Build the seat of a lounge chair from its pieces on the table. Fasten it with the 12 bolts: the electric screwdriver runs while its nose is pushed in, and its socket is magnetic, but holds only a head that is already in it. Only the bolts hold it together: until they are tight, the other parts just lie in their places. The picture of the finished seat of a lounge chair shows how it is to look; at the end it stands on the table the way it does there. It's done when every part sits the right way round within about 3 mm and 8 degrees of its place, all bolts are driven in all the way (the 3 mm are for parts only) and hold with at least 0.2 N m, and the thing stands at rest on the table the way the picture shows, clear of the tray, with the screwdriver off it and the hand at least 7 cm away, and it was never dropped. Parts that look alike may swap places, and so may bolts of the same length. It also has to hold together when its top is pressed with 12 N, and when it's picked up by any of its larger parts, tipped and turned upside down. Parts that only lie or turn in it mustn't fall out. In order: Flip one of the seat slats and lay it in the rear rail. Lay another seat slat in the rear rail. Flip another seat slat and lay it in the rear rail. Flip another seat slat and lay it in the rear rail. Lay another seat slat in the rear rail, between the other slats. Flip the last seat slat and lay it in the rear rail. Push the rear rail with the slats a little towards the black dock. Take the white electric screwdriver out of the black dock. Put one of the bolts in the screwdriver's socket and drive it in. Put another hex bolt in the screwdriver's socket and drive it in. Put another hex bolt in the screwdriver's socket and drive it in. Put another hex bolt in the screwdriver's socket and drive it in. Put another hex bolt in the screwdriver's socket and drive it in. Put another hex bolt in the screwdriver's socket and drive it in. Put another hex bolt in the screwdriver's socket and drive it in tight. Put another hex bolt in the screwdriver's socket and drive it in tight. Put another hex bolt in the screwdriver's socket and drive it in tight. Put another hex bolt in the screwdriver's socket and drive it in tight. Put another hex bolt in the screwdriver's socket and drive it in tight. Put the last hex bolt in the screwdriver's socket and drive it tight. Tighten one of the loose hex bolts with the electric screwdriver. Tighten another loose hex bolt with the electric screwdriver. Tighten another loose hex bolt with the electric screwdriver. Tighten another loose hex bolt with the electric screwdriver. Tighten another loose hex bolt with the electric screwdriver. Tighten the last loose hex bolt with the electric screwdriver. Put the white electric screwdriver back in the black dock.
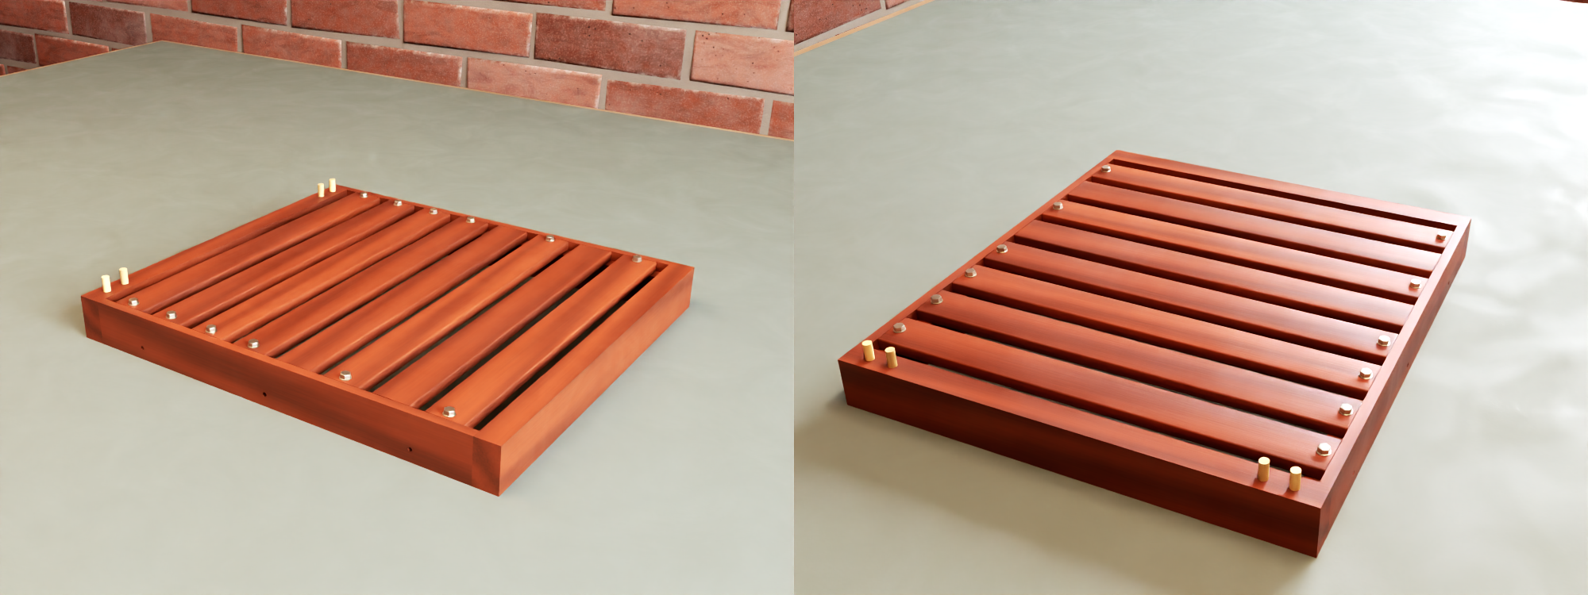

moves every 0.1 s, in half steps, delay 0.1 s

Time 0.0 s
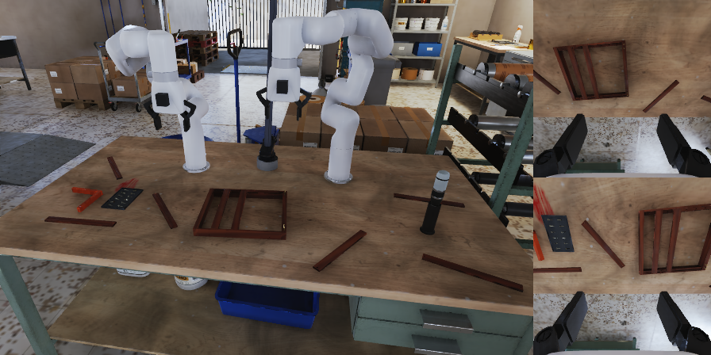C529 R423597510500600500599500485089e374551602 L513587508500600500599500485089e591537579

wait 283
E507507
E520518
E529525
E524521
hold
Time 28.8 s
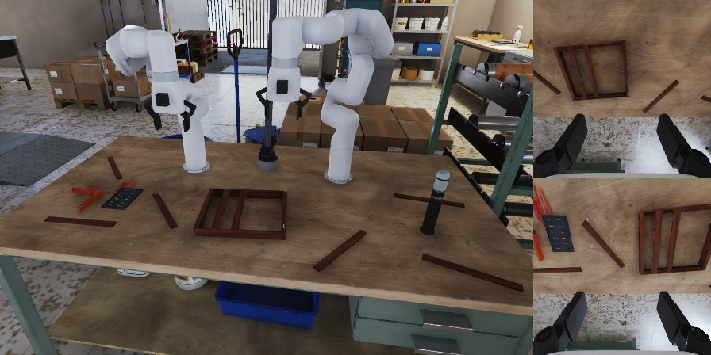C529 R423597510500600500599500485089e374551602 L513587508500600500599500485089e591537579

hold
hold
hold
hold
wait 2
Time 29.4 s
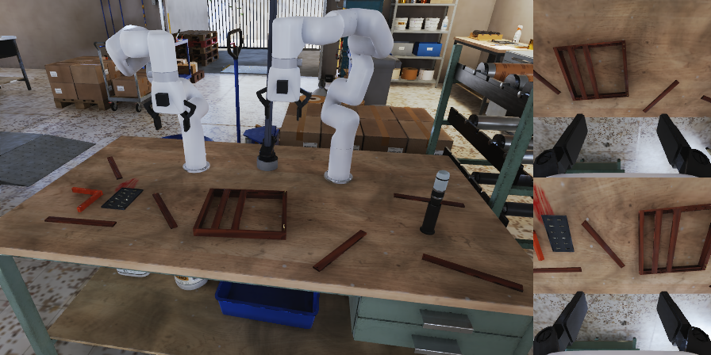C529 R423597510500600500599500485089e374551602 L513587508500600500599500485089e591537579

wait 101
L502504498500496500460
L505510491500490500460
L513522482500478500460
L520534471500466500460
L525544464500456500464
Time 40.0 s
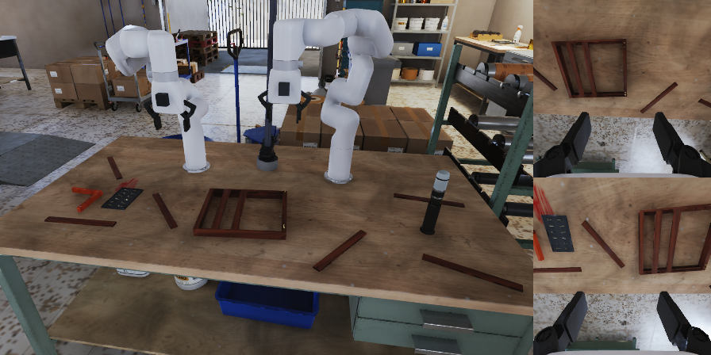C529 R423597509500600500599500485089e374551602 L514589506500600500600500493076e590537579

L528550457500448500500
L531554455500446500500
L531554455500446500500
L531554453498444500500
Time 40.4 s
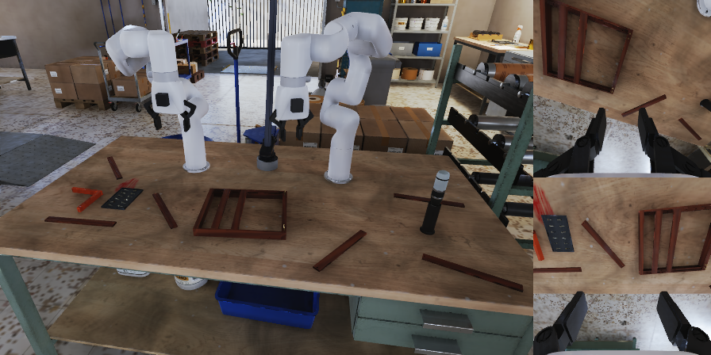C529 R423597509500600500599500485089e374551602 L520599497500600500596500529040e588537579

L531556451498444500500
L531554451498444500500
L531554453500444500500
L529552455500444502500
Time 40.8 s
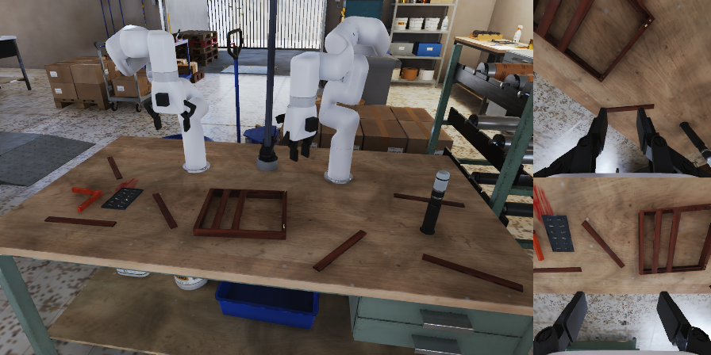C529 R423597509500600500599500485089e374551602 L527611487501600500576499565040e584537575

L529554455498446500500
L529554453498446500500
L529554455498444500500
L531554453498444500500
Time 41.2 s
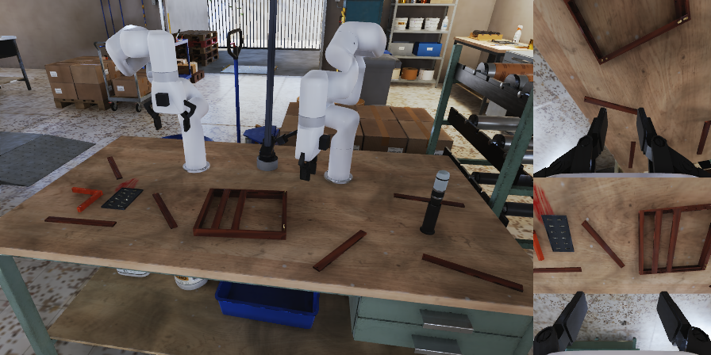C529 R423597509500600500599500485089e374551602 L533622477500600500544500590040e579537570

L529554453498446500500
L531556453500444500500
L531552453498444500500
L529552453498446500500
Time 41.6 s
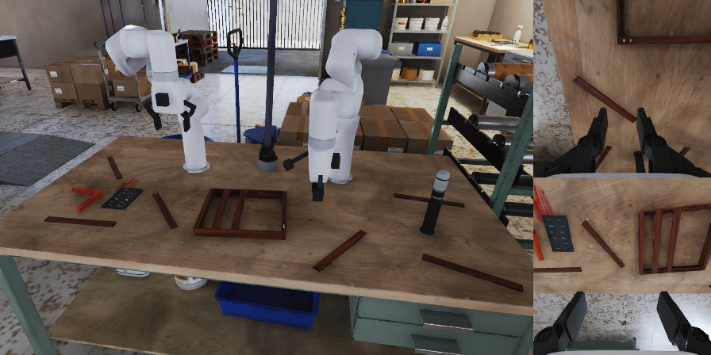C529 R423597509500600500599500485089e374551602 L540634466500600500503500600040e573538561

L531554453500444500500
L531552455500446500500
L529552453498446500500
L528556457498448500500
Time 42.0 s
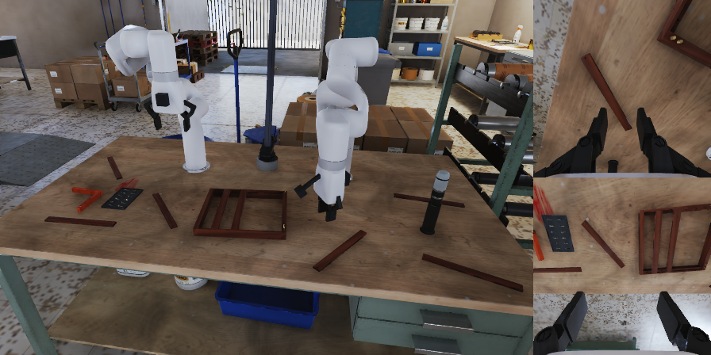C529 R423597509500600500599500485089e374551602 L546645456500600501463500593040e567542552

L525554464498456500500e470526460
L520556473498466500500
L509552482498480500500
L505544491
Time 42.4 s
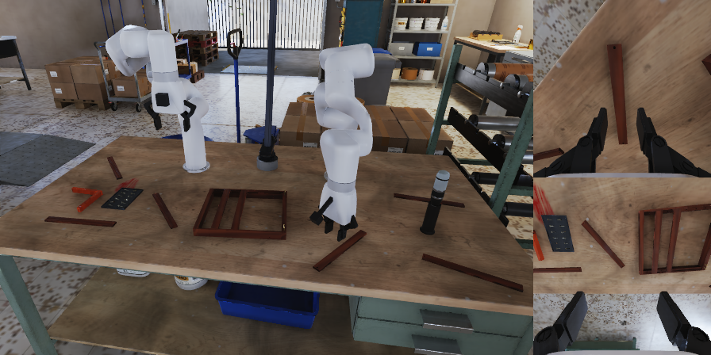C529 R423597509500600500599500485089e374551602 L552657449500600500434500575040e562548542

L500530498
L500516500500500500500
L500508500
hold
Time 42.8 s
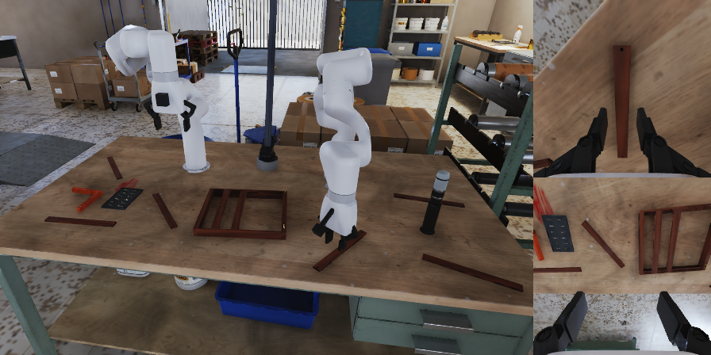C529 R423597509500600500599500485089e374551602 L552665447500600500431500573040e560551539

hold
hold
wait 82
L505504503
L512508510
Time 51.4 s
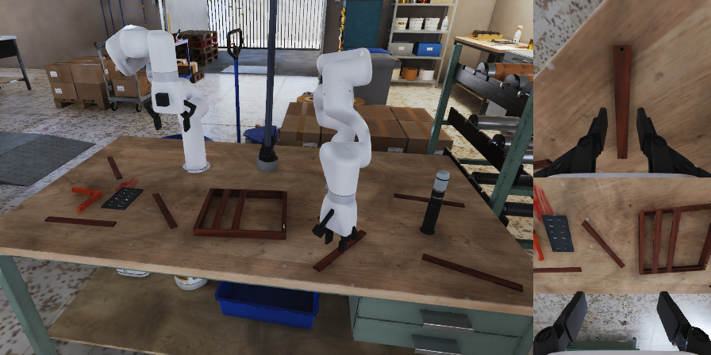C529 R423597509500600500599500485089e374551602 L552665447500600500431500573040e560551539

L521518521
L531526530498498500500
L531532532
L523530521
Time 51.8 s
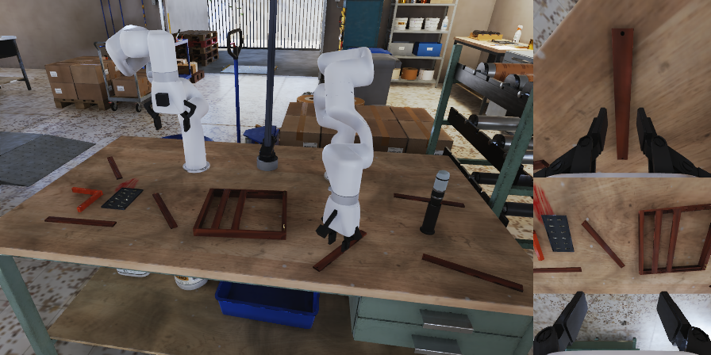C529 R423597509500600500599500485089e374551602 L556668451500600500431500572040e561550540

L510524511
L505520507
L500510502
L500504498
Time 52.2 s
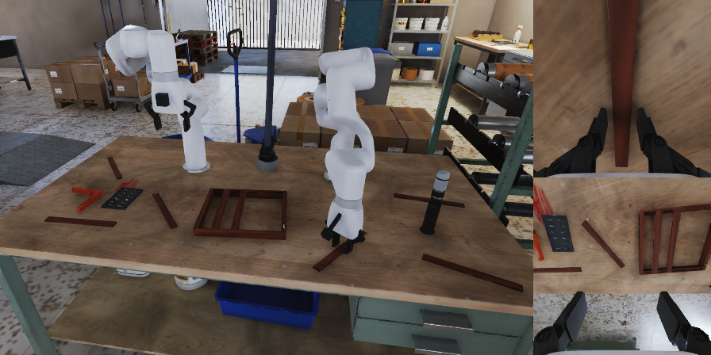C529 R423597509500600500599500485089e374551602 L560674455500600500431500572040e561550539

hold
L500500500500500500472
hold
hold
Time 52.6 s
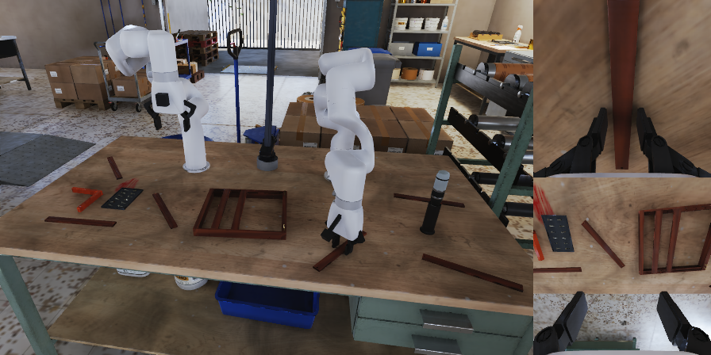C529 R423597509500600500599500485089e374551602 L560674454500600500431500572040e561550538

hold
hold
hold
hold
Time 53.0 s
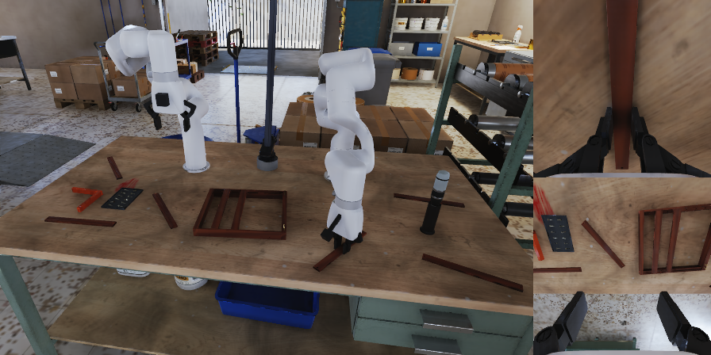C529 R423597509500600500599500485089e374551602 L560674454500600500431500572024e561550539

hold
hold
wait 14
R502500500502502500460 L500494500
R506500499508508499460 L500486500
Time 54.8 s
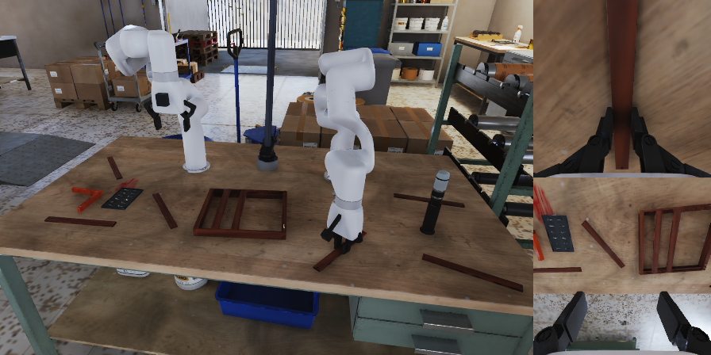C529 R423597509500600500599500485089e374551602 L560674454500600500431500572024e561550539

R514500500516516496460 L498470498498502502500
R520502501523524494460 L494454501
R526502500531532491465 L485440508493506507500
R533502501536536486500 L469436519486514516500
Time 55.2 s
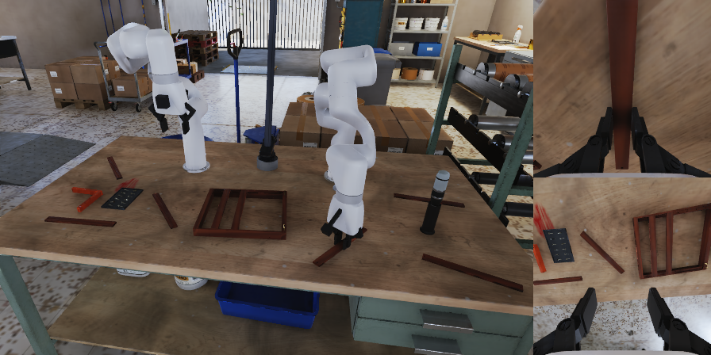C529 R425597509503599510597500474063e379547598 L559668454499600499431500573024e563548542

R532502499536538482500 L454438529482520525500
R534502499535540480500e532492459 L439438536477524532500
R536500498533538479500 L433442539475526536500
R534500497533540477500 L428444542476528540500
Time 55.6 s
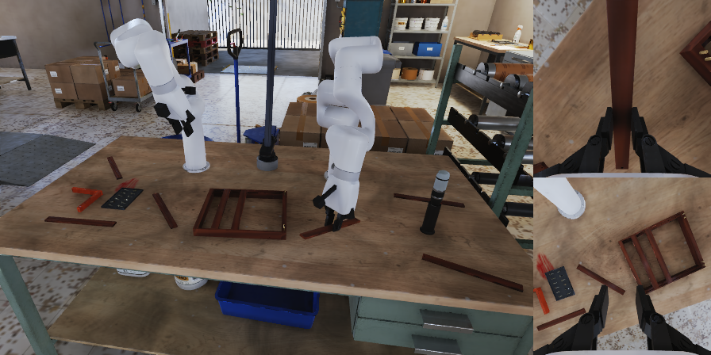C529 R433598510520592533586499449037e389543590 L550654460481597487442500581024e572540556

R534500497530540473500 L425442540478528540500
R536500496528540471500 L424446542480528542500
R536500494526540470500 L420446543483528545500
R538500496523538466500 L422450543485528545500
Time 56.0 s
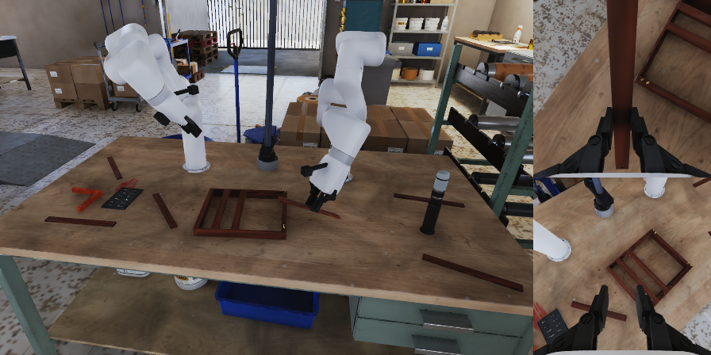C529 R440598509547577542567500426037e388545585 L534642469451584478460500592024e580537568

R534502495521540464500 L420448543487528547500
R536500494518542463500 L418450547489528548500
R536498494517542463500 L417450551492528550500
R534500495512540462500 L421452553494528550500
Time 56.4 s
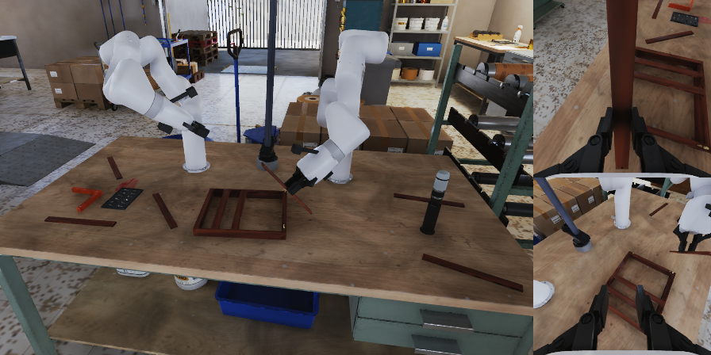C529 R448597508575556535543500410037e381548589 L517632479422561483479500598024e583537573

R534500495510540460500 L421454555496528551500
R536498494506540459500e467516550 L424456556498528551500
R536498494504540459500 L426460558499528549500
R536498494502540459500 L436466555503526546500
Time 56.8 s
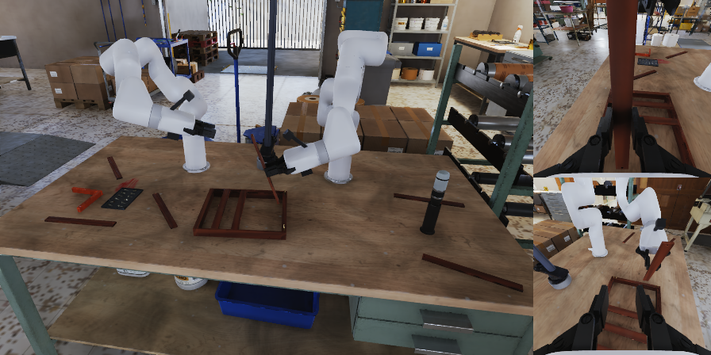C529 R456597506594529515516500401037e375550597 L500622490404529499499500600024e581537570

R538498494499538466500 L450474544504522538500
R544500495498530472500 L468484529504516526500
R550502494497520482500 L482492515502510514500
R552502496498512490500 L493498507
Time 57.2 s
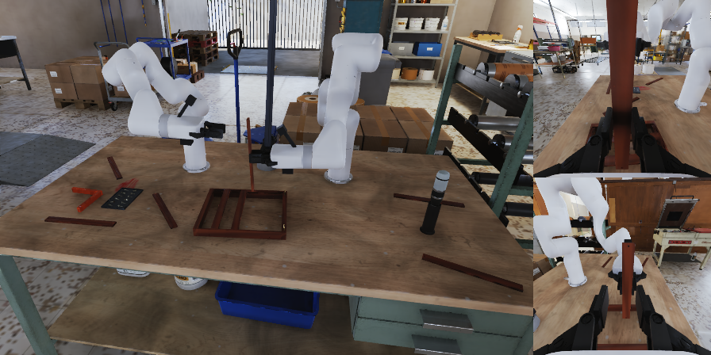C529 R464596504599504490490500400037e367556603 L489616499401503514514500599024e574538562

R546500497 L498500502500500502500
R534500499
R520498499
hold
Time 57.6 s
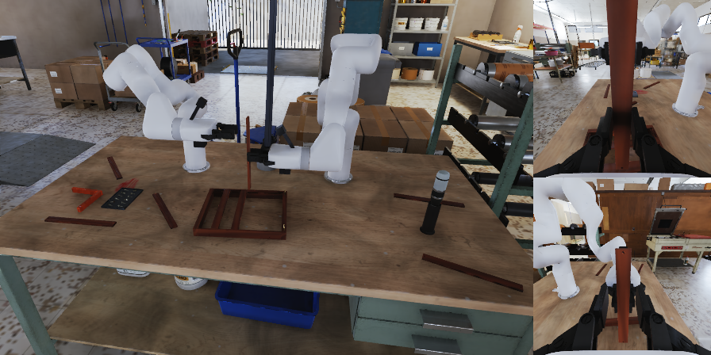C529 R473597503599500486486500401037e366558598 L488615500401500515515500599024e573539561

R502500500
hold
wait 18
R504500499
R510502498
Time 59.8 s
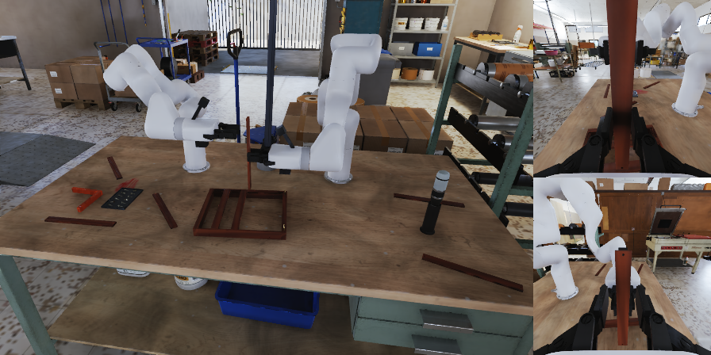C529 R474596503599500485485500401037e366558597 L488616500401500515515500599024e573539561

R519504495
R527504492
R529502493
R526502496
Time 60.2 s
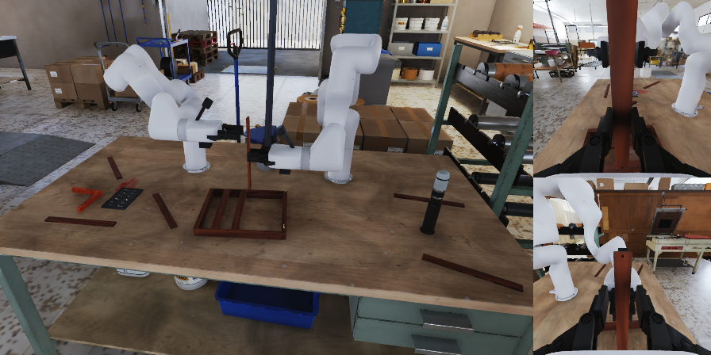C529 R478597502599500485485500401037e367557593 L488616500401500515515500599024e573539561

R520502497
R512500498
R506500499
R504500499
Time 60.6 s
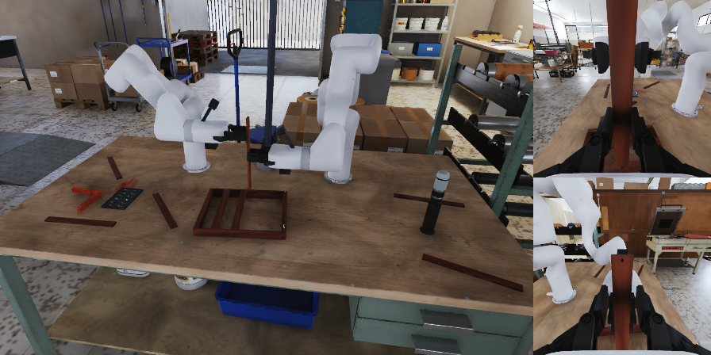C529 R482597501599500485485500401037e368557590 L488616500401500515515500599024e573539561

hold
hold
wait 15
R500500500500500502475
hold
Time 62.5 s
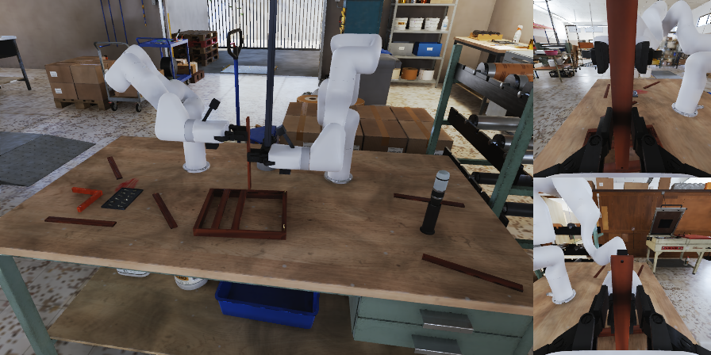C529 R483597501599500485485500401037e368557589 L488616500401500515515500599024e573539561

R500500500500500500500
hold
hold
hold
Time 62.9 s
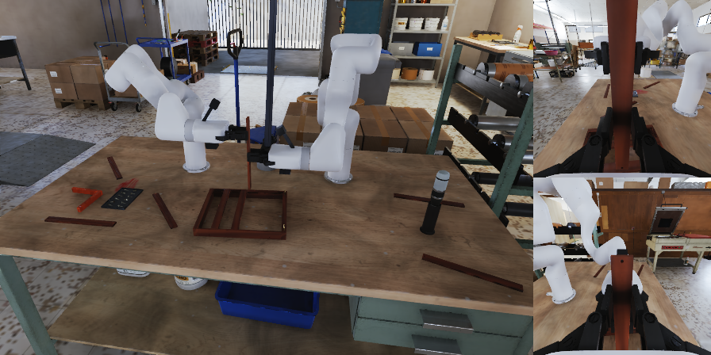C529 R483597501599500485485500401025e368557590 L488616500401500515515500599024e573539561

hold
hold
hold
hold
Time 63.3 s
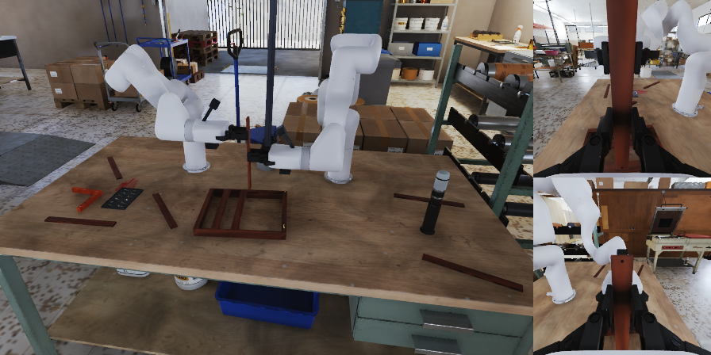C529 R483597501599500485485500401024e368557590 L488616500401500515515500599024e573539561

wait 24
L500500500500500500516
hold
hold
hold
hold
hold
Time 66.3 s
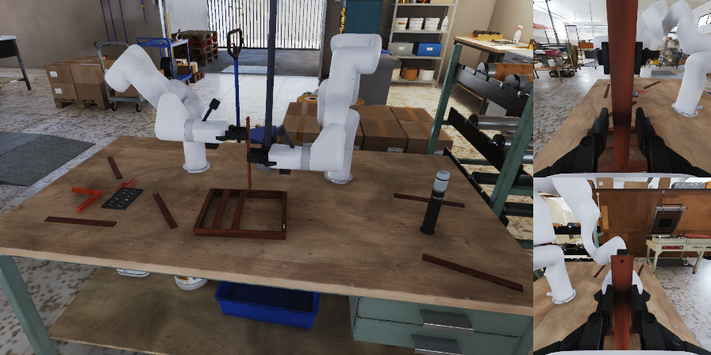C529 R483597501599500485485500401024e368557590 L488616500401500515515500599040e573539561

hold
R494498501 L508500499
R486500502 L520500499
R475504506501496504500 L539500492
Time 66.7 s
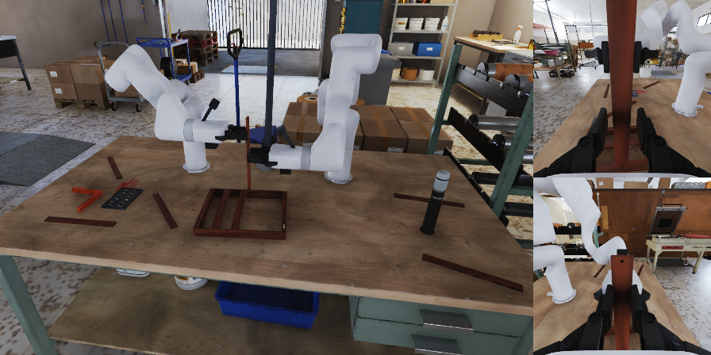C529 R482597501599500485485500401024e368557590 L489616500401500515515500599040e573539561

R469510511501490508500 L555502489500502498500
R470522513500480516500 L570508481498504490500
R472534516500472526500 L579514474498506484500
R475542520499464535500 L590520464497506478500
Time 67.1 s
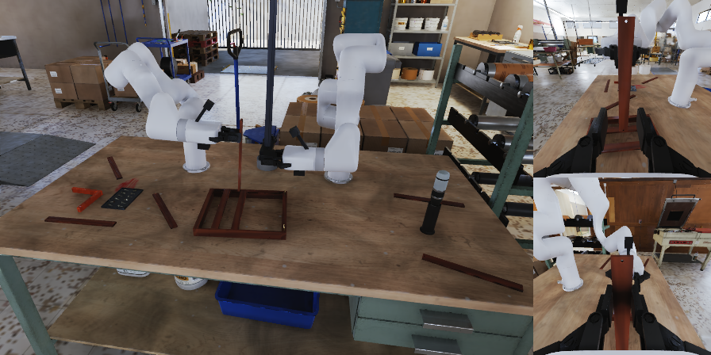C529 R476601504599509495495499400024e370555594 L502617497401505516516500599040e576538561

R477548522498460537500 L595530459496508472500
R479550523496456539500 L596530455493508469500
R479550523494456539500 L598530454493508469500
R479548521490458538500 L596530457493510469500e491508471
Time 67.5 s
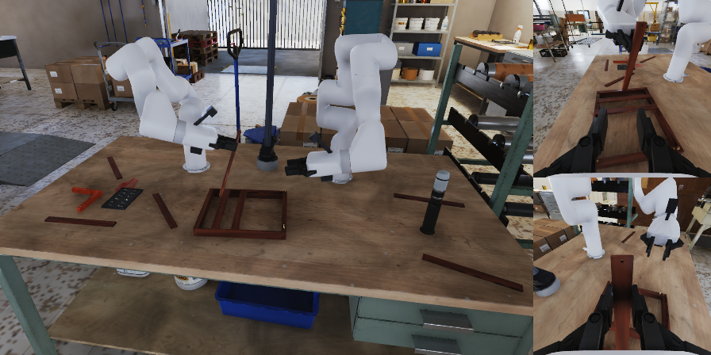C529 R471611508591535521523499403024e379549589 L522622489405524520521500598040e578539558

R479550523485456537500 L600530454493510467500
R477548522483458535500 L595526457493510469500
R477550522481458535500 L598528454493508469500
R478548518479458534500 L596528457491508469500
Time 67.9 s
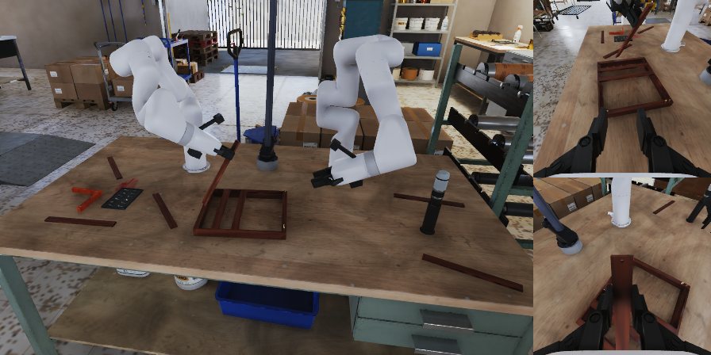C529 R466621513569559541551499414024e387546582 L542628480414546524527500596040e577541552

R481548519477458532500 L598528454491508469500
R478548518472458531500e545482505 L595528457491508469500
R479548520472458527500 L595530457491508469500
R481546519469458525500 L598528454489508469500e490522461
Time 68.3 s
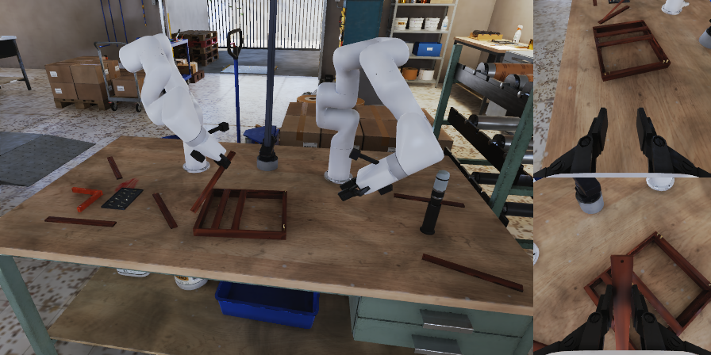C529 R461632517540580545575499434024e394544580 L563634470428565524532500595040e576544544

R478548518469460521500 L595528457489508469500
R480548517467458519500 L598528454489508469500
R478548518464460518500 L598528456489508469500
R480546517464460514500 L595528457487508472500
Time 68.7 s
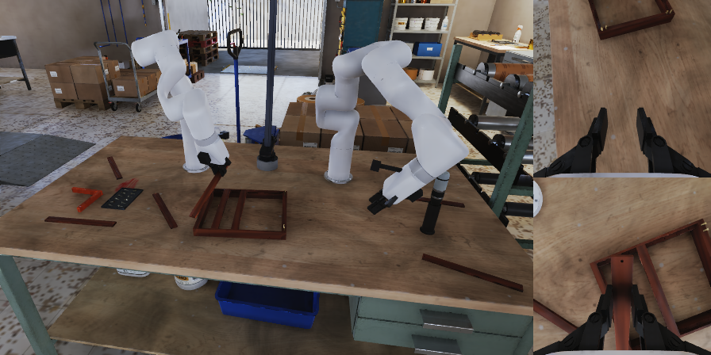C529 R457642521515593533592499460024e401540586 L584640461446581522537499593040e575549536

R482546515463462512500 L594528455487508472500e497526468
R486546512467466507500 L595530457487508472500
R488548512472472504500 L592526453485508470500
R491546509482482503500 L596526455485506470500
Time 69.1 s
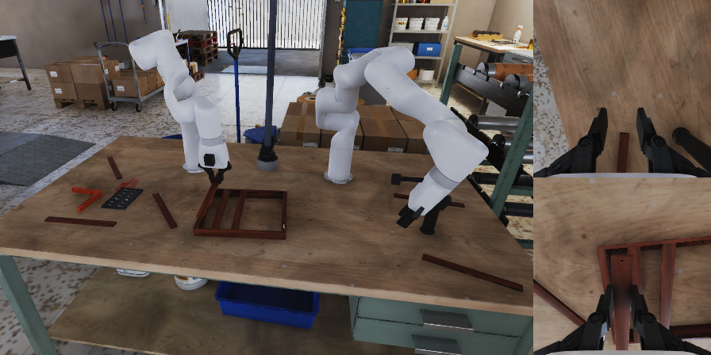C529 R453652524501599511599500486024e396541592 L605646452465592517543499590040e576555529

R497544507490490502500 L598528454485508470500e501528469
R498534502 L596528455486508472500
R498522500 L592526453484508472500
R498510498500500498500 L589530460486506474500
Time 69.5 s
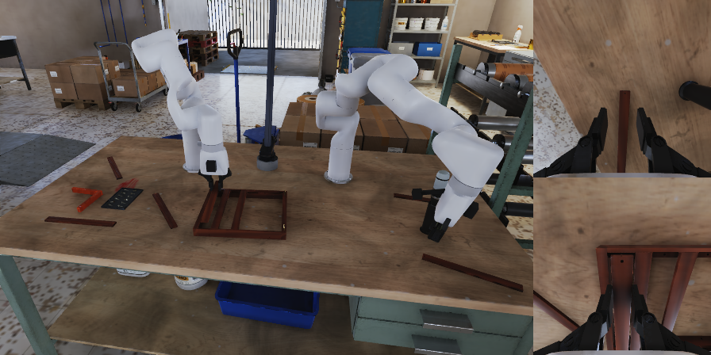C529 R452660525500600504600500493024e399540592 L625652442486599509548499588040e577561522

R500504500 L572538467487504480500
L549542474490504485500e501528480
L530546487495502491500
L509538495
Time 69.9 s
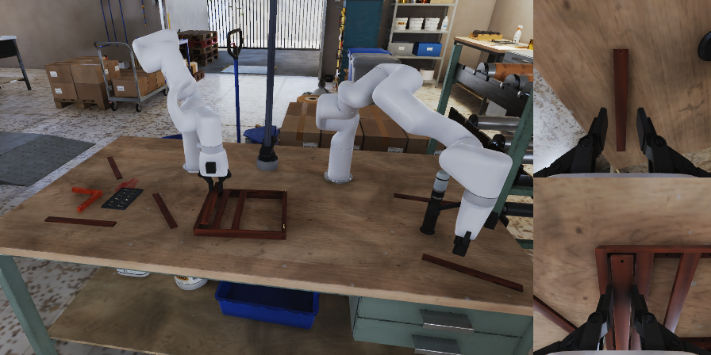C529 R452661525501600504600500493024e400540591 L640660436499600502551499586040e579567517

L502526500498500498500
L500514500498500498500
hold
hold
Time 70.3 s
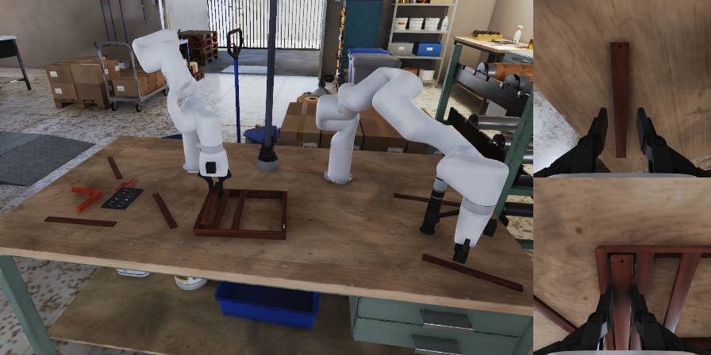C529 R452661525501600504600500493024e400540591 L640665435501600501551499586040e579570515

hold
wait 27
R500502500
R500510498
R499516496
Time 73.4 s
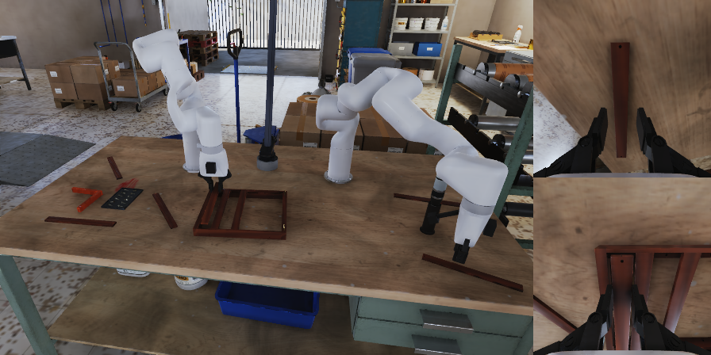C529 R452662525501600504600500493024e400539591 L640665435501600501551499586040e579569515

R499518496
R499516496
R500514498
R500510498
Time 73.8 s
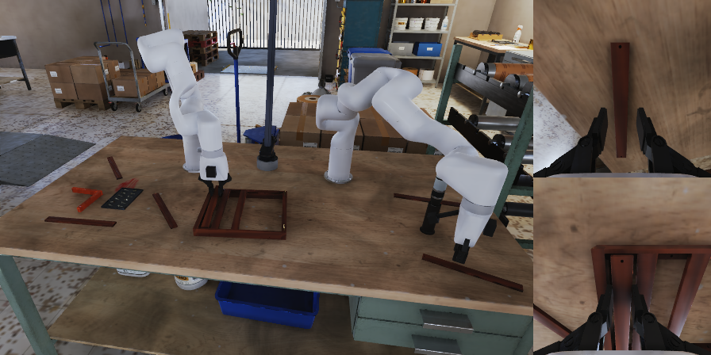C529 R452665524501600505600500493024e406539589 L640665435501600501551499586040e579569515

R500506498
R500504498
R500504498
hold
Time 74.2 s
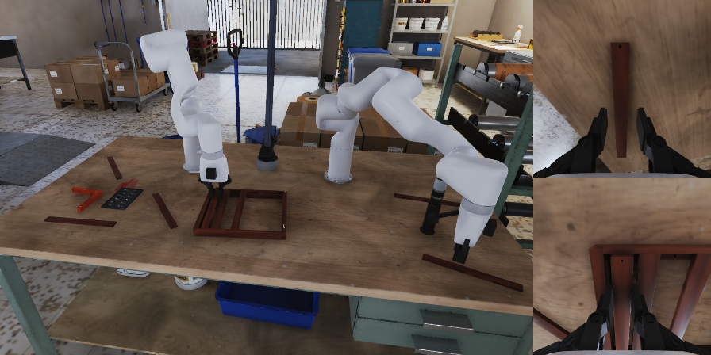C529 R452667524501600504600500493024e408538589 L640665435501600501551499586040e579569515

hold
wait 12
R500500498500500500515
R500500498500500500504
hold
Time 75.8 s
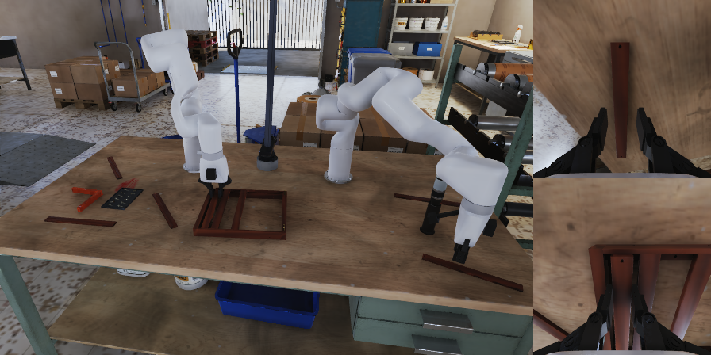C529 R452667524501600504600500493024e409538589 L640665435501600501551499586040e579569515

hold
hold
hold
hold
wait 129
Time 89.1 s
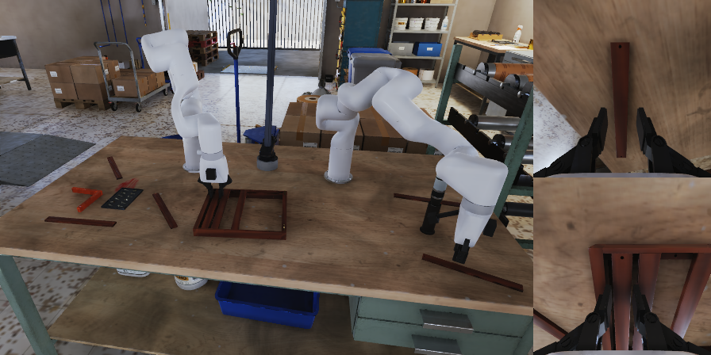C529 R452667523501600504600500493028e410538589 L640665435501600501551499586040e579569515

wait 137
L496504503500500500495
L489508506
L478516512
L466524515498500500500
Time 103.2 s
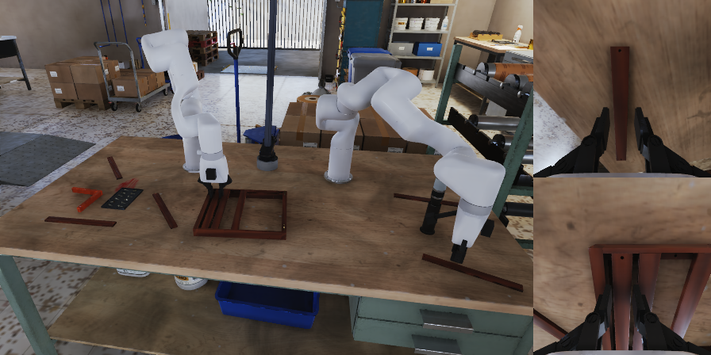C529 R452667523501600504600500493028e410538589 L639666436501600501551499586035e578569516

L467530519
L472528514
L485522508500498500500
L493516505
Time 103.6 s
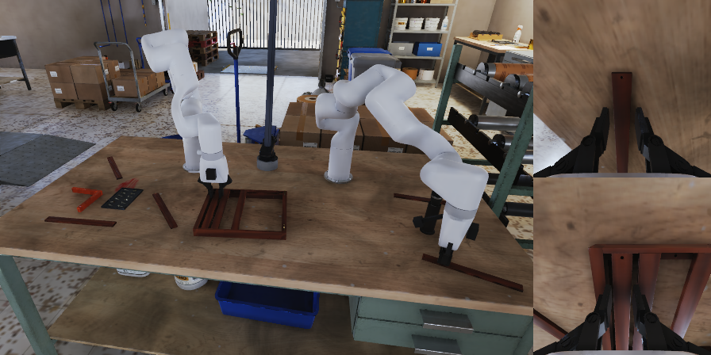C529 R452667523501600504600500493028e410538589 L632671439500600500551500586035e575567517

L498510502
L500504500
hold
hold
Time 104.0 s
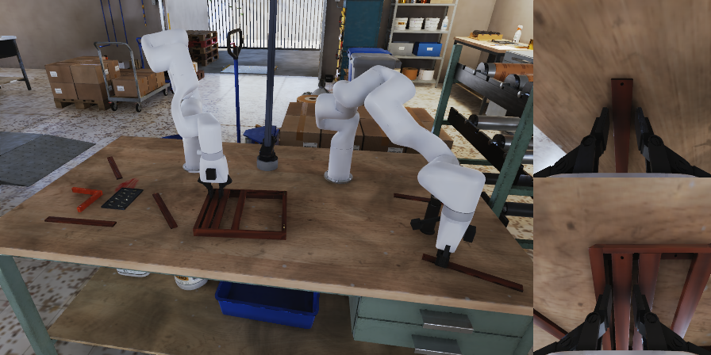C529 R452667523501600504600500493028e410538589 L632673440500600500551500586035e574568517

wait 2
L500502500
L500504500
L500506500
L500506500
L500506500e493506497
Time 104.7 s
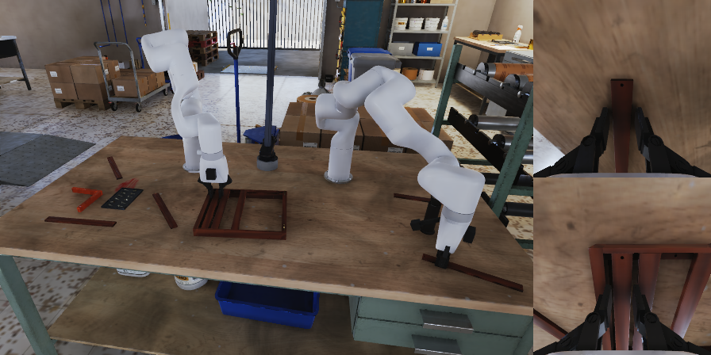C529 R452667523501600504600500493028e410538589 L632674440500600500550500586035e574568517

L500506500
L498506500
L500500500
hold
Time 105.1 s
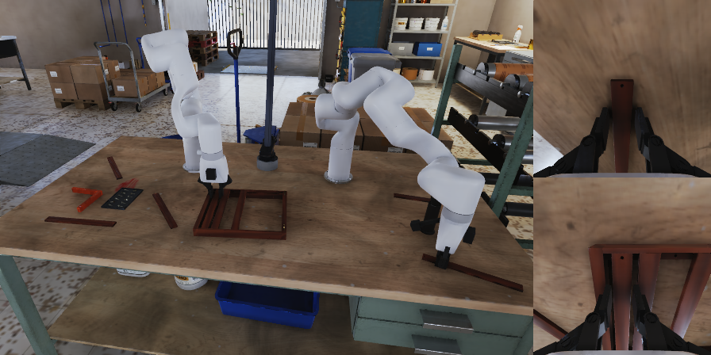C529 R452667523501600504600500493028e410538589 L632675440500600500550500586035e574569516

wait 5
L500498500
L500496500
hold
L500498500
L500498500500500500477
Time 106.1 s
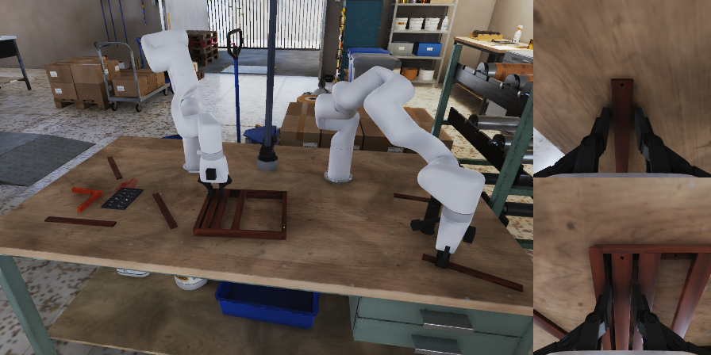C529 R452667523501600504600500493028e410538589 L632674440500600500550500586035e574568516

hold
L500500500
hold
hold
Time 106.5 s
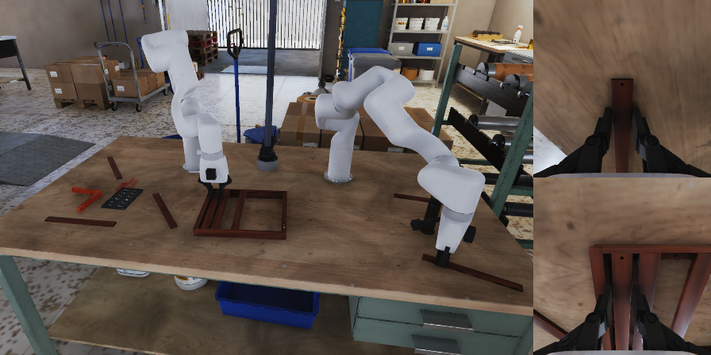C529 R452667523501600504600500493028e410538589 L632674440500600500550500586025e574568517

hold
hold
hold
hold
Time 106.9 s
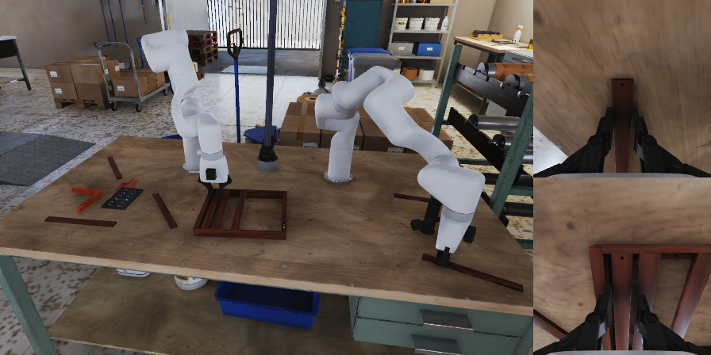C529 R452667523501600504600500493028e410538589 L632674440500600500551500586024e574568517

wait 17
R500496500 L500496500
R500488500500502500512 L500486500
R495480497500510500500 L500468500
R489476494500518500500 L500452500
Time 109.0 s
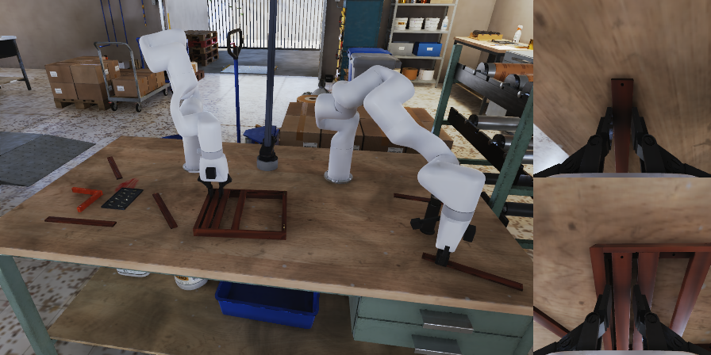C529 R452665523501600504600500492032e408538589 L632672440500600500551500586024e574568517

R480478489500532500500 L489446506500504500500
R474486488500544500500 L474452516500508500500
R472492486500550500500 L456464527500512500500
R470494487500554502500 L437478540502516502500e471458549
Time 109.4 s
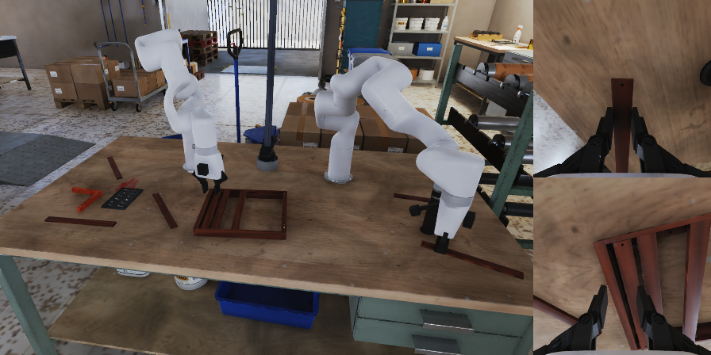C529 R447661521502600503594499466040e402539592 L628662442500600499554500584024e572561522

R469494485500556502500 L419488551502520502500
R469496485500554500500 L418494555502522500500
R469496483498554500500 L418494557500522500500
R467496483498556500500 L412494560502522500500e491458570
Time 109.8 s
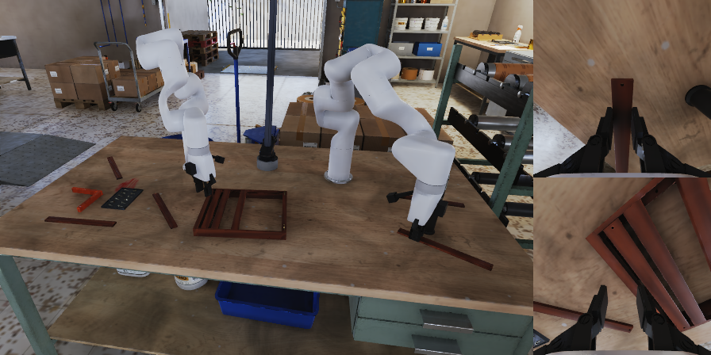C529 R441660518502600502573500432040e403538594 L612659453499600500566500575024e567552534

R469496485500556500500 L412494560502522500500
R467496483500556502500 L412496558502524500500
R469496483500554502500 L416496558502522500500
R467496485500556502500 L410494559502524502500
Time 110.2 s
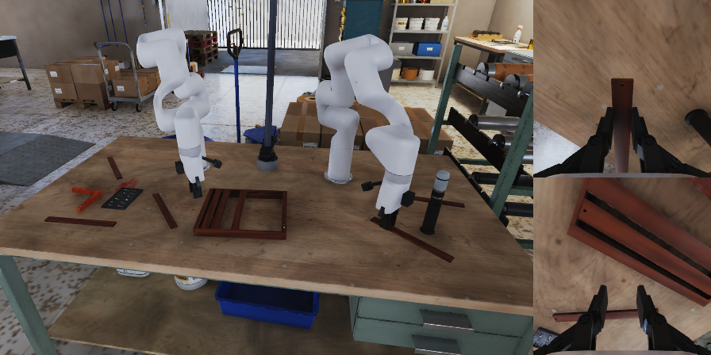C529 R434659514502600501539500408040e405538595 L593658466500600500577500563024e568543550

R467496485500554502500 L414494558502524502500
R469494485498554500500 L412494558502522502500
R469494483498556500500 L412496558500522500500
R469496485500554502500 L414496556500522500500
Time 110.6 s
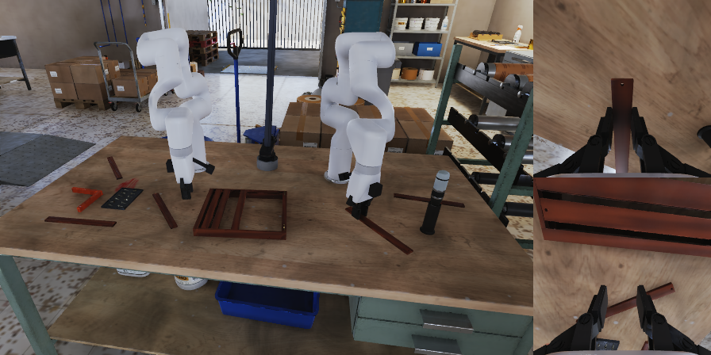C529 R427658511502600500499500400040e407538595 L574657478499600501587500549024e579538563

R469496485500554502500 L412498558502524502500
R468496487500554500500 L412494556502524502500
R467494485500556500500 L412494560502524500500e531502517
R467496485500556502500 L412494558502522500500
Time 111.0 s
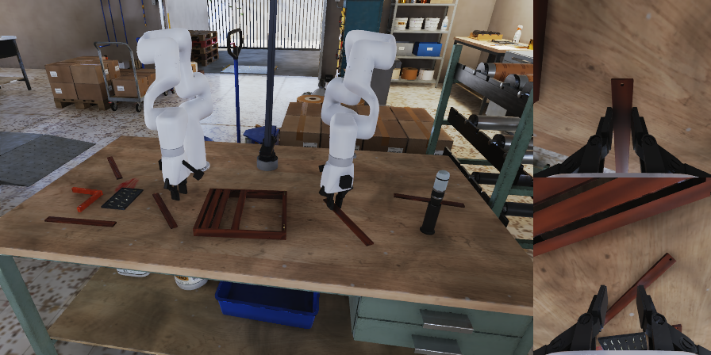C529 R420658508501600500459500409040e410537594 L556656490499600502594500533024e588537570

R467496485500556502500 L412496558502522502500
R467496483500556500500 L412494558502524502500
R469500485500550500500 L414494560500524500500
R476510488500542502500 L416494558500522500500
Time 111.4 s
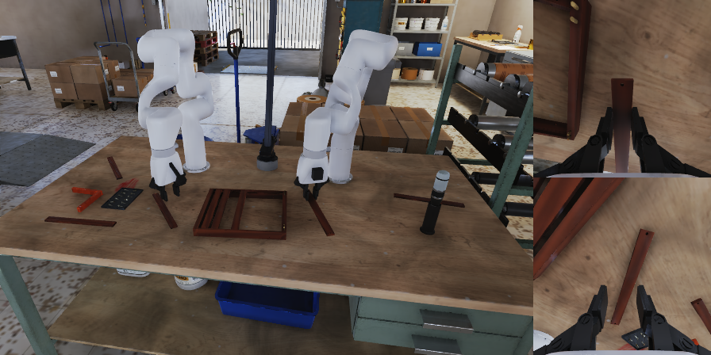C529 R413657504501600500425501433040e413537592 L537655503500600503599500517024e591537572

R482522491500532502500 L418496555502522502500
R489534496500520500500 L414496556502522502500
R496534499e550510470 L423502550500520500500
R500528500500502500500 L434510543500518500500
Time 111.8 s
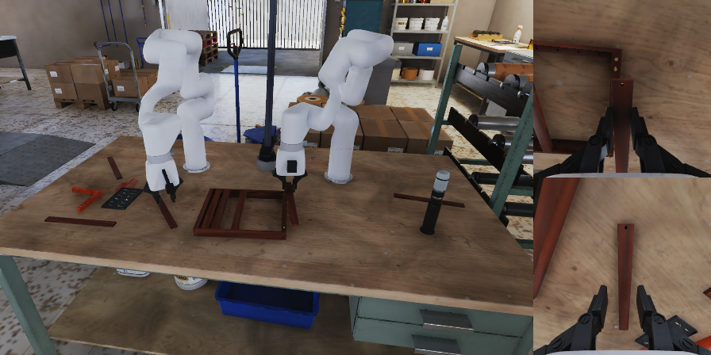C529 R410662503500600500414501450040e421538587 L519654515500600503600500500024e587537571

R500516500 L456520529502512502500
L474528516500506502500
L491530505
R500500500 L498524502
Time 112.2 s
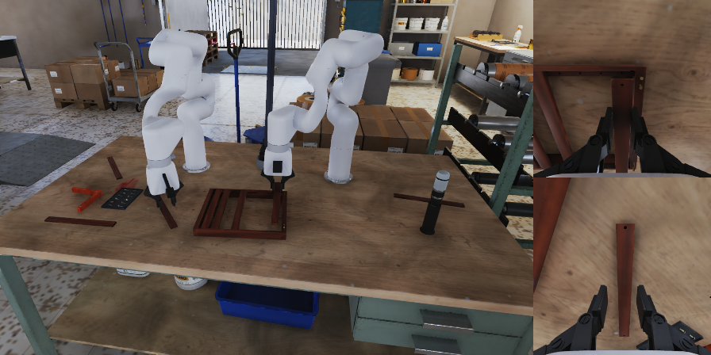C529 R410665503500600500413501450040e427540583 L510659520501600504600500493024e579537570

L500512498
L502506500
hold
hold
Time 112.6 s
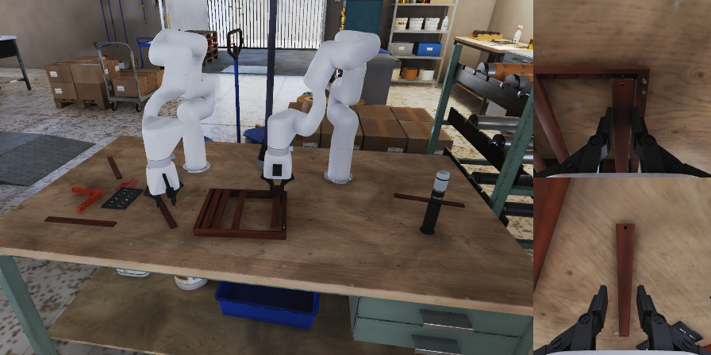C529 R410665503500600500413501450040e427540583 L510661521500600504600500493024e576537570

L500498498500502500500
hold
hold
hold
hold
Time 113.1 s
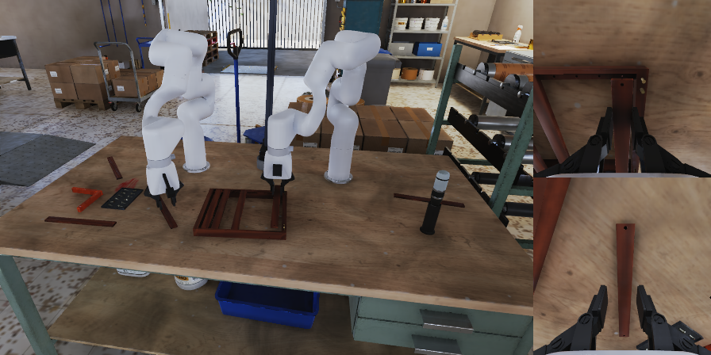C529 R410665503500600500413501450040e427540583 L510661520500600504600500492024e576537570

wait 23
L500504500500498500500
L500512502
L501518504500498500500
L498518502
L498516500
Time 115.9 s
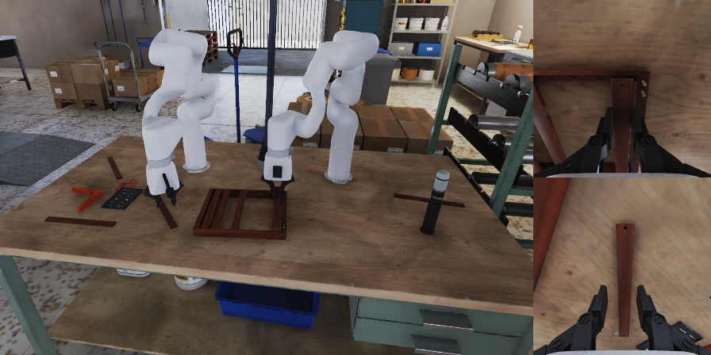C529 R410665503500600500413501450040e427540583 L511663521500600504600500493024e574537569

L500514500
L500510498
L502506498
L502504498
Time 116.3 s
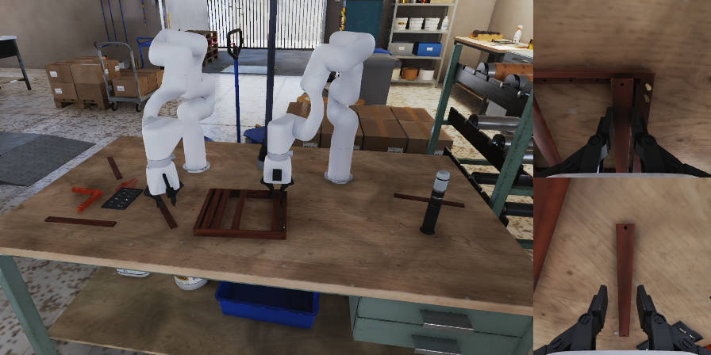C529 R410665503500600500413501450040e427540583 L510666521500600503600500493024e571538569

L500504498
hold
L500500498
hold
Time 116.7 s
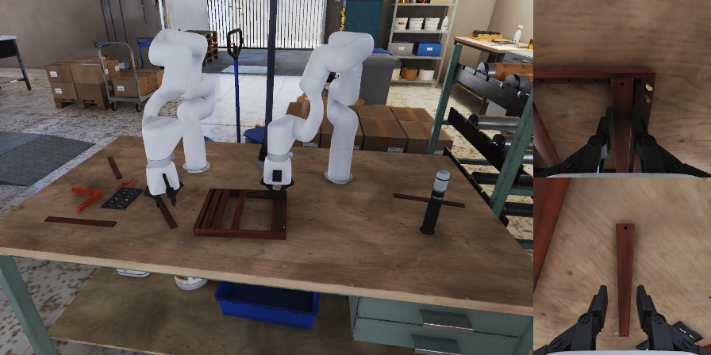C529 R410665503500600500413501450040e427540583 L510667520500600503600500493024e570538569

hold
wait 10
L500500498500498500515
L500500498500498500504
hold
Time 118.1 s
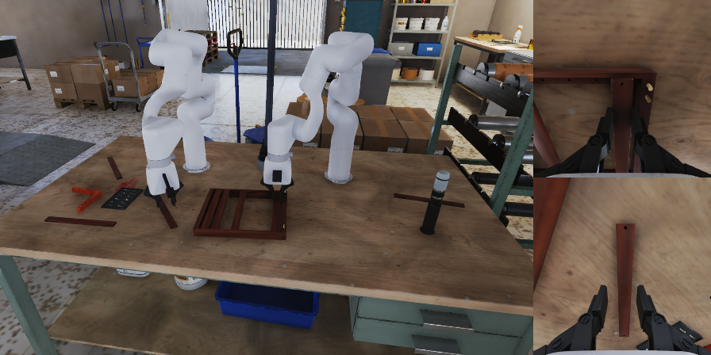C529 R410665503500600500413501450040e427540583 L510667520500600503600500494026e570538569

hold
hold
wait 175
R495506509
R489512518
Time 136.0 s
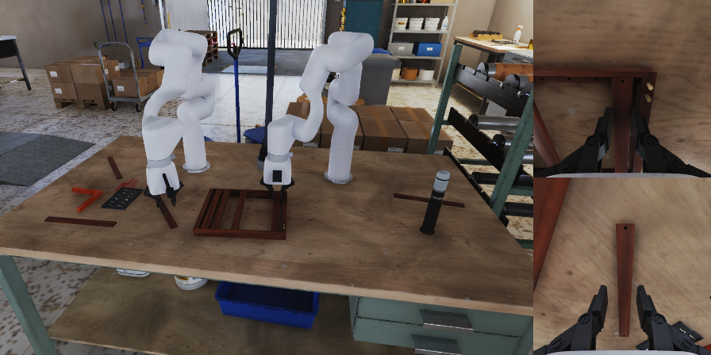C529 R410665503500600500413501450040e427540583 L510667520500600503600500494028e570538569

R477520532
R471524535498500500500
R475530534
R485530523
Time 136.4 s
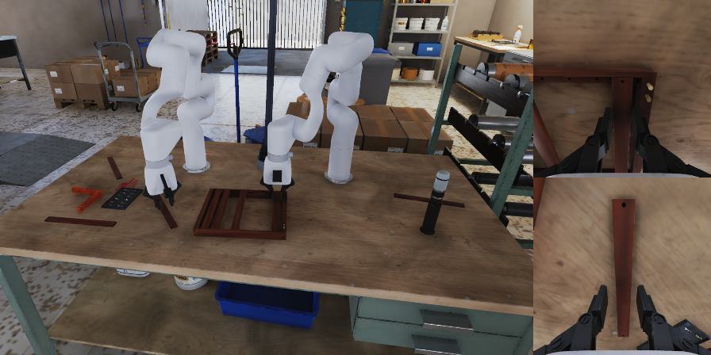C529 R406669508500600500413500450040e425539584 L510667520500600503600500494028e570538569

R493524509
R496518503
hold
R500502500
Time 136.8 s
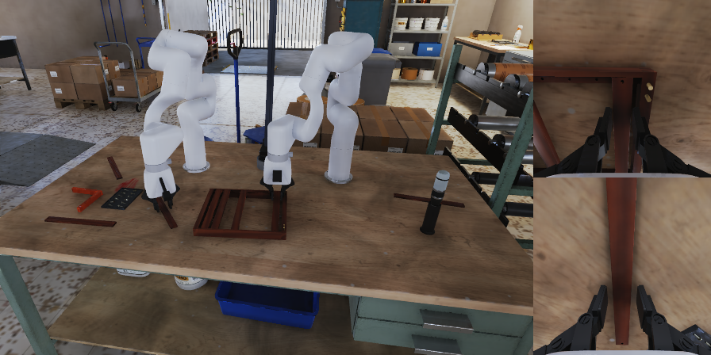C529 R404674511500600500413500450040e427540581 L510667520500600503600500494028e570538569

hold
R500500500500500500472
hold
R500500500
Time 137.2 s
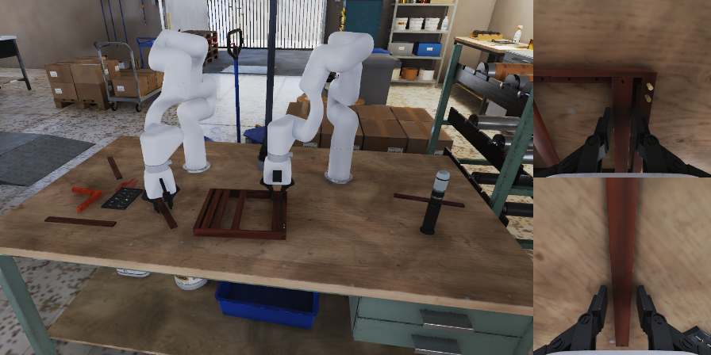C529 R404674511500600500413500450038e427540580 L510667520500600503600500494028e570538569

hold
hold
hold
hold
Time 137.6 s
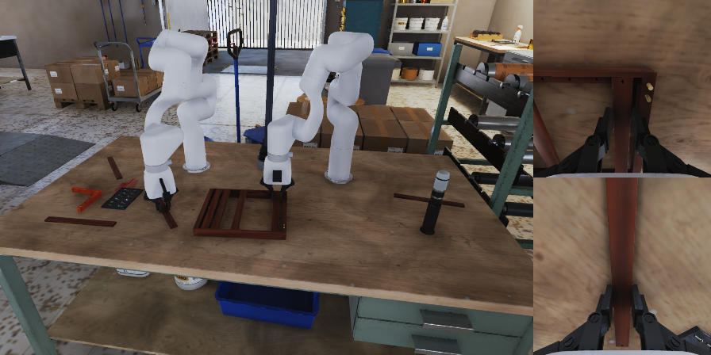C529 R404674511500600500413500450024e427540580 L510667520500600503600500494028e570538569

hold
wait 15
R500496500 L500498500
R502486500 L500490500
R504472497498498500500 L500476500504498499509
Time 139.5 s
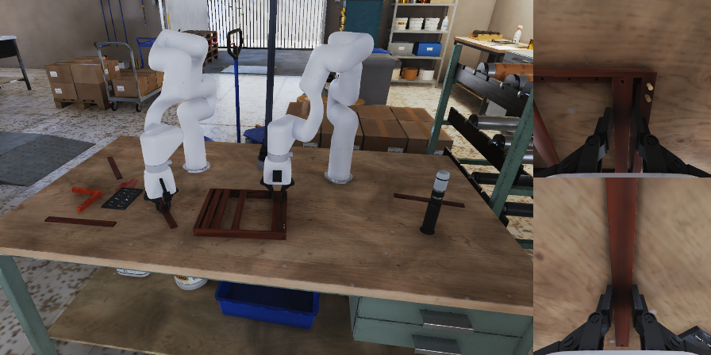C529 R404674511500600500413500450024e427540581 L510667520500600503600500494028e570538569

R505458495498498498500 L501460496510492500500
R515456490495496497500 L500450490518484501500
R532462475491490493500 L500442486527474502500
R553474463484484488500 L500440486535466503500
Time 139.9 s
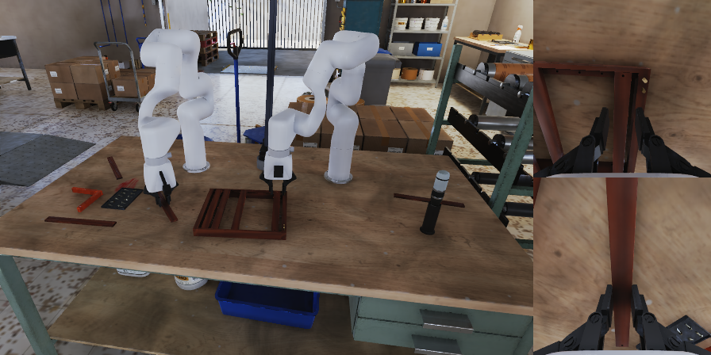C529 R405666510501600497414500449024e416538589 L510659519499599510600501500037e575537569

R569480451477478483500 L500440484541462506500
R579478447475476480500 L499440482544460507500
R583468451472474478500e490500502 L497440482542462512500
R584456455472474474500 L495438481541460516500
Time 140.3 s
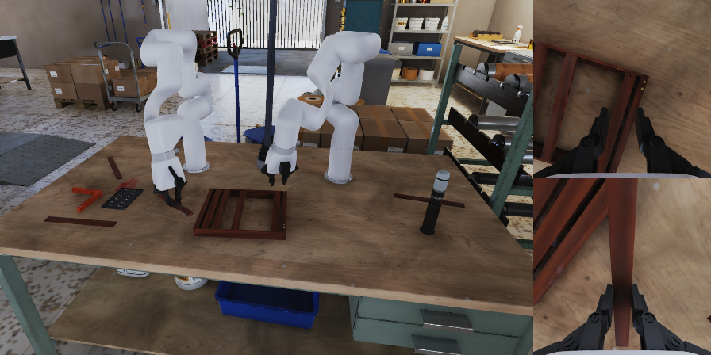C529 R419661501514598484423501436024e416537590 L510647516489593535596501527037e574537567

R585446460471474472500 L497438480541460518500
R584438467473476472500 L497440482540460520500
R581432475475476469500 L497440480538458524500
R578432482477476467500 L497440478535460527500
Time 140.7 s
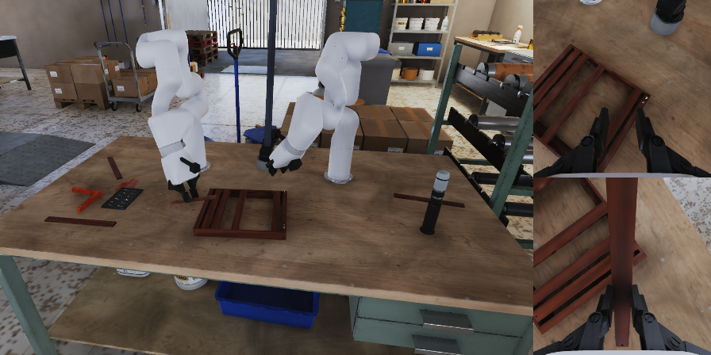C529 R437650492537588470437500423024e405538593 L510634512466577553584501554037e573538565

R575430488476476463500 L496438476531460530500
R578426492478474461500 L496436476531460532500
R577426500479474459500 L497438478530460534500
R574428507479476457500 L499440478526460536500
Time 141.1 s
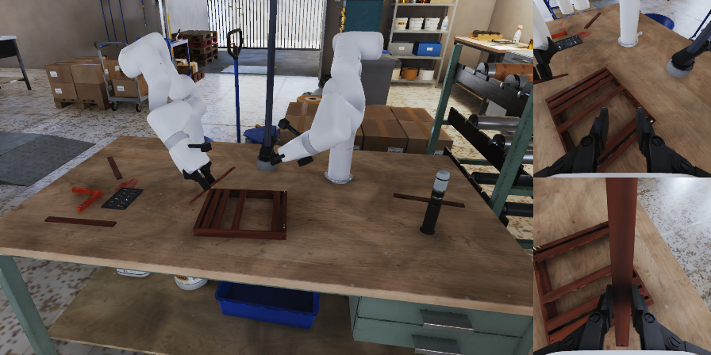C529 R454635489563569465452500412024e383546593 L509620507436555554565501576037e576538564

R571434513481476454500 L500438474522458539500
R570444523483476454500 L498440476520460537500e552498522
R567454530484478452500 L498438474516460540500
R560466535486478452500 L494442477514462538500
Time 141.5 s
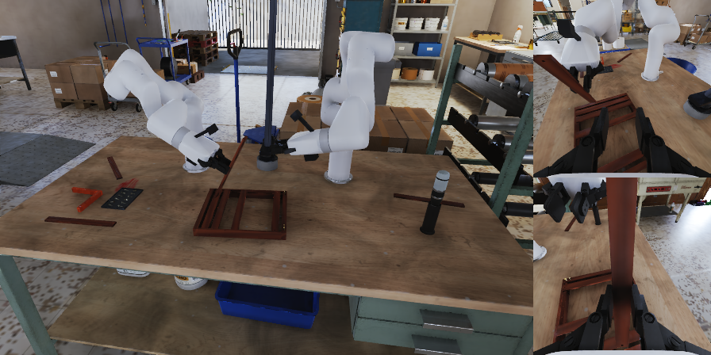C529 R470621492587540471468500405024e362564587 L509608502411526538540501592037e584537567

R552476536489480453500 L483454484509468531500
R544484536492484459500 L470468492505478521500
R530492526493490471500 L458484501504488514500
R516498514497494482500 L454494505501494506500
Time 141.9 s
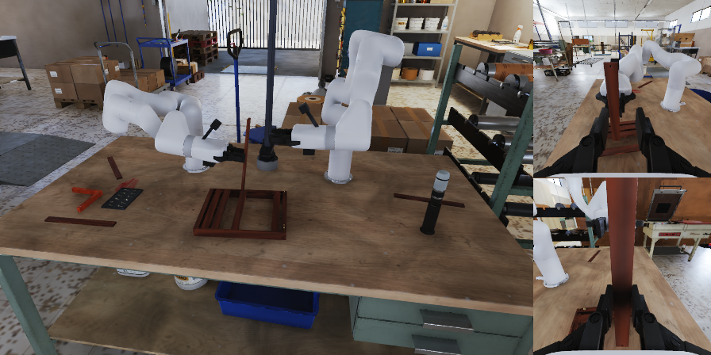C529 R481615499598507482482500402024e350593578 L505597498402503519519500598037e593538572

L465500508
L478500503500498500500
hold
R500500500
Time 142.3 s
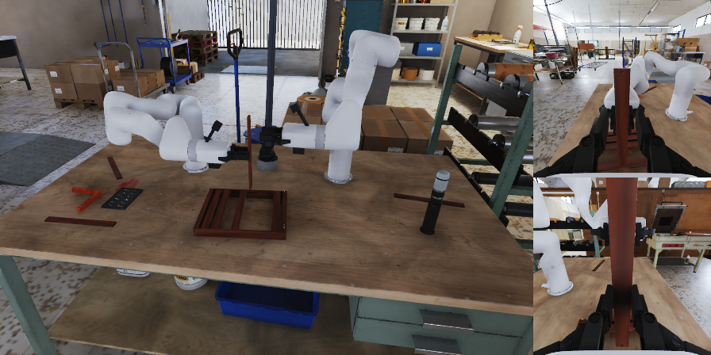C529 R483615501599499485485500401024e349601576 L498597499401500516516500599037e592537572

hold
hold
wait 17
L494500501
L486498502
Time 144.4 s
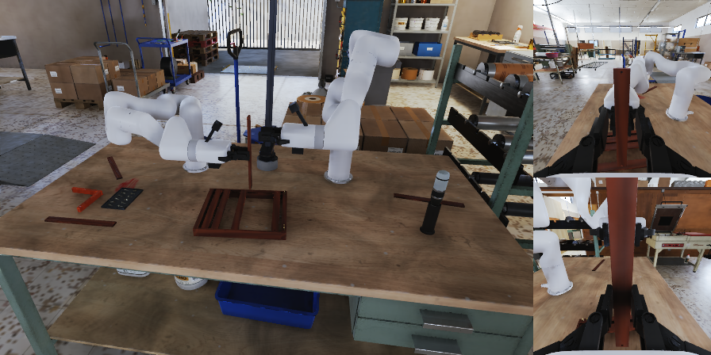C529 R483615501599499485485500401024e349600576 L498597499401500516516500599037e592537572

L477496506
L470494505
L468496505
L472496504500498498500
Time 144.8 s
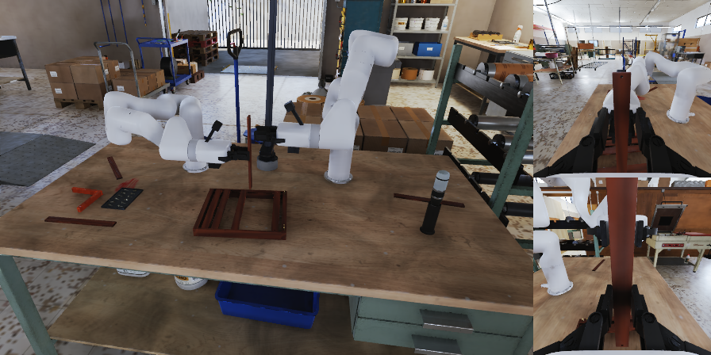C529 R483615501599499485485500401024e349600576 L493596500401500516516500599037e591537571

L484498502
L488498502
L494502501
L496500501
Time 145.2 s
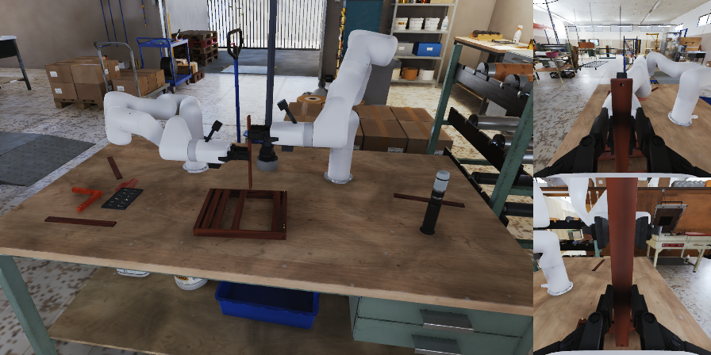C529 R483615501599499485485500401024e349600576 L489596501401501515515500599037e590537571

hold
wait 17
L502500500
hold
hold
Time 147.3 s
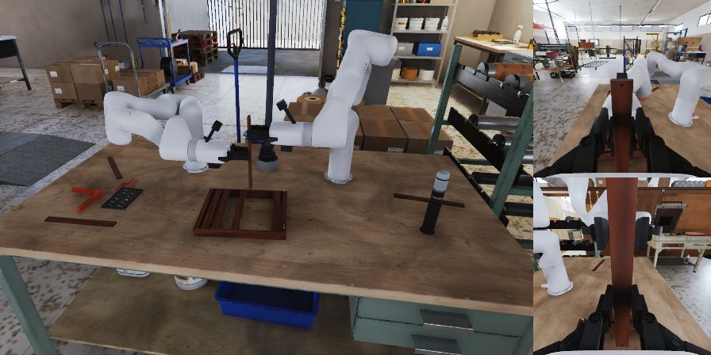C529 R483615501599499485485500401024e349600576 L489596501401501515515500599037e590537571

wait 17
L500500500500500500475
hold
hold
hold
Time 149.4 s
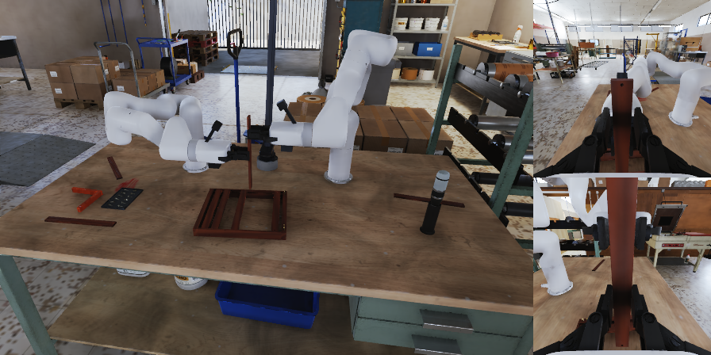C529 R483615501599499485485500401024e349600576 L489596501401501515515500599028e590537571

hold
hold
hold
hold
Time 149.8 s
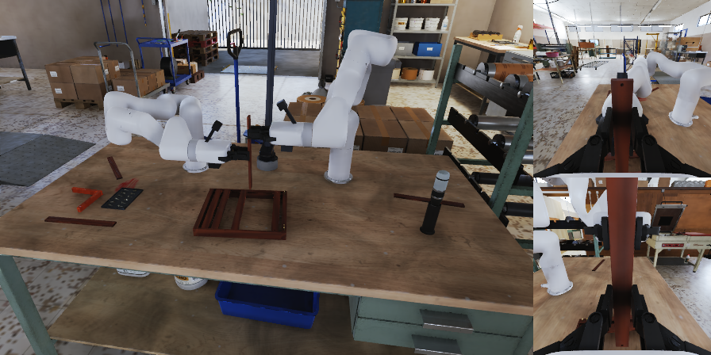C529 R483615501599499485485500401024e349600576 L489596501401501515515500599024e590537571

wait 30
R500500500500500500516
hold
hold
hold
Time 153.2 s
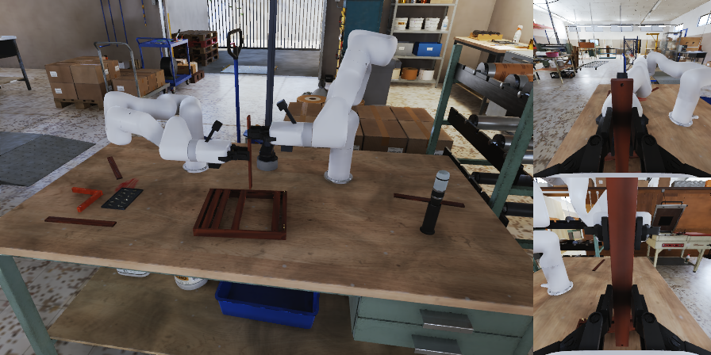C529 R483615501599499485485500401025e349600576 L489596501401501515515500599024e590537571

hold
hold
R498500500
R490500502 L506500499
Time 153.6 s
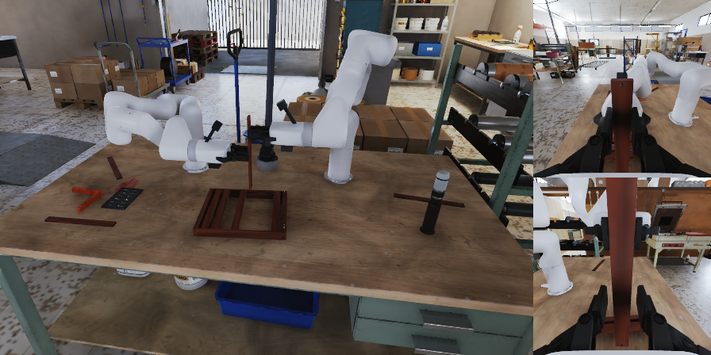C529 R483615501599499485485500401040e349600576 L489596501401501515515500599024e590537571

R480500501 L514500498
R462500504500502502500 L524506498499504496500
R447502508500504502500 L529514504496512490500
R428502507501512506500 L526526508495520481500
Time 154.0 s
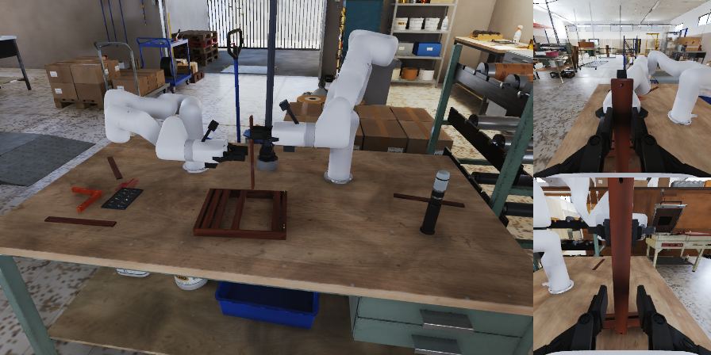C529 R479615502599500484484500401040e348598581 L491596501401502516516500599024e591537571

R414506505502518514500 L519538515491530471500
R399506502505528519500 L511550521489538465500
R395510500508534523500 L509554521486540462500
R394510498512538526500 L506556523482540462500
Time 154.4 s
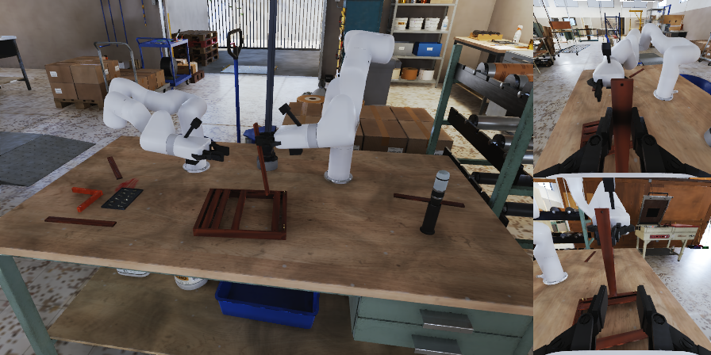C529 R461616503595509471471499404040e346590603 L496604503408521534535501594024e585537569

R392510496514540526500 L506556523480542463500
R392510495514542524500 L506558525478542463500
R394510492516542524500 L507556521474542466500
R396508492520542523500 L505554521471540470500
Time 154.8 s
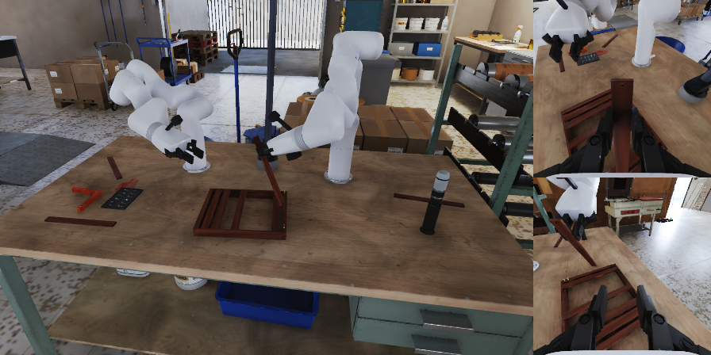C529 R438618502579530446444500417040e357575627 L498616508431550552561501579024e575538564

R394508492522544523500 L506554523469542470500
R398508492523544521500 L507554521467540473500
R397508492525546518500 L507554519466542475500
R401508491525546516500 L505554519462542478500
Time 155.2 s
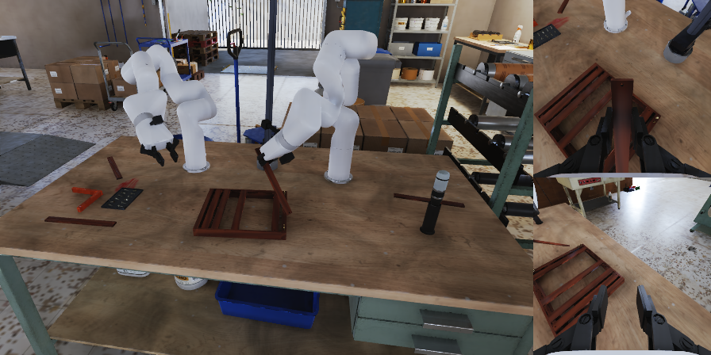C529 R416620501553550432421500439040e377559638 L499627512460573555581501558024e570538564

R410512492526544514500 L505552519460540480500
R407512488526546512500 L505554519459540484500
R413514489526546508500 L507552517460540488500
R414514491527548506500 L505554519458540490500
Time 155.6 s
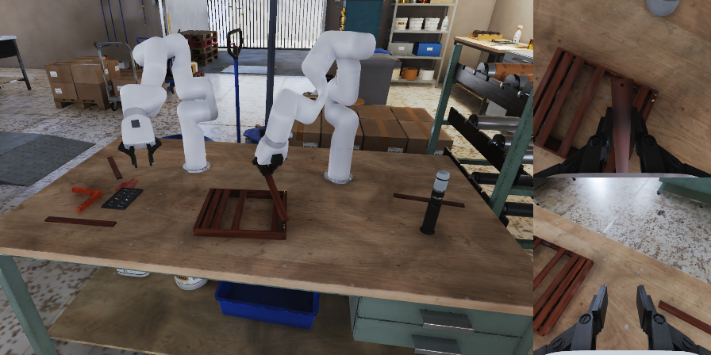C529 R395622499523568430405500469040e398546633 L501638516486590541595500531024e570538567

R418514493527548504500 L503552520458540492500
R424518492527546502500 L503552518463536496500
R423518490526548500500 L504554516467530499500
R426520491524550496500 L504552512478520499500
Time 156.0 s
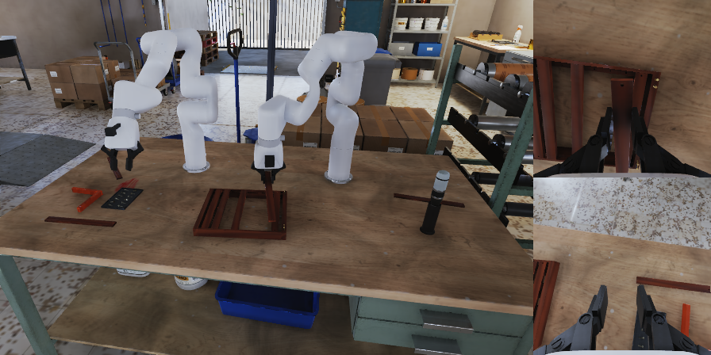C529 R378626497498581442400500503040e414538619 L502650520500599515600500503024e574537569

R428522493523550494500 L501546506488510500500
R432522494523548492500 L503536504494504501500
R432522494521550493500 L502526502
R437524498519550491500 L500512500
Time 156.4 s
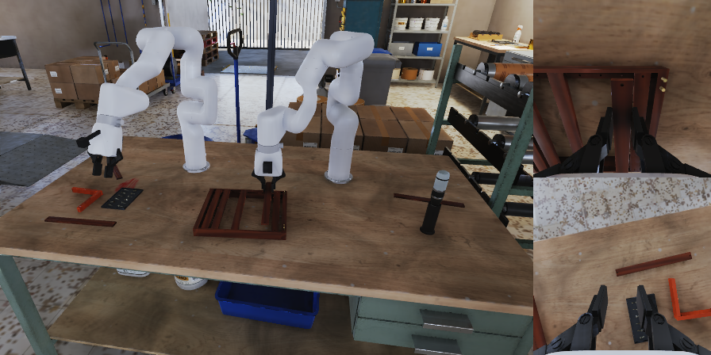C529 R362631495484591461408501539040e417536603 L502659521501600504600499493024e571538570

R441528497519550489500 L500504500
R441528497516552487500
R445532498514552486500
R445532498510552486500
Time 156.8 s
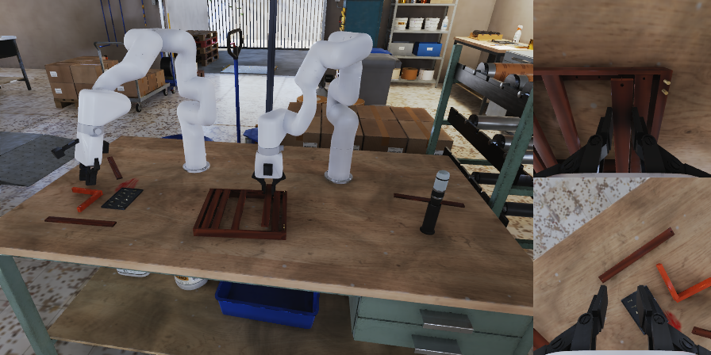C529 R349637494481596481429500570040e410538589 L502661521501600504600500493024e570538569

R445536498510552486500
R447538498508550487500
R449538498506552485500
R450540502504554485500
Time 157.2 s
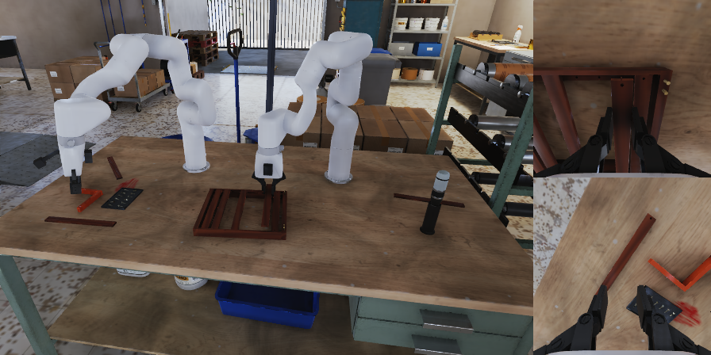C529 R338644494487599494460500592040e402543577 L502661521501600504600500493024e570538569

R456542501502552486500
R460546502502546488500
R464548502500540490500
R478550499499526494500
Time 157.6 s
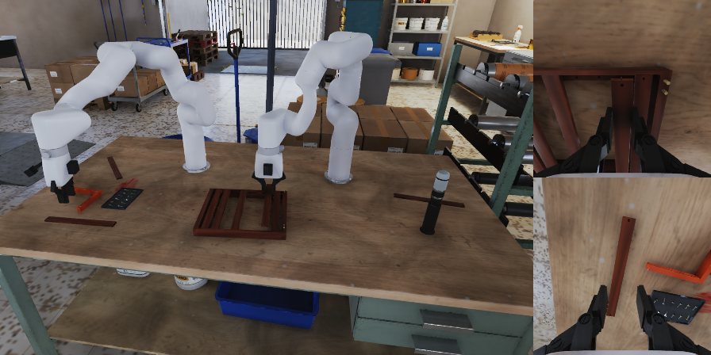C529 R328653494496600500498500600040e394550567 L502661521501600504600500493024e570538569

R486550500499516496500
R494538501
R498526500
hold
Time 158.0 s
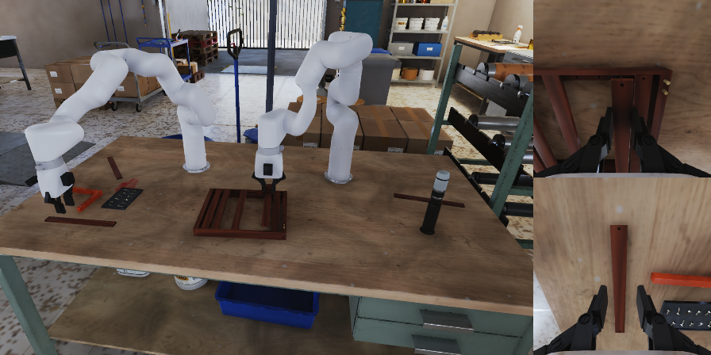C529 R324663495500600501512499599040e390555563 L502661521501600504600500493024e570538569

R502506500
hold
hold
hold
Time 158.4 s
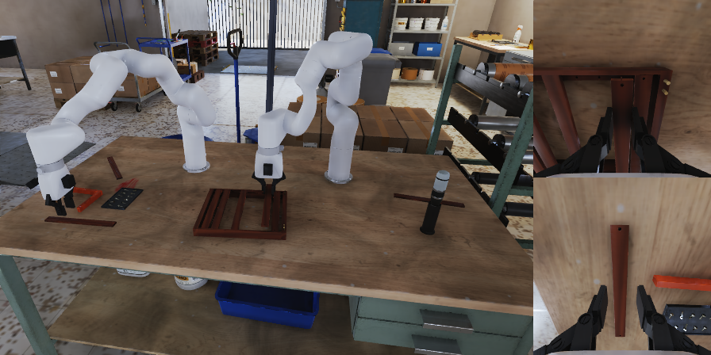C529 R324665494500600500512500599040e390555562 L502661521501600504600500493024e570538569

hold
R500500502500502500500
hold
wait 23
L500506500
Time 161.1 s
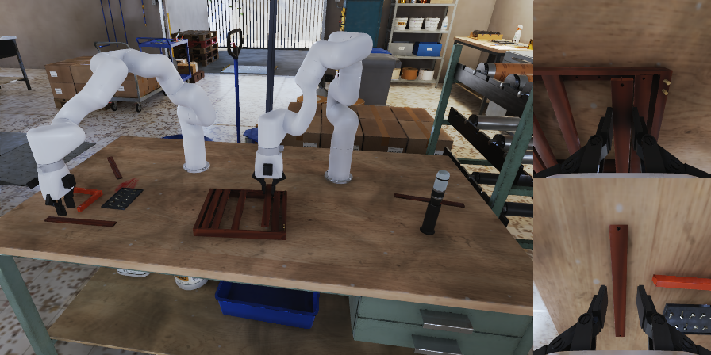C529 R324665494500600500512500599040e390555562 L502661521501600504600500493024e570538569

L500514500
L500520500
L498520500
L500516500
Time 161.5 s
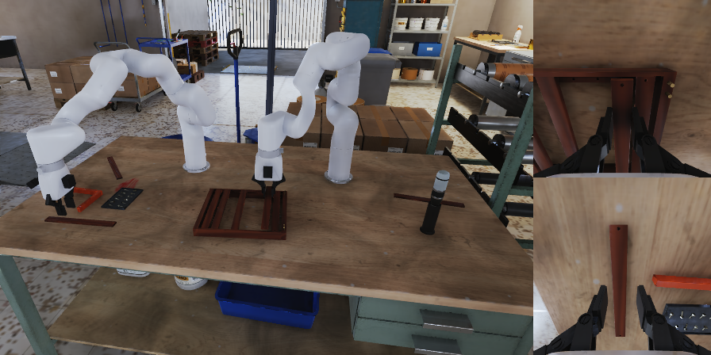C529 R324665494500600500512500599040e390555562 L502664521501600504600500493024e568538569

L500512498
L499508496
L499506496
hold
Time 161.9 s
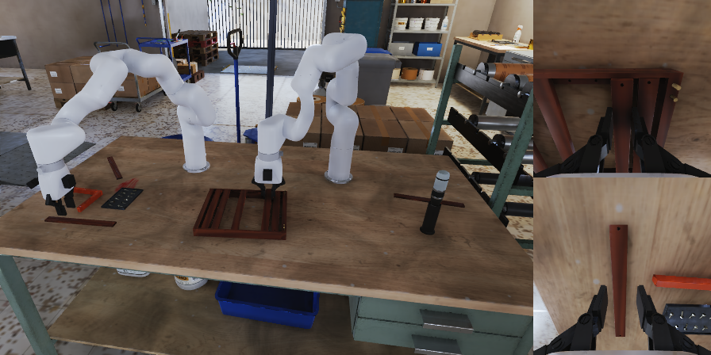C529 R324665494500600500512500599040e390555562 L502666521500600503600500493024e565539569

L502504498
hold
hold
hold
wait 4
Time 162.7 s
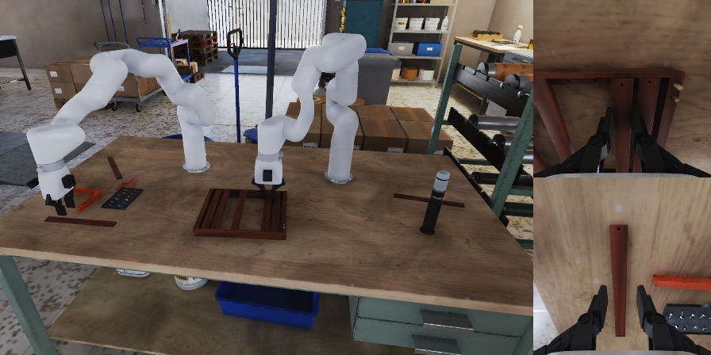C529 R324665494500600500512500599040e390555562 L502667521500600503600500492024e564539568

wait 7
L502500498502500500515
L502500498502500500504
hold
hold
hold
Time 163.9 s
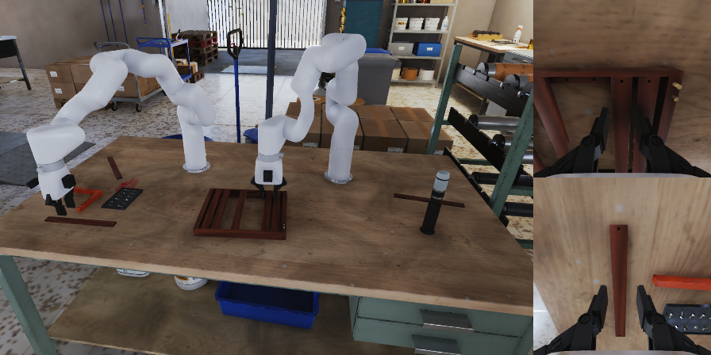C529 R324665494500600500512500599040e390555562 L502667520501600504600500493039e564539568

hold
hold
hold
hold
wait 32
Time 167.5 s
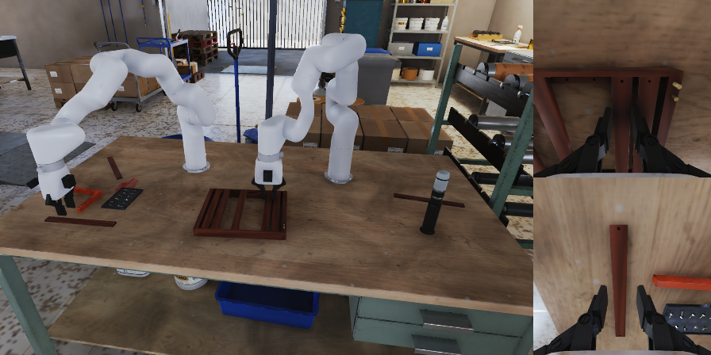C529 R324665494500600500512500599040e390555562 L502667520501600504600500492028e564539568

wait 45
R510506496
R521512495
R539522492500498500500
R547526489
R543530489
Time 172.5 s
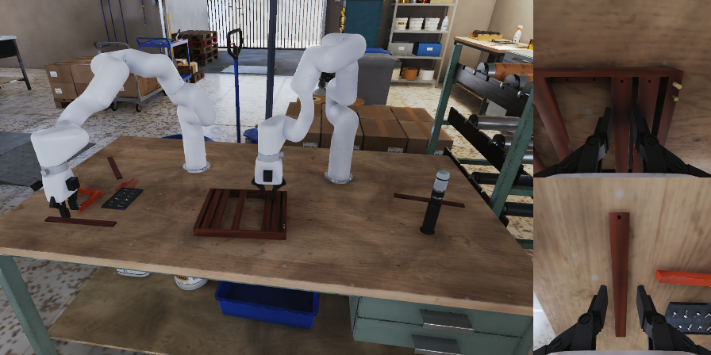C529 R329667493500600500512500599040e391555562 L502667520501600504600500492028e564539568

R527528494
R508524501
R506518497498498500500
R502510500
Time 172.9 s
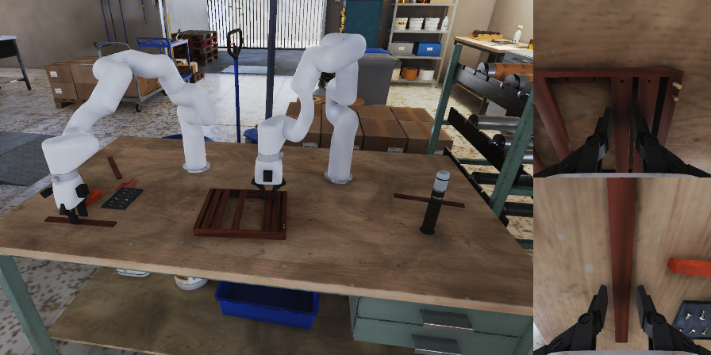C529 R335673492500600500512500599040e392556560 L502667520501600504600500492028e564539568

R500502500500500500500
R498498500
R500498500500500500472
R500500500
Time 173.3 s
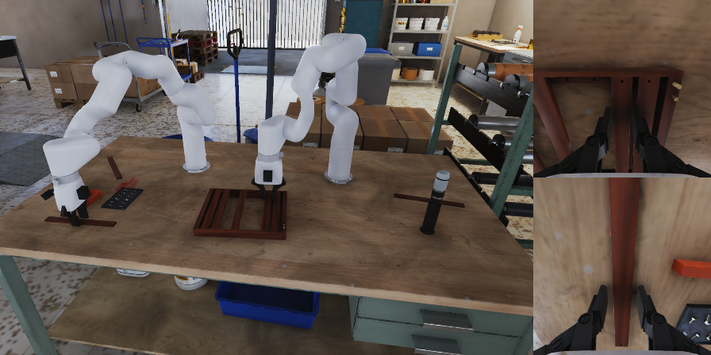C529 R335674492500600500511500599040e392556560 L502667520501600504600500492028e564539568

hold
hold
hold
hold
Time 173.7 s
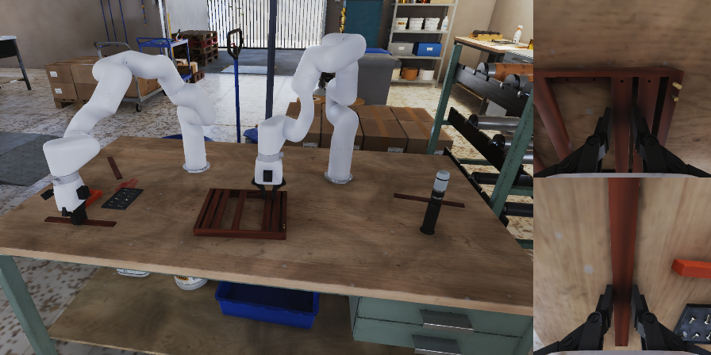C529 R335674492500600500511500599025e392556560 L502667520501600504600500492028e564539568

hold
hold
hold
hold
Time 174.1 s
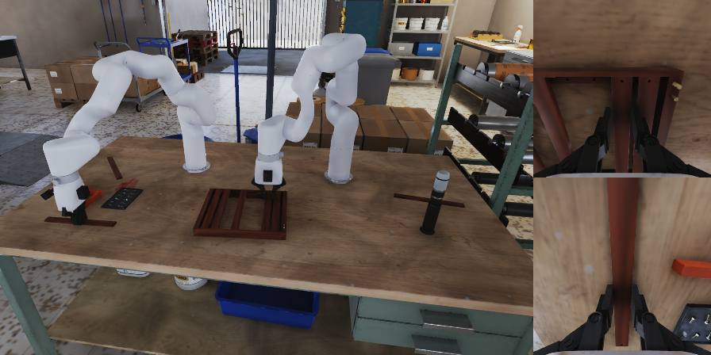C529 R335674492500600500511500599024e392556560 L502667520501600504600500492028e564539568

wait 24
R500496502 L500496500
R500486502 L500488500
R500468500 L500474498504496499509
R504450497500496502500 L501460496510490498500
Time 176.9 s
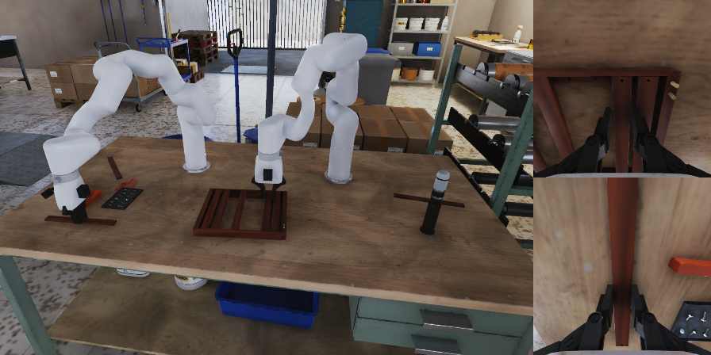C529 R335672492500600500511500599024e392555560 L502665521501600504600500493028e565539568

R516438498501488504500 L502448490518482501500
R530432497501476508500 L506444487529472502500
R546432497500464510500 L506442485537464502500
R560432497498452514500 L506440485541462506500
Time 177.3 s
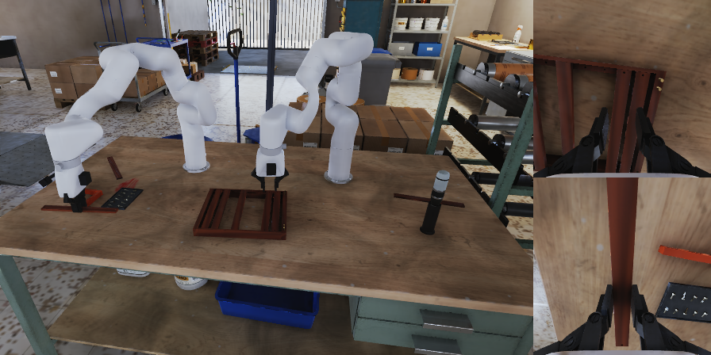C529 R340659492496600499498501600024e397550566 L503654518498598520600500509037e570538568

R566434496499448516500 L505440483542460510500
R570438495497446517500 L505440479542460512500
R572440493494446515500 L505438479541460514500
R568444495494448513500 L505440479539460518500
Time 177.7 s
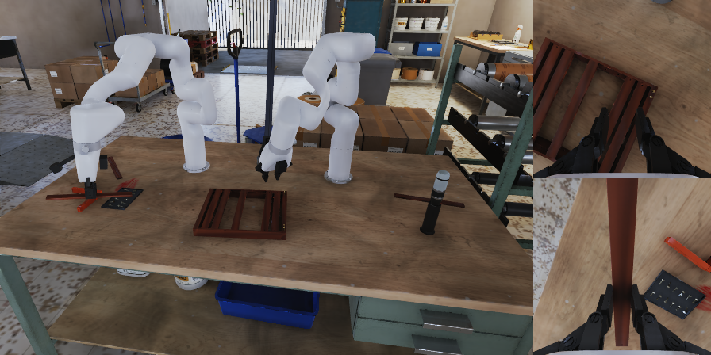C529 R354645491485599492460501592024e407541578 L504642514482588544593500538037e570538566

R568446495492446513500 L505440479538460522500
R572448493490446512500 L505440477538458524500
R570452493490446512500 L503438477537460527500
R572456493487446510500 L505438477533460529500
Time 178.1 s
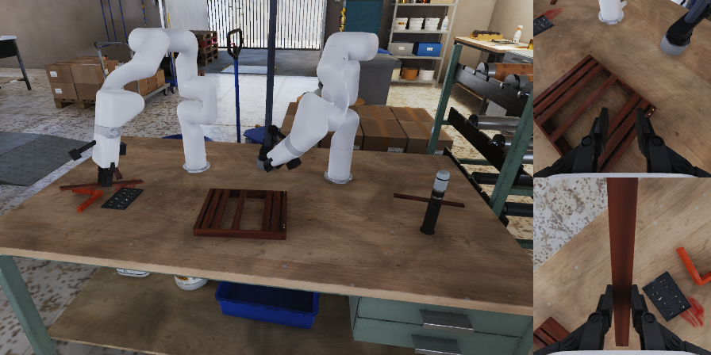C529 R369634490481596479427500569024e414537592 L505629510454569556577500563037e571538563

R570458493487448508500 L505438477529460532500
R570462495487448506500 L507438477528458534500
R570464495484448504500 L507440477526458534500
R570466495484448504500 L506440475522460537500
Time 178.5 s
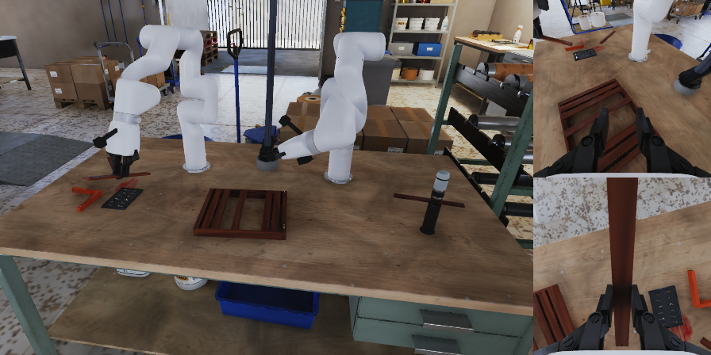C529 R384625488486592463406500535024e418536605 L506616505425544550555500583037e577538564

R574468495482446503500 L507438477520460539500e554498524
R572470495482446501500 L507438477516460540500
R575474499482446499500 L499446478514462536500
R577476498481446497500 L485454484509468531500
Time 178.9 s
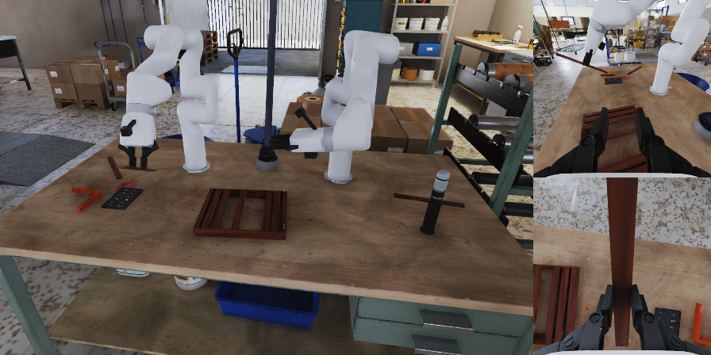C529 R400618487502586449400500496024e417537615 L507603500405514529529500596037e587537569

R579480500479448495500 L472468492505478521500
R581484502478448491500 L458484501502488510500
R584488505480448489500 L455496507501494504500
R584490505480448487500 L466500505
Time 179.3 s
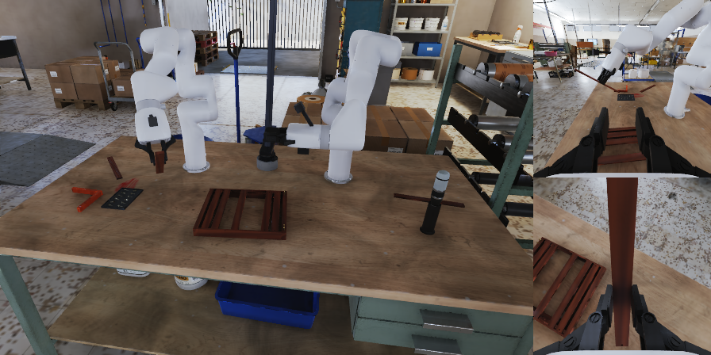C529 R417614488527577442409500458024e408539621 L501597499401501516516500599037e593538572

R590490506477448485500 L480502503
R591492510477450481500 L490500502500500500500
R595496514478450477500e424522469
R596500516480452475500
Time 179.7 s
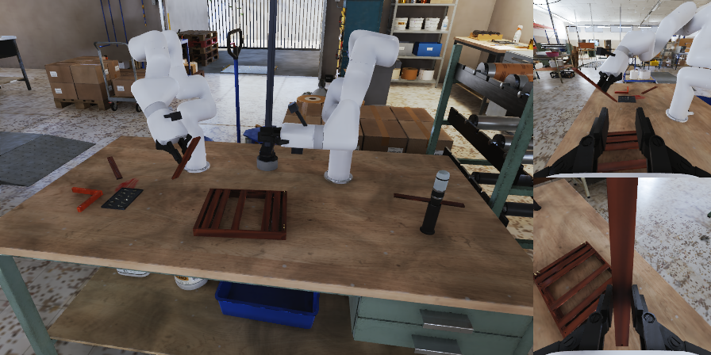C529 R436612489556563447431501428024e393543619 L497597499401501515515499599037e592537572

R598500519479454471500
R598502521479458467500
R601506525480460463500
R604508528484462460500e412576404
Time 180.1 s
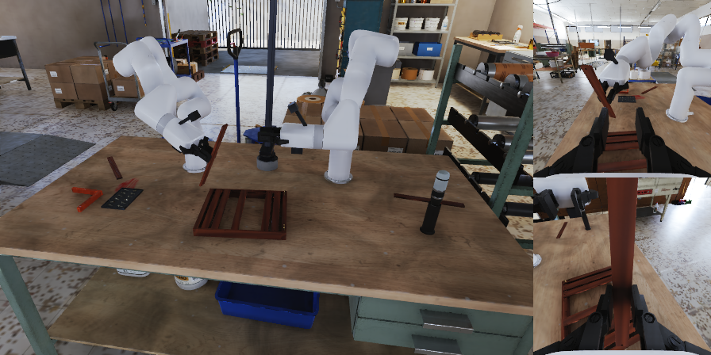C529 R457613493584539462458500409024e376550608 L497597499401501515515499599037e592537572

R598508529486468460500
R594510532488472459500
R575510527491480465500
R552508520494486475500
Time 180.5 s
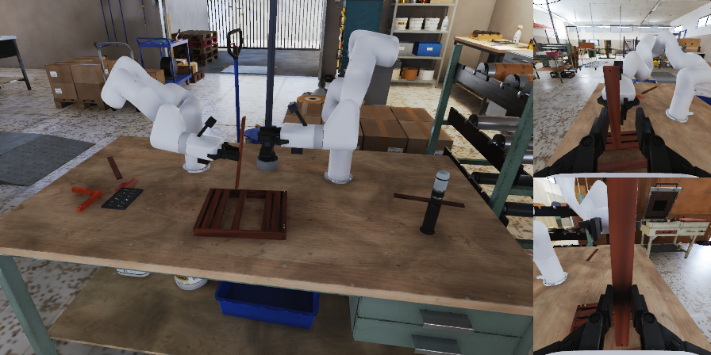C529 R478615500598509480480500402024e359568587 L497597499401501515515499599037e592537572

R528502512498492486500
hold
hold
R500500500
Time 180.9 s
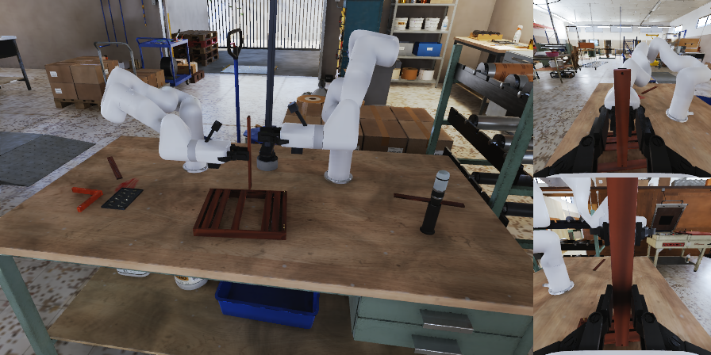C529 R483615502599500485485500401024e356578578 L497597499401501515515499599037e592537572

hold
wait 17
L496500501
L488498502
L476498504
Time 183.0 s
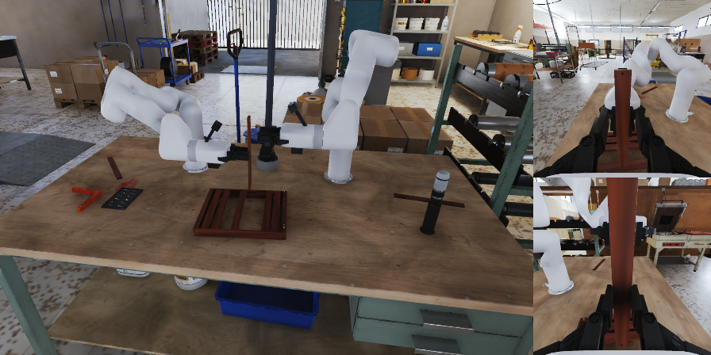C529 R483615502599500485485500401024e356578578 L497597499401501515515499599037e592537572

L470496505
L471496507500500502500
L477498506
L484500502
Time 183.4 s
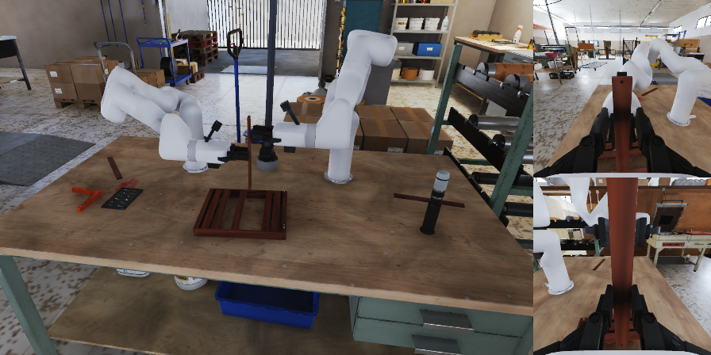C529 R483615502599500485485500401024e356578578 L491596501401500516516499599037e590537571

L488500502
L494500501
hold
hold
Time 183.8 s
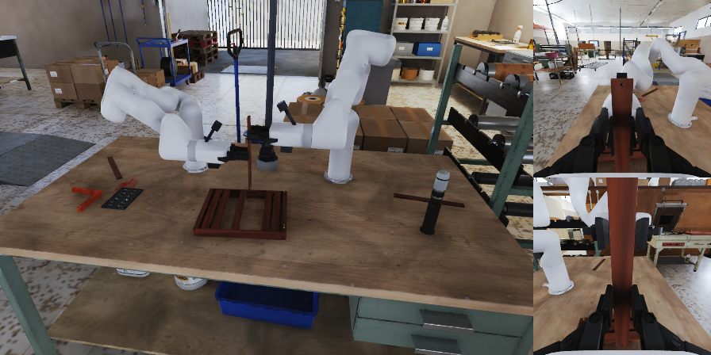C529 R483615502599500485485500401024e356578578 L489596501401500515515499599037e589537571

L500500500
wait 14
L500500500500500500475
hold
hold
hold
hold
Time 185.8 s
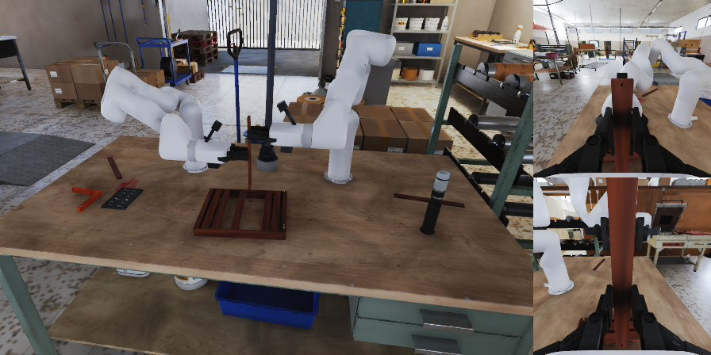C529 R483615502599500485485500401024e356578578 L489596501401500515515499599025e589537571

hold
hold
hold
hold
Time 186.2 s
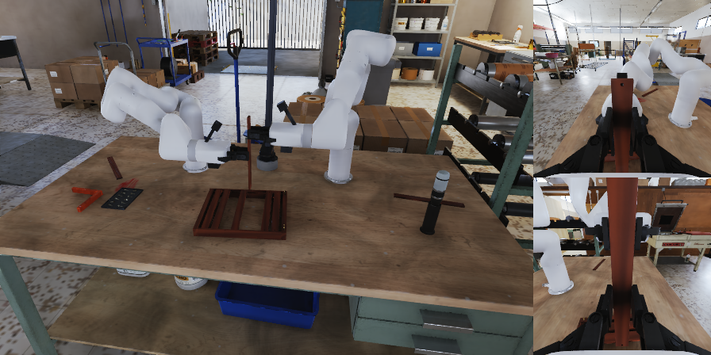C529 R483615502599500485485500401024e356578578 L489596501401500515515499599024e589537571

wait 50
R500500500500500500516
hold
hold
hold
hold
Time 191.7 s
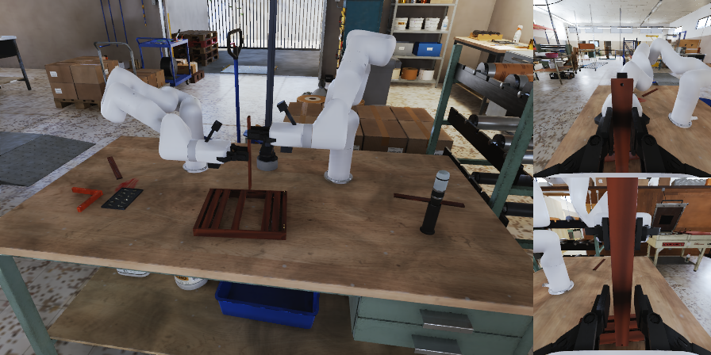C529 R483615502599500485485500401038e356578578 L489596501401500515515499599024e589537571

hold
R496498501 L504500499
R486498502 L510500498
R470498505 L518502497500502498500
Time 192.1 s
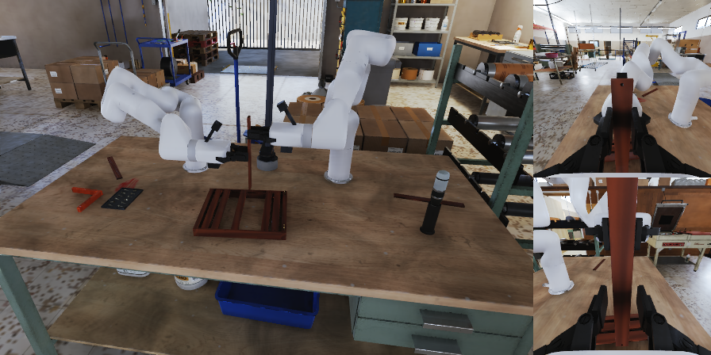C529 R483615502599500485485500401040e356578579 L489596501401500515515500599024e589537571

R453496507500502500500 L524508500499508492500
R437488510501506504500 L525520504496514484500
R425476512501512508500 L518534511492524475500
R417462511502520512500 L509544519489534467500
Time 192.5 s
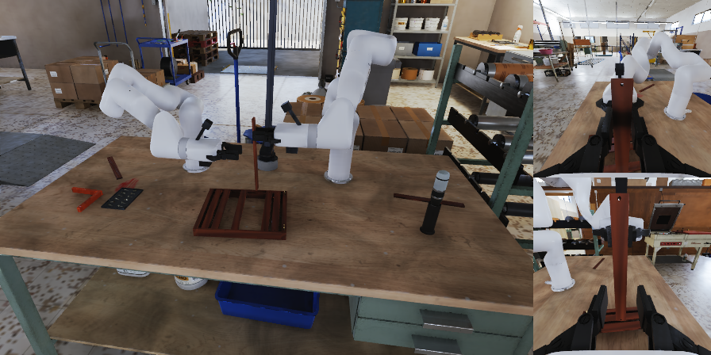C529 R473614503599501483483500401040e355574589 L493598501402506520520500598024e589537571

R415452513504526514500 L503550520486538464500
R411446514505530517500 L499554522484540462500
R411446516507530517500 L498556525482540462500
R410444518509534517500 L498556525478542463500
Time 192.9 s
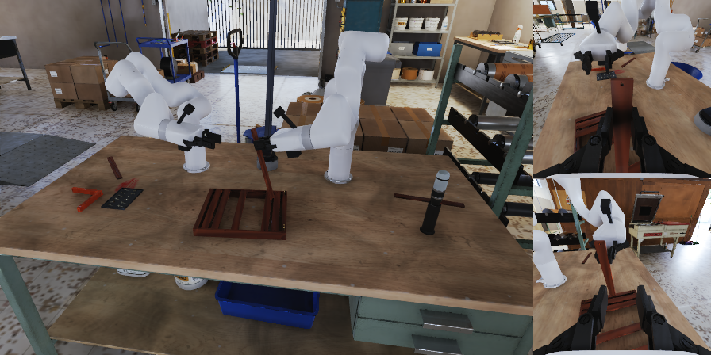C529 R455604506593512465465500406040e361566618 L495608505415532542545501590024e580537566

R408448522511538517500 L498554525474542466500
R407454527511544517500 L499552522473540468500
R403456529513548516500 L499552520471540470500
R404464533515550516500 L499554522467540471500
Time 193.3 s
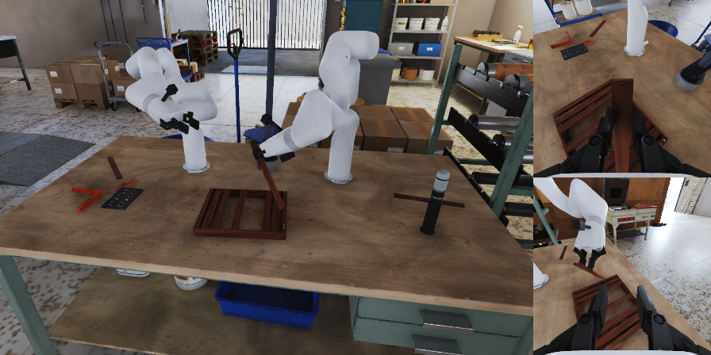C529 R435594511577527442440500420040e381566649 L495620510441559556569501572024e571538563

R408470535517550516500 L499554520466540475500
R414480536518550513500 L499552518464540477500
R417484539518550511500 L499552518462540480500
R420488543520552509500 L499552520461540482500
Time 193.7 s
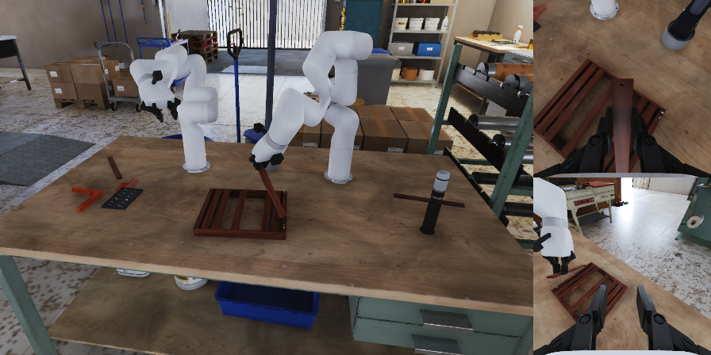C529 R416587518547542422415500448040e413573666 L495632514471581552588500548024e566539564

R422492545519554507500 L499552520459540486500
R426498544519552505500 L499550518458538490500
R428504546519554503500 L499552518456540493500
R432510547520554501500 L499552518461538494500
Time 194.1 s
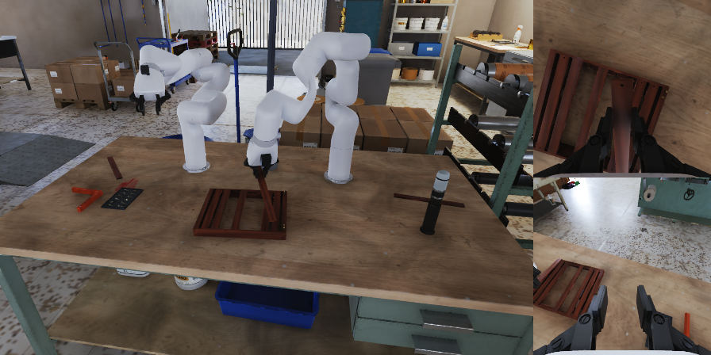C529 R399586528512555418401500485040e441581667 L494643518493595531598501520024e567538567

R433512549520554499500 L497552517465532497500
R437516550520554497500 L500554512474524500500
R439518550519554495500 L501552508482516501500
R441522552517554493500 L503544504
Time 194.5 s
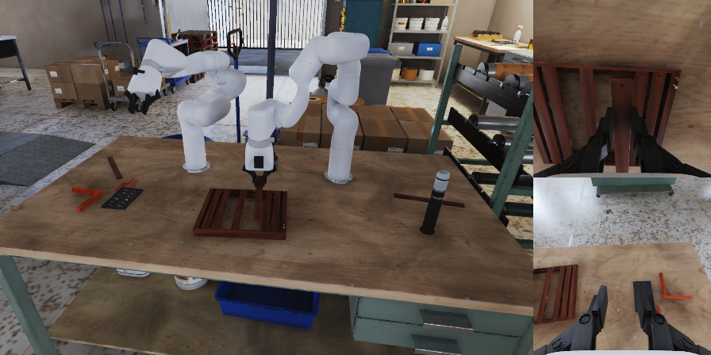C529 R385589538481566428403500525040e462586657 L494654521500600508600500496024e567538569

R442528554517554491500 L500532502496502501500
R444532555517554489500e555490423 L500518500
R444534555517554489500
R446534555514554488500 L500502500
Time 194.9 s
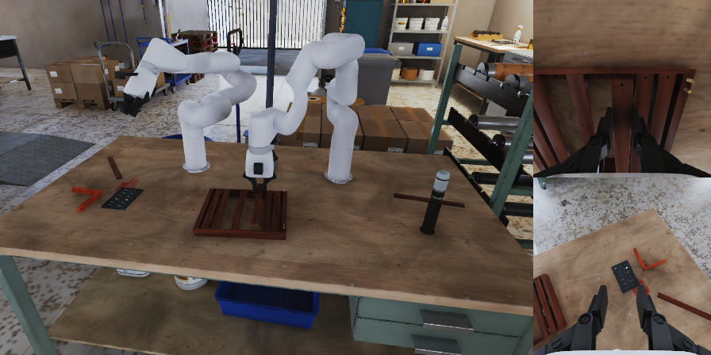C529 R372595550461576449421501561040e475585642 L494661522500600503600500493024e564539569

R446538557514556486500
R446542559512554484500
R446546559510554484500
R447550561507556483500
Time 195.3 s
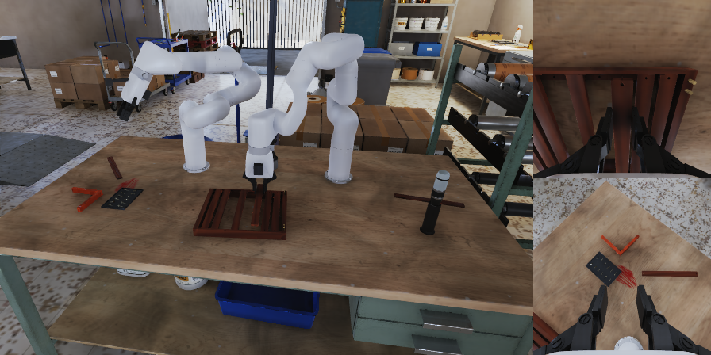C529 R361602561454585474451500587040e481578626 L494661522500600503600500493024e563539569

R450550558505554483500e484446409
R452552558505554483500
R450554558503554481500
R450556558499552482500
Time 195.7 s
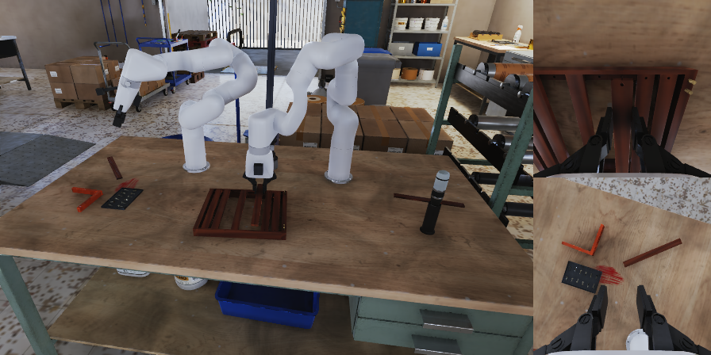C529 R350613574460591496490500600040e477565607 L494661522500600503600500493024e563539569

R450562558497552482500
R448564557497554482500
R448564557496554484500
R448566555494550485500
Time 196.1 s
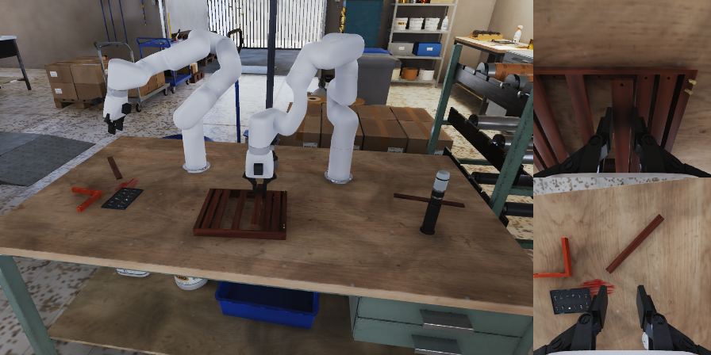C529 R339626587474596508530500596040e459549593 L494661522500600503600500493024e563539569

R446570555492550485500
R446570555490548485500
R445570553488548488500
R447574551488546488500
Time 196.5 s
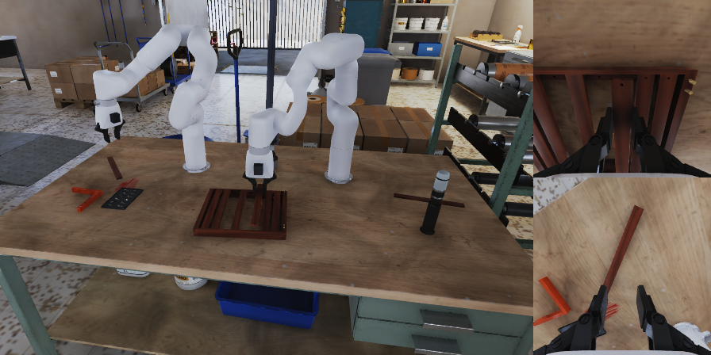C529 R328641599490599509562500578040e431538592 L494661522500600503600500493024e563539569

R454572544489540492500
R463570538491532493500
R475562522495520497500
R485552510498510500500
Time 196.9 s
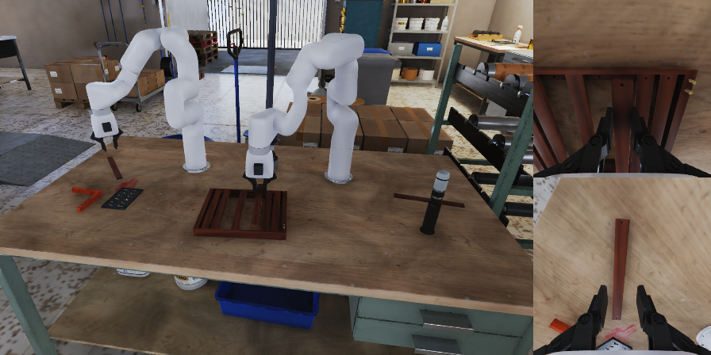C529 R318656608500600501583499556040e406537603 L494661522500600503600500493024e563539569

R494534503
R498520502
R500508498
R500502500500500500500
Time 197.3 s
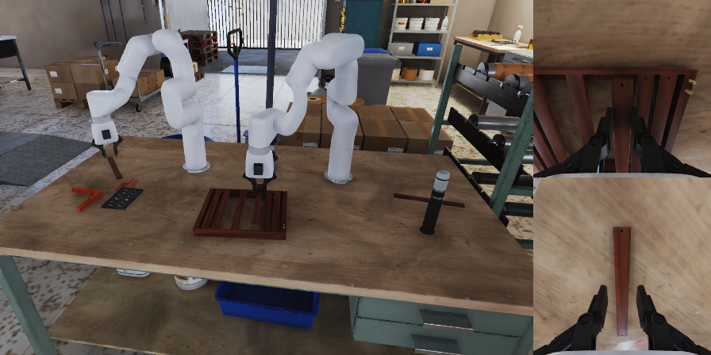C529 R316664610500600500585500552040e398539607 L494661522500600503600500493024e563539569

hold
hold
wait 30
L500506500
L500512500
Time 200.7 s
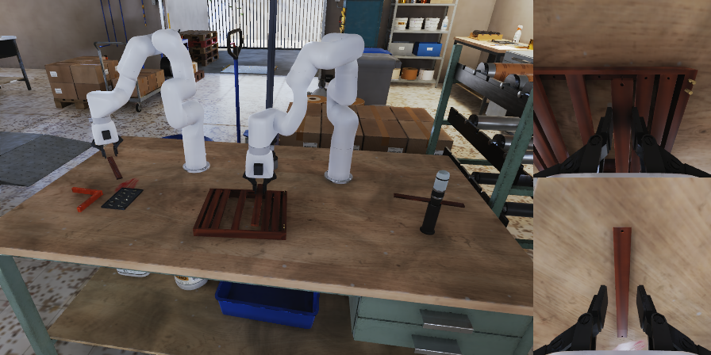C529 R316665610500600500585500552040e398539607 L494661522500600503600500493024e563539569

L500518502502500500500
L500518500
L500516500e483504505
L500512498
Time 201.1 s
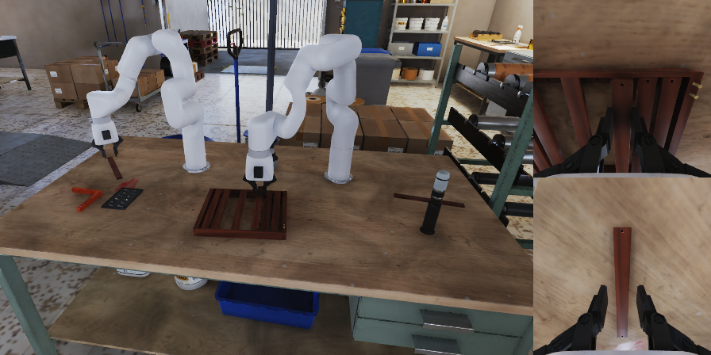C529 R316665610500600500585500552040e398539607 L494664522501600504600500493024e561540569

L500510498
L502508498
L500504498
L500502498
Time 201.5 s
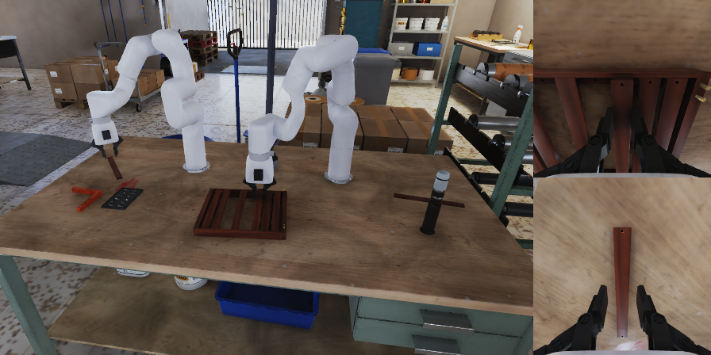C529 R316665610500600500585500552040e398539607 L494666521500600504600500493024e558540569

L500502498
hold
hold
hold
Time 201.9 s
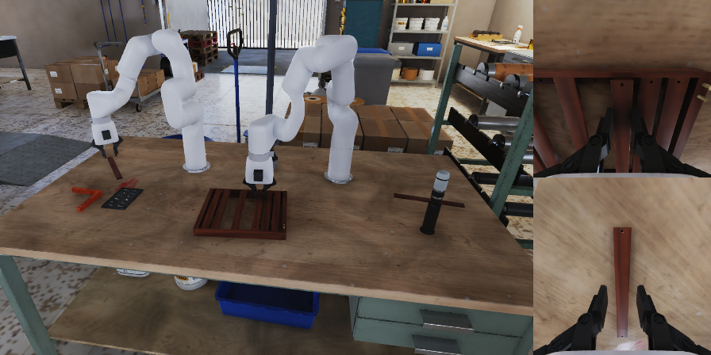C529 R316665610500600500585500552040e398539607 L494667521500600503600500493024e558541569

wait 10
L500500498500500500514
L500500498500500500504
hold
hold
L500500502
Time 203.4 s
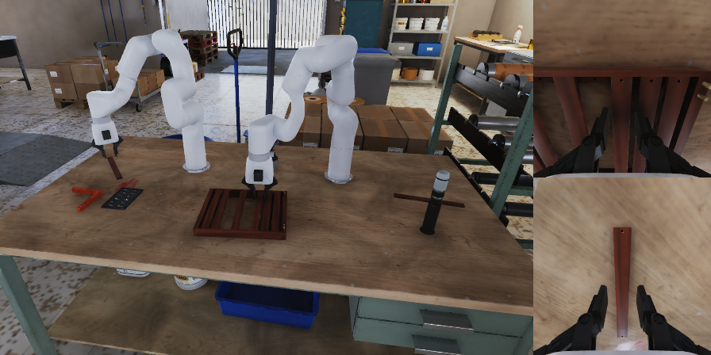C529 R316665610500600500585500552040e398539607 L494667521500600503600500493031e558541569

hold
hold
hold
hold
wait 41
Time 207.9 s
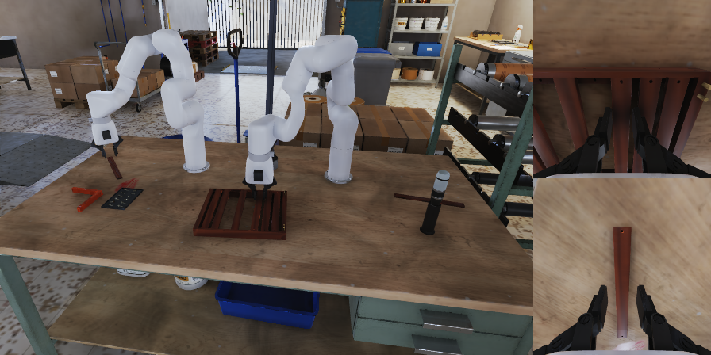C529 R316665610500600500585500552040e398539607 L494667521500600503600500493028e558541569

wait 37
R500500500500500500495
R497506505
R494512513
R489522522
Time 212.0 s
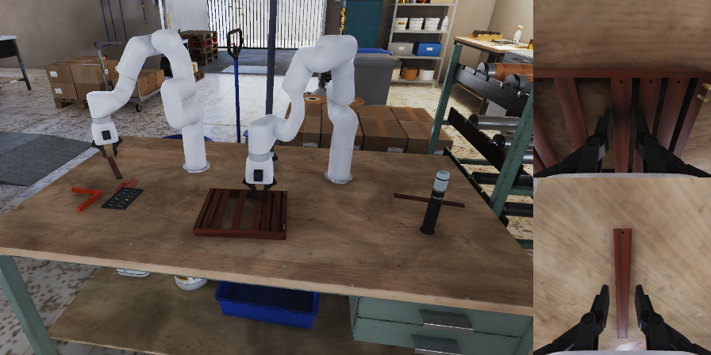C529 R316665610500600500585500552035e398539607 L494667521500600503600500493028e558541569

R484526527
R487528522e470514529
R489524518
R495518509
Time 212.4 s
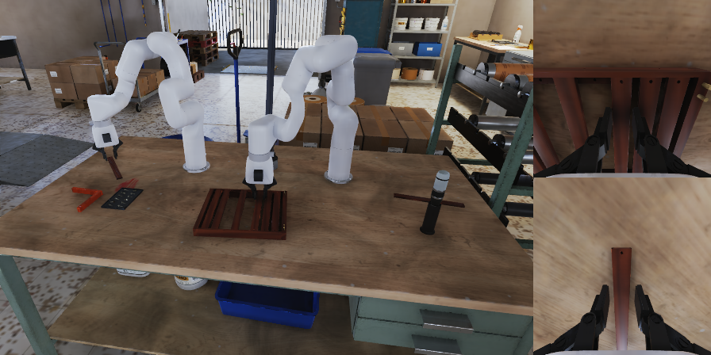C529 R313671615500600500585499552035e392542612 L494667521500600503600500493028e558541569

R496512503
hold
hold
hold
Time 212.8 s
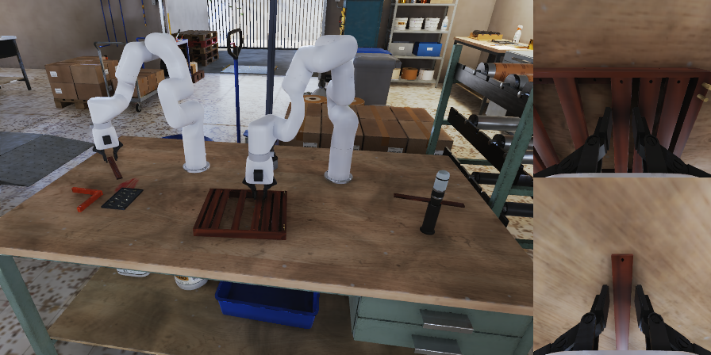C529 R312673616500600500585500552035e390543614 L494667521500600503600500493028e558541569

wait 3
R500502500
R500506500
R502508500
R500506500
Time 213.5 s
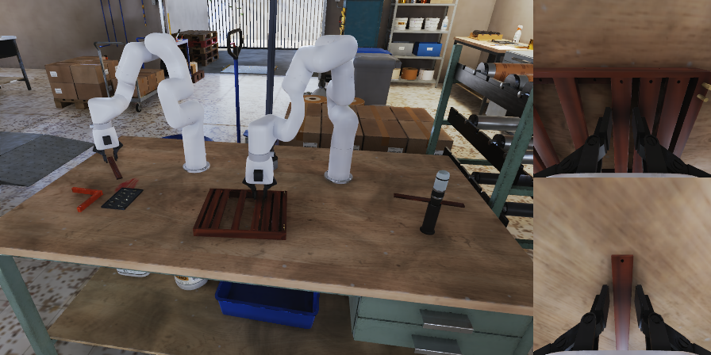C529 R312674616500600500585500552035e389543614 L494667521500600503600500493028e558541569

R500506500
R500506500
R500506500
R500506500
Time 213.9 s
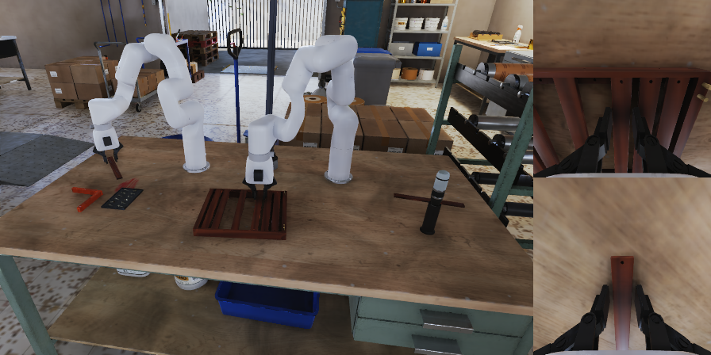C529 R312675616500600500585500552035e388544615 L494667521500600503600500493028e558541569

R500500500
hold
hold
hold
hold
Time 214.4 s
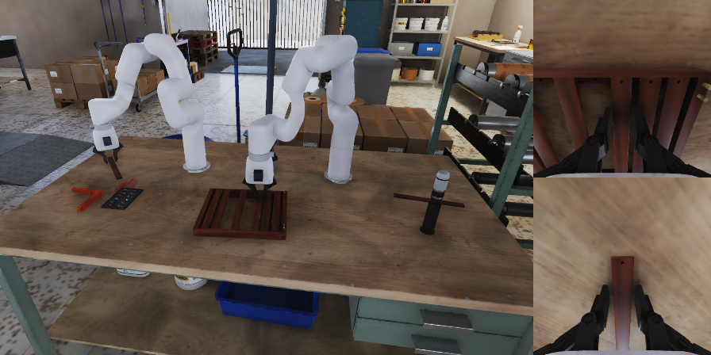C529 R312675616500600500585500552035e388544615 L494667521500600503600500493028e558541569

hold
R502500500
R502498500
R502496500
R500496500
R500498500
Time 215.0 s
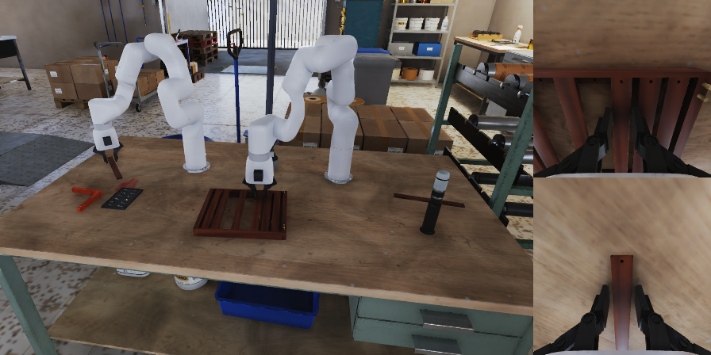C529 R312674616500600500585500552035e389543614 L494667521500600503600500493028e558541569

R500500500500500500477
hold
hold
hold
hold
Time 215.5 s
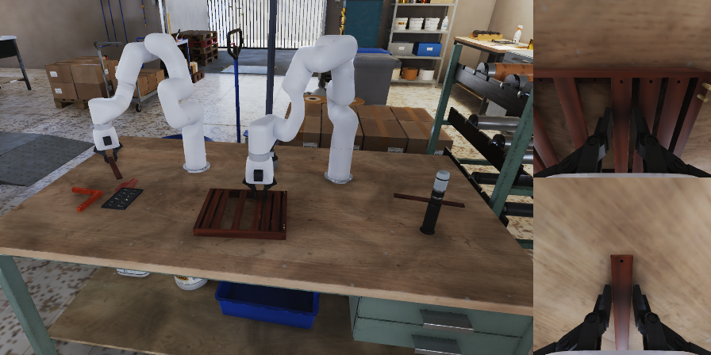C529 R312674616500600500585500552025e389543614 L494667521500600503600500493028e558541569

hold
hold
hold
hold
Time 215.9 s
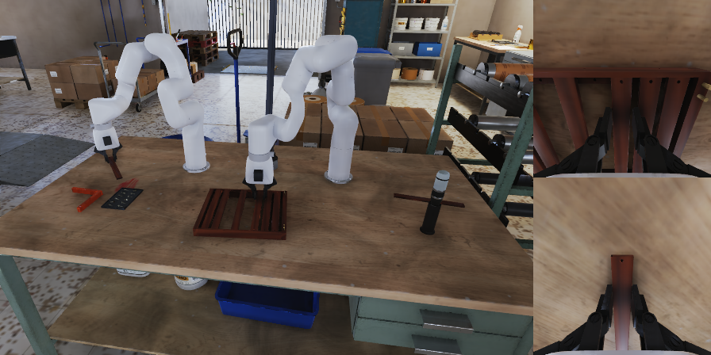C529 R312674616500600500585500552024e389543614 L494667521500600503600500493028e558541569

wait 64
R500498500 L500498500
R500490500 L502490500500498500500
R498478498 L504480501500496500512
R498460498 L513468504500486500500
R502448498500498500500 L524460510500476500500
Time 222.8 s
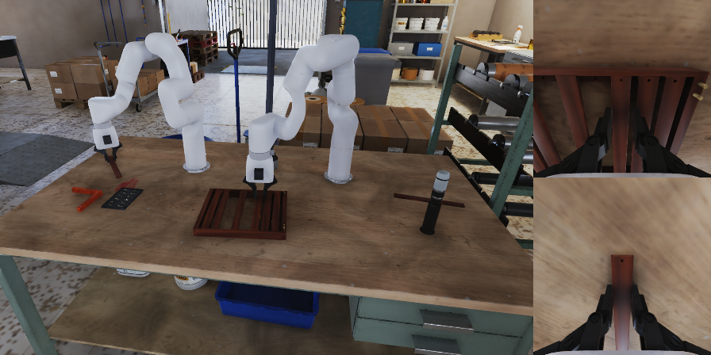C529 R312672616500600500585500552024e390542613 L494665521500600503600500494028e560540569

R508446489500488500500 L537452515500460500500
R516458473500478498500 L546452521500452500500
R522472458500464500500 L552452524500446498500
R528486447500454500500 L553454526500444498500
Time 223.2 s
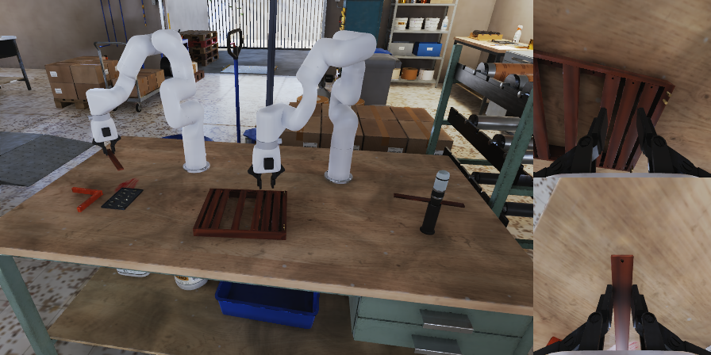C529 R314662613500600500581500559024e399539608 L501655524499600503598501521040e577537570

R535498438500448500500 L552454524502444498500
R533498436500444500500 L554454522502444500500
R537500438500444500500 L554454524500444498500
R539500439500444500500 L558458523500442498500
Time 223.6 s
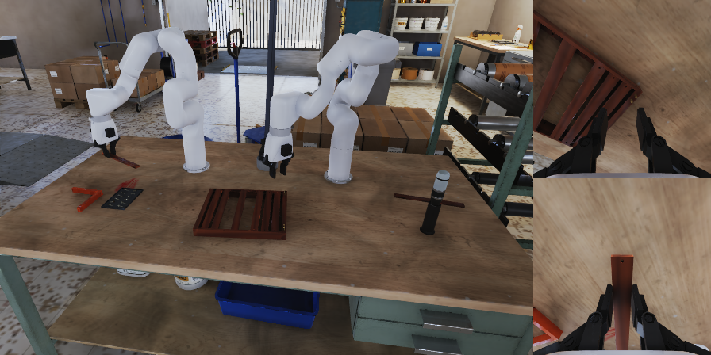C529 R321660601500600500554500584024e406537602 L512645529497600502581501558040e598538575

R541502441500444500500 L560460523502444498500
R540502445500446500500 L562462523502444498500e577540551
R538502445500446500500 L562462523502444498500
R540500445500446500500 L564464522502444498500
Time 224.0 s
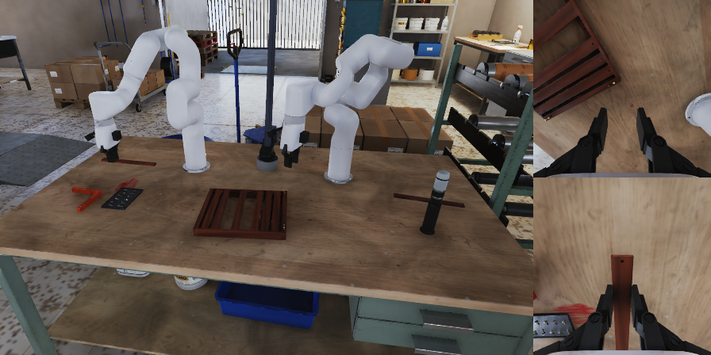C529 R329660588499600500514500599024e413537597 L525637534497600501550501587040e616546585

R540500447498446500500e536502482 L564464522502446498500
R540502447498444500500 L568466522502444498500
R543504451500444500500 L572470519502444498500
R545502452500444500500 L573472517502444498500
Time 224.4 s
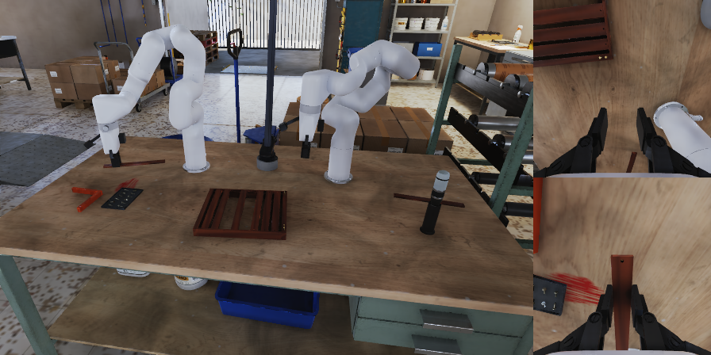C529 R338661577499600500473500596024e420537594 L539629539496600500511500599040e629559601

R546500454500444500500 L578474518502444498500
R546500456498446500500 L578478518502444498500
R546500454498446500500 L579480516502444498500
R548502454500444500500 L583482513502444498500e473564573
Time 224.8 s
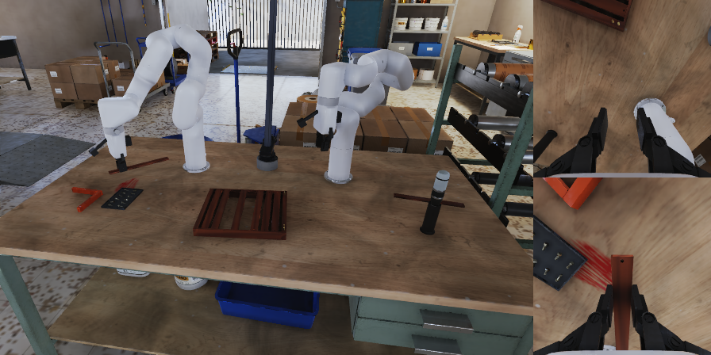C529 R347661567499600499437500578024e428538594 L555624542496600499470500595040e632575619

R546502456500446500500 L583486511502444498500
R550502458500446498500e526504508 L586490509502444498500
R550502460498446498500 L588494507502444498500
R551502462498444500500 L592498506502442498500
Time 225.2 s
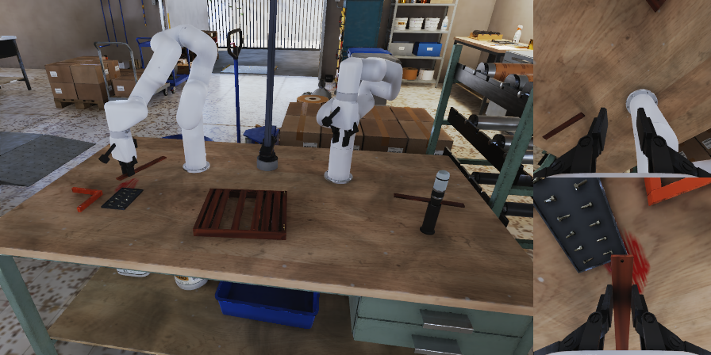C529 R358661558499600499411500546024e433538596 L573621544497600498434500575040e624589634

R549504466500446500500 L594502504502444498500
R549502464500444500500 L597506499502444498500e434504532
R551500466500444498500 L596510495502442498500
R553500465500444498500 L600516495502442498500
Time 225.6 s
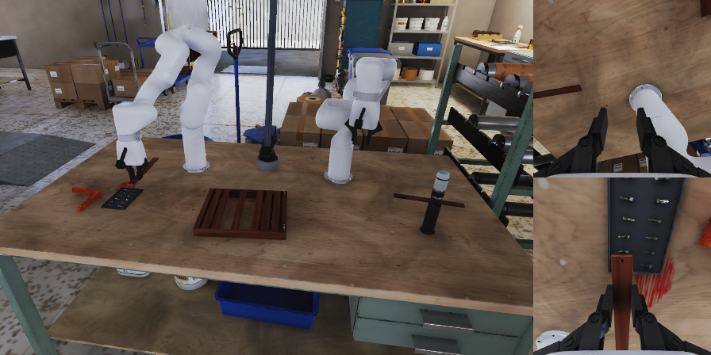C529 R368662550500600499400500506024e437539600 L593622545498600498409499542040e610594644

R554502467500446498500 L598522491500444498500e449470508
R554502469498444500500 L599528487499442496500
R556500471498444500500 L597532485501442496500
R556498471500444498500e506502515 L597534483500444498500e479438481
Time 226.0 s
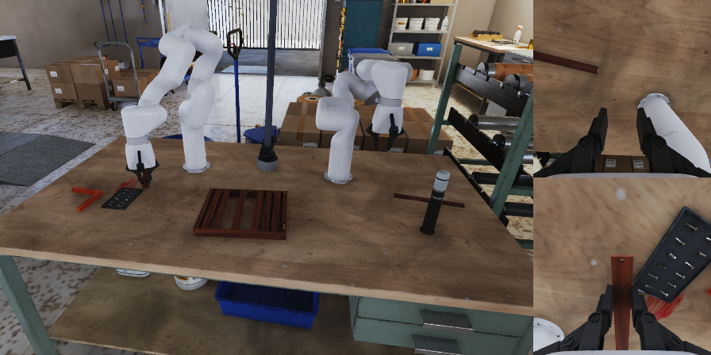C529 R380662543500600499406500465024e438539604 L614626543499600499400499500040e599587646

R554498471500444498500 L596536479500444498500
R556498469500444498500 L597540475500442498500e506430461
R555500473500446500500 L591542474499444496500
R557498475500444500500 L593546473499444496500
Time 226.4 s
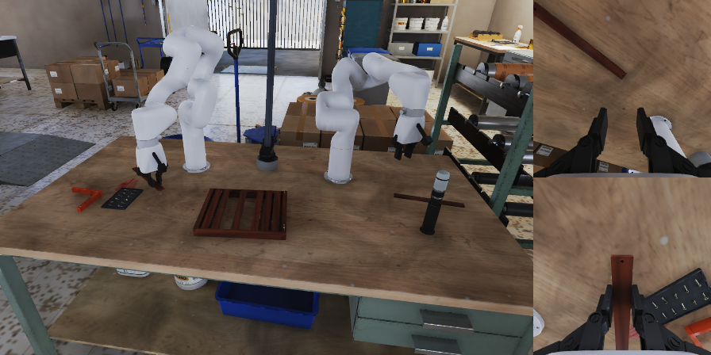C529 R392662536502600499429500430024e439540608 L634634538499600500408499460040e598573639

R557498479500446498500 L589548472498446498500e531440437
R561496478500444498500 L590548470498444498500
R562498480500444498500 L588550466500442498500e544450420
R560498481500444498500 L584550465499444496500
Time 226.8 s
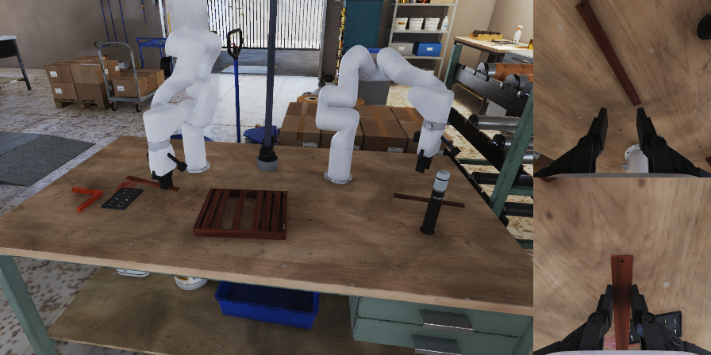C529 R404661531502600500463500407024e437539610 L652644533499600500432499427040e605559625

R562496482500444498500 L578554470499448496500
R562496482500444500500 L569554473497456496500e546486432
R562496484500444500500 L548552484497470496500
R563494486500444498500 L529550491499484496500
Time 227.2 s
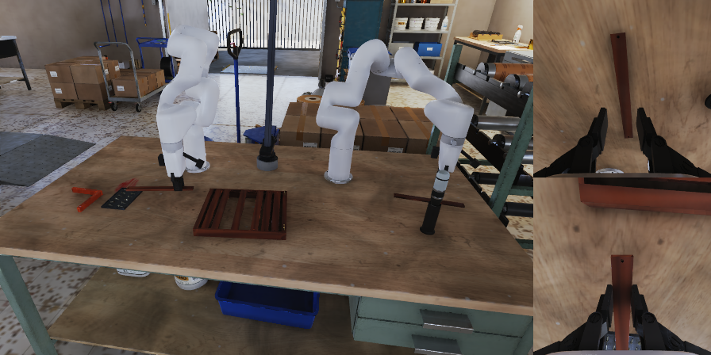C529 R417661528502600501504501400024e434539611 L668656526499600500464500407040e615552608

R563492490500446498500e496500501 L513536494499494496500
R567492488500444498500 L506524497
R569492489500444500500 L502512500
R568492492500444500500
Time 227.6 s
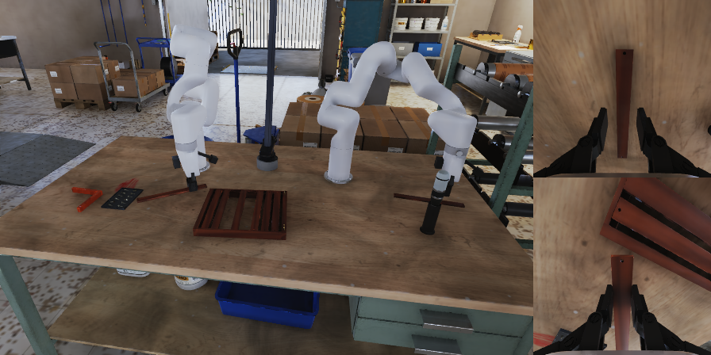C529 R431659525502600501544500410024e433538610 L672664525500600500471500404040e621553603

R566490494500444500500
R568490495502444498500
R570488497502444498500
R569486499500446500500
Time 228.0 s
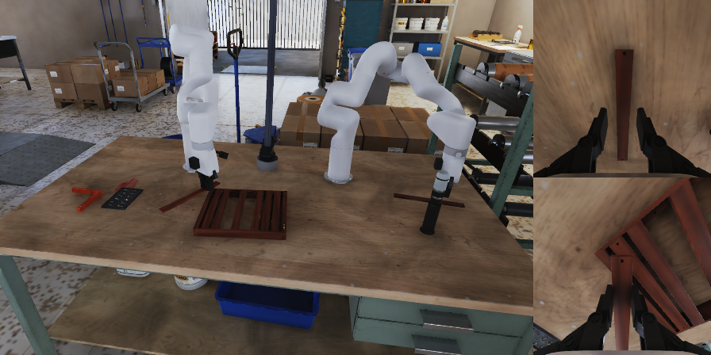C529 R446657523502600503577500437024e430538608 L672665525501600500471500404040e621553603

R569486501500446500500
R567488500500448500500
R559496499500454500500
R549508501500462500500
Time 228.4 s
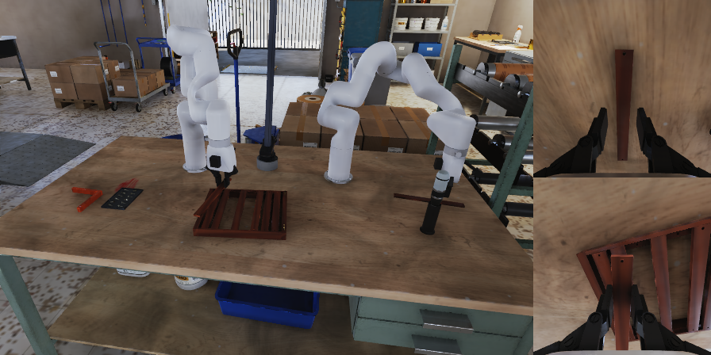C529 R461655523500600503596501473024e429537605 L672665525501600500471500404040e621553603

R533522501502476498500
R518530501500488498500
R506528499500494500500
R502520500
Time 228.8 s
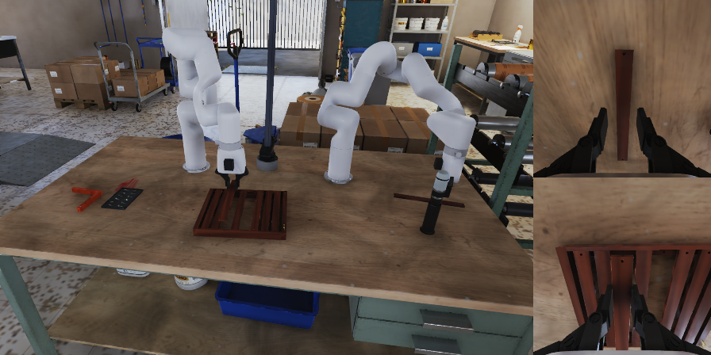C529 R468658523500600504600500492024e426537597 L672665525501600500471500404040e621553603

R500510500
hold
R500500500
hold
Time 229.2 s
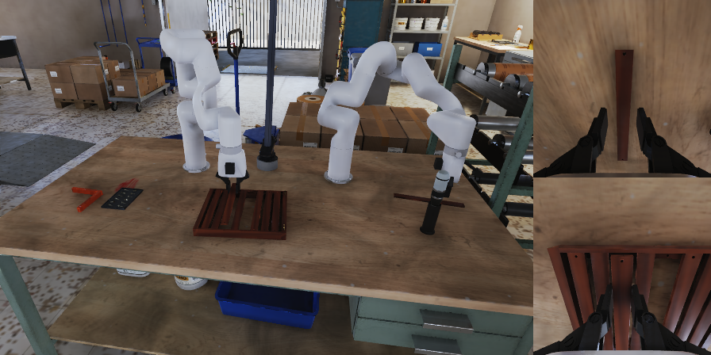C529 R469661524500600504600501494024e426537594 L672665525501600500471500404040e621553603

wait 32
R500508500
R500514502
R500520502
R500518500
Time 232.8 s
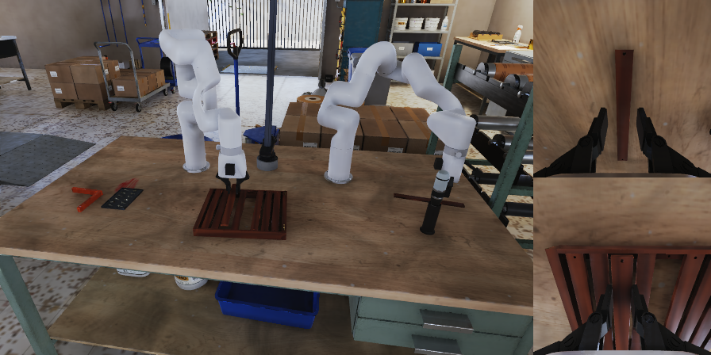C529 R469663524500600504600501493024e425538592 L672665525501600500471500404040e621553603

R498514500
R500510500
R500508498
R500506498
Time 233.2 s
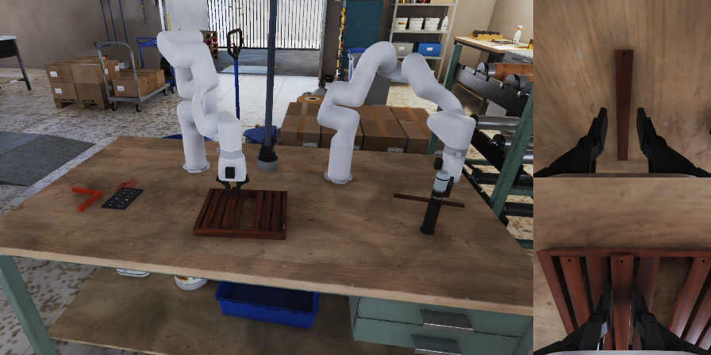C529 R469666524500600504600501494024e424538588 L672665525501600500471500404040e621553603

R499504496
hold
R500502498
hold
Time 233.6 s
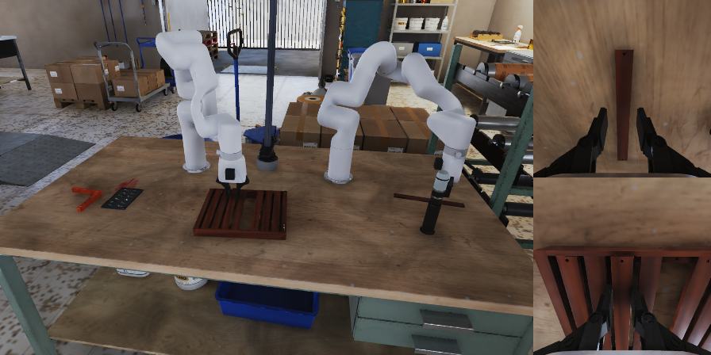C529 R468667523500600504600501494024e423538587 L672665525501600500471500404040e621553603

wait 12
R500500500500500500514
R500500500500500500504
hold
hold
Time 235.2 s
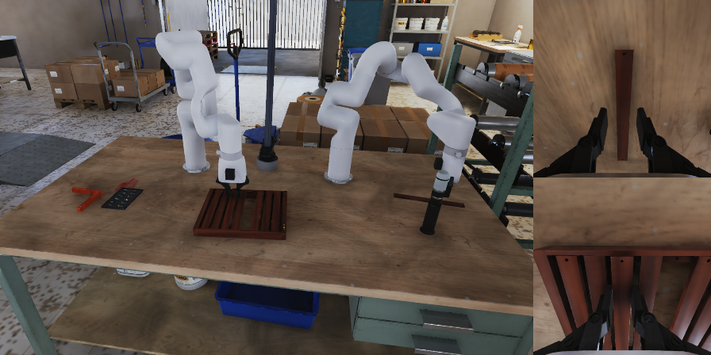C529 R468667523500600504600501494024e423538586 L672665525501600500471500404040e621553603

hold
hold
hold
hold
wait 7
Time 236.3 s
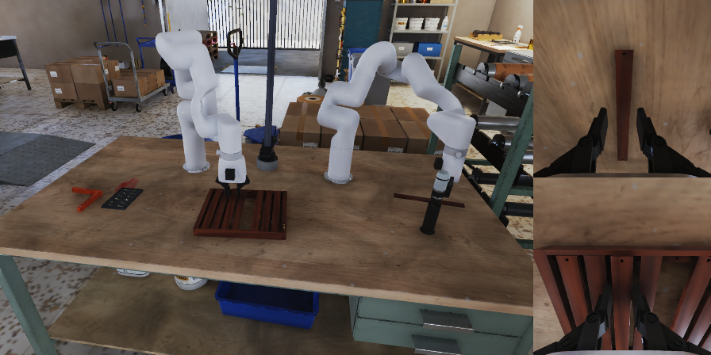C529 R468667523500600504600501494028e423538586 L672665525501600500471500404040e621553603

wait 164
R500500500500500500484
hold
hold
hold
hold
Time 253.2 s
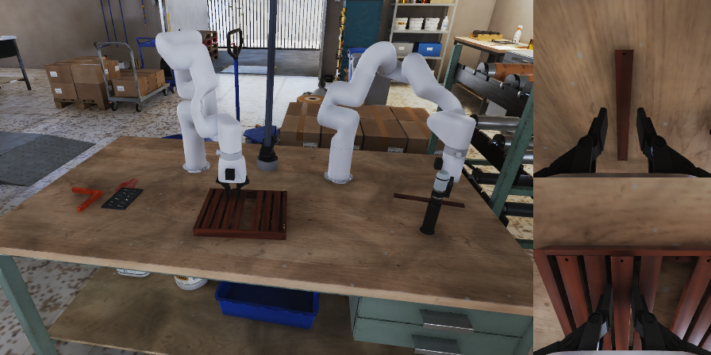C529 R468667523500600504600501494024e423538586 L672665525501600500471500404040e621553603

hold
hold
R500500498
hold
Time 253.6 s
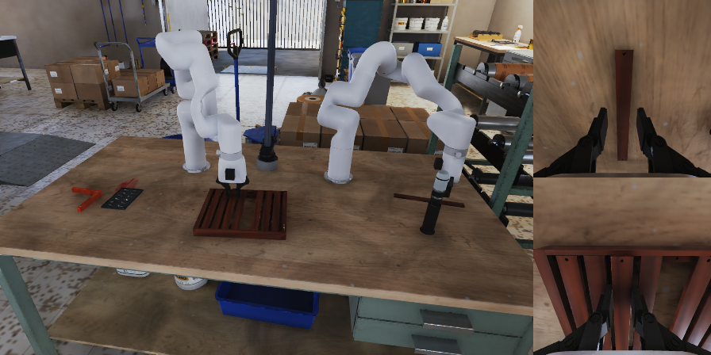C529 R468667523500600504600501494024e423538586 L672665525501600500471500404040e621553603

R500500498
R500500498
hold
R500500500500500500515
R500500500500500500504
hold
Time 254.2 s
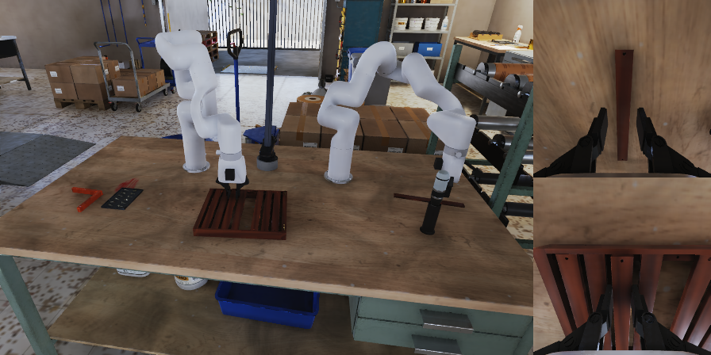C529 R468667522500600503600501494024e423538586 L672665525501600500471500404040e621553603

hold
hold
R500500500
hold
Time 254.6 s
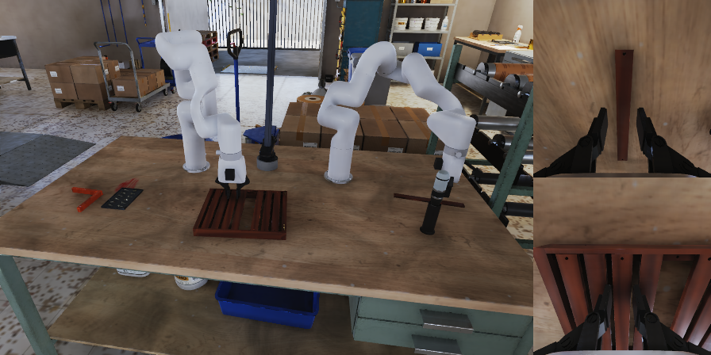C529 R468667522500600503600501494028e423538586 L672665525501600500471500404040e621553603

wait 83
L494504501
L483510505
L467518509500500502500
L455524511
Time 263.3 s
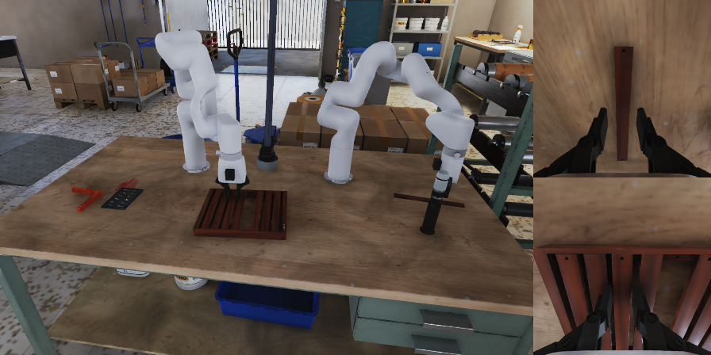C529 R468667522500600503600501494028e423538586 L670666525501600500471500404040e620553603

L453530511
L467530507498502500500
L481528505
L492520501
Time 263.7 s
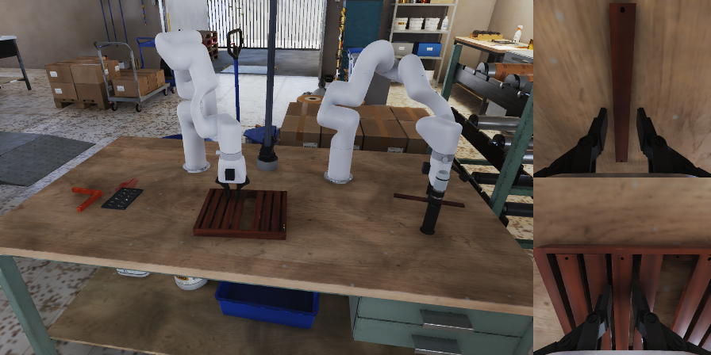C529 R468667522500600503600501494028e423538586 L662671527500600500470500405040e618552603

L500510498
hold
L500500500
L500500502500500500472
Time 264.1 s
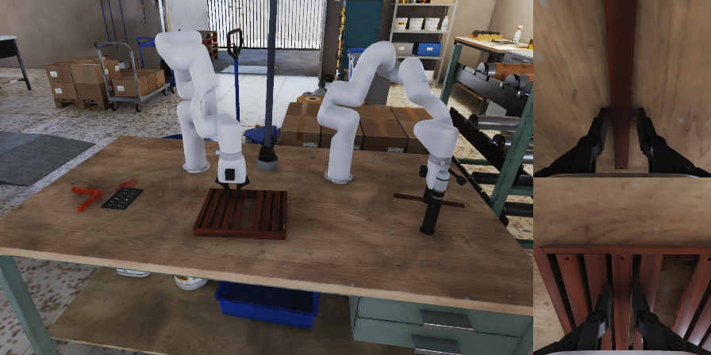C529 R468667522500600503600501494028e423538586 L661674527500600499470499405040e620553603

hold
hold
hold
hold
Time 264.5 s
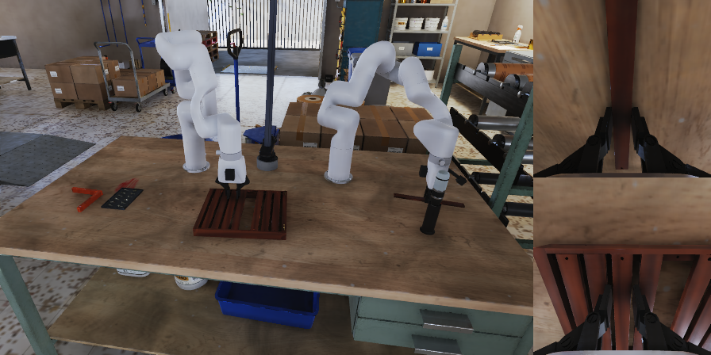C529 R468667522500600503600501494028e423538586 L661674528500600499470499405024e620553603

hold
hold
hold
hold
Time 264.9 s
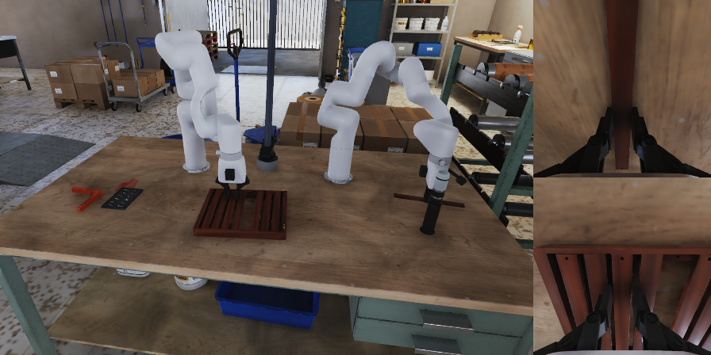C529 R468667522500600503600501494028e423538586 L661674528500600499470499405024e620553603

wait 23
R500498500 L500498500
R500492500 L500492500
R500484500502502500509 L498480500
R500470498506506499500 L496462499500502500500
R497456496512512498500 L489446496500506498500e465490522
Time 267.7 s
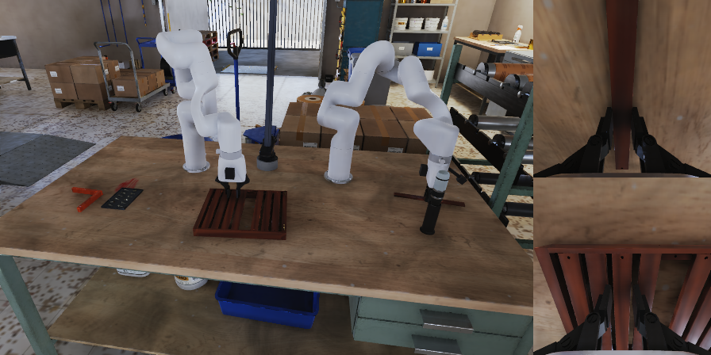C529 R468665523500600504600501493028e424538588 L661672528500600499470499405024e618552603

R497446492520522497500 L474438492499518496500
R495444491529532493500 L456438489497530494500
R494442489535538491500 L437436485495542493500e458518565
R495446491539540488500 L427438483494550489500
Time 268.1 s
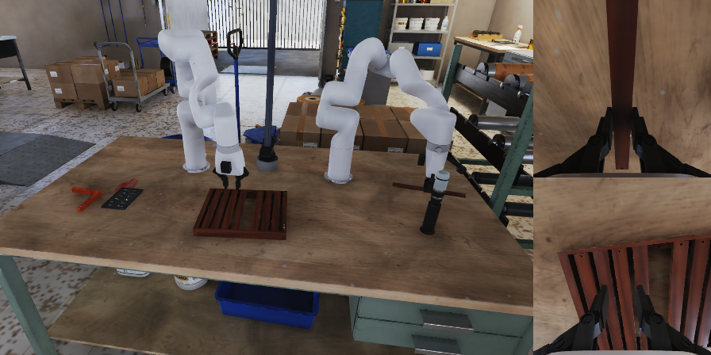C529 R468655521504599517598500478037e424538591 L655660526503600497458499409024e609550610

R494446487538542486500 L420440480492556489500
R494444485538542482500 L416442479492558489500e481558576
R496444484535542480500 L420444482491556491500
R493444483535542476500 L416444483491556493500
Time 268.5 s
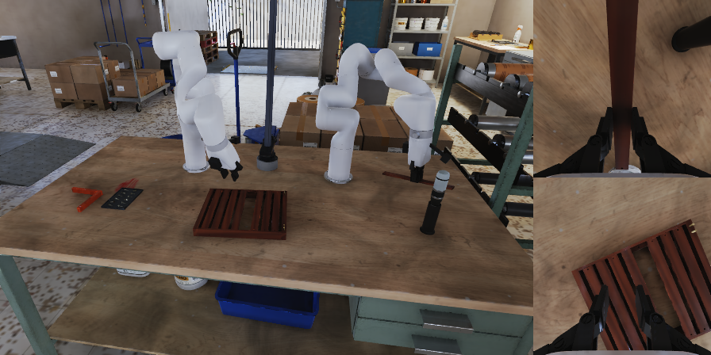C529 R467643519522590538587499450037e420539585 L639647522509599489427499432024e602560627

R496446484533542475500 L414444481489556496500
R495444483530542471500 L410446480489556496500e527572540
R498444484528542469500 L410450480488556498500
R495444483525542468500 L406452482488556500500
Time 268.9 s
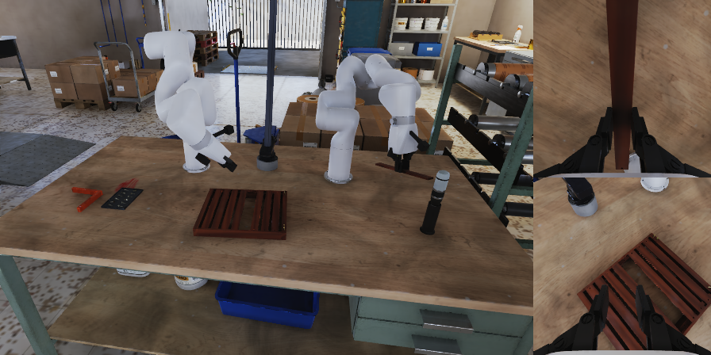C529 R466632516549574545568499427037e416539582 L621635518508597478406500466024e603574638

R496446484523540466500 L406454484488556502500
R493446483521542464500 L404454484486556502500e560554495
R493444481517542463500 L404458484484554504500
R495444481514542461500 L403460485484554504500
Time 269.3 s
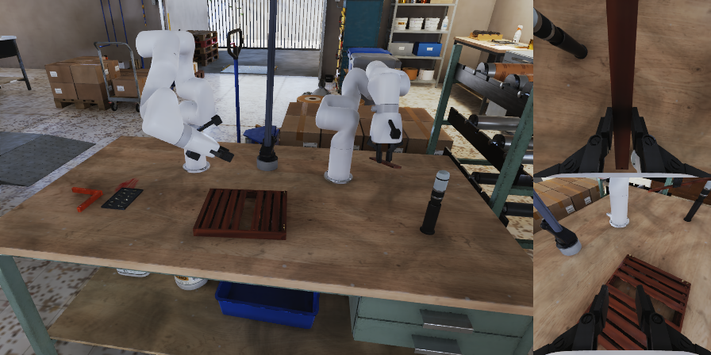C529 R465620512577552536543500410037e414539585 L602625515498595468400500506024e612586640

R493444481512544460500 L401462487485554506500e569532465
R493442481508544460500 L399462487483556509500
R493444481504542461500 L397466486482554513500
R497448480502540461500 L399470485482552515500
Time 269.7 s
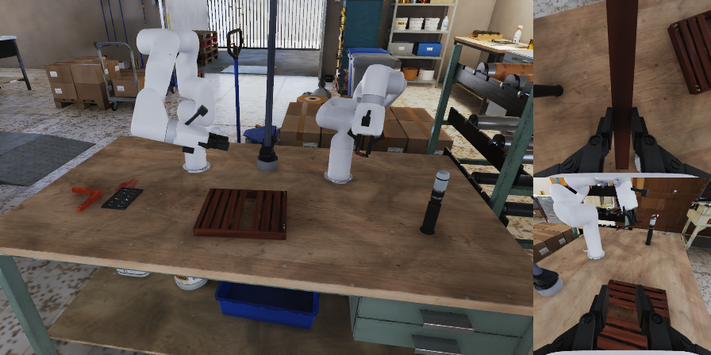C529 R465607508596526512513499401037e417537592 L581617513481590461410501544024e626593634

R507456483501534465500e533498529 L395472486482554517500e568506431
R520466485500526474500 L393474486483552519500
R535482489500516484500 L391480487483550523500
R543492489 L388484485482548525500e554494407
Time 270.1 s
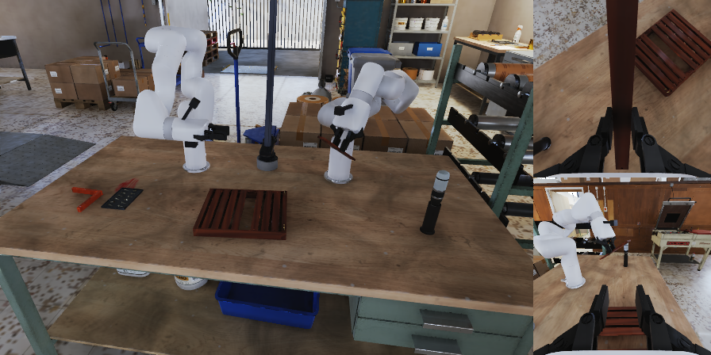C529 R466598505599503489489500401037e424537598 L559611510457582462433500574024e639593620

R540498494500504498500 L386490485482548529500
R526500496 L387492487485546533500
L389496487487544536500
L393500486488540540500
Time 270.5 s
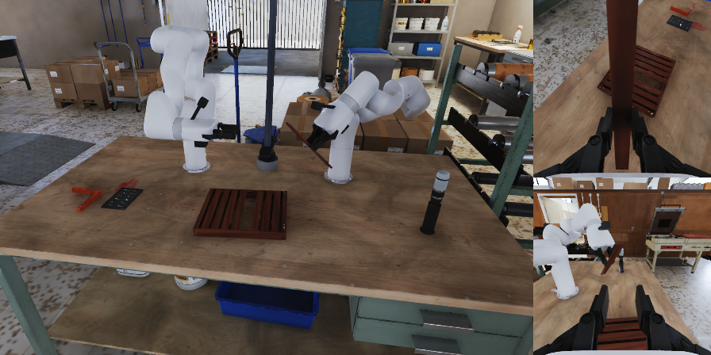C529 R474597503599500485485500401037e426537600 L535609507431567473463499593024e649590598

L393506488491538544500e516522346
L397510488493534544500
R500500500 L395516488495532547500
L401522487499528549500
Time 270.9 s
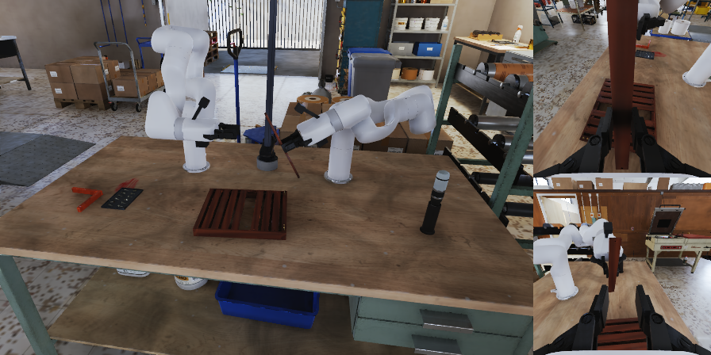C529 R474597503599500485485500401037e426537600 L513609504409542493492500600024e652593566

L407528486503524548500
L417528487505520544500
L436522492503514532500
L457516497503510520500
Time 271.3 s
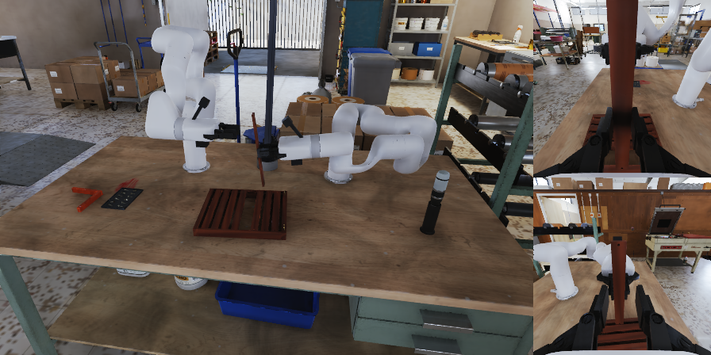C529 R474597503599500485485500401037e426537600 L494613501401509510510500599024e644619538

L480508499502504510500
L492506499
hold
hold
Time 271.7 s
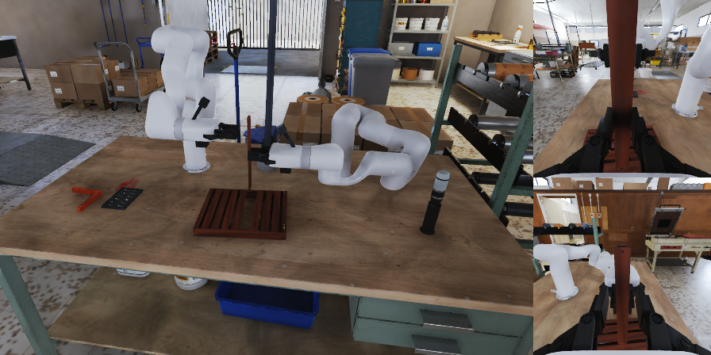C529 R474597503599500485485500401037e426537600 L488615501401500515515500599024e639629534

hold
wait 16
R504500499
R510500498500498500500
R520500497
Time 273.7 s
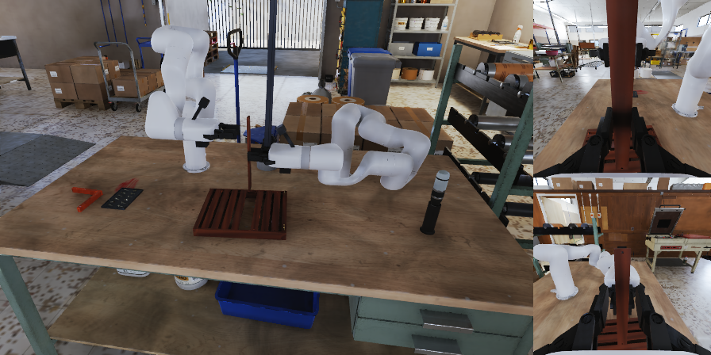C529 R474597503599500485485500401037e426537600 L488615501401500515515500599024e639629534

R527500494
R532500495500498502500
R525500494
R522500497
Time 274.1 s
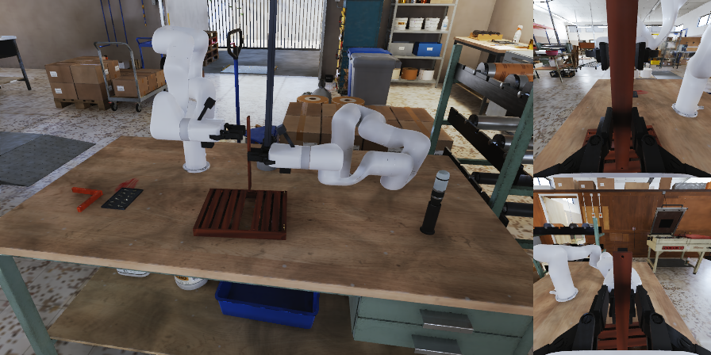C529 R480597502599500486486500401037e425537599 L488615501401500515515500599024e639629534

R516500498
hold
R502500500
R502500500
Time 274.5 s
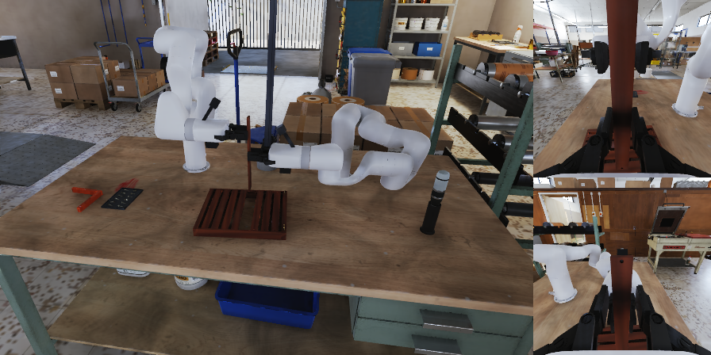C529 R483597501599501486486500401037e425537598 L488615501401500515515500599024e639629534

hold
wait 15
R500500500500500500475
hold
hold
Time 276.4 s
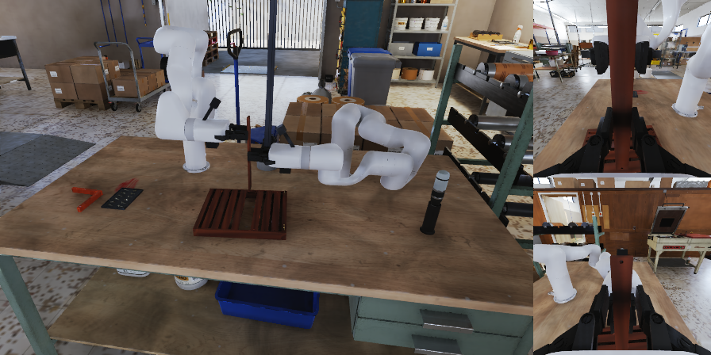C529 R483597501599501486486500401037e425537598 L488615501401500515515500599024e639629534

hold
hold
hold
hold
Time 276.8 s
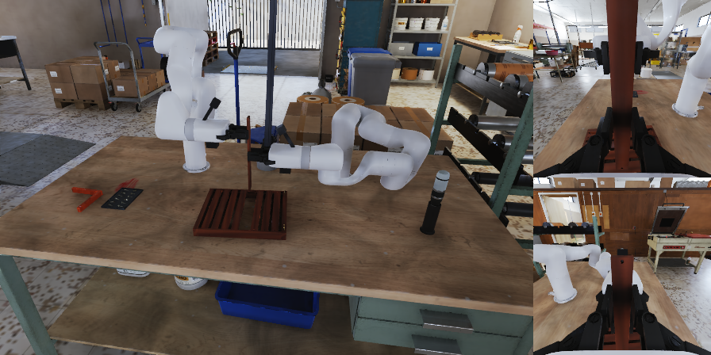C529 R483597501599501486486500401024e425537598 L488615501401500515515500599024e639629534

hold
hold
hold
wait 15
L500500500500500500516
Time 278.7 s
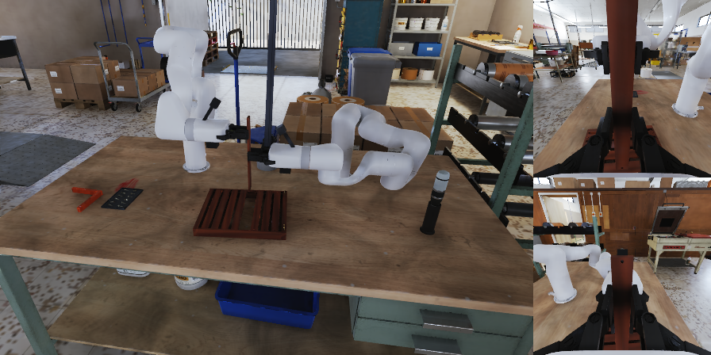C529 R483597501599501486486500401024e425537598 L488615501401500515515500599024e639629534

hold
hold
hold
L502500500
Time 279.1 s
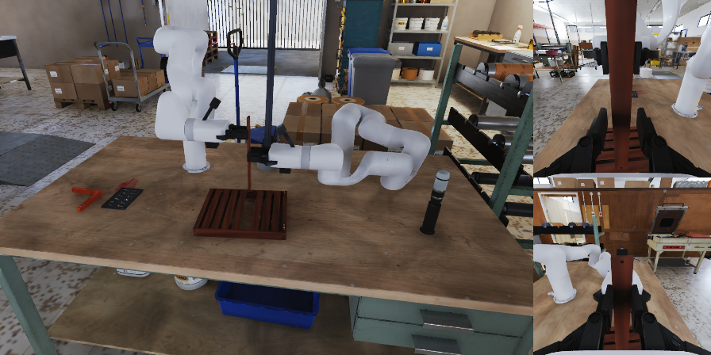C529 R483597501599501486486500401024e425537598 L488615501401500515515500599040e639629534

R494500501 L508500499
R488500502 L518498497
R479504505501498504500 L533496493
R475510510501492508500 L547490489
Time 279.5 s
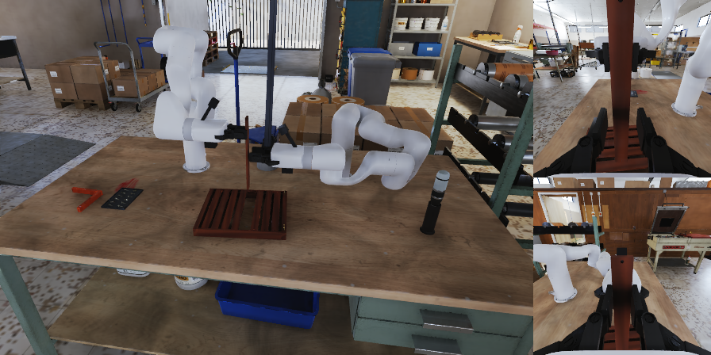C529 R481597502599501486486500401024e425537599 L491615500401500515515500599040e640629535

R481522511500482516500 L550472484e524494539
R492534515502472524500 L548450480
R501542520501464532500 L539428476500502500500
R505546521498460537500 L530412469
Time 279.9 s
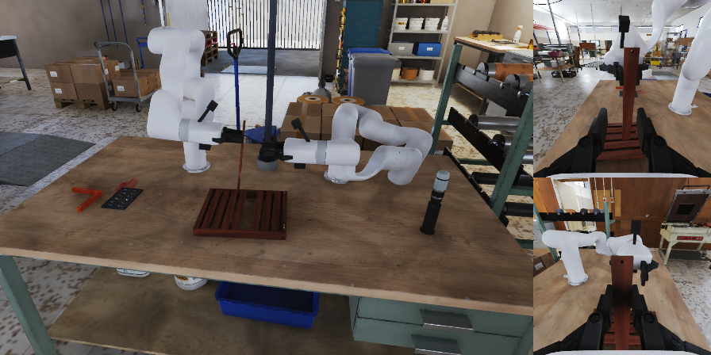C529 R478602505599515501501500400024e422537595 L501607497401500515515500599040e645629543

R509548521494458539500 L524408472
R509550521492460538500 L525414476
R509548519489460536500 L519434481
R507548519485460537500 L512456488
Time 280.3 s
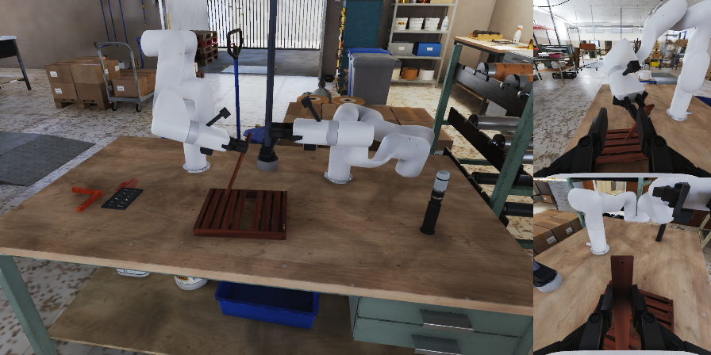C529 R480613509587541528531500405024e417538587 L507589491401500515515500599040e645624542

R507550519482458537500 L505478495
R507550519481458535500
R507548517479460534500
R507548517475460532500
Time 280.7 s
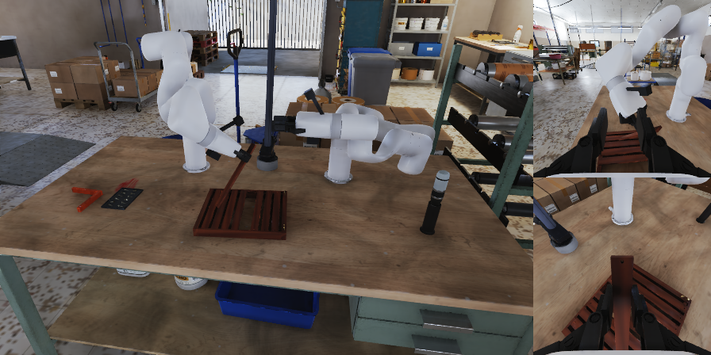C529 R481624513562565544558500419024e415540580 L508585490401500515515500599040e645622541

R507548517472460529500 L500500500
R507550517472458527500
R507548517469458525500
R507548517469460523500
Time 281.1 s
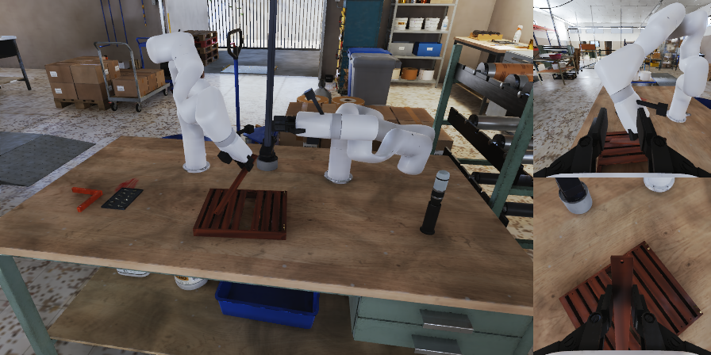C529 R482634516533584544580499440024e417541578 L508585490401500515515500599040e645622541

R507548517467462519500
R507546517464460516500
R509546517462460514500
R509548517461460512500
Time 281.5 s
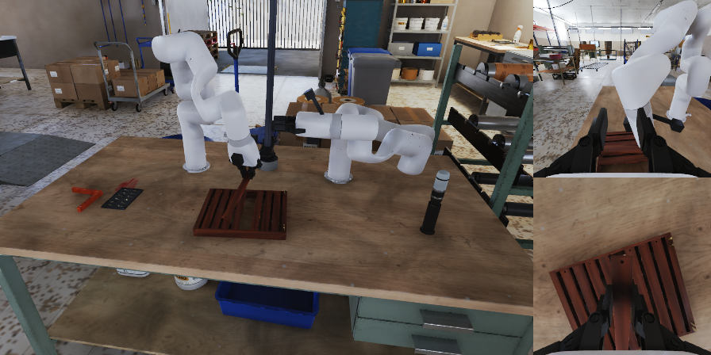C529 R484644519511595528594499466024e421540581 L508585490401500515515500599040e645622541

R506548513467466509500
R504550512473472506500
R504550510480480503500
R499546506488490500500
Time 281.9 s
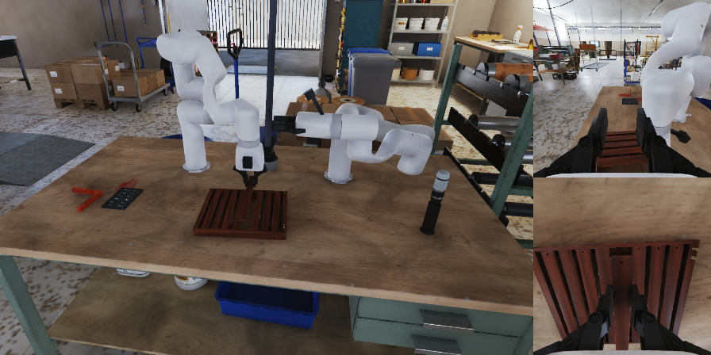C529 R486654521500600508600500490024e424539585 L508585490401500515515500599040e645622541

R496534503
R498524502
R500512500
hold
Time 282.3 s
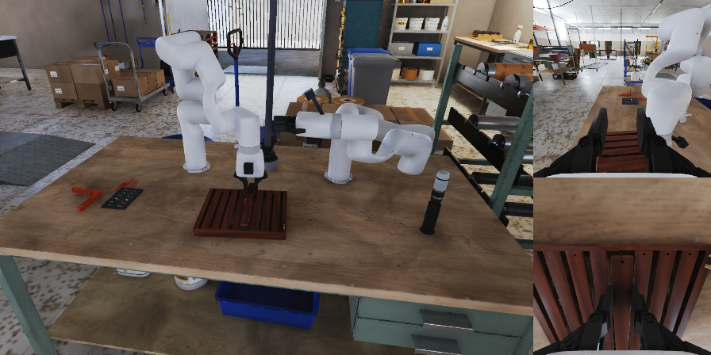C529 R486661522501600504600499493024e424540581 L508585490401500515515500599040e645622541

hold
R500500500
hold
hold
R500500500
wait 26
R500506500
R500514502500498500500
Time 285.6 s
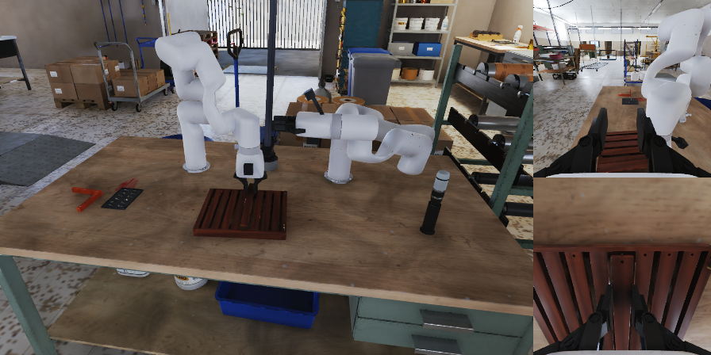C529 R485661522501600504600500492024e424540581 L508585490401500515515500599040e645622541

R500520502
R500518502
R500516500
R500512500
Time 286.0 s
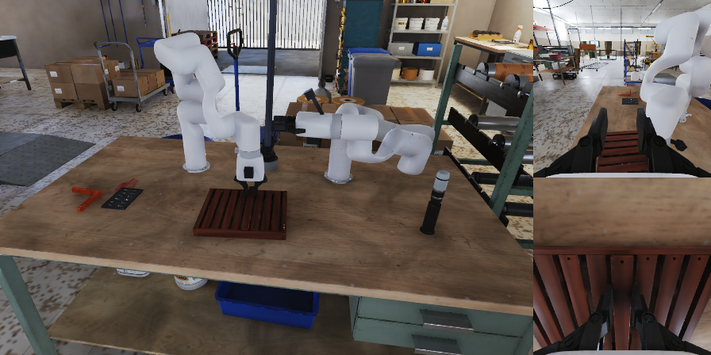C529 R485665522501600504600500493024e423541577 L508585490401500515515500599040e645622541

R500508498
R500506498
R500504498
R500504498
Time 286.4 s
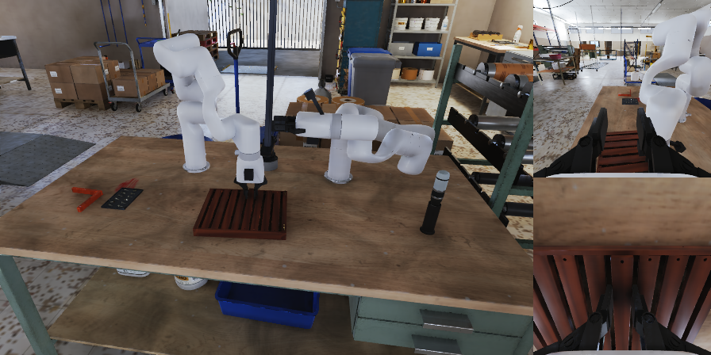C529 R485667522501600504600500493024e423542575 L508585490401500515515500599040e645622541

hold
hold
hold
hold
hold
R500500500
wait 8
R500500500500500500514
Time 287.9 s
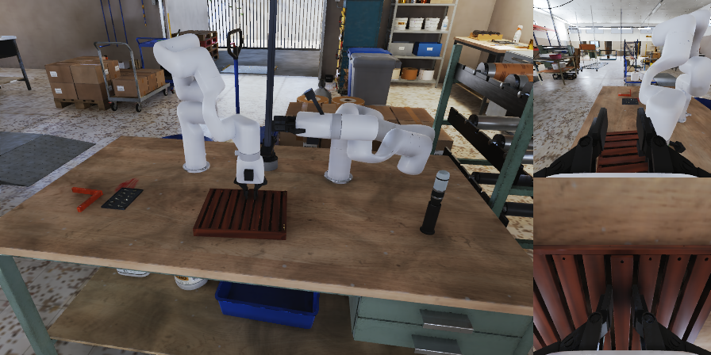C529 R485667521501600504600500493024e423542575 L508585490401500515515500599040e645622541

R500500500500500500504
hold
hold
hold
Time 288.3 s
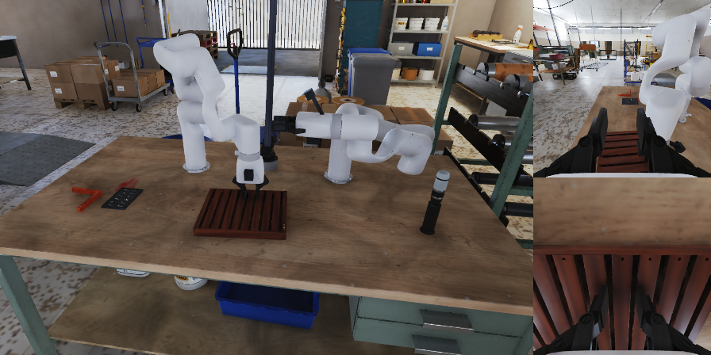C529 R485667521501600503600500493038e423542575 L508585490401500515515500599040e645622541

hold
hold
hold
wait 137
R498494500 L508500499
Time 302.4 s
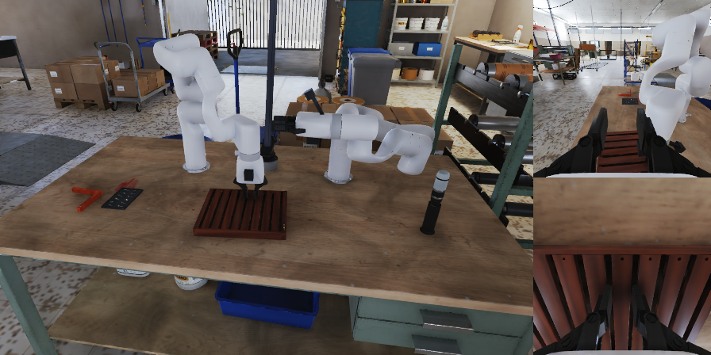C529 R485667521501600504600500493028e423542575 L508585490401500515515500599040e645622541

R496486501500502500522 L518500497
R489480496500512500500 L535500492500498498500
R477478493500522502500 L551502492499496496520e523488543
R459480486500534500500 L571504489498488490500
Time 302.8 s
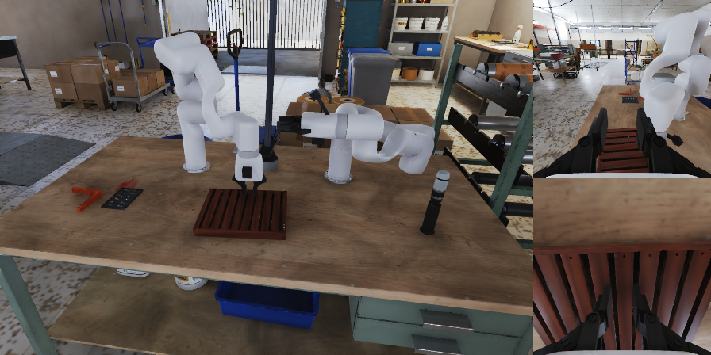C529 R484664521501600503599500488031e423541578 L513585489401501514514500599040e646623543

R447486484500546500500 L585510489499482482500
R441494483500552500500 L593516488500474472500
R441498483498554502500 L599518489501466465500
R438498481498556502500 L602520492502462461500
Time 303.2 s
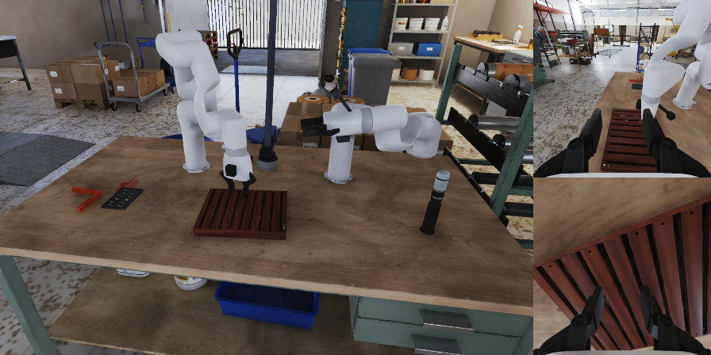C529 R472661518502600503589500455050e423539586 L532587486401516497497500600059e654615562

R439496483500554500500 L602522492506460461500
R438494481500554500500 L604522492510460460500
R439498483500554502500 L604522492512460462500
R438498481498556502500 L608520489514460461500e464434593
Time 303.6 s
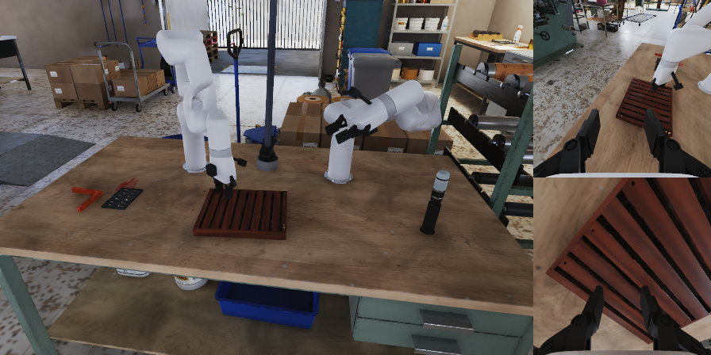C529 R459661514502600502564500423050e423538590 L553592485415544472468499595060e654600588

R436498482498556502500 L608520489517460463500
R436496482500556502500 L608520489521460464500
R439496483500554502500 L606518490523460468500
R443496483500550502500 L606518492524460470500e452432530
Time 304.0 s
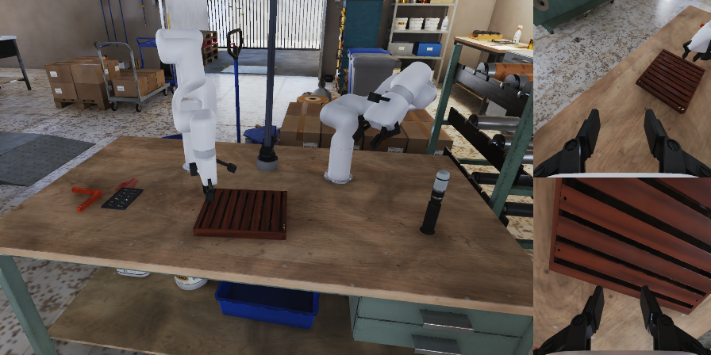C529 R446660510501600501527501404050e422537591 L577596483440568457441499581060e645585606

R447496484500548502500 L606520494526460470500
R459498486500536502500 L606520494530460471500
R474498492500524502500 L604518494532460475500e451424485
R487500496500512500500 L606518494533460479500
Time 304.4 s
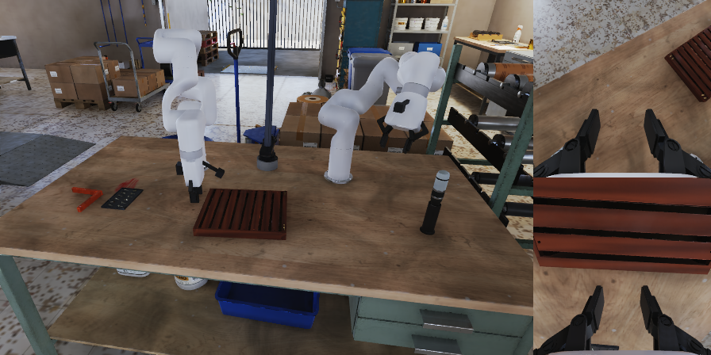C529 R436659507500600501496501400050e421537591 L599601481469586459420499559060e634570611

R496500499 L606520494535460480500
L604518494536460482500e455432444
L601518496536460484500
L597518497537462488500
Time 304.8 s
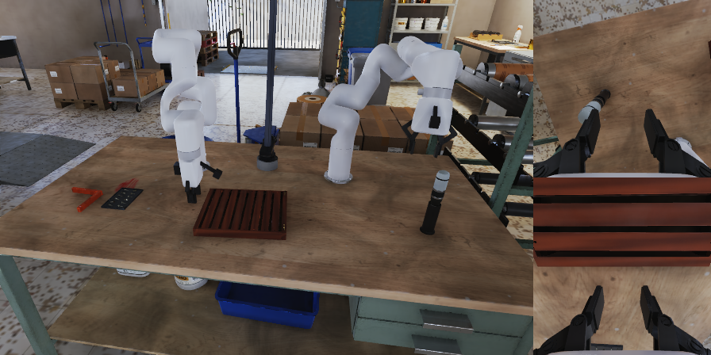C529 R435659507500600500493500400050e421537591 L622605480491597477406499533060e624556602

L588516494533466491500e462454415
R500500500 L570512497525472494500
L544506499516482496500
L522502499510492496500
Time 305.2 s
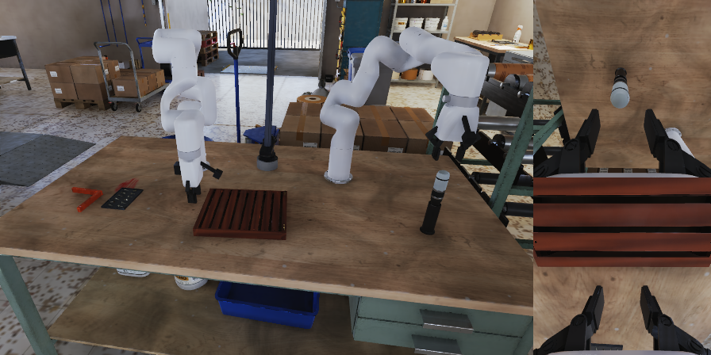C529 R435659507500600500493500400050e421537591 L639608479499600497400499510060e616546587

hold
hold
hold
hold
hold
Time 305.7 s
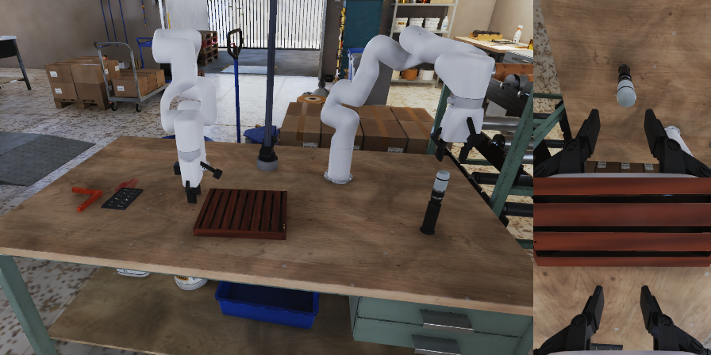C529 R435659507500600501493501400050e421537591 L641608479500600500400500508060e615545583

hold
hold
hold
hold
hold
hold
L500500500
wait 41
R502508500
R502520500
R502534500
R504544499
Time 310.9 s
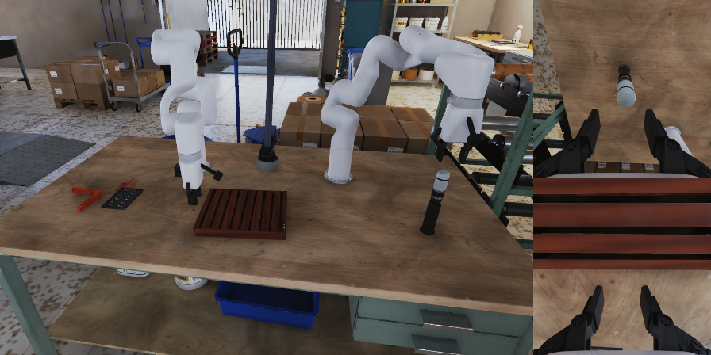C529 R435662507500600501493501400050e420538589 L641608479500600500400500508060e615545583

R504544499
R504536499
R504526497
R508522501
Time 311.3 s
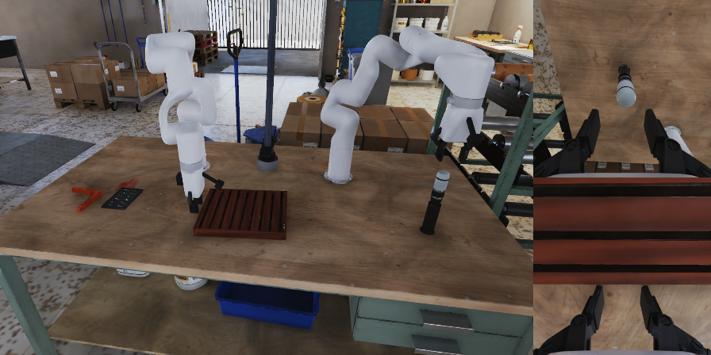C529 R436671506500600501493501400050e416540581 L641608479500600500400500508060e615545583

R512512498e490506485
R514506498
R516502498
R522500499
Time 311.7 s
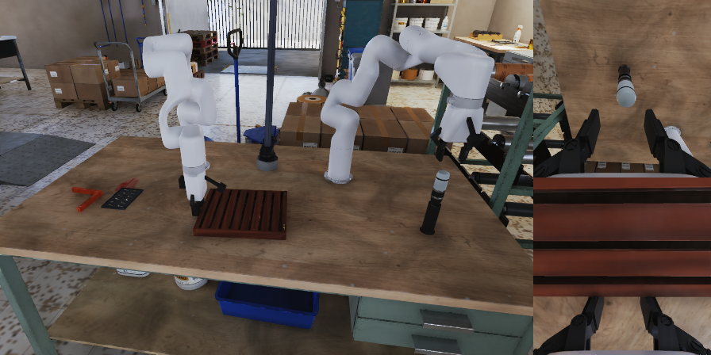C529 R438673506500600501493501400050e414541578 L641608479500600500400500508060e615545583

R526500500
R528500500
R528500500
R528500500
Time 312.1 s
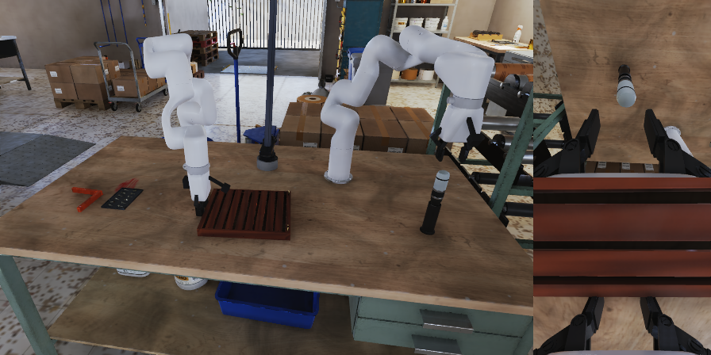C529 R441673506500600501493501400050e415541577 L641608479500600500400500508060e615545583

R526502500
R526502500
R524502500
R520500501
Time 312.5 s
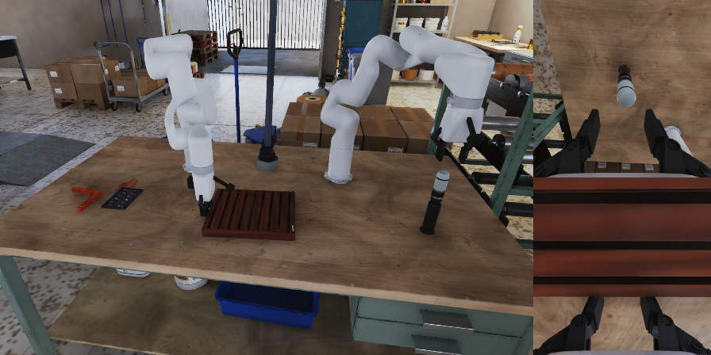C529 R446673505500600500492500400050e415542575 L641608479500600500400500508060e615545583

R510500500
R504500501
R496492501
R490482502
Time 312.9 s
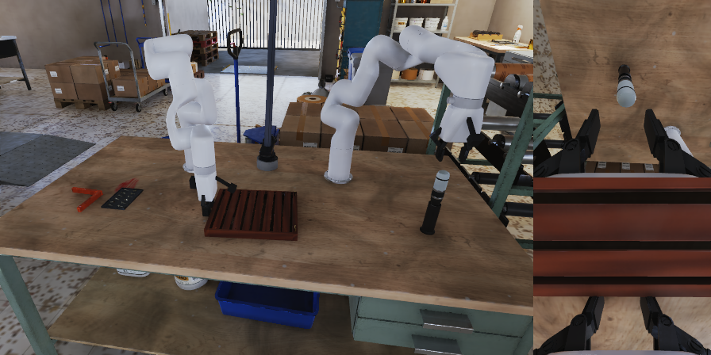C529 R447673506500600500493500400050e416542575 L641608479500600500400500508060e615545583

R488464500
R490454502
R496452499
R496468501
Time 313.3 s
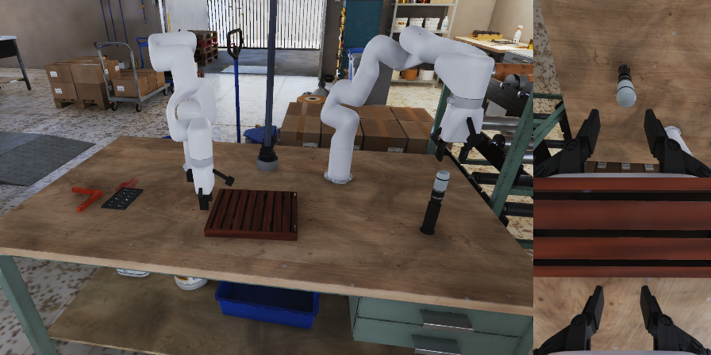C529 R445665506500600500493500400050e418539582 L641608479500600500400500508060e615545583

R500482502
hold
hold
hold
hold
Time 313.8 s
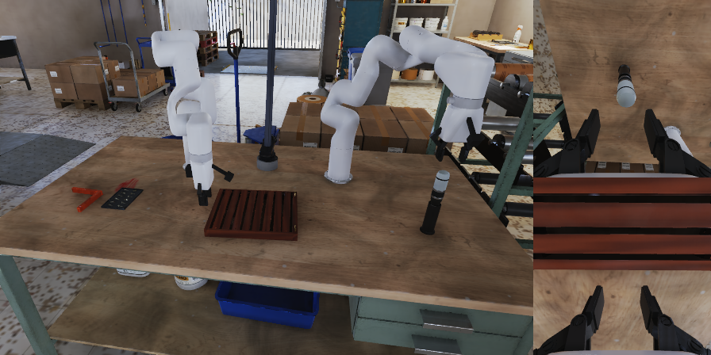C529 R445662506500600500493500400050e420538586 L641608479500600500400500508060e615545583

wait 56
R500498500
R498494500
R496486501500502500460
R483480507500510500460
R466474513500520500460
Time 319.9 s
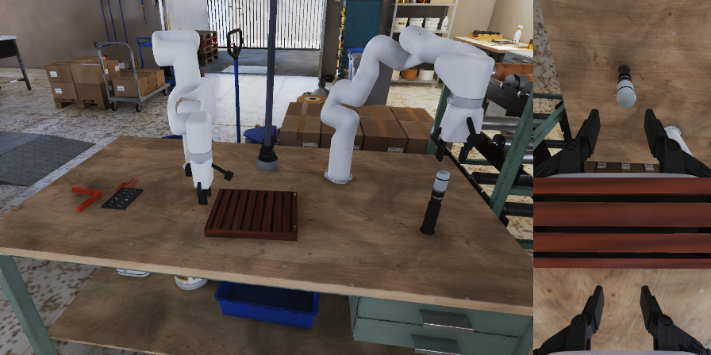C529 R444660506500600501493501400049e420538588 L641608479500600500400500508060e615545583

R443478525500532500466
R426484532500542500500
R415492540500548500500
R407492541500552500500
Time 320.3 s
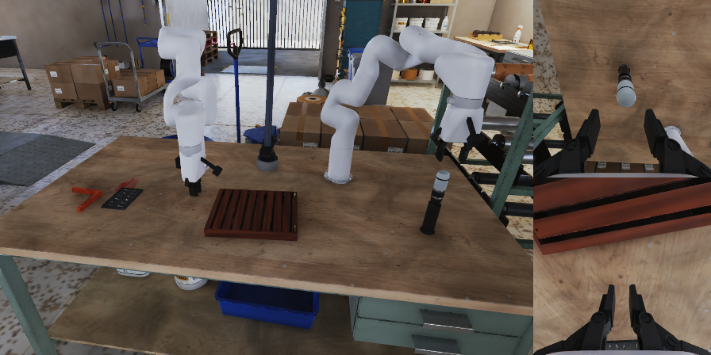C529 R433656511500600500471500404015e425537598 L641608479500600500400500508060e615545583

R409494542500550500500
R405492541500552502500
R409494540502552502500e524506527
R407492539500554500500
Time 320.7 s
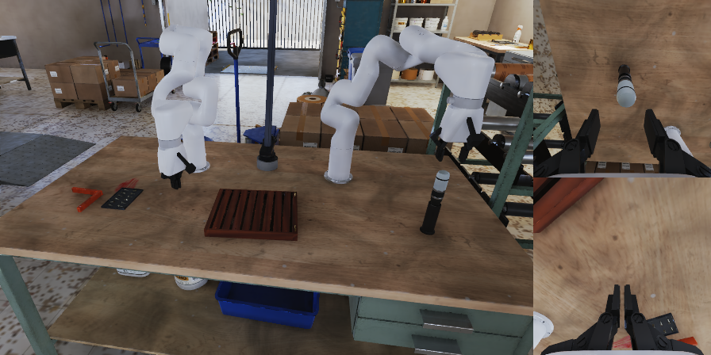C529 R414654520500600500438500422006e429537608 L641608479500600500400500508060e615545583

R409492540500552500500
R407492541500552502500
R409494540502550502500
R404494543502552502500
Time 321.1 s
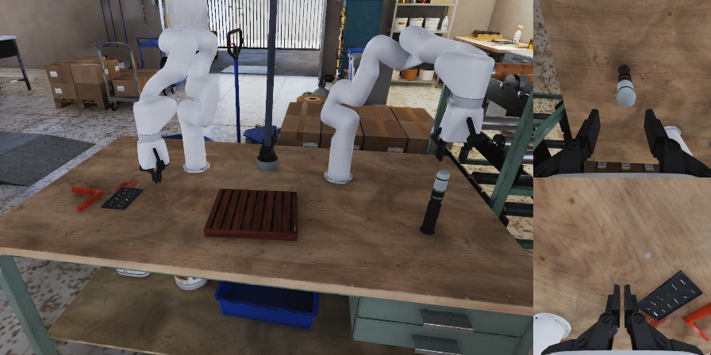C529 R394653528500600500413500451006e433538611 L641608479500600500400500508060e615545583

R409492538500550500500
R409492538500550500500
R412492536500548502500
R422494532502544502500
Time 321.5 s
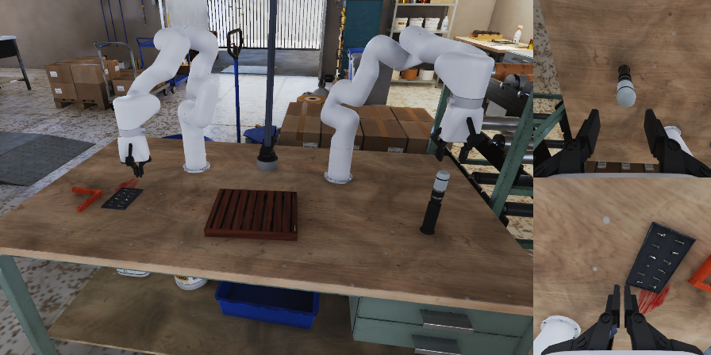C529 R374651537501600500401501488005e432538609 L641608479500600500400500508060e615545583

R441494523500534502500
R462496516500522502500
R481498509
R492498503500504500500
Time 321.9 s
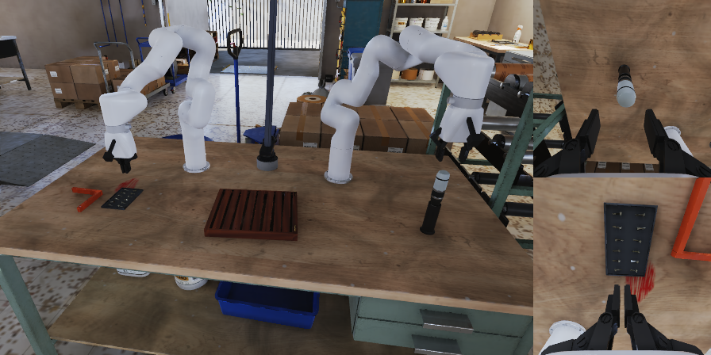C529 R361650543500600500401500513006e429537606 L641608479500600500400500508060e615545583

hold
hold
hold
hold
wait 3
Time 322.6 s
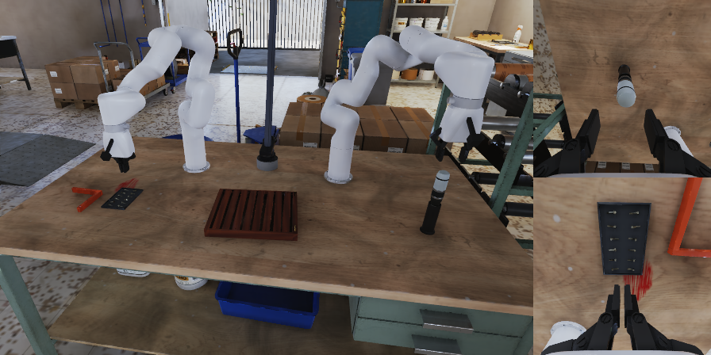C529 R360650543500600500401500515006e429537605 L641608479500600500400500508060e615545583

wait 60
L500500500500500500488
R500502500502504500500 L500506500
R502504498504510499504 L498514500
R504506497506520499500 L494528501
R506508497508532499500 L492542501
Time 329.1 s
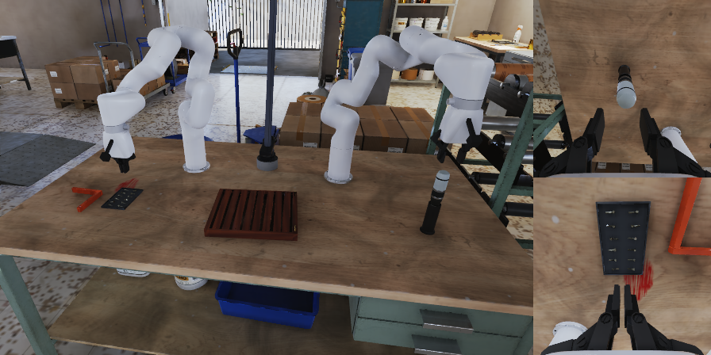C529 R361650543500600501402500519006e428537605 L641609479500600500400500508048e615545583

R508512497510542496500 L494554501
R507512495510548496500 L494558501
R508514497509552495500 L494558499e510506498
R510514496509552493500 L498556500
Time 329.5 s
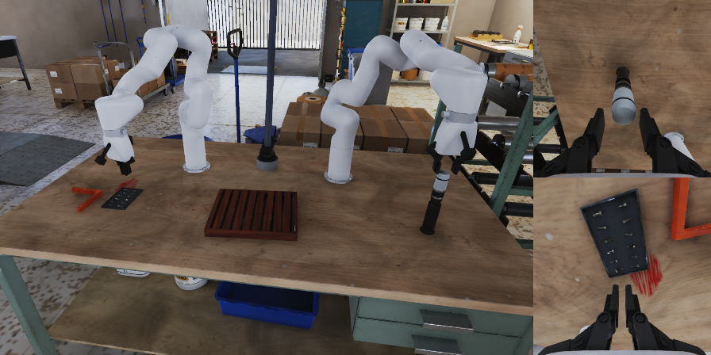C529 R362652542503600507411500546009e425537601 L639620479500600500400500508048e615545583

R510514496509550493500 L500548500
R509514495509552493500 L500540500
R507514495509552491500 L500528500
R510514496506552489500 L502516502
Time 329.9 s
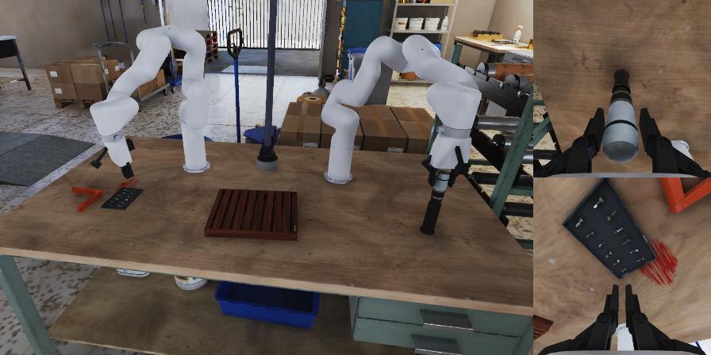C529 R364655541512599511435499576009e419537598 L639630479500600500400500508048e617546581

R509514495504552489500 L498506498
R509514495504552489500
R509514495504552487500
R509514493502552488500 L500500500
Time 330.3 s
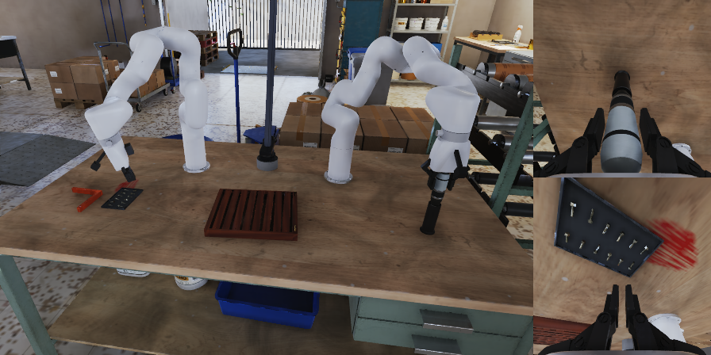C529 R366658540524597508469499595009e413537595 L639633479500600500400500508048e617546581

R507518495500546490500
R506524497499538492500
R506530499499526494500
R504534497499514496500
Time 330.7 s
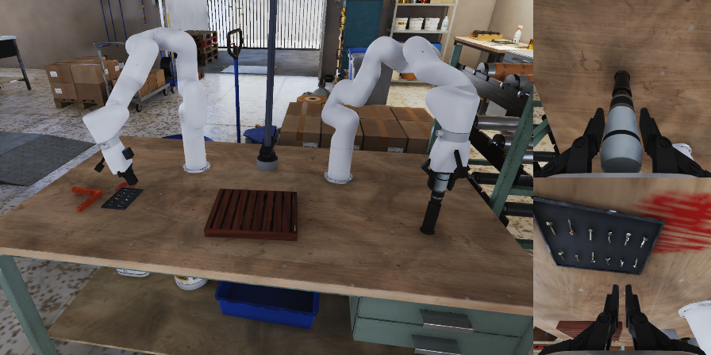C529 R368662539533594499503500600009e409537594 L639633479500600500400500508048e617546581

R502530500500506498500
R500522500
R500512498
hold
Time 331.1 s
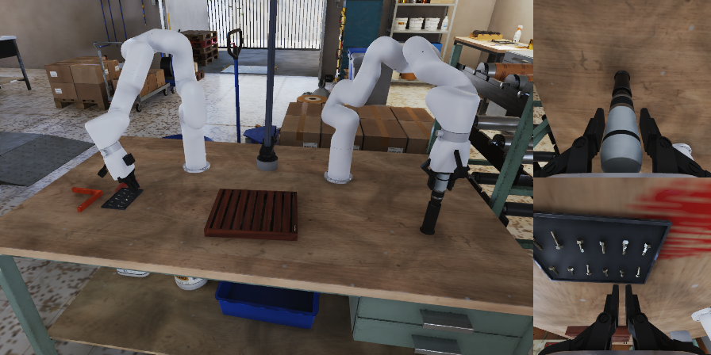C529 R368668538534594497510500600009e405538592 L639633479500600500400500508048e617546581

hold
hold
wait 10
L500500500500500500472
hold
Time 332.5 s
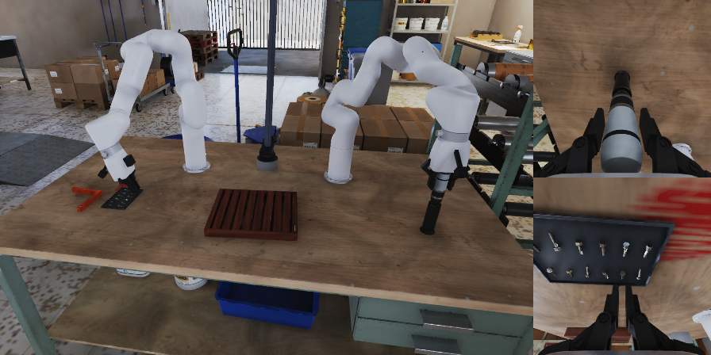C529 R368669538534594497510500600009e404539592 L639633479500600500400500508048e617546581

hold
hold
hold
hold
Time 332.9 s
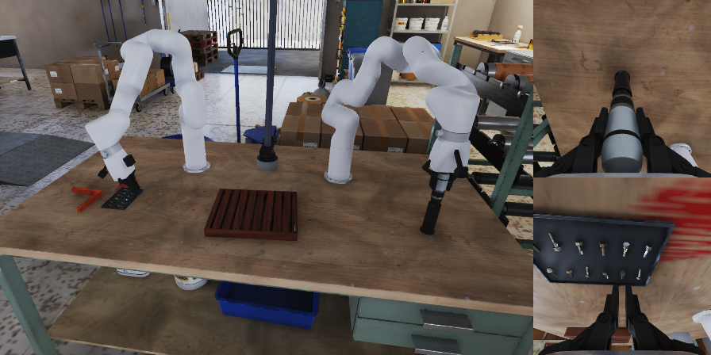C529 R368669538534594497510500600009e404539592 L639633479500600500400500508037e617546581

hold
hold
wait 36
R500502500
R500504500
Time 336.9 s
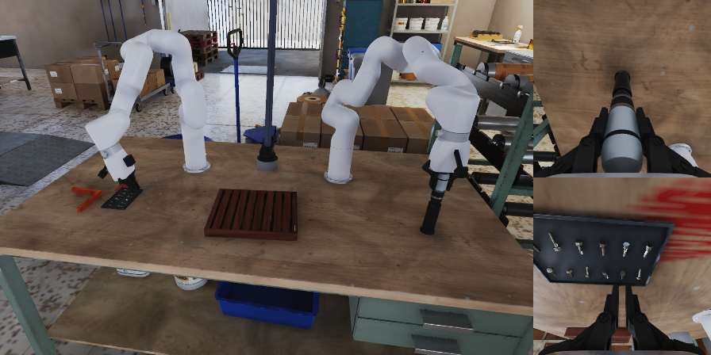C529 R368669538534594497510500600009e404539592 L639633479500600500400500508037e617546581

R500508502
R498510502
R498512502
R498510500
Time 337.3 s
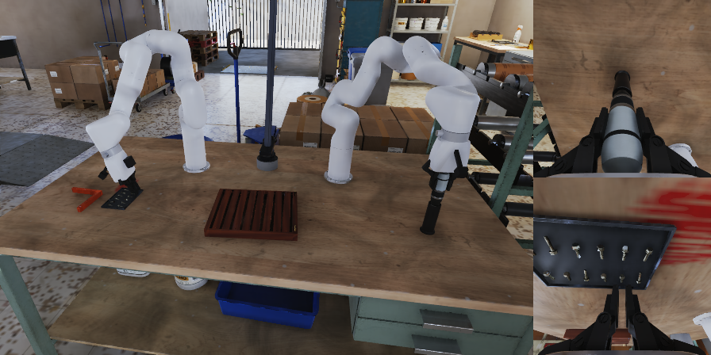C529 R368671539534594497510500600009e403539591 L639633479500600500400500508037e617546581

R500510500
R500508500
R502508500
R500506500
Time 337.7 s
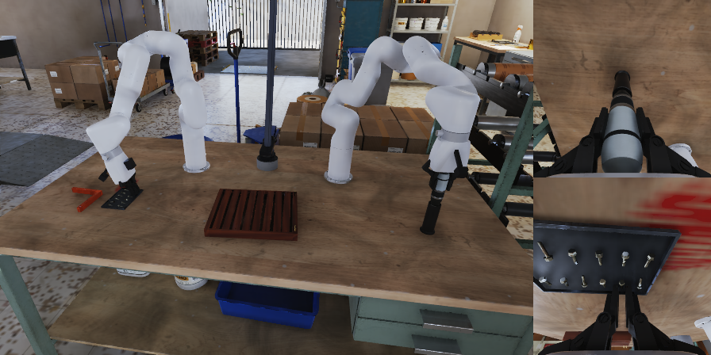C529 R368673539534594497510500600009e401539590 L639633479500600500400500508037e617546581

R500500500 L500500500
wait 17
R500500500500500500495
R500496500
R500500500500500500491
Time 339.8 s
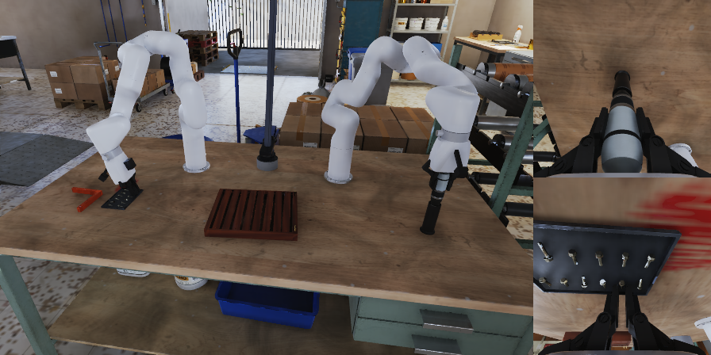C529 R368673539534594497510500600009e401539590 L639633479500600500400500508037e617546581

hold
hold
hold
hold
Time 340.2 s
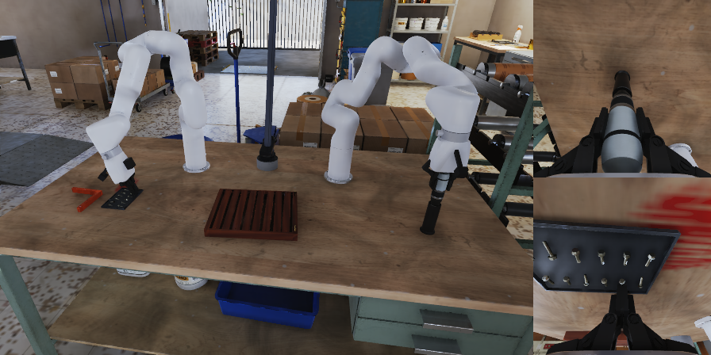C529 R368672538534594497510500600000e402539590 L639633479500600500400500508037e617546581

hold
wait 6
R502506502500500500514
hold
hold
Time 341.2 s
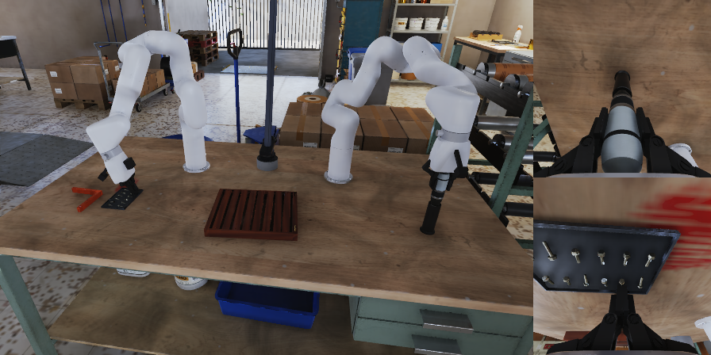C529 R368672538534594497510500600000e402539590 L639633479500600500400500508037e617546581

hold
R500502500500500500497
hold
R500496500
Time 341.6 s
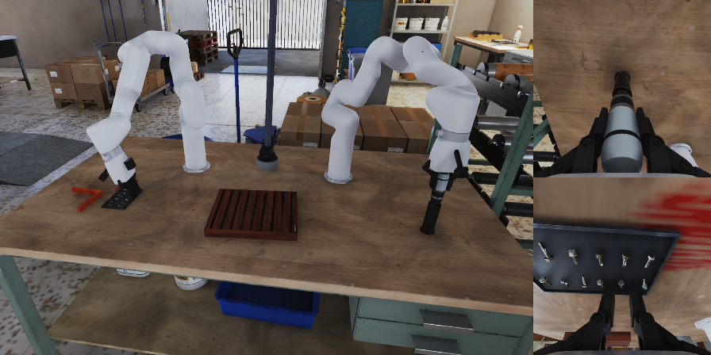C529 R368673539534594497510500600020e401539590 L639633479500600500400500508037e617546581

R500500500
R500502500
hold
hold
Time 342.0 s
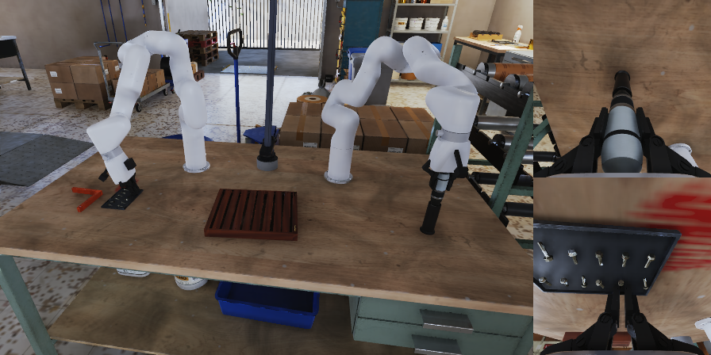C529 R368673539534594497510500600007e401539590 L639633479500600500400500508037e617546581

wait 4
R500498500
R500492500
R500482498
R499472496501498504500
R498456490502496512500
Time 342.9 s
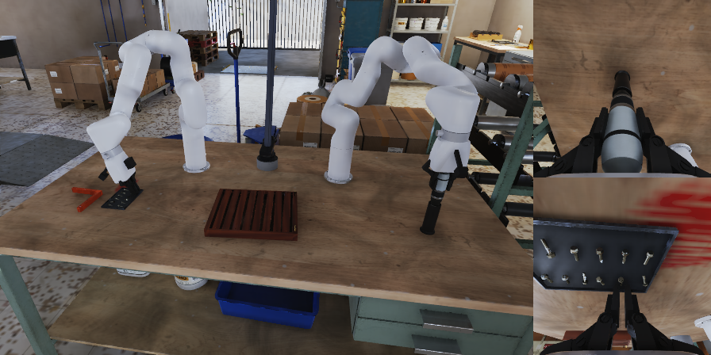C529 R368671539534594497510500600007e403539591 L639633479500600500400500508037e617546581

R501440484501492522500
R503430477503488532500
R507432477504488536500
R507442477501490532500
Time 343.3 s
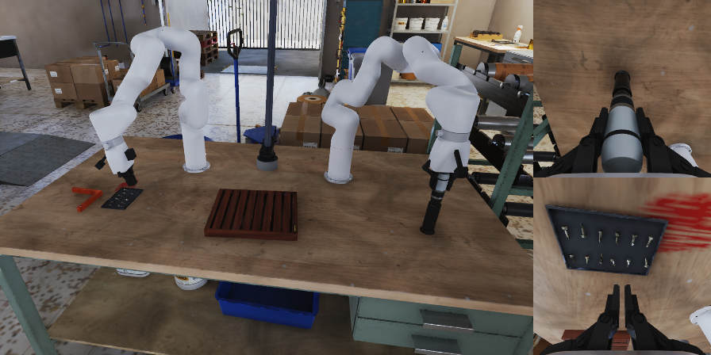C529 R368659536519598499504500600007e417537597 L639633479500600500400500508037e617546581

R503456481500492524500
R503478493502494514500
hold
hold
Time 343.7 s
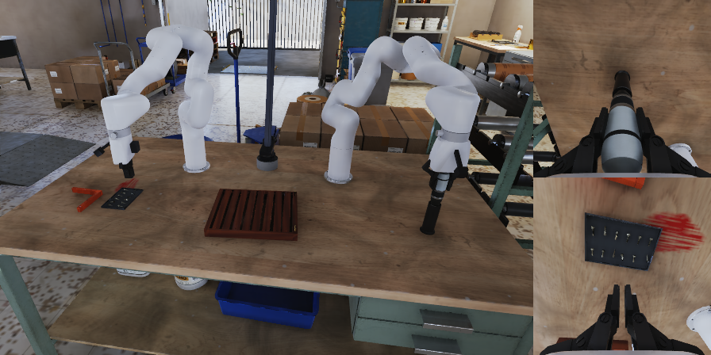C529 R369650532500600500498500600007e428537603 L639633479500600500400500508037e617546581

hold
hold
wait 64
R498500498500496500500
R498500498500488498500
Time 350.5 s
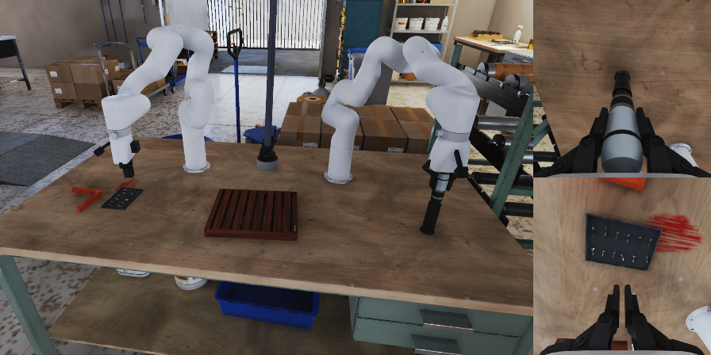C529 R369650532500600501498499600007e428537603 L639633479500600500400500508037e617546581

R495504497499476496500
R491506495499464496500
R489508496501454496500
R489506496501448496500
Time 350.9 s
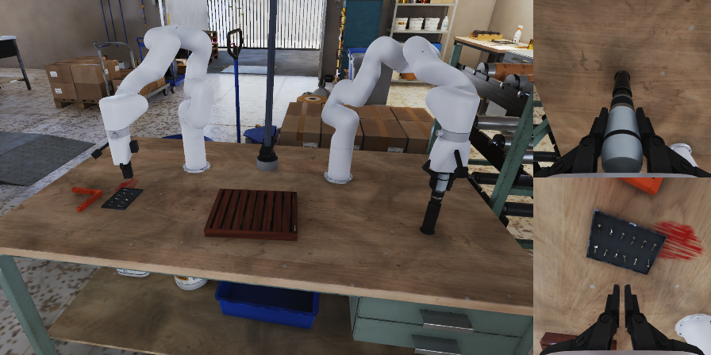C529 R368650531502600501481500598007e425537601 L639633479500600500400500508037e617546581

R489508496503444493500
R487508494503444493500
R487508496503444495500
R488508498503446495500
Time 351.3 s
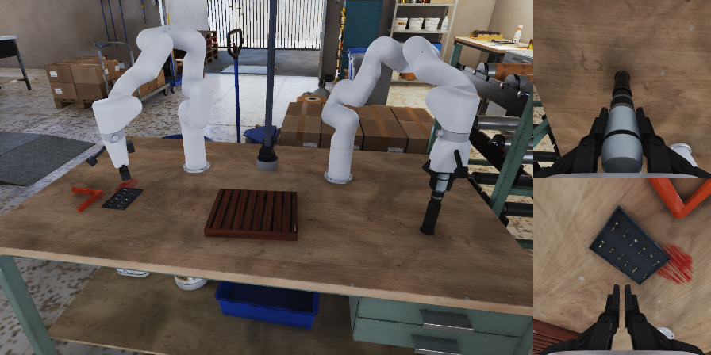C529 R365652530505600504444500583007e419537598 L639633479500600500400500508037e617546581

R487508496505446495500
R487508496505446495500
R487506496506446497500
R487506494506444499500
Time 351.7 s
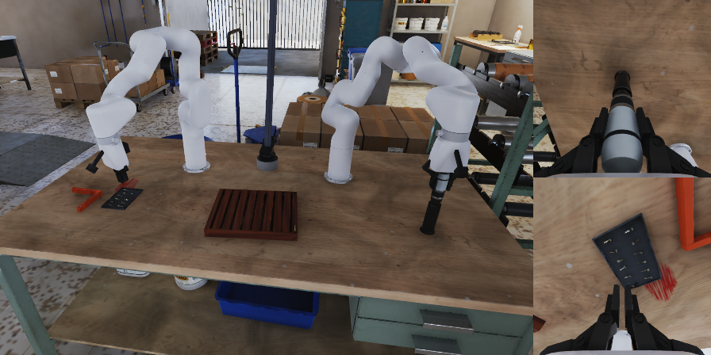C529 R363654530506599510416500554007e414537595 L639633479500600500400500508037e617546581

R487506494506444499500
R487508496506446497500
R487508496506446499500
R488508498506446501500
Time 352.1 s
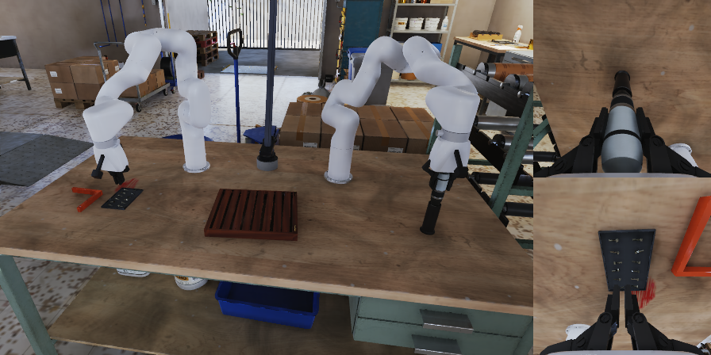C529 R360655528502599516401500515007e410538592 L639633479500600500400500508037e617546581

R487506494506446501500
R487508496506446501500
R487508494506444501500
R487508496507444503500
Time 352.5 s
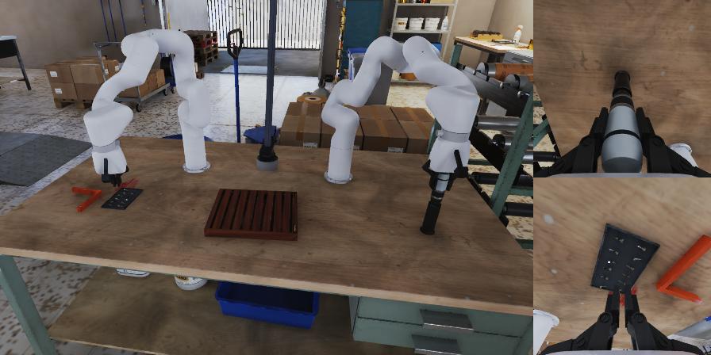C529 R357657528495598520403500475007e408538590 L639633479500600500400500508037e617546581

R487508494505444503500
R487506494505446503500
R487508494505446505500
R487508494505446505500
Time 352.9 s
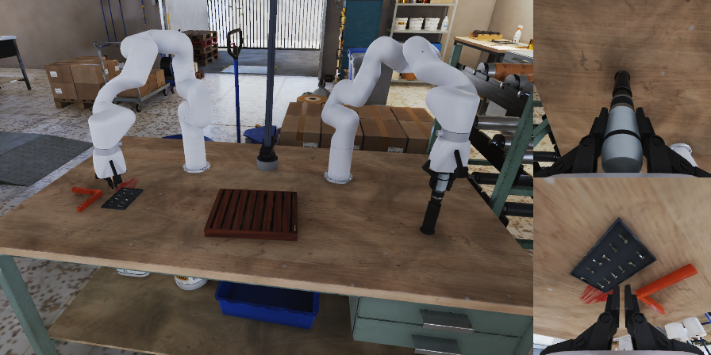C529 R354658526485597520422500438007e407538589 L639633479500600500400500508037e617546581

R485508496503444506500
R485506496503444506500
R487506494503444506500
R487508492501444506500
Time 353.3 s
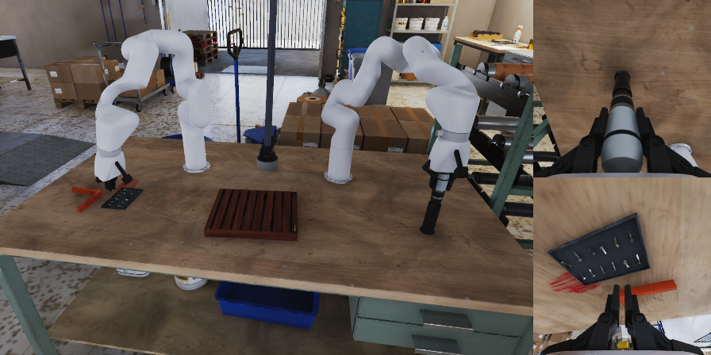C529 R351660525474595514453501412007e408538589 L639633479500600500400500508037e617546581

R487514496501452506500
R489518496501462504500
R493526497501472504500
R496534501500484502500
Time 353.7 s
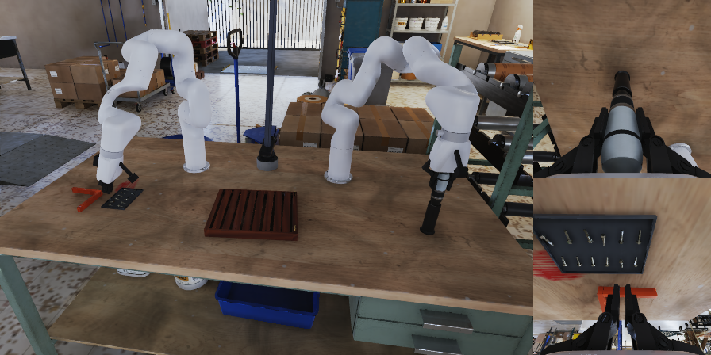C529 R348663523467594505487501401007e407538589 L639633479500600500400500508037e617546581

R500532498
R498520500
R500510498e486504498
hold
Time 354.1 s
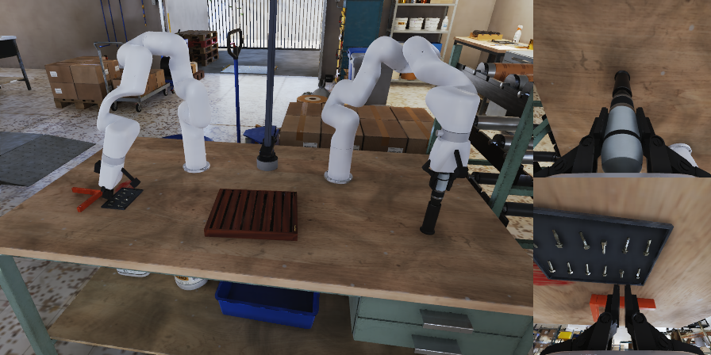C529 R348669523466594503494501400007e402540586 L639633479500600500400500508037e617546581

hold
hold
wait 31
R500502500
R500506500
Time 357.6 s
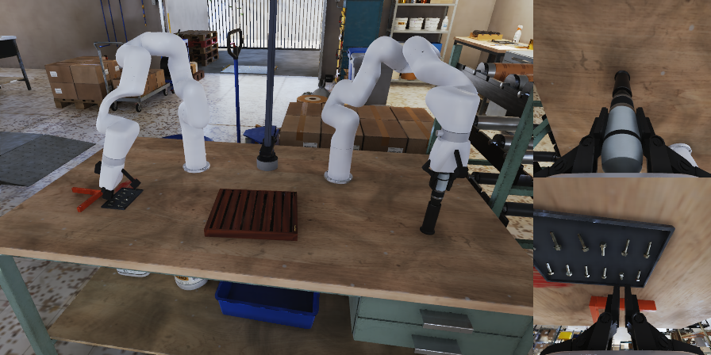C529 R348669523466594503494501400007e401540587 L639633479500600500400500508037e617546581

R500508502
R502510502
R502510502
R500510500
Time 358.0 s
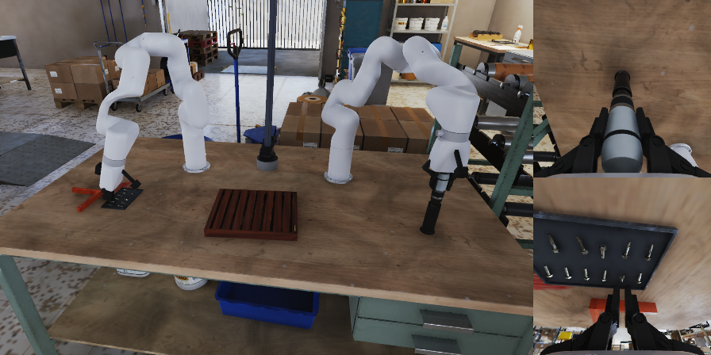C529 R348671524466594503494501400007e400541586 L639633479500600500400500508037e617546581

R498508500
R500506500
R502504500
R500504500
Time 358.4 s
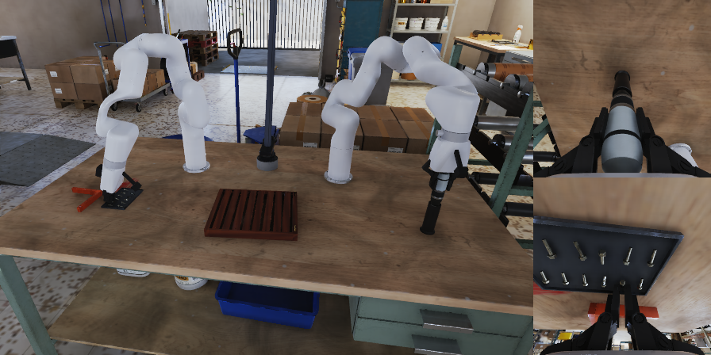C529 R348673524466594503494501400007e398541585 L639633479500600500400500508037e617546581

R500506500
R500500500500500500503
hold
hold
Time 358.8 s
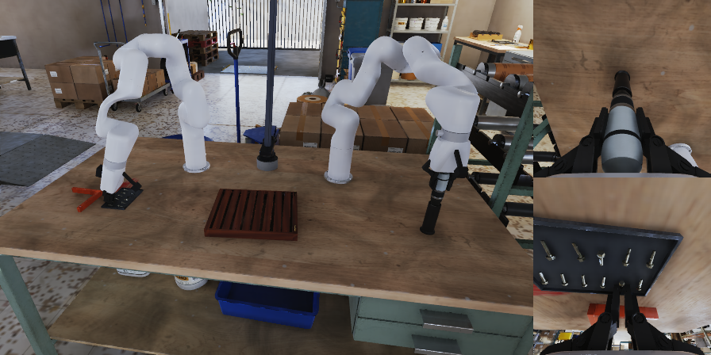C529 R348673524466594503494501400007e398541585 L639633479500600500400500508037e617546581

hold
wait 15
R500500500500500500491
hold
hold
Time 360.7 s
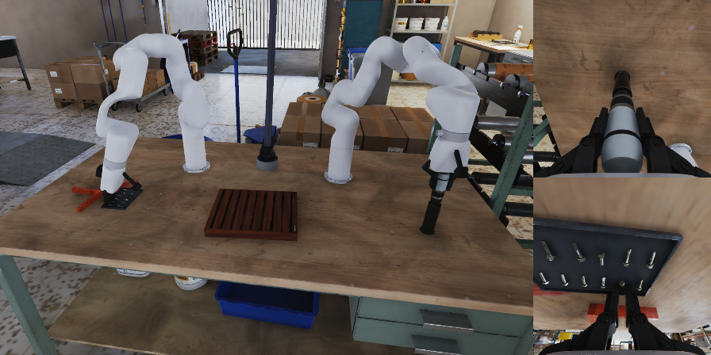C529 R348673524466594503494501400009e398541585 L639633479500600500400500508037e617546581

hold
hold
hold
hold
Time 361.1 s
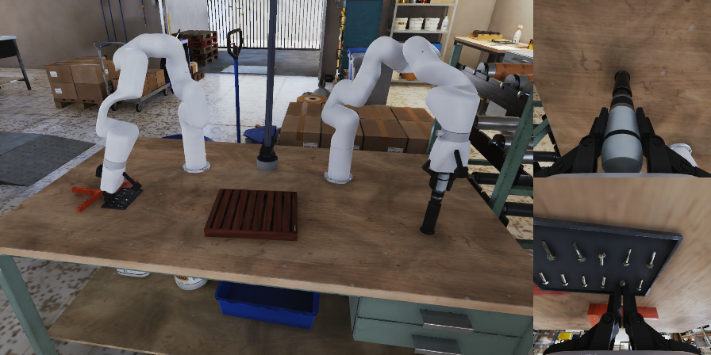C529 R348673524466594503494501400002e398541585 L639633479500600500400500508037e617546581

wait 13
R500498500 L500498500
R500492500 L500494500
R504482499500498498500 L500486500
R516474498499496496500 L500470500
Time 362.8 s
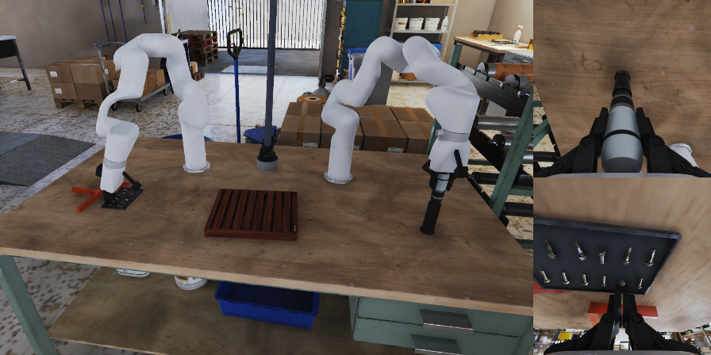C529 R348672524466594503494501400002e399541585 L639632479500600500400500508037e617546581

R533472493500492490500 L500450500
R555476487500486484500 L500432498
R574482482501480478500 L500420498
R590488480502478473500 L502408498
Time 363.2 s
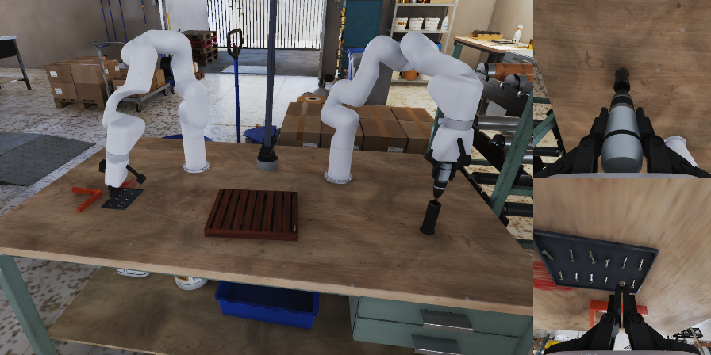C529 R357666522474597500502501400002e406539589 L639621480500600500400500508037e616545583

R596490479504476471500 L498408500e494496503
R596492479504476471500 L486418502
R594492477504476471500 L468434503
R596492477506476471500 L442456503
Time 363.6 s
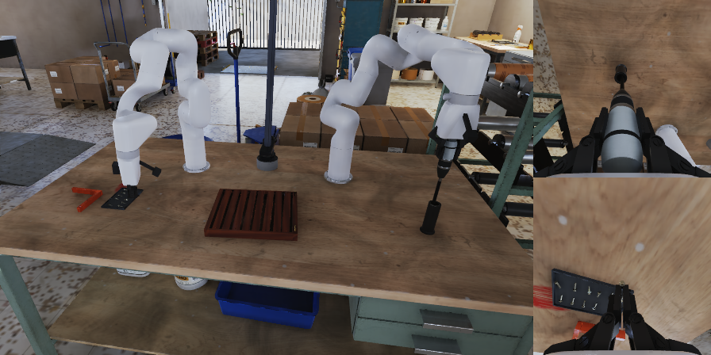C529 R377664517495600500520501402002e413537591 L637604480500600500400500508037e614544584

R596492477508476470500 L420480506
R596492479510476470500 L403500511e499502520
R594492481512476472500 L398506510
R598490481512474472500 L390508511
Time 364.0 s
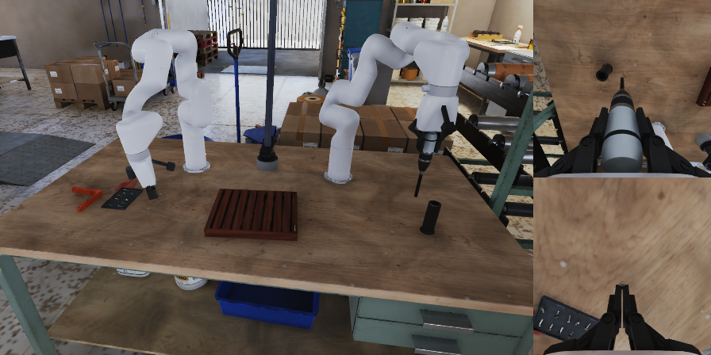C529 R397662513515599506537500407002e414538590 L619601482501600500400501508037e612544587

R594490481514476474500 L388508511e502502510
R594490481516476473500 L391508513
R594492481516476475500 L393508513
R592492482516476475500 L390506511
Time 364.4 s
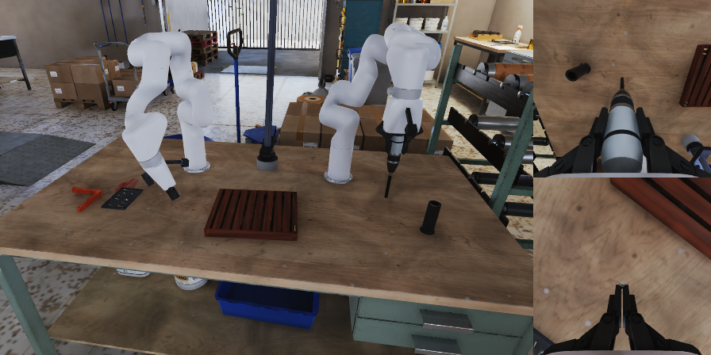C529 R418660509531593520554500416002e410539583 L596603484500600500400500508037e612544590

R590490480516476475500 L394508510e492494489
R592490480519476477500e459538433 L392510511
R592492482521476479500 L397510512
R593490484521476479500 L392510511
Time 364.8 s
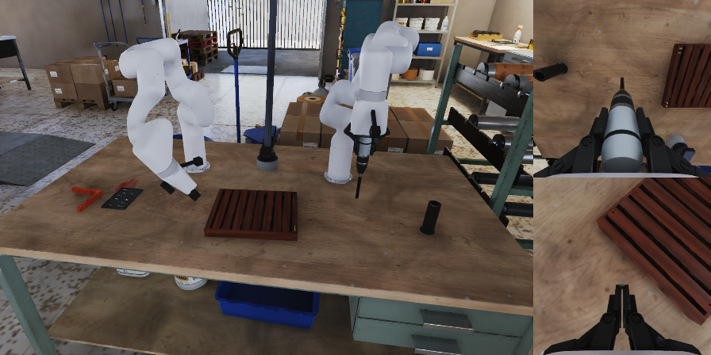C529 R438658505541583538568500427002e402545571 L573605486500600500400500508037e609543587

R590490482521476481500 L394508508
R592490482521476481500 L390510509
R591492484524476482500 L392508509e467488471
R592490482524476484500 L392508511
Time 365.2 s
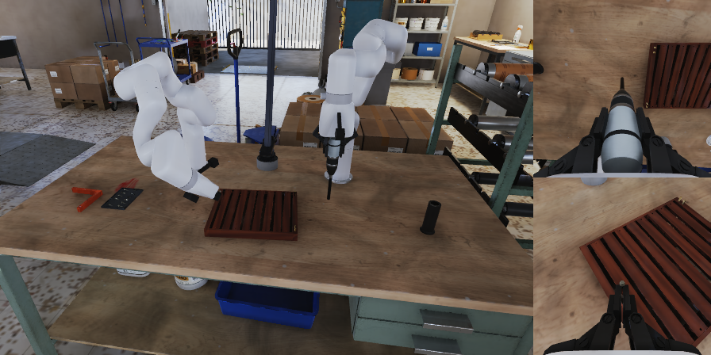C529 R458656501543569558580500441002e399558554 L549608489501600500400501508037e603540582

R593490484524476484500 L394508510
R587496486524476486500 L400508509
R576504492521480489500 L414506509
R557516503515486494500 L440502507
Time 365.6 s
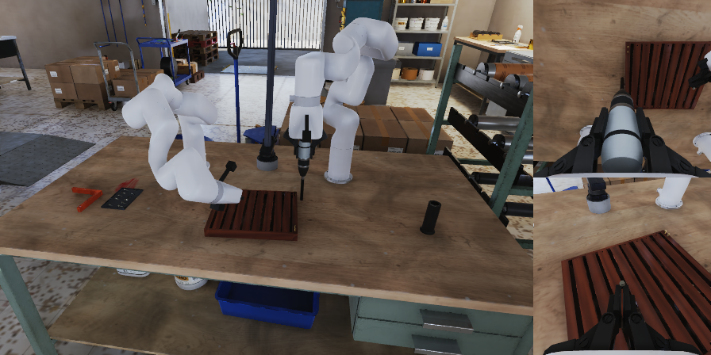C529 R477655498538553576589500455002e406576538 L528610491501600500400501508037e593537576

R538526508509492495500 L462500506
R521534515 L484500502
R510532515
R508524511
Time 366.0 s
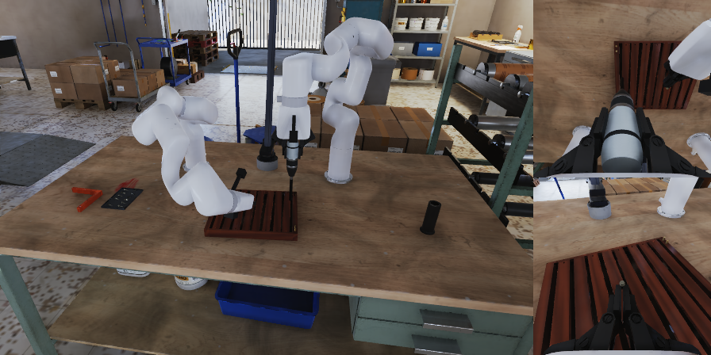C529 R484660500535547581592499460002e413587532 L521611492500600500400500508037e588537574

R503518506
R498512502
hold
R500502500
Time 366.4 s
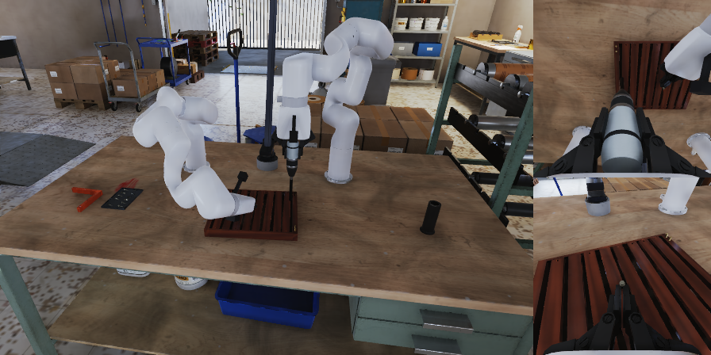C529 R484664502536547581592499460002e413588532 L521611492500600500400500508037e588537574

R500500500
R500500500
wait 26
R500504500
R500506500
R500508500
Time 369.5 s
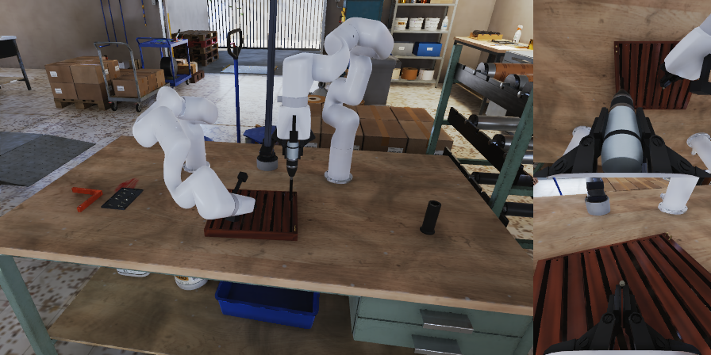C529 R484664502536548580592499460002e412588532 L521611492500600500400500508037e588537574

R500508498
R500508500
R500506502
hold
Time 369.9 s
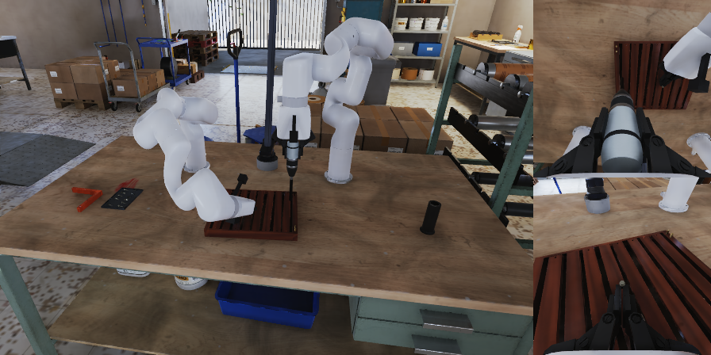C529 R484666501536547581592499460002e413589532 L521611492500600500400500508037e588537574

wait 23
L494498503500498500500
L487498508500494500500
L470498517500486500500
L454500527500478500500
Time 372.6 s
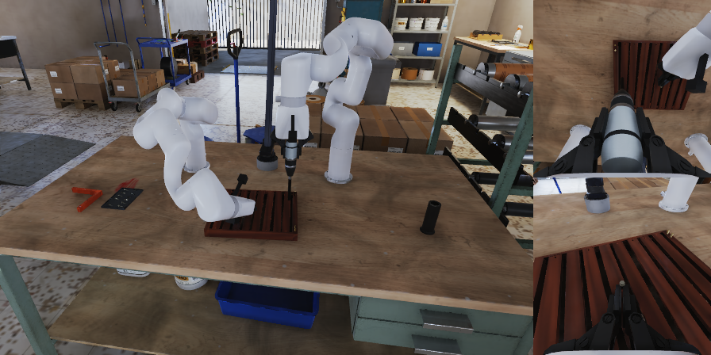C529 R484666501536548580592499460002e413589532 L519611493500600500400500504037e588537574

L437500536498472500500
L429500539498468500500
L425500540500466500500
L424502544500464500500
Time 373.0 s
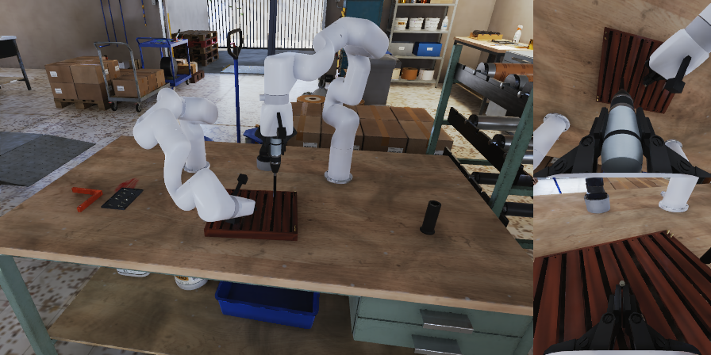C529 R484666501536548580592499460002e413589532 L505611500500600499402500483037e584537574

L427502538500466500500
L436500528500470502500
L448504514500478500500
L462506500500486502500
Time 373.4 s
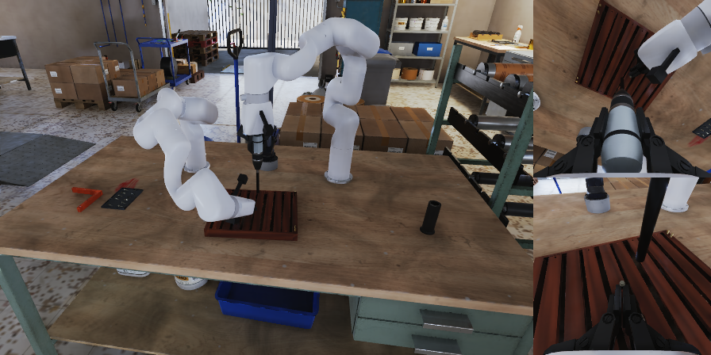C529 R484666501536548580592499460002e413589532 L491612508500600500408500460037e577537572

L476510490500492500500
L489510483
L494508489
L499506492
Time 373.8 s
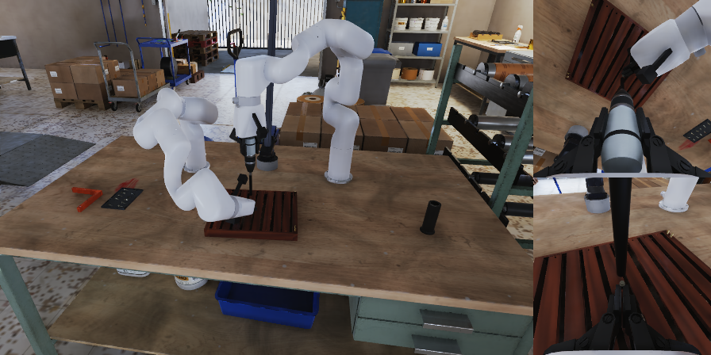C529 R484666501536548580592499460002e413589532 L486615506500600499411500455037e571537570

L500502498
R500502500
hold
hold
hold
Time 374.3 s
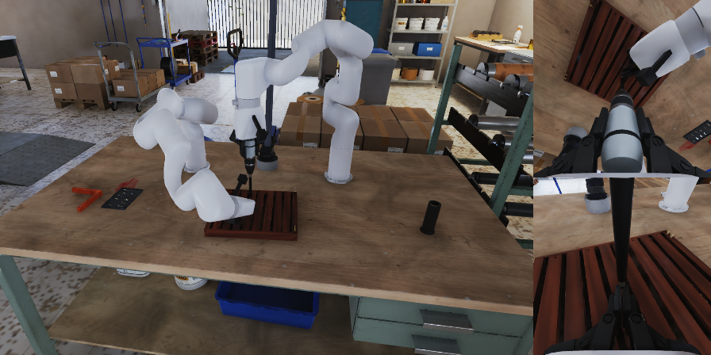C529 R484666501536547581592499460002e413589532 L486616505500600499410500455037e570538569

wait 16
L500500500
L500502498
L500504498
L500506498
L500504500
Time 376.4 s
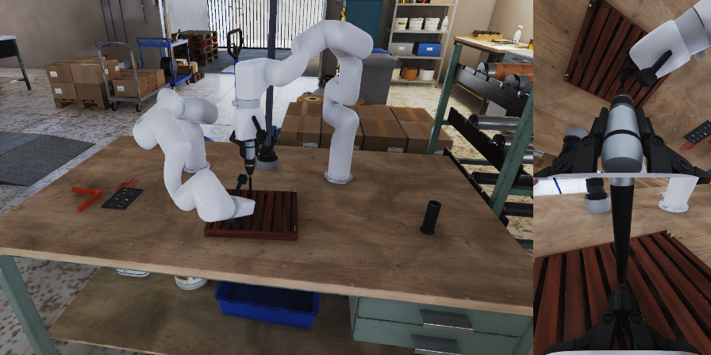C529 R484666501536547581592499460002e413589532 L486616505500600499410500455037e570538569

L500504500
L500502500
L500502500
L500502500
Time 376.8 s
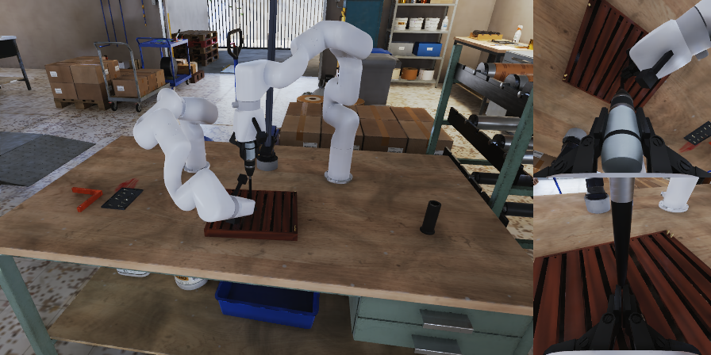C529 R484666501536547581592499460002e413589532 L486618505500600499410500455037e570538569

hold
R500498500 L500498500
hold
hold
hold
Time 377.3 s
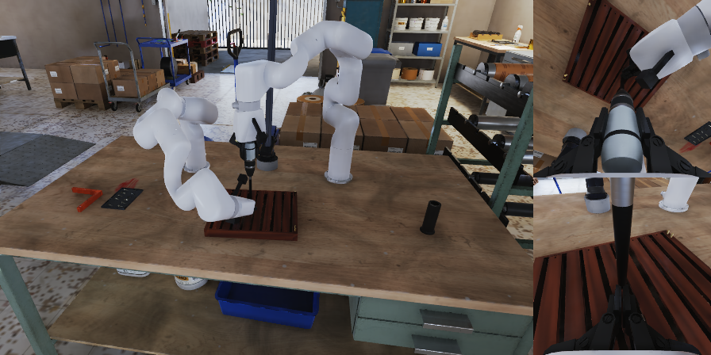C529 R484666501536548580592499460002e413589532 L486618505500600499410500455037e570538569

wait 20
L500498500500504500500
L500498500500520500500
L500498500500534500500
L500500500500538500500
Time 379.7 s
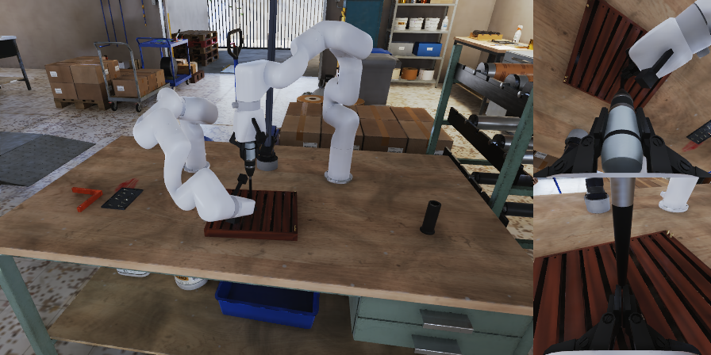C529 R484666501536548580592499460002e413589532 L486618505500600500408500461037e570538569

L500500500500538500500
L500498500500538500500
L500498500500540500500
L500498500500540500500
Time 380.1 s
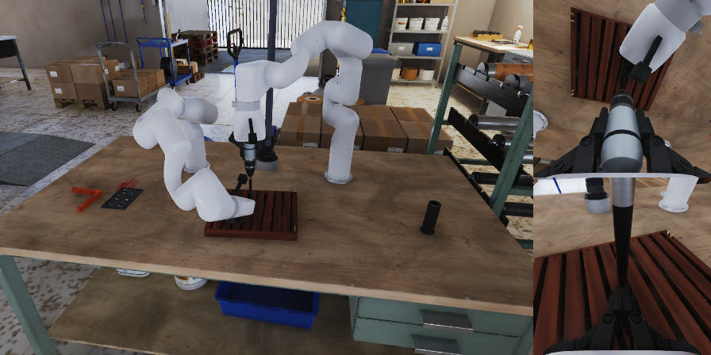C529 R484666501536548580592499460002e413589532 L486618505500600500401500488037e570538569

L500500500500538500500
L500500500500538500500
L500498500500538500500
L500498500500538500500
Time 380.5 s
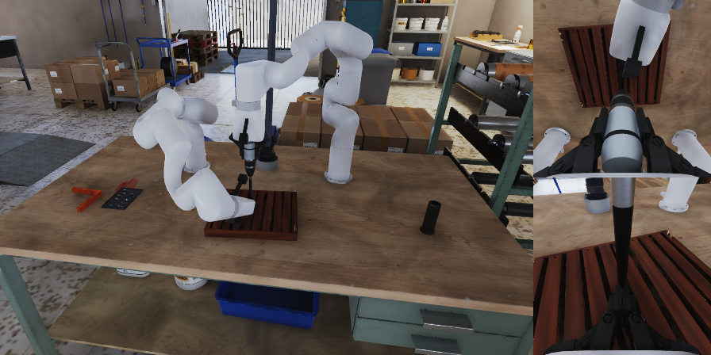C529 R484666501536548580592499460002e413589532 L486618505500600500402500518037e570538569

L498496500500540500500
L498498500500538500500
L500498500500538500500
L500500500500538502500
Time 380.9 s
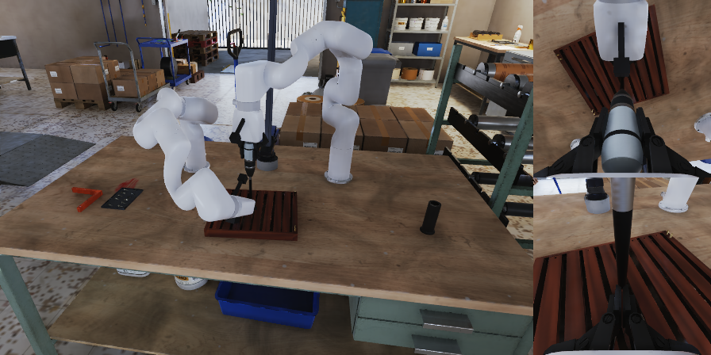C529 R484665501536547580592499460002e413589532 L486618505500600499411500545037e570538569

L500500500500530502500
L500500500500508500500
L500500500500492500500
hold
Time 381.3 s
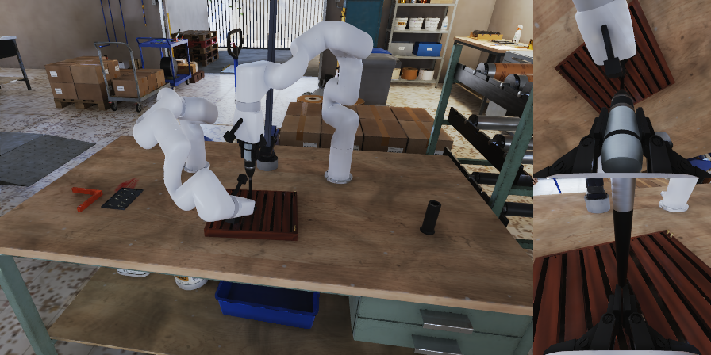C529 R484666501536548580592499460002e413589532 L486618505500600499421500561037e570538569

hold
hold
hold
hold
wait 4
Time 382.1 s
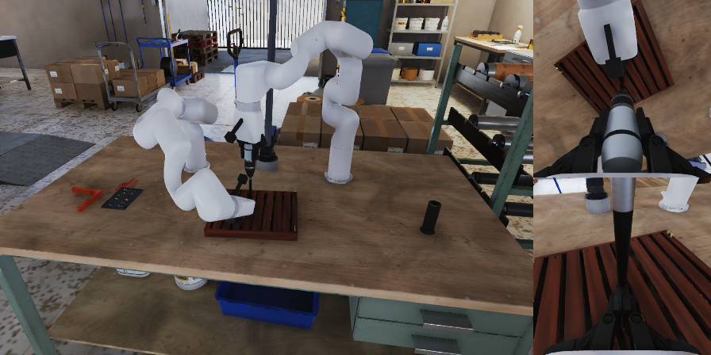C529 R484666501536548580592499460002e413589532 L486618505500600500419500559037e570538569

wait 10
R500500500500500500514
R500500500500500500503
hold
hold
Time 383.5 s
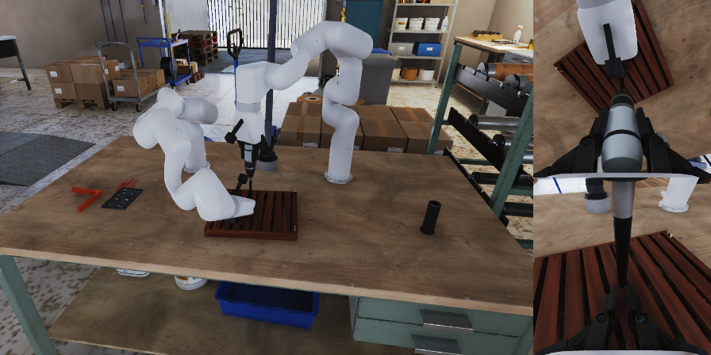C529 R484665501535548580592499460011e413589532 L486619505500600500419500559037e570538569

hold
hold
hold
hold
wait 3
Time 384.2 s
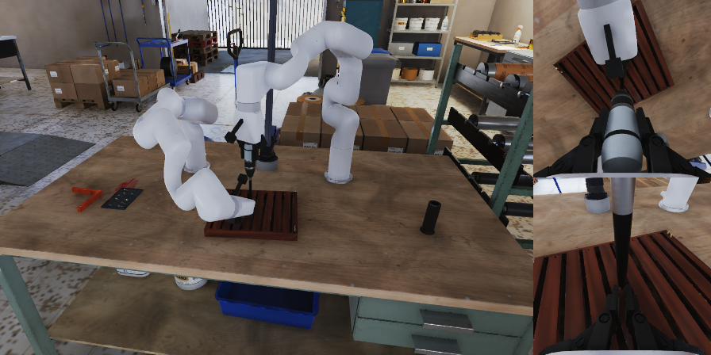C529 R484666501536548580592499460008e413589532 L486619505500600500419500559037e570538569

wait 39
L500496500
L500492500
R500500498 L500486502
R497498492 L502480502500498500500
R494492485 L510476500
R488486476 L528476496500494500500
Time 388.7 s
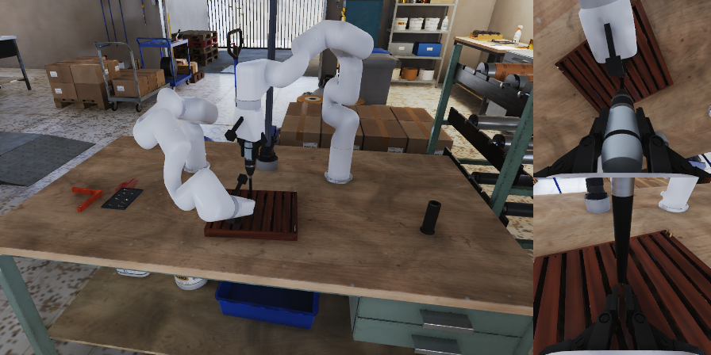C529 R484665501536548580592499460008e413589532 L486616505500600500419500558037e571538569

R485478468 L547480489500488500500
R477466467 L570488479502480500500
R469452470 L585492475502476500500
R462434478 L601494470500474500500
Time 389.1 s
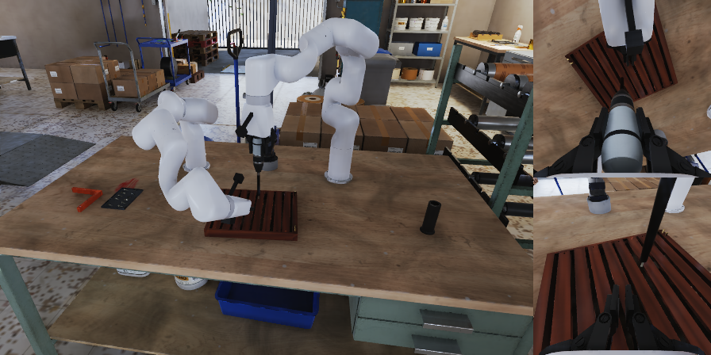C529 R481661495536548580592499460008e414591531 L495613503500600500414500551037e577537572

R457422486 L599494474500476500500
R454410489 L601494472500474500500
R452410493 L603492470502472500500
R459418496 L599494470502474498500
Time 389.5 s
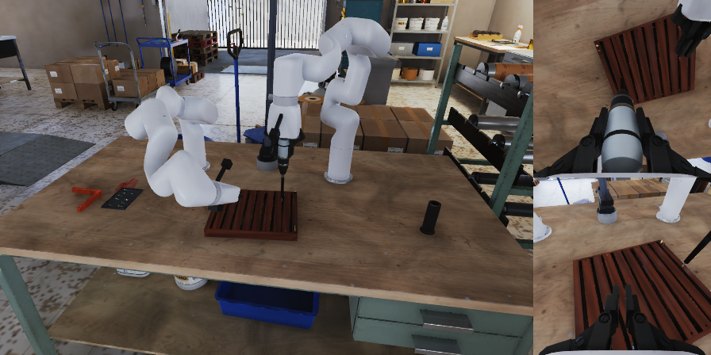C529 R472645491536548580591499460008e411586533 L517612497499600500406499534037e588537577

R465430497 L596492469500474498500
R473448496 L593494471500476500500e529506516
R484470499 L578494478500480500500
R494486501 L556494483500486500500
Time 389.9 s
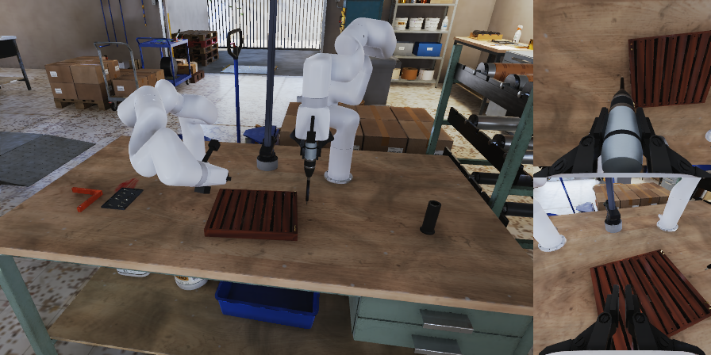C529 R464630490536548580591499459008e409581535 L537611491500600500401500515037e594538581

R498496500 L531496491500492500500
L516498496
L504498499500498498500
hold
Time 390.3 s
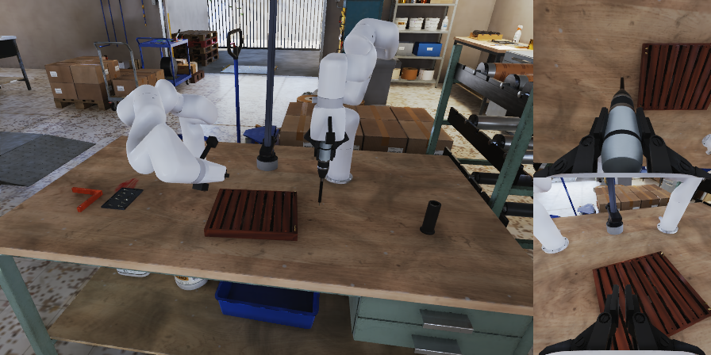C529 R463628490536548580592499460008e409581535 L546611488499600500400499508037e596538583

hold
hold
hold
hold
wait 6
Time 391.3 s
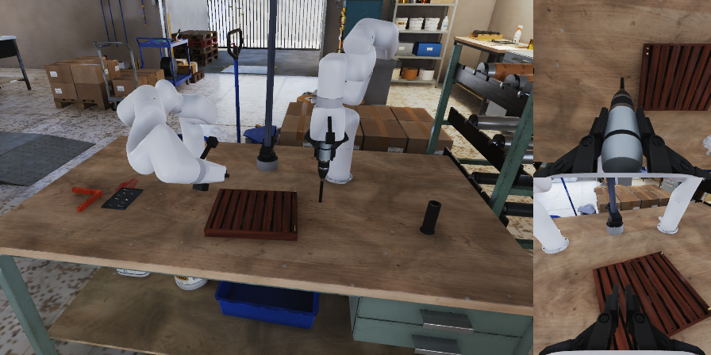C529 R463628490536548580592499460008e409582535 L546611488500600500400500507037e595538583

hold
hold
hold
hold
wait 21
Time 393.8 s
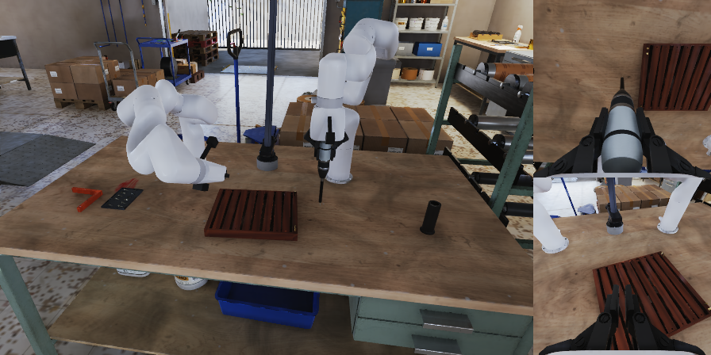C529 R463628490535548580592499460008e409582535 L546611488500600500400500507037e595538583

hold
hold
hold
hold
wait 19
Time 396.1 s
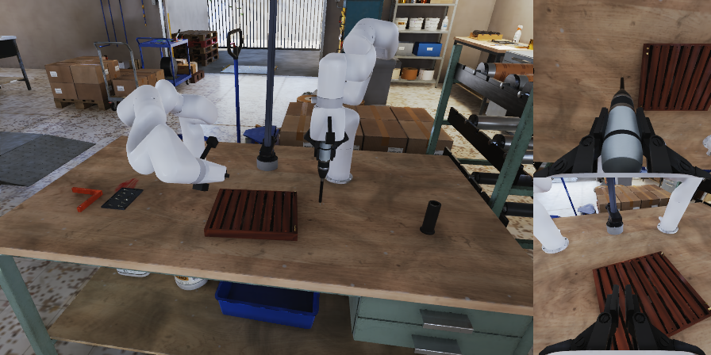C529 R463628490535548580592499460008e409582535 L546611488500600500400500507037e595538583

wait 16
R498500500
R490498500494502503500
R478494501487504506500
R460488502476508512500
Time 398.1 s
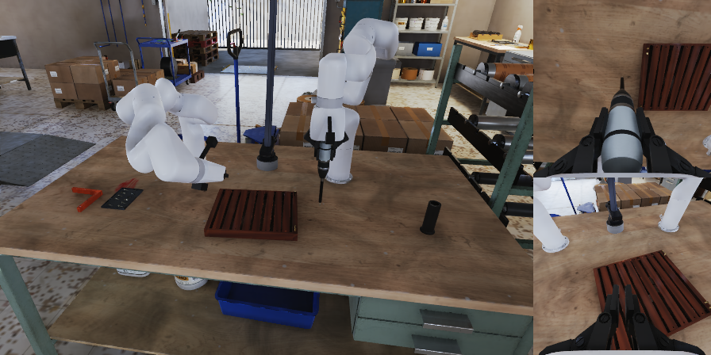C529 R462628490535550579591500459008e408580535 L546611488500600500400500507037e595538583

R448490506470512515500
R438486506463522520500
R434488506461534524500
R436486506462544526500
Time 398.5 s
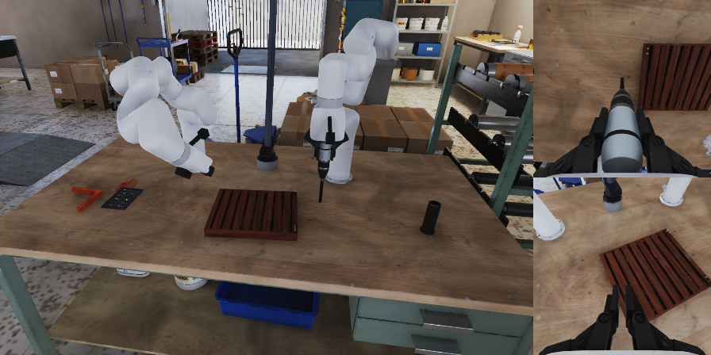C529 R451626491536571561586500448008e401562549 L546611488500600500400500507037e595538583

R436490508466550528500
R440492507470552531500
R440492507471554535500
R445494509475552534500
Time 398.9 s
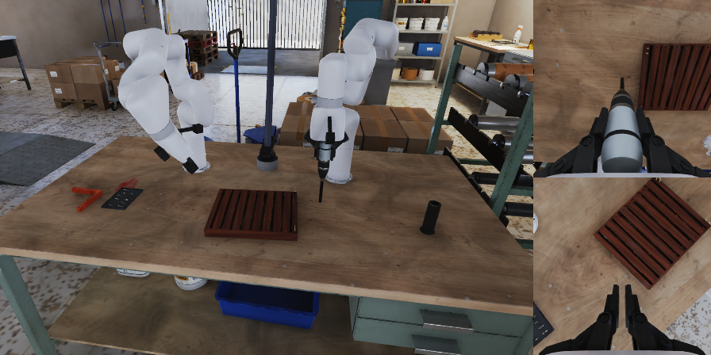C529 R438623493535589528562501421008e407542576 L546611488500600500400500507037e595538583

R439492510478554538500
R441494511483552537500
R443494511487552536500
R443498513495556531500
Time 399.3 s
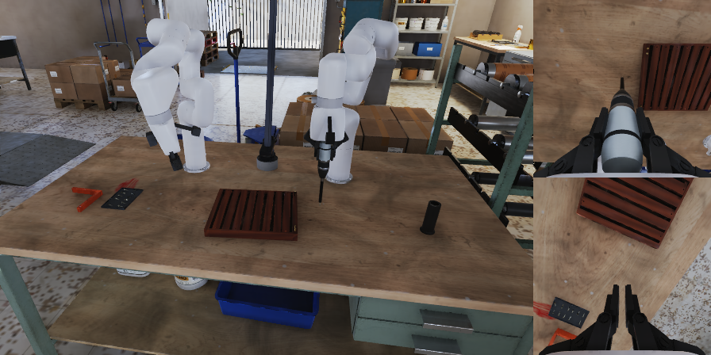C529 R425622495515599505527500404008e422537594 L546611488500600500400500507037e595538583

R444500515497558523500
R446502517498558514500
R446502518499558508500
R450504518501558504500
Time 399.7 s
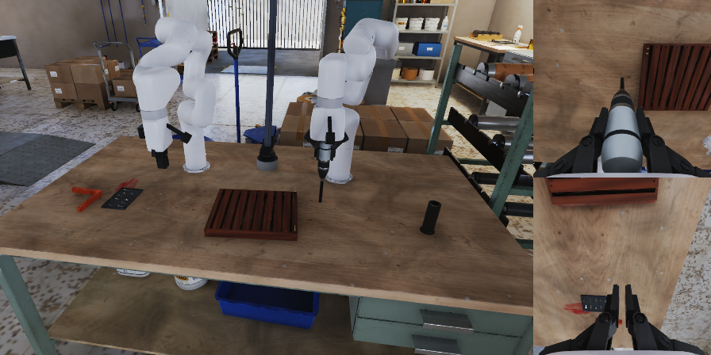C529 R413623498501600500484500401008e429537601 L546611488500600500400500507037e595538583

R450506518500558502500
R452508518500558500500
R450508518500560500500
R454512519502558500500e510502496
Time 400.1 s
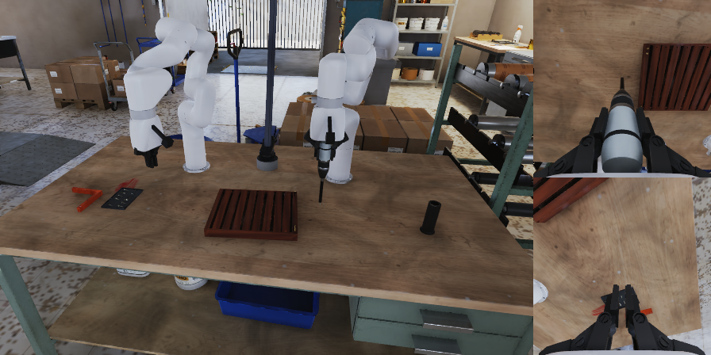C529 R402624502500600499443500418008e431538603 L546611488500600500400500507037e595538583

R455516521500560500500
R457518521500560500500
R459518521500558500500
R461520522500558500500
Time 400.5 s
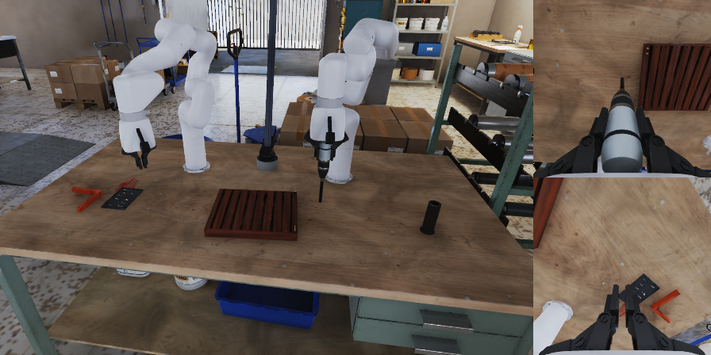C529 R393627506500600500413500450008e432538602 L546611488500600500400500507037e595538583

R461522524500560500500
R463522522500560500500
R465524524500558500500e509502493
R467528525500558502500
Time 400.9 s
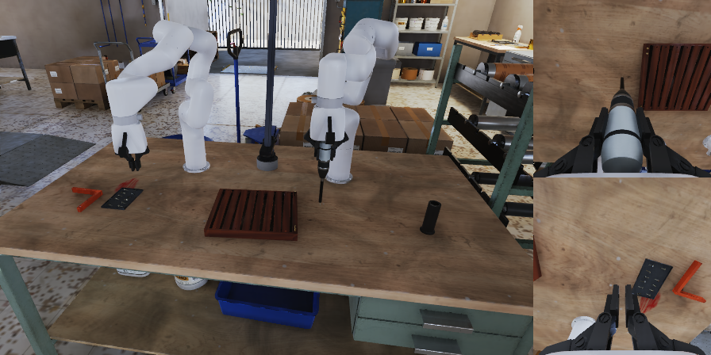C529 R384632511501600500400500493008e432538601 L546611488500600500400500507037e595538583

R469528523500558502500
R469532525500560500500
R469532525500560500500
R474536526500560500500
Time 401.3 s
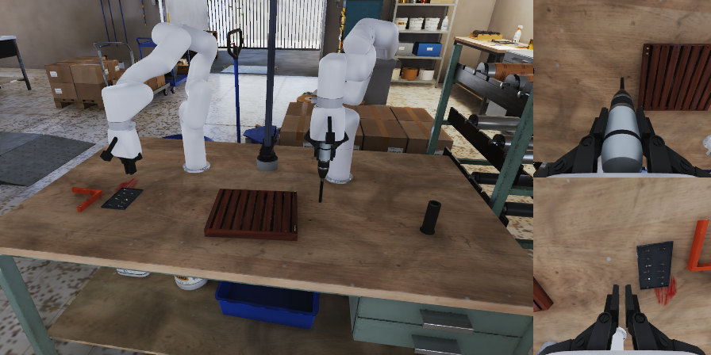C529 R378639517500600500407500536008e433538599 L546611488500600500400500507037e595538583

R474536526500560502500
R476540528502560500500
R478538528502558498500
R480540529505558493500e475498482
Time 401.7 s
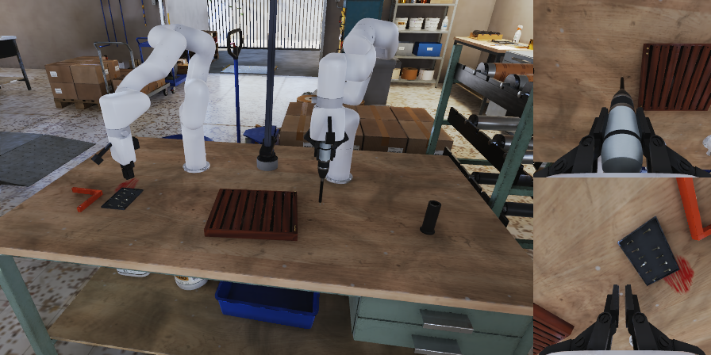C529 R372646522501600501432500573008e431538597 L546611488500600500400500507037e595538583

R485542531508556487500
R484544529511554478500
R486546528512548472500
R490550526509540468500
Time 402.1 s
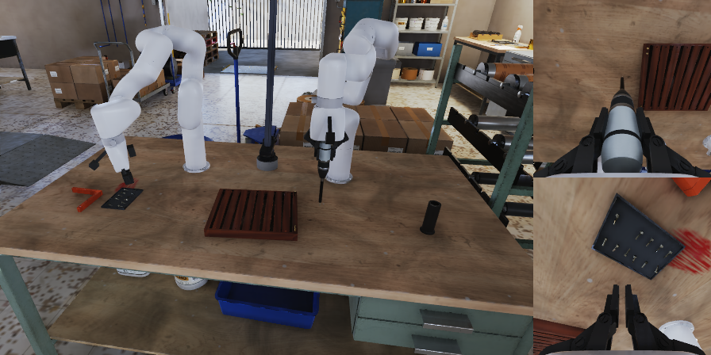C529 R369656529515599505467500594008e421537593 L546611488500600500400500507037e595538583

R493550519506530473500
R494548513505518481500
R497540505502508490500
R500528502
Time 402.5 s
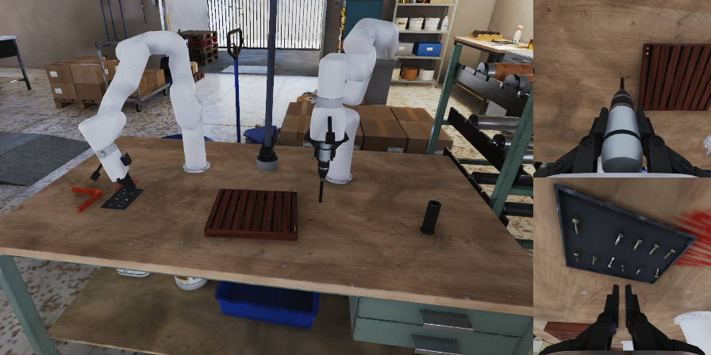C529 R367666532533594505486500599008e400539592 L546611488500600500400500507037e596538583

R500518500
R502508500500500500500
hold
hold
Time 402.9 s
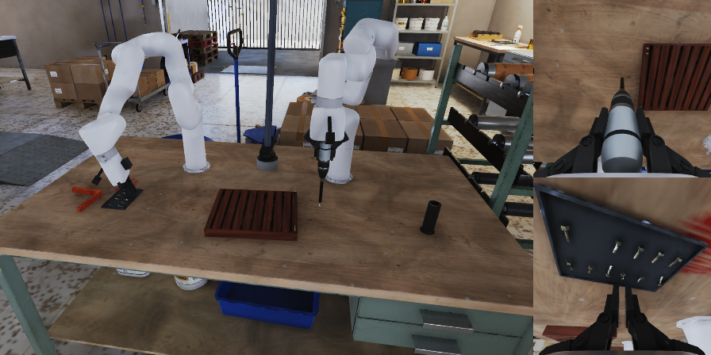C529 R367669533534594505486500599008e395541592 L546611488500600500400500507037e595538583

hold
hold
hold
hold
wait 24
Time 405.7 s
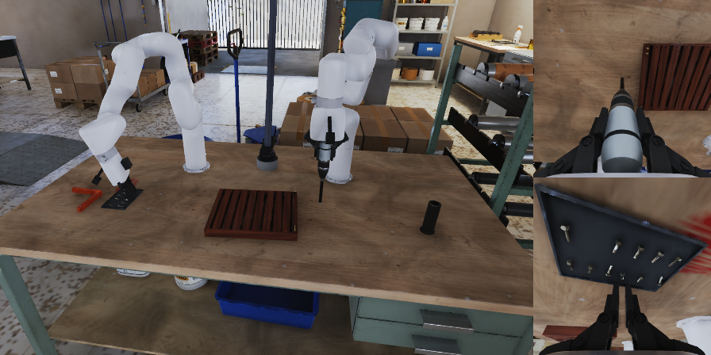C529 R367669532533594505486500599008e395541592 L546611488500600500400500507037e595538583

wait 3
R498502500
R498506500
R498508500
R500508500
R498510502
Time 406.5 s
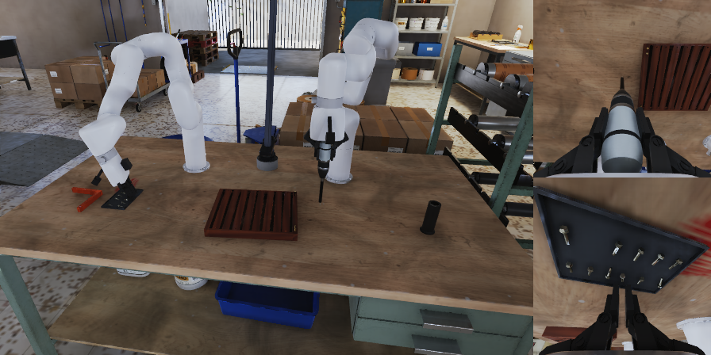C529 R367670532533594505486500599008e394541592 L546611488500600500400500507037e595538583

R500510502
R500510500
R500506498
R498506500
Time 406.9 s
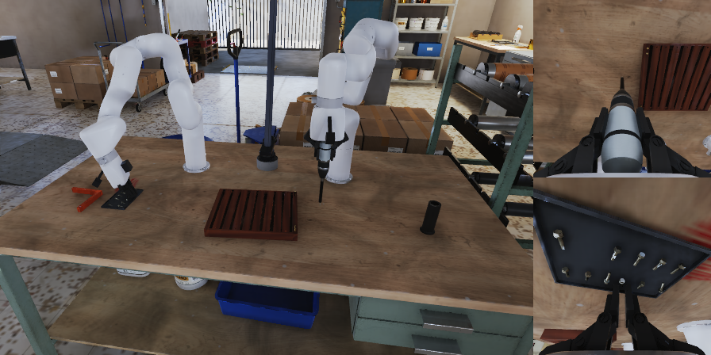C529 R367672533533594505486500599008e392542591 L546611488500600500400500507037e595538583

R500504500
R500500500
hold
hold
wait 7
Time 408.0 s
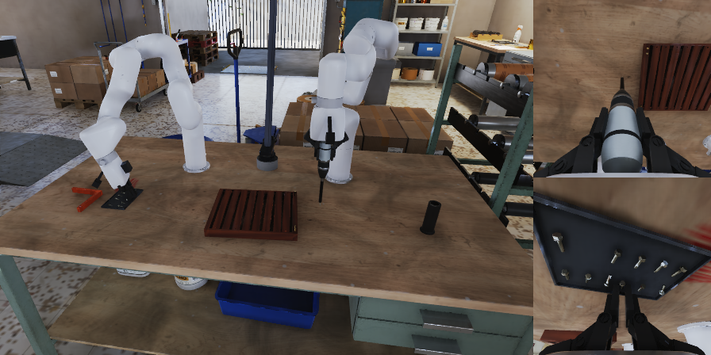C529 R367673533533594505486500599008e392542591 L546611488500600500400500507037e595538583

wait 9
R500500500500500500495
hold
hold
R500500500500500500494
hold
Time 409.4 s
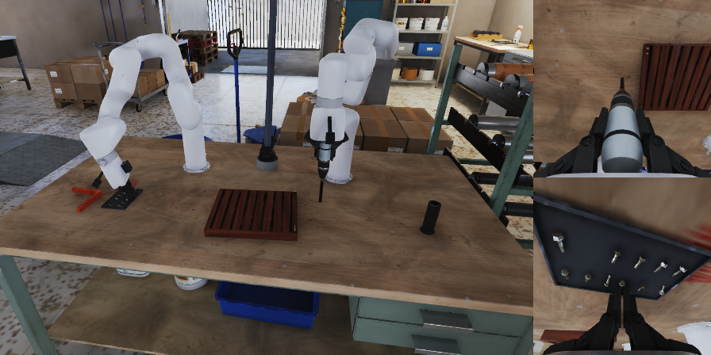C529 R367673533533594505486500599003e392542591 L546611488500600500400500507037e595538583

hold
hold
hold
hold
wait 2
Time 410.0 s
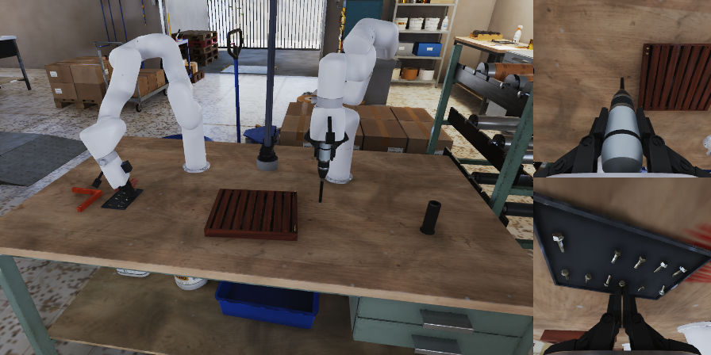C529 R367673533533594505486500599002e392542591 L546611488500600500400500507037e595538583

hold
hold
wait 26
R500494500
R502486500
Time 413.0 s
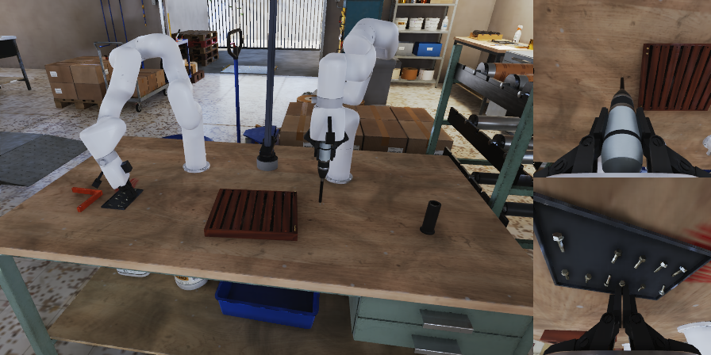C529 R367673533533594505486500599002e392542591 L546611488500600500400500507037e595538583

R502472500499498506500
R506464499498494514500
R509462495495488523500
R517466495493480531500
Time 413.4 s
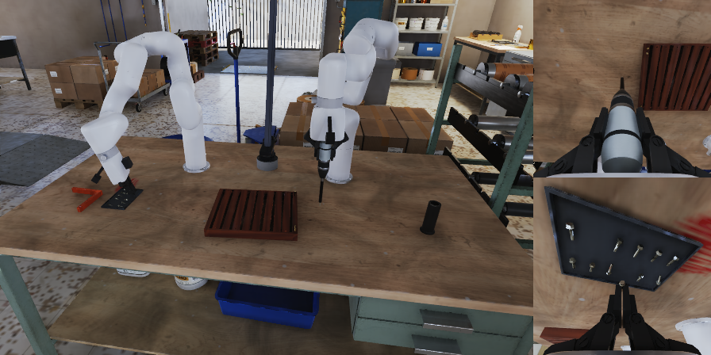C529 R367667532528596505484500599002e400539592 L546611488500600500400500507037e595538583

R521470495491468532500
R527474492490454528500
R529476491493448519500
R532474487494440513500
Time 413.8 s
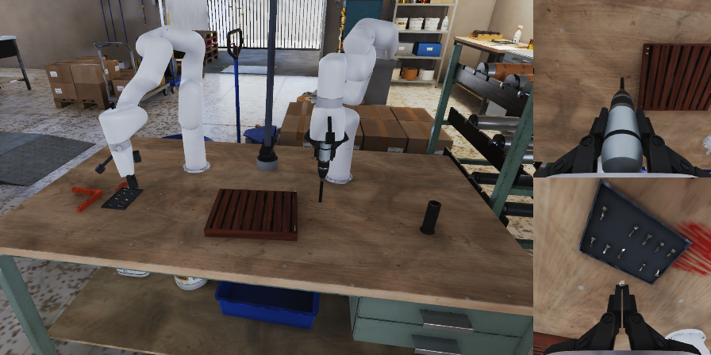C529 R372661531507600502462500593002e422537594 L546611488500600500400500507037e595538583

R531478489497440505500
R537478488498436500500
R539482490500438500500
R539482488500438500500
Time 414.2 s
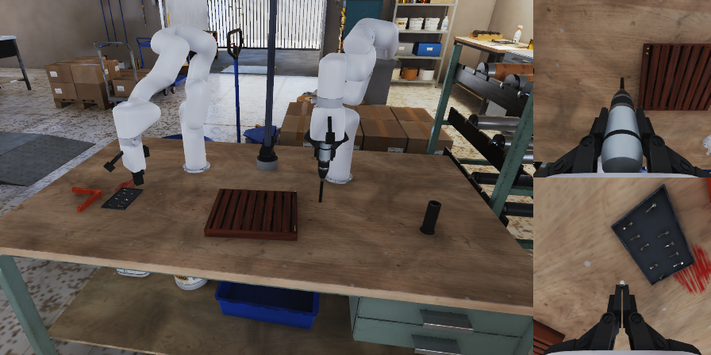C529 R379656529500600500425500566002e433538599 L546611488500600500400500507037e595538583

R541484490500438498500e519504519
R543484487500438498500
R547486487500438500500
R547486487500438500500
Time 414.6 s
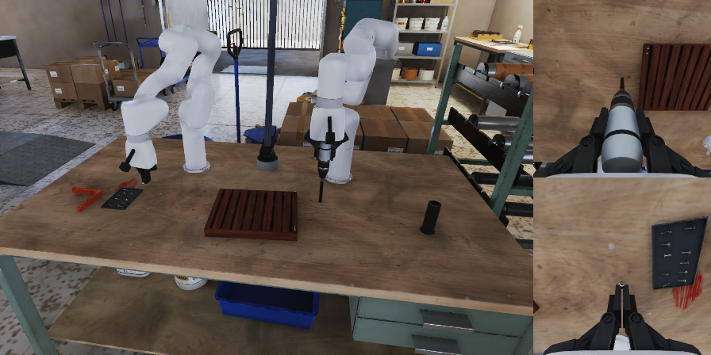C529 R388652526500600500404500526002e437539604 L546611488500600500400500507037e595538583

R548488486500438500500
R548490484500438498500
R550492482500438498500
R554494482502436500500e497500509
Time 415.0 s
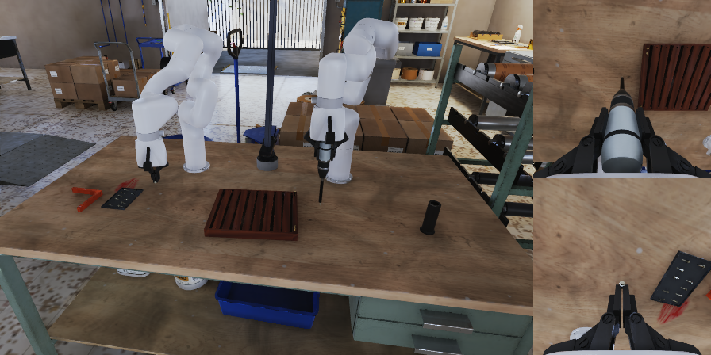C529 R398650523500600500402500480002e438539608 L546611488500600500400500507037e595538583

R556496483502438500500
R558496483500438500500
R560498481500438498500
R560500481500438498500
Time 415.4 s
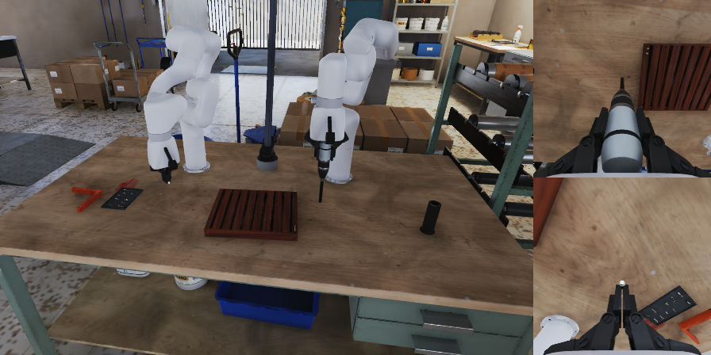C529 R410649520500600500421500438002e436539610 L546611488500600500400500507037e595538583

R562502482497438496500
R566504482495438493500
R568504479494438485500
R568504479494440477500
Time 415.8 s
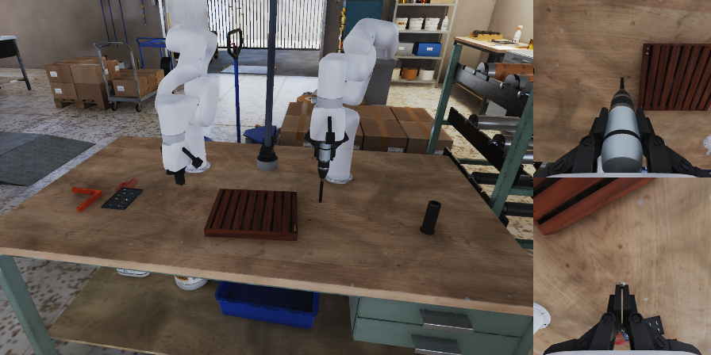C529 R423649516502600499457500410002e433538609 L546611488500600500400500507037e595538583

R566504482495444468500
R568506481498446462500
R570508481501448455500
R574508480505450453500
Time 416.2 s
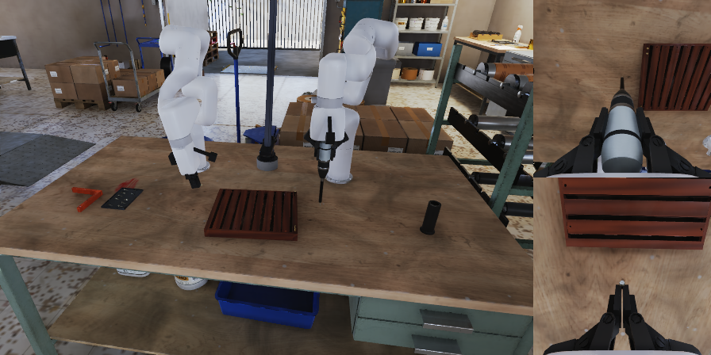C529 R438650511523597501500501400002e425537602 L546611488500600500400500507037e595538583

R578510480508456450500
R582510479512466449500
R581512477516480449500e445534395
R587514476518490449500
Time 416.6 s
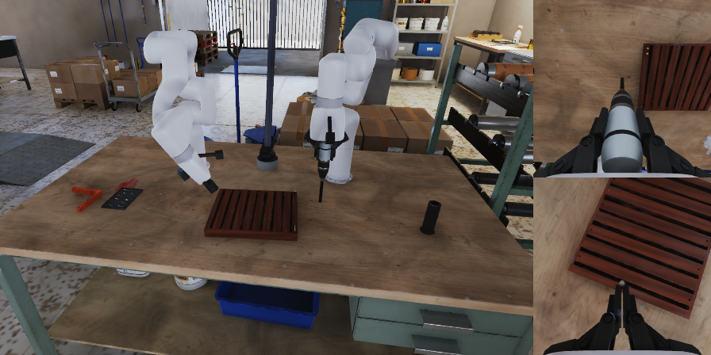C529 R454652507552583518532501405002e416539583 L546611488500600500400500507037e595538583

R583514477517498453500
R580516479516502457500
R571524487513502464500
R558532495510502474500
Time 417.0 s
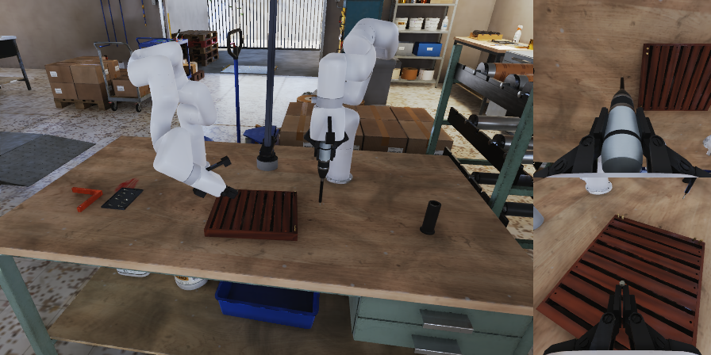C529 R472655502575558530537500407002e406550562 L546611488500600500400500507037e595538583

R544536499506502487500
R531536505
R517530505
R507526505
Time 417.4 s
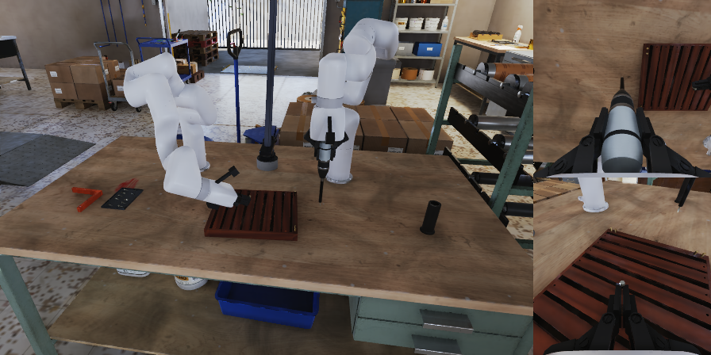C529 R482662502582547533537500407002e404558552 L546611488500600500400500507037e595538583

R502516502
R500508500500500500500
R500504500
hold
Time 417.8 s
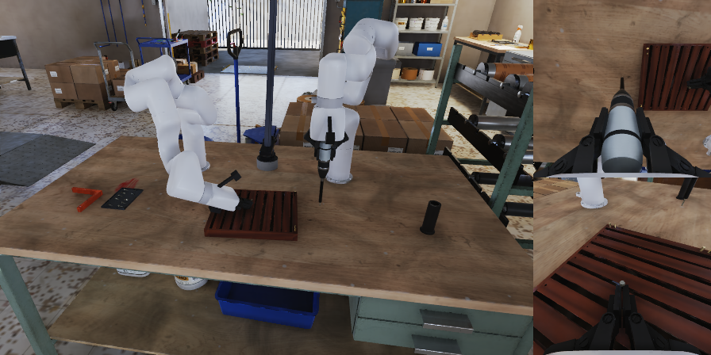C529 R483666503582547533537500407002e404560550 L546611488500600500400500507037e595538583

hold
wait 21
L498498498
L491500493
L480502487
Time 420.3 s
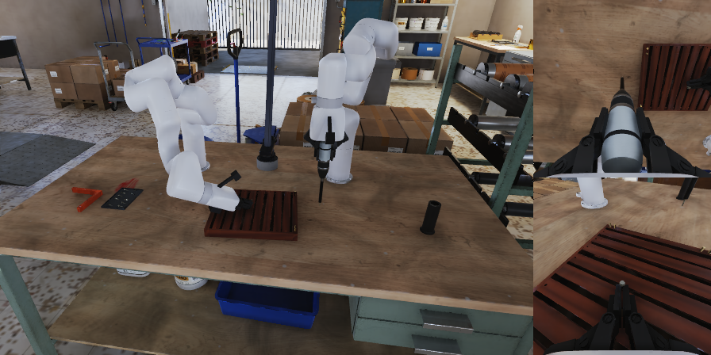C529 R483666503582547533537500407002e403560550 L545611488500600500400500507037e595538582

L460506476
L442508463
L426514455
L423516449
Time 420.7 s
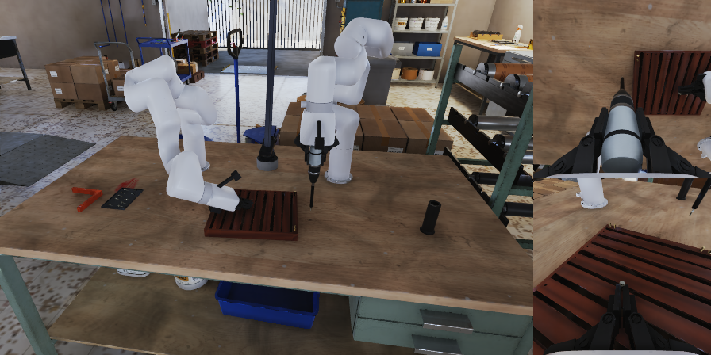C529 R483666503582547533537500407002e403560550 L536613482500600501400500507037e588537576

L421516449
L428516454
L444516464
L461518474
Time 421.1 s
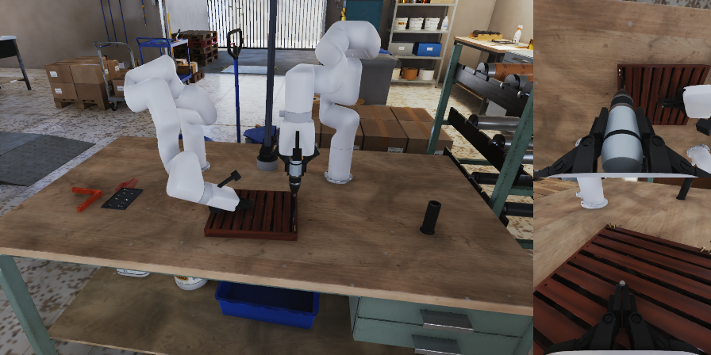C529 R483666503582547533537500407002e403560550 L520617472500600500400500507037e573538565

L480514487
L493508495
hold
L502500500
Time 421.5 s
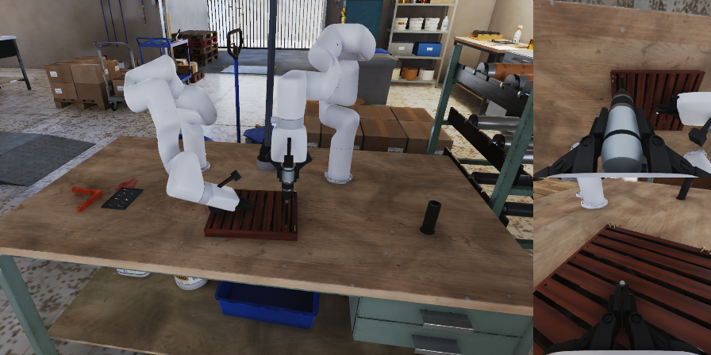C529 R483666503582547533537500407002e403560550 L516620470500600500400500507037e568539561

hold
hold
hold
hold
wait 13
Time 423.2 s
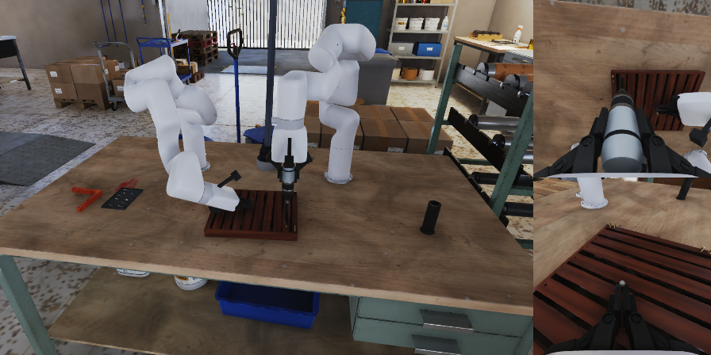C529 R483666503582547533537500407002e403560550 L516620470500600500400500507037e568539561

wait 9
L500498500
L498502498
L498506498
L498510498
L499508496
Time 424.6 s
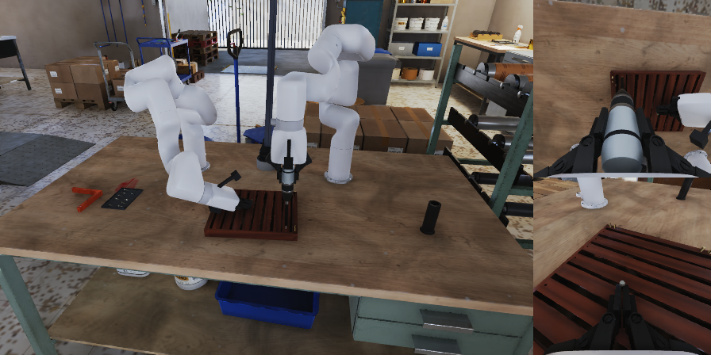C529 R483666503582547533537500407002e403560550 L516621469500600500400500507037e568539561

L500506498
hold
L500498500
hold
hold
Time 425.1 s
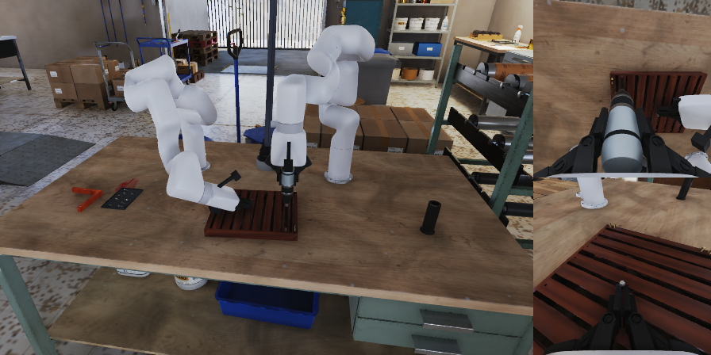C529 R483666503582547533537500407002e403560550 L516622469500600500400500507037e567540560

hold
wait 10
L500500500
hold
L500502500
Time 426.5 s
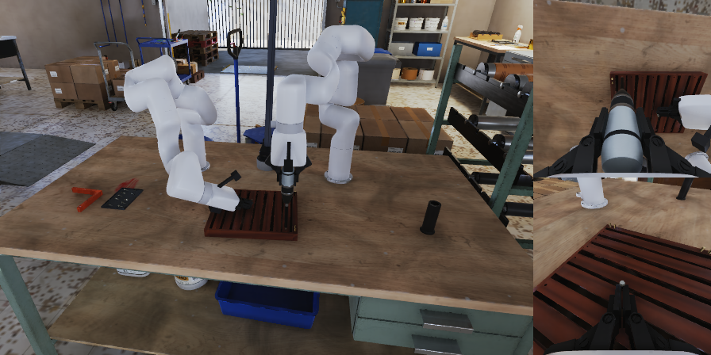C529 R483666503582547533537500407002e403560550 L516622469500600500400500507037e567540560

L500504498
L500504500
R500500500500500500500 L500498500
hold
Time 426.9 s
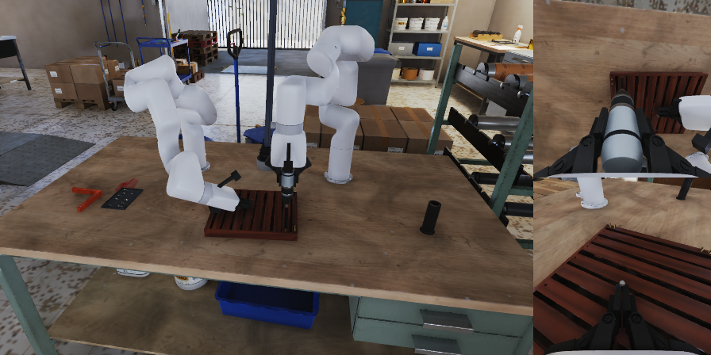C529 R483666503582547533537500407002e403560550 L516623469500600500400500507037e567540560

hold
hold
hold
hold
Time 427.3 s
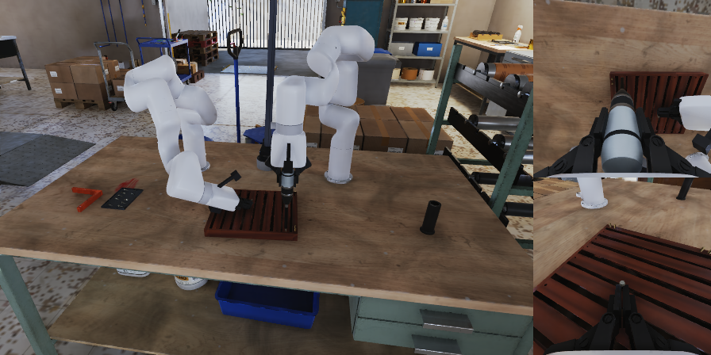C529 R483666503582547533537500407002e403560550 L516623469500600500400500507037e567540560

hold
hold
hold
hold
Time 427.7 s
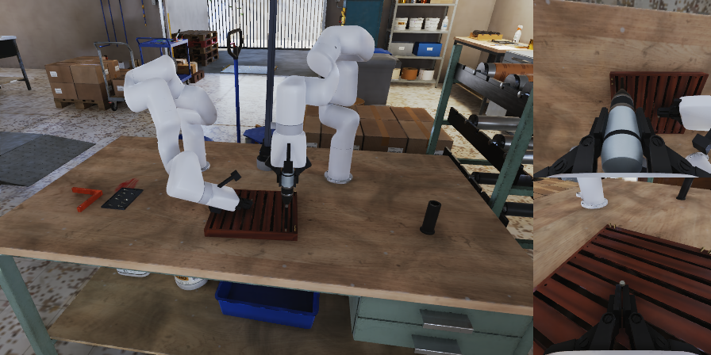C529 R483666503582547533537500407002e403560550 L516623469500600500400500507037e567540560

hold
hold
hold
hold
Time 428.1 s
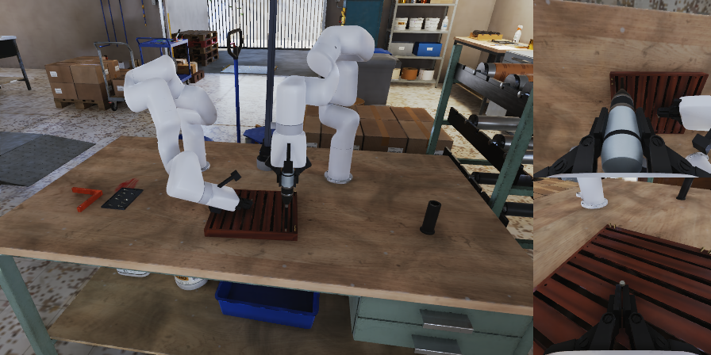C529 R483666503582547533537500407002e403560550 L516623469500600500400500507037e567540560

hold
hold
hold
L500498502
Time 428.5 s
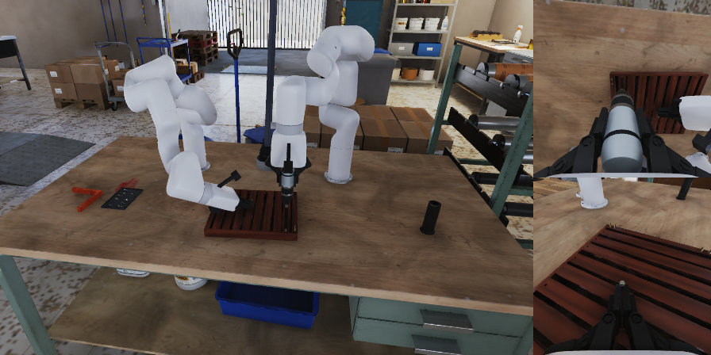C529 R483666503582547533537500407002e403560550 L516623469500600500400500507037e567540560

L500500502
L500500500
L500500498
hold
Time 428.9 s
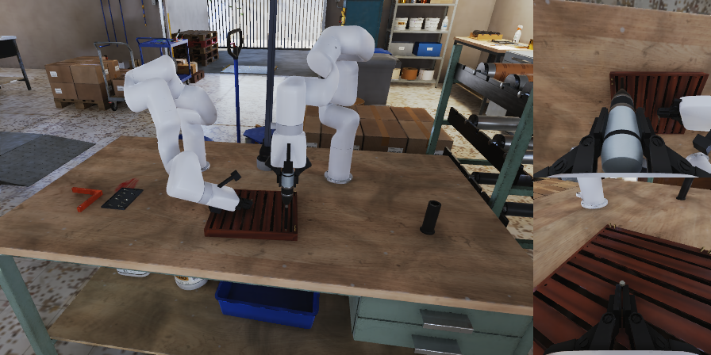C529 R483666503582547533537500407002e403560550 L516624469500600500400500507037e567540560

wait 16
L500498500
L502500500
L502502502
hold
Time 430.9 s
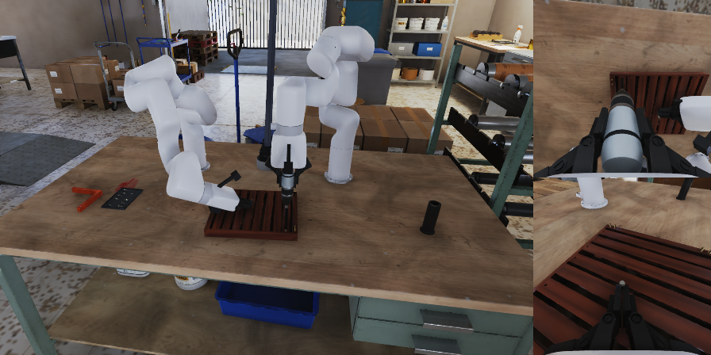C529 R483666503582547533537500407002e403560550 L516624469500600500400500507037e567540560

L502500500
L500502500
hold
L500502500
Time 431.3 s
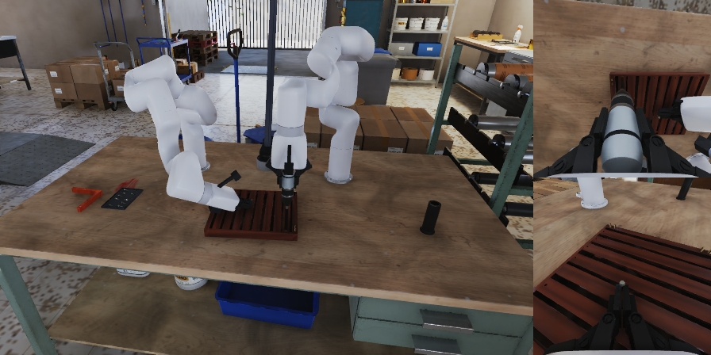C529 R483666503582547533537500407002e403560550 L516625469500600500400500507037e567540560

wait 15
L502500500
L504500499
L506500499
hold
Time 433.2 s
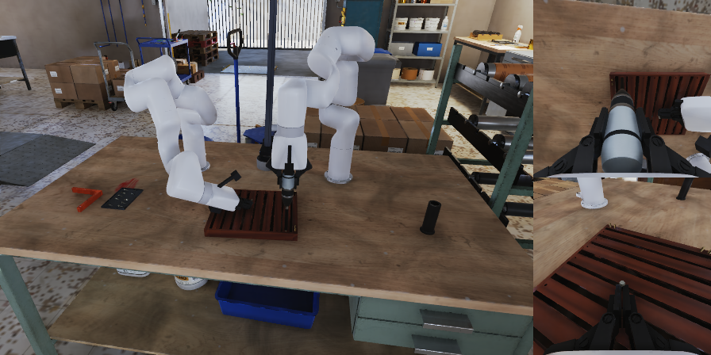C529 R483666503582547533537500407002e403560550 L516625469499600500400499507037e567540560

hold
L498498500
hold
hold
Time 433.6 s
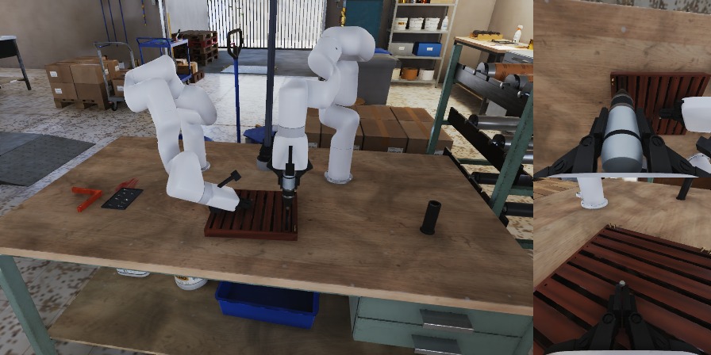C529 R483666503582547533537500407002e403560550 L517625469500600500400500507037e567540560

hold
hold
hold
hold
hold
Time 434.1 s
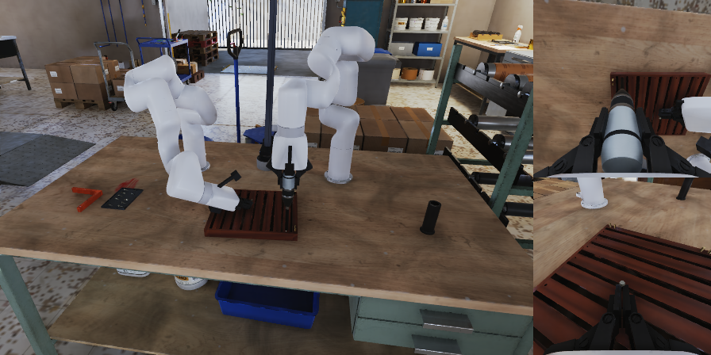C529 R483666503582547533537500407002e403560550 L517625469500600500400500507037e567540560

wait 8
L500500500
R500502500 L500504500
L500506500
L502510500
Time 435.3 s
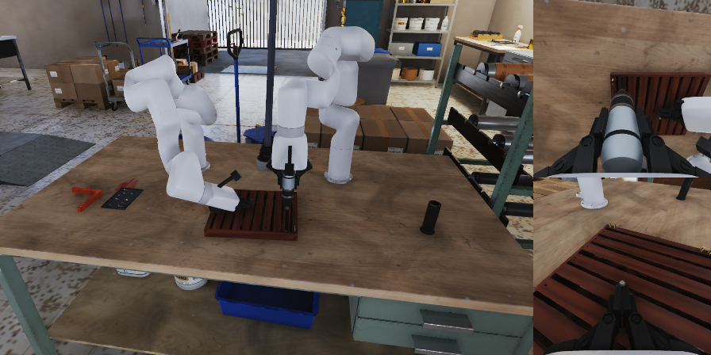C529 R483666503582547533537500407002e403560550 L516625469500600500400500507037e567540560

R500504500 L502512500
L502512500
L500512502
hold
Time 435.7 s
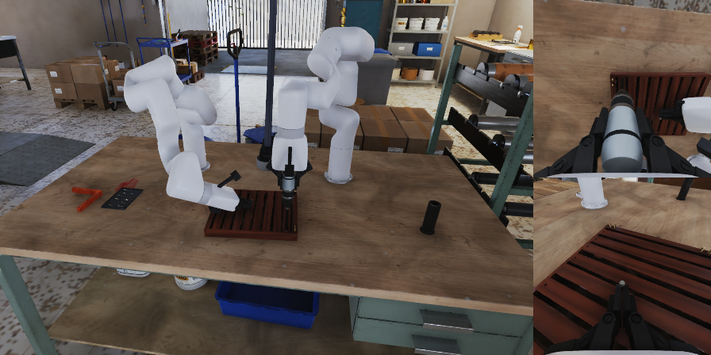C529 R483666503582547533537500407002e403560550 L517626469500600501400500507037e567540560

hold
hold
hold
hold
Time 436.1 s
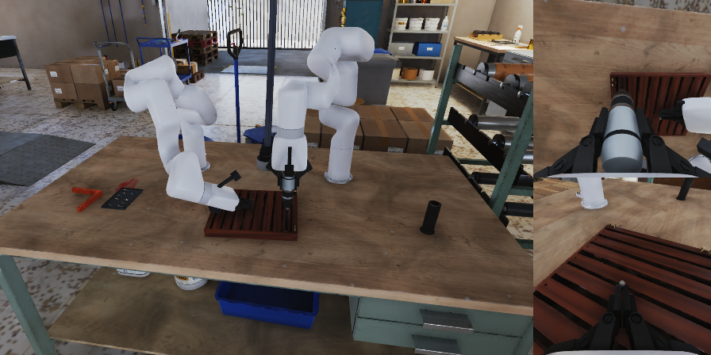C529 R483666503582547533537500407002e403560550 L516626469500600500400500507037e567540560

hold
hold
hold
hold
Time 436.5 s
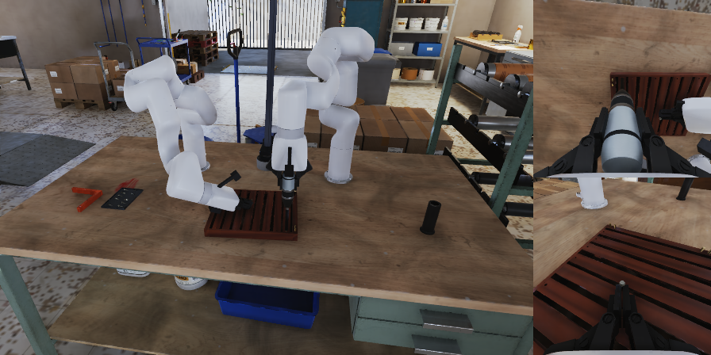C529 R483666503582547533537500407002e403560550 L516626469500600500400500507037e567540560

hold
hold
hold
hold
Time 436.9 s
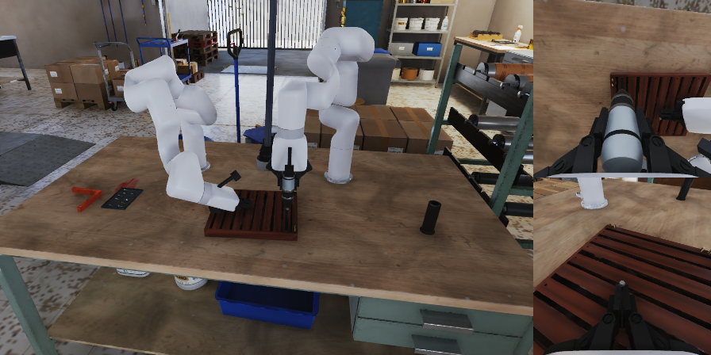C529 R483666503582547533537500407002e403560550 L516626469500600500400500507037e567540560

hold
hold
hold
hold
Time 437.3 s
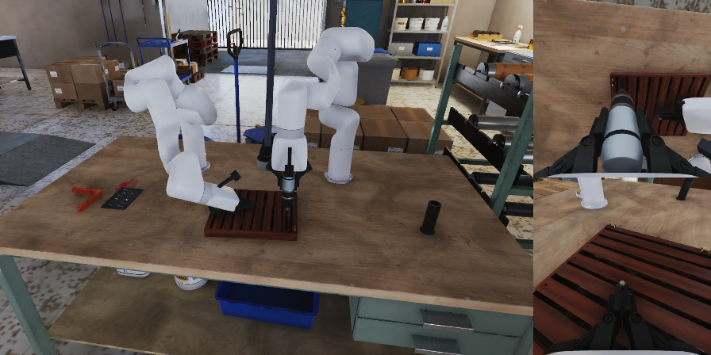C529 R483666503582547533537500407002e403560550 L516626469500600500400500507037e567540560

L502504500
L502500500
L502498502
hold
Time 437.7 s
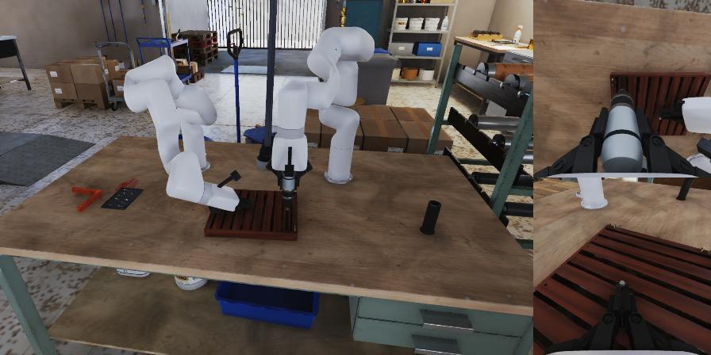C529 R483666503582547533537500407002e403560550 L517626469500600500400500507037e567540560

hold
hold
hold
hold
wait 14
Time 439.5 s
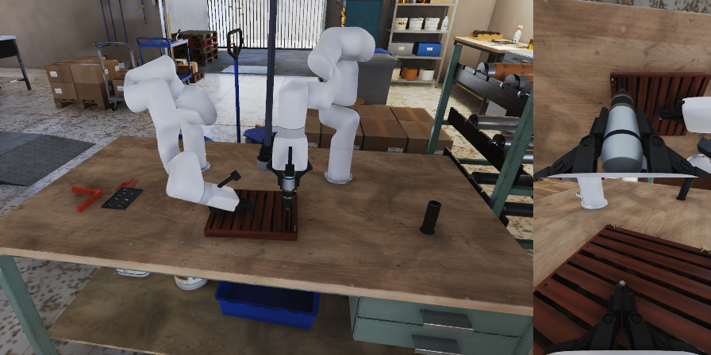C529 R483666503582547533537500407002e403560550 L517626469499600500400499507037e567540560

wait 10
L500498500
L500494498
L500488498
L500482498
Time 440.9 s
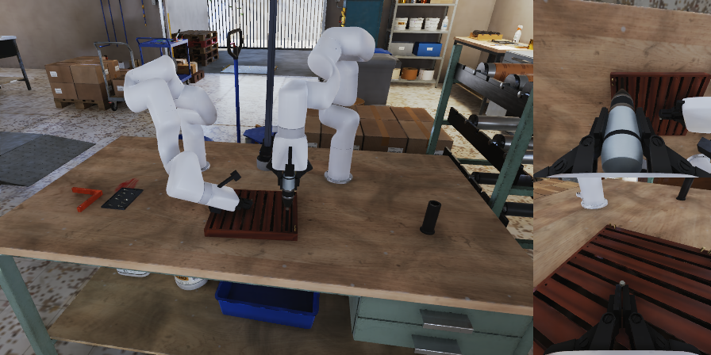C529 R483666503582547533537500407002e403560550 L517626469500600500400500507037e567540560

L500474500
L493474509500496498500
L483476523500490500500
L468476543500484500500
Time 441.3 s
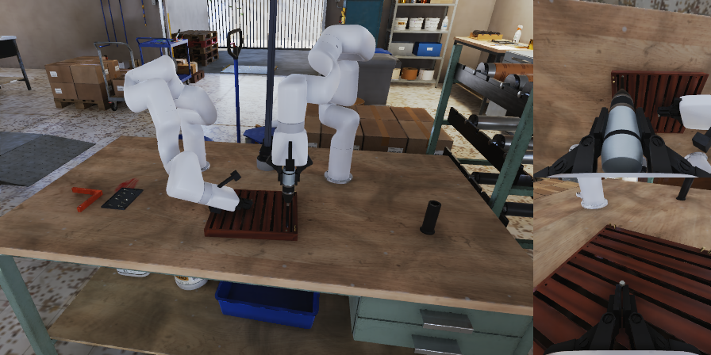C529 R483666503582547533537500407002e403560550 L516622470500600500400500505037e568539561

L459478561500476500500
L449480577500470500500
L446480579500468498500
L448482581500466498500
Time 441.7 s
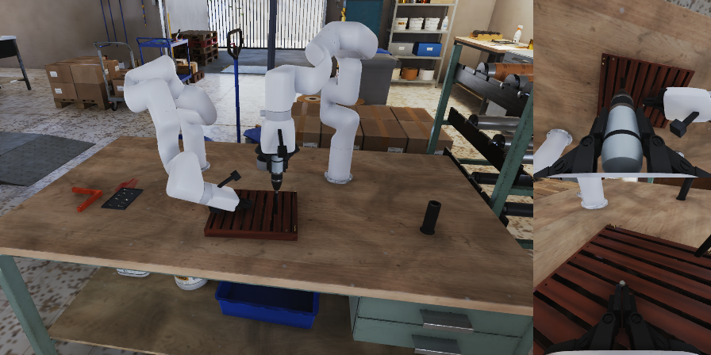C529 R483666503582547533537500407002e403560550 L507617484500600500401500486037e572538566

L446482583500466500500
L447484577500468500500
L449486563500474500500
L454496542502480500500
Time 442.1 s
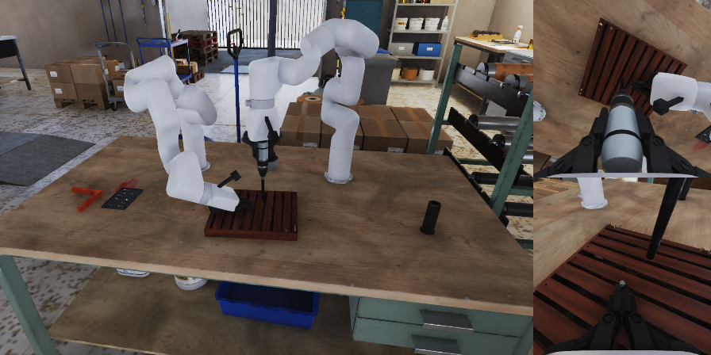C529 R483666503582547533537500407002e403560550 L496614500501600499407501463037e575537570

L459500521502488500500
L472508504502494500500
L480508499
L489508496
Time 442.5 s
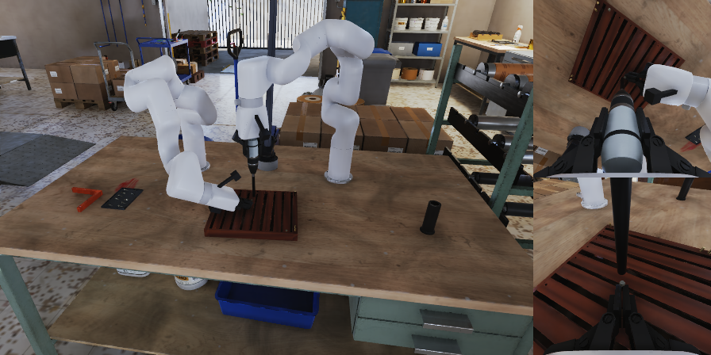C529 R483666503582547533537500407002e403560550 L488615504501600500410501455037e571537569

L496506499
R500502500
hold
hold
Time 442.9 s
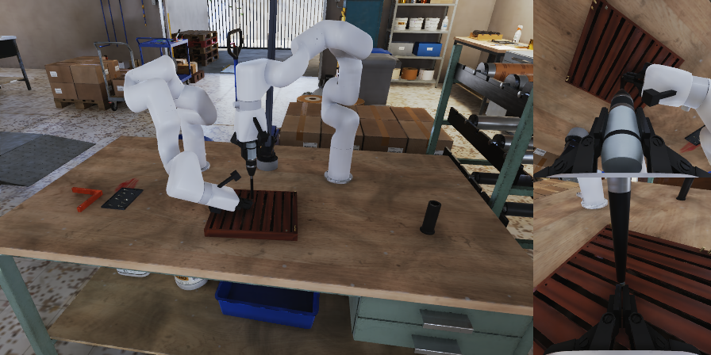C529 R483666503582547533537500407002e403560550 L487617504501600500410501456037e570538569

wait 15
L498500498
hold
L500502498
L500502498
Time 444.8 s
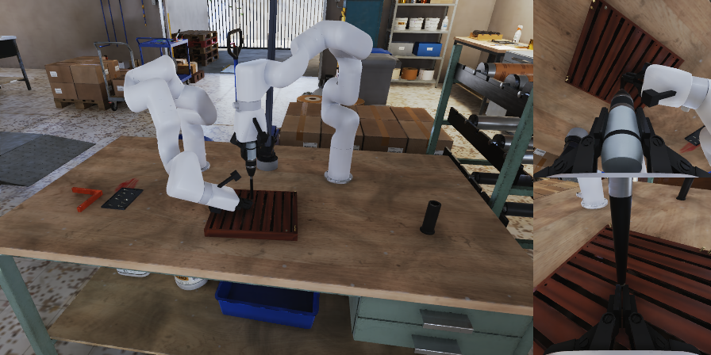C529 R483666503582547533537500407002e403560550 L487617504501600500410501456037e569538569

hold
L500502500
L500502500
L500502500
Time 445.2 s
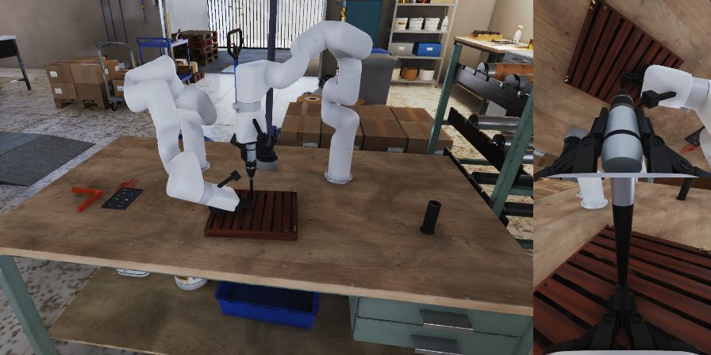C529 R483666503582547533537500407002e403560550 L487618504501600500410501456037e569538568

L500502500
R500498500 L500498500
hold
hold
hold
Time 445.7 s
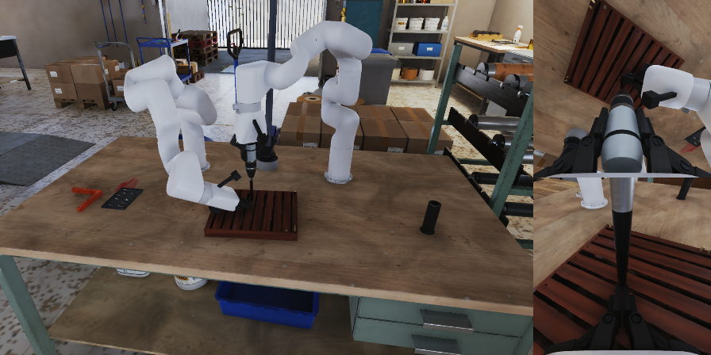C529 R483666503582547533537500407002e403560550 L487618504501600501410501456037e569538568

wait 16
L500498500498502500500
L500498500498514500500
L500498500500530500500
L500500500500538500500
L500500500500538500500
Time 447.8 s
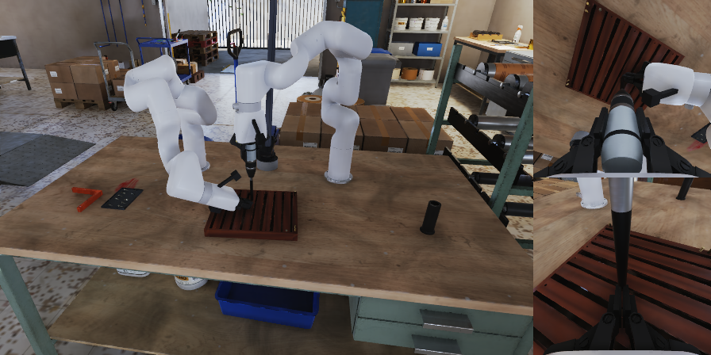C529 R483665503582547532537500407002e403560550 L487618504501600500406501466037e569538568

L500498500500538500500
L500498498500538500500
L500500498500540502500
L500500500500540502500
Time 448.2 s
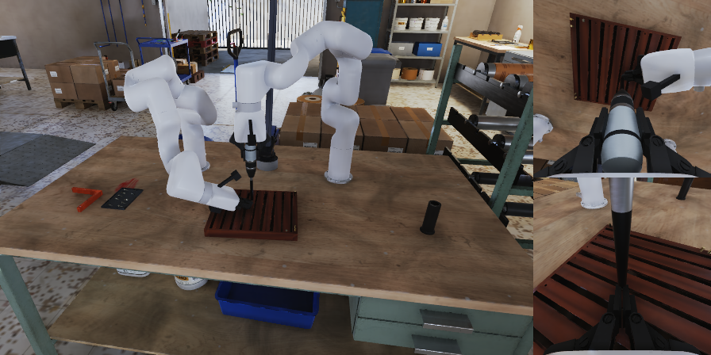C529 R483666503582547533537500407002e404560550 L487618504501600500400501493037e569538568

L500498500500538500500
L498498500498538500500
L498498500498538500500
L500498500500540502500
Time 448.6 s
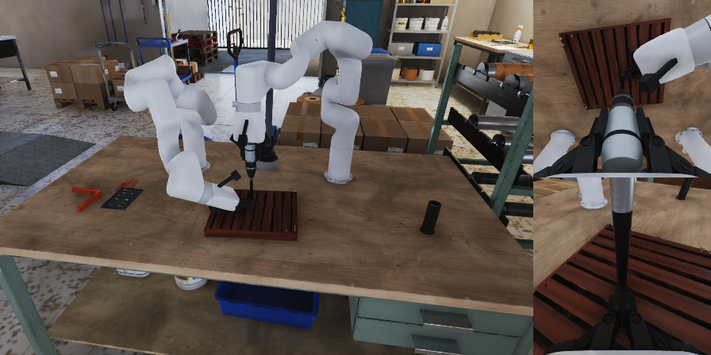C529 R483666503582547532537500407002e403560550 L487618504501600500402501522037e569538568

L500500500500538502500
L500498500500538500500
L500498500500538500500
L500498500500536502500
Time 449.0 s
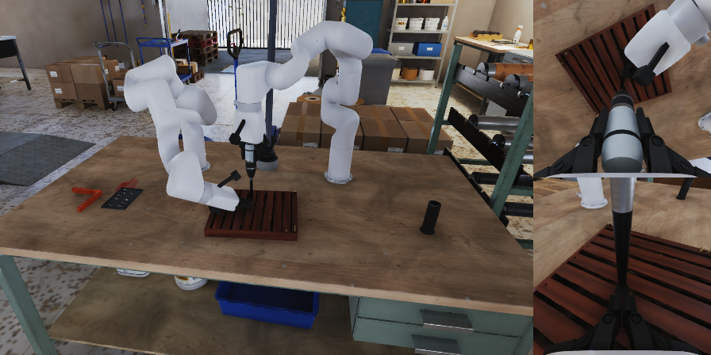C529 R483666503582547533537500407002e403560550 L487618504500600500413500549037e570538569

L500500500500516502500
L498500500500494500500
L500498500500490500500
L500498500
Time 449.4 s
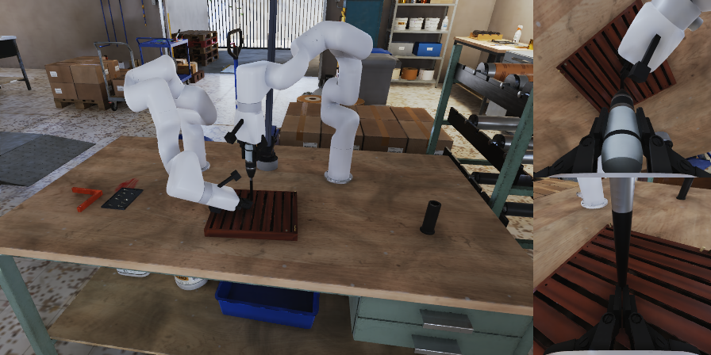C529 R483666503582547533537500407002e403560550 L486618504500600500420500560037e569538568

hold
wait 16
R500502500500500500514
R500502500500500500503
R500500500
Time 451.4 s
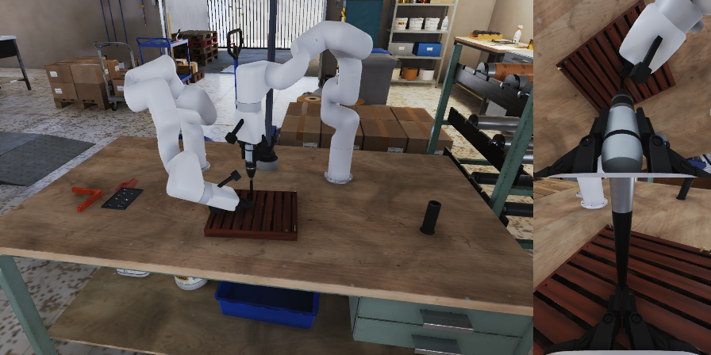C529 R483666503582547533537500407002e403560550 L487618504500600500419500558037e570538568

L500498500
hold
hold
hold
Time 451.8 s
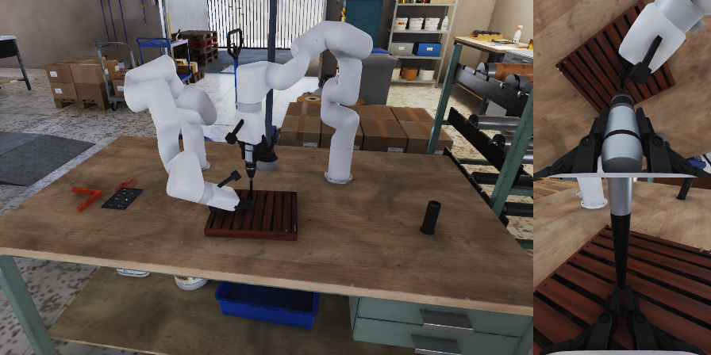C529 R483666503582547533537500407008e403560550 L487618504500600500419500558037e570538569

hold
hold
hold
hold
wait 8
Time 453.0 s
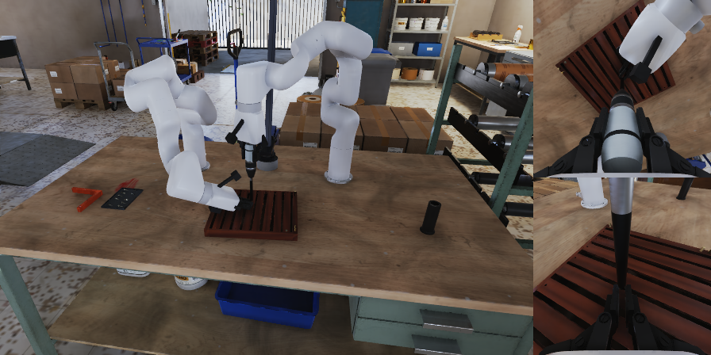C529 R483666503582547533537500407008e403560550 L487618504500600500419500558037e570538569

hold
hold
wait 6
L500496500
L500492500
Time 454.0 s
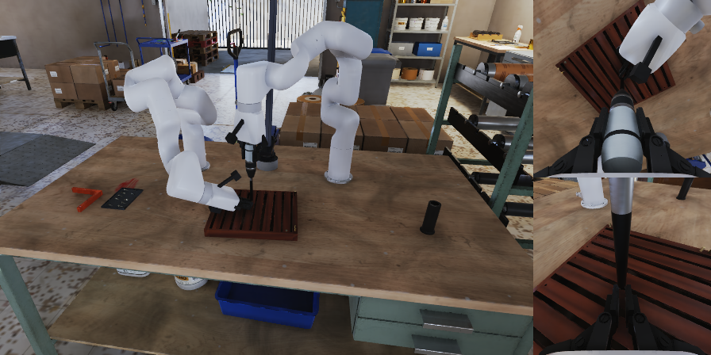C529 R483666503582547533537500407008e403560550 L487618504500600500419500558037e570538569

R498498498 L502484500500498500500
R491496497 L504478499
R481490493 L511476490500494500500
R468484489 L520480475500488500500
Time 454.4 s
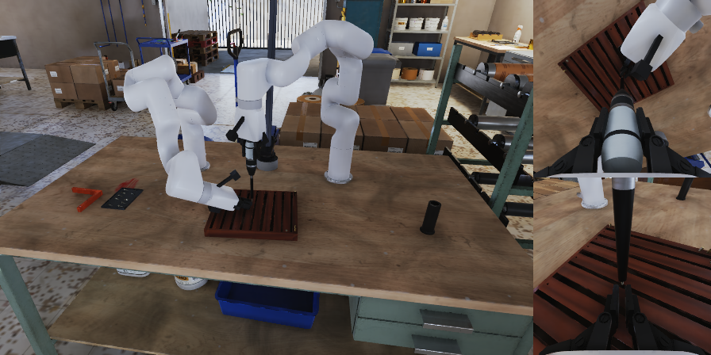C529 R482665502582547533537500407008e403560551 L487616504500600500418500558037e570538569

R457482486498502502500 L531488453498480500500
R444484491497504507500 L539498437500470500500
R433488500496506515500 L543506426500466500500
R423494510493508521500 L548508420500464500500
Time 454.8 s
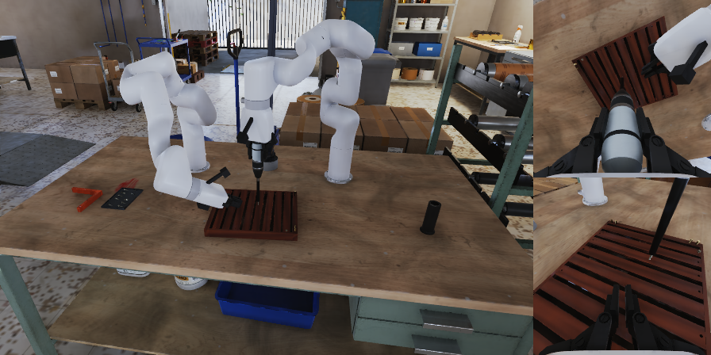C529 R472662500581551530535500406008e402557554 L494614493500600500409500542037e570538568

R414498517492510528500 L545508422498464500500
R404502521491514532500 L546510420498464498500
R402502523489514534500 L542510431498468500500
R405504527491512534500 L532514448500476500500
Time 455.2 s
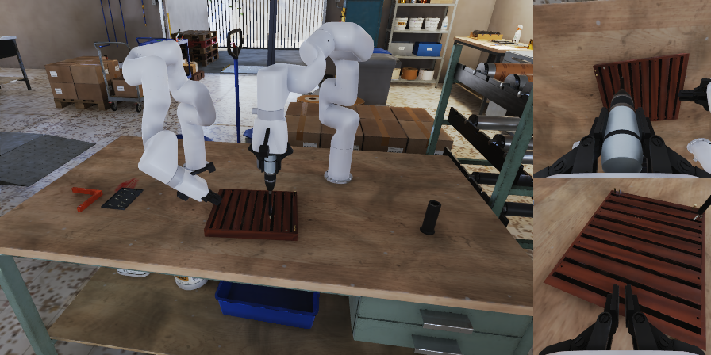C529 R453661504571568519526500404008e405547567 L504617476501600499401501517037e567539562

R405502525493512535500 L518514471498486500500
R405502525493514535500 L508512487
R403502525493514535500 L503504495500498500500
R402502523495514535500 L500500500
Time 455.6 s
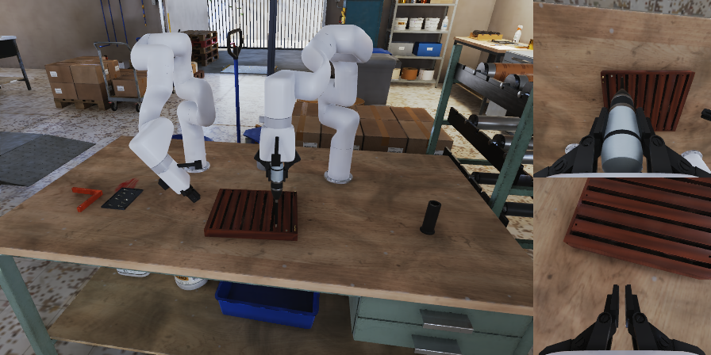C529 R432662509553585508516500401008e411540581 L508620470500600499400500508037e566540559

R404500523497514535500
R405500525498514537500
R403500525498514537500
R402502523500514536500
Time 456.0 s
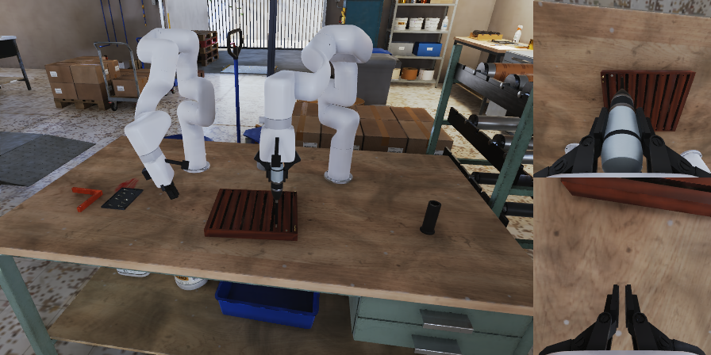C529 R411662515530595502506500400008e416537591 L508620470500600500400500508037e565540559

R404502523502512536500
R403500525502514536500
R405500525502514536500
R405500525502514536500
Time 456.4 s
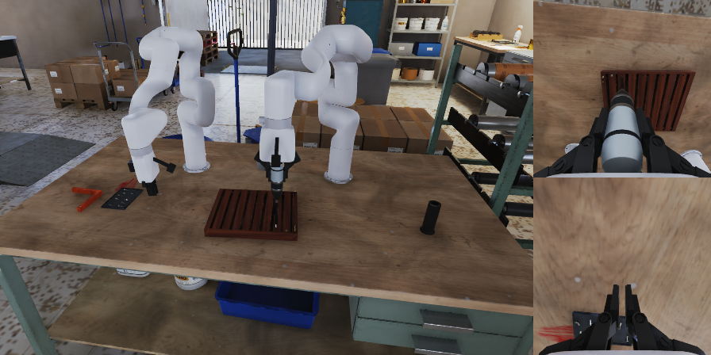C529 R391662520505600500495500400008e419537596 L508620470500600500400500508037e565540559

R403500525504514538500
R403500525504514538500
R409504524505512534500
R422512520504510528500
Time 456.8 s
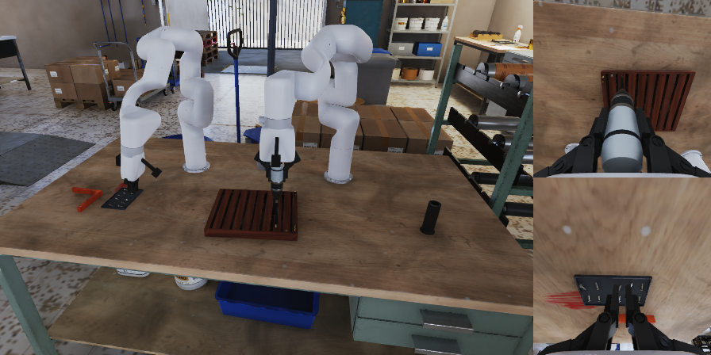C529 R370662525479598503485500401008e418537596 L508620470500600499400500508037e565540559

R443520513503508522500
R469530507502504514500
R486530502
R496524501
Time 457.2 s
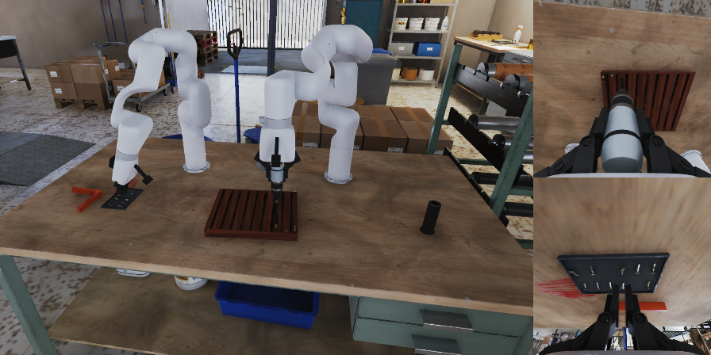C529 R360667528467594506480500402008e411537592 L508620470500600499400500508037e565540559

R498512498
R500506500
hold
hold
hold
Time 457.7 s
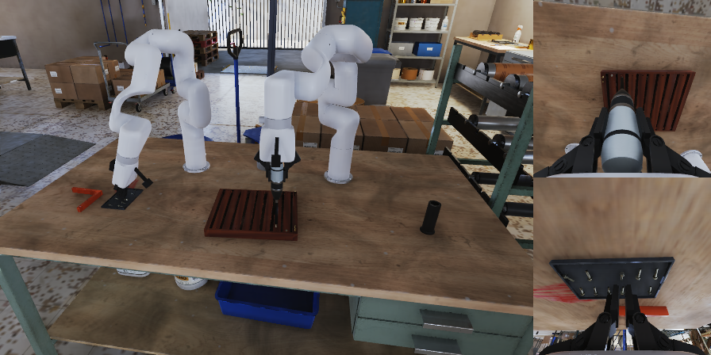C529 R359669528467594506480500402008e408538590 L508620470500600500400500508037e565540559

hold
hold
hold
hold
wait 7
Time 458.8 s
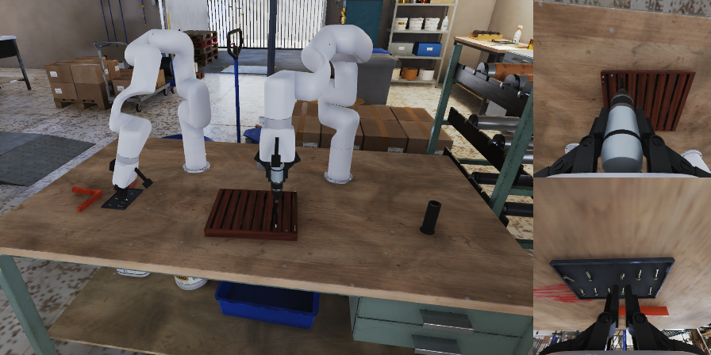C529 R360669528467594506481500402008e408538590 L508620470500600500400500508037e565540559

hold
hold
hold
hold
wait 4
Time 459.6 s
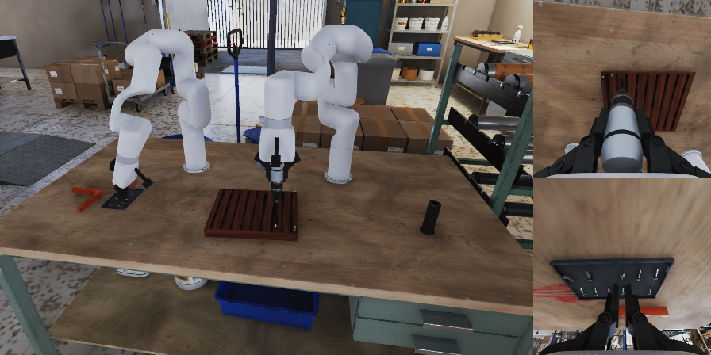C529 R360669528467594506481500402008e408538590 L508620470500600500400500508037e565540559

hold
hold
hold
hold
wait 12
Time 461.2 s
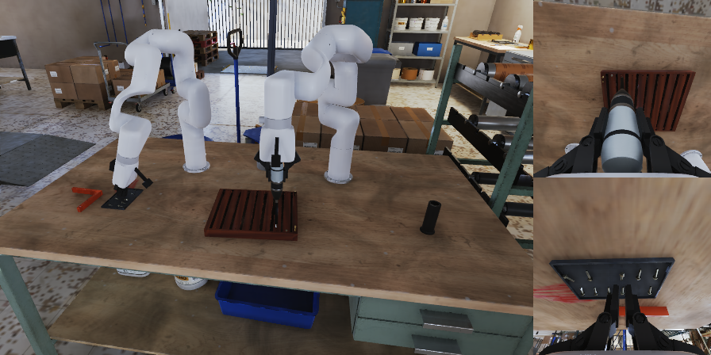C529 R360669528467594506481500402008e408538590 L508620470500600500400500508037e565540559

hold
hold
hold
hold
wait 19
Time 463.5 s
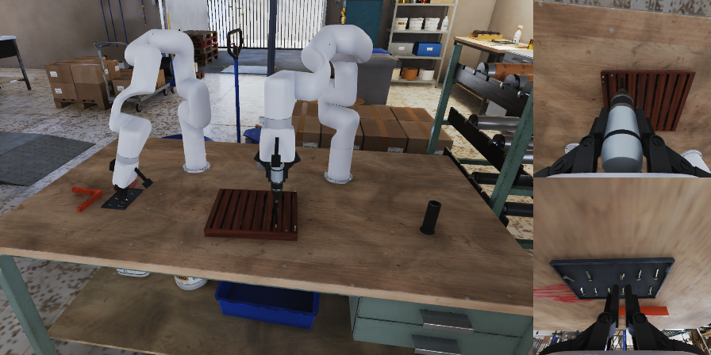C529 R360669528467594506481500402008e408538590 L508620470500600500400500508037e565540559

hold
R500504500
R500508500
R500510500
R500508500
R500508500
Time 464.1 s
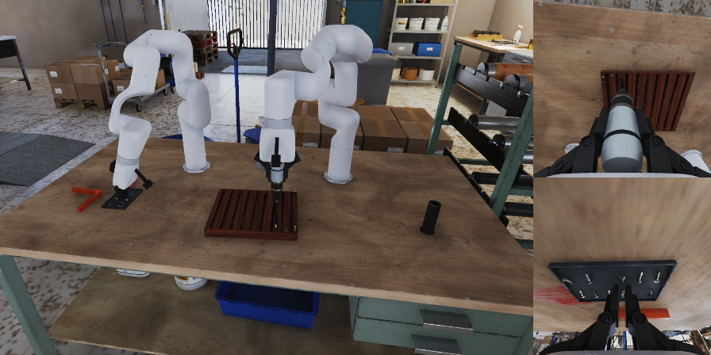C529 R360671528467594506480500402008e407539589 L508620470500600499400500508037e565540559

R500508500
R500508500
R500506500
R500506500
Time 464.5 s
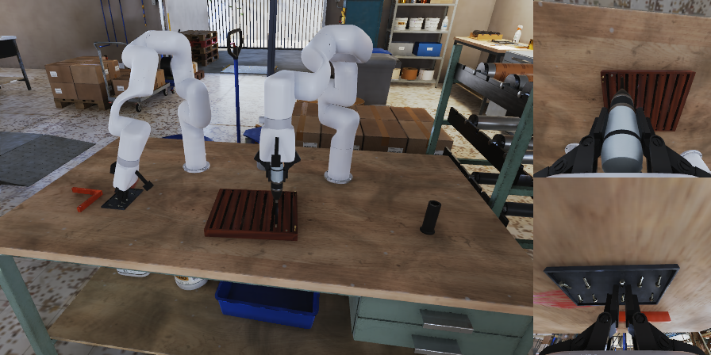C529 R360672528467594506481500402008e405539588 L508620470500600499400500508037e565540559

R500504500
R500500500
hold
hold
hold
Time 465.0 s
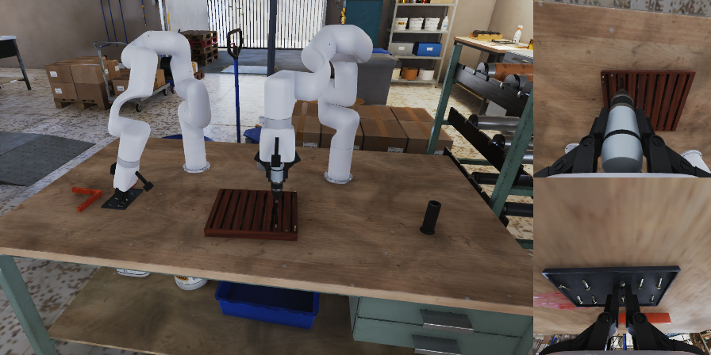C529 R360673528467594506481500402008e405539587 L508620470500600500400500508037e565540559

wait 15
R500500500500500500492 L500498500
L502502500
L504506497
L504508497
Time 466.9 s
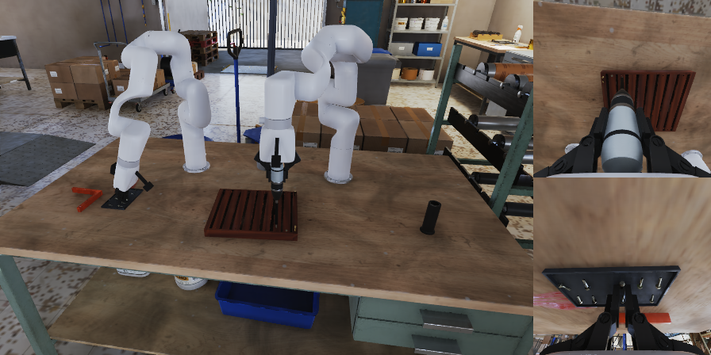C529 R360673528467594506480500402004e405539587 L508620470500600500400500508037e565540559

L504508497
L502506500
hold
L500500500
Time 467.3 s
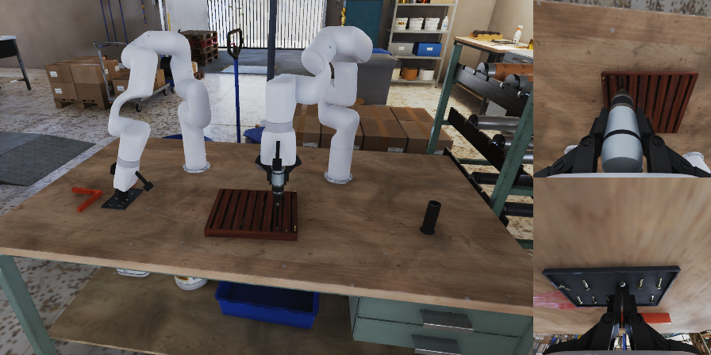C529 R360673528467594506481500402002e405539587 L509622470500600500400500508037e565541559

hold
hold
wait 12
L498500498
L498502498
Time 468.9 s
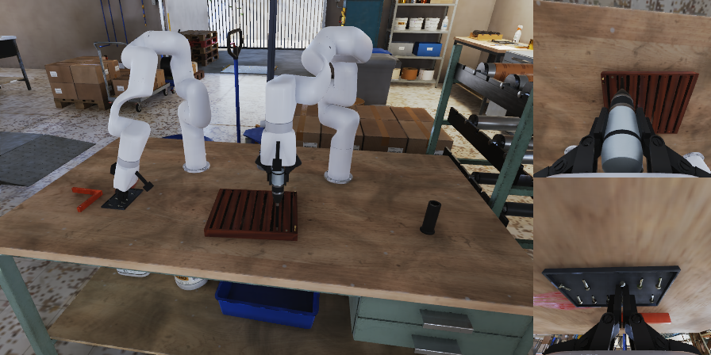C529 R360673528467594506481500402002e405539587 L508622470500600499400500508037e565541559

L500502500
L500502502
hold
L498502500
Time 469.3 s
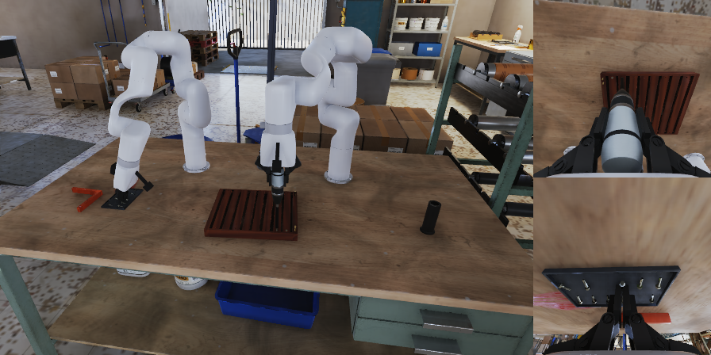C529 R360673528467594506481500402002e405539587 L508624470500600500400500508037e565541558

L496500501
L498502500
L498500500
L500502500
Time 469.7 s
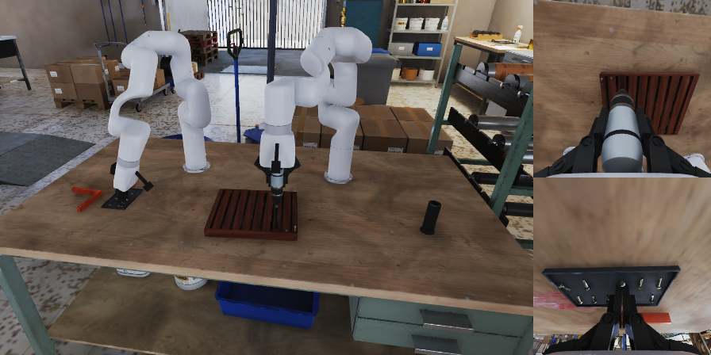C529 R360673528467594506481500402002e405539587 L508624470500600499400500508037e565541558

L500502500
L500502500
L500502500
hold
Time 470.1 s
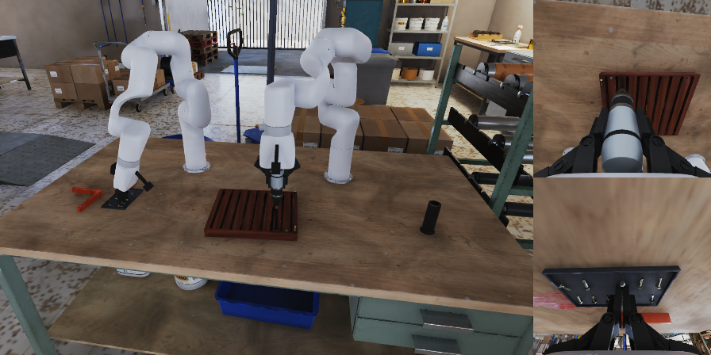C529 R360673528467594506481500402002e405539587 L508625470500600499400500508037e564541558

hold
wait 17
R500498500
R500492500 L500502500
R502484500 L500504500
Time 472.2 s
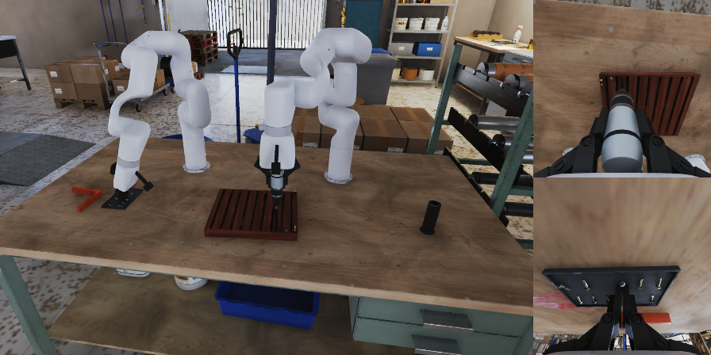C529 R360673528467594506480500402002e405539587 L508625470500600499400500508037e564541558

R514476498499498496500 L500508500
R529472493500494490500 L500510500
R552474486497488482500 L500512500
R570482481496484476500 L500512500
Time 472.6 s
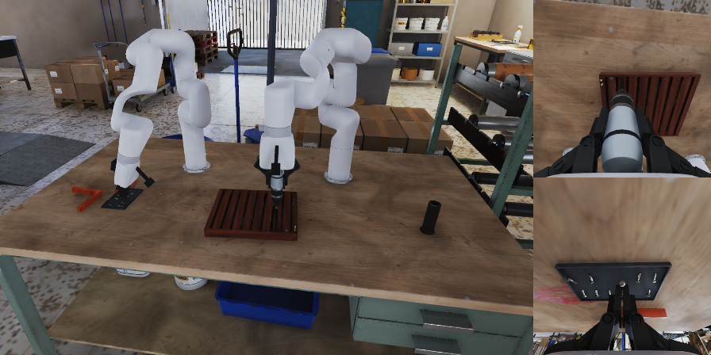C529 R363668527470595506482500402002e410538591 L508625470501600500400501508037e564541558

R584490479498480472500
R590494478499480470500
R594494477499480468500
R593492475499480468500
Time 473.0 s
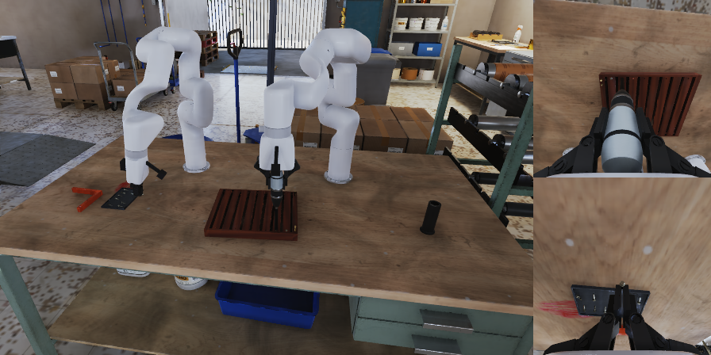C529 R380665523488599501496501400002e417537595 L508626470501600500400501508037e564541558

R593492473501478467500
R591492474503478467500
R591494476505480467500
R593494475505480467500
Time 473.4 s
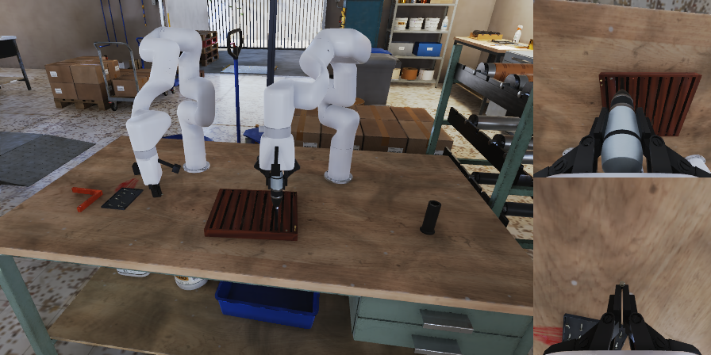C529 R399664518511599502512501401002e418537595 L508626470501600500400501508037e564541558

R591492476507480469500
R589490476507480469500 L500510502
R591490476509478468500
R592492478511478468500
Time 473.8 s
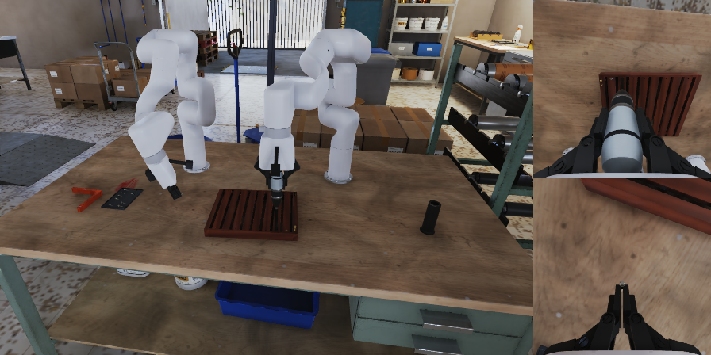C529 R419662513532594509527500404002e415538589 L508626470501600500400501508037e564541558

R592492478512478470500
R592492478513480470500
R594492477515480469500
R589492476516480471500e467536428
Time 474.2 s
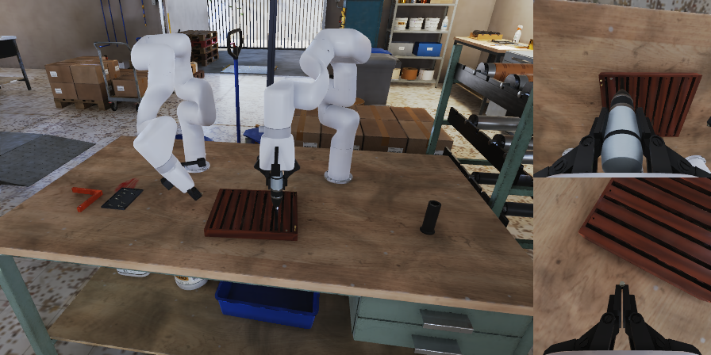C529 R439660508549584523542500409002e411541577 L508626470501600500400501508037e564541558

R590494478516478473500
R586492479516480473500 L500506500
R588492478518480473500 L500502500
R586494479518480475500 L500498502
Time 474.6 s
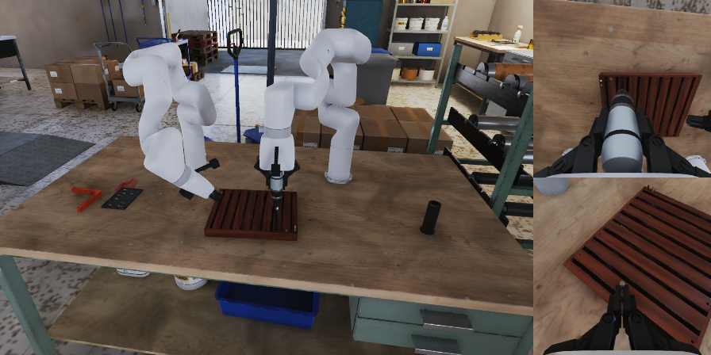C529 R458658504560569541556501417002e405550562 L508626470501600500400501508037e564541558

R582496483519480477500
R573502487515484481500
R560514495512490486500
R549524504509494491500
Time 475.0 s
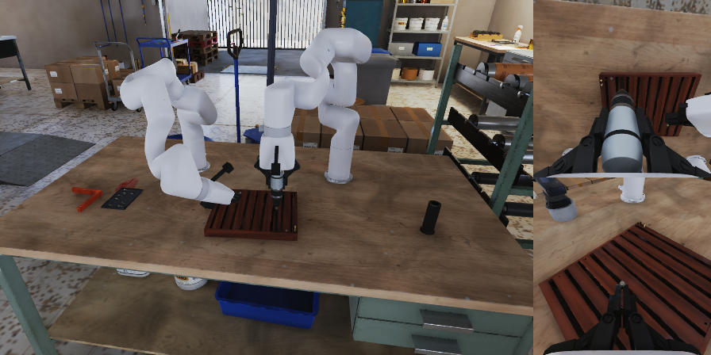C529 R475657500563552557567500426002e404564546 L508626470501600499400501508037e564541558

R528532510503498495500
R518532511
R510528511
R503520506
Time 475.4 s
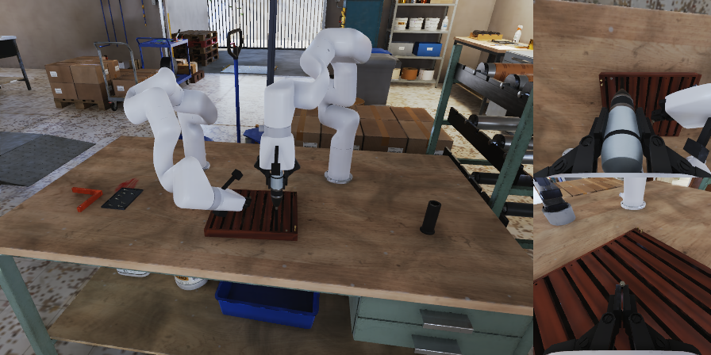C529 R483663502563547562570500428002e406571541 L508626470501600499400501508037e564541558

R500510500
R500506502
hold
hold
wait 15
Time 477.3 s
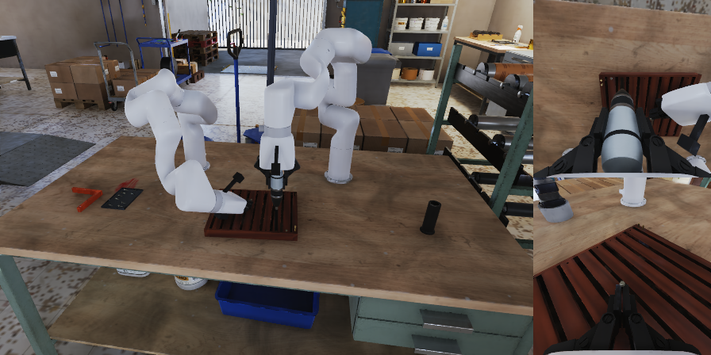C529 R484666502563547561570500428002e406572540 L508626470501600499400501508037e564541558

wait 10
L500500500
L500498500
L500496500
L500492500
L500484500
L500476498
L497470505500498500500
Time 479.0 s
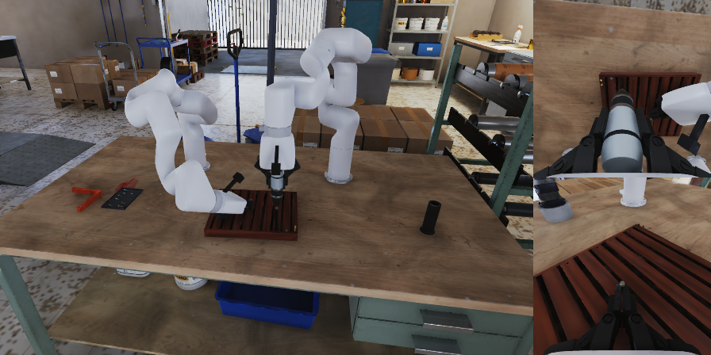C529 R484666502563547561570500428002e406572540 L508625470500600499400500508037e565541558

L493474517500492500500
L483476535500486500500
L474476555500478500500
L467480574502472500500
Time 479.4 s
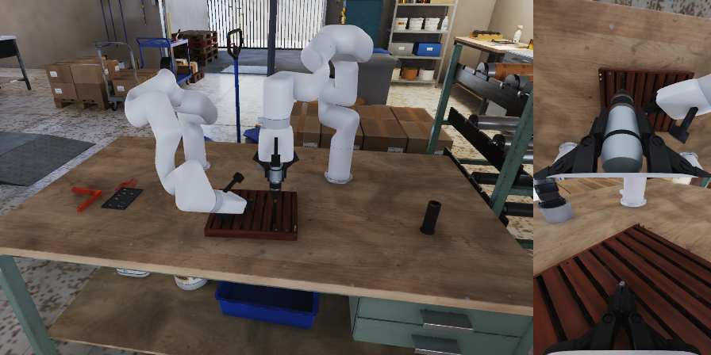C529 R484666502563547561570500428002e406572540 L506620474500600499400500502037e566540561

L462480583500468500500
L461482587500466500500
L459482589500464500500
L462486581500466500500
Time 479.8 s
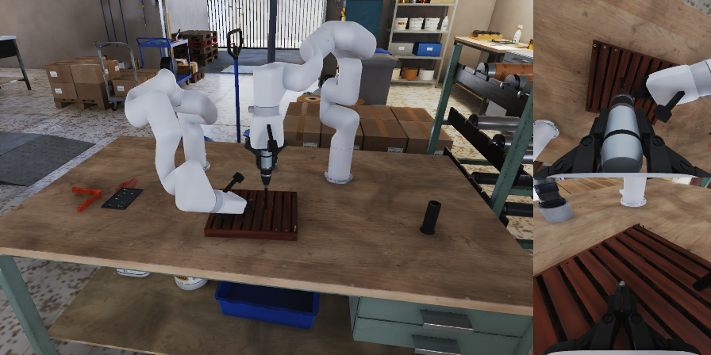C529 R484666502563547561570500428002e406572540 L499616491500600499402500479037e572538568

L463488564500472500500
L466494544502478500500
L467500523502486500500
L476506502
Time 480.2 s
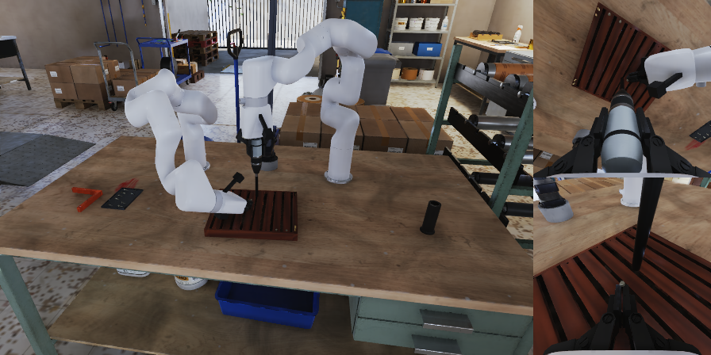C529 R484666502563547561570500428002e406572540 L491614505500600499409500458037e574537571

L483508495500498502500
L491506493
R500502500 L497506496
L500504498
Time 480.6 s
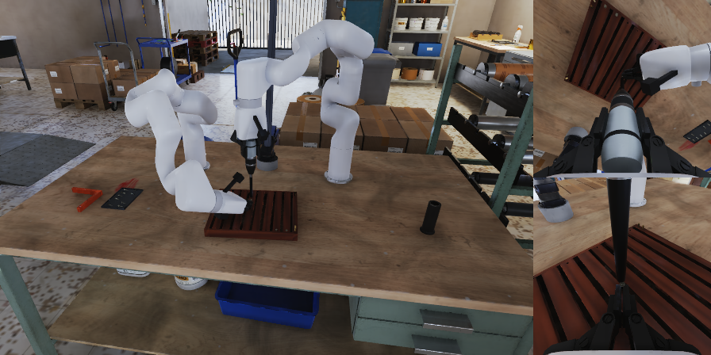C529 R484666502563547561570500428002e406572540 L487616505500600500410499455037e571538569

hold
hold
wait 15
L500500500
L502502500
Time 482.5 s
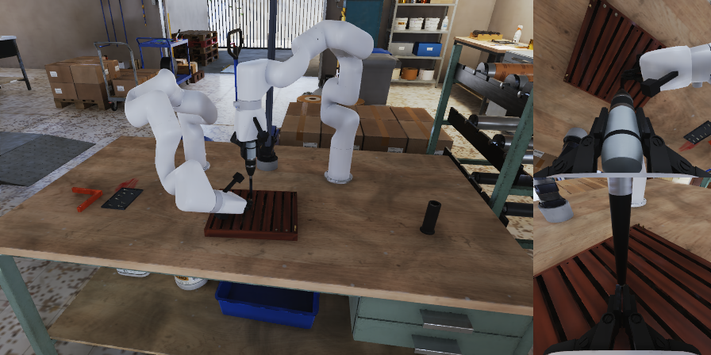C529 R484666502563547561570500428002e406572540 L487617505500600500410499455037e571538569

L502504500
L500502500
L500500500
L500502502
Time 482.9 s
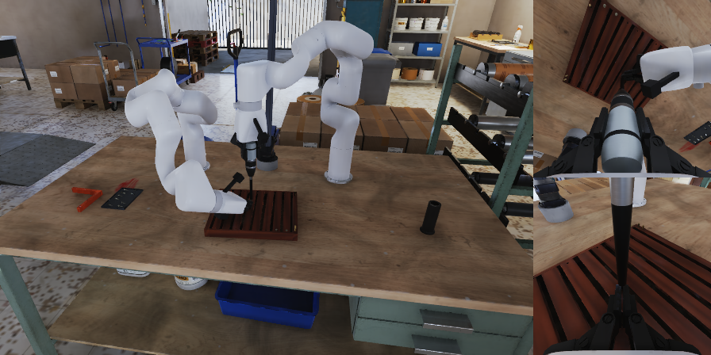C529 R484666502563547561570500428002e406572540 L487618505500600500410499455037e571538569

hold
L500502500
L500504500
R500498500 L500498500
hold
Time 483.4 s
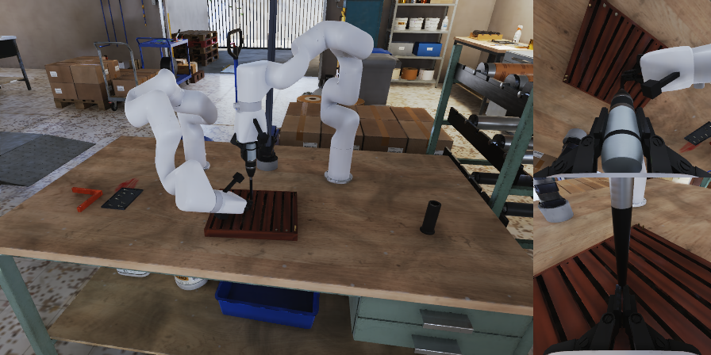C529 R484666502563547561570500428002e406572540 L487618505500600500410500455037e570538569

hold
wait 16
L500498500500502500500
L500498500500516500500
L500498500500530500500
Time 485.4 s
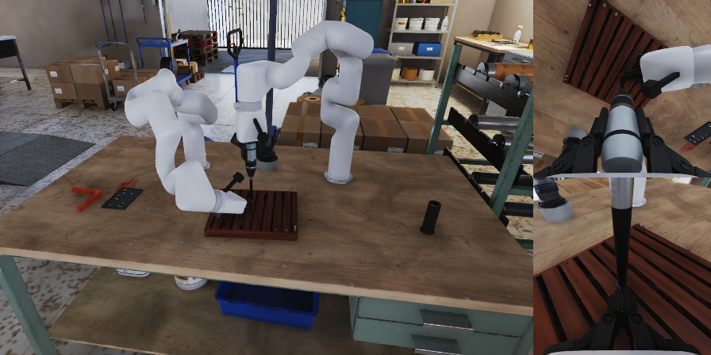C529 R484666502563547561570500428002e406572540 L487618505500600500410500456037e571538569

L500500500500538500500
L500500500500540500500
L500500500500538500500
L500498500500538500500
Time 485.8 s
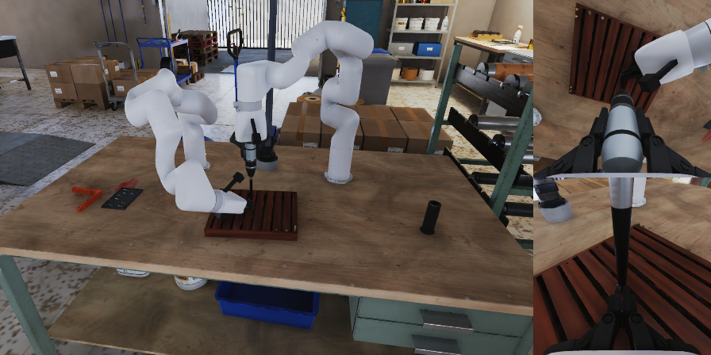C529 R484666502563548561569500428002e406572540 L487618505500600500402500480037e571538569

L500498500500540500500
L500498500500540500500
L500500500500538500500
L500498500500538500500
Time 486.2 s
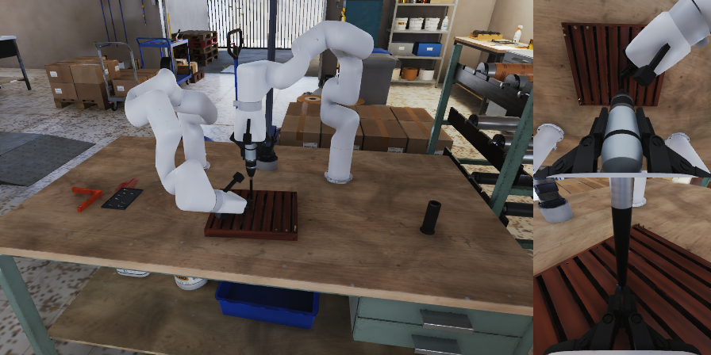C529 R484666502563548561570500428002e406572540 L487618505500600500400500509037e571538569

L500498500500538500500
L500498502500538500500
L500500500500538500500
L500498500500538500500
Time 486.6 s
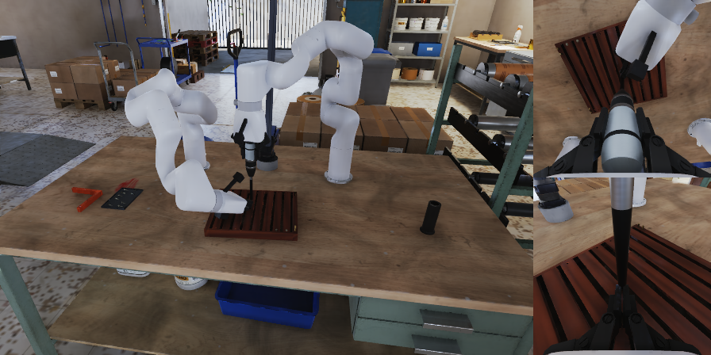C529 R484665502563547561570500428002e406572540 L487618505499600500407500537037e571538569

L498498500500538500500
L500498502500534500500
L500500500500516500500
L500500500500494500500
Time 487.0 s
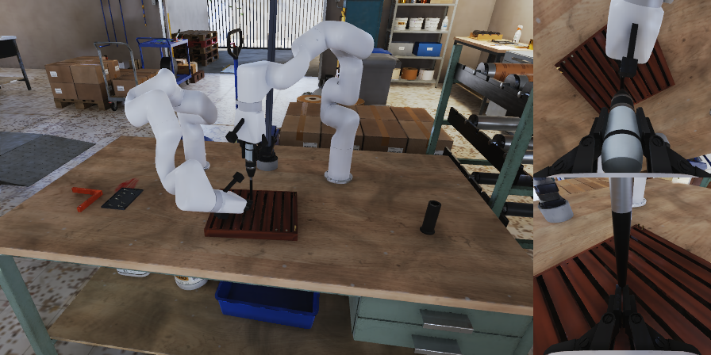C529 R484665502563547561569500428002e406572540 L487618505499600499421500561037e571538569

R500500500 L500500500500488500500
L500500500
hold
L500500500
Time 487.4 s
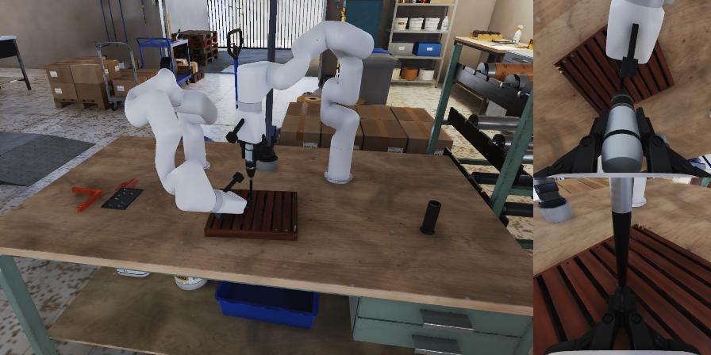C529 R484666502563548561570500428002e406572540 L487619505499600499418500558037e571538569

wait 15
R500500500500500500514
R500500500500500500503
hold
hold
hold
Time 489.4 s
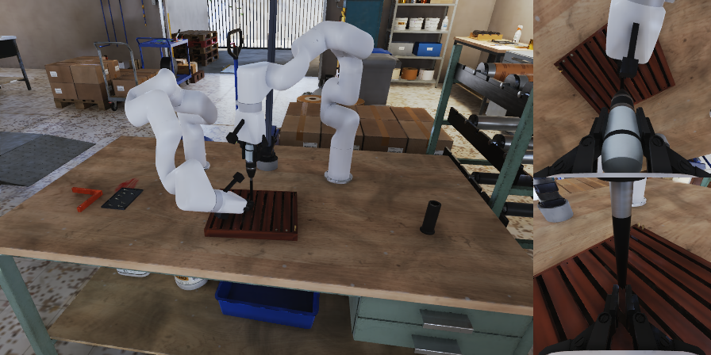C529 R484666502563548561570500428008e406572540 L487619505500600500418500558037e571538569

hold
hold
hold
hold
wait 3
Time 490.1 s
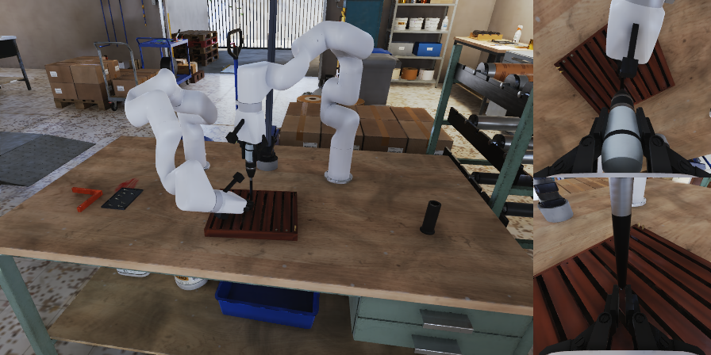C529 R484666502563548561570500428008e406572540 L487619505499600499418500558037e571538569

hold
hold
hold
hold
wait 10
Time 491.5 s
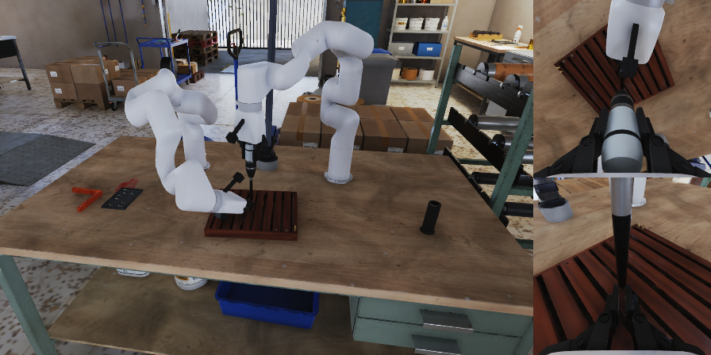C529 R484666502563548561570500428008e406572540 L487619505499600499418500558037e571538569

hold
hold
hold
hold
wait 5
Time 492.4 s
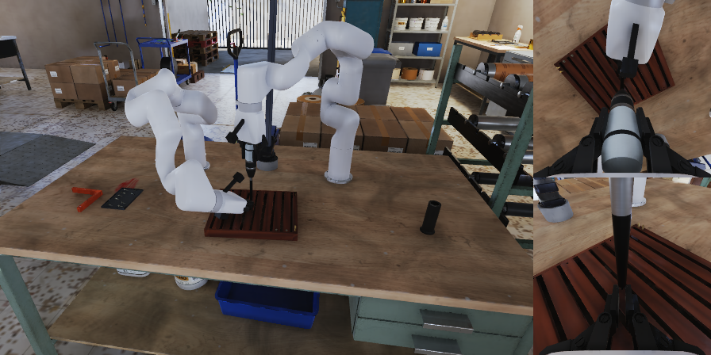C529 R484666502563547561570500428008e406572540 L487619505499600499418500558037e571538569

hold
hold
hold
hold
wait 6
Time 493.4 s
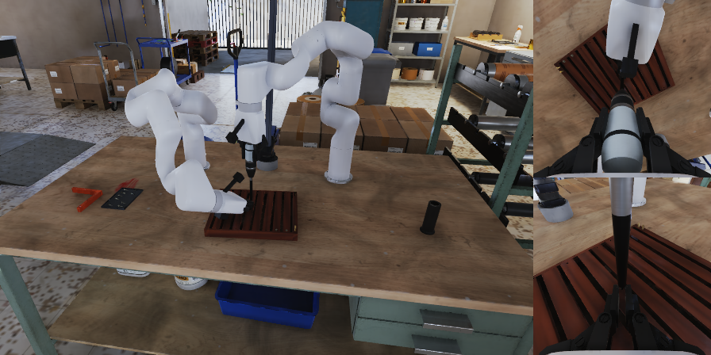C529 R484666502563547561570500428008e406572540 L487619505499600499418500558037e571538569

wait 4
L500494500
L502488500
R495498495 L502480500
R488492490 L506476497500498500500
R479486481 L509480482500492500500
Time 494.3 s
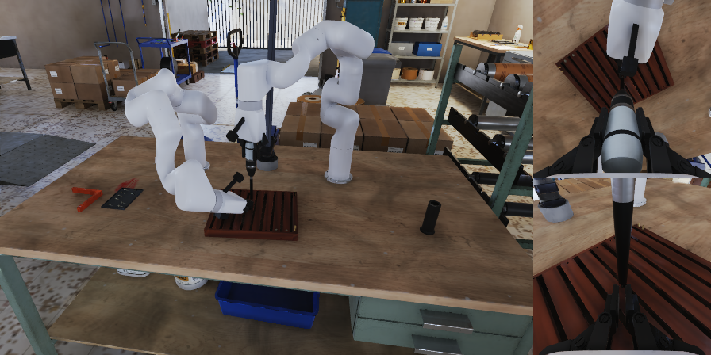C529 R483666502563547561570500428008e406572540 L487617505499600499418500558037e571537570

R470480474 L515484463500484500500
R458480478495500505500 L521494442502474498500
R449480488488500512500 L527504427502468498500
R442478503479500521500 L530506418500464500500
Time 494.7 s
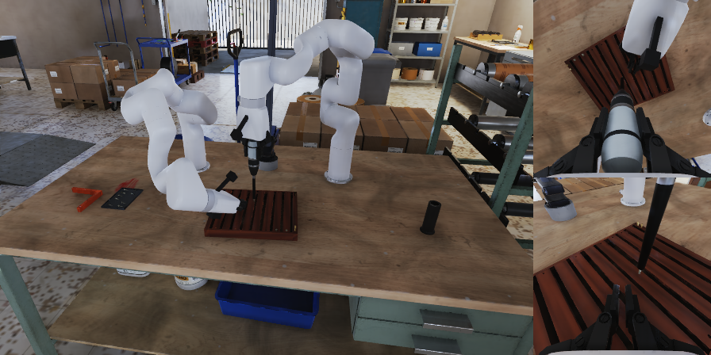C529 R477662497563549560569500428008e404571541 L490614498500600500412500548037e570538568

R433482514472500531500 L530506418498464500500
R426482522469502535500 L528506421500464500500
R427484527467504535500 L527510425500466500500
R425486526467512537500 L521512440500474500500
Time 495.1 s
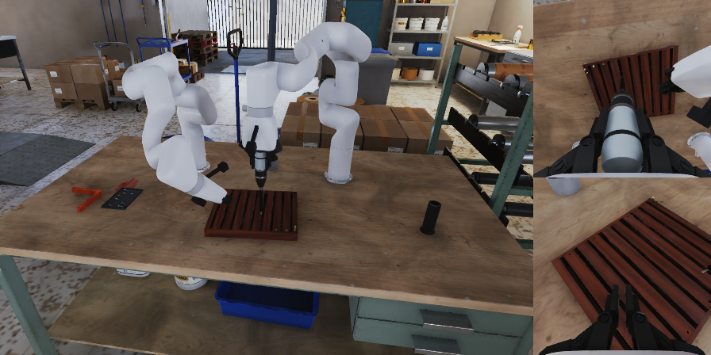C529 R463658500551571549569500427008e406555555 L496616481500600500403500523037e565540561

R431486525469522537500 L512512462498482500500
R431486525474534539500 L507512479
R435488522478542540500 L503508491
R437488522480550540500 L500506500500500500500
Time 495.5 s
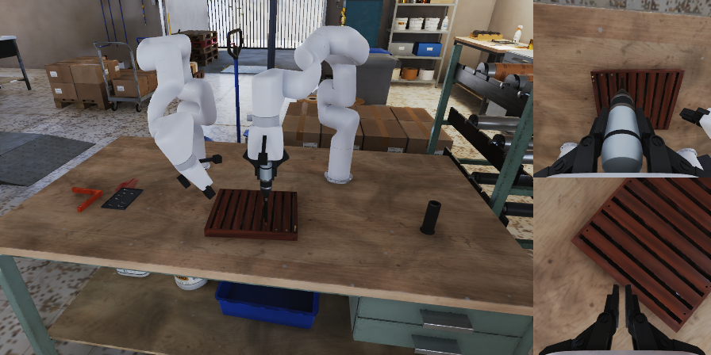C529 R448655505534591524556501417008e414541578 L500619471500600499400500509037e562542557

R439488522484554539500
R439490522489556536500
R439490522493556531500 L500496500
R437490524498560525500
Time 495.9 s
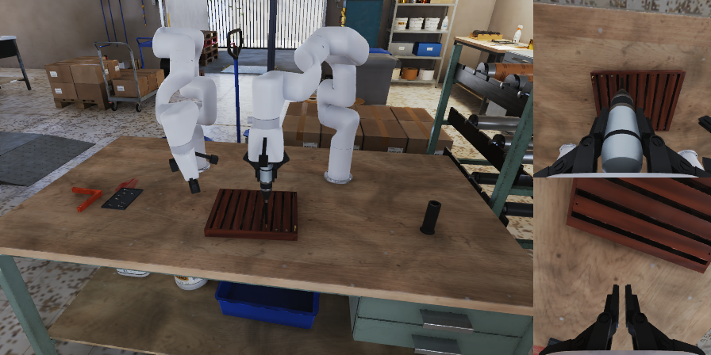C529 R434653510513599504521501402008e423537597 L500620471500600500400500508037e562542557

R441490523500558516500
R439490524501560508500
R439492524501562504500
R441492523500562502500
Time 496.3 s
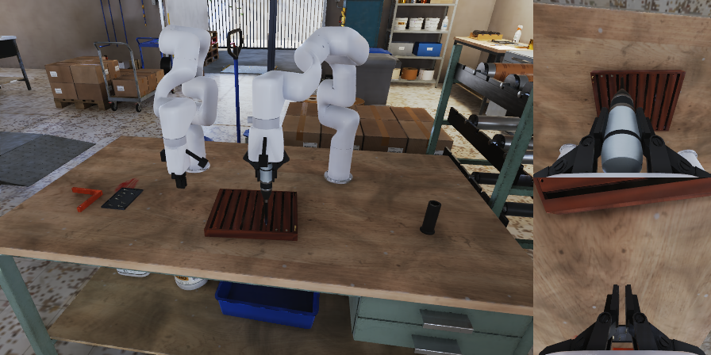C529 R421651515501600501477501403008e427537606 L500620471500600500400500509037e562542557

R447496524500560500500
R445494523500562500500
R445496523500562500500
R448496518500560500500e519504503
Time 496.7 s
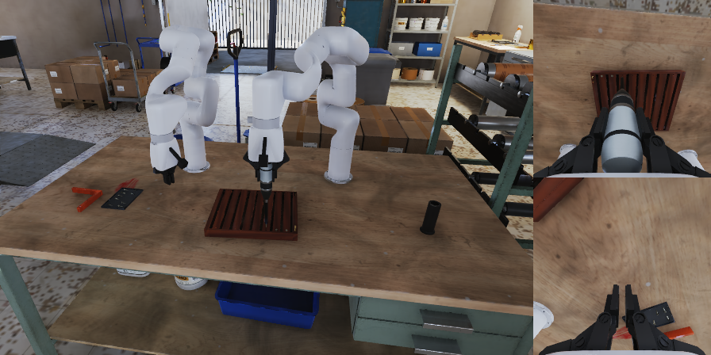C529 R409650520501600500436500424008e430538610 L500620471500600500400500509037e562542557

R448500520500560500500
R448500520500562502500
R450500520500560502500
R452500518500562500500
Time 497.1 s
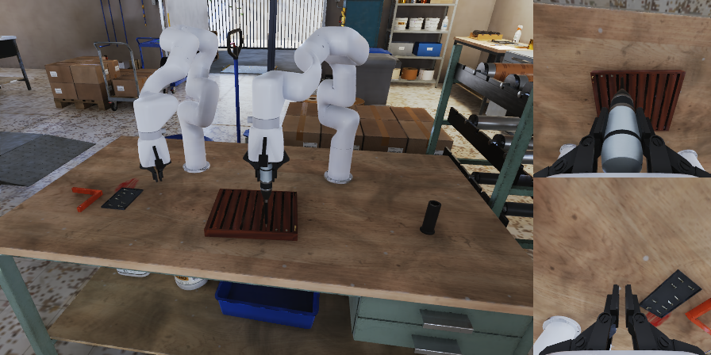C529 R398649524500600500408500460008e433539611 L500620471500600499400500509037e562542557

R454504519500562500500
R454506519500562500500
R456506517500560500500
R458506517500560500500
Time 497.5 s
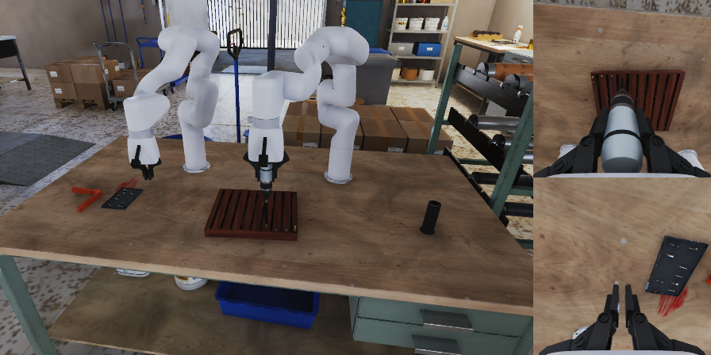C529 R387650528500600499400500505008e434539609 L500620471500600499400500509037e562542557

R458506517500562502500
R460508516502560502500e503500479
R460510516500560500500
R462510514500560500500
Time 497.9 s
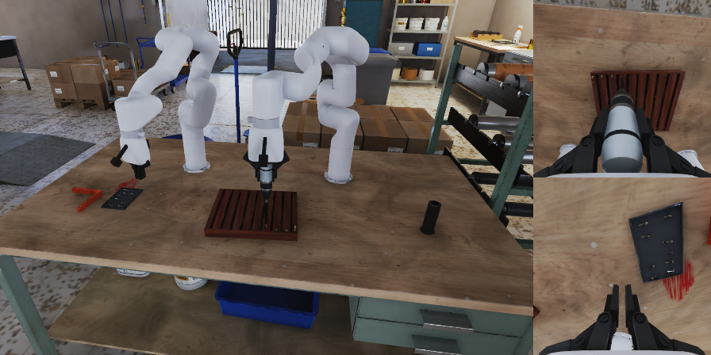C529 R379651532500600500413500548008e434538605 L500620471500600499400500509037e562542557

R464512514500560502500
R464512514500562502500
R466514513500562500500
R467512511500560498500
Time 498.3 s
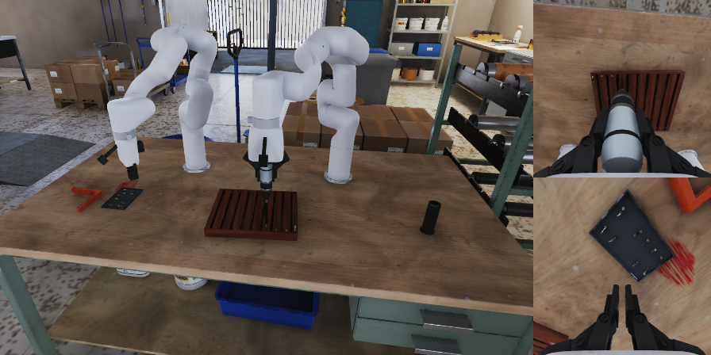C529 R371654535500600500443500582008e431538601 L500620471500600499400500509037e562542557

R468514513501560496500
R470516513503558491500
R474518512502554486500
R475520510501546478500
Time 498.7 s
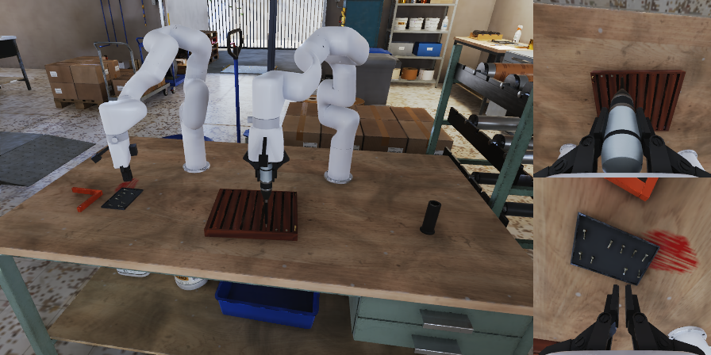C529 R364657537504600500485500599008e425537597 L500620471500600499400500509037e562542557

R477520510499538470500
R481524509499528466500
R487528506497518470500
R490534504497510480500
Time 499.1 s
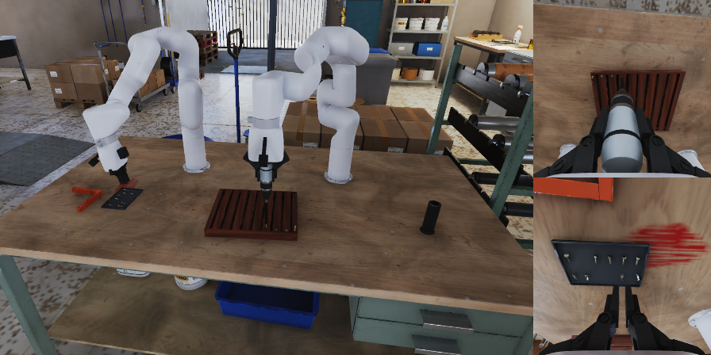C529 R359661539524597497514500599008e410537594 L500620471500600499400500509037e562542557

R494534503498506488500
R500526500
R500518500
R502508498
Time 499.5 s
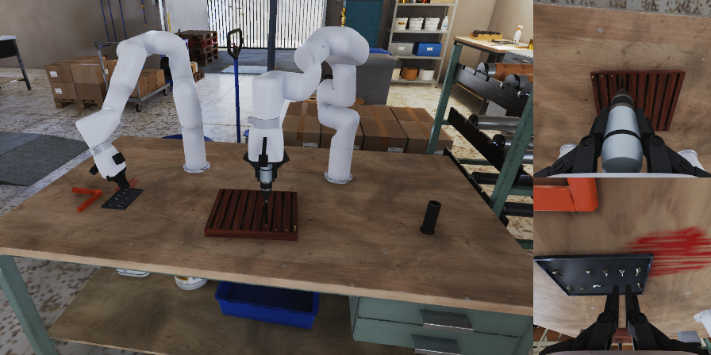C529 R358668540534594494519499598008e399540593 L500620471500600499400500509037e562542557

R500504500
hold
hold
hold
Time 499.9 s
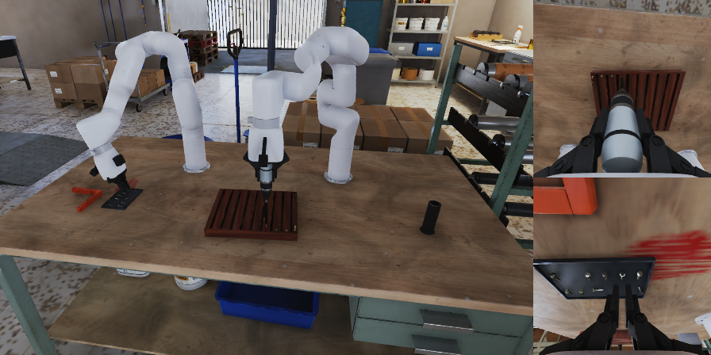C529 R358669540533594494519500598008e398540592 L500620471500600500400500509037e562542557

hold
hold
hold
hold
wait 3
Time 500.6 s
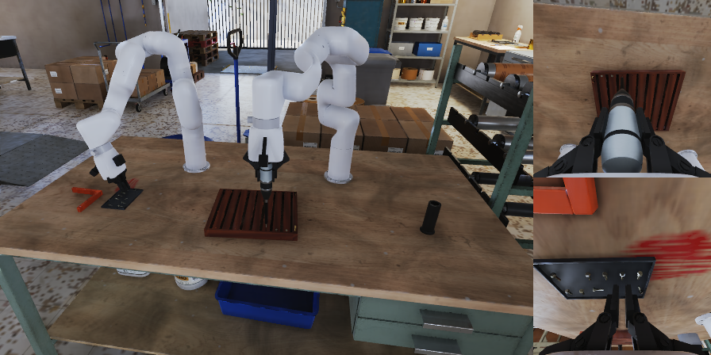C529 R358669540533594494519500598008e398540593 L500620471500600500400500509037e562542557

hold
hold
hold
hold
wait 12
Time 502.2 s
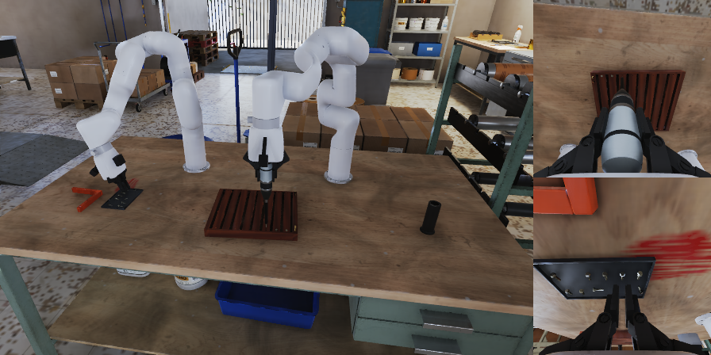C529 R358669540533594494519500598008e398540593 L500620471500600500400500509037e562542557

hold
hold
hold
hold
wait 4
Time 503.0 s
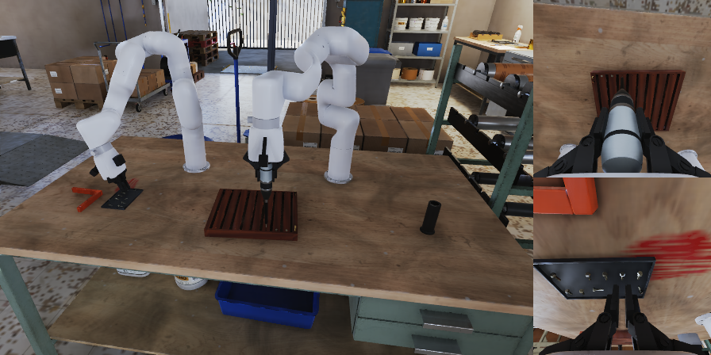C529 R358669540533594494519500598008e398540593 L500620471500600500400500509037e562542557

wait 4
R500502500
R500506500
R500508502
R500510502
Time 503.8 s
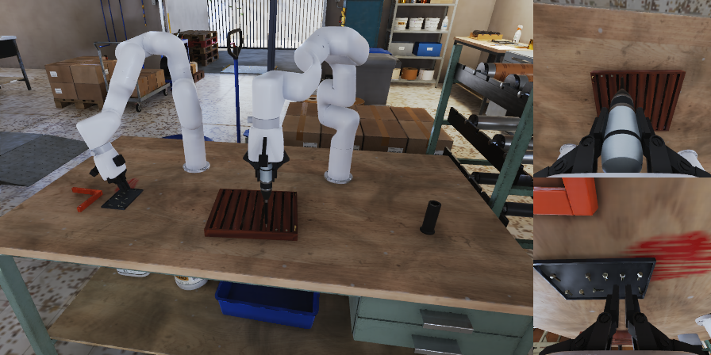C529 R358670540533594494519500598008e397540592 L500620471500600499400500509037e562542557

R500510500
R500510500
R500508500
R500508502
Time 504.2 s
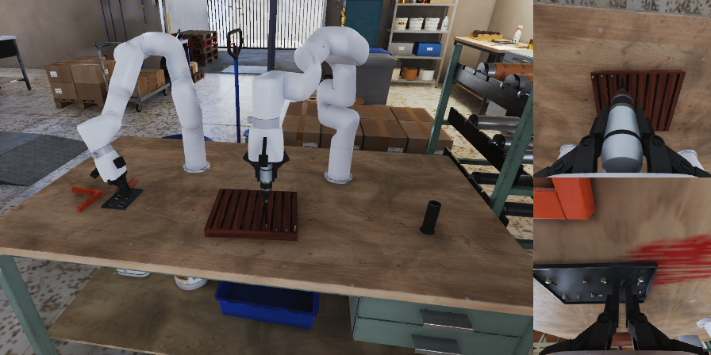C529 R358672540533594494519500598008e396541592 L500620471500600499400500509037e562542557

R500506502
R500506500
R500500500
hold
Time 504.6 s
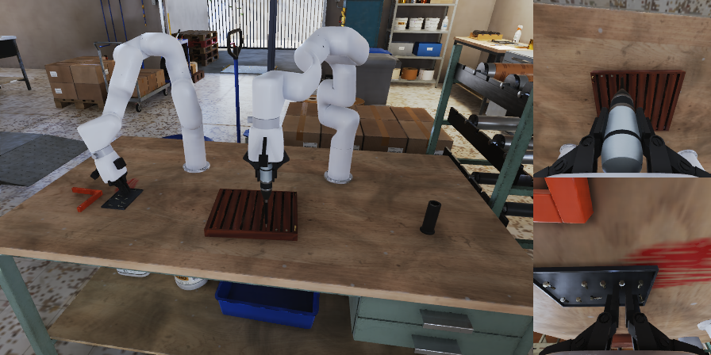C529 R358673540533594494519500598008e395541592 L500620471500600500400500509037e562542557

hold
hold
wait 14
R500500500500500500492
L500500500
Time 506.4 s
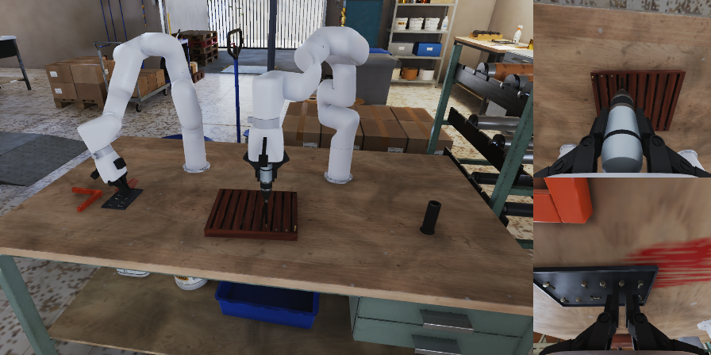C529 R358673540533594494519500598008e395541592 L500620471500600500400500509037e562542557

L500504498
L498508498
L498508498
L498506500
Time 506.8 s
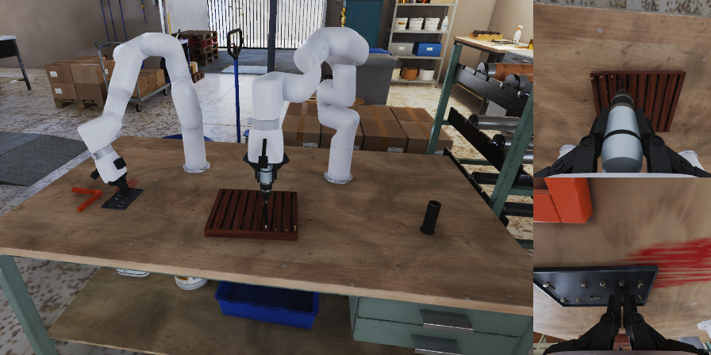C529 R358673540533594494519500598002e395541592 L499621471500600500400500509037e562542556

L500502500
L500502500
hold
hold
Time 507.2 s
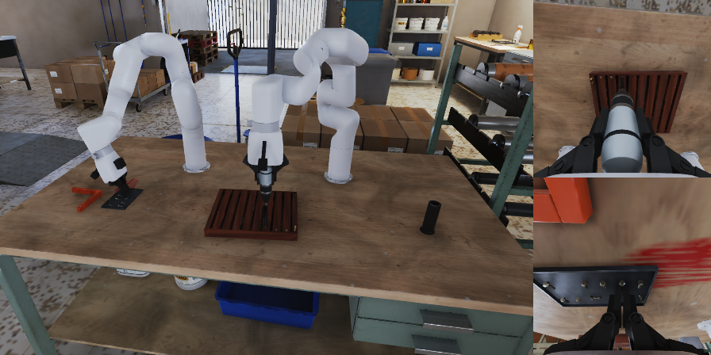C529 R358673540533594494519500598002e395541592 L499623471500600500400500509037e561542556

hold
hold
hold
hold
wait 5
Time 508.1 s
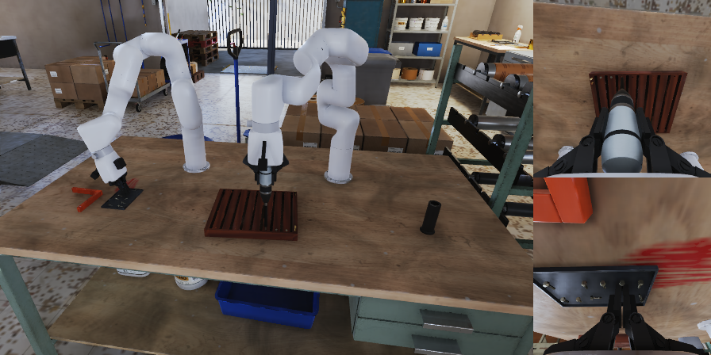C529 R358673540533594494519500598002e395541592 L499623471500600500400500509037e561542556

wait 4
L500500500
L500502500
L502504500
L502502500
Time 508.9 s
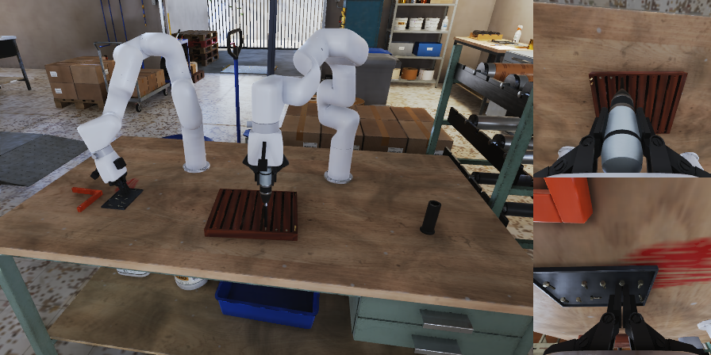C529 R358673540533594494519500598002e395541592 L499623471500600499400500509037e561542556

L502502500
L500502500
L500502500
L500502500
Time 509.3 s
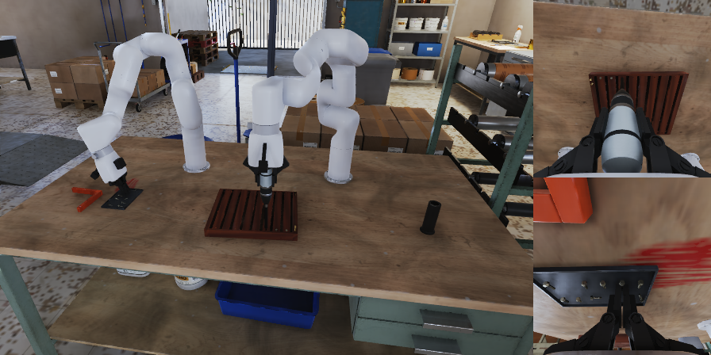C529 R358673540533594494519500598002e395541592 L499624470500600500400500509037e561542556

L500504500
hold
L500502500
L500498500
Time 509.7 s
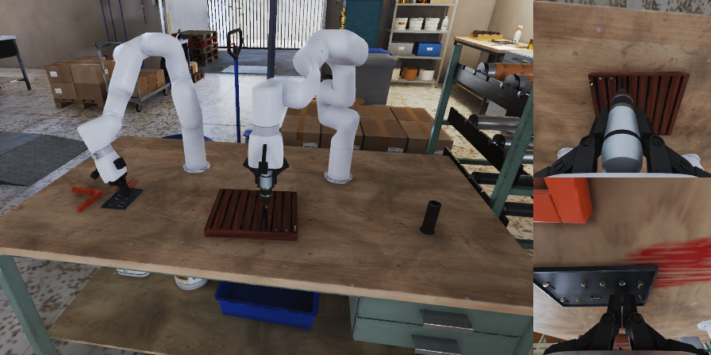C529 R358673540533594494519500598002e395541592 L500625470500600499400500509037e561542556

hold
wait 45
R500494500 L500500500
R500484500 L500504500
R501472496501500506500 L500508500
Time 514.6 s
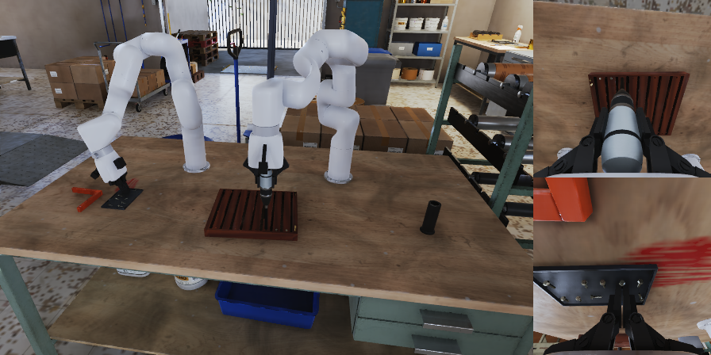C529 R358672540533594494519500598002e395541592 L500625470500600499400500509037e561542556

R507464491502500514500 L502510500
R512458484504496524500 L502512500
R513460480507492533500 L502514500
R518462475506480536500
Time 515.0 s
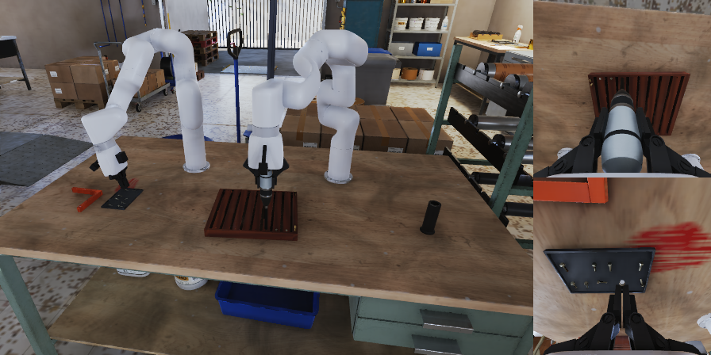C529 R359664538521598496517500598002e406538593 L500626470500600500400500509037e561543555

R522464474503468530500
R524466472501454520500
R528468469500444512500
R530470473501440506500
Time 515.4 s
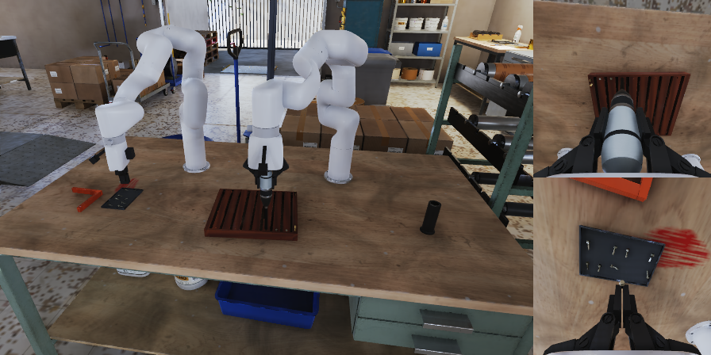C529 R364657532502600501490500599002e420537596 L499626470500600500400500509037e561543555

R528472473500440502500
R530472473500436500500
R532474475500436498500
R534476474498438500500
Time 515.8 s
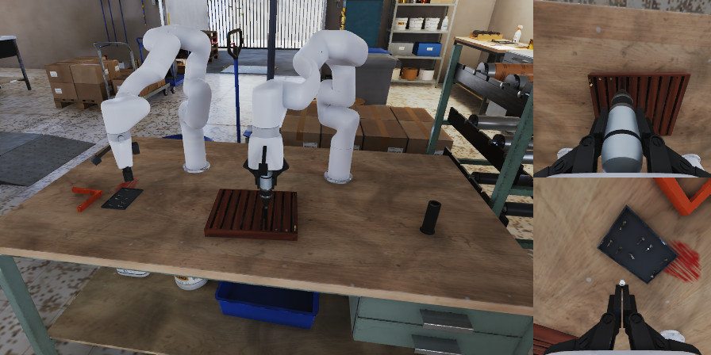C529 R371651527499600501447499585002e426537599 L500626470500600500400500509037e561543555

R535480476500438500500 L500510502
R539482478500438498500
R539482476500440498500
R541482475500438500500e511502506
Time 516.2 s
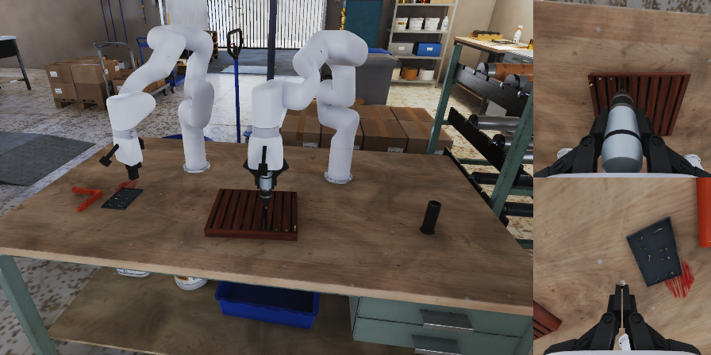C529 R378646522500600500415500552002e428537602 L499626470501600500400501509037e561543555

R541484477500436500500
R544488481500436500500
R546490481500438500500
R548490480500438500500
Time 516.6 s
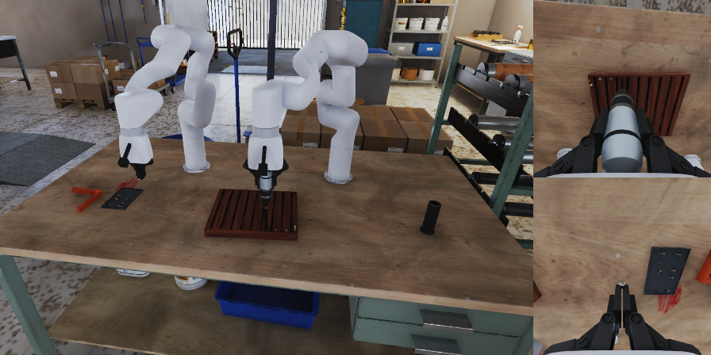C529 R388643517499600500400499507002e430537604 L499626470501600500400501509037e561543555

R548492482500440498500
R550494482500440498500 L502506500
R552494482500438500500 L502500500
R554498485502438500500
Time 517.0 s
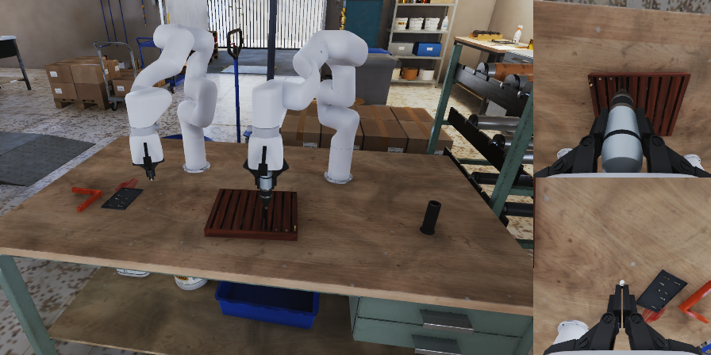C529 R398641513500600500407499462002e429537605 L499626470500600500400500509037e561543555

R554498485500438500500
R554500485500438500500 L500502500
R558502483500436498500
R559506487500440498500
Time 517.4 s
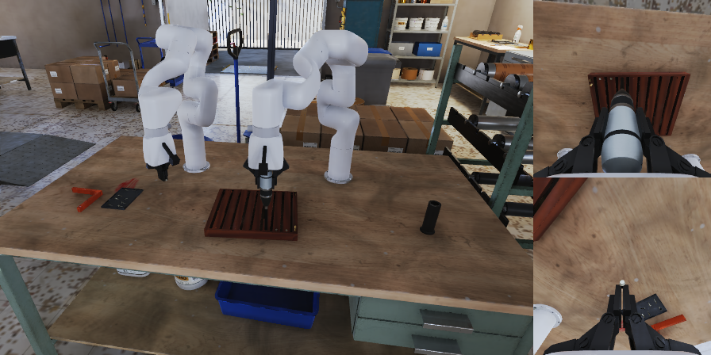C529 R410641510499600500435499424002e428537606 L500626470500600500400500509037e561543555

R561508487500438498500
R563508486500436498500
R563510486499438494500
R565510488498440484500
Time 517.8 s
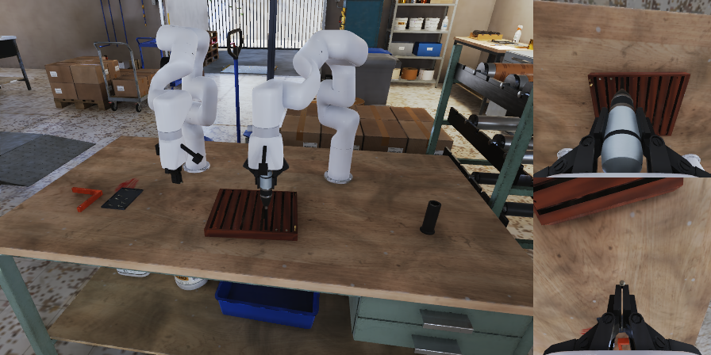C529 R423643507501600500476500403002e426537604 L500626470500600500400500509037e561543555

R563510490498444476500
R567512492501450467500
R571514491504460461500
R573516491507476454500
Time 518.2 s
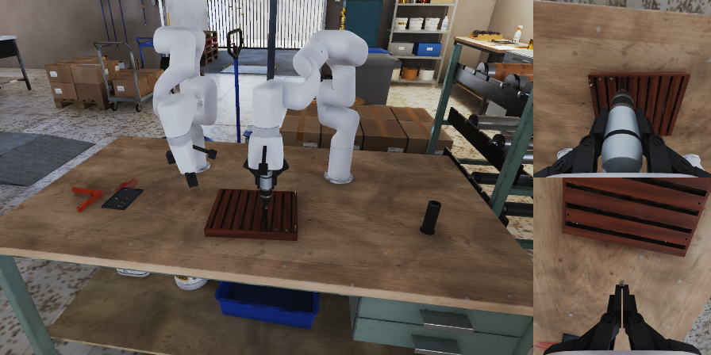C529 R437645505519598503515500401002e423537599 L500626470500600500400500509037e561543555

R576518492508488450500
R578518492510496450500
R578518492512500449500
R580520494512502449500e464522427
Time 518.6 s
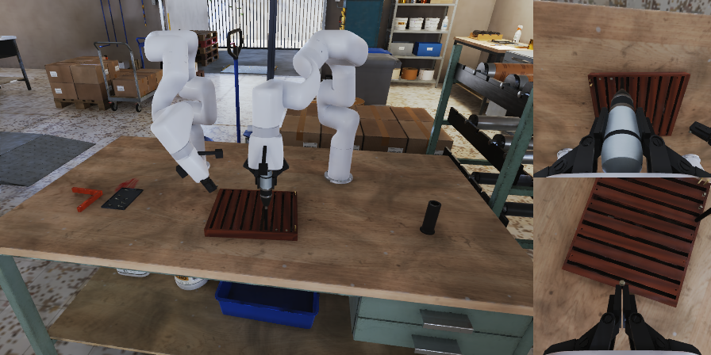C529 R454649503551585513525500403002e418538586 L500626470500600500400500509037e561543555

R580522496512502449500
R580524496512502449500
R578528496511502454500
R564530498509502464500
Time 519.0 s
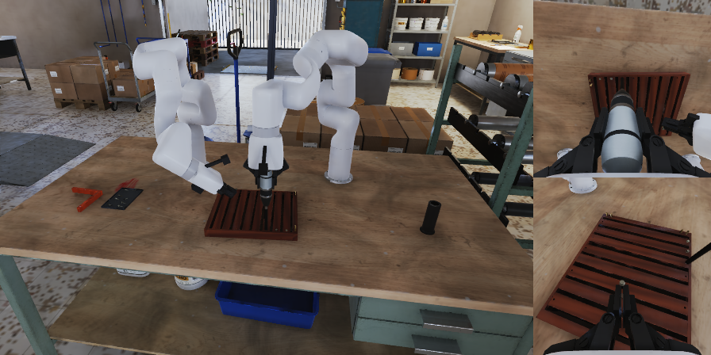C529 R471654502577561520525500403002e410544570 L500626470500600500400500509037e561543555

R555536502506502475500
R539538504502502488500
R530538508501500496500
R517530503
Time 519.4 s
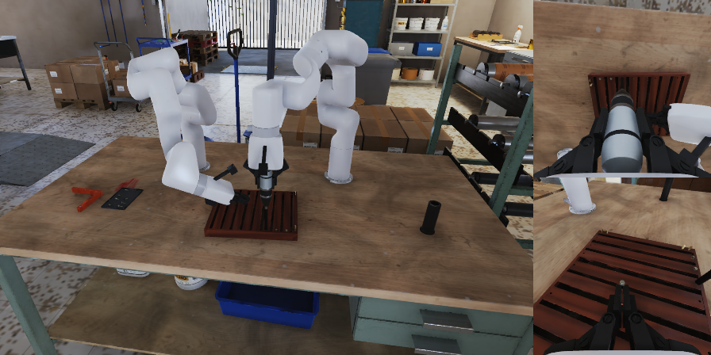C529 R482661503586547521524499403002e406553557 L500626470500600500400500509037e561543555

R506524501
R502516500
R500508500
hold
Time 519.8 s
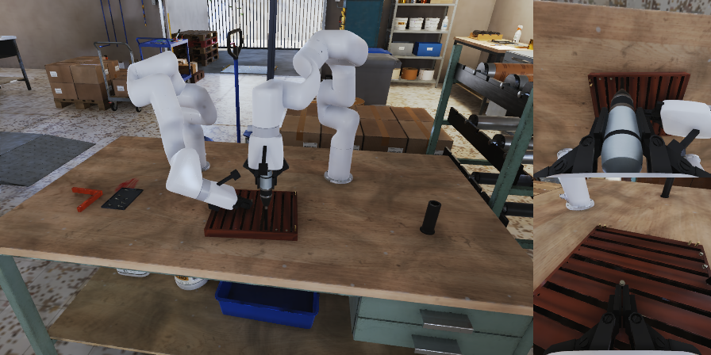C529 R483666503586547521524500403002e405556554 L500626470500600500400500509037e561543555

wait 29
L500500500
hold
L500496500
L500492500
L500486500
L500478500
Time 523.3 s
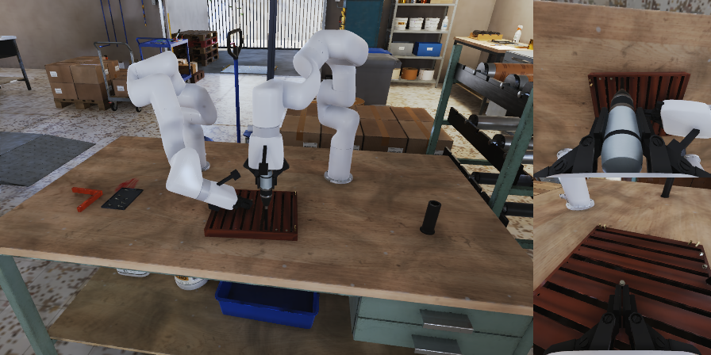C529 R483666503586547521524500403002e405556554 L500626471500600499400500509037e561542556

L499470504500498500500
L496472515500494500500
L493478531500486500500
L487478549500478500500
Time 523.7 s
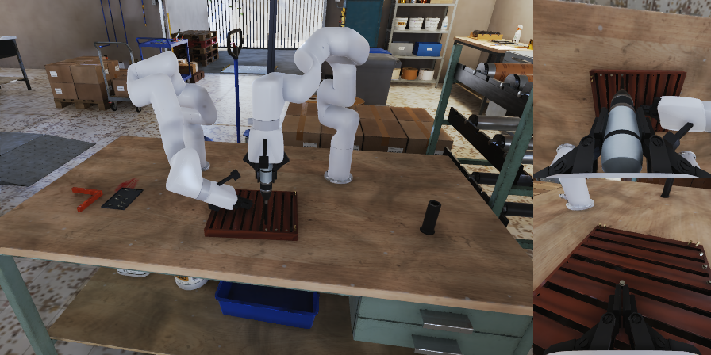C529 R483666503586547521524500403002e405556554 L499621473500600500400500505037e562542557

L485478561500472500500
L485480573500468500500
L484482577500466500500
L482480580500464500500
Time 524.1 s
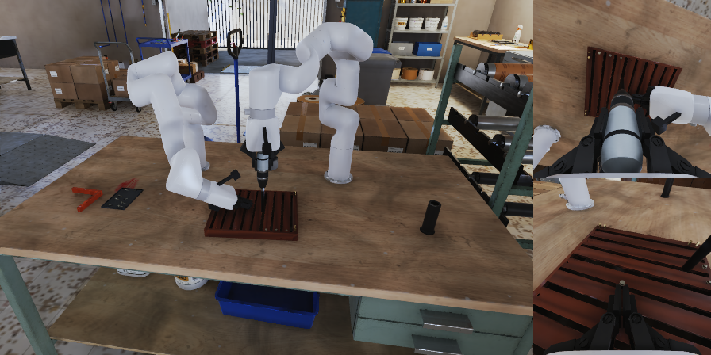C529 R483666503586547521524500403002e405556554 L496617487500600499401500483037e567539564

L483484575502466498500
L482486566502472500500
L477492550500476500500
L474498526500484500500
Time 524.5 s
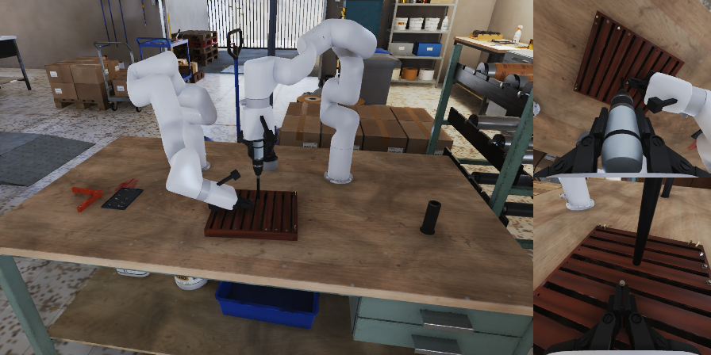C529 R483666503586547521524500403002e405556554 L493614502500600499408500461037e573537570

L474504512
L480508501500498500500
L488508498
L494506499
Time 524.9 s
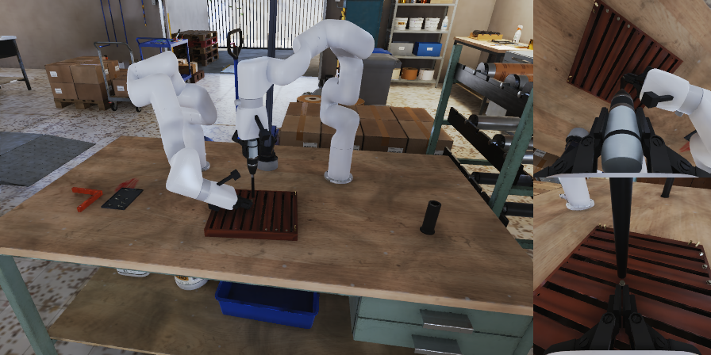C529 R483666503586547521524500403002e405556554 L488615504500600499410500456037e571537570

L498504498
hold
hold
hold
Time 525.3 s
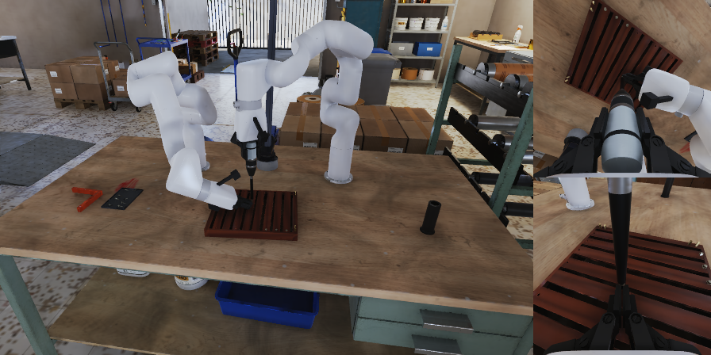C529 R483666503586547521524500403002e405556554 L487617504500600499410500456037e570538569

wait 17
L500500500
L500502500
hold
L500502498
L500502498
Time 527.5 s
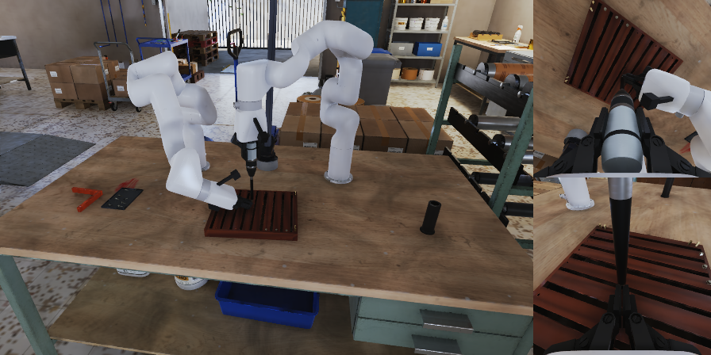C529 R483666503586547521524500403002e405556554 L487617504500600499410500456037e570538569

hold
R500500500 L500498500
hold
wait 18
L500498500500506500500
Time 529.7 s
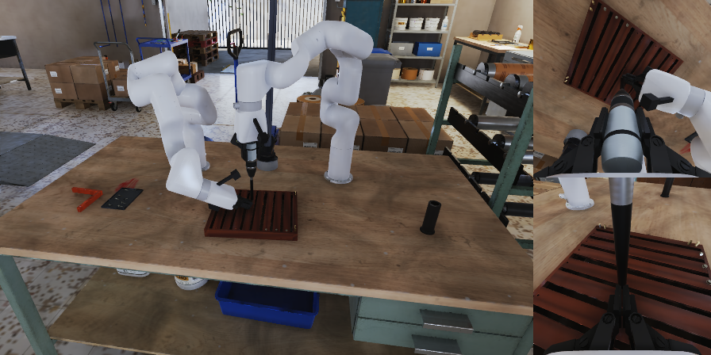C529 R483666503586547521524500403002e405556554 L487618504500600499410500456037e570538569

L500498500500522500500
L500498500500534500500
L500500500500538500500
L502500500500538500500
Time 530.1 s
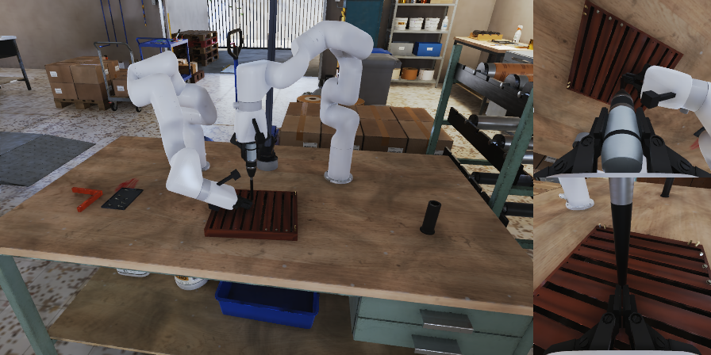C529 R483666503586547521524500403002e405556554 L487618504500600499405500469037e570538569

L502500500500540500500
L500500500500538500500
L500500500500538500500
L500500500500538500500
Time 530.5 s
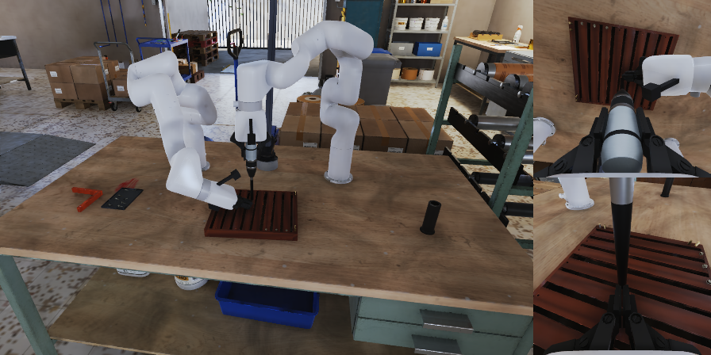C529 R483666503585547521524500403002e405556554 L487618504500600499400500497037e570538569

L500500500500540500500
L500498500500540500500
L500498500500538500500
L500498500500538500500
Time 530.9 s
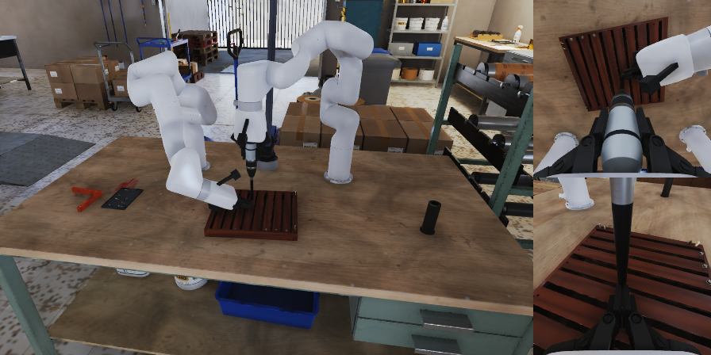C529 R483666503585547521524500403002e405556554 L487618504500600500404500527037e570538569

L500498500500538500500
L500498500500538500500
L500498500500538500500
L498498500500526498500
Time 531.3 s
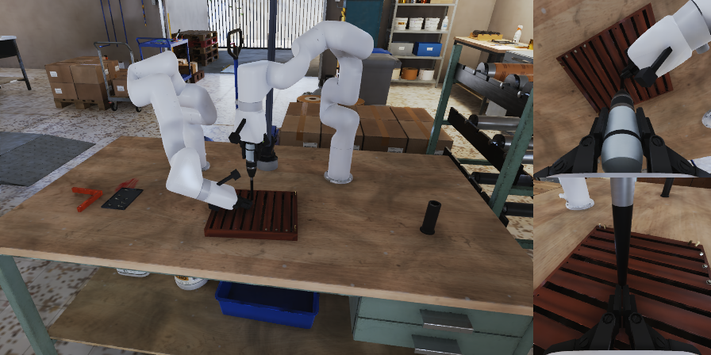C529 R483666503586547521524500403002e405556554 L487618504500600500415500553037e570538569

L498496500500504498500
L500498500500490500500
hold
L500500500
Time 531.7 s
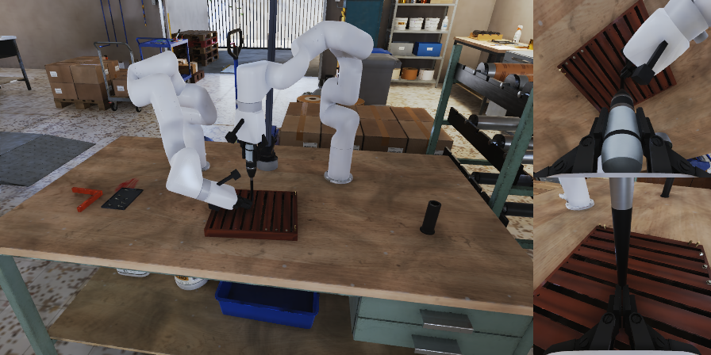C529 R483666503586547521524500403002e405556554 L487618504500600499419500559037e570538569

L500500500
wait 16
R500500500500500500514
R500500500500500500503
hold
hold
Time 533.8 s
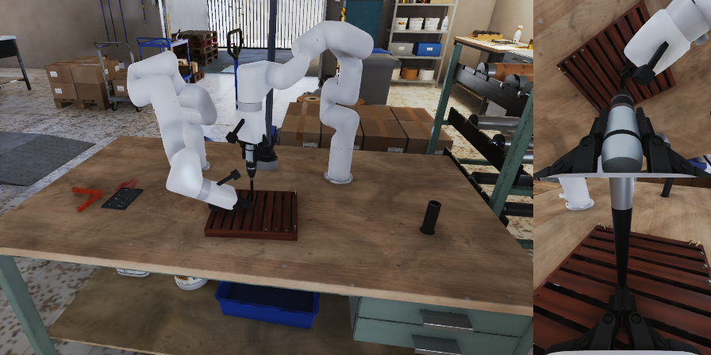C529 R483666503585547521524500403002e405556554 L487618504500600500419500558037e570538569

hold
hold
hold
hold
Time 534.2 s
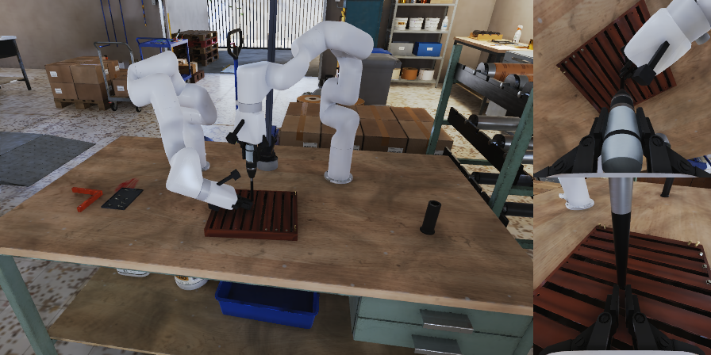C529 R483666503586547521524500403008e405556554 L487619504500600500419500558037e570538569

hold
hold
hold
hold
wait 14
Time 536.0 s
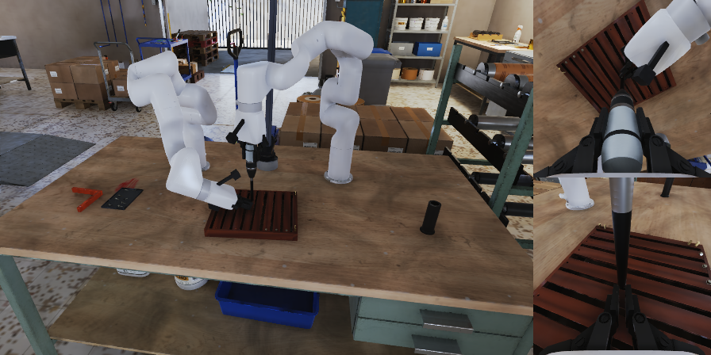C529 R483666503586547521524500403008e405556554 L487618504500600500419500558037e570538569

hold
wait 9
L500494500
L502490500
R496498499 L502484500
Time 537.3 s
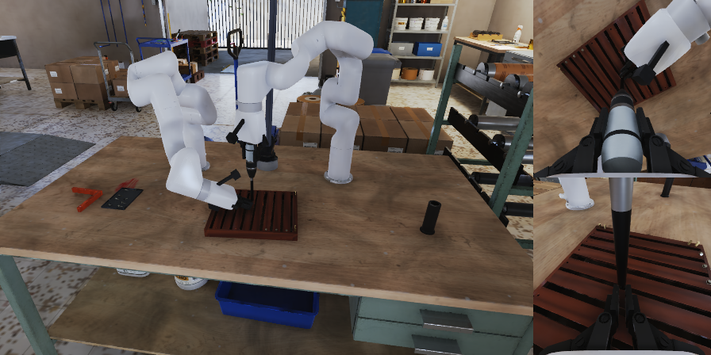C529 R483666503586547521524500403008e405556554 L487618504500600500419500558037e570538569

R490496498 L504478497500498500500
R479490493 L505478483500492500500
R468484491 L507484465500482500500
R456478491499500504500 L509496440500470500500
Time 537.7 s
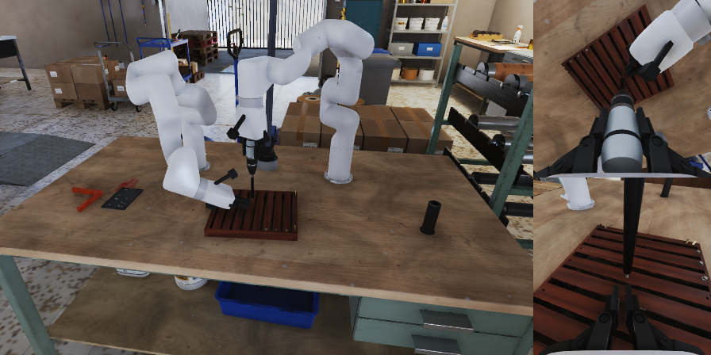C529 R480664502585547521524500403008e405555555 L488614501500600499417500555037e571538569

R446474492498500510500 L508500420500460500500
R438472493495500521500 L510506405500454500500
R431474499493498531500 L509512403500454500500
R427472499490498542500 L507514414498458500500
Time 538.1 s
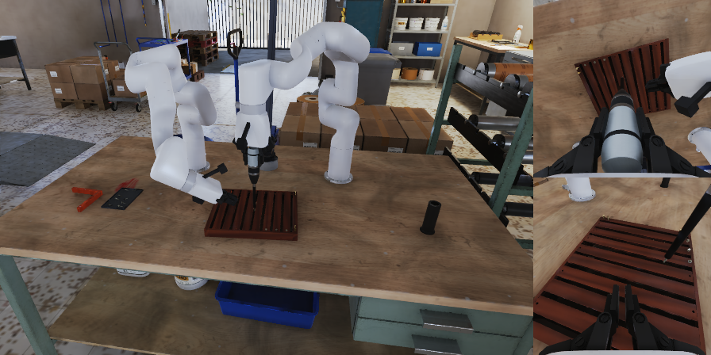C529 R468659501580557519524500403008e405550561 L490615484500600500404500528037e565540562

R425474501489500546500 L508516432498468500500
R428476503489500546500 L502514461498482502500
R426478503489500546500 L500514484500492500500
R428480503489500548500 L499506496
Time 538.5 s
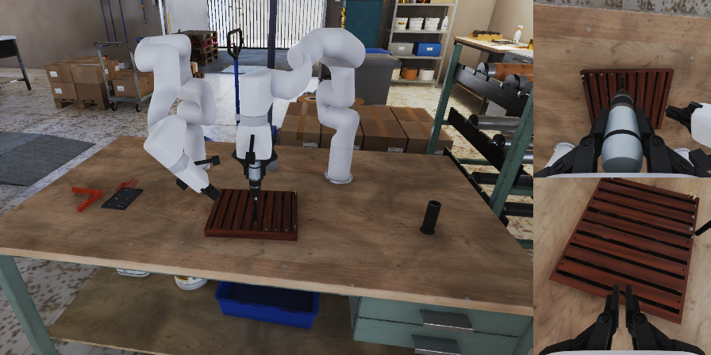C529 R452654501557581514524500403008e413541576 L491619472500600500400500508037e559544555

R432478503489500548500 L500502500
R432478505491506548500 L500498500
R430480505493516546500
R432484506496528541500
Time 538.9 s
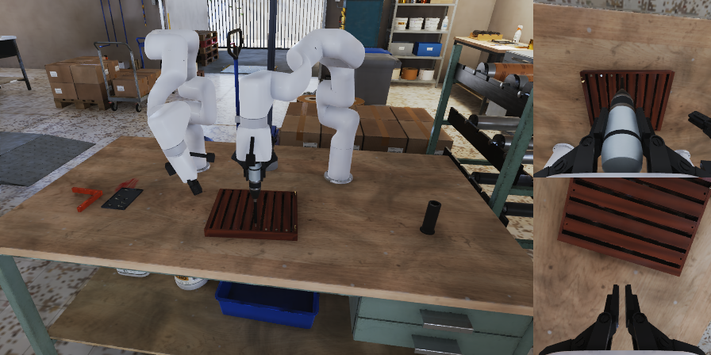C529 R437649502528596506520500402008e418538589 L491620472500600500400500508037e558544554

R434484506498542537500
R436486508501552530500
R440486507501556522500
R441488509502558514500
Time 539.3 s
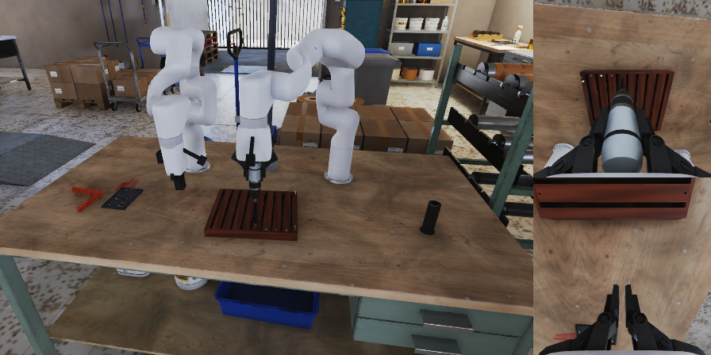C529 R423646503504600500487501401008e422537597 L491620472500600500400500508037e558544554

R445488509501558506500
R443490511500558502500
R445492513500558500500
R447490510500558500500
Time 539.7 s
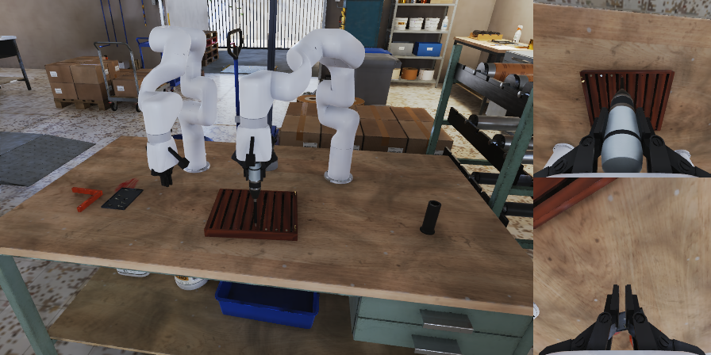C529 R411643505500600500447500415008e423537600 L491620472500600500400500508037e558544554

R449494512502558500500
R449496512500558500500
R449496512500558500500
R452498514500558500500
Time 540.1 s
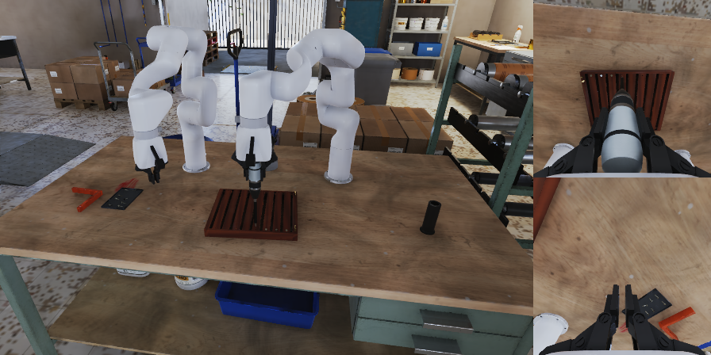C529 R400642508501600500416500445008e423537602 L491620472500600500400500508037e558544554

R452498514500558502500
R456502515500556502500
R454502515500558500500
R456504517500558500500
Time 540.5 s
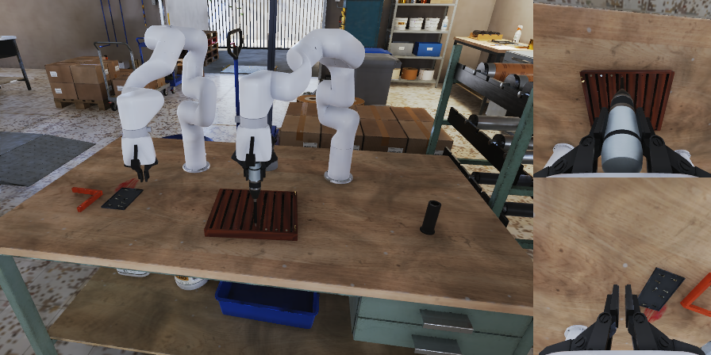C529 R390642511500600500401500486008e423537602 L491620472500600500400500508037e558544554

R458504517500558500500
R460506518500558500500
R460508518500558500500
R462510518500558500500
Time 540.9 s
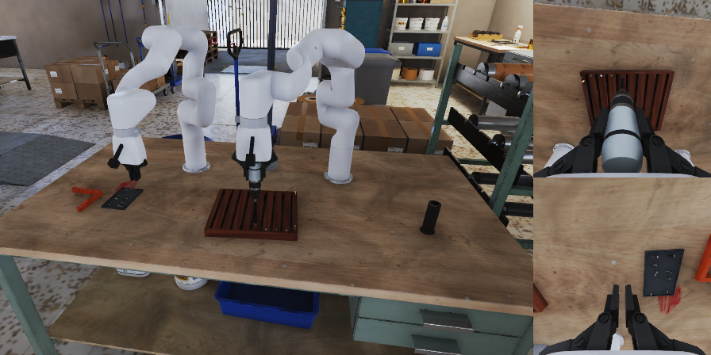C529 R381643515500600500404500528008e423537601 L491620472500600500400500508037e558544554

R463512520500558500500
R464512518500556500500
R465514520500558500500
R469516519500556502500
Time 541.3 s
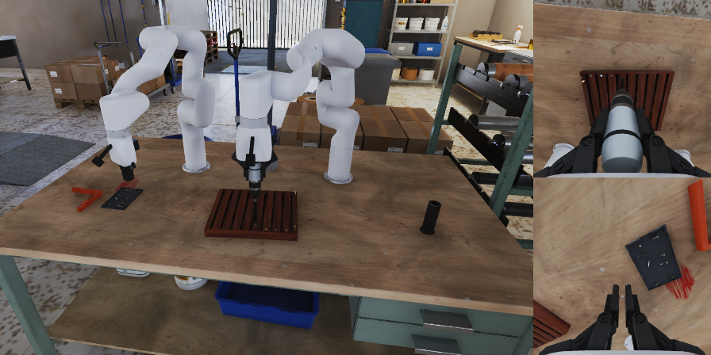C529 R373646519500600500425501566008e421537600 L491620472500600500400500508037e558544554

R471518521500556502500
R471520523500558500500
R471518523500560500500
R473522524502558498500
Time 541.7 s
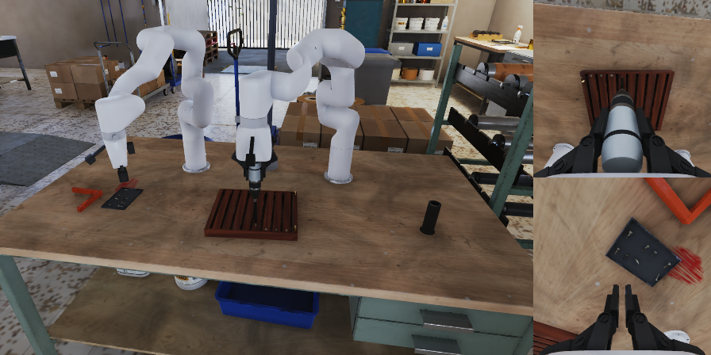C529 R367650523500600500459500591008e420537599 L491620472500600500400500508037e558544554

R473522524501558496500
R476526526501556494500
R477524524498552490500
R479528523499542480500
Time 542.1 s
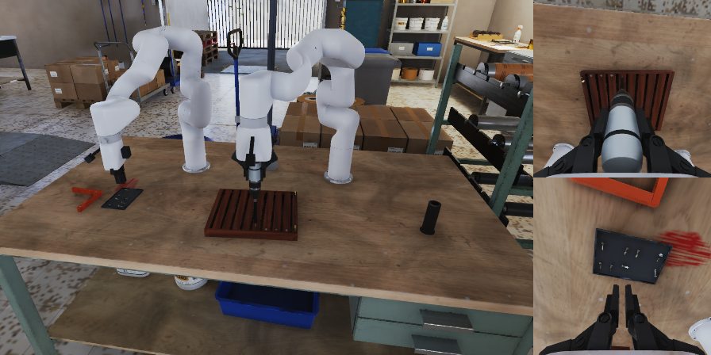C529 R362655528504600500501500600008e416537597 L491620472500600500400500508037e558544554

R479528523496528472500
R483532523495516468500
R489534520493506469500
R492538513494502475500
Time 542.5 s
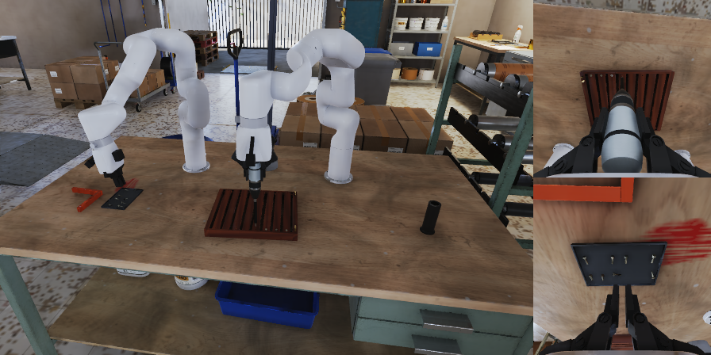C529 R358661533523597495519500598008e408538593 L491620472500600500400500508037e558544554

R495538509498500484500
R498532502e464510489
R498524502500500498500
R500514498
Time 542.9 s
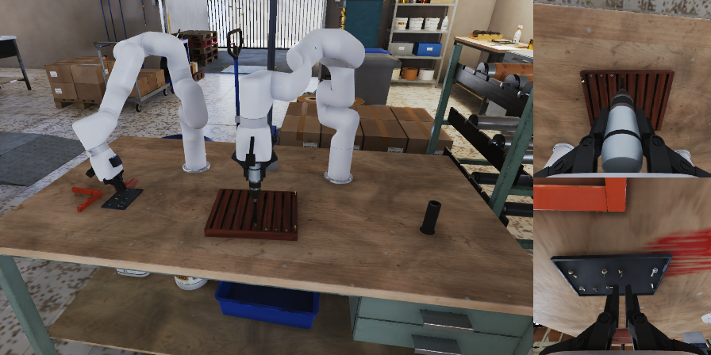C529 R357668535533594493520500598008e398540589 L491620472500600500400500508037e558544554

hold
R500500500
hold
hold
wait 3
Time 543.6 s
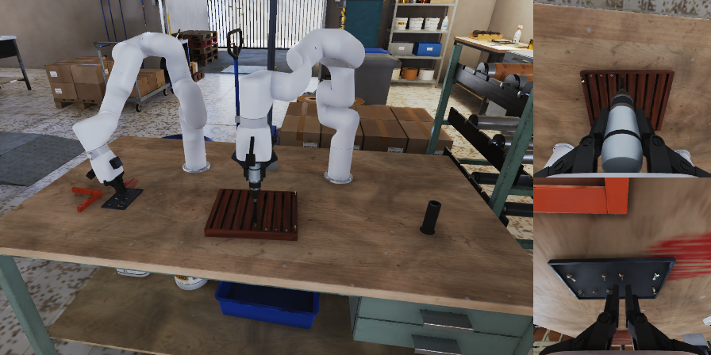C529 R357669534533594493520500598008e397541589 L491620472500600500400500508037e558544554

hold
hold
hold
hold
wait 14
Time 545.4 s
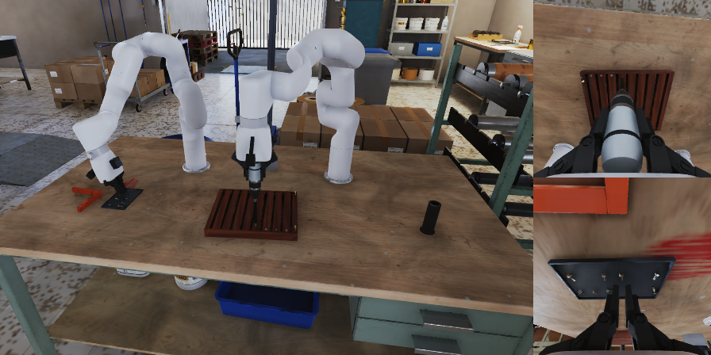C529 R357669534533594493519500598008e397541589 L491620472500600500400500508037e558544554

hold
hold
hold
hold
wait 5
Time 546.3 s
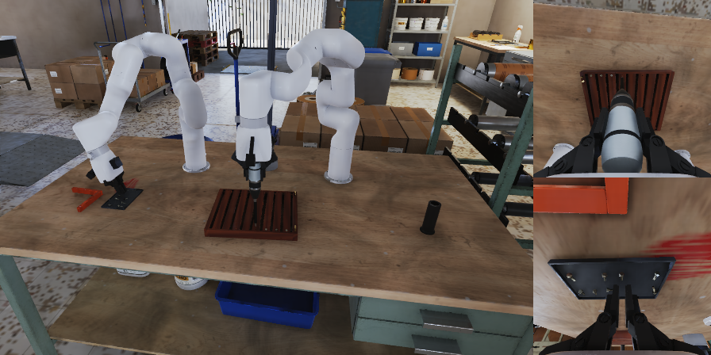C529 R357669534533594493519500598008e397541589 L491620472500600500400500508037e558544554

hold
hold
hold
hold
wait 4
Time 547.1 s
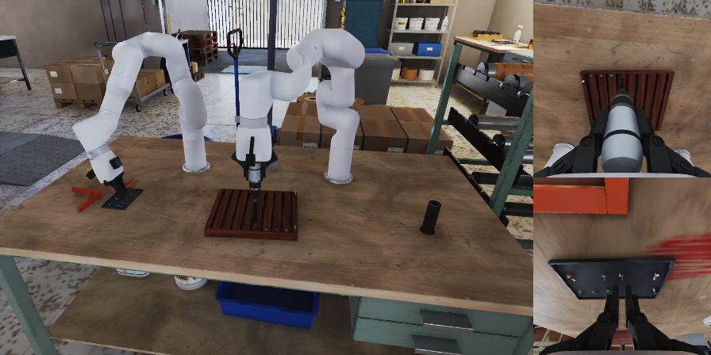C529 R357669534533594493519500598008e397541589 L491620472500600500400500508037e558544554

hold
hold
hold
hold
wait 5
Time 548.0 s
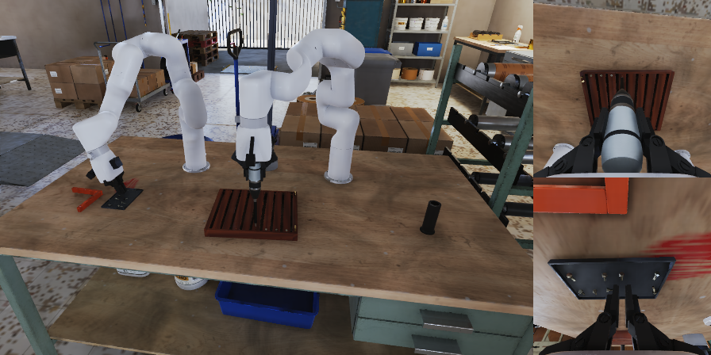C529 R357669534533594493519500598008e397541589 L491620472500600500400500508037e558544554

hold
hold
hold
hold
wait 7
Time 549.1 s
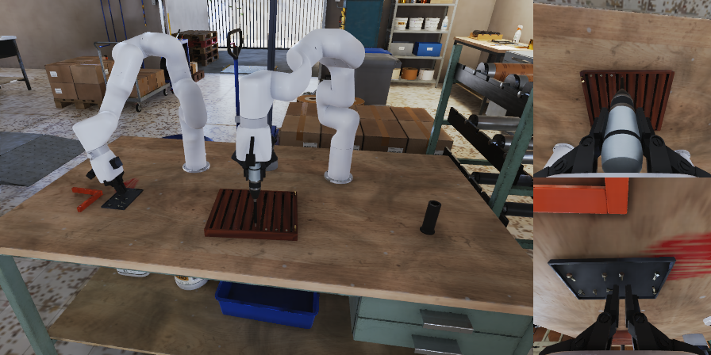C529 R357669534533594493519500598008e397541589 L491620472500600500400500508037e558544554

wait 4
R500502500
R500504500
R500508500
R500510498
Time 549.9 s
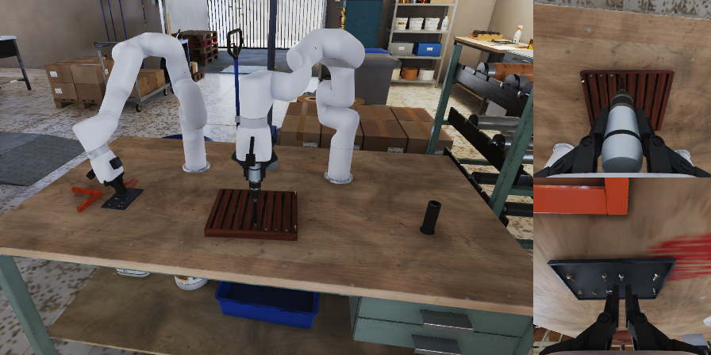C529 R357670534533594493519500598008e396541589 L491620472500600500400500508037e558544554

R500510498
R500508500
R500508500
R500508500
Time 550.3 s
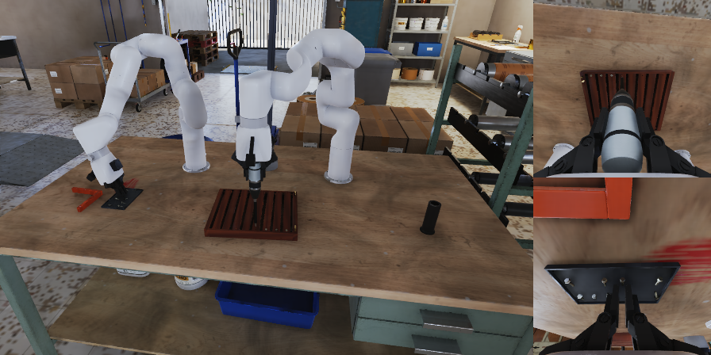C529 R357672534533594493519500598008e395542588 L491620472500600500400500508037e558544554

R500506500
R500500500
hold
hold
hold
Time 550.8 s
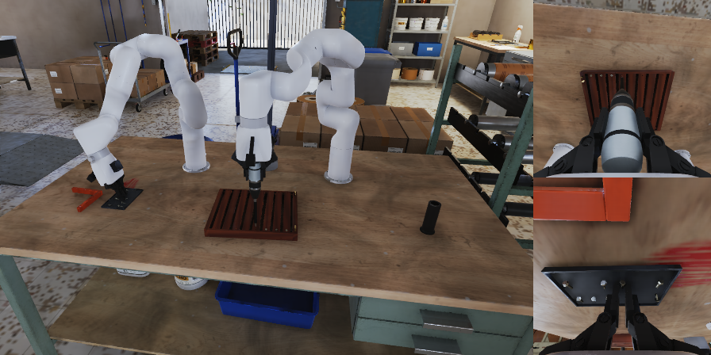C529 R357673534533594493520500598008e394542587 L491620472500600500400500508037e558544554

hold
hold
hold
hold
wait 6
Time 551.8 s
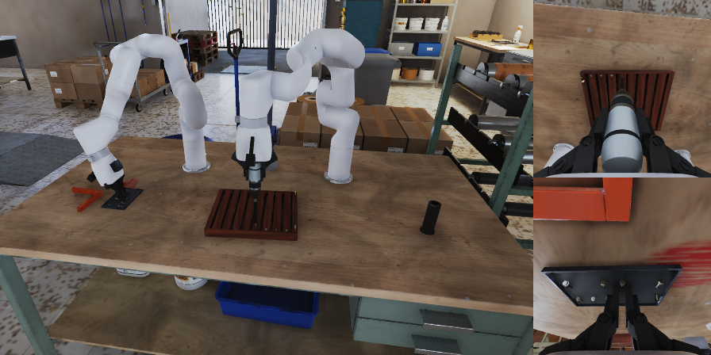C529 R357673534533594493519500598008e394542587 L491620472500600500400500508037e558544554

hold
hold
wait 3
R500500500500500500495 L500498500
L500502498
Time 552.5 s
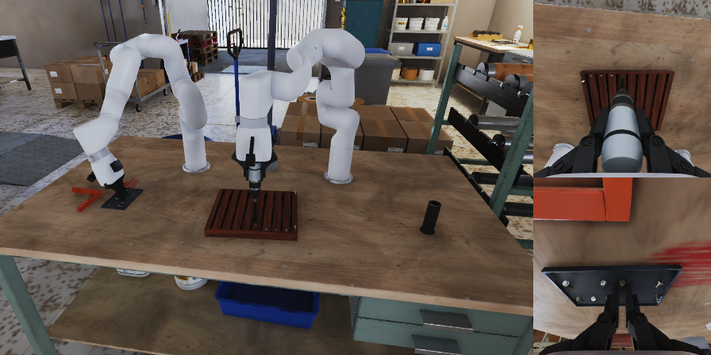C529 R357673534533594493519500598008e394542587 L491620472500600500400500508037e558544554

L500506498
R500500500500500500494 L500508498
L500508498
L500506498
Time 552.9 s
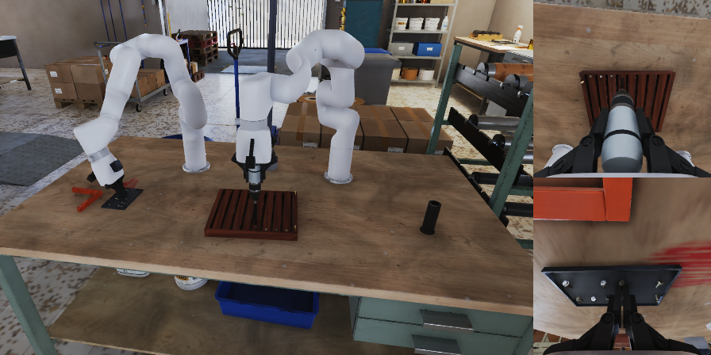C529 R357673534533594493519500598002e394542587 L491621471500600500400500508037e558544554

hold
hold
hold
L500498500
hold
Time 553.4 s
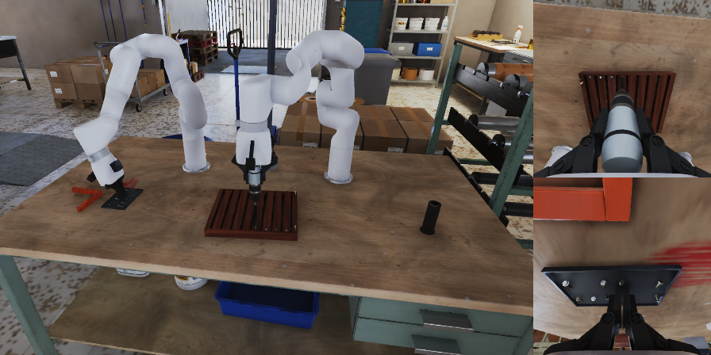C529 R357673534533594493519500598002e394542587 L491622471500600500400500508037e558544553

hold
hold
hold
hold
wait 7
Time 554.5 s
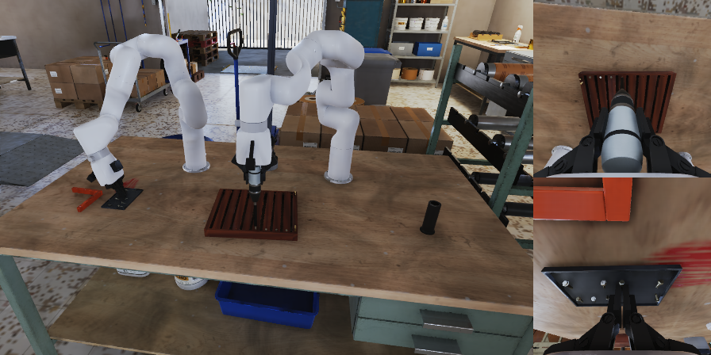C529 R357673534533594493519500598002e394542587 L491623471500600500400500508037e558544553

L500500500
L500502500
L500504500
L500502500
L502502500
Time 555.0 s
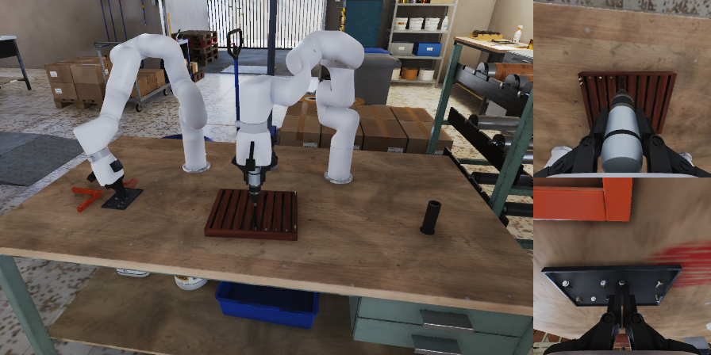C529 R357673534533594493519500598002e394542587 L491623471500600500400500508037e558544553

L502502500
L502502500
L500502500
L500502500
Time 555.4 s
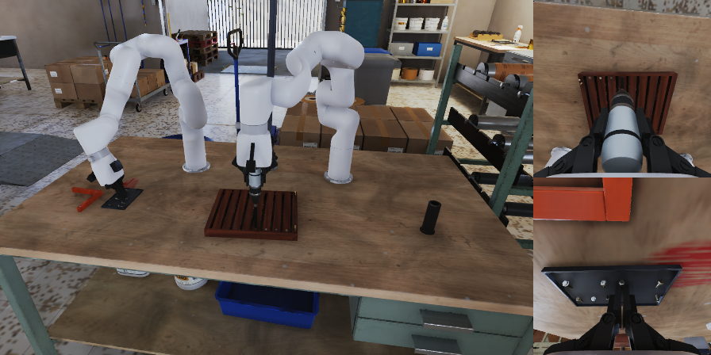C529 R357673534533594493519500598002e394542587 L491624471500600500400500508037e558544553

L500502500
L500502500
hold
L500500500
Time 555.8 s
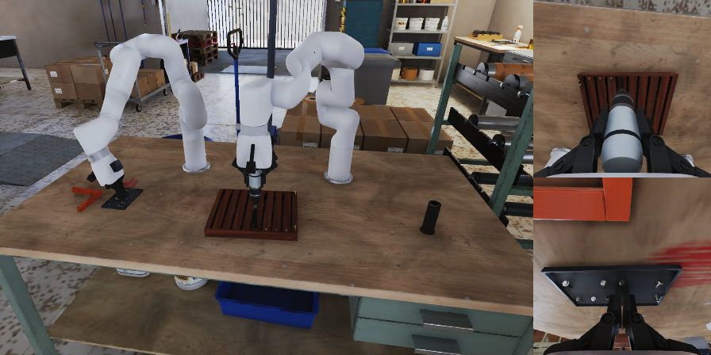C529 R357673534533594493519500598002e394542587 L491625471500600500400500508037e558544553

L500498500
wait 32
R500498500
R500490500 L500502500
R500482498500500502500 L500504500
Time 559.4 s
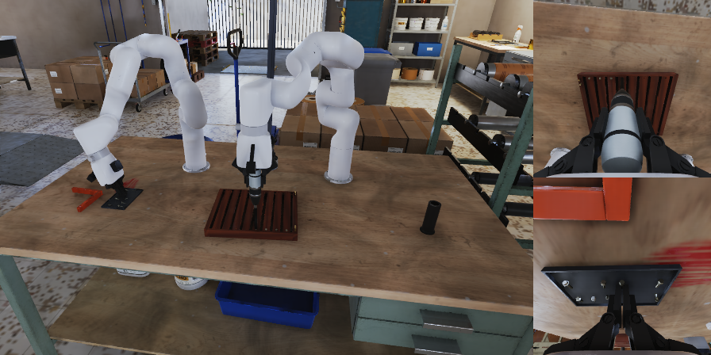C529 R357672534533594493519500598002e395542587 L491625471500600500400500508037e558544553

R503470495501500508500 L500508500
R507462493504498516500 L500512500
R510458484504496528500 L500514500
R513462482507492533500
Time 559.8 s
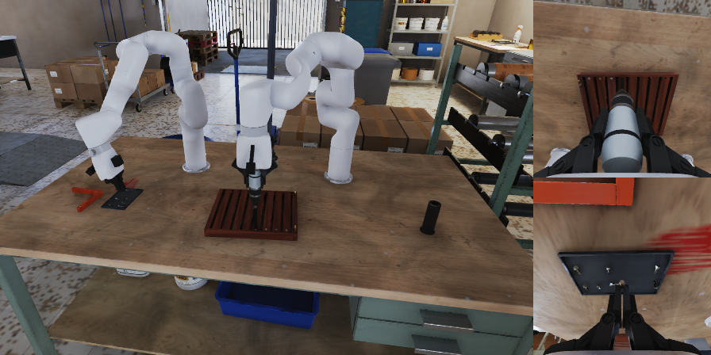C529 R357666533525597495519500598002e401539590 L491626471500600500400501508037e557545553

R520464475505480534500 L502512502
R522466472502468528500
R526470474501454518500
R525468476500446510500 L500510500
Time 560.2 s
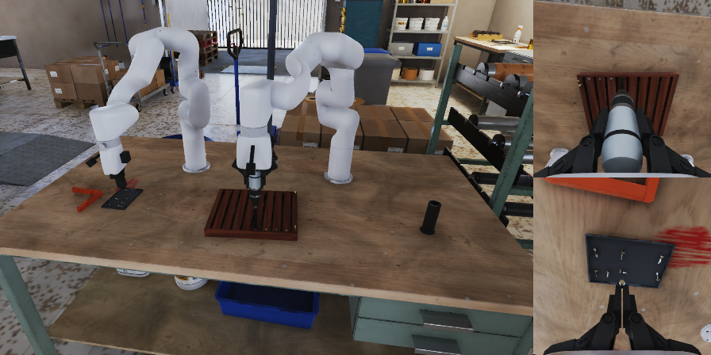C529 R362658528504600500501500600002e413537595 L491626471500600500400500508037e557545553

R527470476501442506500
R529472475500442502500
R531476477500440500500
R531476479500440500500
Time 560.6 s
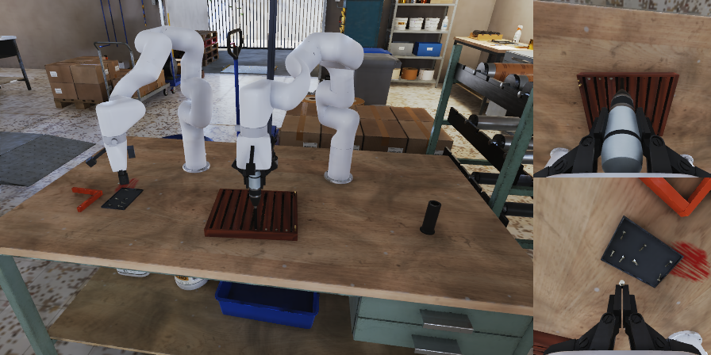C529 R368652523500600500459500591002e418537597 L491626471501600500400501508037e557545553

R535478478500440500500 L502510502
R535478478500442498500
R535482480500442498500
R535482480500442500500 L500510500
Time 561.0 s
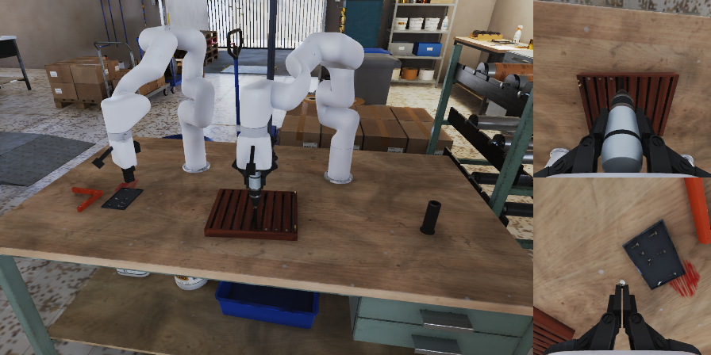C529 R375647518500600500424500565002e421537600 L491626471500600500400500508037e557545553

R539484480500440500500
R539484480500440500500
R540488484500442500500
R542488483500442500500
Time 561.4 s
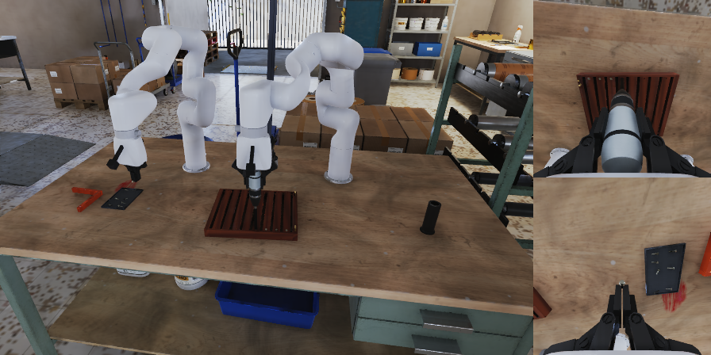C529 R383644514500600500403500525002e422537601 L491626471501600500400501508037e557545553

R544490483500442498500
R546492483500440498500
R544494485500442500500 L502504502
R548494486500442500500 L502500502
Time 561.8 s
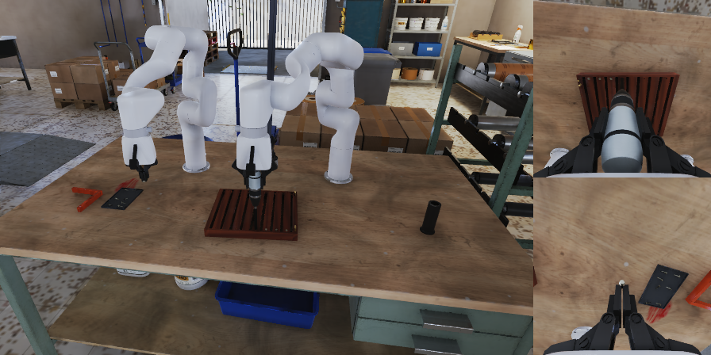C529 R393642511500600500402500481002e423537603 L491626471500600500400500508037e557545553

R550496486500440500500 L500500502
R550498486500440500500 L500502500
R552500486500440500500
R553500488500442500500
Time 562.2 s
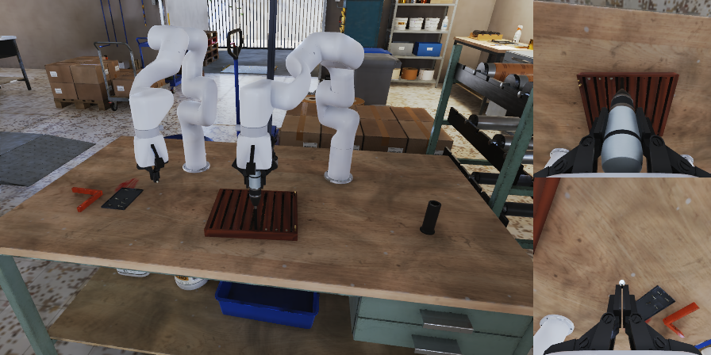C529 R403641508500600500419500441002e423537603 L491626471500600500400500508037e557545553

R555502489500442500500
R557504489500442498500
R557506491500440498500
R559506491500440498500
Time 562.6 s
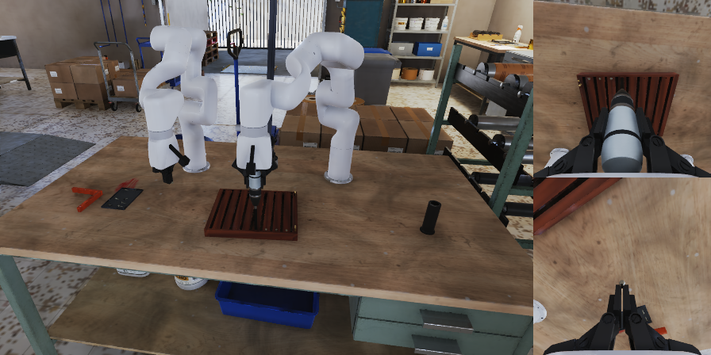C529 R415642505500600500452500412002e423537602 L491626471500600500400500508037e557545553

R561508490499440496500
R562510492498442490500
R564512494499444478500
R567512492499448470500
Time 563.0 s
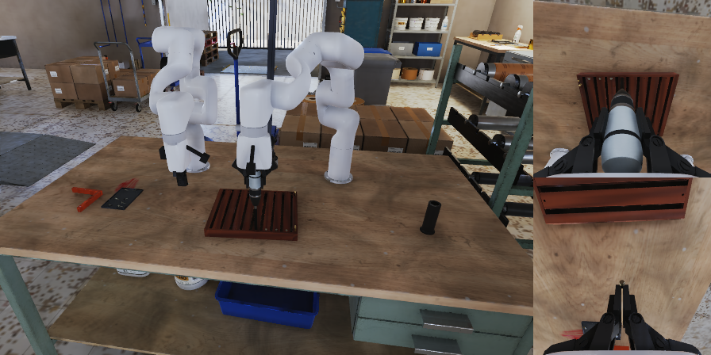C529 R428644504505600500494500400002e422537600 L491626471500600500400500508037e557545553

R568516494502458463500
R570516493506470459500
R572516495509484454500
R572516495511496452500
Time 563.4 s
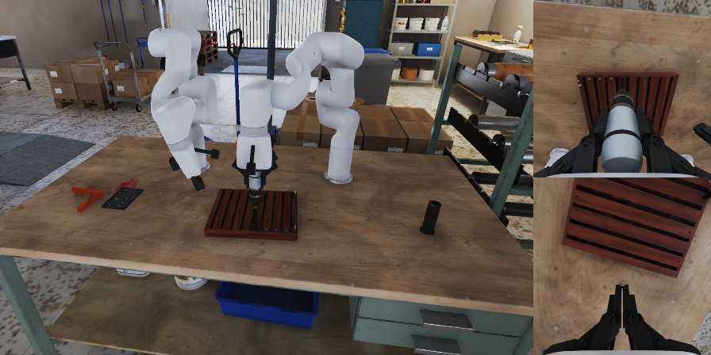C529 R444647502532595508523500403002e420537592 L491626471500600500400500508037e557545553

R574518497511500452500
R575518499511500452500e476518439
R579520498512502449500
R577522498513502451500
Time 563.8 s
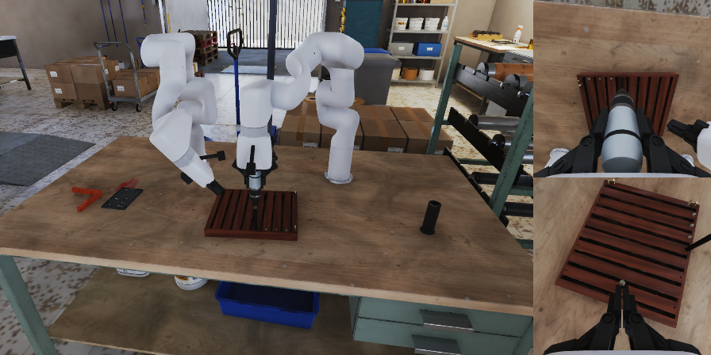C529 R460651502561577516525500403002e416540580 L491626471500600500400500508037e557545553

R575524500511502454500
R571528501510502458500
R561532503507502469500
R551536504507502479500
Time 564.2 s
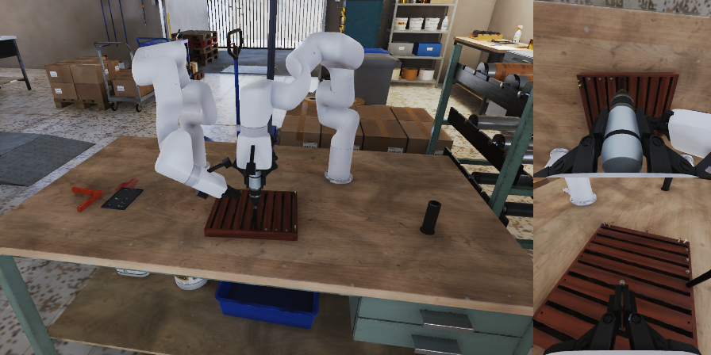C529 R475656502582553520525499403002e411547565 L491626471500600500400500508037e557545553

R537536504502502490500
R523536505501502496500
R515530504
R506522501
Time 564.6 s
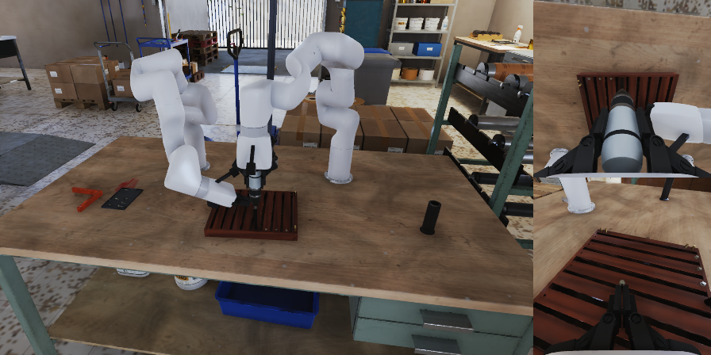C529 R483664503586546521524500403002e409554556 L491626471500600500400500508037e557545553

R504512499
R500506500
hold
hold
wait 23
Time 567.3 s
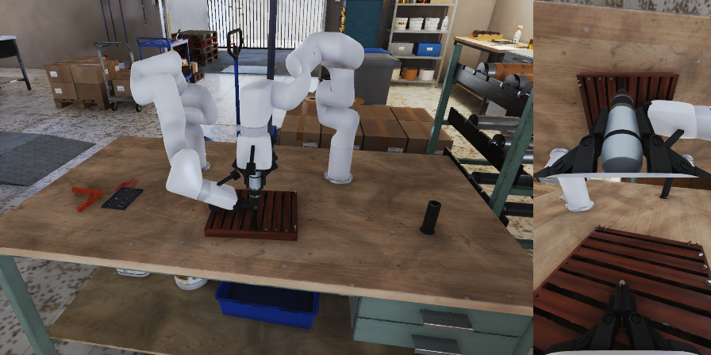C529 R483666503586546521524500403002e409555554 L491626471500600500400500508037e557545553

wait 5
L500500500
L500498500
L500494500
L500490500
L500482500
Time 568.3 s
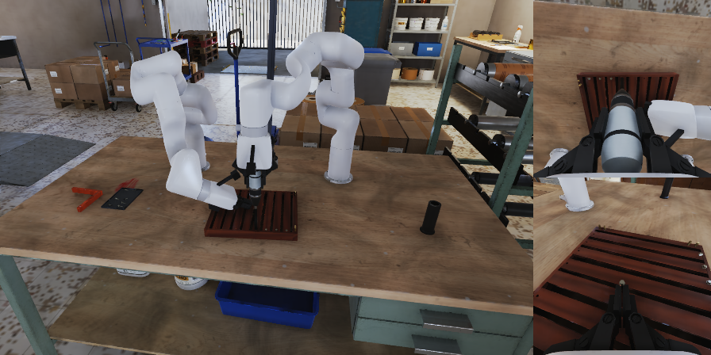C529 R483666503586546521524500403002e409555554 L491626471500600500400500508037e558544553

L500474500
L500470510500494500500
L500474524500488500500
L502474550500478500500
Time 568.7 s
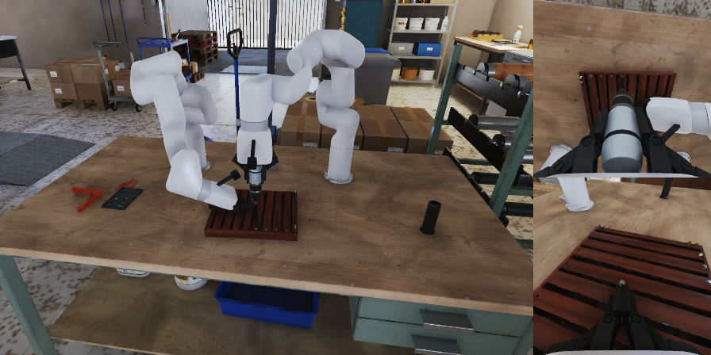C529 R483666503586546521524500403002e409555554 L492622473500600500400500505037e558544554

L501470571500468500500
L501474587500462500500
L505476596500458498500
L502478591500458500500
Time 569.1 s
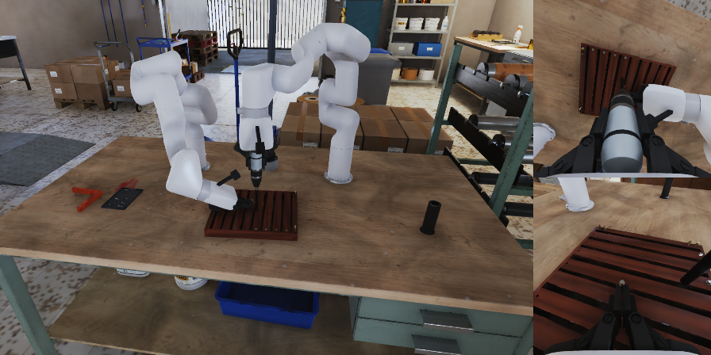C529 R483666503586546521524500403002e409555554 L492617488500600499402500481037e565540562

L496482578500462500500
L491492556502472500500
L481498533502484500500
L482504513
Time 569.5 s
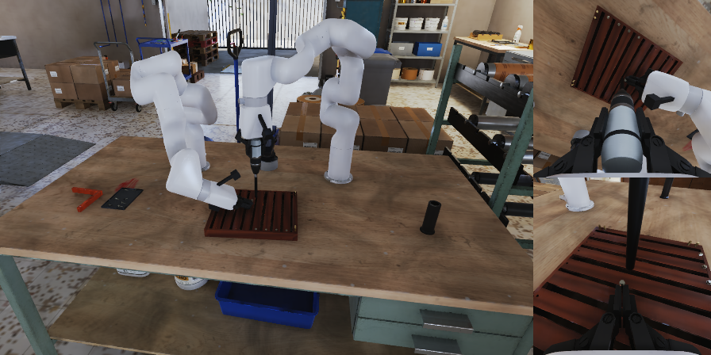C529 R483666503586546521524500403002e409555554 L491614503500600499410500457037e573537570

L480508501500498500500
L488508498
R498502500 L496506499
L498500500
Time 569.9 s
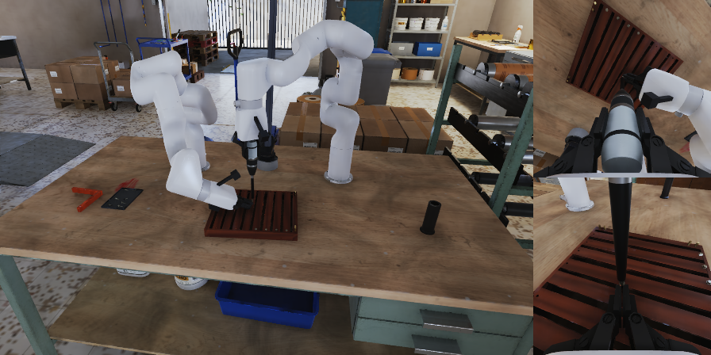C529 R483666503586546521524500403002e409555554 L488616504501600500410500455037e571538569

hold
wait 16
L500500498
hold
L500502498
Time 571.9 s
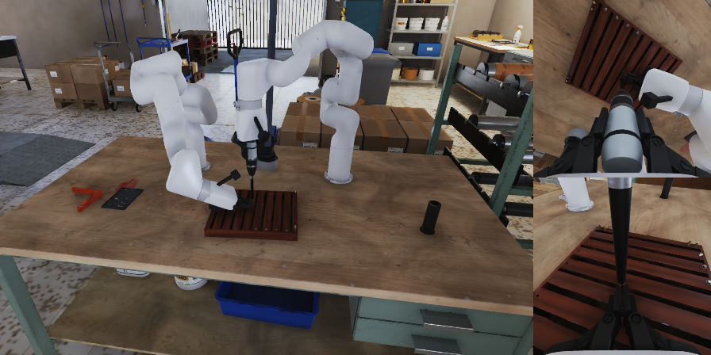C529 R483666503586546521524500403002e409555554 L487616504500600499410500456037e570538569

hold
L500502500
L500502500
L500502500
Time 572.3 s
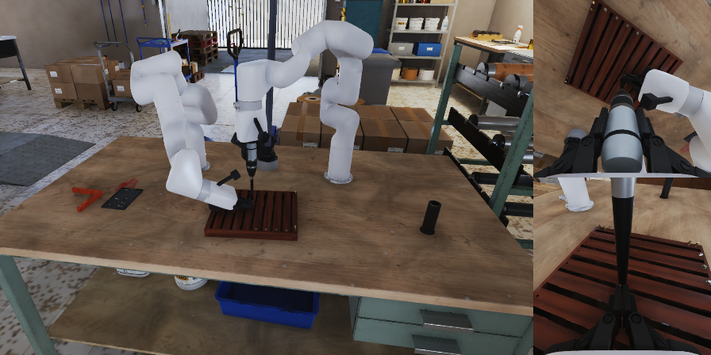C529 R483666503586546521524500403002e409555554 L487617503500600500410500456037e570538569

L500502500
L500502500
R500498500 L500498500
hold
hold
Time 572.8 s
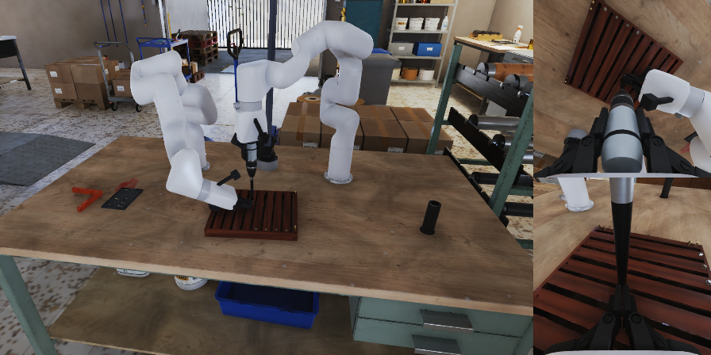C529 R483666503586547521524500403002e409555554 L487617503500600500410500456037e570538569

hold
hold
hold
L500498500
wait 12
L500498500500502500500
L500498500500514500500
L500500500500530500500
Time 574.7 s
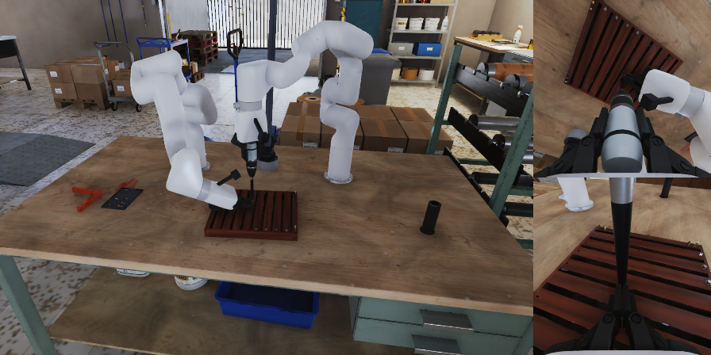C529 R483666503586547521524500403002e409555554 L487617504500600500410500456037e570538569

L500500500500538500500
L500496500500538500500
L500496500500538500500
L500498500500538500500
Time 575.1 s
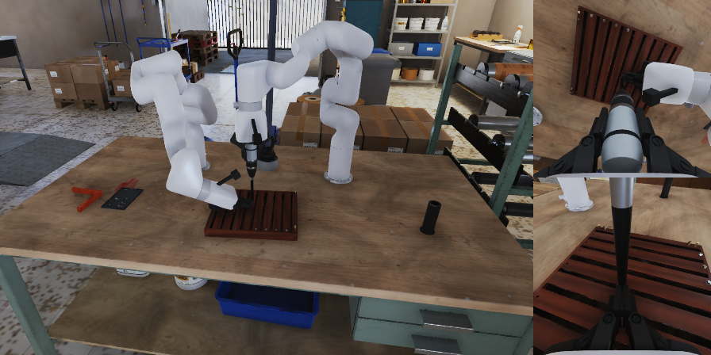C529 R484665503586547521524500403002e409555554 L487618504500600500402500479037e570538569

L500500500500540500500
L500500500500538500500
R500500500 L500500500500538500500
L500500500500540500500
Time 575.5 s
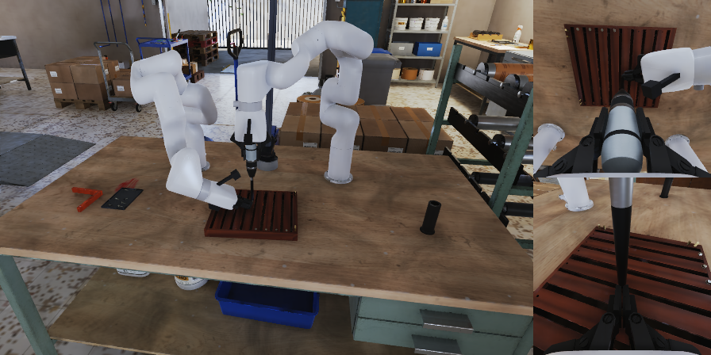C529 R483666503586547521524500403002e409555554 L487618504500600499400500508037e570538569

L500500500500540500500
L500500500500538500500
L500498500500538500500
L500498500500538500500
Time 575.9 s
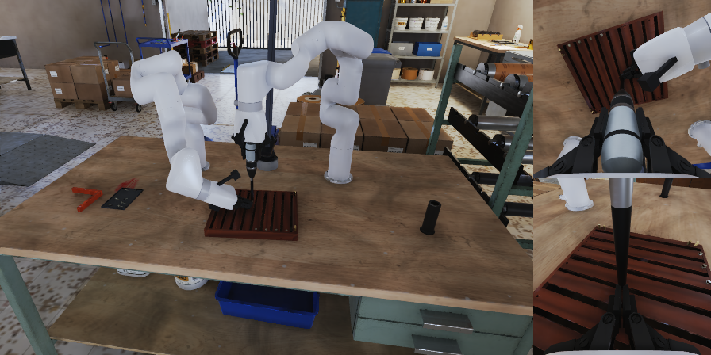C529 R483666503586547521524500403002e409555554 L487618504500600499407500536037e570538569

L500498500500538500500
L500500500500536500500
L500500500500516500500
L500498500500494500500
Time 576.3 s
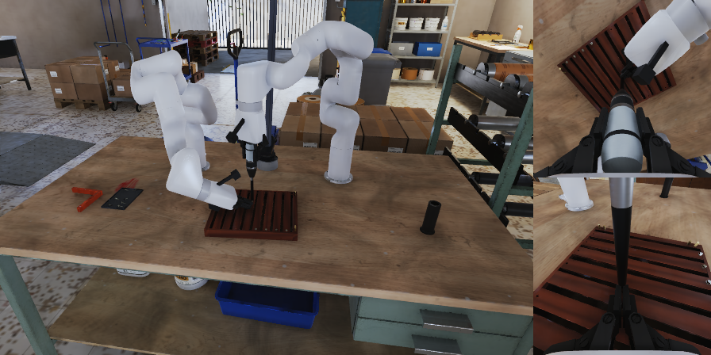C529 R483666503586547521524500403002e409555554 L487618504500600499421500561037e570538569

L502498500500488500500
hold
hold
hold
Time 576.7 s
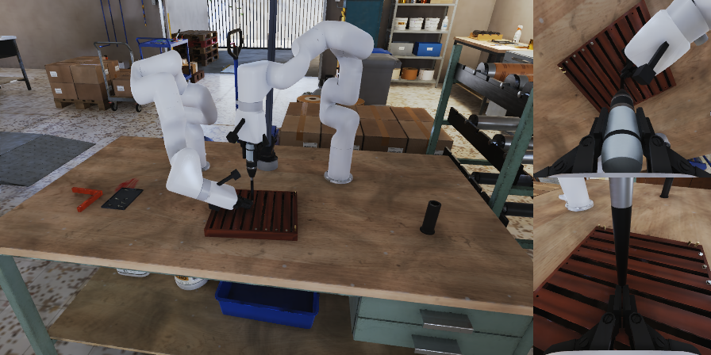C529 R483666503586547521524500403002e409555554 L487618504500600499419500558037e571538569

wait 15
R500500500500500498514
R500500500500500498503
R500500500500500500500
hold
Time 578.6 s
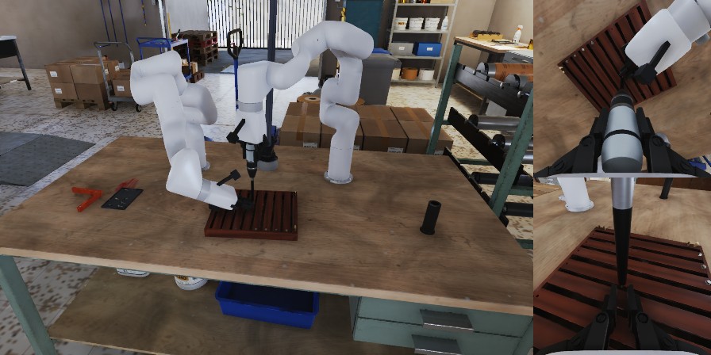C529 R483666503586546521524499403018e408555554 L487618504500600500418500558037e570538569

hold
hold
hold
hold
hold
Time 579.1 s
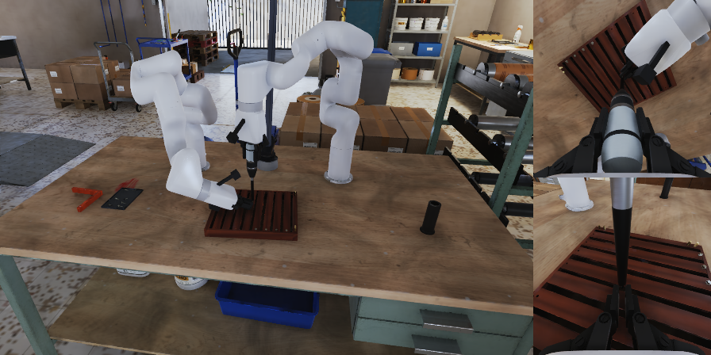C529 R483666503586547521524499403008e409555554 L487618504500600499418500558037e570538569

hold
hold
hold
hold
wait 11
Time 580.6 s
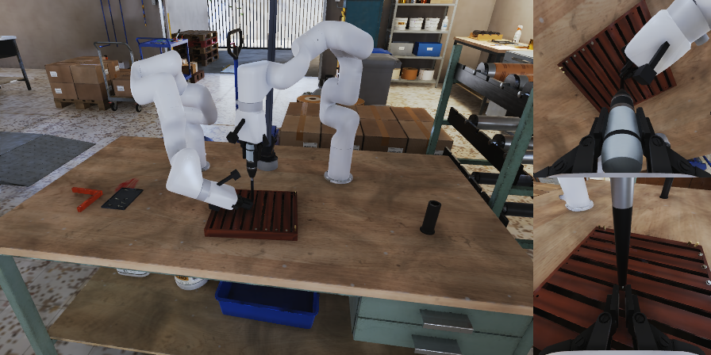C529 R483666503586547521524499403008e409555554 L487618504500600499418500558037e570538569

hold
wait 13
R496498499
R490496498
R477490493 L500496500
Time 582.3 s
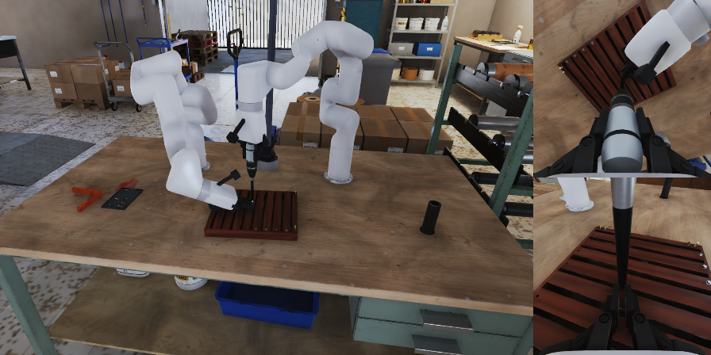C529 R483665503586546521524500403008e409555554 L487618504500600499418500558037e570538569

R466482491 L500492500
R454476489499500506500 L502484498
R446474492498500512500 L501476496500498500500
R438472491495500523500 L495476481500490500500
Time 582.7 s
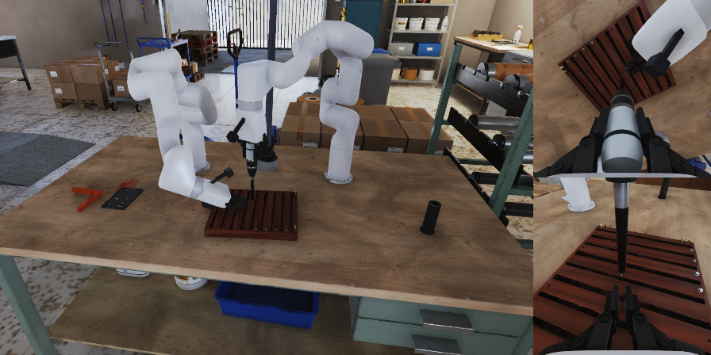C529 R476662501585548520523500403008e407553557 L487617504500600499418500558037e571538569

R432474492493500533500 L486484464500482500500
R432474492490498542500 L474496439500470500500
R430476495489498546500 L463504421500460500500e448522441
R428476493487500549500 L460512411500454500500
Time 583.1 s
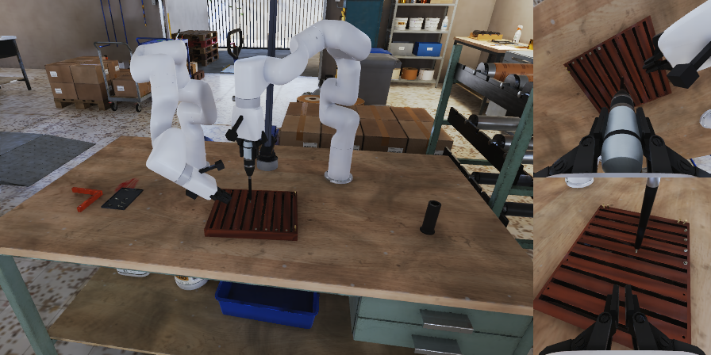C529 R462657500572567517523500403008e411545568 L485614496500600499412500547037e566539565

R428476495489500548500 L460512409500454502500
R431478497489500548500 L464514423500462502500
R433480498489502548500 L473516441498472500500
R435480496491508548500 L483516466498484500500
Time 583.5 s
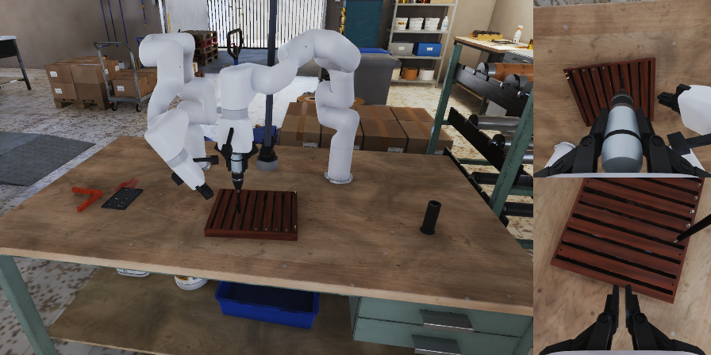C529 R447652499546588510523500403008e416540581 L477617478500600500401500516037e554547551

R435482498493518546500 L490510485498492500500
R435482500496532541500 L497504494
R438484502500546536500
R439486499501554530500
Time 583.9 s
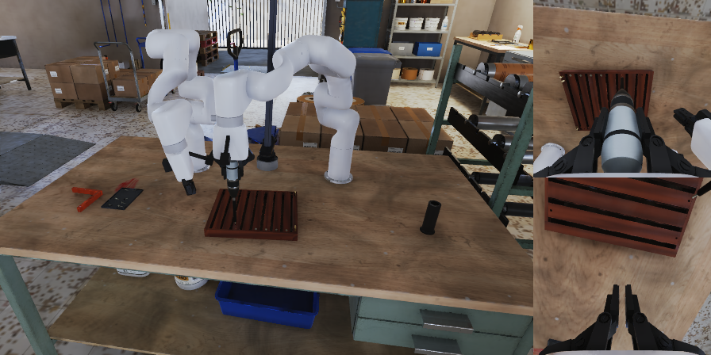C529 R433648498516599502509500400008e419537591 L474620473500600500400500508037e551550548

R439488501501558522500
R446488502502558512500
R446488504501560504500
R448488504500560500500
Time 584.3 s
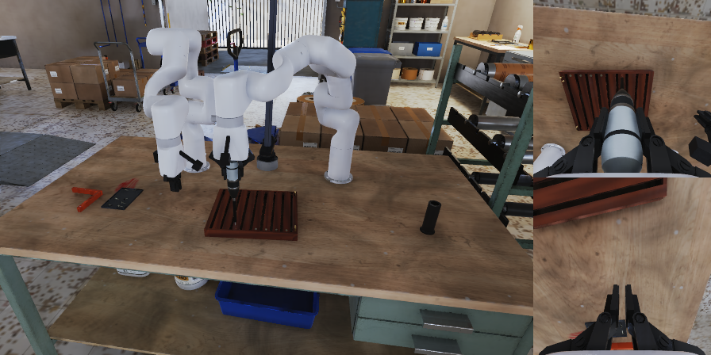C529 R420645499500600500468500405008e420537594 L474620473500600500400500508037e551550548

R446490504500560500500
R452492505500558500500
R452494505500560500500
R453496507500558500500
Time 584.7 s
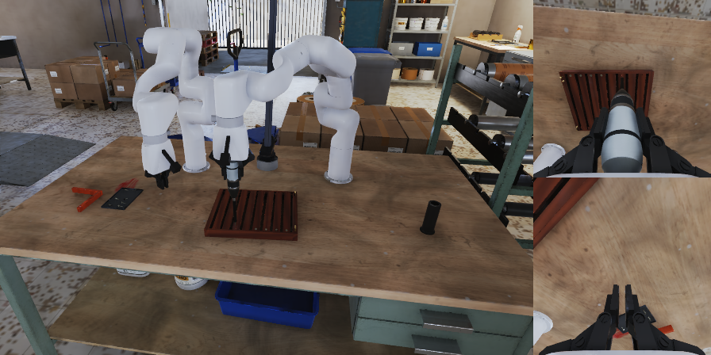C529 R409643499500600500430500428008e419537596 L474620473500600500400500508037e551550548

R453496507500560500500
R457496507500558500500
R457500509502558500500
R457502509502560500500
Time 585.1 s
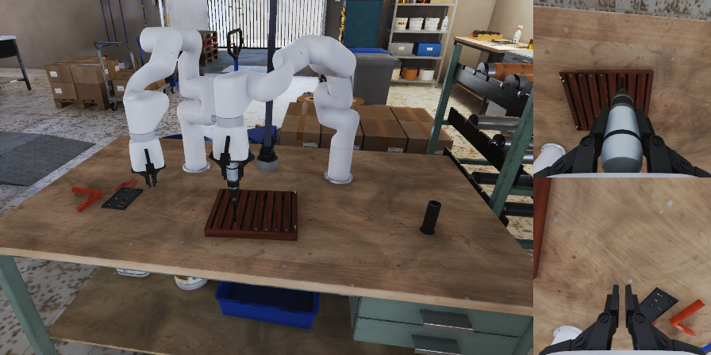C529 R400642501500600500406500465008e418537596 L474620473500600500400500508037e551550548

R459504510500560500500
R463504510500558502500
R462506514500558502500
R465506511500556500500
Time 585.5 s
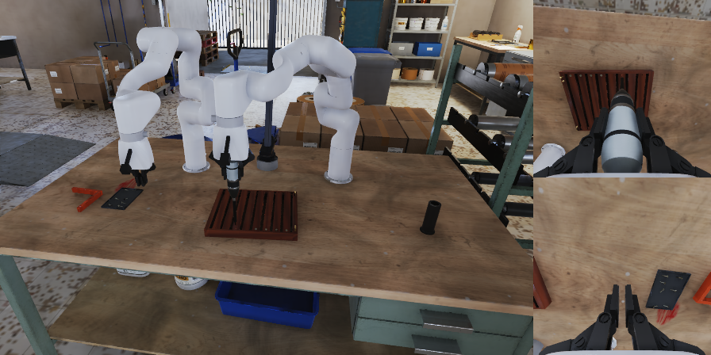C529 R391642503500600500400500509008e417537596 L474620473500600500400500508037e551550548

R464508514500558500500
R466510513500558500500
R466512515500560500500
R470512515500558500500
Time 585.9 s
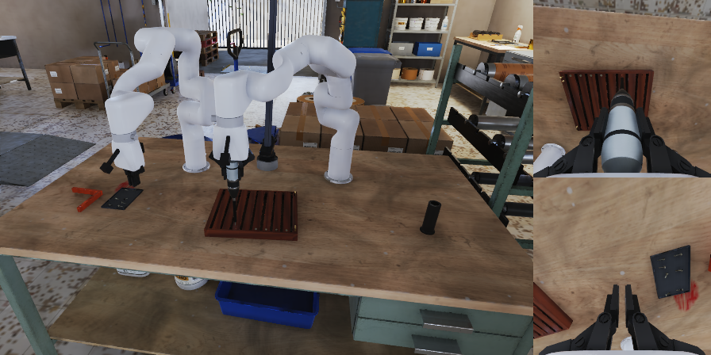C529 R383644506500600500414500550008e416537595 L474620473500600500400500508037e551550548

R470514515500560500500
R472516514500558500500
R473516518500558500500
R473518520500560500500
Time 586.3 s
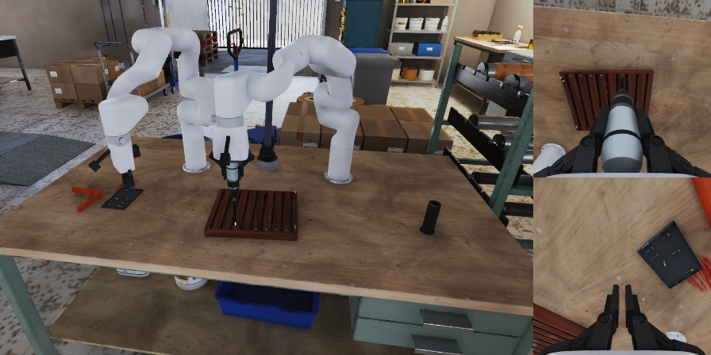C529 R377647509500600500443500582008e415537595 L474620473500600500400500508037e551550548

R474518518500560500500
R476520518500558500500
R479522519500558498500
R481526519501556494500
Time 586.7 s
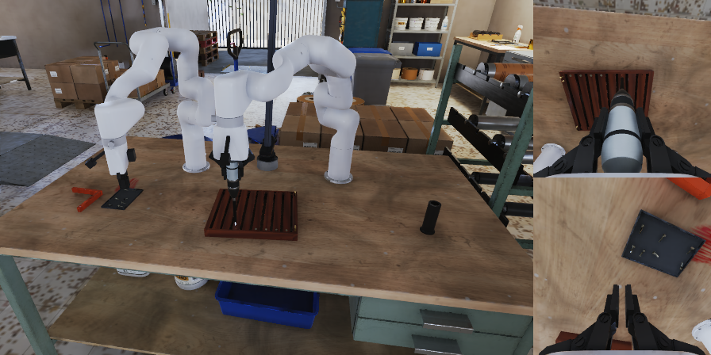C529 R371651513501600500485500599008e414537594 L474620473500600500400500508037e551550548

R481528519498552488500
R485528521497540480500
R485530523493528471500
R489532520491516467500
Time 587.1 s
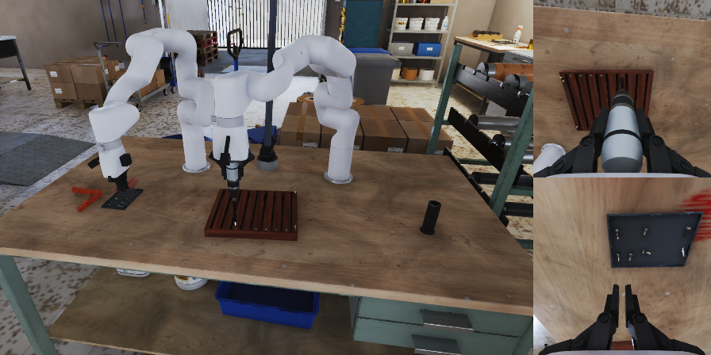C529 R367657517509600498522500598008e411538592 L474620473500600500400500508037e551550548

R490534516489508467500
R495534509492502477500
R493536507496502486500
R498532502
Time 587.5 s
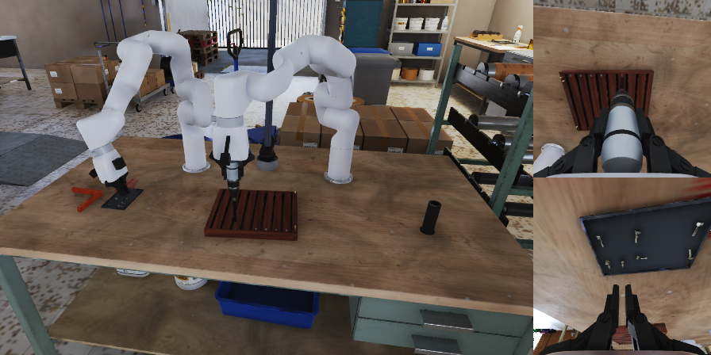C529 R365664521530595491530500596008e404540586 L474620473500600500400500508037e551550548

R498524500
R500512500
hold
hold
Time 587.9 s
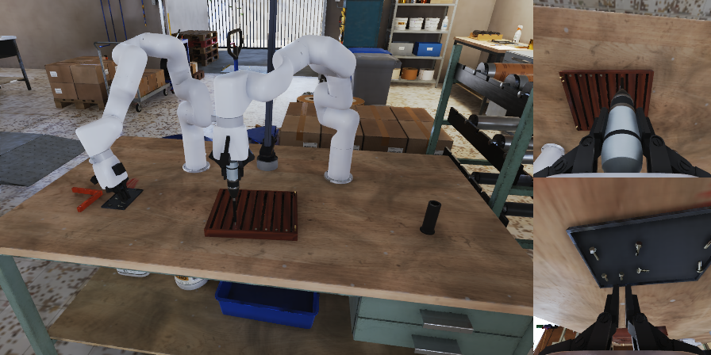C529 R365669521533594490530500595008e400541583 L474620473500600500400500508037e551550548

hold
hold
hold
hold
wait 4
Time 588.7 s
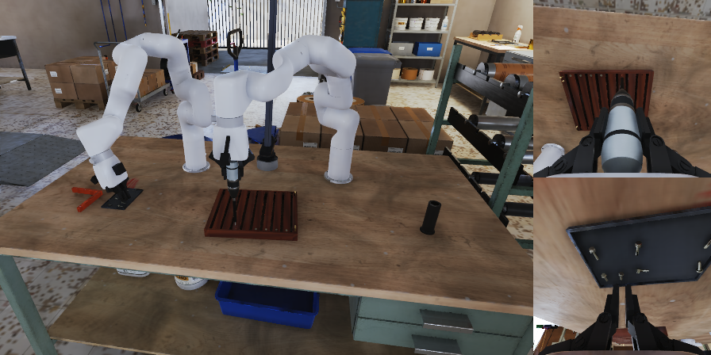C529 R365669521532594490530500595008e400541583 L474620473500600500400500508037e551550548

hold
hold
hold
hold
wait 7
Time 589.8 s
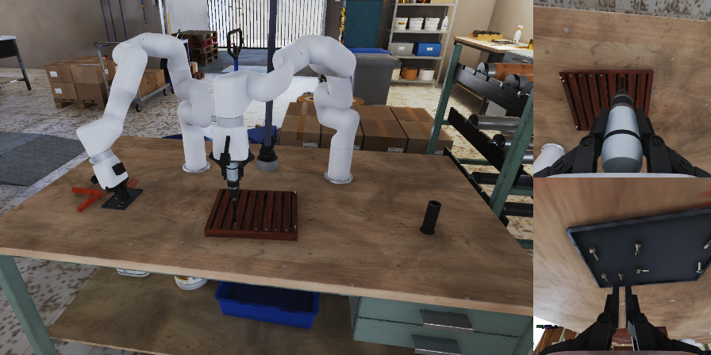C529 R365669521532594490530500595008e400541583 L474620473500600500400500508037e551550548

hold
hold
hold
hold
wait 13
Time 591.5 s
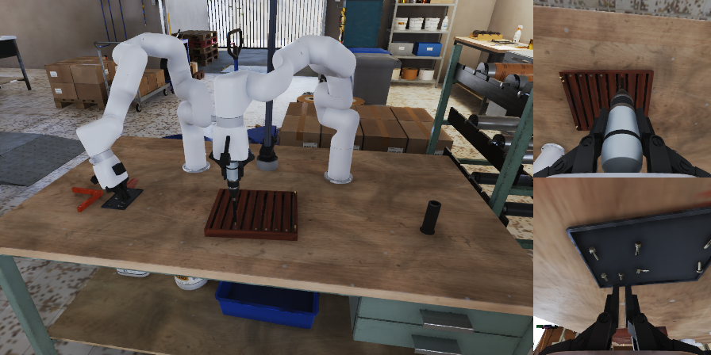C529 R365669521532594490530500595008e400541583 L474620473500600500400500508037e551550548

hold
hold
hold
hold
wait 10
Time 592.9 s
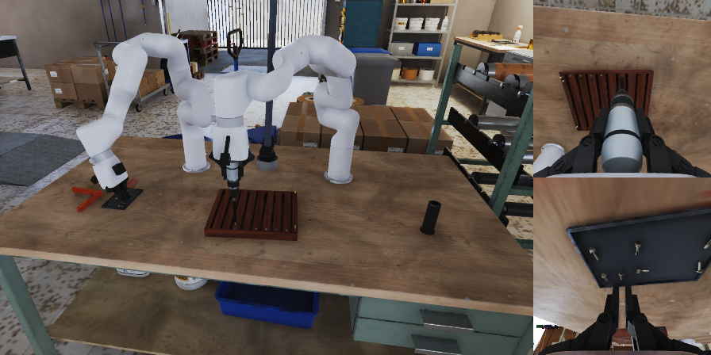C529 R365669521532594490530500595008e400541583 L474620473500600500400500508037e551550548

hold
hold
hold
hold
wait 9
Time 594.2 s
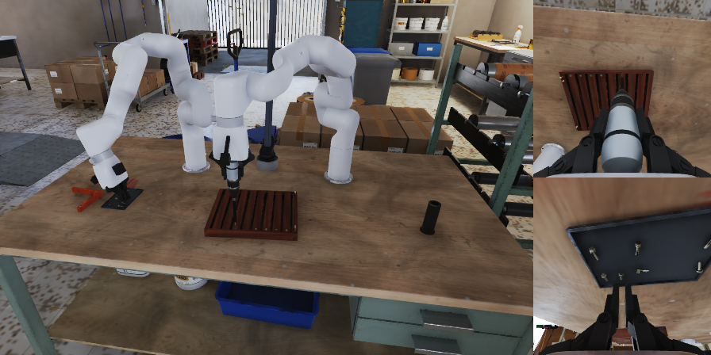C529 R365669521532594490530500595008e400541583 L474620473500600500400500508037e551550548

hold
hold
hold
hold
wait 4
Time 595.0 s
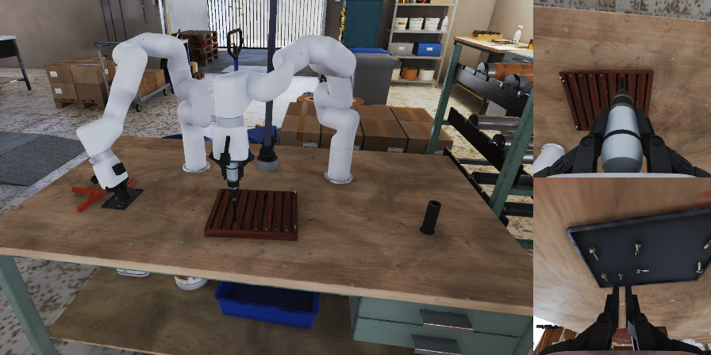C529 R365669521532594490530500595008e400541583 L474620473500600500400500508037e551550548

hold
hold
hold
hold
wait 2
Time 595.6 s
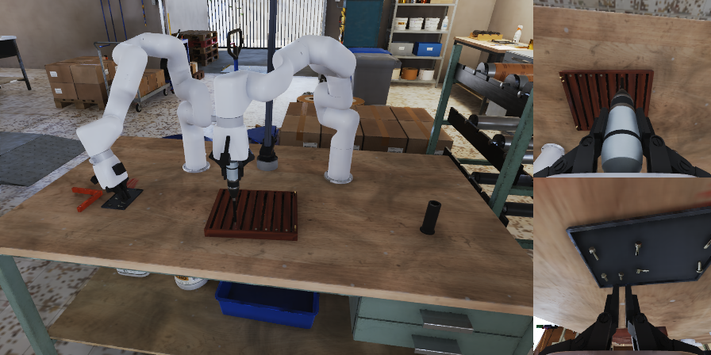C529 R365669521532594490530500595008e400541583 L474620473500600500400500508037e551550548

hold
hold
hold
hold
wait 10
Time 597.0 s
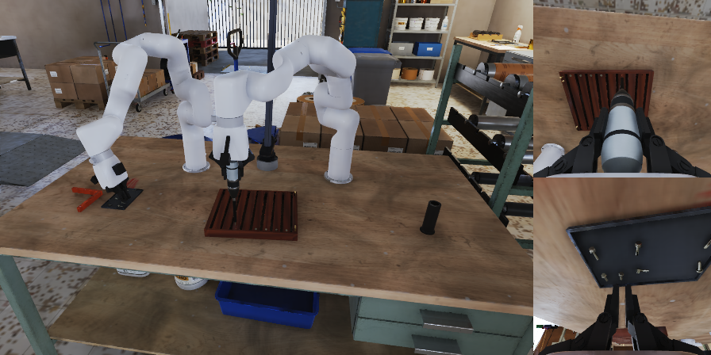C529 R365669521532594490530500595008e400541583 L474620473500600500400500508037e551550548

hold
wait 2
R500504498
R500506498
R502508498
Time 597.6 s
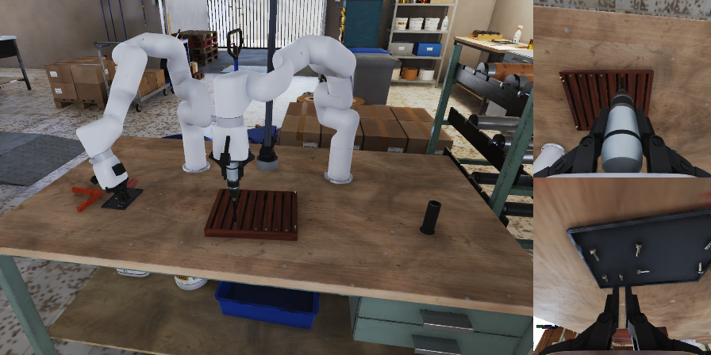C529 R365670521532594490530500595008e400541583 L474620473500600500400500508037e551550548

R500508498
R500512500
R500510500
R500510500
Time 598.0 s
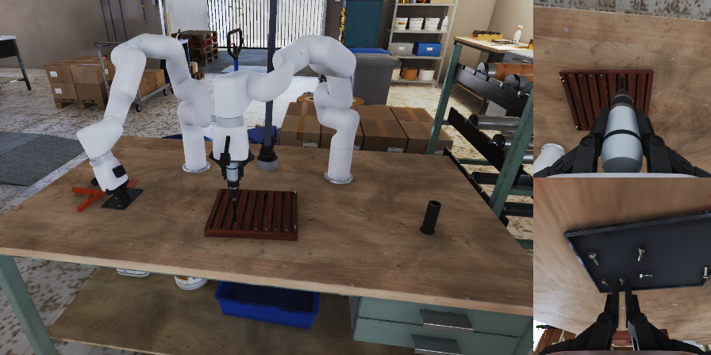C529 R365672521533594490530500595008e399542582 L474620473500600500400500508037e551550548

R500508500
R500506500
R500500500
hold
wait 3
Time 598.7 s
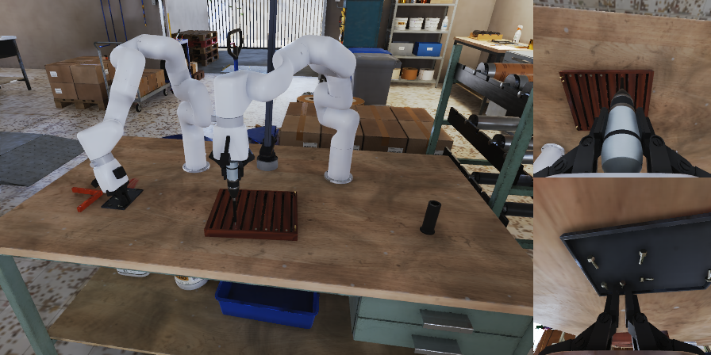C529 R365673521532594490530500595008e399542581 L474620473500600500400500508037e551550548

hold
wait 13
R500500500500500500495 L500500500
L500502498
L501506496
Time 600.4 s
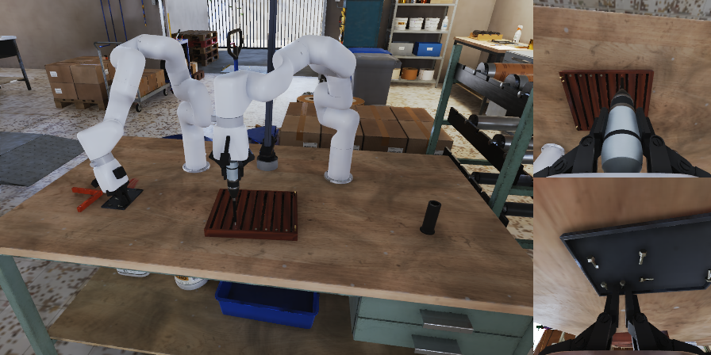C529 R365673521532594490530500595008e399542581 L474620473500600500400500508037e551550548

L501508496
L501508496
L500506498
hold
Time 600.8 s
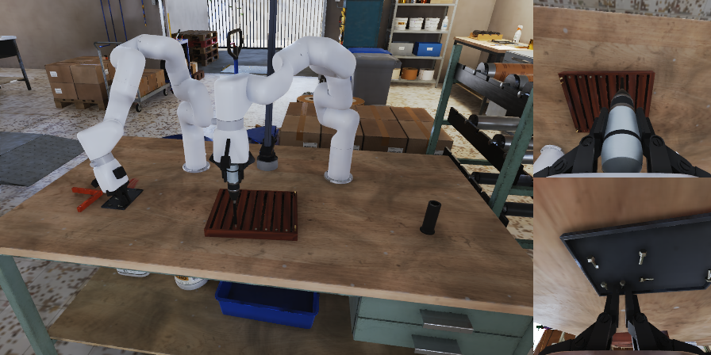C529 R365673521532594490530500595008e399542581 L474622472500600500400500508037e551550547

L500498500
hold
hold
hold
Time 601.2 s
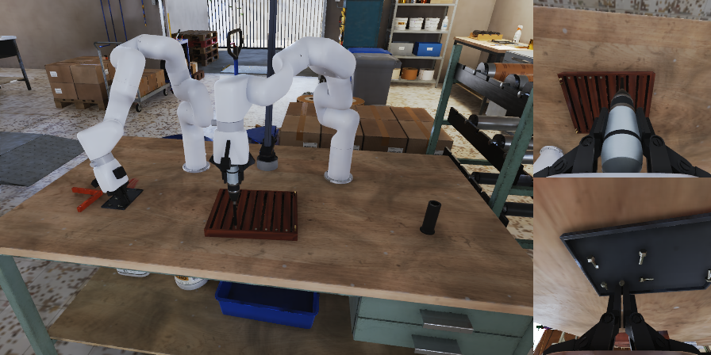C529 R365673521532594490530500595002e399542581 L474623472500600500400500508037e550550547

hold
hold
hold
hold
hold
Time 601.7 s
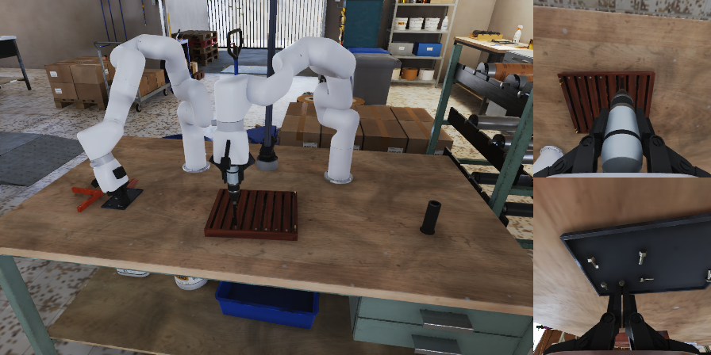C529 R365673521532594490530500595002e399542581 L474622472500600500400500508037e551550547

hold
hold
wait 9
L500498500
L500500500
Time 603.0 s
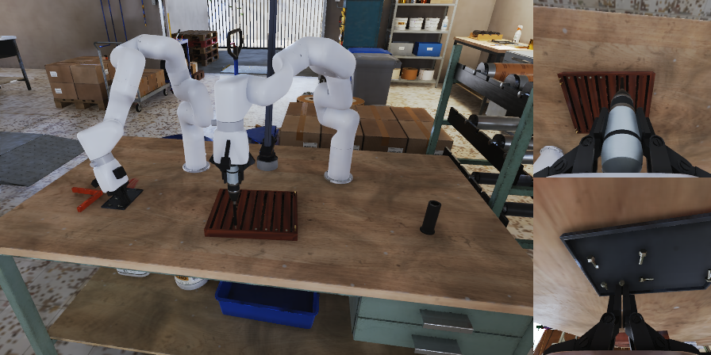C529 R365673521532594490530500595002e399542581 L474622472500600500400500508037e551550547

L500502500
L500504500
L500504500
L500502500
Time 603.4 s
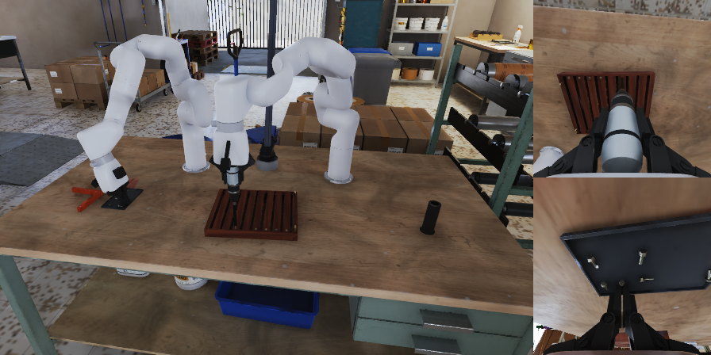C529 R365673521532594490530500595002e399542581 L474623472500600500400500508037e550550547

L500502500
L500502500
L500502500
L500502500
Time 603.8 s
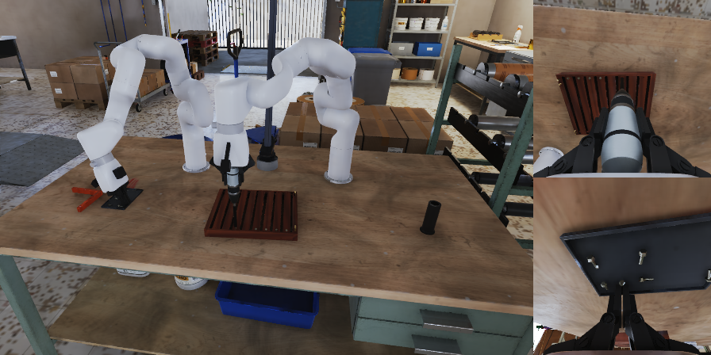C529 R365673521532594490530500595002e399542581 L474624472500600500400500508037e550550547

hold
L500502500
hold
hold
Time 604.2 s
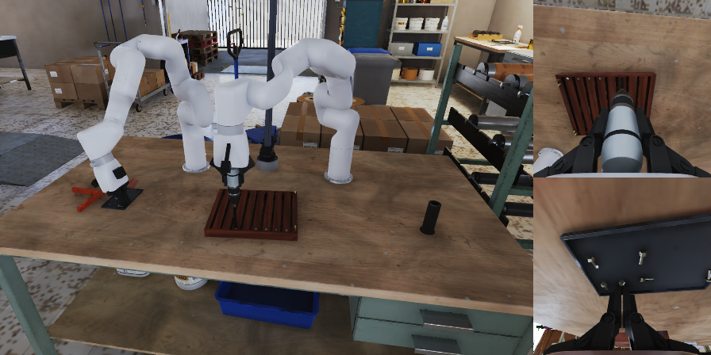C529 R365673521532594490530500595002e399542581 L474625472500600500400500508037e550550547

L500498500
hold
hold
hold
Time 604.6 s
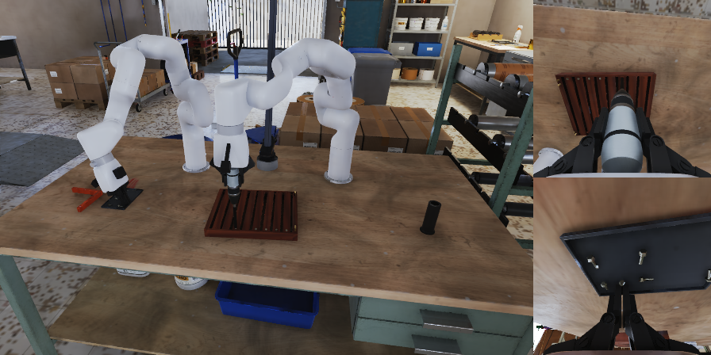C529 R365673521532594490530500595002e399542581 L474625472500600500400500508037e550550547

hold
hold
hold
hold
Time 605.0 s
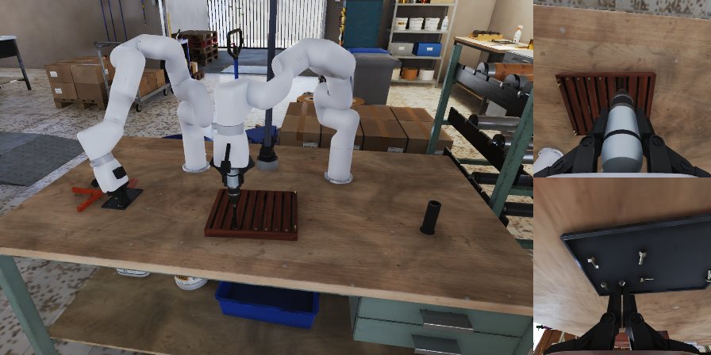C529 R365673521532594490530500595002e399542581 L474625472500600500400500508037e550550547

hold
hold
hold
hold
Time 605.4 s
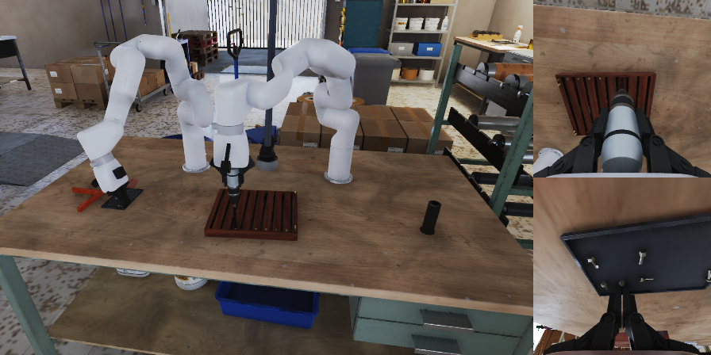C529 R365673521532594490530500595002e399542581 L474625472500600500400500508037e550550547

hold
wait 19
R500498500
R500492500 L500502500
R500482500500500502500 L500504500
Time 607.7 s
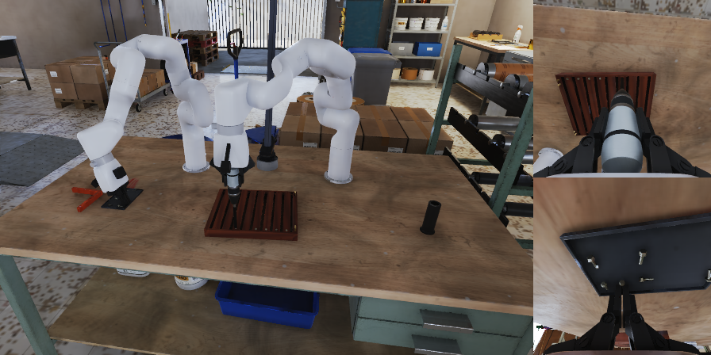C529 R365673521532594490530500595002e399542581 L474625472500600500400500508037e550550547

R501468496503500508500 L500508500
R505460491504498516500 L500512500
R508458485508494527500 L500514500
R512462484509490533500
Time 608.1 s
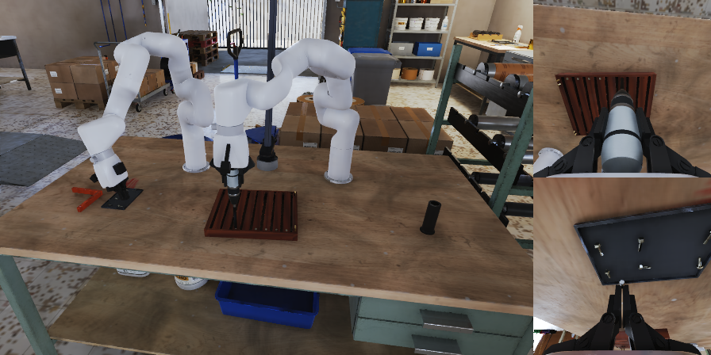C529 R365667520527596491529500596002e403540585 L474625472500600500400500508037e550550547

R517464479509480533500 L500512500
R517466479506468527500
R519470479503454518500
R521470479502444510500
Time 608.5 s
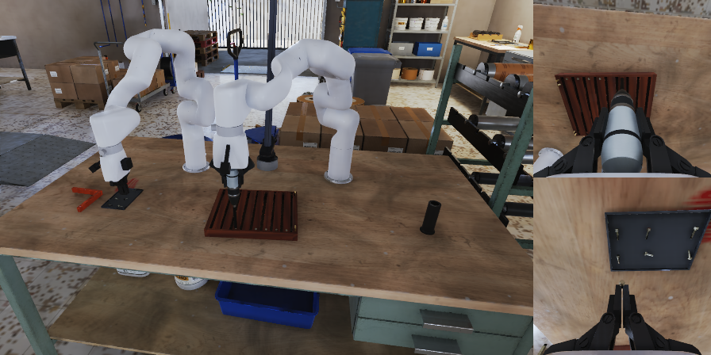C529 R368659516505600499515500599002e410538590 L474626472501600500400501508037e550551546

R525472478501440506500
R525472480500440502500
R526476482500440500500
R527476482500438500500
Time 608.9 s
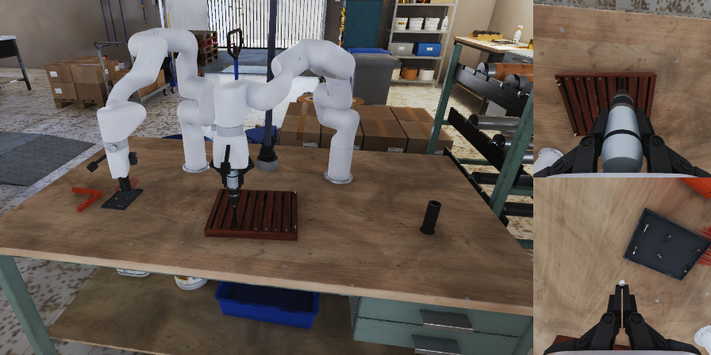C529 R373653512500600500472500596002e413537593 L474626472501600500400501508037e550551546

R529478481500440500500
R532480483500442500500
R534482485500440498500
R534482485500440500500
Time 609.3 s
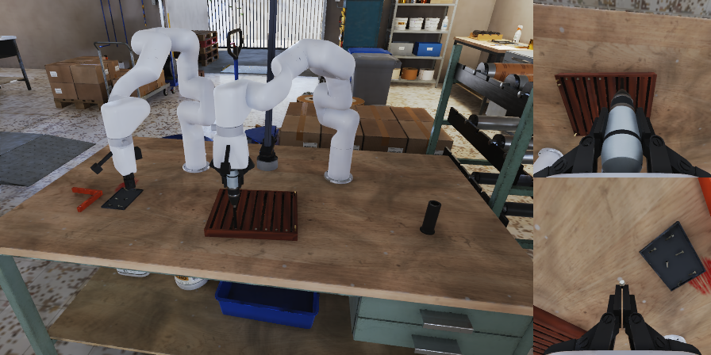C529 R379648508500600500433500574002e415537594 L474626472501600500400501508037e550551546

R534484485500442500500
R538486486500440500500
R535488489500440500500
R541488488500438500500
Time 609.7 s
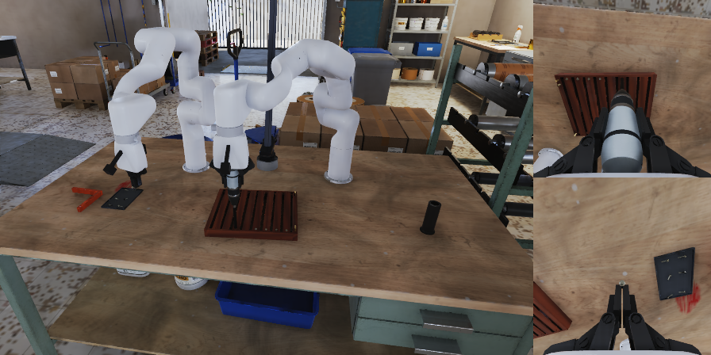C529 R387645505500600500407500538002e416537595 L474626472501600500400501508037e550551546

R541490490502440500500
R543490489500440500500
R541492490500440500500 L500504500
R543494491500440498500 L500500500
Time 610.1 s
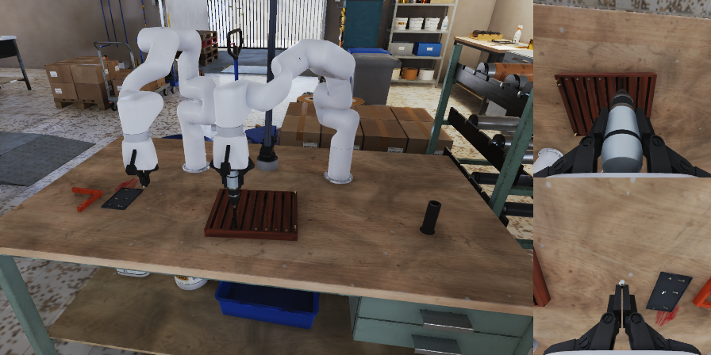C529 R396642502500600500400500493002e418537596 L474626472501600500400501508037e550551546

R547496491500440498500
R547498493500440500500 L500502500
R551498492500438500500
R552500494500440500500
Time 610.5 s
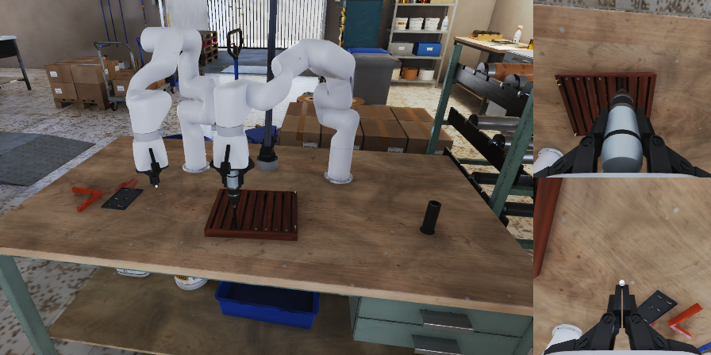C529 R405641500500600500413500450002e418537597 L474626472501600500400501508037e550551546

R550502496500442500500
R554506498500438500500
R556506497500438500500
R554506496500440498500
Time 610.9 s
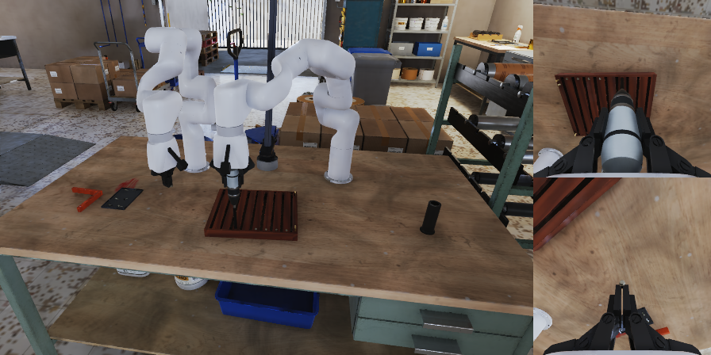C529 R416642499500600500444500417002e419537596 L474626472501600500400501508037e550551546

R556506495499440494500
R559510499498440490500
R563512500497440482500
R563514500500446472500
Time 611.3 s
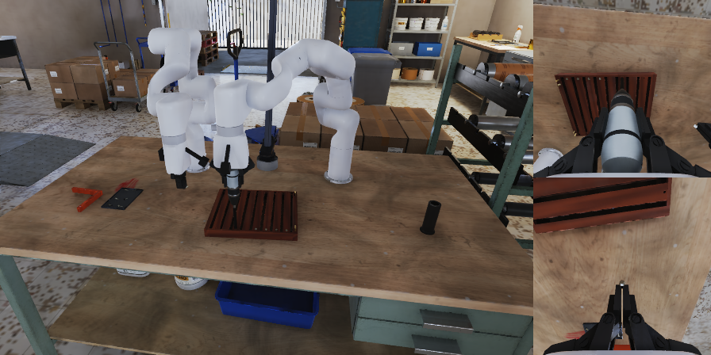C529 R429643499504600500486500401002e420537595 L474626472501600500400501508037e550551546

R565514502502458463500
R569514501504468459500
R569514501507482454500
R569518503511492452500
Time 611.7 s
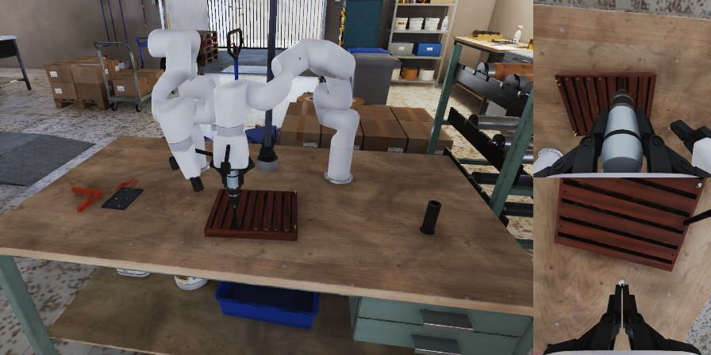C529 R443646499526596505520500402002e419538590 L474626472501600500400501508037e550551546

R569520503510498450500
R574520505512500449500
R574520505512500449500
R576520504512502449500
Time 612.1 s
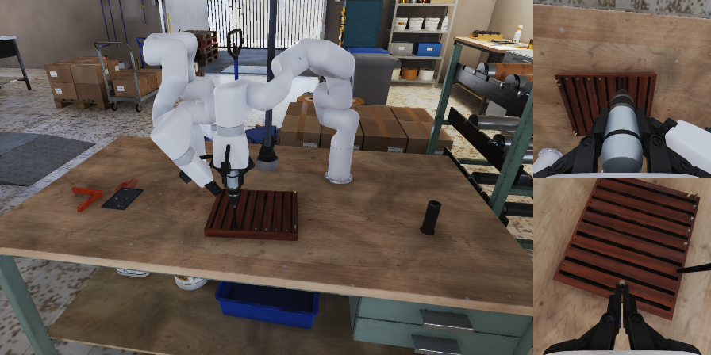C529 R458650500557581514524500403002e418540579 L474626472501600500400501508037e550551546

R572524507511502452500
R570526507509502456500e477536433
R560532507507502469500
R547536505507502479500
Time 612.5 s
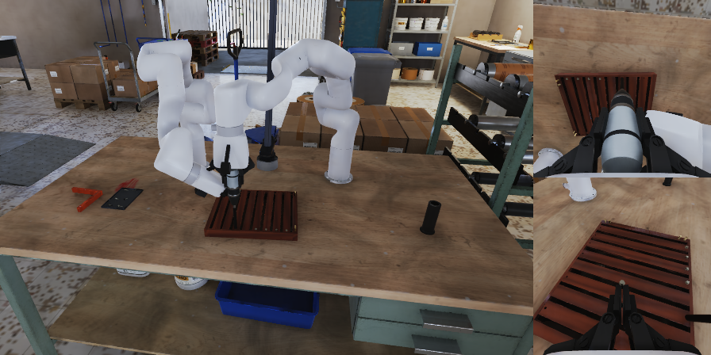C529 R474655502580556520525499403002e415547565 L474626472501600500400501508037e550551546

R533538505504502489500
R523536505
R517528503
R509522503
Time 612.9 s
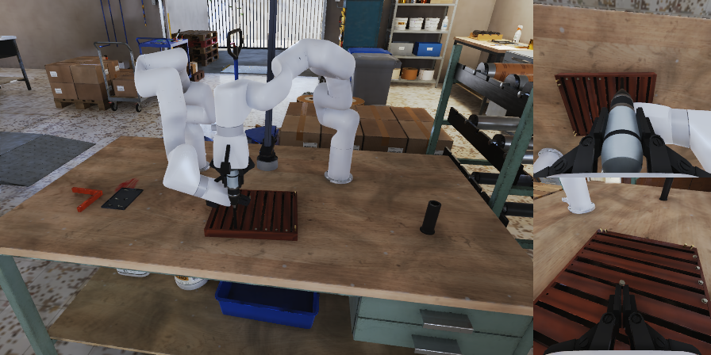C529 R482663503586547521524500403002e413553556 L474626472501600500400501508037e550551546

R502514498
hold
R500504500
hold
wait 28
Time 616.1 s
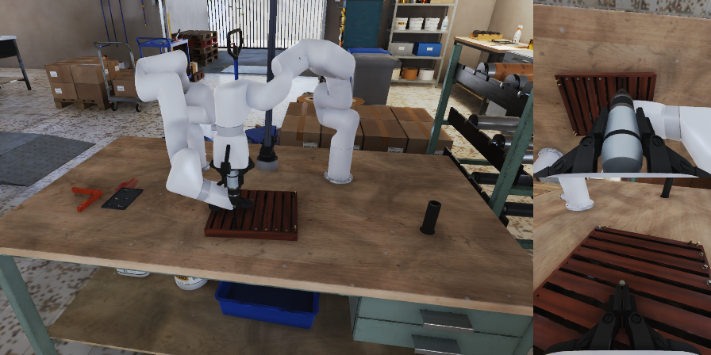C529 R483666503586547521524500403002e413554554 L474626472501600500400501508037e550551546

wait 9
L500500500
L500498500
L500494500
L500488500
L500480500
L502472502
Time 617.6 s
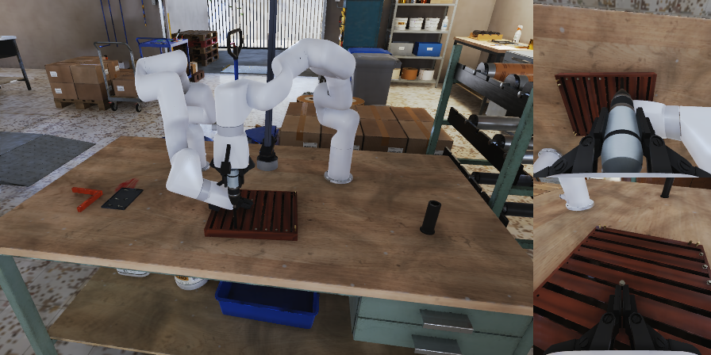C529 R483666503586547521524500403002e413554554 L474626472500600500400500508037e550550547

L509466507500496500500
L519470517500490500500
L534466535500482500500
L540460548500474500500
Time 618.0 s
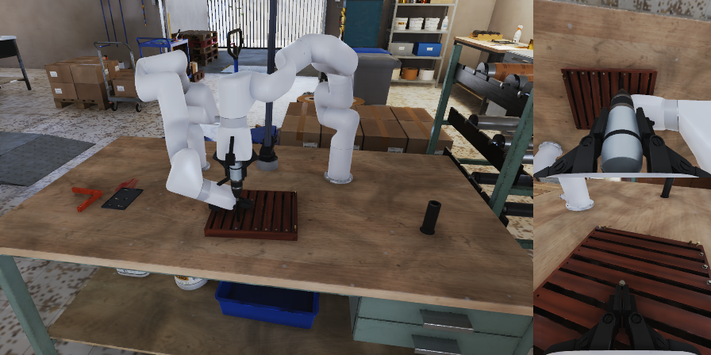C529 R483666503586547521524500403002e413554554 L477620475500600499400500503037e553548549

L542462562500468500500
L541468570500466500500
L534476574500466500500
L530486574500466500500
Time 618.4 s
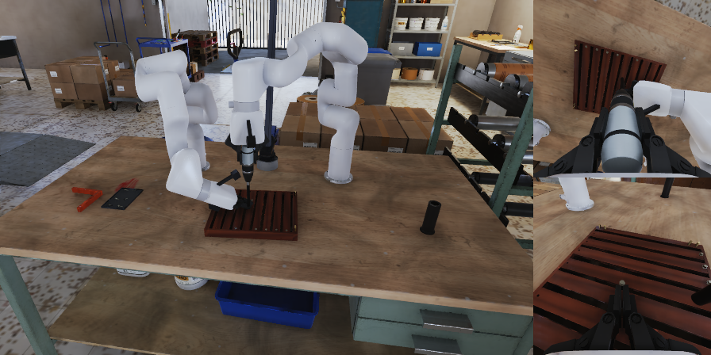C529 R483666503586547521524500403002e413554554 L486612489500600499402499480037e563541560

L523500569502470498500
L515506560502474500500
L503510542500480500500
L491514520500488500500
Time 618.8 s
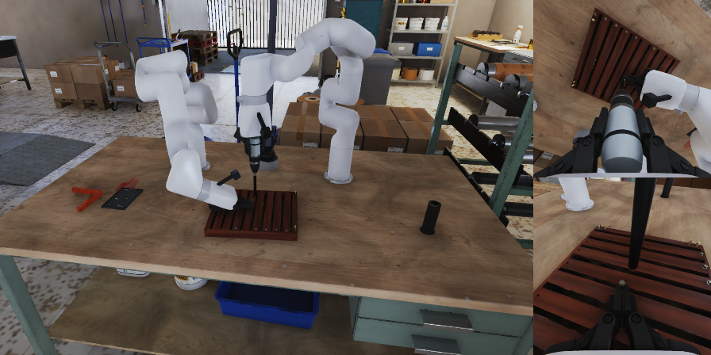C529 R483666503586547521524500403002e413554554 L490613503500600499409499459037e572537570

L485514506500494500500
L484512500
L490506498
L496504499
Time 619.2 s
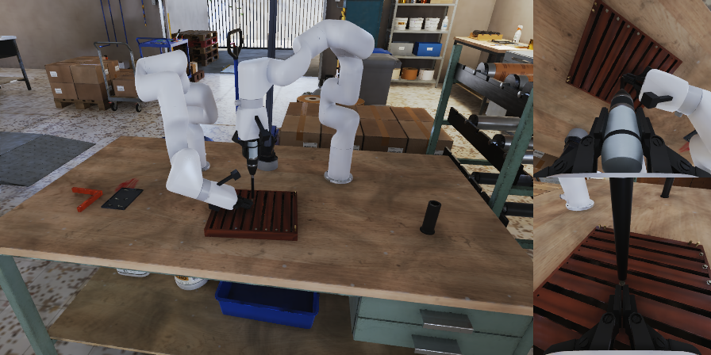C529 R483666503586547521524500403002e413554554 L488616504500600499411499455037e571537570

hold
L500500500
hold
hold
hold
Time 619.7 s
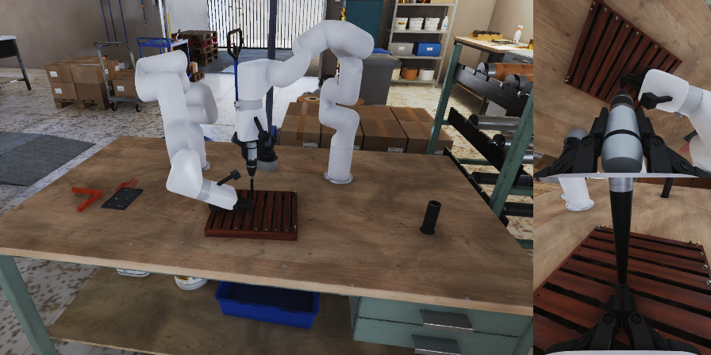C529 R483666503586547521524500403002e413554554 L487617504500600499410499455037e571538569

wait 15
L500498500
L500500500
L500502500
L500502500
L500502500
hold
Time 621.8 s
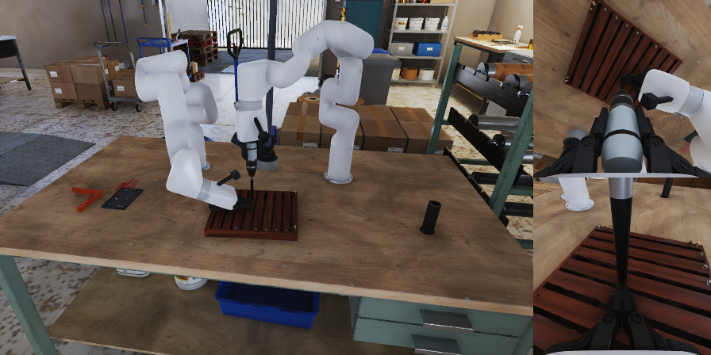C529 R483666503586547521524500403002e413554554 L487617504500600499410499455037e571538569

L500502500
R500500500500500500500 L500498500
hold
hold
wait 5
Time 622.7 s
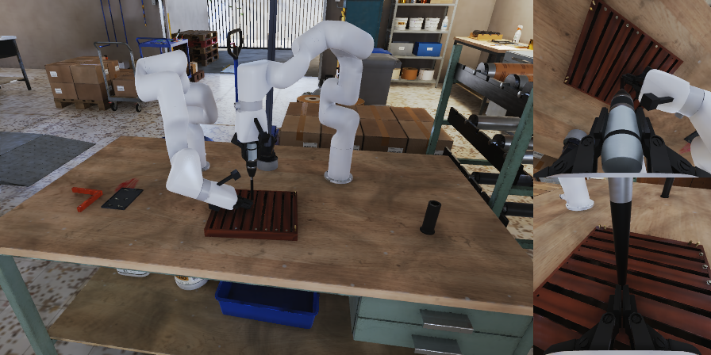C529 R483666503586547521524500403002e413554554 L487617504500600499410500455037e571538569

hold
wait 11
L500498500500512500500
L500498500500528500500
L500500500500538500500
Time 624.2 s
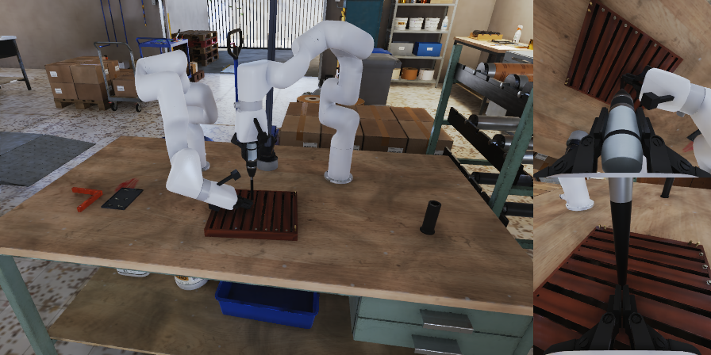C529 R483666503586547521524500403002e413554554 L487617504500600499408500461037e571538569

L500500500500540500500
L500500500500538500500
L500500500500538500500
L500500500500538500500
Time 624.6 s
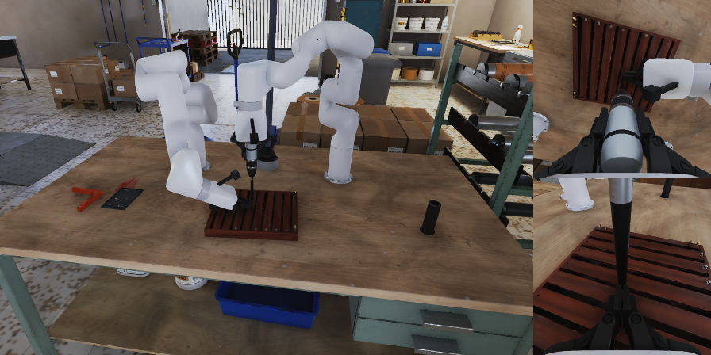C529 R483666503586547521524500403002e413554554 L487618504500600499401500489037e571538569

L500500502500538500500
L500500500500538500500
L500496500500540500500
L500498500500538500500
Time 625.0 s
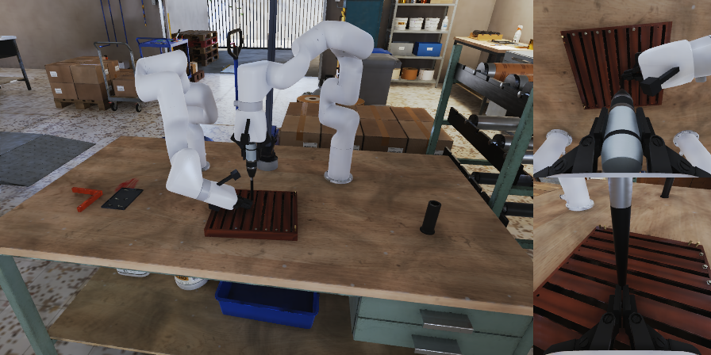C529 R483666503586547521524500403002e413554554 L487618504500600499402500518037e571538569

L500498500500538500500
L500498500500538500500
L500500500500538500500
L500500500500538500500
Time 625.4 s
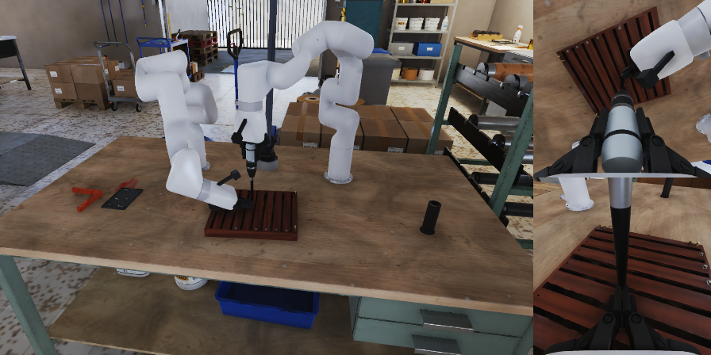C529 R483666503586547521524500403002e413554554 L487618504500600499411500546037e571538569

L500502500500538500500
L500502500500518500500
L500500500500496500500
L500500500500488500500
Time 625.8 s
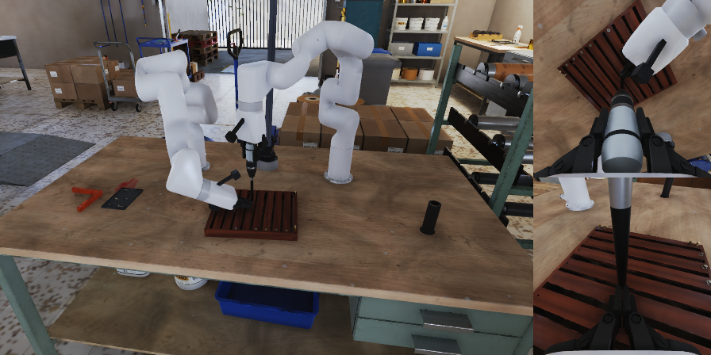C529 R483666503586547521524500403002e413554554 L487618504500600499421500561037e571538569

hold
hold
hold
hold
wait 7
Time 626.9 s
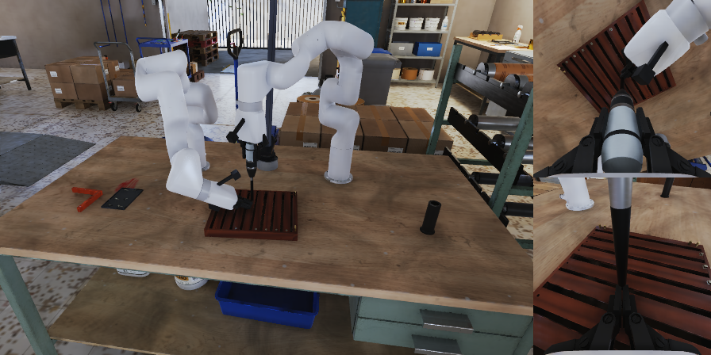C529 R483666503586547521524500403002e413554554 L487618504500600499419500558037e571538569

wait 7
R500500500500500500514
R500500500500500500503
hold
hold
hold
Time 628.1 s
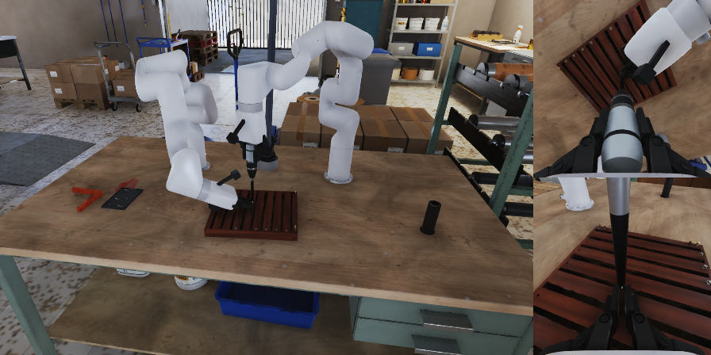C529 R483666503586547521524500403008e413554555 L487619504500600499419501558037e571538569

hold
hold
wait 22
R498500500
R492496499
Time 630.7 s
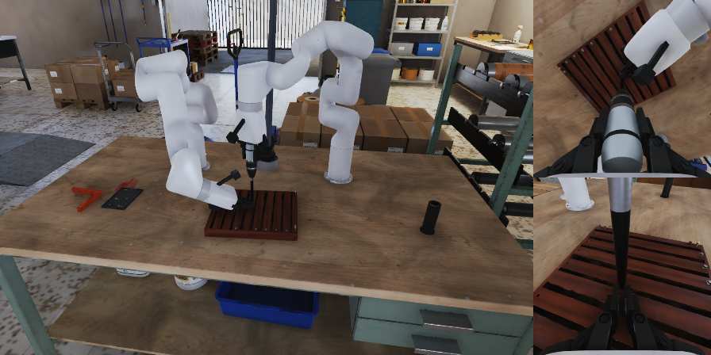C529 R483666503586547521524500403008e413554554 L487618504500600499419500558037e571538569

R481490497 L502496500
R468484491 L502492500
R458480490499500504500 L502486500
R444474489498500510500 L500480500
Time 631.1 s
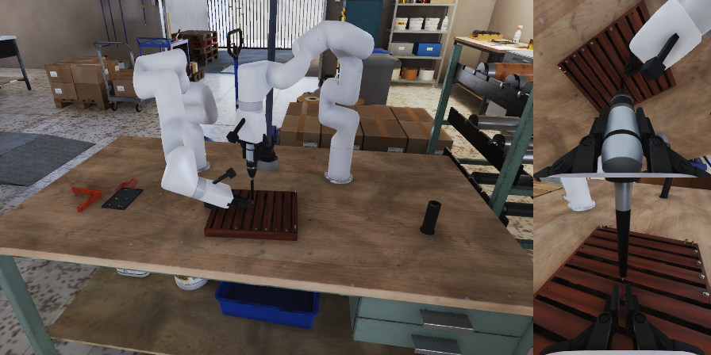C529 R478663502586547521524500403008e412553556 L487618504500600499419500558037e571538569

R430468491495500519500 L495476493500496500500
R414468495492500530500 L483480480500490500500
R409466500492498540500 L466488465500482500500
R409466500491498546500 L448498449500474500500
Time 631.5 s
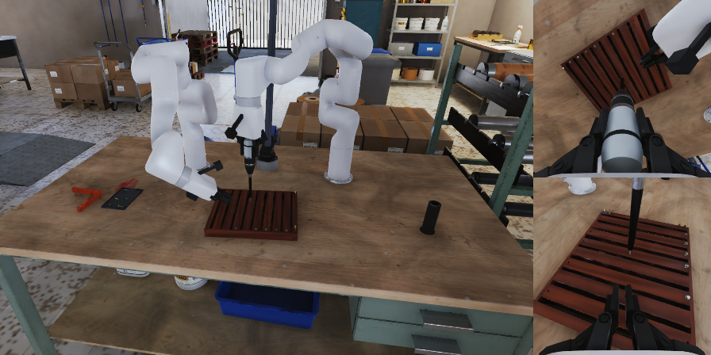C529 R462657500576562518524499403008e412547565 L485614501500600499416500554037e570538568

R409466500489500546500 L436502437500468500500e439530435
R407468500487500549500 L428508430500464500500
R410474504489500548500 L426508429500462502500
R415474503490500550500 L424506429500464502500
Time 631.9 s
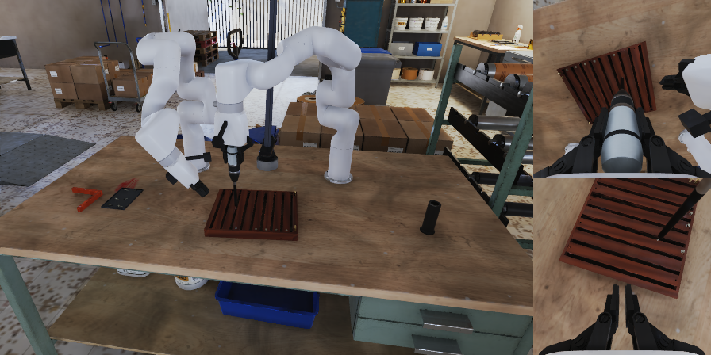C529 R443650501551585512523499403008e416540581 L471615487500600500405500531037e557544556

R416478507491504548500 L434510439500468500500
R420480506493514548500 L450512451498476500500
R420484508495528545500 L467512469498484502500
R426486507496540539500 L481508483
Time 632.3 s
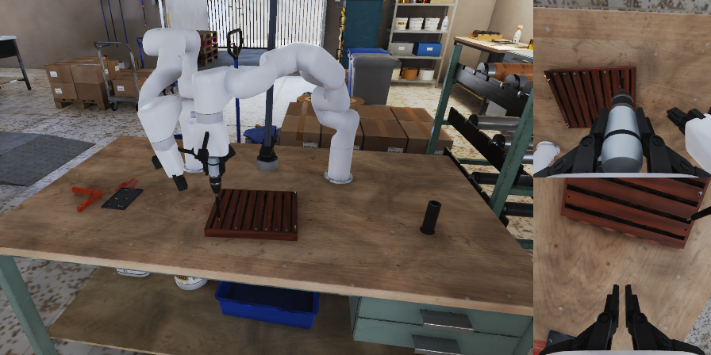C529 R425646502520598504516501401008e418537593 L459618476501600500401501511037e543557543

R427486509499550533500 L493504493
R433488512501554520500 L498502498498500500500
R435490514502558510500
R434494516503560504500 L500496500
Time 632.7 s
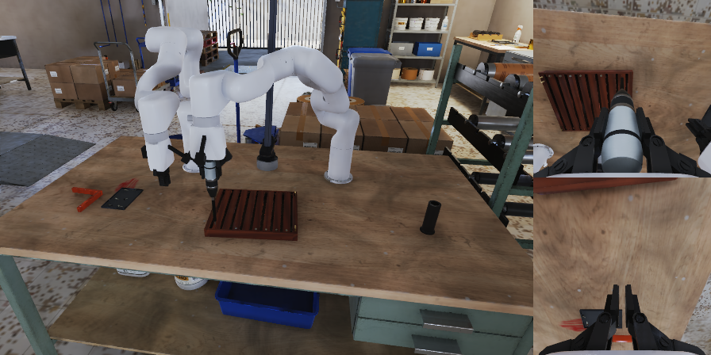C529 R409643504501600500478500402008e420536600 L457620474500600499400500508037e541559541

R436496516500558502500
R436496516500558502500
R444500517500558500500
R442504517500560500500
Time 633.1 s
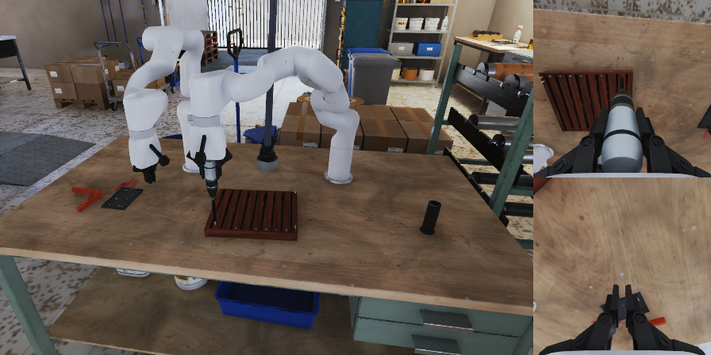C529 R396642508500600500439500421008e420536602 L457620474500600499400500508037e541559542

R446508518500560500500
R451510522500558500500
R451512524500560500500
R455514523500560502500
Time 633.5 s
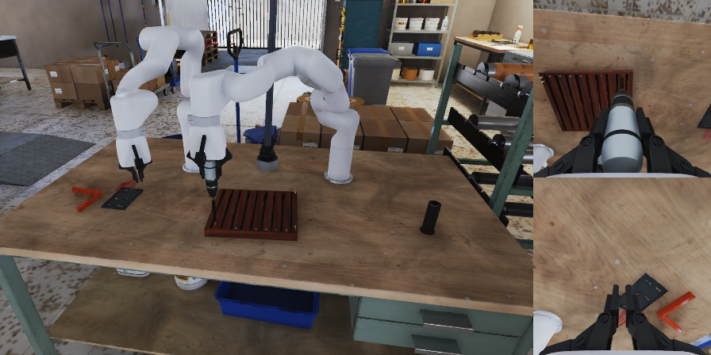C529 R384643512500600500410500455008e419536602 L457620474500600499400500508037e541559542

R457518523500558502500
R459520525500558500500
R460524528502558500500
R464524526502556500500
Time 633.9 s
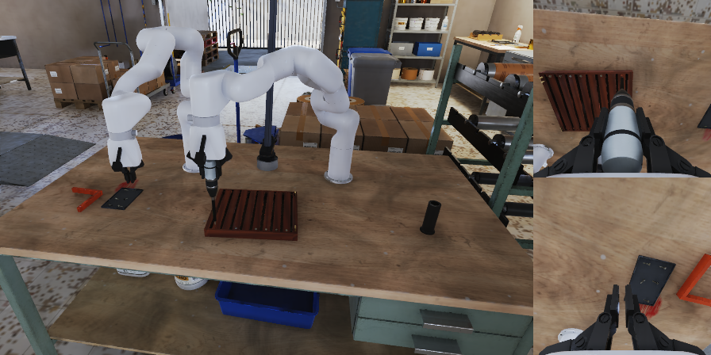C529 R375647518500600500400500498008e418536601 L457620474500600499400500508037e541559542

R466526528504556499500
R468530529510552498500
R472532531516546496500
R473534535524536488500
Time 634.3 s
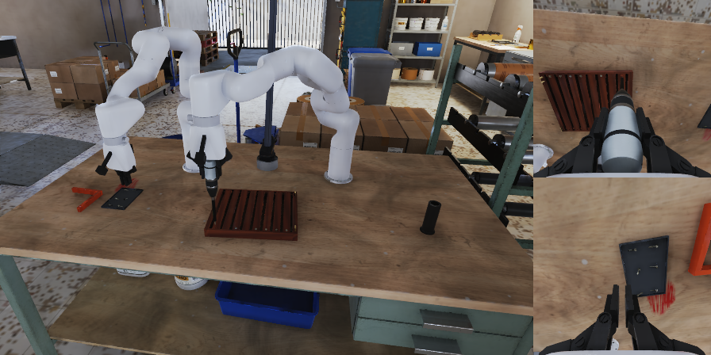C529 R368654524502600505407500537008e415537598 L457620474500600499400500508037e541559542

R477536534530524485500
R480542529530512485500
R487542520524504486500
R492544515517500489500
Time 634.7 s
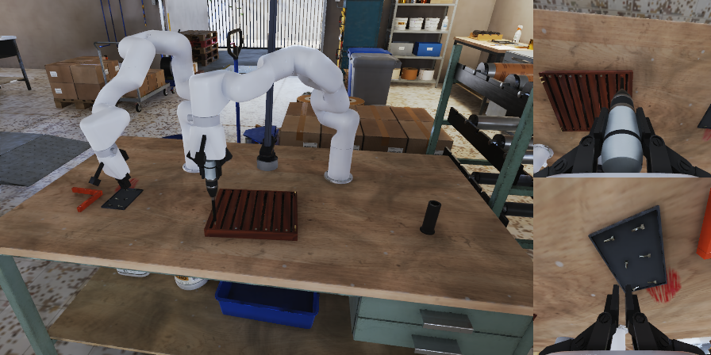C529 R364662530514596524414500552008e406539587 L457620474500600499400500508037e541559542

R497538507507500495500
R500528502
R498514500
hold
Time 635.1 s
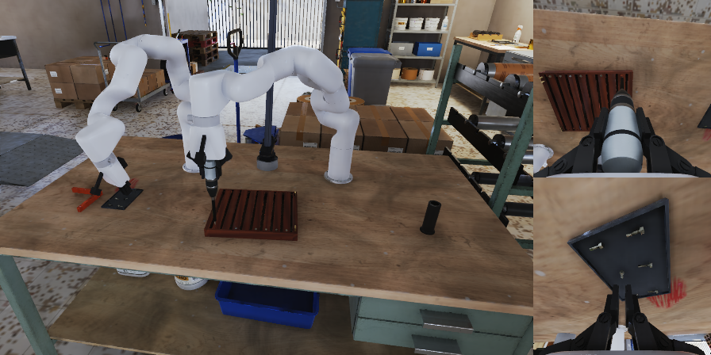C529 R363669532518594529415500552008e400542580 L457620474500600499400500508037e541559542

R500502500
hold
hold
hold
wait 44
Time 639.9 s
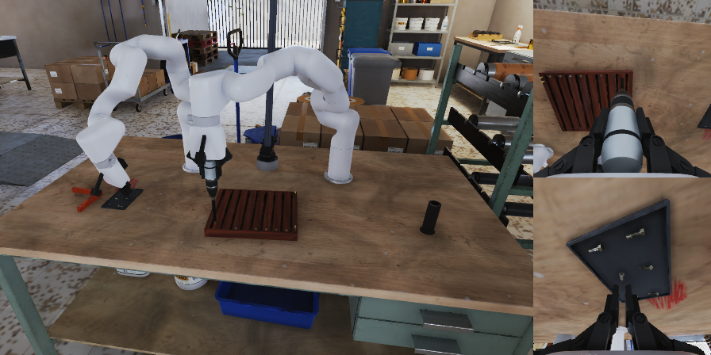C529 R363669532518594529415500552008e400542579 L457620474500600499400500508037e541559542

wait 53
R500504500
R500506500
R502508500
R502508500
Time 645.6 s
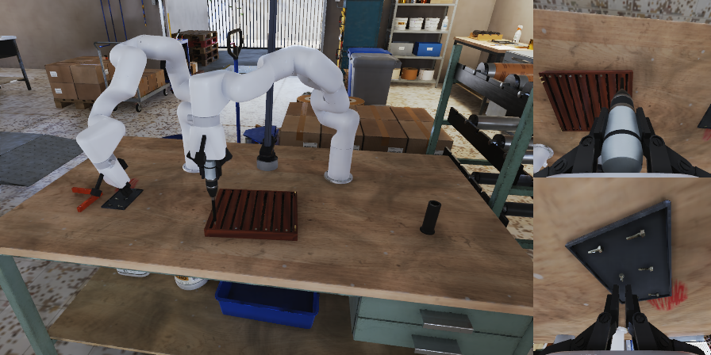C529 R363670532518594529415500552008e400543579 L457620474500600499400500508037e541559542

R502510500
R500510500
R500508498
R498506498
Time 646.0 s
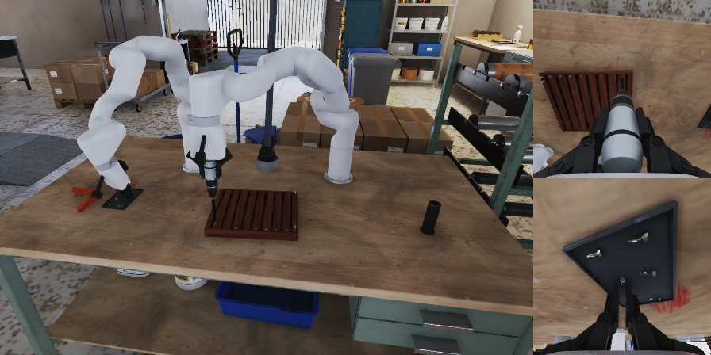C529 R363672532518594529415500552008e399543578 L457620474500600499400500508037e541559542

R500506500
R500506500
R500500500
hold
hold
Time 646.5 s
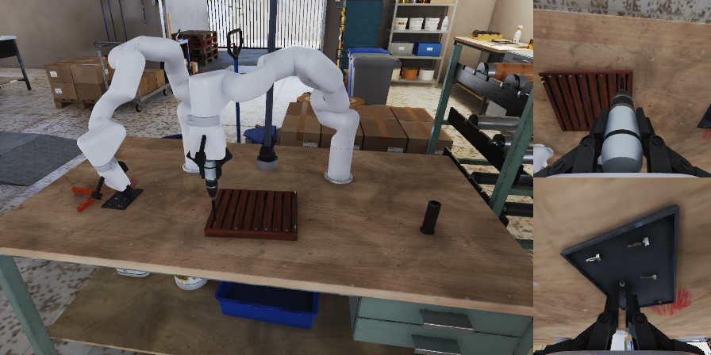C529 R363673531518594529415500552008e399544577 L457620474500600499400500508037e541559542

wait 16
R500500502500500500495 L500500500
L502502498
L502506498
R500494498 L501508496
R500500500 L502508498
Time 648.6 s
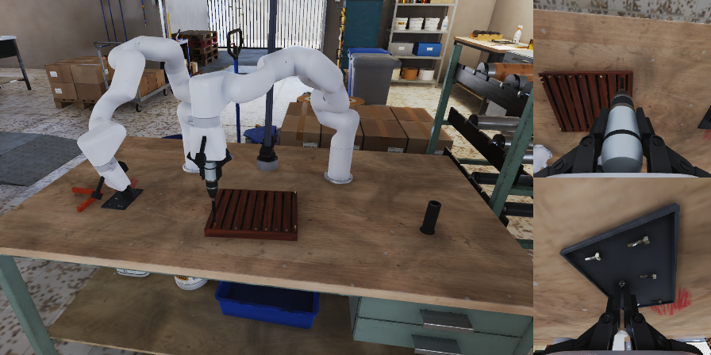C529 R363673532518594529415500552003e399544577 L458621474500600499400500508037e541559541

L502506500
hold
hold
hold
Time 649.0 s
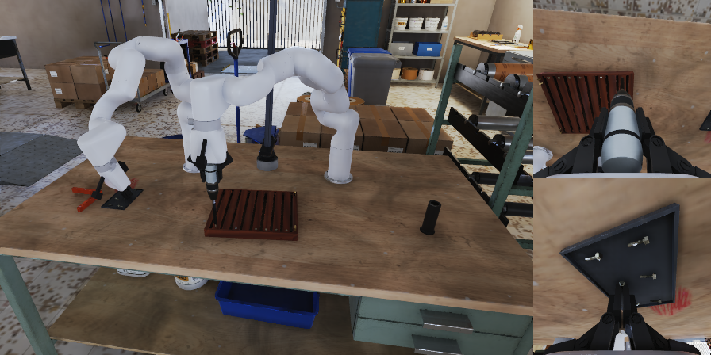C529 R363673532518594529415500552002e399544577 L458622474500600499400500508037e541559541

hold
L500498500
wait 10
L500500500
L500502500
L500502500
L500502500
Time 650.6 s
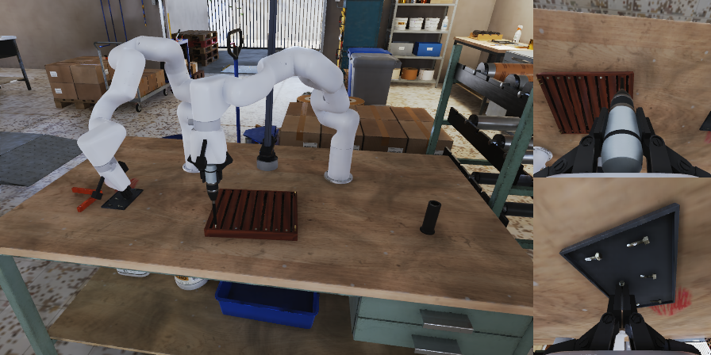C529 R363673532518594529415500552002e399544577 L458623474500600499400500508037e541559541

L500502500
L500504500
L500502500
L500502500
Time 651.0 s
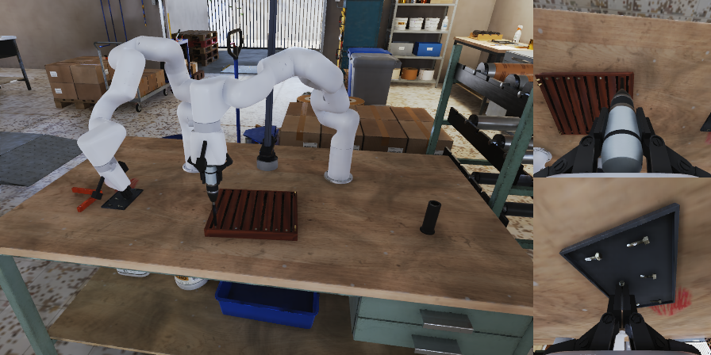C529 R363673532518594529415500552002e399544577 L458624474500600499400500508037e541559541

L500502500
L500502500
L500502500
L500500500
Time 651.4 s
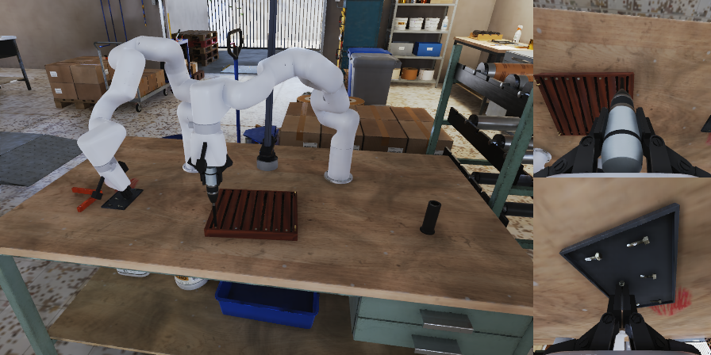C529 R363673532518594529415500552002e399544577 L458625474500600499400500508037e541559541

L500500500
hold
hold
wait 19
R500494500 L500502500
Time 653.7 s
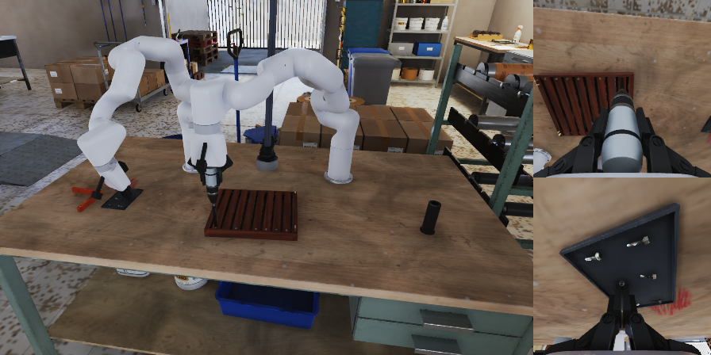C529 R363673532518594529415500552002e399544577 L458625474500600499400500508037e541559541

R500486498 L500504500
R503472493496500503500 L500506500
R506458489491500505500 L500510500
R513450480479496511500 L500512500
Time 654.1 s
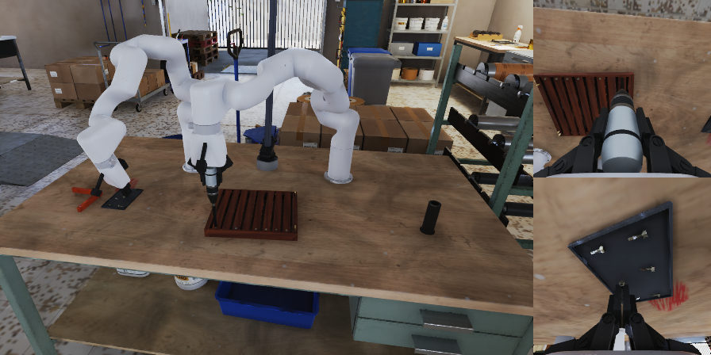C529 R363669531517595527415500552002e400542579 L458625474500600499400500508037e541559541

R520450471472492516500 L500514500
R527452465470482517500
R529454465472472514500
R534458468477462510500
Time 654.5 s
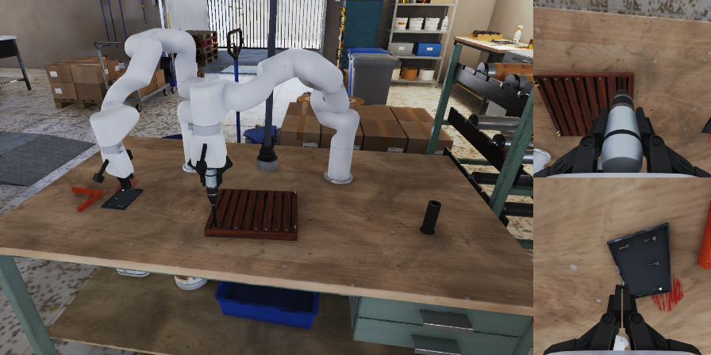C529 R368658525504599509410500544002e410538591 L458626474500600499400500508037e541560541

R538460468486452504500
R540464472494446501500
R544466469498442500500
R546470473500442500500
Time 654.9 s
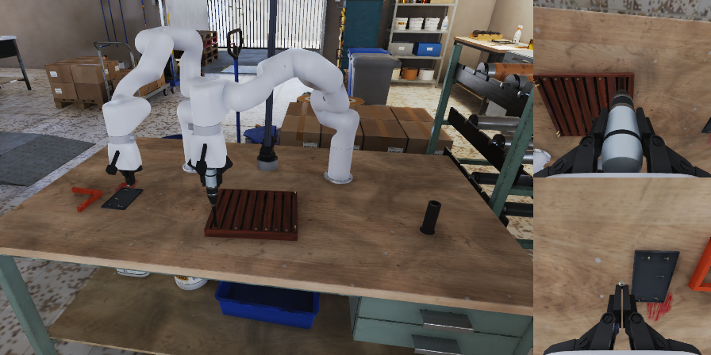C529 R376650518500600500400500508002e417536599 L458626474500600499400500508037e541560541

R549476476502442500500
R551476478500442500500
R553480480500442500500
R557484479500442498500 L500510500
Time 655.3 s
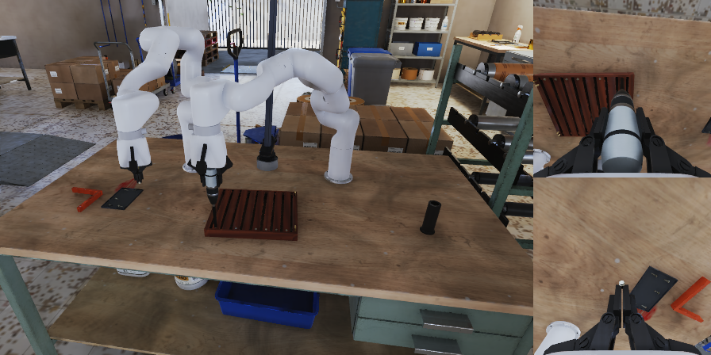C529 R387644513499600500406499465002e419536602 L458626474500600499400500508037e541560541

R560488481500442498500
R566490480500442500500
R568494483500444500500
R571496485497442496500
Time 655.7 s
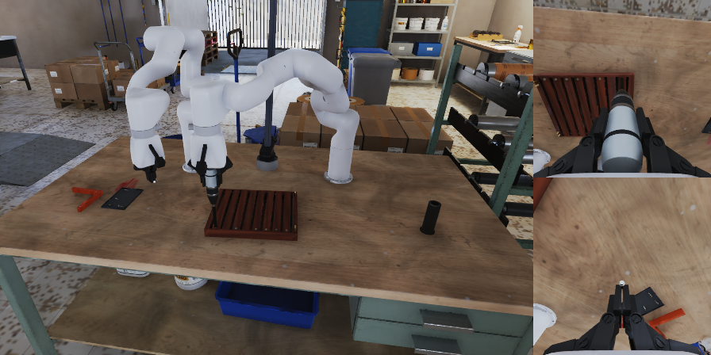C529 R400642508499600500430499429002e420536603 L458626474500600499400500508037e541560541

R571500487496442490500
R577504488493446483500
R581506489490450473500
R584510491489460465500 L500504500
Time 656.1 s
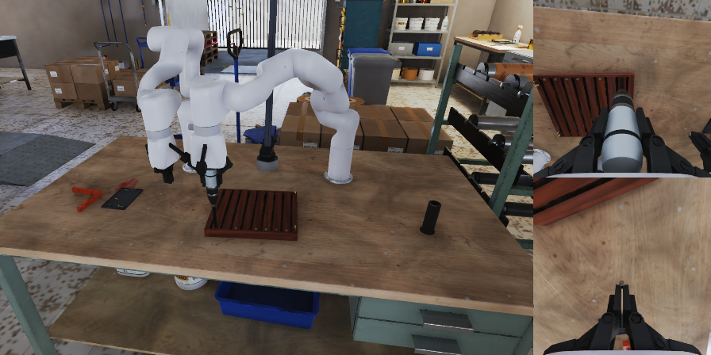C529 R416642506508600498465501406002e420536603 L458626474500600499400500508037e541560541

R588512490487470457500 L500500500
R592516494489482453500 L500498500
R594518495490492451500
R597520497492498451500
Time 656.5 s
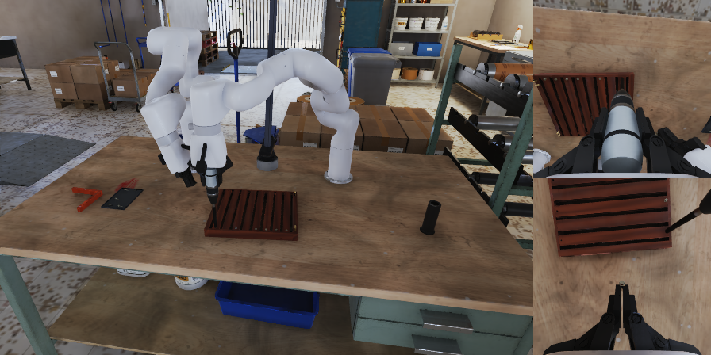C529 R436645504538592494485500401002e419536601 L458626474500600499400500508037e541560541

R599524497492502451500
R601528498492502451500
R604530502492502451500
R602532502493502453500
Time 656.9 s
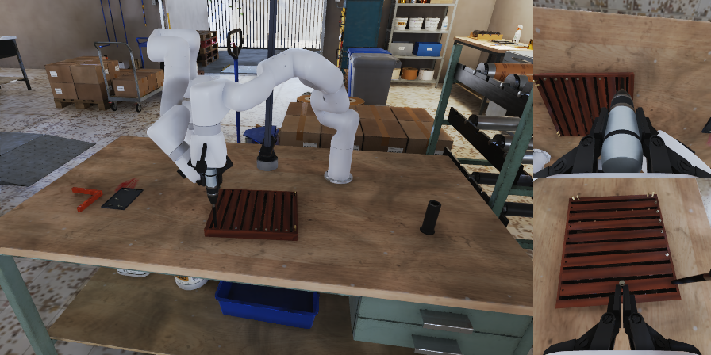C529 R457650503568573490486499401002e419537592 L458626474500600499400500508037e541560541

R598534503493502457500
R583536499495502466500
R569540499496502476500
R550542498500502486500
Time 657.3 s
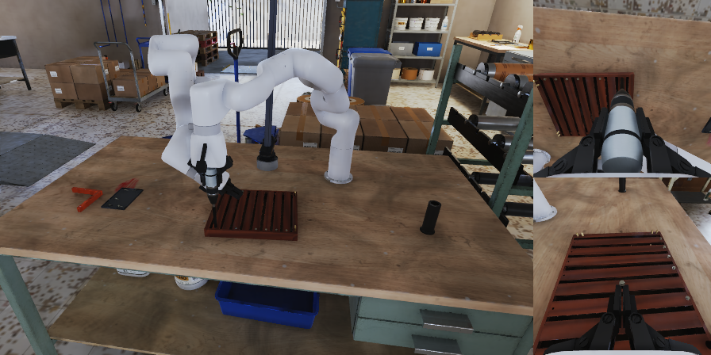C529 R477657504585551487486499401002e420541577 L458626474500600499400500508037e541560541

R532540497
R517532495
R510526498
R504514497
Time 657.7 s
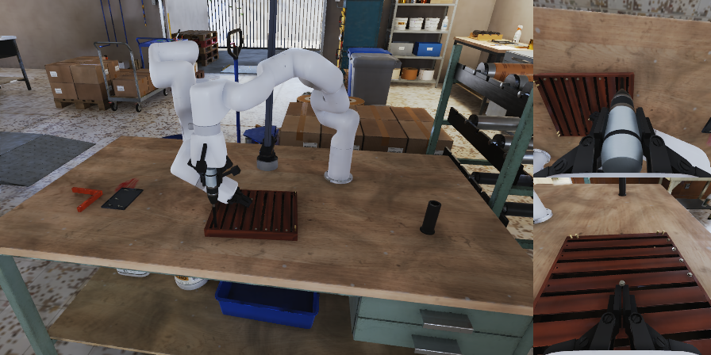C529 R483664503587547487485500401002e422546567 L458626474500600499400500508037e541560541

R500508500
R498504500
hold
hold
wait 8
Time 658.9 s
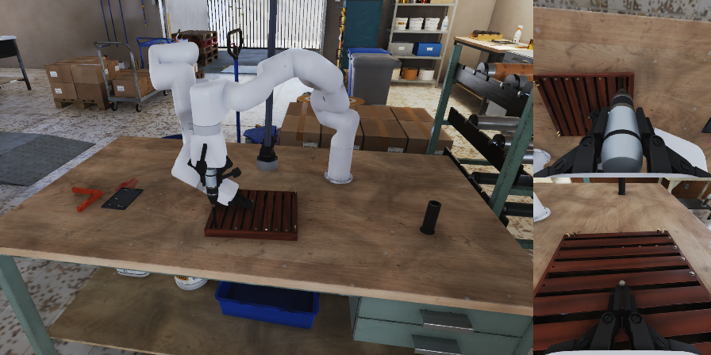C529 R484666503587547487485499401002e422547565 L458626474500600499400500508037e541560541

hold
hold
hold
hold
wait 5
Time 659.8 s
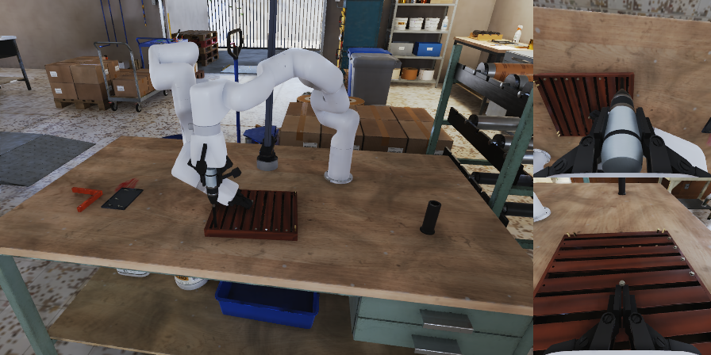C529 R484666503587547487485499401002e422547565 L458626474500600499400500508037e541560541

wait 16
L500500500
L500498500
L500494500
L500488500
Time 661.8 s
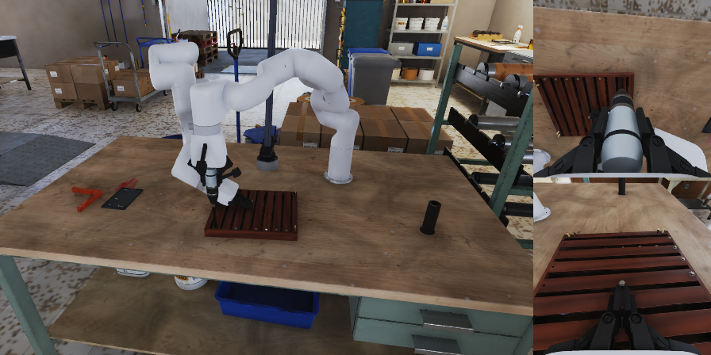C529 R484666503587547487485499401002e422547565 L458626474500600499400500508037e541560541

L500480502
L502472502
L509468509500504500500
L523478517500510500500
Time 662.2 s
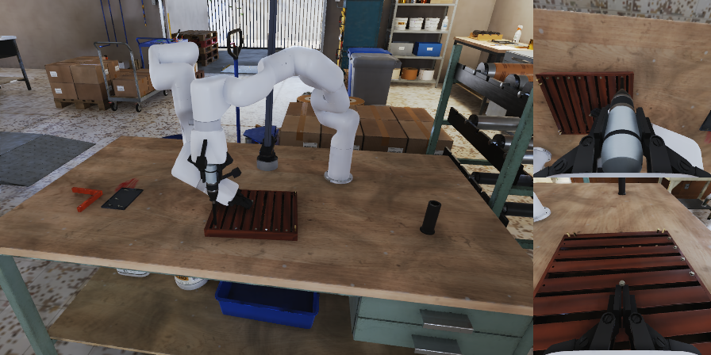C529 R484666503587547487485500401002e422547565 L458622474500600499400500509037e541559542

L543480528500516500500
L561476539500524500500
L572476546500530500500
L578480549502532500500
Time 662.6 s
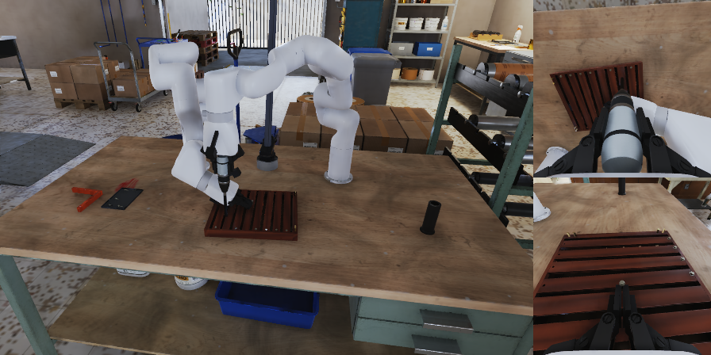C529 R484666503587547487485500401002e422547565 L468618481500600499403500523037e550550548

L580480548502532500500
L579480552500534500500
L564484559500532500500
L552490563502528498500
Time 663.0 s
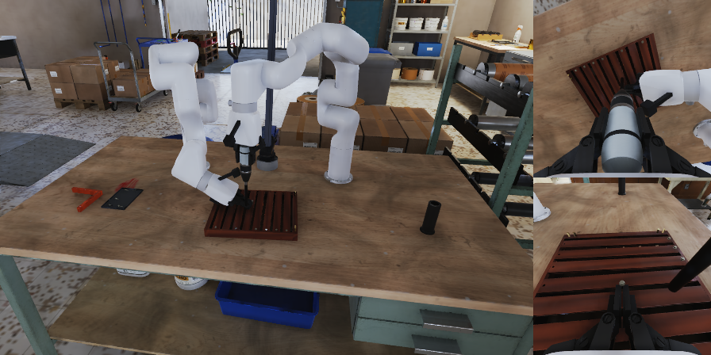C529 R484666503587547487485500401002e422547565 L485614492499600499411500546037e564540561

L528496550502520498500
L506502536500512500500
L489508522500506500500
L483510511
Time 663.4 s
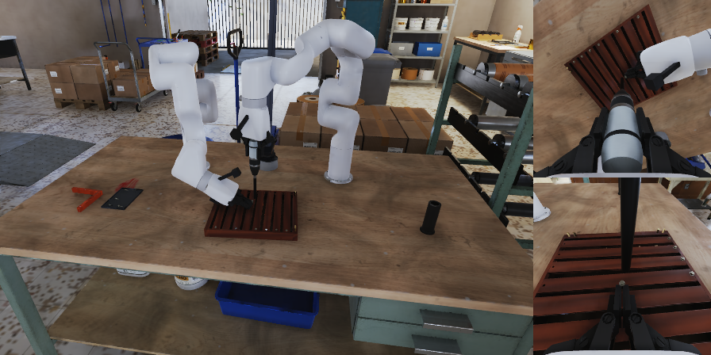C529 R484666503587547487485500401002e422547565 L490615502499600499418500558037e572537570

L486508504
L494506501
hold
hold
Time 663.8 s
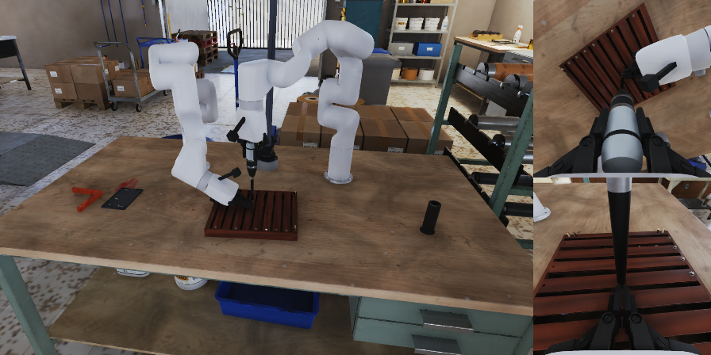C529 R484666503587547487485500401002e422547565 L487617503499600499419500558037e571538569

hold
L500498500
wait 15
L500500498
L500502498
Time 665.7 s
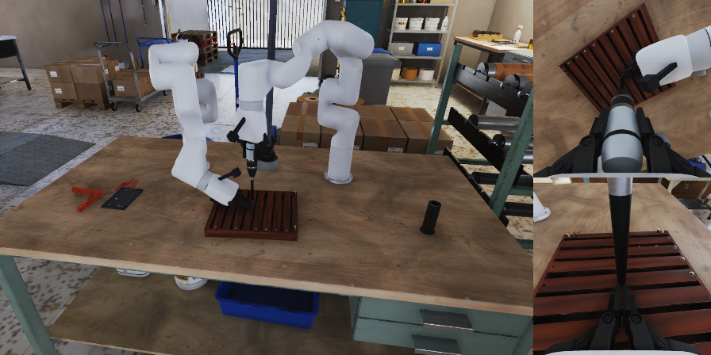C529 R484666503587547487485500401002e422547565 L488617503499600499419500558037e571538569

hold
L502500500
L502502500
L500502500
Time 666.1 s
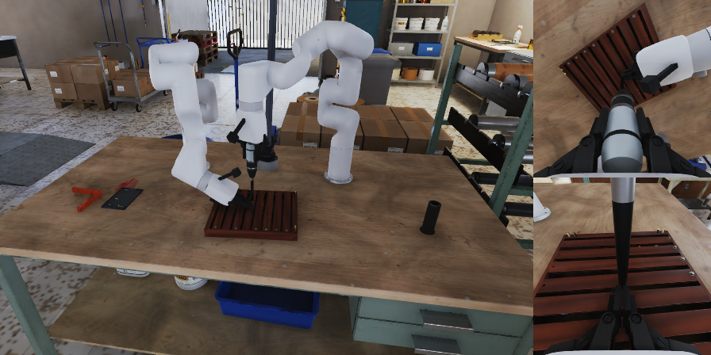C529 R484666503587547487485500401002e422547565 L488618502499600499419500558037e571538569

R500500500500500500500 L500498500
hold
hold
hold
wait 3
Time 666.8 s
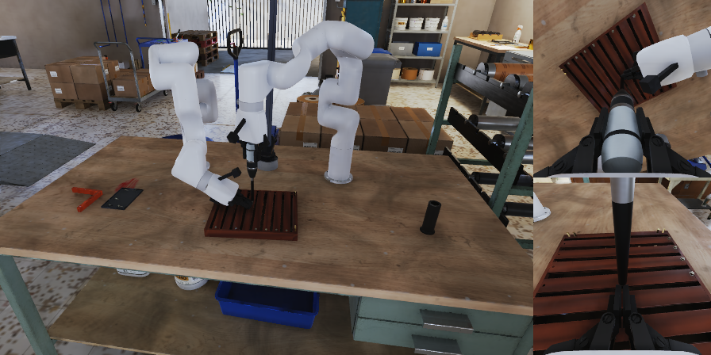C529 R484666503587547487485500401002e422547565 L488618502499600499419500558037e571538569

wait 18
L500500502
hold
hold
hold
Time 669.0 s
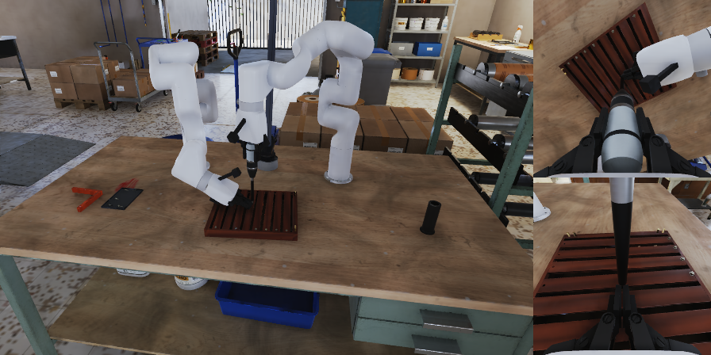C529 R484666503587547487485500401002e422547565 L488618502499600499418500558037e571538569

hold
hold
hold
hold
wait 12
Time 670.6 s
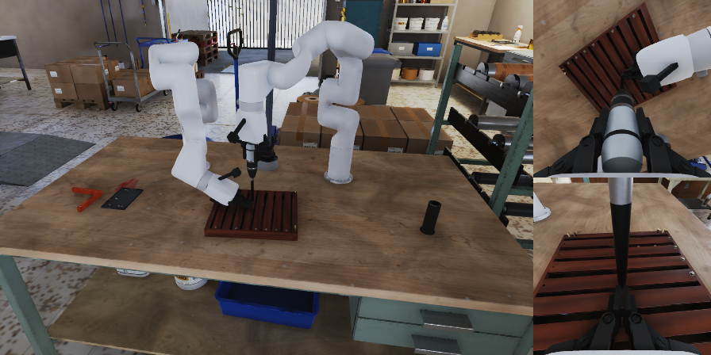C529 R484666503587547487485500401002e422547565 L488618502499600499419500558037e571538569

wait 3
L500498500500486500500
L500498500500470500500
L500498500502462500500
L498498500502462500500
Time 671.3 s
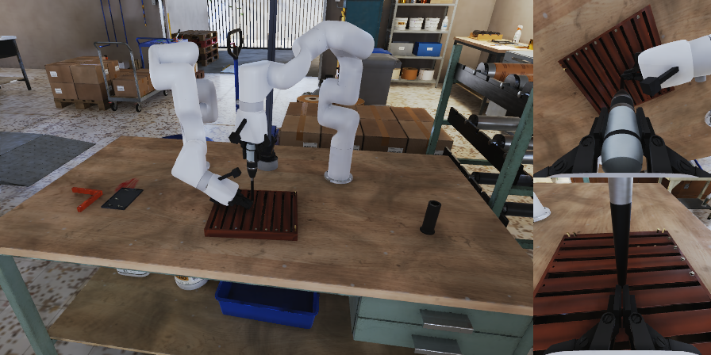C529 R484666503587547487485500401002e422547565 L488618502499600499413500549037e571538569

L498500500500462500500
L498500500500462500500
L500500500500460500500
L500498500502462502500
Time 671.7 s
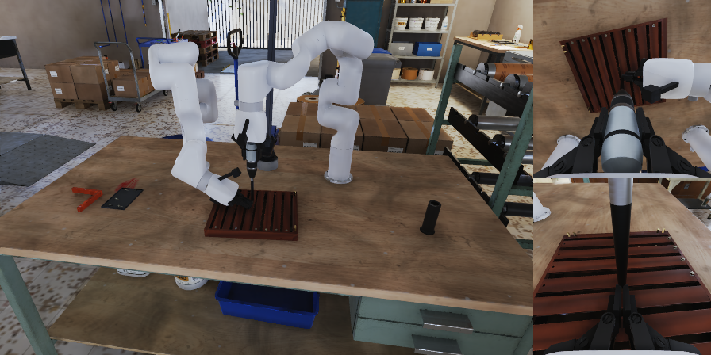C529 R484666503587547487485500401002e422547565 L488618502500600499402500522037e570538569

L500498500500462502500
L500498500500462500500
L500498500500462500500
L500496500502462500500
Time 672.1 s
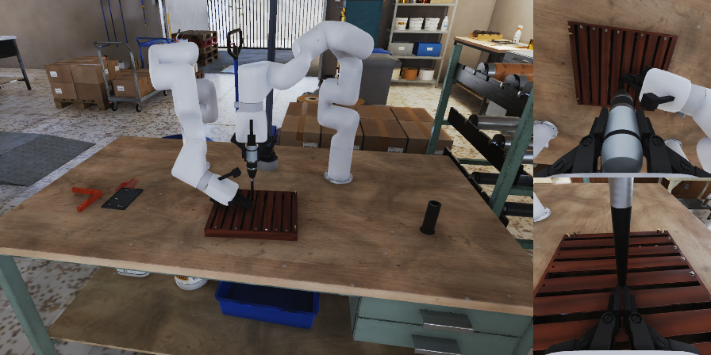C529 R484666503587547487485500401002e422547565 L488618502500600499400500493037e570538569

L500498500502460500500
L500498500500462500500
L500500500500462500500
L500500500500464502500
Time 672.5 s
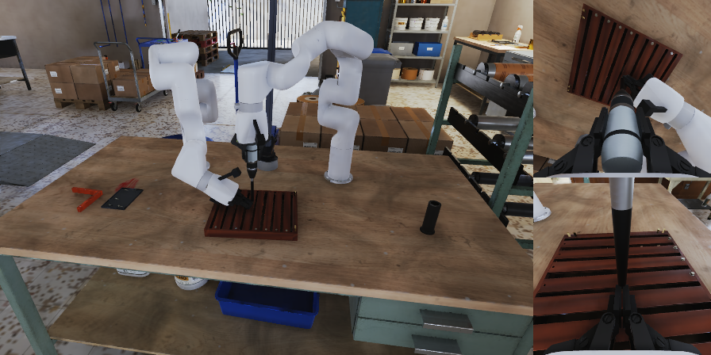C529 R484666503587547487485500401002e422547565 L488618502500600499406500465037e570538569

L500502500502484502500
L500502500500506500500
L498502502500510500500
L500500502
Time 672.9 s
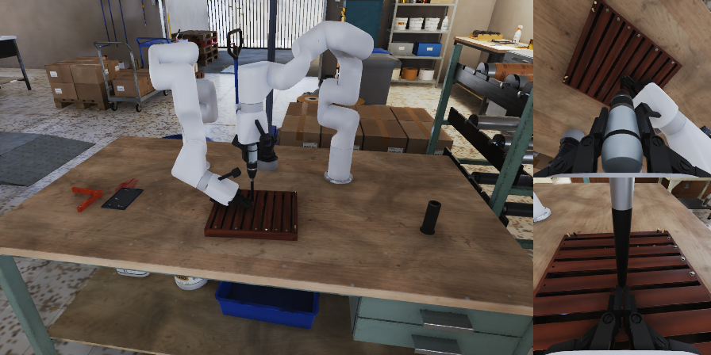C529 R484666503587547487485500401002e422547565 L488618502500600499412500453037e570538568

hold
L500500500
hold
hold
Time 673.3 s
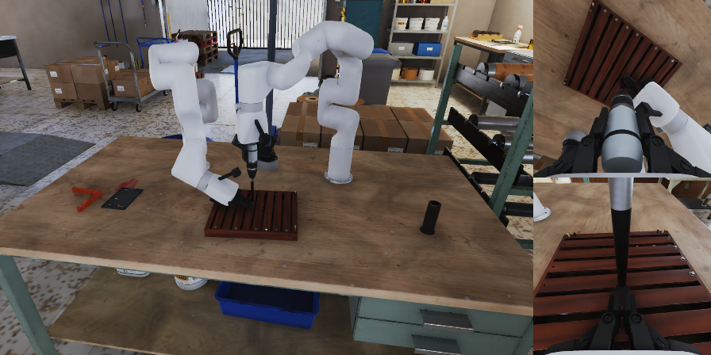C529 R484666503587547487485500401002e422547565 L488618502500600499411499455037e570538569

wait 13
R500500500500500500514
R500500500500500500503
hold
hold
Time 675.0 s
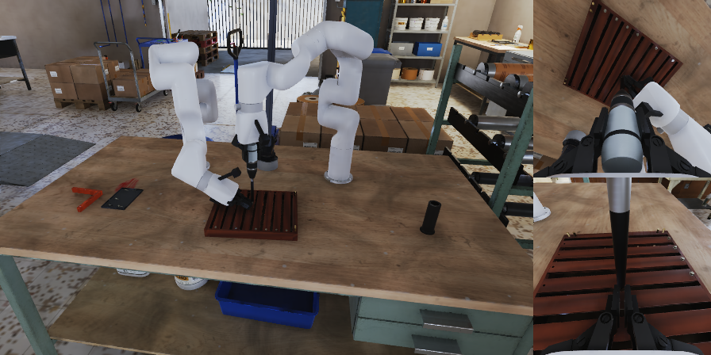C529 R484666503587547487485500401011e422547565 L488619503500600500411500455037e570538568

hold
hold
hold
hold
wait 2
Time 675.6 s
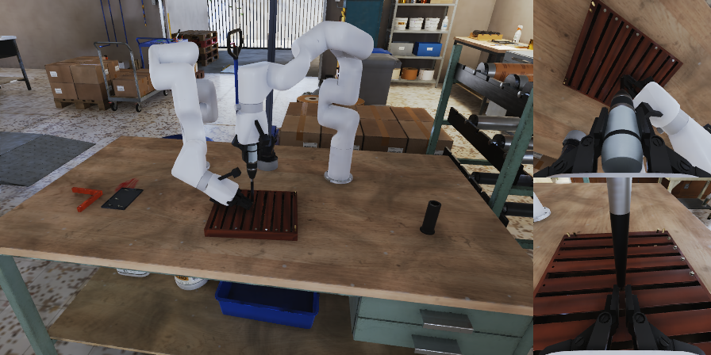C529 R484666503587547487485500401008e422547565 L488618502500600499411500455037e570538568

hold
hold
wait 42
R496498501
R488494502
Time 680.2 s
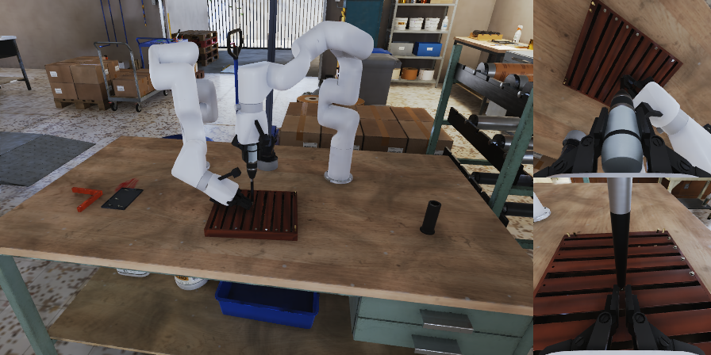C529 R484666503587547487485500401008e422547565 L488618502500600499411500455037e570538568

R474488502 L500494500
R462482504 L502490500
R450476504501500506500 L502484500500502500500
R440472503502500514500 L500478502
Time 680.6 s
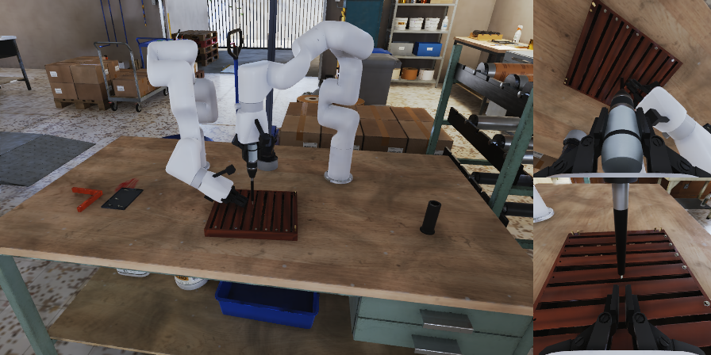C529 R477663504587548486485500401008e421545568 L488617502500600500411500455037e570538569

R427470501504500526500 L492478515500506500500
R419472498506500536500 L481482531500514500500
R415470497507498543500 L462492553500524500500
R408470496507498547500 L447498565500530500500
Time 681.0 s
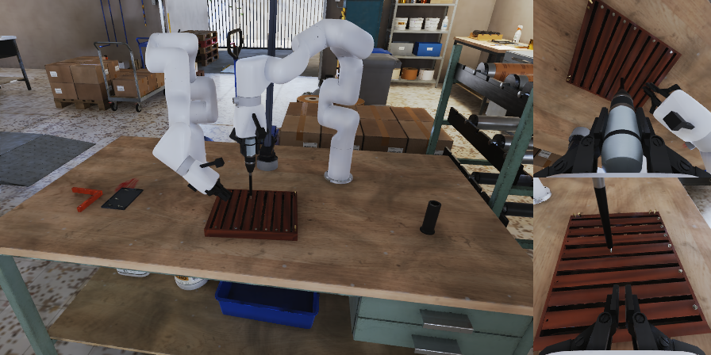C529 R462657504575565488485499401008e419540580 L485614507500600500408500462037e571537570

R411472498508500549500 L439506576500536500500
R409474500508500549500 L439508578500538500500
R413476501510500549500 L441506576500536500500
R409476500510504551500 L441506576500536500500
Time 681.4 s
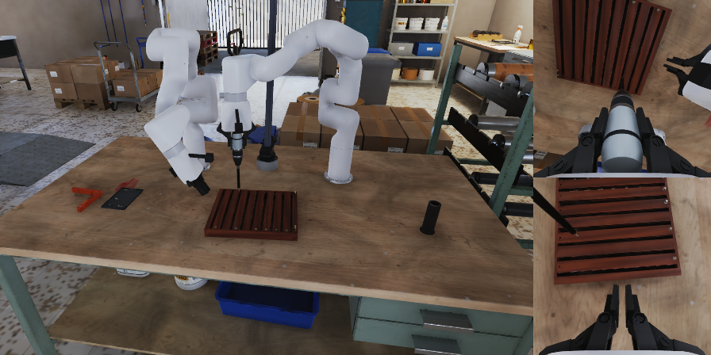C529 R442651504548587492485500401008e418537593 L473615523500600500401500487037e568538570

R415476501510508549500 L451510564500530500500
R413476501512516549500 L461514549500522502500
R419480502513526545500 L480516527500512500500
R417480503512538541500 L490512514
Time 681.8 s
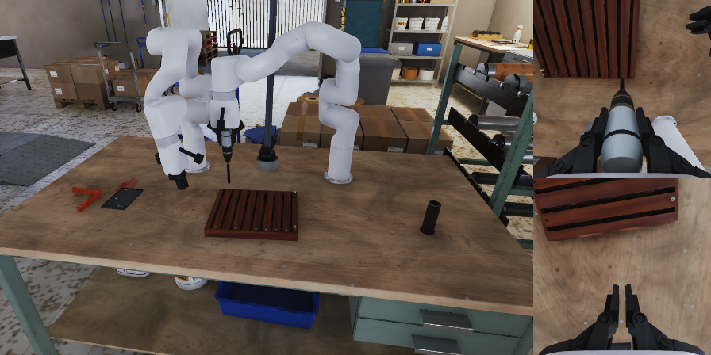C529 R424646505515599497476501403008e419536600 L463618535500600500400500507037e564539569

R422482506511546531500 L496504503
R424484506510552523500 L500500498
R428484507508556515500
R431486509507560509500
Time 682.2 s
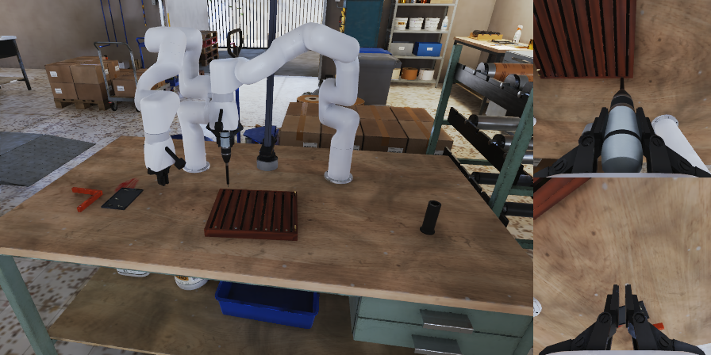C529 R407643506495600503444500417008e419536601 L462620536500600500400500508037e563539568

R431488509505560503500
R435492510502558502500
R435494512500560500500
R441494511500560500500
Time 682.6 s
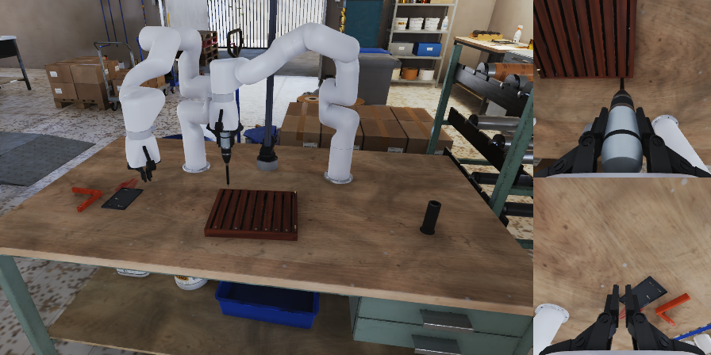C529 R393640508495600508413500450008e418537599 L462620536500600500400500508037e563539568

R443496511500558500500
R445498511500558500500
R445500513500560500500
R449502512500558500500
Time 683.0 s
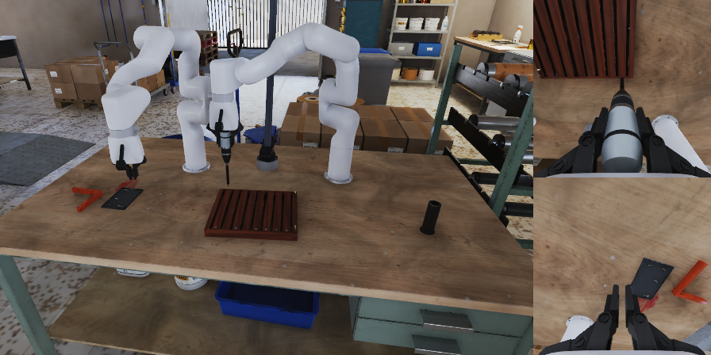C529 R380640511500600509400500492008e416537597 L462620536500600500400500508037e563539568

R452504514500558500500
R453506513500560500500
R457508513500558500500
R460508514500558500500
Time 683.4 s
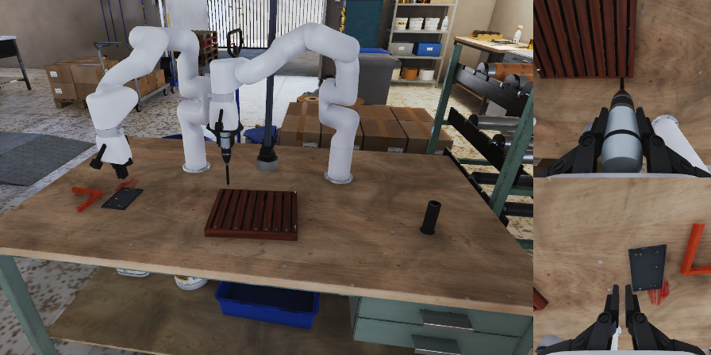C529 R370641514503600508407500536008e414537596 L462620536500600500400500508037e563539569

R462512516500560500500
R464514518500560500500
R470518517502558500500
R471516519500558502500
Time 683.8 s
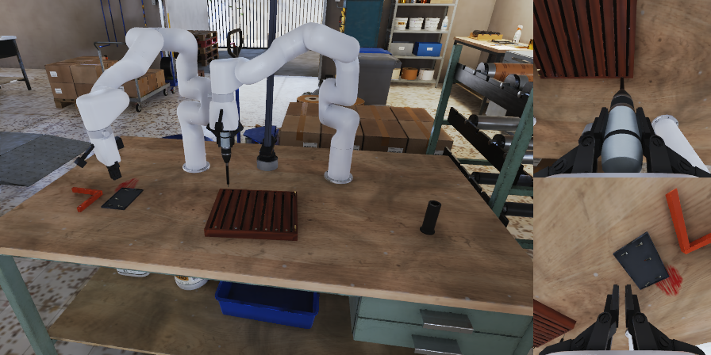C529 R363643517507600506431500572008e412537594 L462620536500600500400500508037e563539569

R476520518500558500500
R478522518500558500500
R478526518500560500500
R484526517500560500500
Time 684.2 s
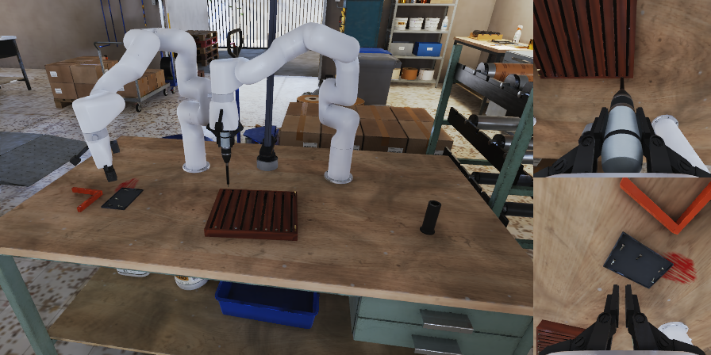C529 R357648521509600503469500595008e410537593 L462620536500600500400500508037e563539568

R489528518500556500500
R491530520500554498500
R495534521498548490500
R499536518495538481500
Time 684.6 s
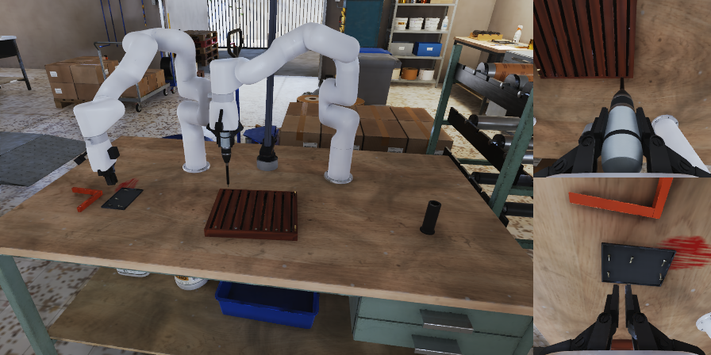C529 R355654525511599499511500599008e409538592 L462620536500600500400500508037e563539568

R502538516494526475500
R504542516493518471500
R505542507492508477500
R503542506496504486500
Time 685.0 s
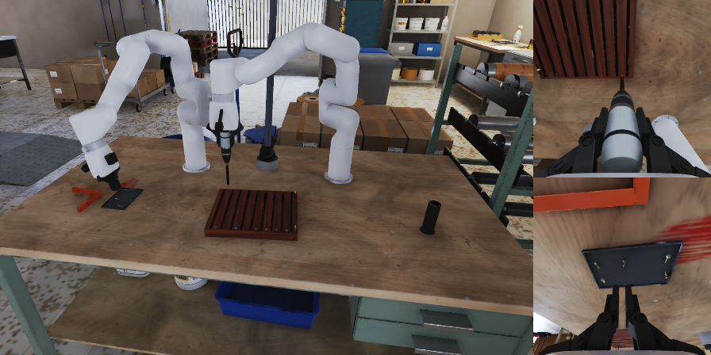C529 R355663528529595492528500596008e404539587 L462620536500600500400500508037e563539569

R502534502497502494500
R500524502
R500512502
hold
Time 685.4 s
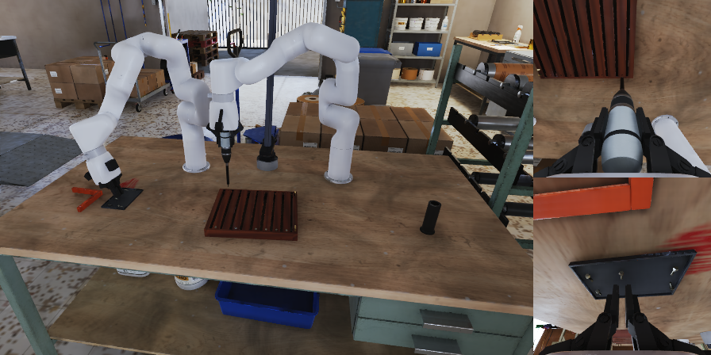C529 R356669528533594490530500596008e400542582 L462620536500600500400500508037e563539569

hold
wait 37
R500502500
R500504500
R500508500
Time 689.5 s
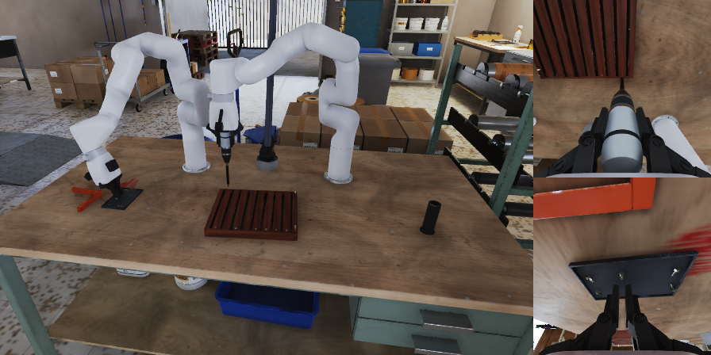C529 R356670528532594490529500596008e399542582 L462620536500600500400500508037e563539568

R498510498
R498510498
R500508500
R500508500
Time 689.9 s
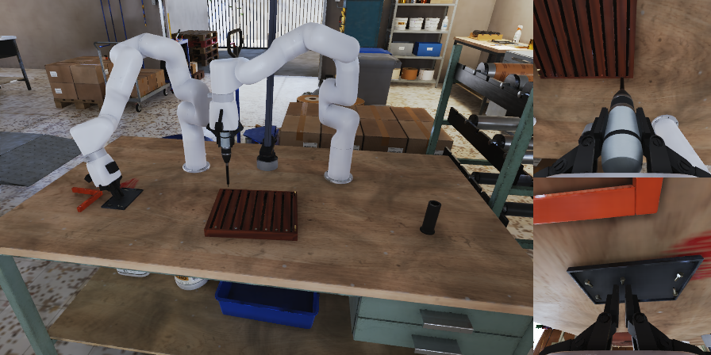C529 R356671528532594490529500596008e398542581 L462620536500600500400500508037e563539568

R500508500
R500506500
R500504500
R500506500
R500500500
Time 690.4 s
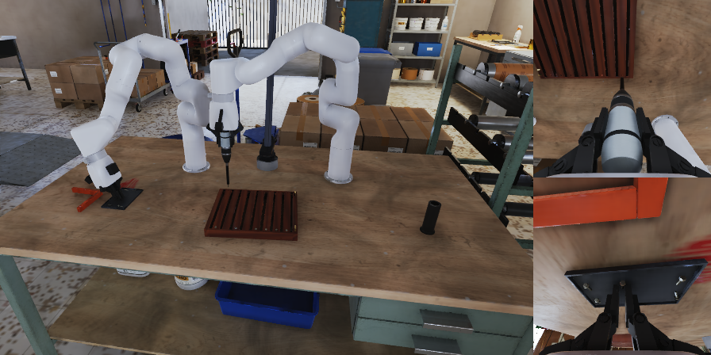C529 R356673528532594490529500596008e398543580 L462620536500600500400500508037e563539568

hold
hold
hold
hold
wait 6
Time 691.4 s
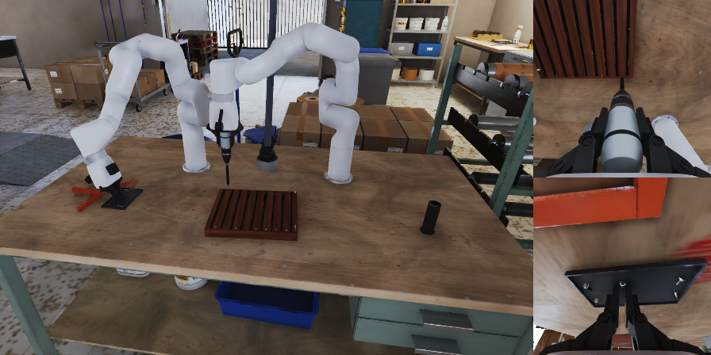C529 R356673528532594490529500596008e398543580 L462620536500600500400500508037e563539568

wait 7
R500500500500500500495
L500500498
L499504496
R500500500500500500495 L501508496
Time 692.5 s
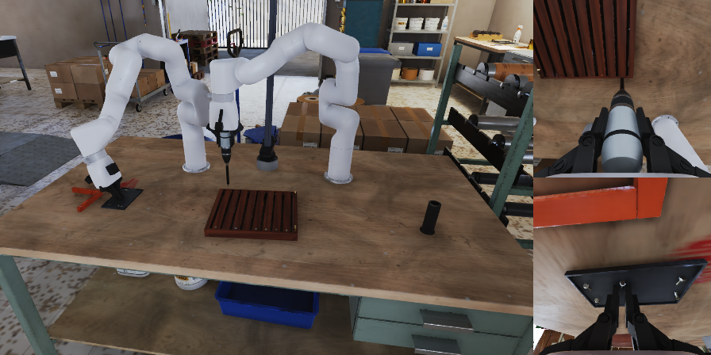C529 R356673528532594490529500596005e398543580 L462620536500600500400500508037e563539568

L501508496
L499506496
L500504498
L502502500
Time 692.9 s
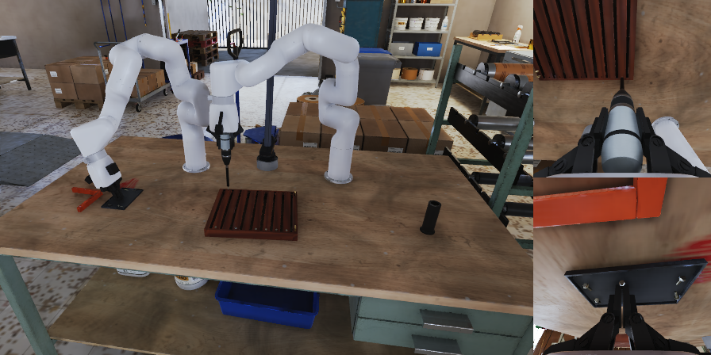C529 R356673528532594490529500596002e398543580 L462622535500600500400500508037e562539568

hold
hold
hold
hold
hold
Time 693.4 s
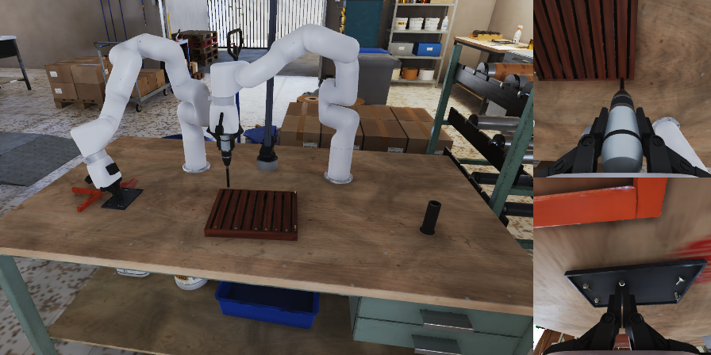C529 R356673528532594490529500596002e398543580 L463622535500600500400500508037e562539568

hold
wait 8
L498500500
L498502502
L498502502
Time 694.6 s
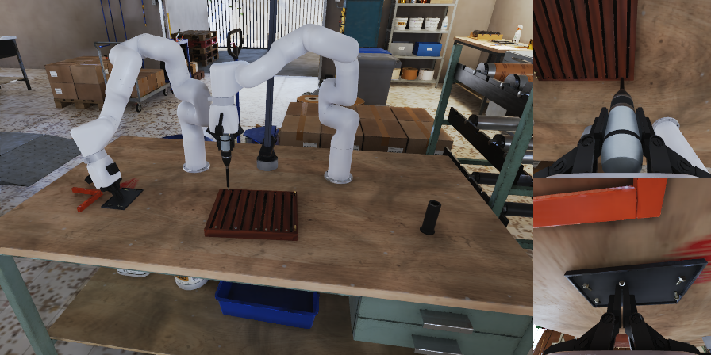C529 R356673528532594490529500596002e398543580 L462623535500600500400500508037e562539568

L500502500
hold
L502504500
L502506500
L500498500
hold
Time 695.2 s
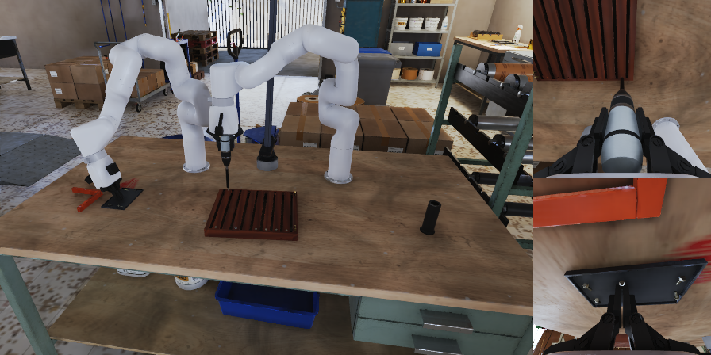C529 R356673528532594490529500596002e398543580 L462623535500600500400500508037e562539568

L500498500
hold
hold
hold
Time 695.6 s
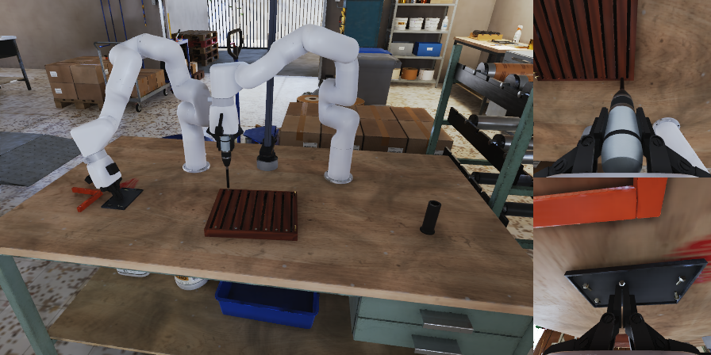C529 R356673528532594490529500596002e398543580 L462623535500600500400500508037e562540568

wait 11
L502500500
hold
L502500500
hold
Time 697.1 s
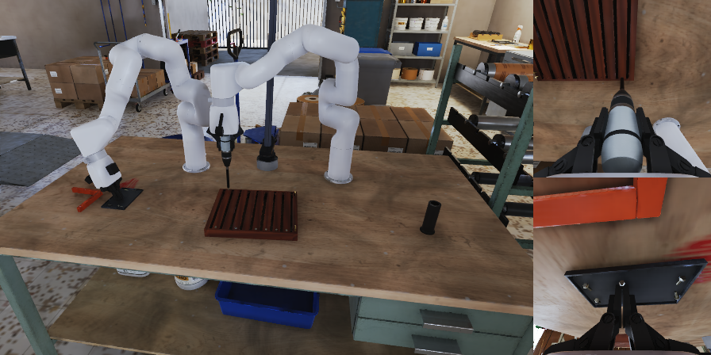C529 R356673528532594490529500596002e398543580 L463623535500600500400500508037e562539568

hold
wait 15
L498498500
L498500500
hold
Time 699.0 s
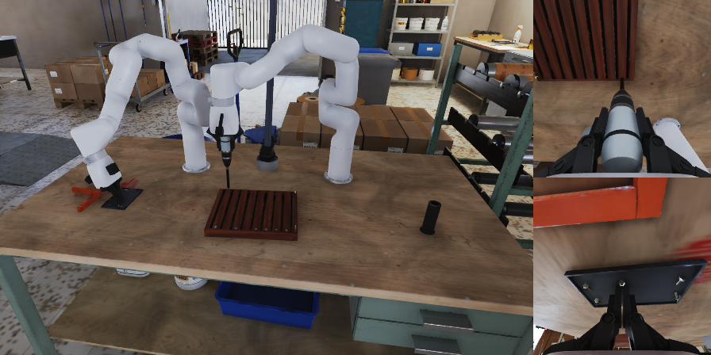C529 R356673528532594490529500596002e398543580 L463623535500600500400500508037e562539568

L500502500
L500502500
L502502500
L500502498
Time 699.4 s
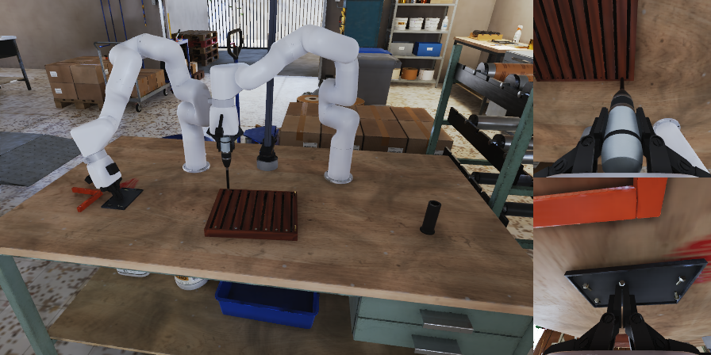C529 R356673528532594490529500596002e398543580 L462624535500600500400500508037e562540568

L500502498
L500502500
L500500500
hold
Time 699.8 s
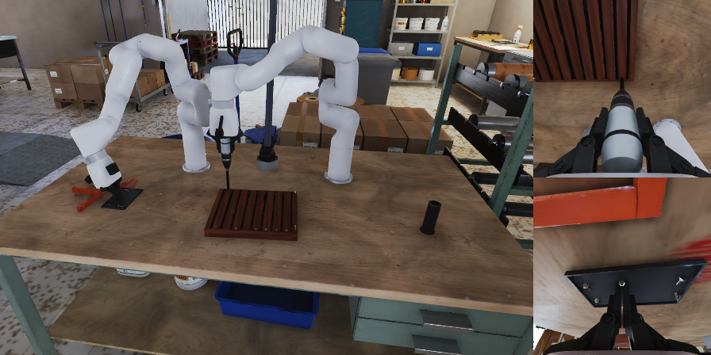C529 R356673528532594490529500596002e398543580 L462625535500600500400500508037e562540567

hold
hold
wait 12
L500500502
hold
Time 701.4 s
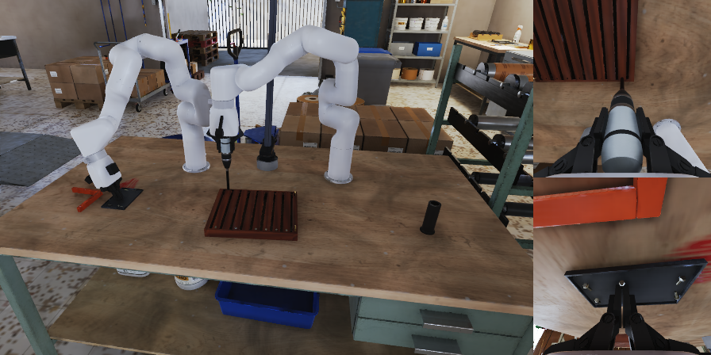C529 R356673528532594490529500596002e398543580 L462625535500600500400500508037e562540567

L500500500
L502500498
hold
hold
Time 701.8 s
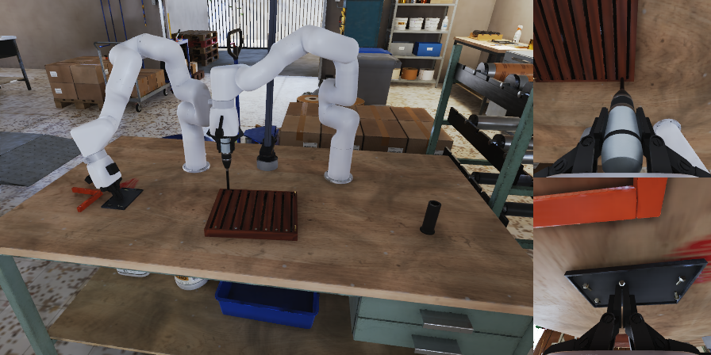C529 R356673528532594490529500596002e398543580 L463625535500600500400500508037e562540568

L500500500
hold
hold
hold
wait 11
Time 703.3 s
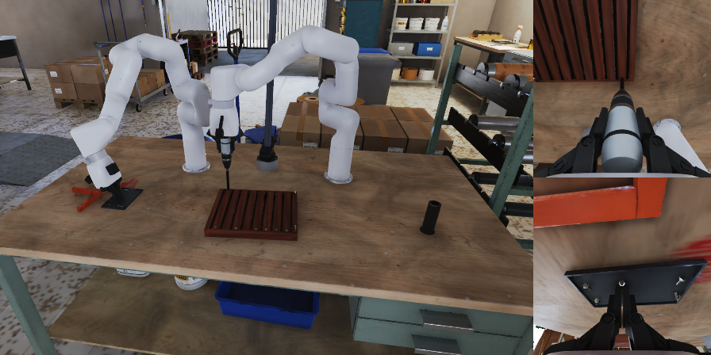C529 R356673528532594490529500596002e398543580 L463625535500600500400500508037e562540568

L498500500
hold
L500500500
L502500502
hold
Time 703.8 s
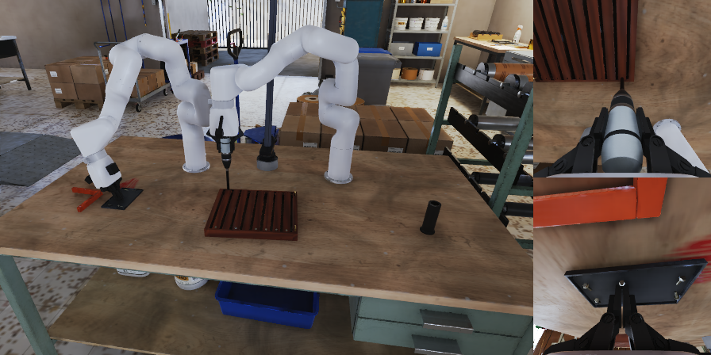C529 R356673528532594490529500596002e398543580 L462625535500600500400500508037e562540567

L500500500
hold
hold
hold
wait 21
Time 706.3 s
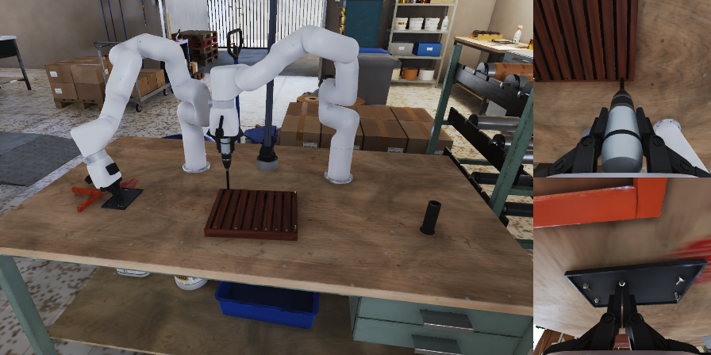C529 R356673528532594490529500596002e398543580 L462625535500600500400500508037e562540568

hold
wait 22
R500496500
R500488500 L500504500
R500478498501500504500 L500506500
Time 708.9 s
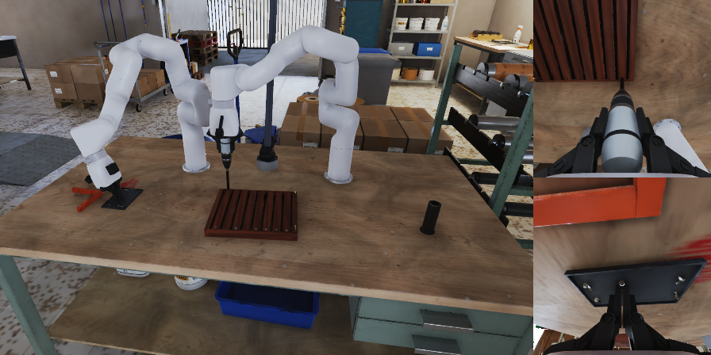C529 R356672528532594490529500596002e398543580 L462625535500600500400500508037e562540568

R503466493504500510500 L502510500
R504460489507498519500 L502510500
R506458485509494529500 L502512500
R513466482509486533500
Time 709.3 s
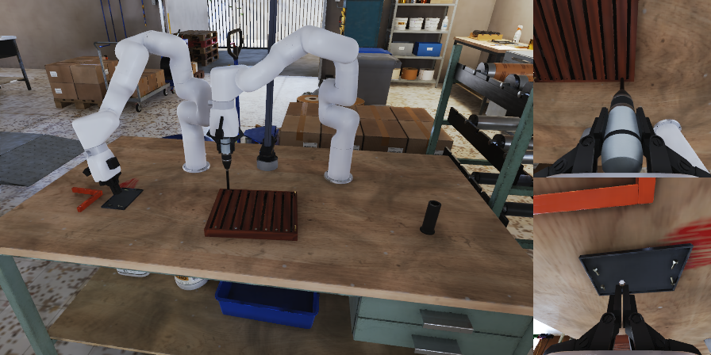C529 R356665527523597493528500596002e403540585 L462626535500600500400500508037e562540567

R514464474507476531500 L502510500
R516466473506462525500 L502510500
R517470477502450516500
R520472475499442508500
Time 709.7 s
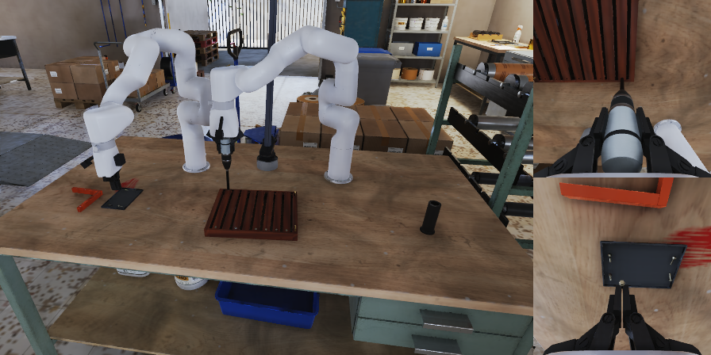C529 R359658522503600500507500600002e409538591 L462626535500600500400500508037e561540567

R523472476501440504500 L502510500
R525472476500438502500
R525476478500440500500
R525478478500442500500 L502510502
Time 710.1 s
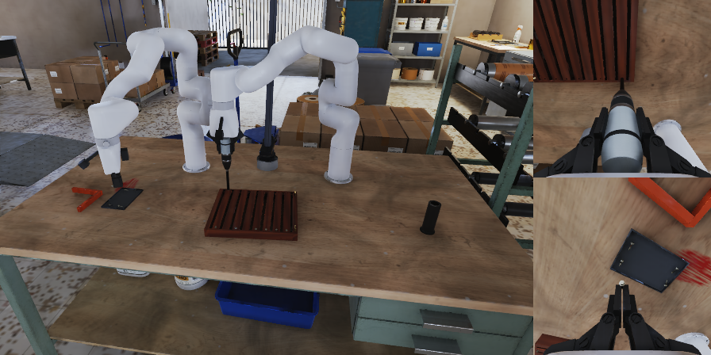C529 R364652517500600500463500593002e412537594 L462626535500600500400500508037e561540567

R527478478500442500500
R527480480500440500500
R529482481500440500500 L502510500
R533482479500440500500
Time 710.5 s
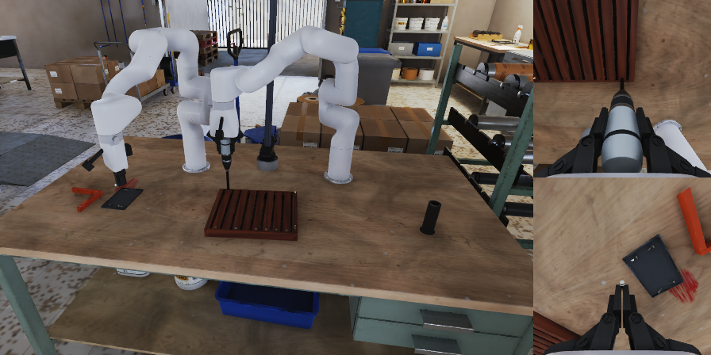C529 R370647512500600500426500567002e413537595 L462626535500600500400500508037e561540567

R531486481500440500500
R533486481500438498500 L502510500
R536488482502440500500
R536488482500440500500
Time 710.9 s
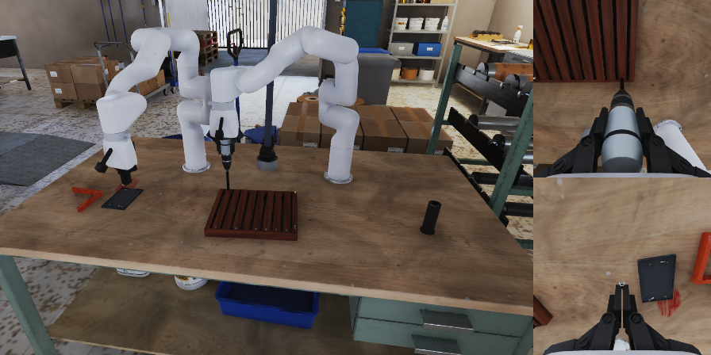C529 R377644508500600500404500528002e414537596 L462627535500600500400500508037e561540567

R538490484500440500500
R538492484500440500500 L502510500
R542492483500438500500
R540496486500440500500
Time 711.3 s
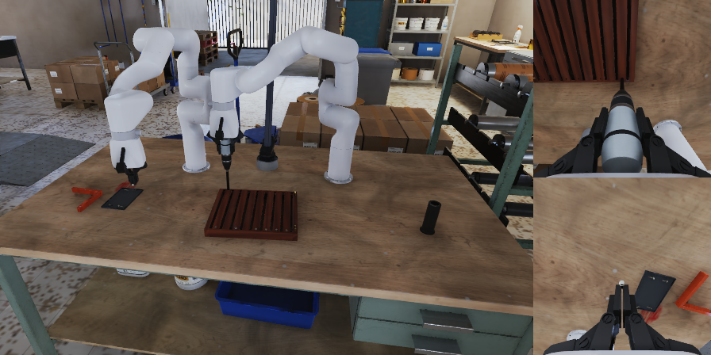C529 R385642505500600500401500484002e415537597 L462627535500600500400500508037e561540567

R544496485500440500500
R547498487500440500500 L502510502
R547500487500440500500
R545500489500440500500
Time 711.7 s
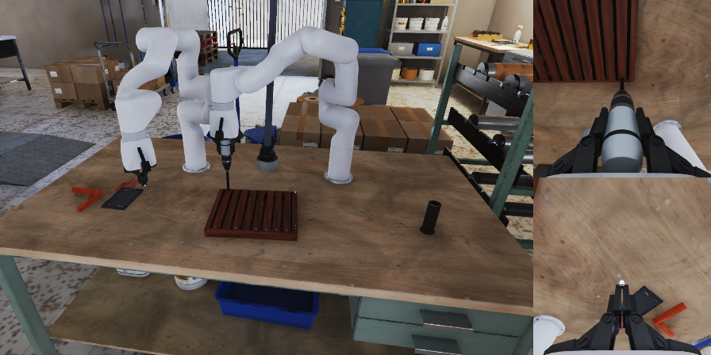C529 R394641502500600500418500442002e416537596 L462627535500600500400500508037e561540567

R549502488500438500500 L500510500
R549504488500440500500
R553508488502440498500
R553508488500440498500
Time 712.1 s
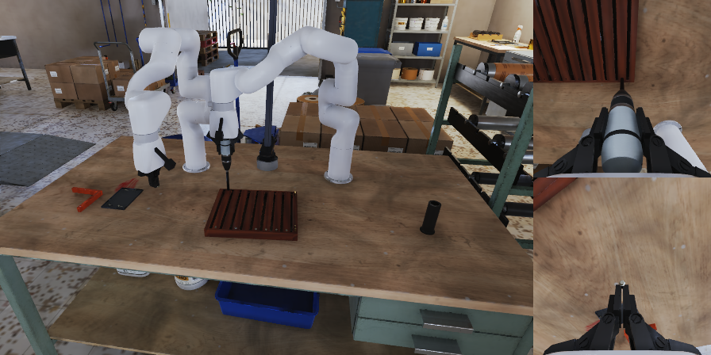C529 R405642499500600500452500412002e417537596 L462627535500600500400500508037e561540567

R557508489499438494500
R557510491498440486500
R557512489499442478500
R559512491499450470500
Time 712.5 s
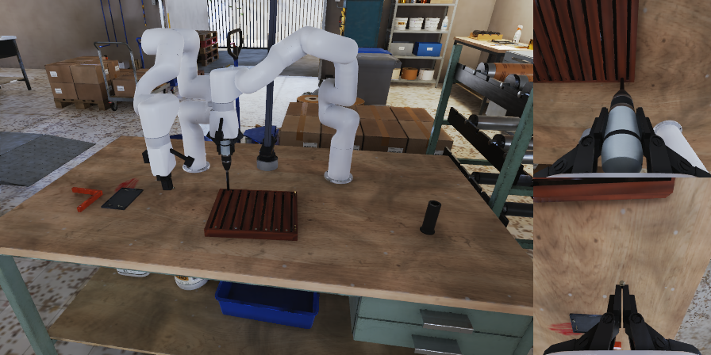C529 R417644497507600501496501400002e418537593 L462627535500600500400500508037e561540567

R562512492502460463500
R562514494505474457500
R566518496509486452500
R566518496510494450500
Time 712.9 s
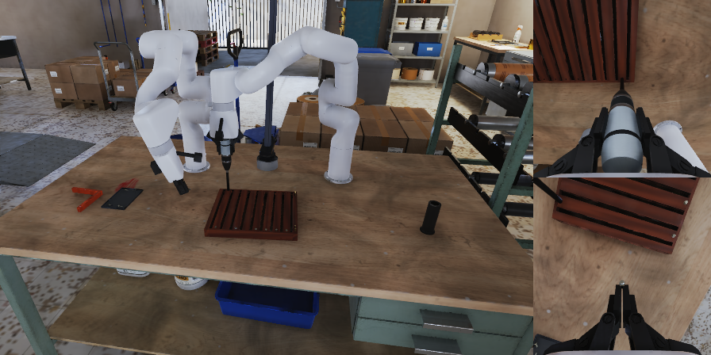C529 R430647495532594508522500402002e417538586 L462627535500600500400500508037e561540567

R568518495510498450500
R570520495512500449500 L502506502
R570522495512502449500 L502502500
R568522495513502451500 L502498500
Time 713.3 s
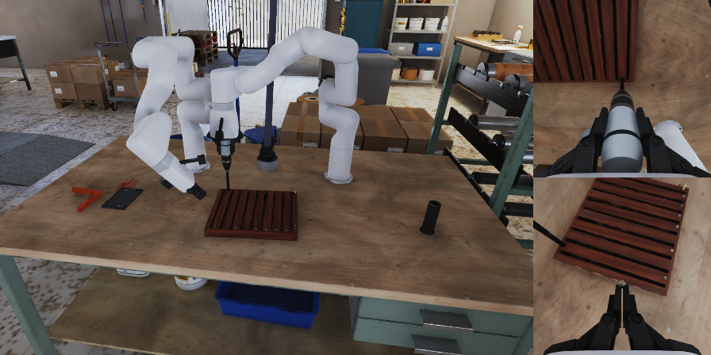C529 R445651494563576516525500403002e415542574 L462627535500600500400500508037e561540567

R566524496511502454500 L500498500
R565530500510502460500 L500498500
R555536504508502470500
R543538503505502481500
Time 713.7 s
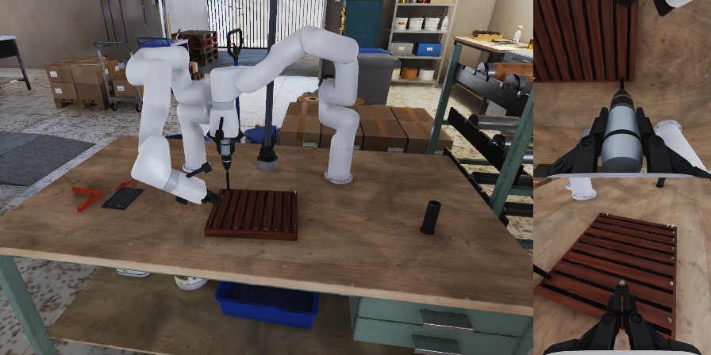C529 R459657494583553520524500403002e412550560 L462626535500600500400500508037e561540567

R531540505
R521534505
R513526504
R504518501500500500500
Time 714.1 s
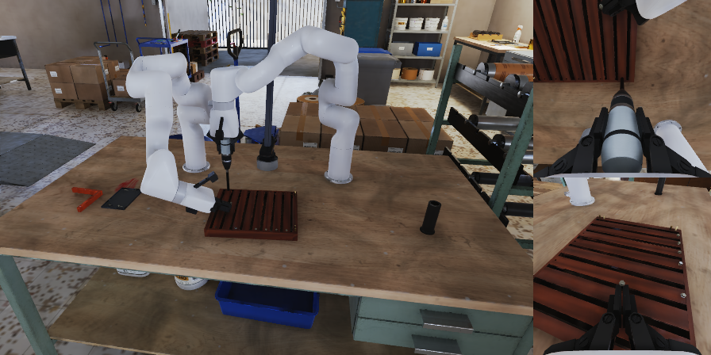C529 R466664495586547521524500403002e412555553 L462626535500600500400500508037e561540567

R502510500
R500504500
hold
hold
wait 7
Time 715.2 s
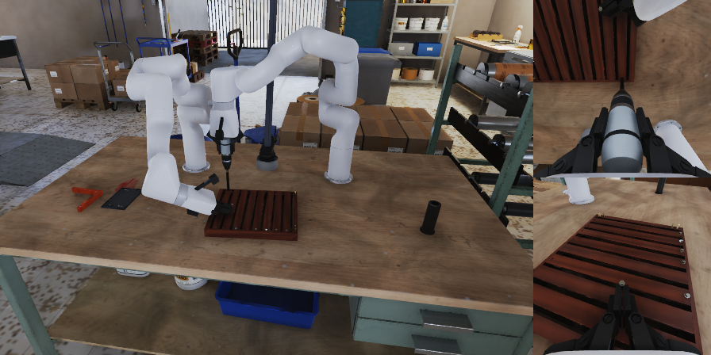C529 R466666495586547521524500403002e412556552 L462626535500600500400500508037e561540567

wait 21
L500498500
L500496500
L500492500
L500488500
L500480500
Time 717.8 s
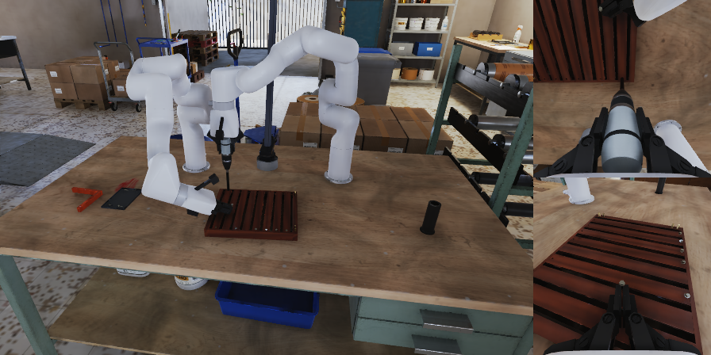C529 R466666495586547521524500403002e412556552 L463626535500600499400500508037e562540567

L500474498
L503476491500496500500
L507478481500492500500
L514474457500484500500
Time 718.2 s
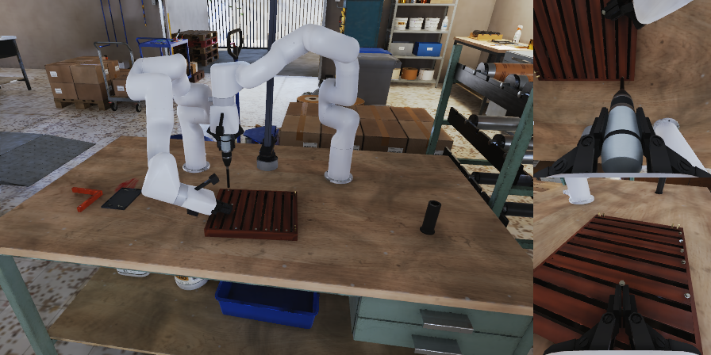C529 R466666495586547521524500403002e412556552 L463622534500600499400500506037e562539568

L521478440500476500500
L527480425500468500500
L528478417500466500500
L527478415500466500500
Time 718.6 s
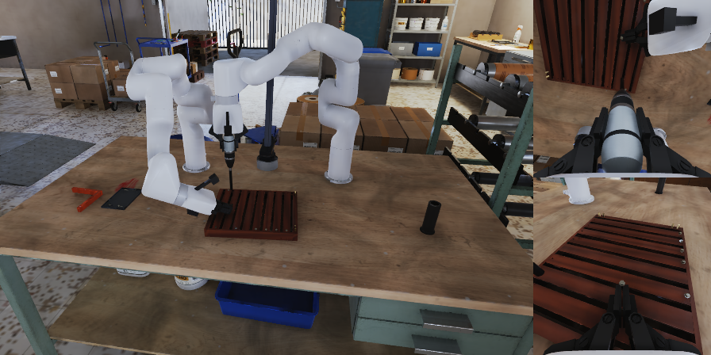C529 R466666495586547521524500403002e412556552 L468617521500600499401499487037e563539567

L529482413500464498500
L522482422500468500500
L515486429500472500500
L502494445500480500500
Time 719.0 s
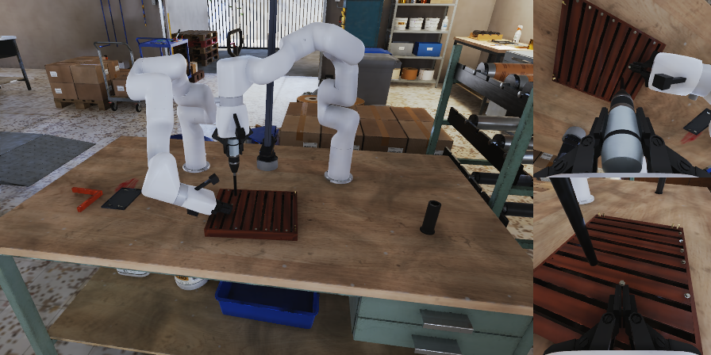C529 R466666495586547521524500403002e412556552 L473614503500600500407500463037e562540562

L491502465500488500500
L481506483498494500500
L484508490
L490508498
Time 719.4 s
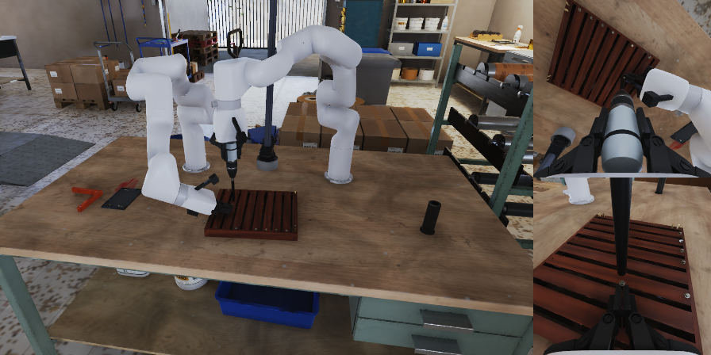C529 R466666495586547521524500403002e412556552 L471615496500600499411500455037e559543557

L494504501
L498502500
R498502500
hold
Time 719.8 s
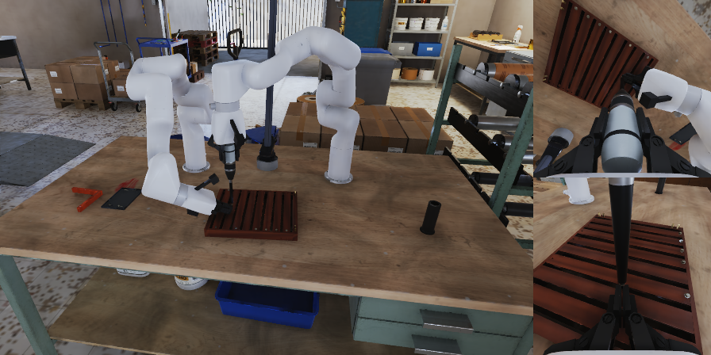C529 R466666495586547521524500403002e412556552 L470616496500600499410500455037e558543557

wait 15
L500498500
L500500500
L500502500
L500502500
L502502500
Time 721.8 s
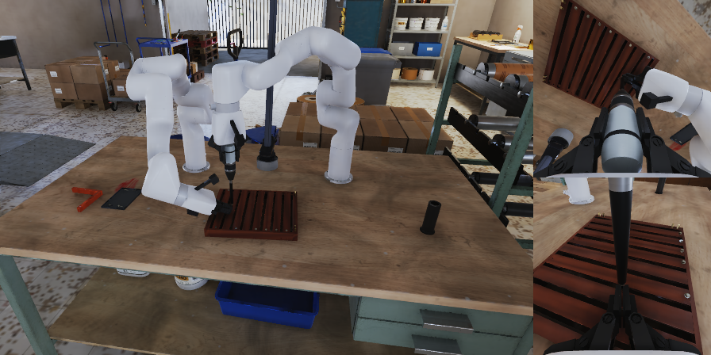C529 R466666495586547521524500403002e412556552 L470617496500600499410500455037e558543557

hold
L500502498
hold
L500502500
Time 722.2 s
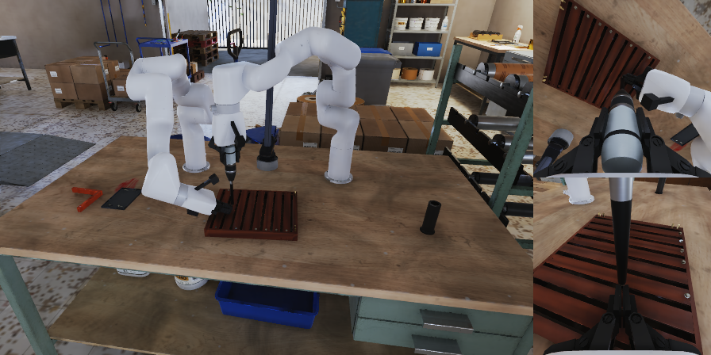C529 R466666495586547521524500403002e412556552 L470617496500600499410500455037e558543557

R500498500500500500500 L500498500
hold
L500498500
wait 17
L498500502
hold
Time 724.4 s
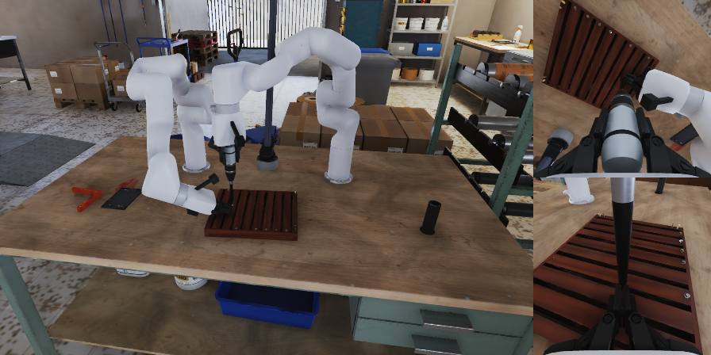C529 R466666495586547521524500403002e412556552 L470617496500600499410500455037e558543557

hold
hold
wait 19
L500498500502512500500
L500498500502528500500
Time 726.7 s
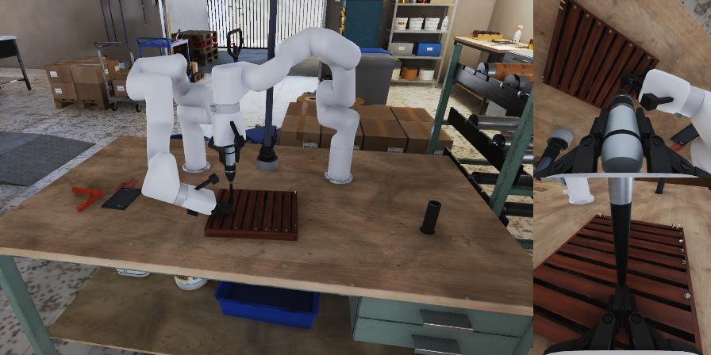C529 R466666495586547521524500403002e412556552 L470617496500600499410500455037e558543557

L500500500500538500500
L500500500500540500500
L500498500500538500500
L500498500502538500500
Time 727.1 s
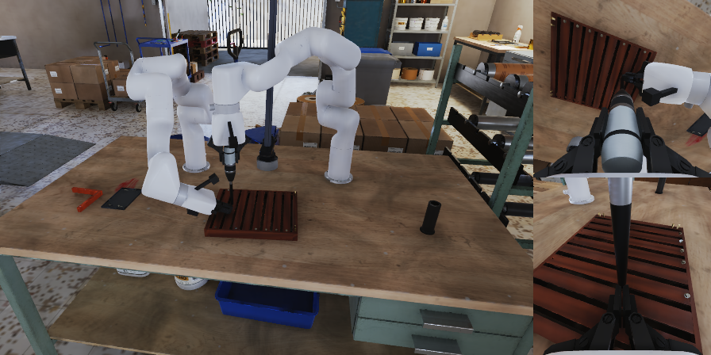C529 R466665495586547521524500403002e412556552 L470618496500600499402500479037e558543556

L500496500500538500500
L500498500500540500500
L500498500500540500500
L500500500502538500500
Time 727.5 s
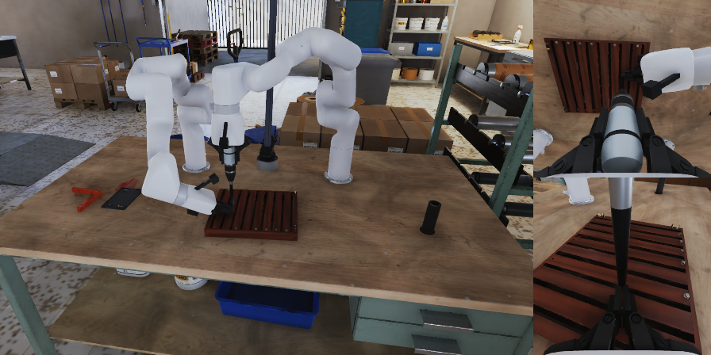C529 R466665495586547521524500403002e412556552 L470618496500600499400500508037e558543556

L500500500502538500500
L500500500500538500500
L500500502500538500500
L500500502500538500500
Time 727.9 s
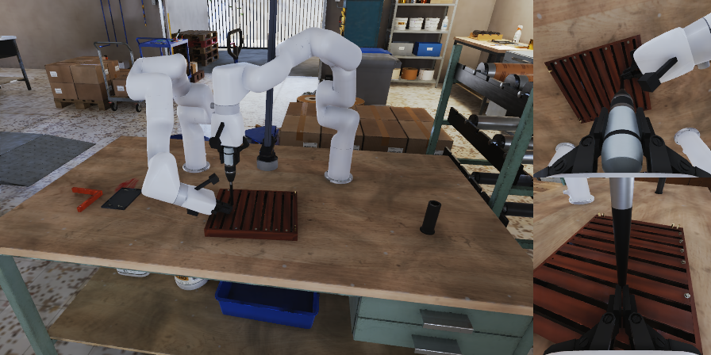C529 R466666495586547521524500403002e412556552 L470618496500600499407500536037e558543555

L500498500500538500500
L500498500500538500500
L500500500500518500500
L500500500500496500500
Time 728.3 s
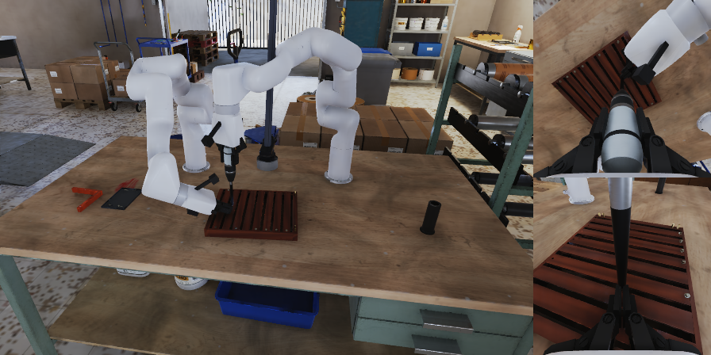C529 R466666495586547521524500403002e412556552 L470618496500600499421500561037e559543555

L500500500500488500500
hold
hold
L500498500
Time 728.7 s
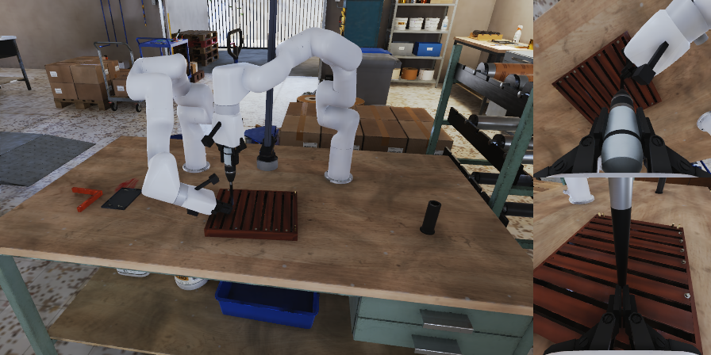C529 R466666495586547521524500403002e412556552 L470618496500600499419500558037e559543555

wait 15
R500502500500500500514
R500502500500500500503
hold
hold
hold
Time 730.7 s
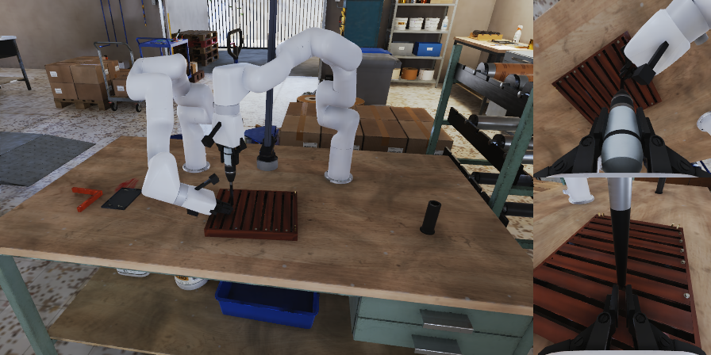C529 R466666495586547521524500403010e412556552 L470618496500600499419500558037e559543555

hold
hold
hold
hold
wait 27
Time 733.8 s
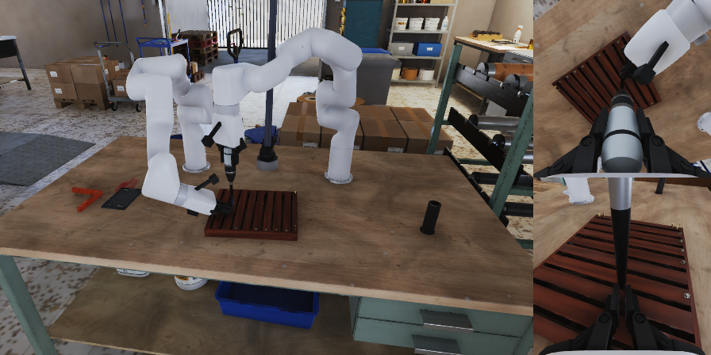C529 R466666495586547521524500403008e412556552 L470618496500600499419500558037e559543555

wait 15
L502494500
R500500500 L502490500
R494498499 L502482502
R486494498 L503478506500498500500
R472486492 L505478519500492500500
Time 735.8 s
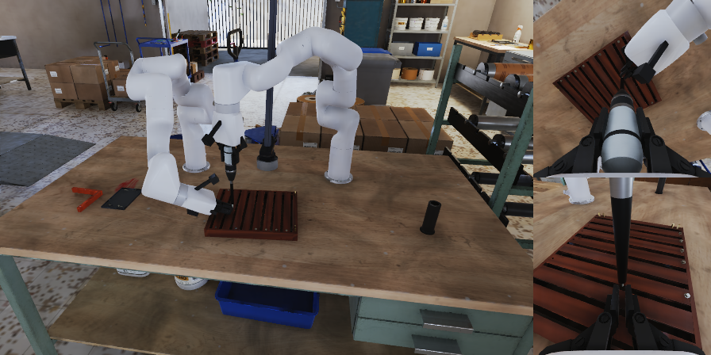C529 R466666495586547521524500403008e412556552 L470617496500600499419500558037e559543556

R464480489500500500503 L510484539500486500500
R450476490497500509503 L514494565500476500500
R442474493497500517503 L519498580500468500500
R438468491492500530497 L520504590502464500500
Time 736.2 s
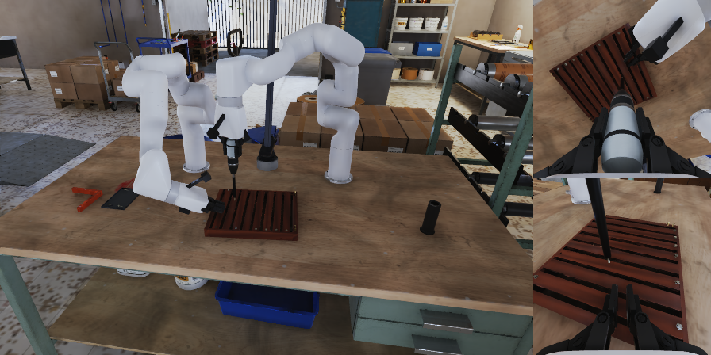C529 R458662494585549521524500403011e410555554 L472614504500600499413500549037e563541561

R433474496492498540500 L520508588502464498500
R432470494489498546500 L522510588502466498500
R429474499488500551505 L519510586500466500500
R431472497488500551500 L515512571500472500500
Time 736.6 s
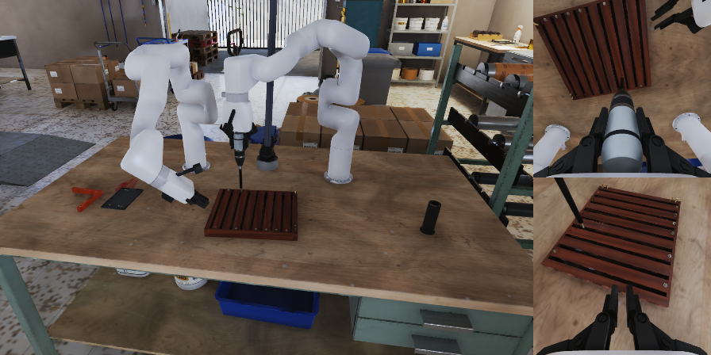C529 R444656492569570517524500403011e412547565 L477616523500600500403500524037e570537572

R435474498488498551500 L512516549500480500500
R435476498488502552500 L506514527502488500500
R435476498490508552500 L502508514
R437480500493520548500
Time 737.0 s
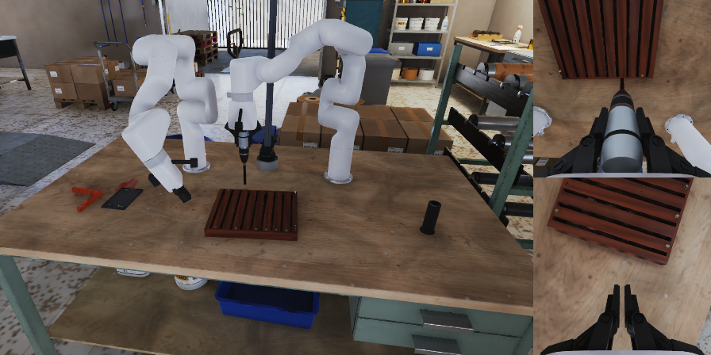C529 R429651492539591509523500403006e416541578 L479619535500600500400500508037e575537578

R441480501495532543500
R444482503498544539500
R444482503501554530500
R444486505501560520500
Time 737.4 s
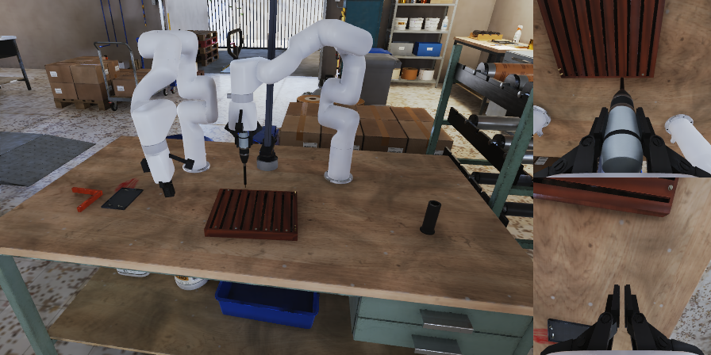C529 R416646492510599501501501400006e417538587 L479620535500600500400500508037e575537578

R446486504502560512500
R450490506501560504500
R448490506500564502500
R451492508500564500500
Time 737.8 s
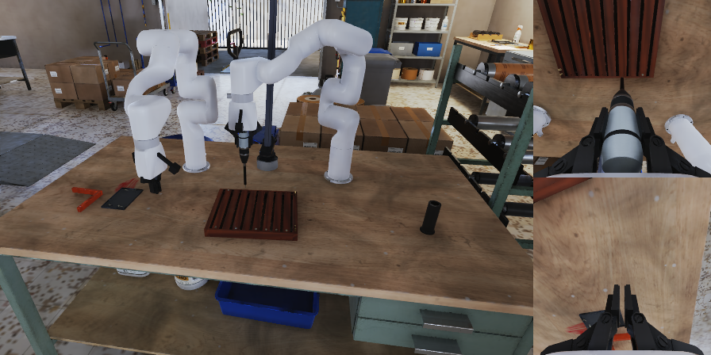C529 R405643493500600500458500409006e416538589 L479620535500600500400500508037e575537578

R457492507500562500500 L500498500
R457494509500562500500
R459494508500562500500
R457498511500562500500
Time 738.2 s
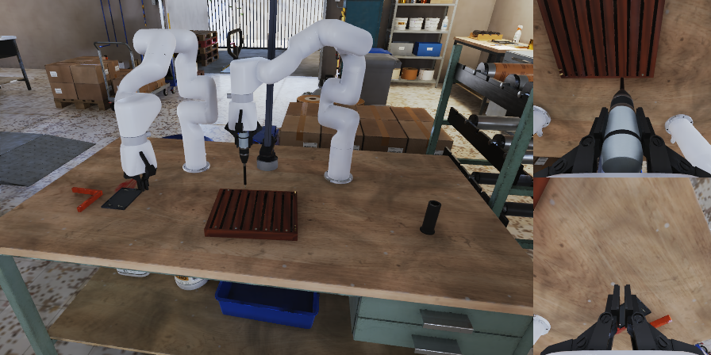C529 R395642495500600500421500439006e415538590 L479620535500600500400500508037e575537578

R461500510500562500500
R461504512502564500500
R463504512502562500500
R464506514500562500500
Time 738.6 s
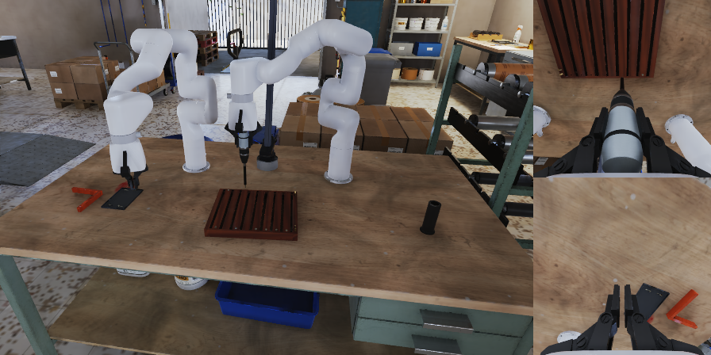C529 R386642497500600500402500481006e414538590 L479620535500600500400500508037e575537578

R466506513498562500500
R466508515500564500500
R468508515500564500500
R472512514500562500500
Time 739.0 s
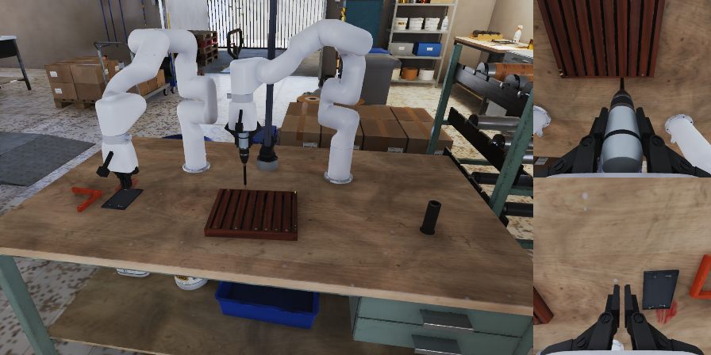C529 R379643500500600500404500528006e413538590 L479620535500600500400500508037e575537578

R473514518500562500500
R474516518500562500500
R476518518500562500500
R478520518500562500500
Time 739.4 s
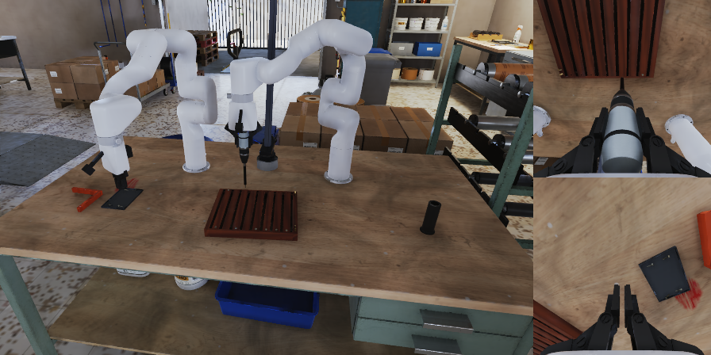C529 R373646503500600500427500569006e412538590 L479620535500600500400500508037e575537578

R479520519500562500500
R481522519502562500500
R481526521502564498500
R483526523501560494500
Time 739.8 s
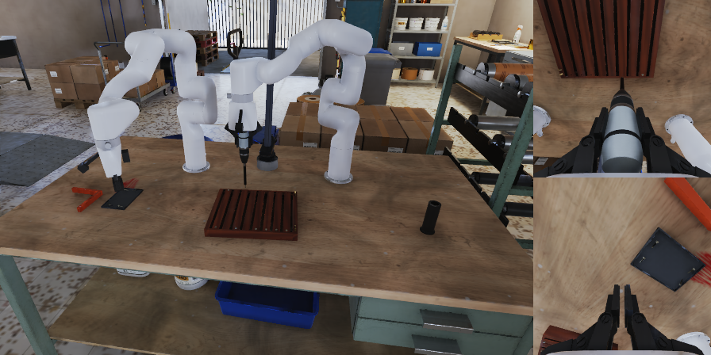C529 R368650507501600500466500594006e411538589 L479620535500600500400500508037e575537578

R483526523500556488500
R489530522501546480500
R492532524500532472500
R493534521497520466500
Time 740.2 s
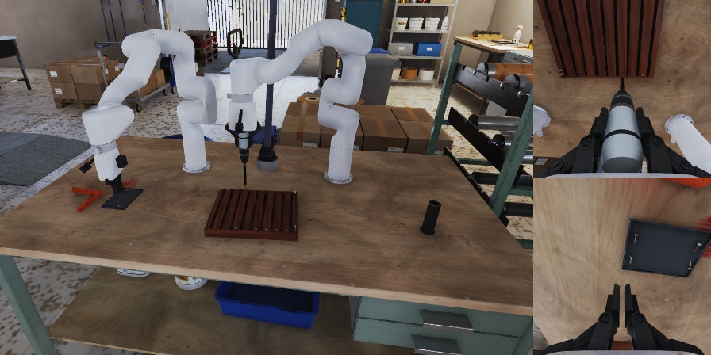C529 R365656512509600500506500600006e409539586 L479620535500600500400500508037e575537578

R495536517495508466500
R498540510496500474500
R497540507496500484500
R500532502
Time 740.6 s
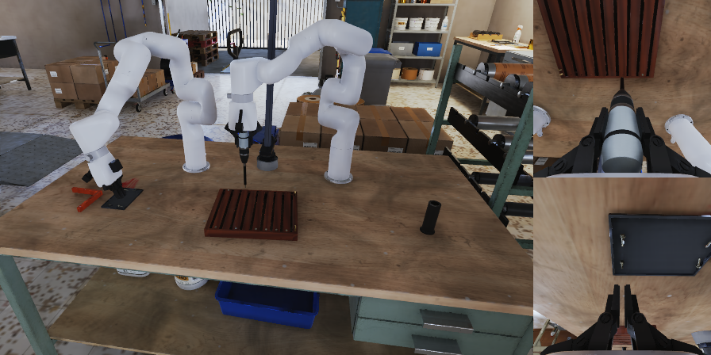C529 R364664516531595496515499599006e404542579 L479620535500600500400500508037e575537578

R500522502
R500510500500500500500
hold
hold
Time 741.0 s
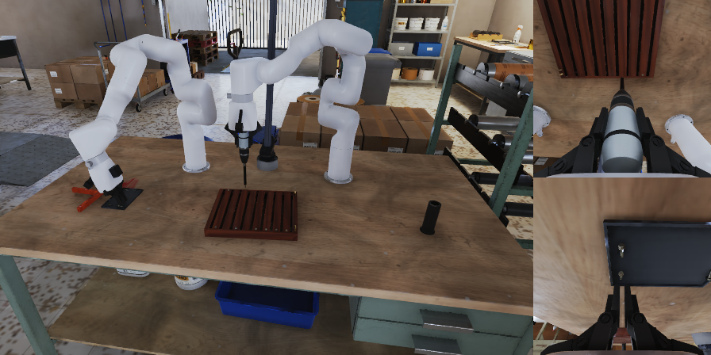C529 R364669516534594495515500599006e402543575 L479620535500600500400500508037e575537578

hold
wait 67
R500502498
R502504498
R504508497
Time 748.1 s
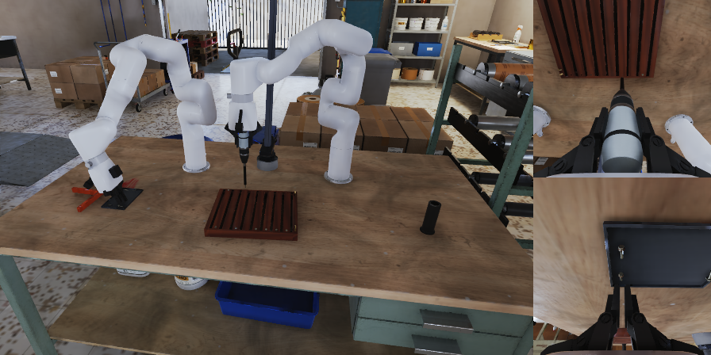C529 R364669516534594495515500599006e402544575 L479620535500600500400500508037e575537578

R504510499
R502510500
hold
hold
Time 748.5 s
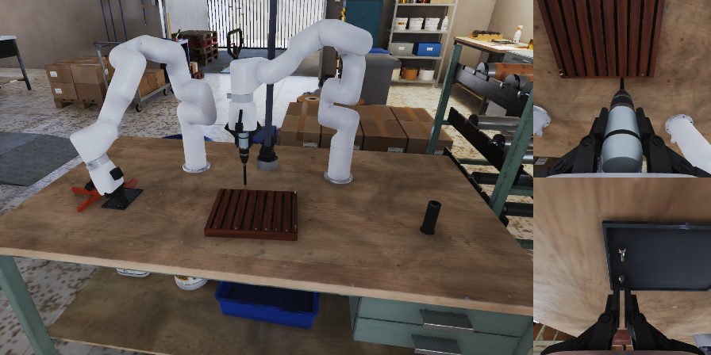C529 R365671516534594495515500599006e402544574 L479620535500600500400500508037e575537578

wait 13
R500502500
hold
R498506502
hold
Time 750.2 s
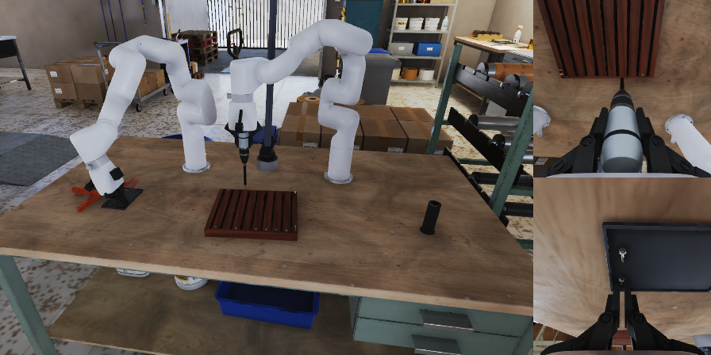C529 R364672516534594495515500599006e402544574 L479620535500600500400500508037e575537578

R501504504
hold
R500504502
R500506502
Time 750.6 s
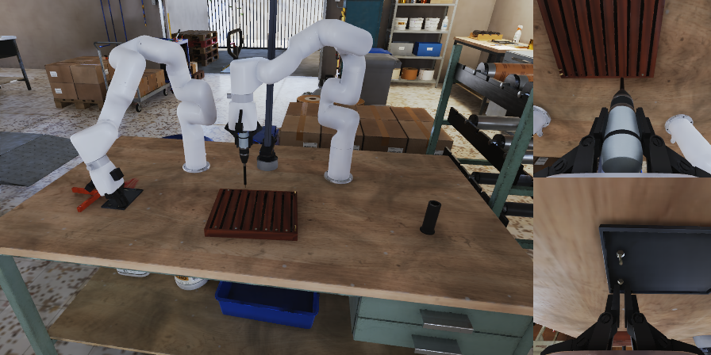C529 R364672516534594495515500599006e401544573 L479620535500600500400500508037e575537578

R500506502
R500500500
hold
hold
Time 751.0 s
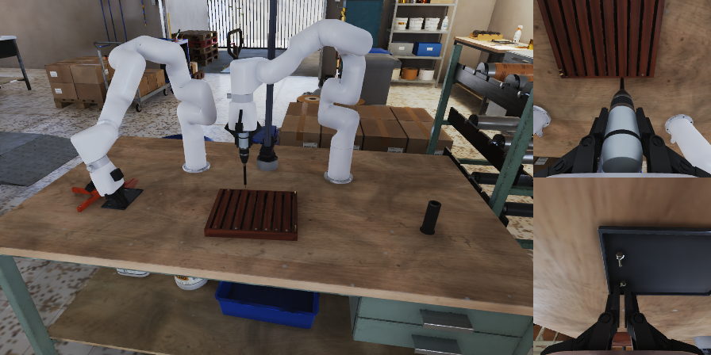C529 R364673516534594495515500599006e401545573 L479620535500600500400500508037e575537578

hold
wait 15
R502500500500500500495
L500502498
L497506496
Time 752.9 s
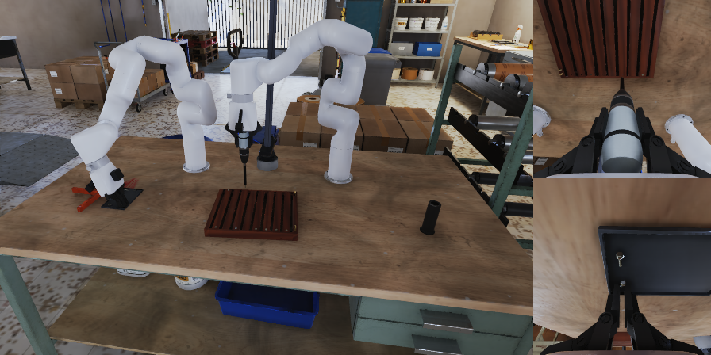C529 R364673516534594495515500599006e401545573 L479620535500600500400500508037e575537578

L497510494
L497508494
L500506498
L500502500
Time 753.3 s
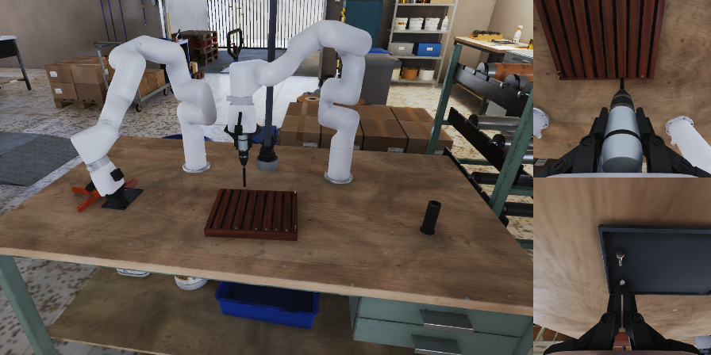C529 R364673516534594495515500599002e401545573 L479622534500600500400500508037e574537577

L500500500
hold
hold
hold
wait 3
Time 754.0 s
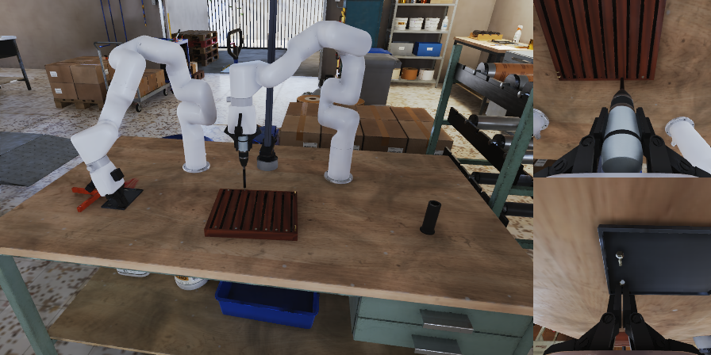C529 R364673516534594495515500599002e401545573 L479622534500600500400500508037e573537577

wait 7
L500498500
L500500500
L500502500
L500504500
L500504500
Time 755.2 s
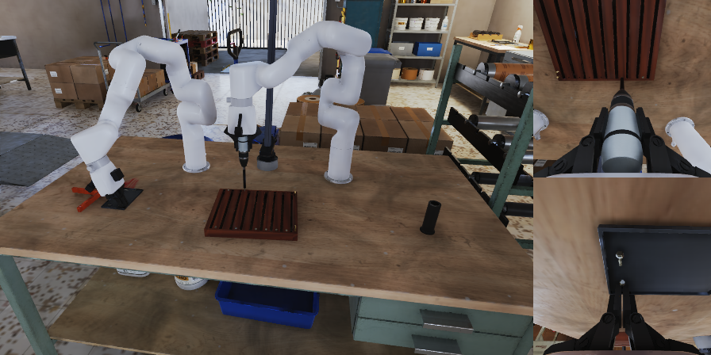C529 R364673516534594495515500599002e401545573 L479623534500600500400500508037e573537577

L500502500
L502502500
L502502500
hold
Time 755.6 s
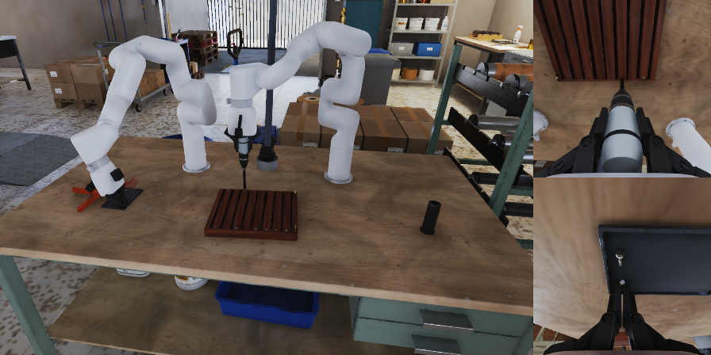C529 R364673516534594495515500599002e401545573 L479624534500600500400500508037e573537577

L500500500
L500502500
hold
L500502500
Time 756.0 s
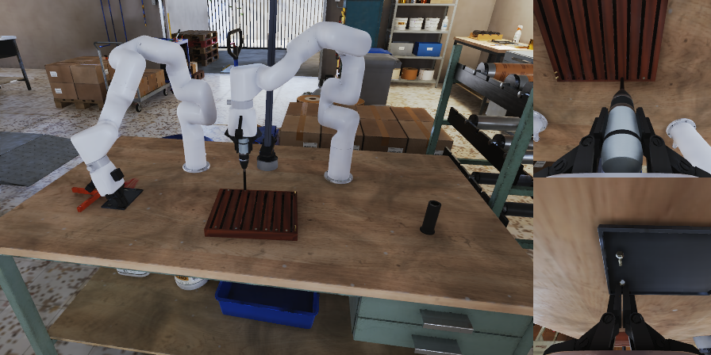C529 R364673516534594495515500599002e401545573 L479625534500600500400500508037e573537577

L500502500
hold
L500498500
hold
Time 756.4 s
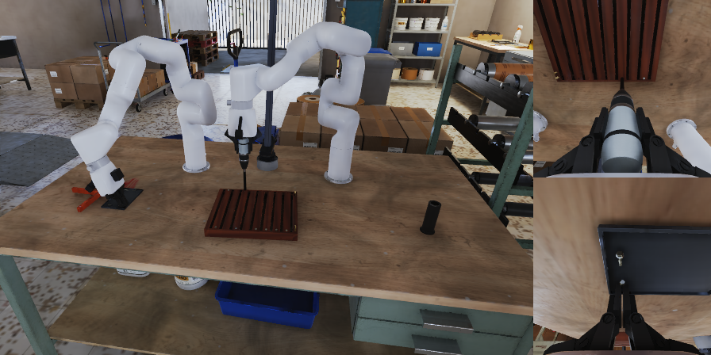C529 R364673516534594495515500599002e401545573 L479625534500600500400500508037e573537576

hold
hold
hold
hold
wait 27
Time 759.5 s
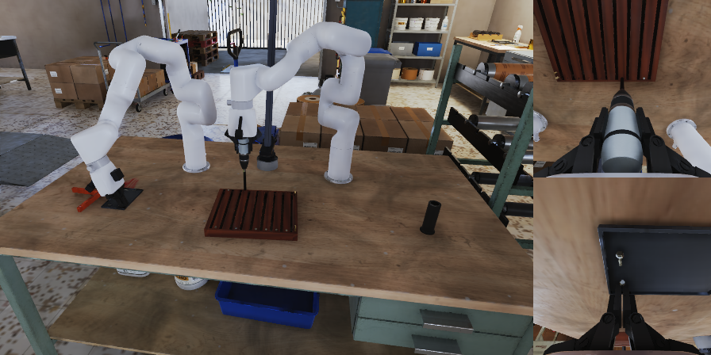C529 R364673516534594495515500599002e401545573 L479625534500600500400500508037e573537576

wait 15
R500498500
R500492500 L500502500
R500482498500500502500 L500504500
R501468496501500508500 L500508500
R505460491502498516500 L502510502
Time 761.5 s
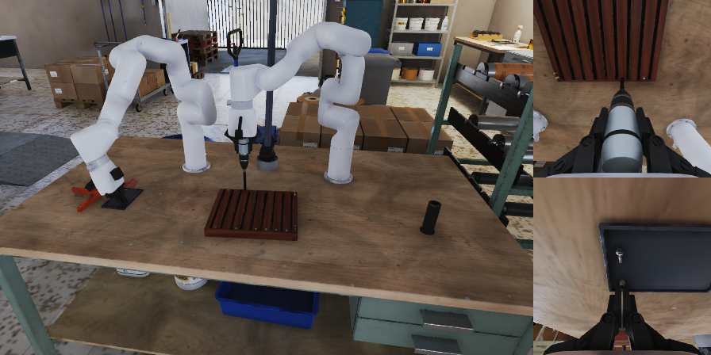C529 R364671516534594495515500599002e402544574 L479625533500600500400500508037e573537576

R508458485504496528500 L502512502
R513460482506490536500 L502512502
R517462477503478534500
R521468479500466528500
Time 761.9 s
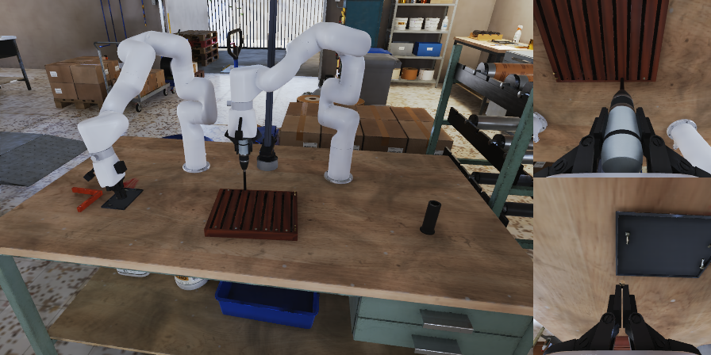C529 R366662513516599498511500599002e408540583 L479626534500600500400500508037e573537576

R523466478499452518500 L502510500
R523468480500442510500
R525468478499438506500 L500510500
R529472479501438504500 L500510502
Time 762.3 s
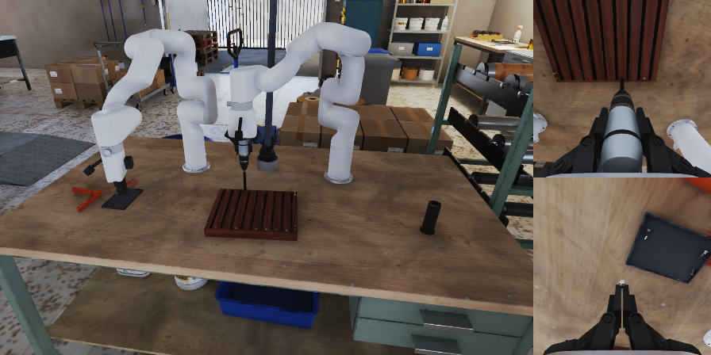C529 R370655509501600500479501598002e411538588 L479626533500600500400500508037e573537576

R529476481500438500500
R527476482500438498500 L502510502
R532478483500438500500
R534478485500438500500
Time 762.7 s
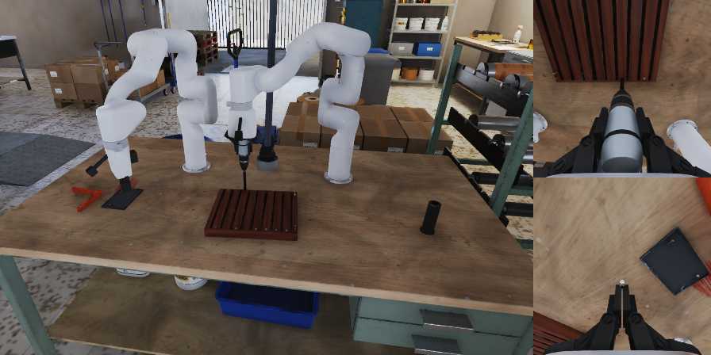C529 R376650505500600500437500578002e413538591 L479626534501600500400501508037e573537576

R536482486502440500500
R536482486500438500500 L502510502
R542482485500436500500
R539486488500440500500
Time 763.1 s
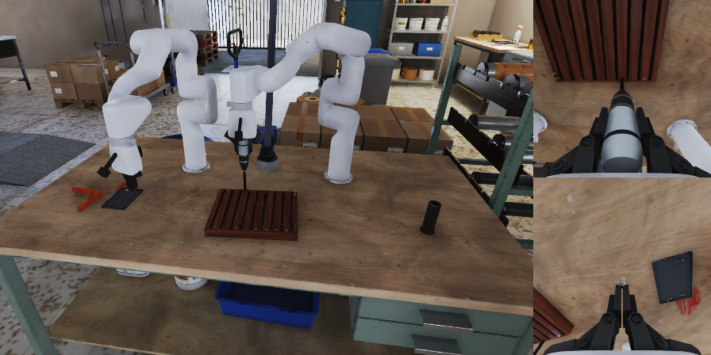C529 R384645502500600500409500541002e414537592 L479626534501600500400501508037e573537576

R543488489500438500500 L502510500
R543490491500440500500
R545490491500438500500
R545494493502438500500 L502510502
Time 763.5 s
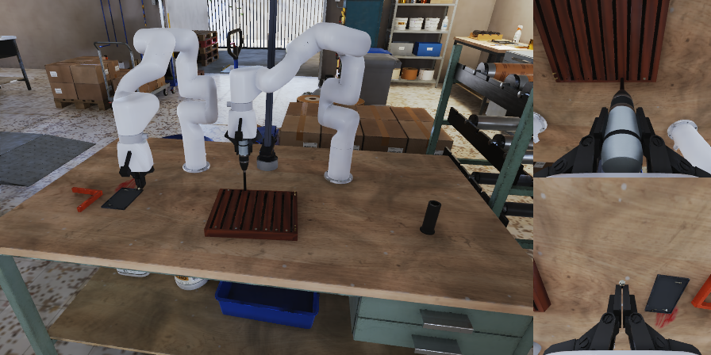C529 R393643500500600500400500496002e415537594 L479627533501600500400500508037e573537576

R547494493500438500500
R550496494500438500500
R550498494500438500500
R552502494500438500500 L502510502
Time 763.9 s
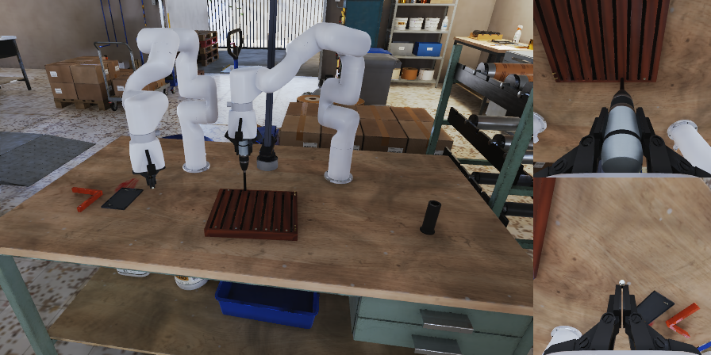C529 R403641498500600500412500452002e416537595 L479627534500600500400500508037e573537576

R554502496500438500500
R556502497500438500500
R556504497500438498500
R558506497500438498500 L502510502
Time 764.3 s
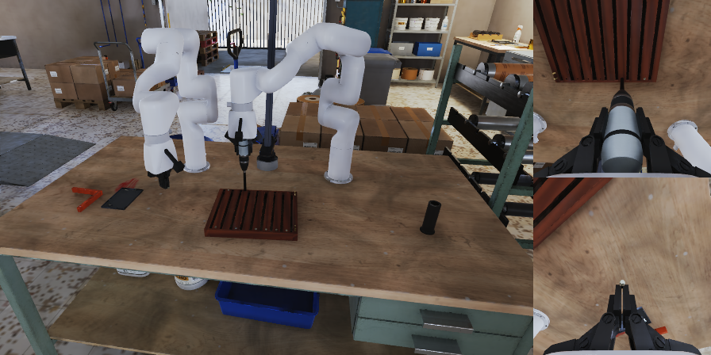C529 R414642497500600500443500418002e417537594 L479627534500600500400500508037e573537576

R559508499499440496500
R565510500499440492500
R563512500499442482500
R565512502500444474500
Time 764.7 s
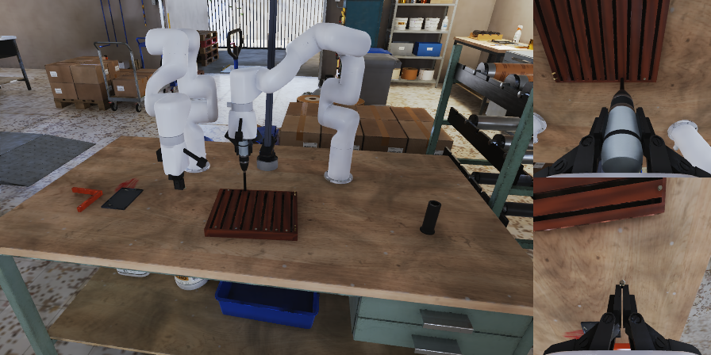C529 R427643497503600500485500401002e419537593 L479627534500600500400500508037e573537576

R565512502501454465500
R570514505505466457500
R570518507509482452500
R572516505509492452500
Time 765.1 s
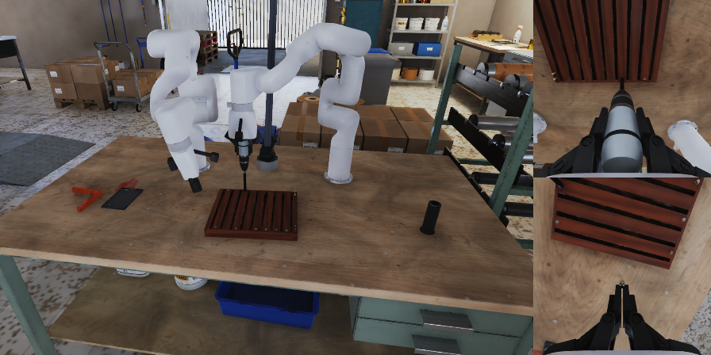C529 R442646498526596506520501402002e419538588 L479627534500600500400500508037e573537576

R576518506510498450500
R578520506512500449500
R576522508512502449500
R576522508512502449500
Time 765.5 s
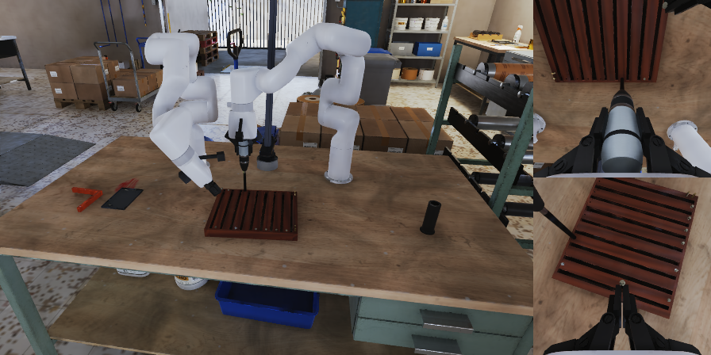C529 R458650499557581515525500403002e420541578 L479627534500600500400500508037e573537576

R576524506511502452500 L500504500
R570528507509502456500 L502500500
R558534507509502466500 L502498500
R548540509507502479500 L502498500
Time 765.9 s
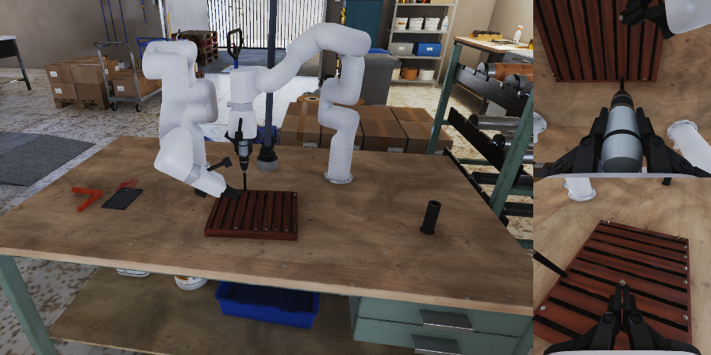C529 R474655501580556520525499403002e420547565 L479627534500600500400500508037e573537576

R535538507502502490500
R525534506
R512528502
R509520503
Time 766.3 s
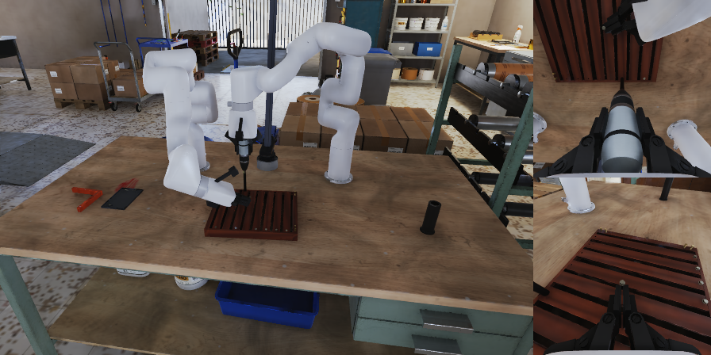C529 R482663502586547521524499403002e421552557 L479626534500600500400500508037e573537576

R502512500
R500506500
hold
hold
hold
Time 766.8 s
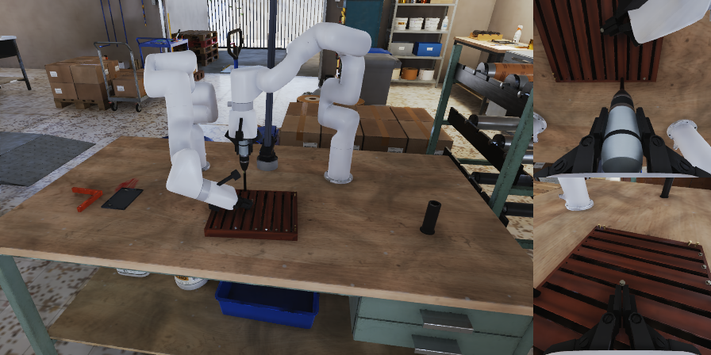C529 R483666503586547521524499403002e421553555 L479626534500600500400500508037e573537576

hold
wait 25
L500498500
L500494500
L500490500
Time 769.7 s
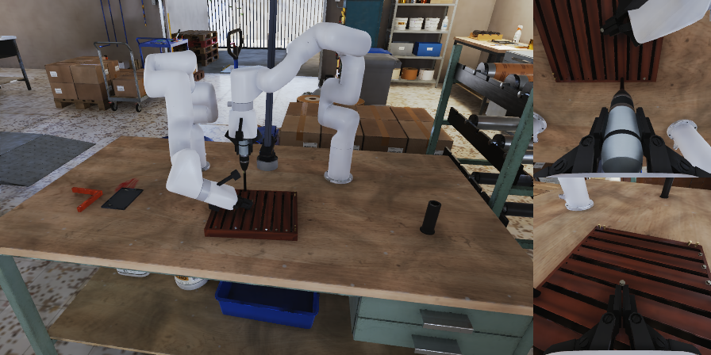C529 R483666503586547521524499403002e421553555 L479626534500600500400500508037e573537576

L500484500
L498476500
L501476496500498500500
L508476485500492500500
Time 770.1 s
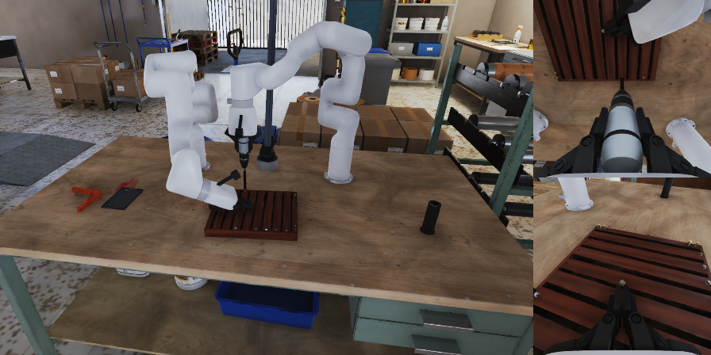C529 R483666503586547521524499403002e421553555 L479623534500600500400500508037e574537577

L515474465500482500500
L526472443500470500500
L535474428500460500500
L539472415498454500500
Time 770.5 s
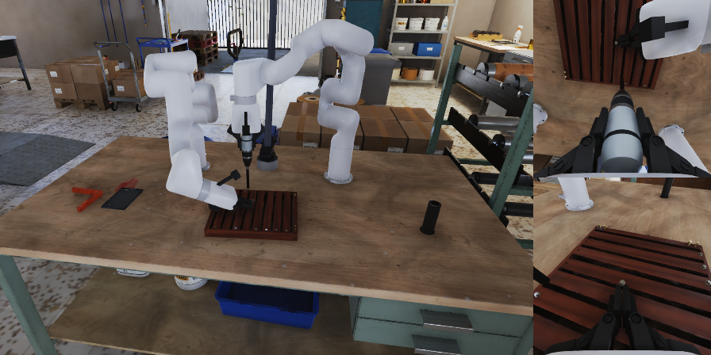C529 R483666503586547521524499403002e421553555 L484619525500600500400500492037e575537577

L535474416500456500500
L528480423500460498500
L513486439500470498500
L496494460498482500500
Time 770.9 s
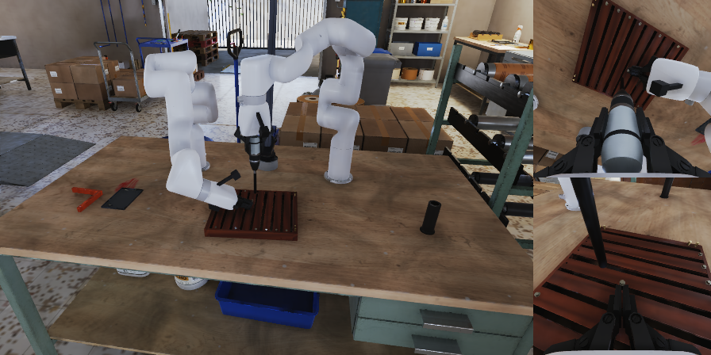C529 R483666503586547521524499403002e421553555 L490614508501600500408500462037e574537574

L488504476498490500500
L484508490500496500500
L487508496
L494506499
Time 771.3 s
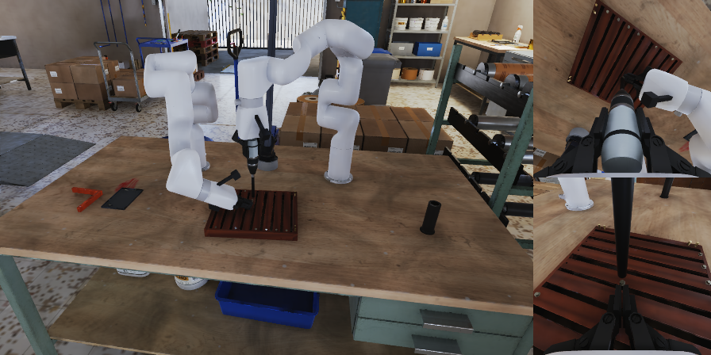C529 R483666503586547521524499403002e421553555 L488615504501600500410500455037e571537570

R498502500 L498502500
hold
L500498500
hold
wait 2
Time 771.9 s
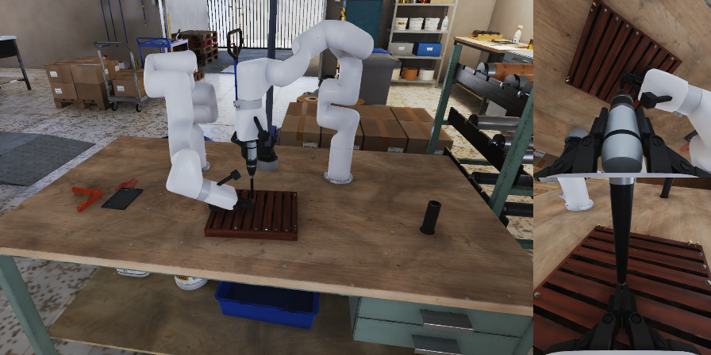C529 R483666503586547521524499403002e421553555 L487616503500600500410500456037e570538569

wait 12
L500500500
L500502500
L500502500
L500502500
L500502500
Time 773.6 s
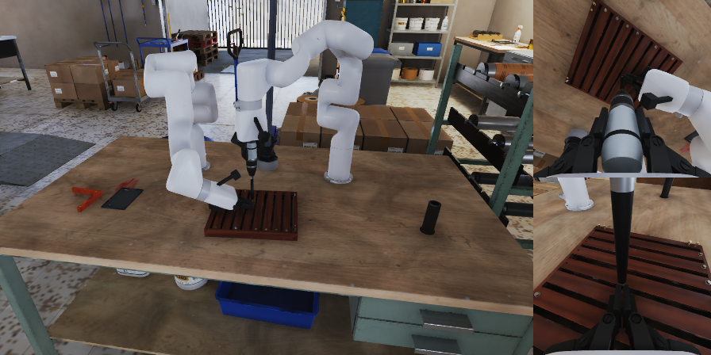C529 R483666503586547521524499403002e421553555 L487617503500600500410500456037e570538569

L500504500
L500502500
L500502500
L500502500
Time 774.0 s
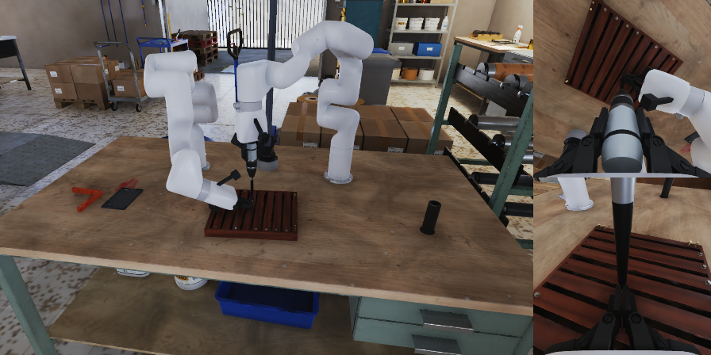C529 R483666503586547521524499403002e421553555 L487618503500600499410500456037e570538569

R500498500 L500498500
hold
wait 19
L500498500500504500500
L500498500500518500500
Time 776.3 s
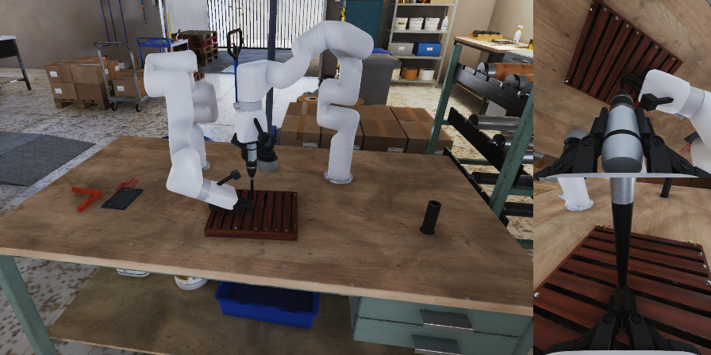C529 R483666503586547521524500403002e421553556 L487617503501600499410500456037e570538569

L500498500500530500500
L500500500500538500500
L500500500500540500500
L500498500500540500500
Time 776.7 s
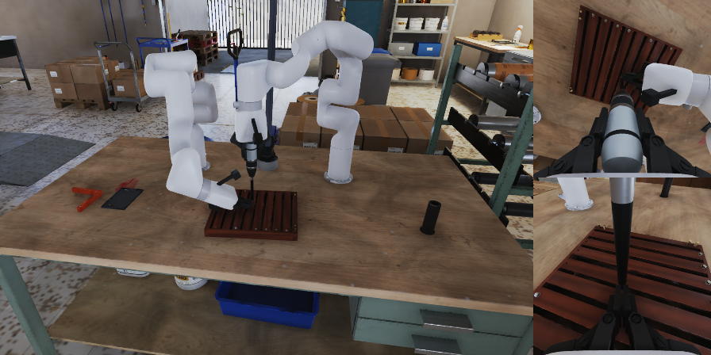C529 R483666503586547521524500403002e421553556 L487617503500600499403500477037e570538569

L500498500500538500500
L500498500500538500500
L500500500500538500500
L500500500500538500500
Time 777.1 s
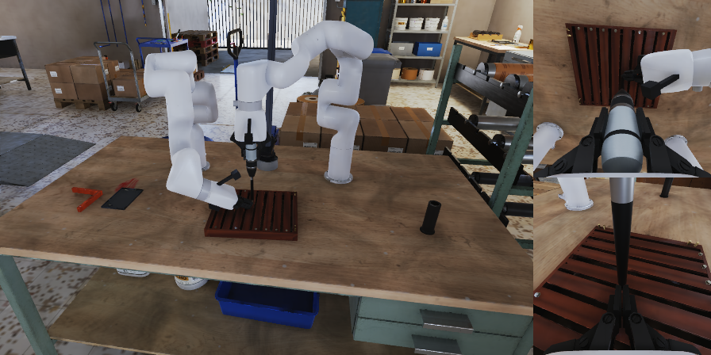C529 R483666503586547521524500403002e421553556 L487617503500600499400500506037e570538569

L500498500500538500500
L500498500500540500500
L500498500500540500500
L500498500500538500500
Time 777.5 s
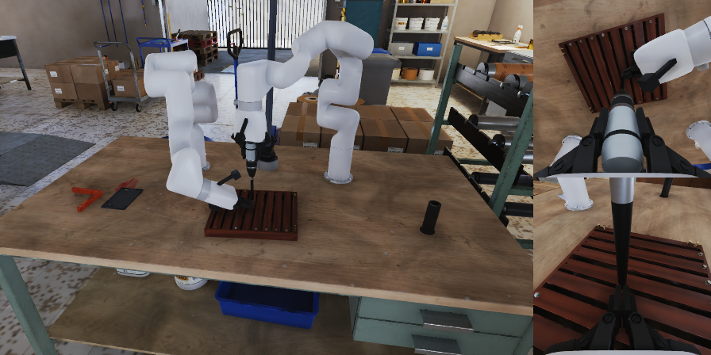C529 R483666503586547521524500403002e421553556 L487617503500600499406500535037e570538569

L500500500500538500500
L500500500500538500500
L500498500502532500500
L500496500500512500500
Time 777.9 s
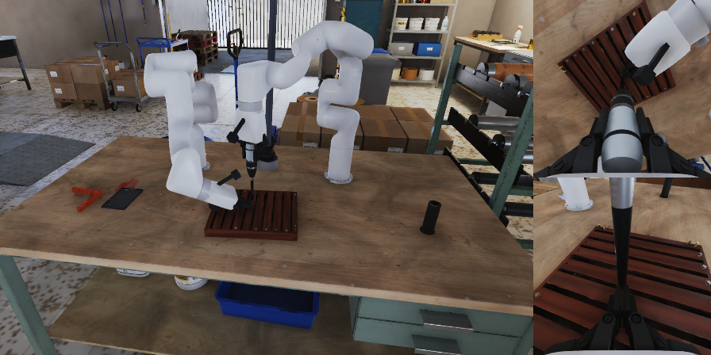C529 R484665503586547521524499403002e421553556 L487618503500600499420500559037e570538569

L500498500500492500500
L500498500500490500500
hold
L500498500
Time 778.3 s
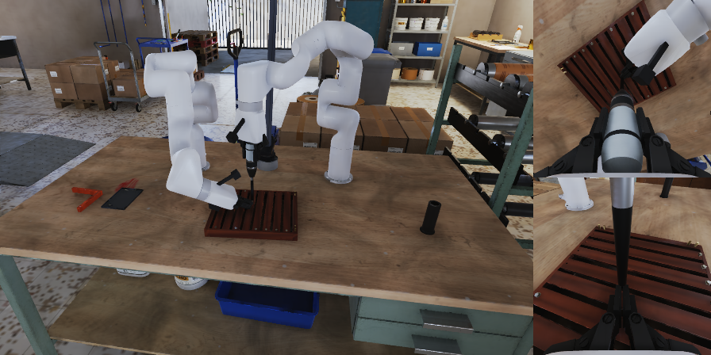C529 R484665503586547521524500403002e421553556 L487618503500600500419500558037e570538569

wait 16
R500502500500500500514
R500502500500500500503
hold
hold
hold
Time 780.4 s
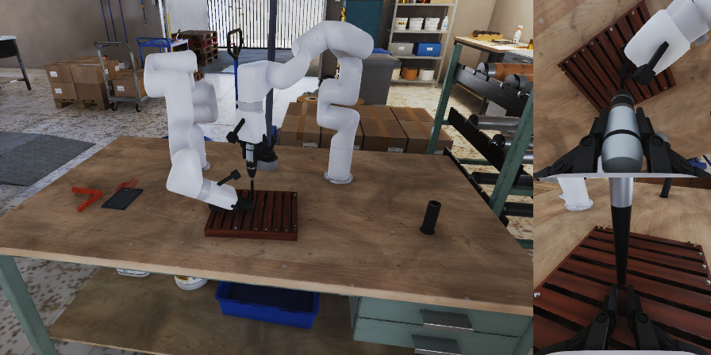C529 R483666502586547521524499403010e421553555 L487618503500600500419500558037e570538569

hold
hold
hold
hold
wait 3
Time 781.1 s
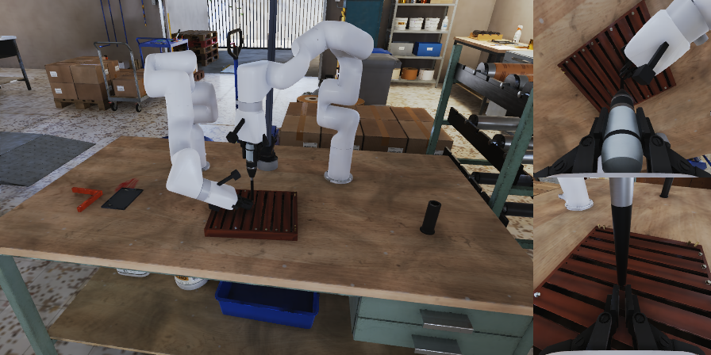C529 R483666503586547521524500403008e421553555 L487618503500600500419500558037e570538569

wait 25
L500494500
R498500500 L502488502
R494496499 L502480502
R483492497 L505476509500496500500
R470484490 L512480524500486500500
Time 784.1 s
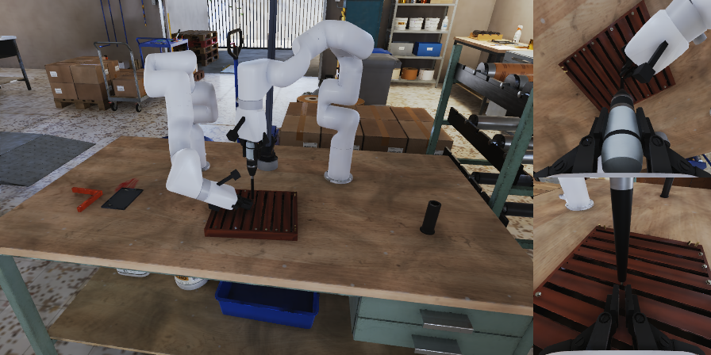C529 R483666503586547521524500403008e421553556 L487616504500600499419500558037e571538569

R458478488498500502503 L515488546500476500500
R448474488497500509503 L517500570500464500500
R438474489495498519503 L521508586500456500500
R427472489493500533496 L522512592500454500500
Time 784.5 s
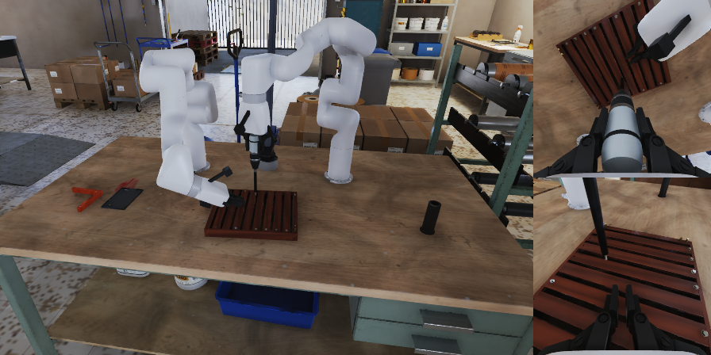C529 R475661501584550520524499403012e419551559 L491614513500600499410500543037e576537577

R424472492490500542500 L521514584500458500500
R420474490489498548500 L517516568500466500500
R415474489490500550500 L511518547500476500500
R420474492490500550500 L507514521502486500500
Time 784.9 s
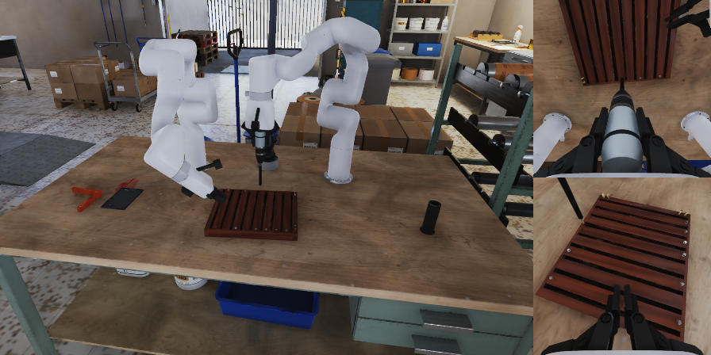C529 R458656498567572516524499403005e419544571 L495617530499600499401500514037e583537589

R418476493488500552500 L503508508
R422478496490502550500 L500502500
R424476496490510550500 L500500500
R424478496493522548500
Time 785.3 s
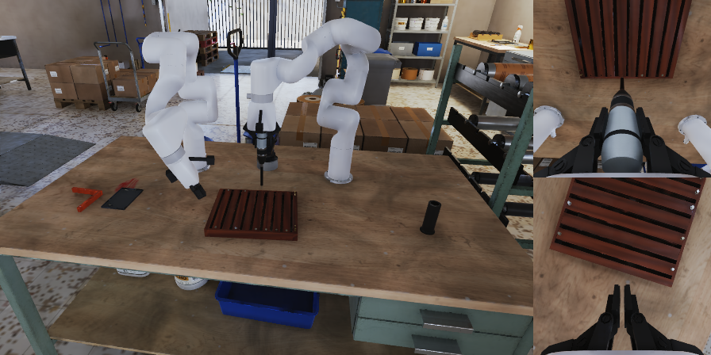C529 R441651497537592509522500403005e419539583 L496620533500600500400500508037e584538591

R429480497497536543500
R427482497500550536500
R431484501500556528500
R431486501501562518500
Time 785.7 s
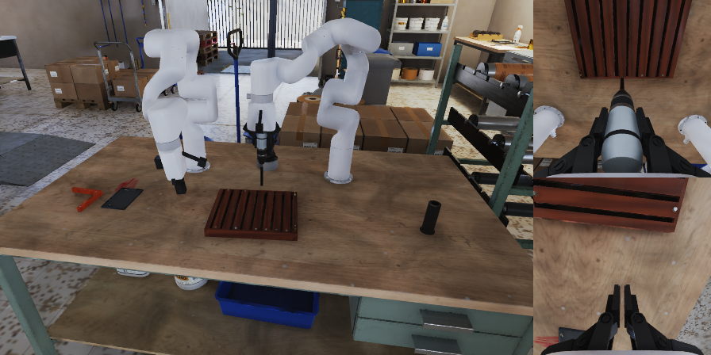C529 R425646496509600501498501400005e418537591 L496620533500600500400500508037e584538591

R434486502501562508500
R438486502501562504500
R438490504500562502500
R442494505502562500500
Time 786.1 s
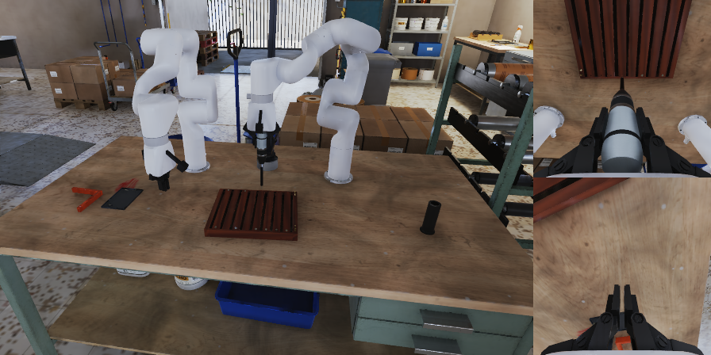C529 R410643497500600499453499412005e417537593 L496620533500600500400500508037e584538591

R442494505500562500500
R444496505500564500500
R447498508500562500500
R451500508500560500500
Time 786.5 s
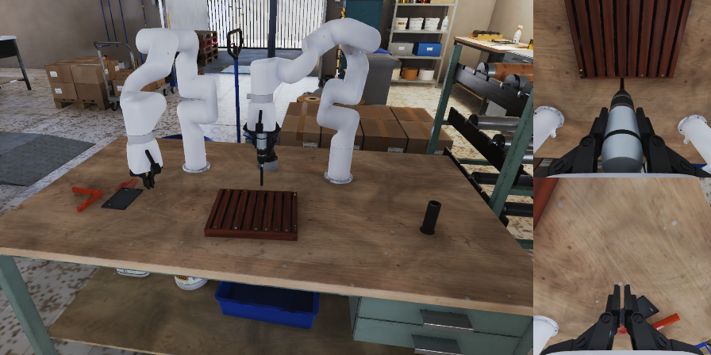C529 R398642498500600500418500442005e416537593 L496620533500600500400500508037e584538591

R451500508500560500500
R449502508500562500500
R449504510500564500500
R453506511500562500500
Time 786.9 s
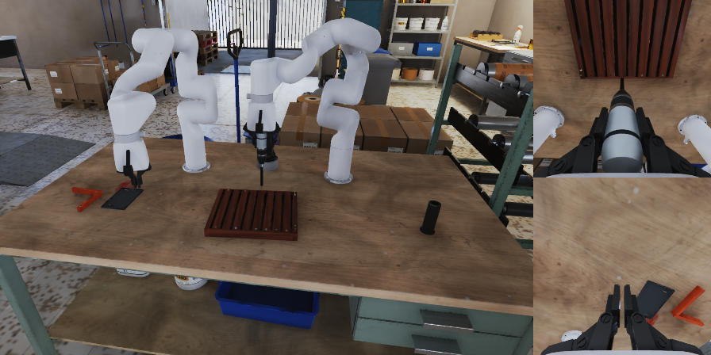C529 R387642500500600500401500484005e414537593 L496620533500600500400500508037e584538591

R455508511500560500500
R455508511500562500500
R456510515500564500500
R462512514500560500500
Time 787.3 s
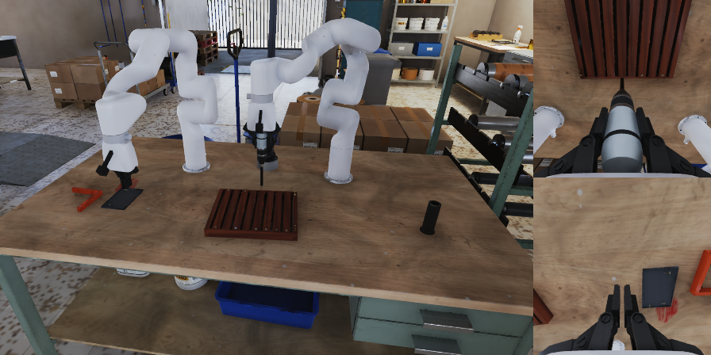C529 R377644502500600500405500531005e413537591 L496620533500600500400500508037e584538591

R462516516500562500500
R462518518500562500500
R464518518500562502500
R467520519500562500500
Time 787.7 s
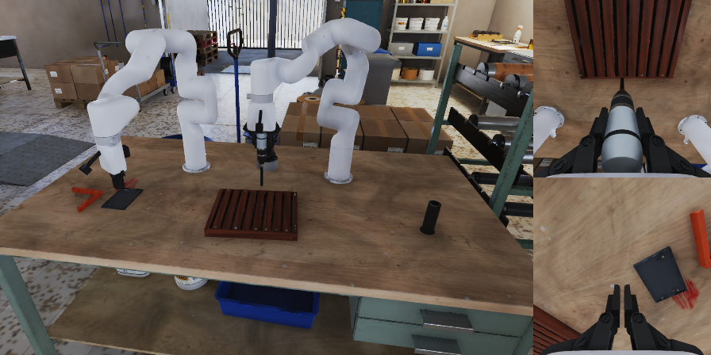C529 R369647505500600500429500570005e412538590 L496620533500600500400500508037e584538591

R469522519500562500500
R469522519500562498500
R473524520501560496500
R473526522503558491500
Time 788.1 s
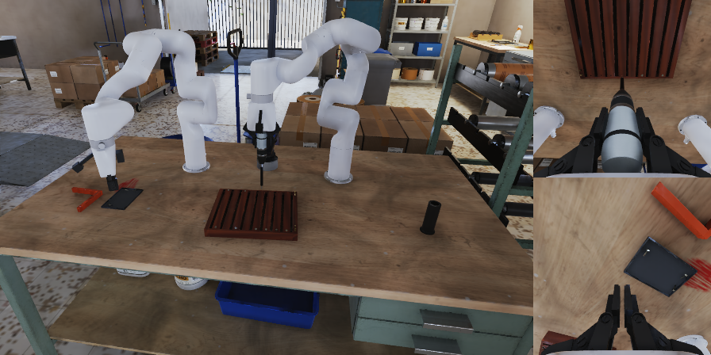C529 R362651509501600500468500595005e410538588 L496620533500600500400500508037e584538591

R475528522502554486500
R477528522498542476500
R479532523499528470500
R483536521497514466500
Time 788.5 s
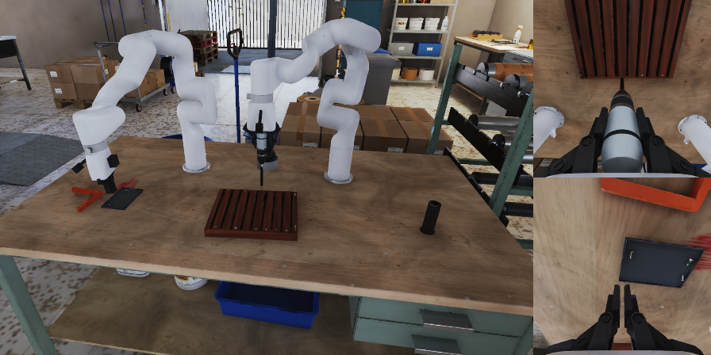C529 R357657514512599499506500600005e407540583 L496620533500600500400500508037e584538591

R490538514495504468500
R492540511497500478500
R499538504498498488500
R500530502
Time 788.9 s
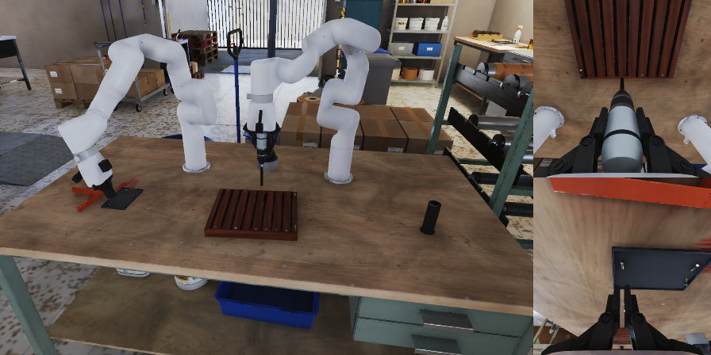C529 R354665517532595496512500599005e401544575 L496620533500600500400500508037e584538591

R498516500
R498508500
hold
hold
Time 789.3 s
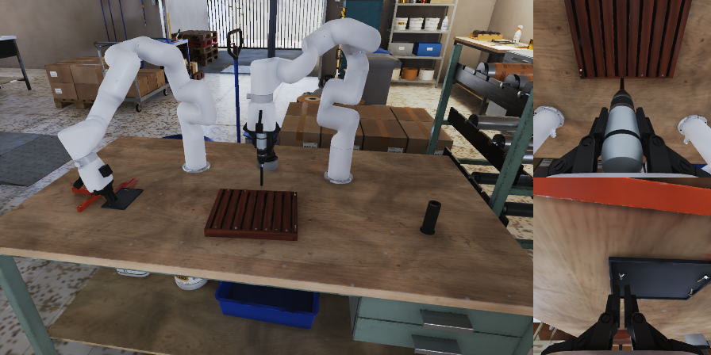C529 R354670518534594496512500599005e399546572 L496620533500600500400500508037e584538591

hold
hold
hold
hold
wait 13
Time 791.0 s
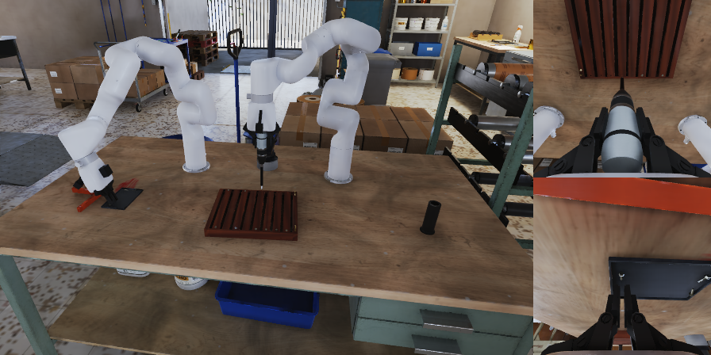C529 R354670518534594496512500599005e399546572 L496620533500600500400500508037e584538591

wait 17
R498502500
R496504501
R496506499
R498506498
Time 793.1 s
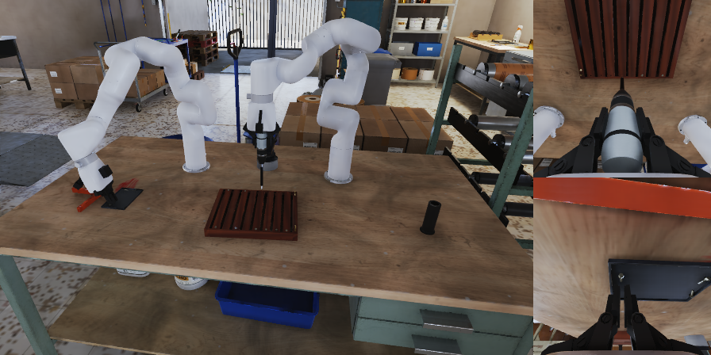C529 R354670518534594496512500599005e399546571 L496620533500600500400500508037e584538591

hold
hold
hold
hold
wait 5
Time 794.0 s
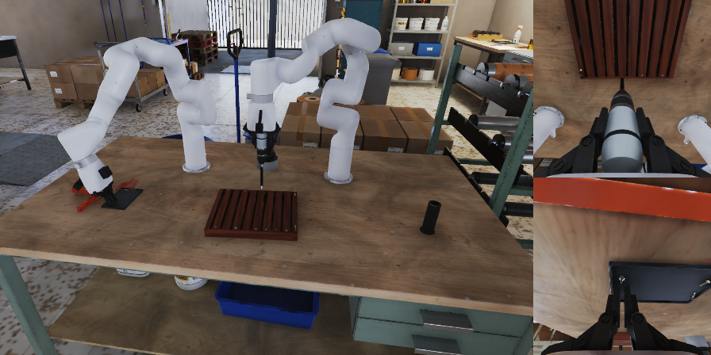C529 R354671518534594496512500599005e398546571 L496620533500600500400500508037e584538591

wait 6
R500502500
R500504502
R500506502
R498506502
R498504502
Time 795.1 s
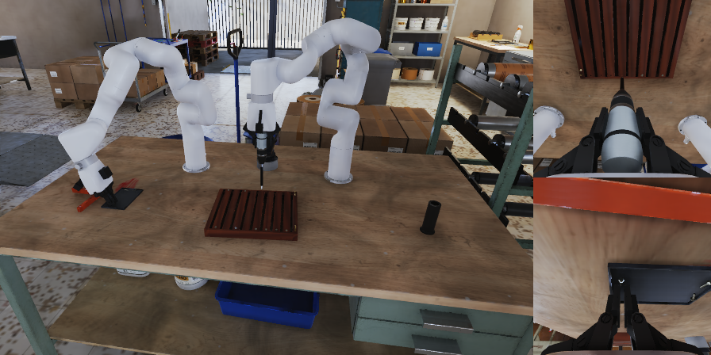C529 R354672518534594496512500599005e398547571 L496620533500600500400500508037e584538591

R499502504
R500502502
R500504502
R500506500
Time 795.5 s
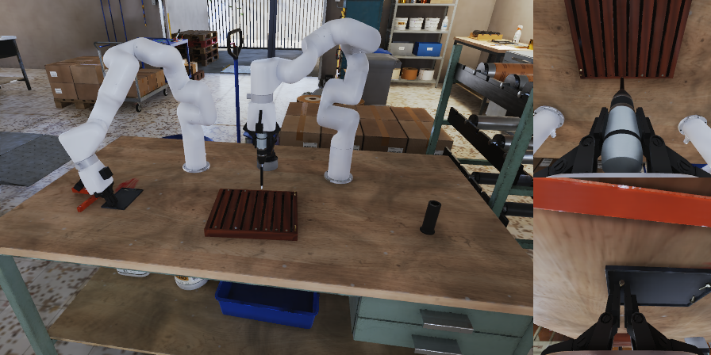C529 R353672518534594496512500599005e398547570 L496620533500600500400500508037e584538591

hold
R500500500
hold
hold
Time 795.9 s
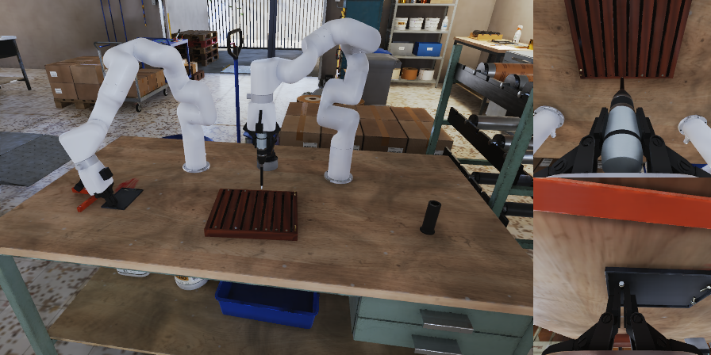C529 R353673518534594496512500599005e398547570 L496620533500600500400500508037e584538591

hold
hold
hold
hold
hold
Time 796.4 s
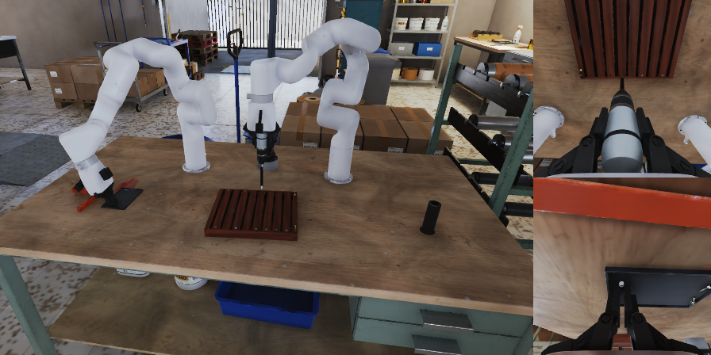C529 R353673518534594496512500599005e398547570 L496620533500600500400500508037e584538591

hold
hold
hold
hold
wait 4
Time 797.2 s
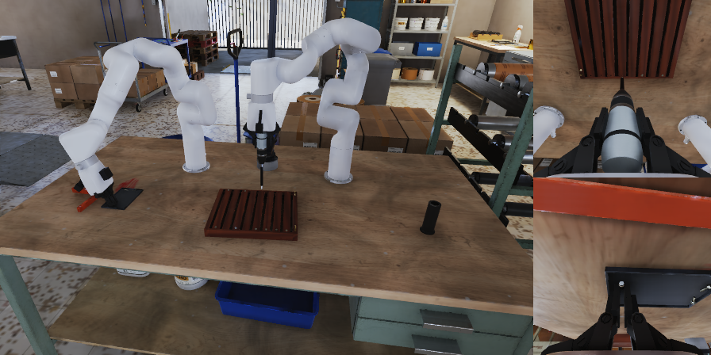C529 R353673518534594496512500599005e398547570 L496620533500600500400500508037e584538591

hold
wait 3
R502500500
hold
hold
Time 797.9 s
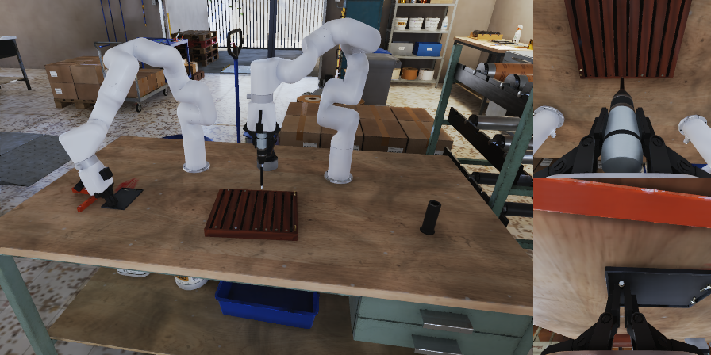C529 R354673518534594496512500599005e398547570 L496620533500600500400500508037e584538591

R502500500
hold
hold
hold
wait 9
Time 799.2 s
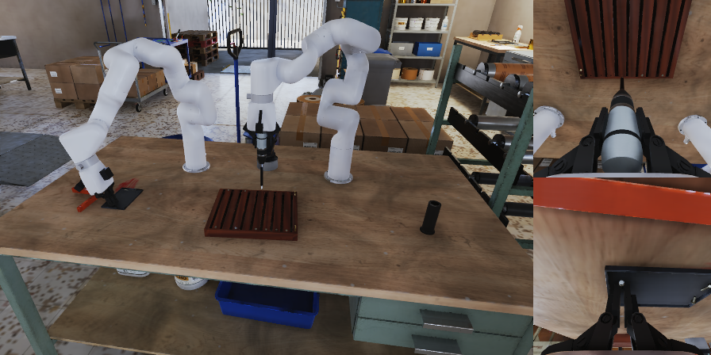C529 R354673518534594496512500599005e398547570 L496620533500600500400500508037e584538591

hold
R500500500500500500495
L500502498
L500506498
L500508498
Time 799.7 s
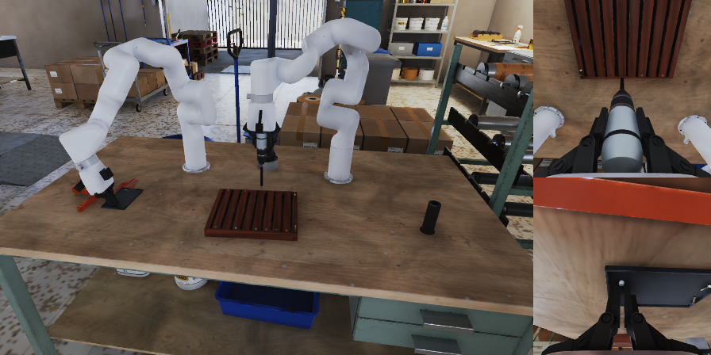C529 R354673518534594496512500599003e398547570 L496620533499600499400499508037e584538591

L498508498
L500506498
L500504498
hold
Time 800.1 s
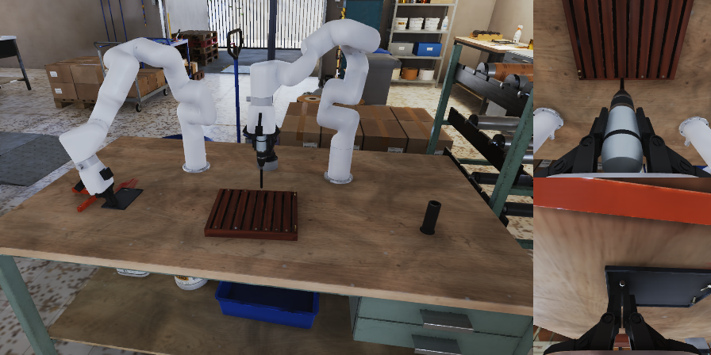C529 R354673518534594496512500599002e398547570 L496622533500600500400500508037e584538590

L500498500
hold
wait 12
L500500500
L500502500
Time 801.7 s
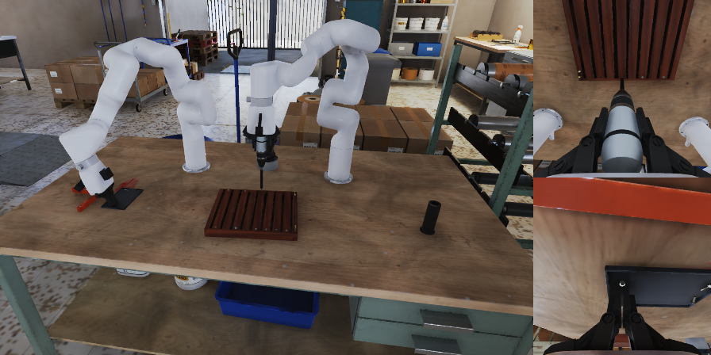C529 R354673518534594496512500599002e398547570 L496622533500600500400500508037e584538590

L500504502
L500504502
hold
L500502500
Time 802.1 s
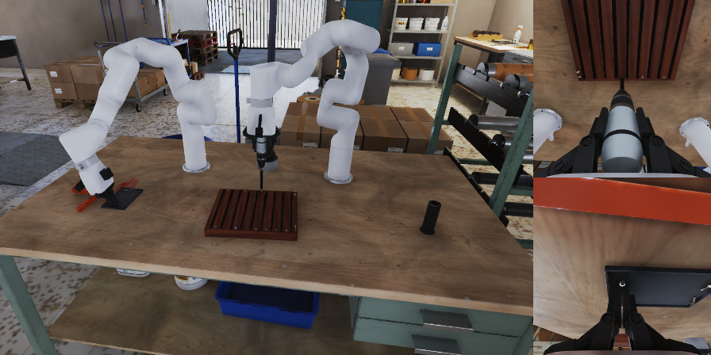C529 R354673518534594496512500599002e398547570 L496623533500600500400500508037e583538590

L502502500
hold
L502500500
L502500500
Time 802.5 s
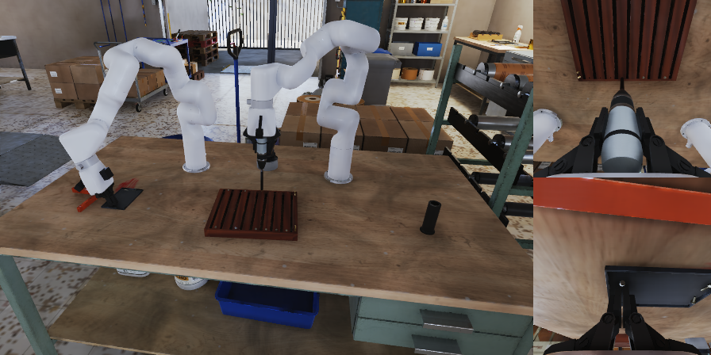C529 R354673518534594496512500599002e398547570 L496624533500600499400500508037e583538590

L502502500
L500502500
L500502500
L500502500
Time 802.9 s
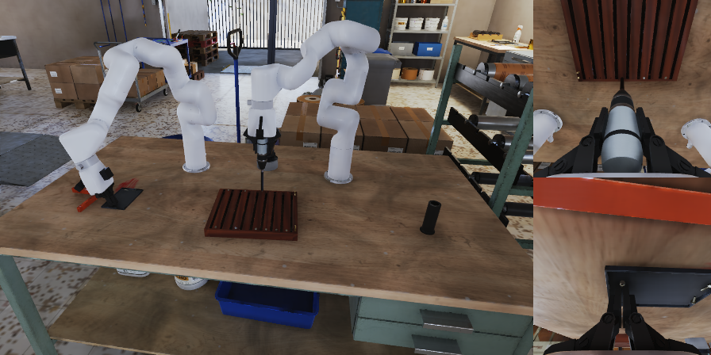C529 R354673518534594496512500599002e398547570 L496625533500600499400500508037e583538590

hold
L500498500
hold
hold
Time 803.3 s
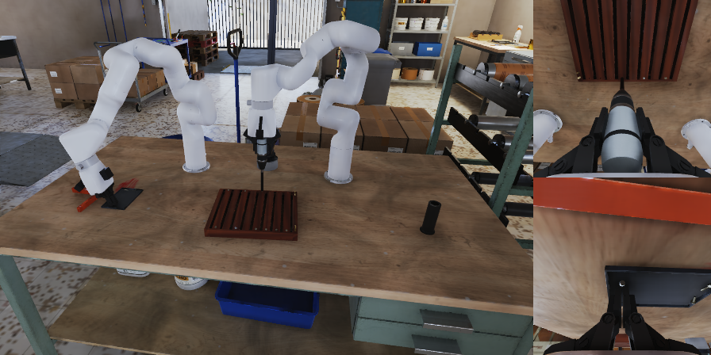C529 R354673518534594496512500599002e398547570 L496625533500600499400500508037e583538590

hold
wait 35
R500494500 L500500500
R500486500 L500504500
R502472498501500506500 L500508500
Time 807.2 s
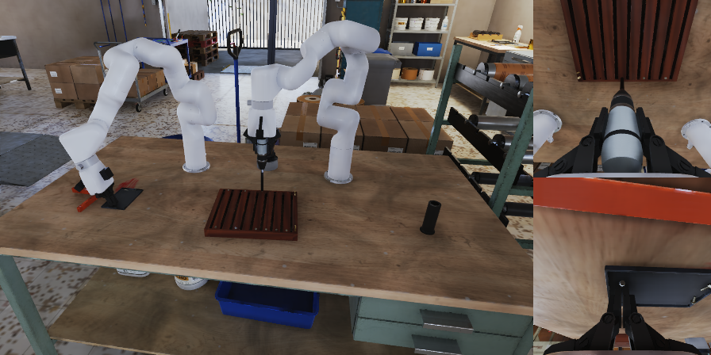C529 R354672518534594496512500599002e398547570 L496625533500600499400500508037e583538590

R505464493502500514500 L500510500
R510458486502496524500 L502512502
R514458484505494532500 L502512502
R519460479503484534500
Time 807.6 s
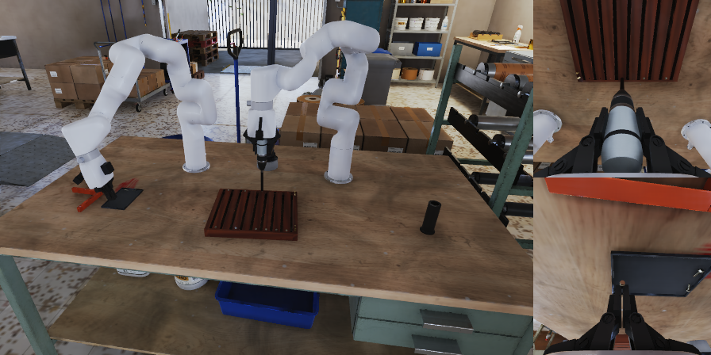C529 R355665517525597497511501599002e403543576 L496626533500600500400500508037e583537589

R523462476501470532500
R525466476499454522500 L502510502
R527470478500444512500
R531472477499440506500
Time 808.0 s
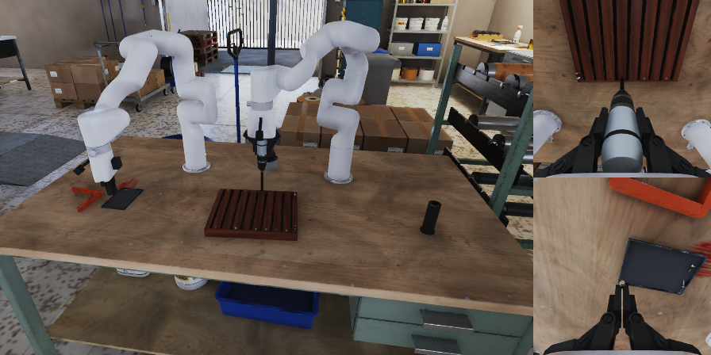C529 R359657513503600500490500599002e409539585 L496626533500600500400500508037e583537589

R533474479499440504500 L502510502
R533474481500440502500
R535474480500440500500
R536476482502438500500 L502510500
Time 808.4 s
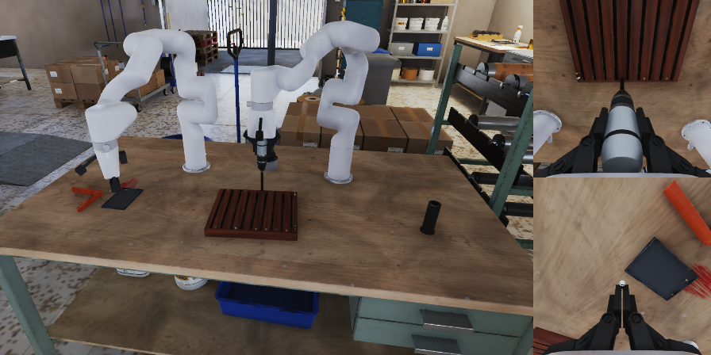C529 R366651508500600500448500585002e411538588 L496626533500600500400500508037e583537589

R536478484500438500500
R540480484500438498500
R542484485500440498500 L502510502
R542484485500440500500
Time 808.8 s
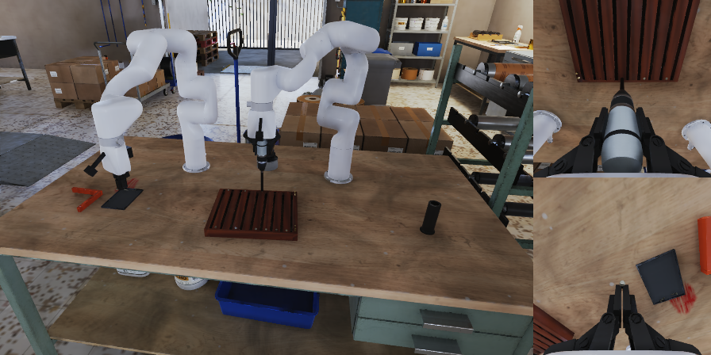C529 R374647505500600500415500553002e413538591 L496626532500600500400500508037e583537589

R543486487500440500500
R547488489500438500500
R547488489500438500500 L502510502
R547492489502438500500
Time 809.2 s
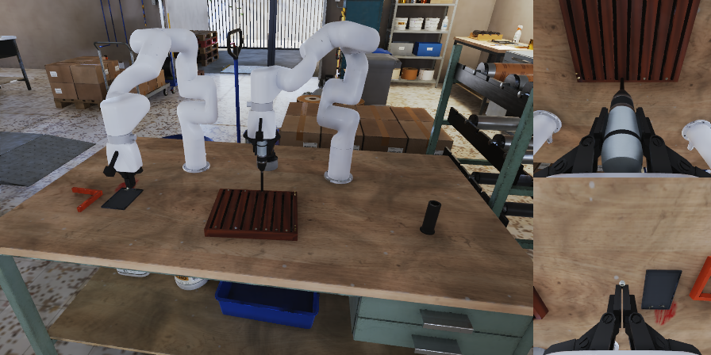C529 R383644502500600500400500510002e414537593 L496626533500600500400500508037e583537589

R549492488502438500500
R551494490500440500500 L502510502
R554494494500438500500
R558498495500438500500
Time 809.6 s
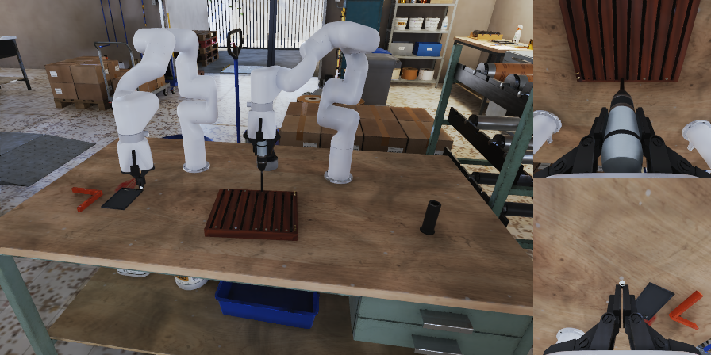C529 R393642499500600500406500465002e415537594 L496627533500600500400500508037e583537589

R558498493500438500500 L502510502
R556500493500440500500
R560500495500438498500
R558502497500440500500 L502510502
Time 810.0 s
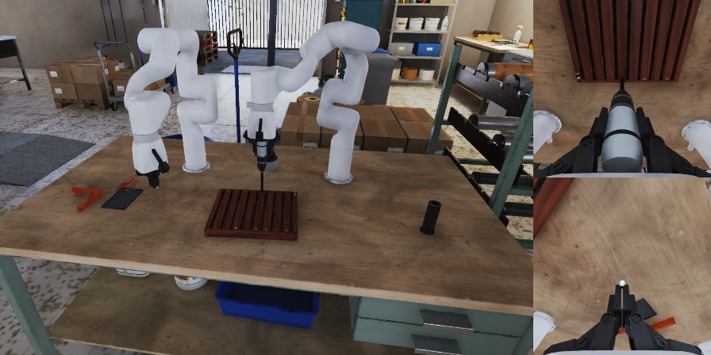C529 R406641498500600500432500427002e416537595 L496627533500600500400500508037e583537589

R561506499500440500500
R566508498500440498500 L502510502
R565510500499440492500
R569508499498440484500
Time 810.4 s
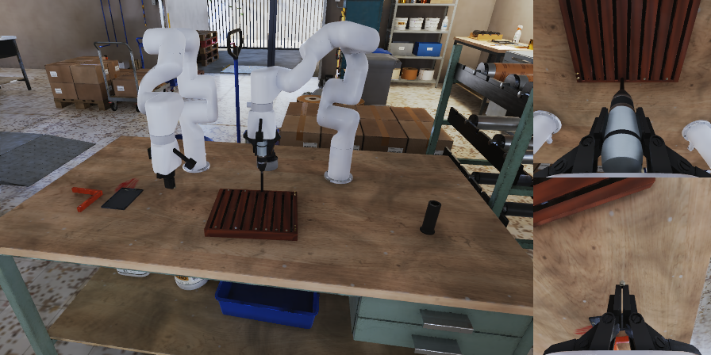C529 R419643498500600500471500404002e418537594 L496627533500600500400500508037e583537589

R569512499500444476500 L502510502
R575514500501450465500
R573514503503462457500
R576516504507476452500
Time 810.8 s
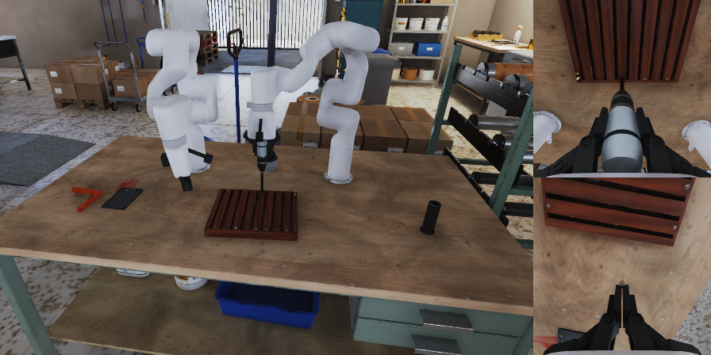C529 R434645498516599503512501401002e419537591 L496627533500600500400500508037e583537589

R578518506510490450500
R580518506512498449500
R580518506512500449500
R584520507512500449500
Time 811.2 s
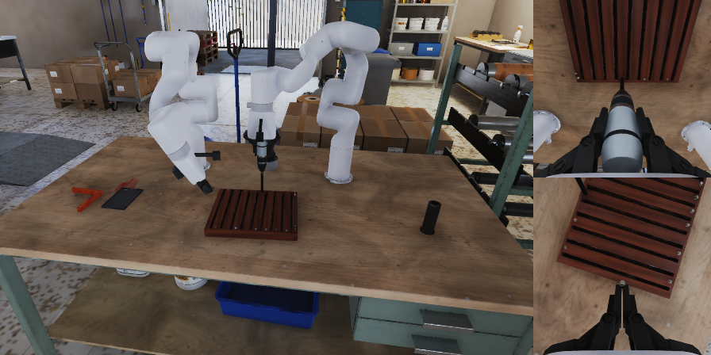C529 R451648499548587512524500403002e420539582 L496627533500600500400500507037e583537589

R586522507512502448500
R582524506511502452500 L502506502
R578528508511502456500 L502500502
R568530510509502464500 L502498502
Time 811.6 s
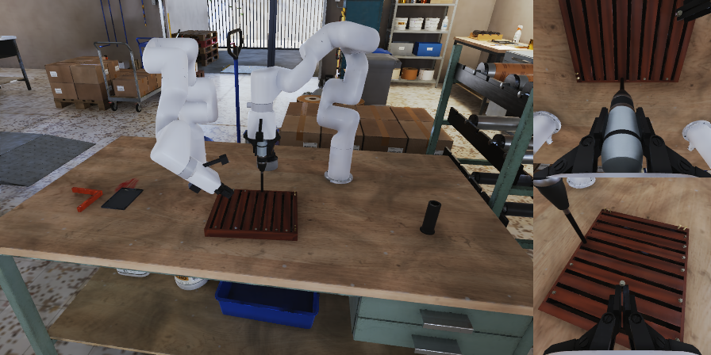C529 R469653500575563519525500403002e421544569 L496627533500600499400500508037e583537589

R554536510506502475500 L502498500
R539540506
R529540504501502496500
R516532501
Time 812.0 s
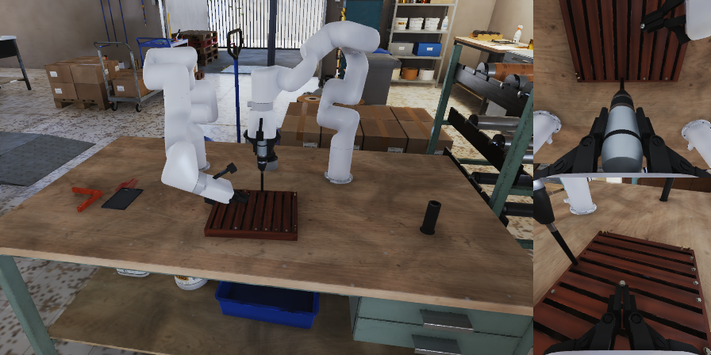C529 R481660502585548522525500403002e421551559 L496626533499600500400499508037e583537589

R507522503
R502514500
R502508500
hold
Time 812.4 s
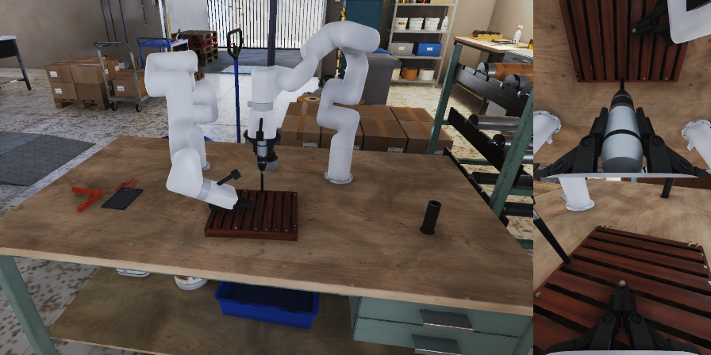C529 R484666503586547521524499403002e422553556 L496626533499600500400499508037e583537589

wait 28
L500498502
L500496502
L500492500
L498486500
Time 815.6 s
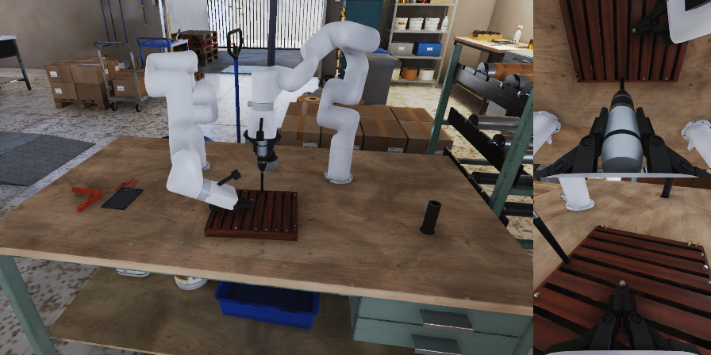C529 R484666503586547521524500403002e422553555 L496626533499600499400499508037e584538590

L498478498
L497472496502498500500
L499474482502490500500
L494470464500480500500
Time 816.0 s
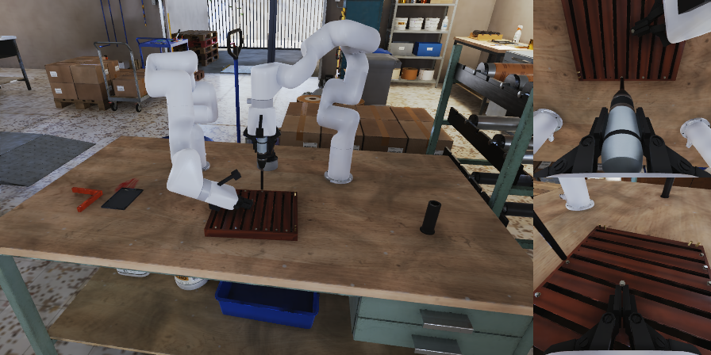C529 R484666503586547521524500403002e422553555 L496623533500600500400500507037e584538590

L491470441500468498500
L490470421500456498500
L488472407500450500500
L484474411498450500500
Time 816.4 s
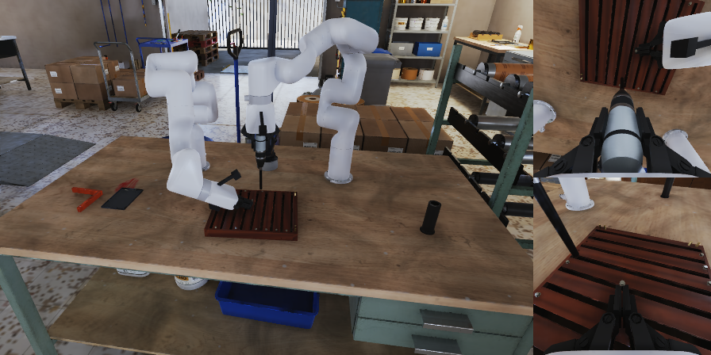C529 R484666503586547521524500403002e422553555 L495617521501600500401501485037e579537584

L479484432498462500500
L474492447500474500500
R498504500 L475504469500486500500
L480510487
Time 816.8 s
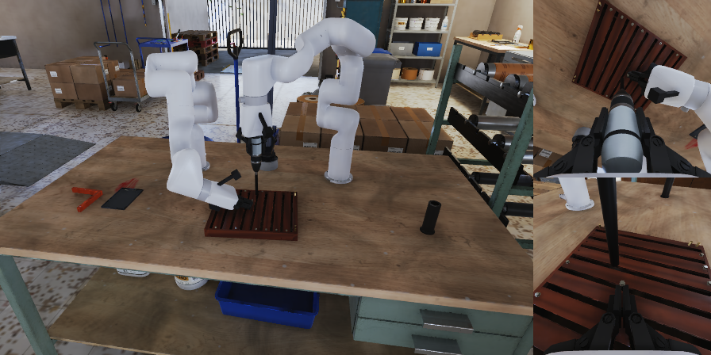C529 R484666503586547521524500403002e422553555 L490614505500600500410500457037e572537572

L486508498
L492506501
L498502500
hold
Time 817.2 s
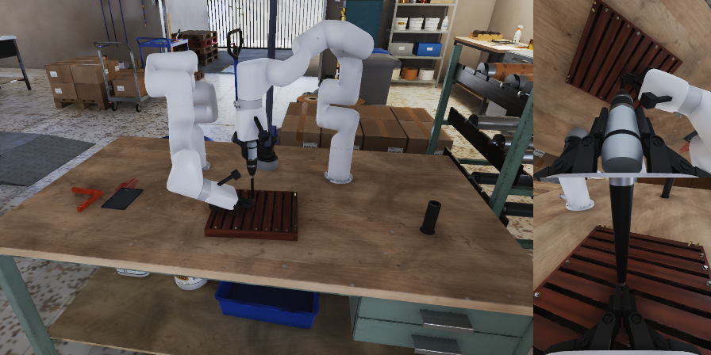C529 R484666503586547521524499403002e422553555 L487616504500600499411500455037e571538569

hold
hold
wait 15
L500500500
hold
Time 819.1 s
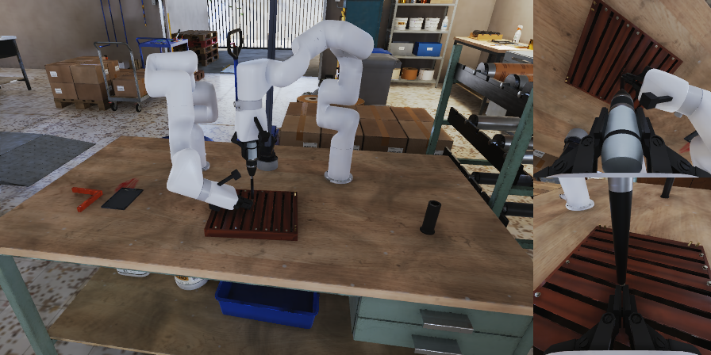C529 R484666503586547521524499403002e422553555 L487617504500600499411500455037e571538569

L500502500
hold
L500502500
hold
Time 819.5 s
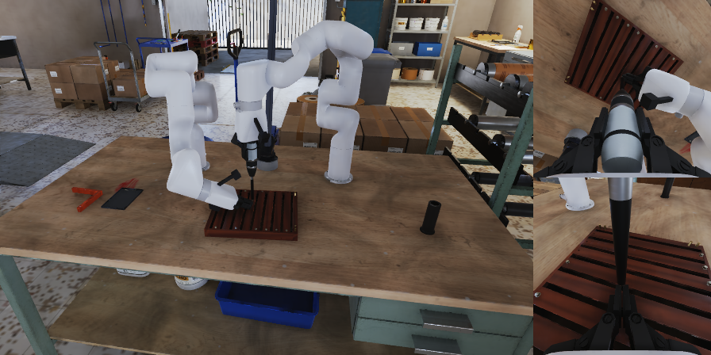C529 R484666503586547521524499403002e422553555 L488617504501600499411500455037e570538569

L500502500
L500502500
R500500500500500500500 L500498500
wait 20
L500500498
hold
L502500500
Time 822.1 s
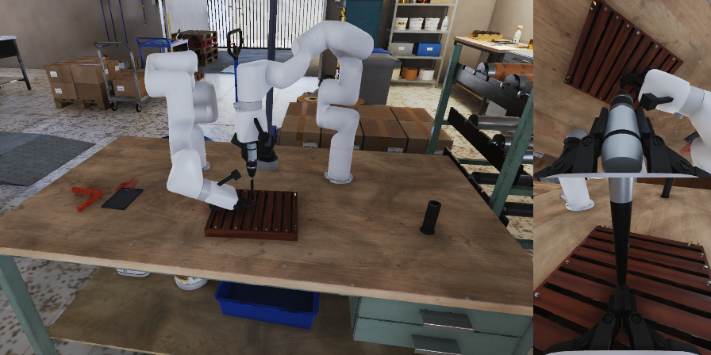C529 R484666503586547521524499403002e422553555 L487617504501600499411500455037e570538569

hold
hold
hold
hold
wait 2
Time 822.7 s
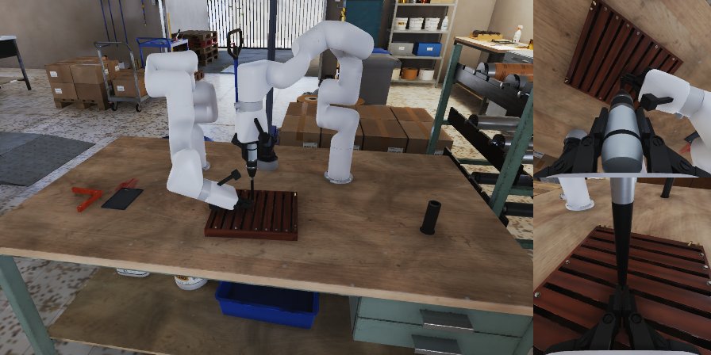C529 R484666503586547521524499403002e422553555 L488618504500600499411500455037e571538569

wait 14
L500500500500502500500
L500498500500514500500
L500498500500530500500
L500498500500538500500
L500498500500538500500
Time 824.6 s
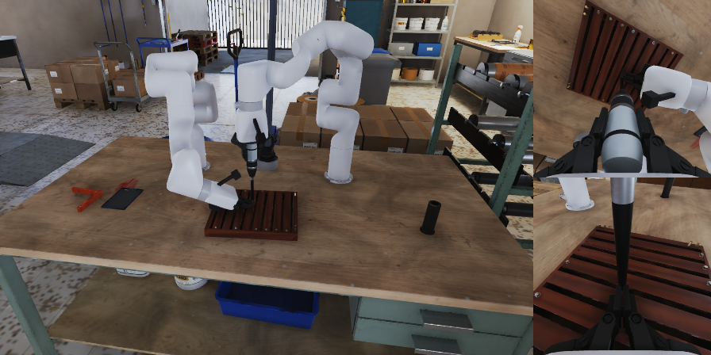C529 R484666503586547521524499403002e422553555 L488618504500600499405500469037e571538569

L500498500500538500500
L500498500500538500500
L500498500500540500500
L498498500500540500500
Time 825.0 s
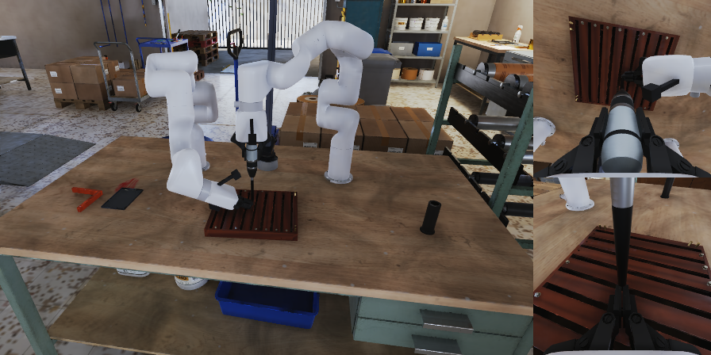C529 R484666503586547521524499403002e422553555 L488618504500600499400500497037e571538569

L498498500500538500500
L500498500500538500500
L500500500500540500500
L500500500500538500500
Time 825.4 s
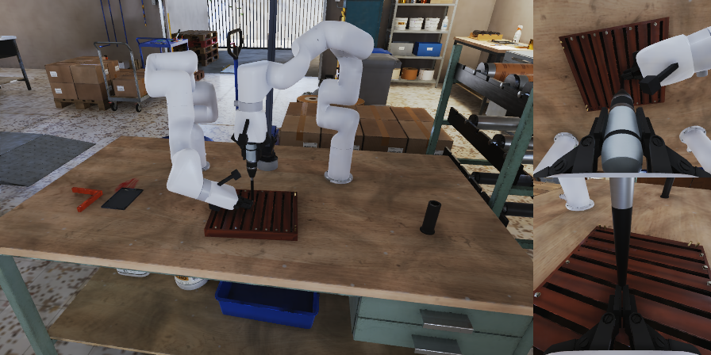C529 R484666503586547521524499403002e422553555 L487618504500600499403500526037e571538569

L500500500500538500500
L500500500500538500500
L500500500500538500500
L500500500500536500500
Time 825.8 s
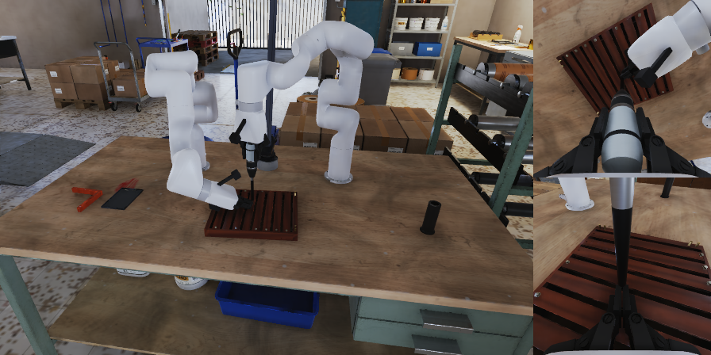C529 R484666503586547521524499403002e422553555 L487618504500600499415500552037e571538569

L500500500500516500500
L500500500500494500500
L500500500500490500500
hold
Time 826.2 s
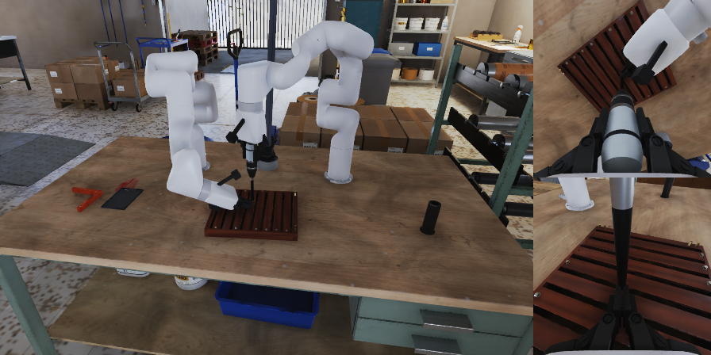C529 R484666503586547521524499403002e422553556 L487618504500600500419500559037e571538569

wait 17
R500500500500500500514
R500500500500500500503
hold
hold
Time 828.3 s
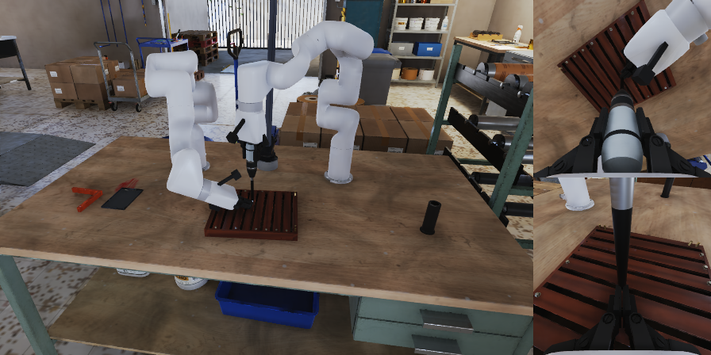C529 R484666503586547521524500403006e422553556 L487618504500600500419500558037e571538569

hold
hold
L500494500
hold
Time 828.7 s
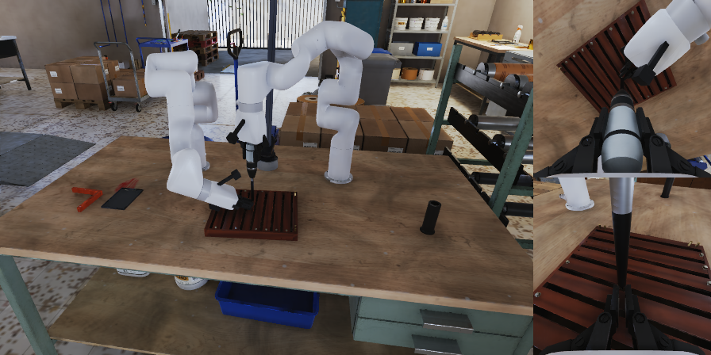C529 R484666503586547521524499403008e422553556 L487618504500600500419500558037e570538569

hold
hold
hold
hold
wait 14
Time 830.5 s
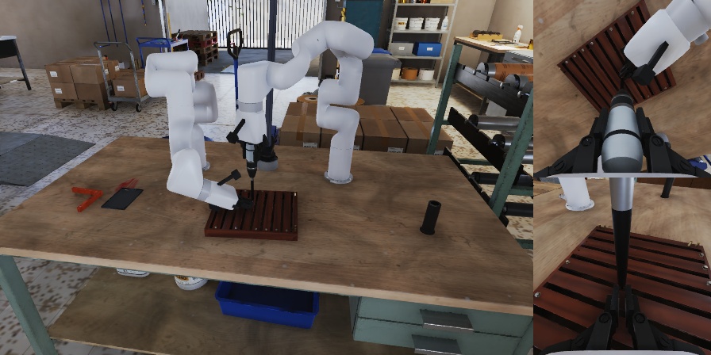C529 R484666503586547521524500403008e422553556 L487618504500600500419500558037e571538569

hold
hold
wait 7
L500494500
R498500500 L502488500
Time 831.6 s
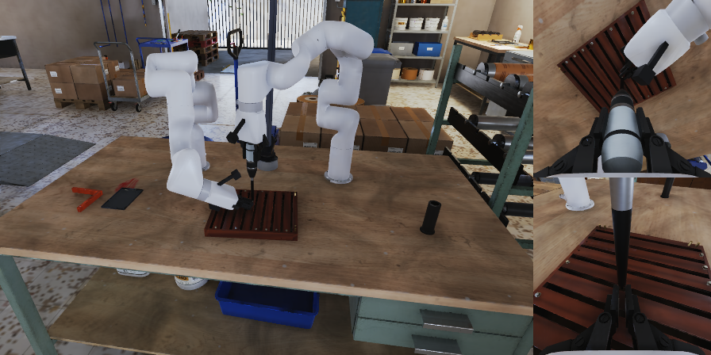C529 R484666503586547521524500403008e422553556 L487618504500600500419500558037e571538569

R494496499 L504480501500498500500
R485492496 L507476507500494500500
R472486492 L516482524500486500500
R460480490498500502503 L527490542500478500500
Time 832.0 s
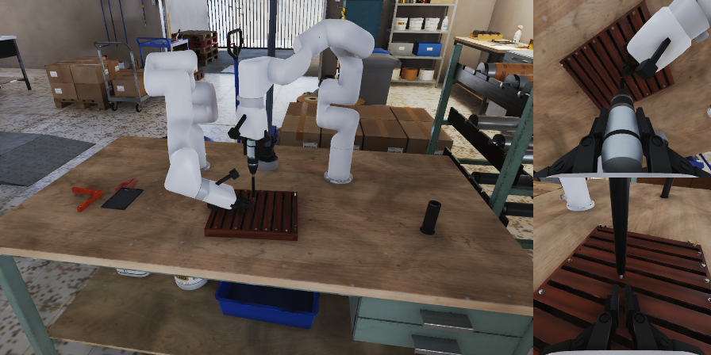C529 R482665502586547521524500403008e422553556 L489614505500600500417500556037e571537571

R448474492497500509503 L536500565500466500500
R439472497497500519503 L543506582500458500500
R430472503492500530503 L544512586500456500500
R426472507490498540497 L545512578500456500500
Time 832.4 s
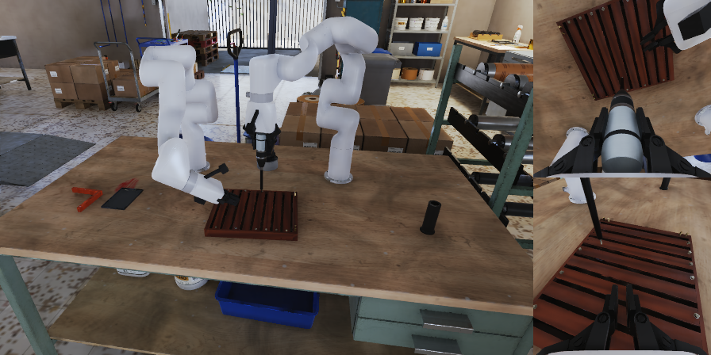C529 R470659501581556519523499403011e419549561 L497615520500600499405500532037e579537584

R421470510489498546500 L538514565500464500500
R423472510489500548500 L525516545500474498500
R421474510490500550500 L514514526502486498500
R423476512490500550500 L506508511502496500500
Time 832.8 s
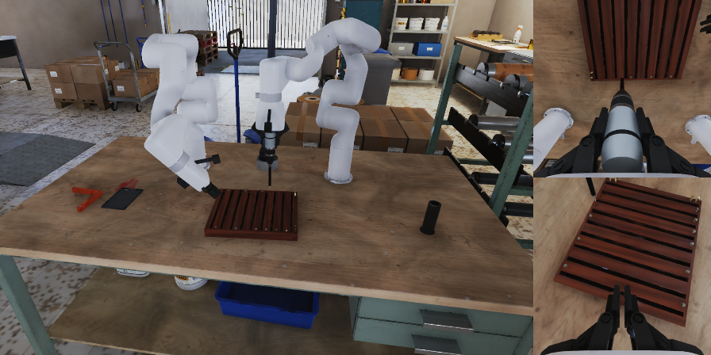C529 R453653503558580514524499403006e419541578 L504619532500600499400500508037e586540598

R425478512490502550500
R427478509490508550500
R429480511494520550500
R431482511495534545500
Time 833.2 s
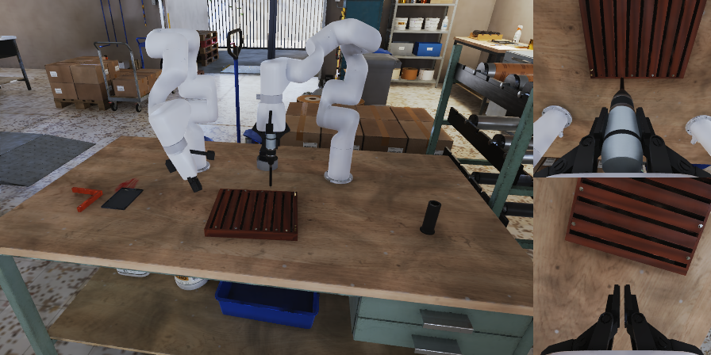C529 R436649505527596505519500402006e418537593 L504620533500600500400500508037e587540599

R433484512498546539500
R431484515501556530500
R436484516503560518500
R436486516502562510500
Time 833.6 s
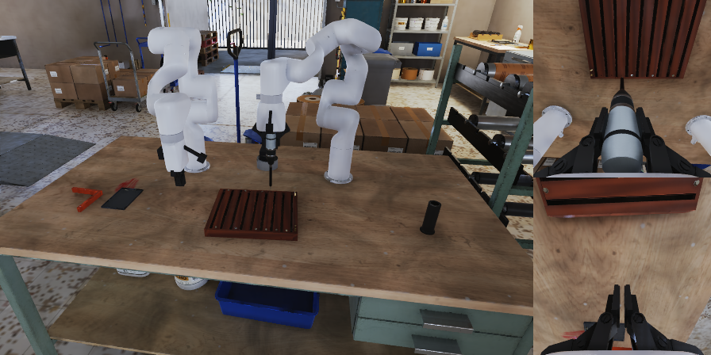C529 R422645508503600499483500401006e418536603 L504620533500600500400500508037e587540599

R440490517501560504500
R442490519500562502500
R444492519502562500500
R446494518502560500500
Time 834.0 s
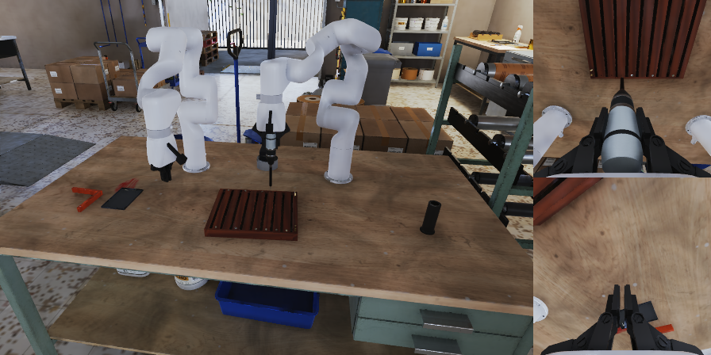C529 R409642512500600499441500419006e418537608 L504620533500600500400500508037e587540599

R447496520500560500500
R447498520500562502500
R448500520500560502500
R452500520500560500500
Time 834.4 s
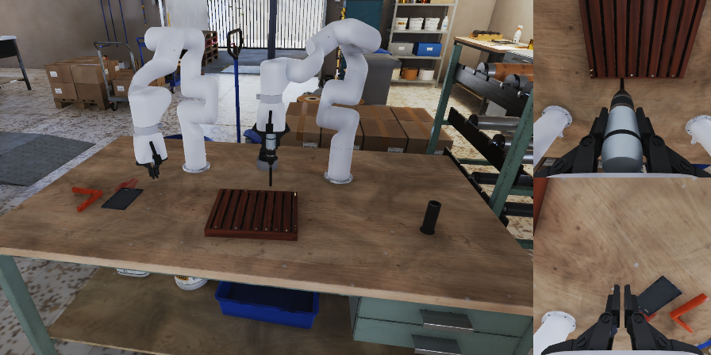C529 R397642516500600500411500454006e419537611 L504620533500600500400500508037e587540599

R452502520500560500500
R455504521500560500500
R455506523500562500500
R457506523500560500500
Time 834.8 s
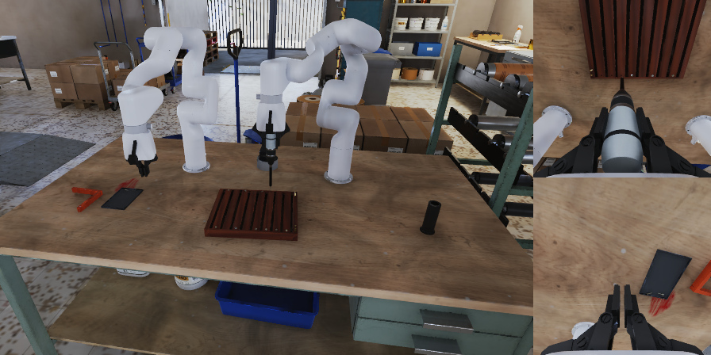C529 R387642521500600499400500498006e420537612 L504620533500600500400500508037e587540599

R459510523500560500500
R459510523500560502500
R459512525502562502500
R464514526500562500500
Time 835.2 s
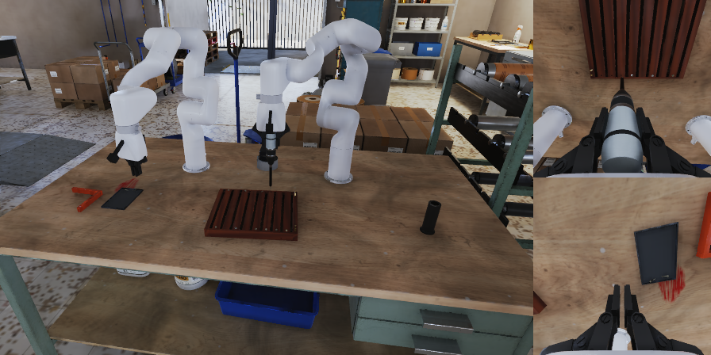C529 R378644526500600500409500542006e421537612 L504620533500600500400500508037e587540599

R464516526500562500500
R464518526500562500500
R467518525500560500500
R468522529500560500500
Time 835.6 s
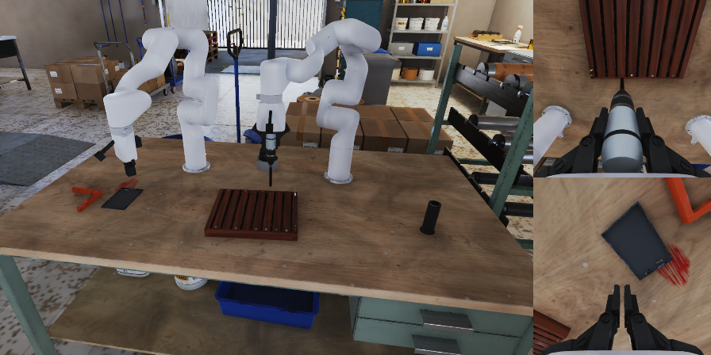C529 R371648531500600500438500579006e421537610 L504620533500600500400500508037e587540599

R470522527500560500500
R472526529502560498500
R474526528503558491500
R476528530502554486500
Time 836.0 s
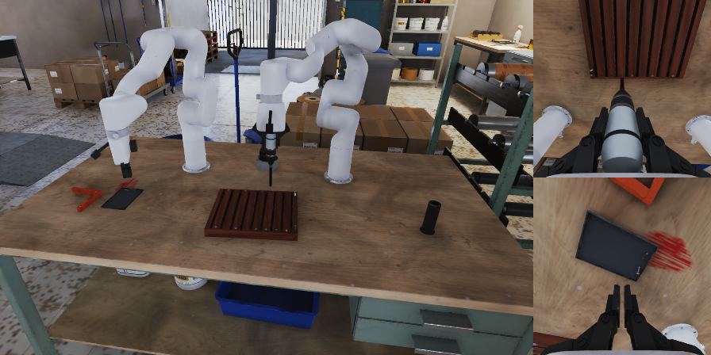C529 R364653537502600500478500598006e420537608 L504620533500600500400500508037e587540599

R478528530501542478500
R480532529501528469500
R484534527499514466500
R489538520497504470500
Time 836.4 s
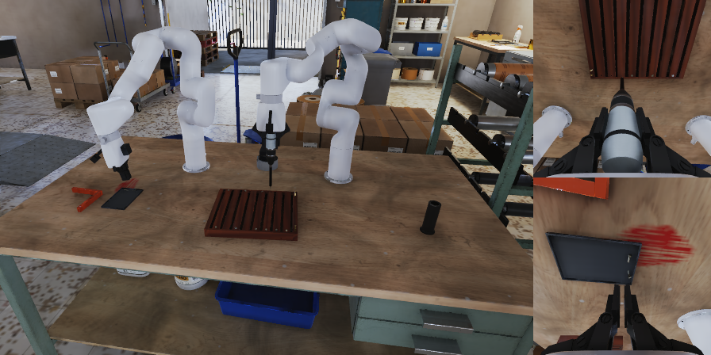C529 R360660544521598499506500600006e414537601 L504620533500600500400500508037e587540599

R492540513499500480500
R497540509500500488500
R498528502
R498518500
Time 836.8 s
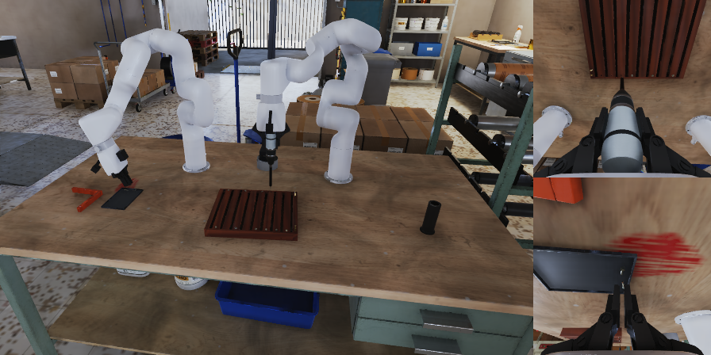C529 R359668546534594498507500600006e404539591 L504620533500600500400500508037e587540599

R500508498
R502504500
hold
hold
hold
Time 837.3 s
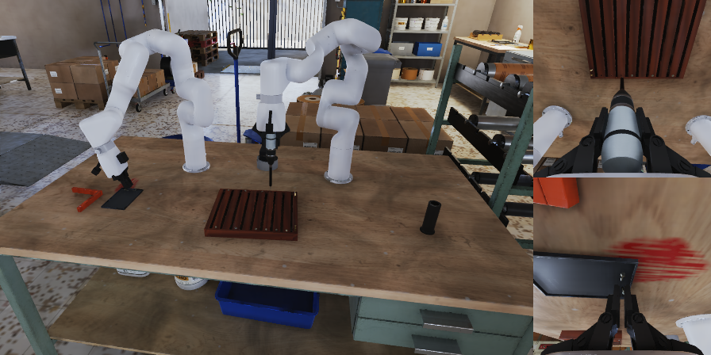C529 R359669546534594498507500600006e403539590 L504620532500600500400500508037e587540599

hold
hold
hold
hold
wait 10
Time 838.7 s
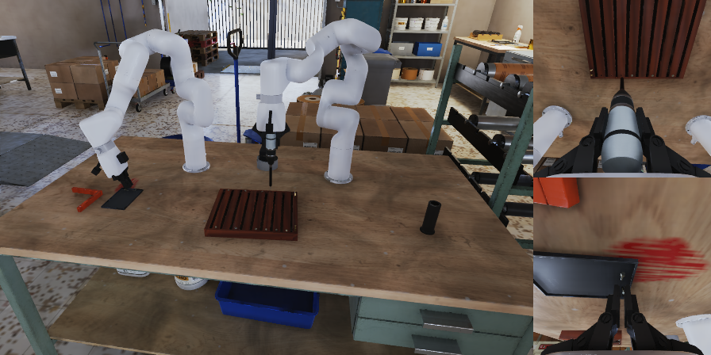C529 R359669546533594498507500600006e403539590 L504620533500600500400500508037e587540599

hold
hold
hold
hold
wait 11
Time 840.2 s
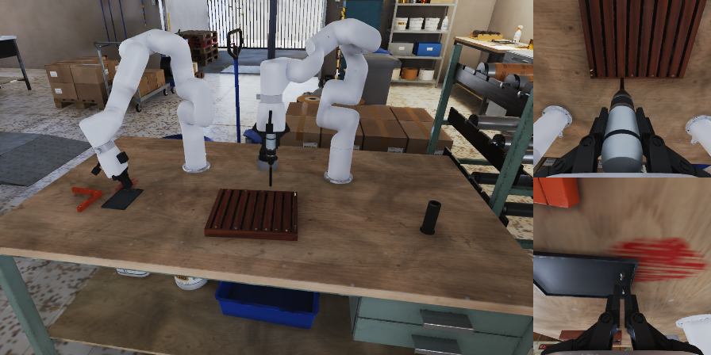C529 R359669546533594498507500600006e403539590 L504620533500600500400500508037e587540599

hold
hold
hold
hold
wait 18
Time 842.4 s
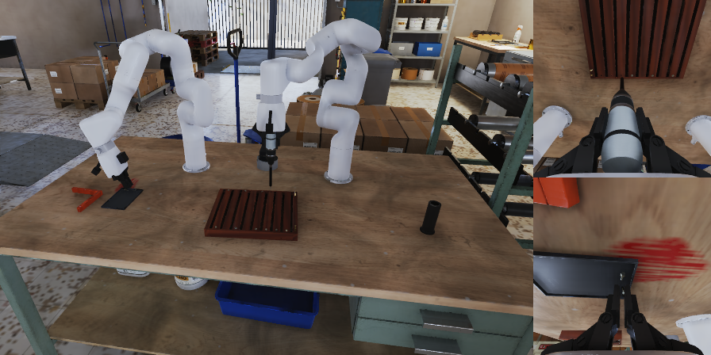C529 R359669546533594498507500600006e403539590 L504620533500600500400500508037e587540599

hold
hold
hold
hold
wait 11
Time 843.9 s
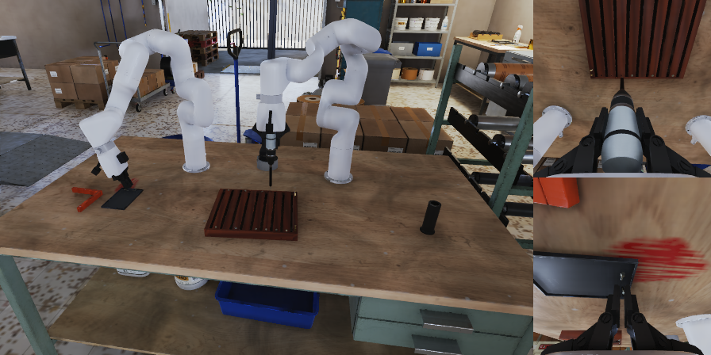C529 R359669546533594498507500600006e403539590 L504620533500600500400500508037e587540599

hold
hold
hold
hold
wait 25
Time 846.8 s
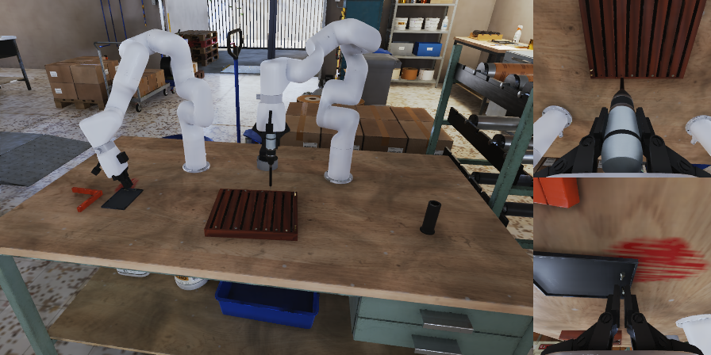C529 R359669546533594498507500600006e403539590 L504620533500600500400500508037e587540599

hold
hold
hold
hold
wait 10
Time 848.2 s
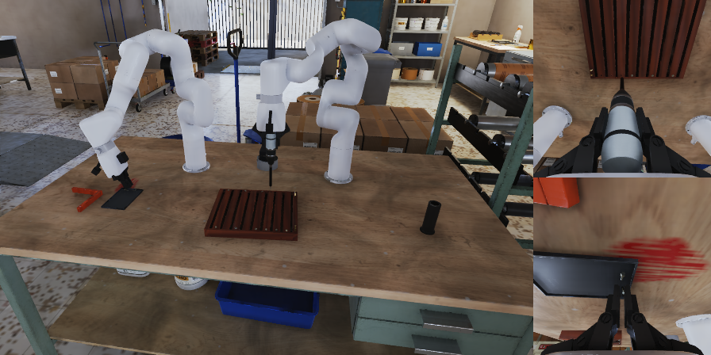C529 R359669546533594498507500600006e403539590 L504620533500600500400500508037e587540599

hold
hold
hold
hold
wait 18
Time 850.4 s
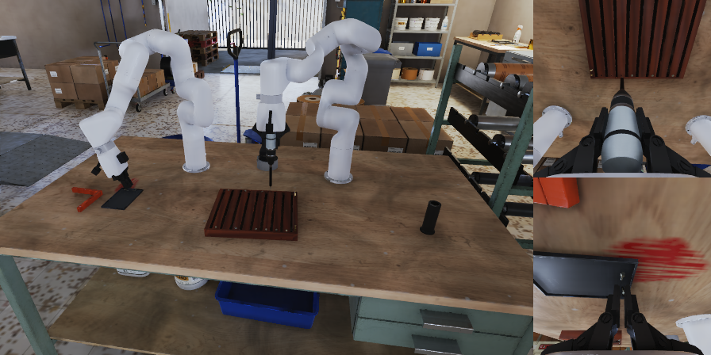C529 R359669546533594498507500600006e403539590 L504620533500600500400500508037e587540599

hold
hold
hold
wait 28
R500502500
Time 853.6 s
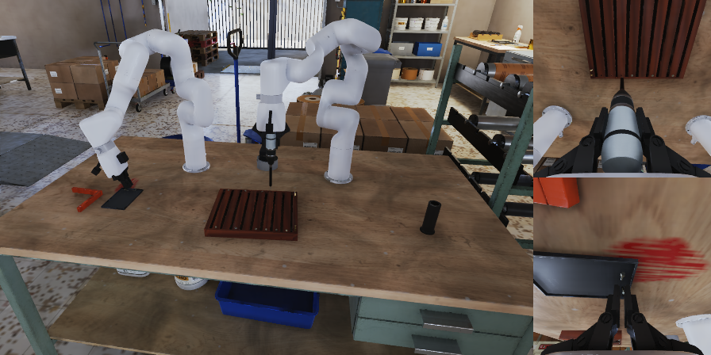C529 R359669546533594498507500600006e403539590 L504620533500600500400500508037e587540599

R500506500
R500508500500500498500
R500508500
hold
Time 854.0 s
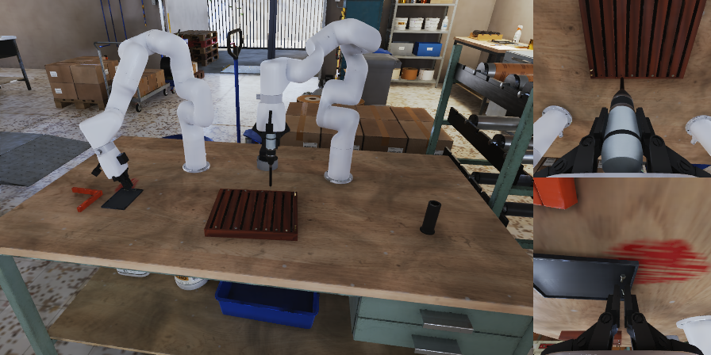C529 R359671546534594498507500600006e402539589 L504620533500600500400500508037e587540599

hold
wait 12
R500502500
R500506498
R502506498
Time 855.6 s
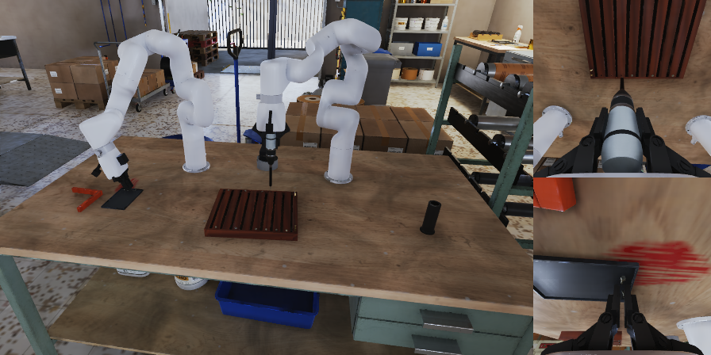C529 R359671546534594498507500600006e402540588 L504620533500600500400500508037e587540599

R502504498
R500504498
R500506498
R500504498
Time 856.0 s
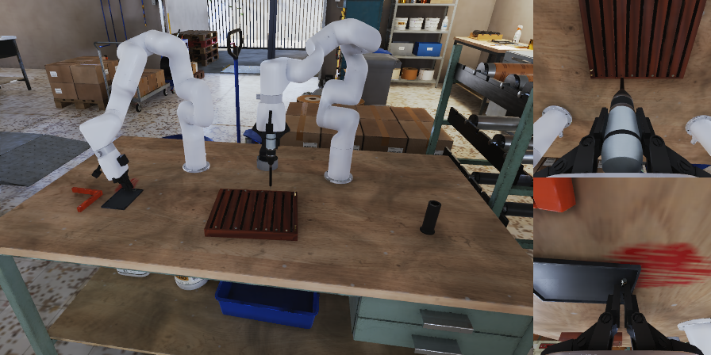C529 R359672546534594498507500600006e401540587 L504620533500600500400500508037e587540599

R500506500
R500506500
R500500500
hold
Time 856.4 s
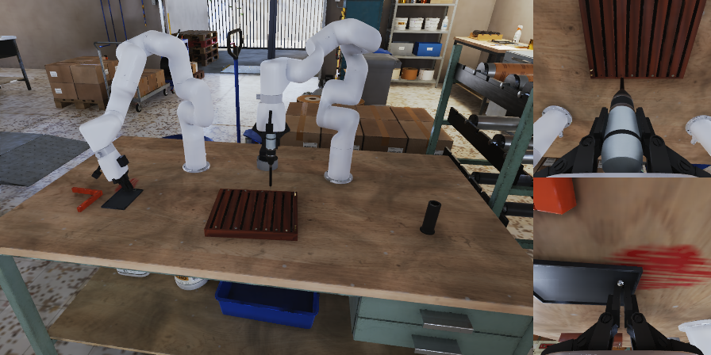C529 R359673545534594498507500600005e401540587 L504620533500600500400500508037e587540599

hold
hold
hold
hold
hold
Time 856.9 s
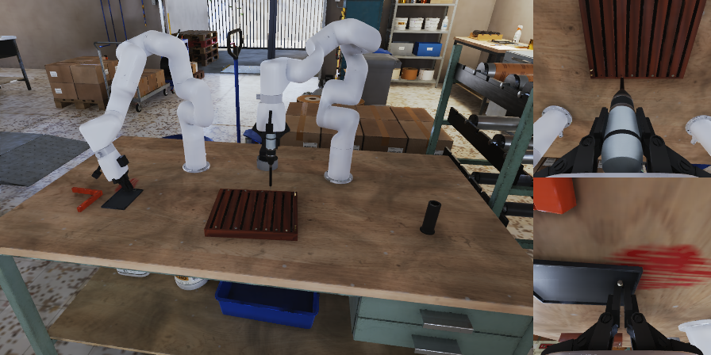C529 R359673545534594498507500600005e401540587 L504620533500600500400500508037e587540599

hold
hold
hold
hold
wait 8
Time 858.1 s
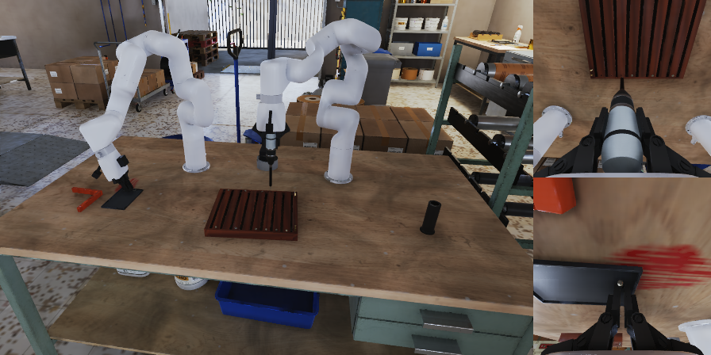C529 R359673545534594498507500600006e401540587 L504620533500600500400500508037e587540599

R500500500500500500495 L500498500
L502502500
L502506498
R498496500 L504508497
R500500500 L504508497
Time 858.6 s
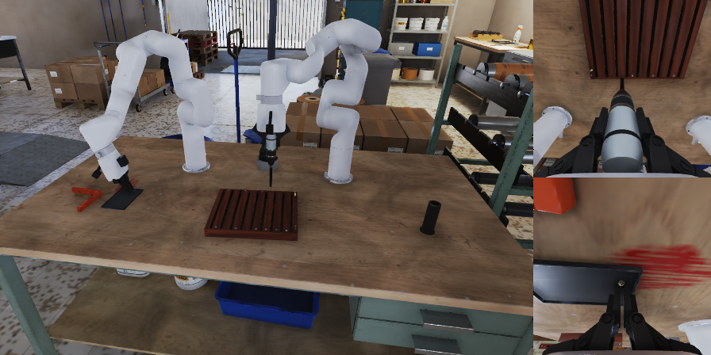C529 R359673545534594498507500600003e401540587 L504621532500600500400500508037e587540599

L502508498
hold
L500500500
hold
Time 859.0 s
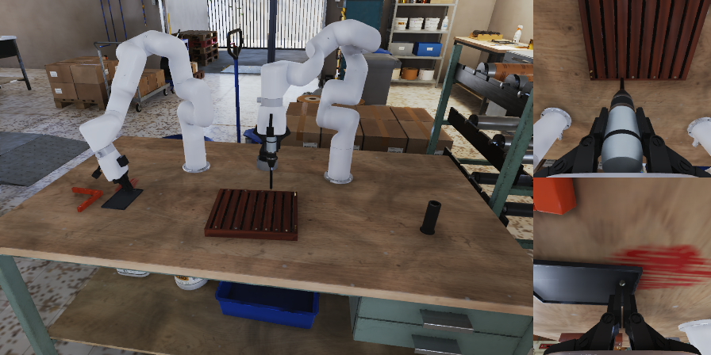C529 R359673545534594498507500600002e401540587 L505622532500600500400500508037e586540598

hold
hold
hold
hold
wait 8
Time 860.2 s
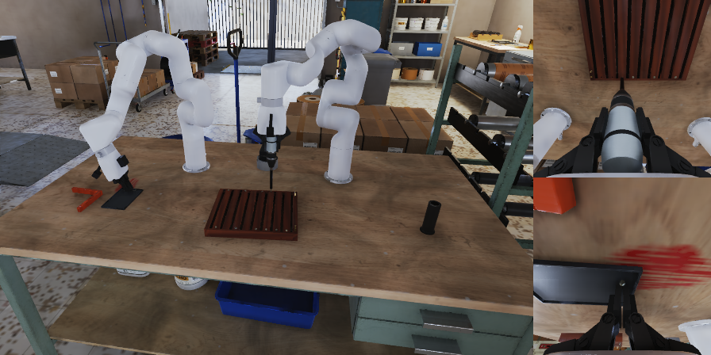C529 R359673545534594498507500600002e401540587 L505622532500600500400500508037e586540598

L500500500
hold
L500502500
L498502500
L498504500
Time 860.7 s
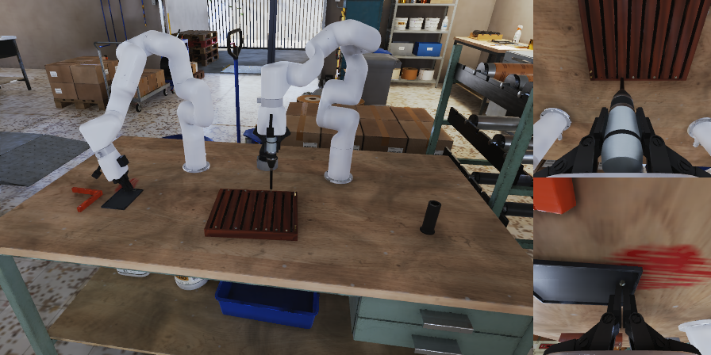C529 R359673545534594498507500600002e401540587 L505623532500600500400500508037e586540598

L498502500
L500502500
L500502500
L500502500
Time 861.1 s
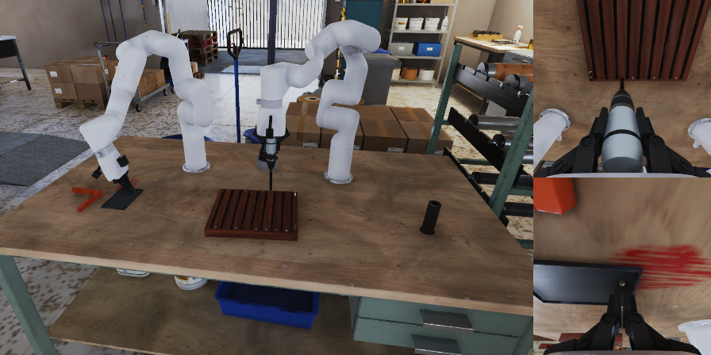C529 R359673545534594498507500600002e401540587 L504624532500600500400500508037e586540598

L500502500
L500502500
L500502500
hold
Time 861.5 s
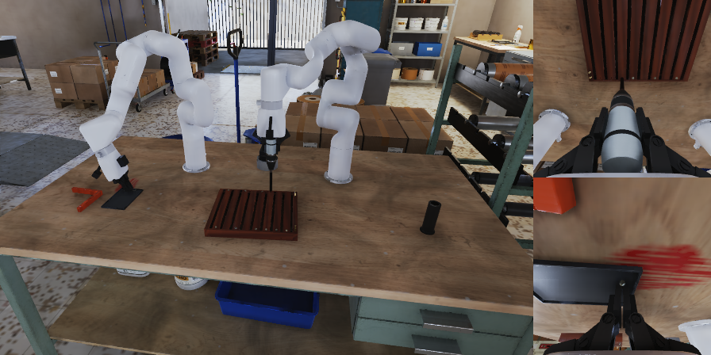C529 R359673545534594498507500600002e401540587 L504625532500600500400500508037e586539598

L500500500
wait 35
R500494500 L500502500
R500484500500500502500 L500504500
R501472496501500506500 L500506500
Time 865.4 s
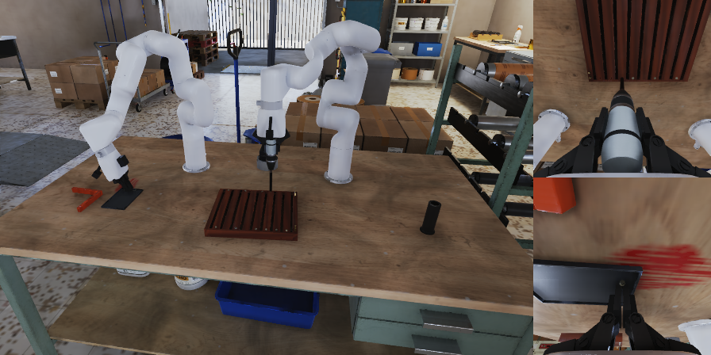C529 R359672545534594498507500600002e401540587 L504625532500600500400500508037e586539598

R505464491502500512500 L500510500
R510460484502498524500 L500510502
R515460477501494534500 L500510502
R520462473501482534500 L500510502
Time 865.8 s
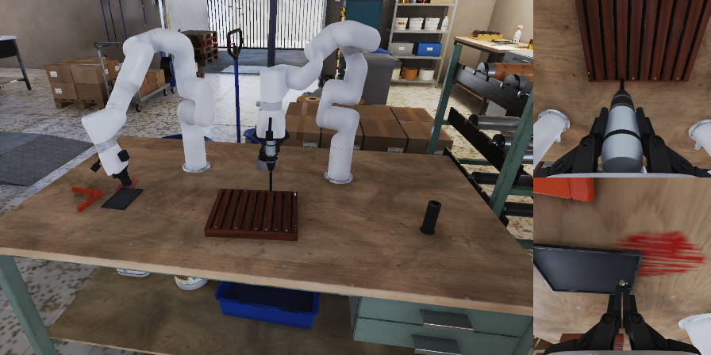C529 R359665544525597498507500600002e408538594 L504626532500600500400500508037e585539597

R522466470500470528500 L502510500
R524468470499458520500
R528468471498446514500 L502510500
R528470473497442507500 L500510502
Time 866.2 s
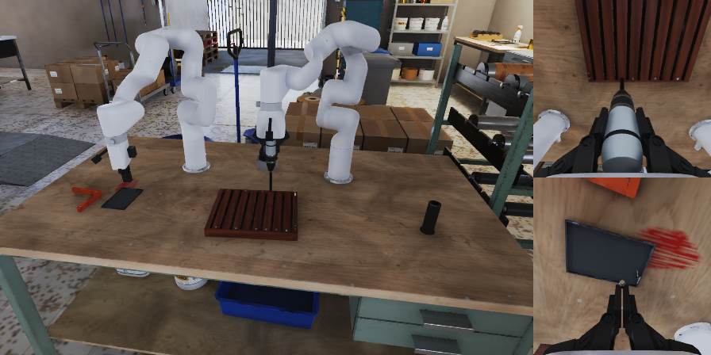C529 R364658538503600501486500599002e417536604 L504626532500600500400500508037e585539597

R530472471498440502500
R530474473500440500500
R532474473500438500500
R534476472500438500500
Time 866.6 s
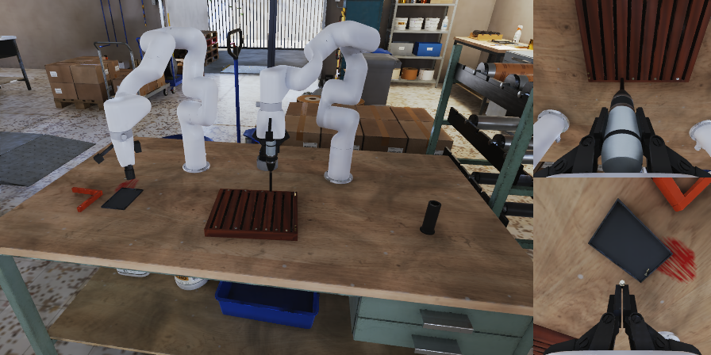C529 R370652532500600500445500583002e420537608 L504626532501600500400501508037e585539597

R536478472500440500500 L502510502
R539480476500440500500
R537480476500440498500
R539484476500440498500
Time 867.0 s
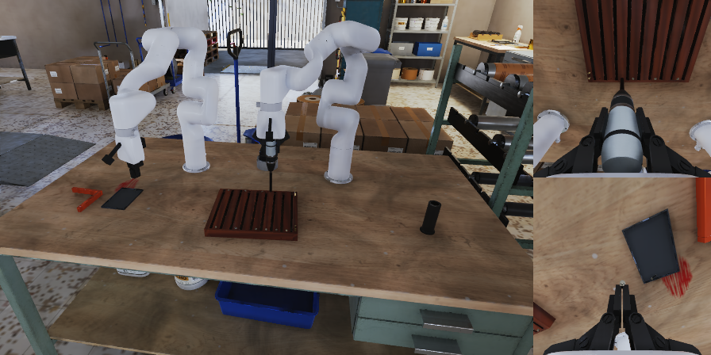C529 R378647526499600500413499550002e420537611 L504626532500600500400500508037e585539597

R543486477502438500500
R545488479500438500500
R545488477500440500500 L500510502
R548492480500440498500
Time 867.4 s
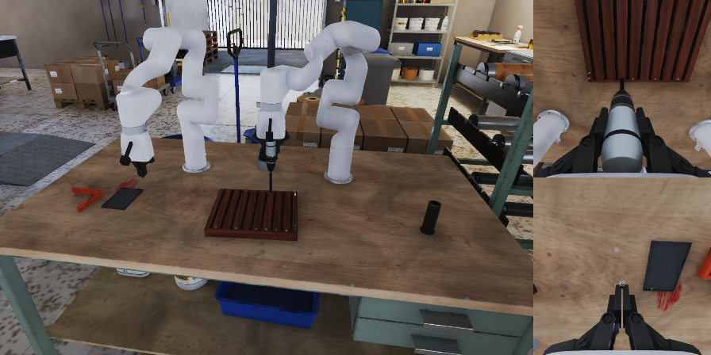C529 R387643521499600500400499507002e419537612 L504626532500600500400500508037e585539597

R549492478500440500500
R548494480500442500500
R552494480500440500500
R550496482500440498500
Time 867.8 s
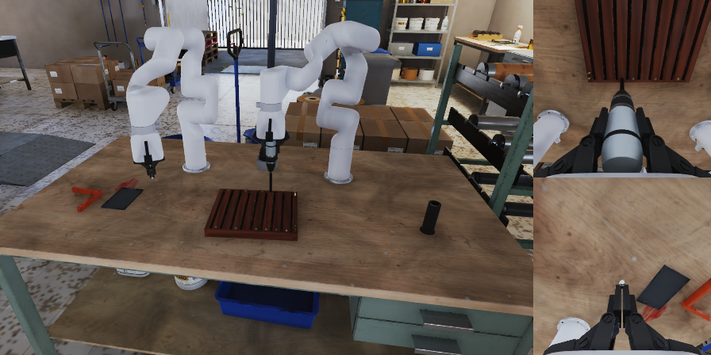C529 R397642517499600500407499462002e418537612 L504627532501600500400501508037e585539597

R552498482500440498500 L502510500
R554502483500440500500
R558504483500440500500
R558504483500440500500
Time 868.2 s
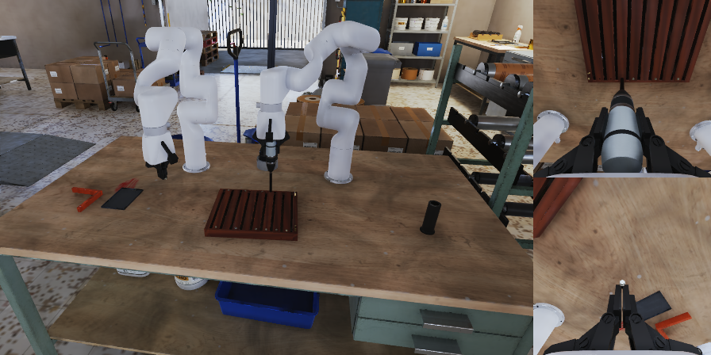C529 R409641513500600500433500425002e417537610 L504627532500600500400500508037e585539597

R560506483500438500500
R562506482499438496500 L500508502
R560508485499442492500
R565510486498442484500
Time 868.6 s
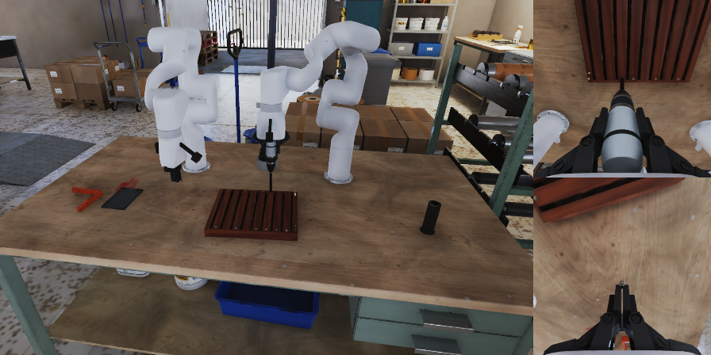C529 R421643509501600500473500404002e417536606 L504627532500600500400500508037e585539597

R569512487500446474500
R571514489502454463500
R571514489503464457500
R571516491507478454500
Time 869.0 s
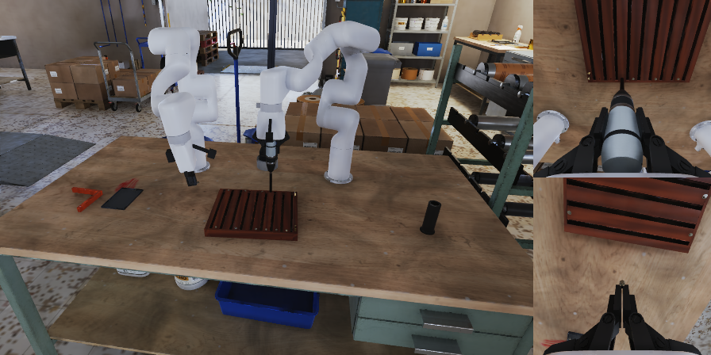C529 R436645506518598503513501401002e418537599 L504627532500600500400500508037e585539597

R575516490509490452500
R577518490510496450500
R577520490512500449500
R577522490512502449500
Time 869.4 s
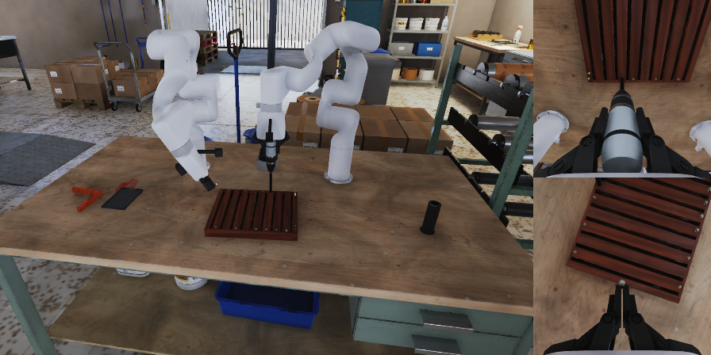C529 R452648504548587512525500403002e420538587 L504627532500600500400500508037e585539597

R577522490510502450500
R580524492510502450500 L500504502
R576526492511502454500 L500500502
R564532496509502464500 L500498500
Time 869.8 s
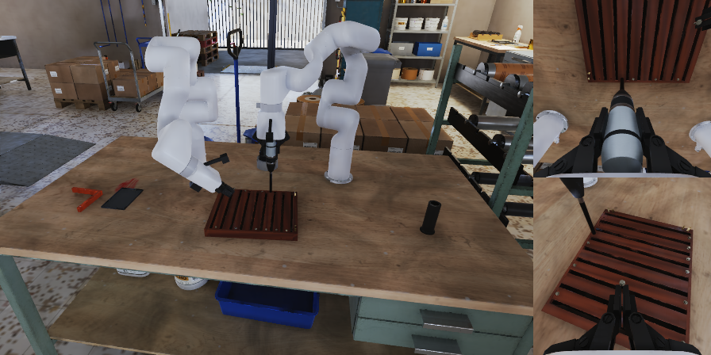C529 R469653503575563519525499403002e422544571 L504627532500600500400500507037e585539597

R553538500507502477500 L500496500
R539538502504502487500
R527536502
R515532504
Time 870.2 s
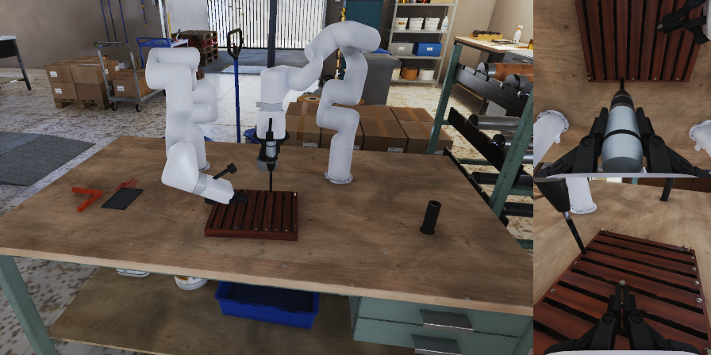C529 R481661502585547522525499403002e424551559 L504626532500600499400500508037e585539597

R510522502500502500500
R502514500
R502508502
hold
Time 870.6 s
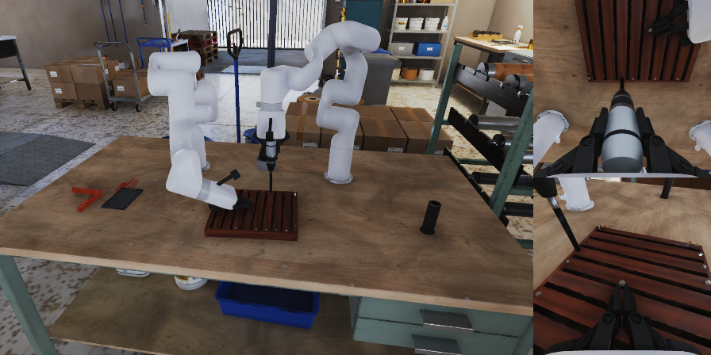C529 R483666503586547521524499403002e425553556 L504626532500600499400500508037e585539597

hold
hold
hold
hold
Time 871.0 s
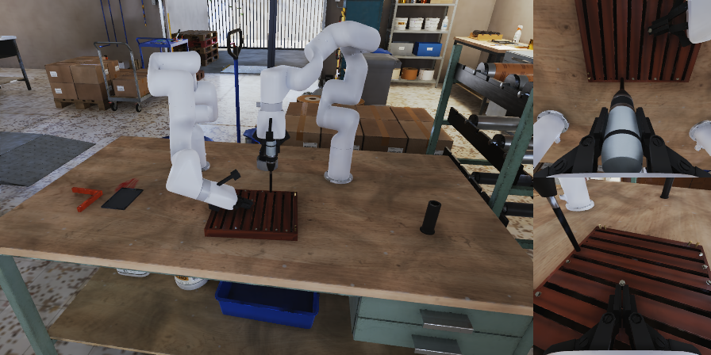C529 R483666503586547521524499403002e425553556 L504626532500600499400500508037e585539597

hold
hold
hold
hold
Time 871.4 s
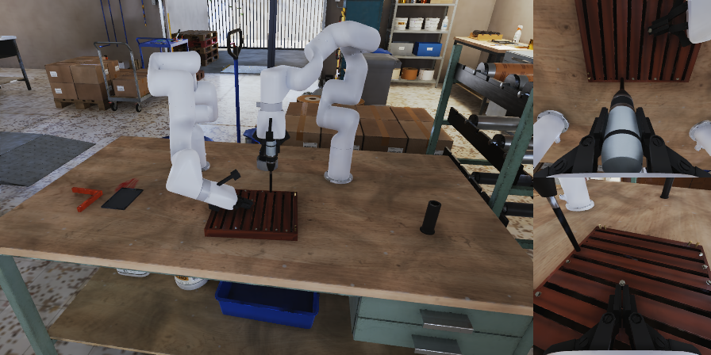C529 R483666503586547521524499403002e425553556 L504626532500600499400500508037e585539597

hold
hold
hold
hold
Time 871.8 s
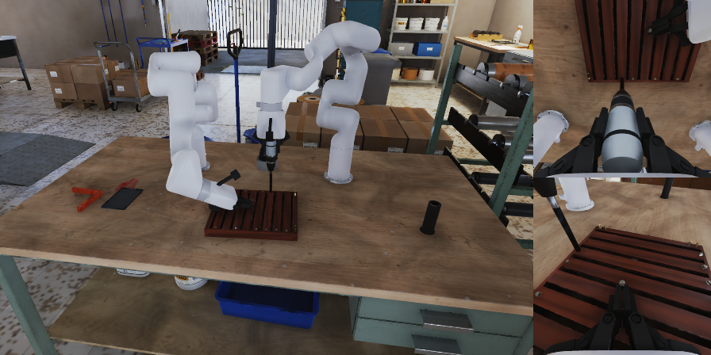C529 R483666503586547521524499403002e425553556 L504626532500600499400500508037e585539597

hold
hold
hold
hold
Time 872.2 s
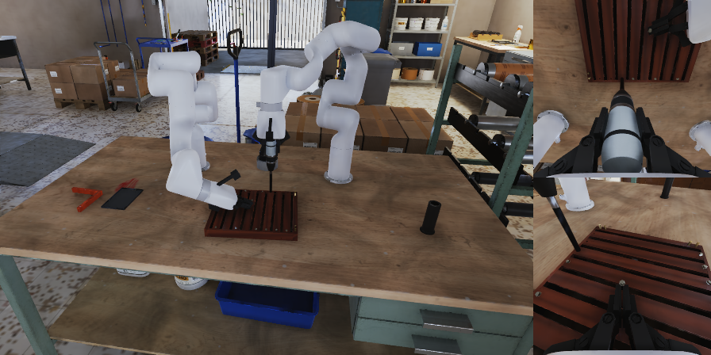C529 R483666503586547521524499403002e425553556 L504626532500600499400500508037e585539597

hold
hold
hold
hold
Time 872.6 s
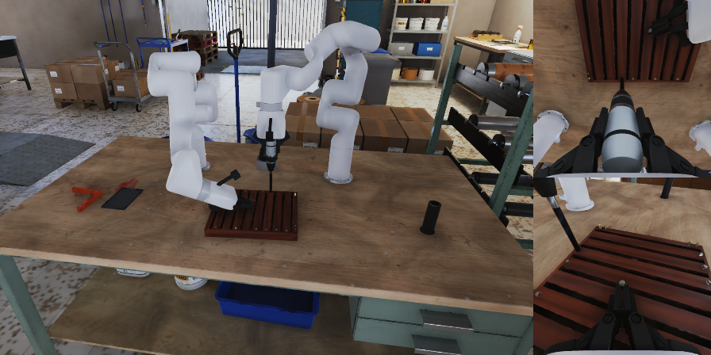C529 R483666503586547521524499403002e425553556 L504626532500600499400500508037e585539597

hold
hold
hold
hold
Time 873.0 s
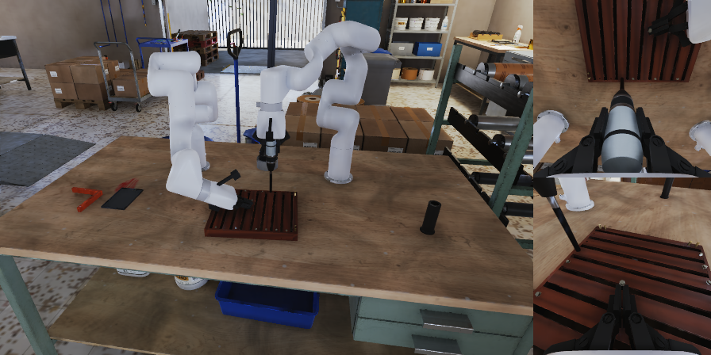C529 R483666503586547521524499403002e425553556 L504626532500600499400500508037e585539597

hold
hold
hold
hold
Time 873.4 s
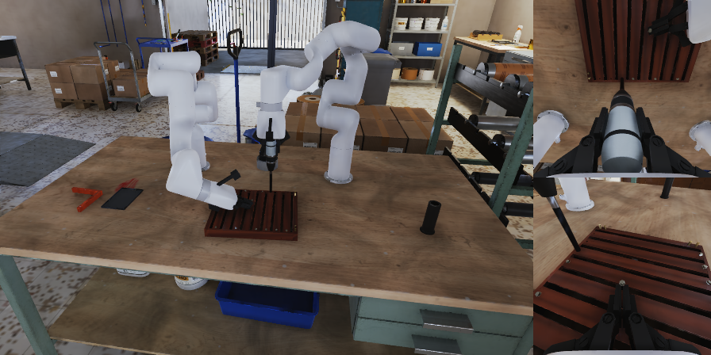C529 R483666503586547521524499403002e425553556 L504626532500600499400500508037e585539597

hold
L500496500
L500492500
L500486500
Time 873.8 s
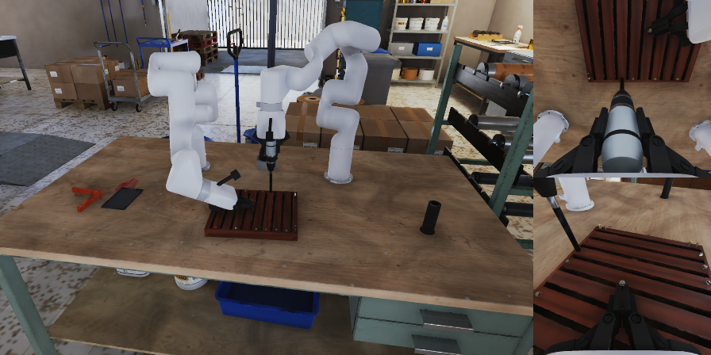C529 R483666503586547521524499403002e425553556 L504626532500600499400500508037e585539597

L500480500
L500478498
L496478490500494500500
L491474479500488500500
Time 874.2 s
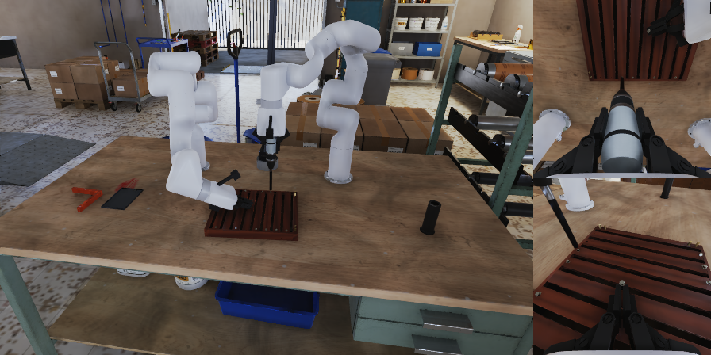C529 R483666503586547521524499403002e425553556 L504624532500600500400500508037e586540598

L484474460500478500500
L477474443500468500500
L468472426500458500500
L465472420500456500500
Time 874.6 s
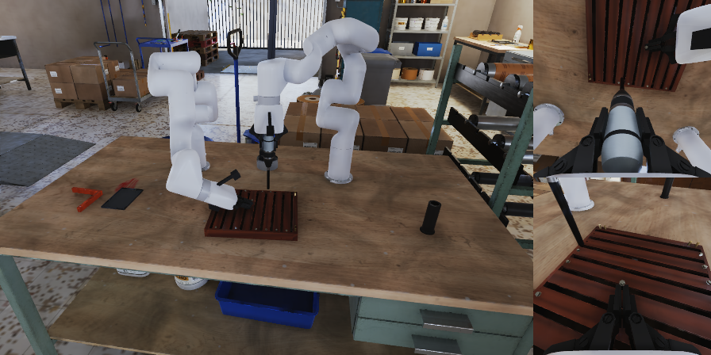C529 R483666503586547521524499403002e425553556 L501618524500600500400500492037e582538593

L464476423500458500500
L464482435498464500500
L462492453498474500500
L465498471498486502500
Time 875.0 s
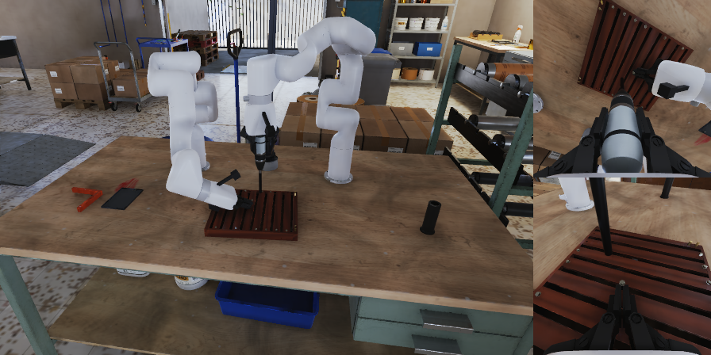C529 R483666503586547521524499403002e425553556 L494614508501600500408500462037e574537577

L473506484500494502500
L481510493500498500500
L491508497
L494502501
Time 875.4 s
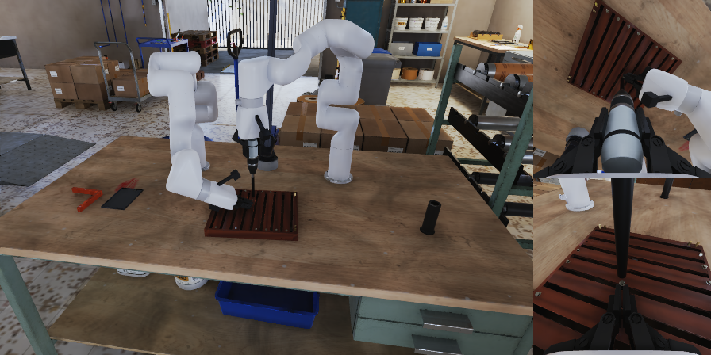C529 R483666503586547521524499403002e425553556 L488615504500600500411500455037e571538570

L500500500
L500500500
hold
hold
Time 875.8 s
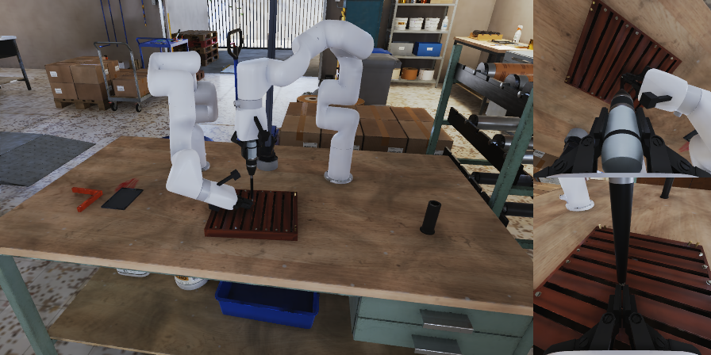C529 R483666503586547521524499403002e425553556 L487616504500600499410500456037e571538569

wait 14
L500500500
L500502500
L500504502
L500502500
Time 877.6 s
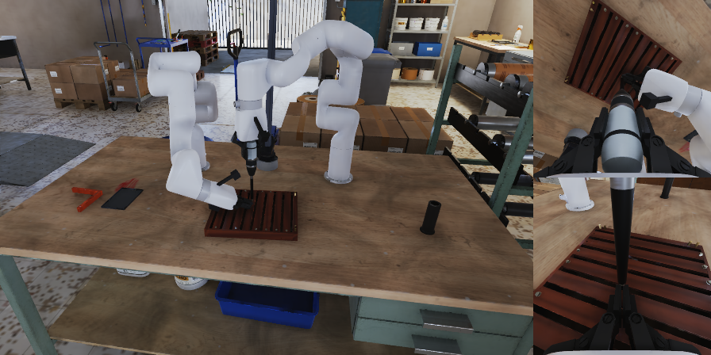C529 R483666503586547521524499403002e425553556 L487617504500600499410500456037e571538569

L500502500
hold
L500502500
L500502500
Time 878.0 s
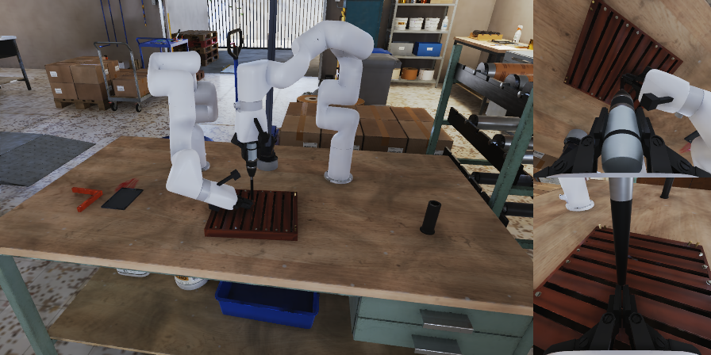C529 R483666503586547521524499403002e425553556 L487617504500600499410500456037e570538569

L500502500
R500498500 L500498500
hold
hold
hold
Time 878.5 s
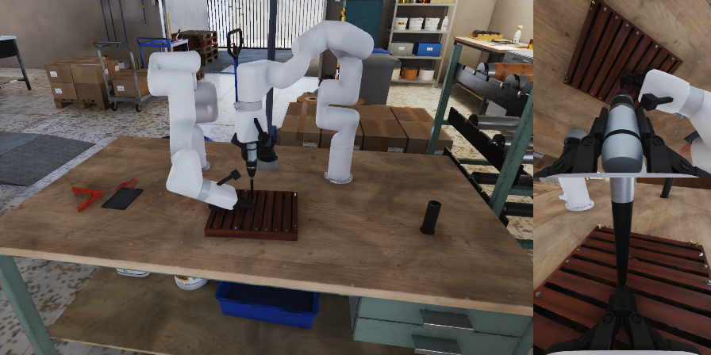C529 R483666503586547521524500403002e425553556 L487617504500600499410500456037e570538569

hold
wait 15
L500498500500512500500
L500498500500528500500
L500500500500538500500
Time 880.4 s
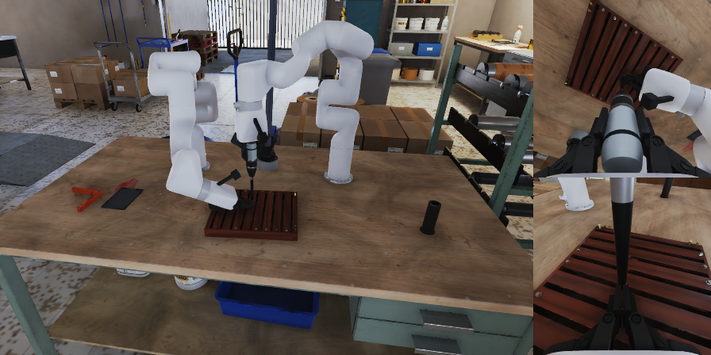C529 R483666503586547521524500403002e425553556 L487617504500600499408500461037e570538569

L500500500500540502500
L500498500500540502500
L498498500500538500500
L498498500500538500500
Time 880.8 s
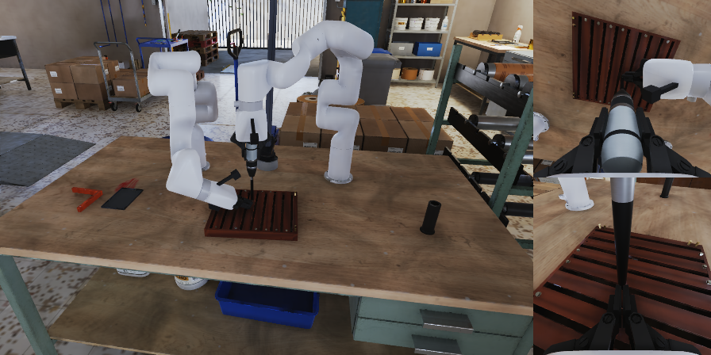C529 R483666503586547521524500403002e425553556 L487617503500600499401500490037e571538569

L500498500500538500500
L500498500500538502500
L500500500500538502500
L500500500500538500500
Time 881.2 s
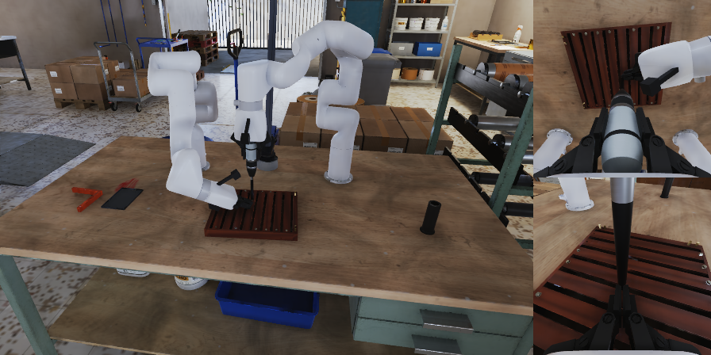C529 R483665503586547521524499403002e425553556 L487617503500600500402500518037e571538569

R500500500 L500498502500538500500
L498496500500538500500
L498496500500538500500
L500498500502540500500
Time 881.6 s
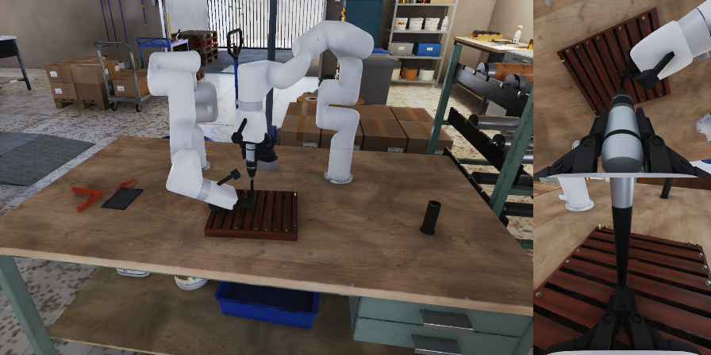C529 R483665503586547521524499403002e425553556 L487618504500600499411500545037e571538569

L500498500500538500500
L500500500500518500500
L500500500500496500500
L500500500502490500500
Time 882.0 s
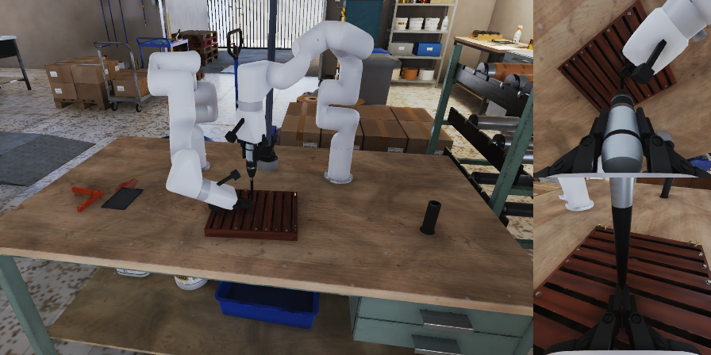C529 R483666503586547521524500403002e425553556 L487618504500600499421500561037e571538569

L500500500
L500500500500498500500
hold
hold
hold
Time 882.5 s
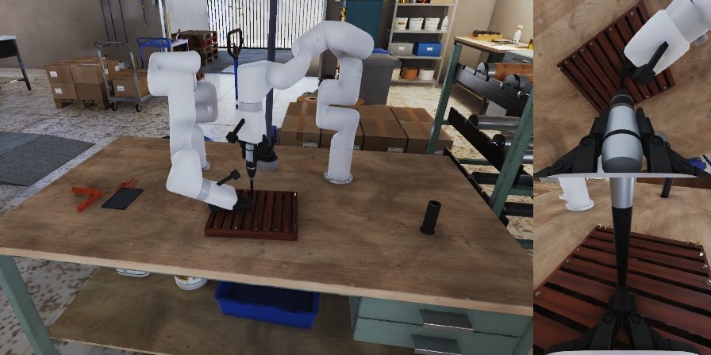C529 R483666503586547521524500403002e425553556 L487618504500600500419500558037e570538569

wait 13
R500500500500500498514
R500500500500500498503
hold
L500498500
hold
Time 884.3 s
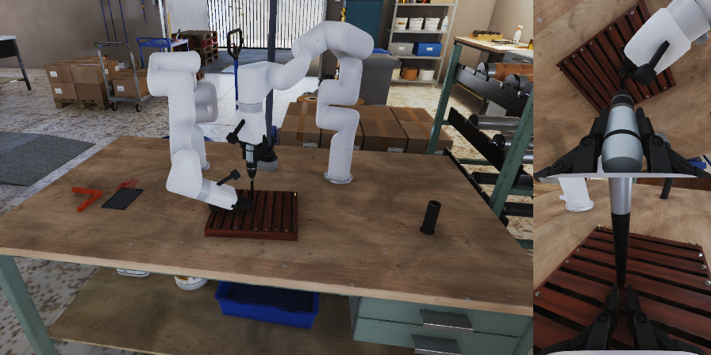C529 R483666503586546521524499403007e425553556 L487619504500600500419500558037e570538569

hold
hold
hold
hold
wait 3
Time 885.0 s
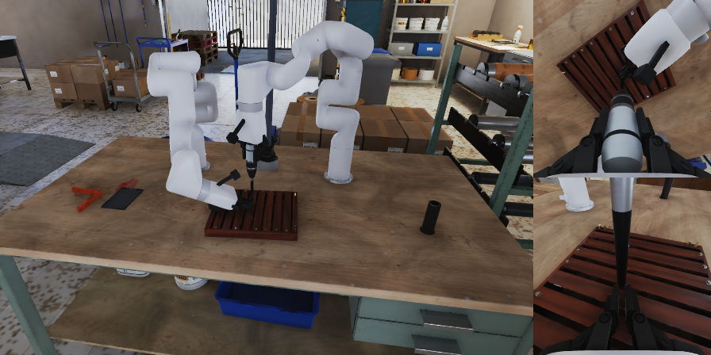C529 R483666503586546521524499403008e425553556 L487618504500600500419500558037e571538569

hold
hold
hold
hold
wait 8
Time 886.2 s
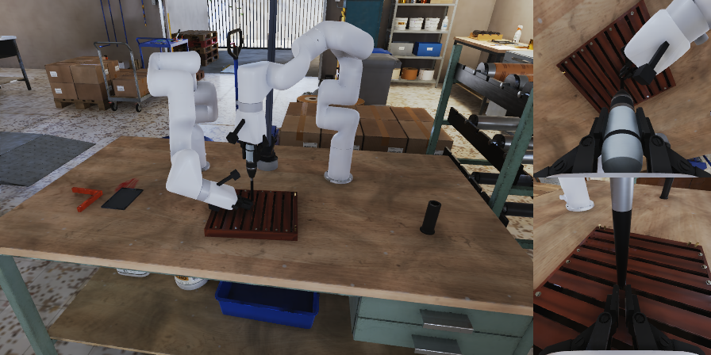C529 R483666503586546521524499403008e425553556 L487618504500600500419500558037e571538569

L500496500
L500492500
L502488502
R494496499 L504480501500498500500
R485492496 L509478507500496500500
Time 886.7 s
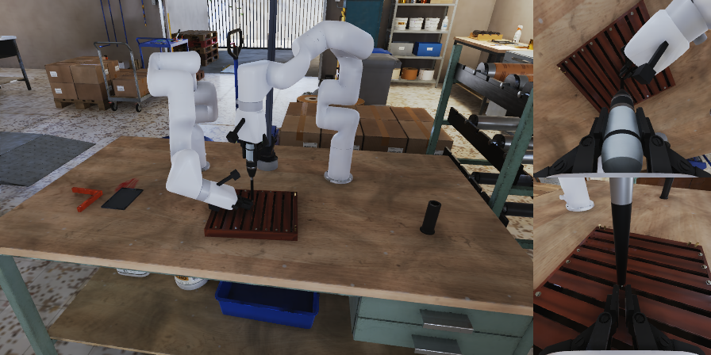C529 R483666503586546521524499403008e425553556 L487617504500600500419500558037e571538569

R470486490 L519480517500490500500
R460482488500500502503 L532488534500482500500
R449480482499500508503 L544496548500474500500
R440480479496502515503 L554502558500466500500
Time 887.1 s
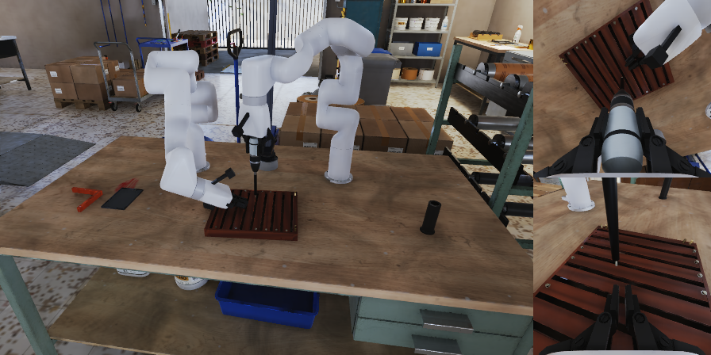C529 R478663501586547521524500403008e423552557 L491614508499600500415500552037e573537576

R429486475495504521497 L558506564500464500500e541506581
R421492474494504527500 L557506566500464500500
R415494475493504533500 L557508568502464498500
R414494483493506535500 L550510559502468498500
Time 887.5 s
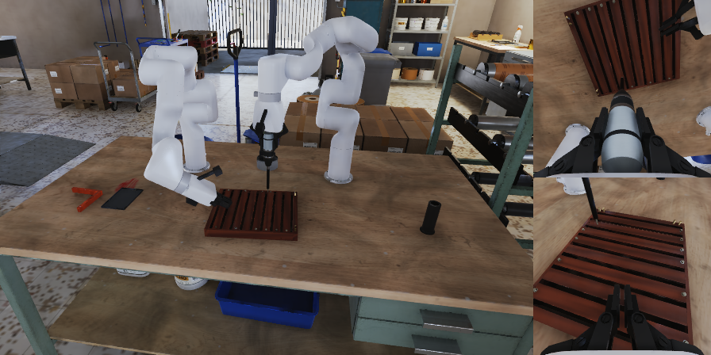C529 R463660496578560517521500402006e420549562 L503615521499600499404499528037e582538594

R408494492494506537500 L542514546500474500500
R402492497494506537500 L529514532500482500500
R398494508494506537500 L517514516
R399494516494506537500 L505508505
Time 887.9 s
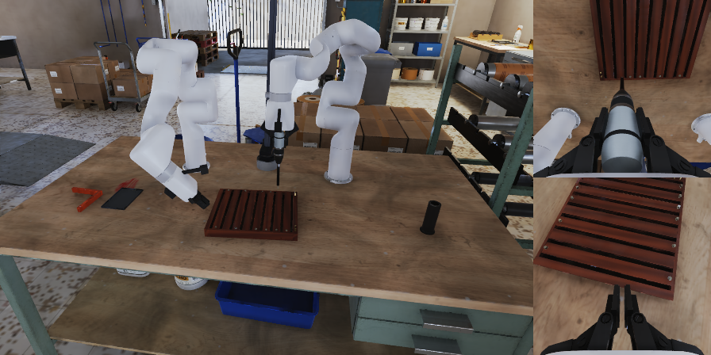C529 R443659494561579510517500401006e419544570 L512618531499600499400499509037e588543606

R398494524496504537500
R400496532496504537500
R399498540496506537500 L498498498500498500500
R402498544498506537500
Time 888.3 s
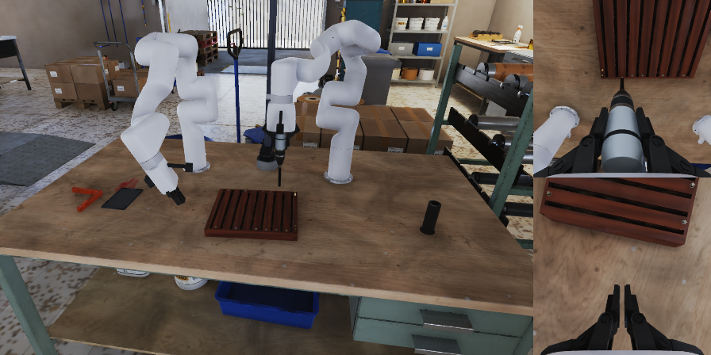C529 R421658498538592505513500401006e417540580 L513620532500600500400500508037e588543607

R408500549499504535500 L500498500
R409502555497504533500
R410502561497506533500
R416504562499506531500
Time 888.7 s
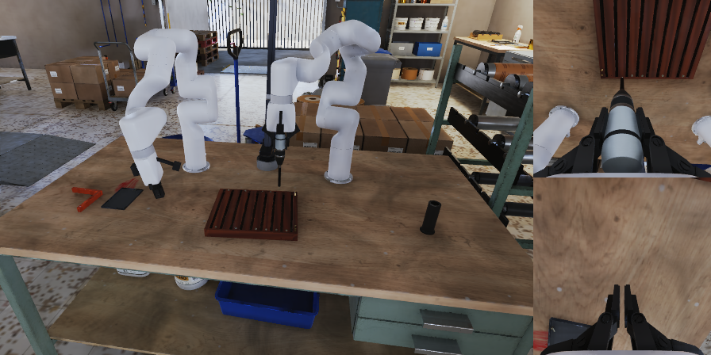C529 R401657508515599501509500400006e415537592 L513620532500600500400500507037e588543607

R421506565501504530500
R425508566500504528500
R426510572498504529500
R429512576500504528500
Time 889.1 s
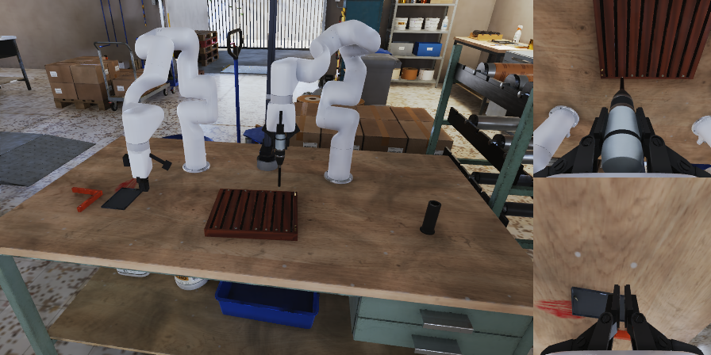C529 R384658522493600500505500400006e413537603 L513620532500600500400500507037e588543607

R429512580500504528500
R435514577500504526500
R448520567501504522500
R460526553500504516500
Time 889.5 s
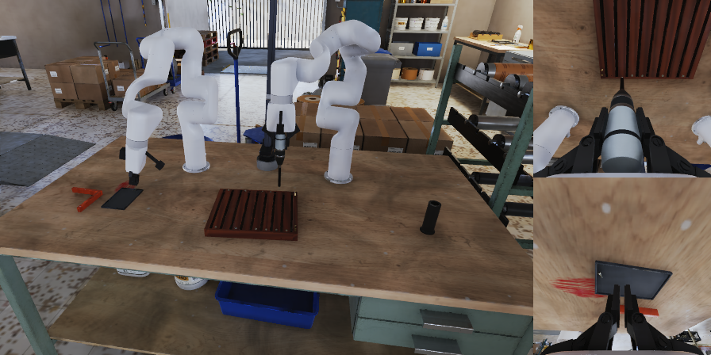C529 R369661538474596499502500400006e416537612 L513620532500600500400500507037e588543607

R475534534500502510500
R489534518501500506500
R499526508
R500516502
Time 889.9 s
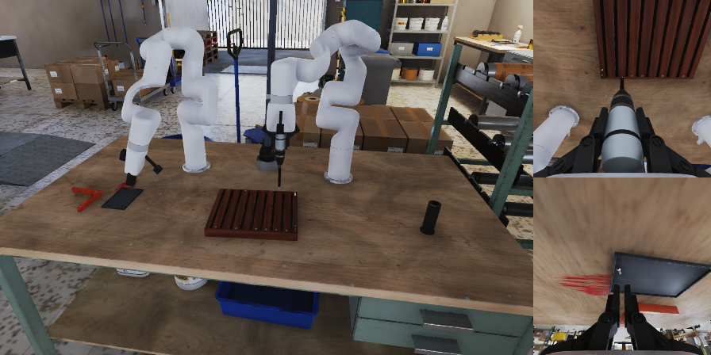C529 R363667545466594500501500400006e416537608 L513620532500600500400500507037e588543607

R500508500
hold
hold
hold
hold
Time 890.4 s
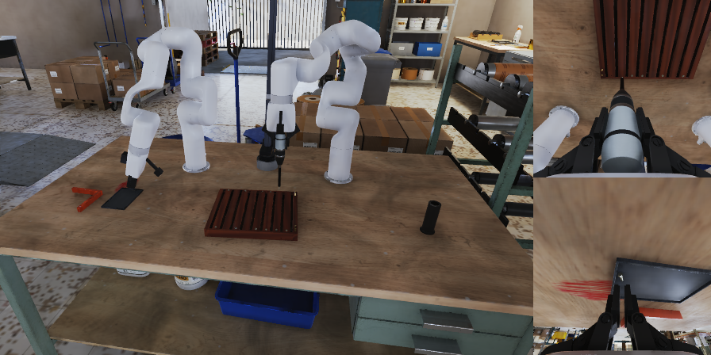C529 R363669546465594500501500400006e414537605 L513620532500600500400500507037e588543607

hold
hold
hold
hold
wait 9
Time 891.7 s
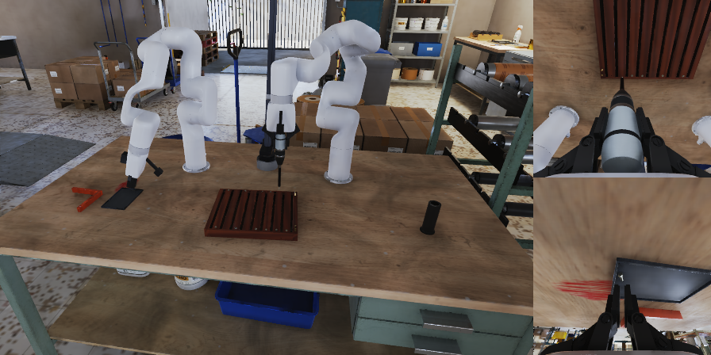C529 R363669546465594500501500400006e414537605 L513620532500600500400500507037e588543607

hold
hold
hold
hold
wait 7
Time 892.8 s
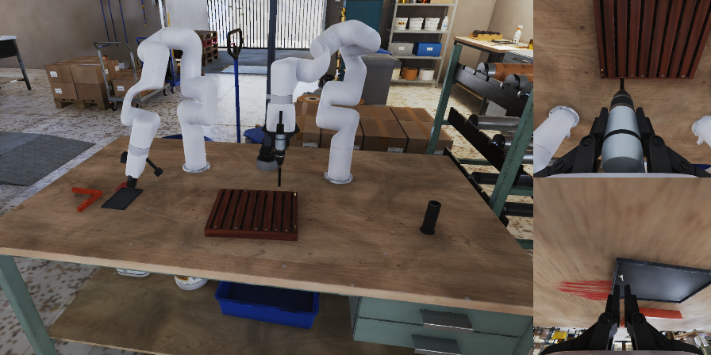C529 R363669546465594500501500400006e414537605 L513620532500600500400500507037e588543607

hold
hold
hold
hold
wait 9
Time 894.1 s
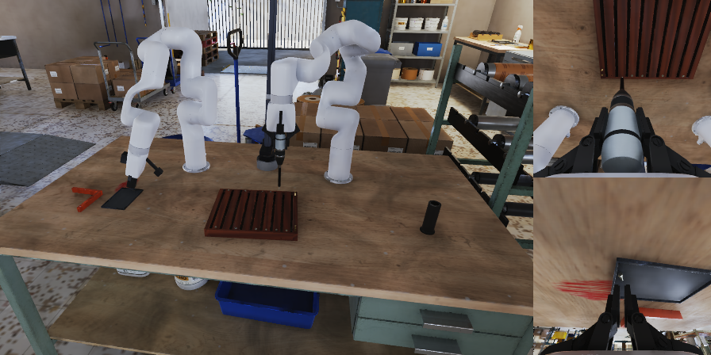C529 R363669546465594500501500400006e414537605 L513620532500600500400500507037e588543607

hold
hold
hold
hold
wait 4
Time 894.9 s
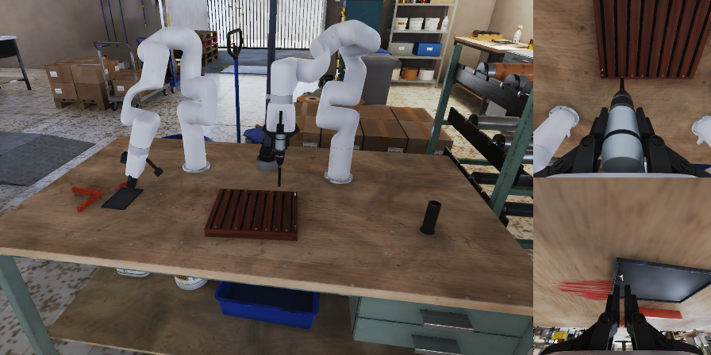C529 R363669546465594500501500400006e414537605 L513620532500600500400500507037e588543607

hold
hold
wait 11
R500504500
R498506500
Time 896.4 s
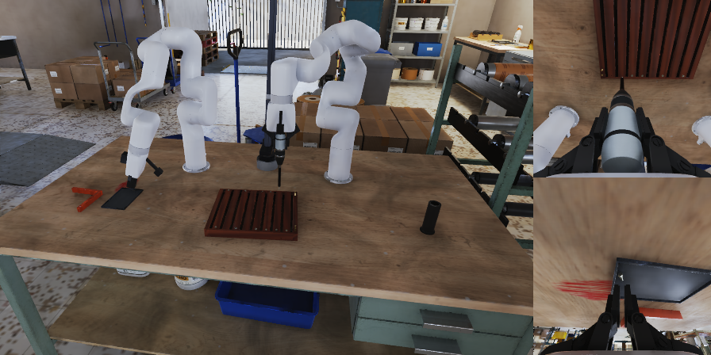C529 R363669546465594500501500400006e414537605 L513620532500600500400500507037e588543607

R498508500
R498506500
hold
hold
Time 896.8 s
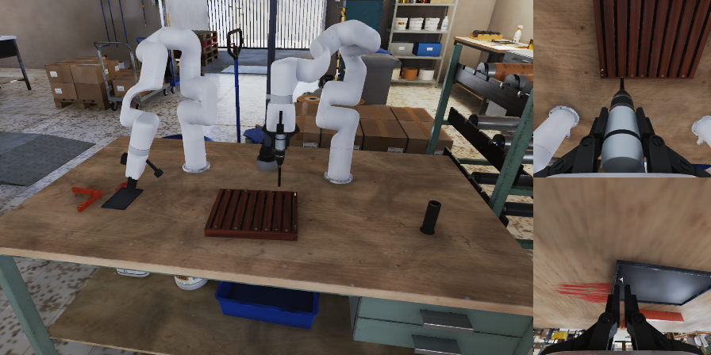C529 R362671546465594500501500400006e413537602 L513620532500600500400500507037e588543607

hold
hold
hold
hold
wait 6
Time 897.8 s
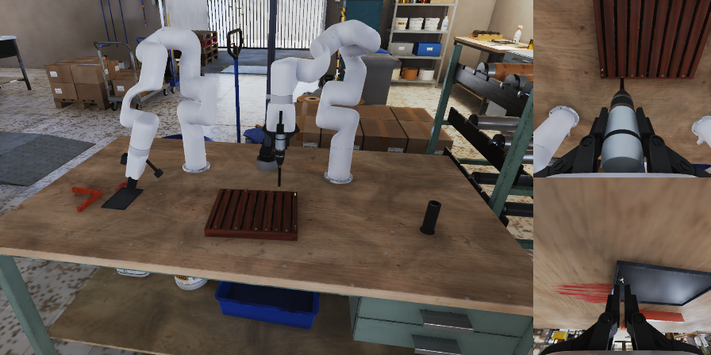C529 R362671546465594500501500400006e413537602 L513620532500600500400500507037e588543607

hold
hold
R500502500
hold
R500504500
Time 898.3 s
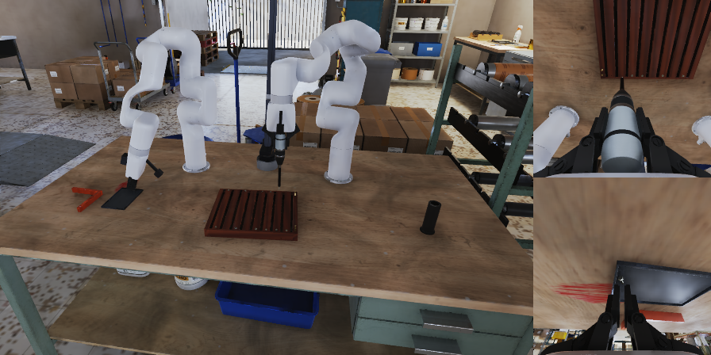C529 R362671546465594500501500400006e413537602 L513620532500600500400500507037e588543607

R502504498
R502506500
hold
R500500500
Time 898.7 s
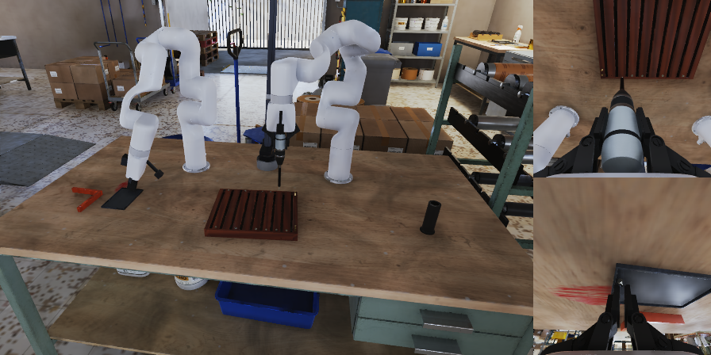C529 R363672546465594500501500400006e412537601 L513620532500600500400500507037e588543607

hold
hold
hold
hold
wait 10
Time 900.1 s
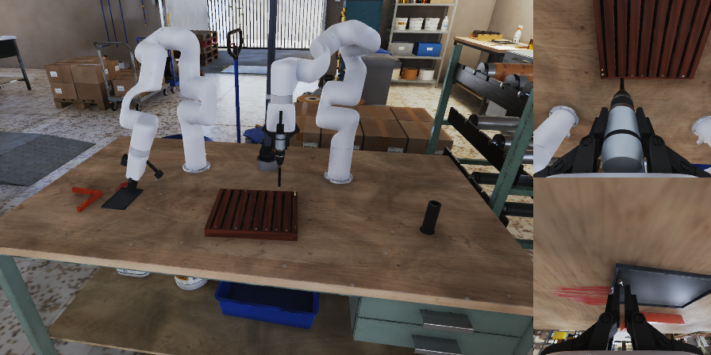C529 R363672546465594500501500400006e412537601 L513620532500600500400500507037e588543607

hold
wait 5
R500500498
R499500496
R501500494
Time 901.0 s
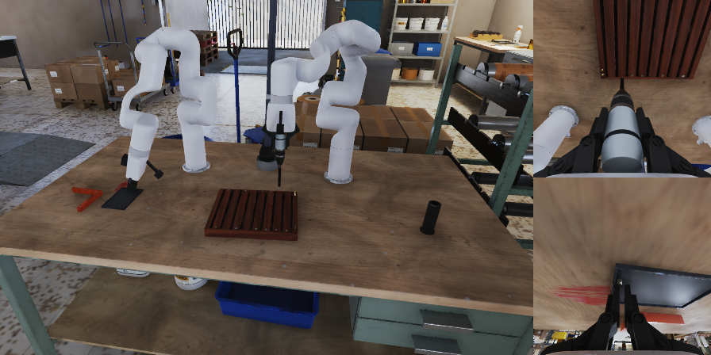C529 R363672546465594500501500400006e412537601 L513620532500600500400500507037e588543607

hold
R502502498
R499502496
hold
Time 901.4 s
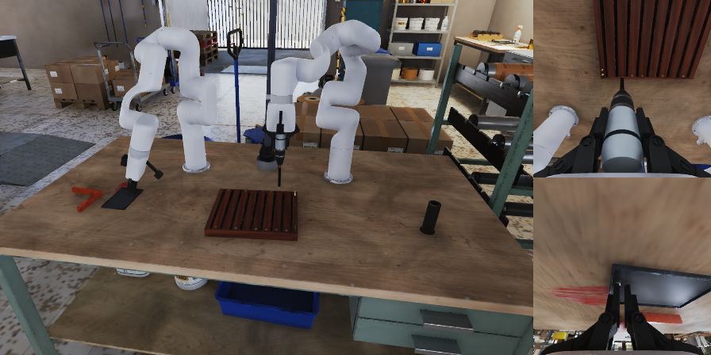C529 R363672545465594500501500400006e412537600 L513620532500600500400500507037e588543607

R500502498
hold
hold
hold
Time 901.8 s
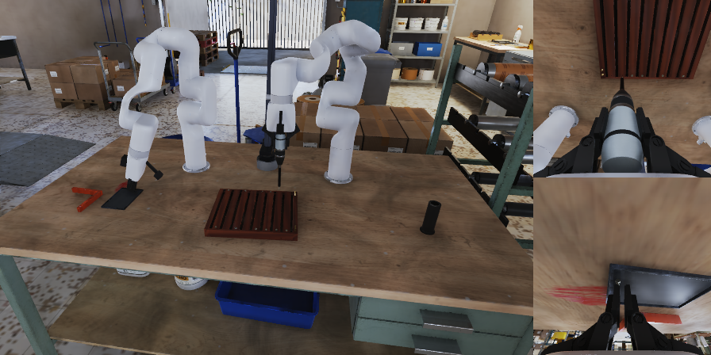C529 R363672544465594500501500400006e412537600 L513620532500600500400500507037e588543607

hold
hold
R502504502
hold
R500500500
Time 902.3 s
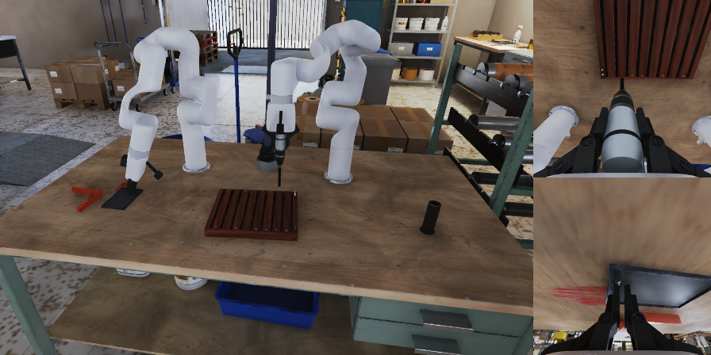C529 R363672544465594500501500400006e412537600 L513620532500600500400500507037e588543607

hold
hold
hold
hold
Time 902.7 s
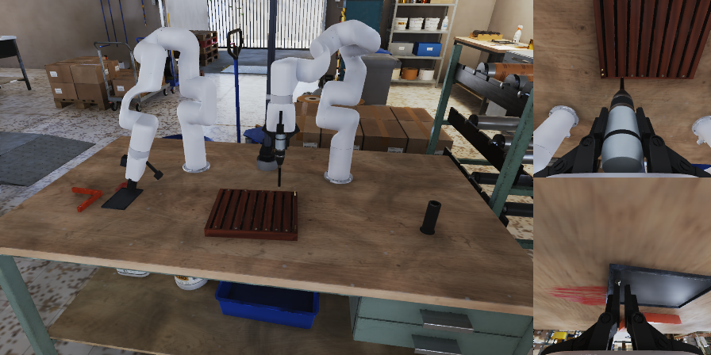C529 R363672544465594500501500400006e412537600 L513620532500600500400500507037e588543607

hold
hold
hold
hold
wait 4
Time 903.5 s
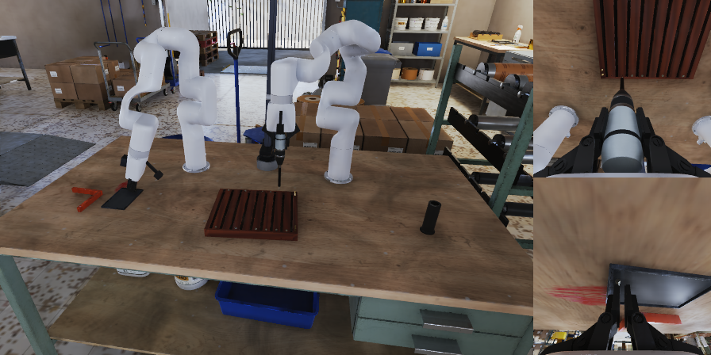C529 R363672544465594500501500400006e412537600 L513620532500600500400500507037e588543607

hold
hold
hold
hold
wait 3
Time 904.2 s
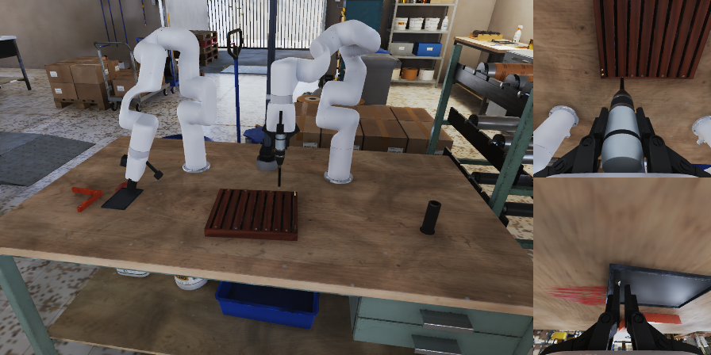C529 R363672544465594500501500400006e412537600 L513620532500600500400500507037e588543607

hold
hold
hold
hold
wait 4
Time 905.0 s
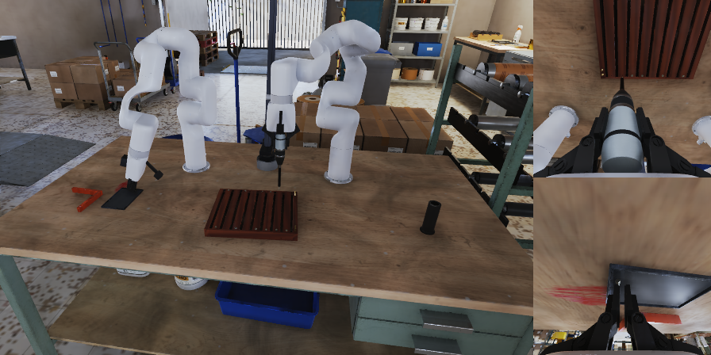C529 R363672544465594500501500400006e412537600 L513620532500600500400500507037e588543607

hold
hold
hold
hold
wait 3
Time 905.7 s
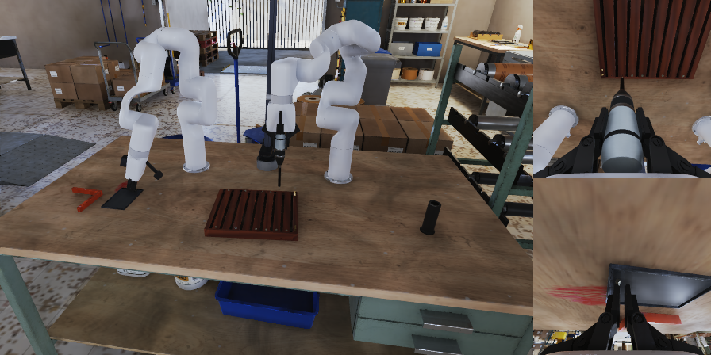C529 R363672544465594500501500400006e412537600 L513620532500600500400500507037e588543607

hold
hold
hold
hold
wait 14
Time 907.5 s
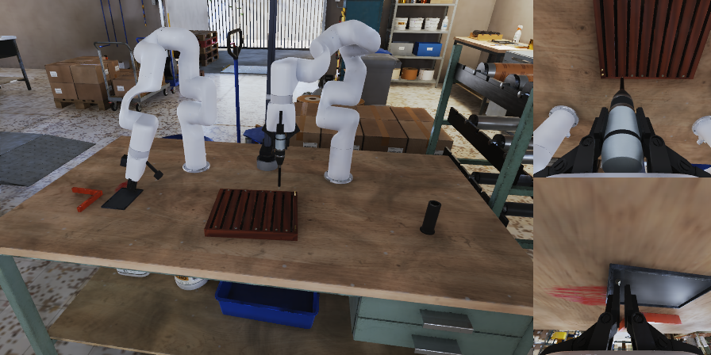C529 R363672544465594500501500400006e412537600 L513620532500600500400500507037e588543607

hold
hold
hold
hold
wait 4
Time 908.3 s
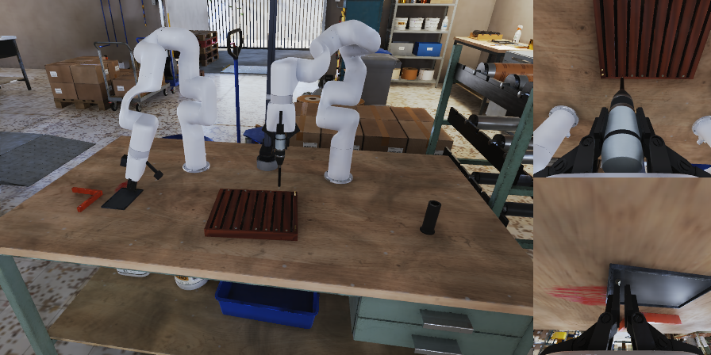C529 R363672544465594500501500400006e412537600 L513620532500600500400500507037e588543607

hold
hold
hold
hold
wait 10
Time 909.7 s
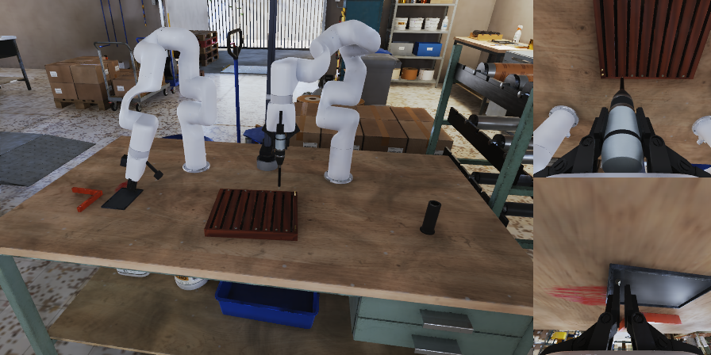C529 R363672544465594500501500400006e412537600 L513620532500600500400500507037e588543607

hold
hold
hold
hold
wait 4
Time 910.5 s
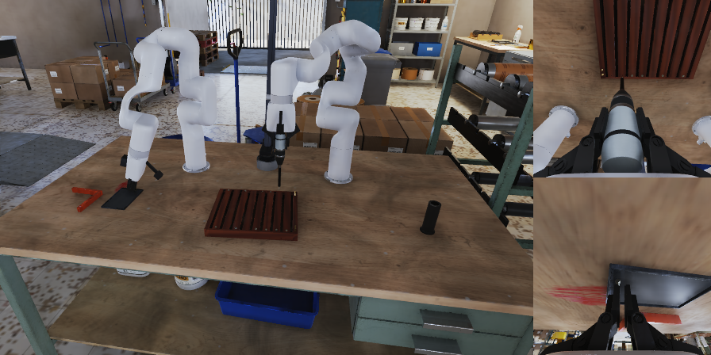C529 R363672544465594500501500400006e412537600 L513620532500600500400500507037e588543607

hold
hold
hold
hold
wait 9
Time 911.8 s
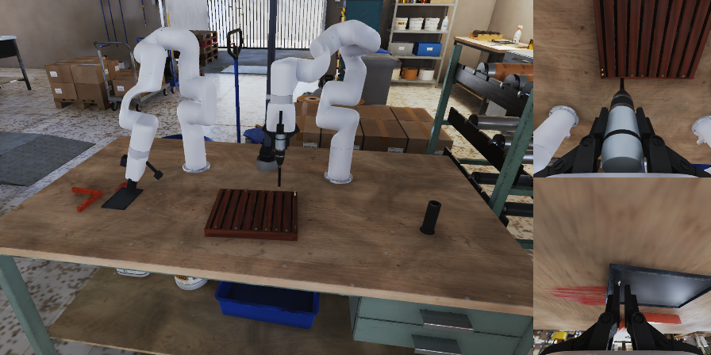C529 R363672544465594500501500400006e412537600 L513620532500600500400500507037e588543607

hold
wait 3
R502498502
hold
R500496500
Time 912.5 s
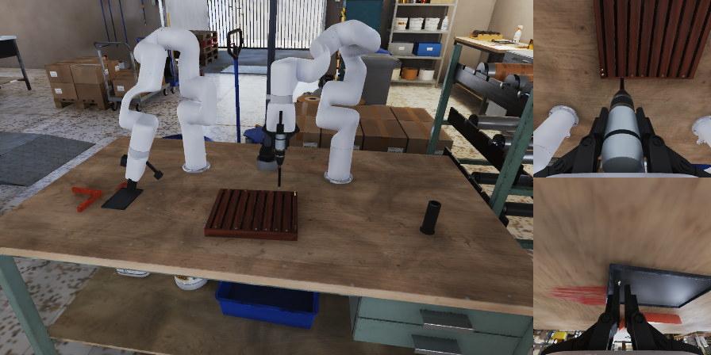C529 R363672544465594500501500400006e412537600 L513620532500600500400500507037e588543607

R500498502
R501498504
R501500506
hold
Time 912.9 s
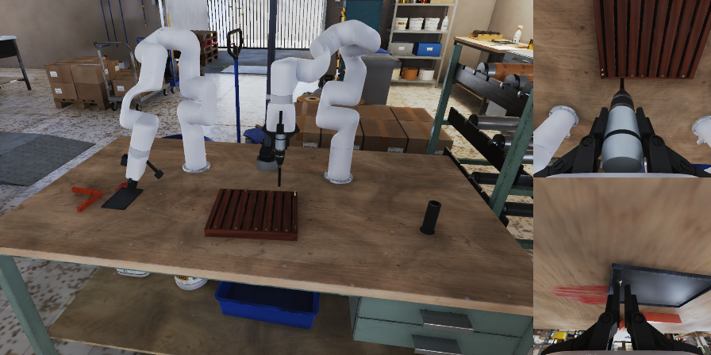C529 R363671545466594500501500400006e413537601 L513620532500600500400500507037e588543607

hold
hold
hold
hold
hold
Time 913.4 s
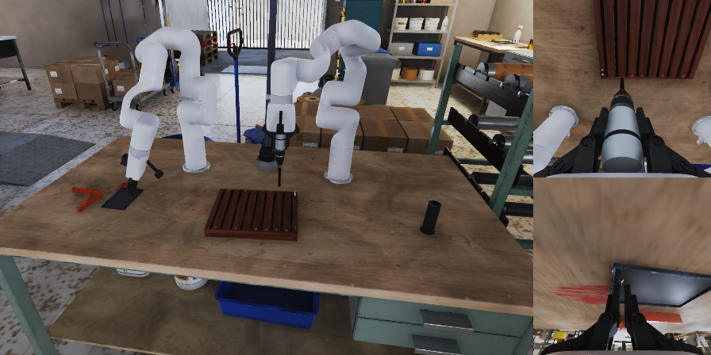C529 R363671545465594500501500400006e413537601 L513620532500600500400500507037e588543607

hold
hold
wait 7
R500502500
hold
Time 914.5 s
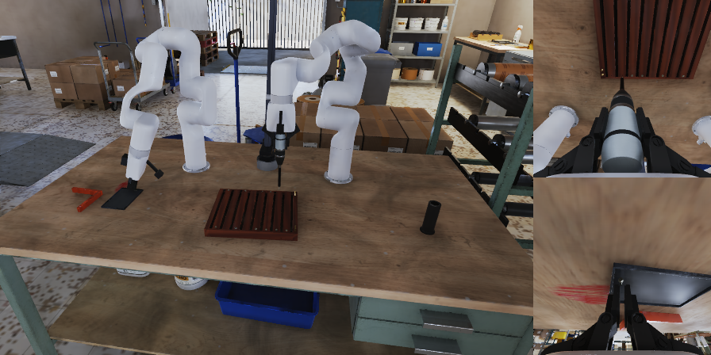C529 R363671545465594500501500400006e413537601 L513620532500600500400500507037e588543607

R500502500
R500502500
R500504500
R500504500
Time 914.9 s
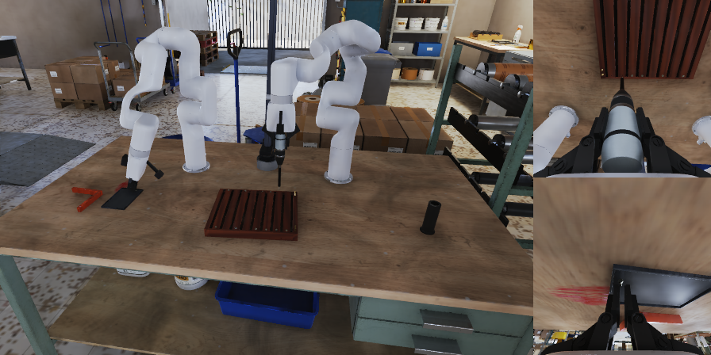C529 R363672545465594500501500400006e413537601 L513620532500600500400500507037e588543607

hold
R500500500
hold
hold
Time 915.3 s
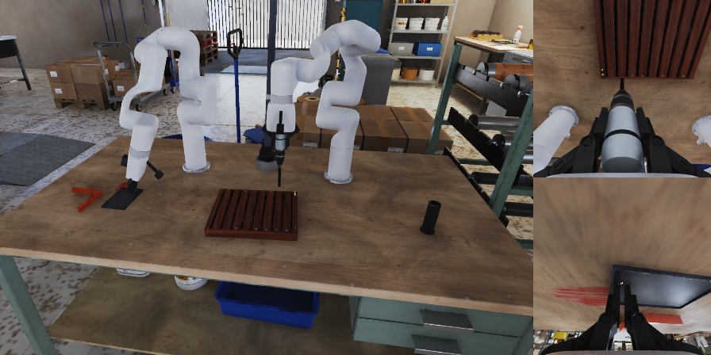C529 R363672545465594500501500400006e412537600 L513620532500600500400500507037e588543607

hold
hold
hold
hold
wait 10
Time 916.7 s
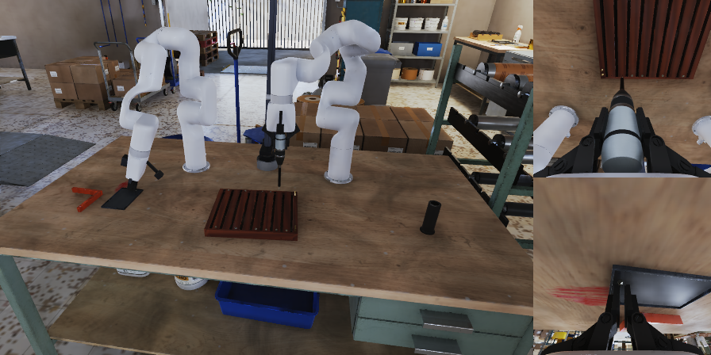C529 R363672545465594500501500400006e412537600 L513620532500600500400500507037e588543607

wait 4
R500500498
R499500496
R501500496
R501502496
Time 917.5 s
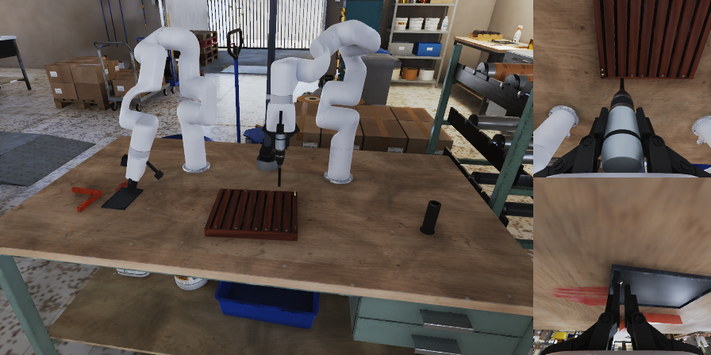C529 R363672544465594500500500400006e412537600 L513620532500600500400500507037e588543607

hold
R499500496
hold
R500500498
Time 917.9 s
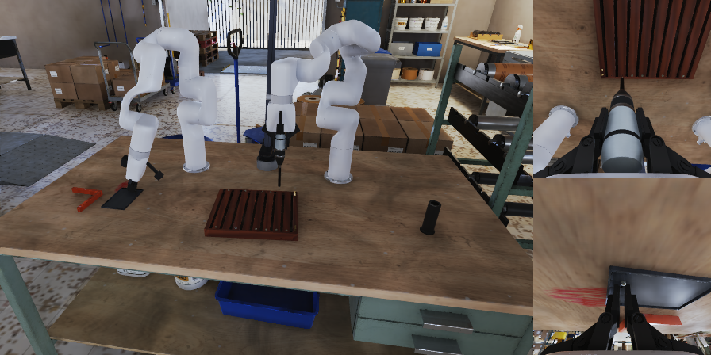C529 R363672544465594500501500400006e412537599 L513620532500600500400500507037e588543607

hold
hold
hold
hold
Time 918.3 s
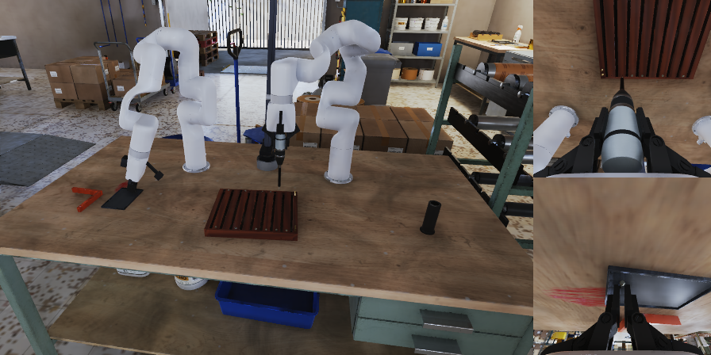C529 R363672544465594500501500400006e412537599 L513620532500600500400500507037e588543607

R498502500
hold
R500504500
R500504500
R500504500
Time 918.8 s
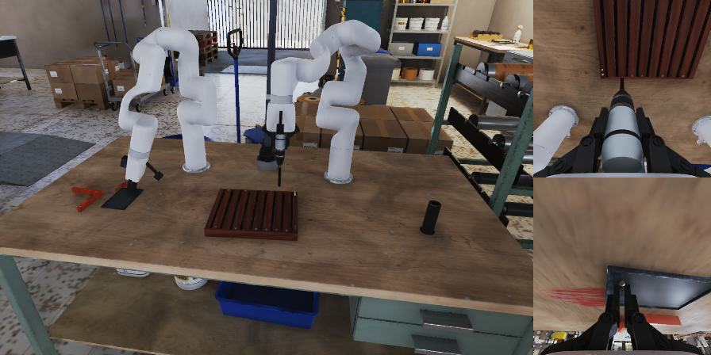C529 R363673544465594500500500400006e411537598 L513620532500600500400500507037e588543607

R500500500
hold
hold
hold
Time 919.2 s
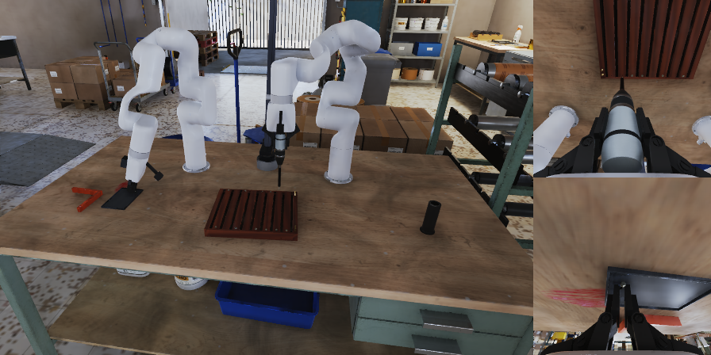C529 R363673544465594500501500400006e411537598 L513620532500600500400500507037e588543607

hold
hold
hold
hold
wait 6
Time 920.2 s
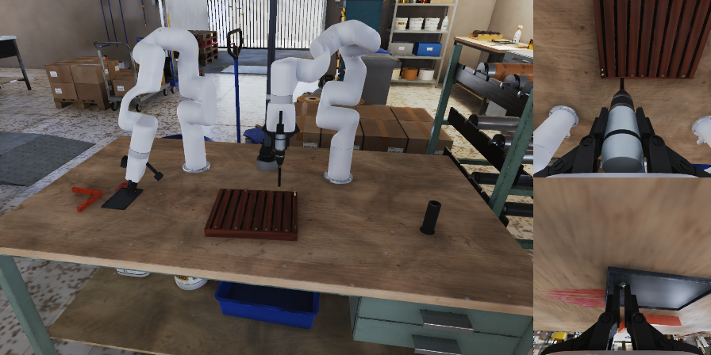C529 R363673544465594500501500400006e411537598 L513620532500600500400500507037e588543607

hold
hold
hold
hold
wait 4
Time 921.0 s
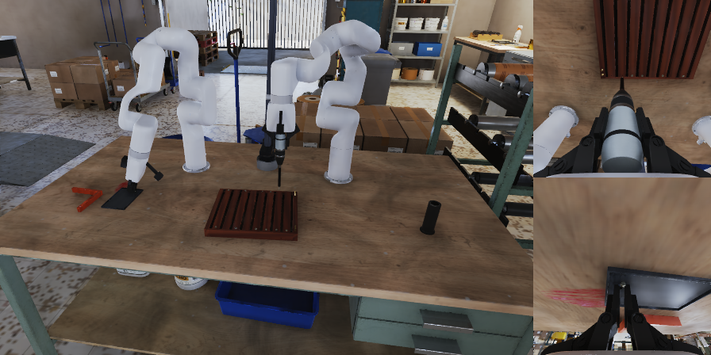C529 R363673544465594500501500400006e411537598 L513620532500600500400500507037e588543607

hold
hold
hold
hold
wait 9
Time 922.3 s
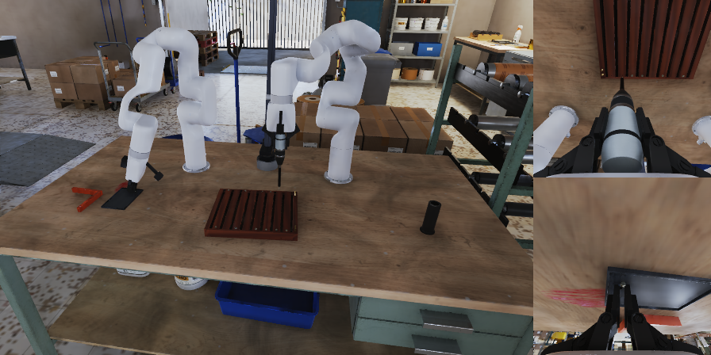C529 R363673544465594500501500400006e411537598 L513620532500600500400500507037e588543607

hold
hold
hold
hold
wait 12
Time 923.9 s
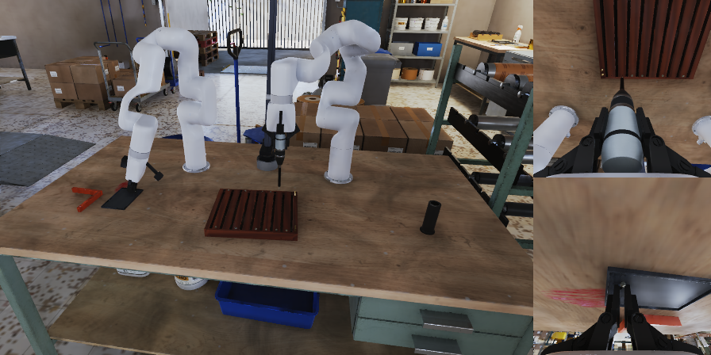C529 R363673544465594500501500400006e411537598 L513620532500600500400500507037e588543607

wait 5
R498500500
R498502500
hold
R498502500
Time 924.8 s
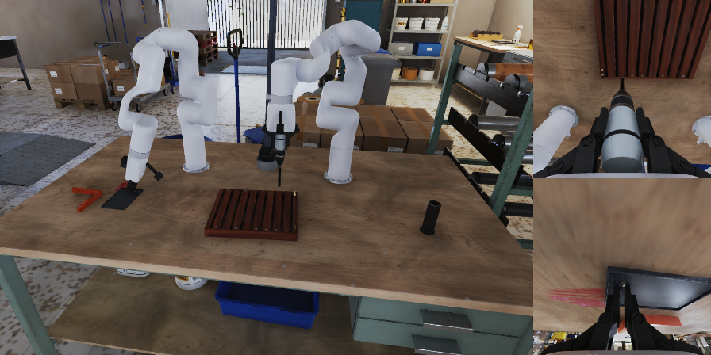C529 R363673544465594500501500400005e411537598 L513620532500600500400500507037e588543607

hold
hold
hold
hold
hold
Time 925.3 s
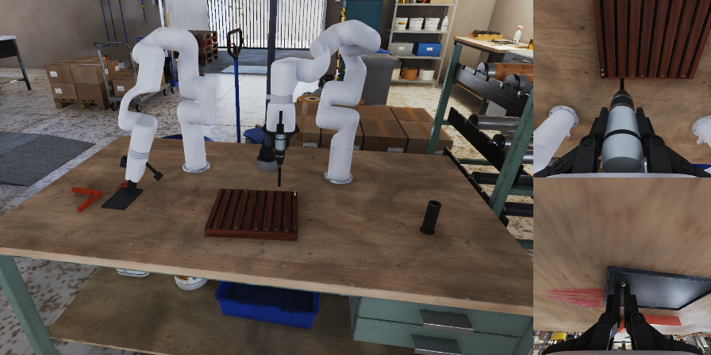C529 R363673543466594500501500400005e411537598 L513620532500600500400500507037e588543607

hold
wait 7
R500502500500500500494
L500500500
L500504498
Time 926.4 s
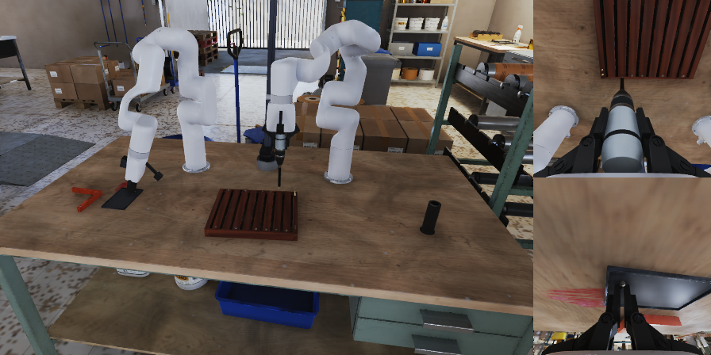C529 R362673543466594500501500400005e411537598 L513620532500600500400500507037e588543607

L502508498
L501508496
L500506498
L500504500
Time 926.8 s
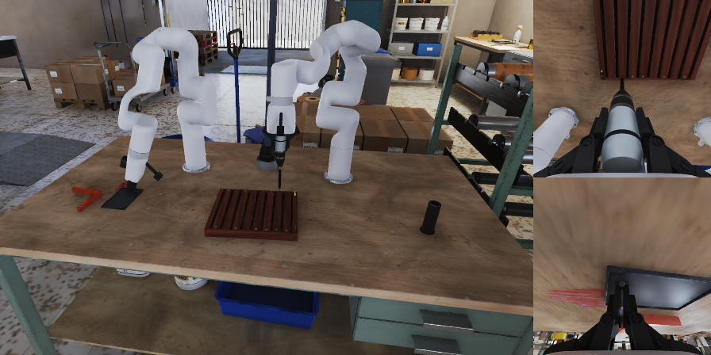C529 R362673543466594500501500400002e411537598 L513622531500600500400500507037e588543606

L500502500
hold
hold
hold
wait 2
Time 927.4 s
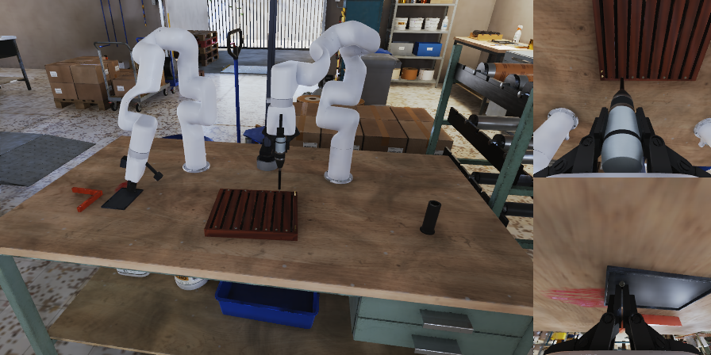C529 R362673543466594500501500400002e411537598 L513623531500600500400500507037e588543606

hold
hold
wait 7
L500500500
hold
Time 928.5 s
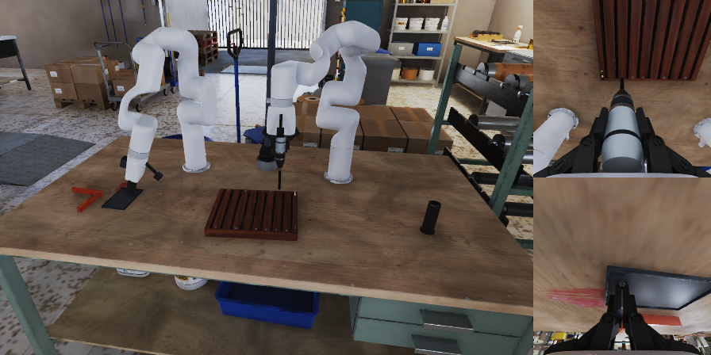C529 R362673543466594500501500400002e411537598 L513623531500600500400500507037e588543606

L500502502
L498502502
L500504500
L500502500
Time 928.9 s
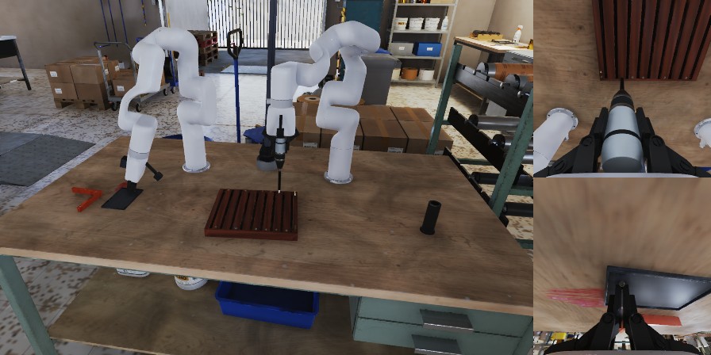C529 R362673543466594500501500400002e411537598 L513623531500600499400500507037e588543606

L500502500
L500502500
L500504500
L500504500
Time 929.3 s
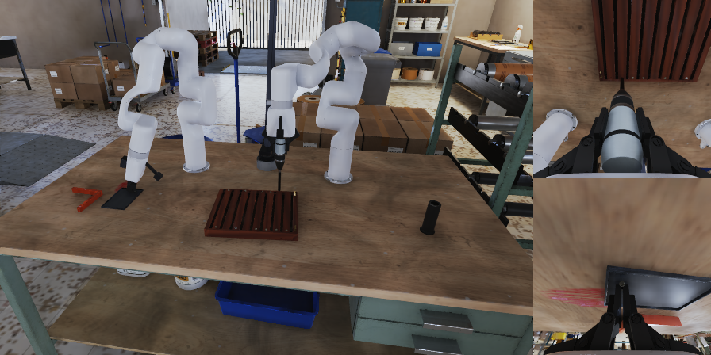C529 R362673543466594500501500400002e411537598 L513625531500600500400500507037e588542606

hold
L500502500
hold
R500500500 L500498500
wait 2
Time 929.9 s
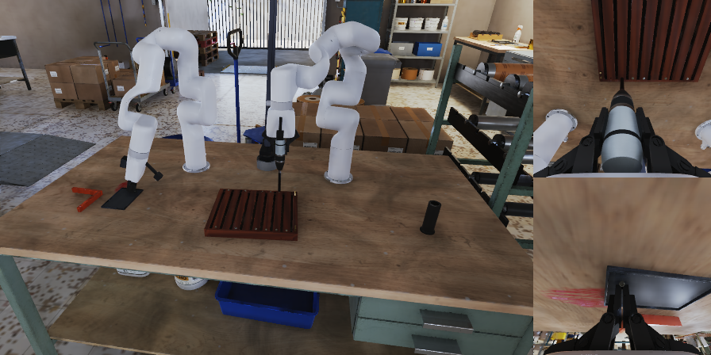C529 R362673543466594500501500400002e411537598 L513625531500600500400500507037e588542606

hold
hold
hold
hold
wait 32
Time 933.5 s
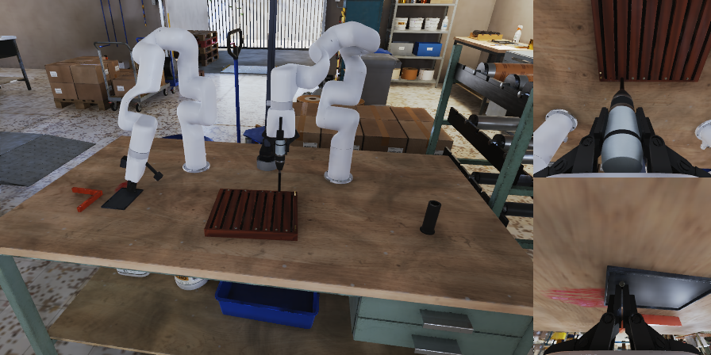C529 R362673543466594500501500400002e411537598 L513625531500600499400500507037e588542606

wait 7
R500498500
R500492500 L500502500
R504482497 L500506500
R515474490499500496500 L500508500
R529470481500500490500 L500512502
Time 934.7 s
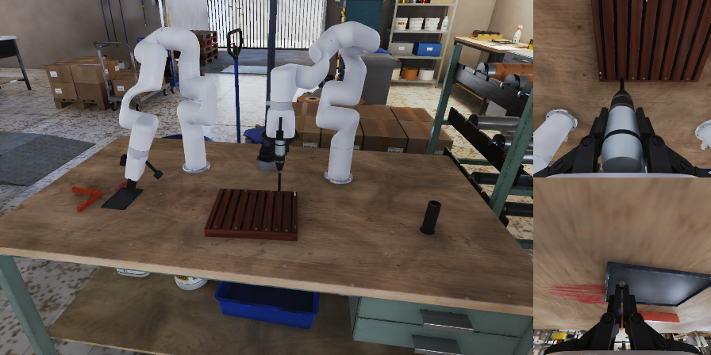C529 R363670543466594500501500400002e413537600 L513625531500600500400500507037e587542605

R550476470501500482500 L500512502
R569482459501500478500 L500512502
R582488453500502474500
R588492452499502468500
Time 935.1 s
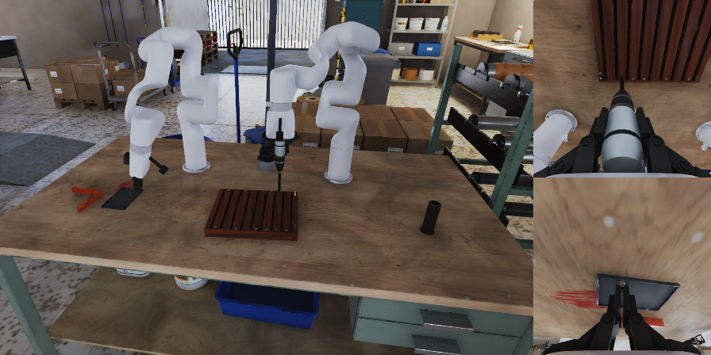C529 R375665536479598500501500400002e415537607 L513626531500600500400501507037e587542605

R590492456501500465500
R592490455501500465500
R593490457499502466500 L502510502
R595492461498502464500
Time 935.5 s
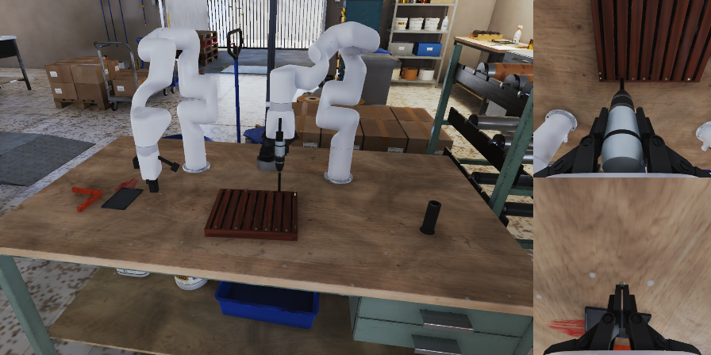C529 R394664526503600500500500400002e414537605 L513626531500600500400501507037e587542605

R593490463498500462500
R592490467500500462500
R594490469500502462500
R595490473500502464500 L502510502
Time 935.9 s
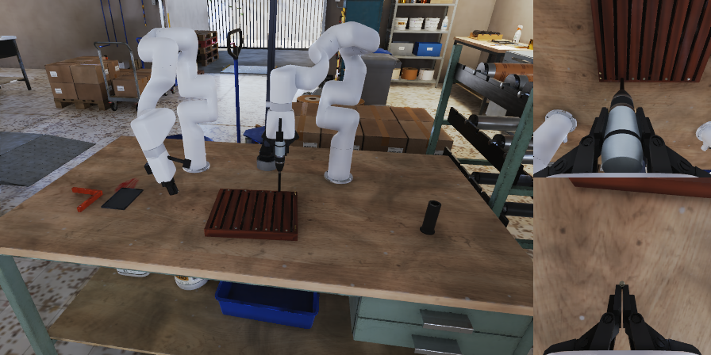C529 R415661519529596500500500400002e414537600 L513626531500600500400500507037e587542605

R595490475498502462500
R595490475498500462500 L500510502
R596490477500500464500
R600488476500502462500 L500510502
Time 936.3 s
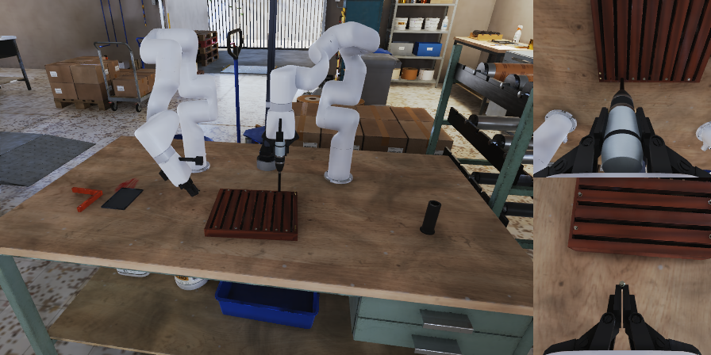C529 R436659514554584500500500400002e416537593 L513626531500600500400500507037e587542605

R598492477498502462500
R595494475498502464500 L502510502
R600494476500502464500
R598496477501502465500 L502510502
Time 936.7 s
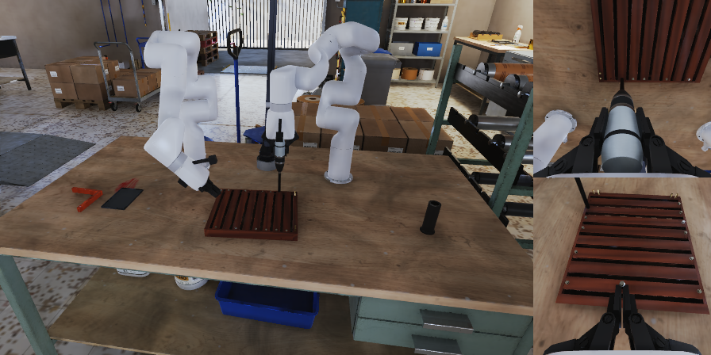C529 R457657509574567499499500400002e420539584 L513627531500600500400500507037e587542605

R593500475499502468500
R582508479498502474500
R565520486499502480500
R547530491500502488500 L502510502
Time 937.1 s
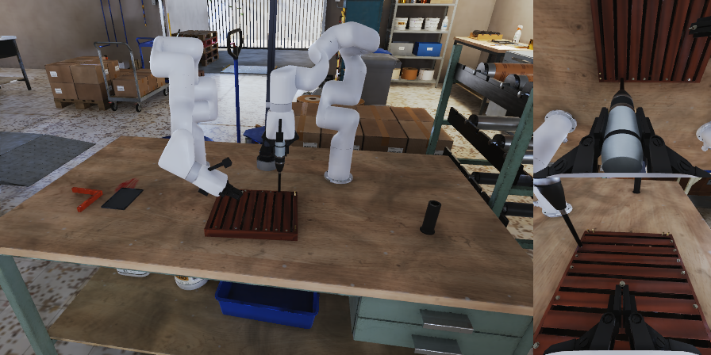C529 R476657504586550499499500400002e425543573 L513627531500600500400500507037e587542605

R532536495
R520536499
R510528498 L500510502
R504518499
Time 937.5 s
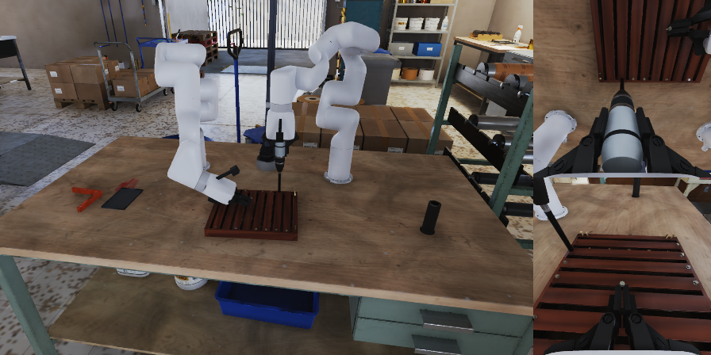C529 R483664503588547498498500400002e428547565 L513627531500600500400500507037e587542605

R502510500
R500506500
R500504500 L502510502
hold
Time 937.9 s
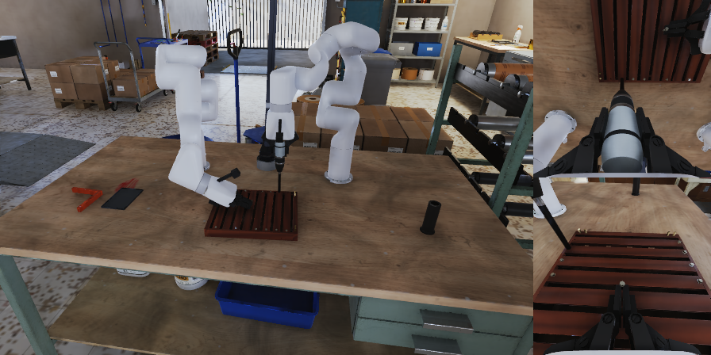C529 R483666503588547498498500400002e429549563 L513627531501600500400501507037e587542605

hold
hold
hold
hold
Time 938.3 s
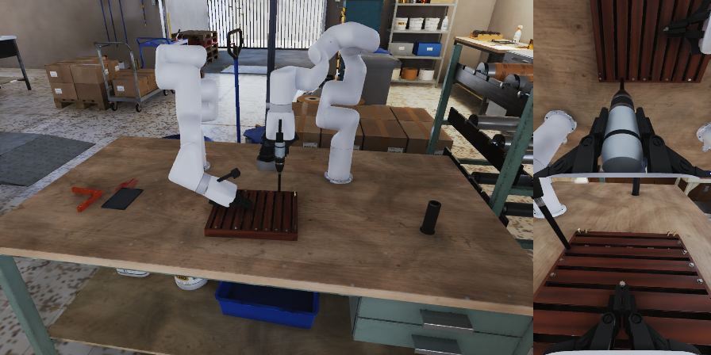C529 R483666503588547498498500400002e429549563 L513627531500600500400500507037e587542605

hold
hold
hold
L502506502
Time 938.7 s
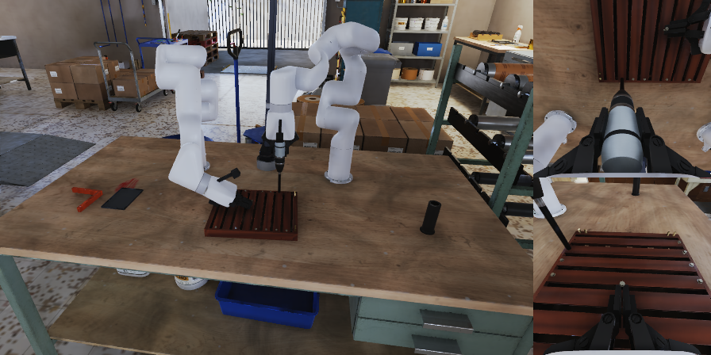C529 R483666503588547498498500400002e429549563 L513627531500600500400500507037e587542605

L500502502
L500498502
L500498502
L500498502
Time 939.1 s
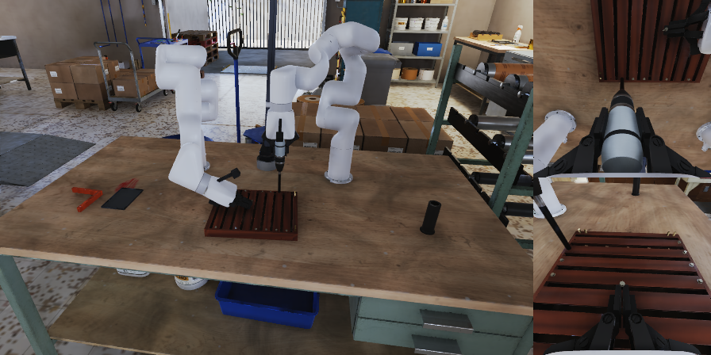C529 R483666503588547498498500400002e429549563 L513626531500600499400500507037e587542605

hold
L500498500
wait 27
L500494500
L500490500
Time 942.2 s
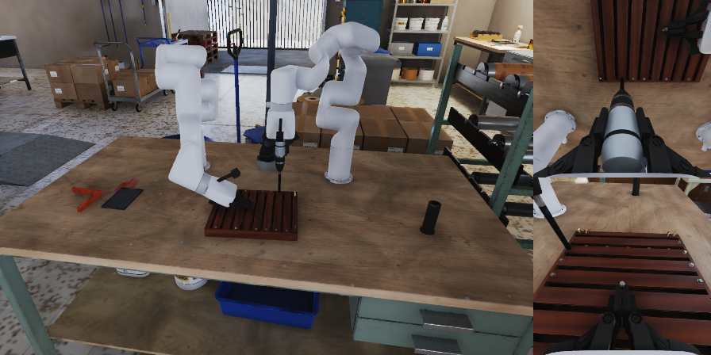C529 R483666503588547498498500400002e429549563 L513626531500600499400500507037e587542605

L500484500
L500480500
L499480496
L492478489500494500500
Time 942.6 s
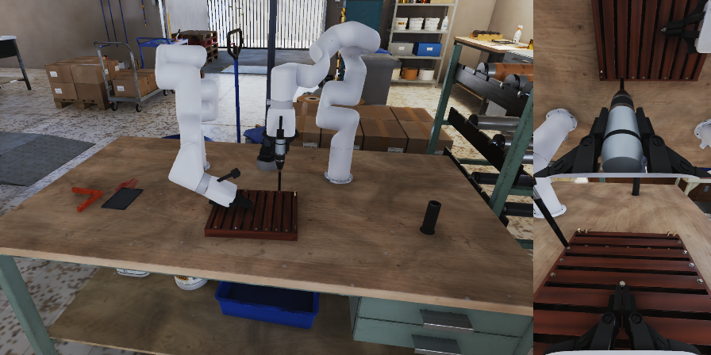C529 R483666503588547498498500400002e429549563 L513624531500600500400500507037e588543606

L484476478500488500500
L474478464500482500500
L466478451500474500500
L459478442500468500500
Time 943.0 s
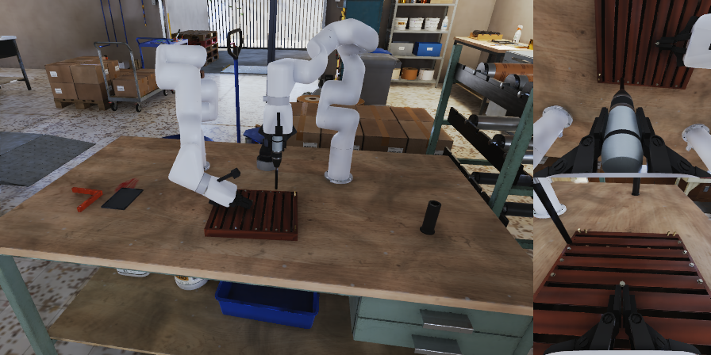C529 R483666503588547498498500400002e429549563 L509619525500600500400500497037e585541602

L456480436500466500500
L453480432500466500500
L453482434500466500500
L453484445498470502500
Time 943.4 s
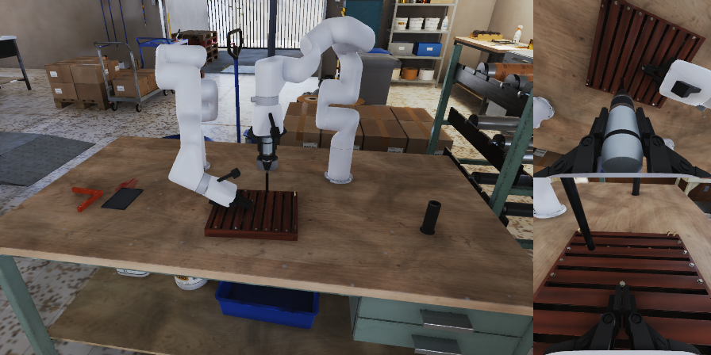C529 R483666503588547498498500400002e429549563 L500615512500600500404500472037e576537587

L452490455498474502500
L459498470498482500500
L465502485500490500500
L475506496
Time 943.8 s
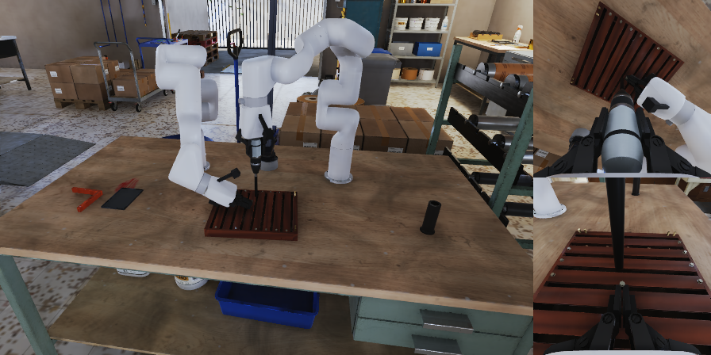C529 R483666503588547498498500400002e429549563 L490614503500600500410500456037e572537572

L484508499
L492508501
L498504500
hold
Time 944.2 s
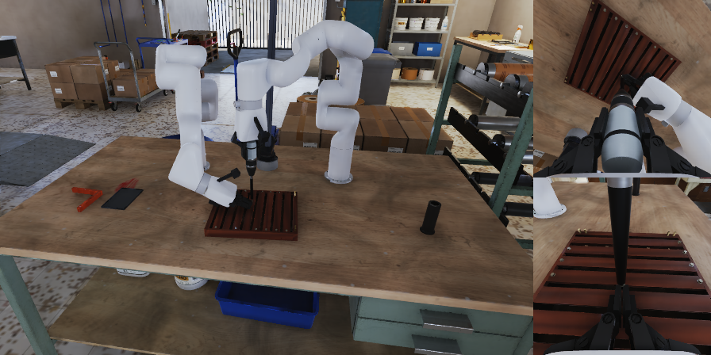C529 R483666503588547498498500400002e429549563 L487616503500600500411500455037e570538568

hold
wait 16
L500500498
L502502498
hold
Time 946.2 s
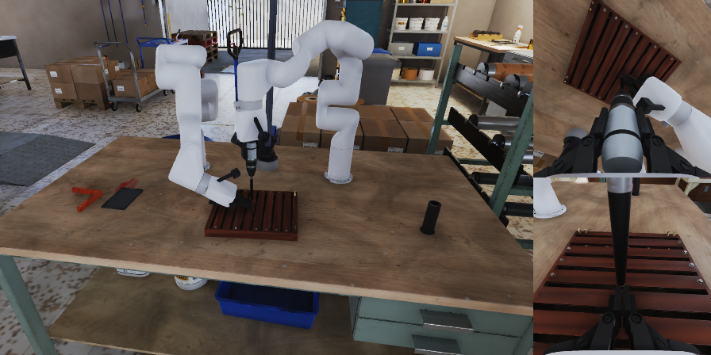C529 R483666503588547498498500400002e429549563 L487617503500600500411500455037e570538568

L502502500
L500502500
hold
L498500500
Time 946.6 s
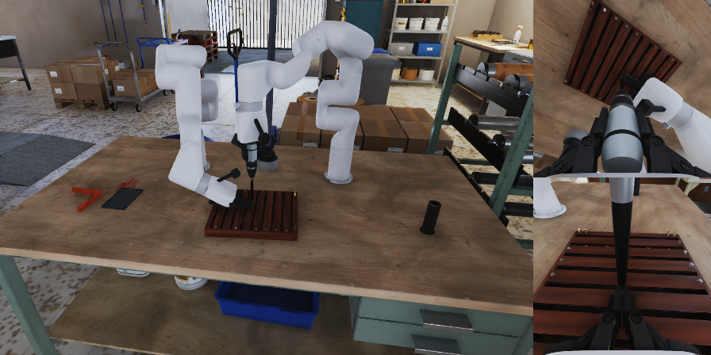C529 R483666503588547498498500400002e429549563 L488618503500600500411500455037e570538568

L500502500
L500502500
R500500500500500500500 L500498500
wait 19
L500498500500508500500
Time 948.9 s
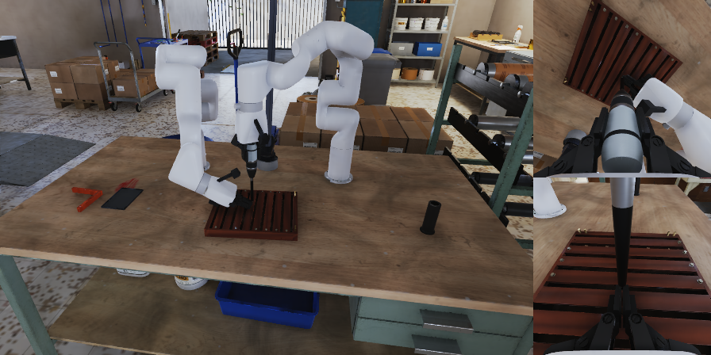C529 R483666503588547498498500400002e429549563 L488618503500600500411500455037e570538568

L500498500500522500500
L500498500500534500500
L500500500500538500500
L500500500500538500500
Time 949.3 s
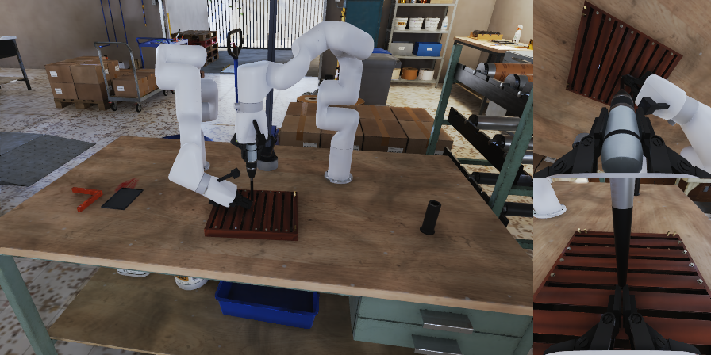C529 R483666503588547498498500400002e429549563 L487618503500600500405500469037e570538568

L500500500500540502500
L500500500500538502500
L500498500500538500500
L498498500500538500500
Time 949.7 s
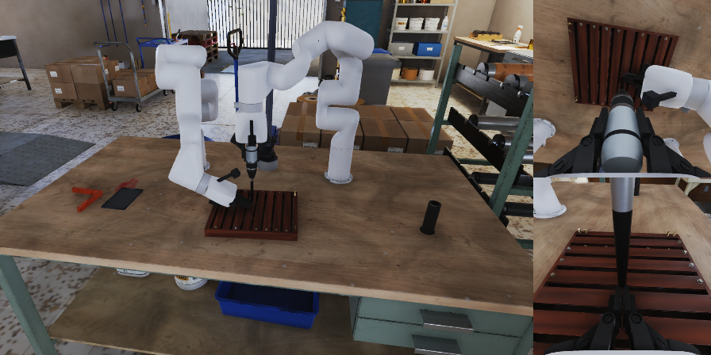C529 R483666503588547498498500400002e429549563 L487618503499600500400499497037e570538568

L500498500500540500500
L500498500500540500500
L500500500500538502500
L500500500500538502500
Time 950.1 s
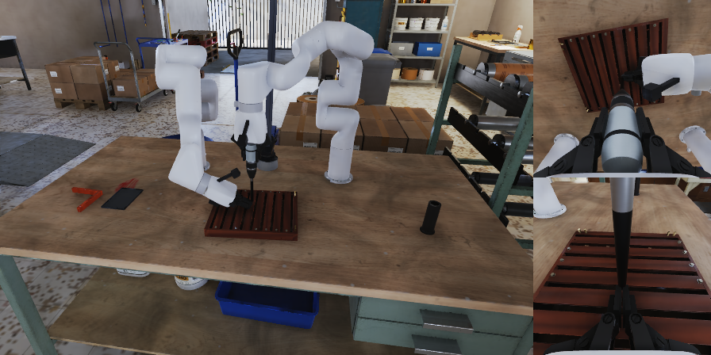C529 R483666503588547498498500400002e429549563 L487618503499600500404499526037e570538568

L500500500500538500500
L500500502500538500500
L500498500500540500500
L500498500500528500500
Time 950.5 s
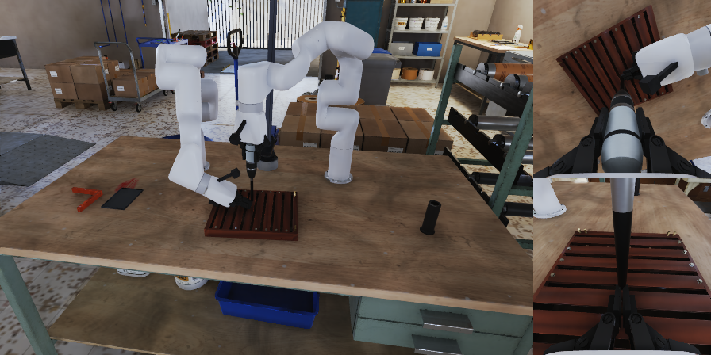C529 R483666503588547498498500400002e429549563 L487618503499600500415499553037e570538568

L500500500500504500500
L500500500500490500500
L500498500
L500498500500496500500
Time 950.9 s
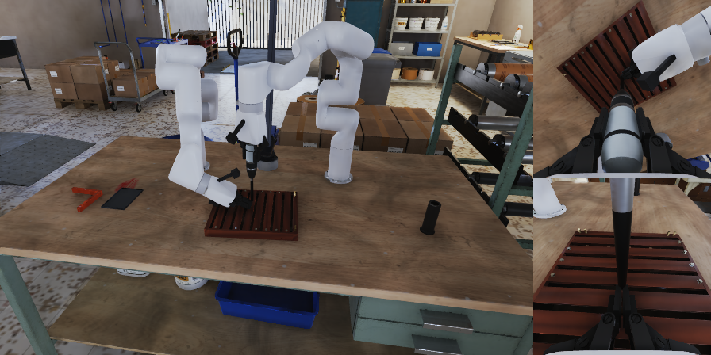C529 R483666503588547498498500400002e429549563 L487618503499600500420499559037e570538568

hold
hold
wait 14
R500500500500500500514
R500500500500500500503
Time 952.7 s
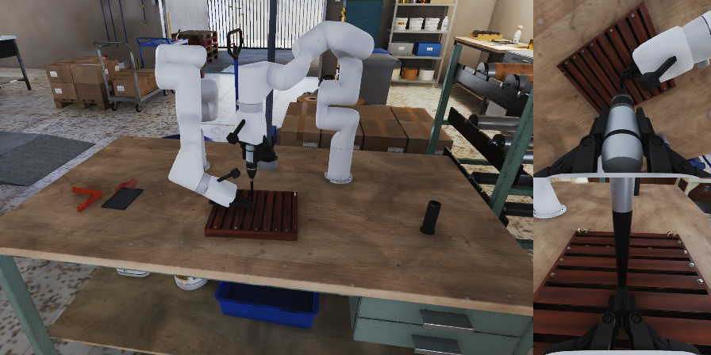C529 R483666503588547498498500400002e429549563 L487618503499600500418499558037e570538568

hold
hold
hold
hold
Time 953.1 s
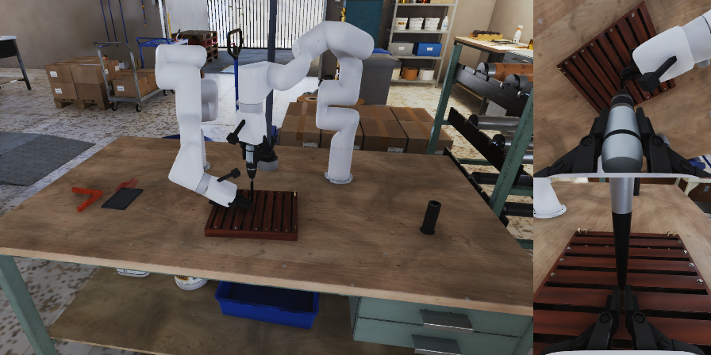C529 R483666503588547498498500400008e429549563 L487618503499600500418499558037e570538568

hold
hold
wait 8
L500496500
L500492500
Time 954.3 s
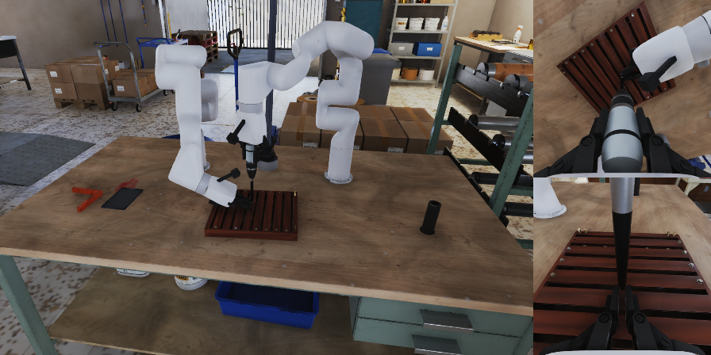C529 R483666503588547498498500400008e429549563 L487618503499600500418499558037e570538568

L502486500
L504478499
L512476500
L520478501
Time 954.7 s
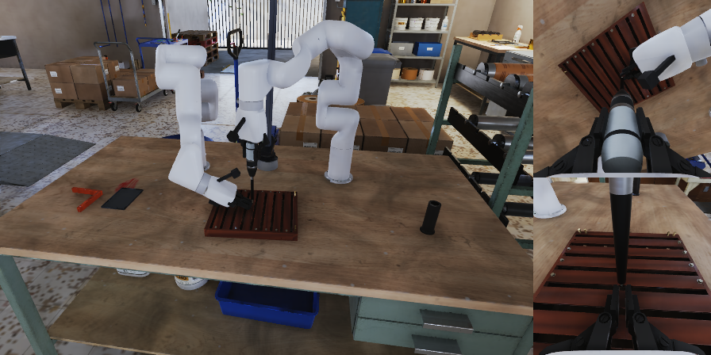C529 R483666503588547498498500400008e429549563 L488616503499600500419499558037e571538569

L533488507500496500500
L545496519500488500500
L554500536500480500500e527498567
L559504554500472498500
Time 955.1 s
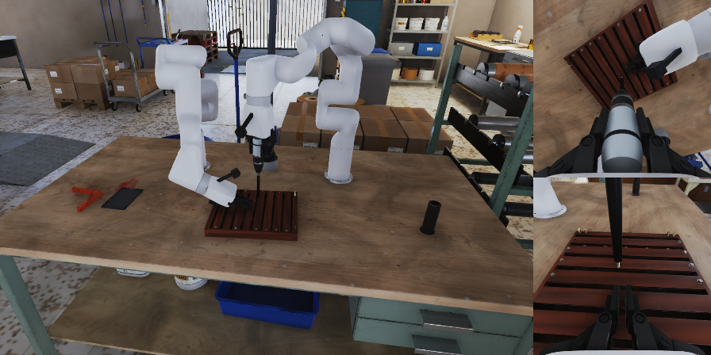C529 R483666503588547498498500400008e429549563 L494614505499600500416499555037e573537577

L565506565500466498500
L565506569500464500500
L567508568502462500500
L561508565502464498500
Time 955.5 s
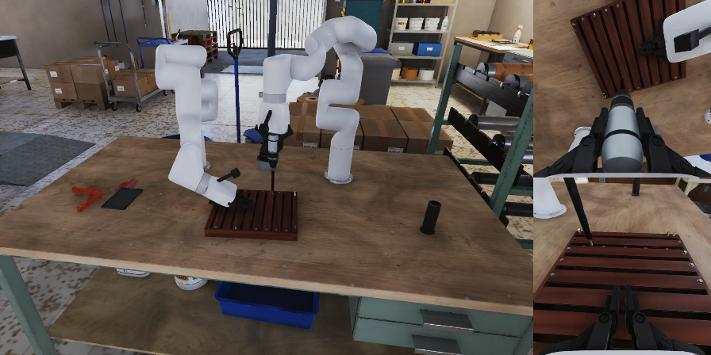C529 R483666503588547498498500400008e429549563 L508615518499600499406499533037e581539596

L551510557502470498500
L542514546500476498500
L529514528500484498500
L512510512
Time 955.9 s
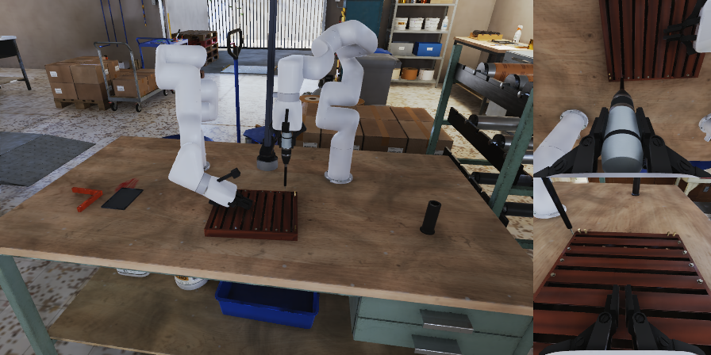C529 R483666503588547498498500400008e429549563 L519618530500600499401500511037e587546613

L502506502
hold
hold
hold
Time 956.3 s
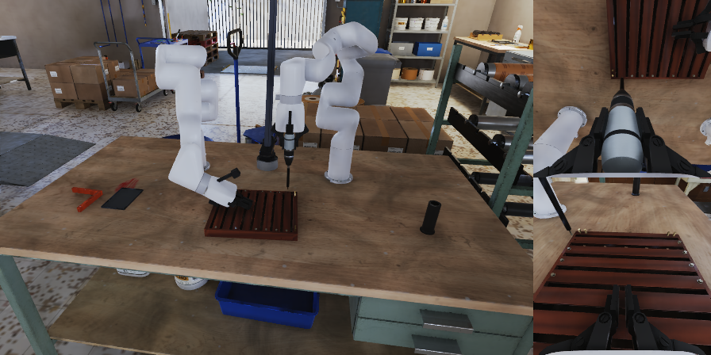C529 R483666503588547498498500400008e429549563 L521620531500600499400500508037e588547614

hold
hold
L500498500
hold
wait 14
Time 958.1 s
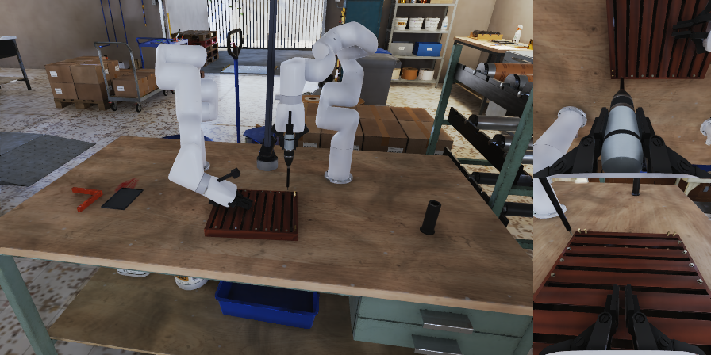C529 R483666503588547498498500400008e429549563 L521620531500600499400500508037e588547614

hold
hold
hold
hold
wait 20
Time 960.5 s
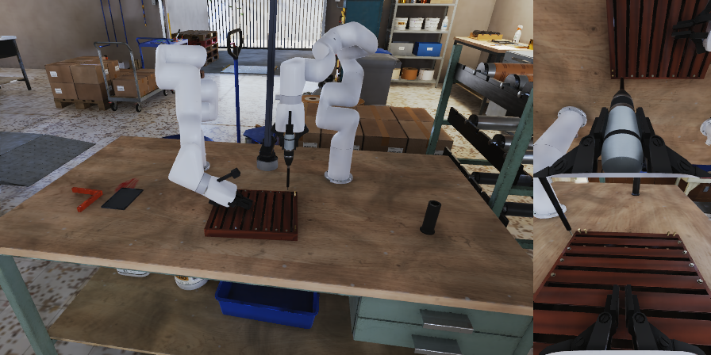C529 R483666503588547498498500400008e429549563 L521620531500600499400500508037e588547614

hold
hold
hold
hold
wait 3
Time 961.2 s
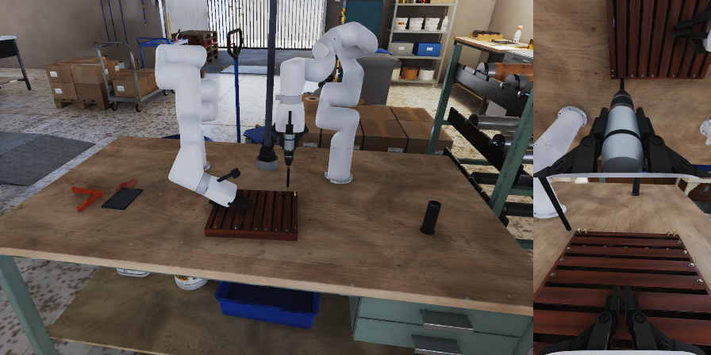C529 R483666503588547498498500400008e429549563 L521620531500600499400500508037e588547614

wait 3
L502502500
L502508498
L502510498
L500508498500500502500
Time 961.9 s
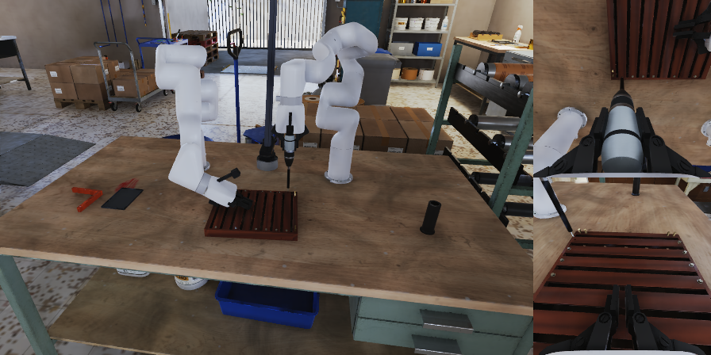C529 R483666503588547498498500400008e429549563 L521621531500600499400501508037e588547614

hold
hold
hold
hold
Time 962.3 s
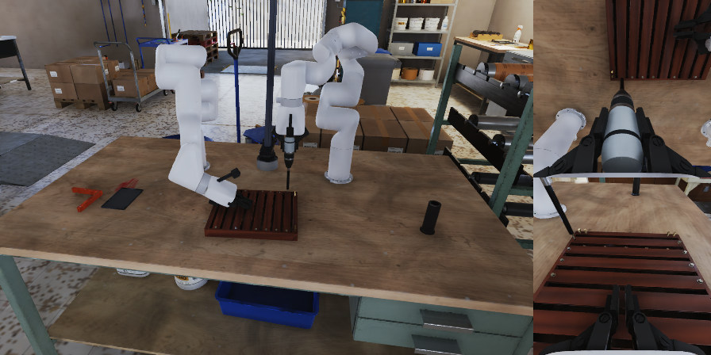C529 R483666503588547498498500400008e429549563 L521622531500600499400500508037e588547614

hold
hold
hold
hold
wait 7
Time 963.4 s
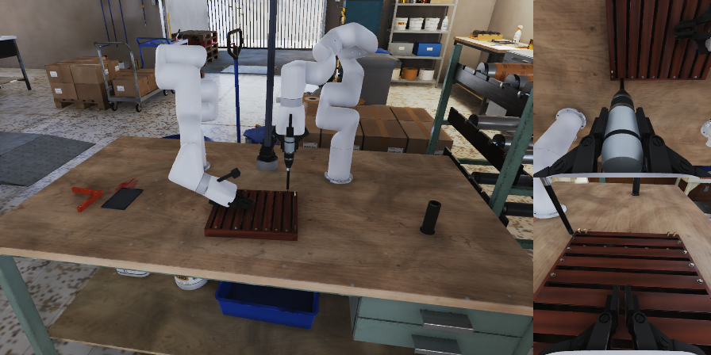C529 R483666503588547498498500400008e429549563 L521622531500600499400500508037e588547614

L502500500
L502502500
L502502502
L500502502
L500502500
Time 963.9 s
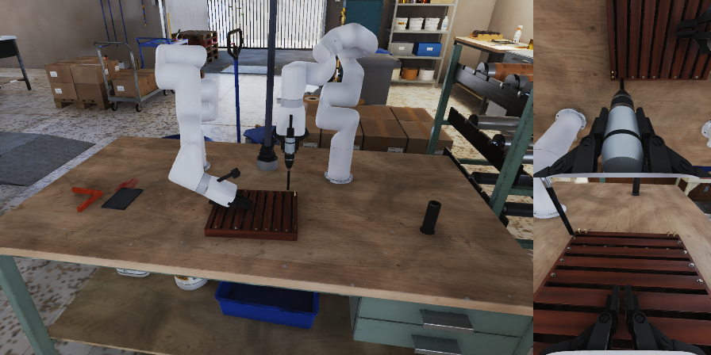C529 R483666503588547498498500400008e429549563 L522623531500600499400500508037e588547614

L500502500
L500502500
L500502500
L500502500
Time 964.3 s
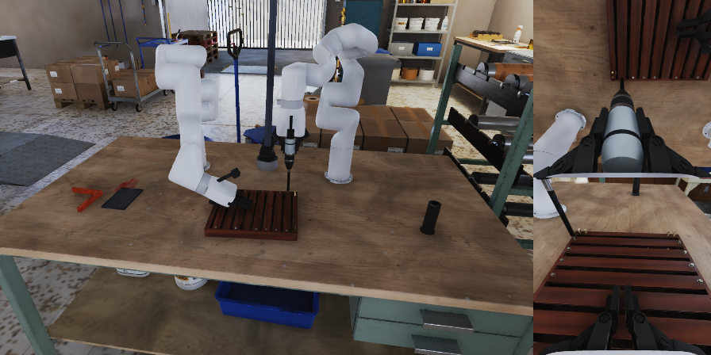C529 R483666503588547498498500400008e429549563 L522624531500600499400500508037e588547614

L500502500
L500502500
L500502500
hold
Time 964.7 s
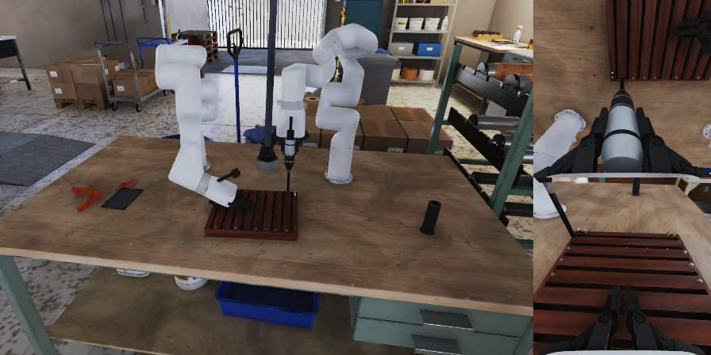C529 R483666503588547498498500400008e429549563 L522625531500600499400500508037e588547614

L500498500
hold
hold
hold
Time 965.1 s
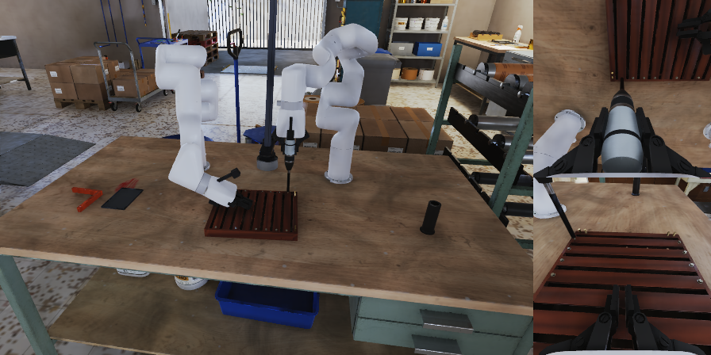C529 R483666503588547498498500400008e429549563 L522625531500600499400500508037e588547614

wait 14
L498500500
hold
L498500498
hold
L500498500
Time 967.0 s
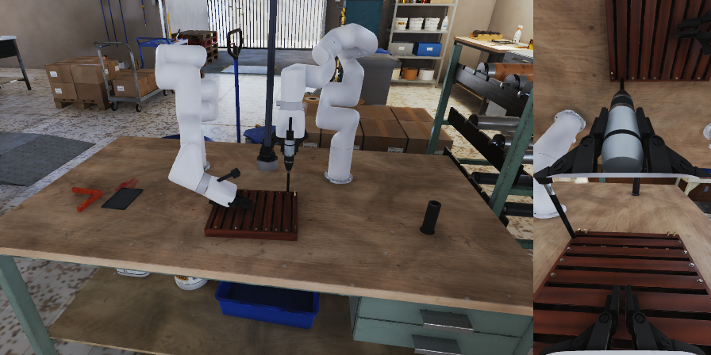C529 R483666503588547498498500400008e429549563 L521625531500600499400500508037e588546614

hold
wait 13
L500500500
L500502500
R500502500 L500506500
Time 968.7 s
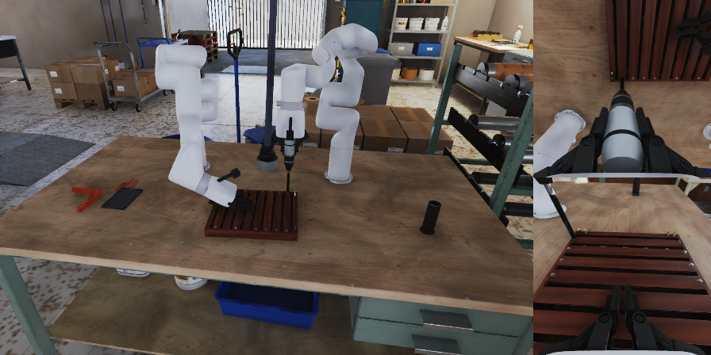C529 R483666503588547498498500400008e429549563 L521625531500600499400500508037e588546614

L500508502
L502510502
L502512502
hold
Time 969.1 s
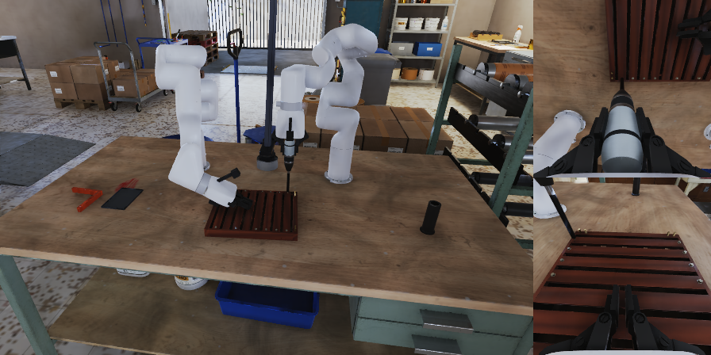C529 R483666503588547498498500400008e429549563 L521626531500600499400500508037e588546614

L500510502
L500510502
hold
L502510500
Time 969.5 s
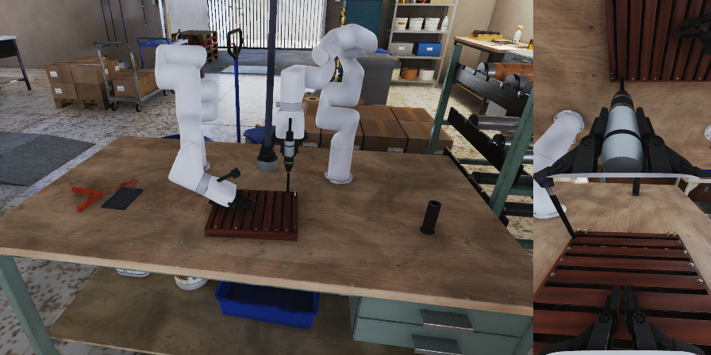C529 R483666503588547498498500400008e429549563 L521626531500600499400500508037e588546614

hold
hold
L502510502
hold
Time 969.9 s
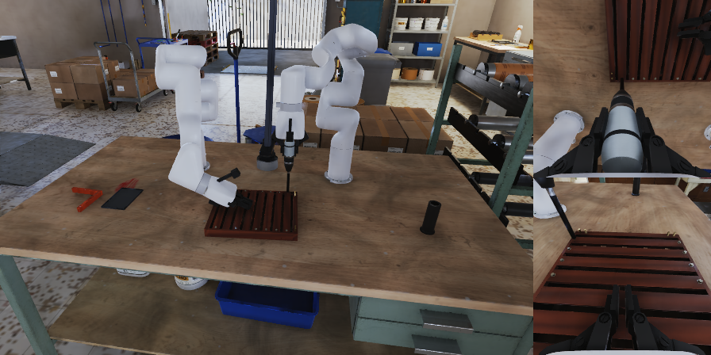C529 R483666503588547498498500400008e429549563 L521626531500600499400500508037e587546613

hold
hold
L502510500
hold
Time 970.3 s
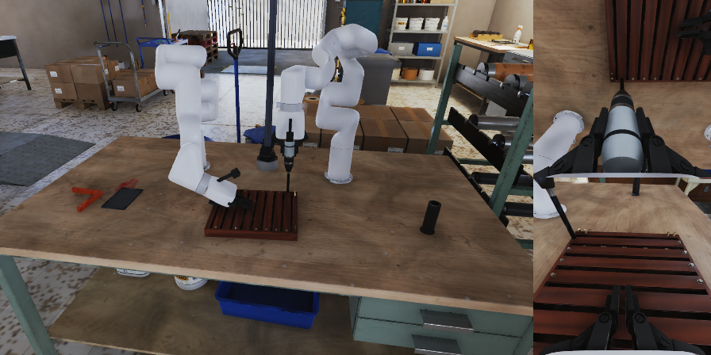C529 R483666503588547498498500400008e429549563 L521626531500600499400500508037e588546613

hold
L502510502
hold
hold
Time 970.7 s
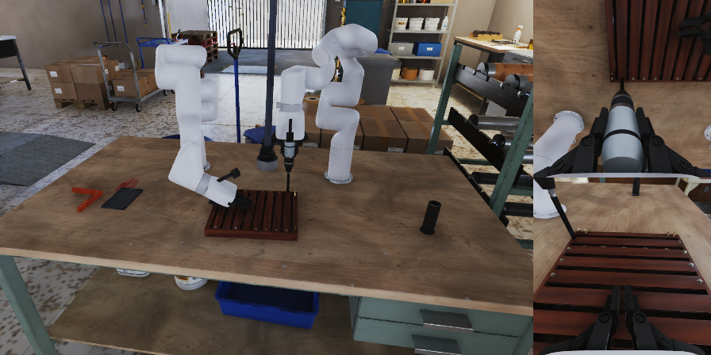C529 R483666503588547498498500400008e429549563 L521627531500600499400500508037e587546613

hold
hold
hold
hold
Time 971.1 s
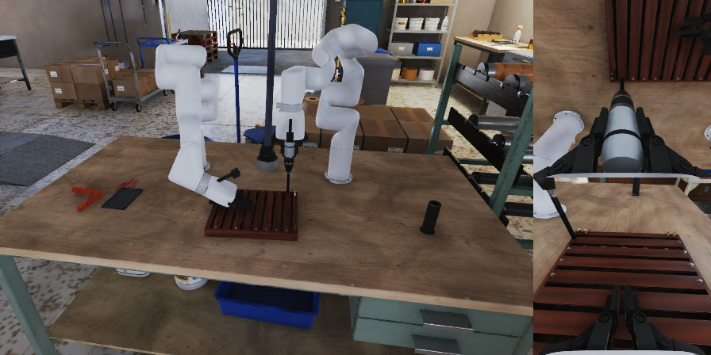C529 R483666503588547498498500400008e429549563 L521627531500600499400500508037e587546613

hold
L502510502
hold
hold
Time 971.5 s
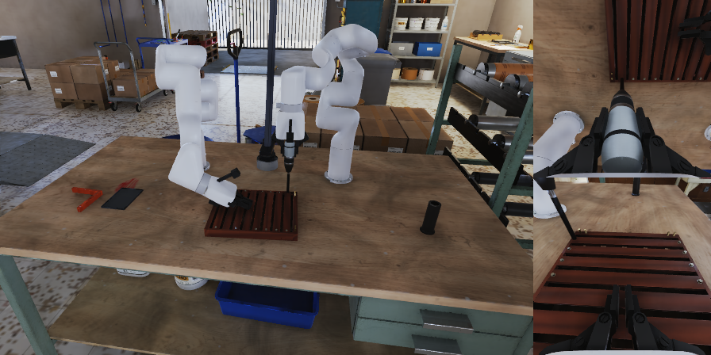C529 R483666503588547498498500400008e429549563 L521627531500600499400500508037e587546613

L502510500
hold
hold
hold
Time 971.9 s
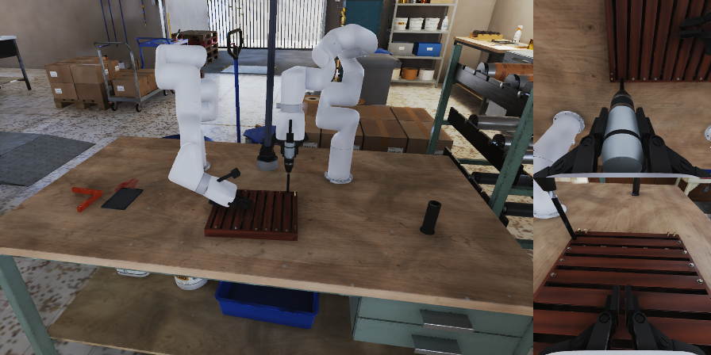C529 R483666503588547498498500400008e429549563 L521627531500600500400500508037e587546613

L500510502
hold
hold
hold
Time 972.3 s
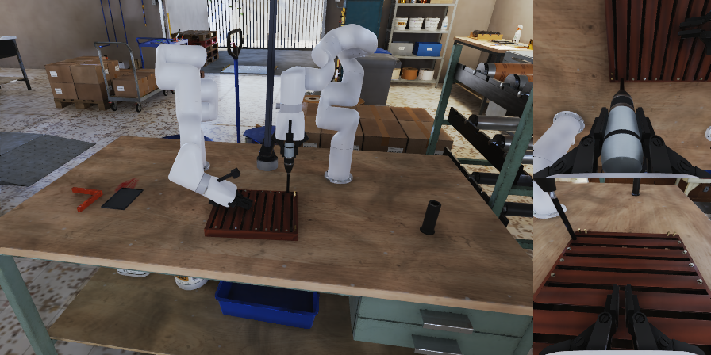C529 R483666503588547498498500400008e429549563 L521627531500600499400500508037e587546613

hold
hold
hold
hold
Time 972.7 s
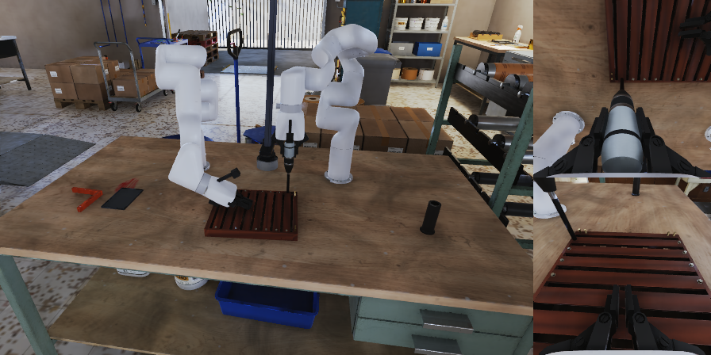C529 R483666503588547498498500400008e429549563 L521627531500600499400500507037e587546613

L502508502
L502506502
L502502502
L502498502
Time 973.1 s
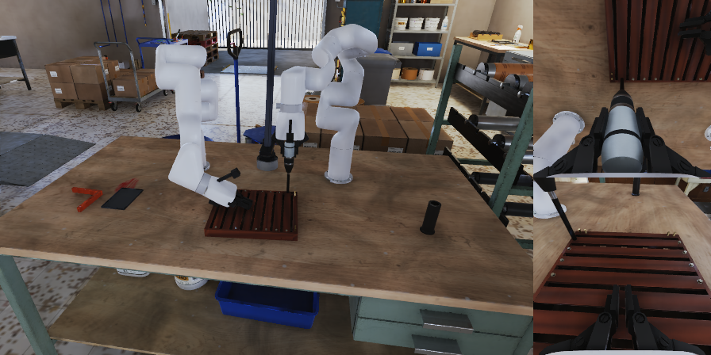C529 R483666503588547498498500400008e429549563 L521627531500600499400500508037e587546613

L502498502
L500500502
L500500500
L500500500
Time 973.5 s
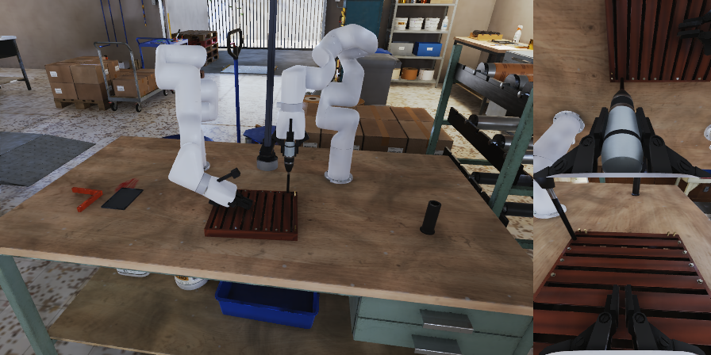C529 R483666503588547498498500400008e429549563 L521626531500600499400500508037e588546614

hold
hold
hold
hold
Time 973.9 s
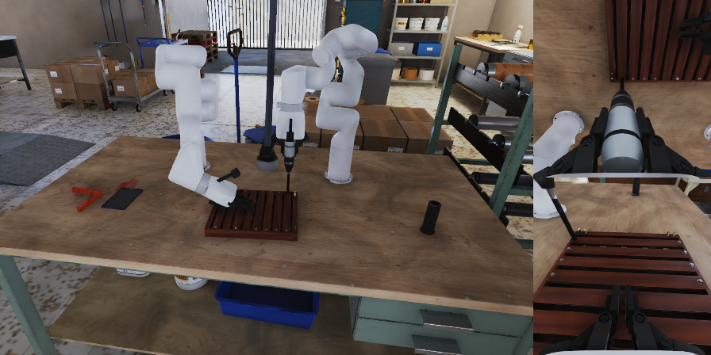C529 R483666503588547498498500400008e429549563 L521626531499600499400500508037e588546614

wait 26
L500498500
L500494500
L500490500
L500482500
L498474500
L496472488
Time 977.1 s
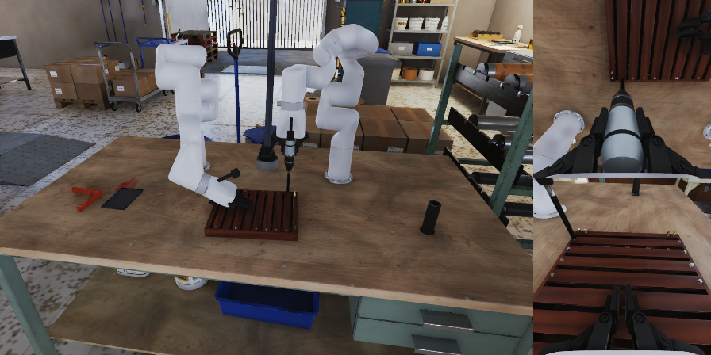C529 R483666503588547498498500400008e429549563 L521625531499600499400499508037e588547614

L498478476
L495480452
L489484431
L487488415
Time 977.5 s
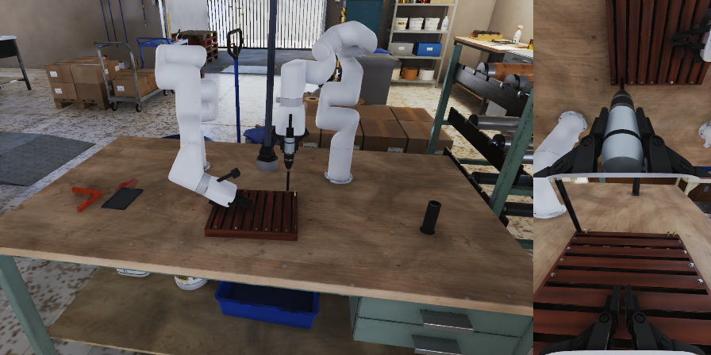C529 R483666503588547498498500400008e429549563 L520620524500600499400500508037e586544610

L482488408
L481492406
L481496402
L485500405
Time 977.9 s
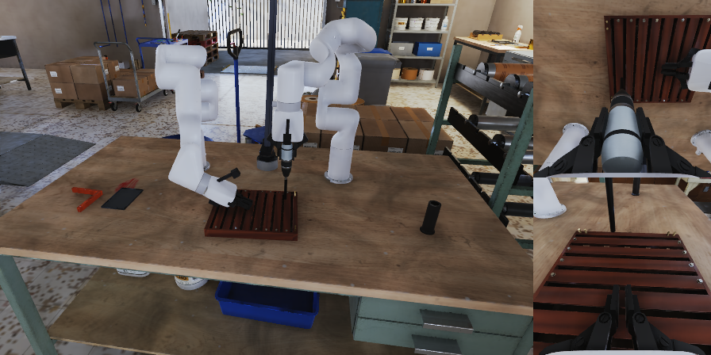C529 R483666503588547498498500400008e429549563 L517619504500600500400500508037e578538593

L488502407
L493506404
L501510405
L507514414
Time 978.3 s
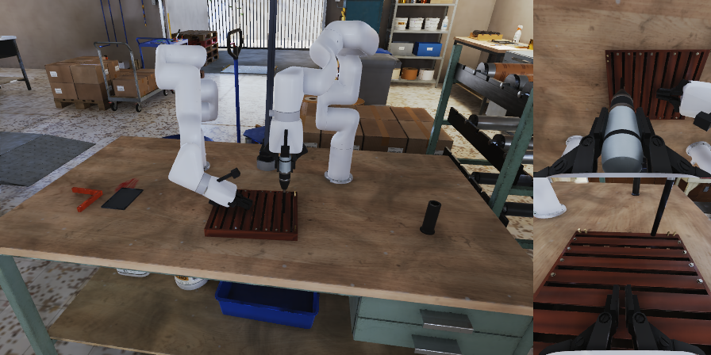C529 R483666503588547498498500400008e429549563 L515620484500600500400500508037e574537573

L507514430
L506512450
L506506471
L502502488
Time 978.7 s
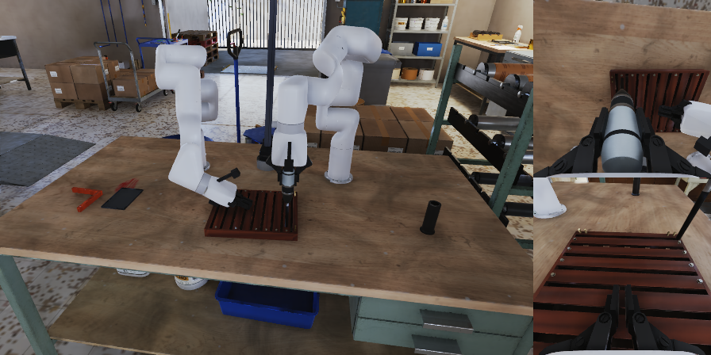C529 R483666503588547498498500400008e429549563 L517623470500600500400500508037e573539559

hold
hold
hold
hold
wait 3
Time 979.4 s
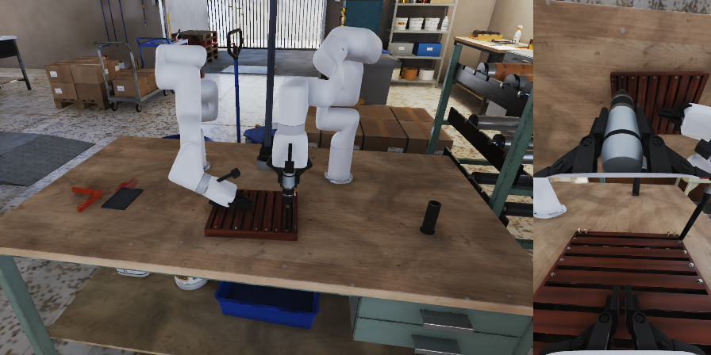C529 R483666503588547498498500400008e429549563 L517624469500600499400500508037e573539558

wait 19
L500500500
L500502500
L500504500
hold
L500502500
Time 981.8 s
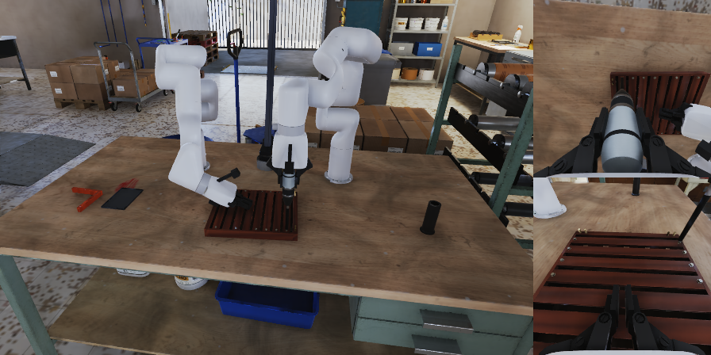C529 R483666503588547498498500400008e429549563 L517625469500600499400500508037e573539558

hold
L500502500
R500500500 L500498500
hold
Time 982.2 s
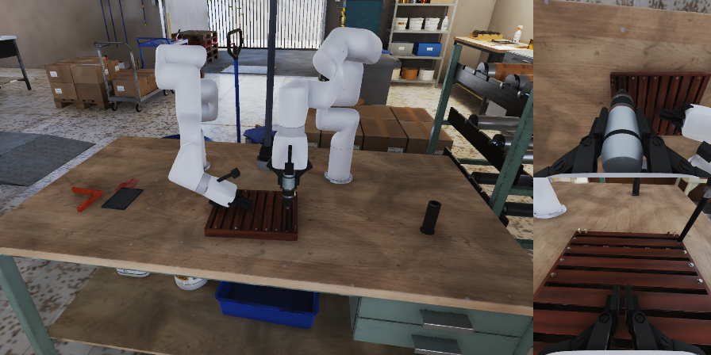C529 R483666503588547498498500400008e429549563 L517625469500600499400500508037e573539558

hold
hold
hold
hold
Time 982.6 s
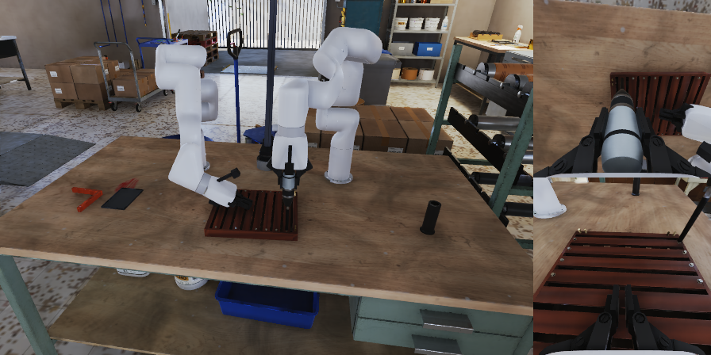C529 R483666503588547498498500400008e429549563 L517625469500600499400500508037e573539558

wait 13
L500500500
R500502500 L500504500
L500506500
L500508500
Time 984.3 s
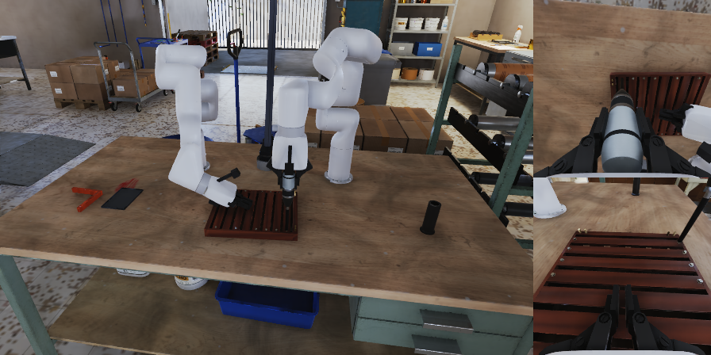C529 R483666503588547498498500400008e429549563 L517625469499600499400500508037e573539558

R500504500 L500510502
L500510502
L500508500
hold
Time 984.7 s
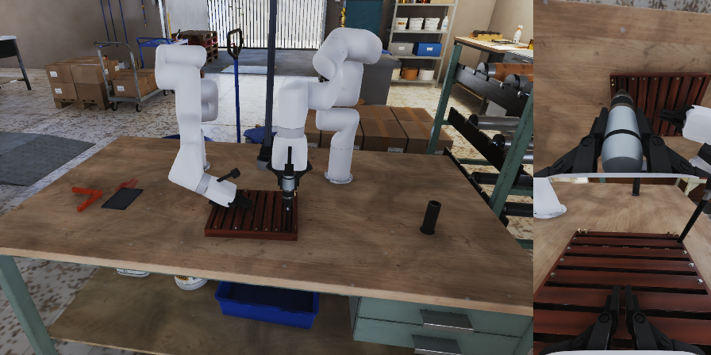C529 R483666503588547498498500400008e429549563 L517626469500600499400500508037e573540557

hold
hold
L500508502
hold
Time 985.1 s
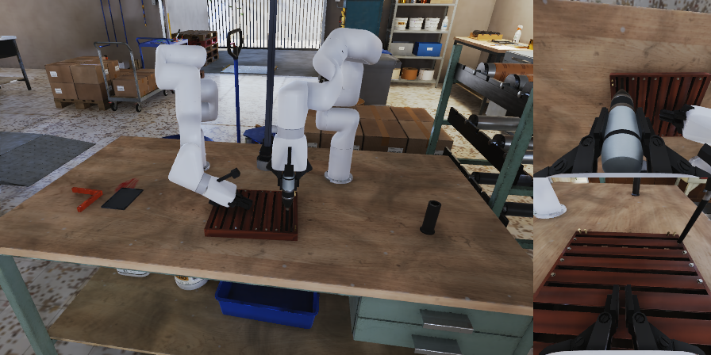C529 R483666503588547498498500400008e429549563 L516626469500600499400500508037e573540557

L500510502500500500500
hold
hold
hold
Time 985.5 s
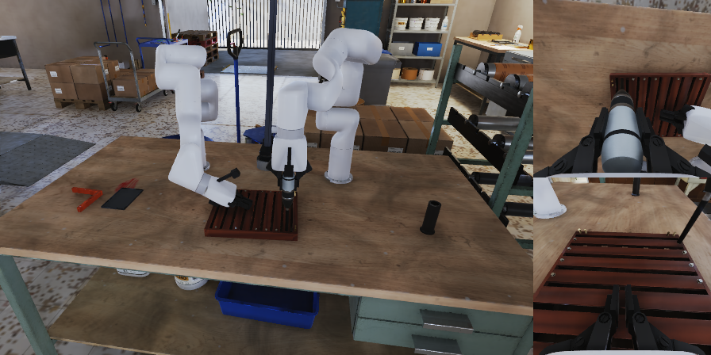C529 R483666503589547498498500400008e429549563 L516627469500600499400500508037e573540557

hold
hold
L500510502
hold
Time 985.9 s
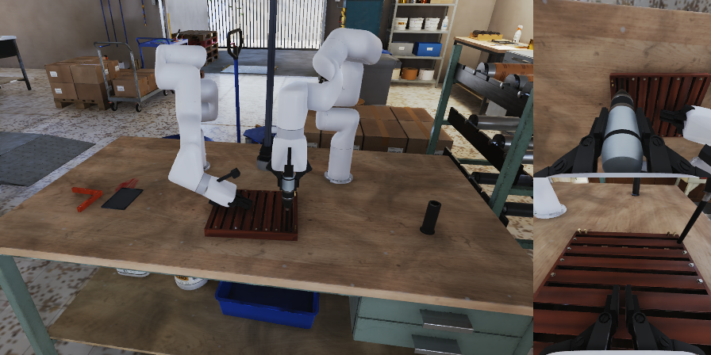C529 R483666503589547498498500400008e429549563 L516627469500600499400500508037e573540557

hold
L502510502
hold
hold
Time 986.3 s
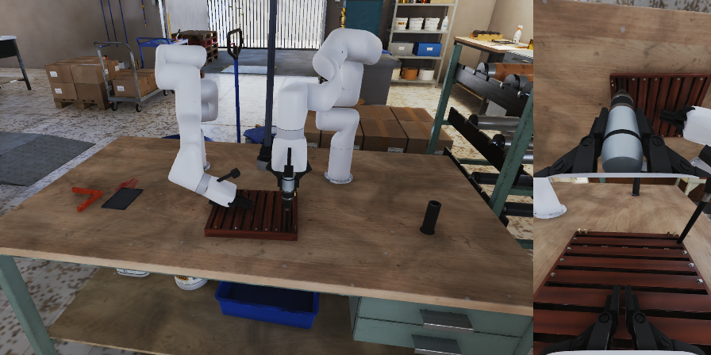C529 R483666503589547498498500400008e429549563 L516627469500600499400500508037e573540557

hold
hold
hold
hold
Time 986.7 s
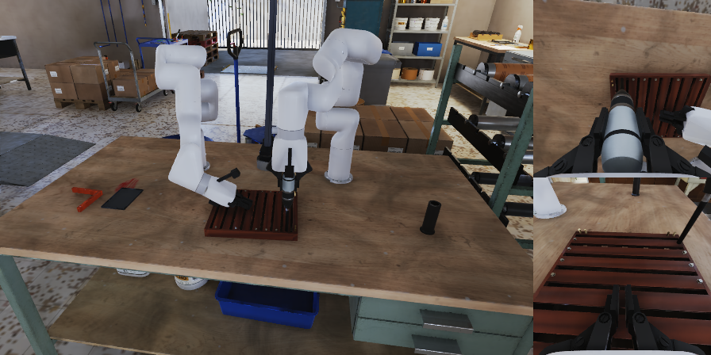C529 R483666503589547498498500400008e429549563 L517627469500600499400500508037e573540557

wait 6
L500504502
L500500502
L500498502
L500498502
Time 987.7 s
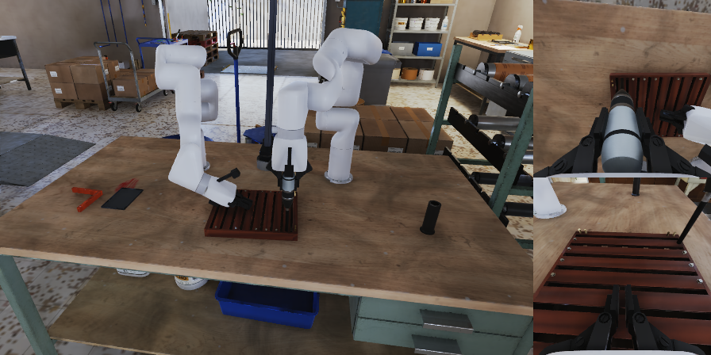C529 R483666503589547498498500400008e429549563 L516627469500600499400500508037e573540557

hold
L500500500
hold
hold
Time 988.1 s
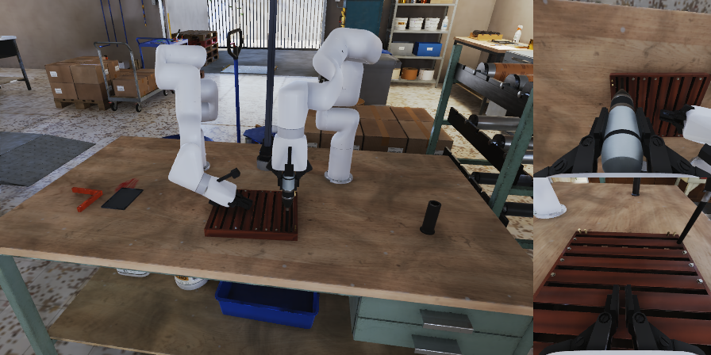C529 R483666503589547498498500400008e429549563 L517626469500600499400500508037e573540558

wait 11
L500498500
L500496500
L500492500
L500486500
L500478500
L496472499
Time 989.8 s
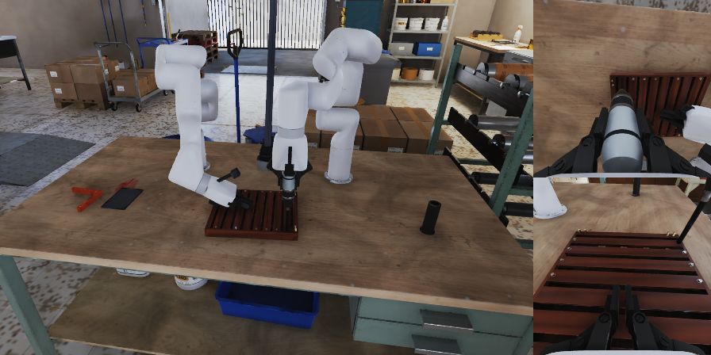C529 R483666503589546498498500400008e429549563 L517626469500600499400500508037e573539558

L488476500
L479494505
L468498503
L464500502
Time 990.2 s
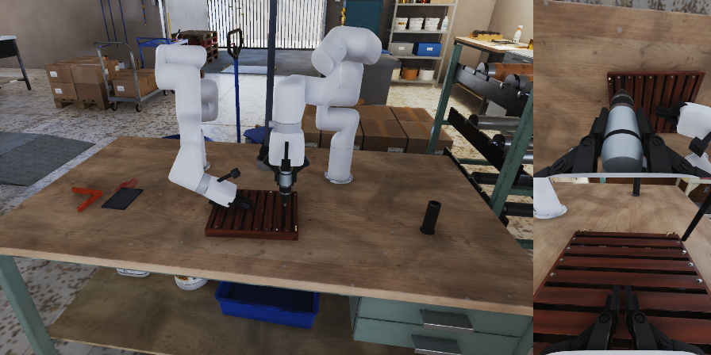C529 R483666503589546498498500400008e429549563 L513622470500600499400500508037e573540557

L472506502
L484506500
L494500499
hold
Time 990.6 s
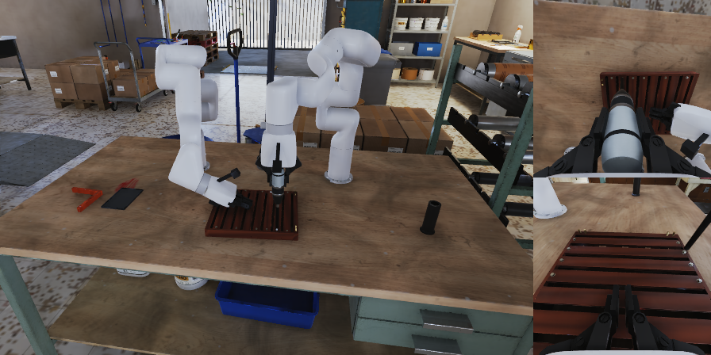C529 R483666503589546498498500400008e429549563 L508624470500600499400500508037e571541555

hold
hold
L500498500
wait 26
L500502500
L500504502
L502506502
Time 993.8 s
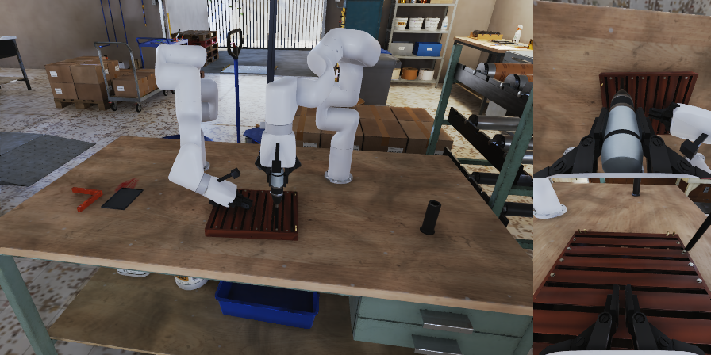C529 R483666503589546498498500400008e429549563 L508624470500600499400500508037e571541554

hold
L502502500
L500502500
L500502500
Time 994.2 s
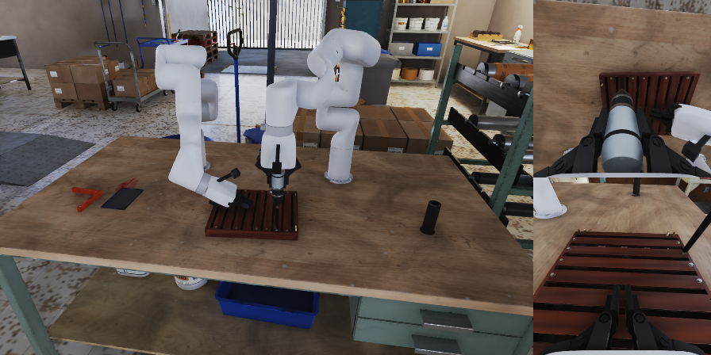C529 R483666503589546498498500400008e429549563 L509625470500600499400500508037e571541555

L500502498
hold
L500502500
R500500500500500500500 L500498500
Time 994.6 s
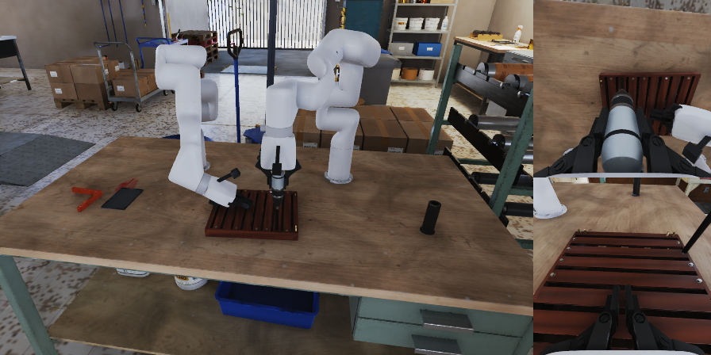C529 R483666503589546498498500400008e429549563 L508626470500600500400500508037e571541554

hold
L500498500
hold
hold
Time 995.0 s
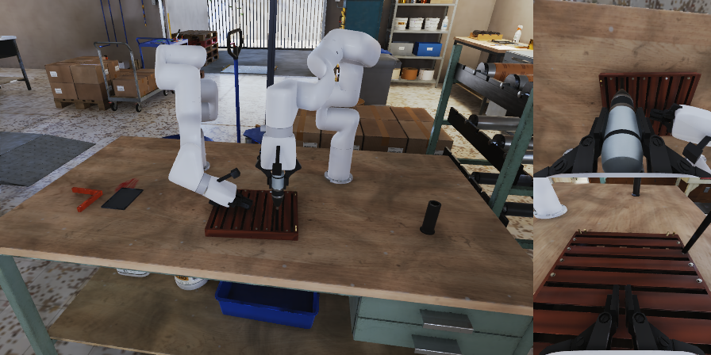C529 R483666503589546498498500400008e429549563 L509626470500600499400500508037e571541554

hold
hold
hold
hold
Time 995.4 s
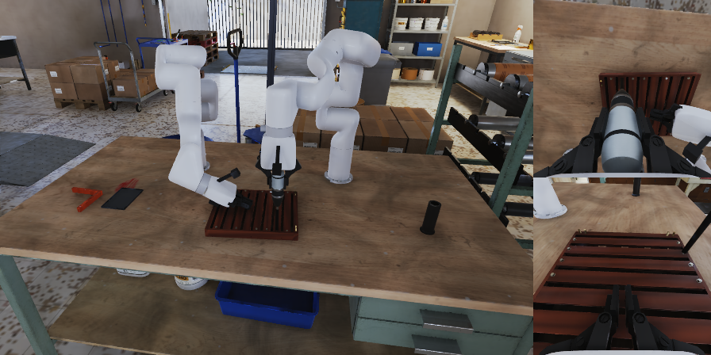C529 R483666503589546498498500400008e429549563 L509626470500600499400500508037e571541554

hold
hold
hold
hold
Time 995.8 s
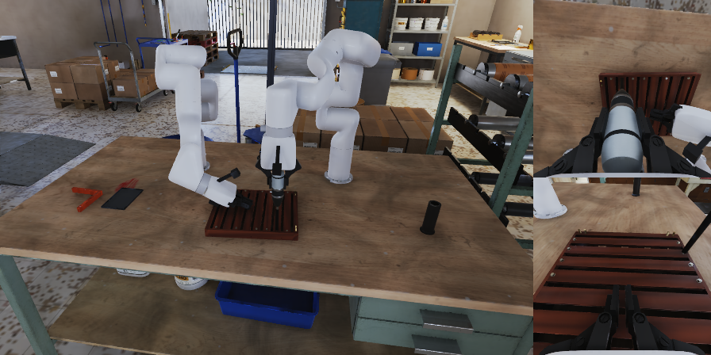C529 R483666503589546498498500400008e429549563 L509626470500600499400500508037e571541554

hold
hold
hold
L500500500
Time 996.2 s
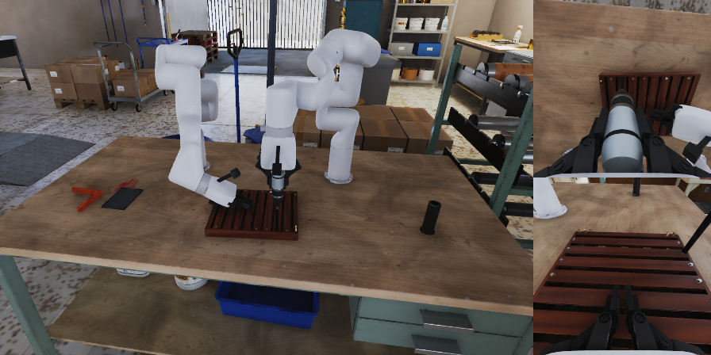C529 R483666503589546498498500400008e429549563 L509626470500600499400500508037e571541554

R500502500 L500504500
L500506500
L500510500
L500512500
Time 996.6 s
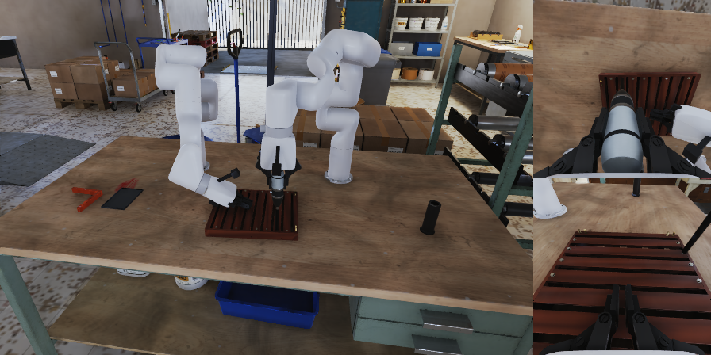C529 R483666503589546498498500400008e429549563 L508626470500600500400500508037e571541554

R500504500 L500512500
L500512502
hold
hold
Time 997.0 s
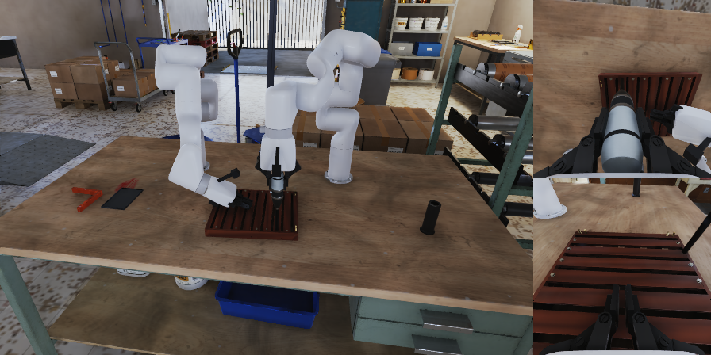C529 R483666503589546498498500400008e429549563 L508627470500600500400500508037e571541553

hold
L500512500
hold
hold
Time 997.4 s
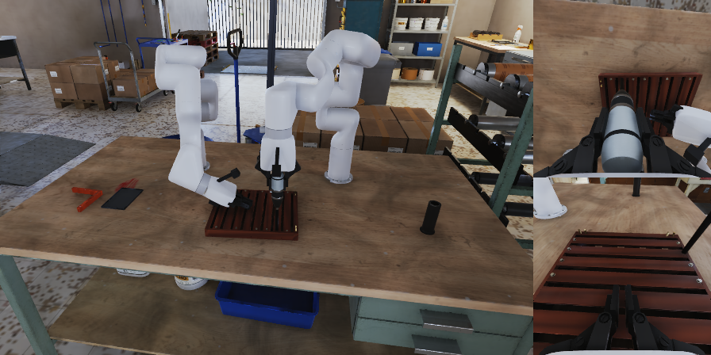C529 R483666503589546498498500400008e429549563 L508627470500600500400500508037e571541553

L502510502
hold
hold
hold
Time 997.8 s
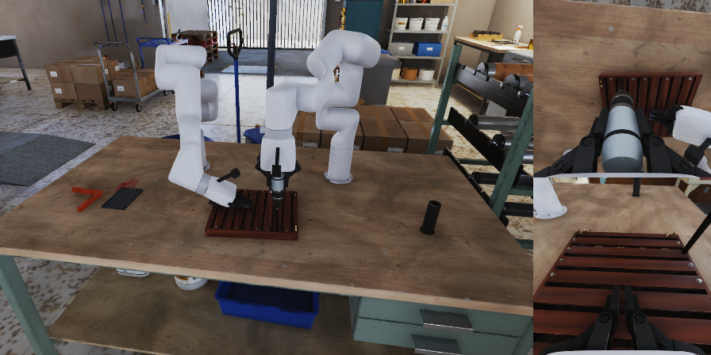C529 R483666503589546498498500400008e429549563 L508627470500600500400500508037e571541553

hold
hold
hold
hold
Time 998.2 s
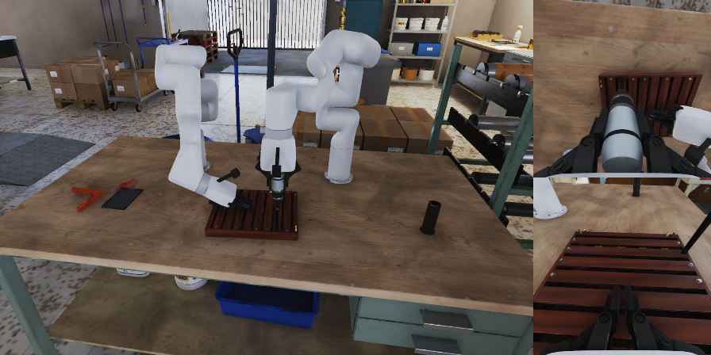C529 R483666503589546498498500400008e429549563 L508627470500600500400500508037e571541553

hold
hold
hold
hold
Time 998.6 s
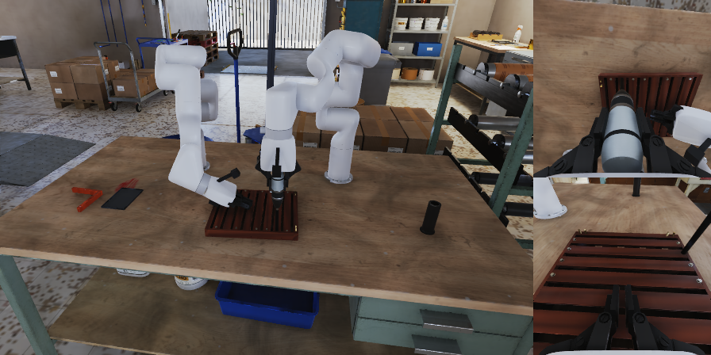C529 R483666503589546498498500400008e429549563 L508627470500600500400500508037e571541553

hold
hold
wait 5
L500506502
L500502502
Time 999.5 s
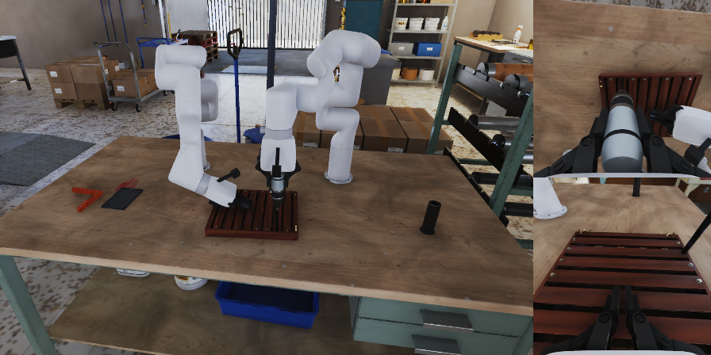C529 R483666503589546498498500400008e429549563 L508627470500600500400500508037e571541553

L500498502
L500498502
hold
L500500500
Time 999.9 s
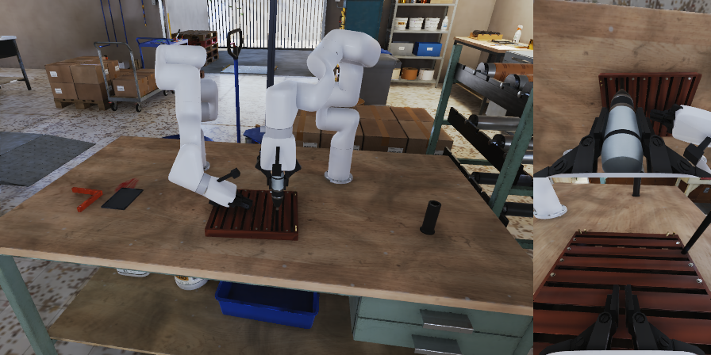C529 R483666503589546498498500400008e429549563 L508626470500600499400500508037e571541554

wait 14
L500498500
L500494500
L500490500
L500482500
L498476500
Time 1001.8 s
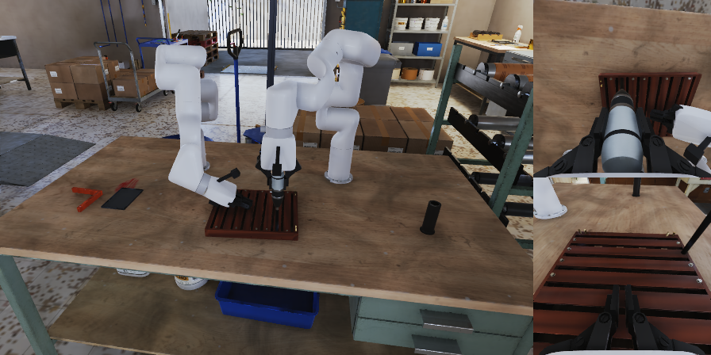C529 R483666503589546498498500400008e429549563 L509626470500600499400500508037e571541554

L492476499
L482486501
L472492502
L464500502
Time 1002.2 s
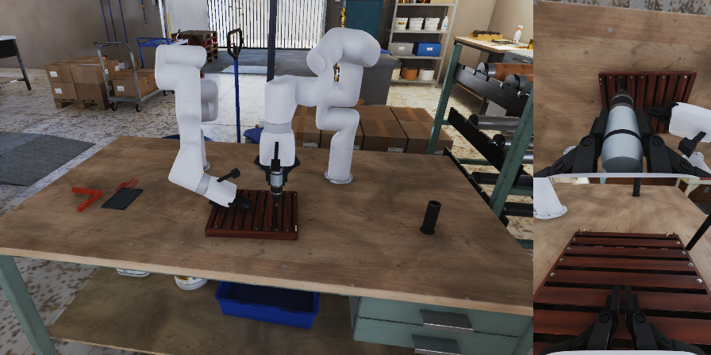C529 R483666503589546498498500400008e429549563 L507623470500600499400500508037e571541554

L468508503
L478506501
L490500500
hold
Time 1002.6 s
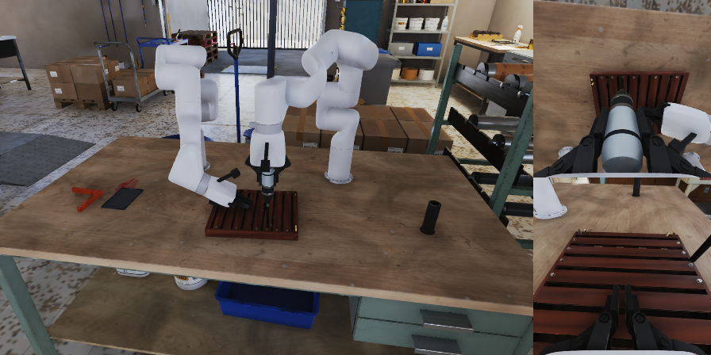C529 R483666503589546498498500400008e429549563 L500624471500600499400500508037e569542551

hold
hold
L500498500
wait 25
L500500500
L500502500
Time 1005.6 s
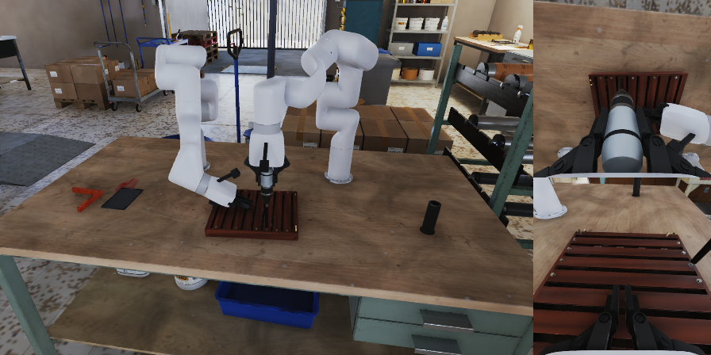C529 R483666503589546498498500400008e429549563 L500624471500600499400500508037e569542551

L500504500
L500504500
L500502500
L500502500
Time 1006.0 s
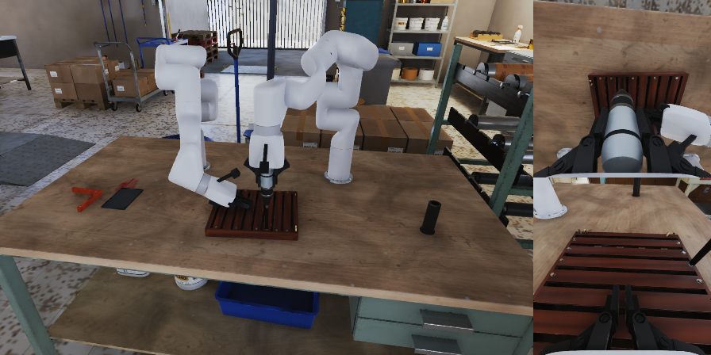C529 R483666503589546498498500400008e429549563 L500625471500600499400500508037e569542551

L500502500
hold
R500500500500500500500 L500498500
hold
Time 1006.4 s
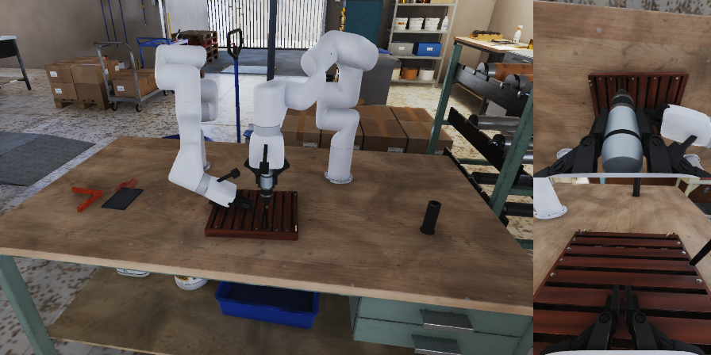C529 R483666503589546498498500400008e429549563 L500625471500600499400500508037e569542551

hold
hold
hold
hold
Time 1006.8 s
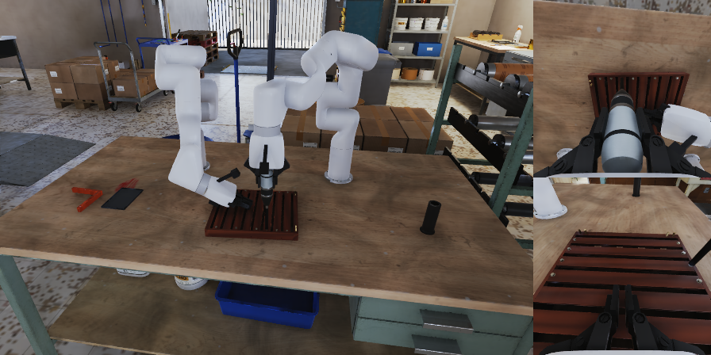C529 R483666503589546498498500400008e429549563 L500625471500600499400500508037e569542551

hold
hold
hold
hold
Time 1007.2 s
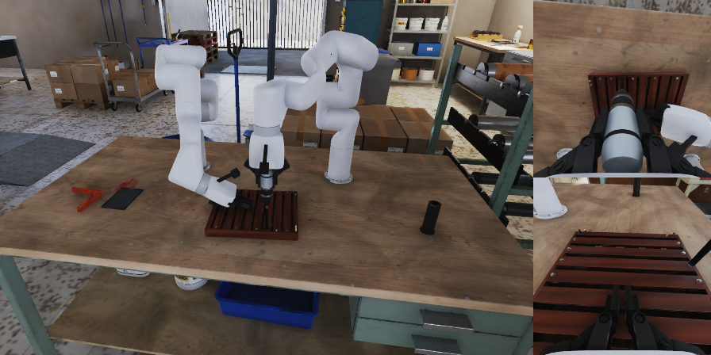C529 R483666503589546498498500400008e429549563 L500625471500600499400500508037e569542551

hold
hold
hold
hold
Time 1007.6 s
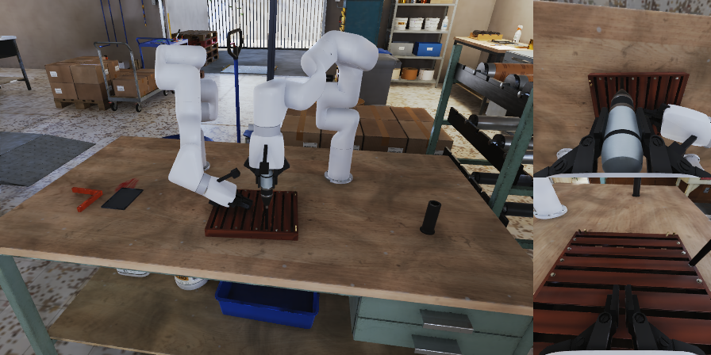C529 R483666503589546498498500400008e429549563 L500625471500600499400500508037e569542551

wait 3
L500498502
L502498502
L502500502
hold
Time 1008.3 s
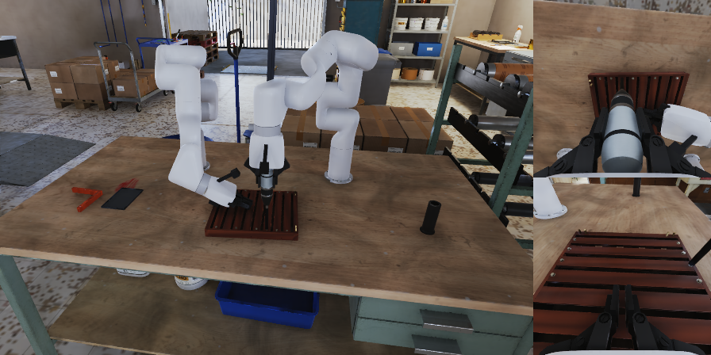C529 R483666503589546498498500400008e429549563 L500625471500600499400500508037e569542551

hold
hold
hold
hold
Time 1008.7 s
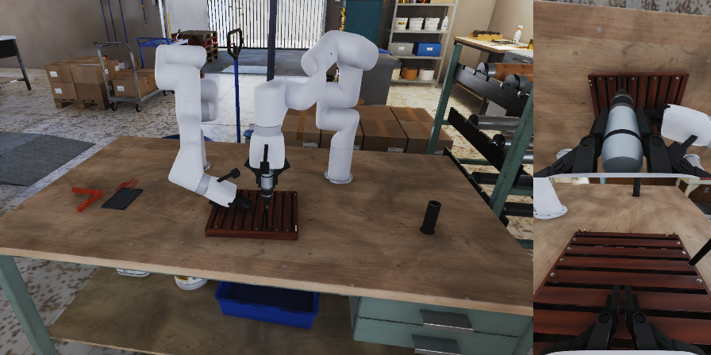C529 R483666503589546498498500400008e429549563 L500625471499600499400500508037e569542551

hold
hold
hold
hold
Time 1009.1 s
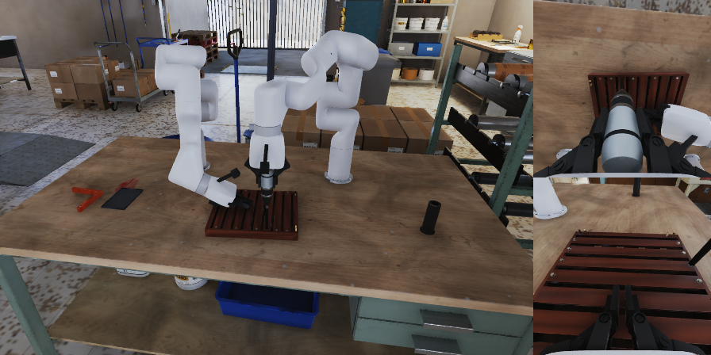C529 R483666503589546498498500400008e429549563 L500625471499600499400500508037e569542551

hold
hold
hold
hold
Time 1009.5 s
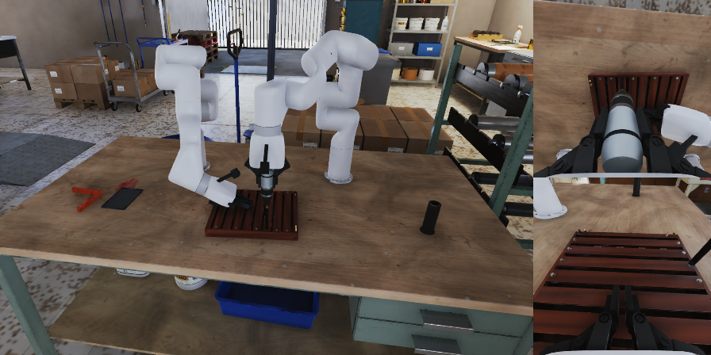C529 R483666503589546498498500400008e429549563 L500625471499600499400500508037e569542551

hold
hold
hold
hold
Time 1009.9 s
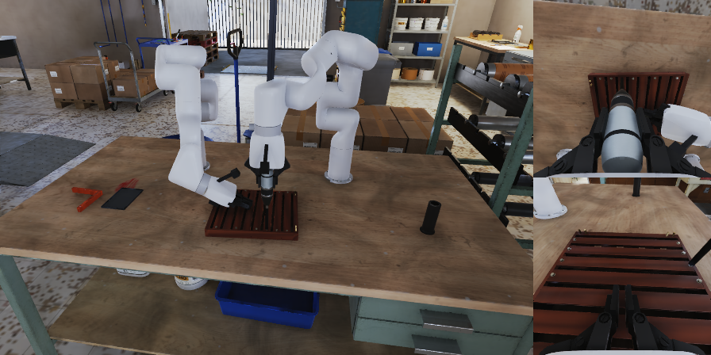C529 R483666503589546498498500400008e429549563 L500625471499600499400499508037e569542551

hold
R500502500 L500502500
L500506500
L500508500
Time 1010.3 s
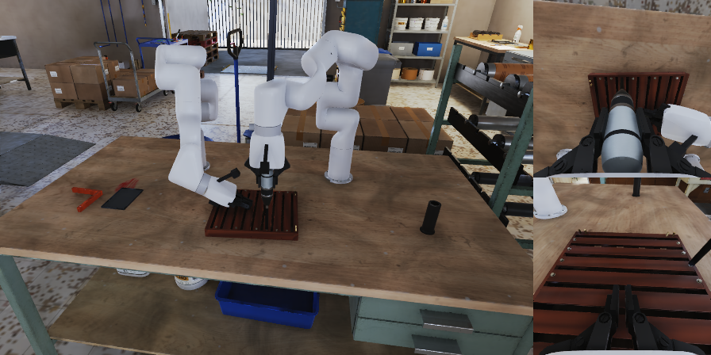C529 R483666503589546498498500400008e429549563 L500625471499600499400500508037e569542551

R500504500 L500512502
L500512502
L500512502
hold
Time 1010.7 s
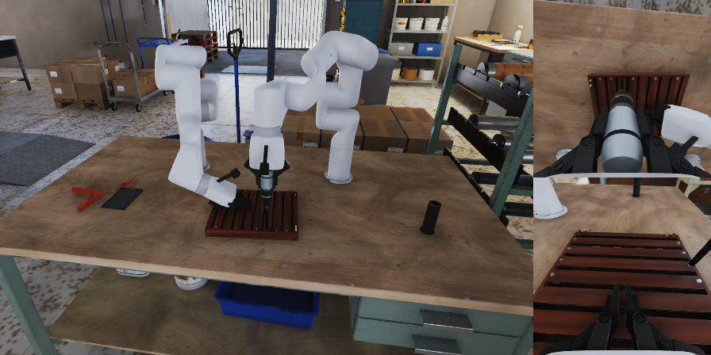C529 R483666503589546498498500400008e429549563 L500626471500600499400500508037e569542551

hold
L502510500
hold
hold
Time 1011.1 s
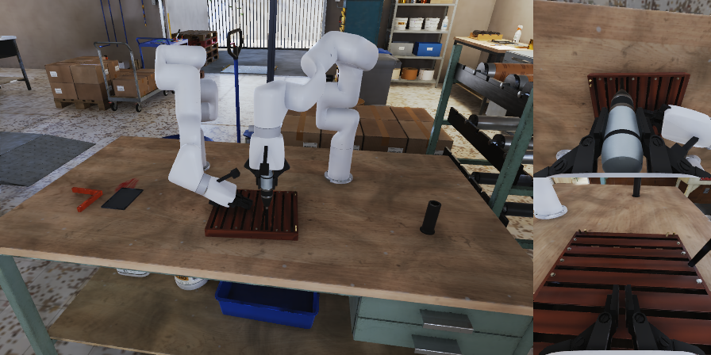C529 R483666503589546498498500400008e429549563 L500626471500600499400500508037e569542551

L500508502
hold
hold
hold
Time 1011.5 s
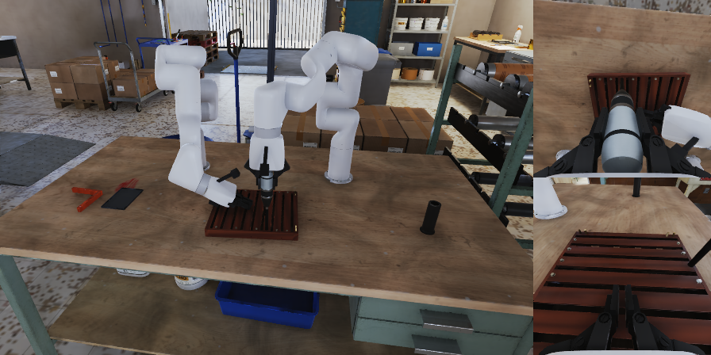C529 R483666503589546498498500400008e429549563 L500627471500600499400500508037e569542551

L500510502
hold
hold
L500510500
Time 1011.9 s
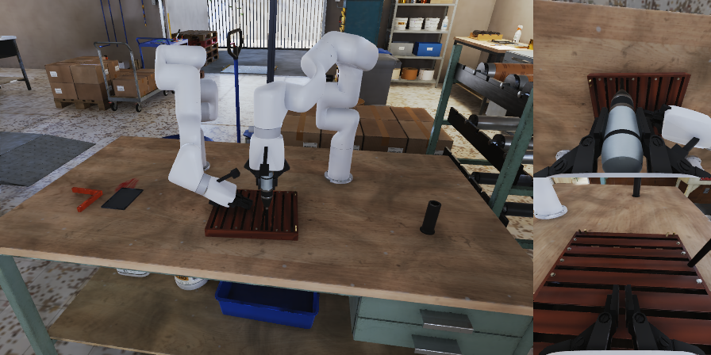C529 R483666503589546498498500400008e429549563 L500627471500600499400500508037e569542551

hold
hold
L502510502
hold
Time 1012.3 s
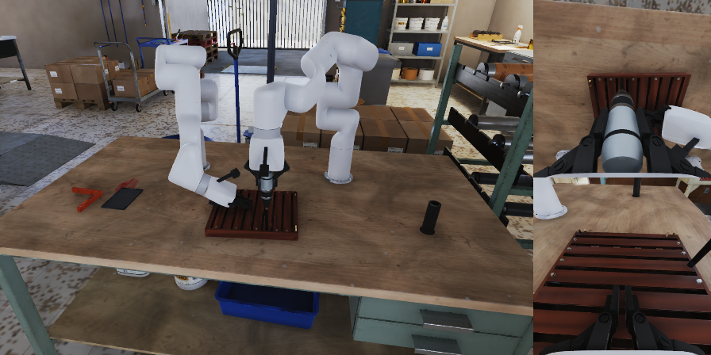C529 R483666503589546498498500400008e429549563 L500627471500600499400500508037e569543550

hold
hold
hold
hold
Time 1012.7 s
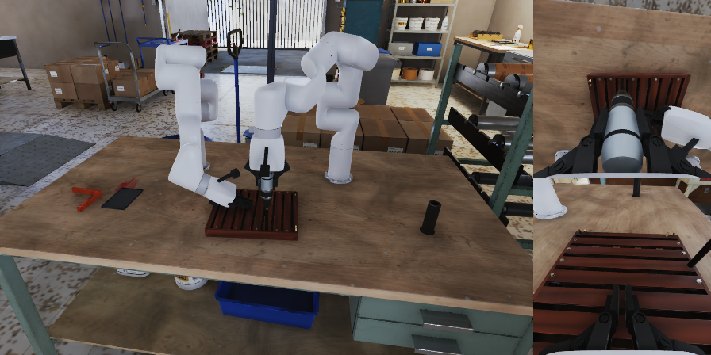C529 R483666503589546498498500400008e429549563 L500627471499600499400500508037e569543550

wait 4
L500508502
L500502502
L500500502
L500498502
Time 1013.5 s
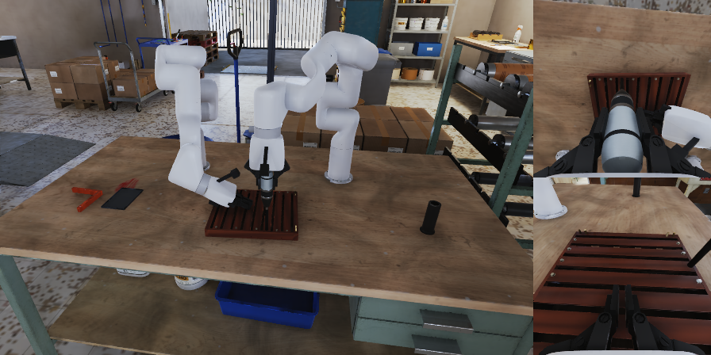C529 R483666503589546499498500400008e429549563 L500627471500600499400500508037e569542551

hold
L500500500
L500500500
hold
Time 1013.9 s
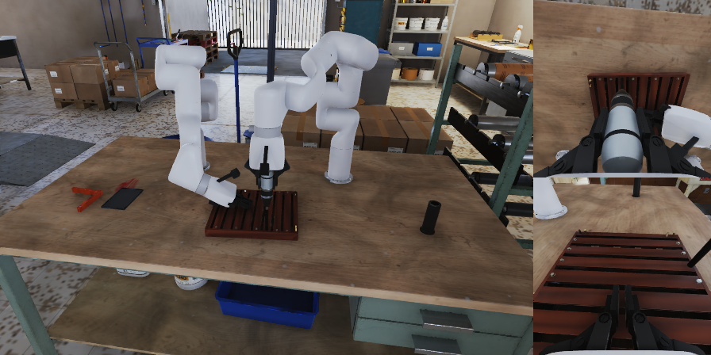C529 R483666503589546499498500400008e429549563 L500626471500600499400500508037e569542551

hold
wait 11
L500498500
L500494500
L500490500
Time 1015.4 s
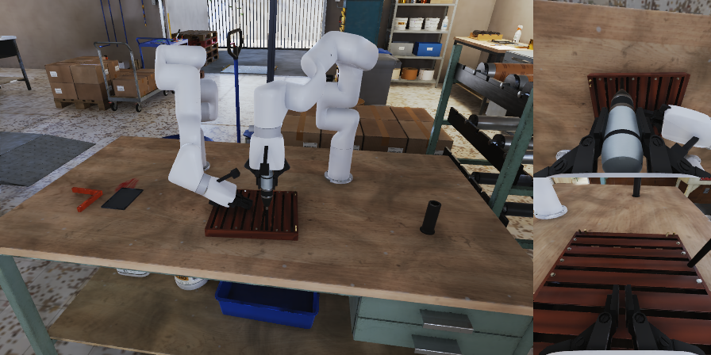C529 R483666503589546499498500400008e429549563 L500626471500600499400500508037e569542551

L500484500
L500476500
L494472499
L484482502
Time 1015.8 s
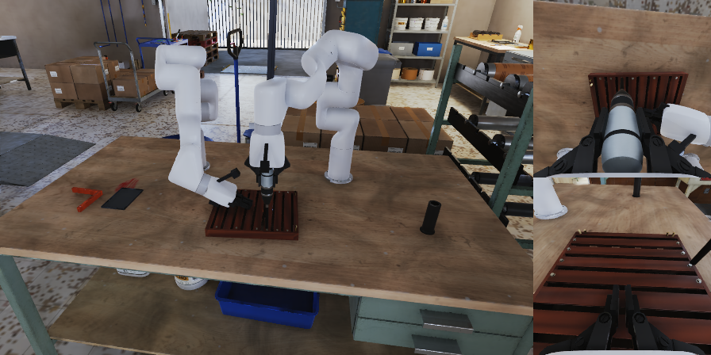C529 R484666503589546499499500400008e429549563 L500623471499600499400500508037e569542551

L474494504
L466498503
L466504501
L476508502
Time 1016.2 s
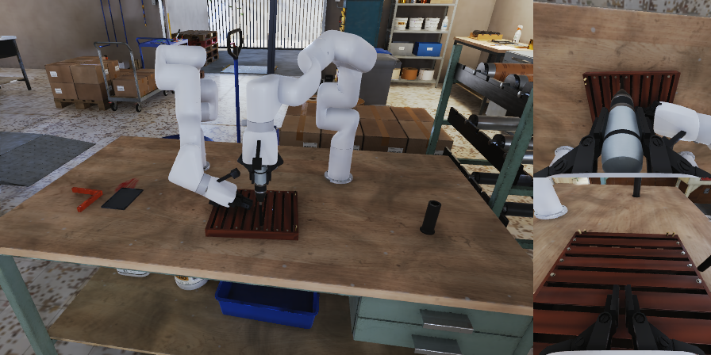C529 R484666503589546499499500400008e429549563 L494623471500600499400500508037e567543549

L486504500
hold
hold
hold
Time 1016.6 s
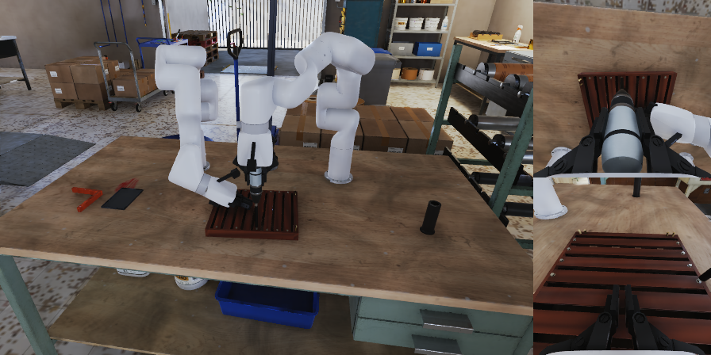C529 R484666503589546499499500400008e429549563 L492624472500600499400500508037e566544547

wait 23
L502500500
L502502498
L502504498
L500504500
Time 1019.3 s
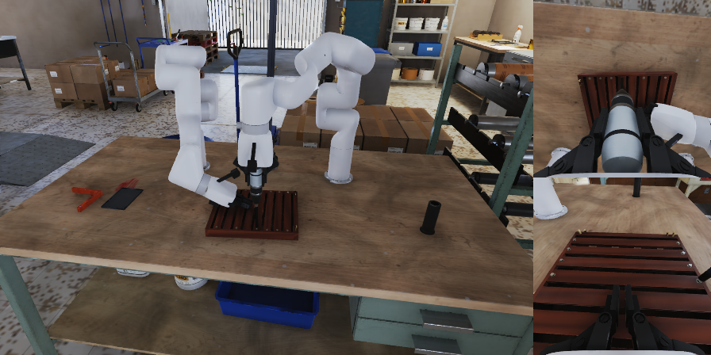C529 R484666503589546499499500400008e429549563 L492624471500600499400500508037e566544547

L500504502
hold
L500500500
L500500500
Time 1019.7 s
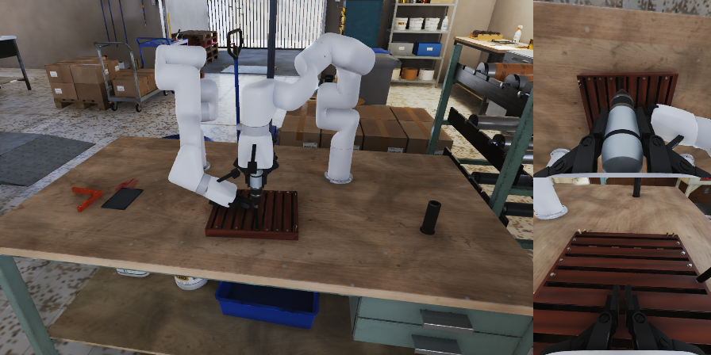C529 R484666503589546499499500400008e429549563 L492625471500600499400500508037e566544547

L500502500
hold
hold
R500500500500500500500
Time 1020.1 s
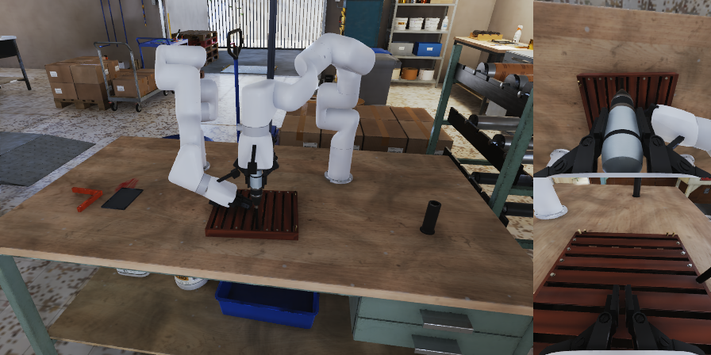C529 R484666503589546499499500400008e429549563 L492626471500600499400500508037e566544547

hold
hold
hold
hold
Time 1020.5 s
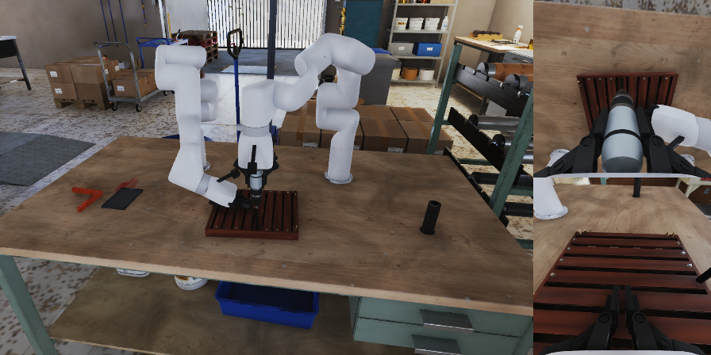C529 R484666503589546499499500400008e429549563 L492626471500600499400500508037e566544547

hold
hold
hold
hold
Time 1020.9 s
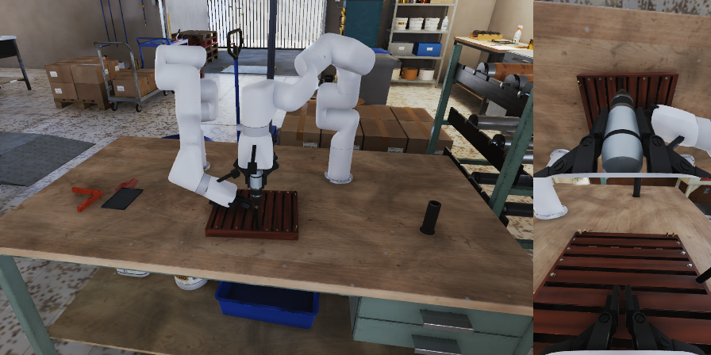C529 R484666503589546499499500400008e429549563 L492626471500600499400500508037e566544547

hold
hold
hold
hold
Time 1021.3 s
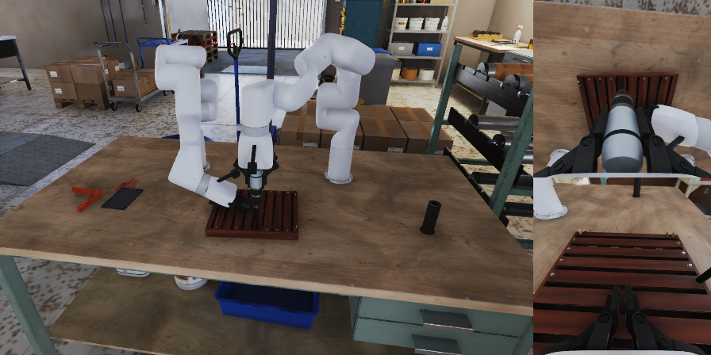C529 R484666503589546499499500400008e429549563 L492626471500600499400500508037e566544547

hold
hold
hold
L500500500
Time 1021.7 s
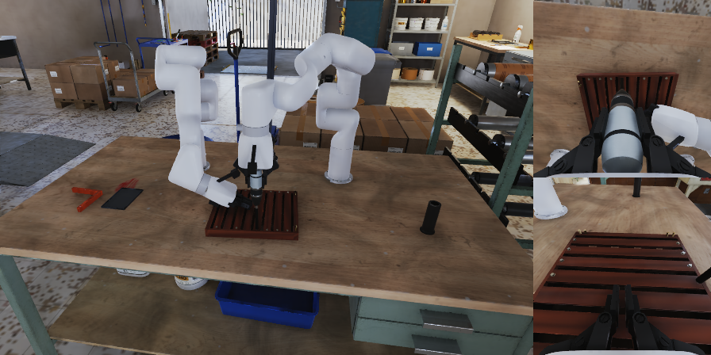C529 R484666503589546499499500400008e429549563 L492626471500600499400500508037e566544547

L500504500
R500502500 L500506500
L500510500
L500512500
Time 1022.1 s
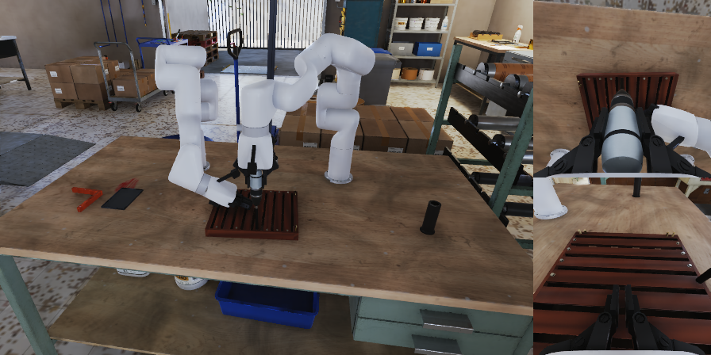C529 R484666503589546499499500400008e429549563 L492626471500600499400500508037e566545547

L500512502
L502512502
L502512502
hold
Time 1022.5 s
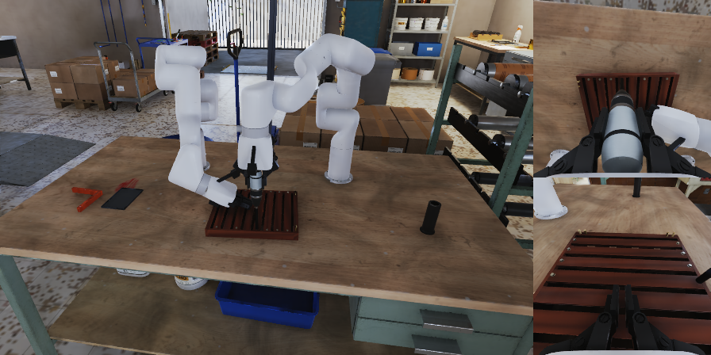C529 R484666503589546499499500400008e429549563 L492627471500600499400500508037e566545547

L500512500
hold
hold
hold
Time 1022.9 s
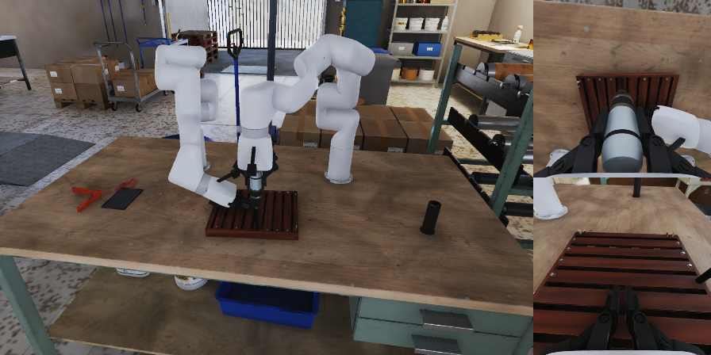C529 R484666503589546499499500400008e429549562 L492627471500600500400500508037e565545546

hold
hold
hold
hold
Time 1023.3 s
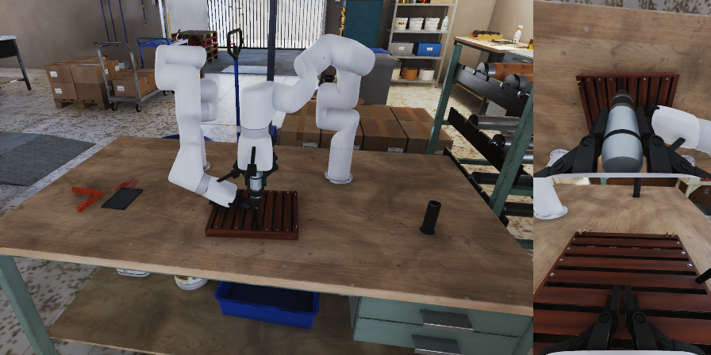C529 R484666503589546499499500400008e429549562 L492627471500600500400500508037e565545546

hold
hold
hold
hold
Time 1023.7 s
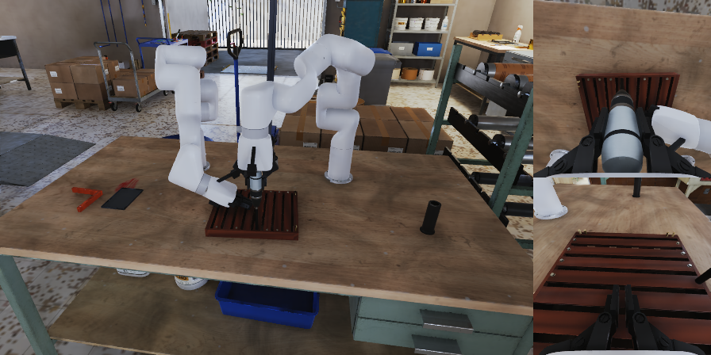C529 R484666503589546499499500400008e429549562 L492627471500600500400500508037e565545546

hold
hold
hold
hold
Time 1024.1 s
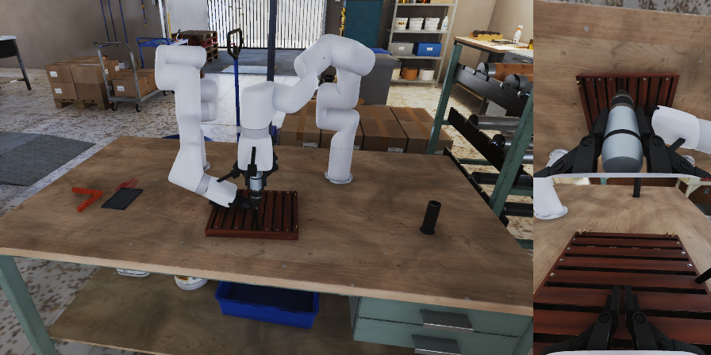C529 R484666503589546499499500400008e429549562 L492627471500600500400500508037e565545547

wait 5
L502506502
L502502502
L502500502
L500500500
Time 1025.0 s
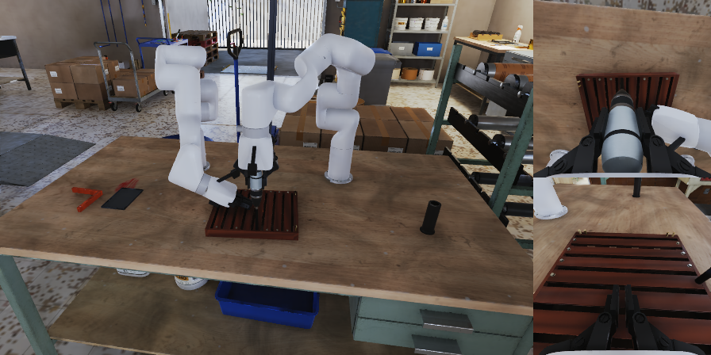C529 R484666503589546499499500400008e429549562 L492627471500600499400500508037e566545547

L500500500
L500500500
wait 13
L500498500
hold
L500494500
L500490500
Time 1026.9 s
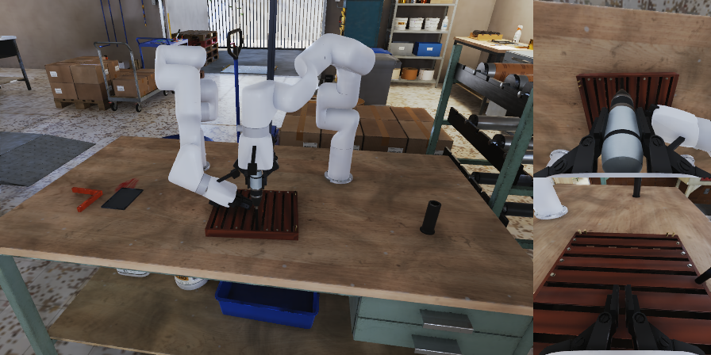C529 R484666503589546499499500400008e429549563 L492626471500600499400500508037e566545547

L500482500
L500476500
R500504500 L492472499
L482480501
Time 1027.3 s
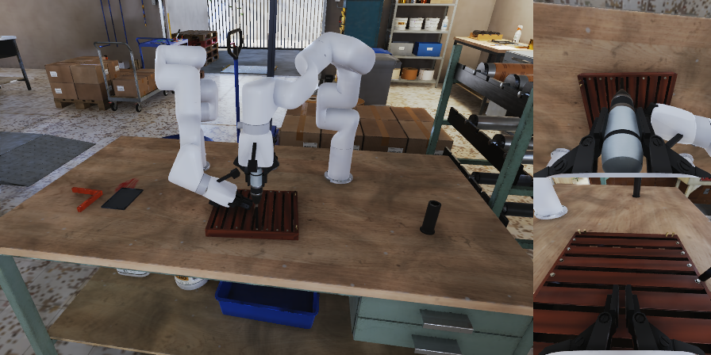C529 R483666503589546499499500400008e429549563 L492623471499600499400499508037e566544548

L464492504
L446494504
L438500506
L444508505
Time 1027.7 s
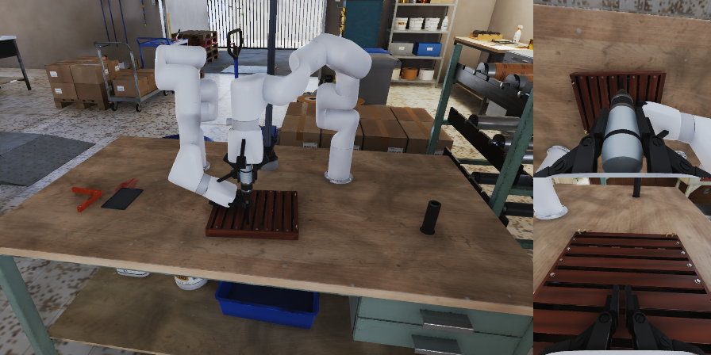C529 R484666503589546499499500400008e429549562 L483622472500600500400500508037e563546545

L458508501
L474504502
L490500500
hold
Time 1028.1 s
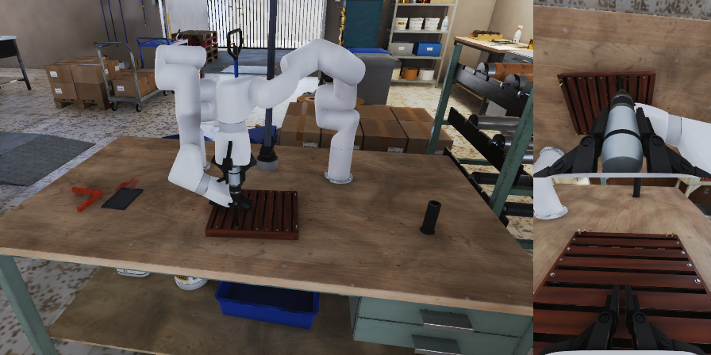C529 R484666503589546499499500400008e429549562 L475623472500600499400500508037e558550541

hold
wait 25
L500500502
L500502502
L502504500
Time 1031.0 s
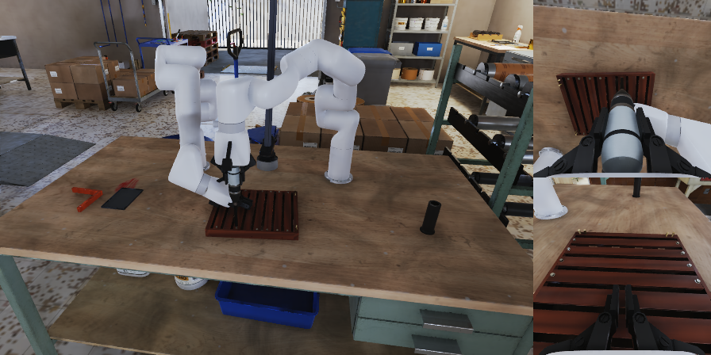C529 R484666503589546499499500400008e429549562 L475624473500600499400500508037e558550541

L502504500
L502506500
hold
L500502500
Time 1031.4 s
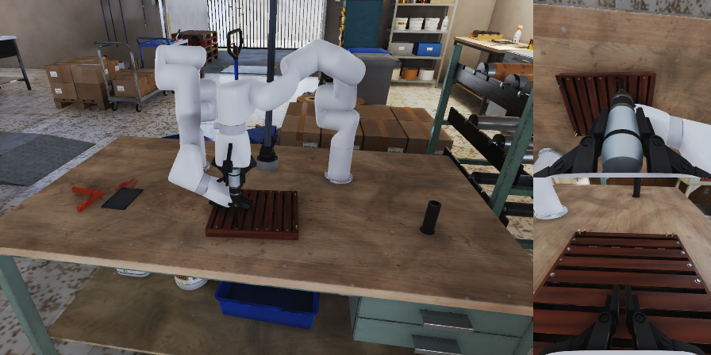C529 R484666503589546499499500400008e429549562 L475625473500600499400500508037e558550540

L500502500
R500500500 L500498500
hold
hold
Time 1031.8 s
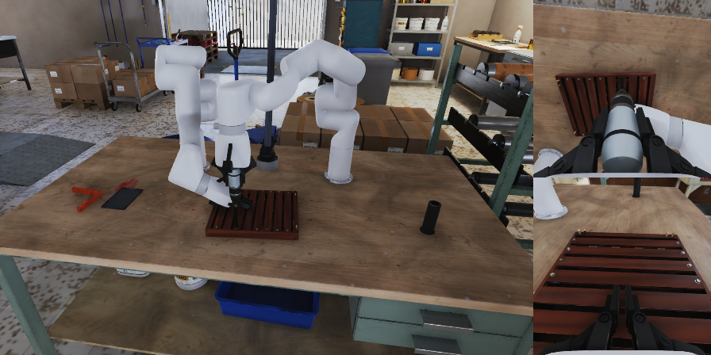C529 R483666503589546499499500400008e429549562 L475625473500600499400500508037e558550540

hold
hold
hold
hold
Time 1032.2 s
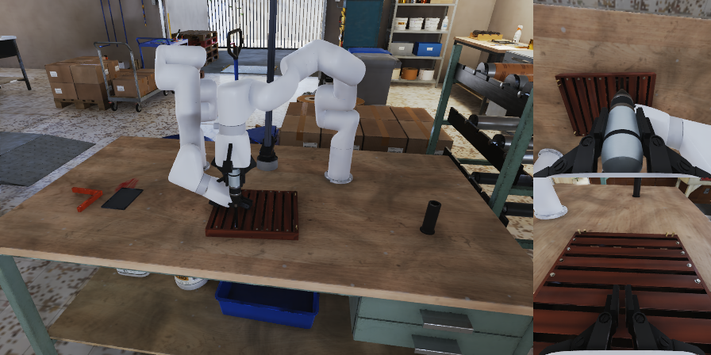C529 R483666503589546499499500400008e429549563 L475625473500600499400500508037e558550540

hold
hold
hold
hold
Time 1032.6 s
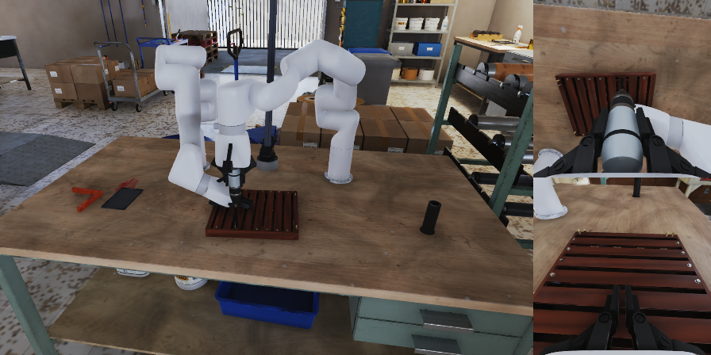C529 R483666503589546499499500400008e429549563 L475625473500600499400500508037e558550540

hold
hold
hold
hold
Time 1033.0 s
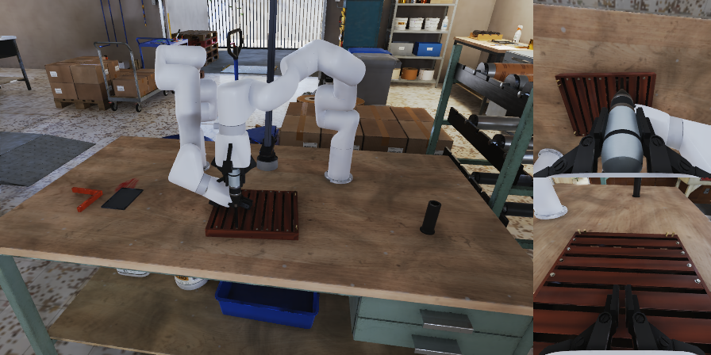C529 R483666503589546499499500400008e429549563 L475625473500600499400500508037e558550540

hold
hold
L500502500
R500502500 L500506500
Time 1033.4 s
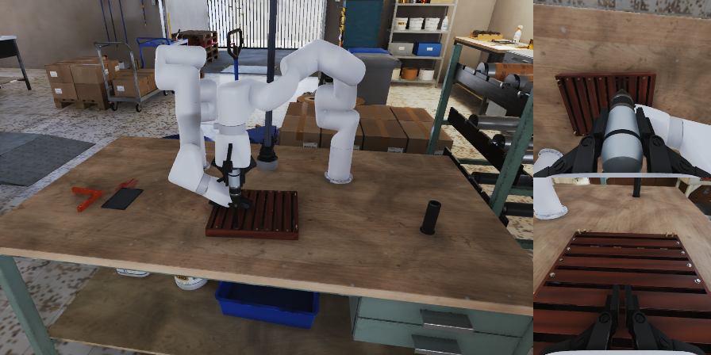C529 R483666503589546499499500400008e429549563 L475625473500600499400500508037e558550540

L500510500
R500504500 L502510500
L502512500
L502512502
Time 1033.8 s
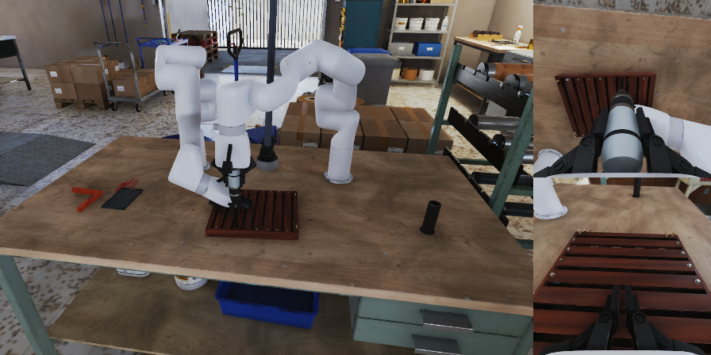C529 R483666503589546499499500400008e429549562 L475626472500600499400500508037e558551540

hold
L500510502
hold
hold
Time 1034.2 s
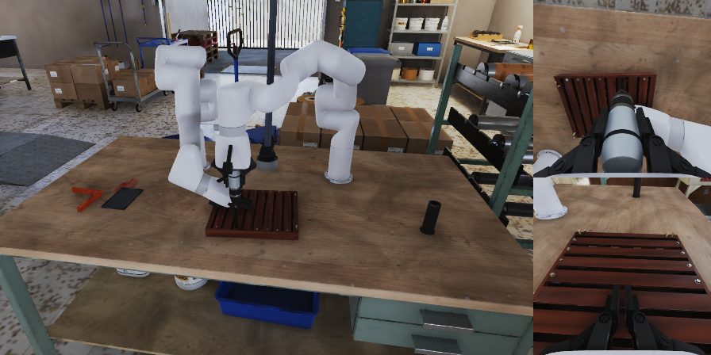C529 R483666503589545499499500400008e429549562 L475626473500600499400500508037e558551540

hold
L502510500
hold
hold
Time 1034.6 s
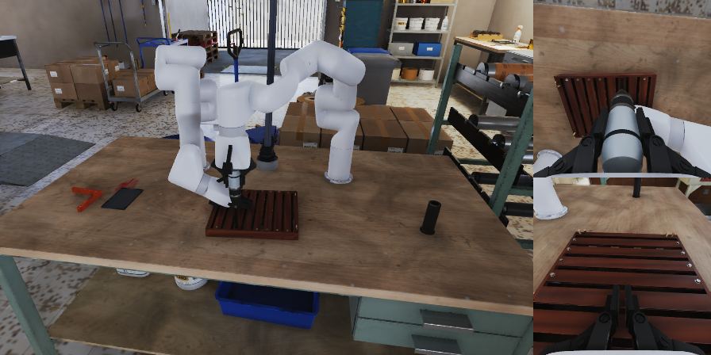C529 R483666503589545499499500400008e429549562 L475627472500600499400500508037e558551540

L502510502
hold
hold
L500510500
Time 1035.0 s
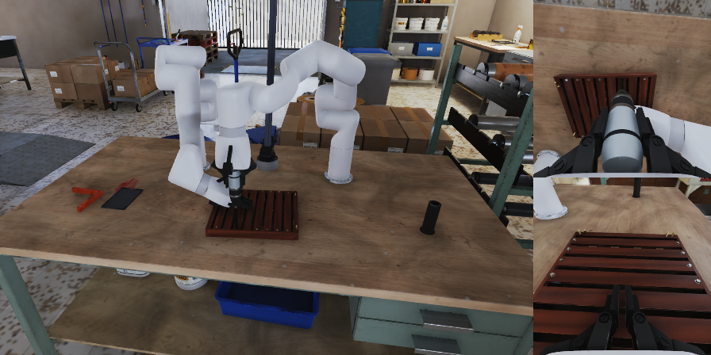C529 R483666503589545499499500400008e429549562 L475627473500600499400500508037e558550540

hold
L502512500
hold
L502510502
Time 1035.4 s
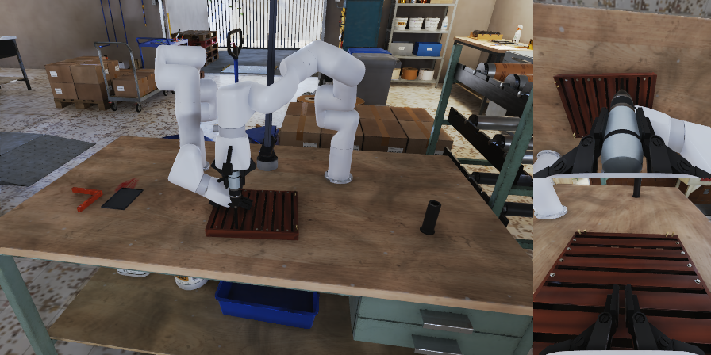C529 R483666503589545499499500400008e429549562 L475627472500600499400500508037e558551540

L500510502
hold
hold
hold
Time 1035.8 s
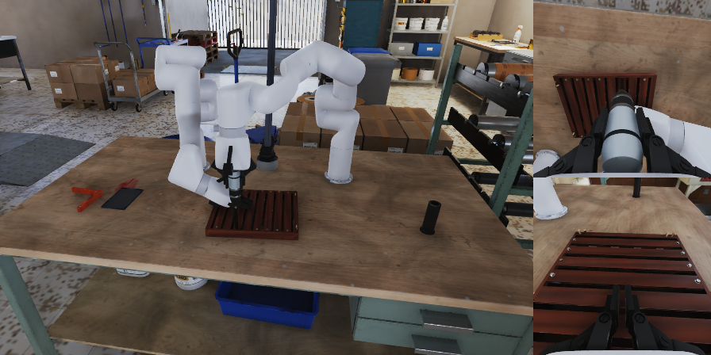C529 R483666503589545499499500400008e429549562 L475627472500600499400500507037e558551540

hold
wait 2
L502508502
L502504502
L502500500
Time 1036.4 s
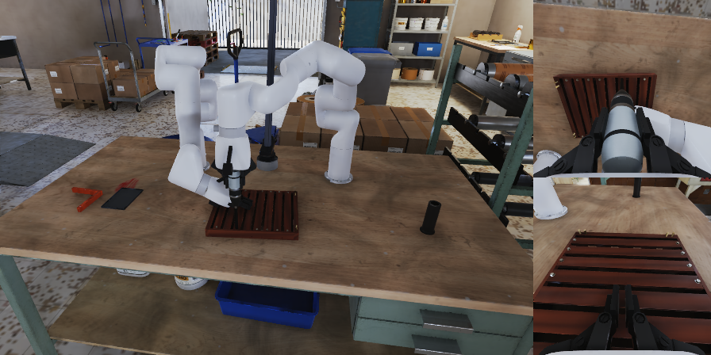C529 R483666503589545499499500400008e429549562 L475627472500600499400500508037e558551540

L500500500
L500500502
L500500502
hold
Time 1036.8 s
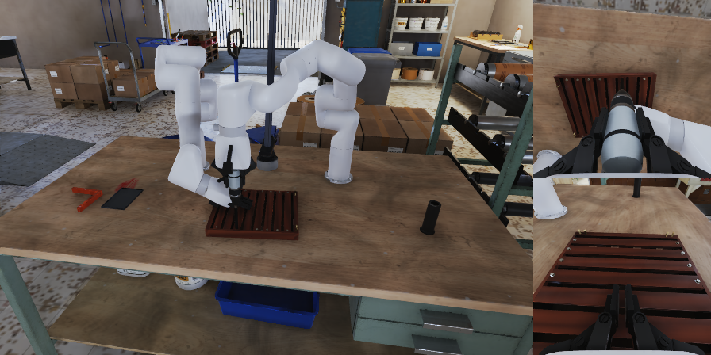C529 R483666503589545499499500400008e429549562 L475626473499600499400500508037e558550540

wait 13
L500498500
L500496500
L500490500
L500484500
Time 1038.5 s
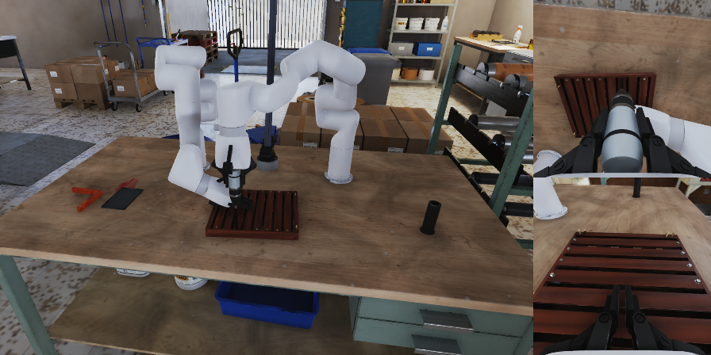C529 R483666503589545499499500400008e429549562 L475626473499600499400500508037e558550541

L500478500
L494472499
L484476500
L468490505
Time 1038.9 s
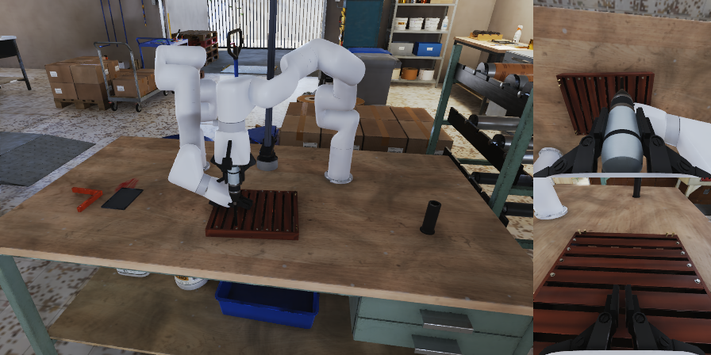C529 R483666503589545499499500400008e429549562 L475623472499600499400500508037e558550541

L450494504
L438498504
L442506503
L456508501
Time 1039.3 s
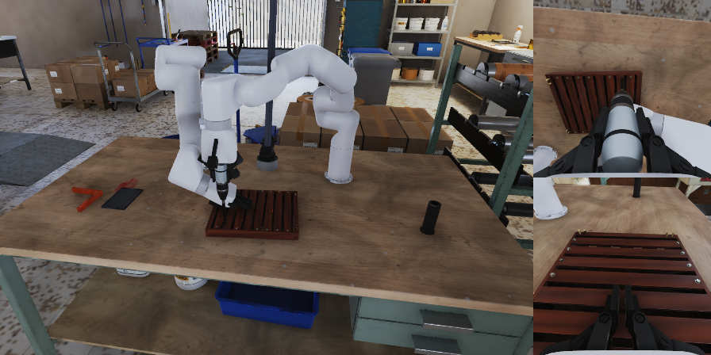C529 R484666503589545499499500400008e429549562 L464623474500600500400500508037e551555537

L472504500
L486500502
hold
L498498500
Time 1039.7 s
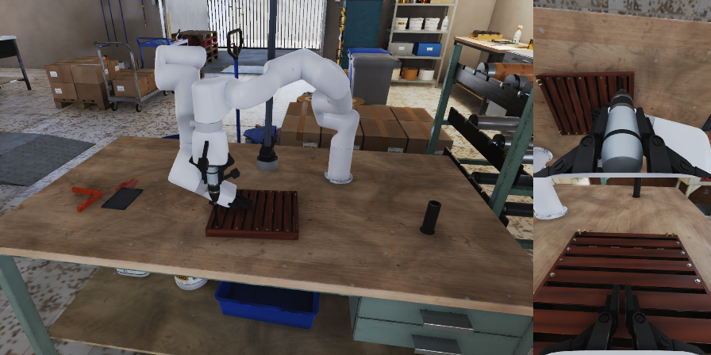C529 R484666503589545499499500400008e429549562 L459624474500600499400500508037e546560536

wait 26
L500500498
L500502498
L500504498
L500502500
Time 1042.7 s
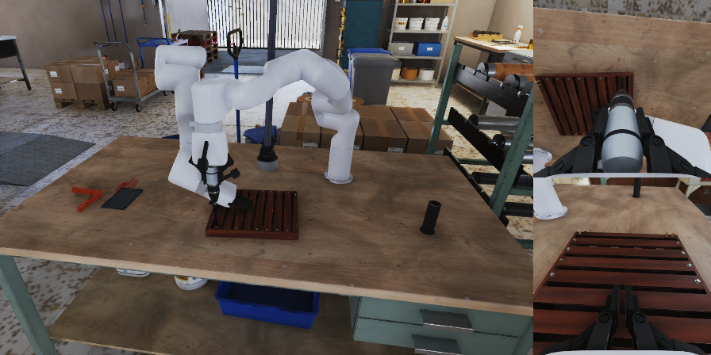C529 R484666503589545499499500400008e429549562 L459624474500600499400500508037e546560535

L500502500
L500502500
L500502500
hold
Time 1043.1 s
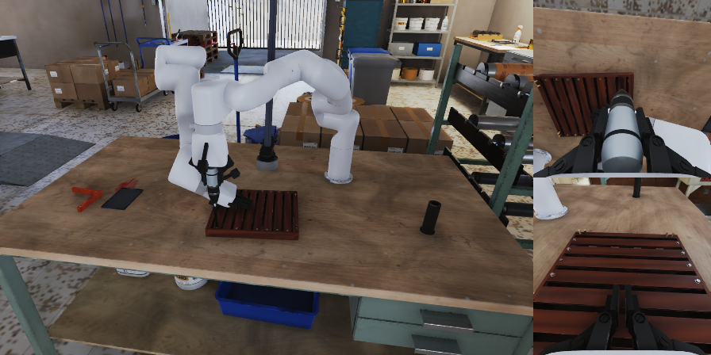C529 R484666503589545499499500400008e429549562 L459625473500600499400500508037e546560535

R500500500500500500500 L500498500
hold
hold
hold
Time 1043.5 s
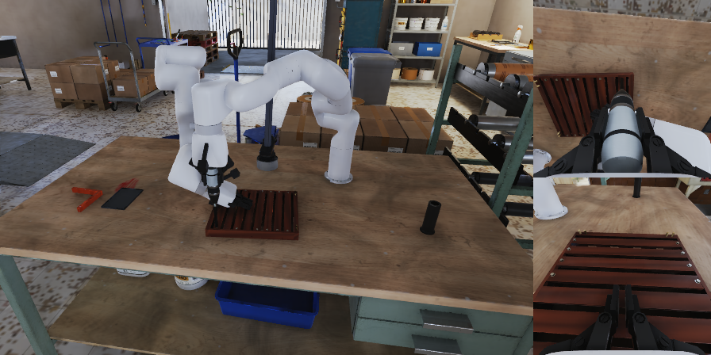C529 R483666503589545499499500400008e429549562 L459625473500600499400500508037e546560535

hold
hold
hold
hold
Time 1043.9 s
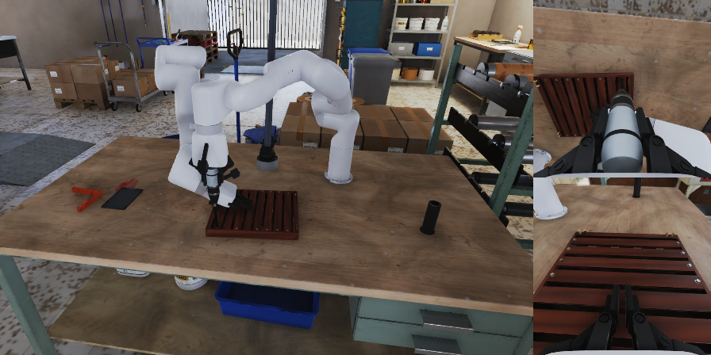C529 R483666503589545499499500400008e429549562 L459625473500600499400500508037e546560535

hold
hold
hold
hold
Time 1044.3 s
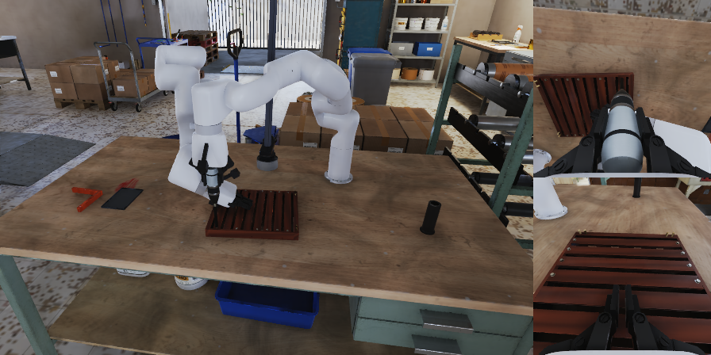C529 R483666503589545499499500400008e429549562 L459625473500600499400500508037e546560535

hold
hold
hold
hold
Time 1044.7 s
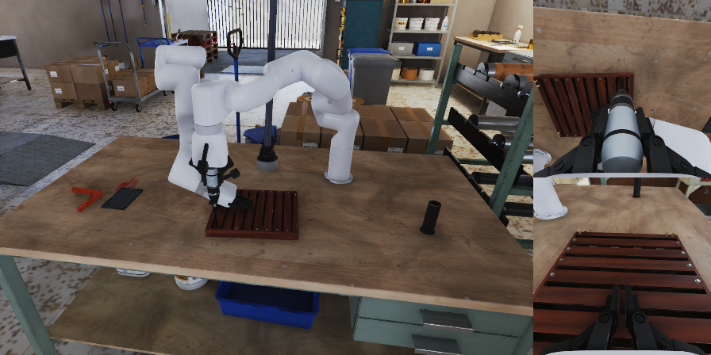C529 R483666503589545499499500400008e429549562 L459626473500600499400500508037e546560535

hold
L500500500
R500502500 L500504500
L500506500
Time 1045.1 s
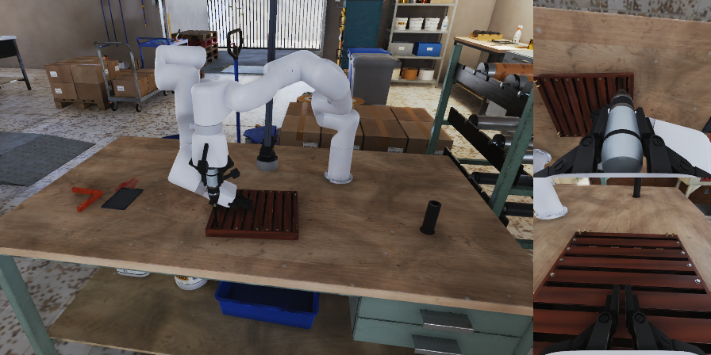C529 R483666503589545499499500400008e429549562 L458626473500600499400500508037e546560535

R500504500 L500508500
L500510500
L500512500
hold
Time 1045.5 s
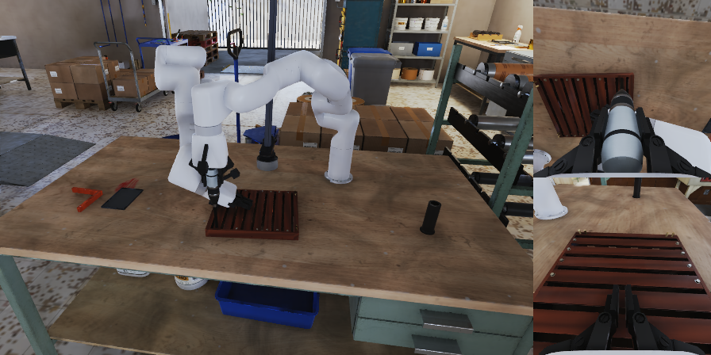C529 R483666503589545499499500400008e429549562 L458626473500600499400500508037e546560535

hold
L500510502
hold
L500512500
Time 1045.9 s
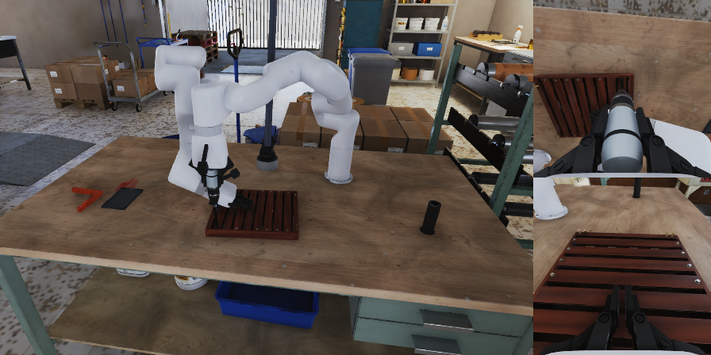C529 R483666503589545499499500400008e429549562 L458626473500600499400500508037e546560535

hold
hold
hold
hold
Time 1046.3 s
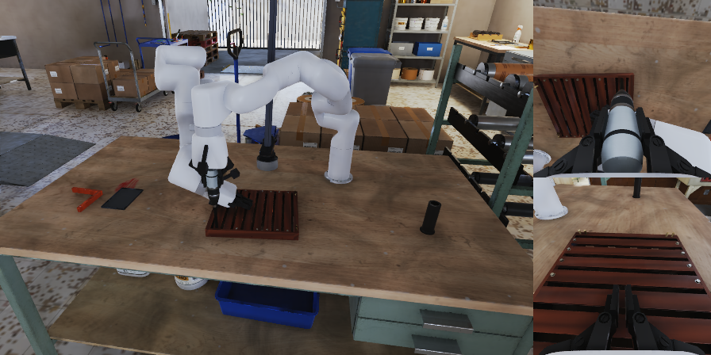C529 R483666503589545499499500400008e429549562 L458627473500600499400500508037e546560535

L500512502
hold
hold
hold
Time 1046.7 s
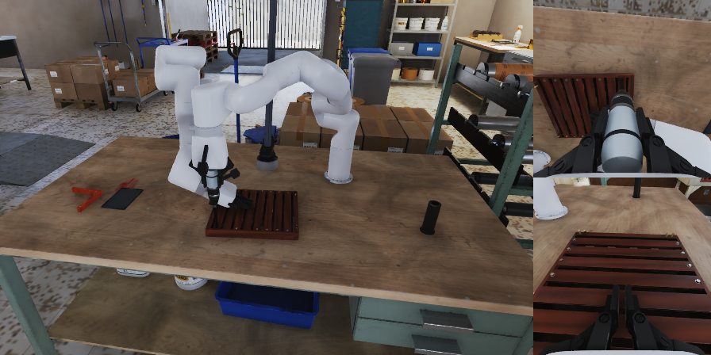C529 R483666503589545499499500400008e429549562 L458627474500600499400500508037e546560535

hold
hold
hold
hold
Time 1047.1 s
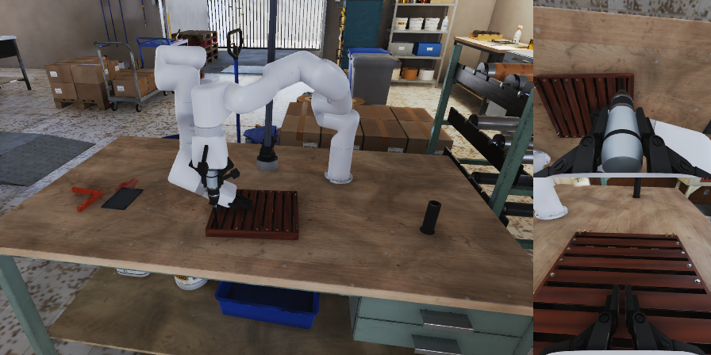C529 R483666503589545499499500400008e429549562 L458627474500600499400500508037e546560535

hold
hold
hold
hold
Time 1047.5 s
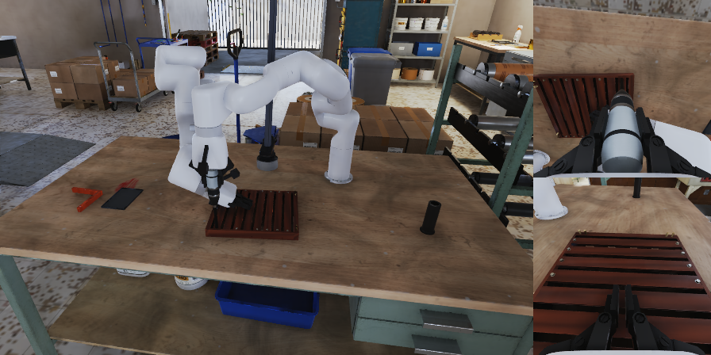C529 R483666503589545499499500400008e429549562 L458627474500600499400500508037e546560535

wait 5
L500506500
L500502500
L500500500
L500498502
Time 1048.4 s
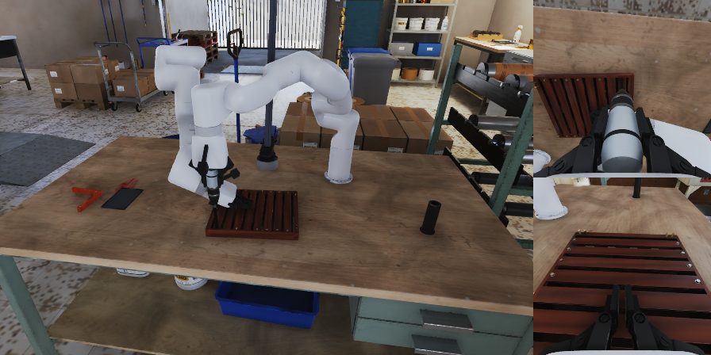C529 R483666503589545499499500400008e429549562 L458626473500600499400500508037e546560535

hold
hold
hold
hold
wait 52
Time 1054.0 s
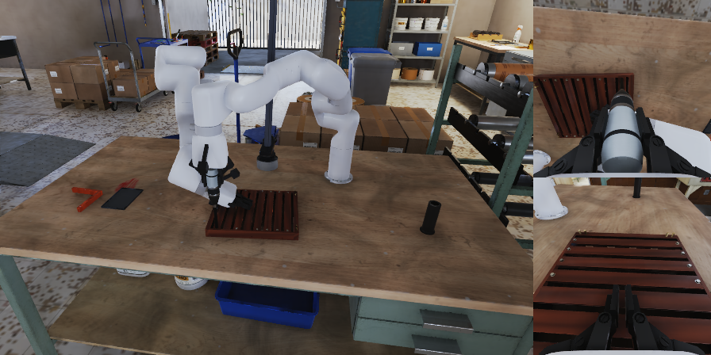C529 R483666503589545499499500400008e429549562 L458626474500600499400500508037e546560535

hold
hold
hold
hold
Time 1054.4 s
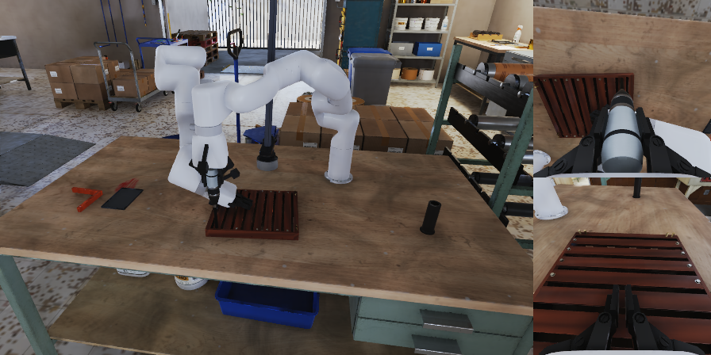C529 R483666503589545499499500400008e429549562 L458626474500600499400500508037e546560535

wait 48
L500498500
L500496498
L500490500
L500484500
L500476500
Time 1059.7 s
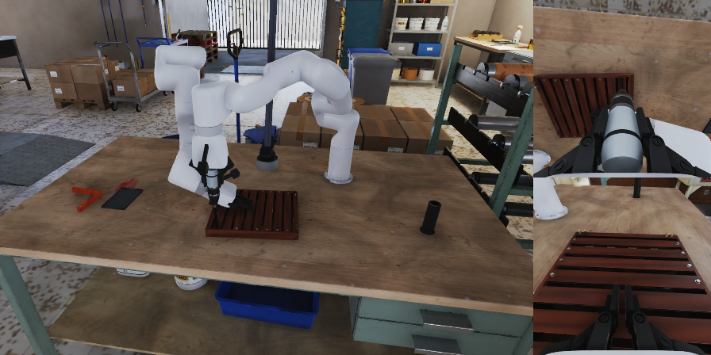C529 R483666503589545499499500400008e429549562 L459626474500600499400500508037e546560535

L504472499
R500502500 L520474499
R498502500 L540470496
R492494501 L566466492
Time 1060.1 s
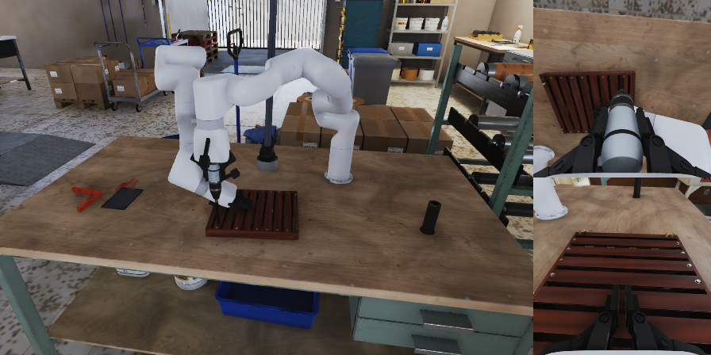C529 R483666503589545499499500400008e429549562 L461621473500600499400500508037e547559536

R482486501500500500540 L586468495
R465470499500500500540 L600468493
R454456501500500500540 L602468492
R437444500500500500540 L604472492
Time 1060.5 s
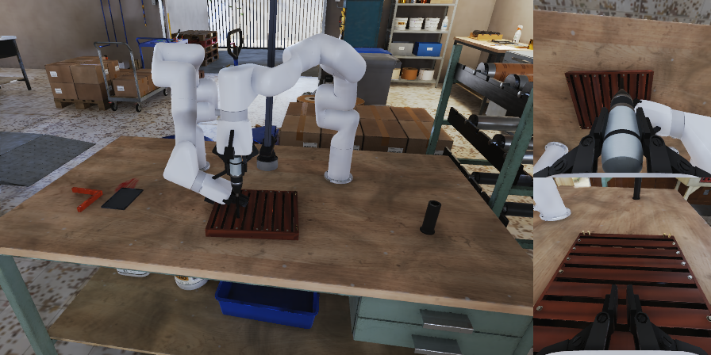C529 R478661503589545499499500400016e427548565 L480614472499600499400499508037e558549543

R430436503500500500539 L608472493
R426432503 L606474492
R422432506 L604476490
R421432502 L602478490
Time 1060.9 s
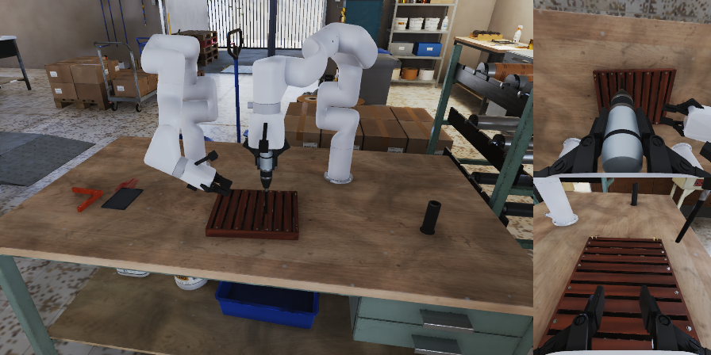C529 R463648504589546498498499400052e420542575 L502609470499600499400500508037e569541553

R421432502 L604478494
R428436503 L604478494
R432442503 L604482494
R447454500 L608484491
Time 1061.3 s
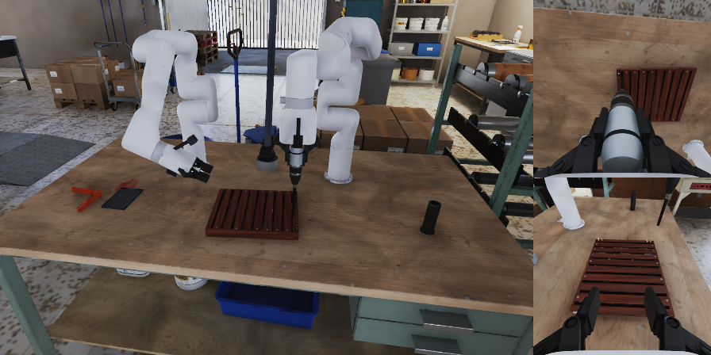C529 R447634505589546498498500400060e415539585 L524605469500600499400500509037e574538563

R465470499 L606484494
R486486500 L605486498
L607484498
L605486498
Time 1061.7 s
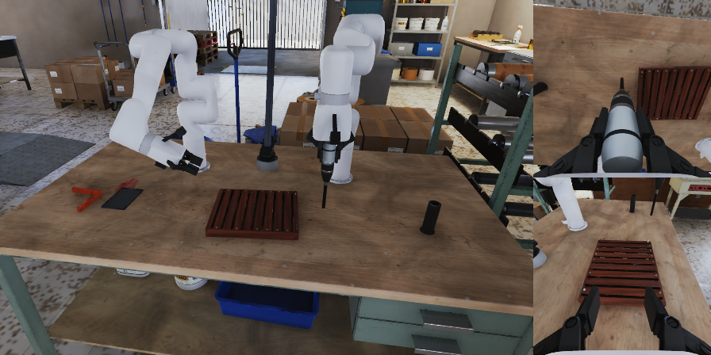C529 R441629505589546498498500400060e414538588 L548602468500600499400500508037e577537570

L603488498
R500500500 L605488500
L610490503
L610490505
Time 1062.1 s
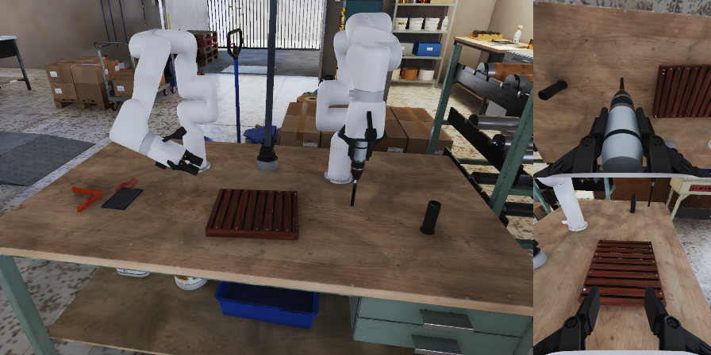C529 R441629505589545499499500400060e414538588 L570600468500600499400500508037e579536574

L604492508
L607490510
L605492512
L606494516
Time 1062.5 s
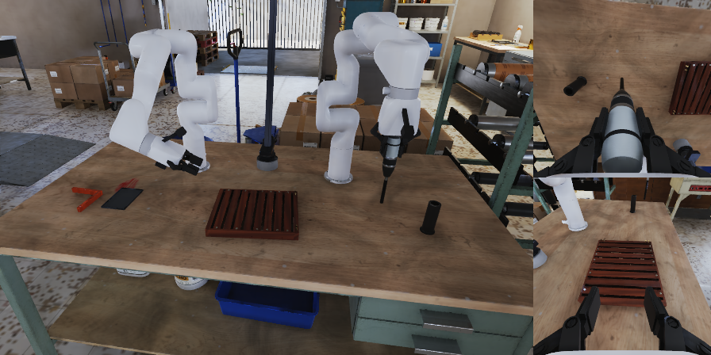C529 R441629505589545499498500400060e414538588 L593599470500600499400500508037e581536576

L604496518
L606496520
L600498521
L601498525
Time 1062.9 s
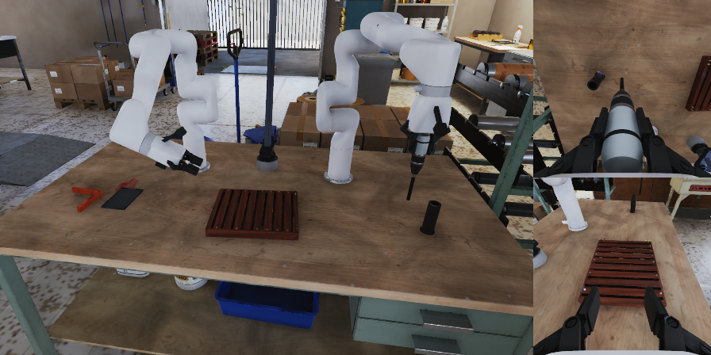C529 R441629505589545499498500400060e414538588 L615599474500600499400500509037e583536576

L597498525
L582502522
L566504518
L540504512
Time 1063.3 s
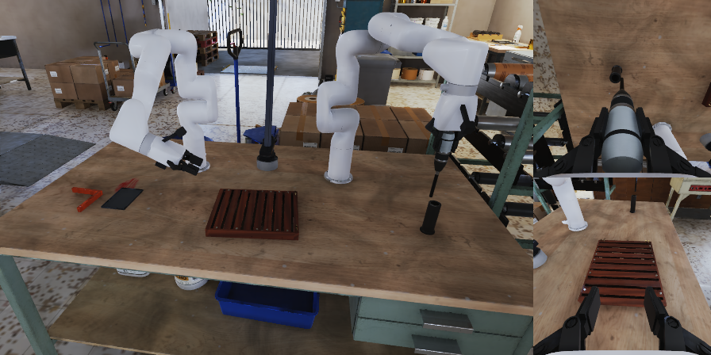C529 R441629505589545499498500400060e414538588 L635599479500600500400500508037e585537574

L519504505
L504504499
hold
L500496500
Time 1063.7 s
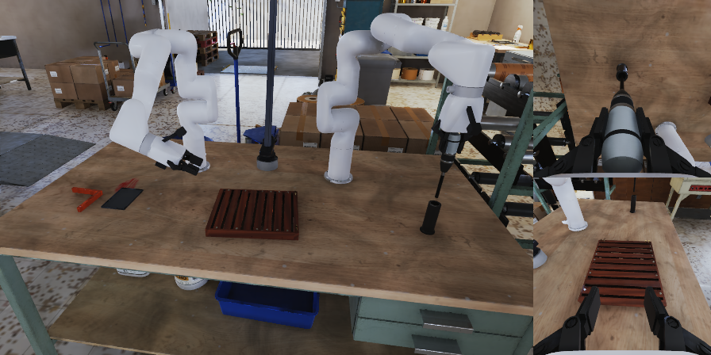C529 R441629505589545499499500400060e414538588 L639601480500600500400500508037e586537573

hold
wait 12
L500500500
L502506500
L502520498
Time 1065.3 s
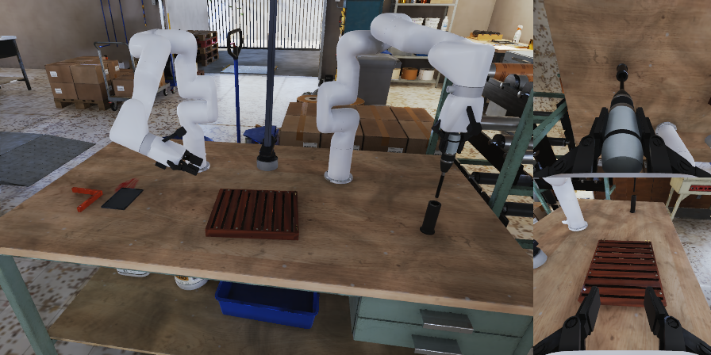C529 R441629505589545499498500400060e414538588 L639601480500600499400500508037e586537573

L502534498
L500548500
L500554502
L500560502
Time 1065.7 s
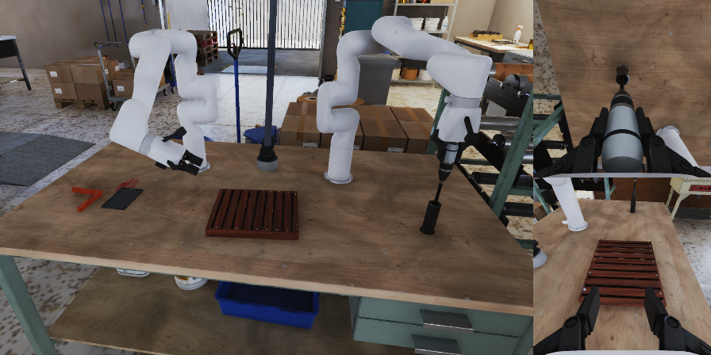C529 R441629505589545499499500400060e414538588 L639609479500600500400500508037e586537572

L500566500
L500562500
L498556500
L498546500
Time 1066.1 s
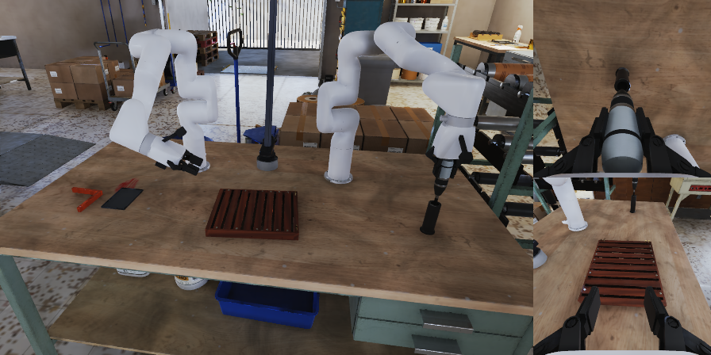C529 R441629505589545499498500400060e414538588 L639623480500600500400500508037e586537570

L500534500
L500522500
L500510500
L500506500
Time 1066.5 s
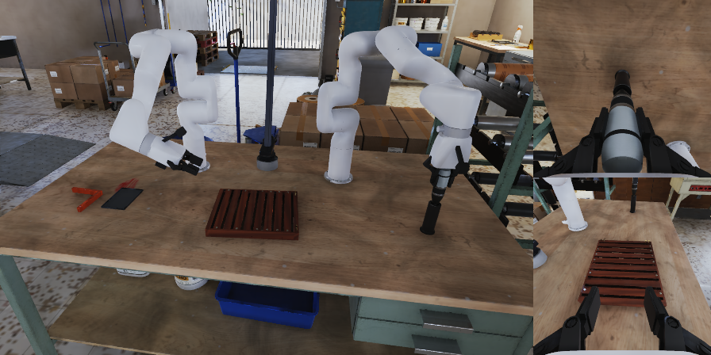C529 R441629505589545499498500400060e414538588 L639630480500600499400500508037e587537568

hold
hold
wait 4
L500500500
L500502500
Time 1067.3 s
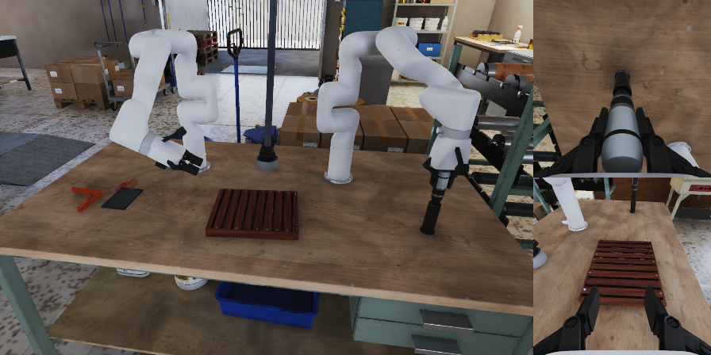C529 R441629505589545499499500400060e414538588 L639631480500600499400500508037e587537568

L498506500
L500504500
L500504500
L500504500
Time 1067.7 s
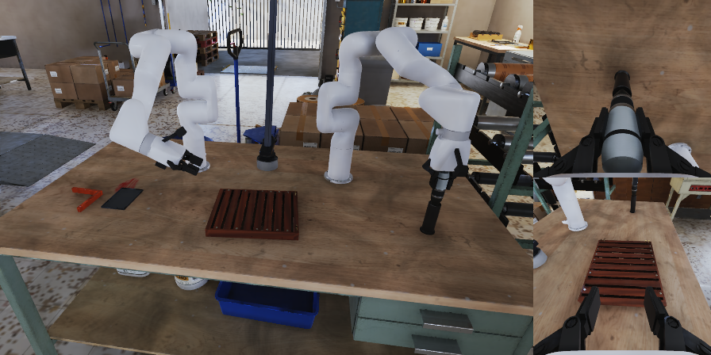C529 R441629505589545499499500400060e414538588 L639632480500600499400500508037e587537567

L500504500
L500506502
L500498500
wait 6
L500500502500500500519
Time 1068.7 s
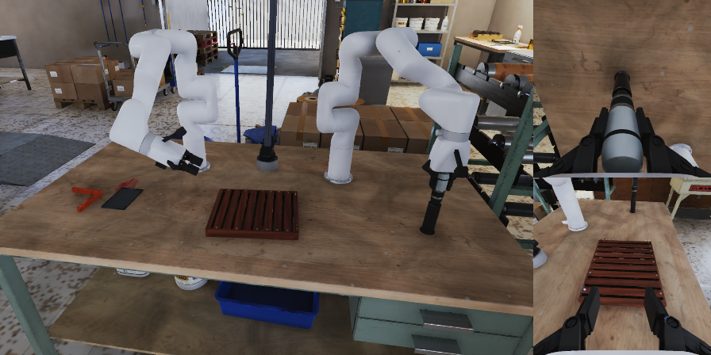C529 R441629505589545499499500400060e414538588 L639632479500600499400500508037e587537567

hold
hold
hold
hold
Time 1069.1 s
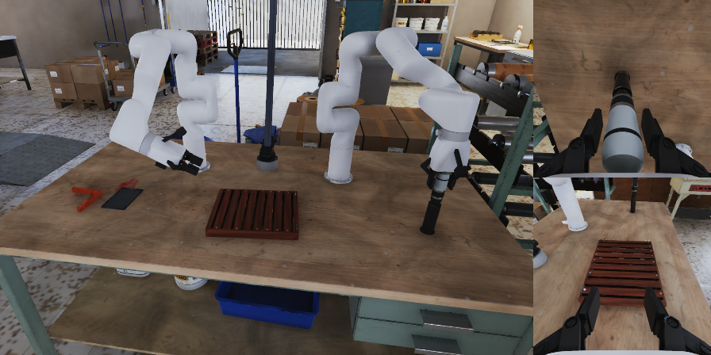C529 R441629505589545499499500400060e414538588 L639632480500600499400500508056e587537567

hold
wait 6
L500498500
L500490500
L502478500
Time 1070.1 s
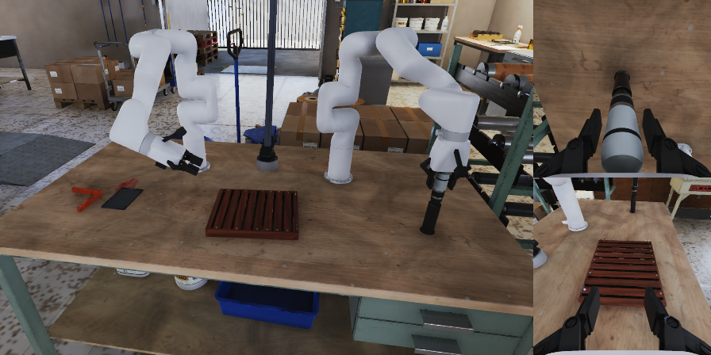C529 R441629505589545499499500400060e414538588 L639632480500600499400500508056e587537567

L502462500
L500448500
L500434500
L500428500
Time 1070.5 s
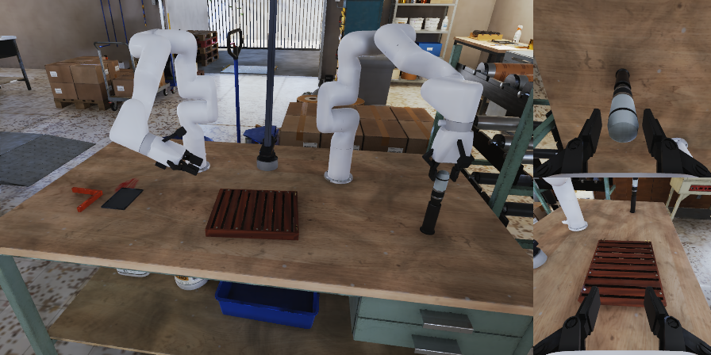C529 R441629505589545499499500400060e414538588 L639623480500600499400500508056e587537570

L500432500
L500444498
L500460498
L500474500
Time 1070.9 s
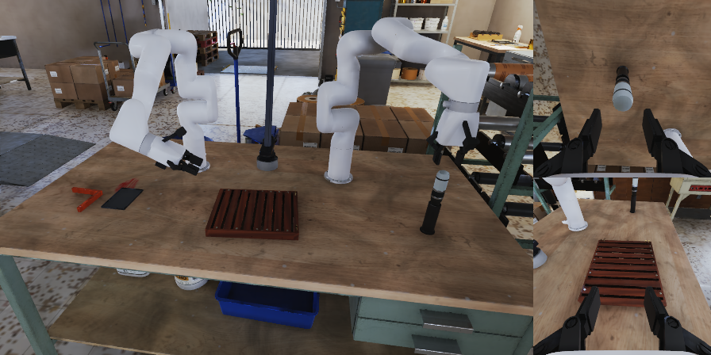C529 R441629505589545499499500400060e414538588 L639610479500600499400500508056e586537572

L500488500
hold
hold
hold
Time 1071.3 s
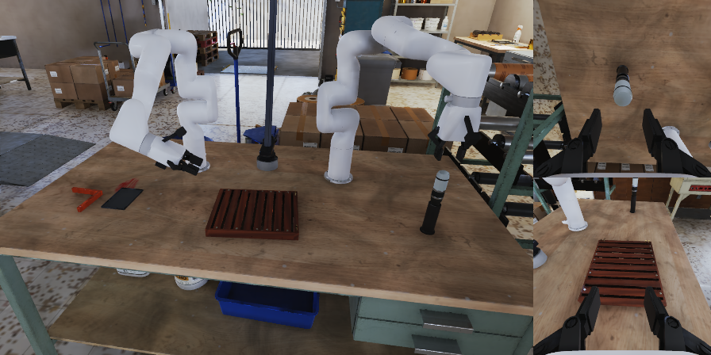C529 R441629505589545499499500400060e414538588 L639607479500600499400500508056e586537573

hold
hold
hold
hold
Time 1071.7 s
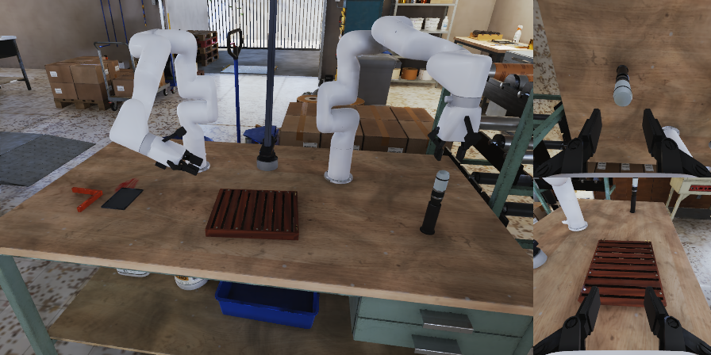C529 R441629505589545499498500400060e414538588 L639607479500600499400500508056e586537572

hold
hold
hold
hold
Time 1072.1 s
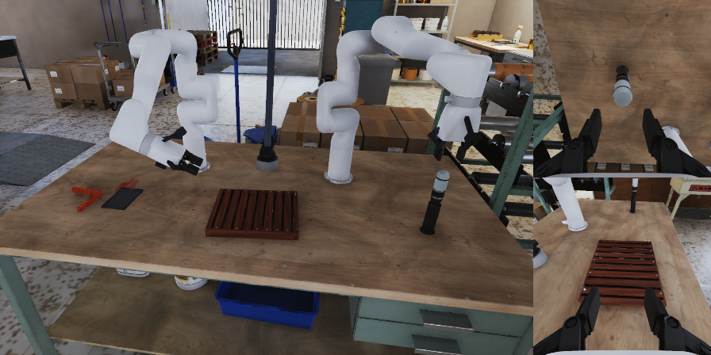C529 R441629505589545499498500400060e414538588 L639607479500600499400500508056e586537572

done
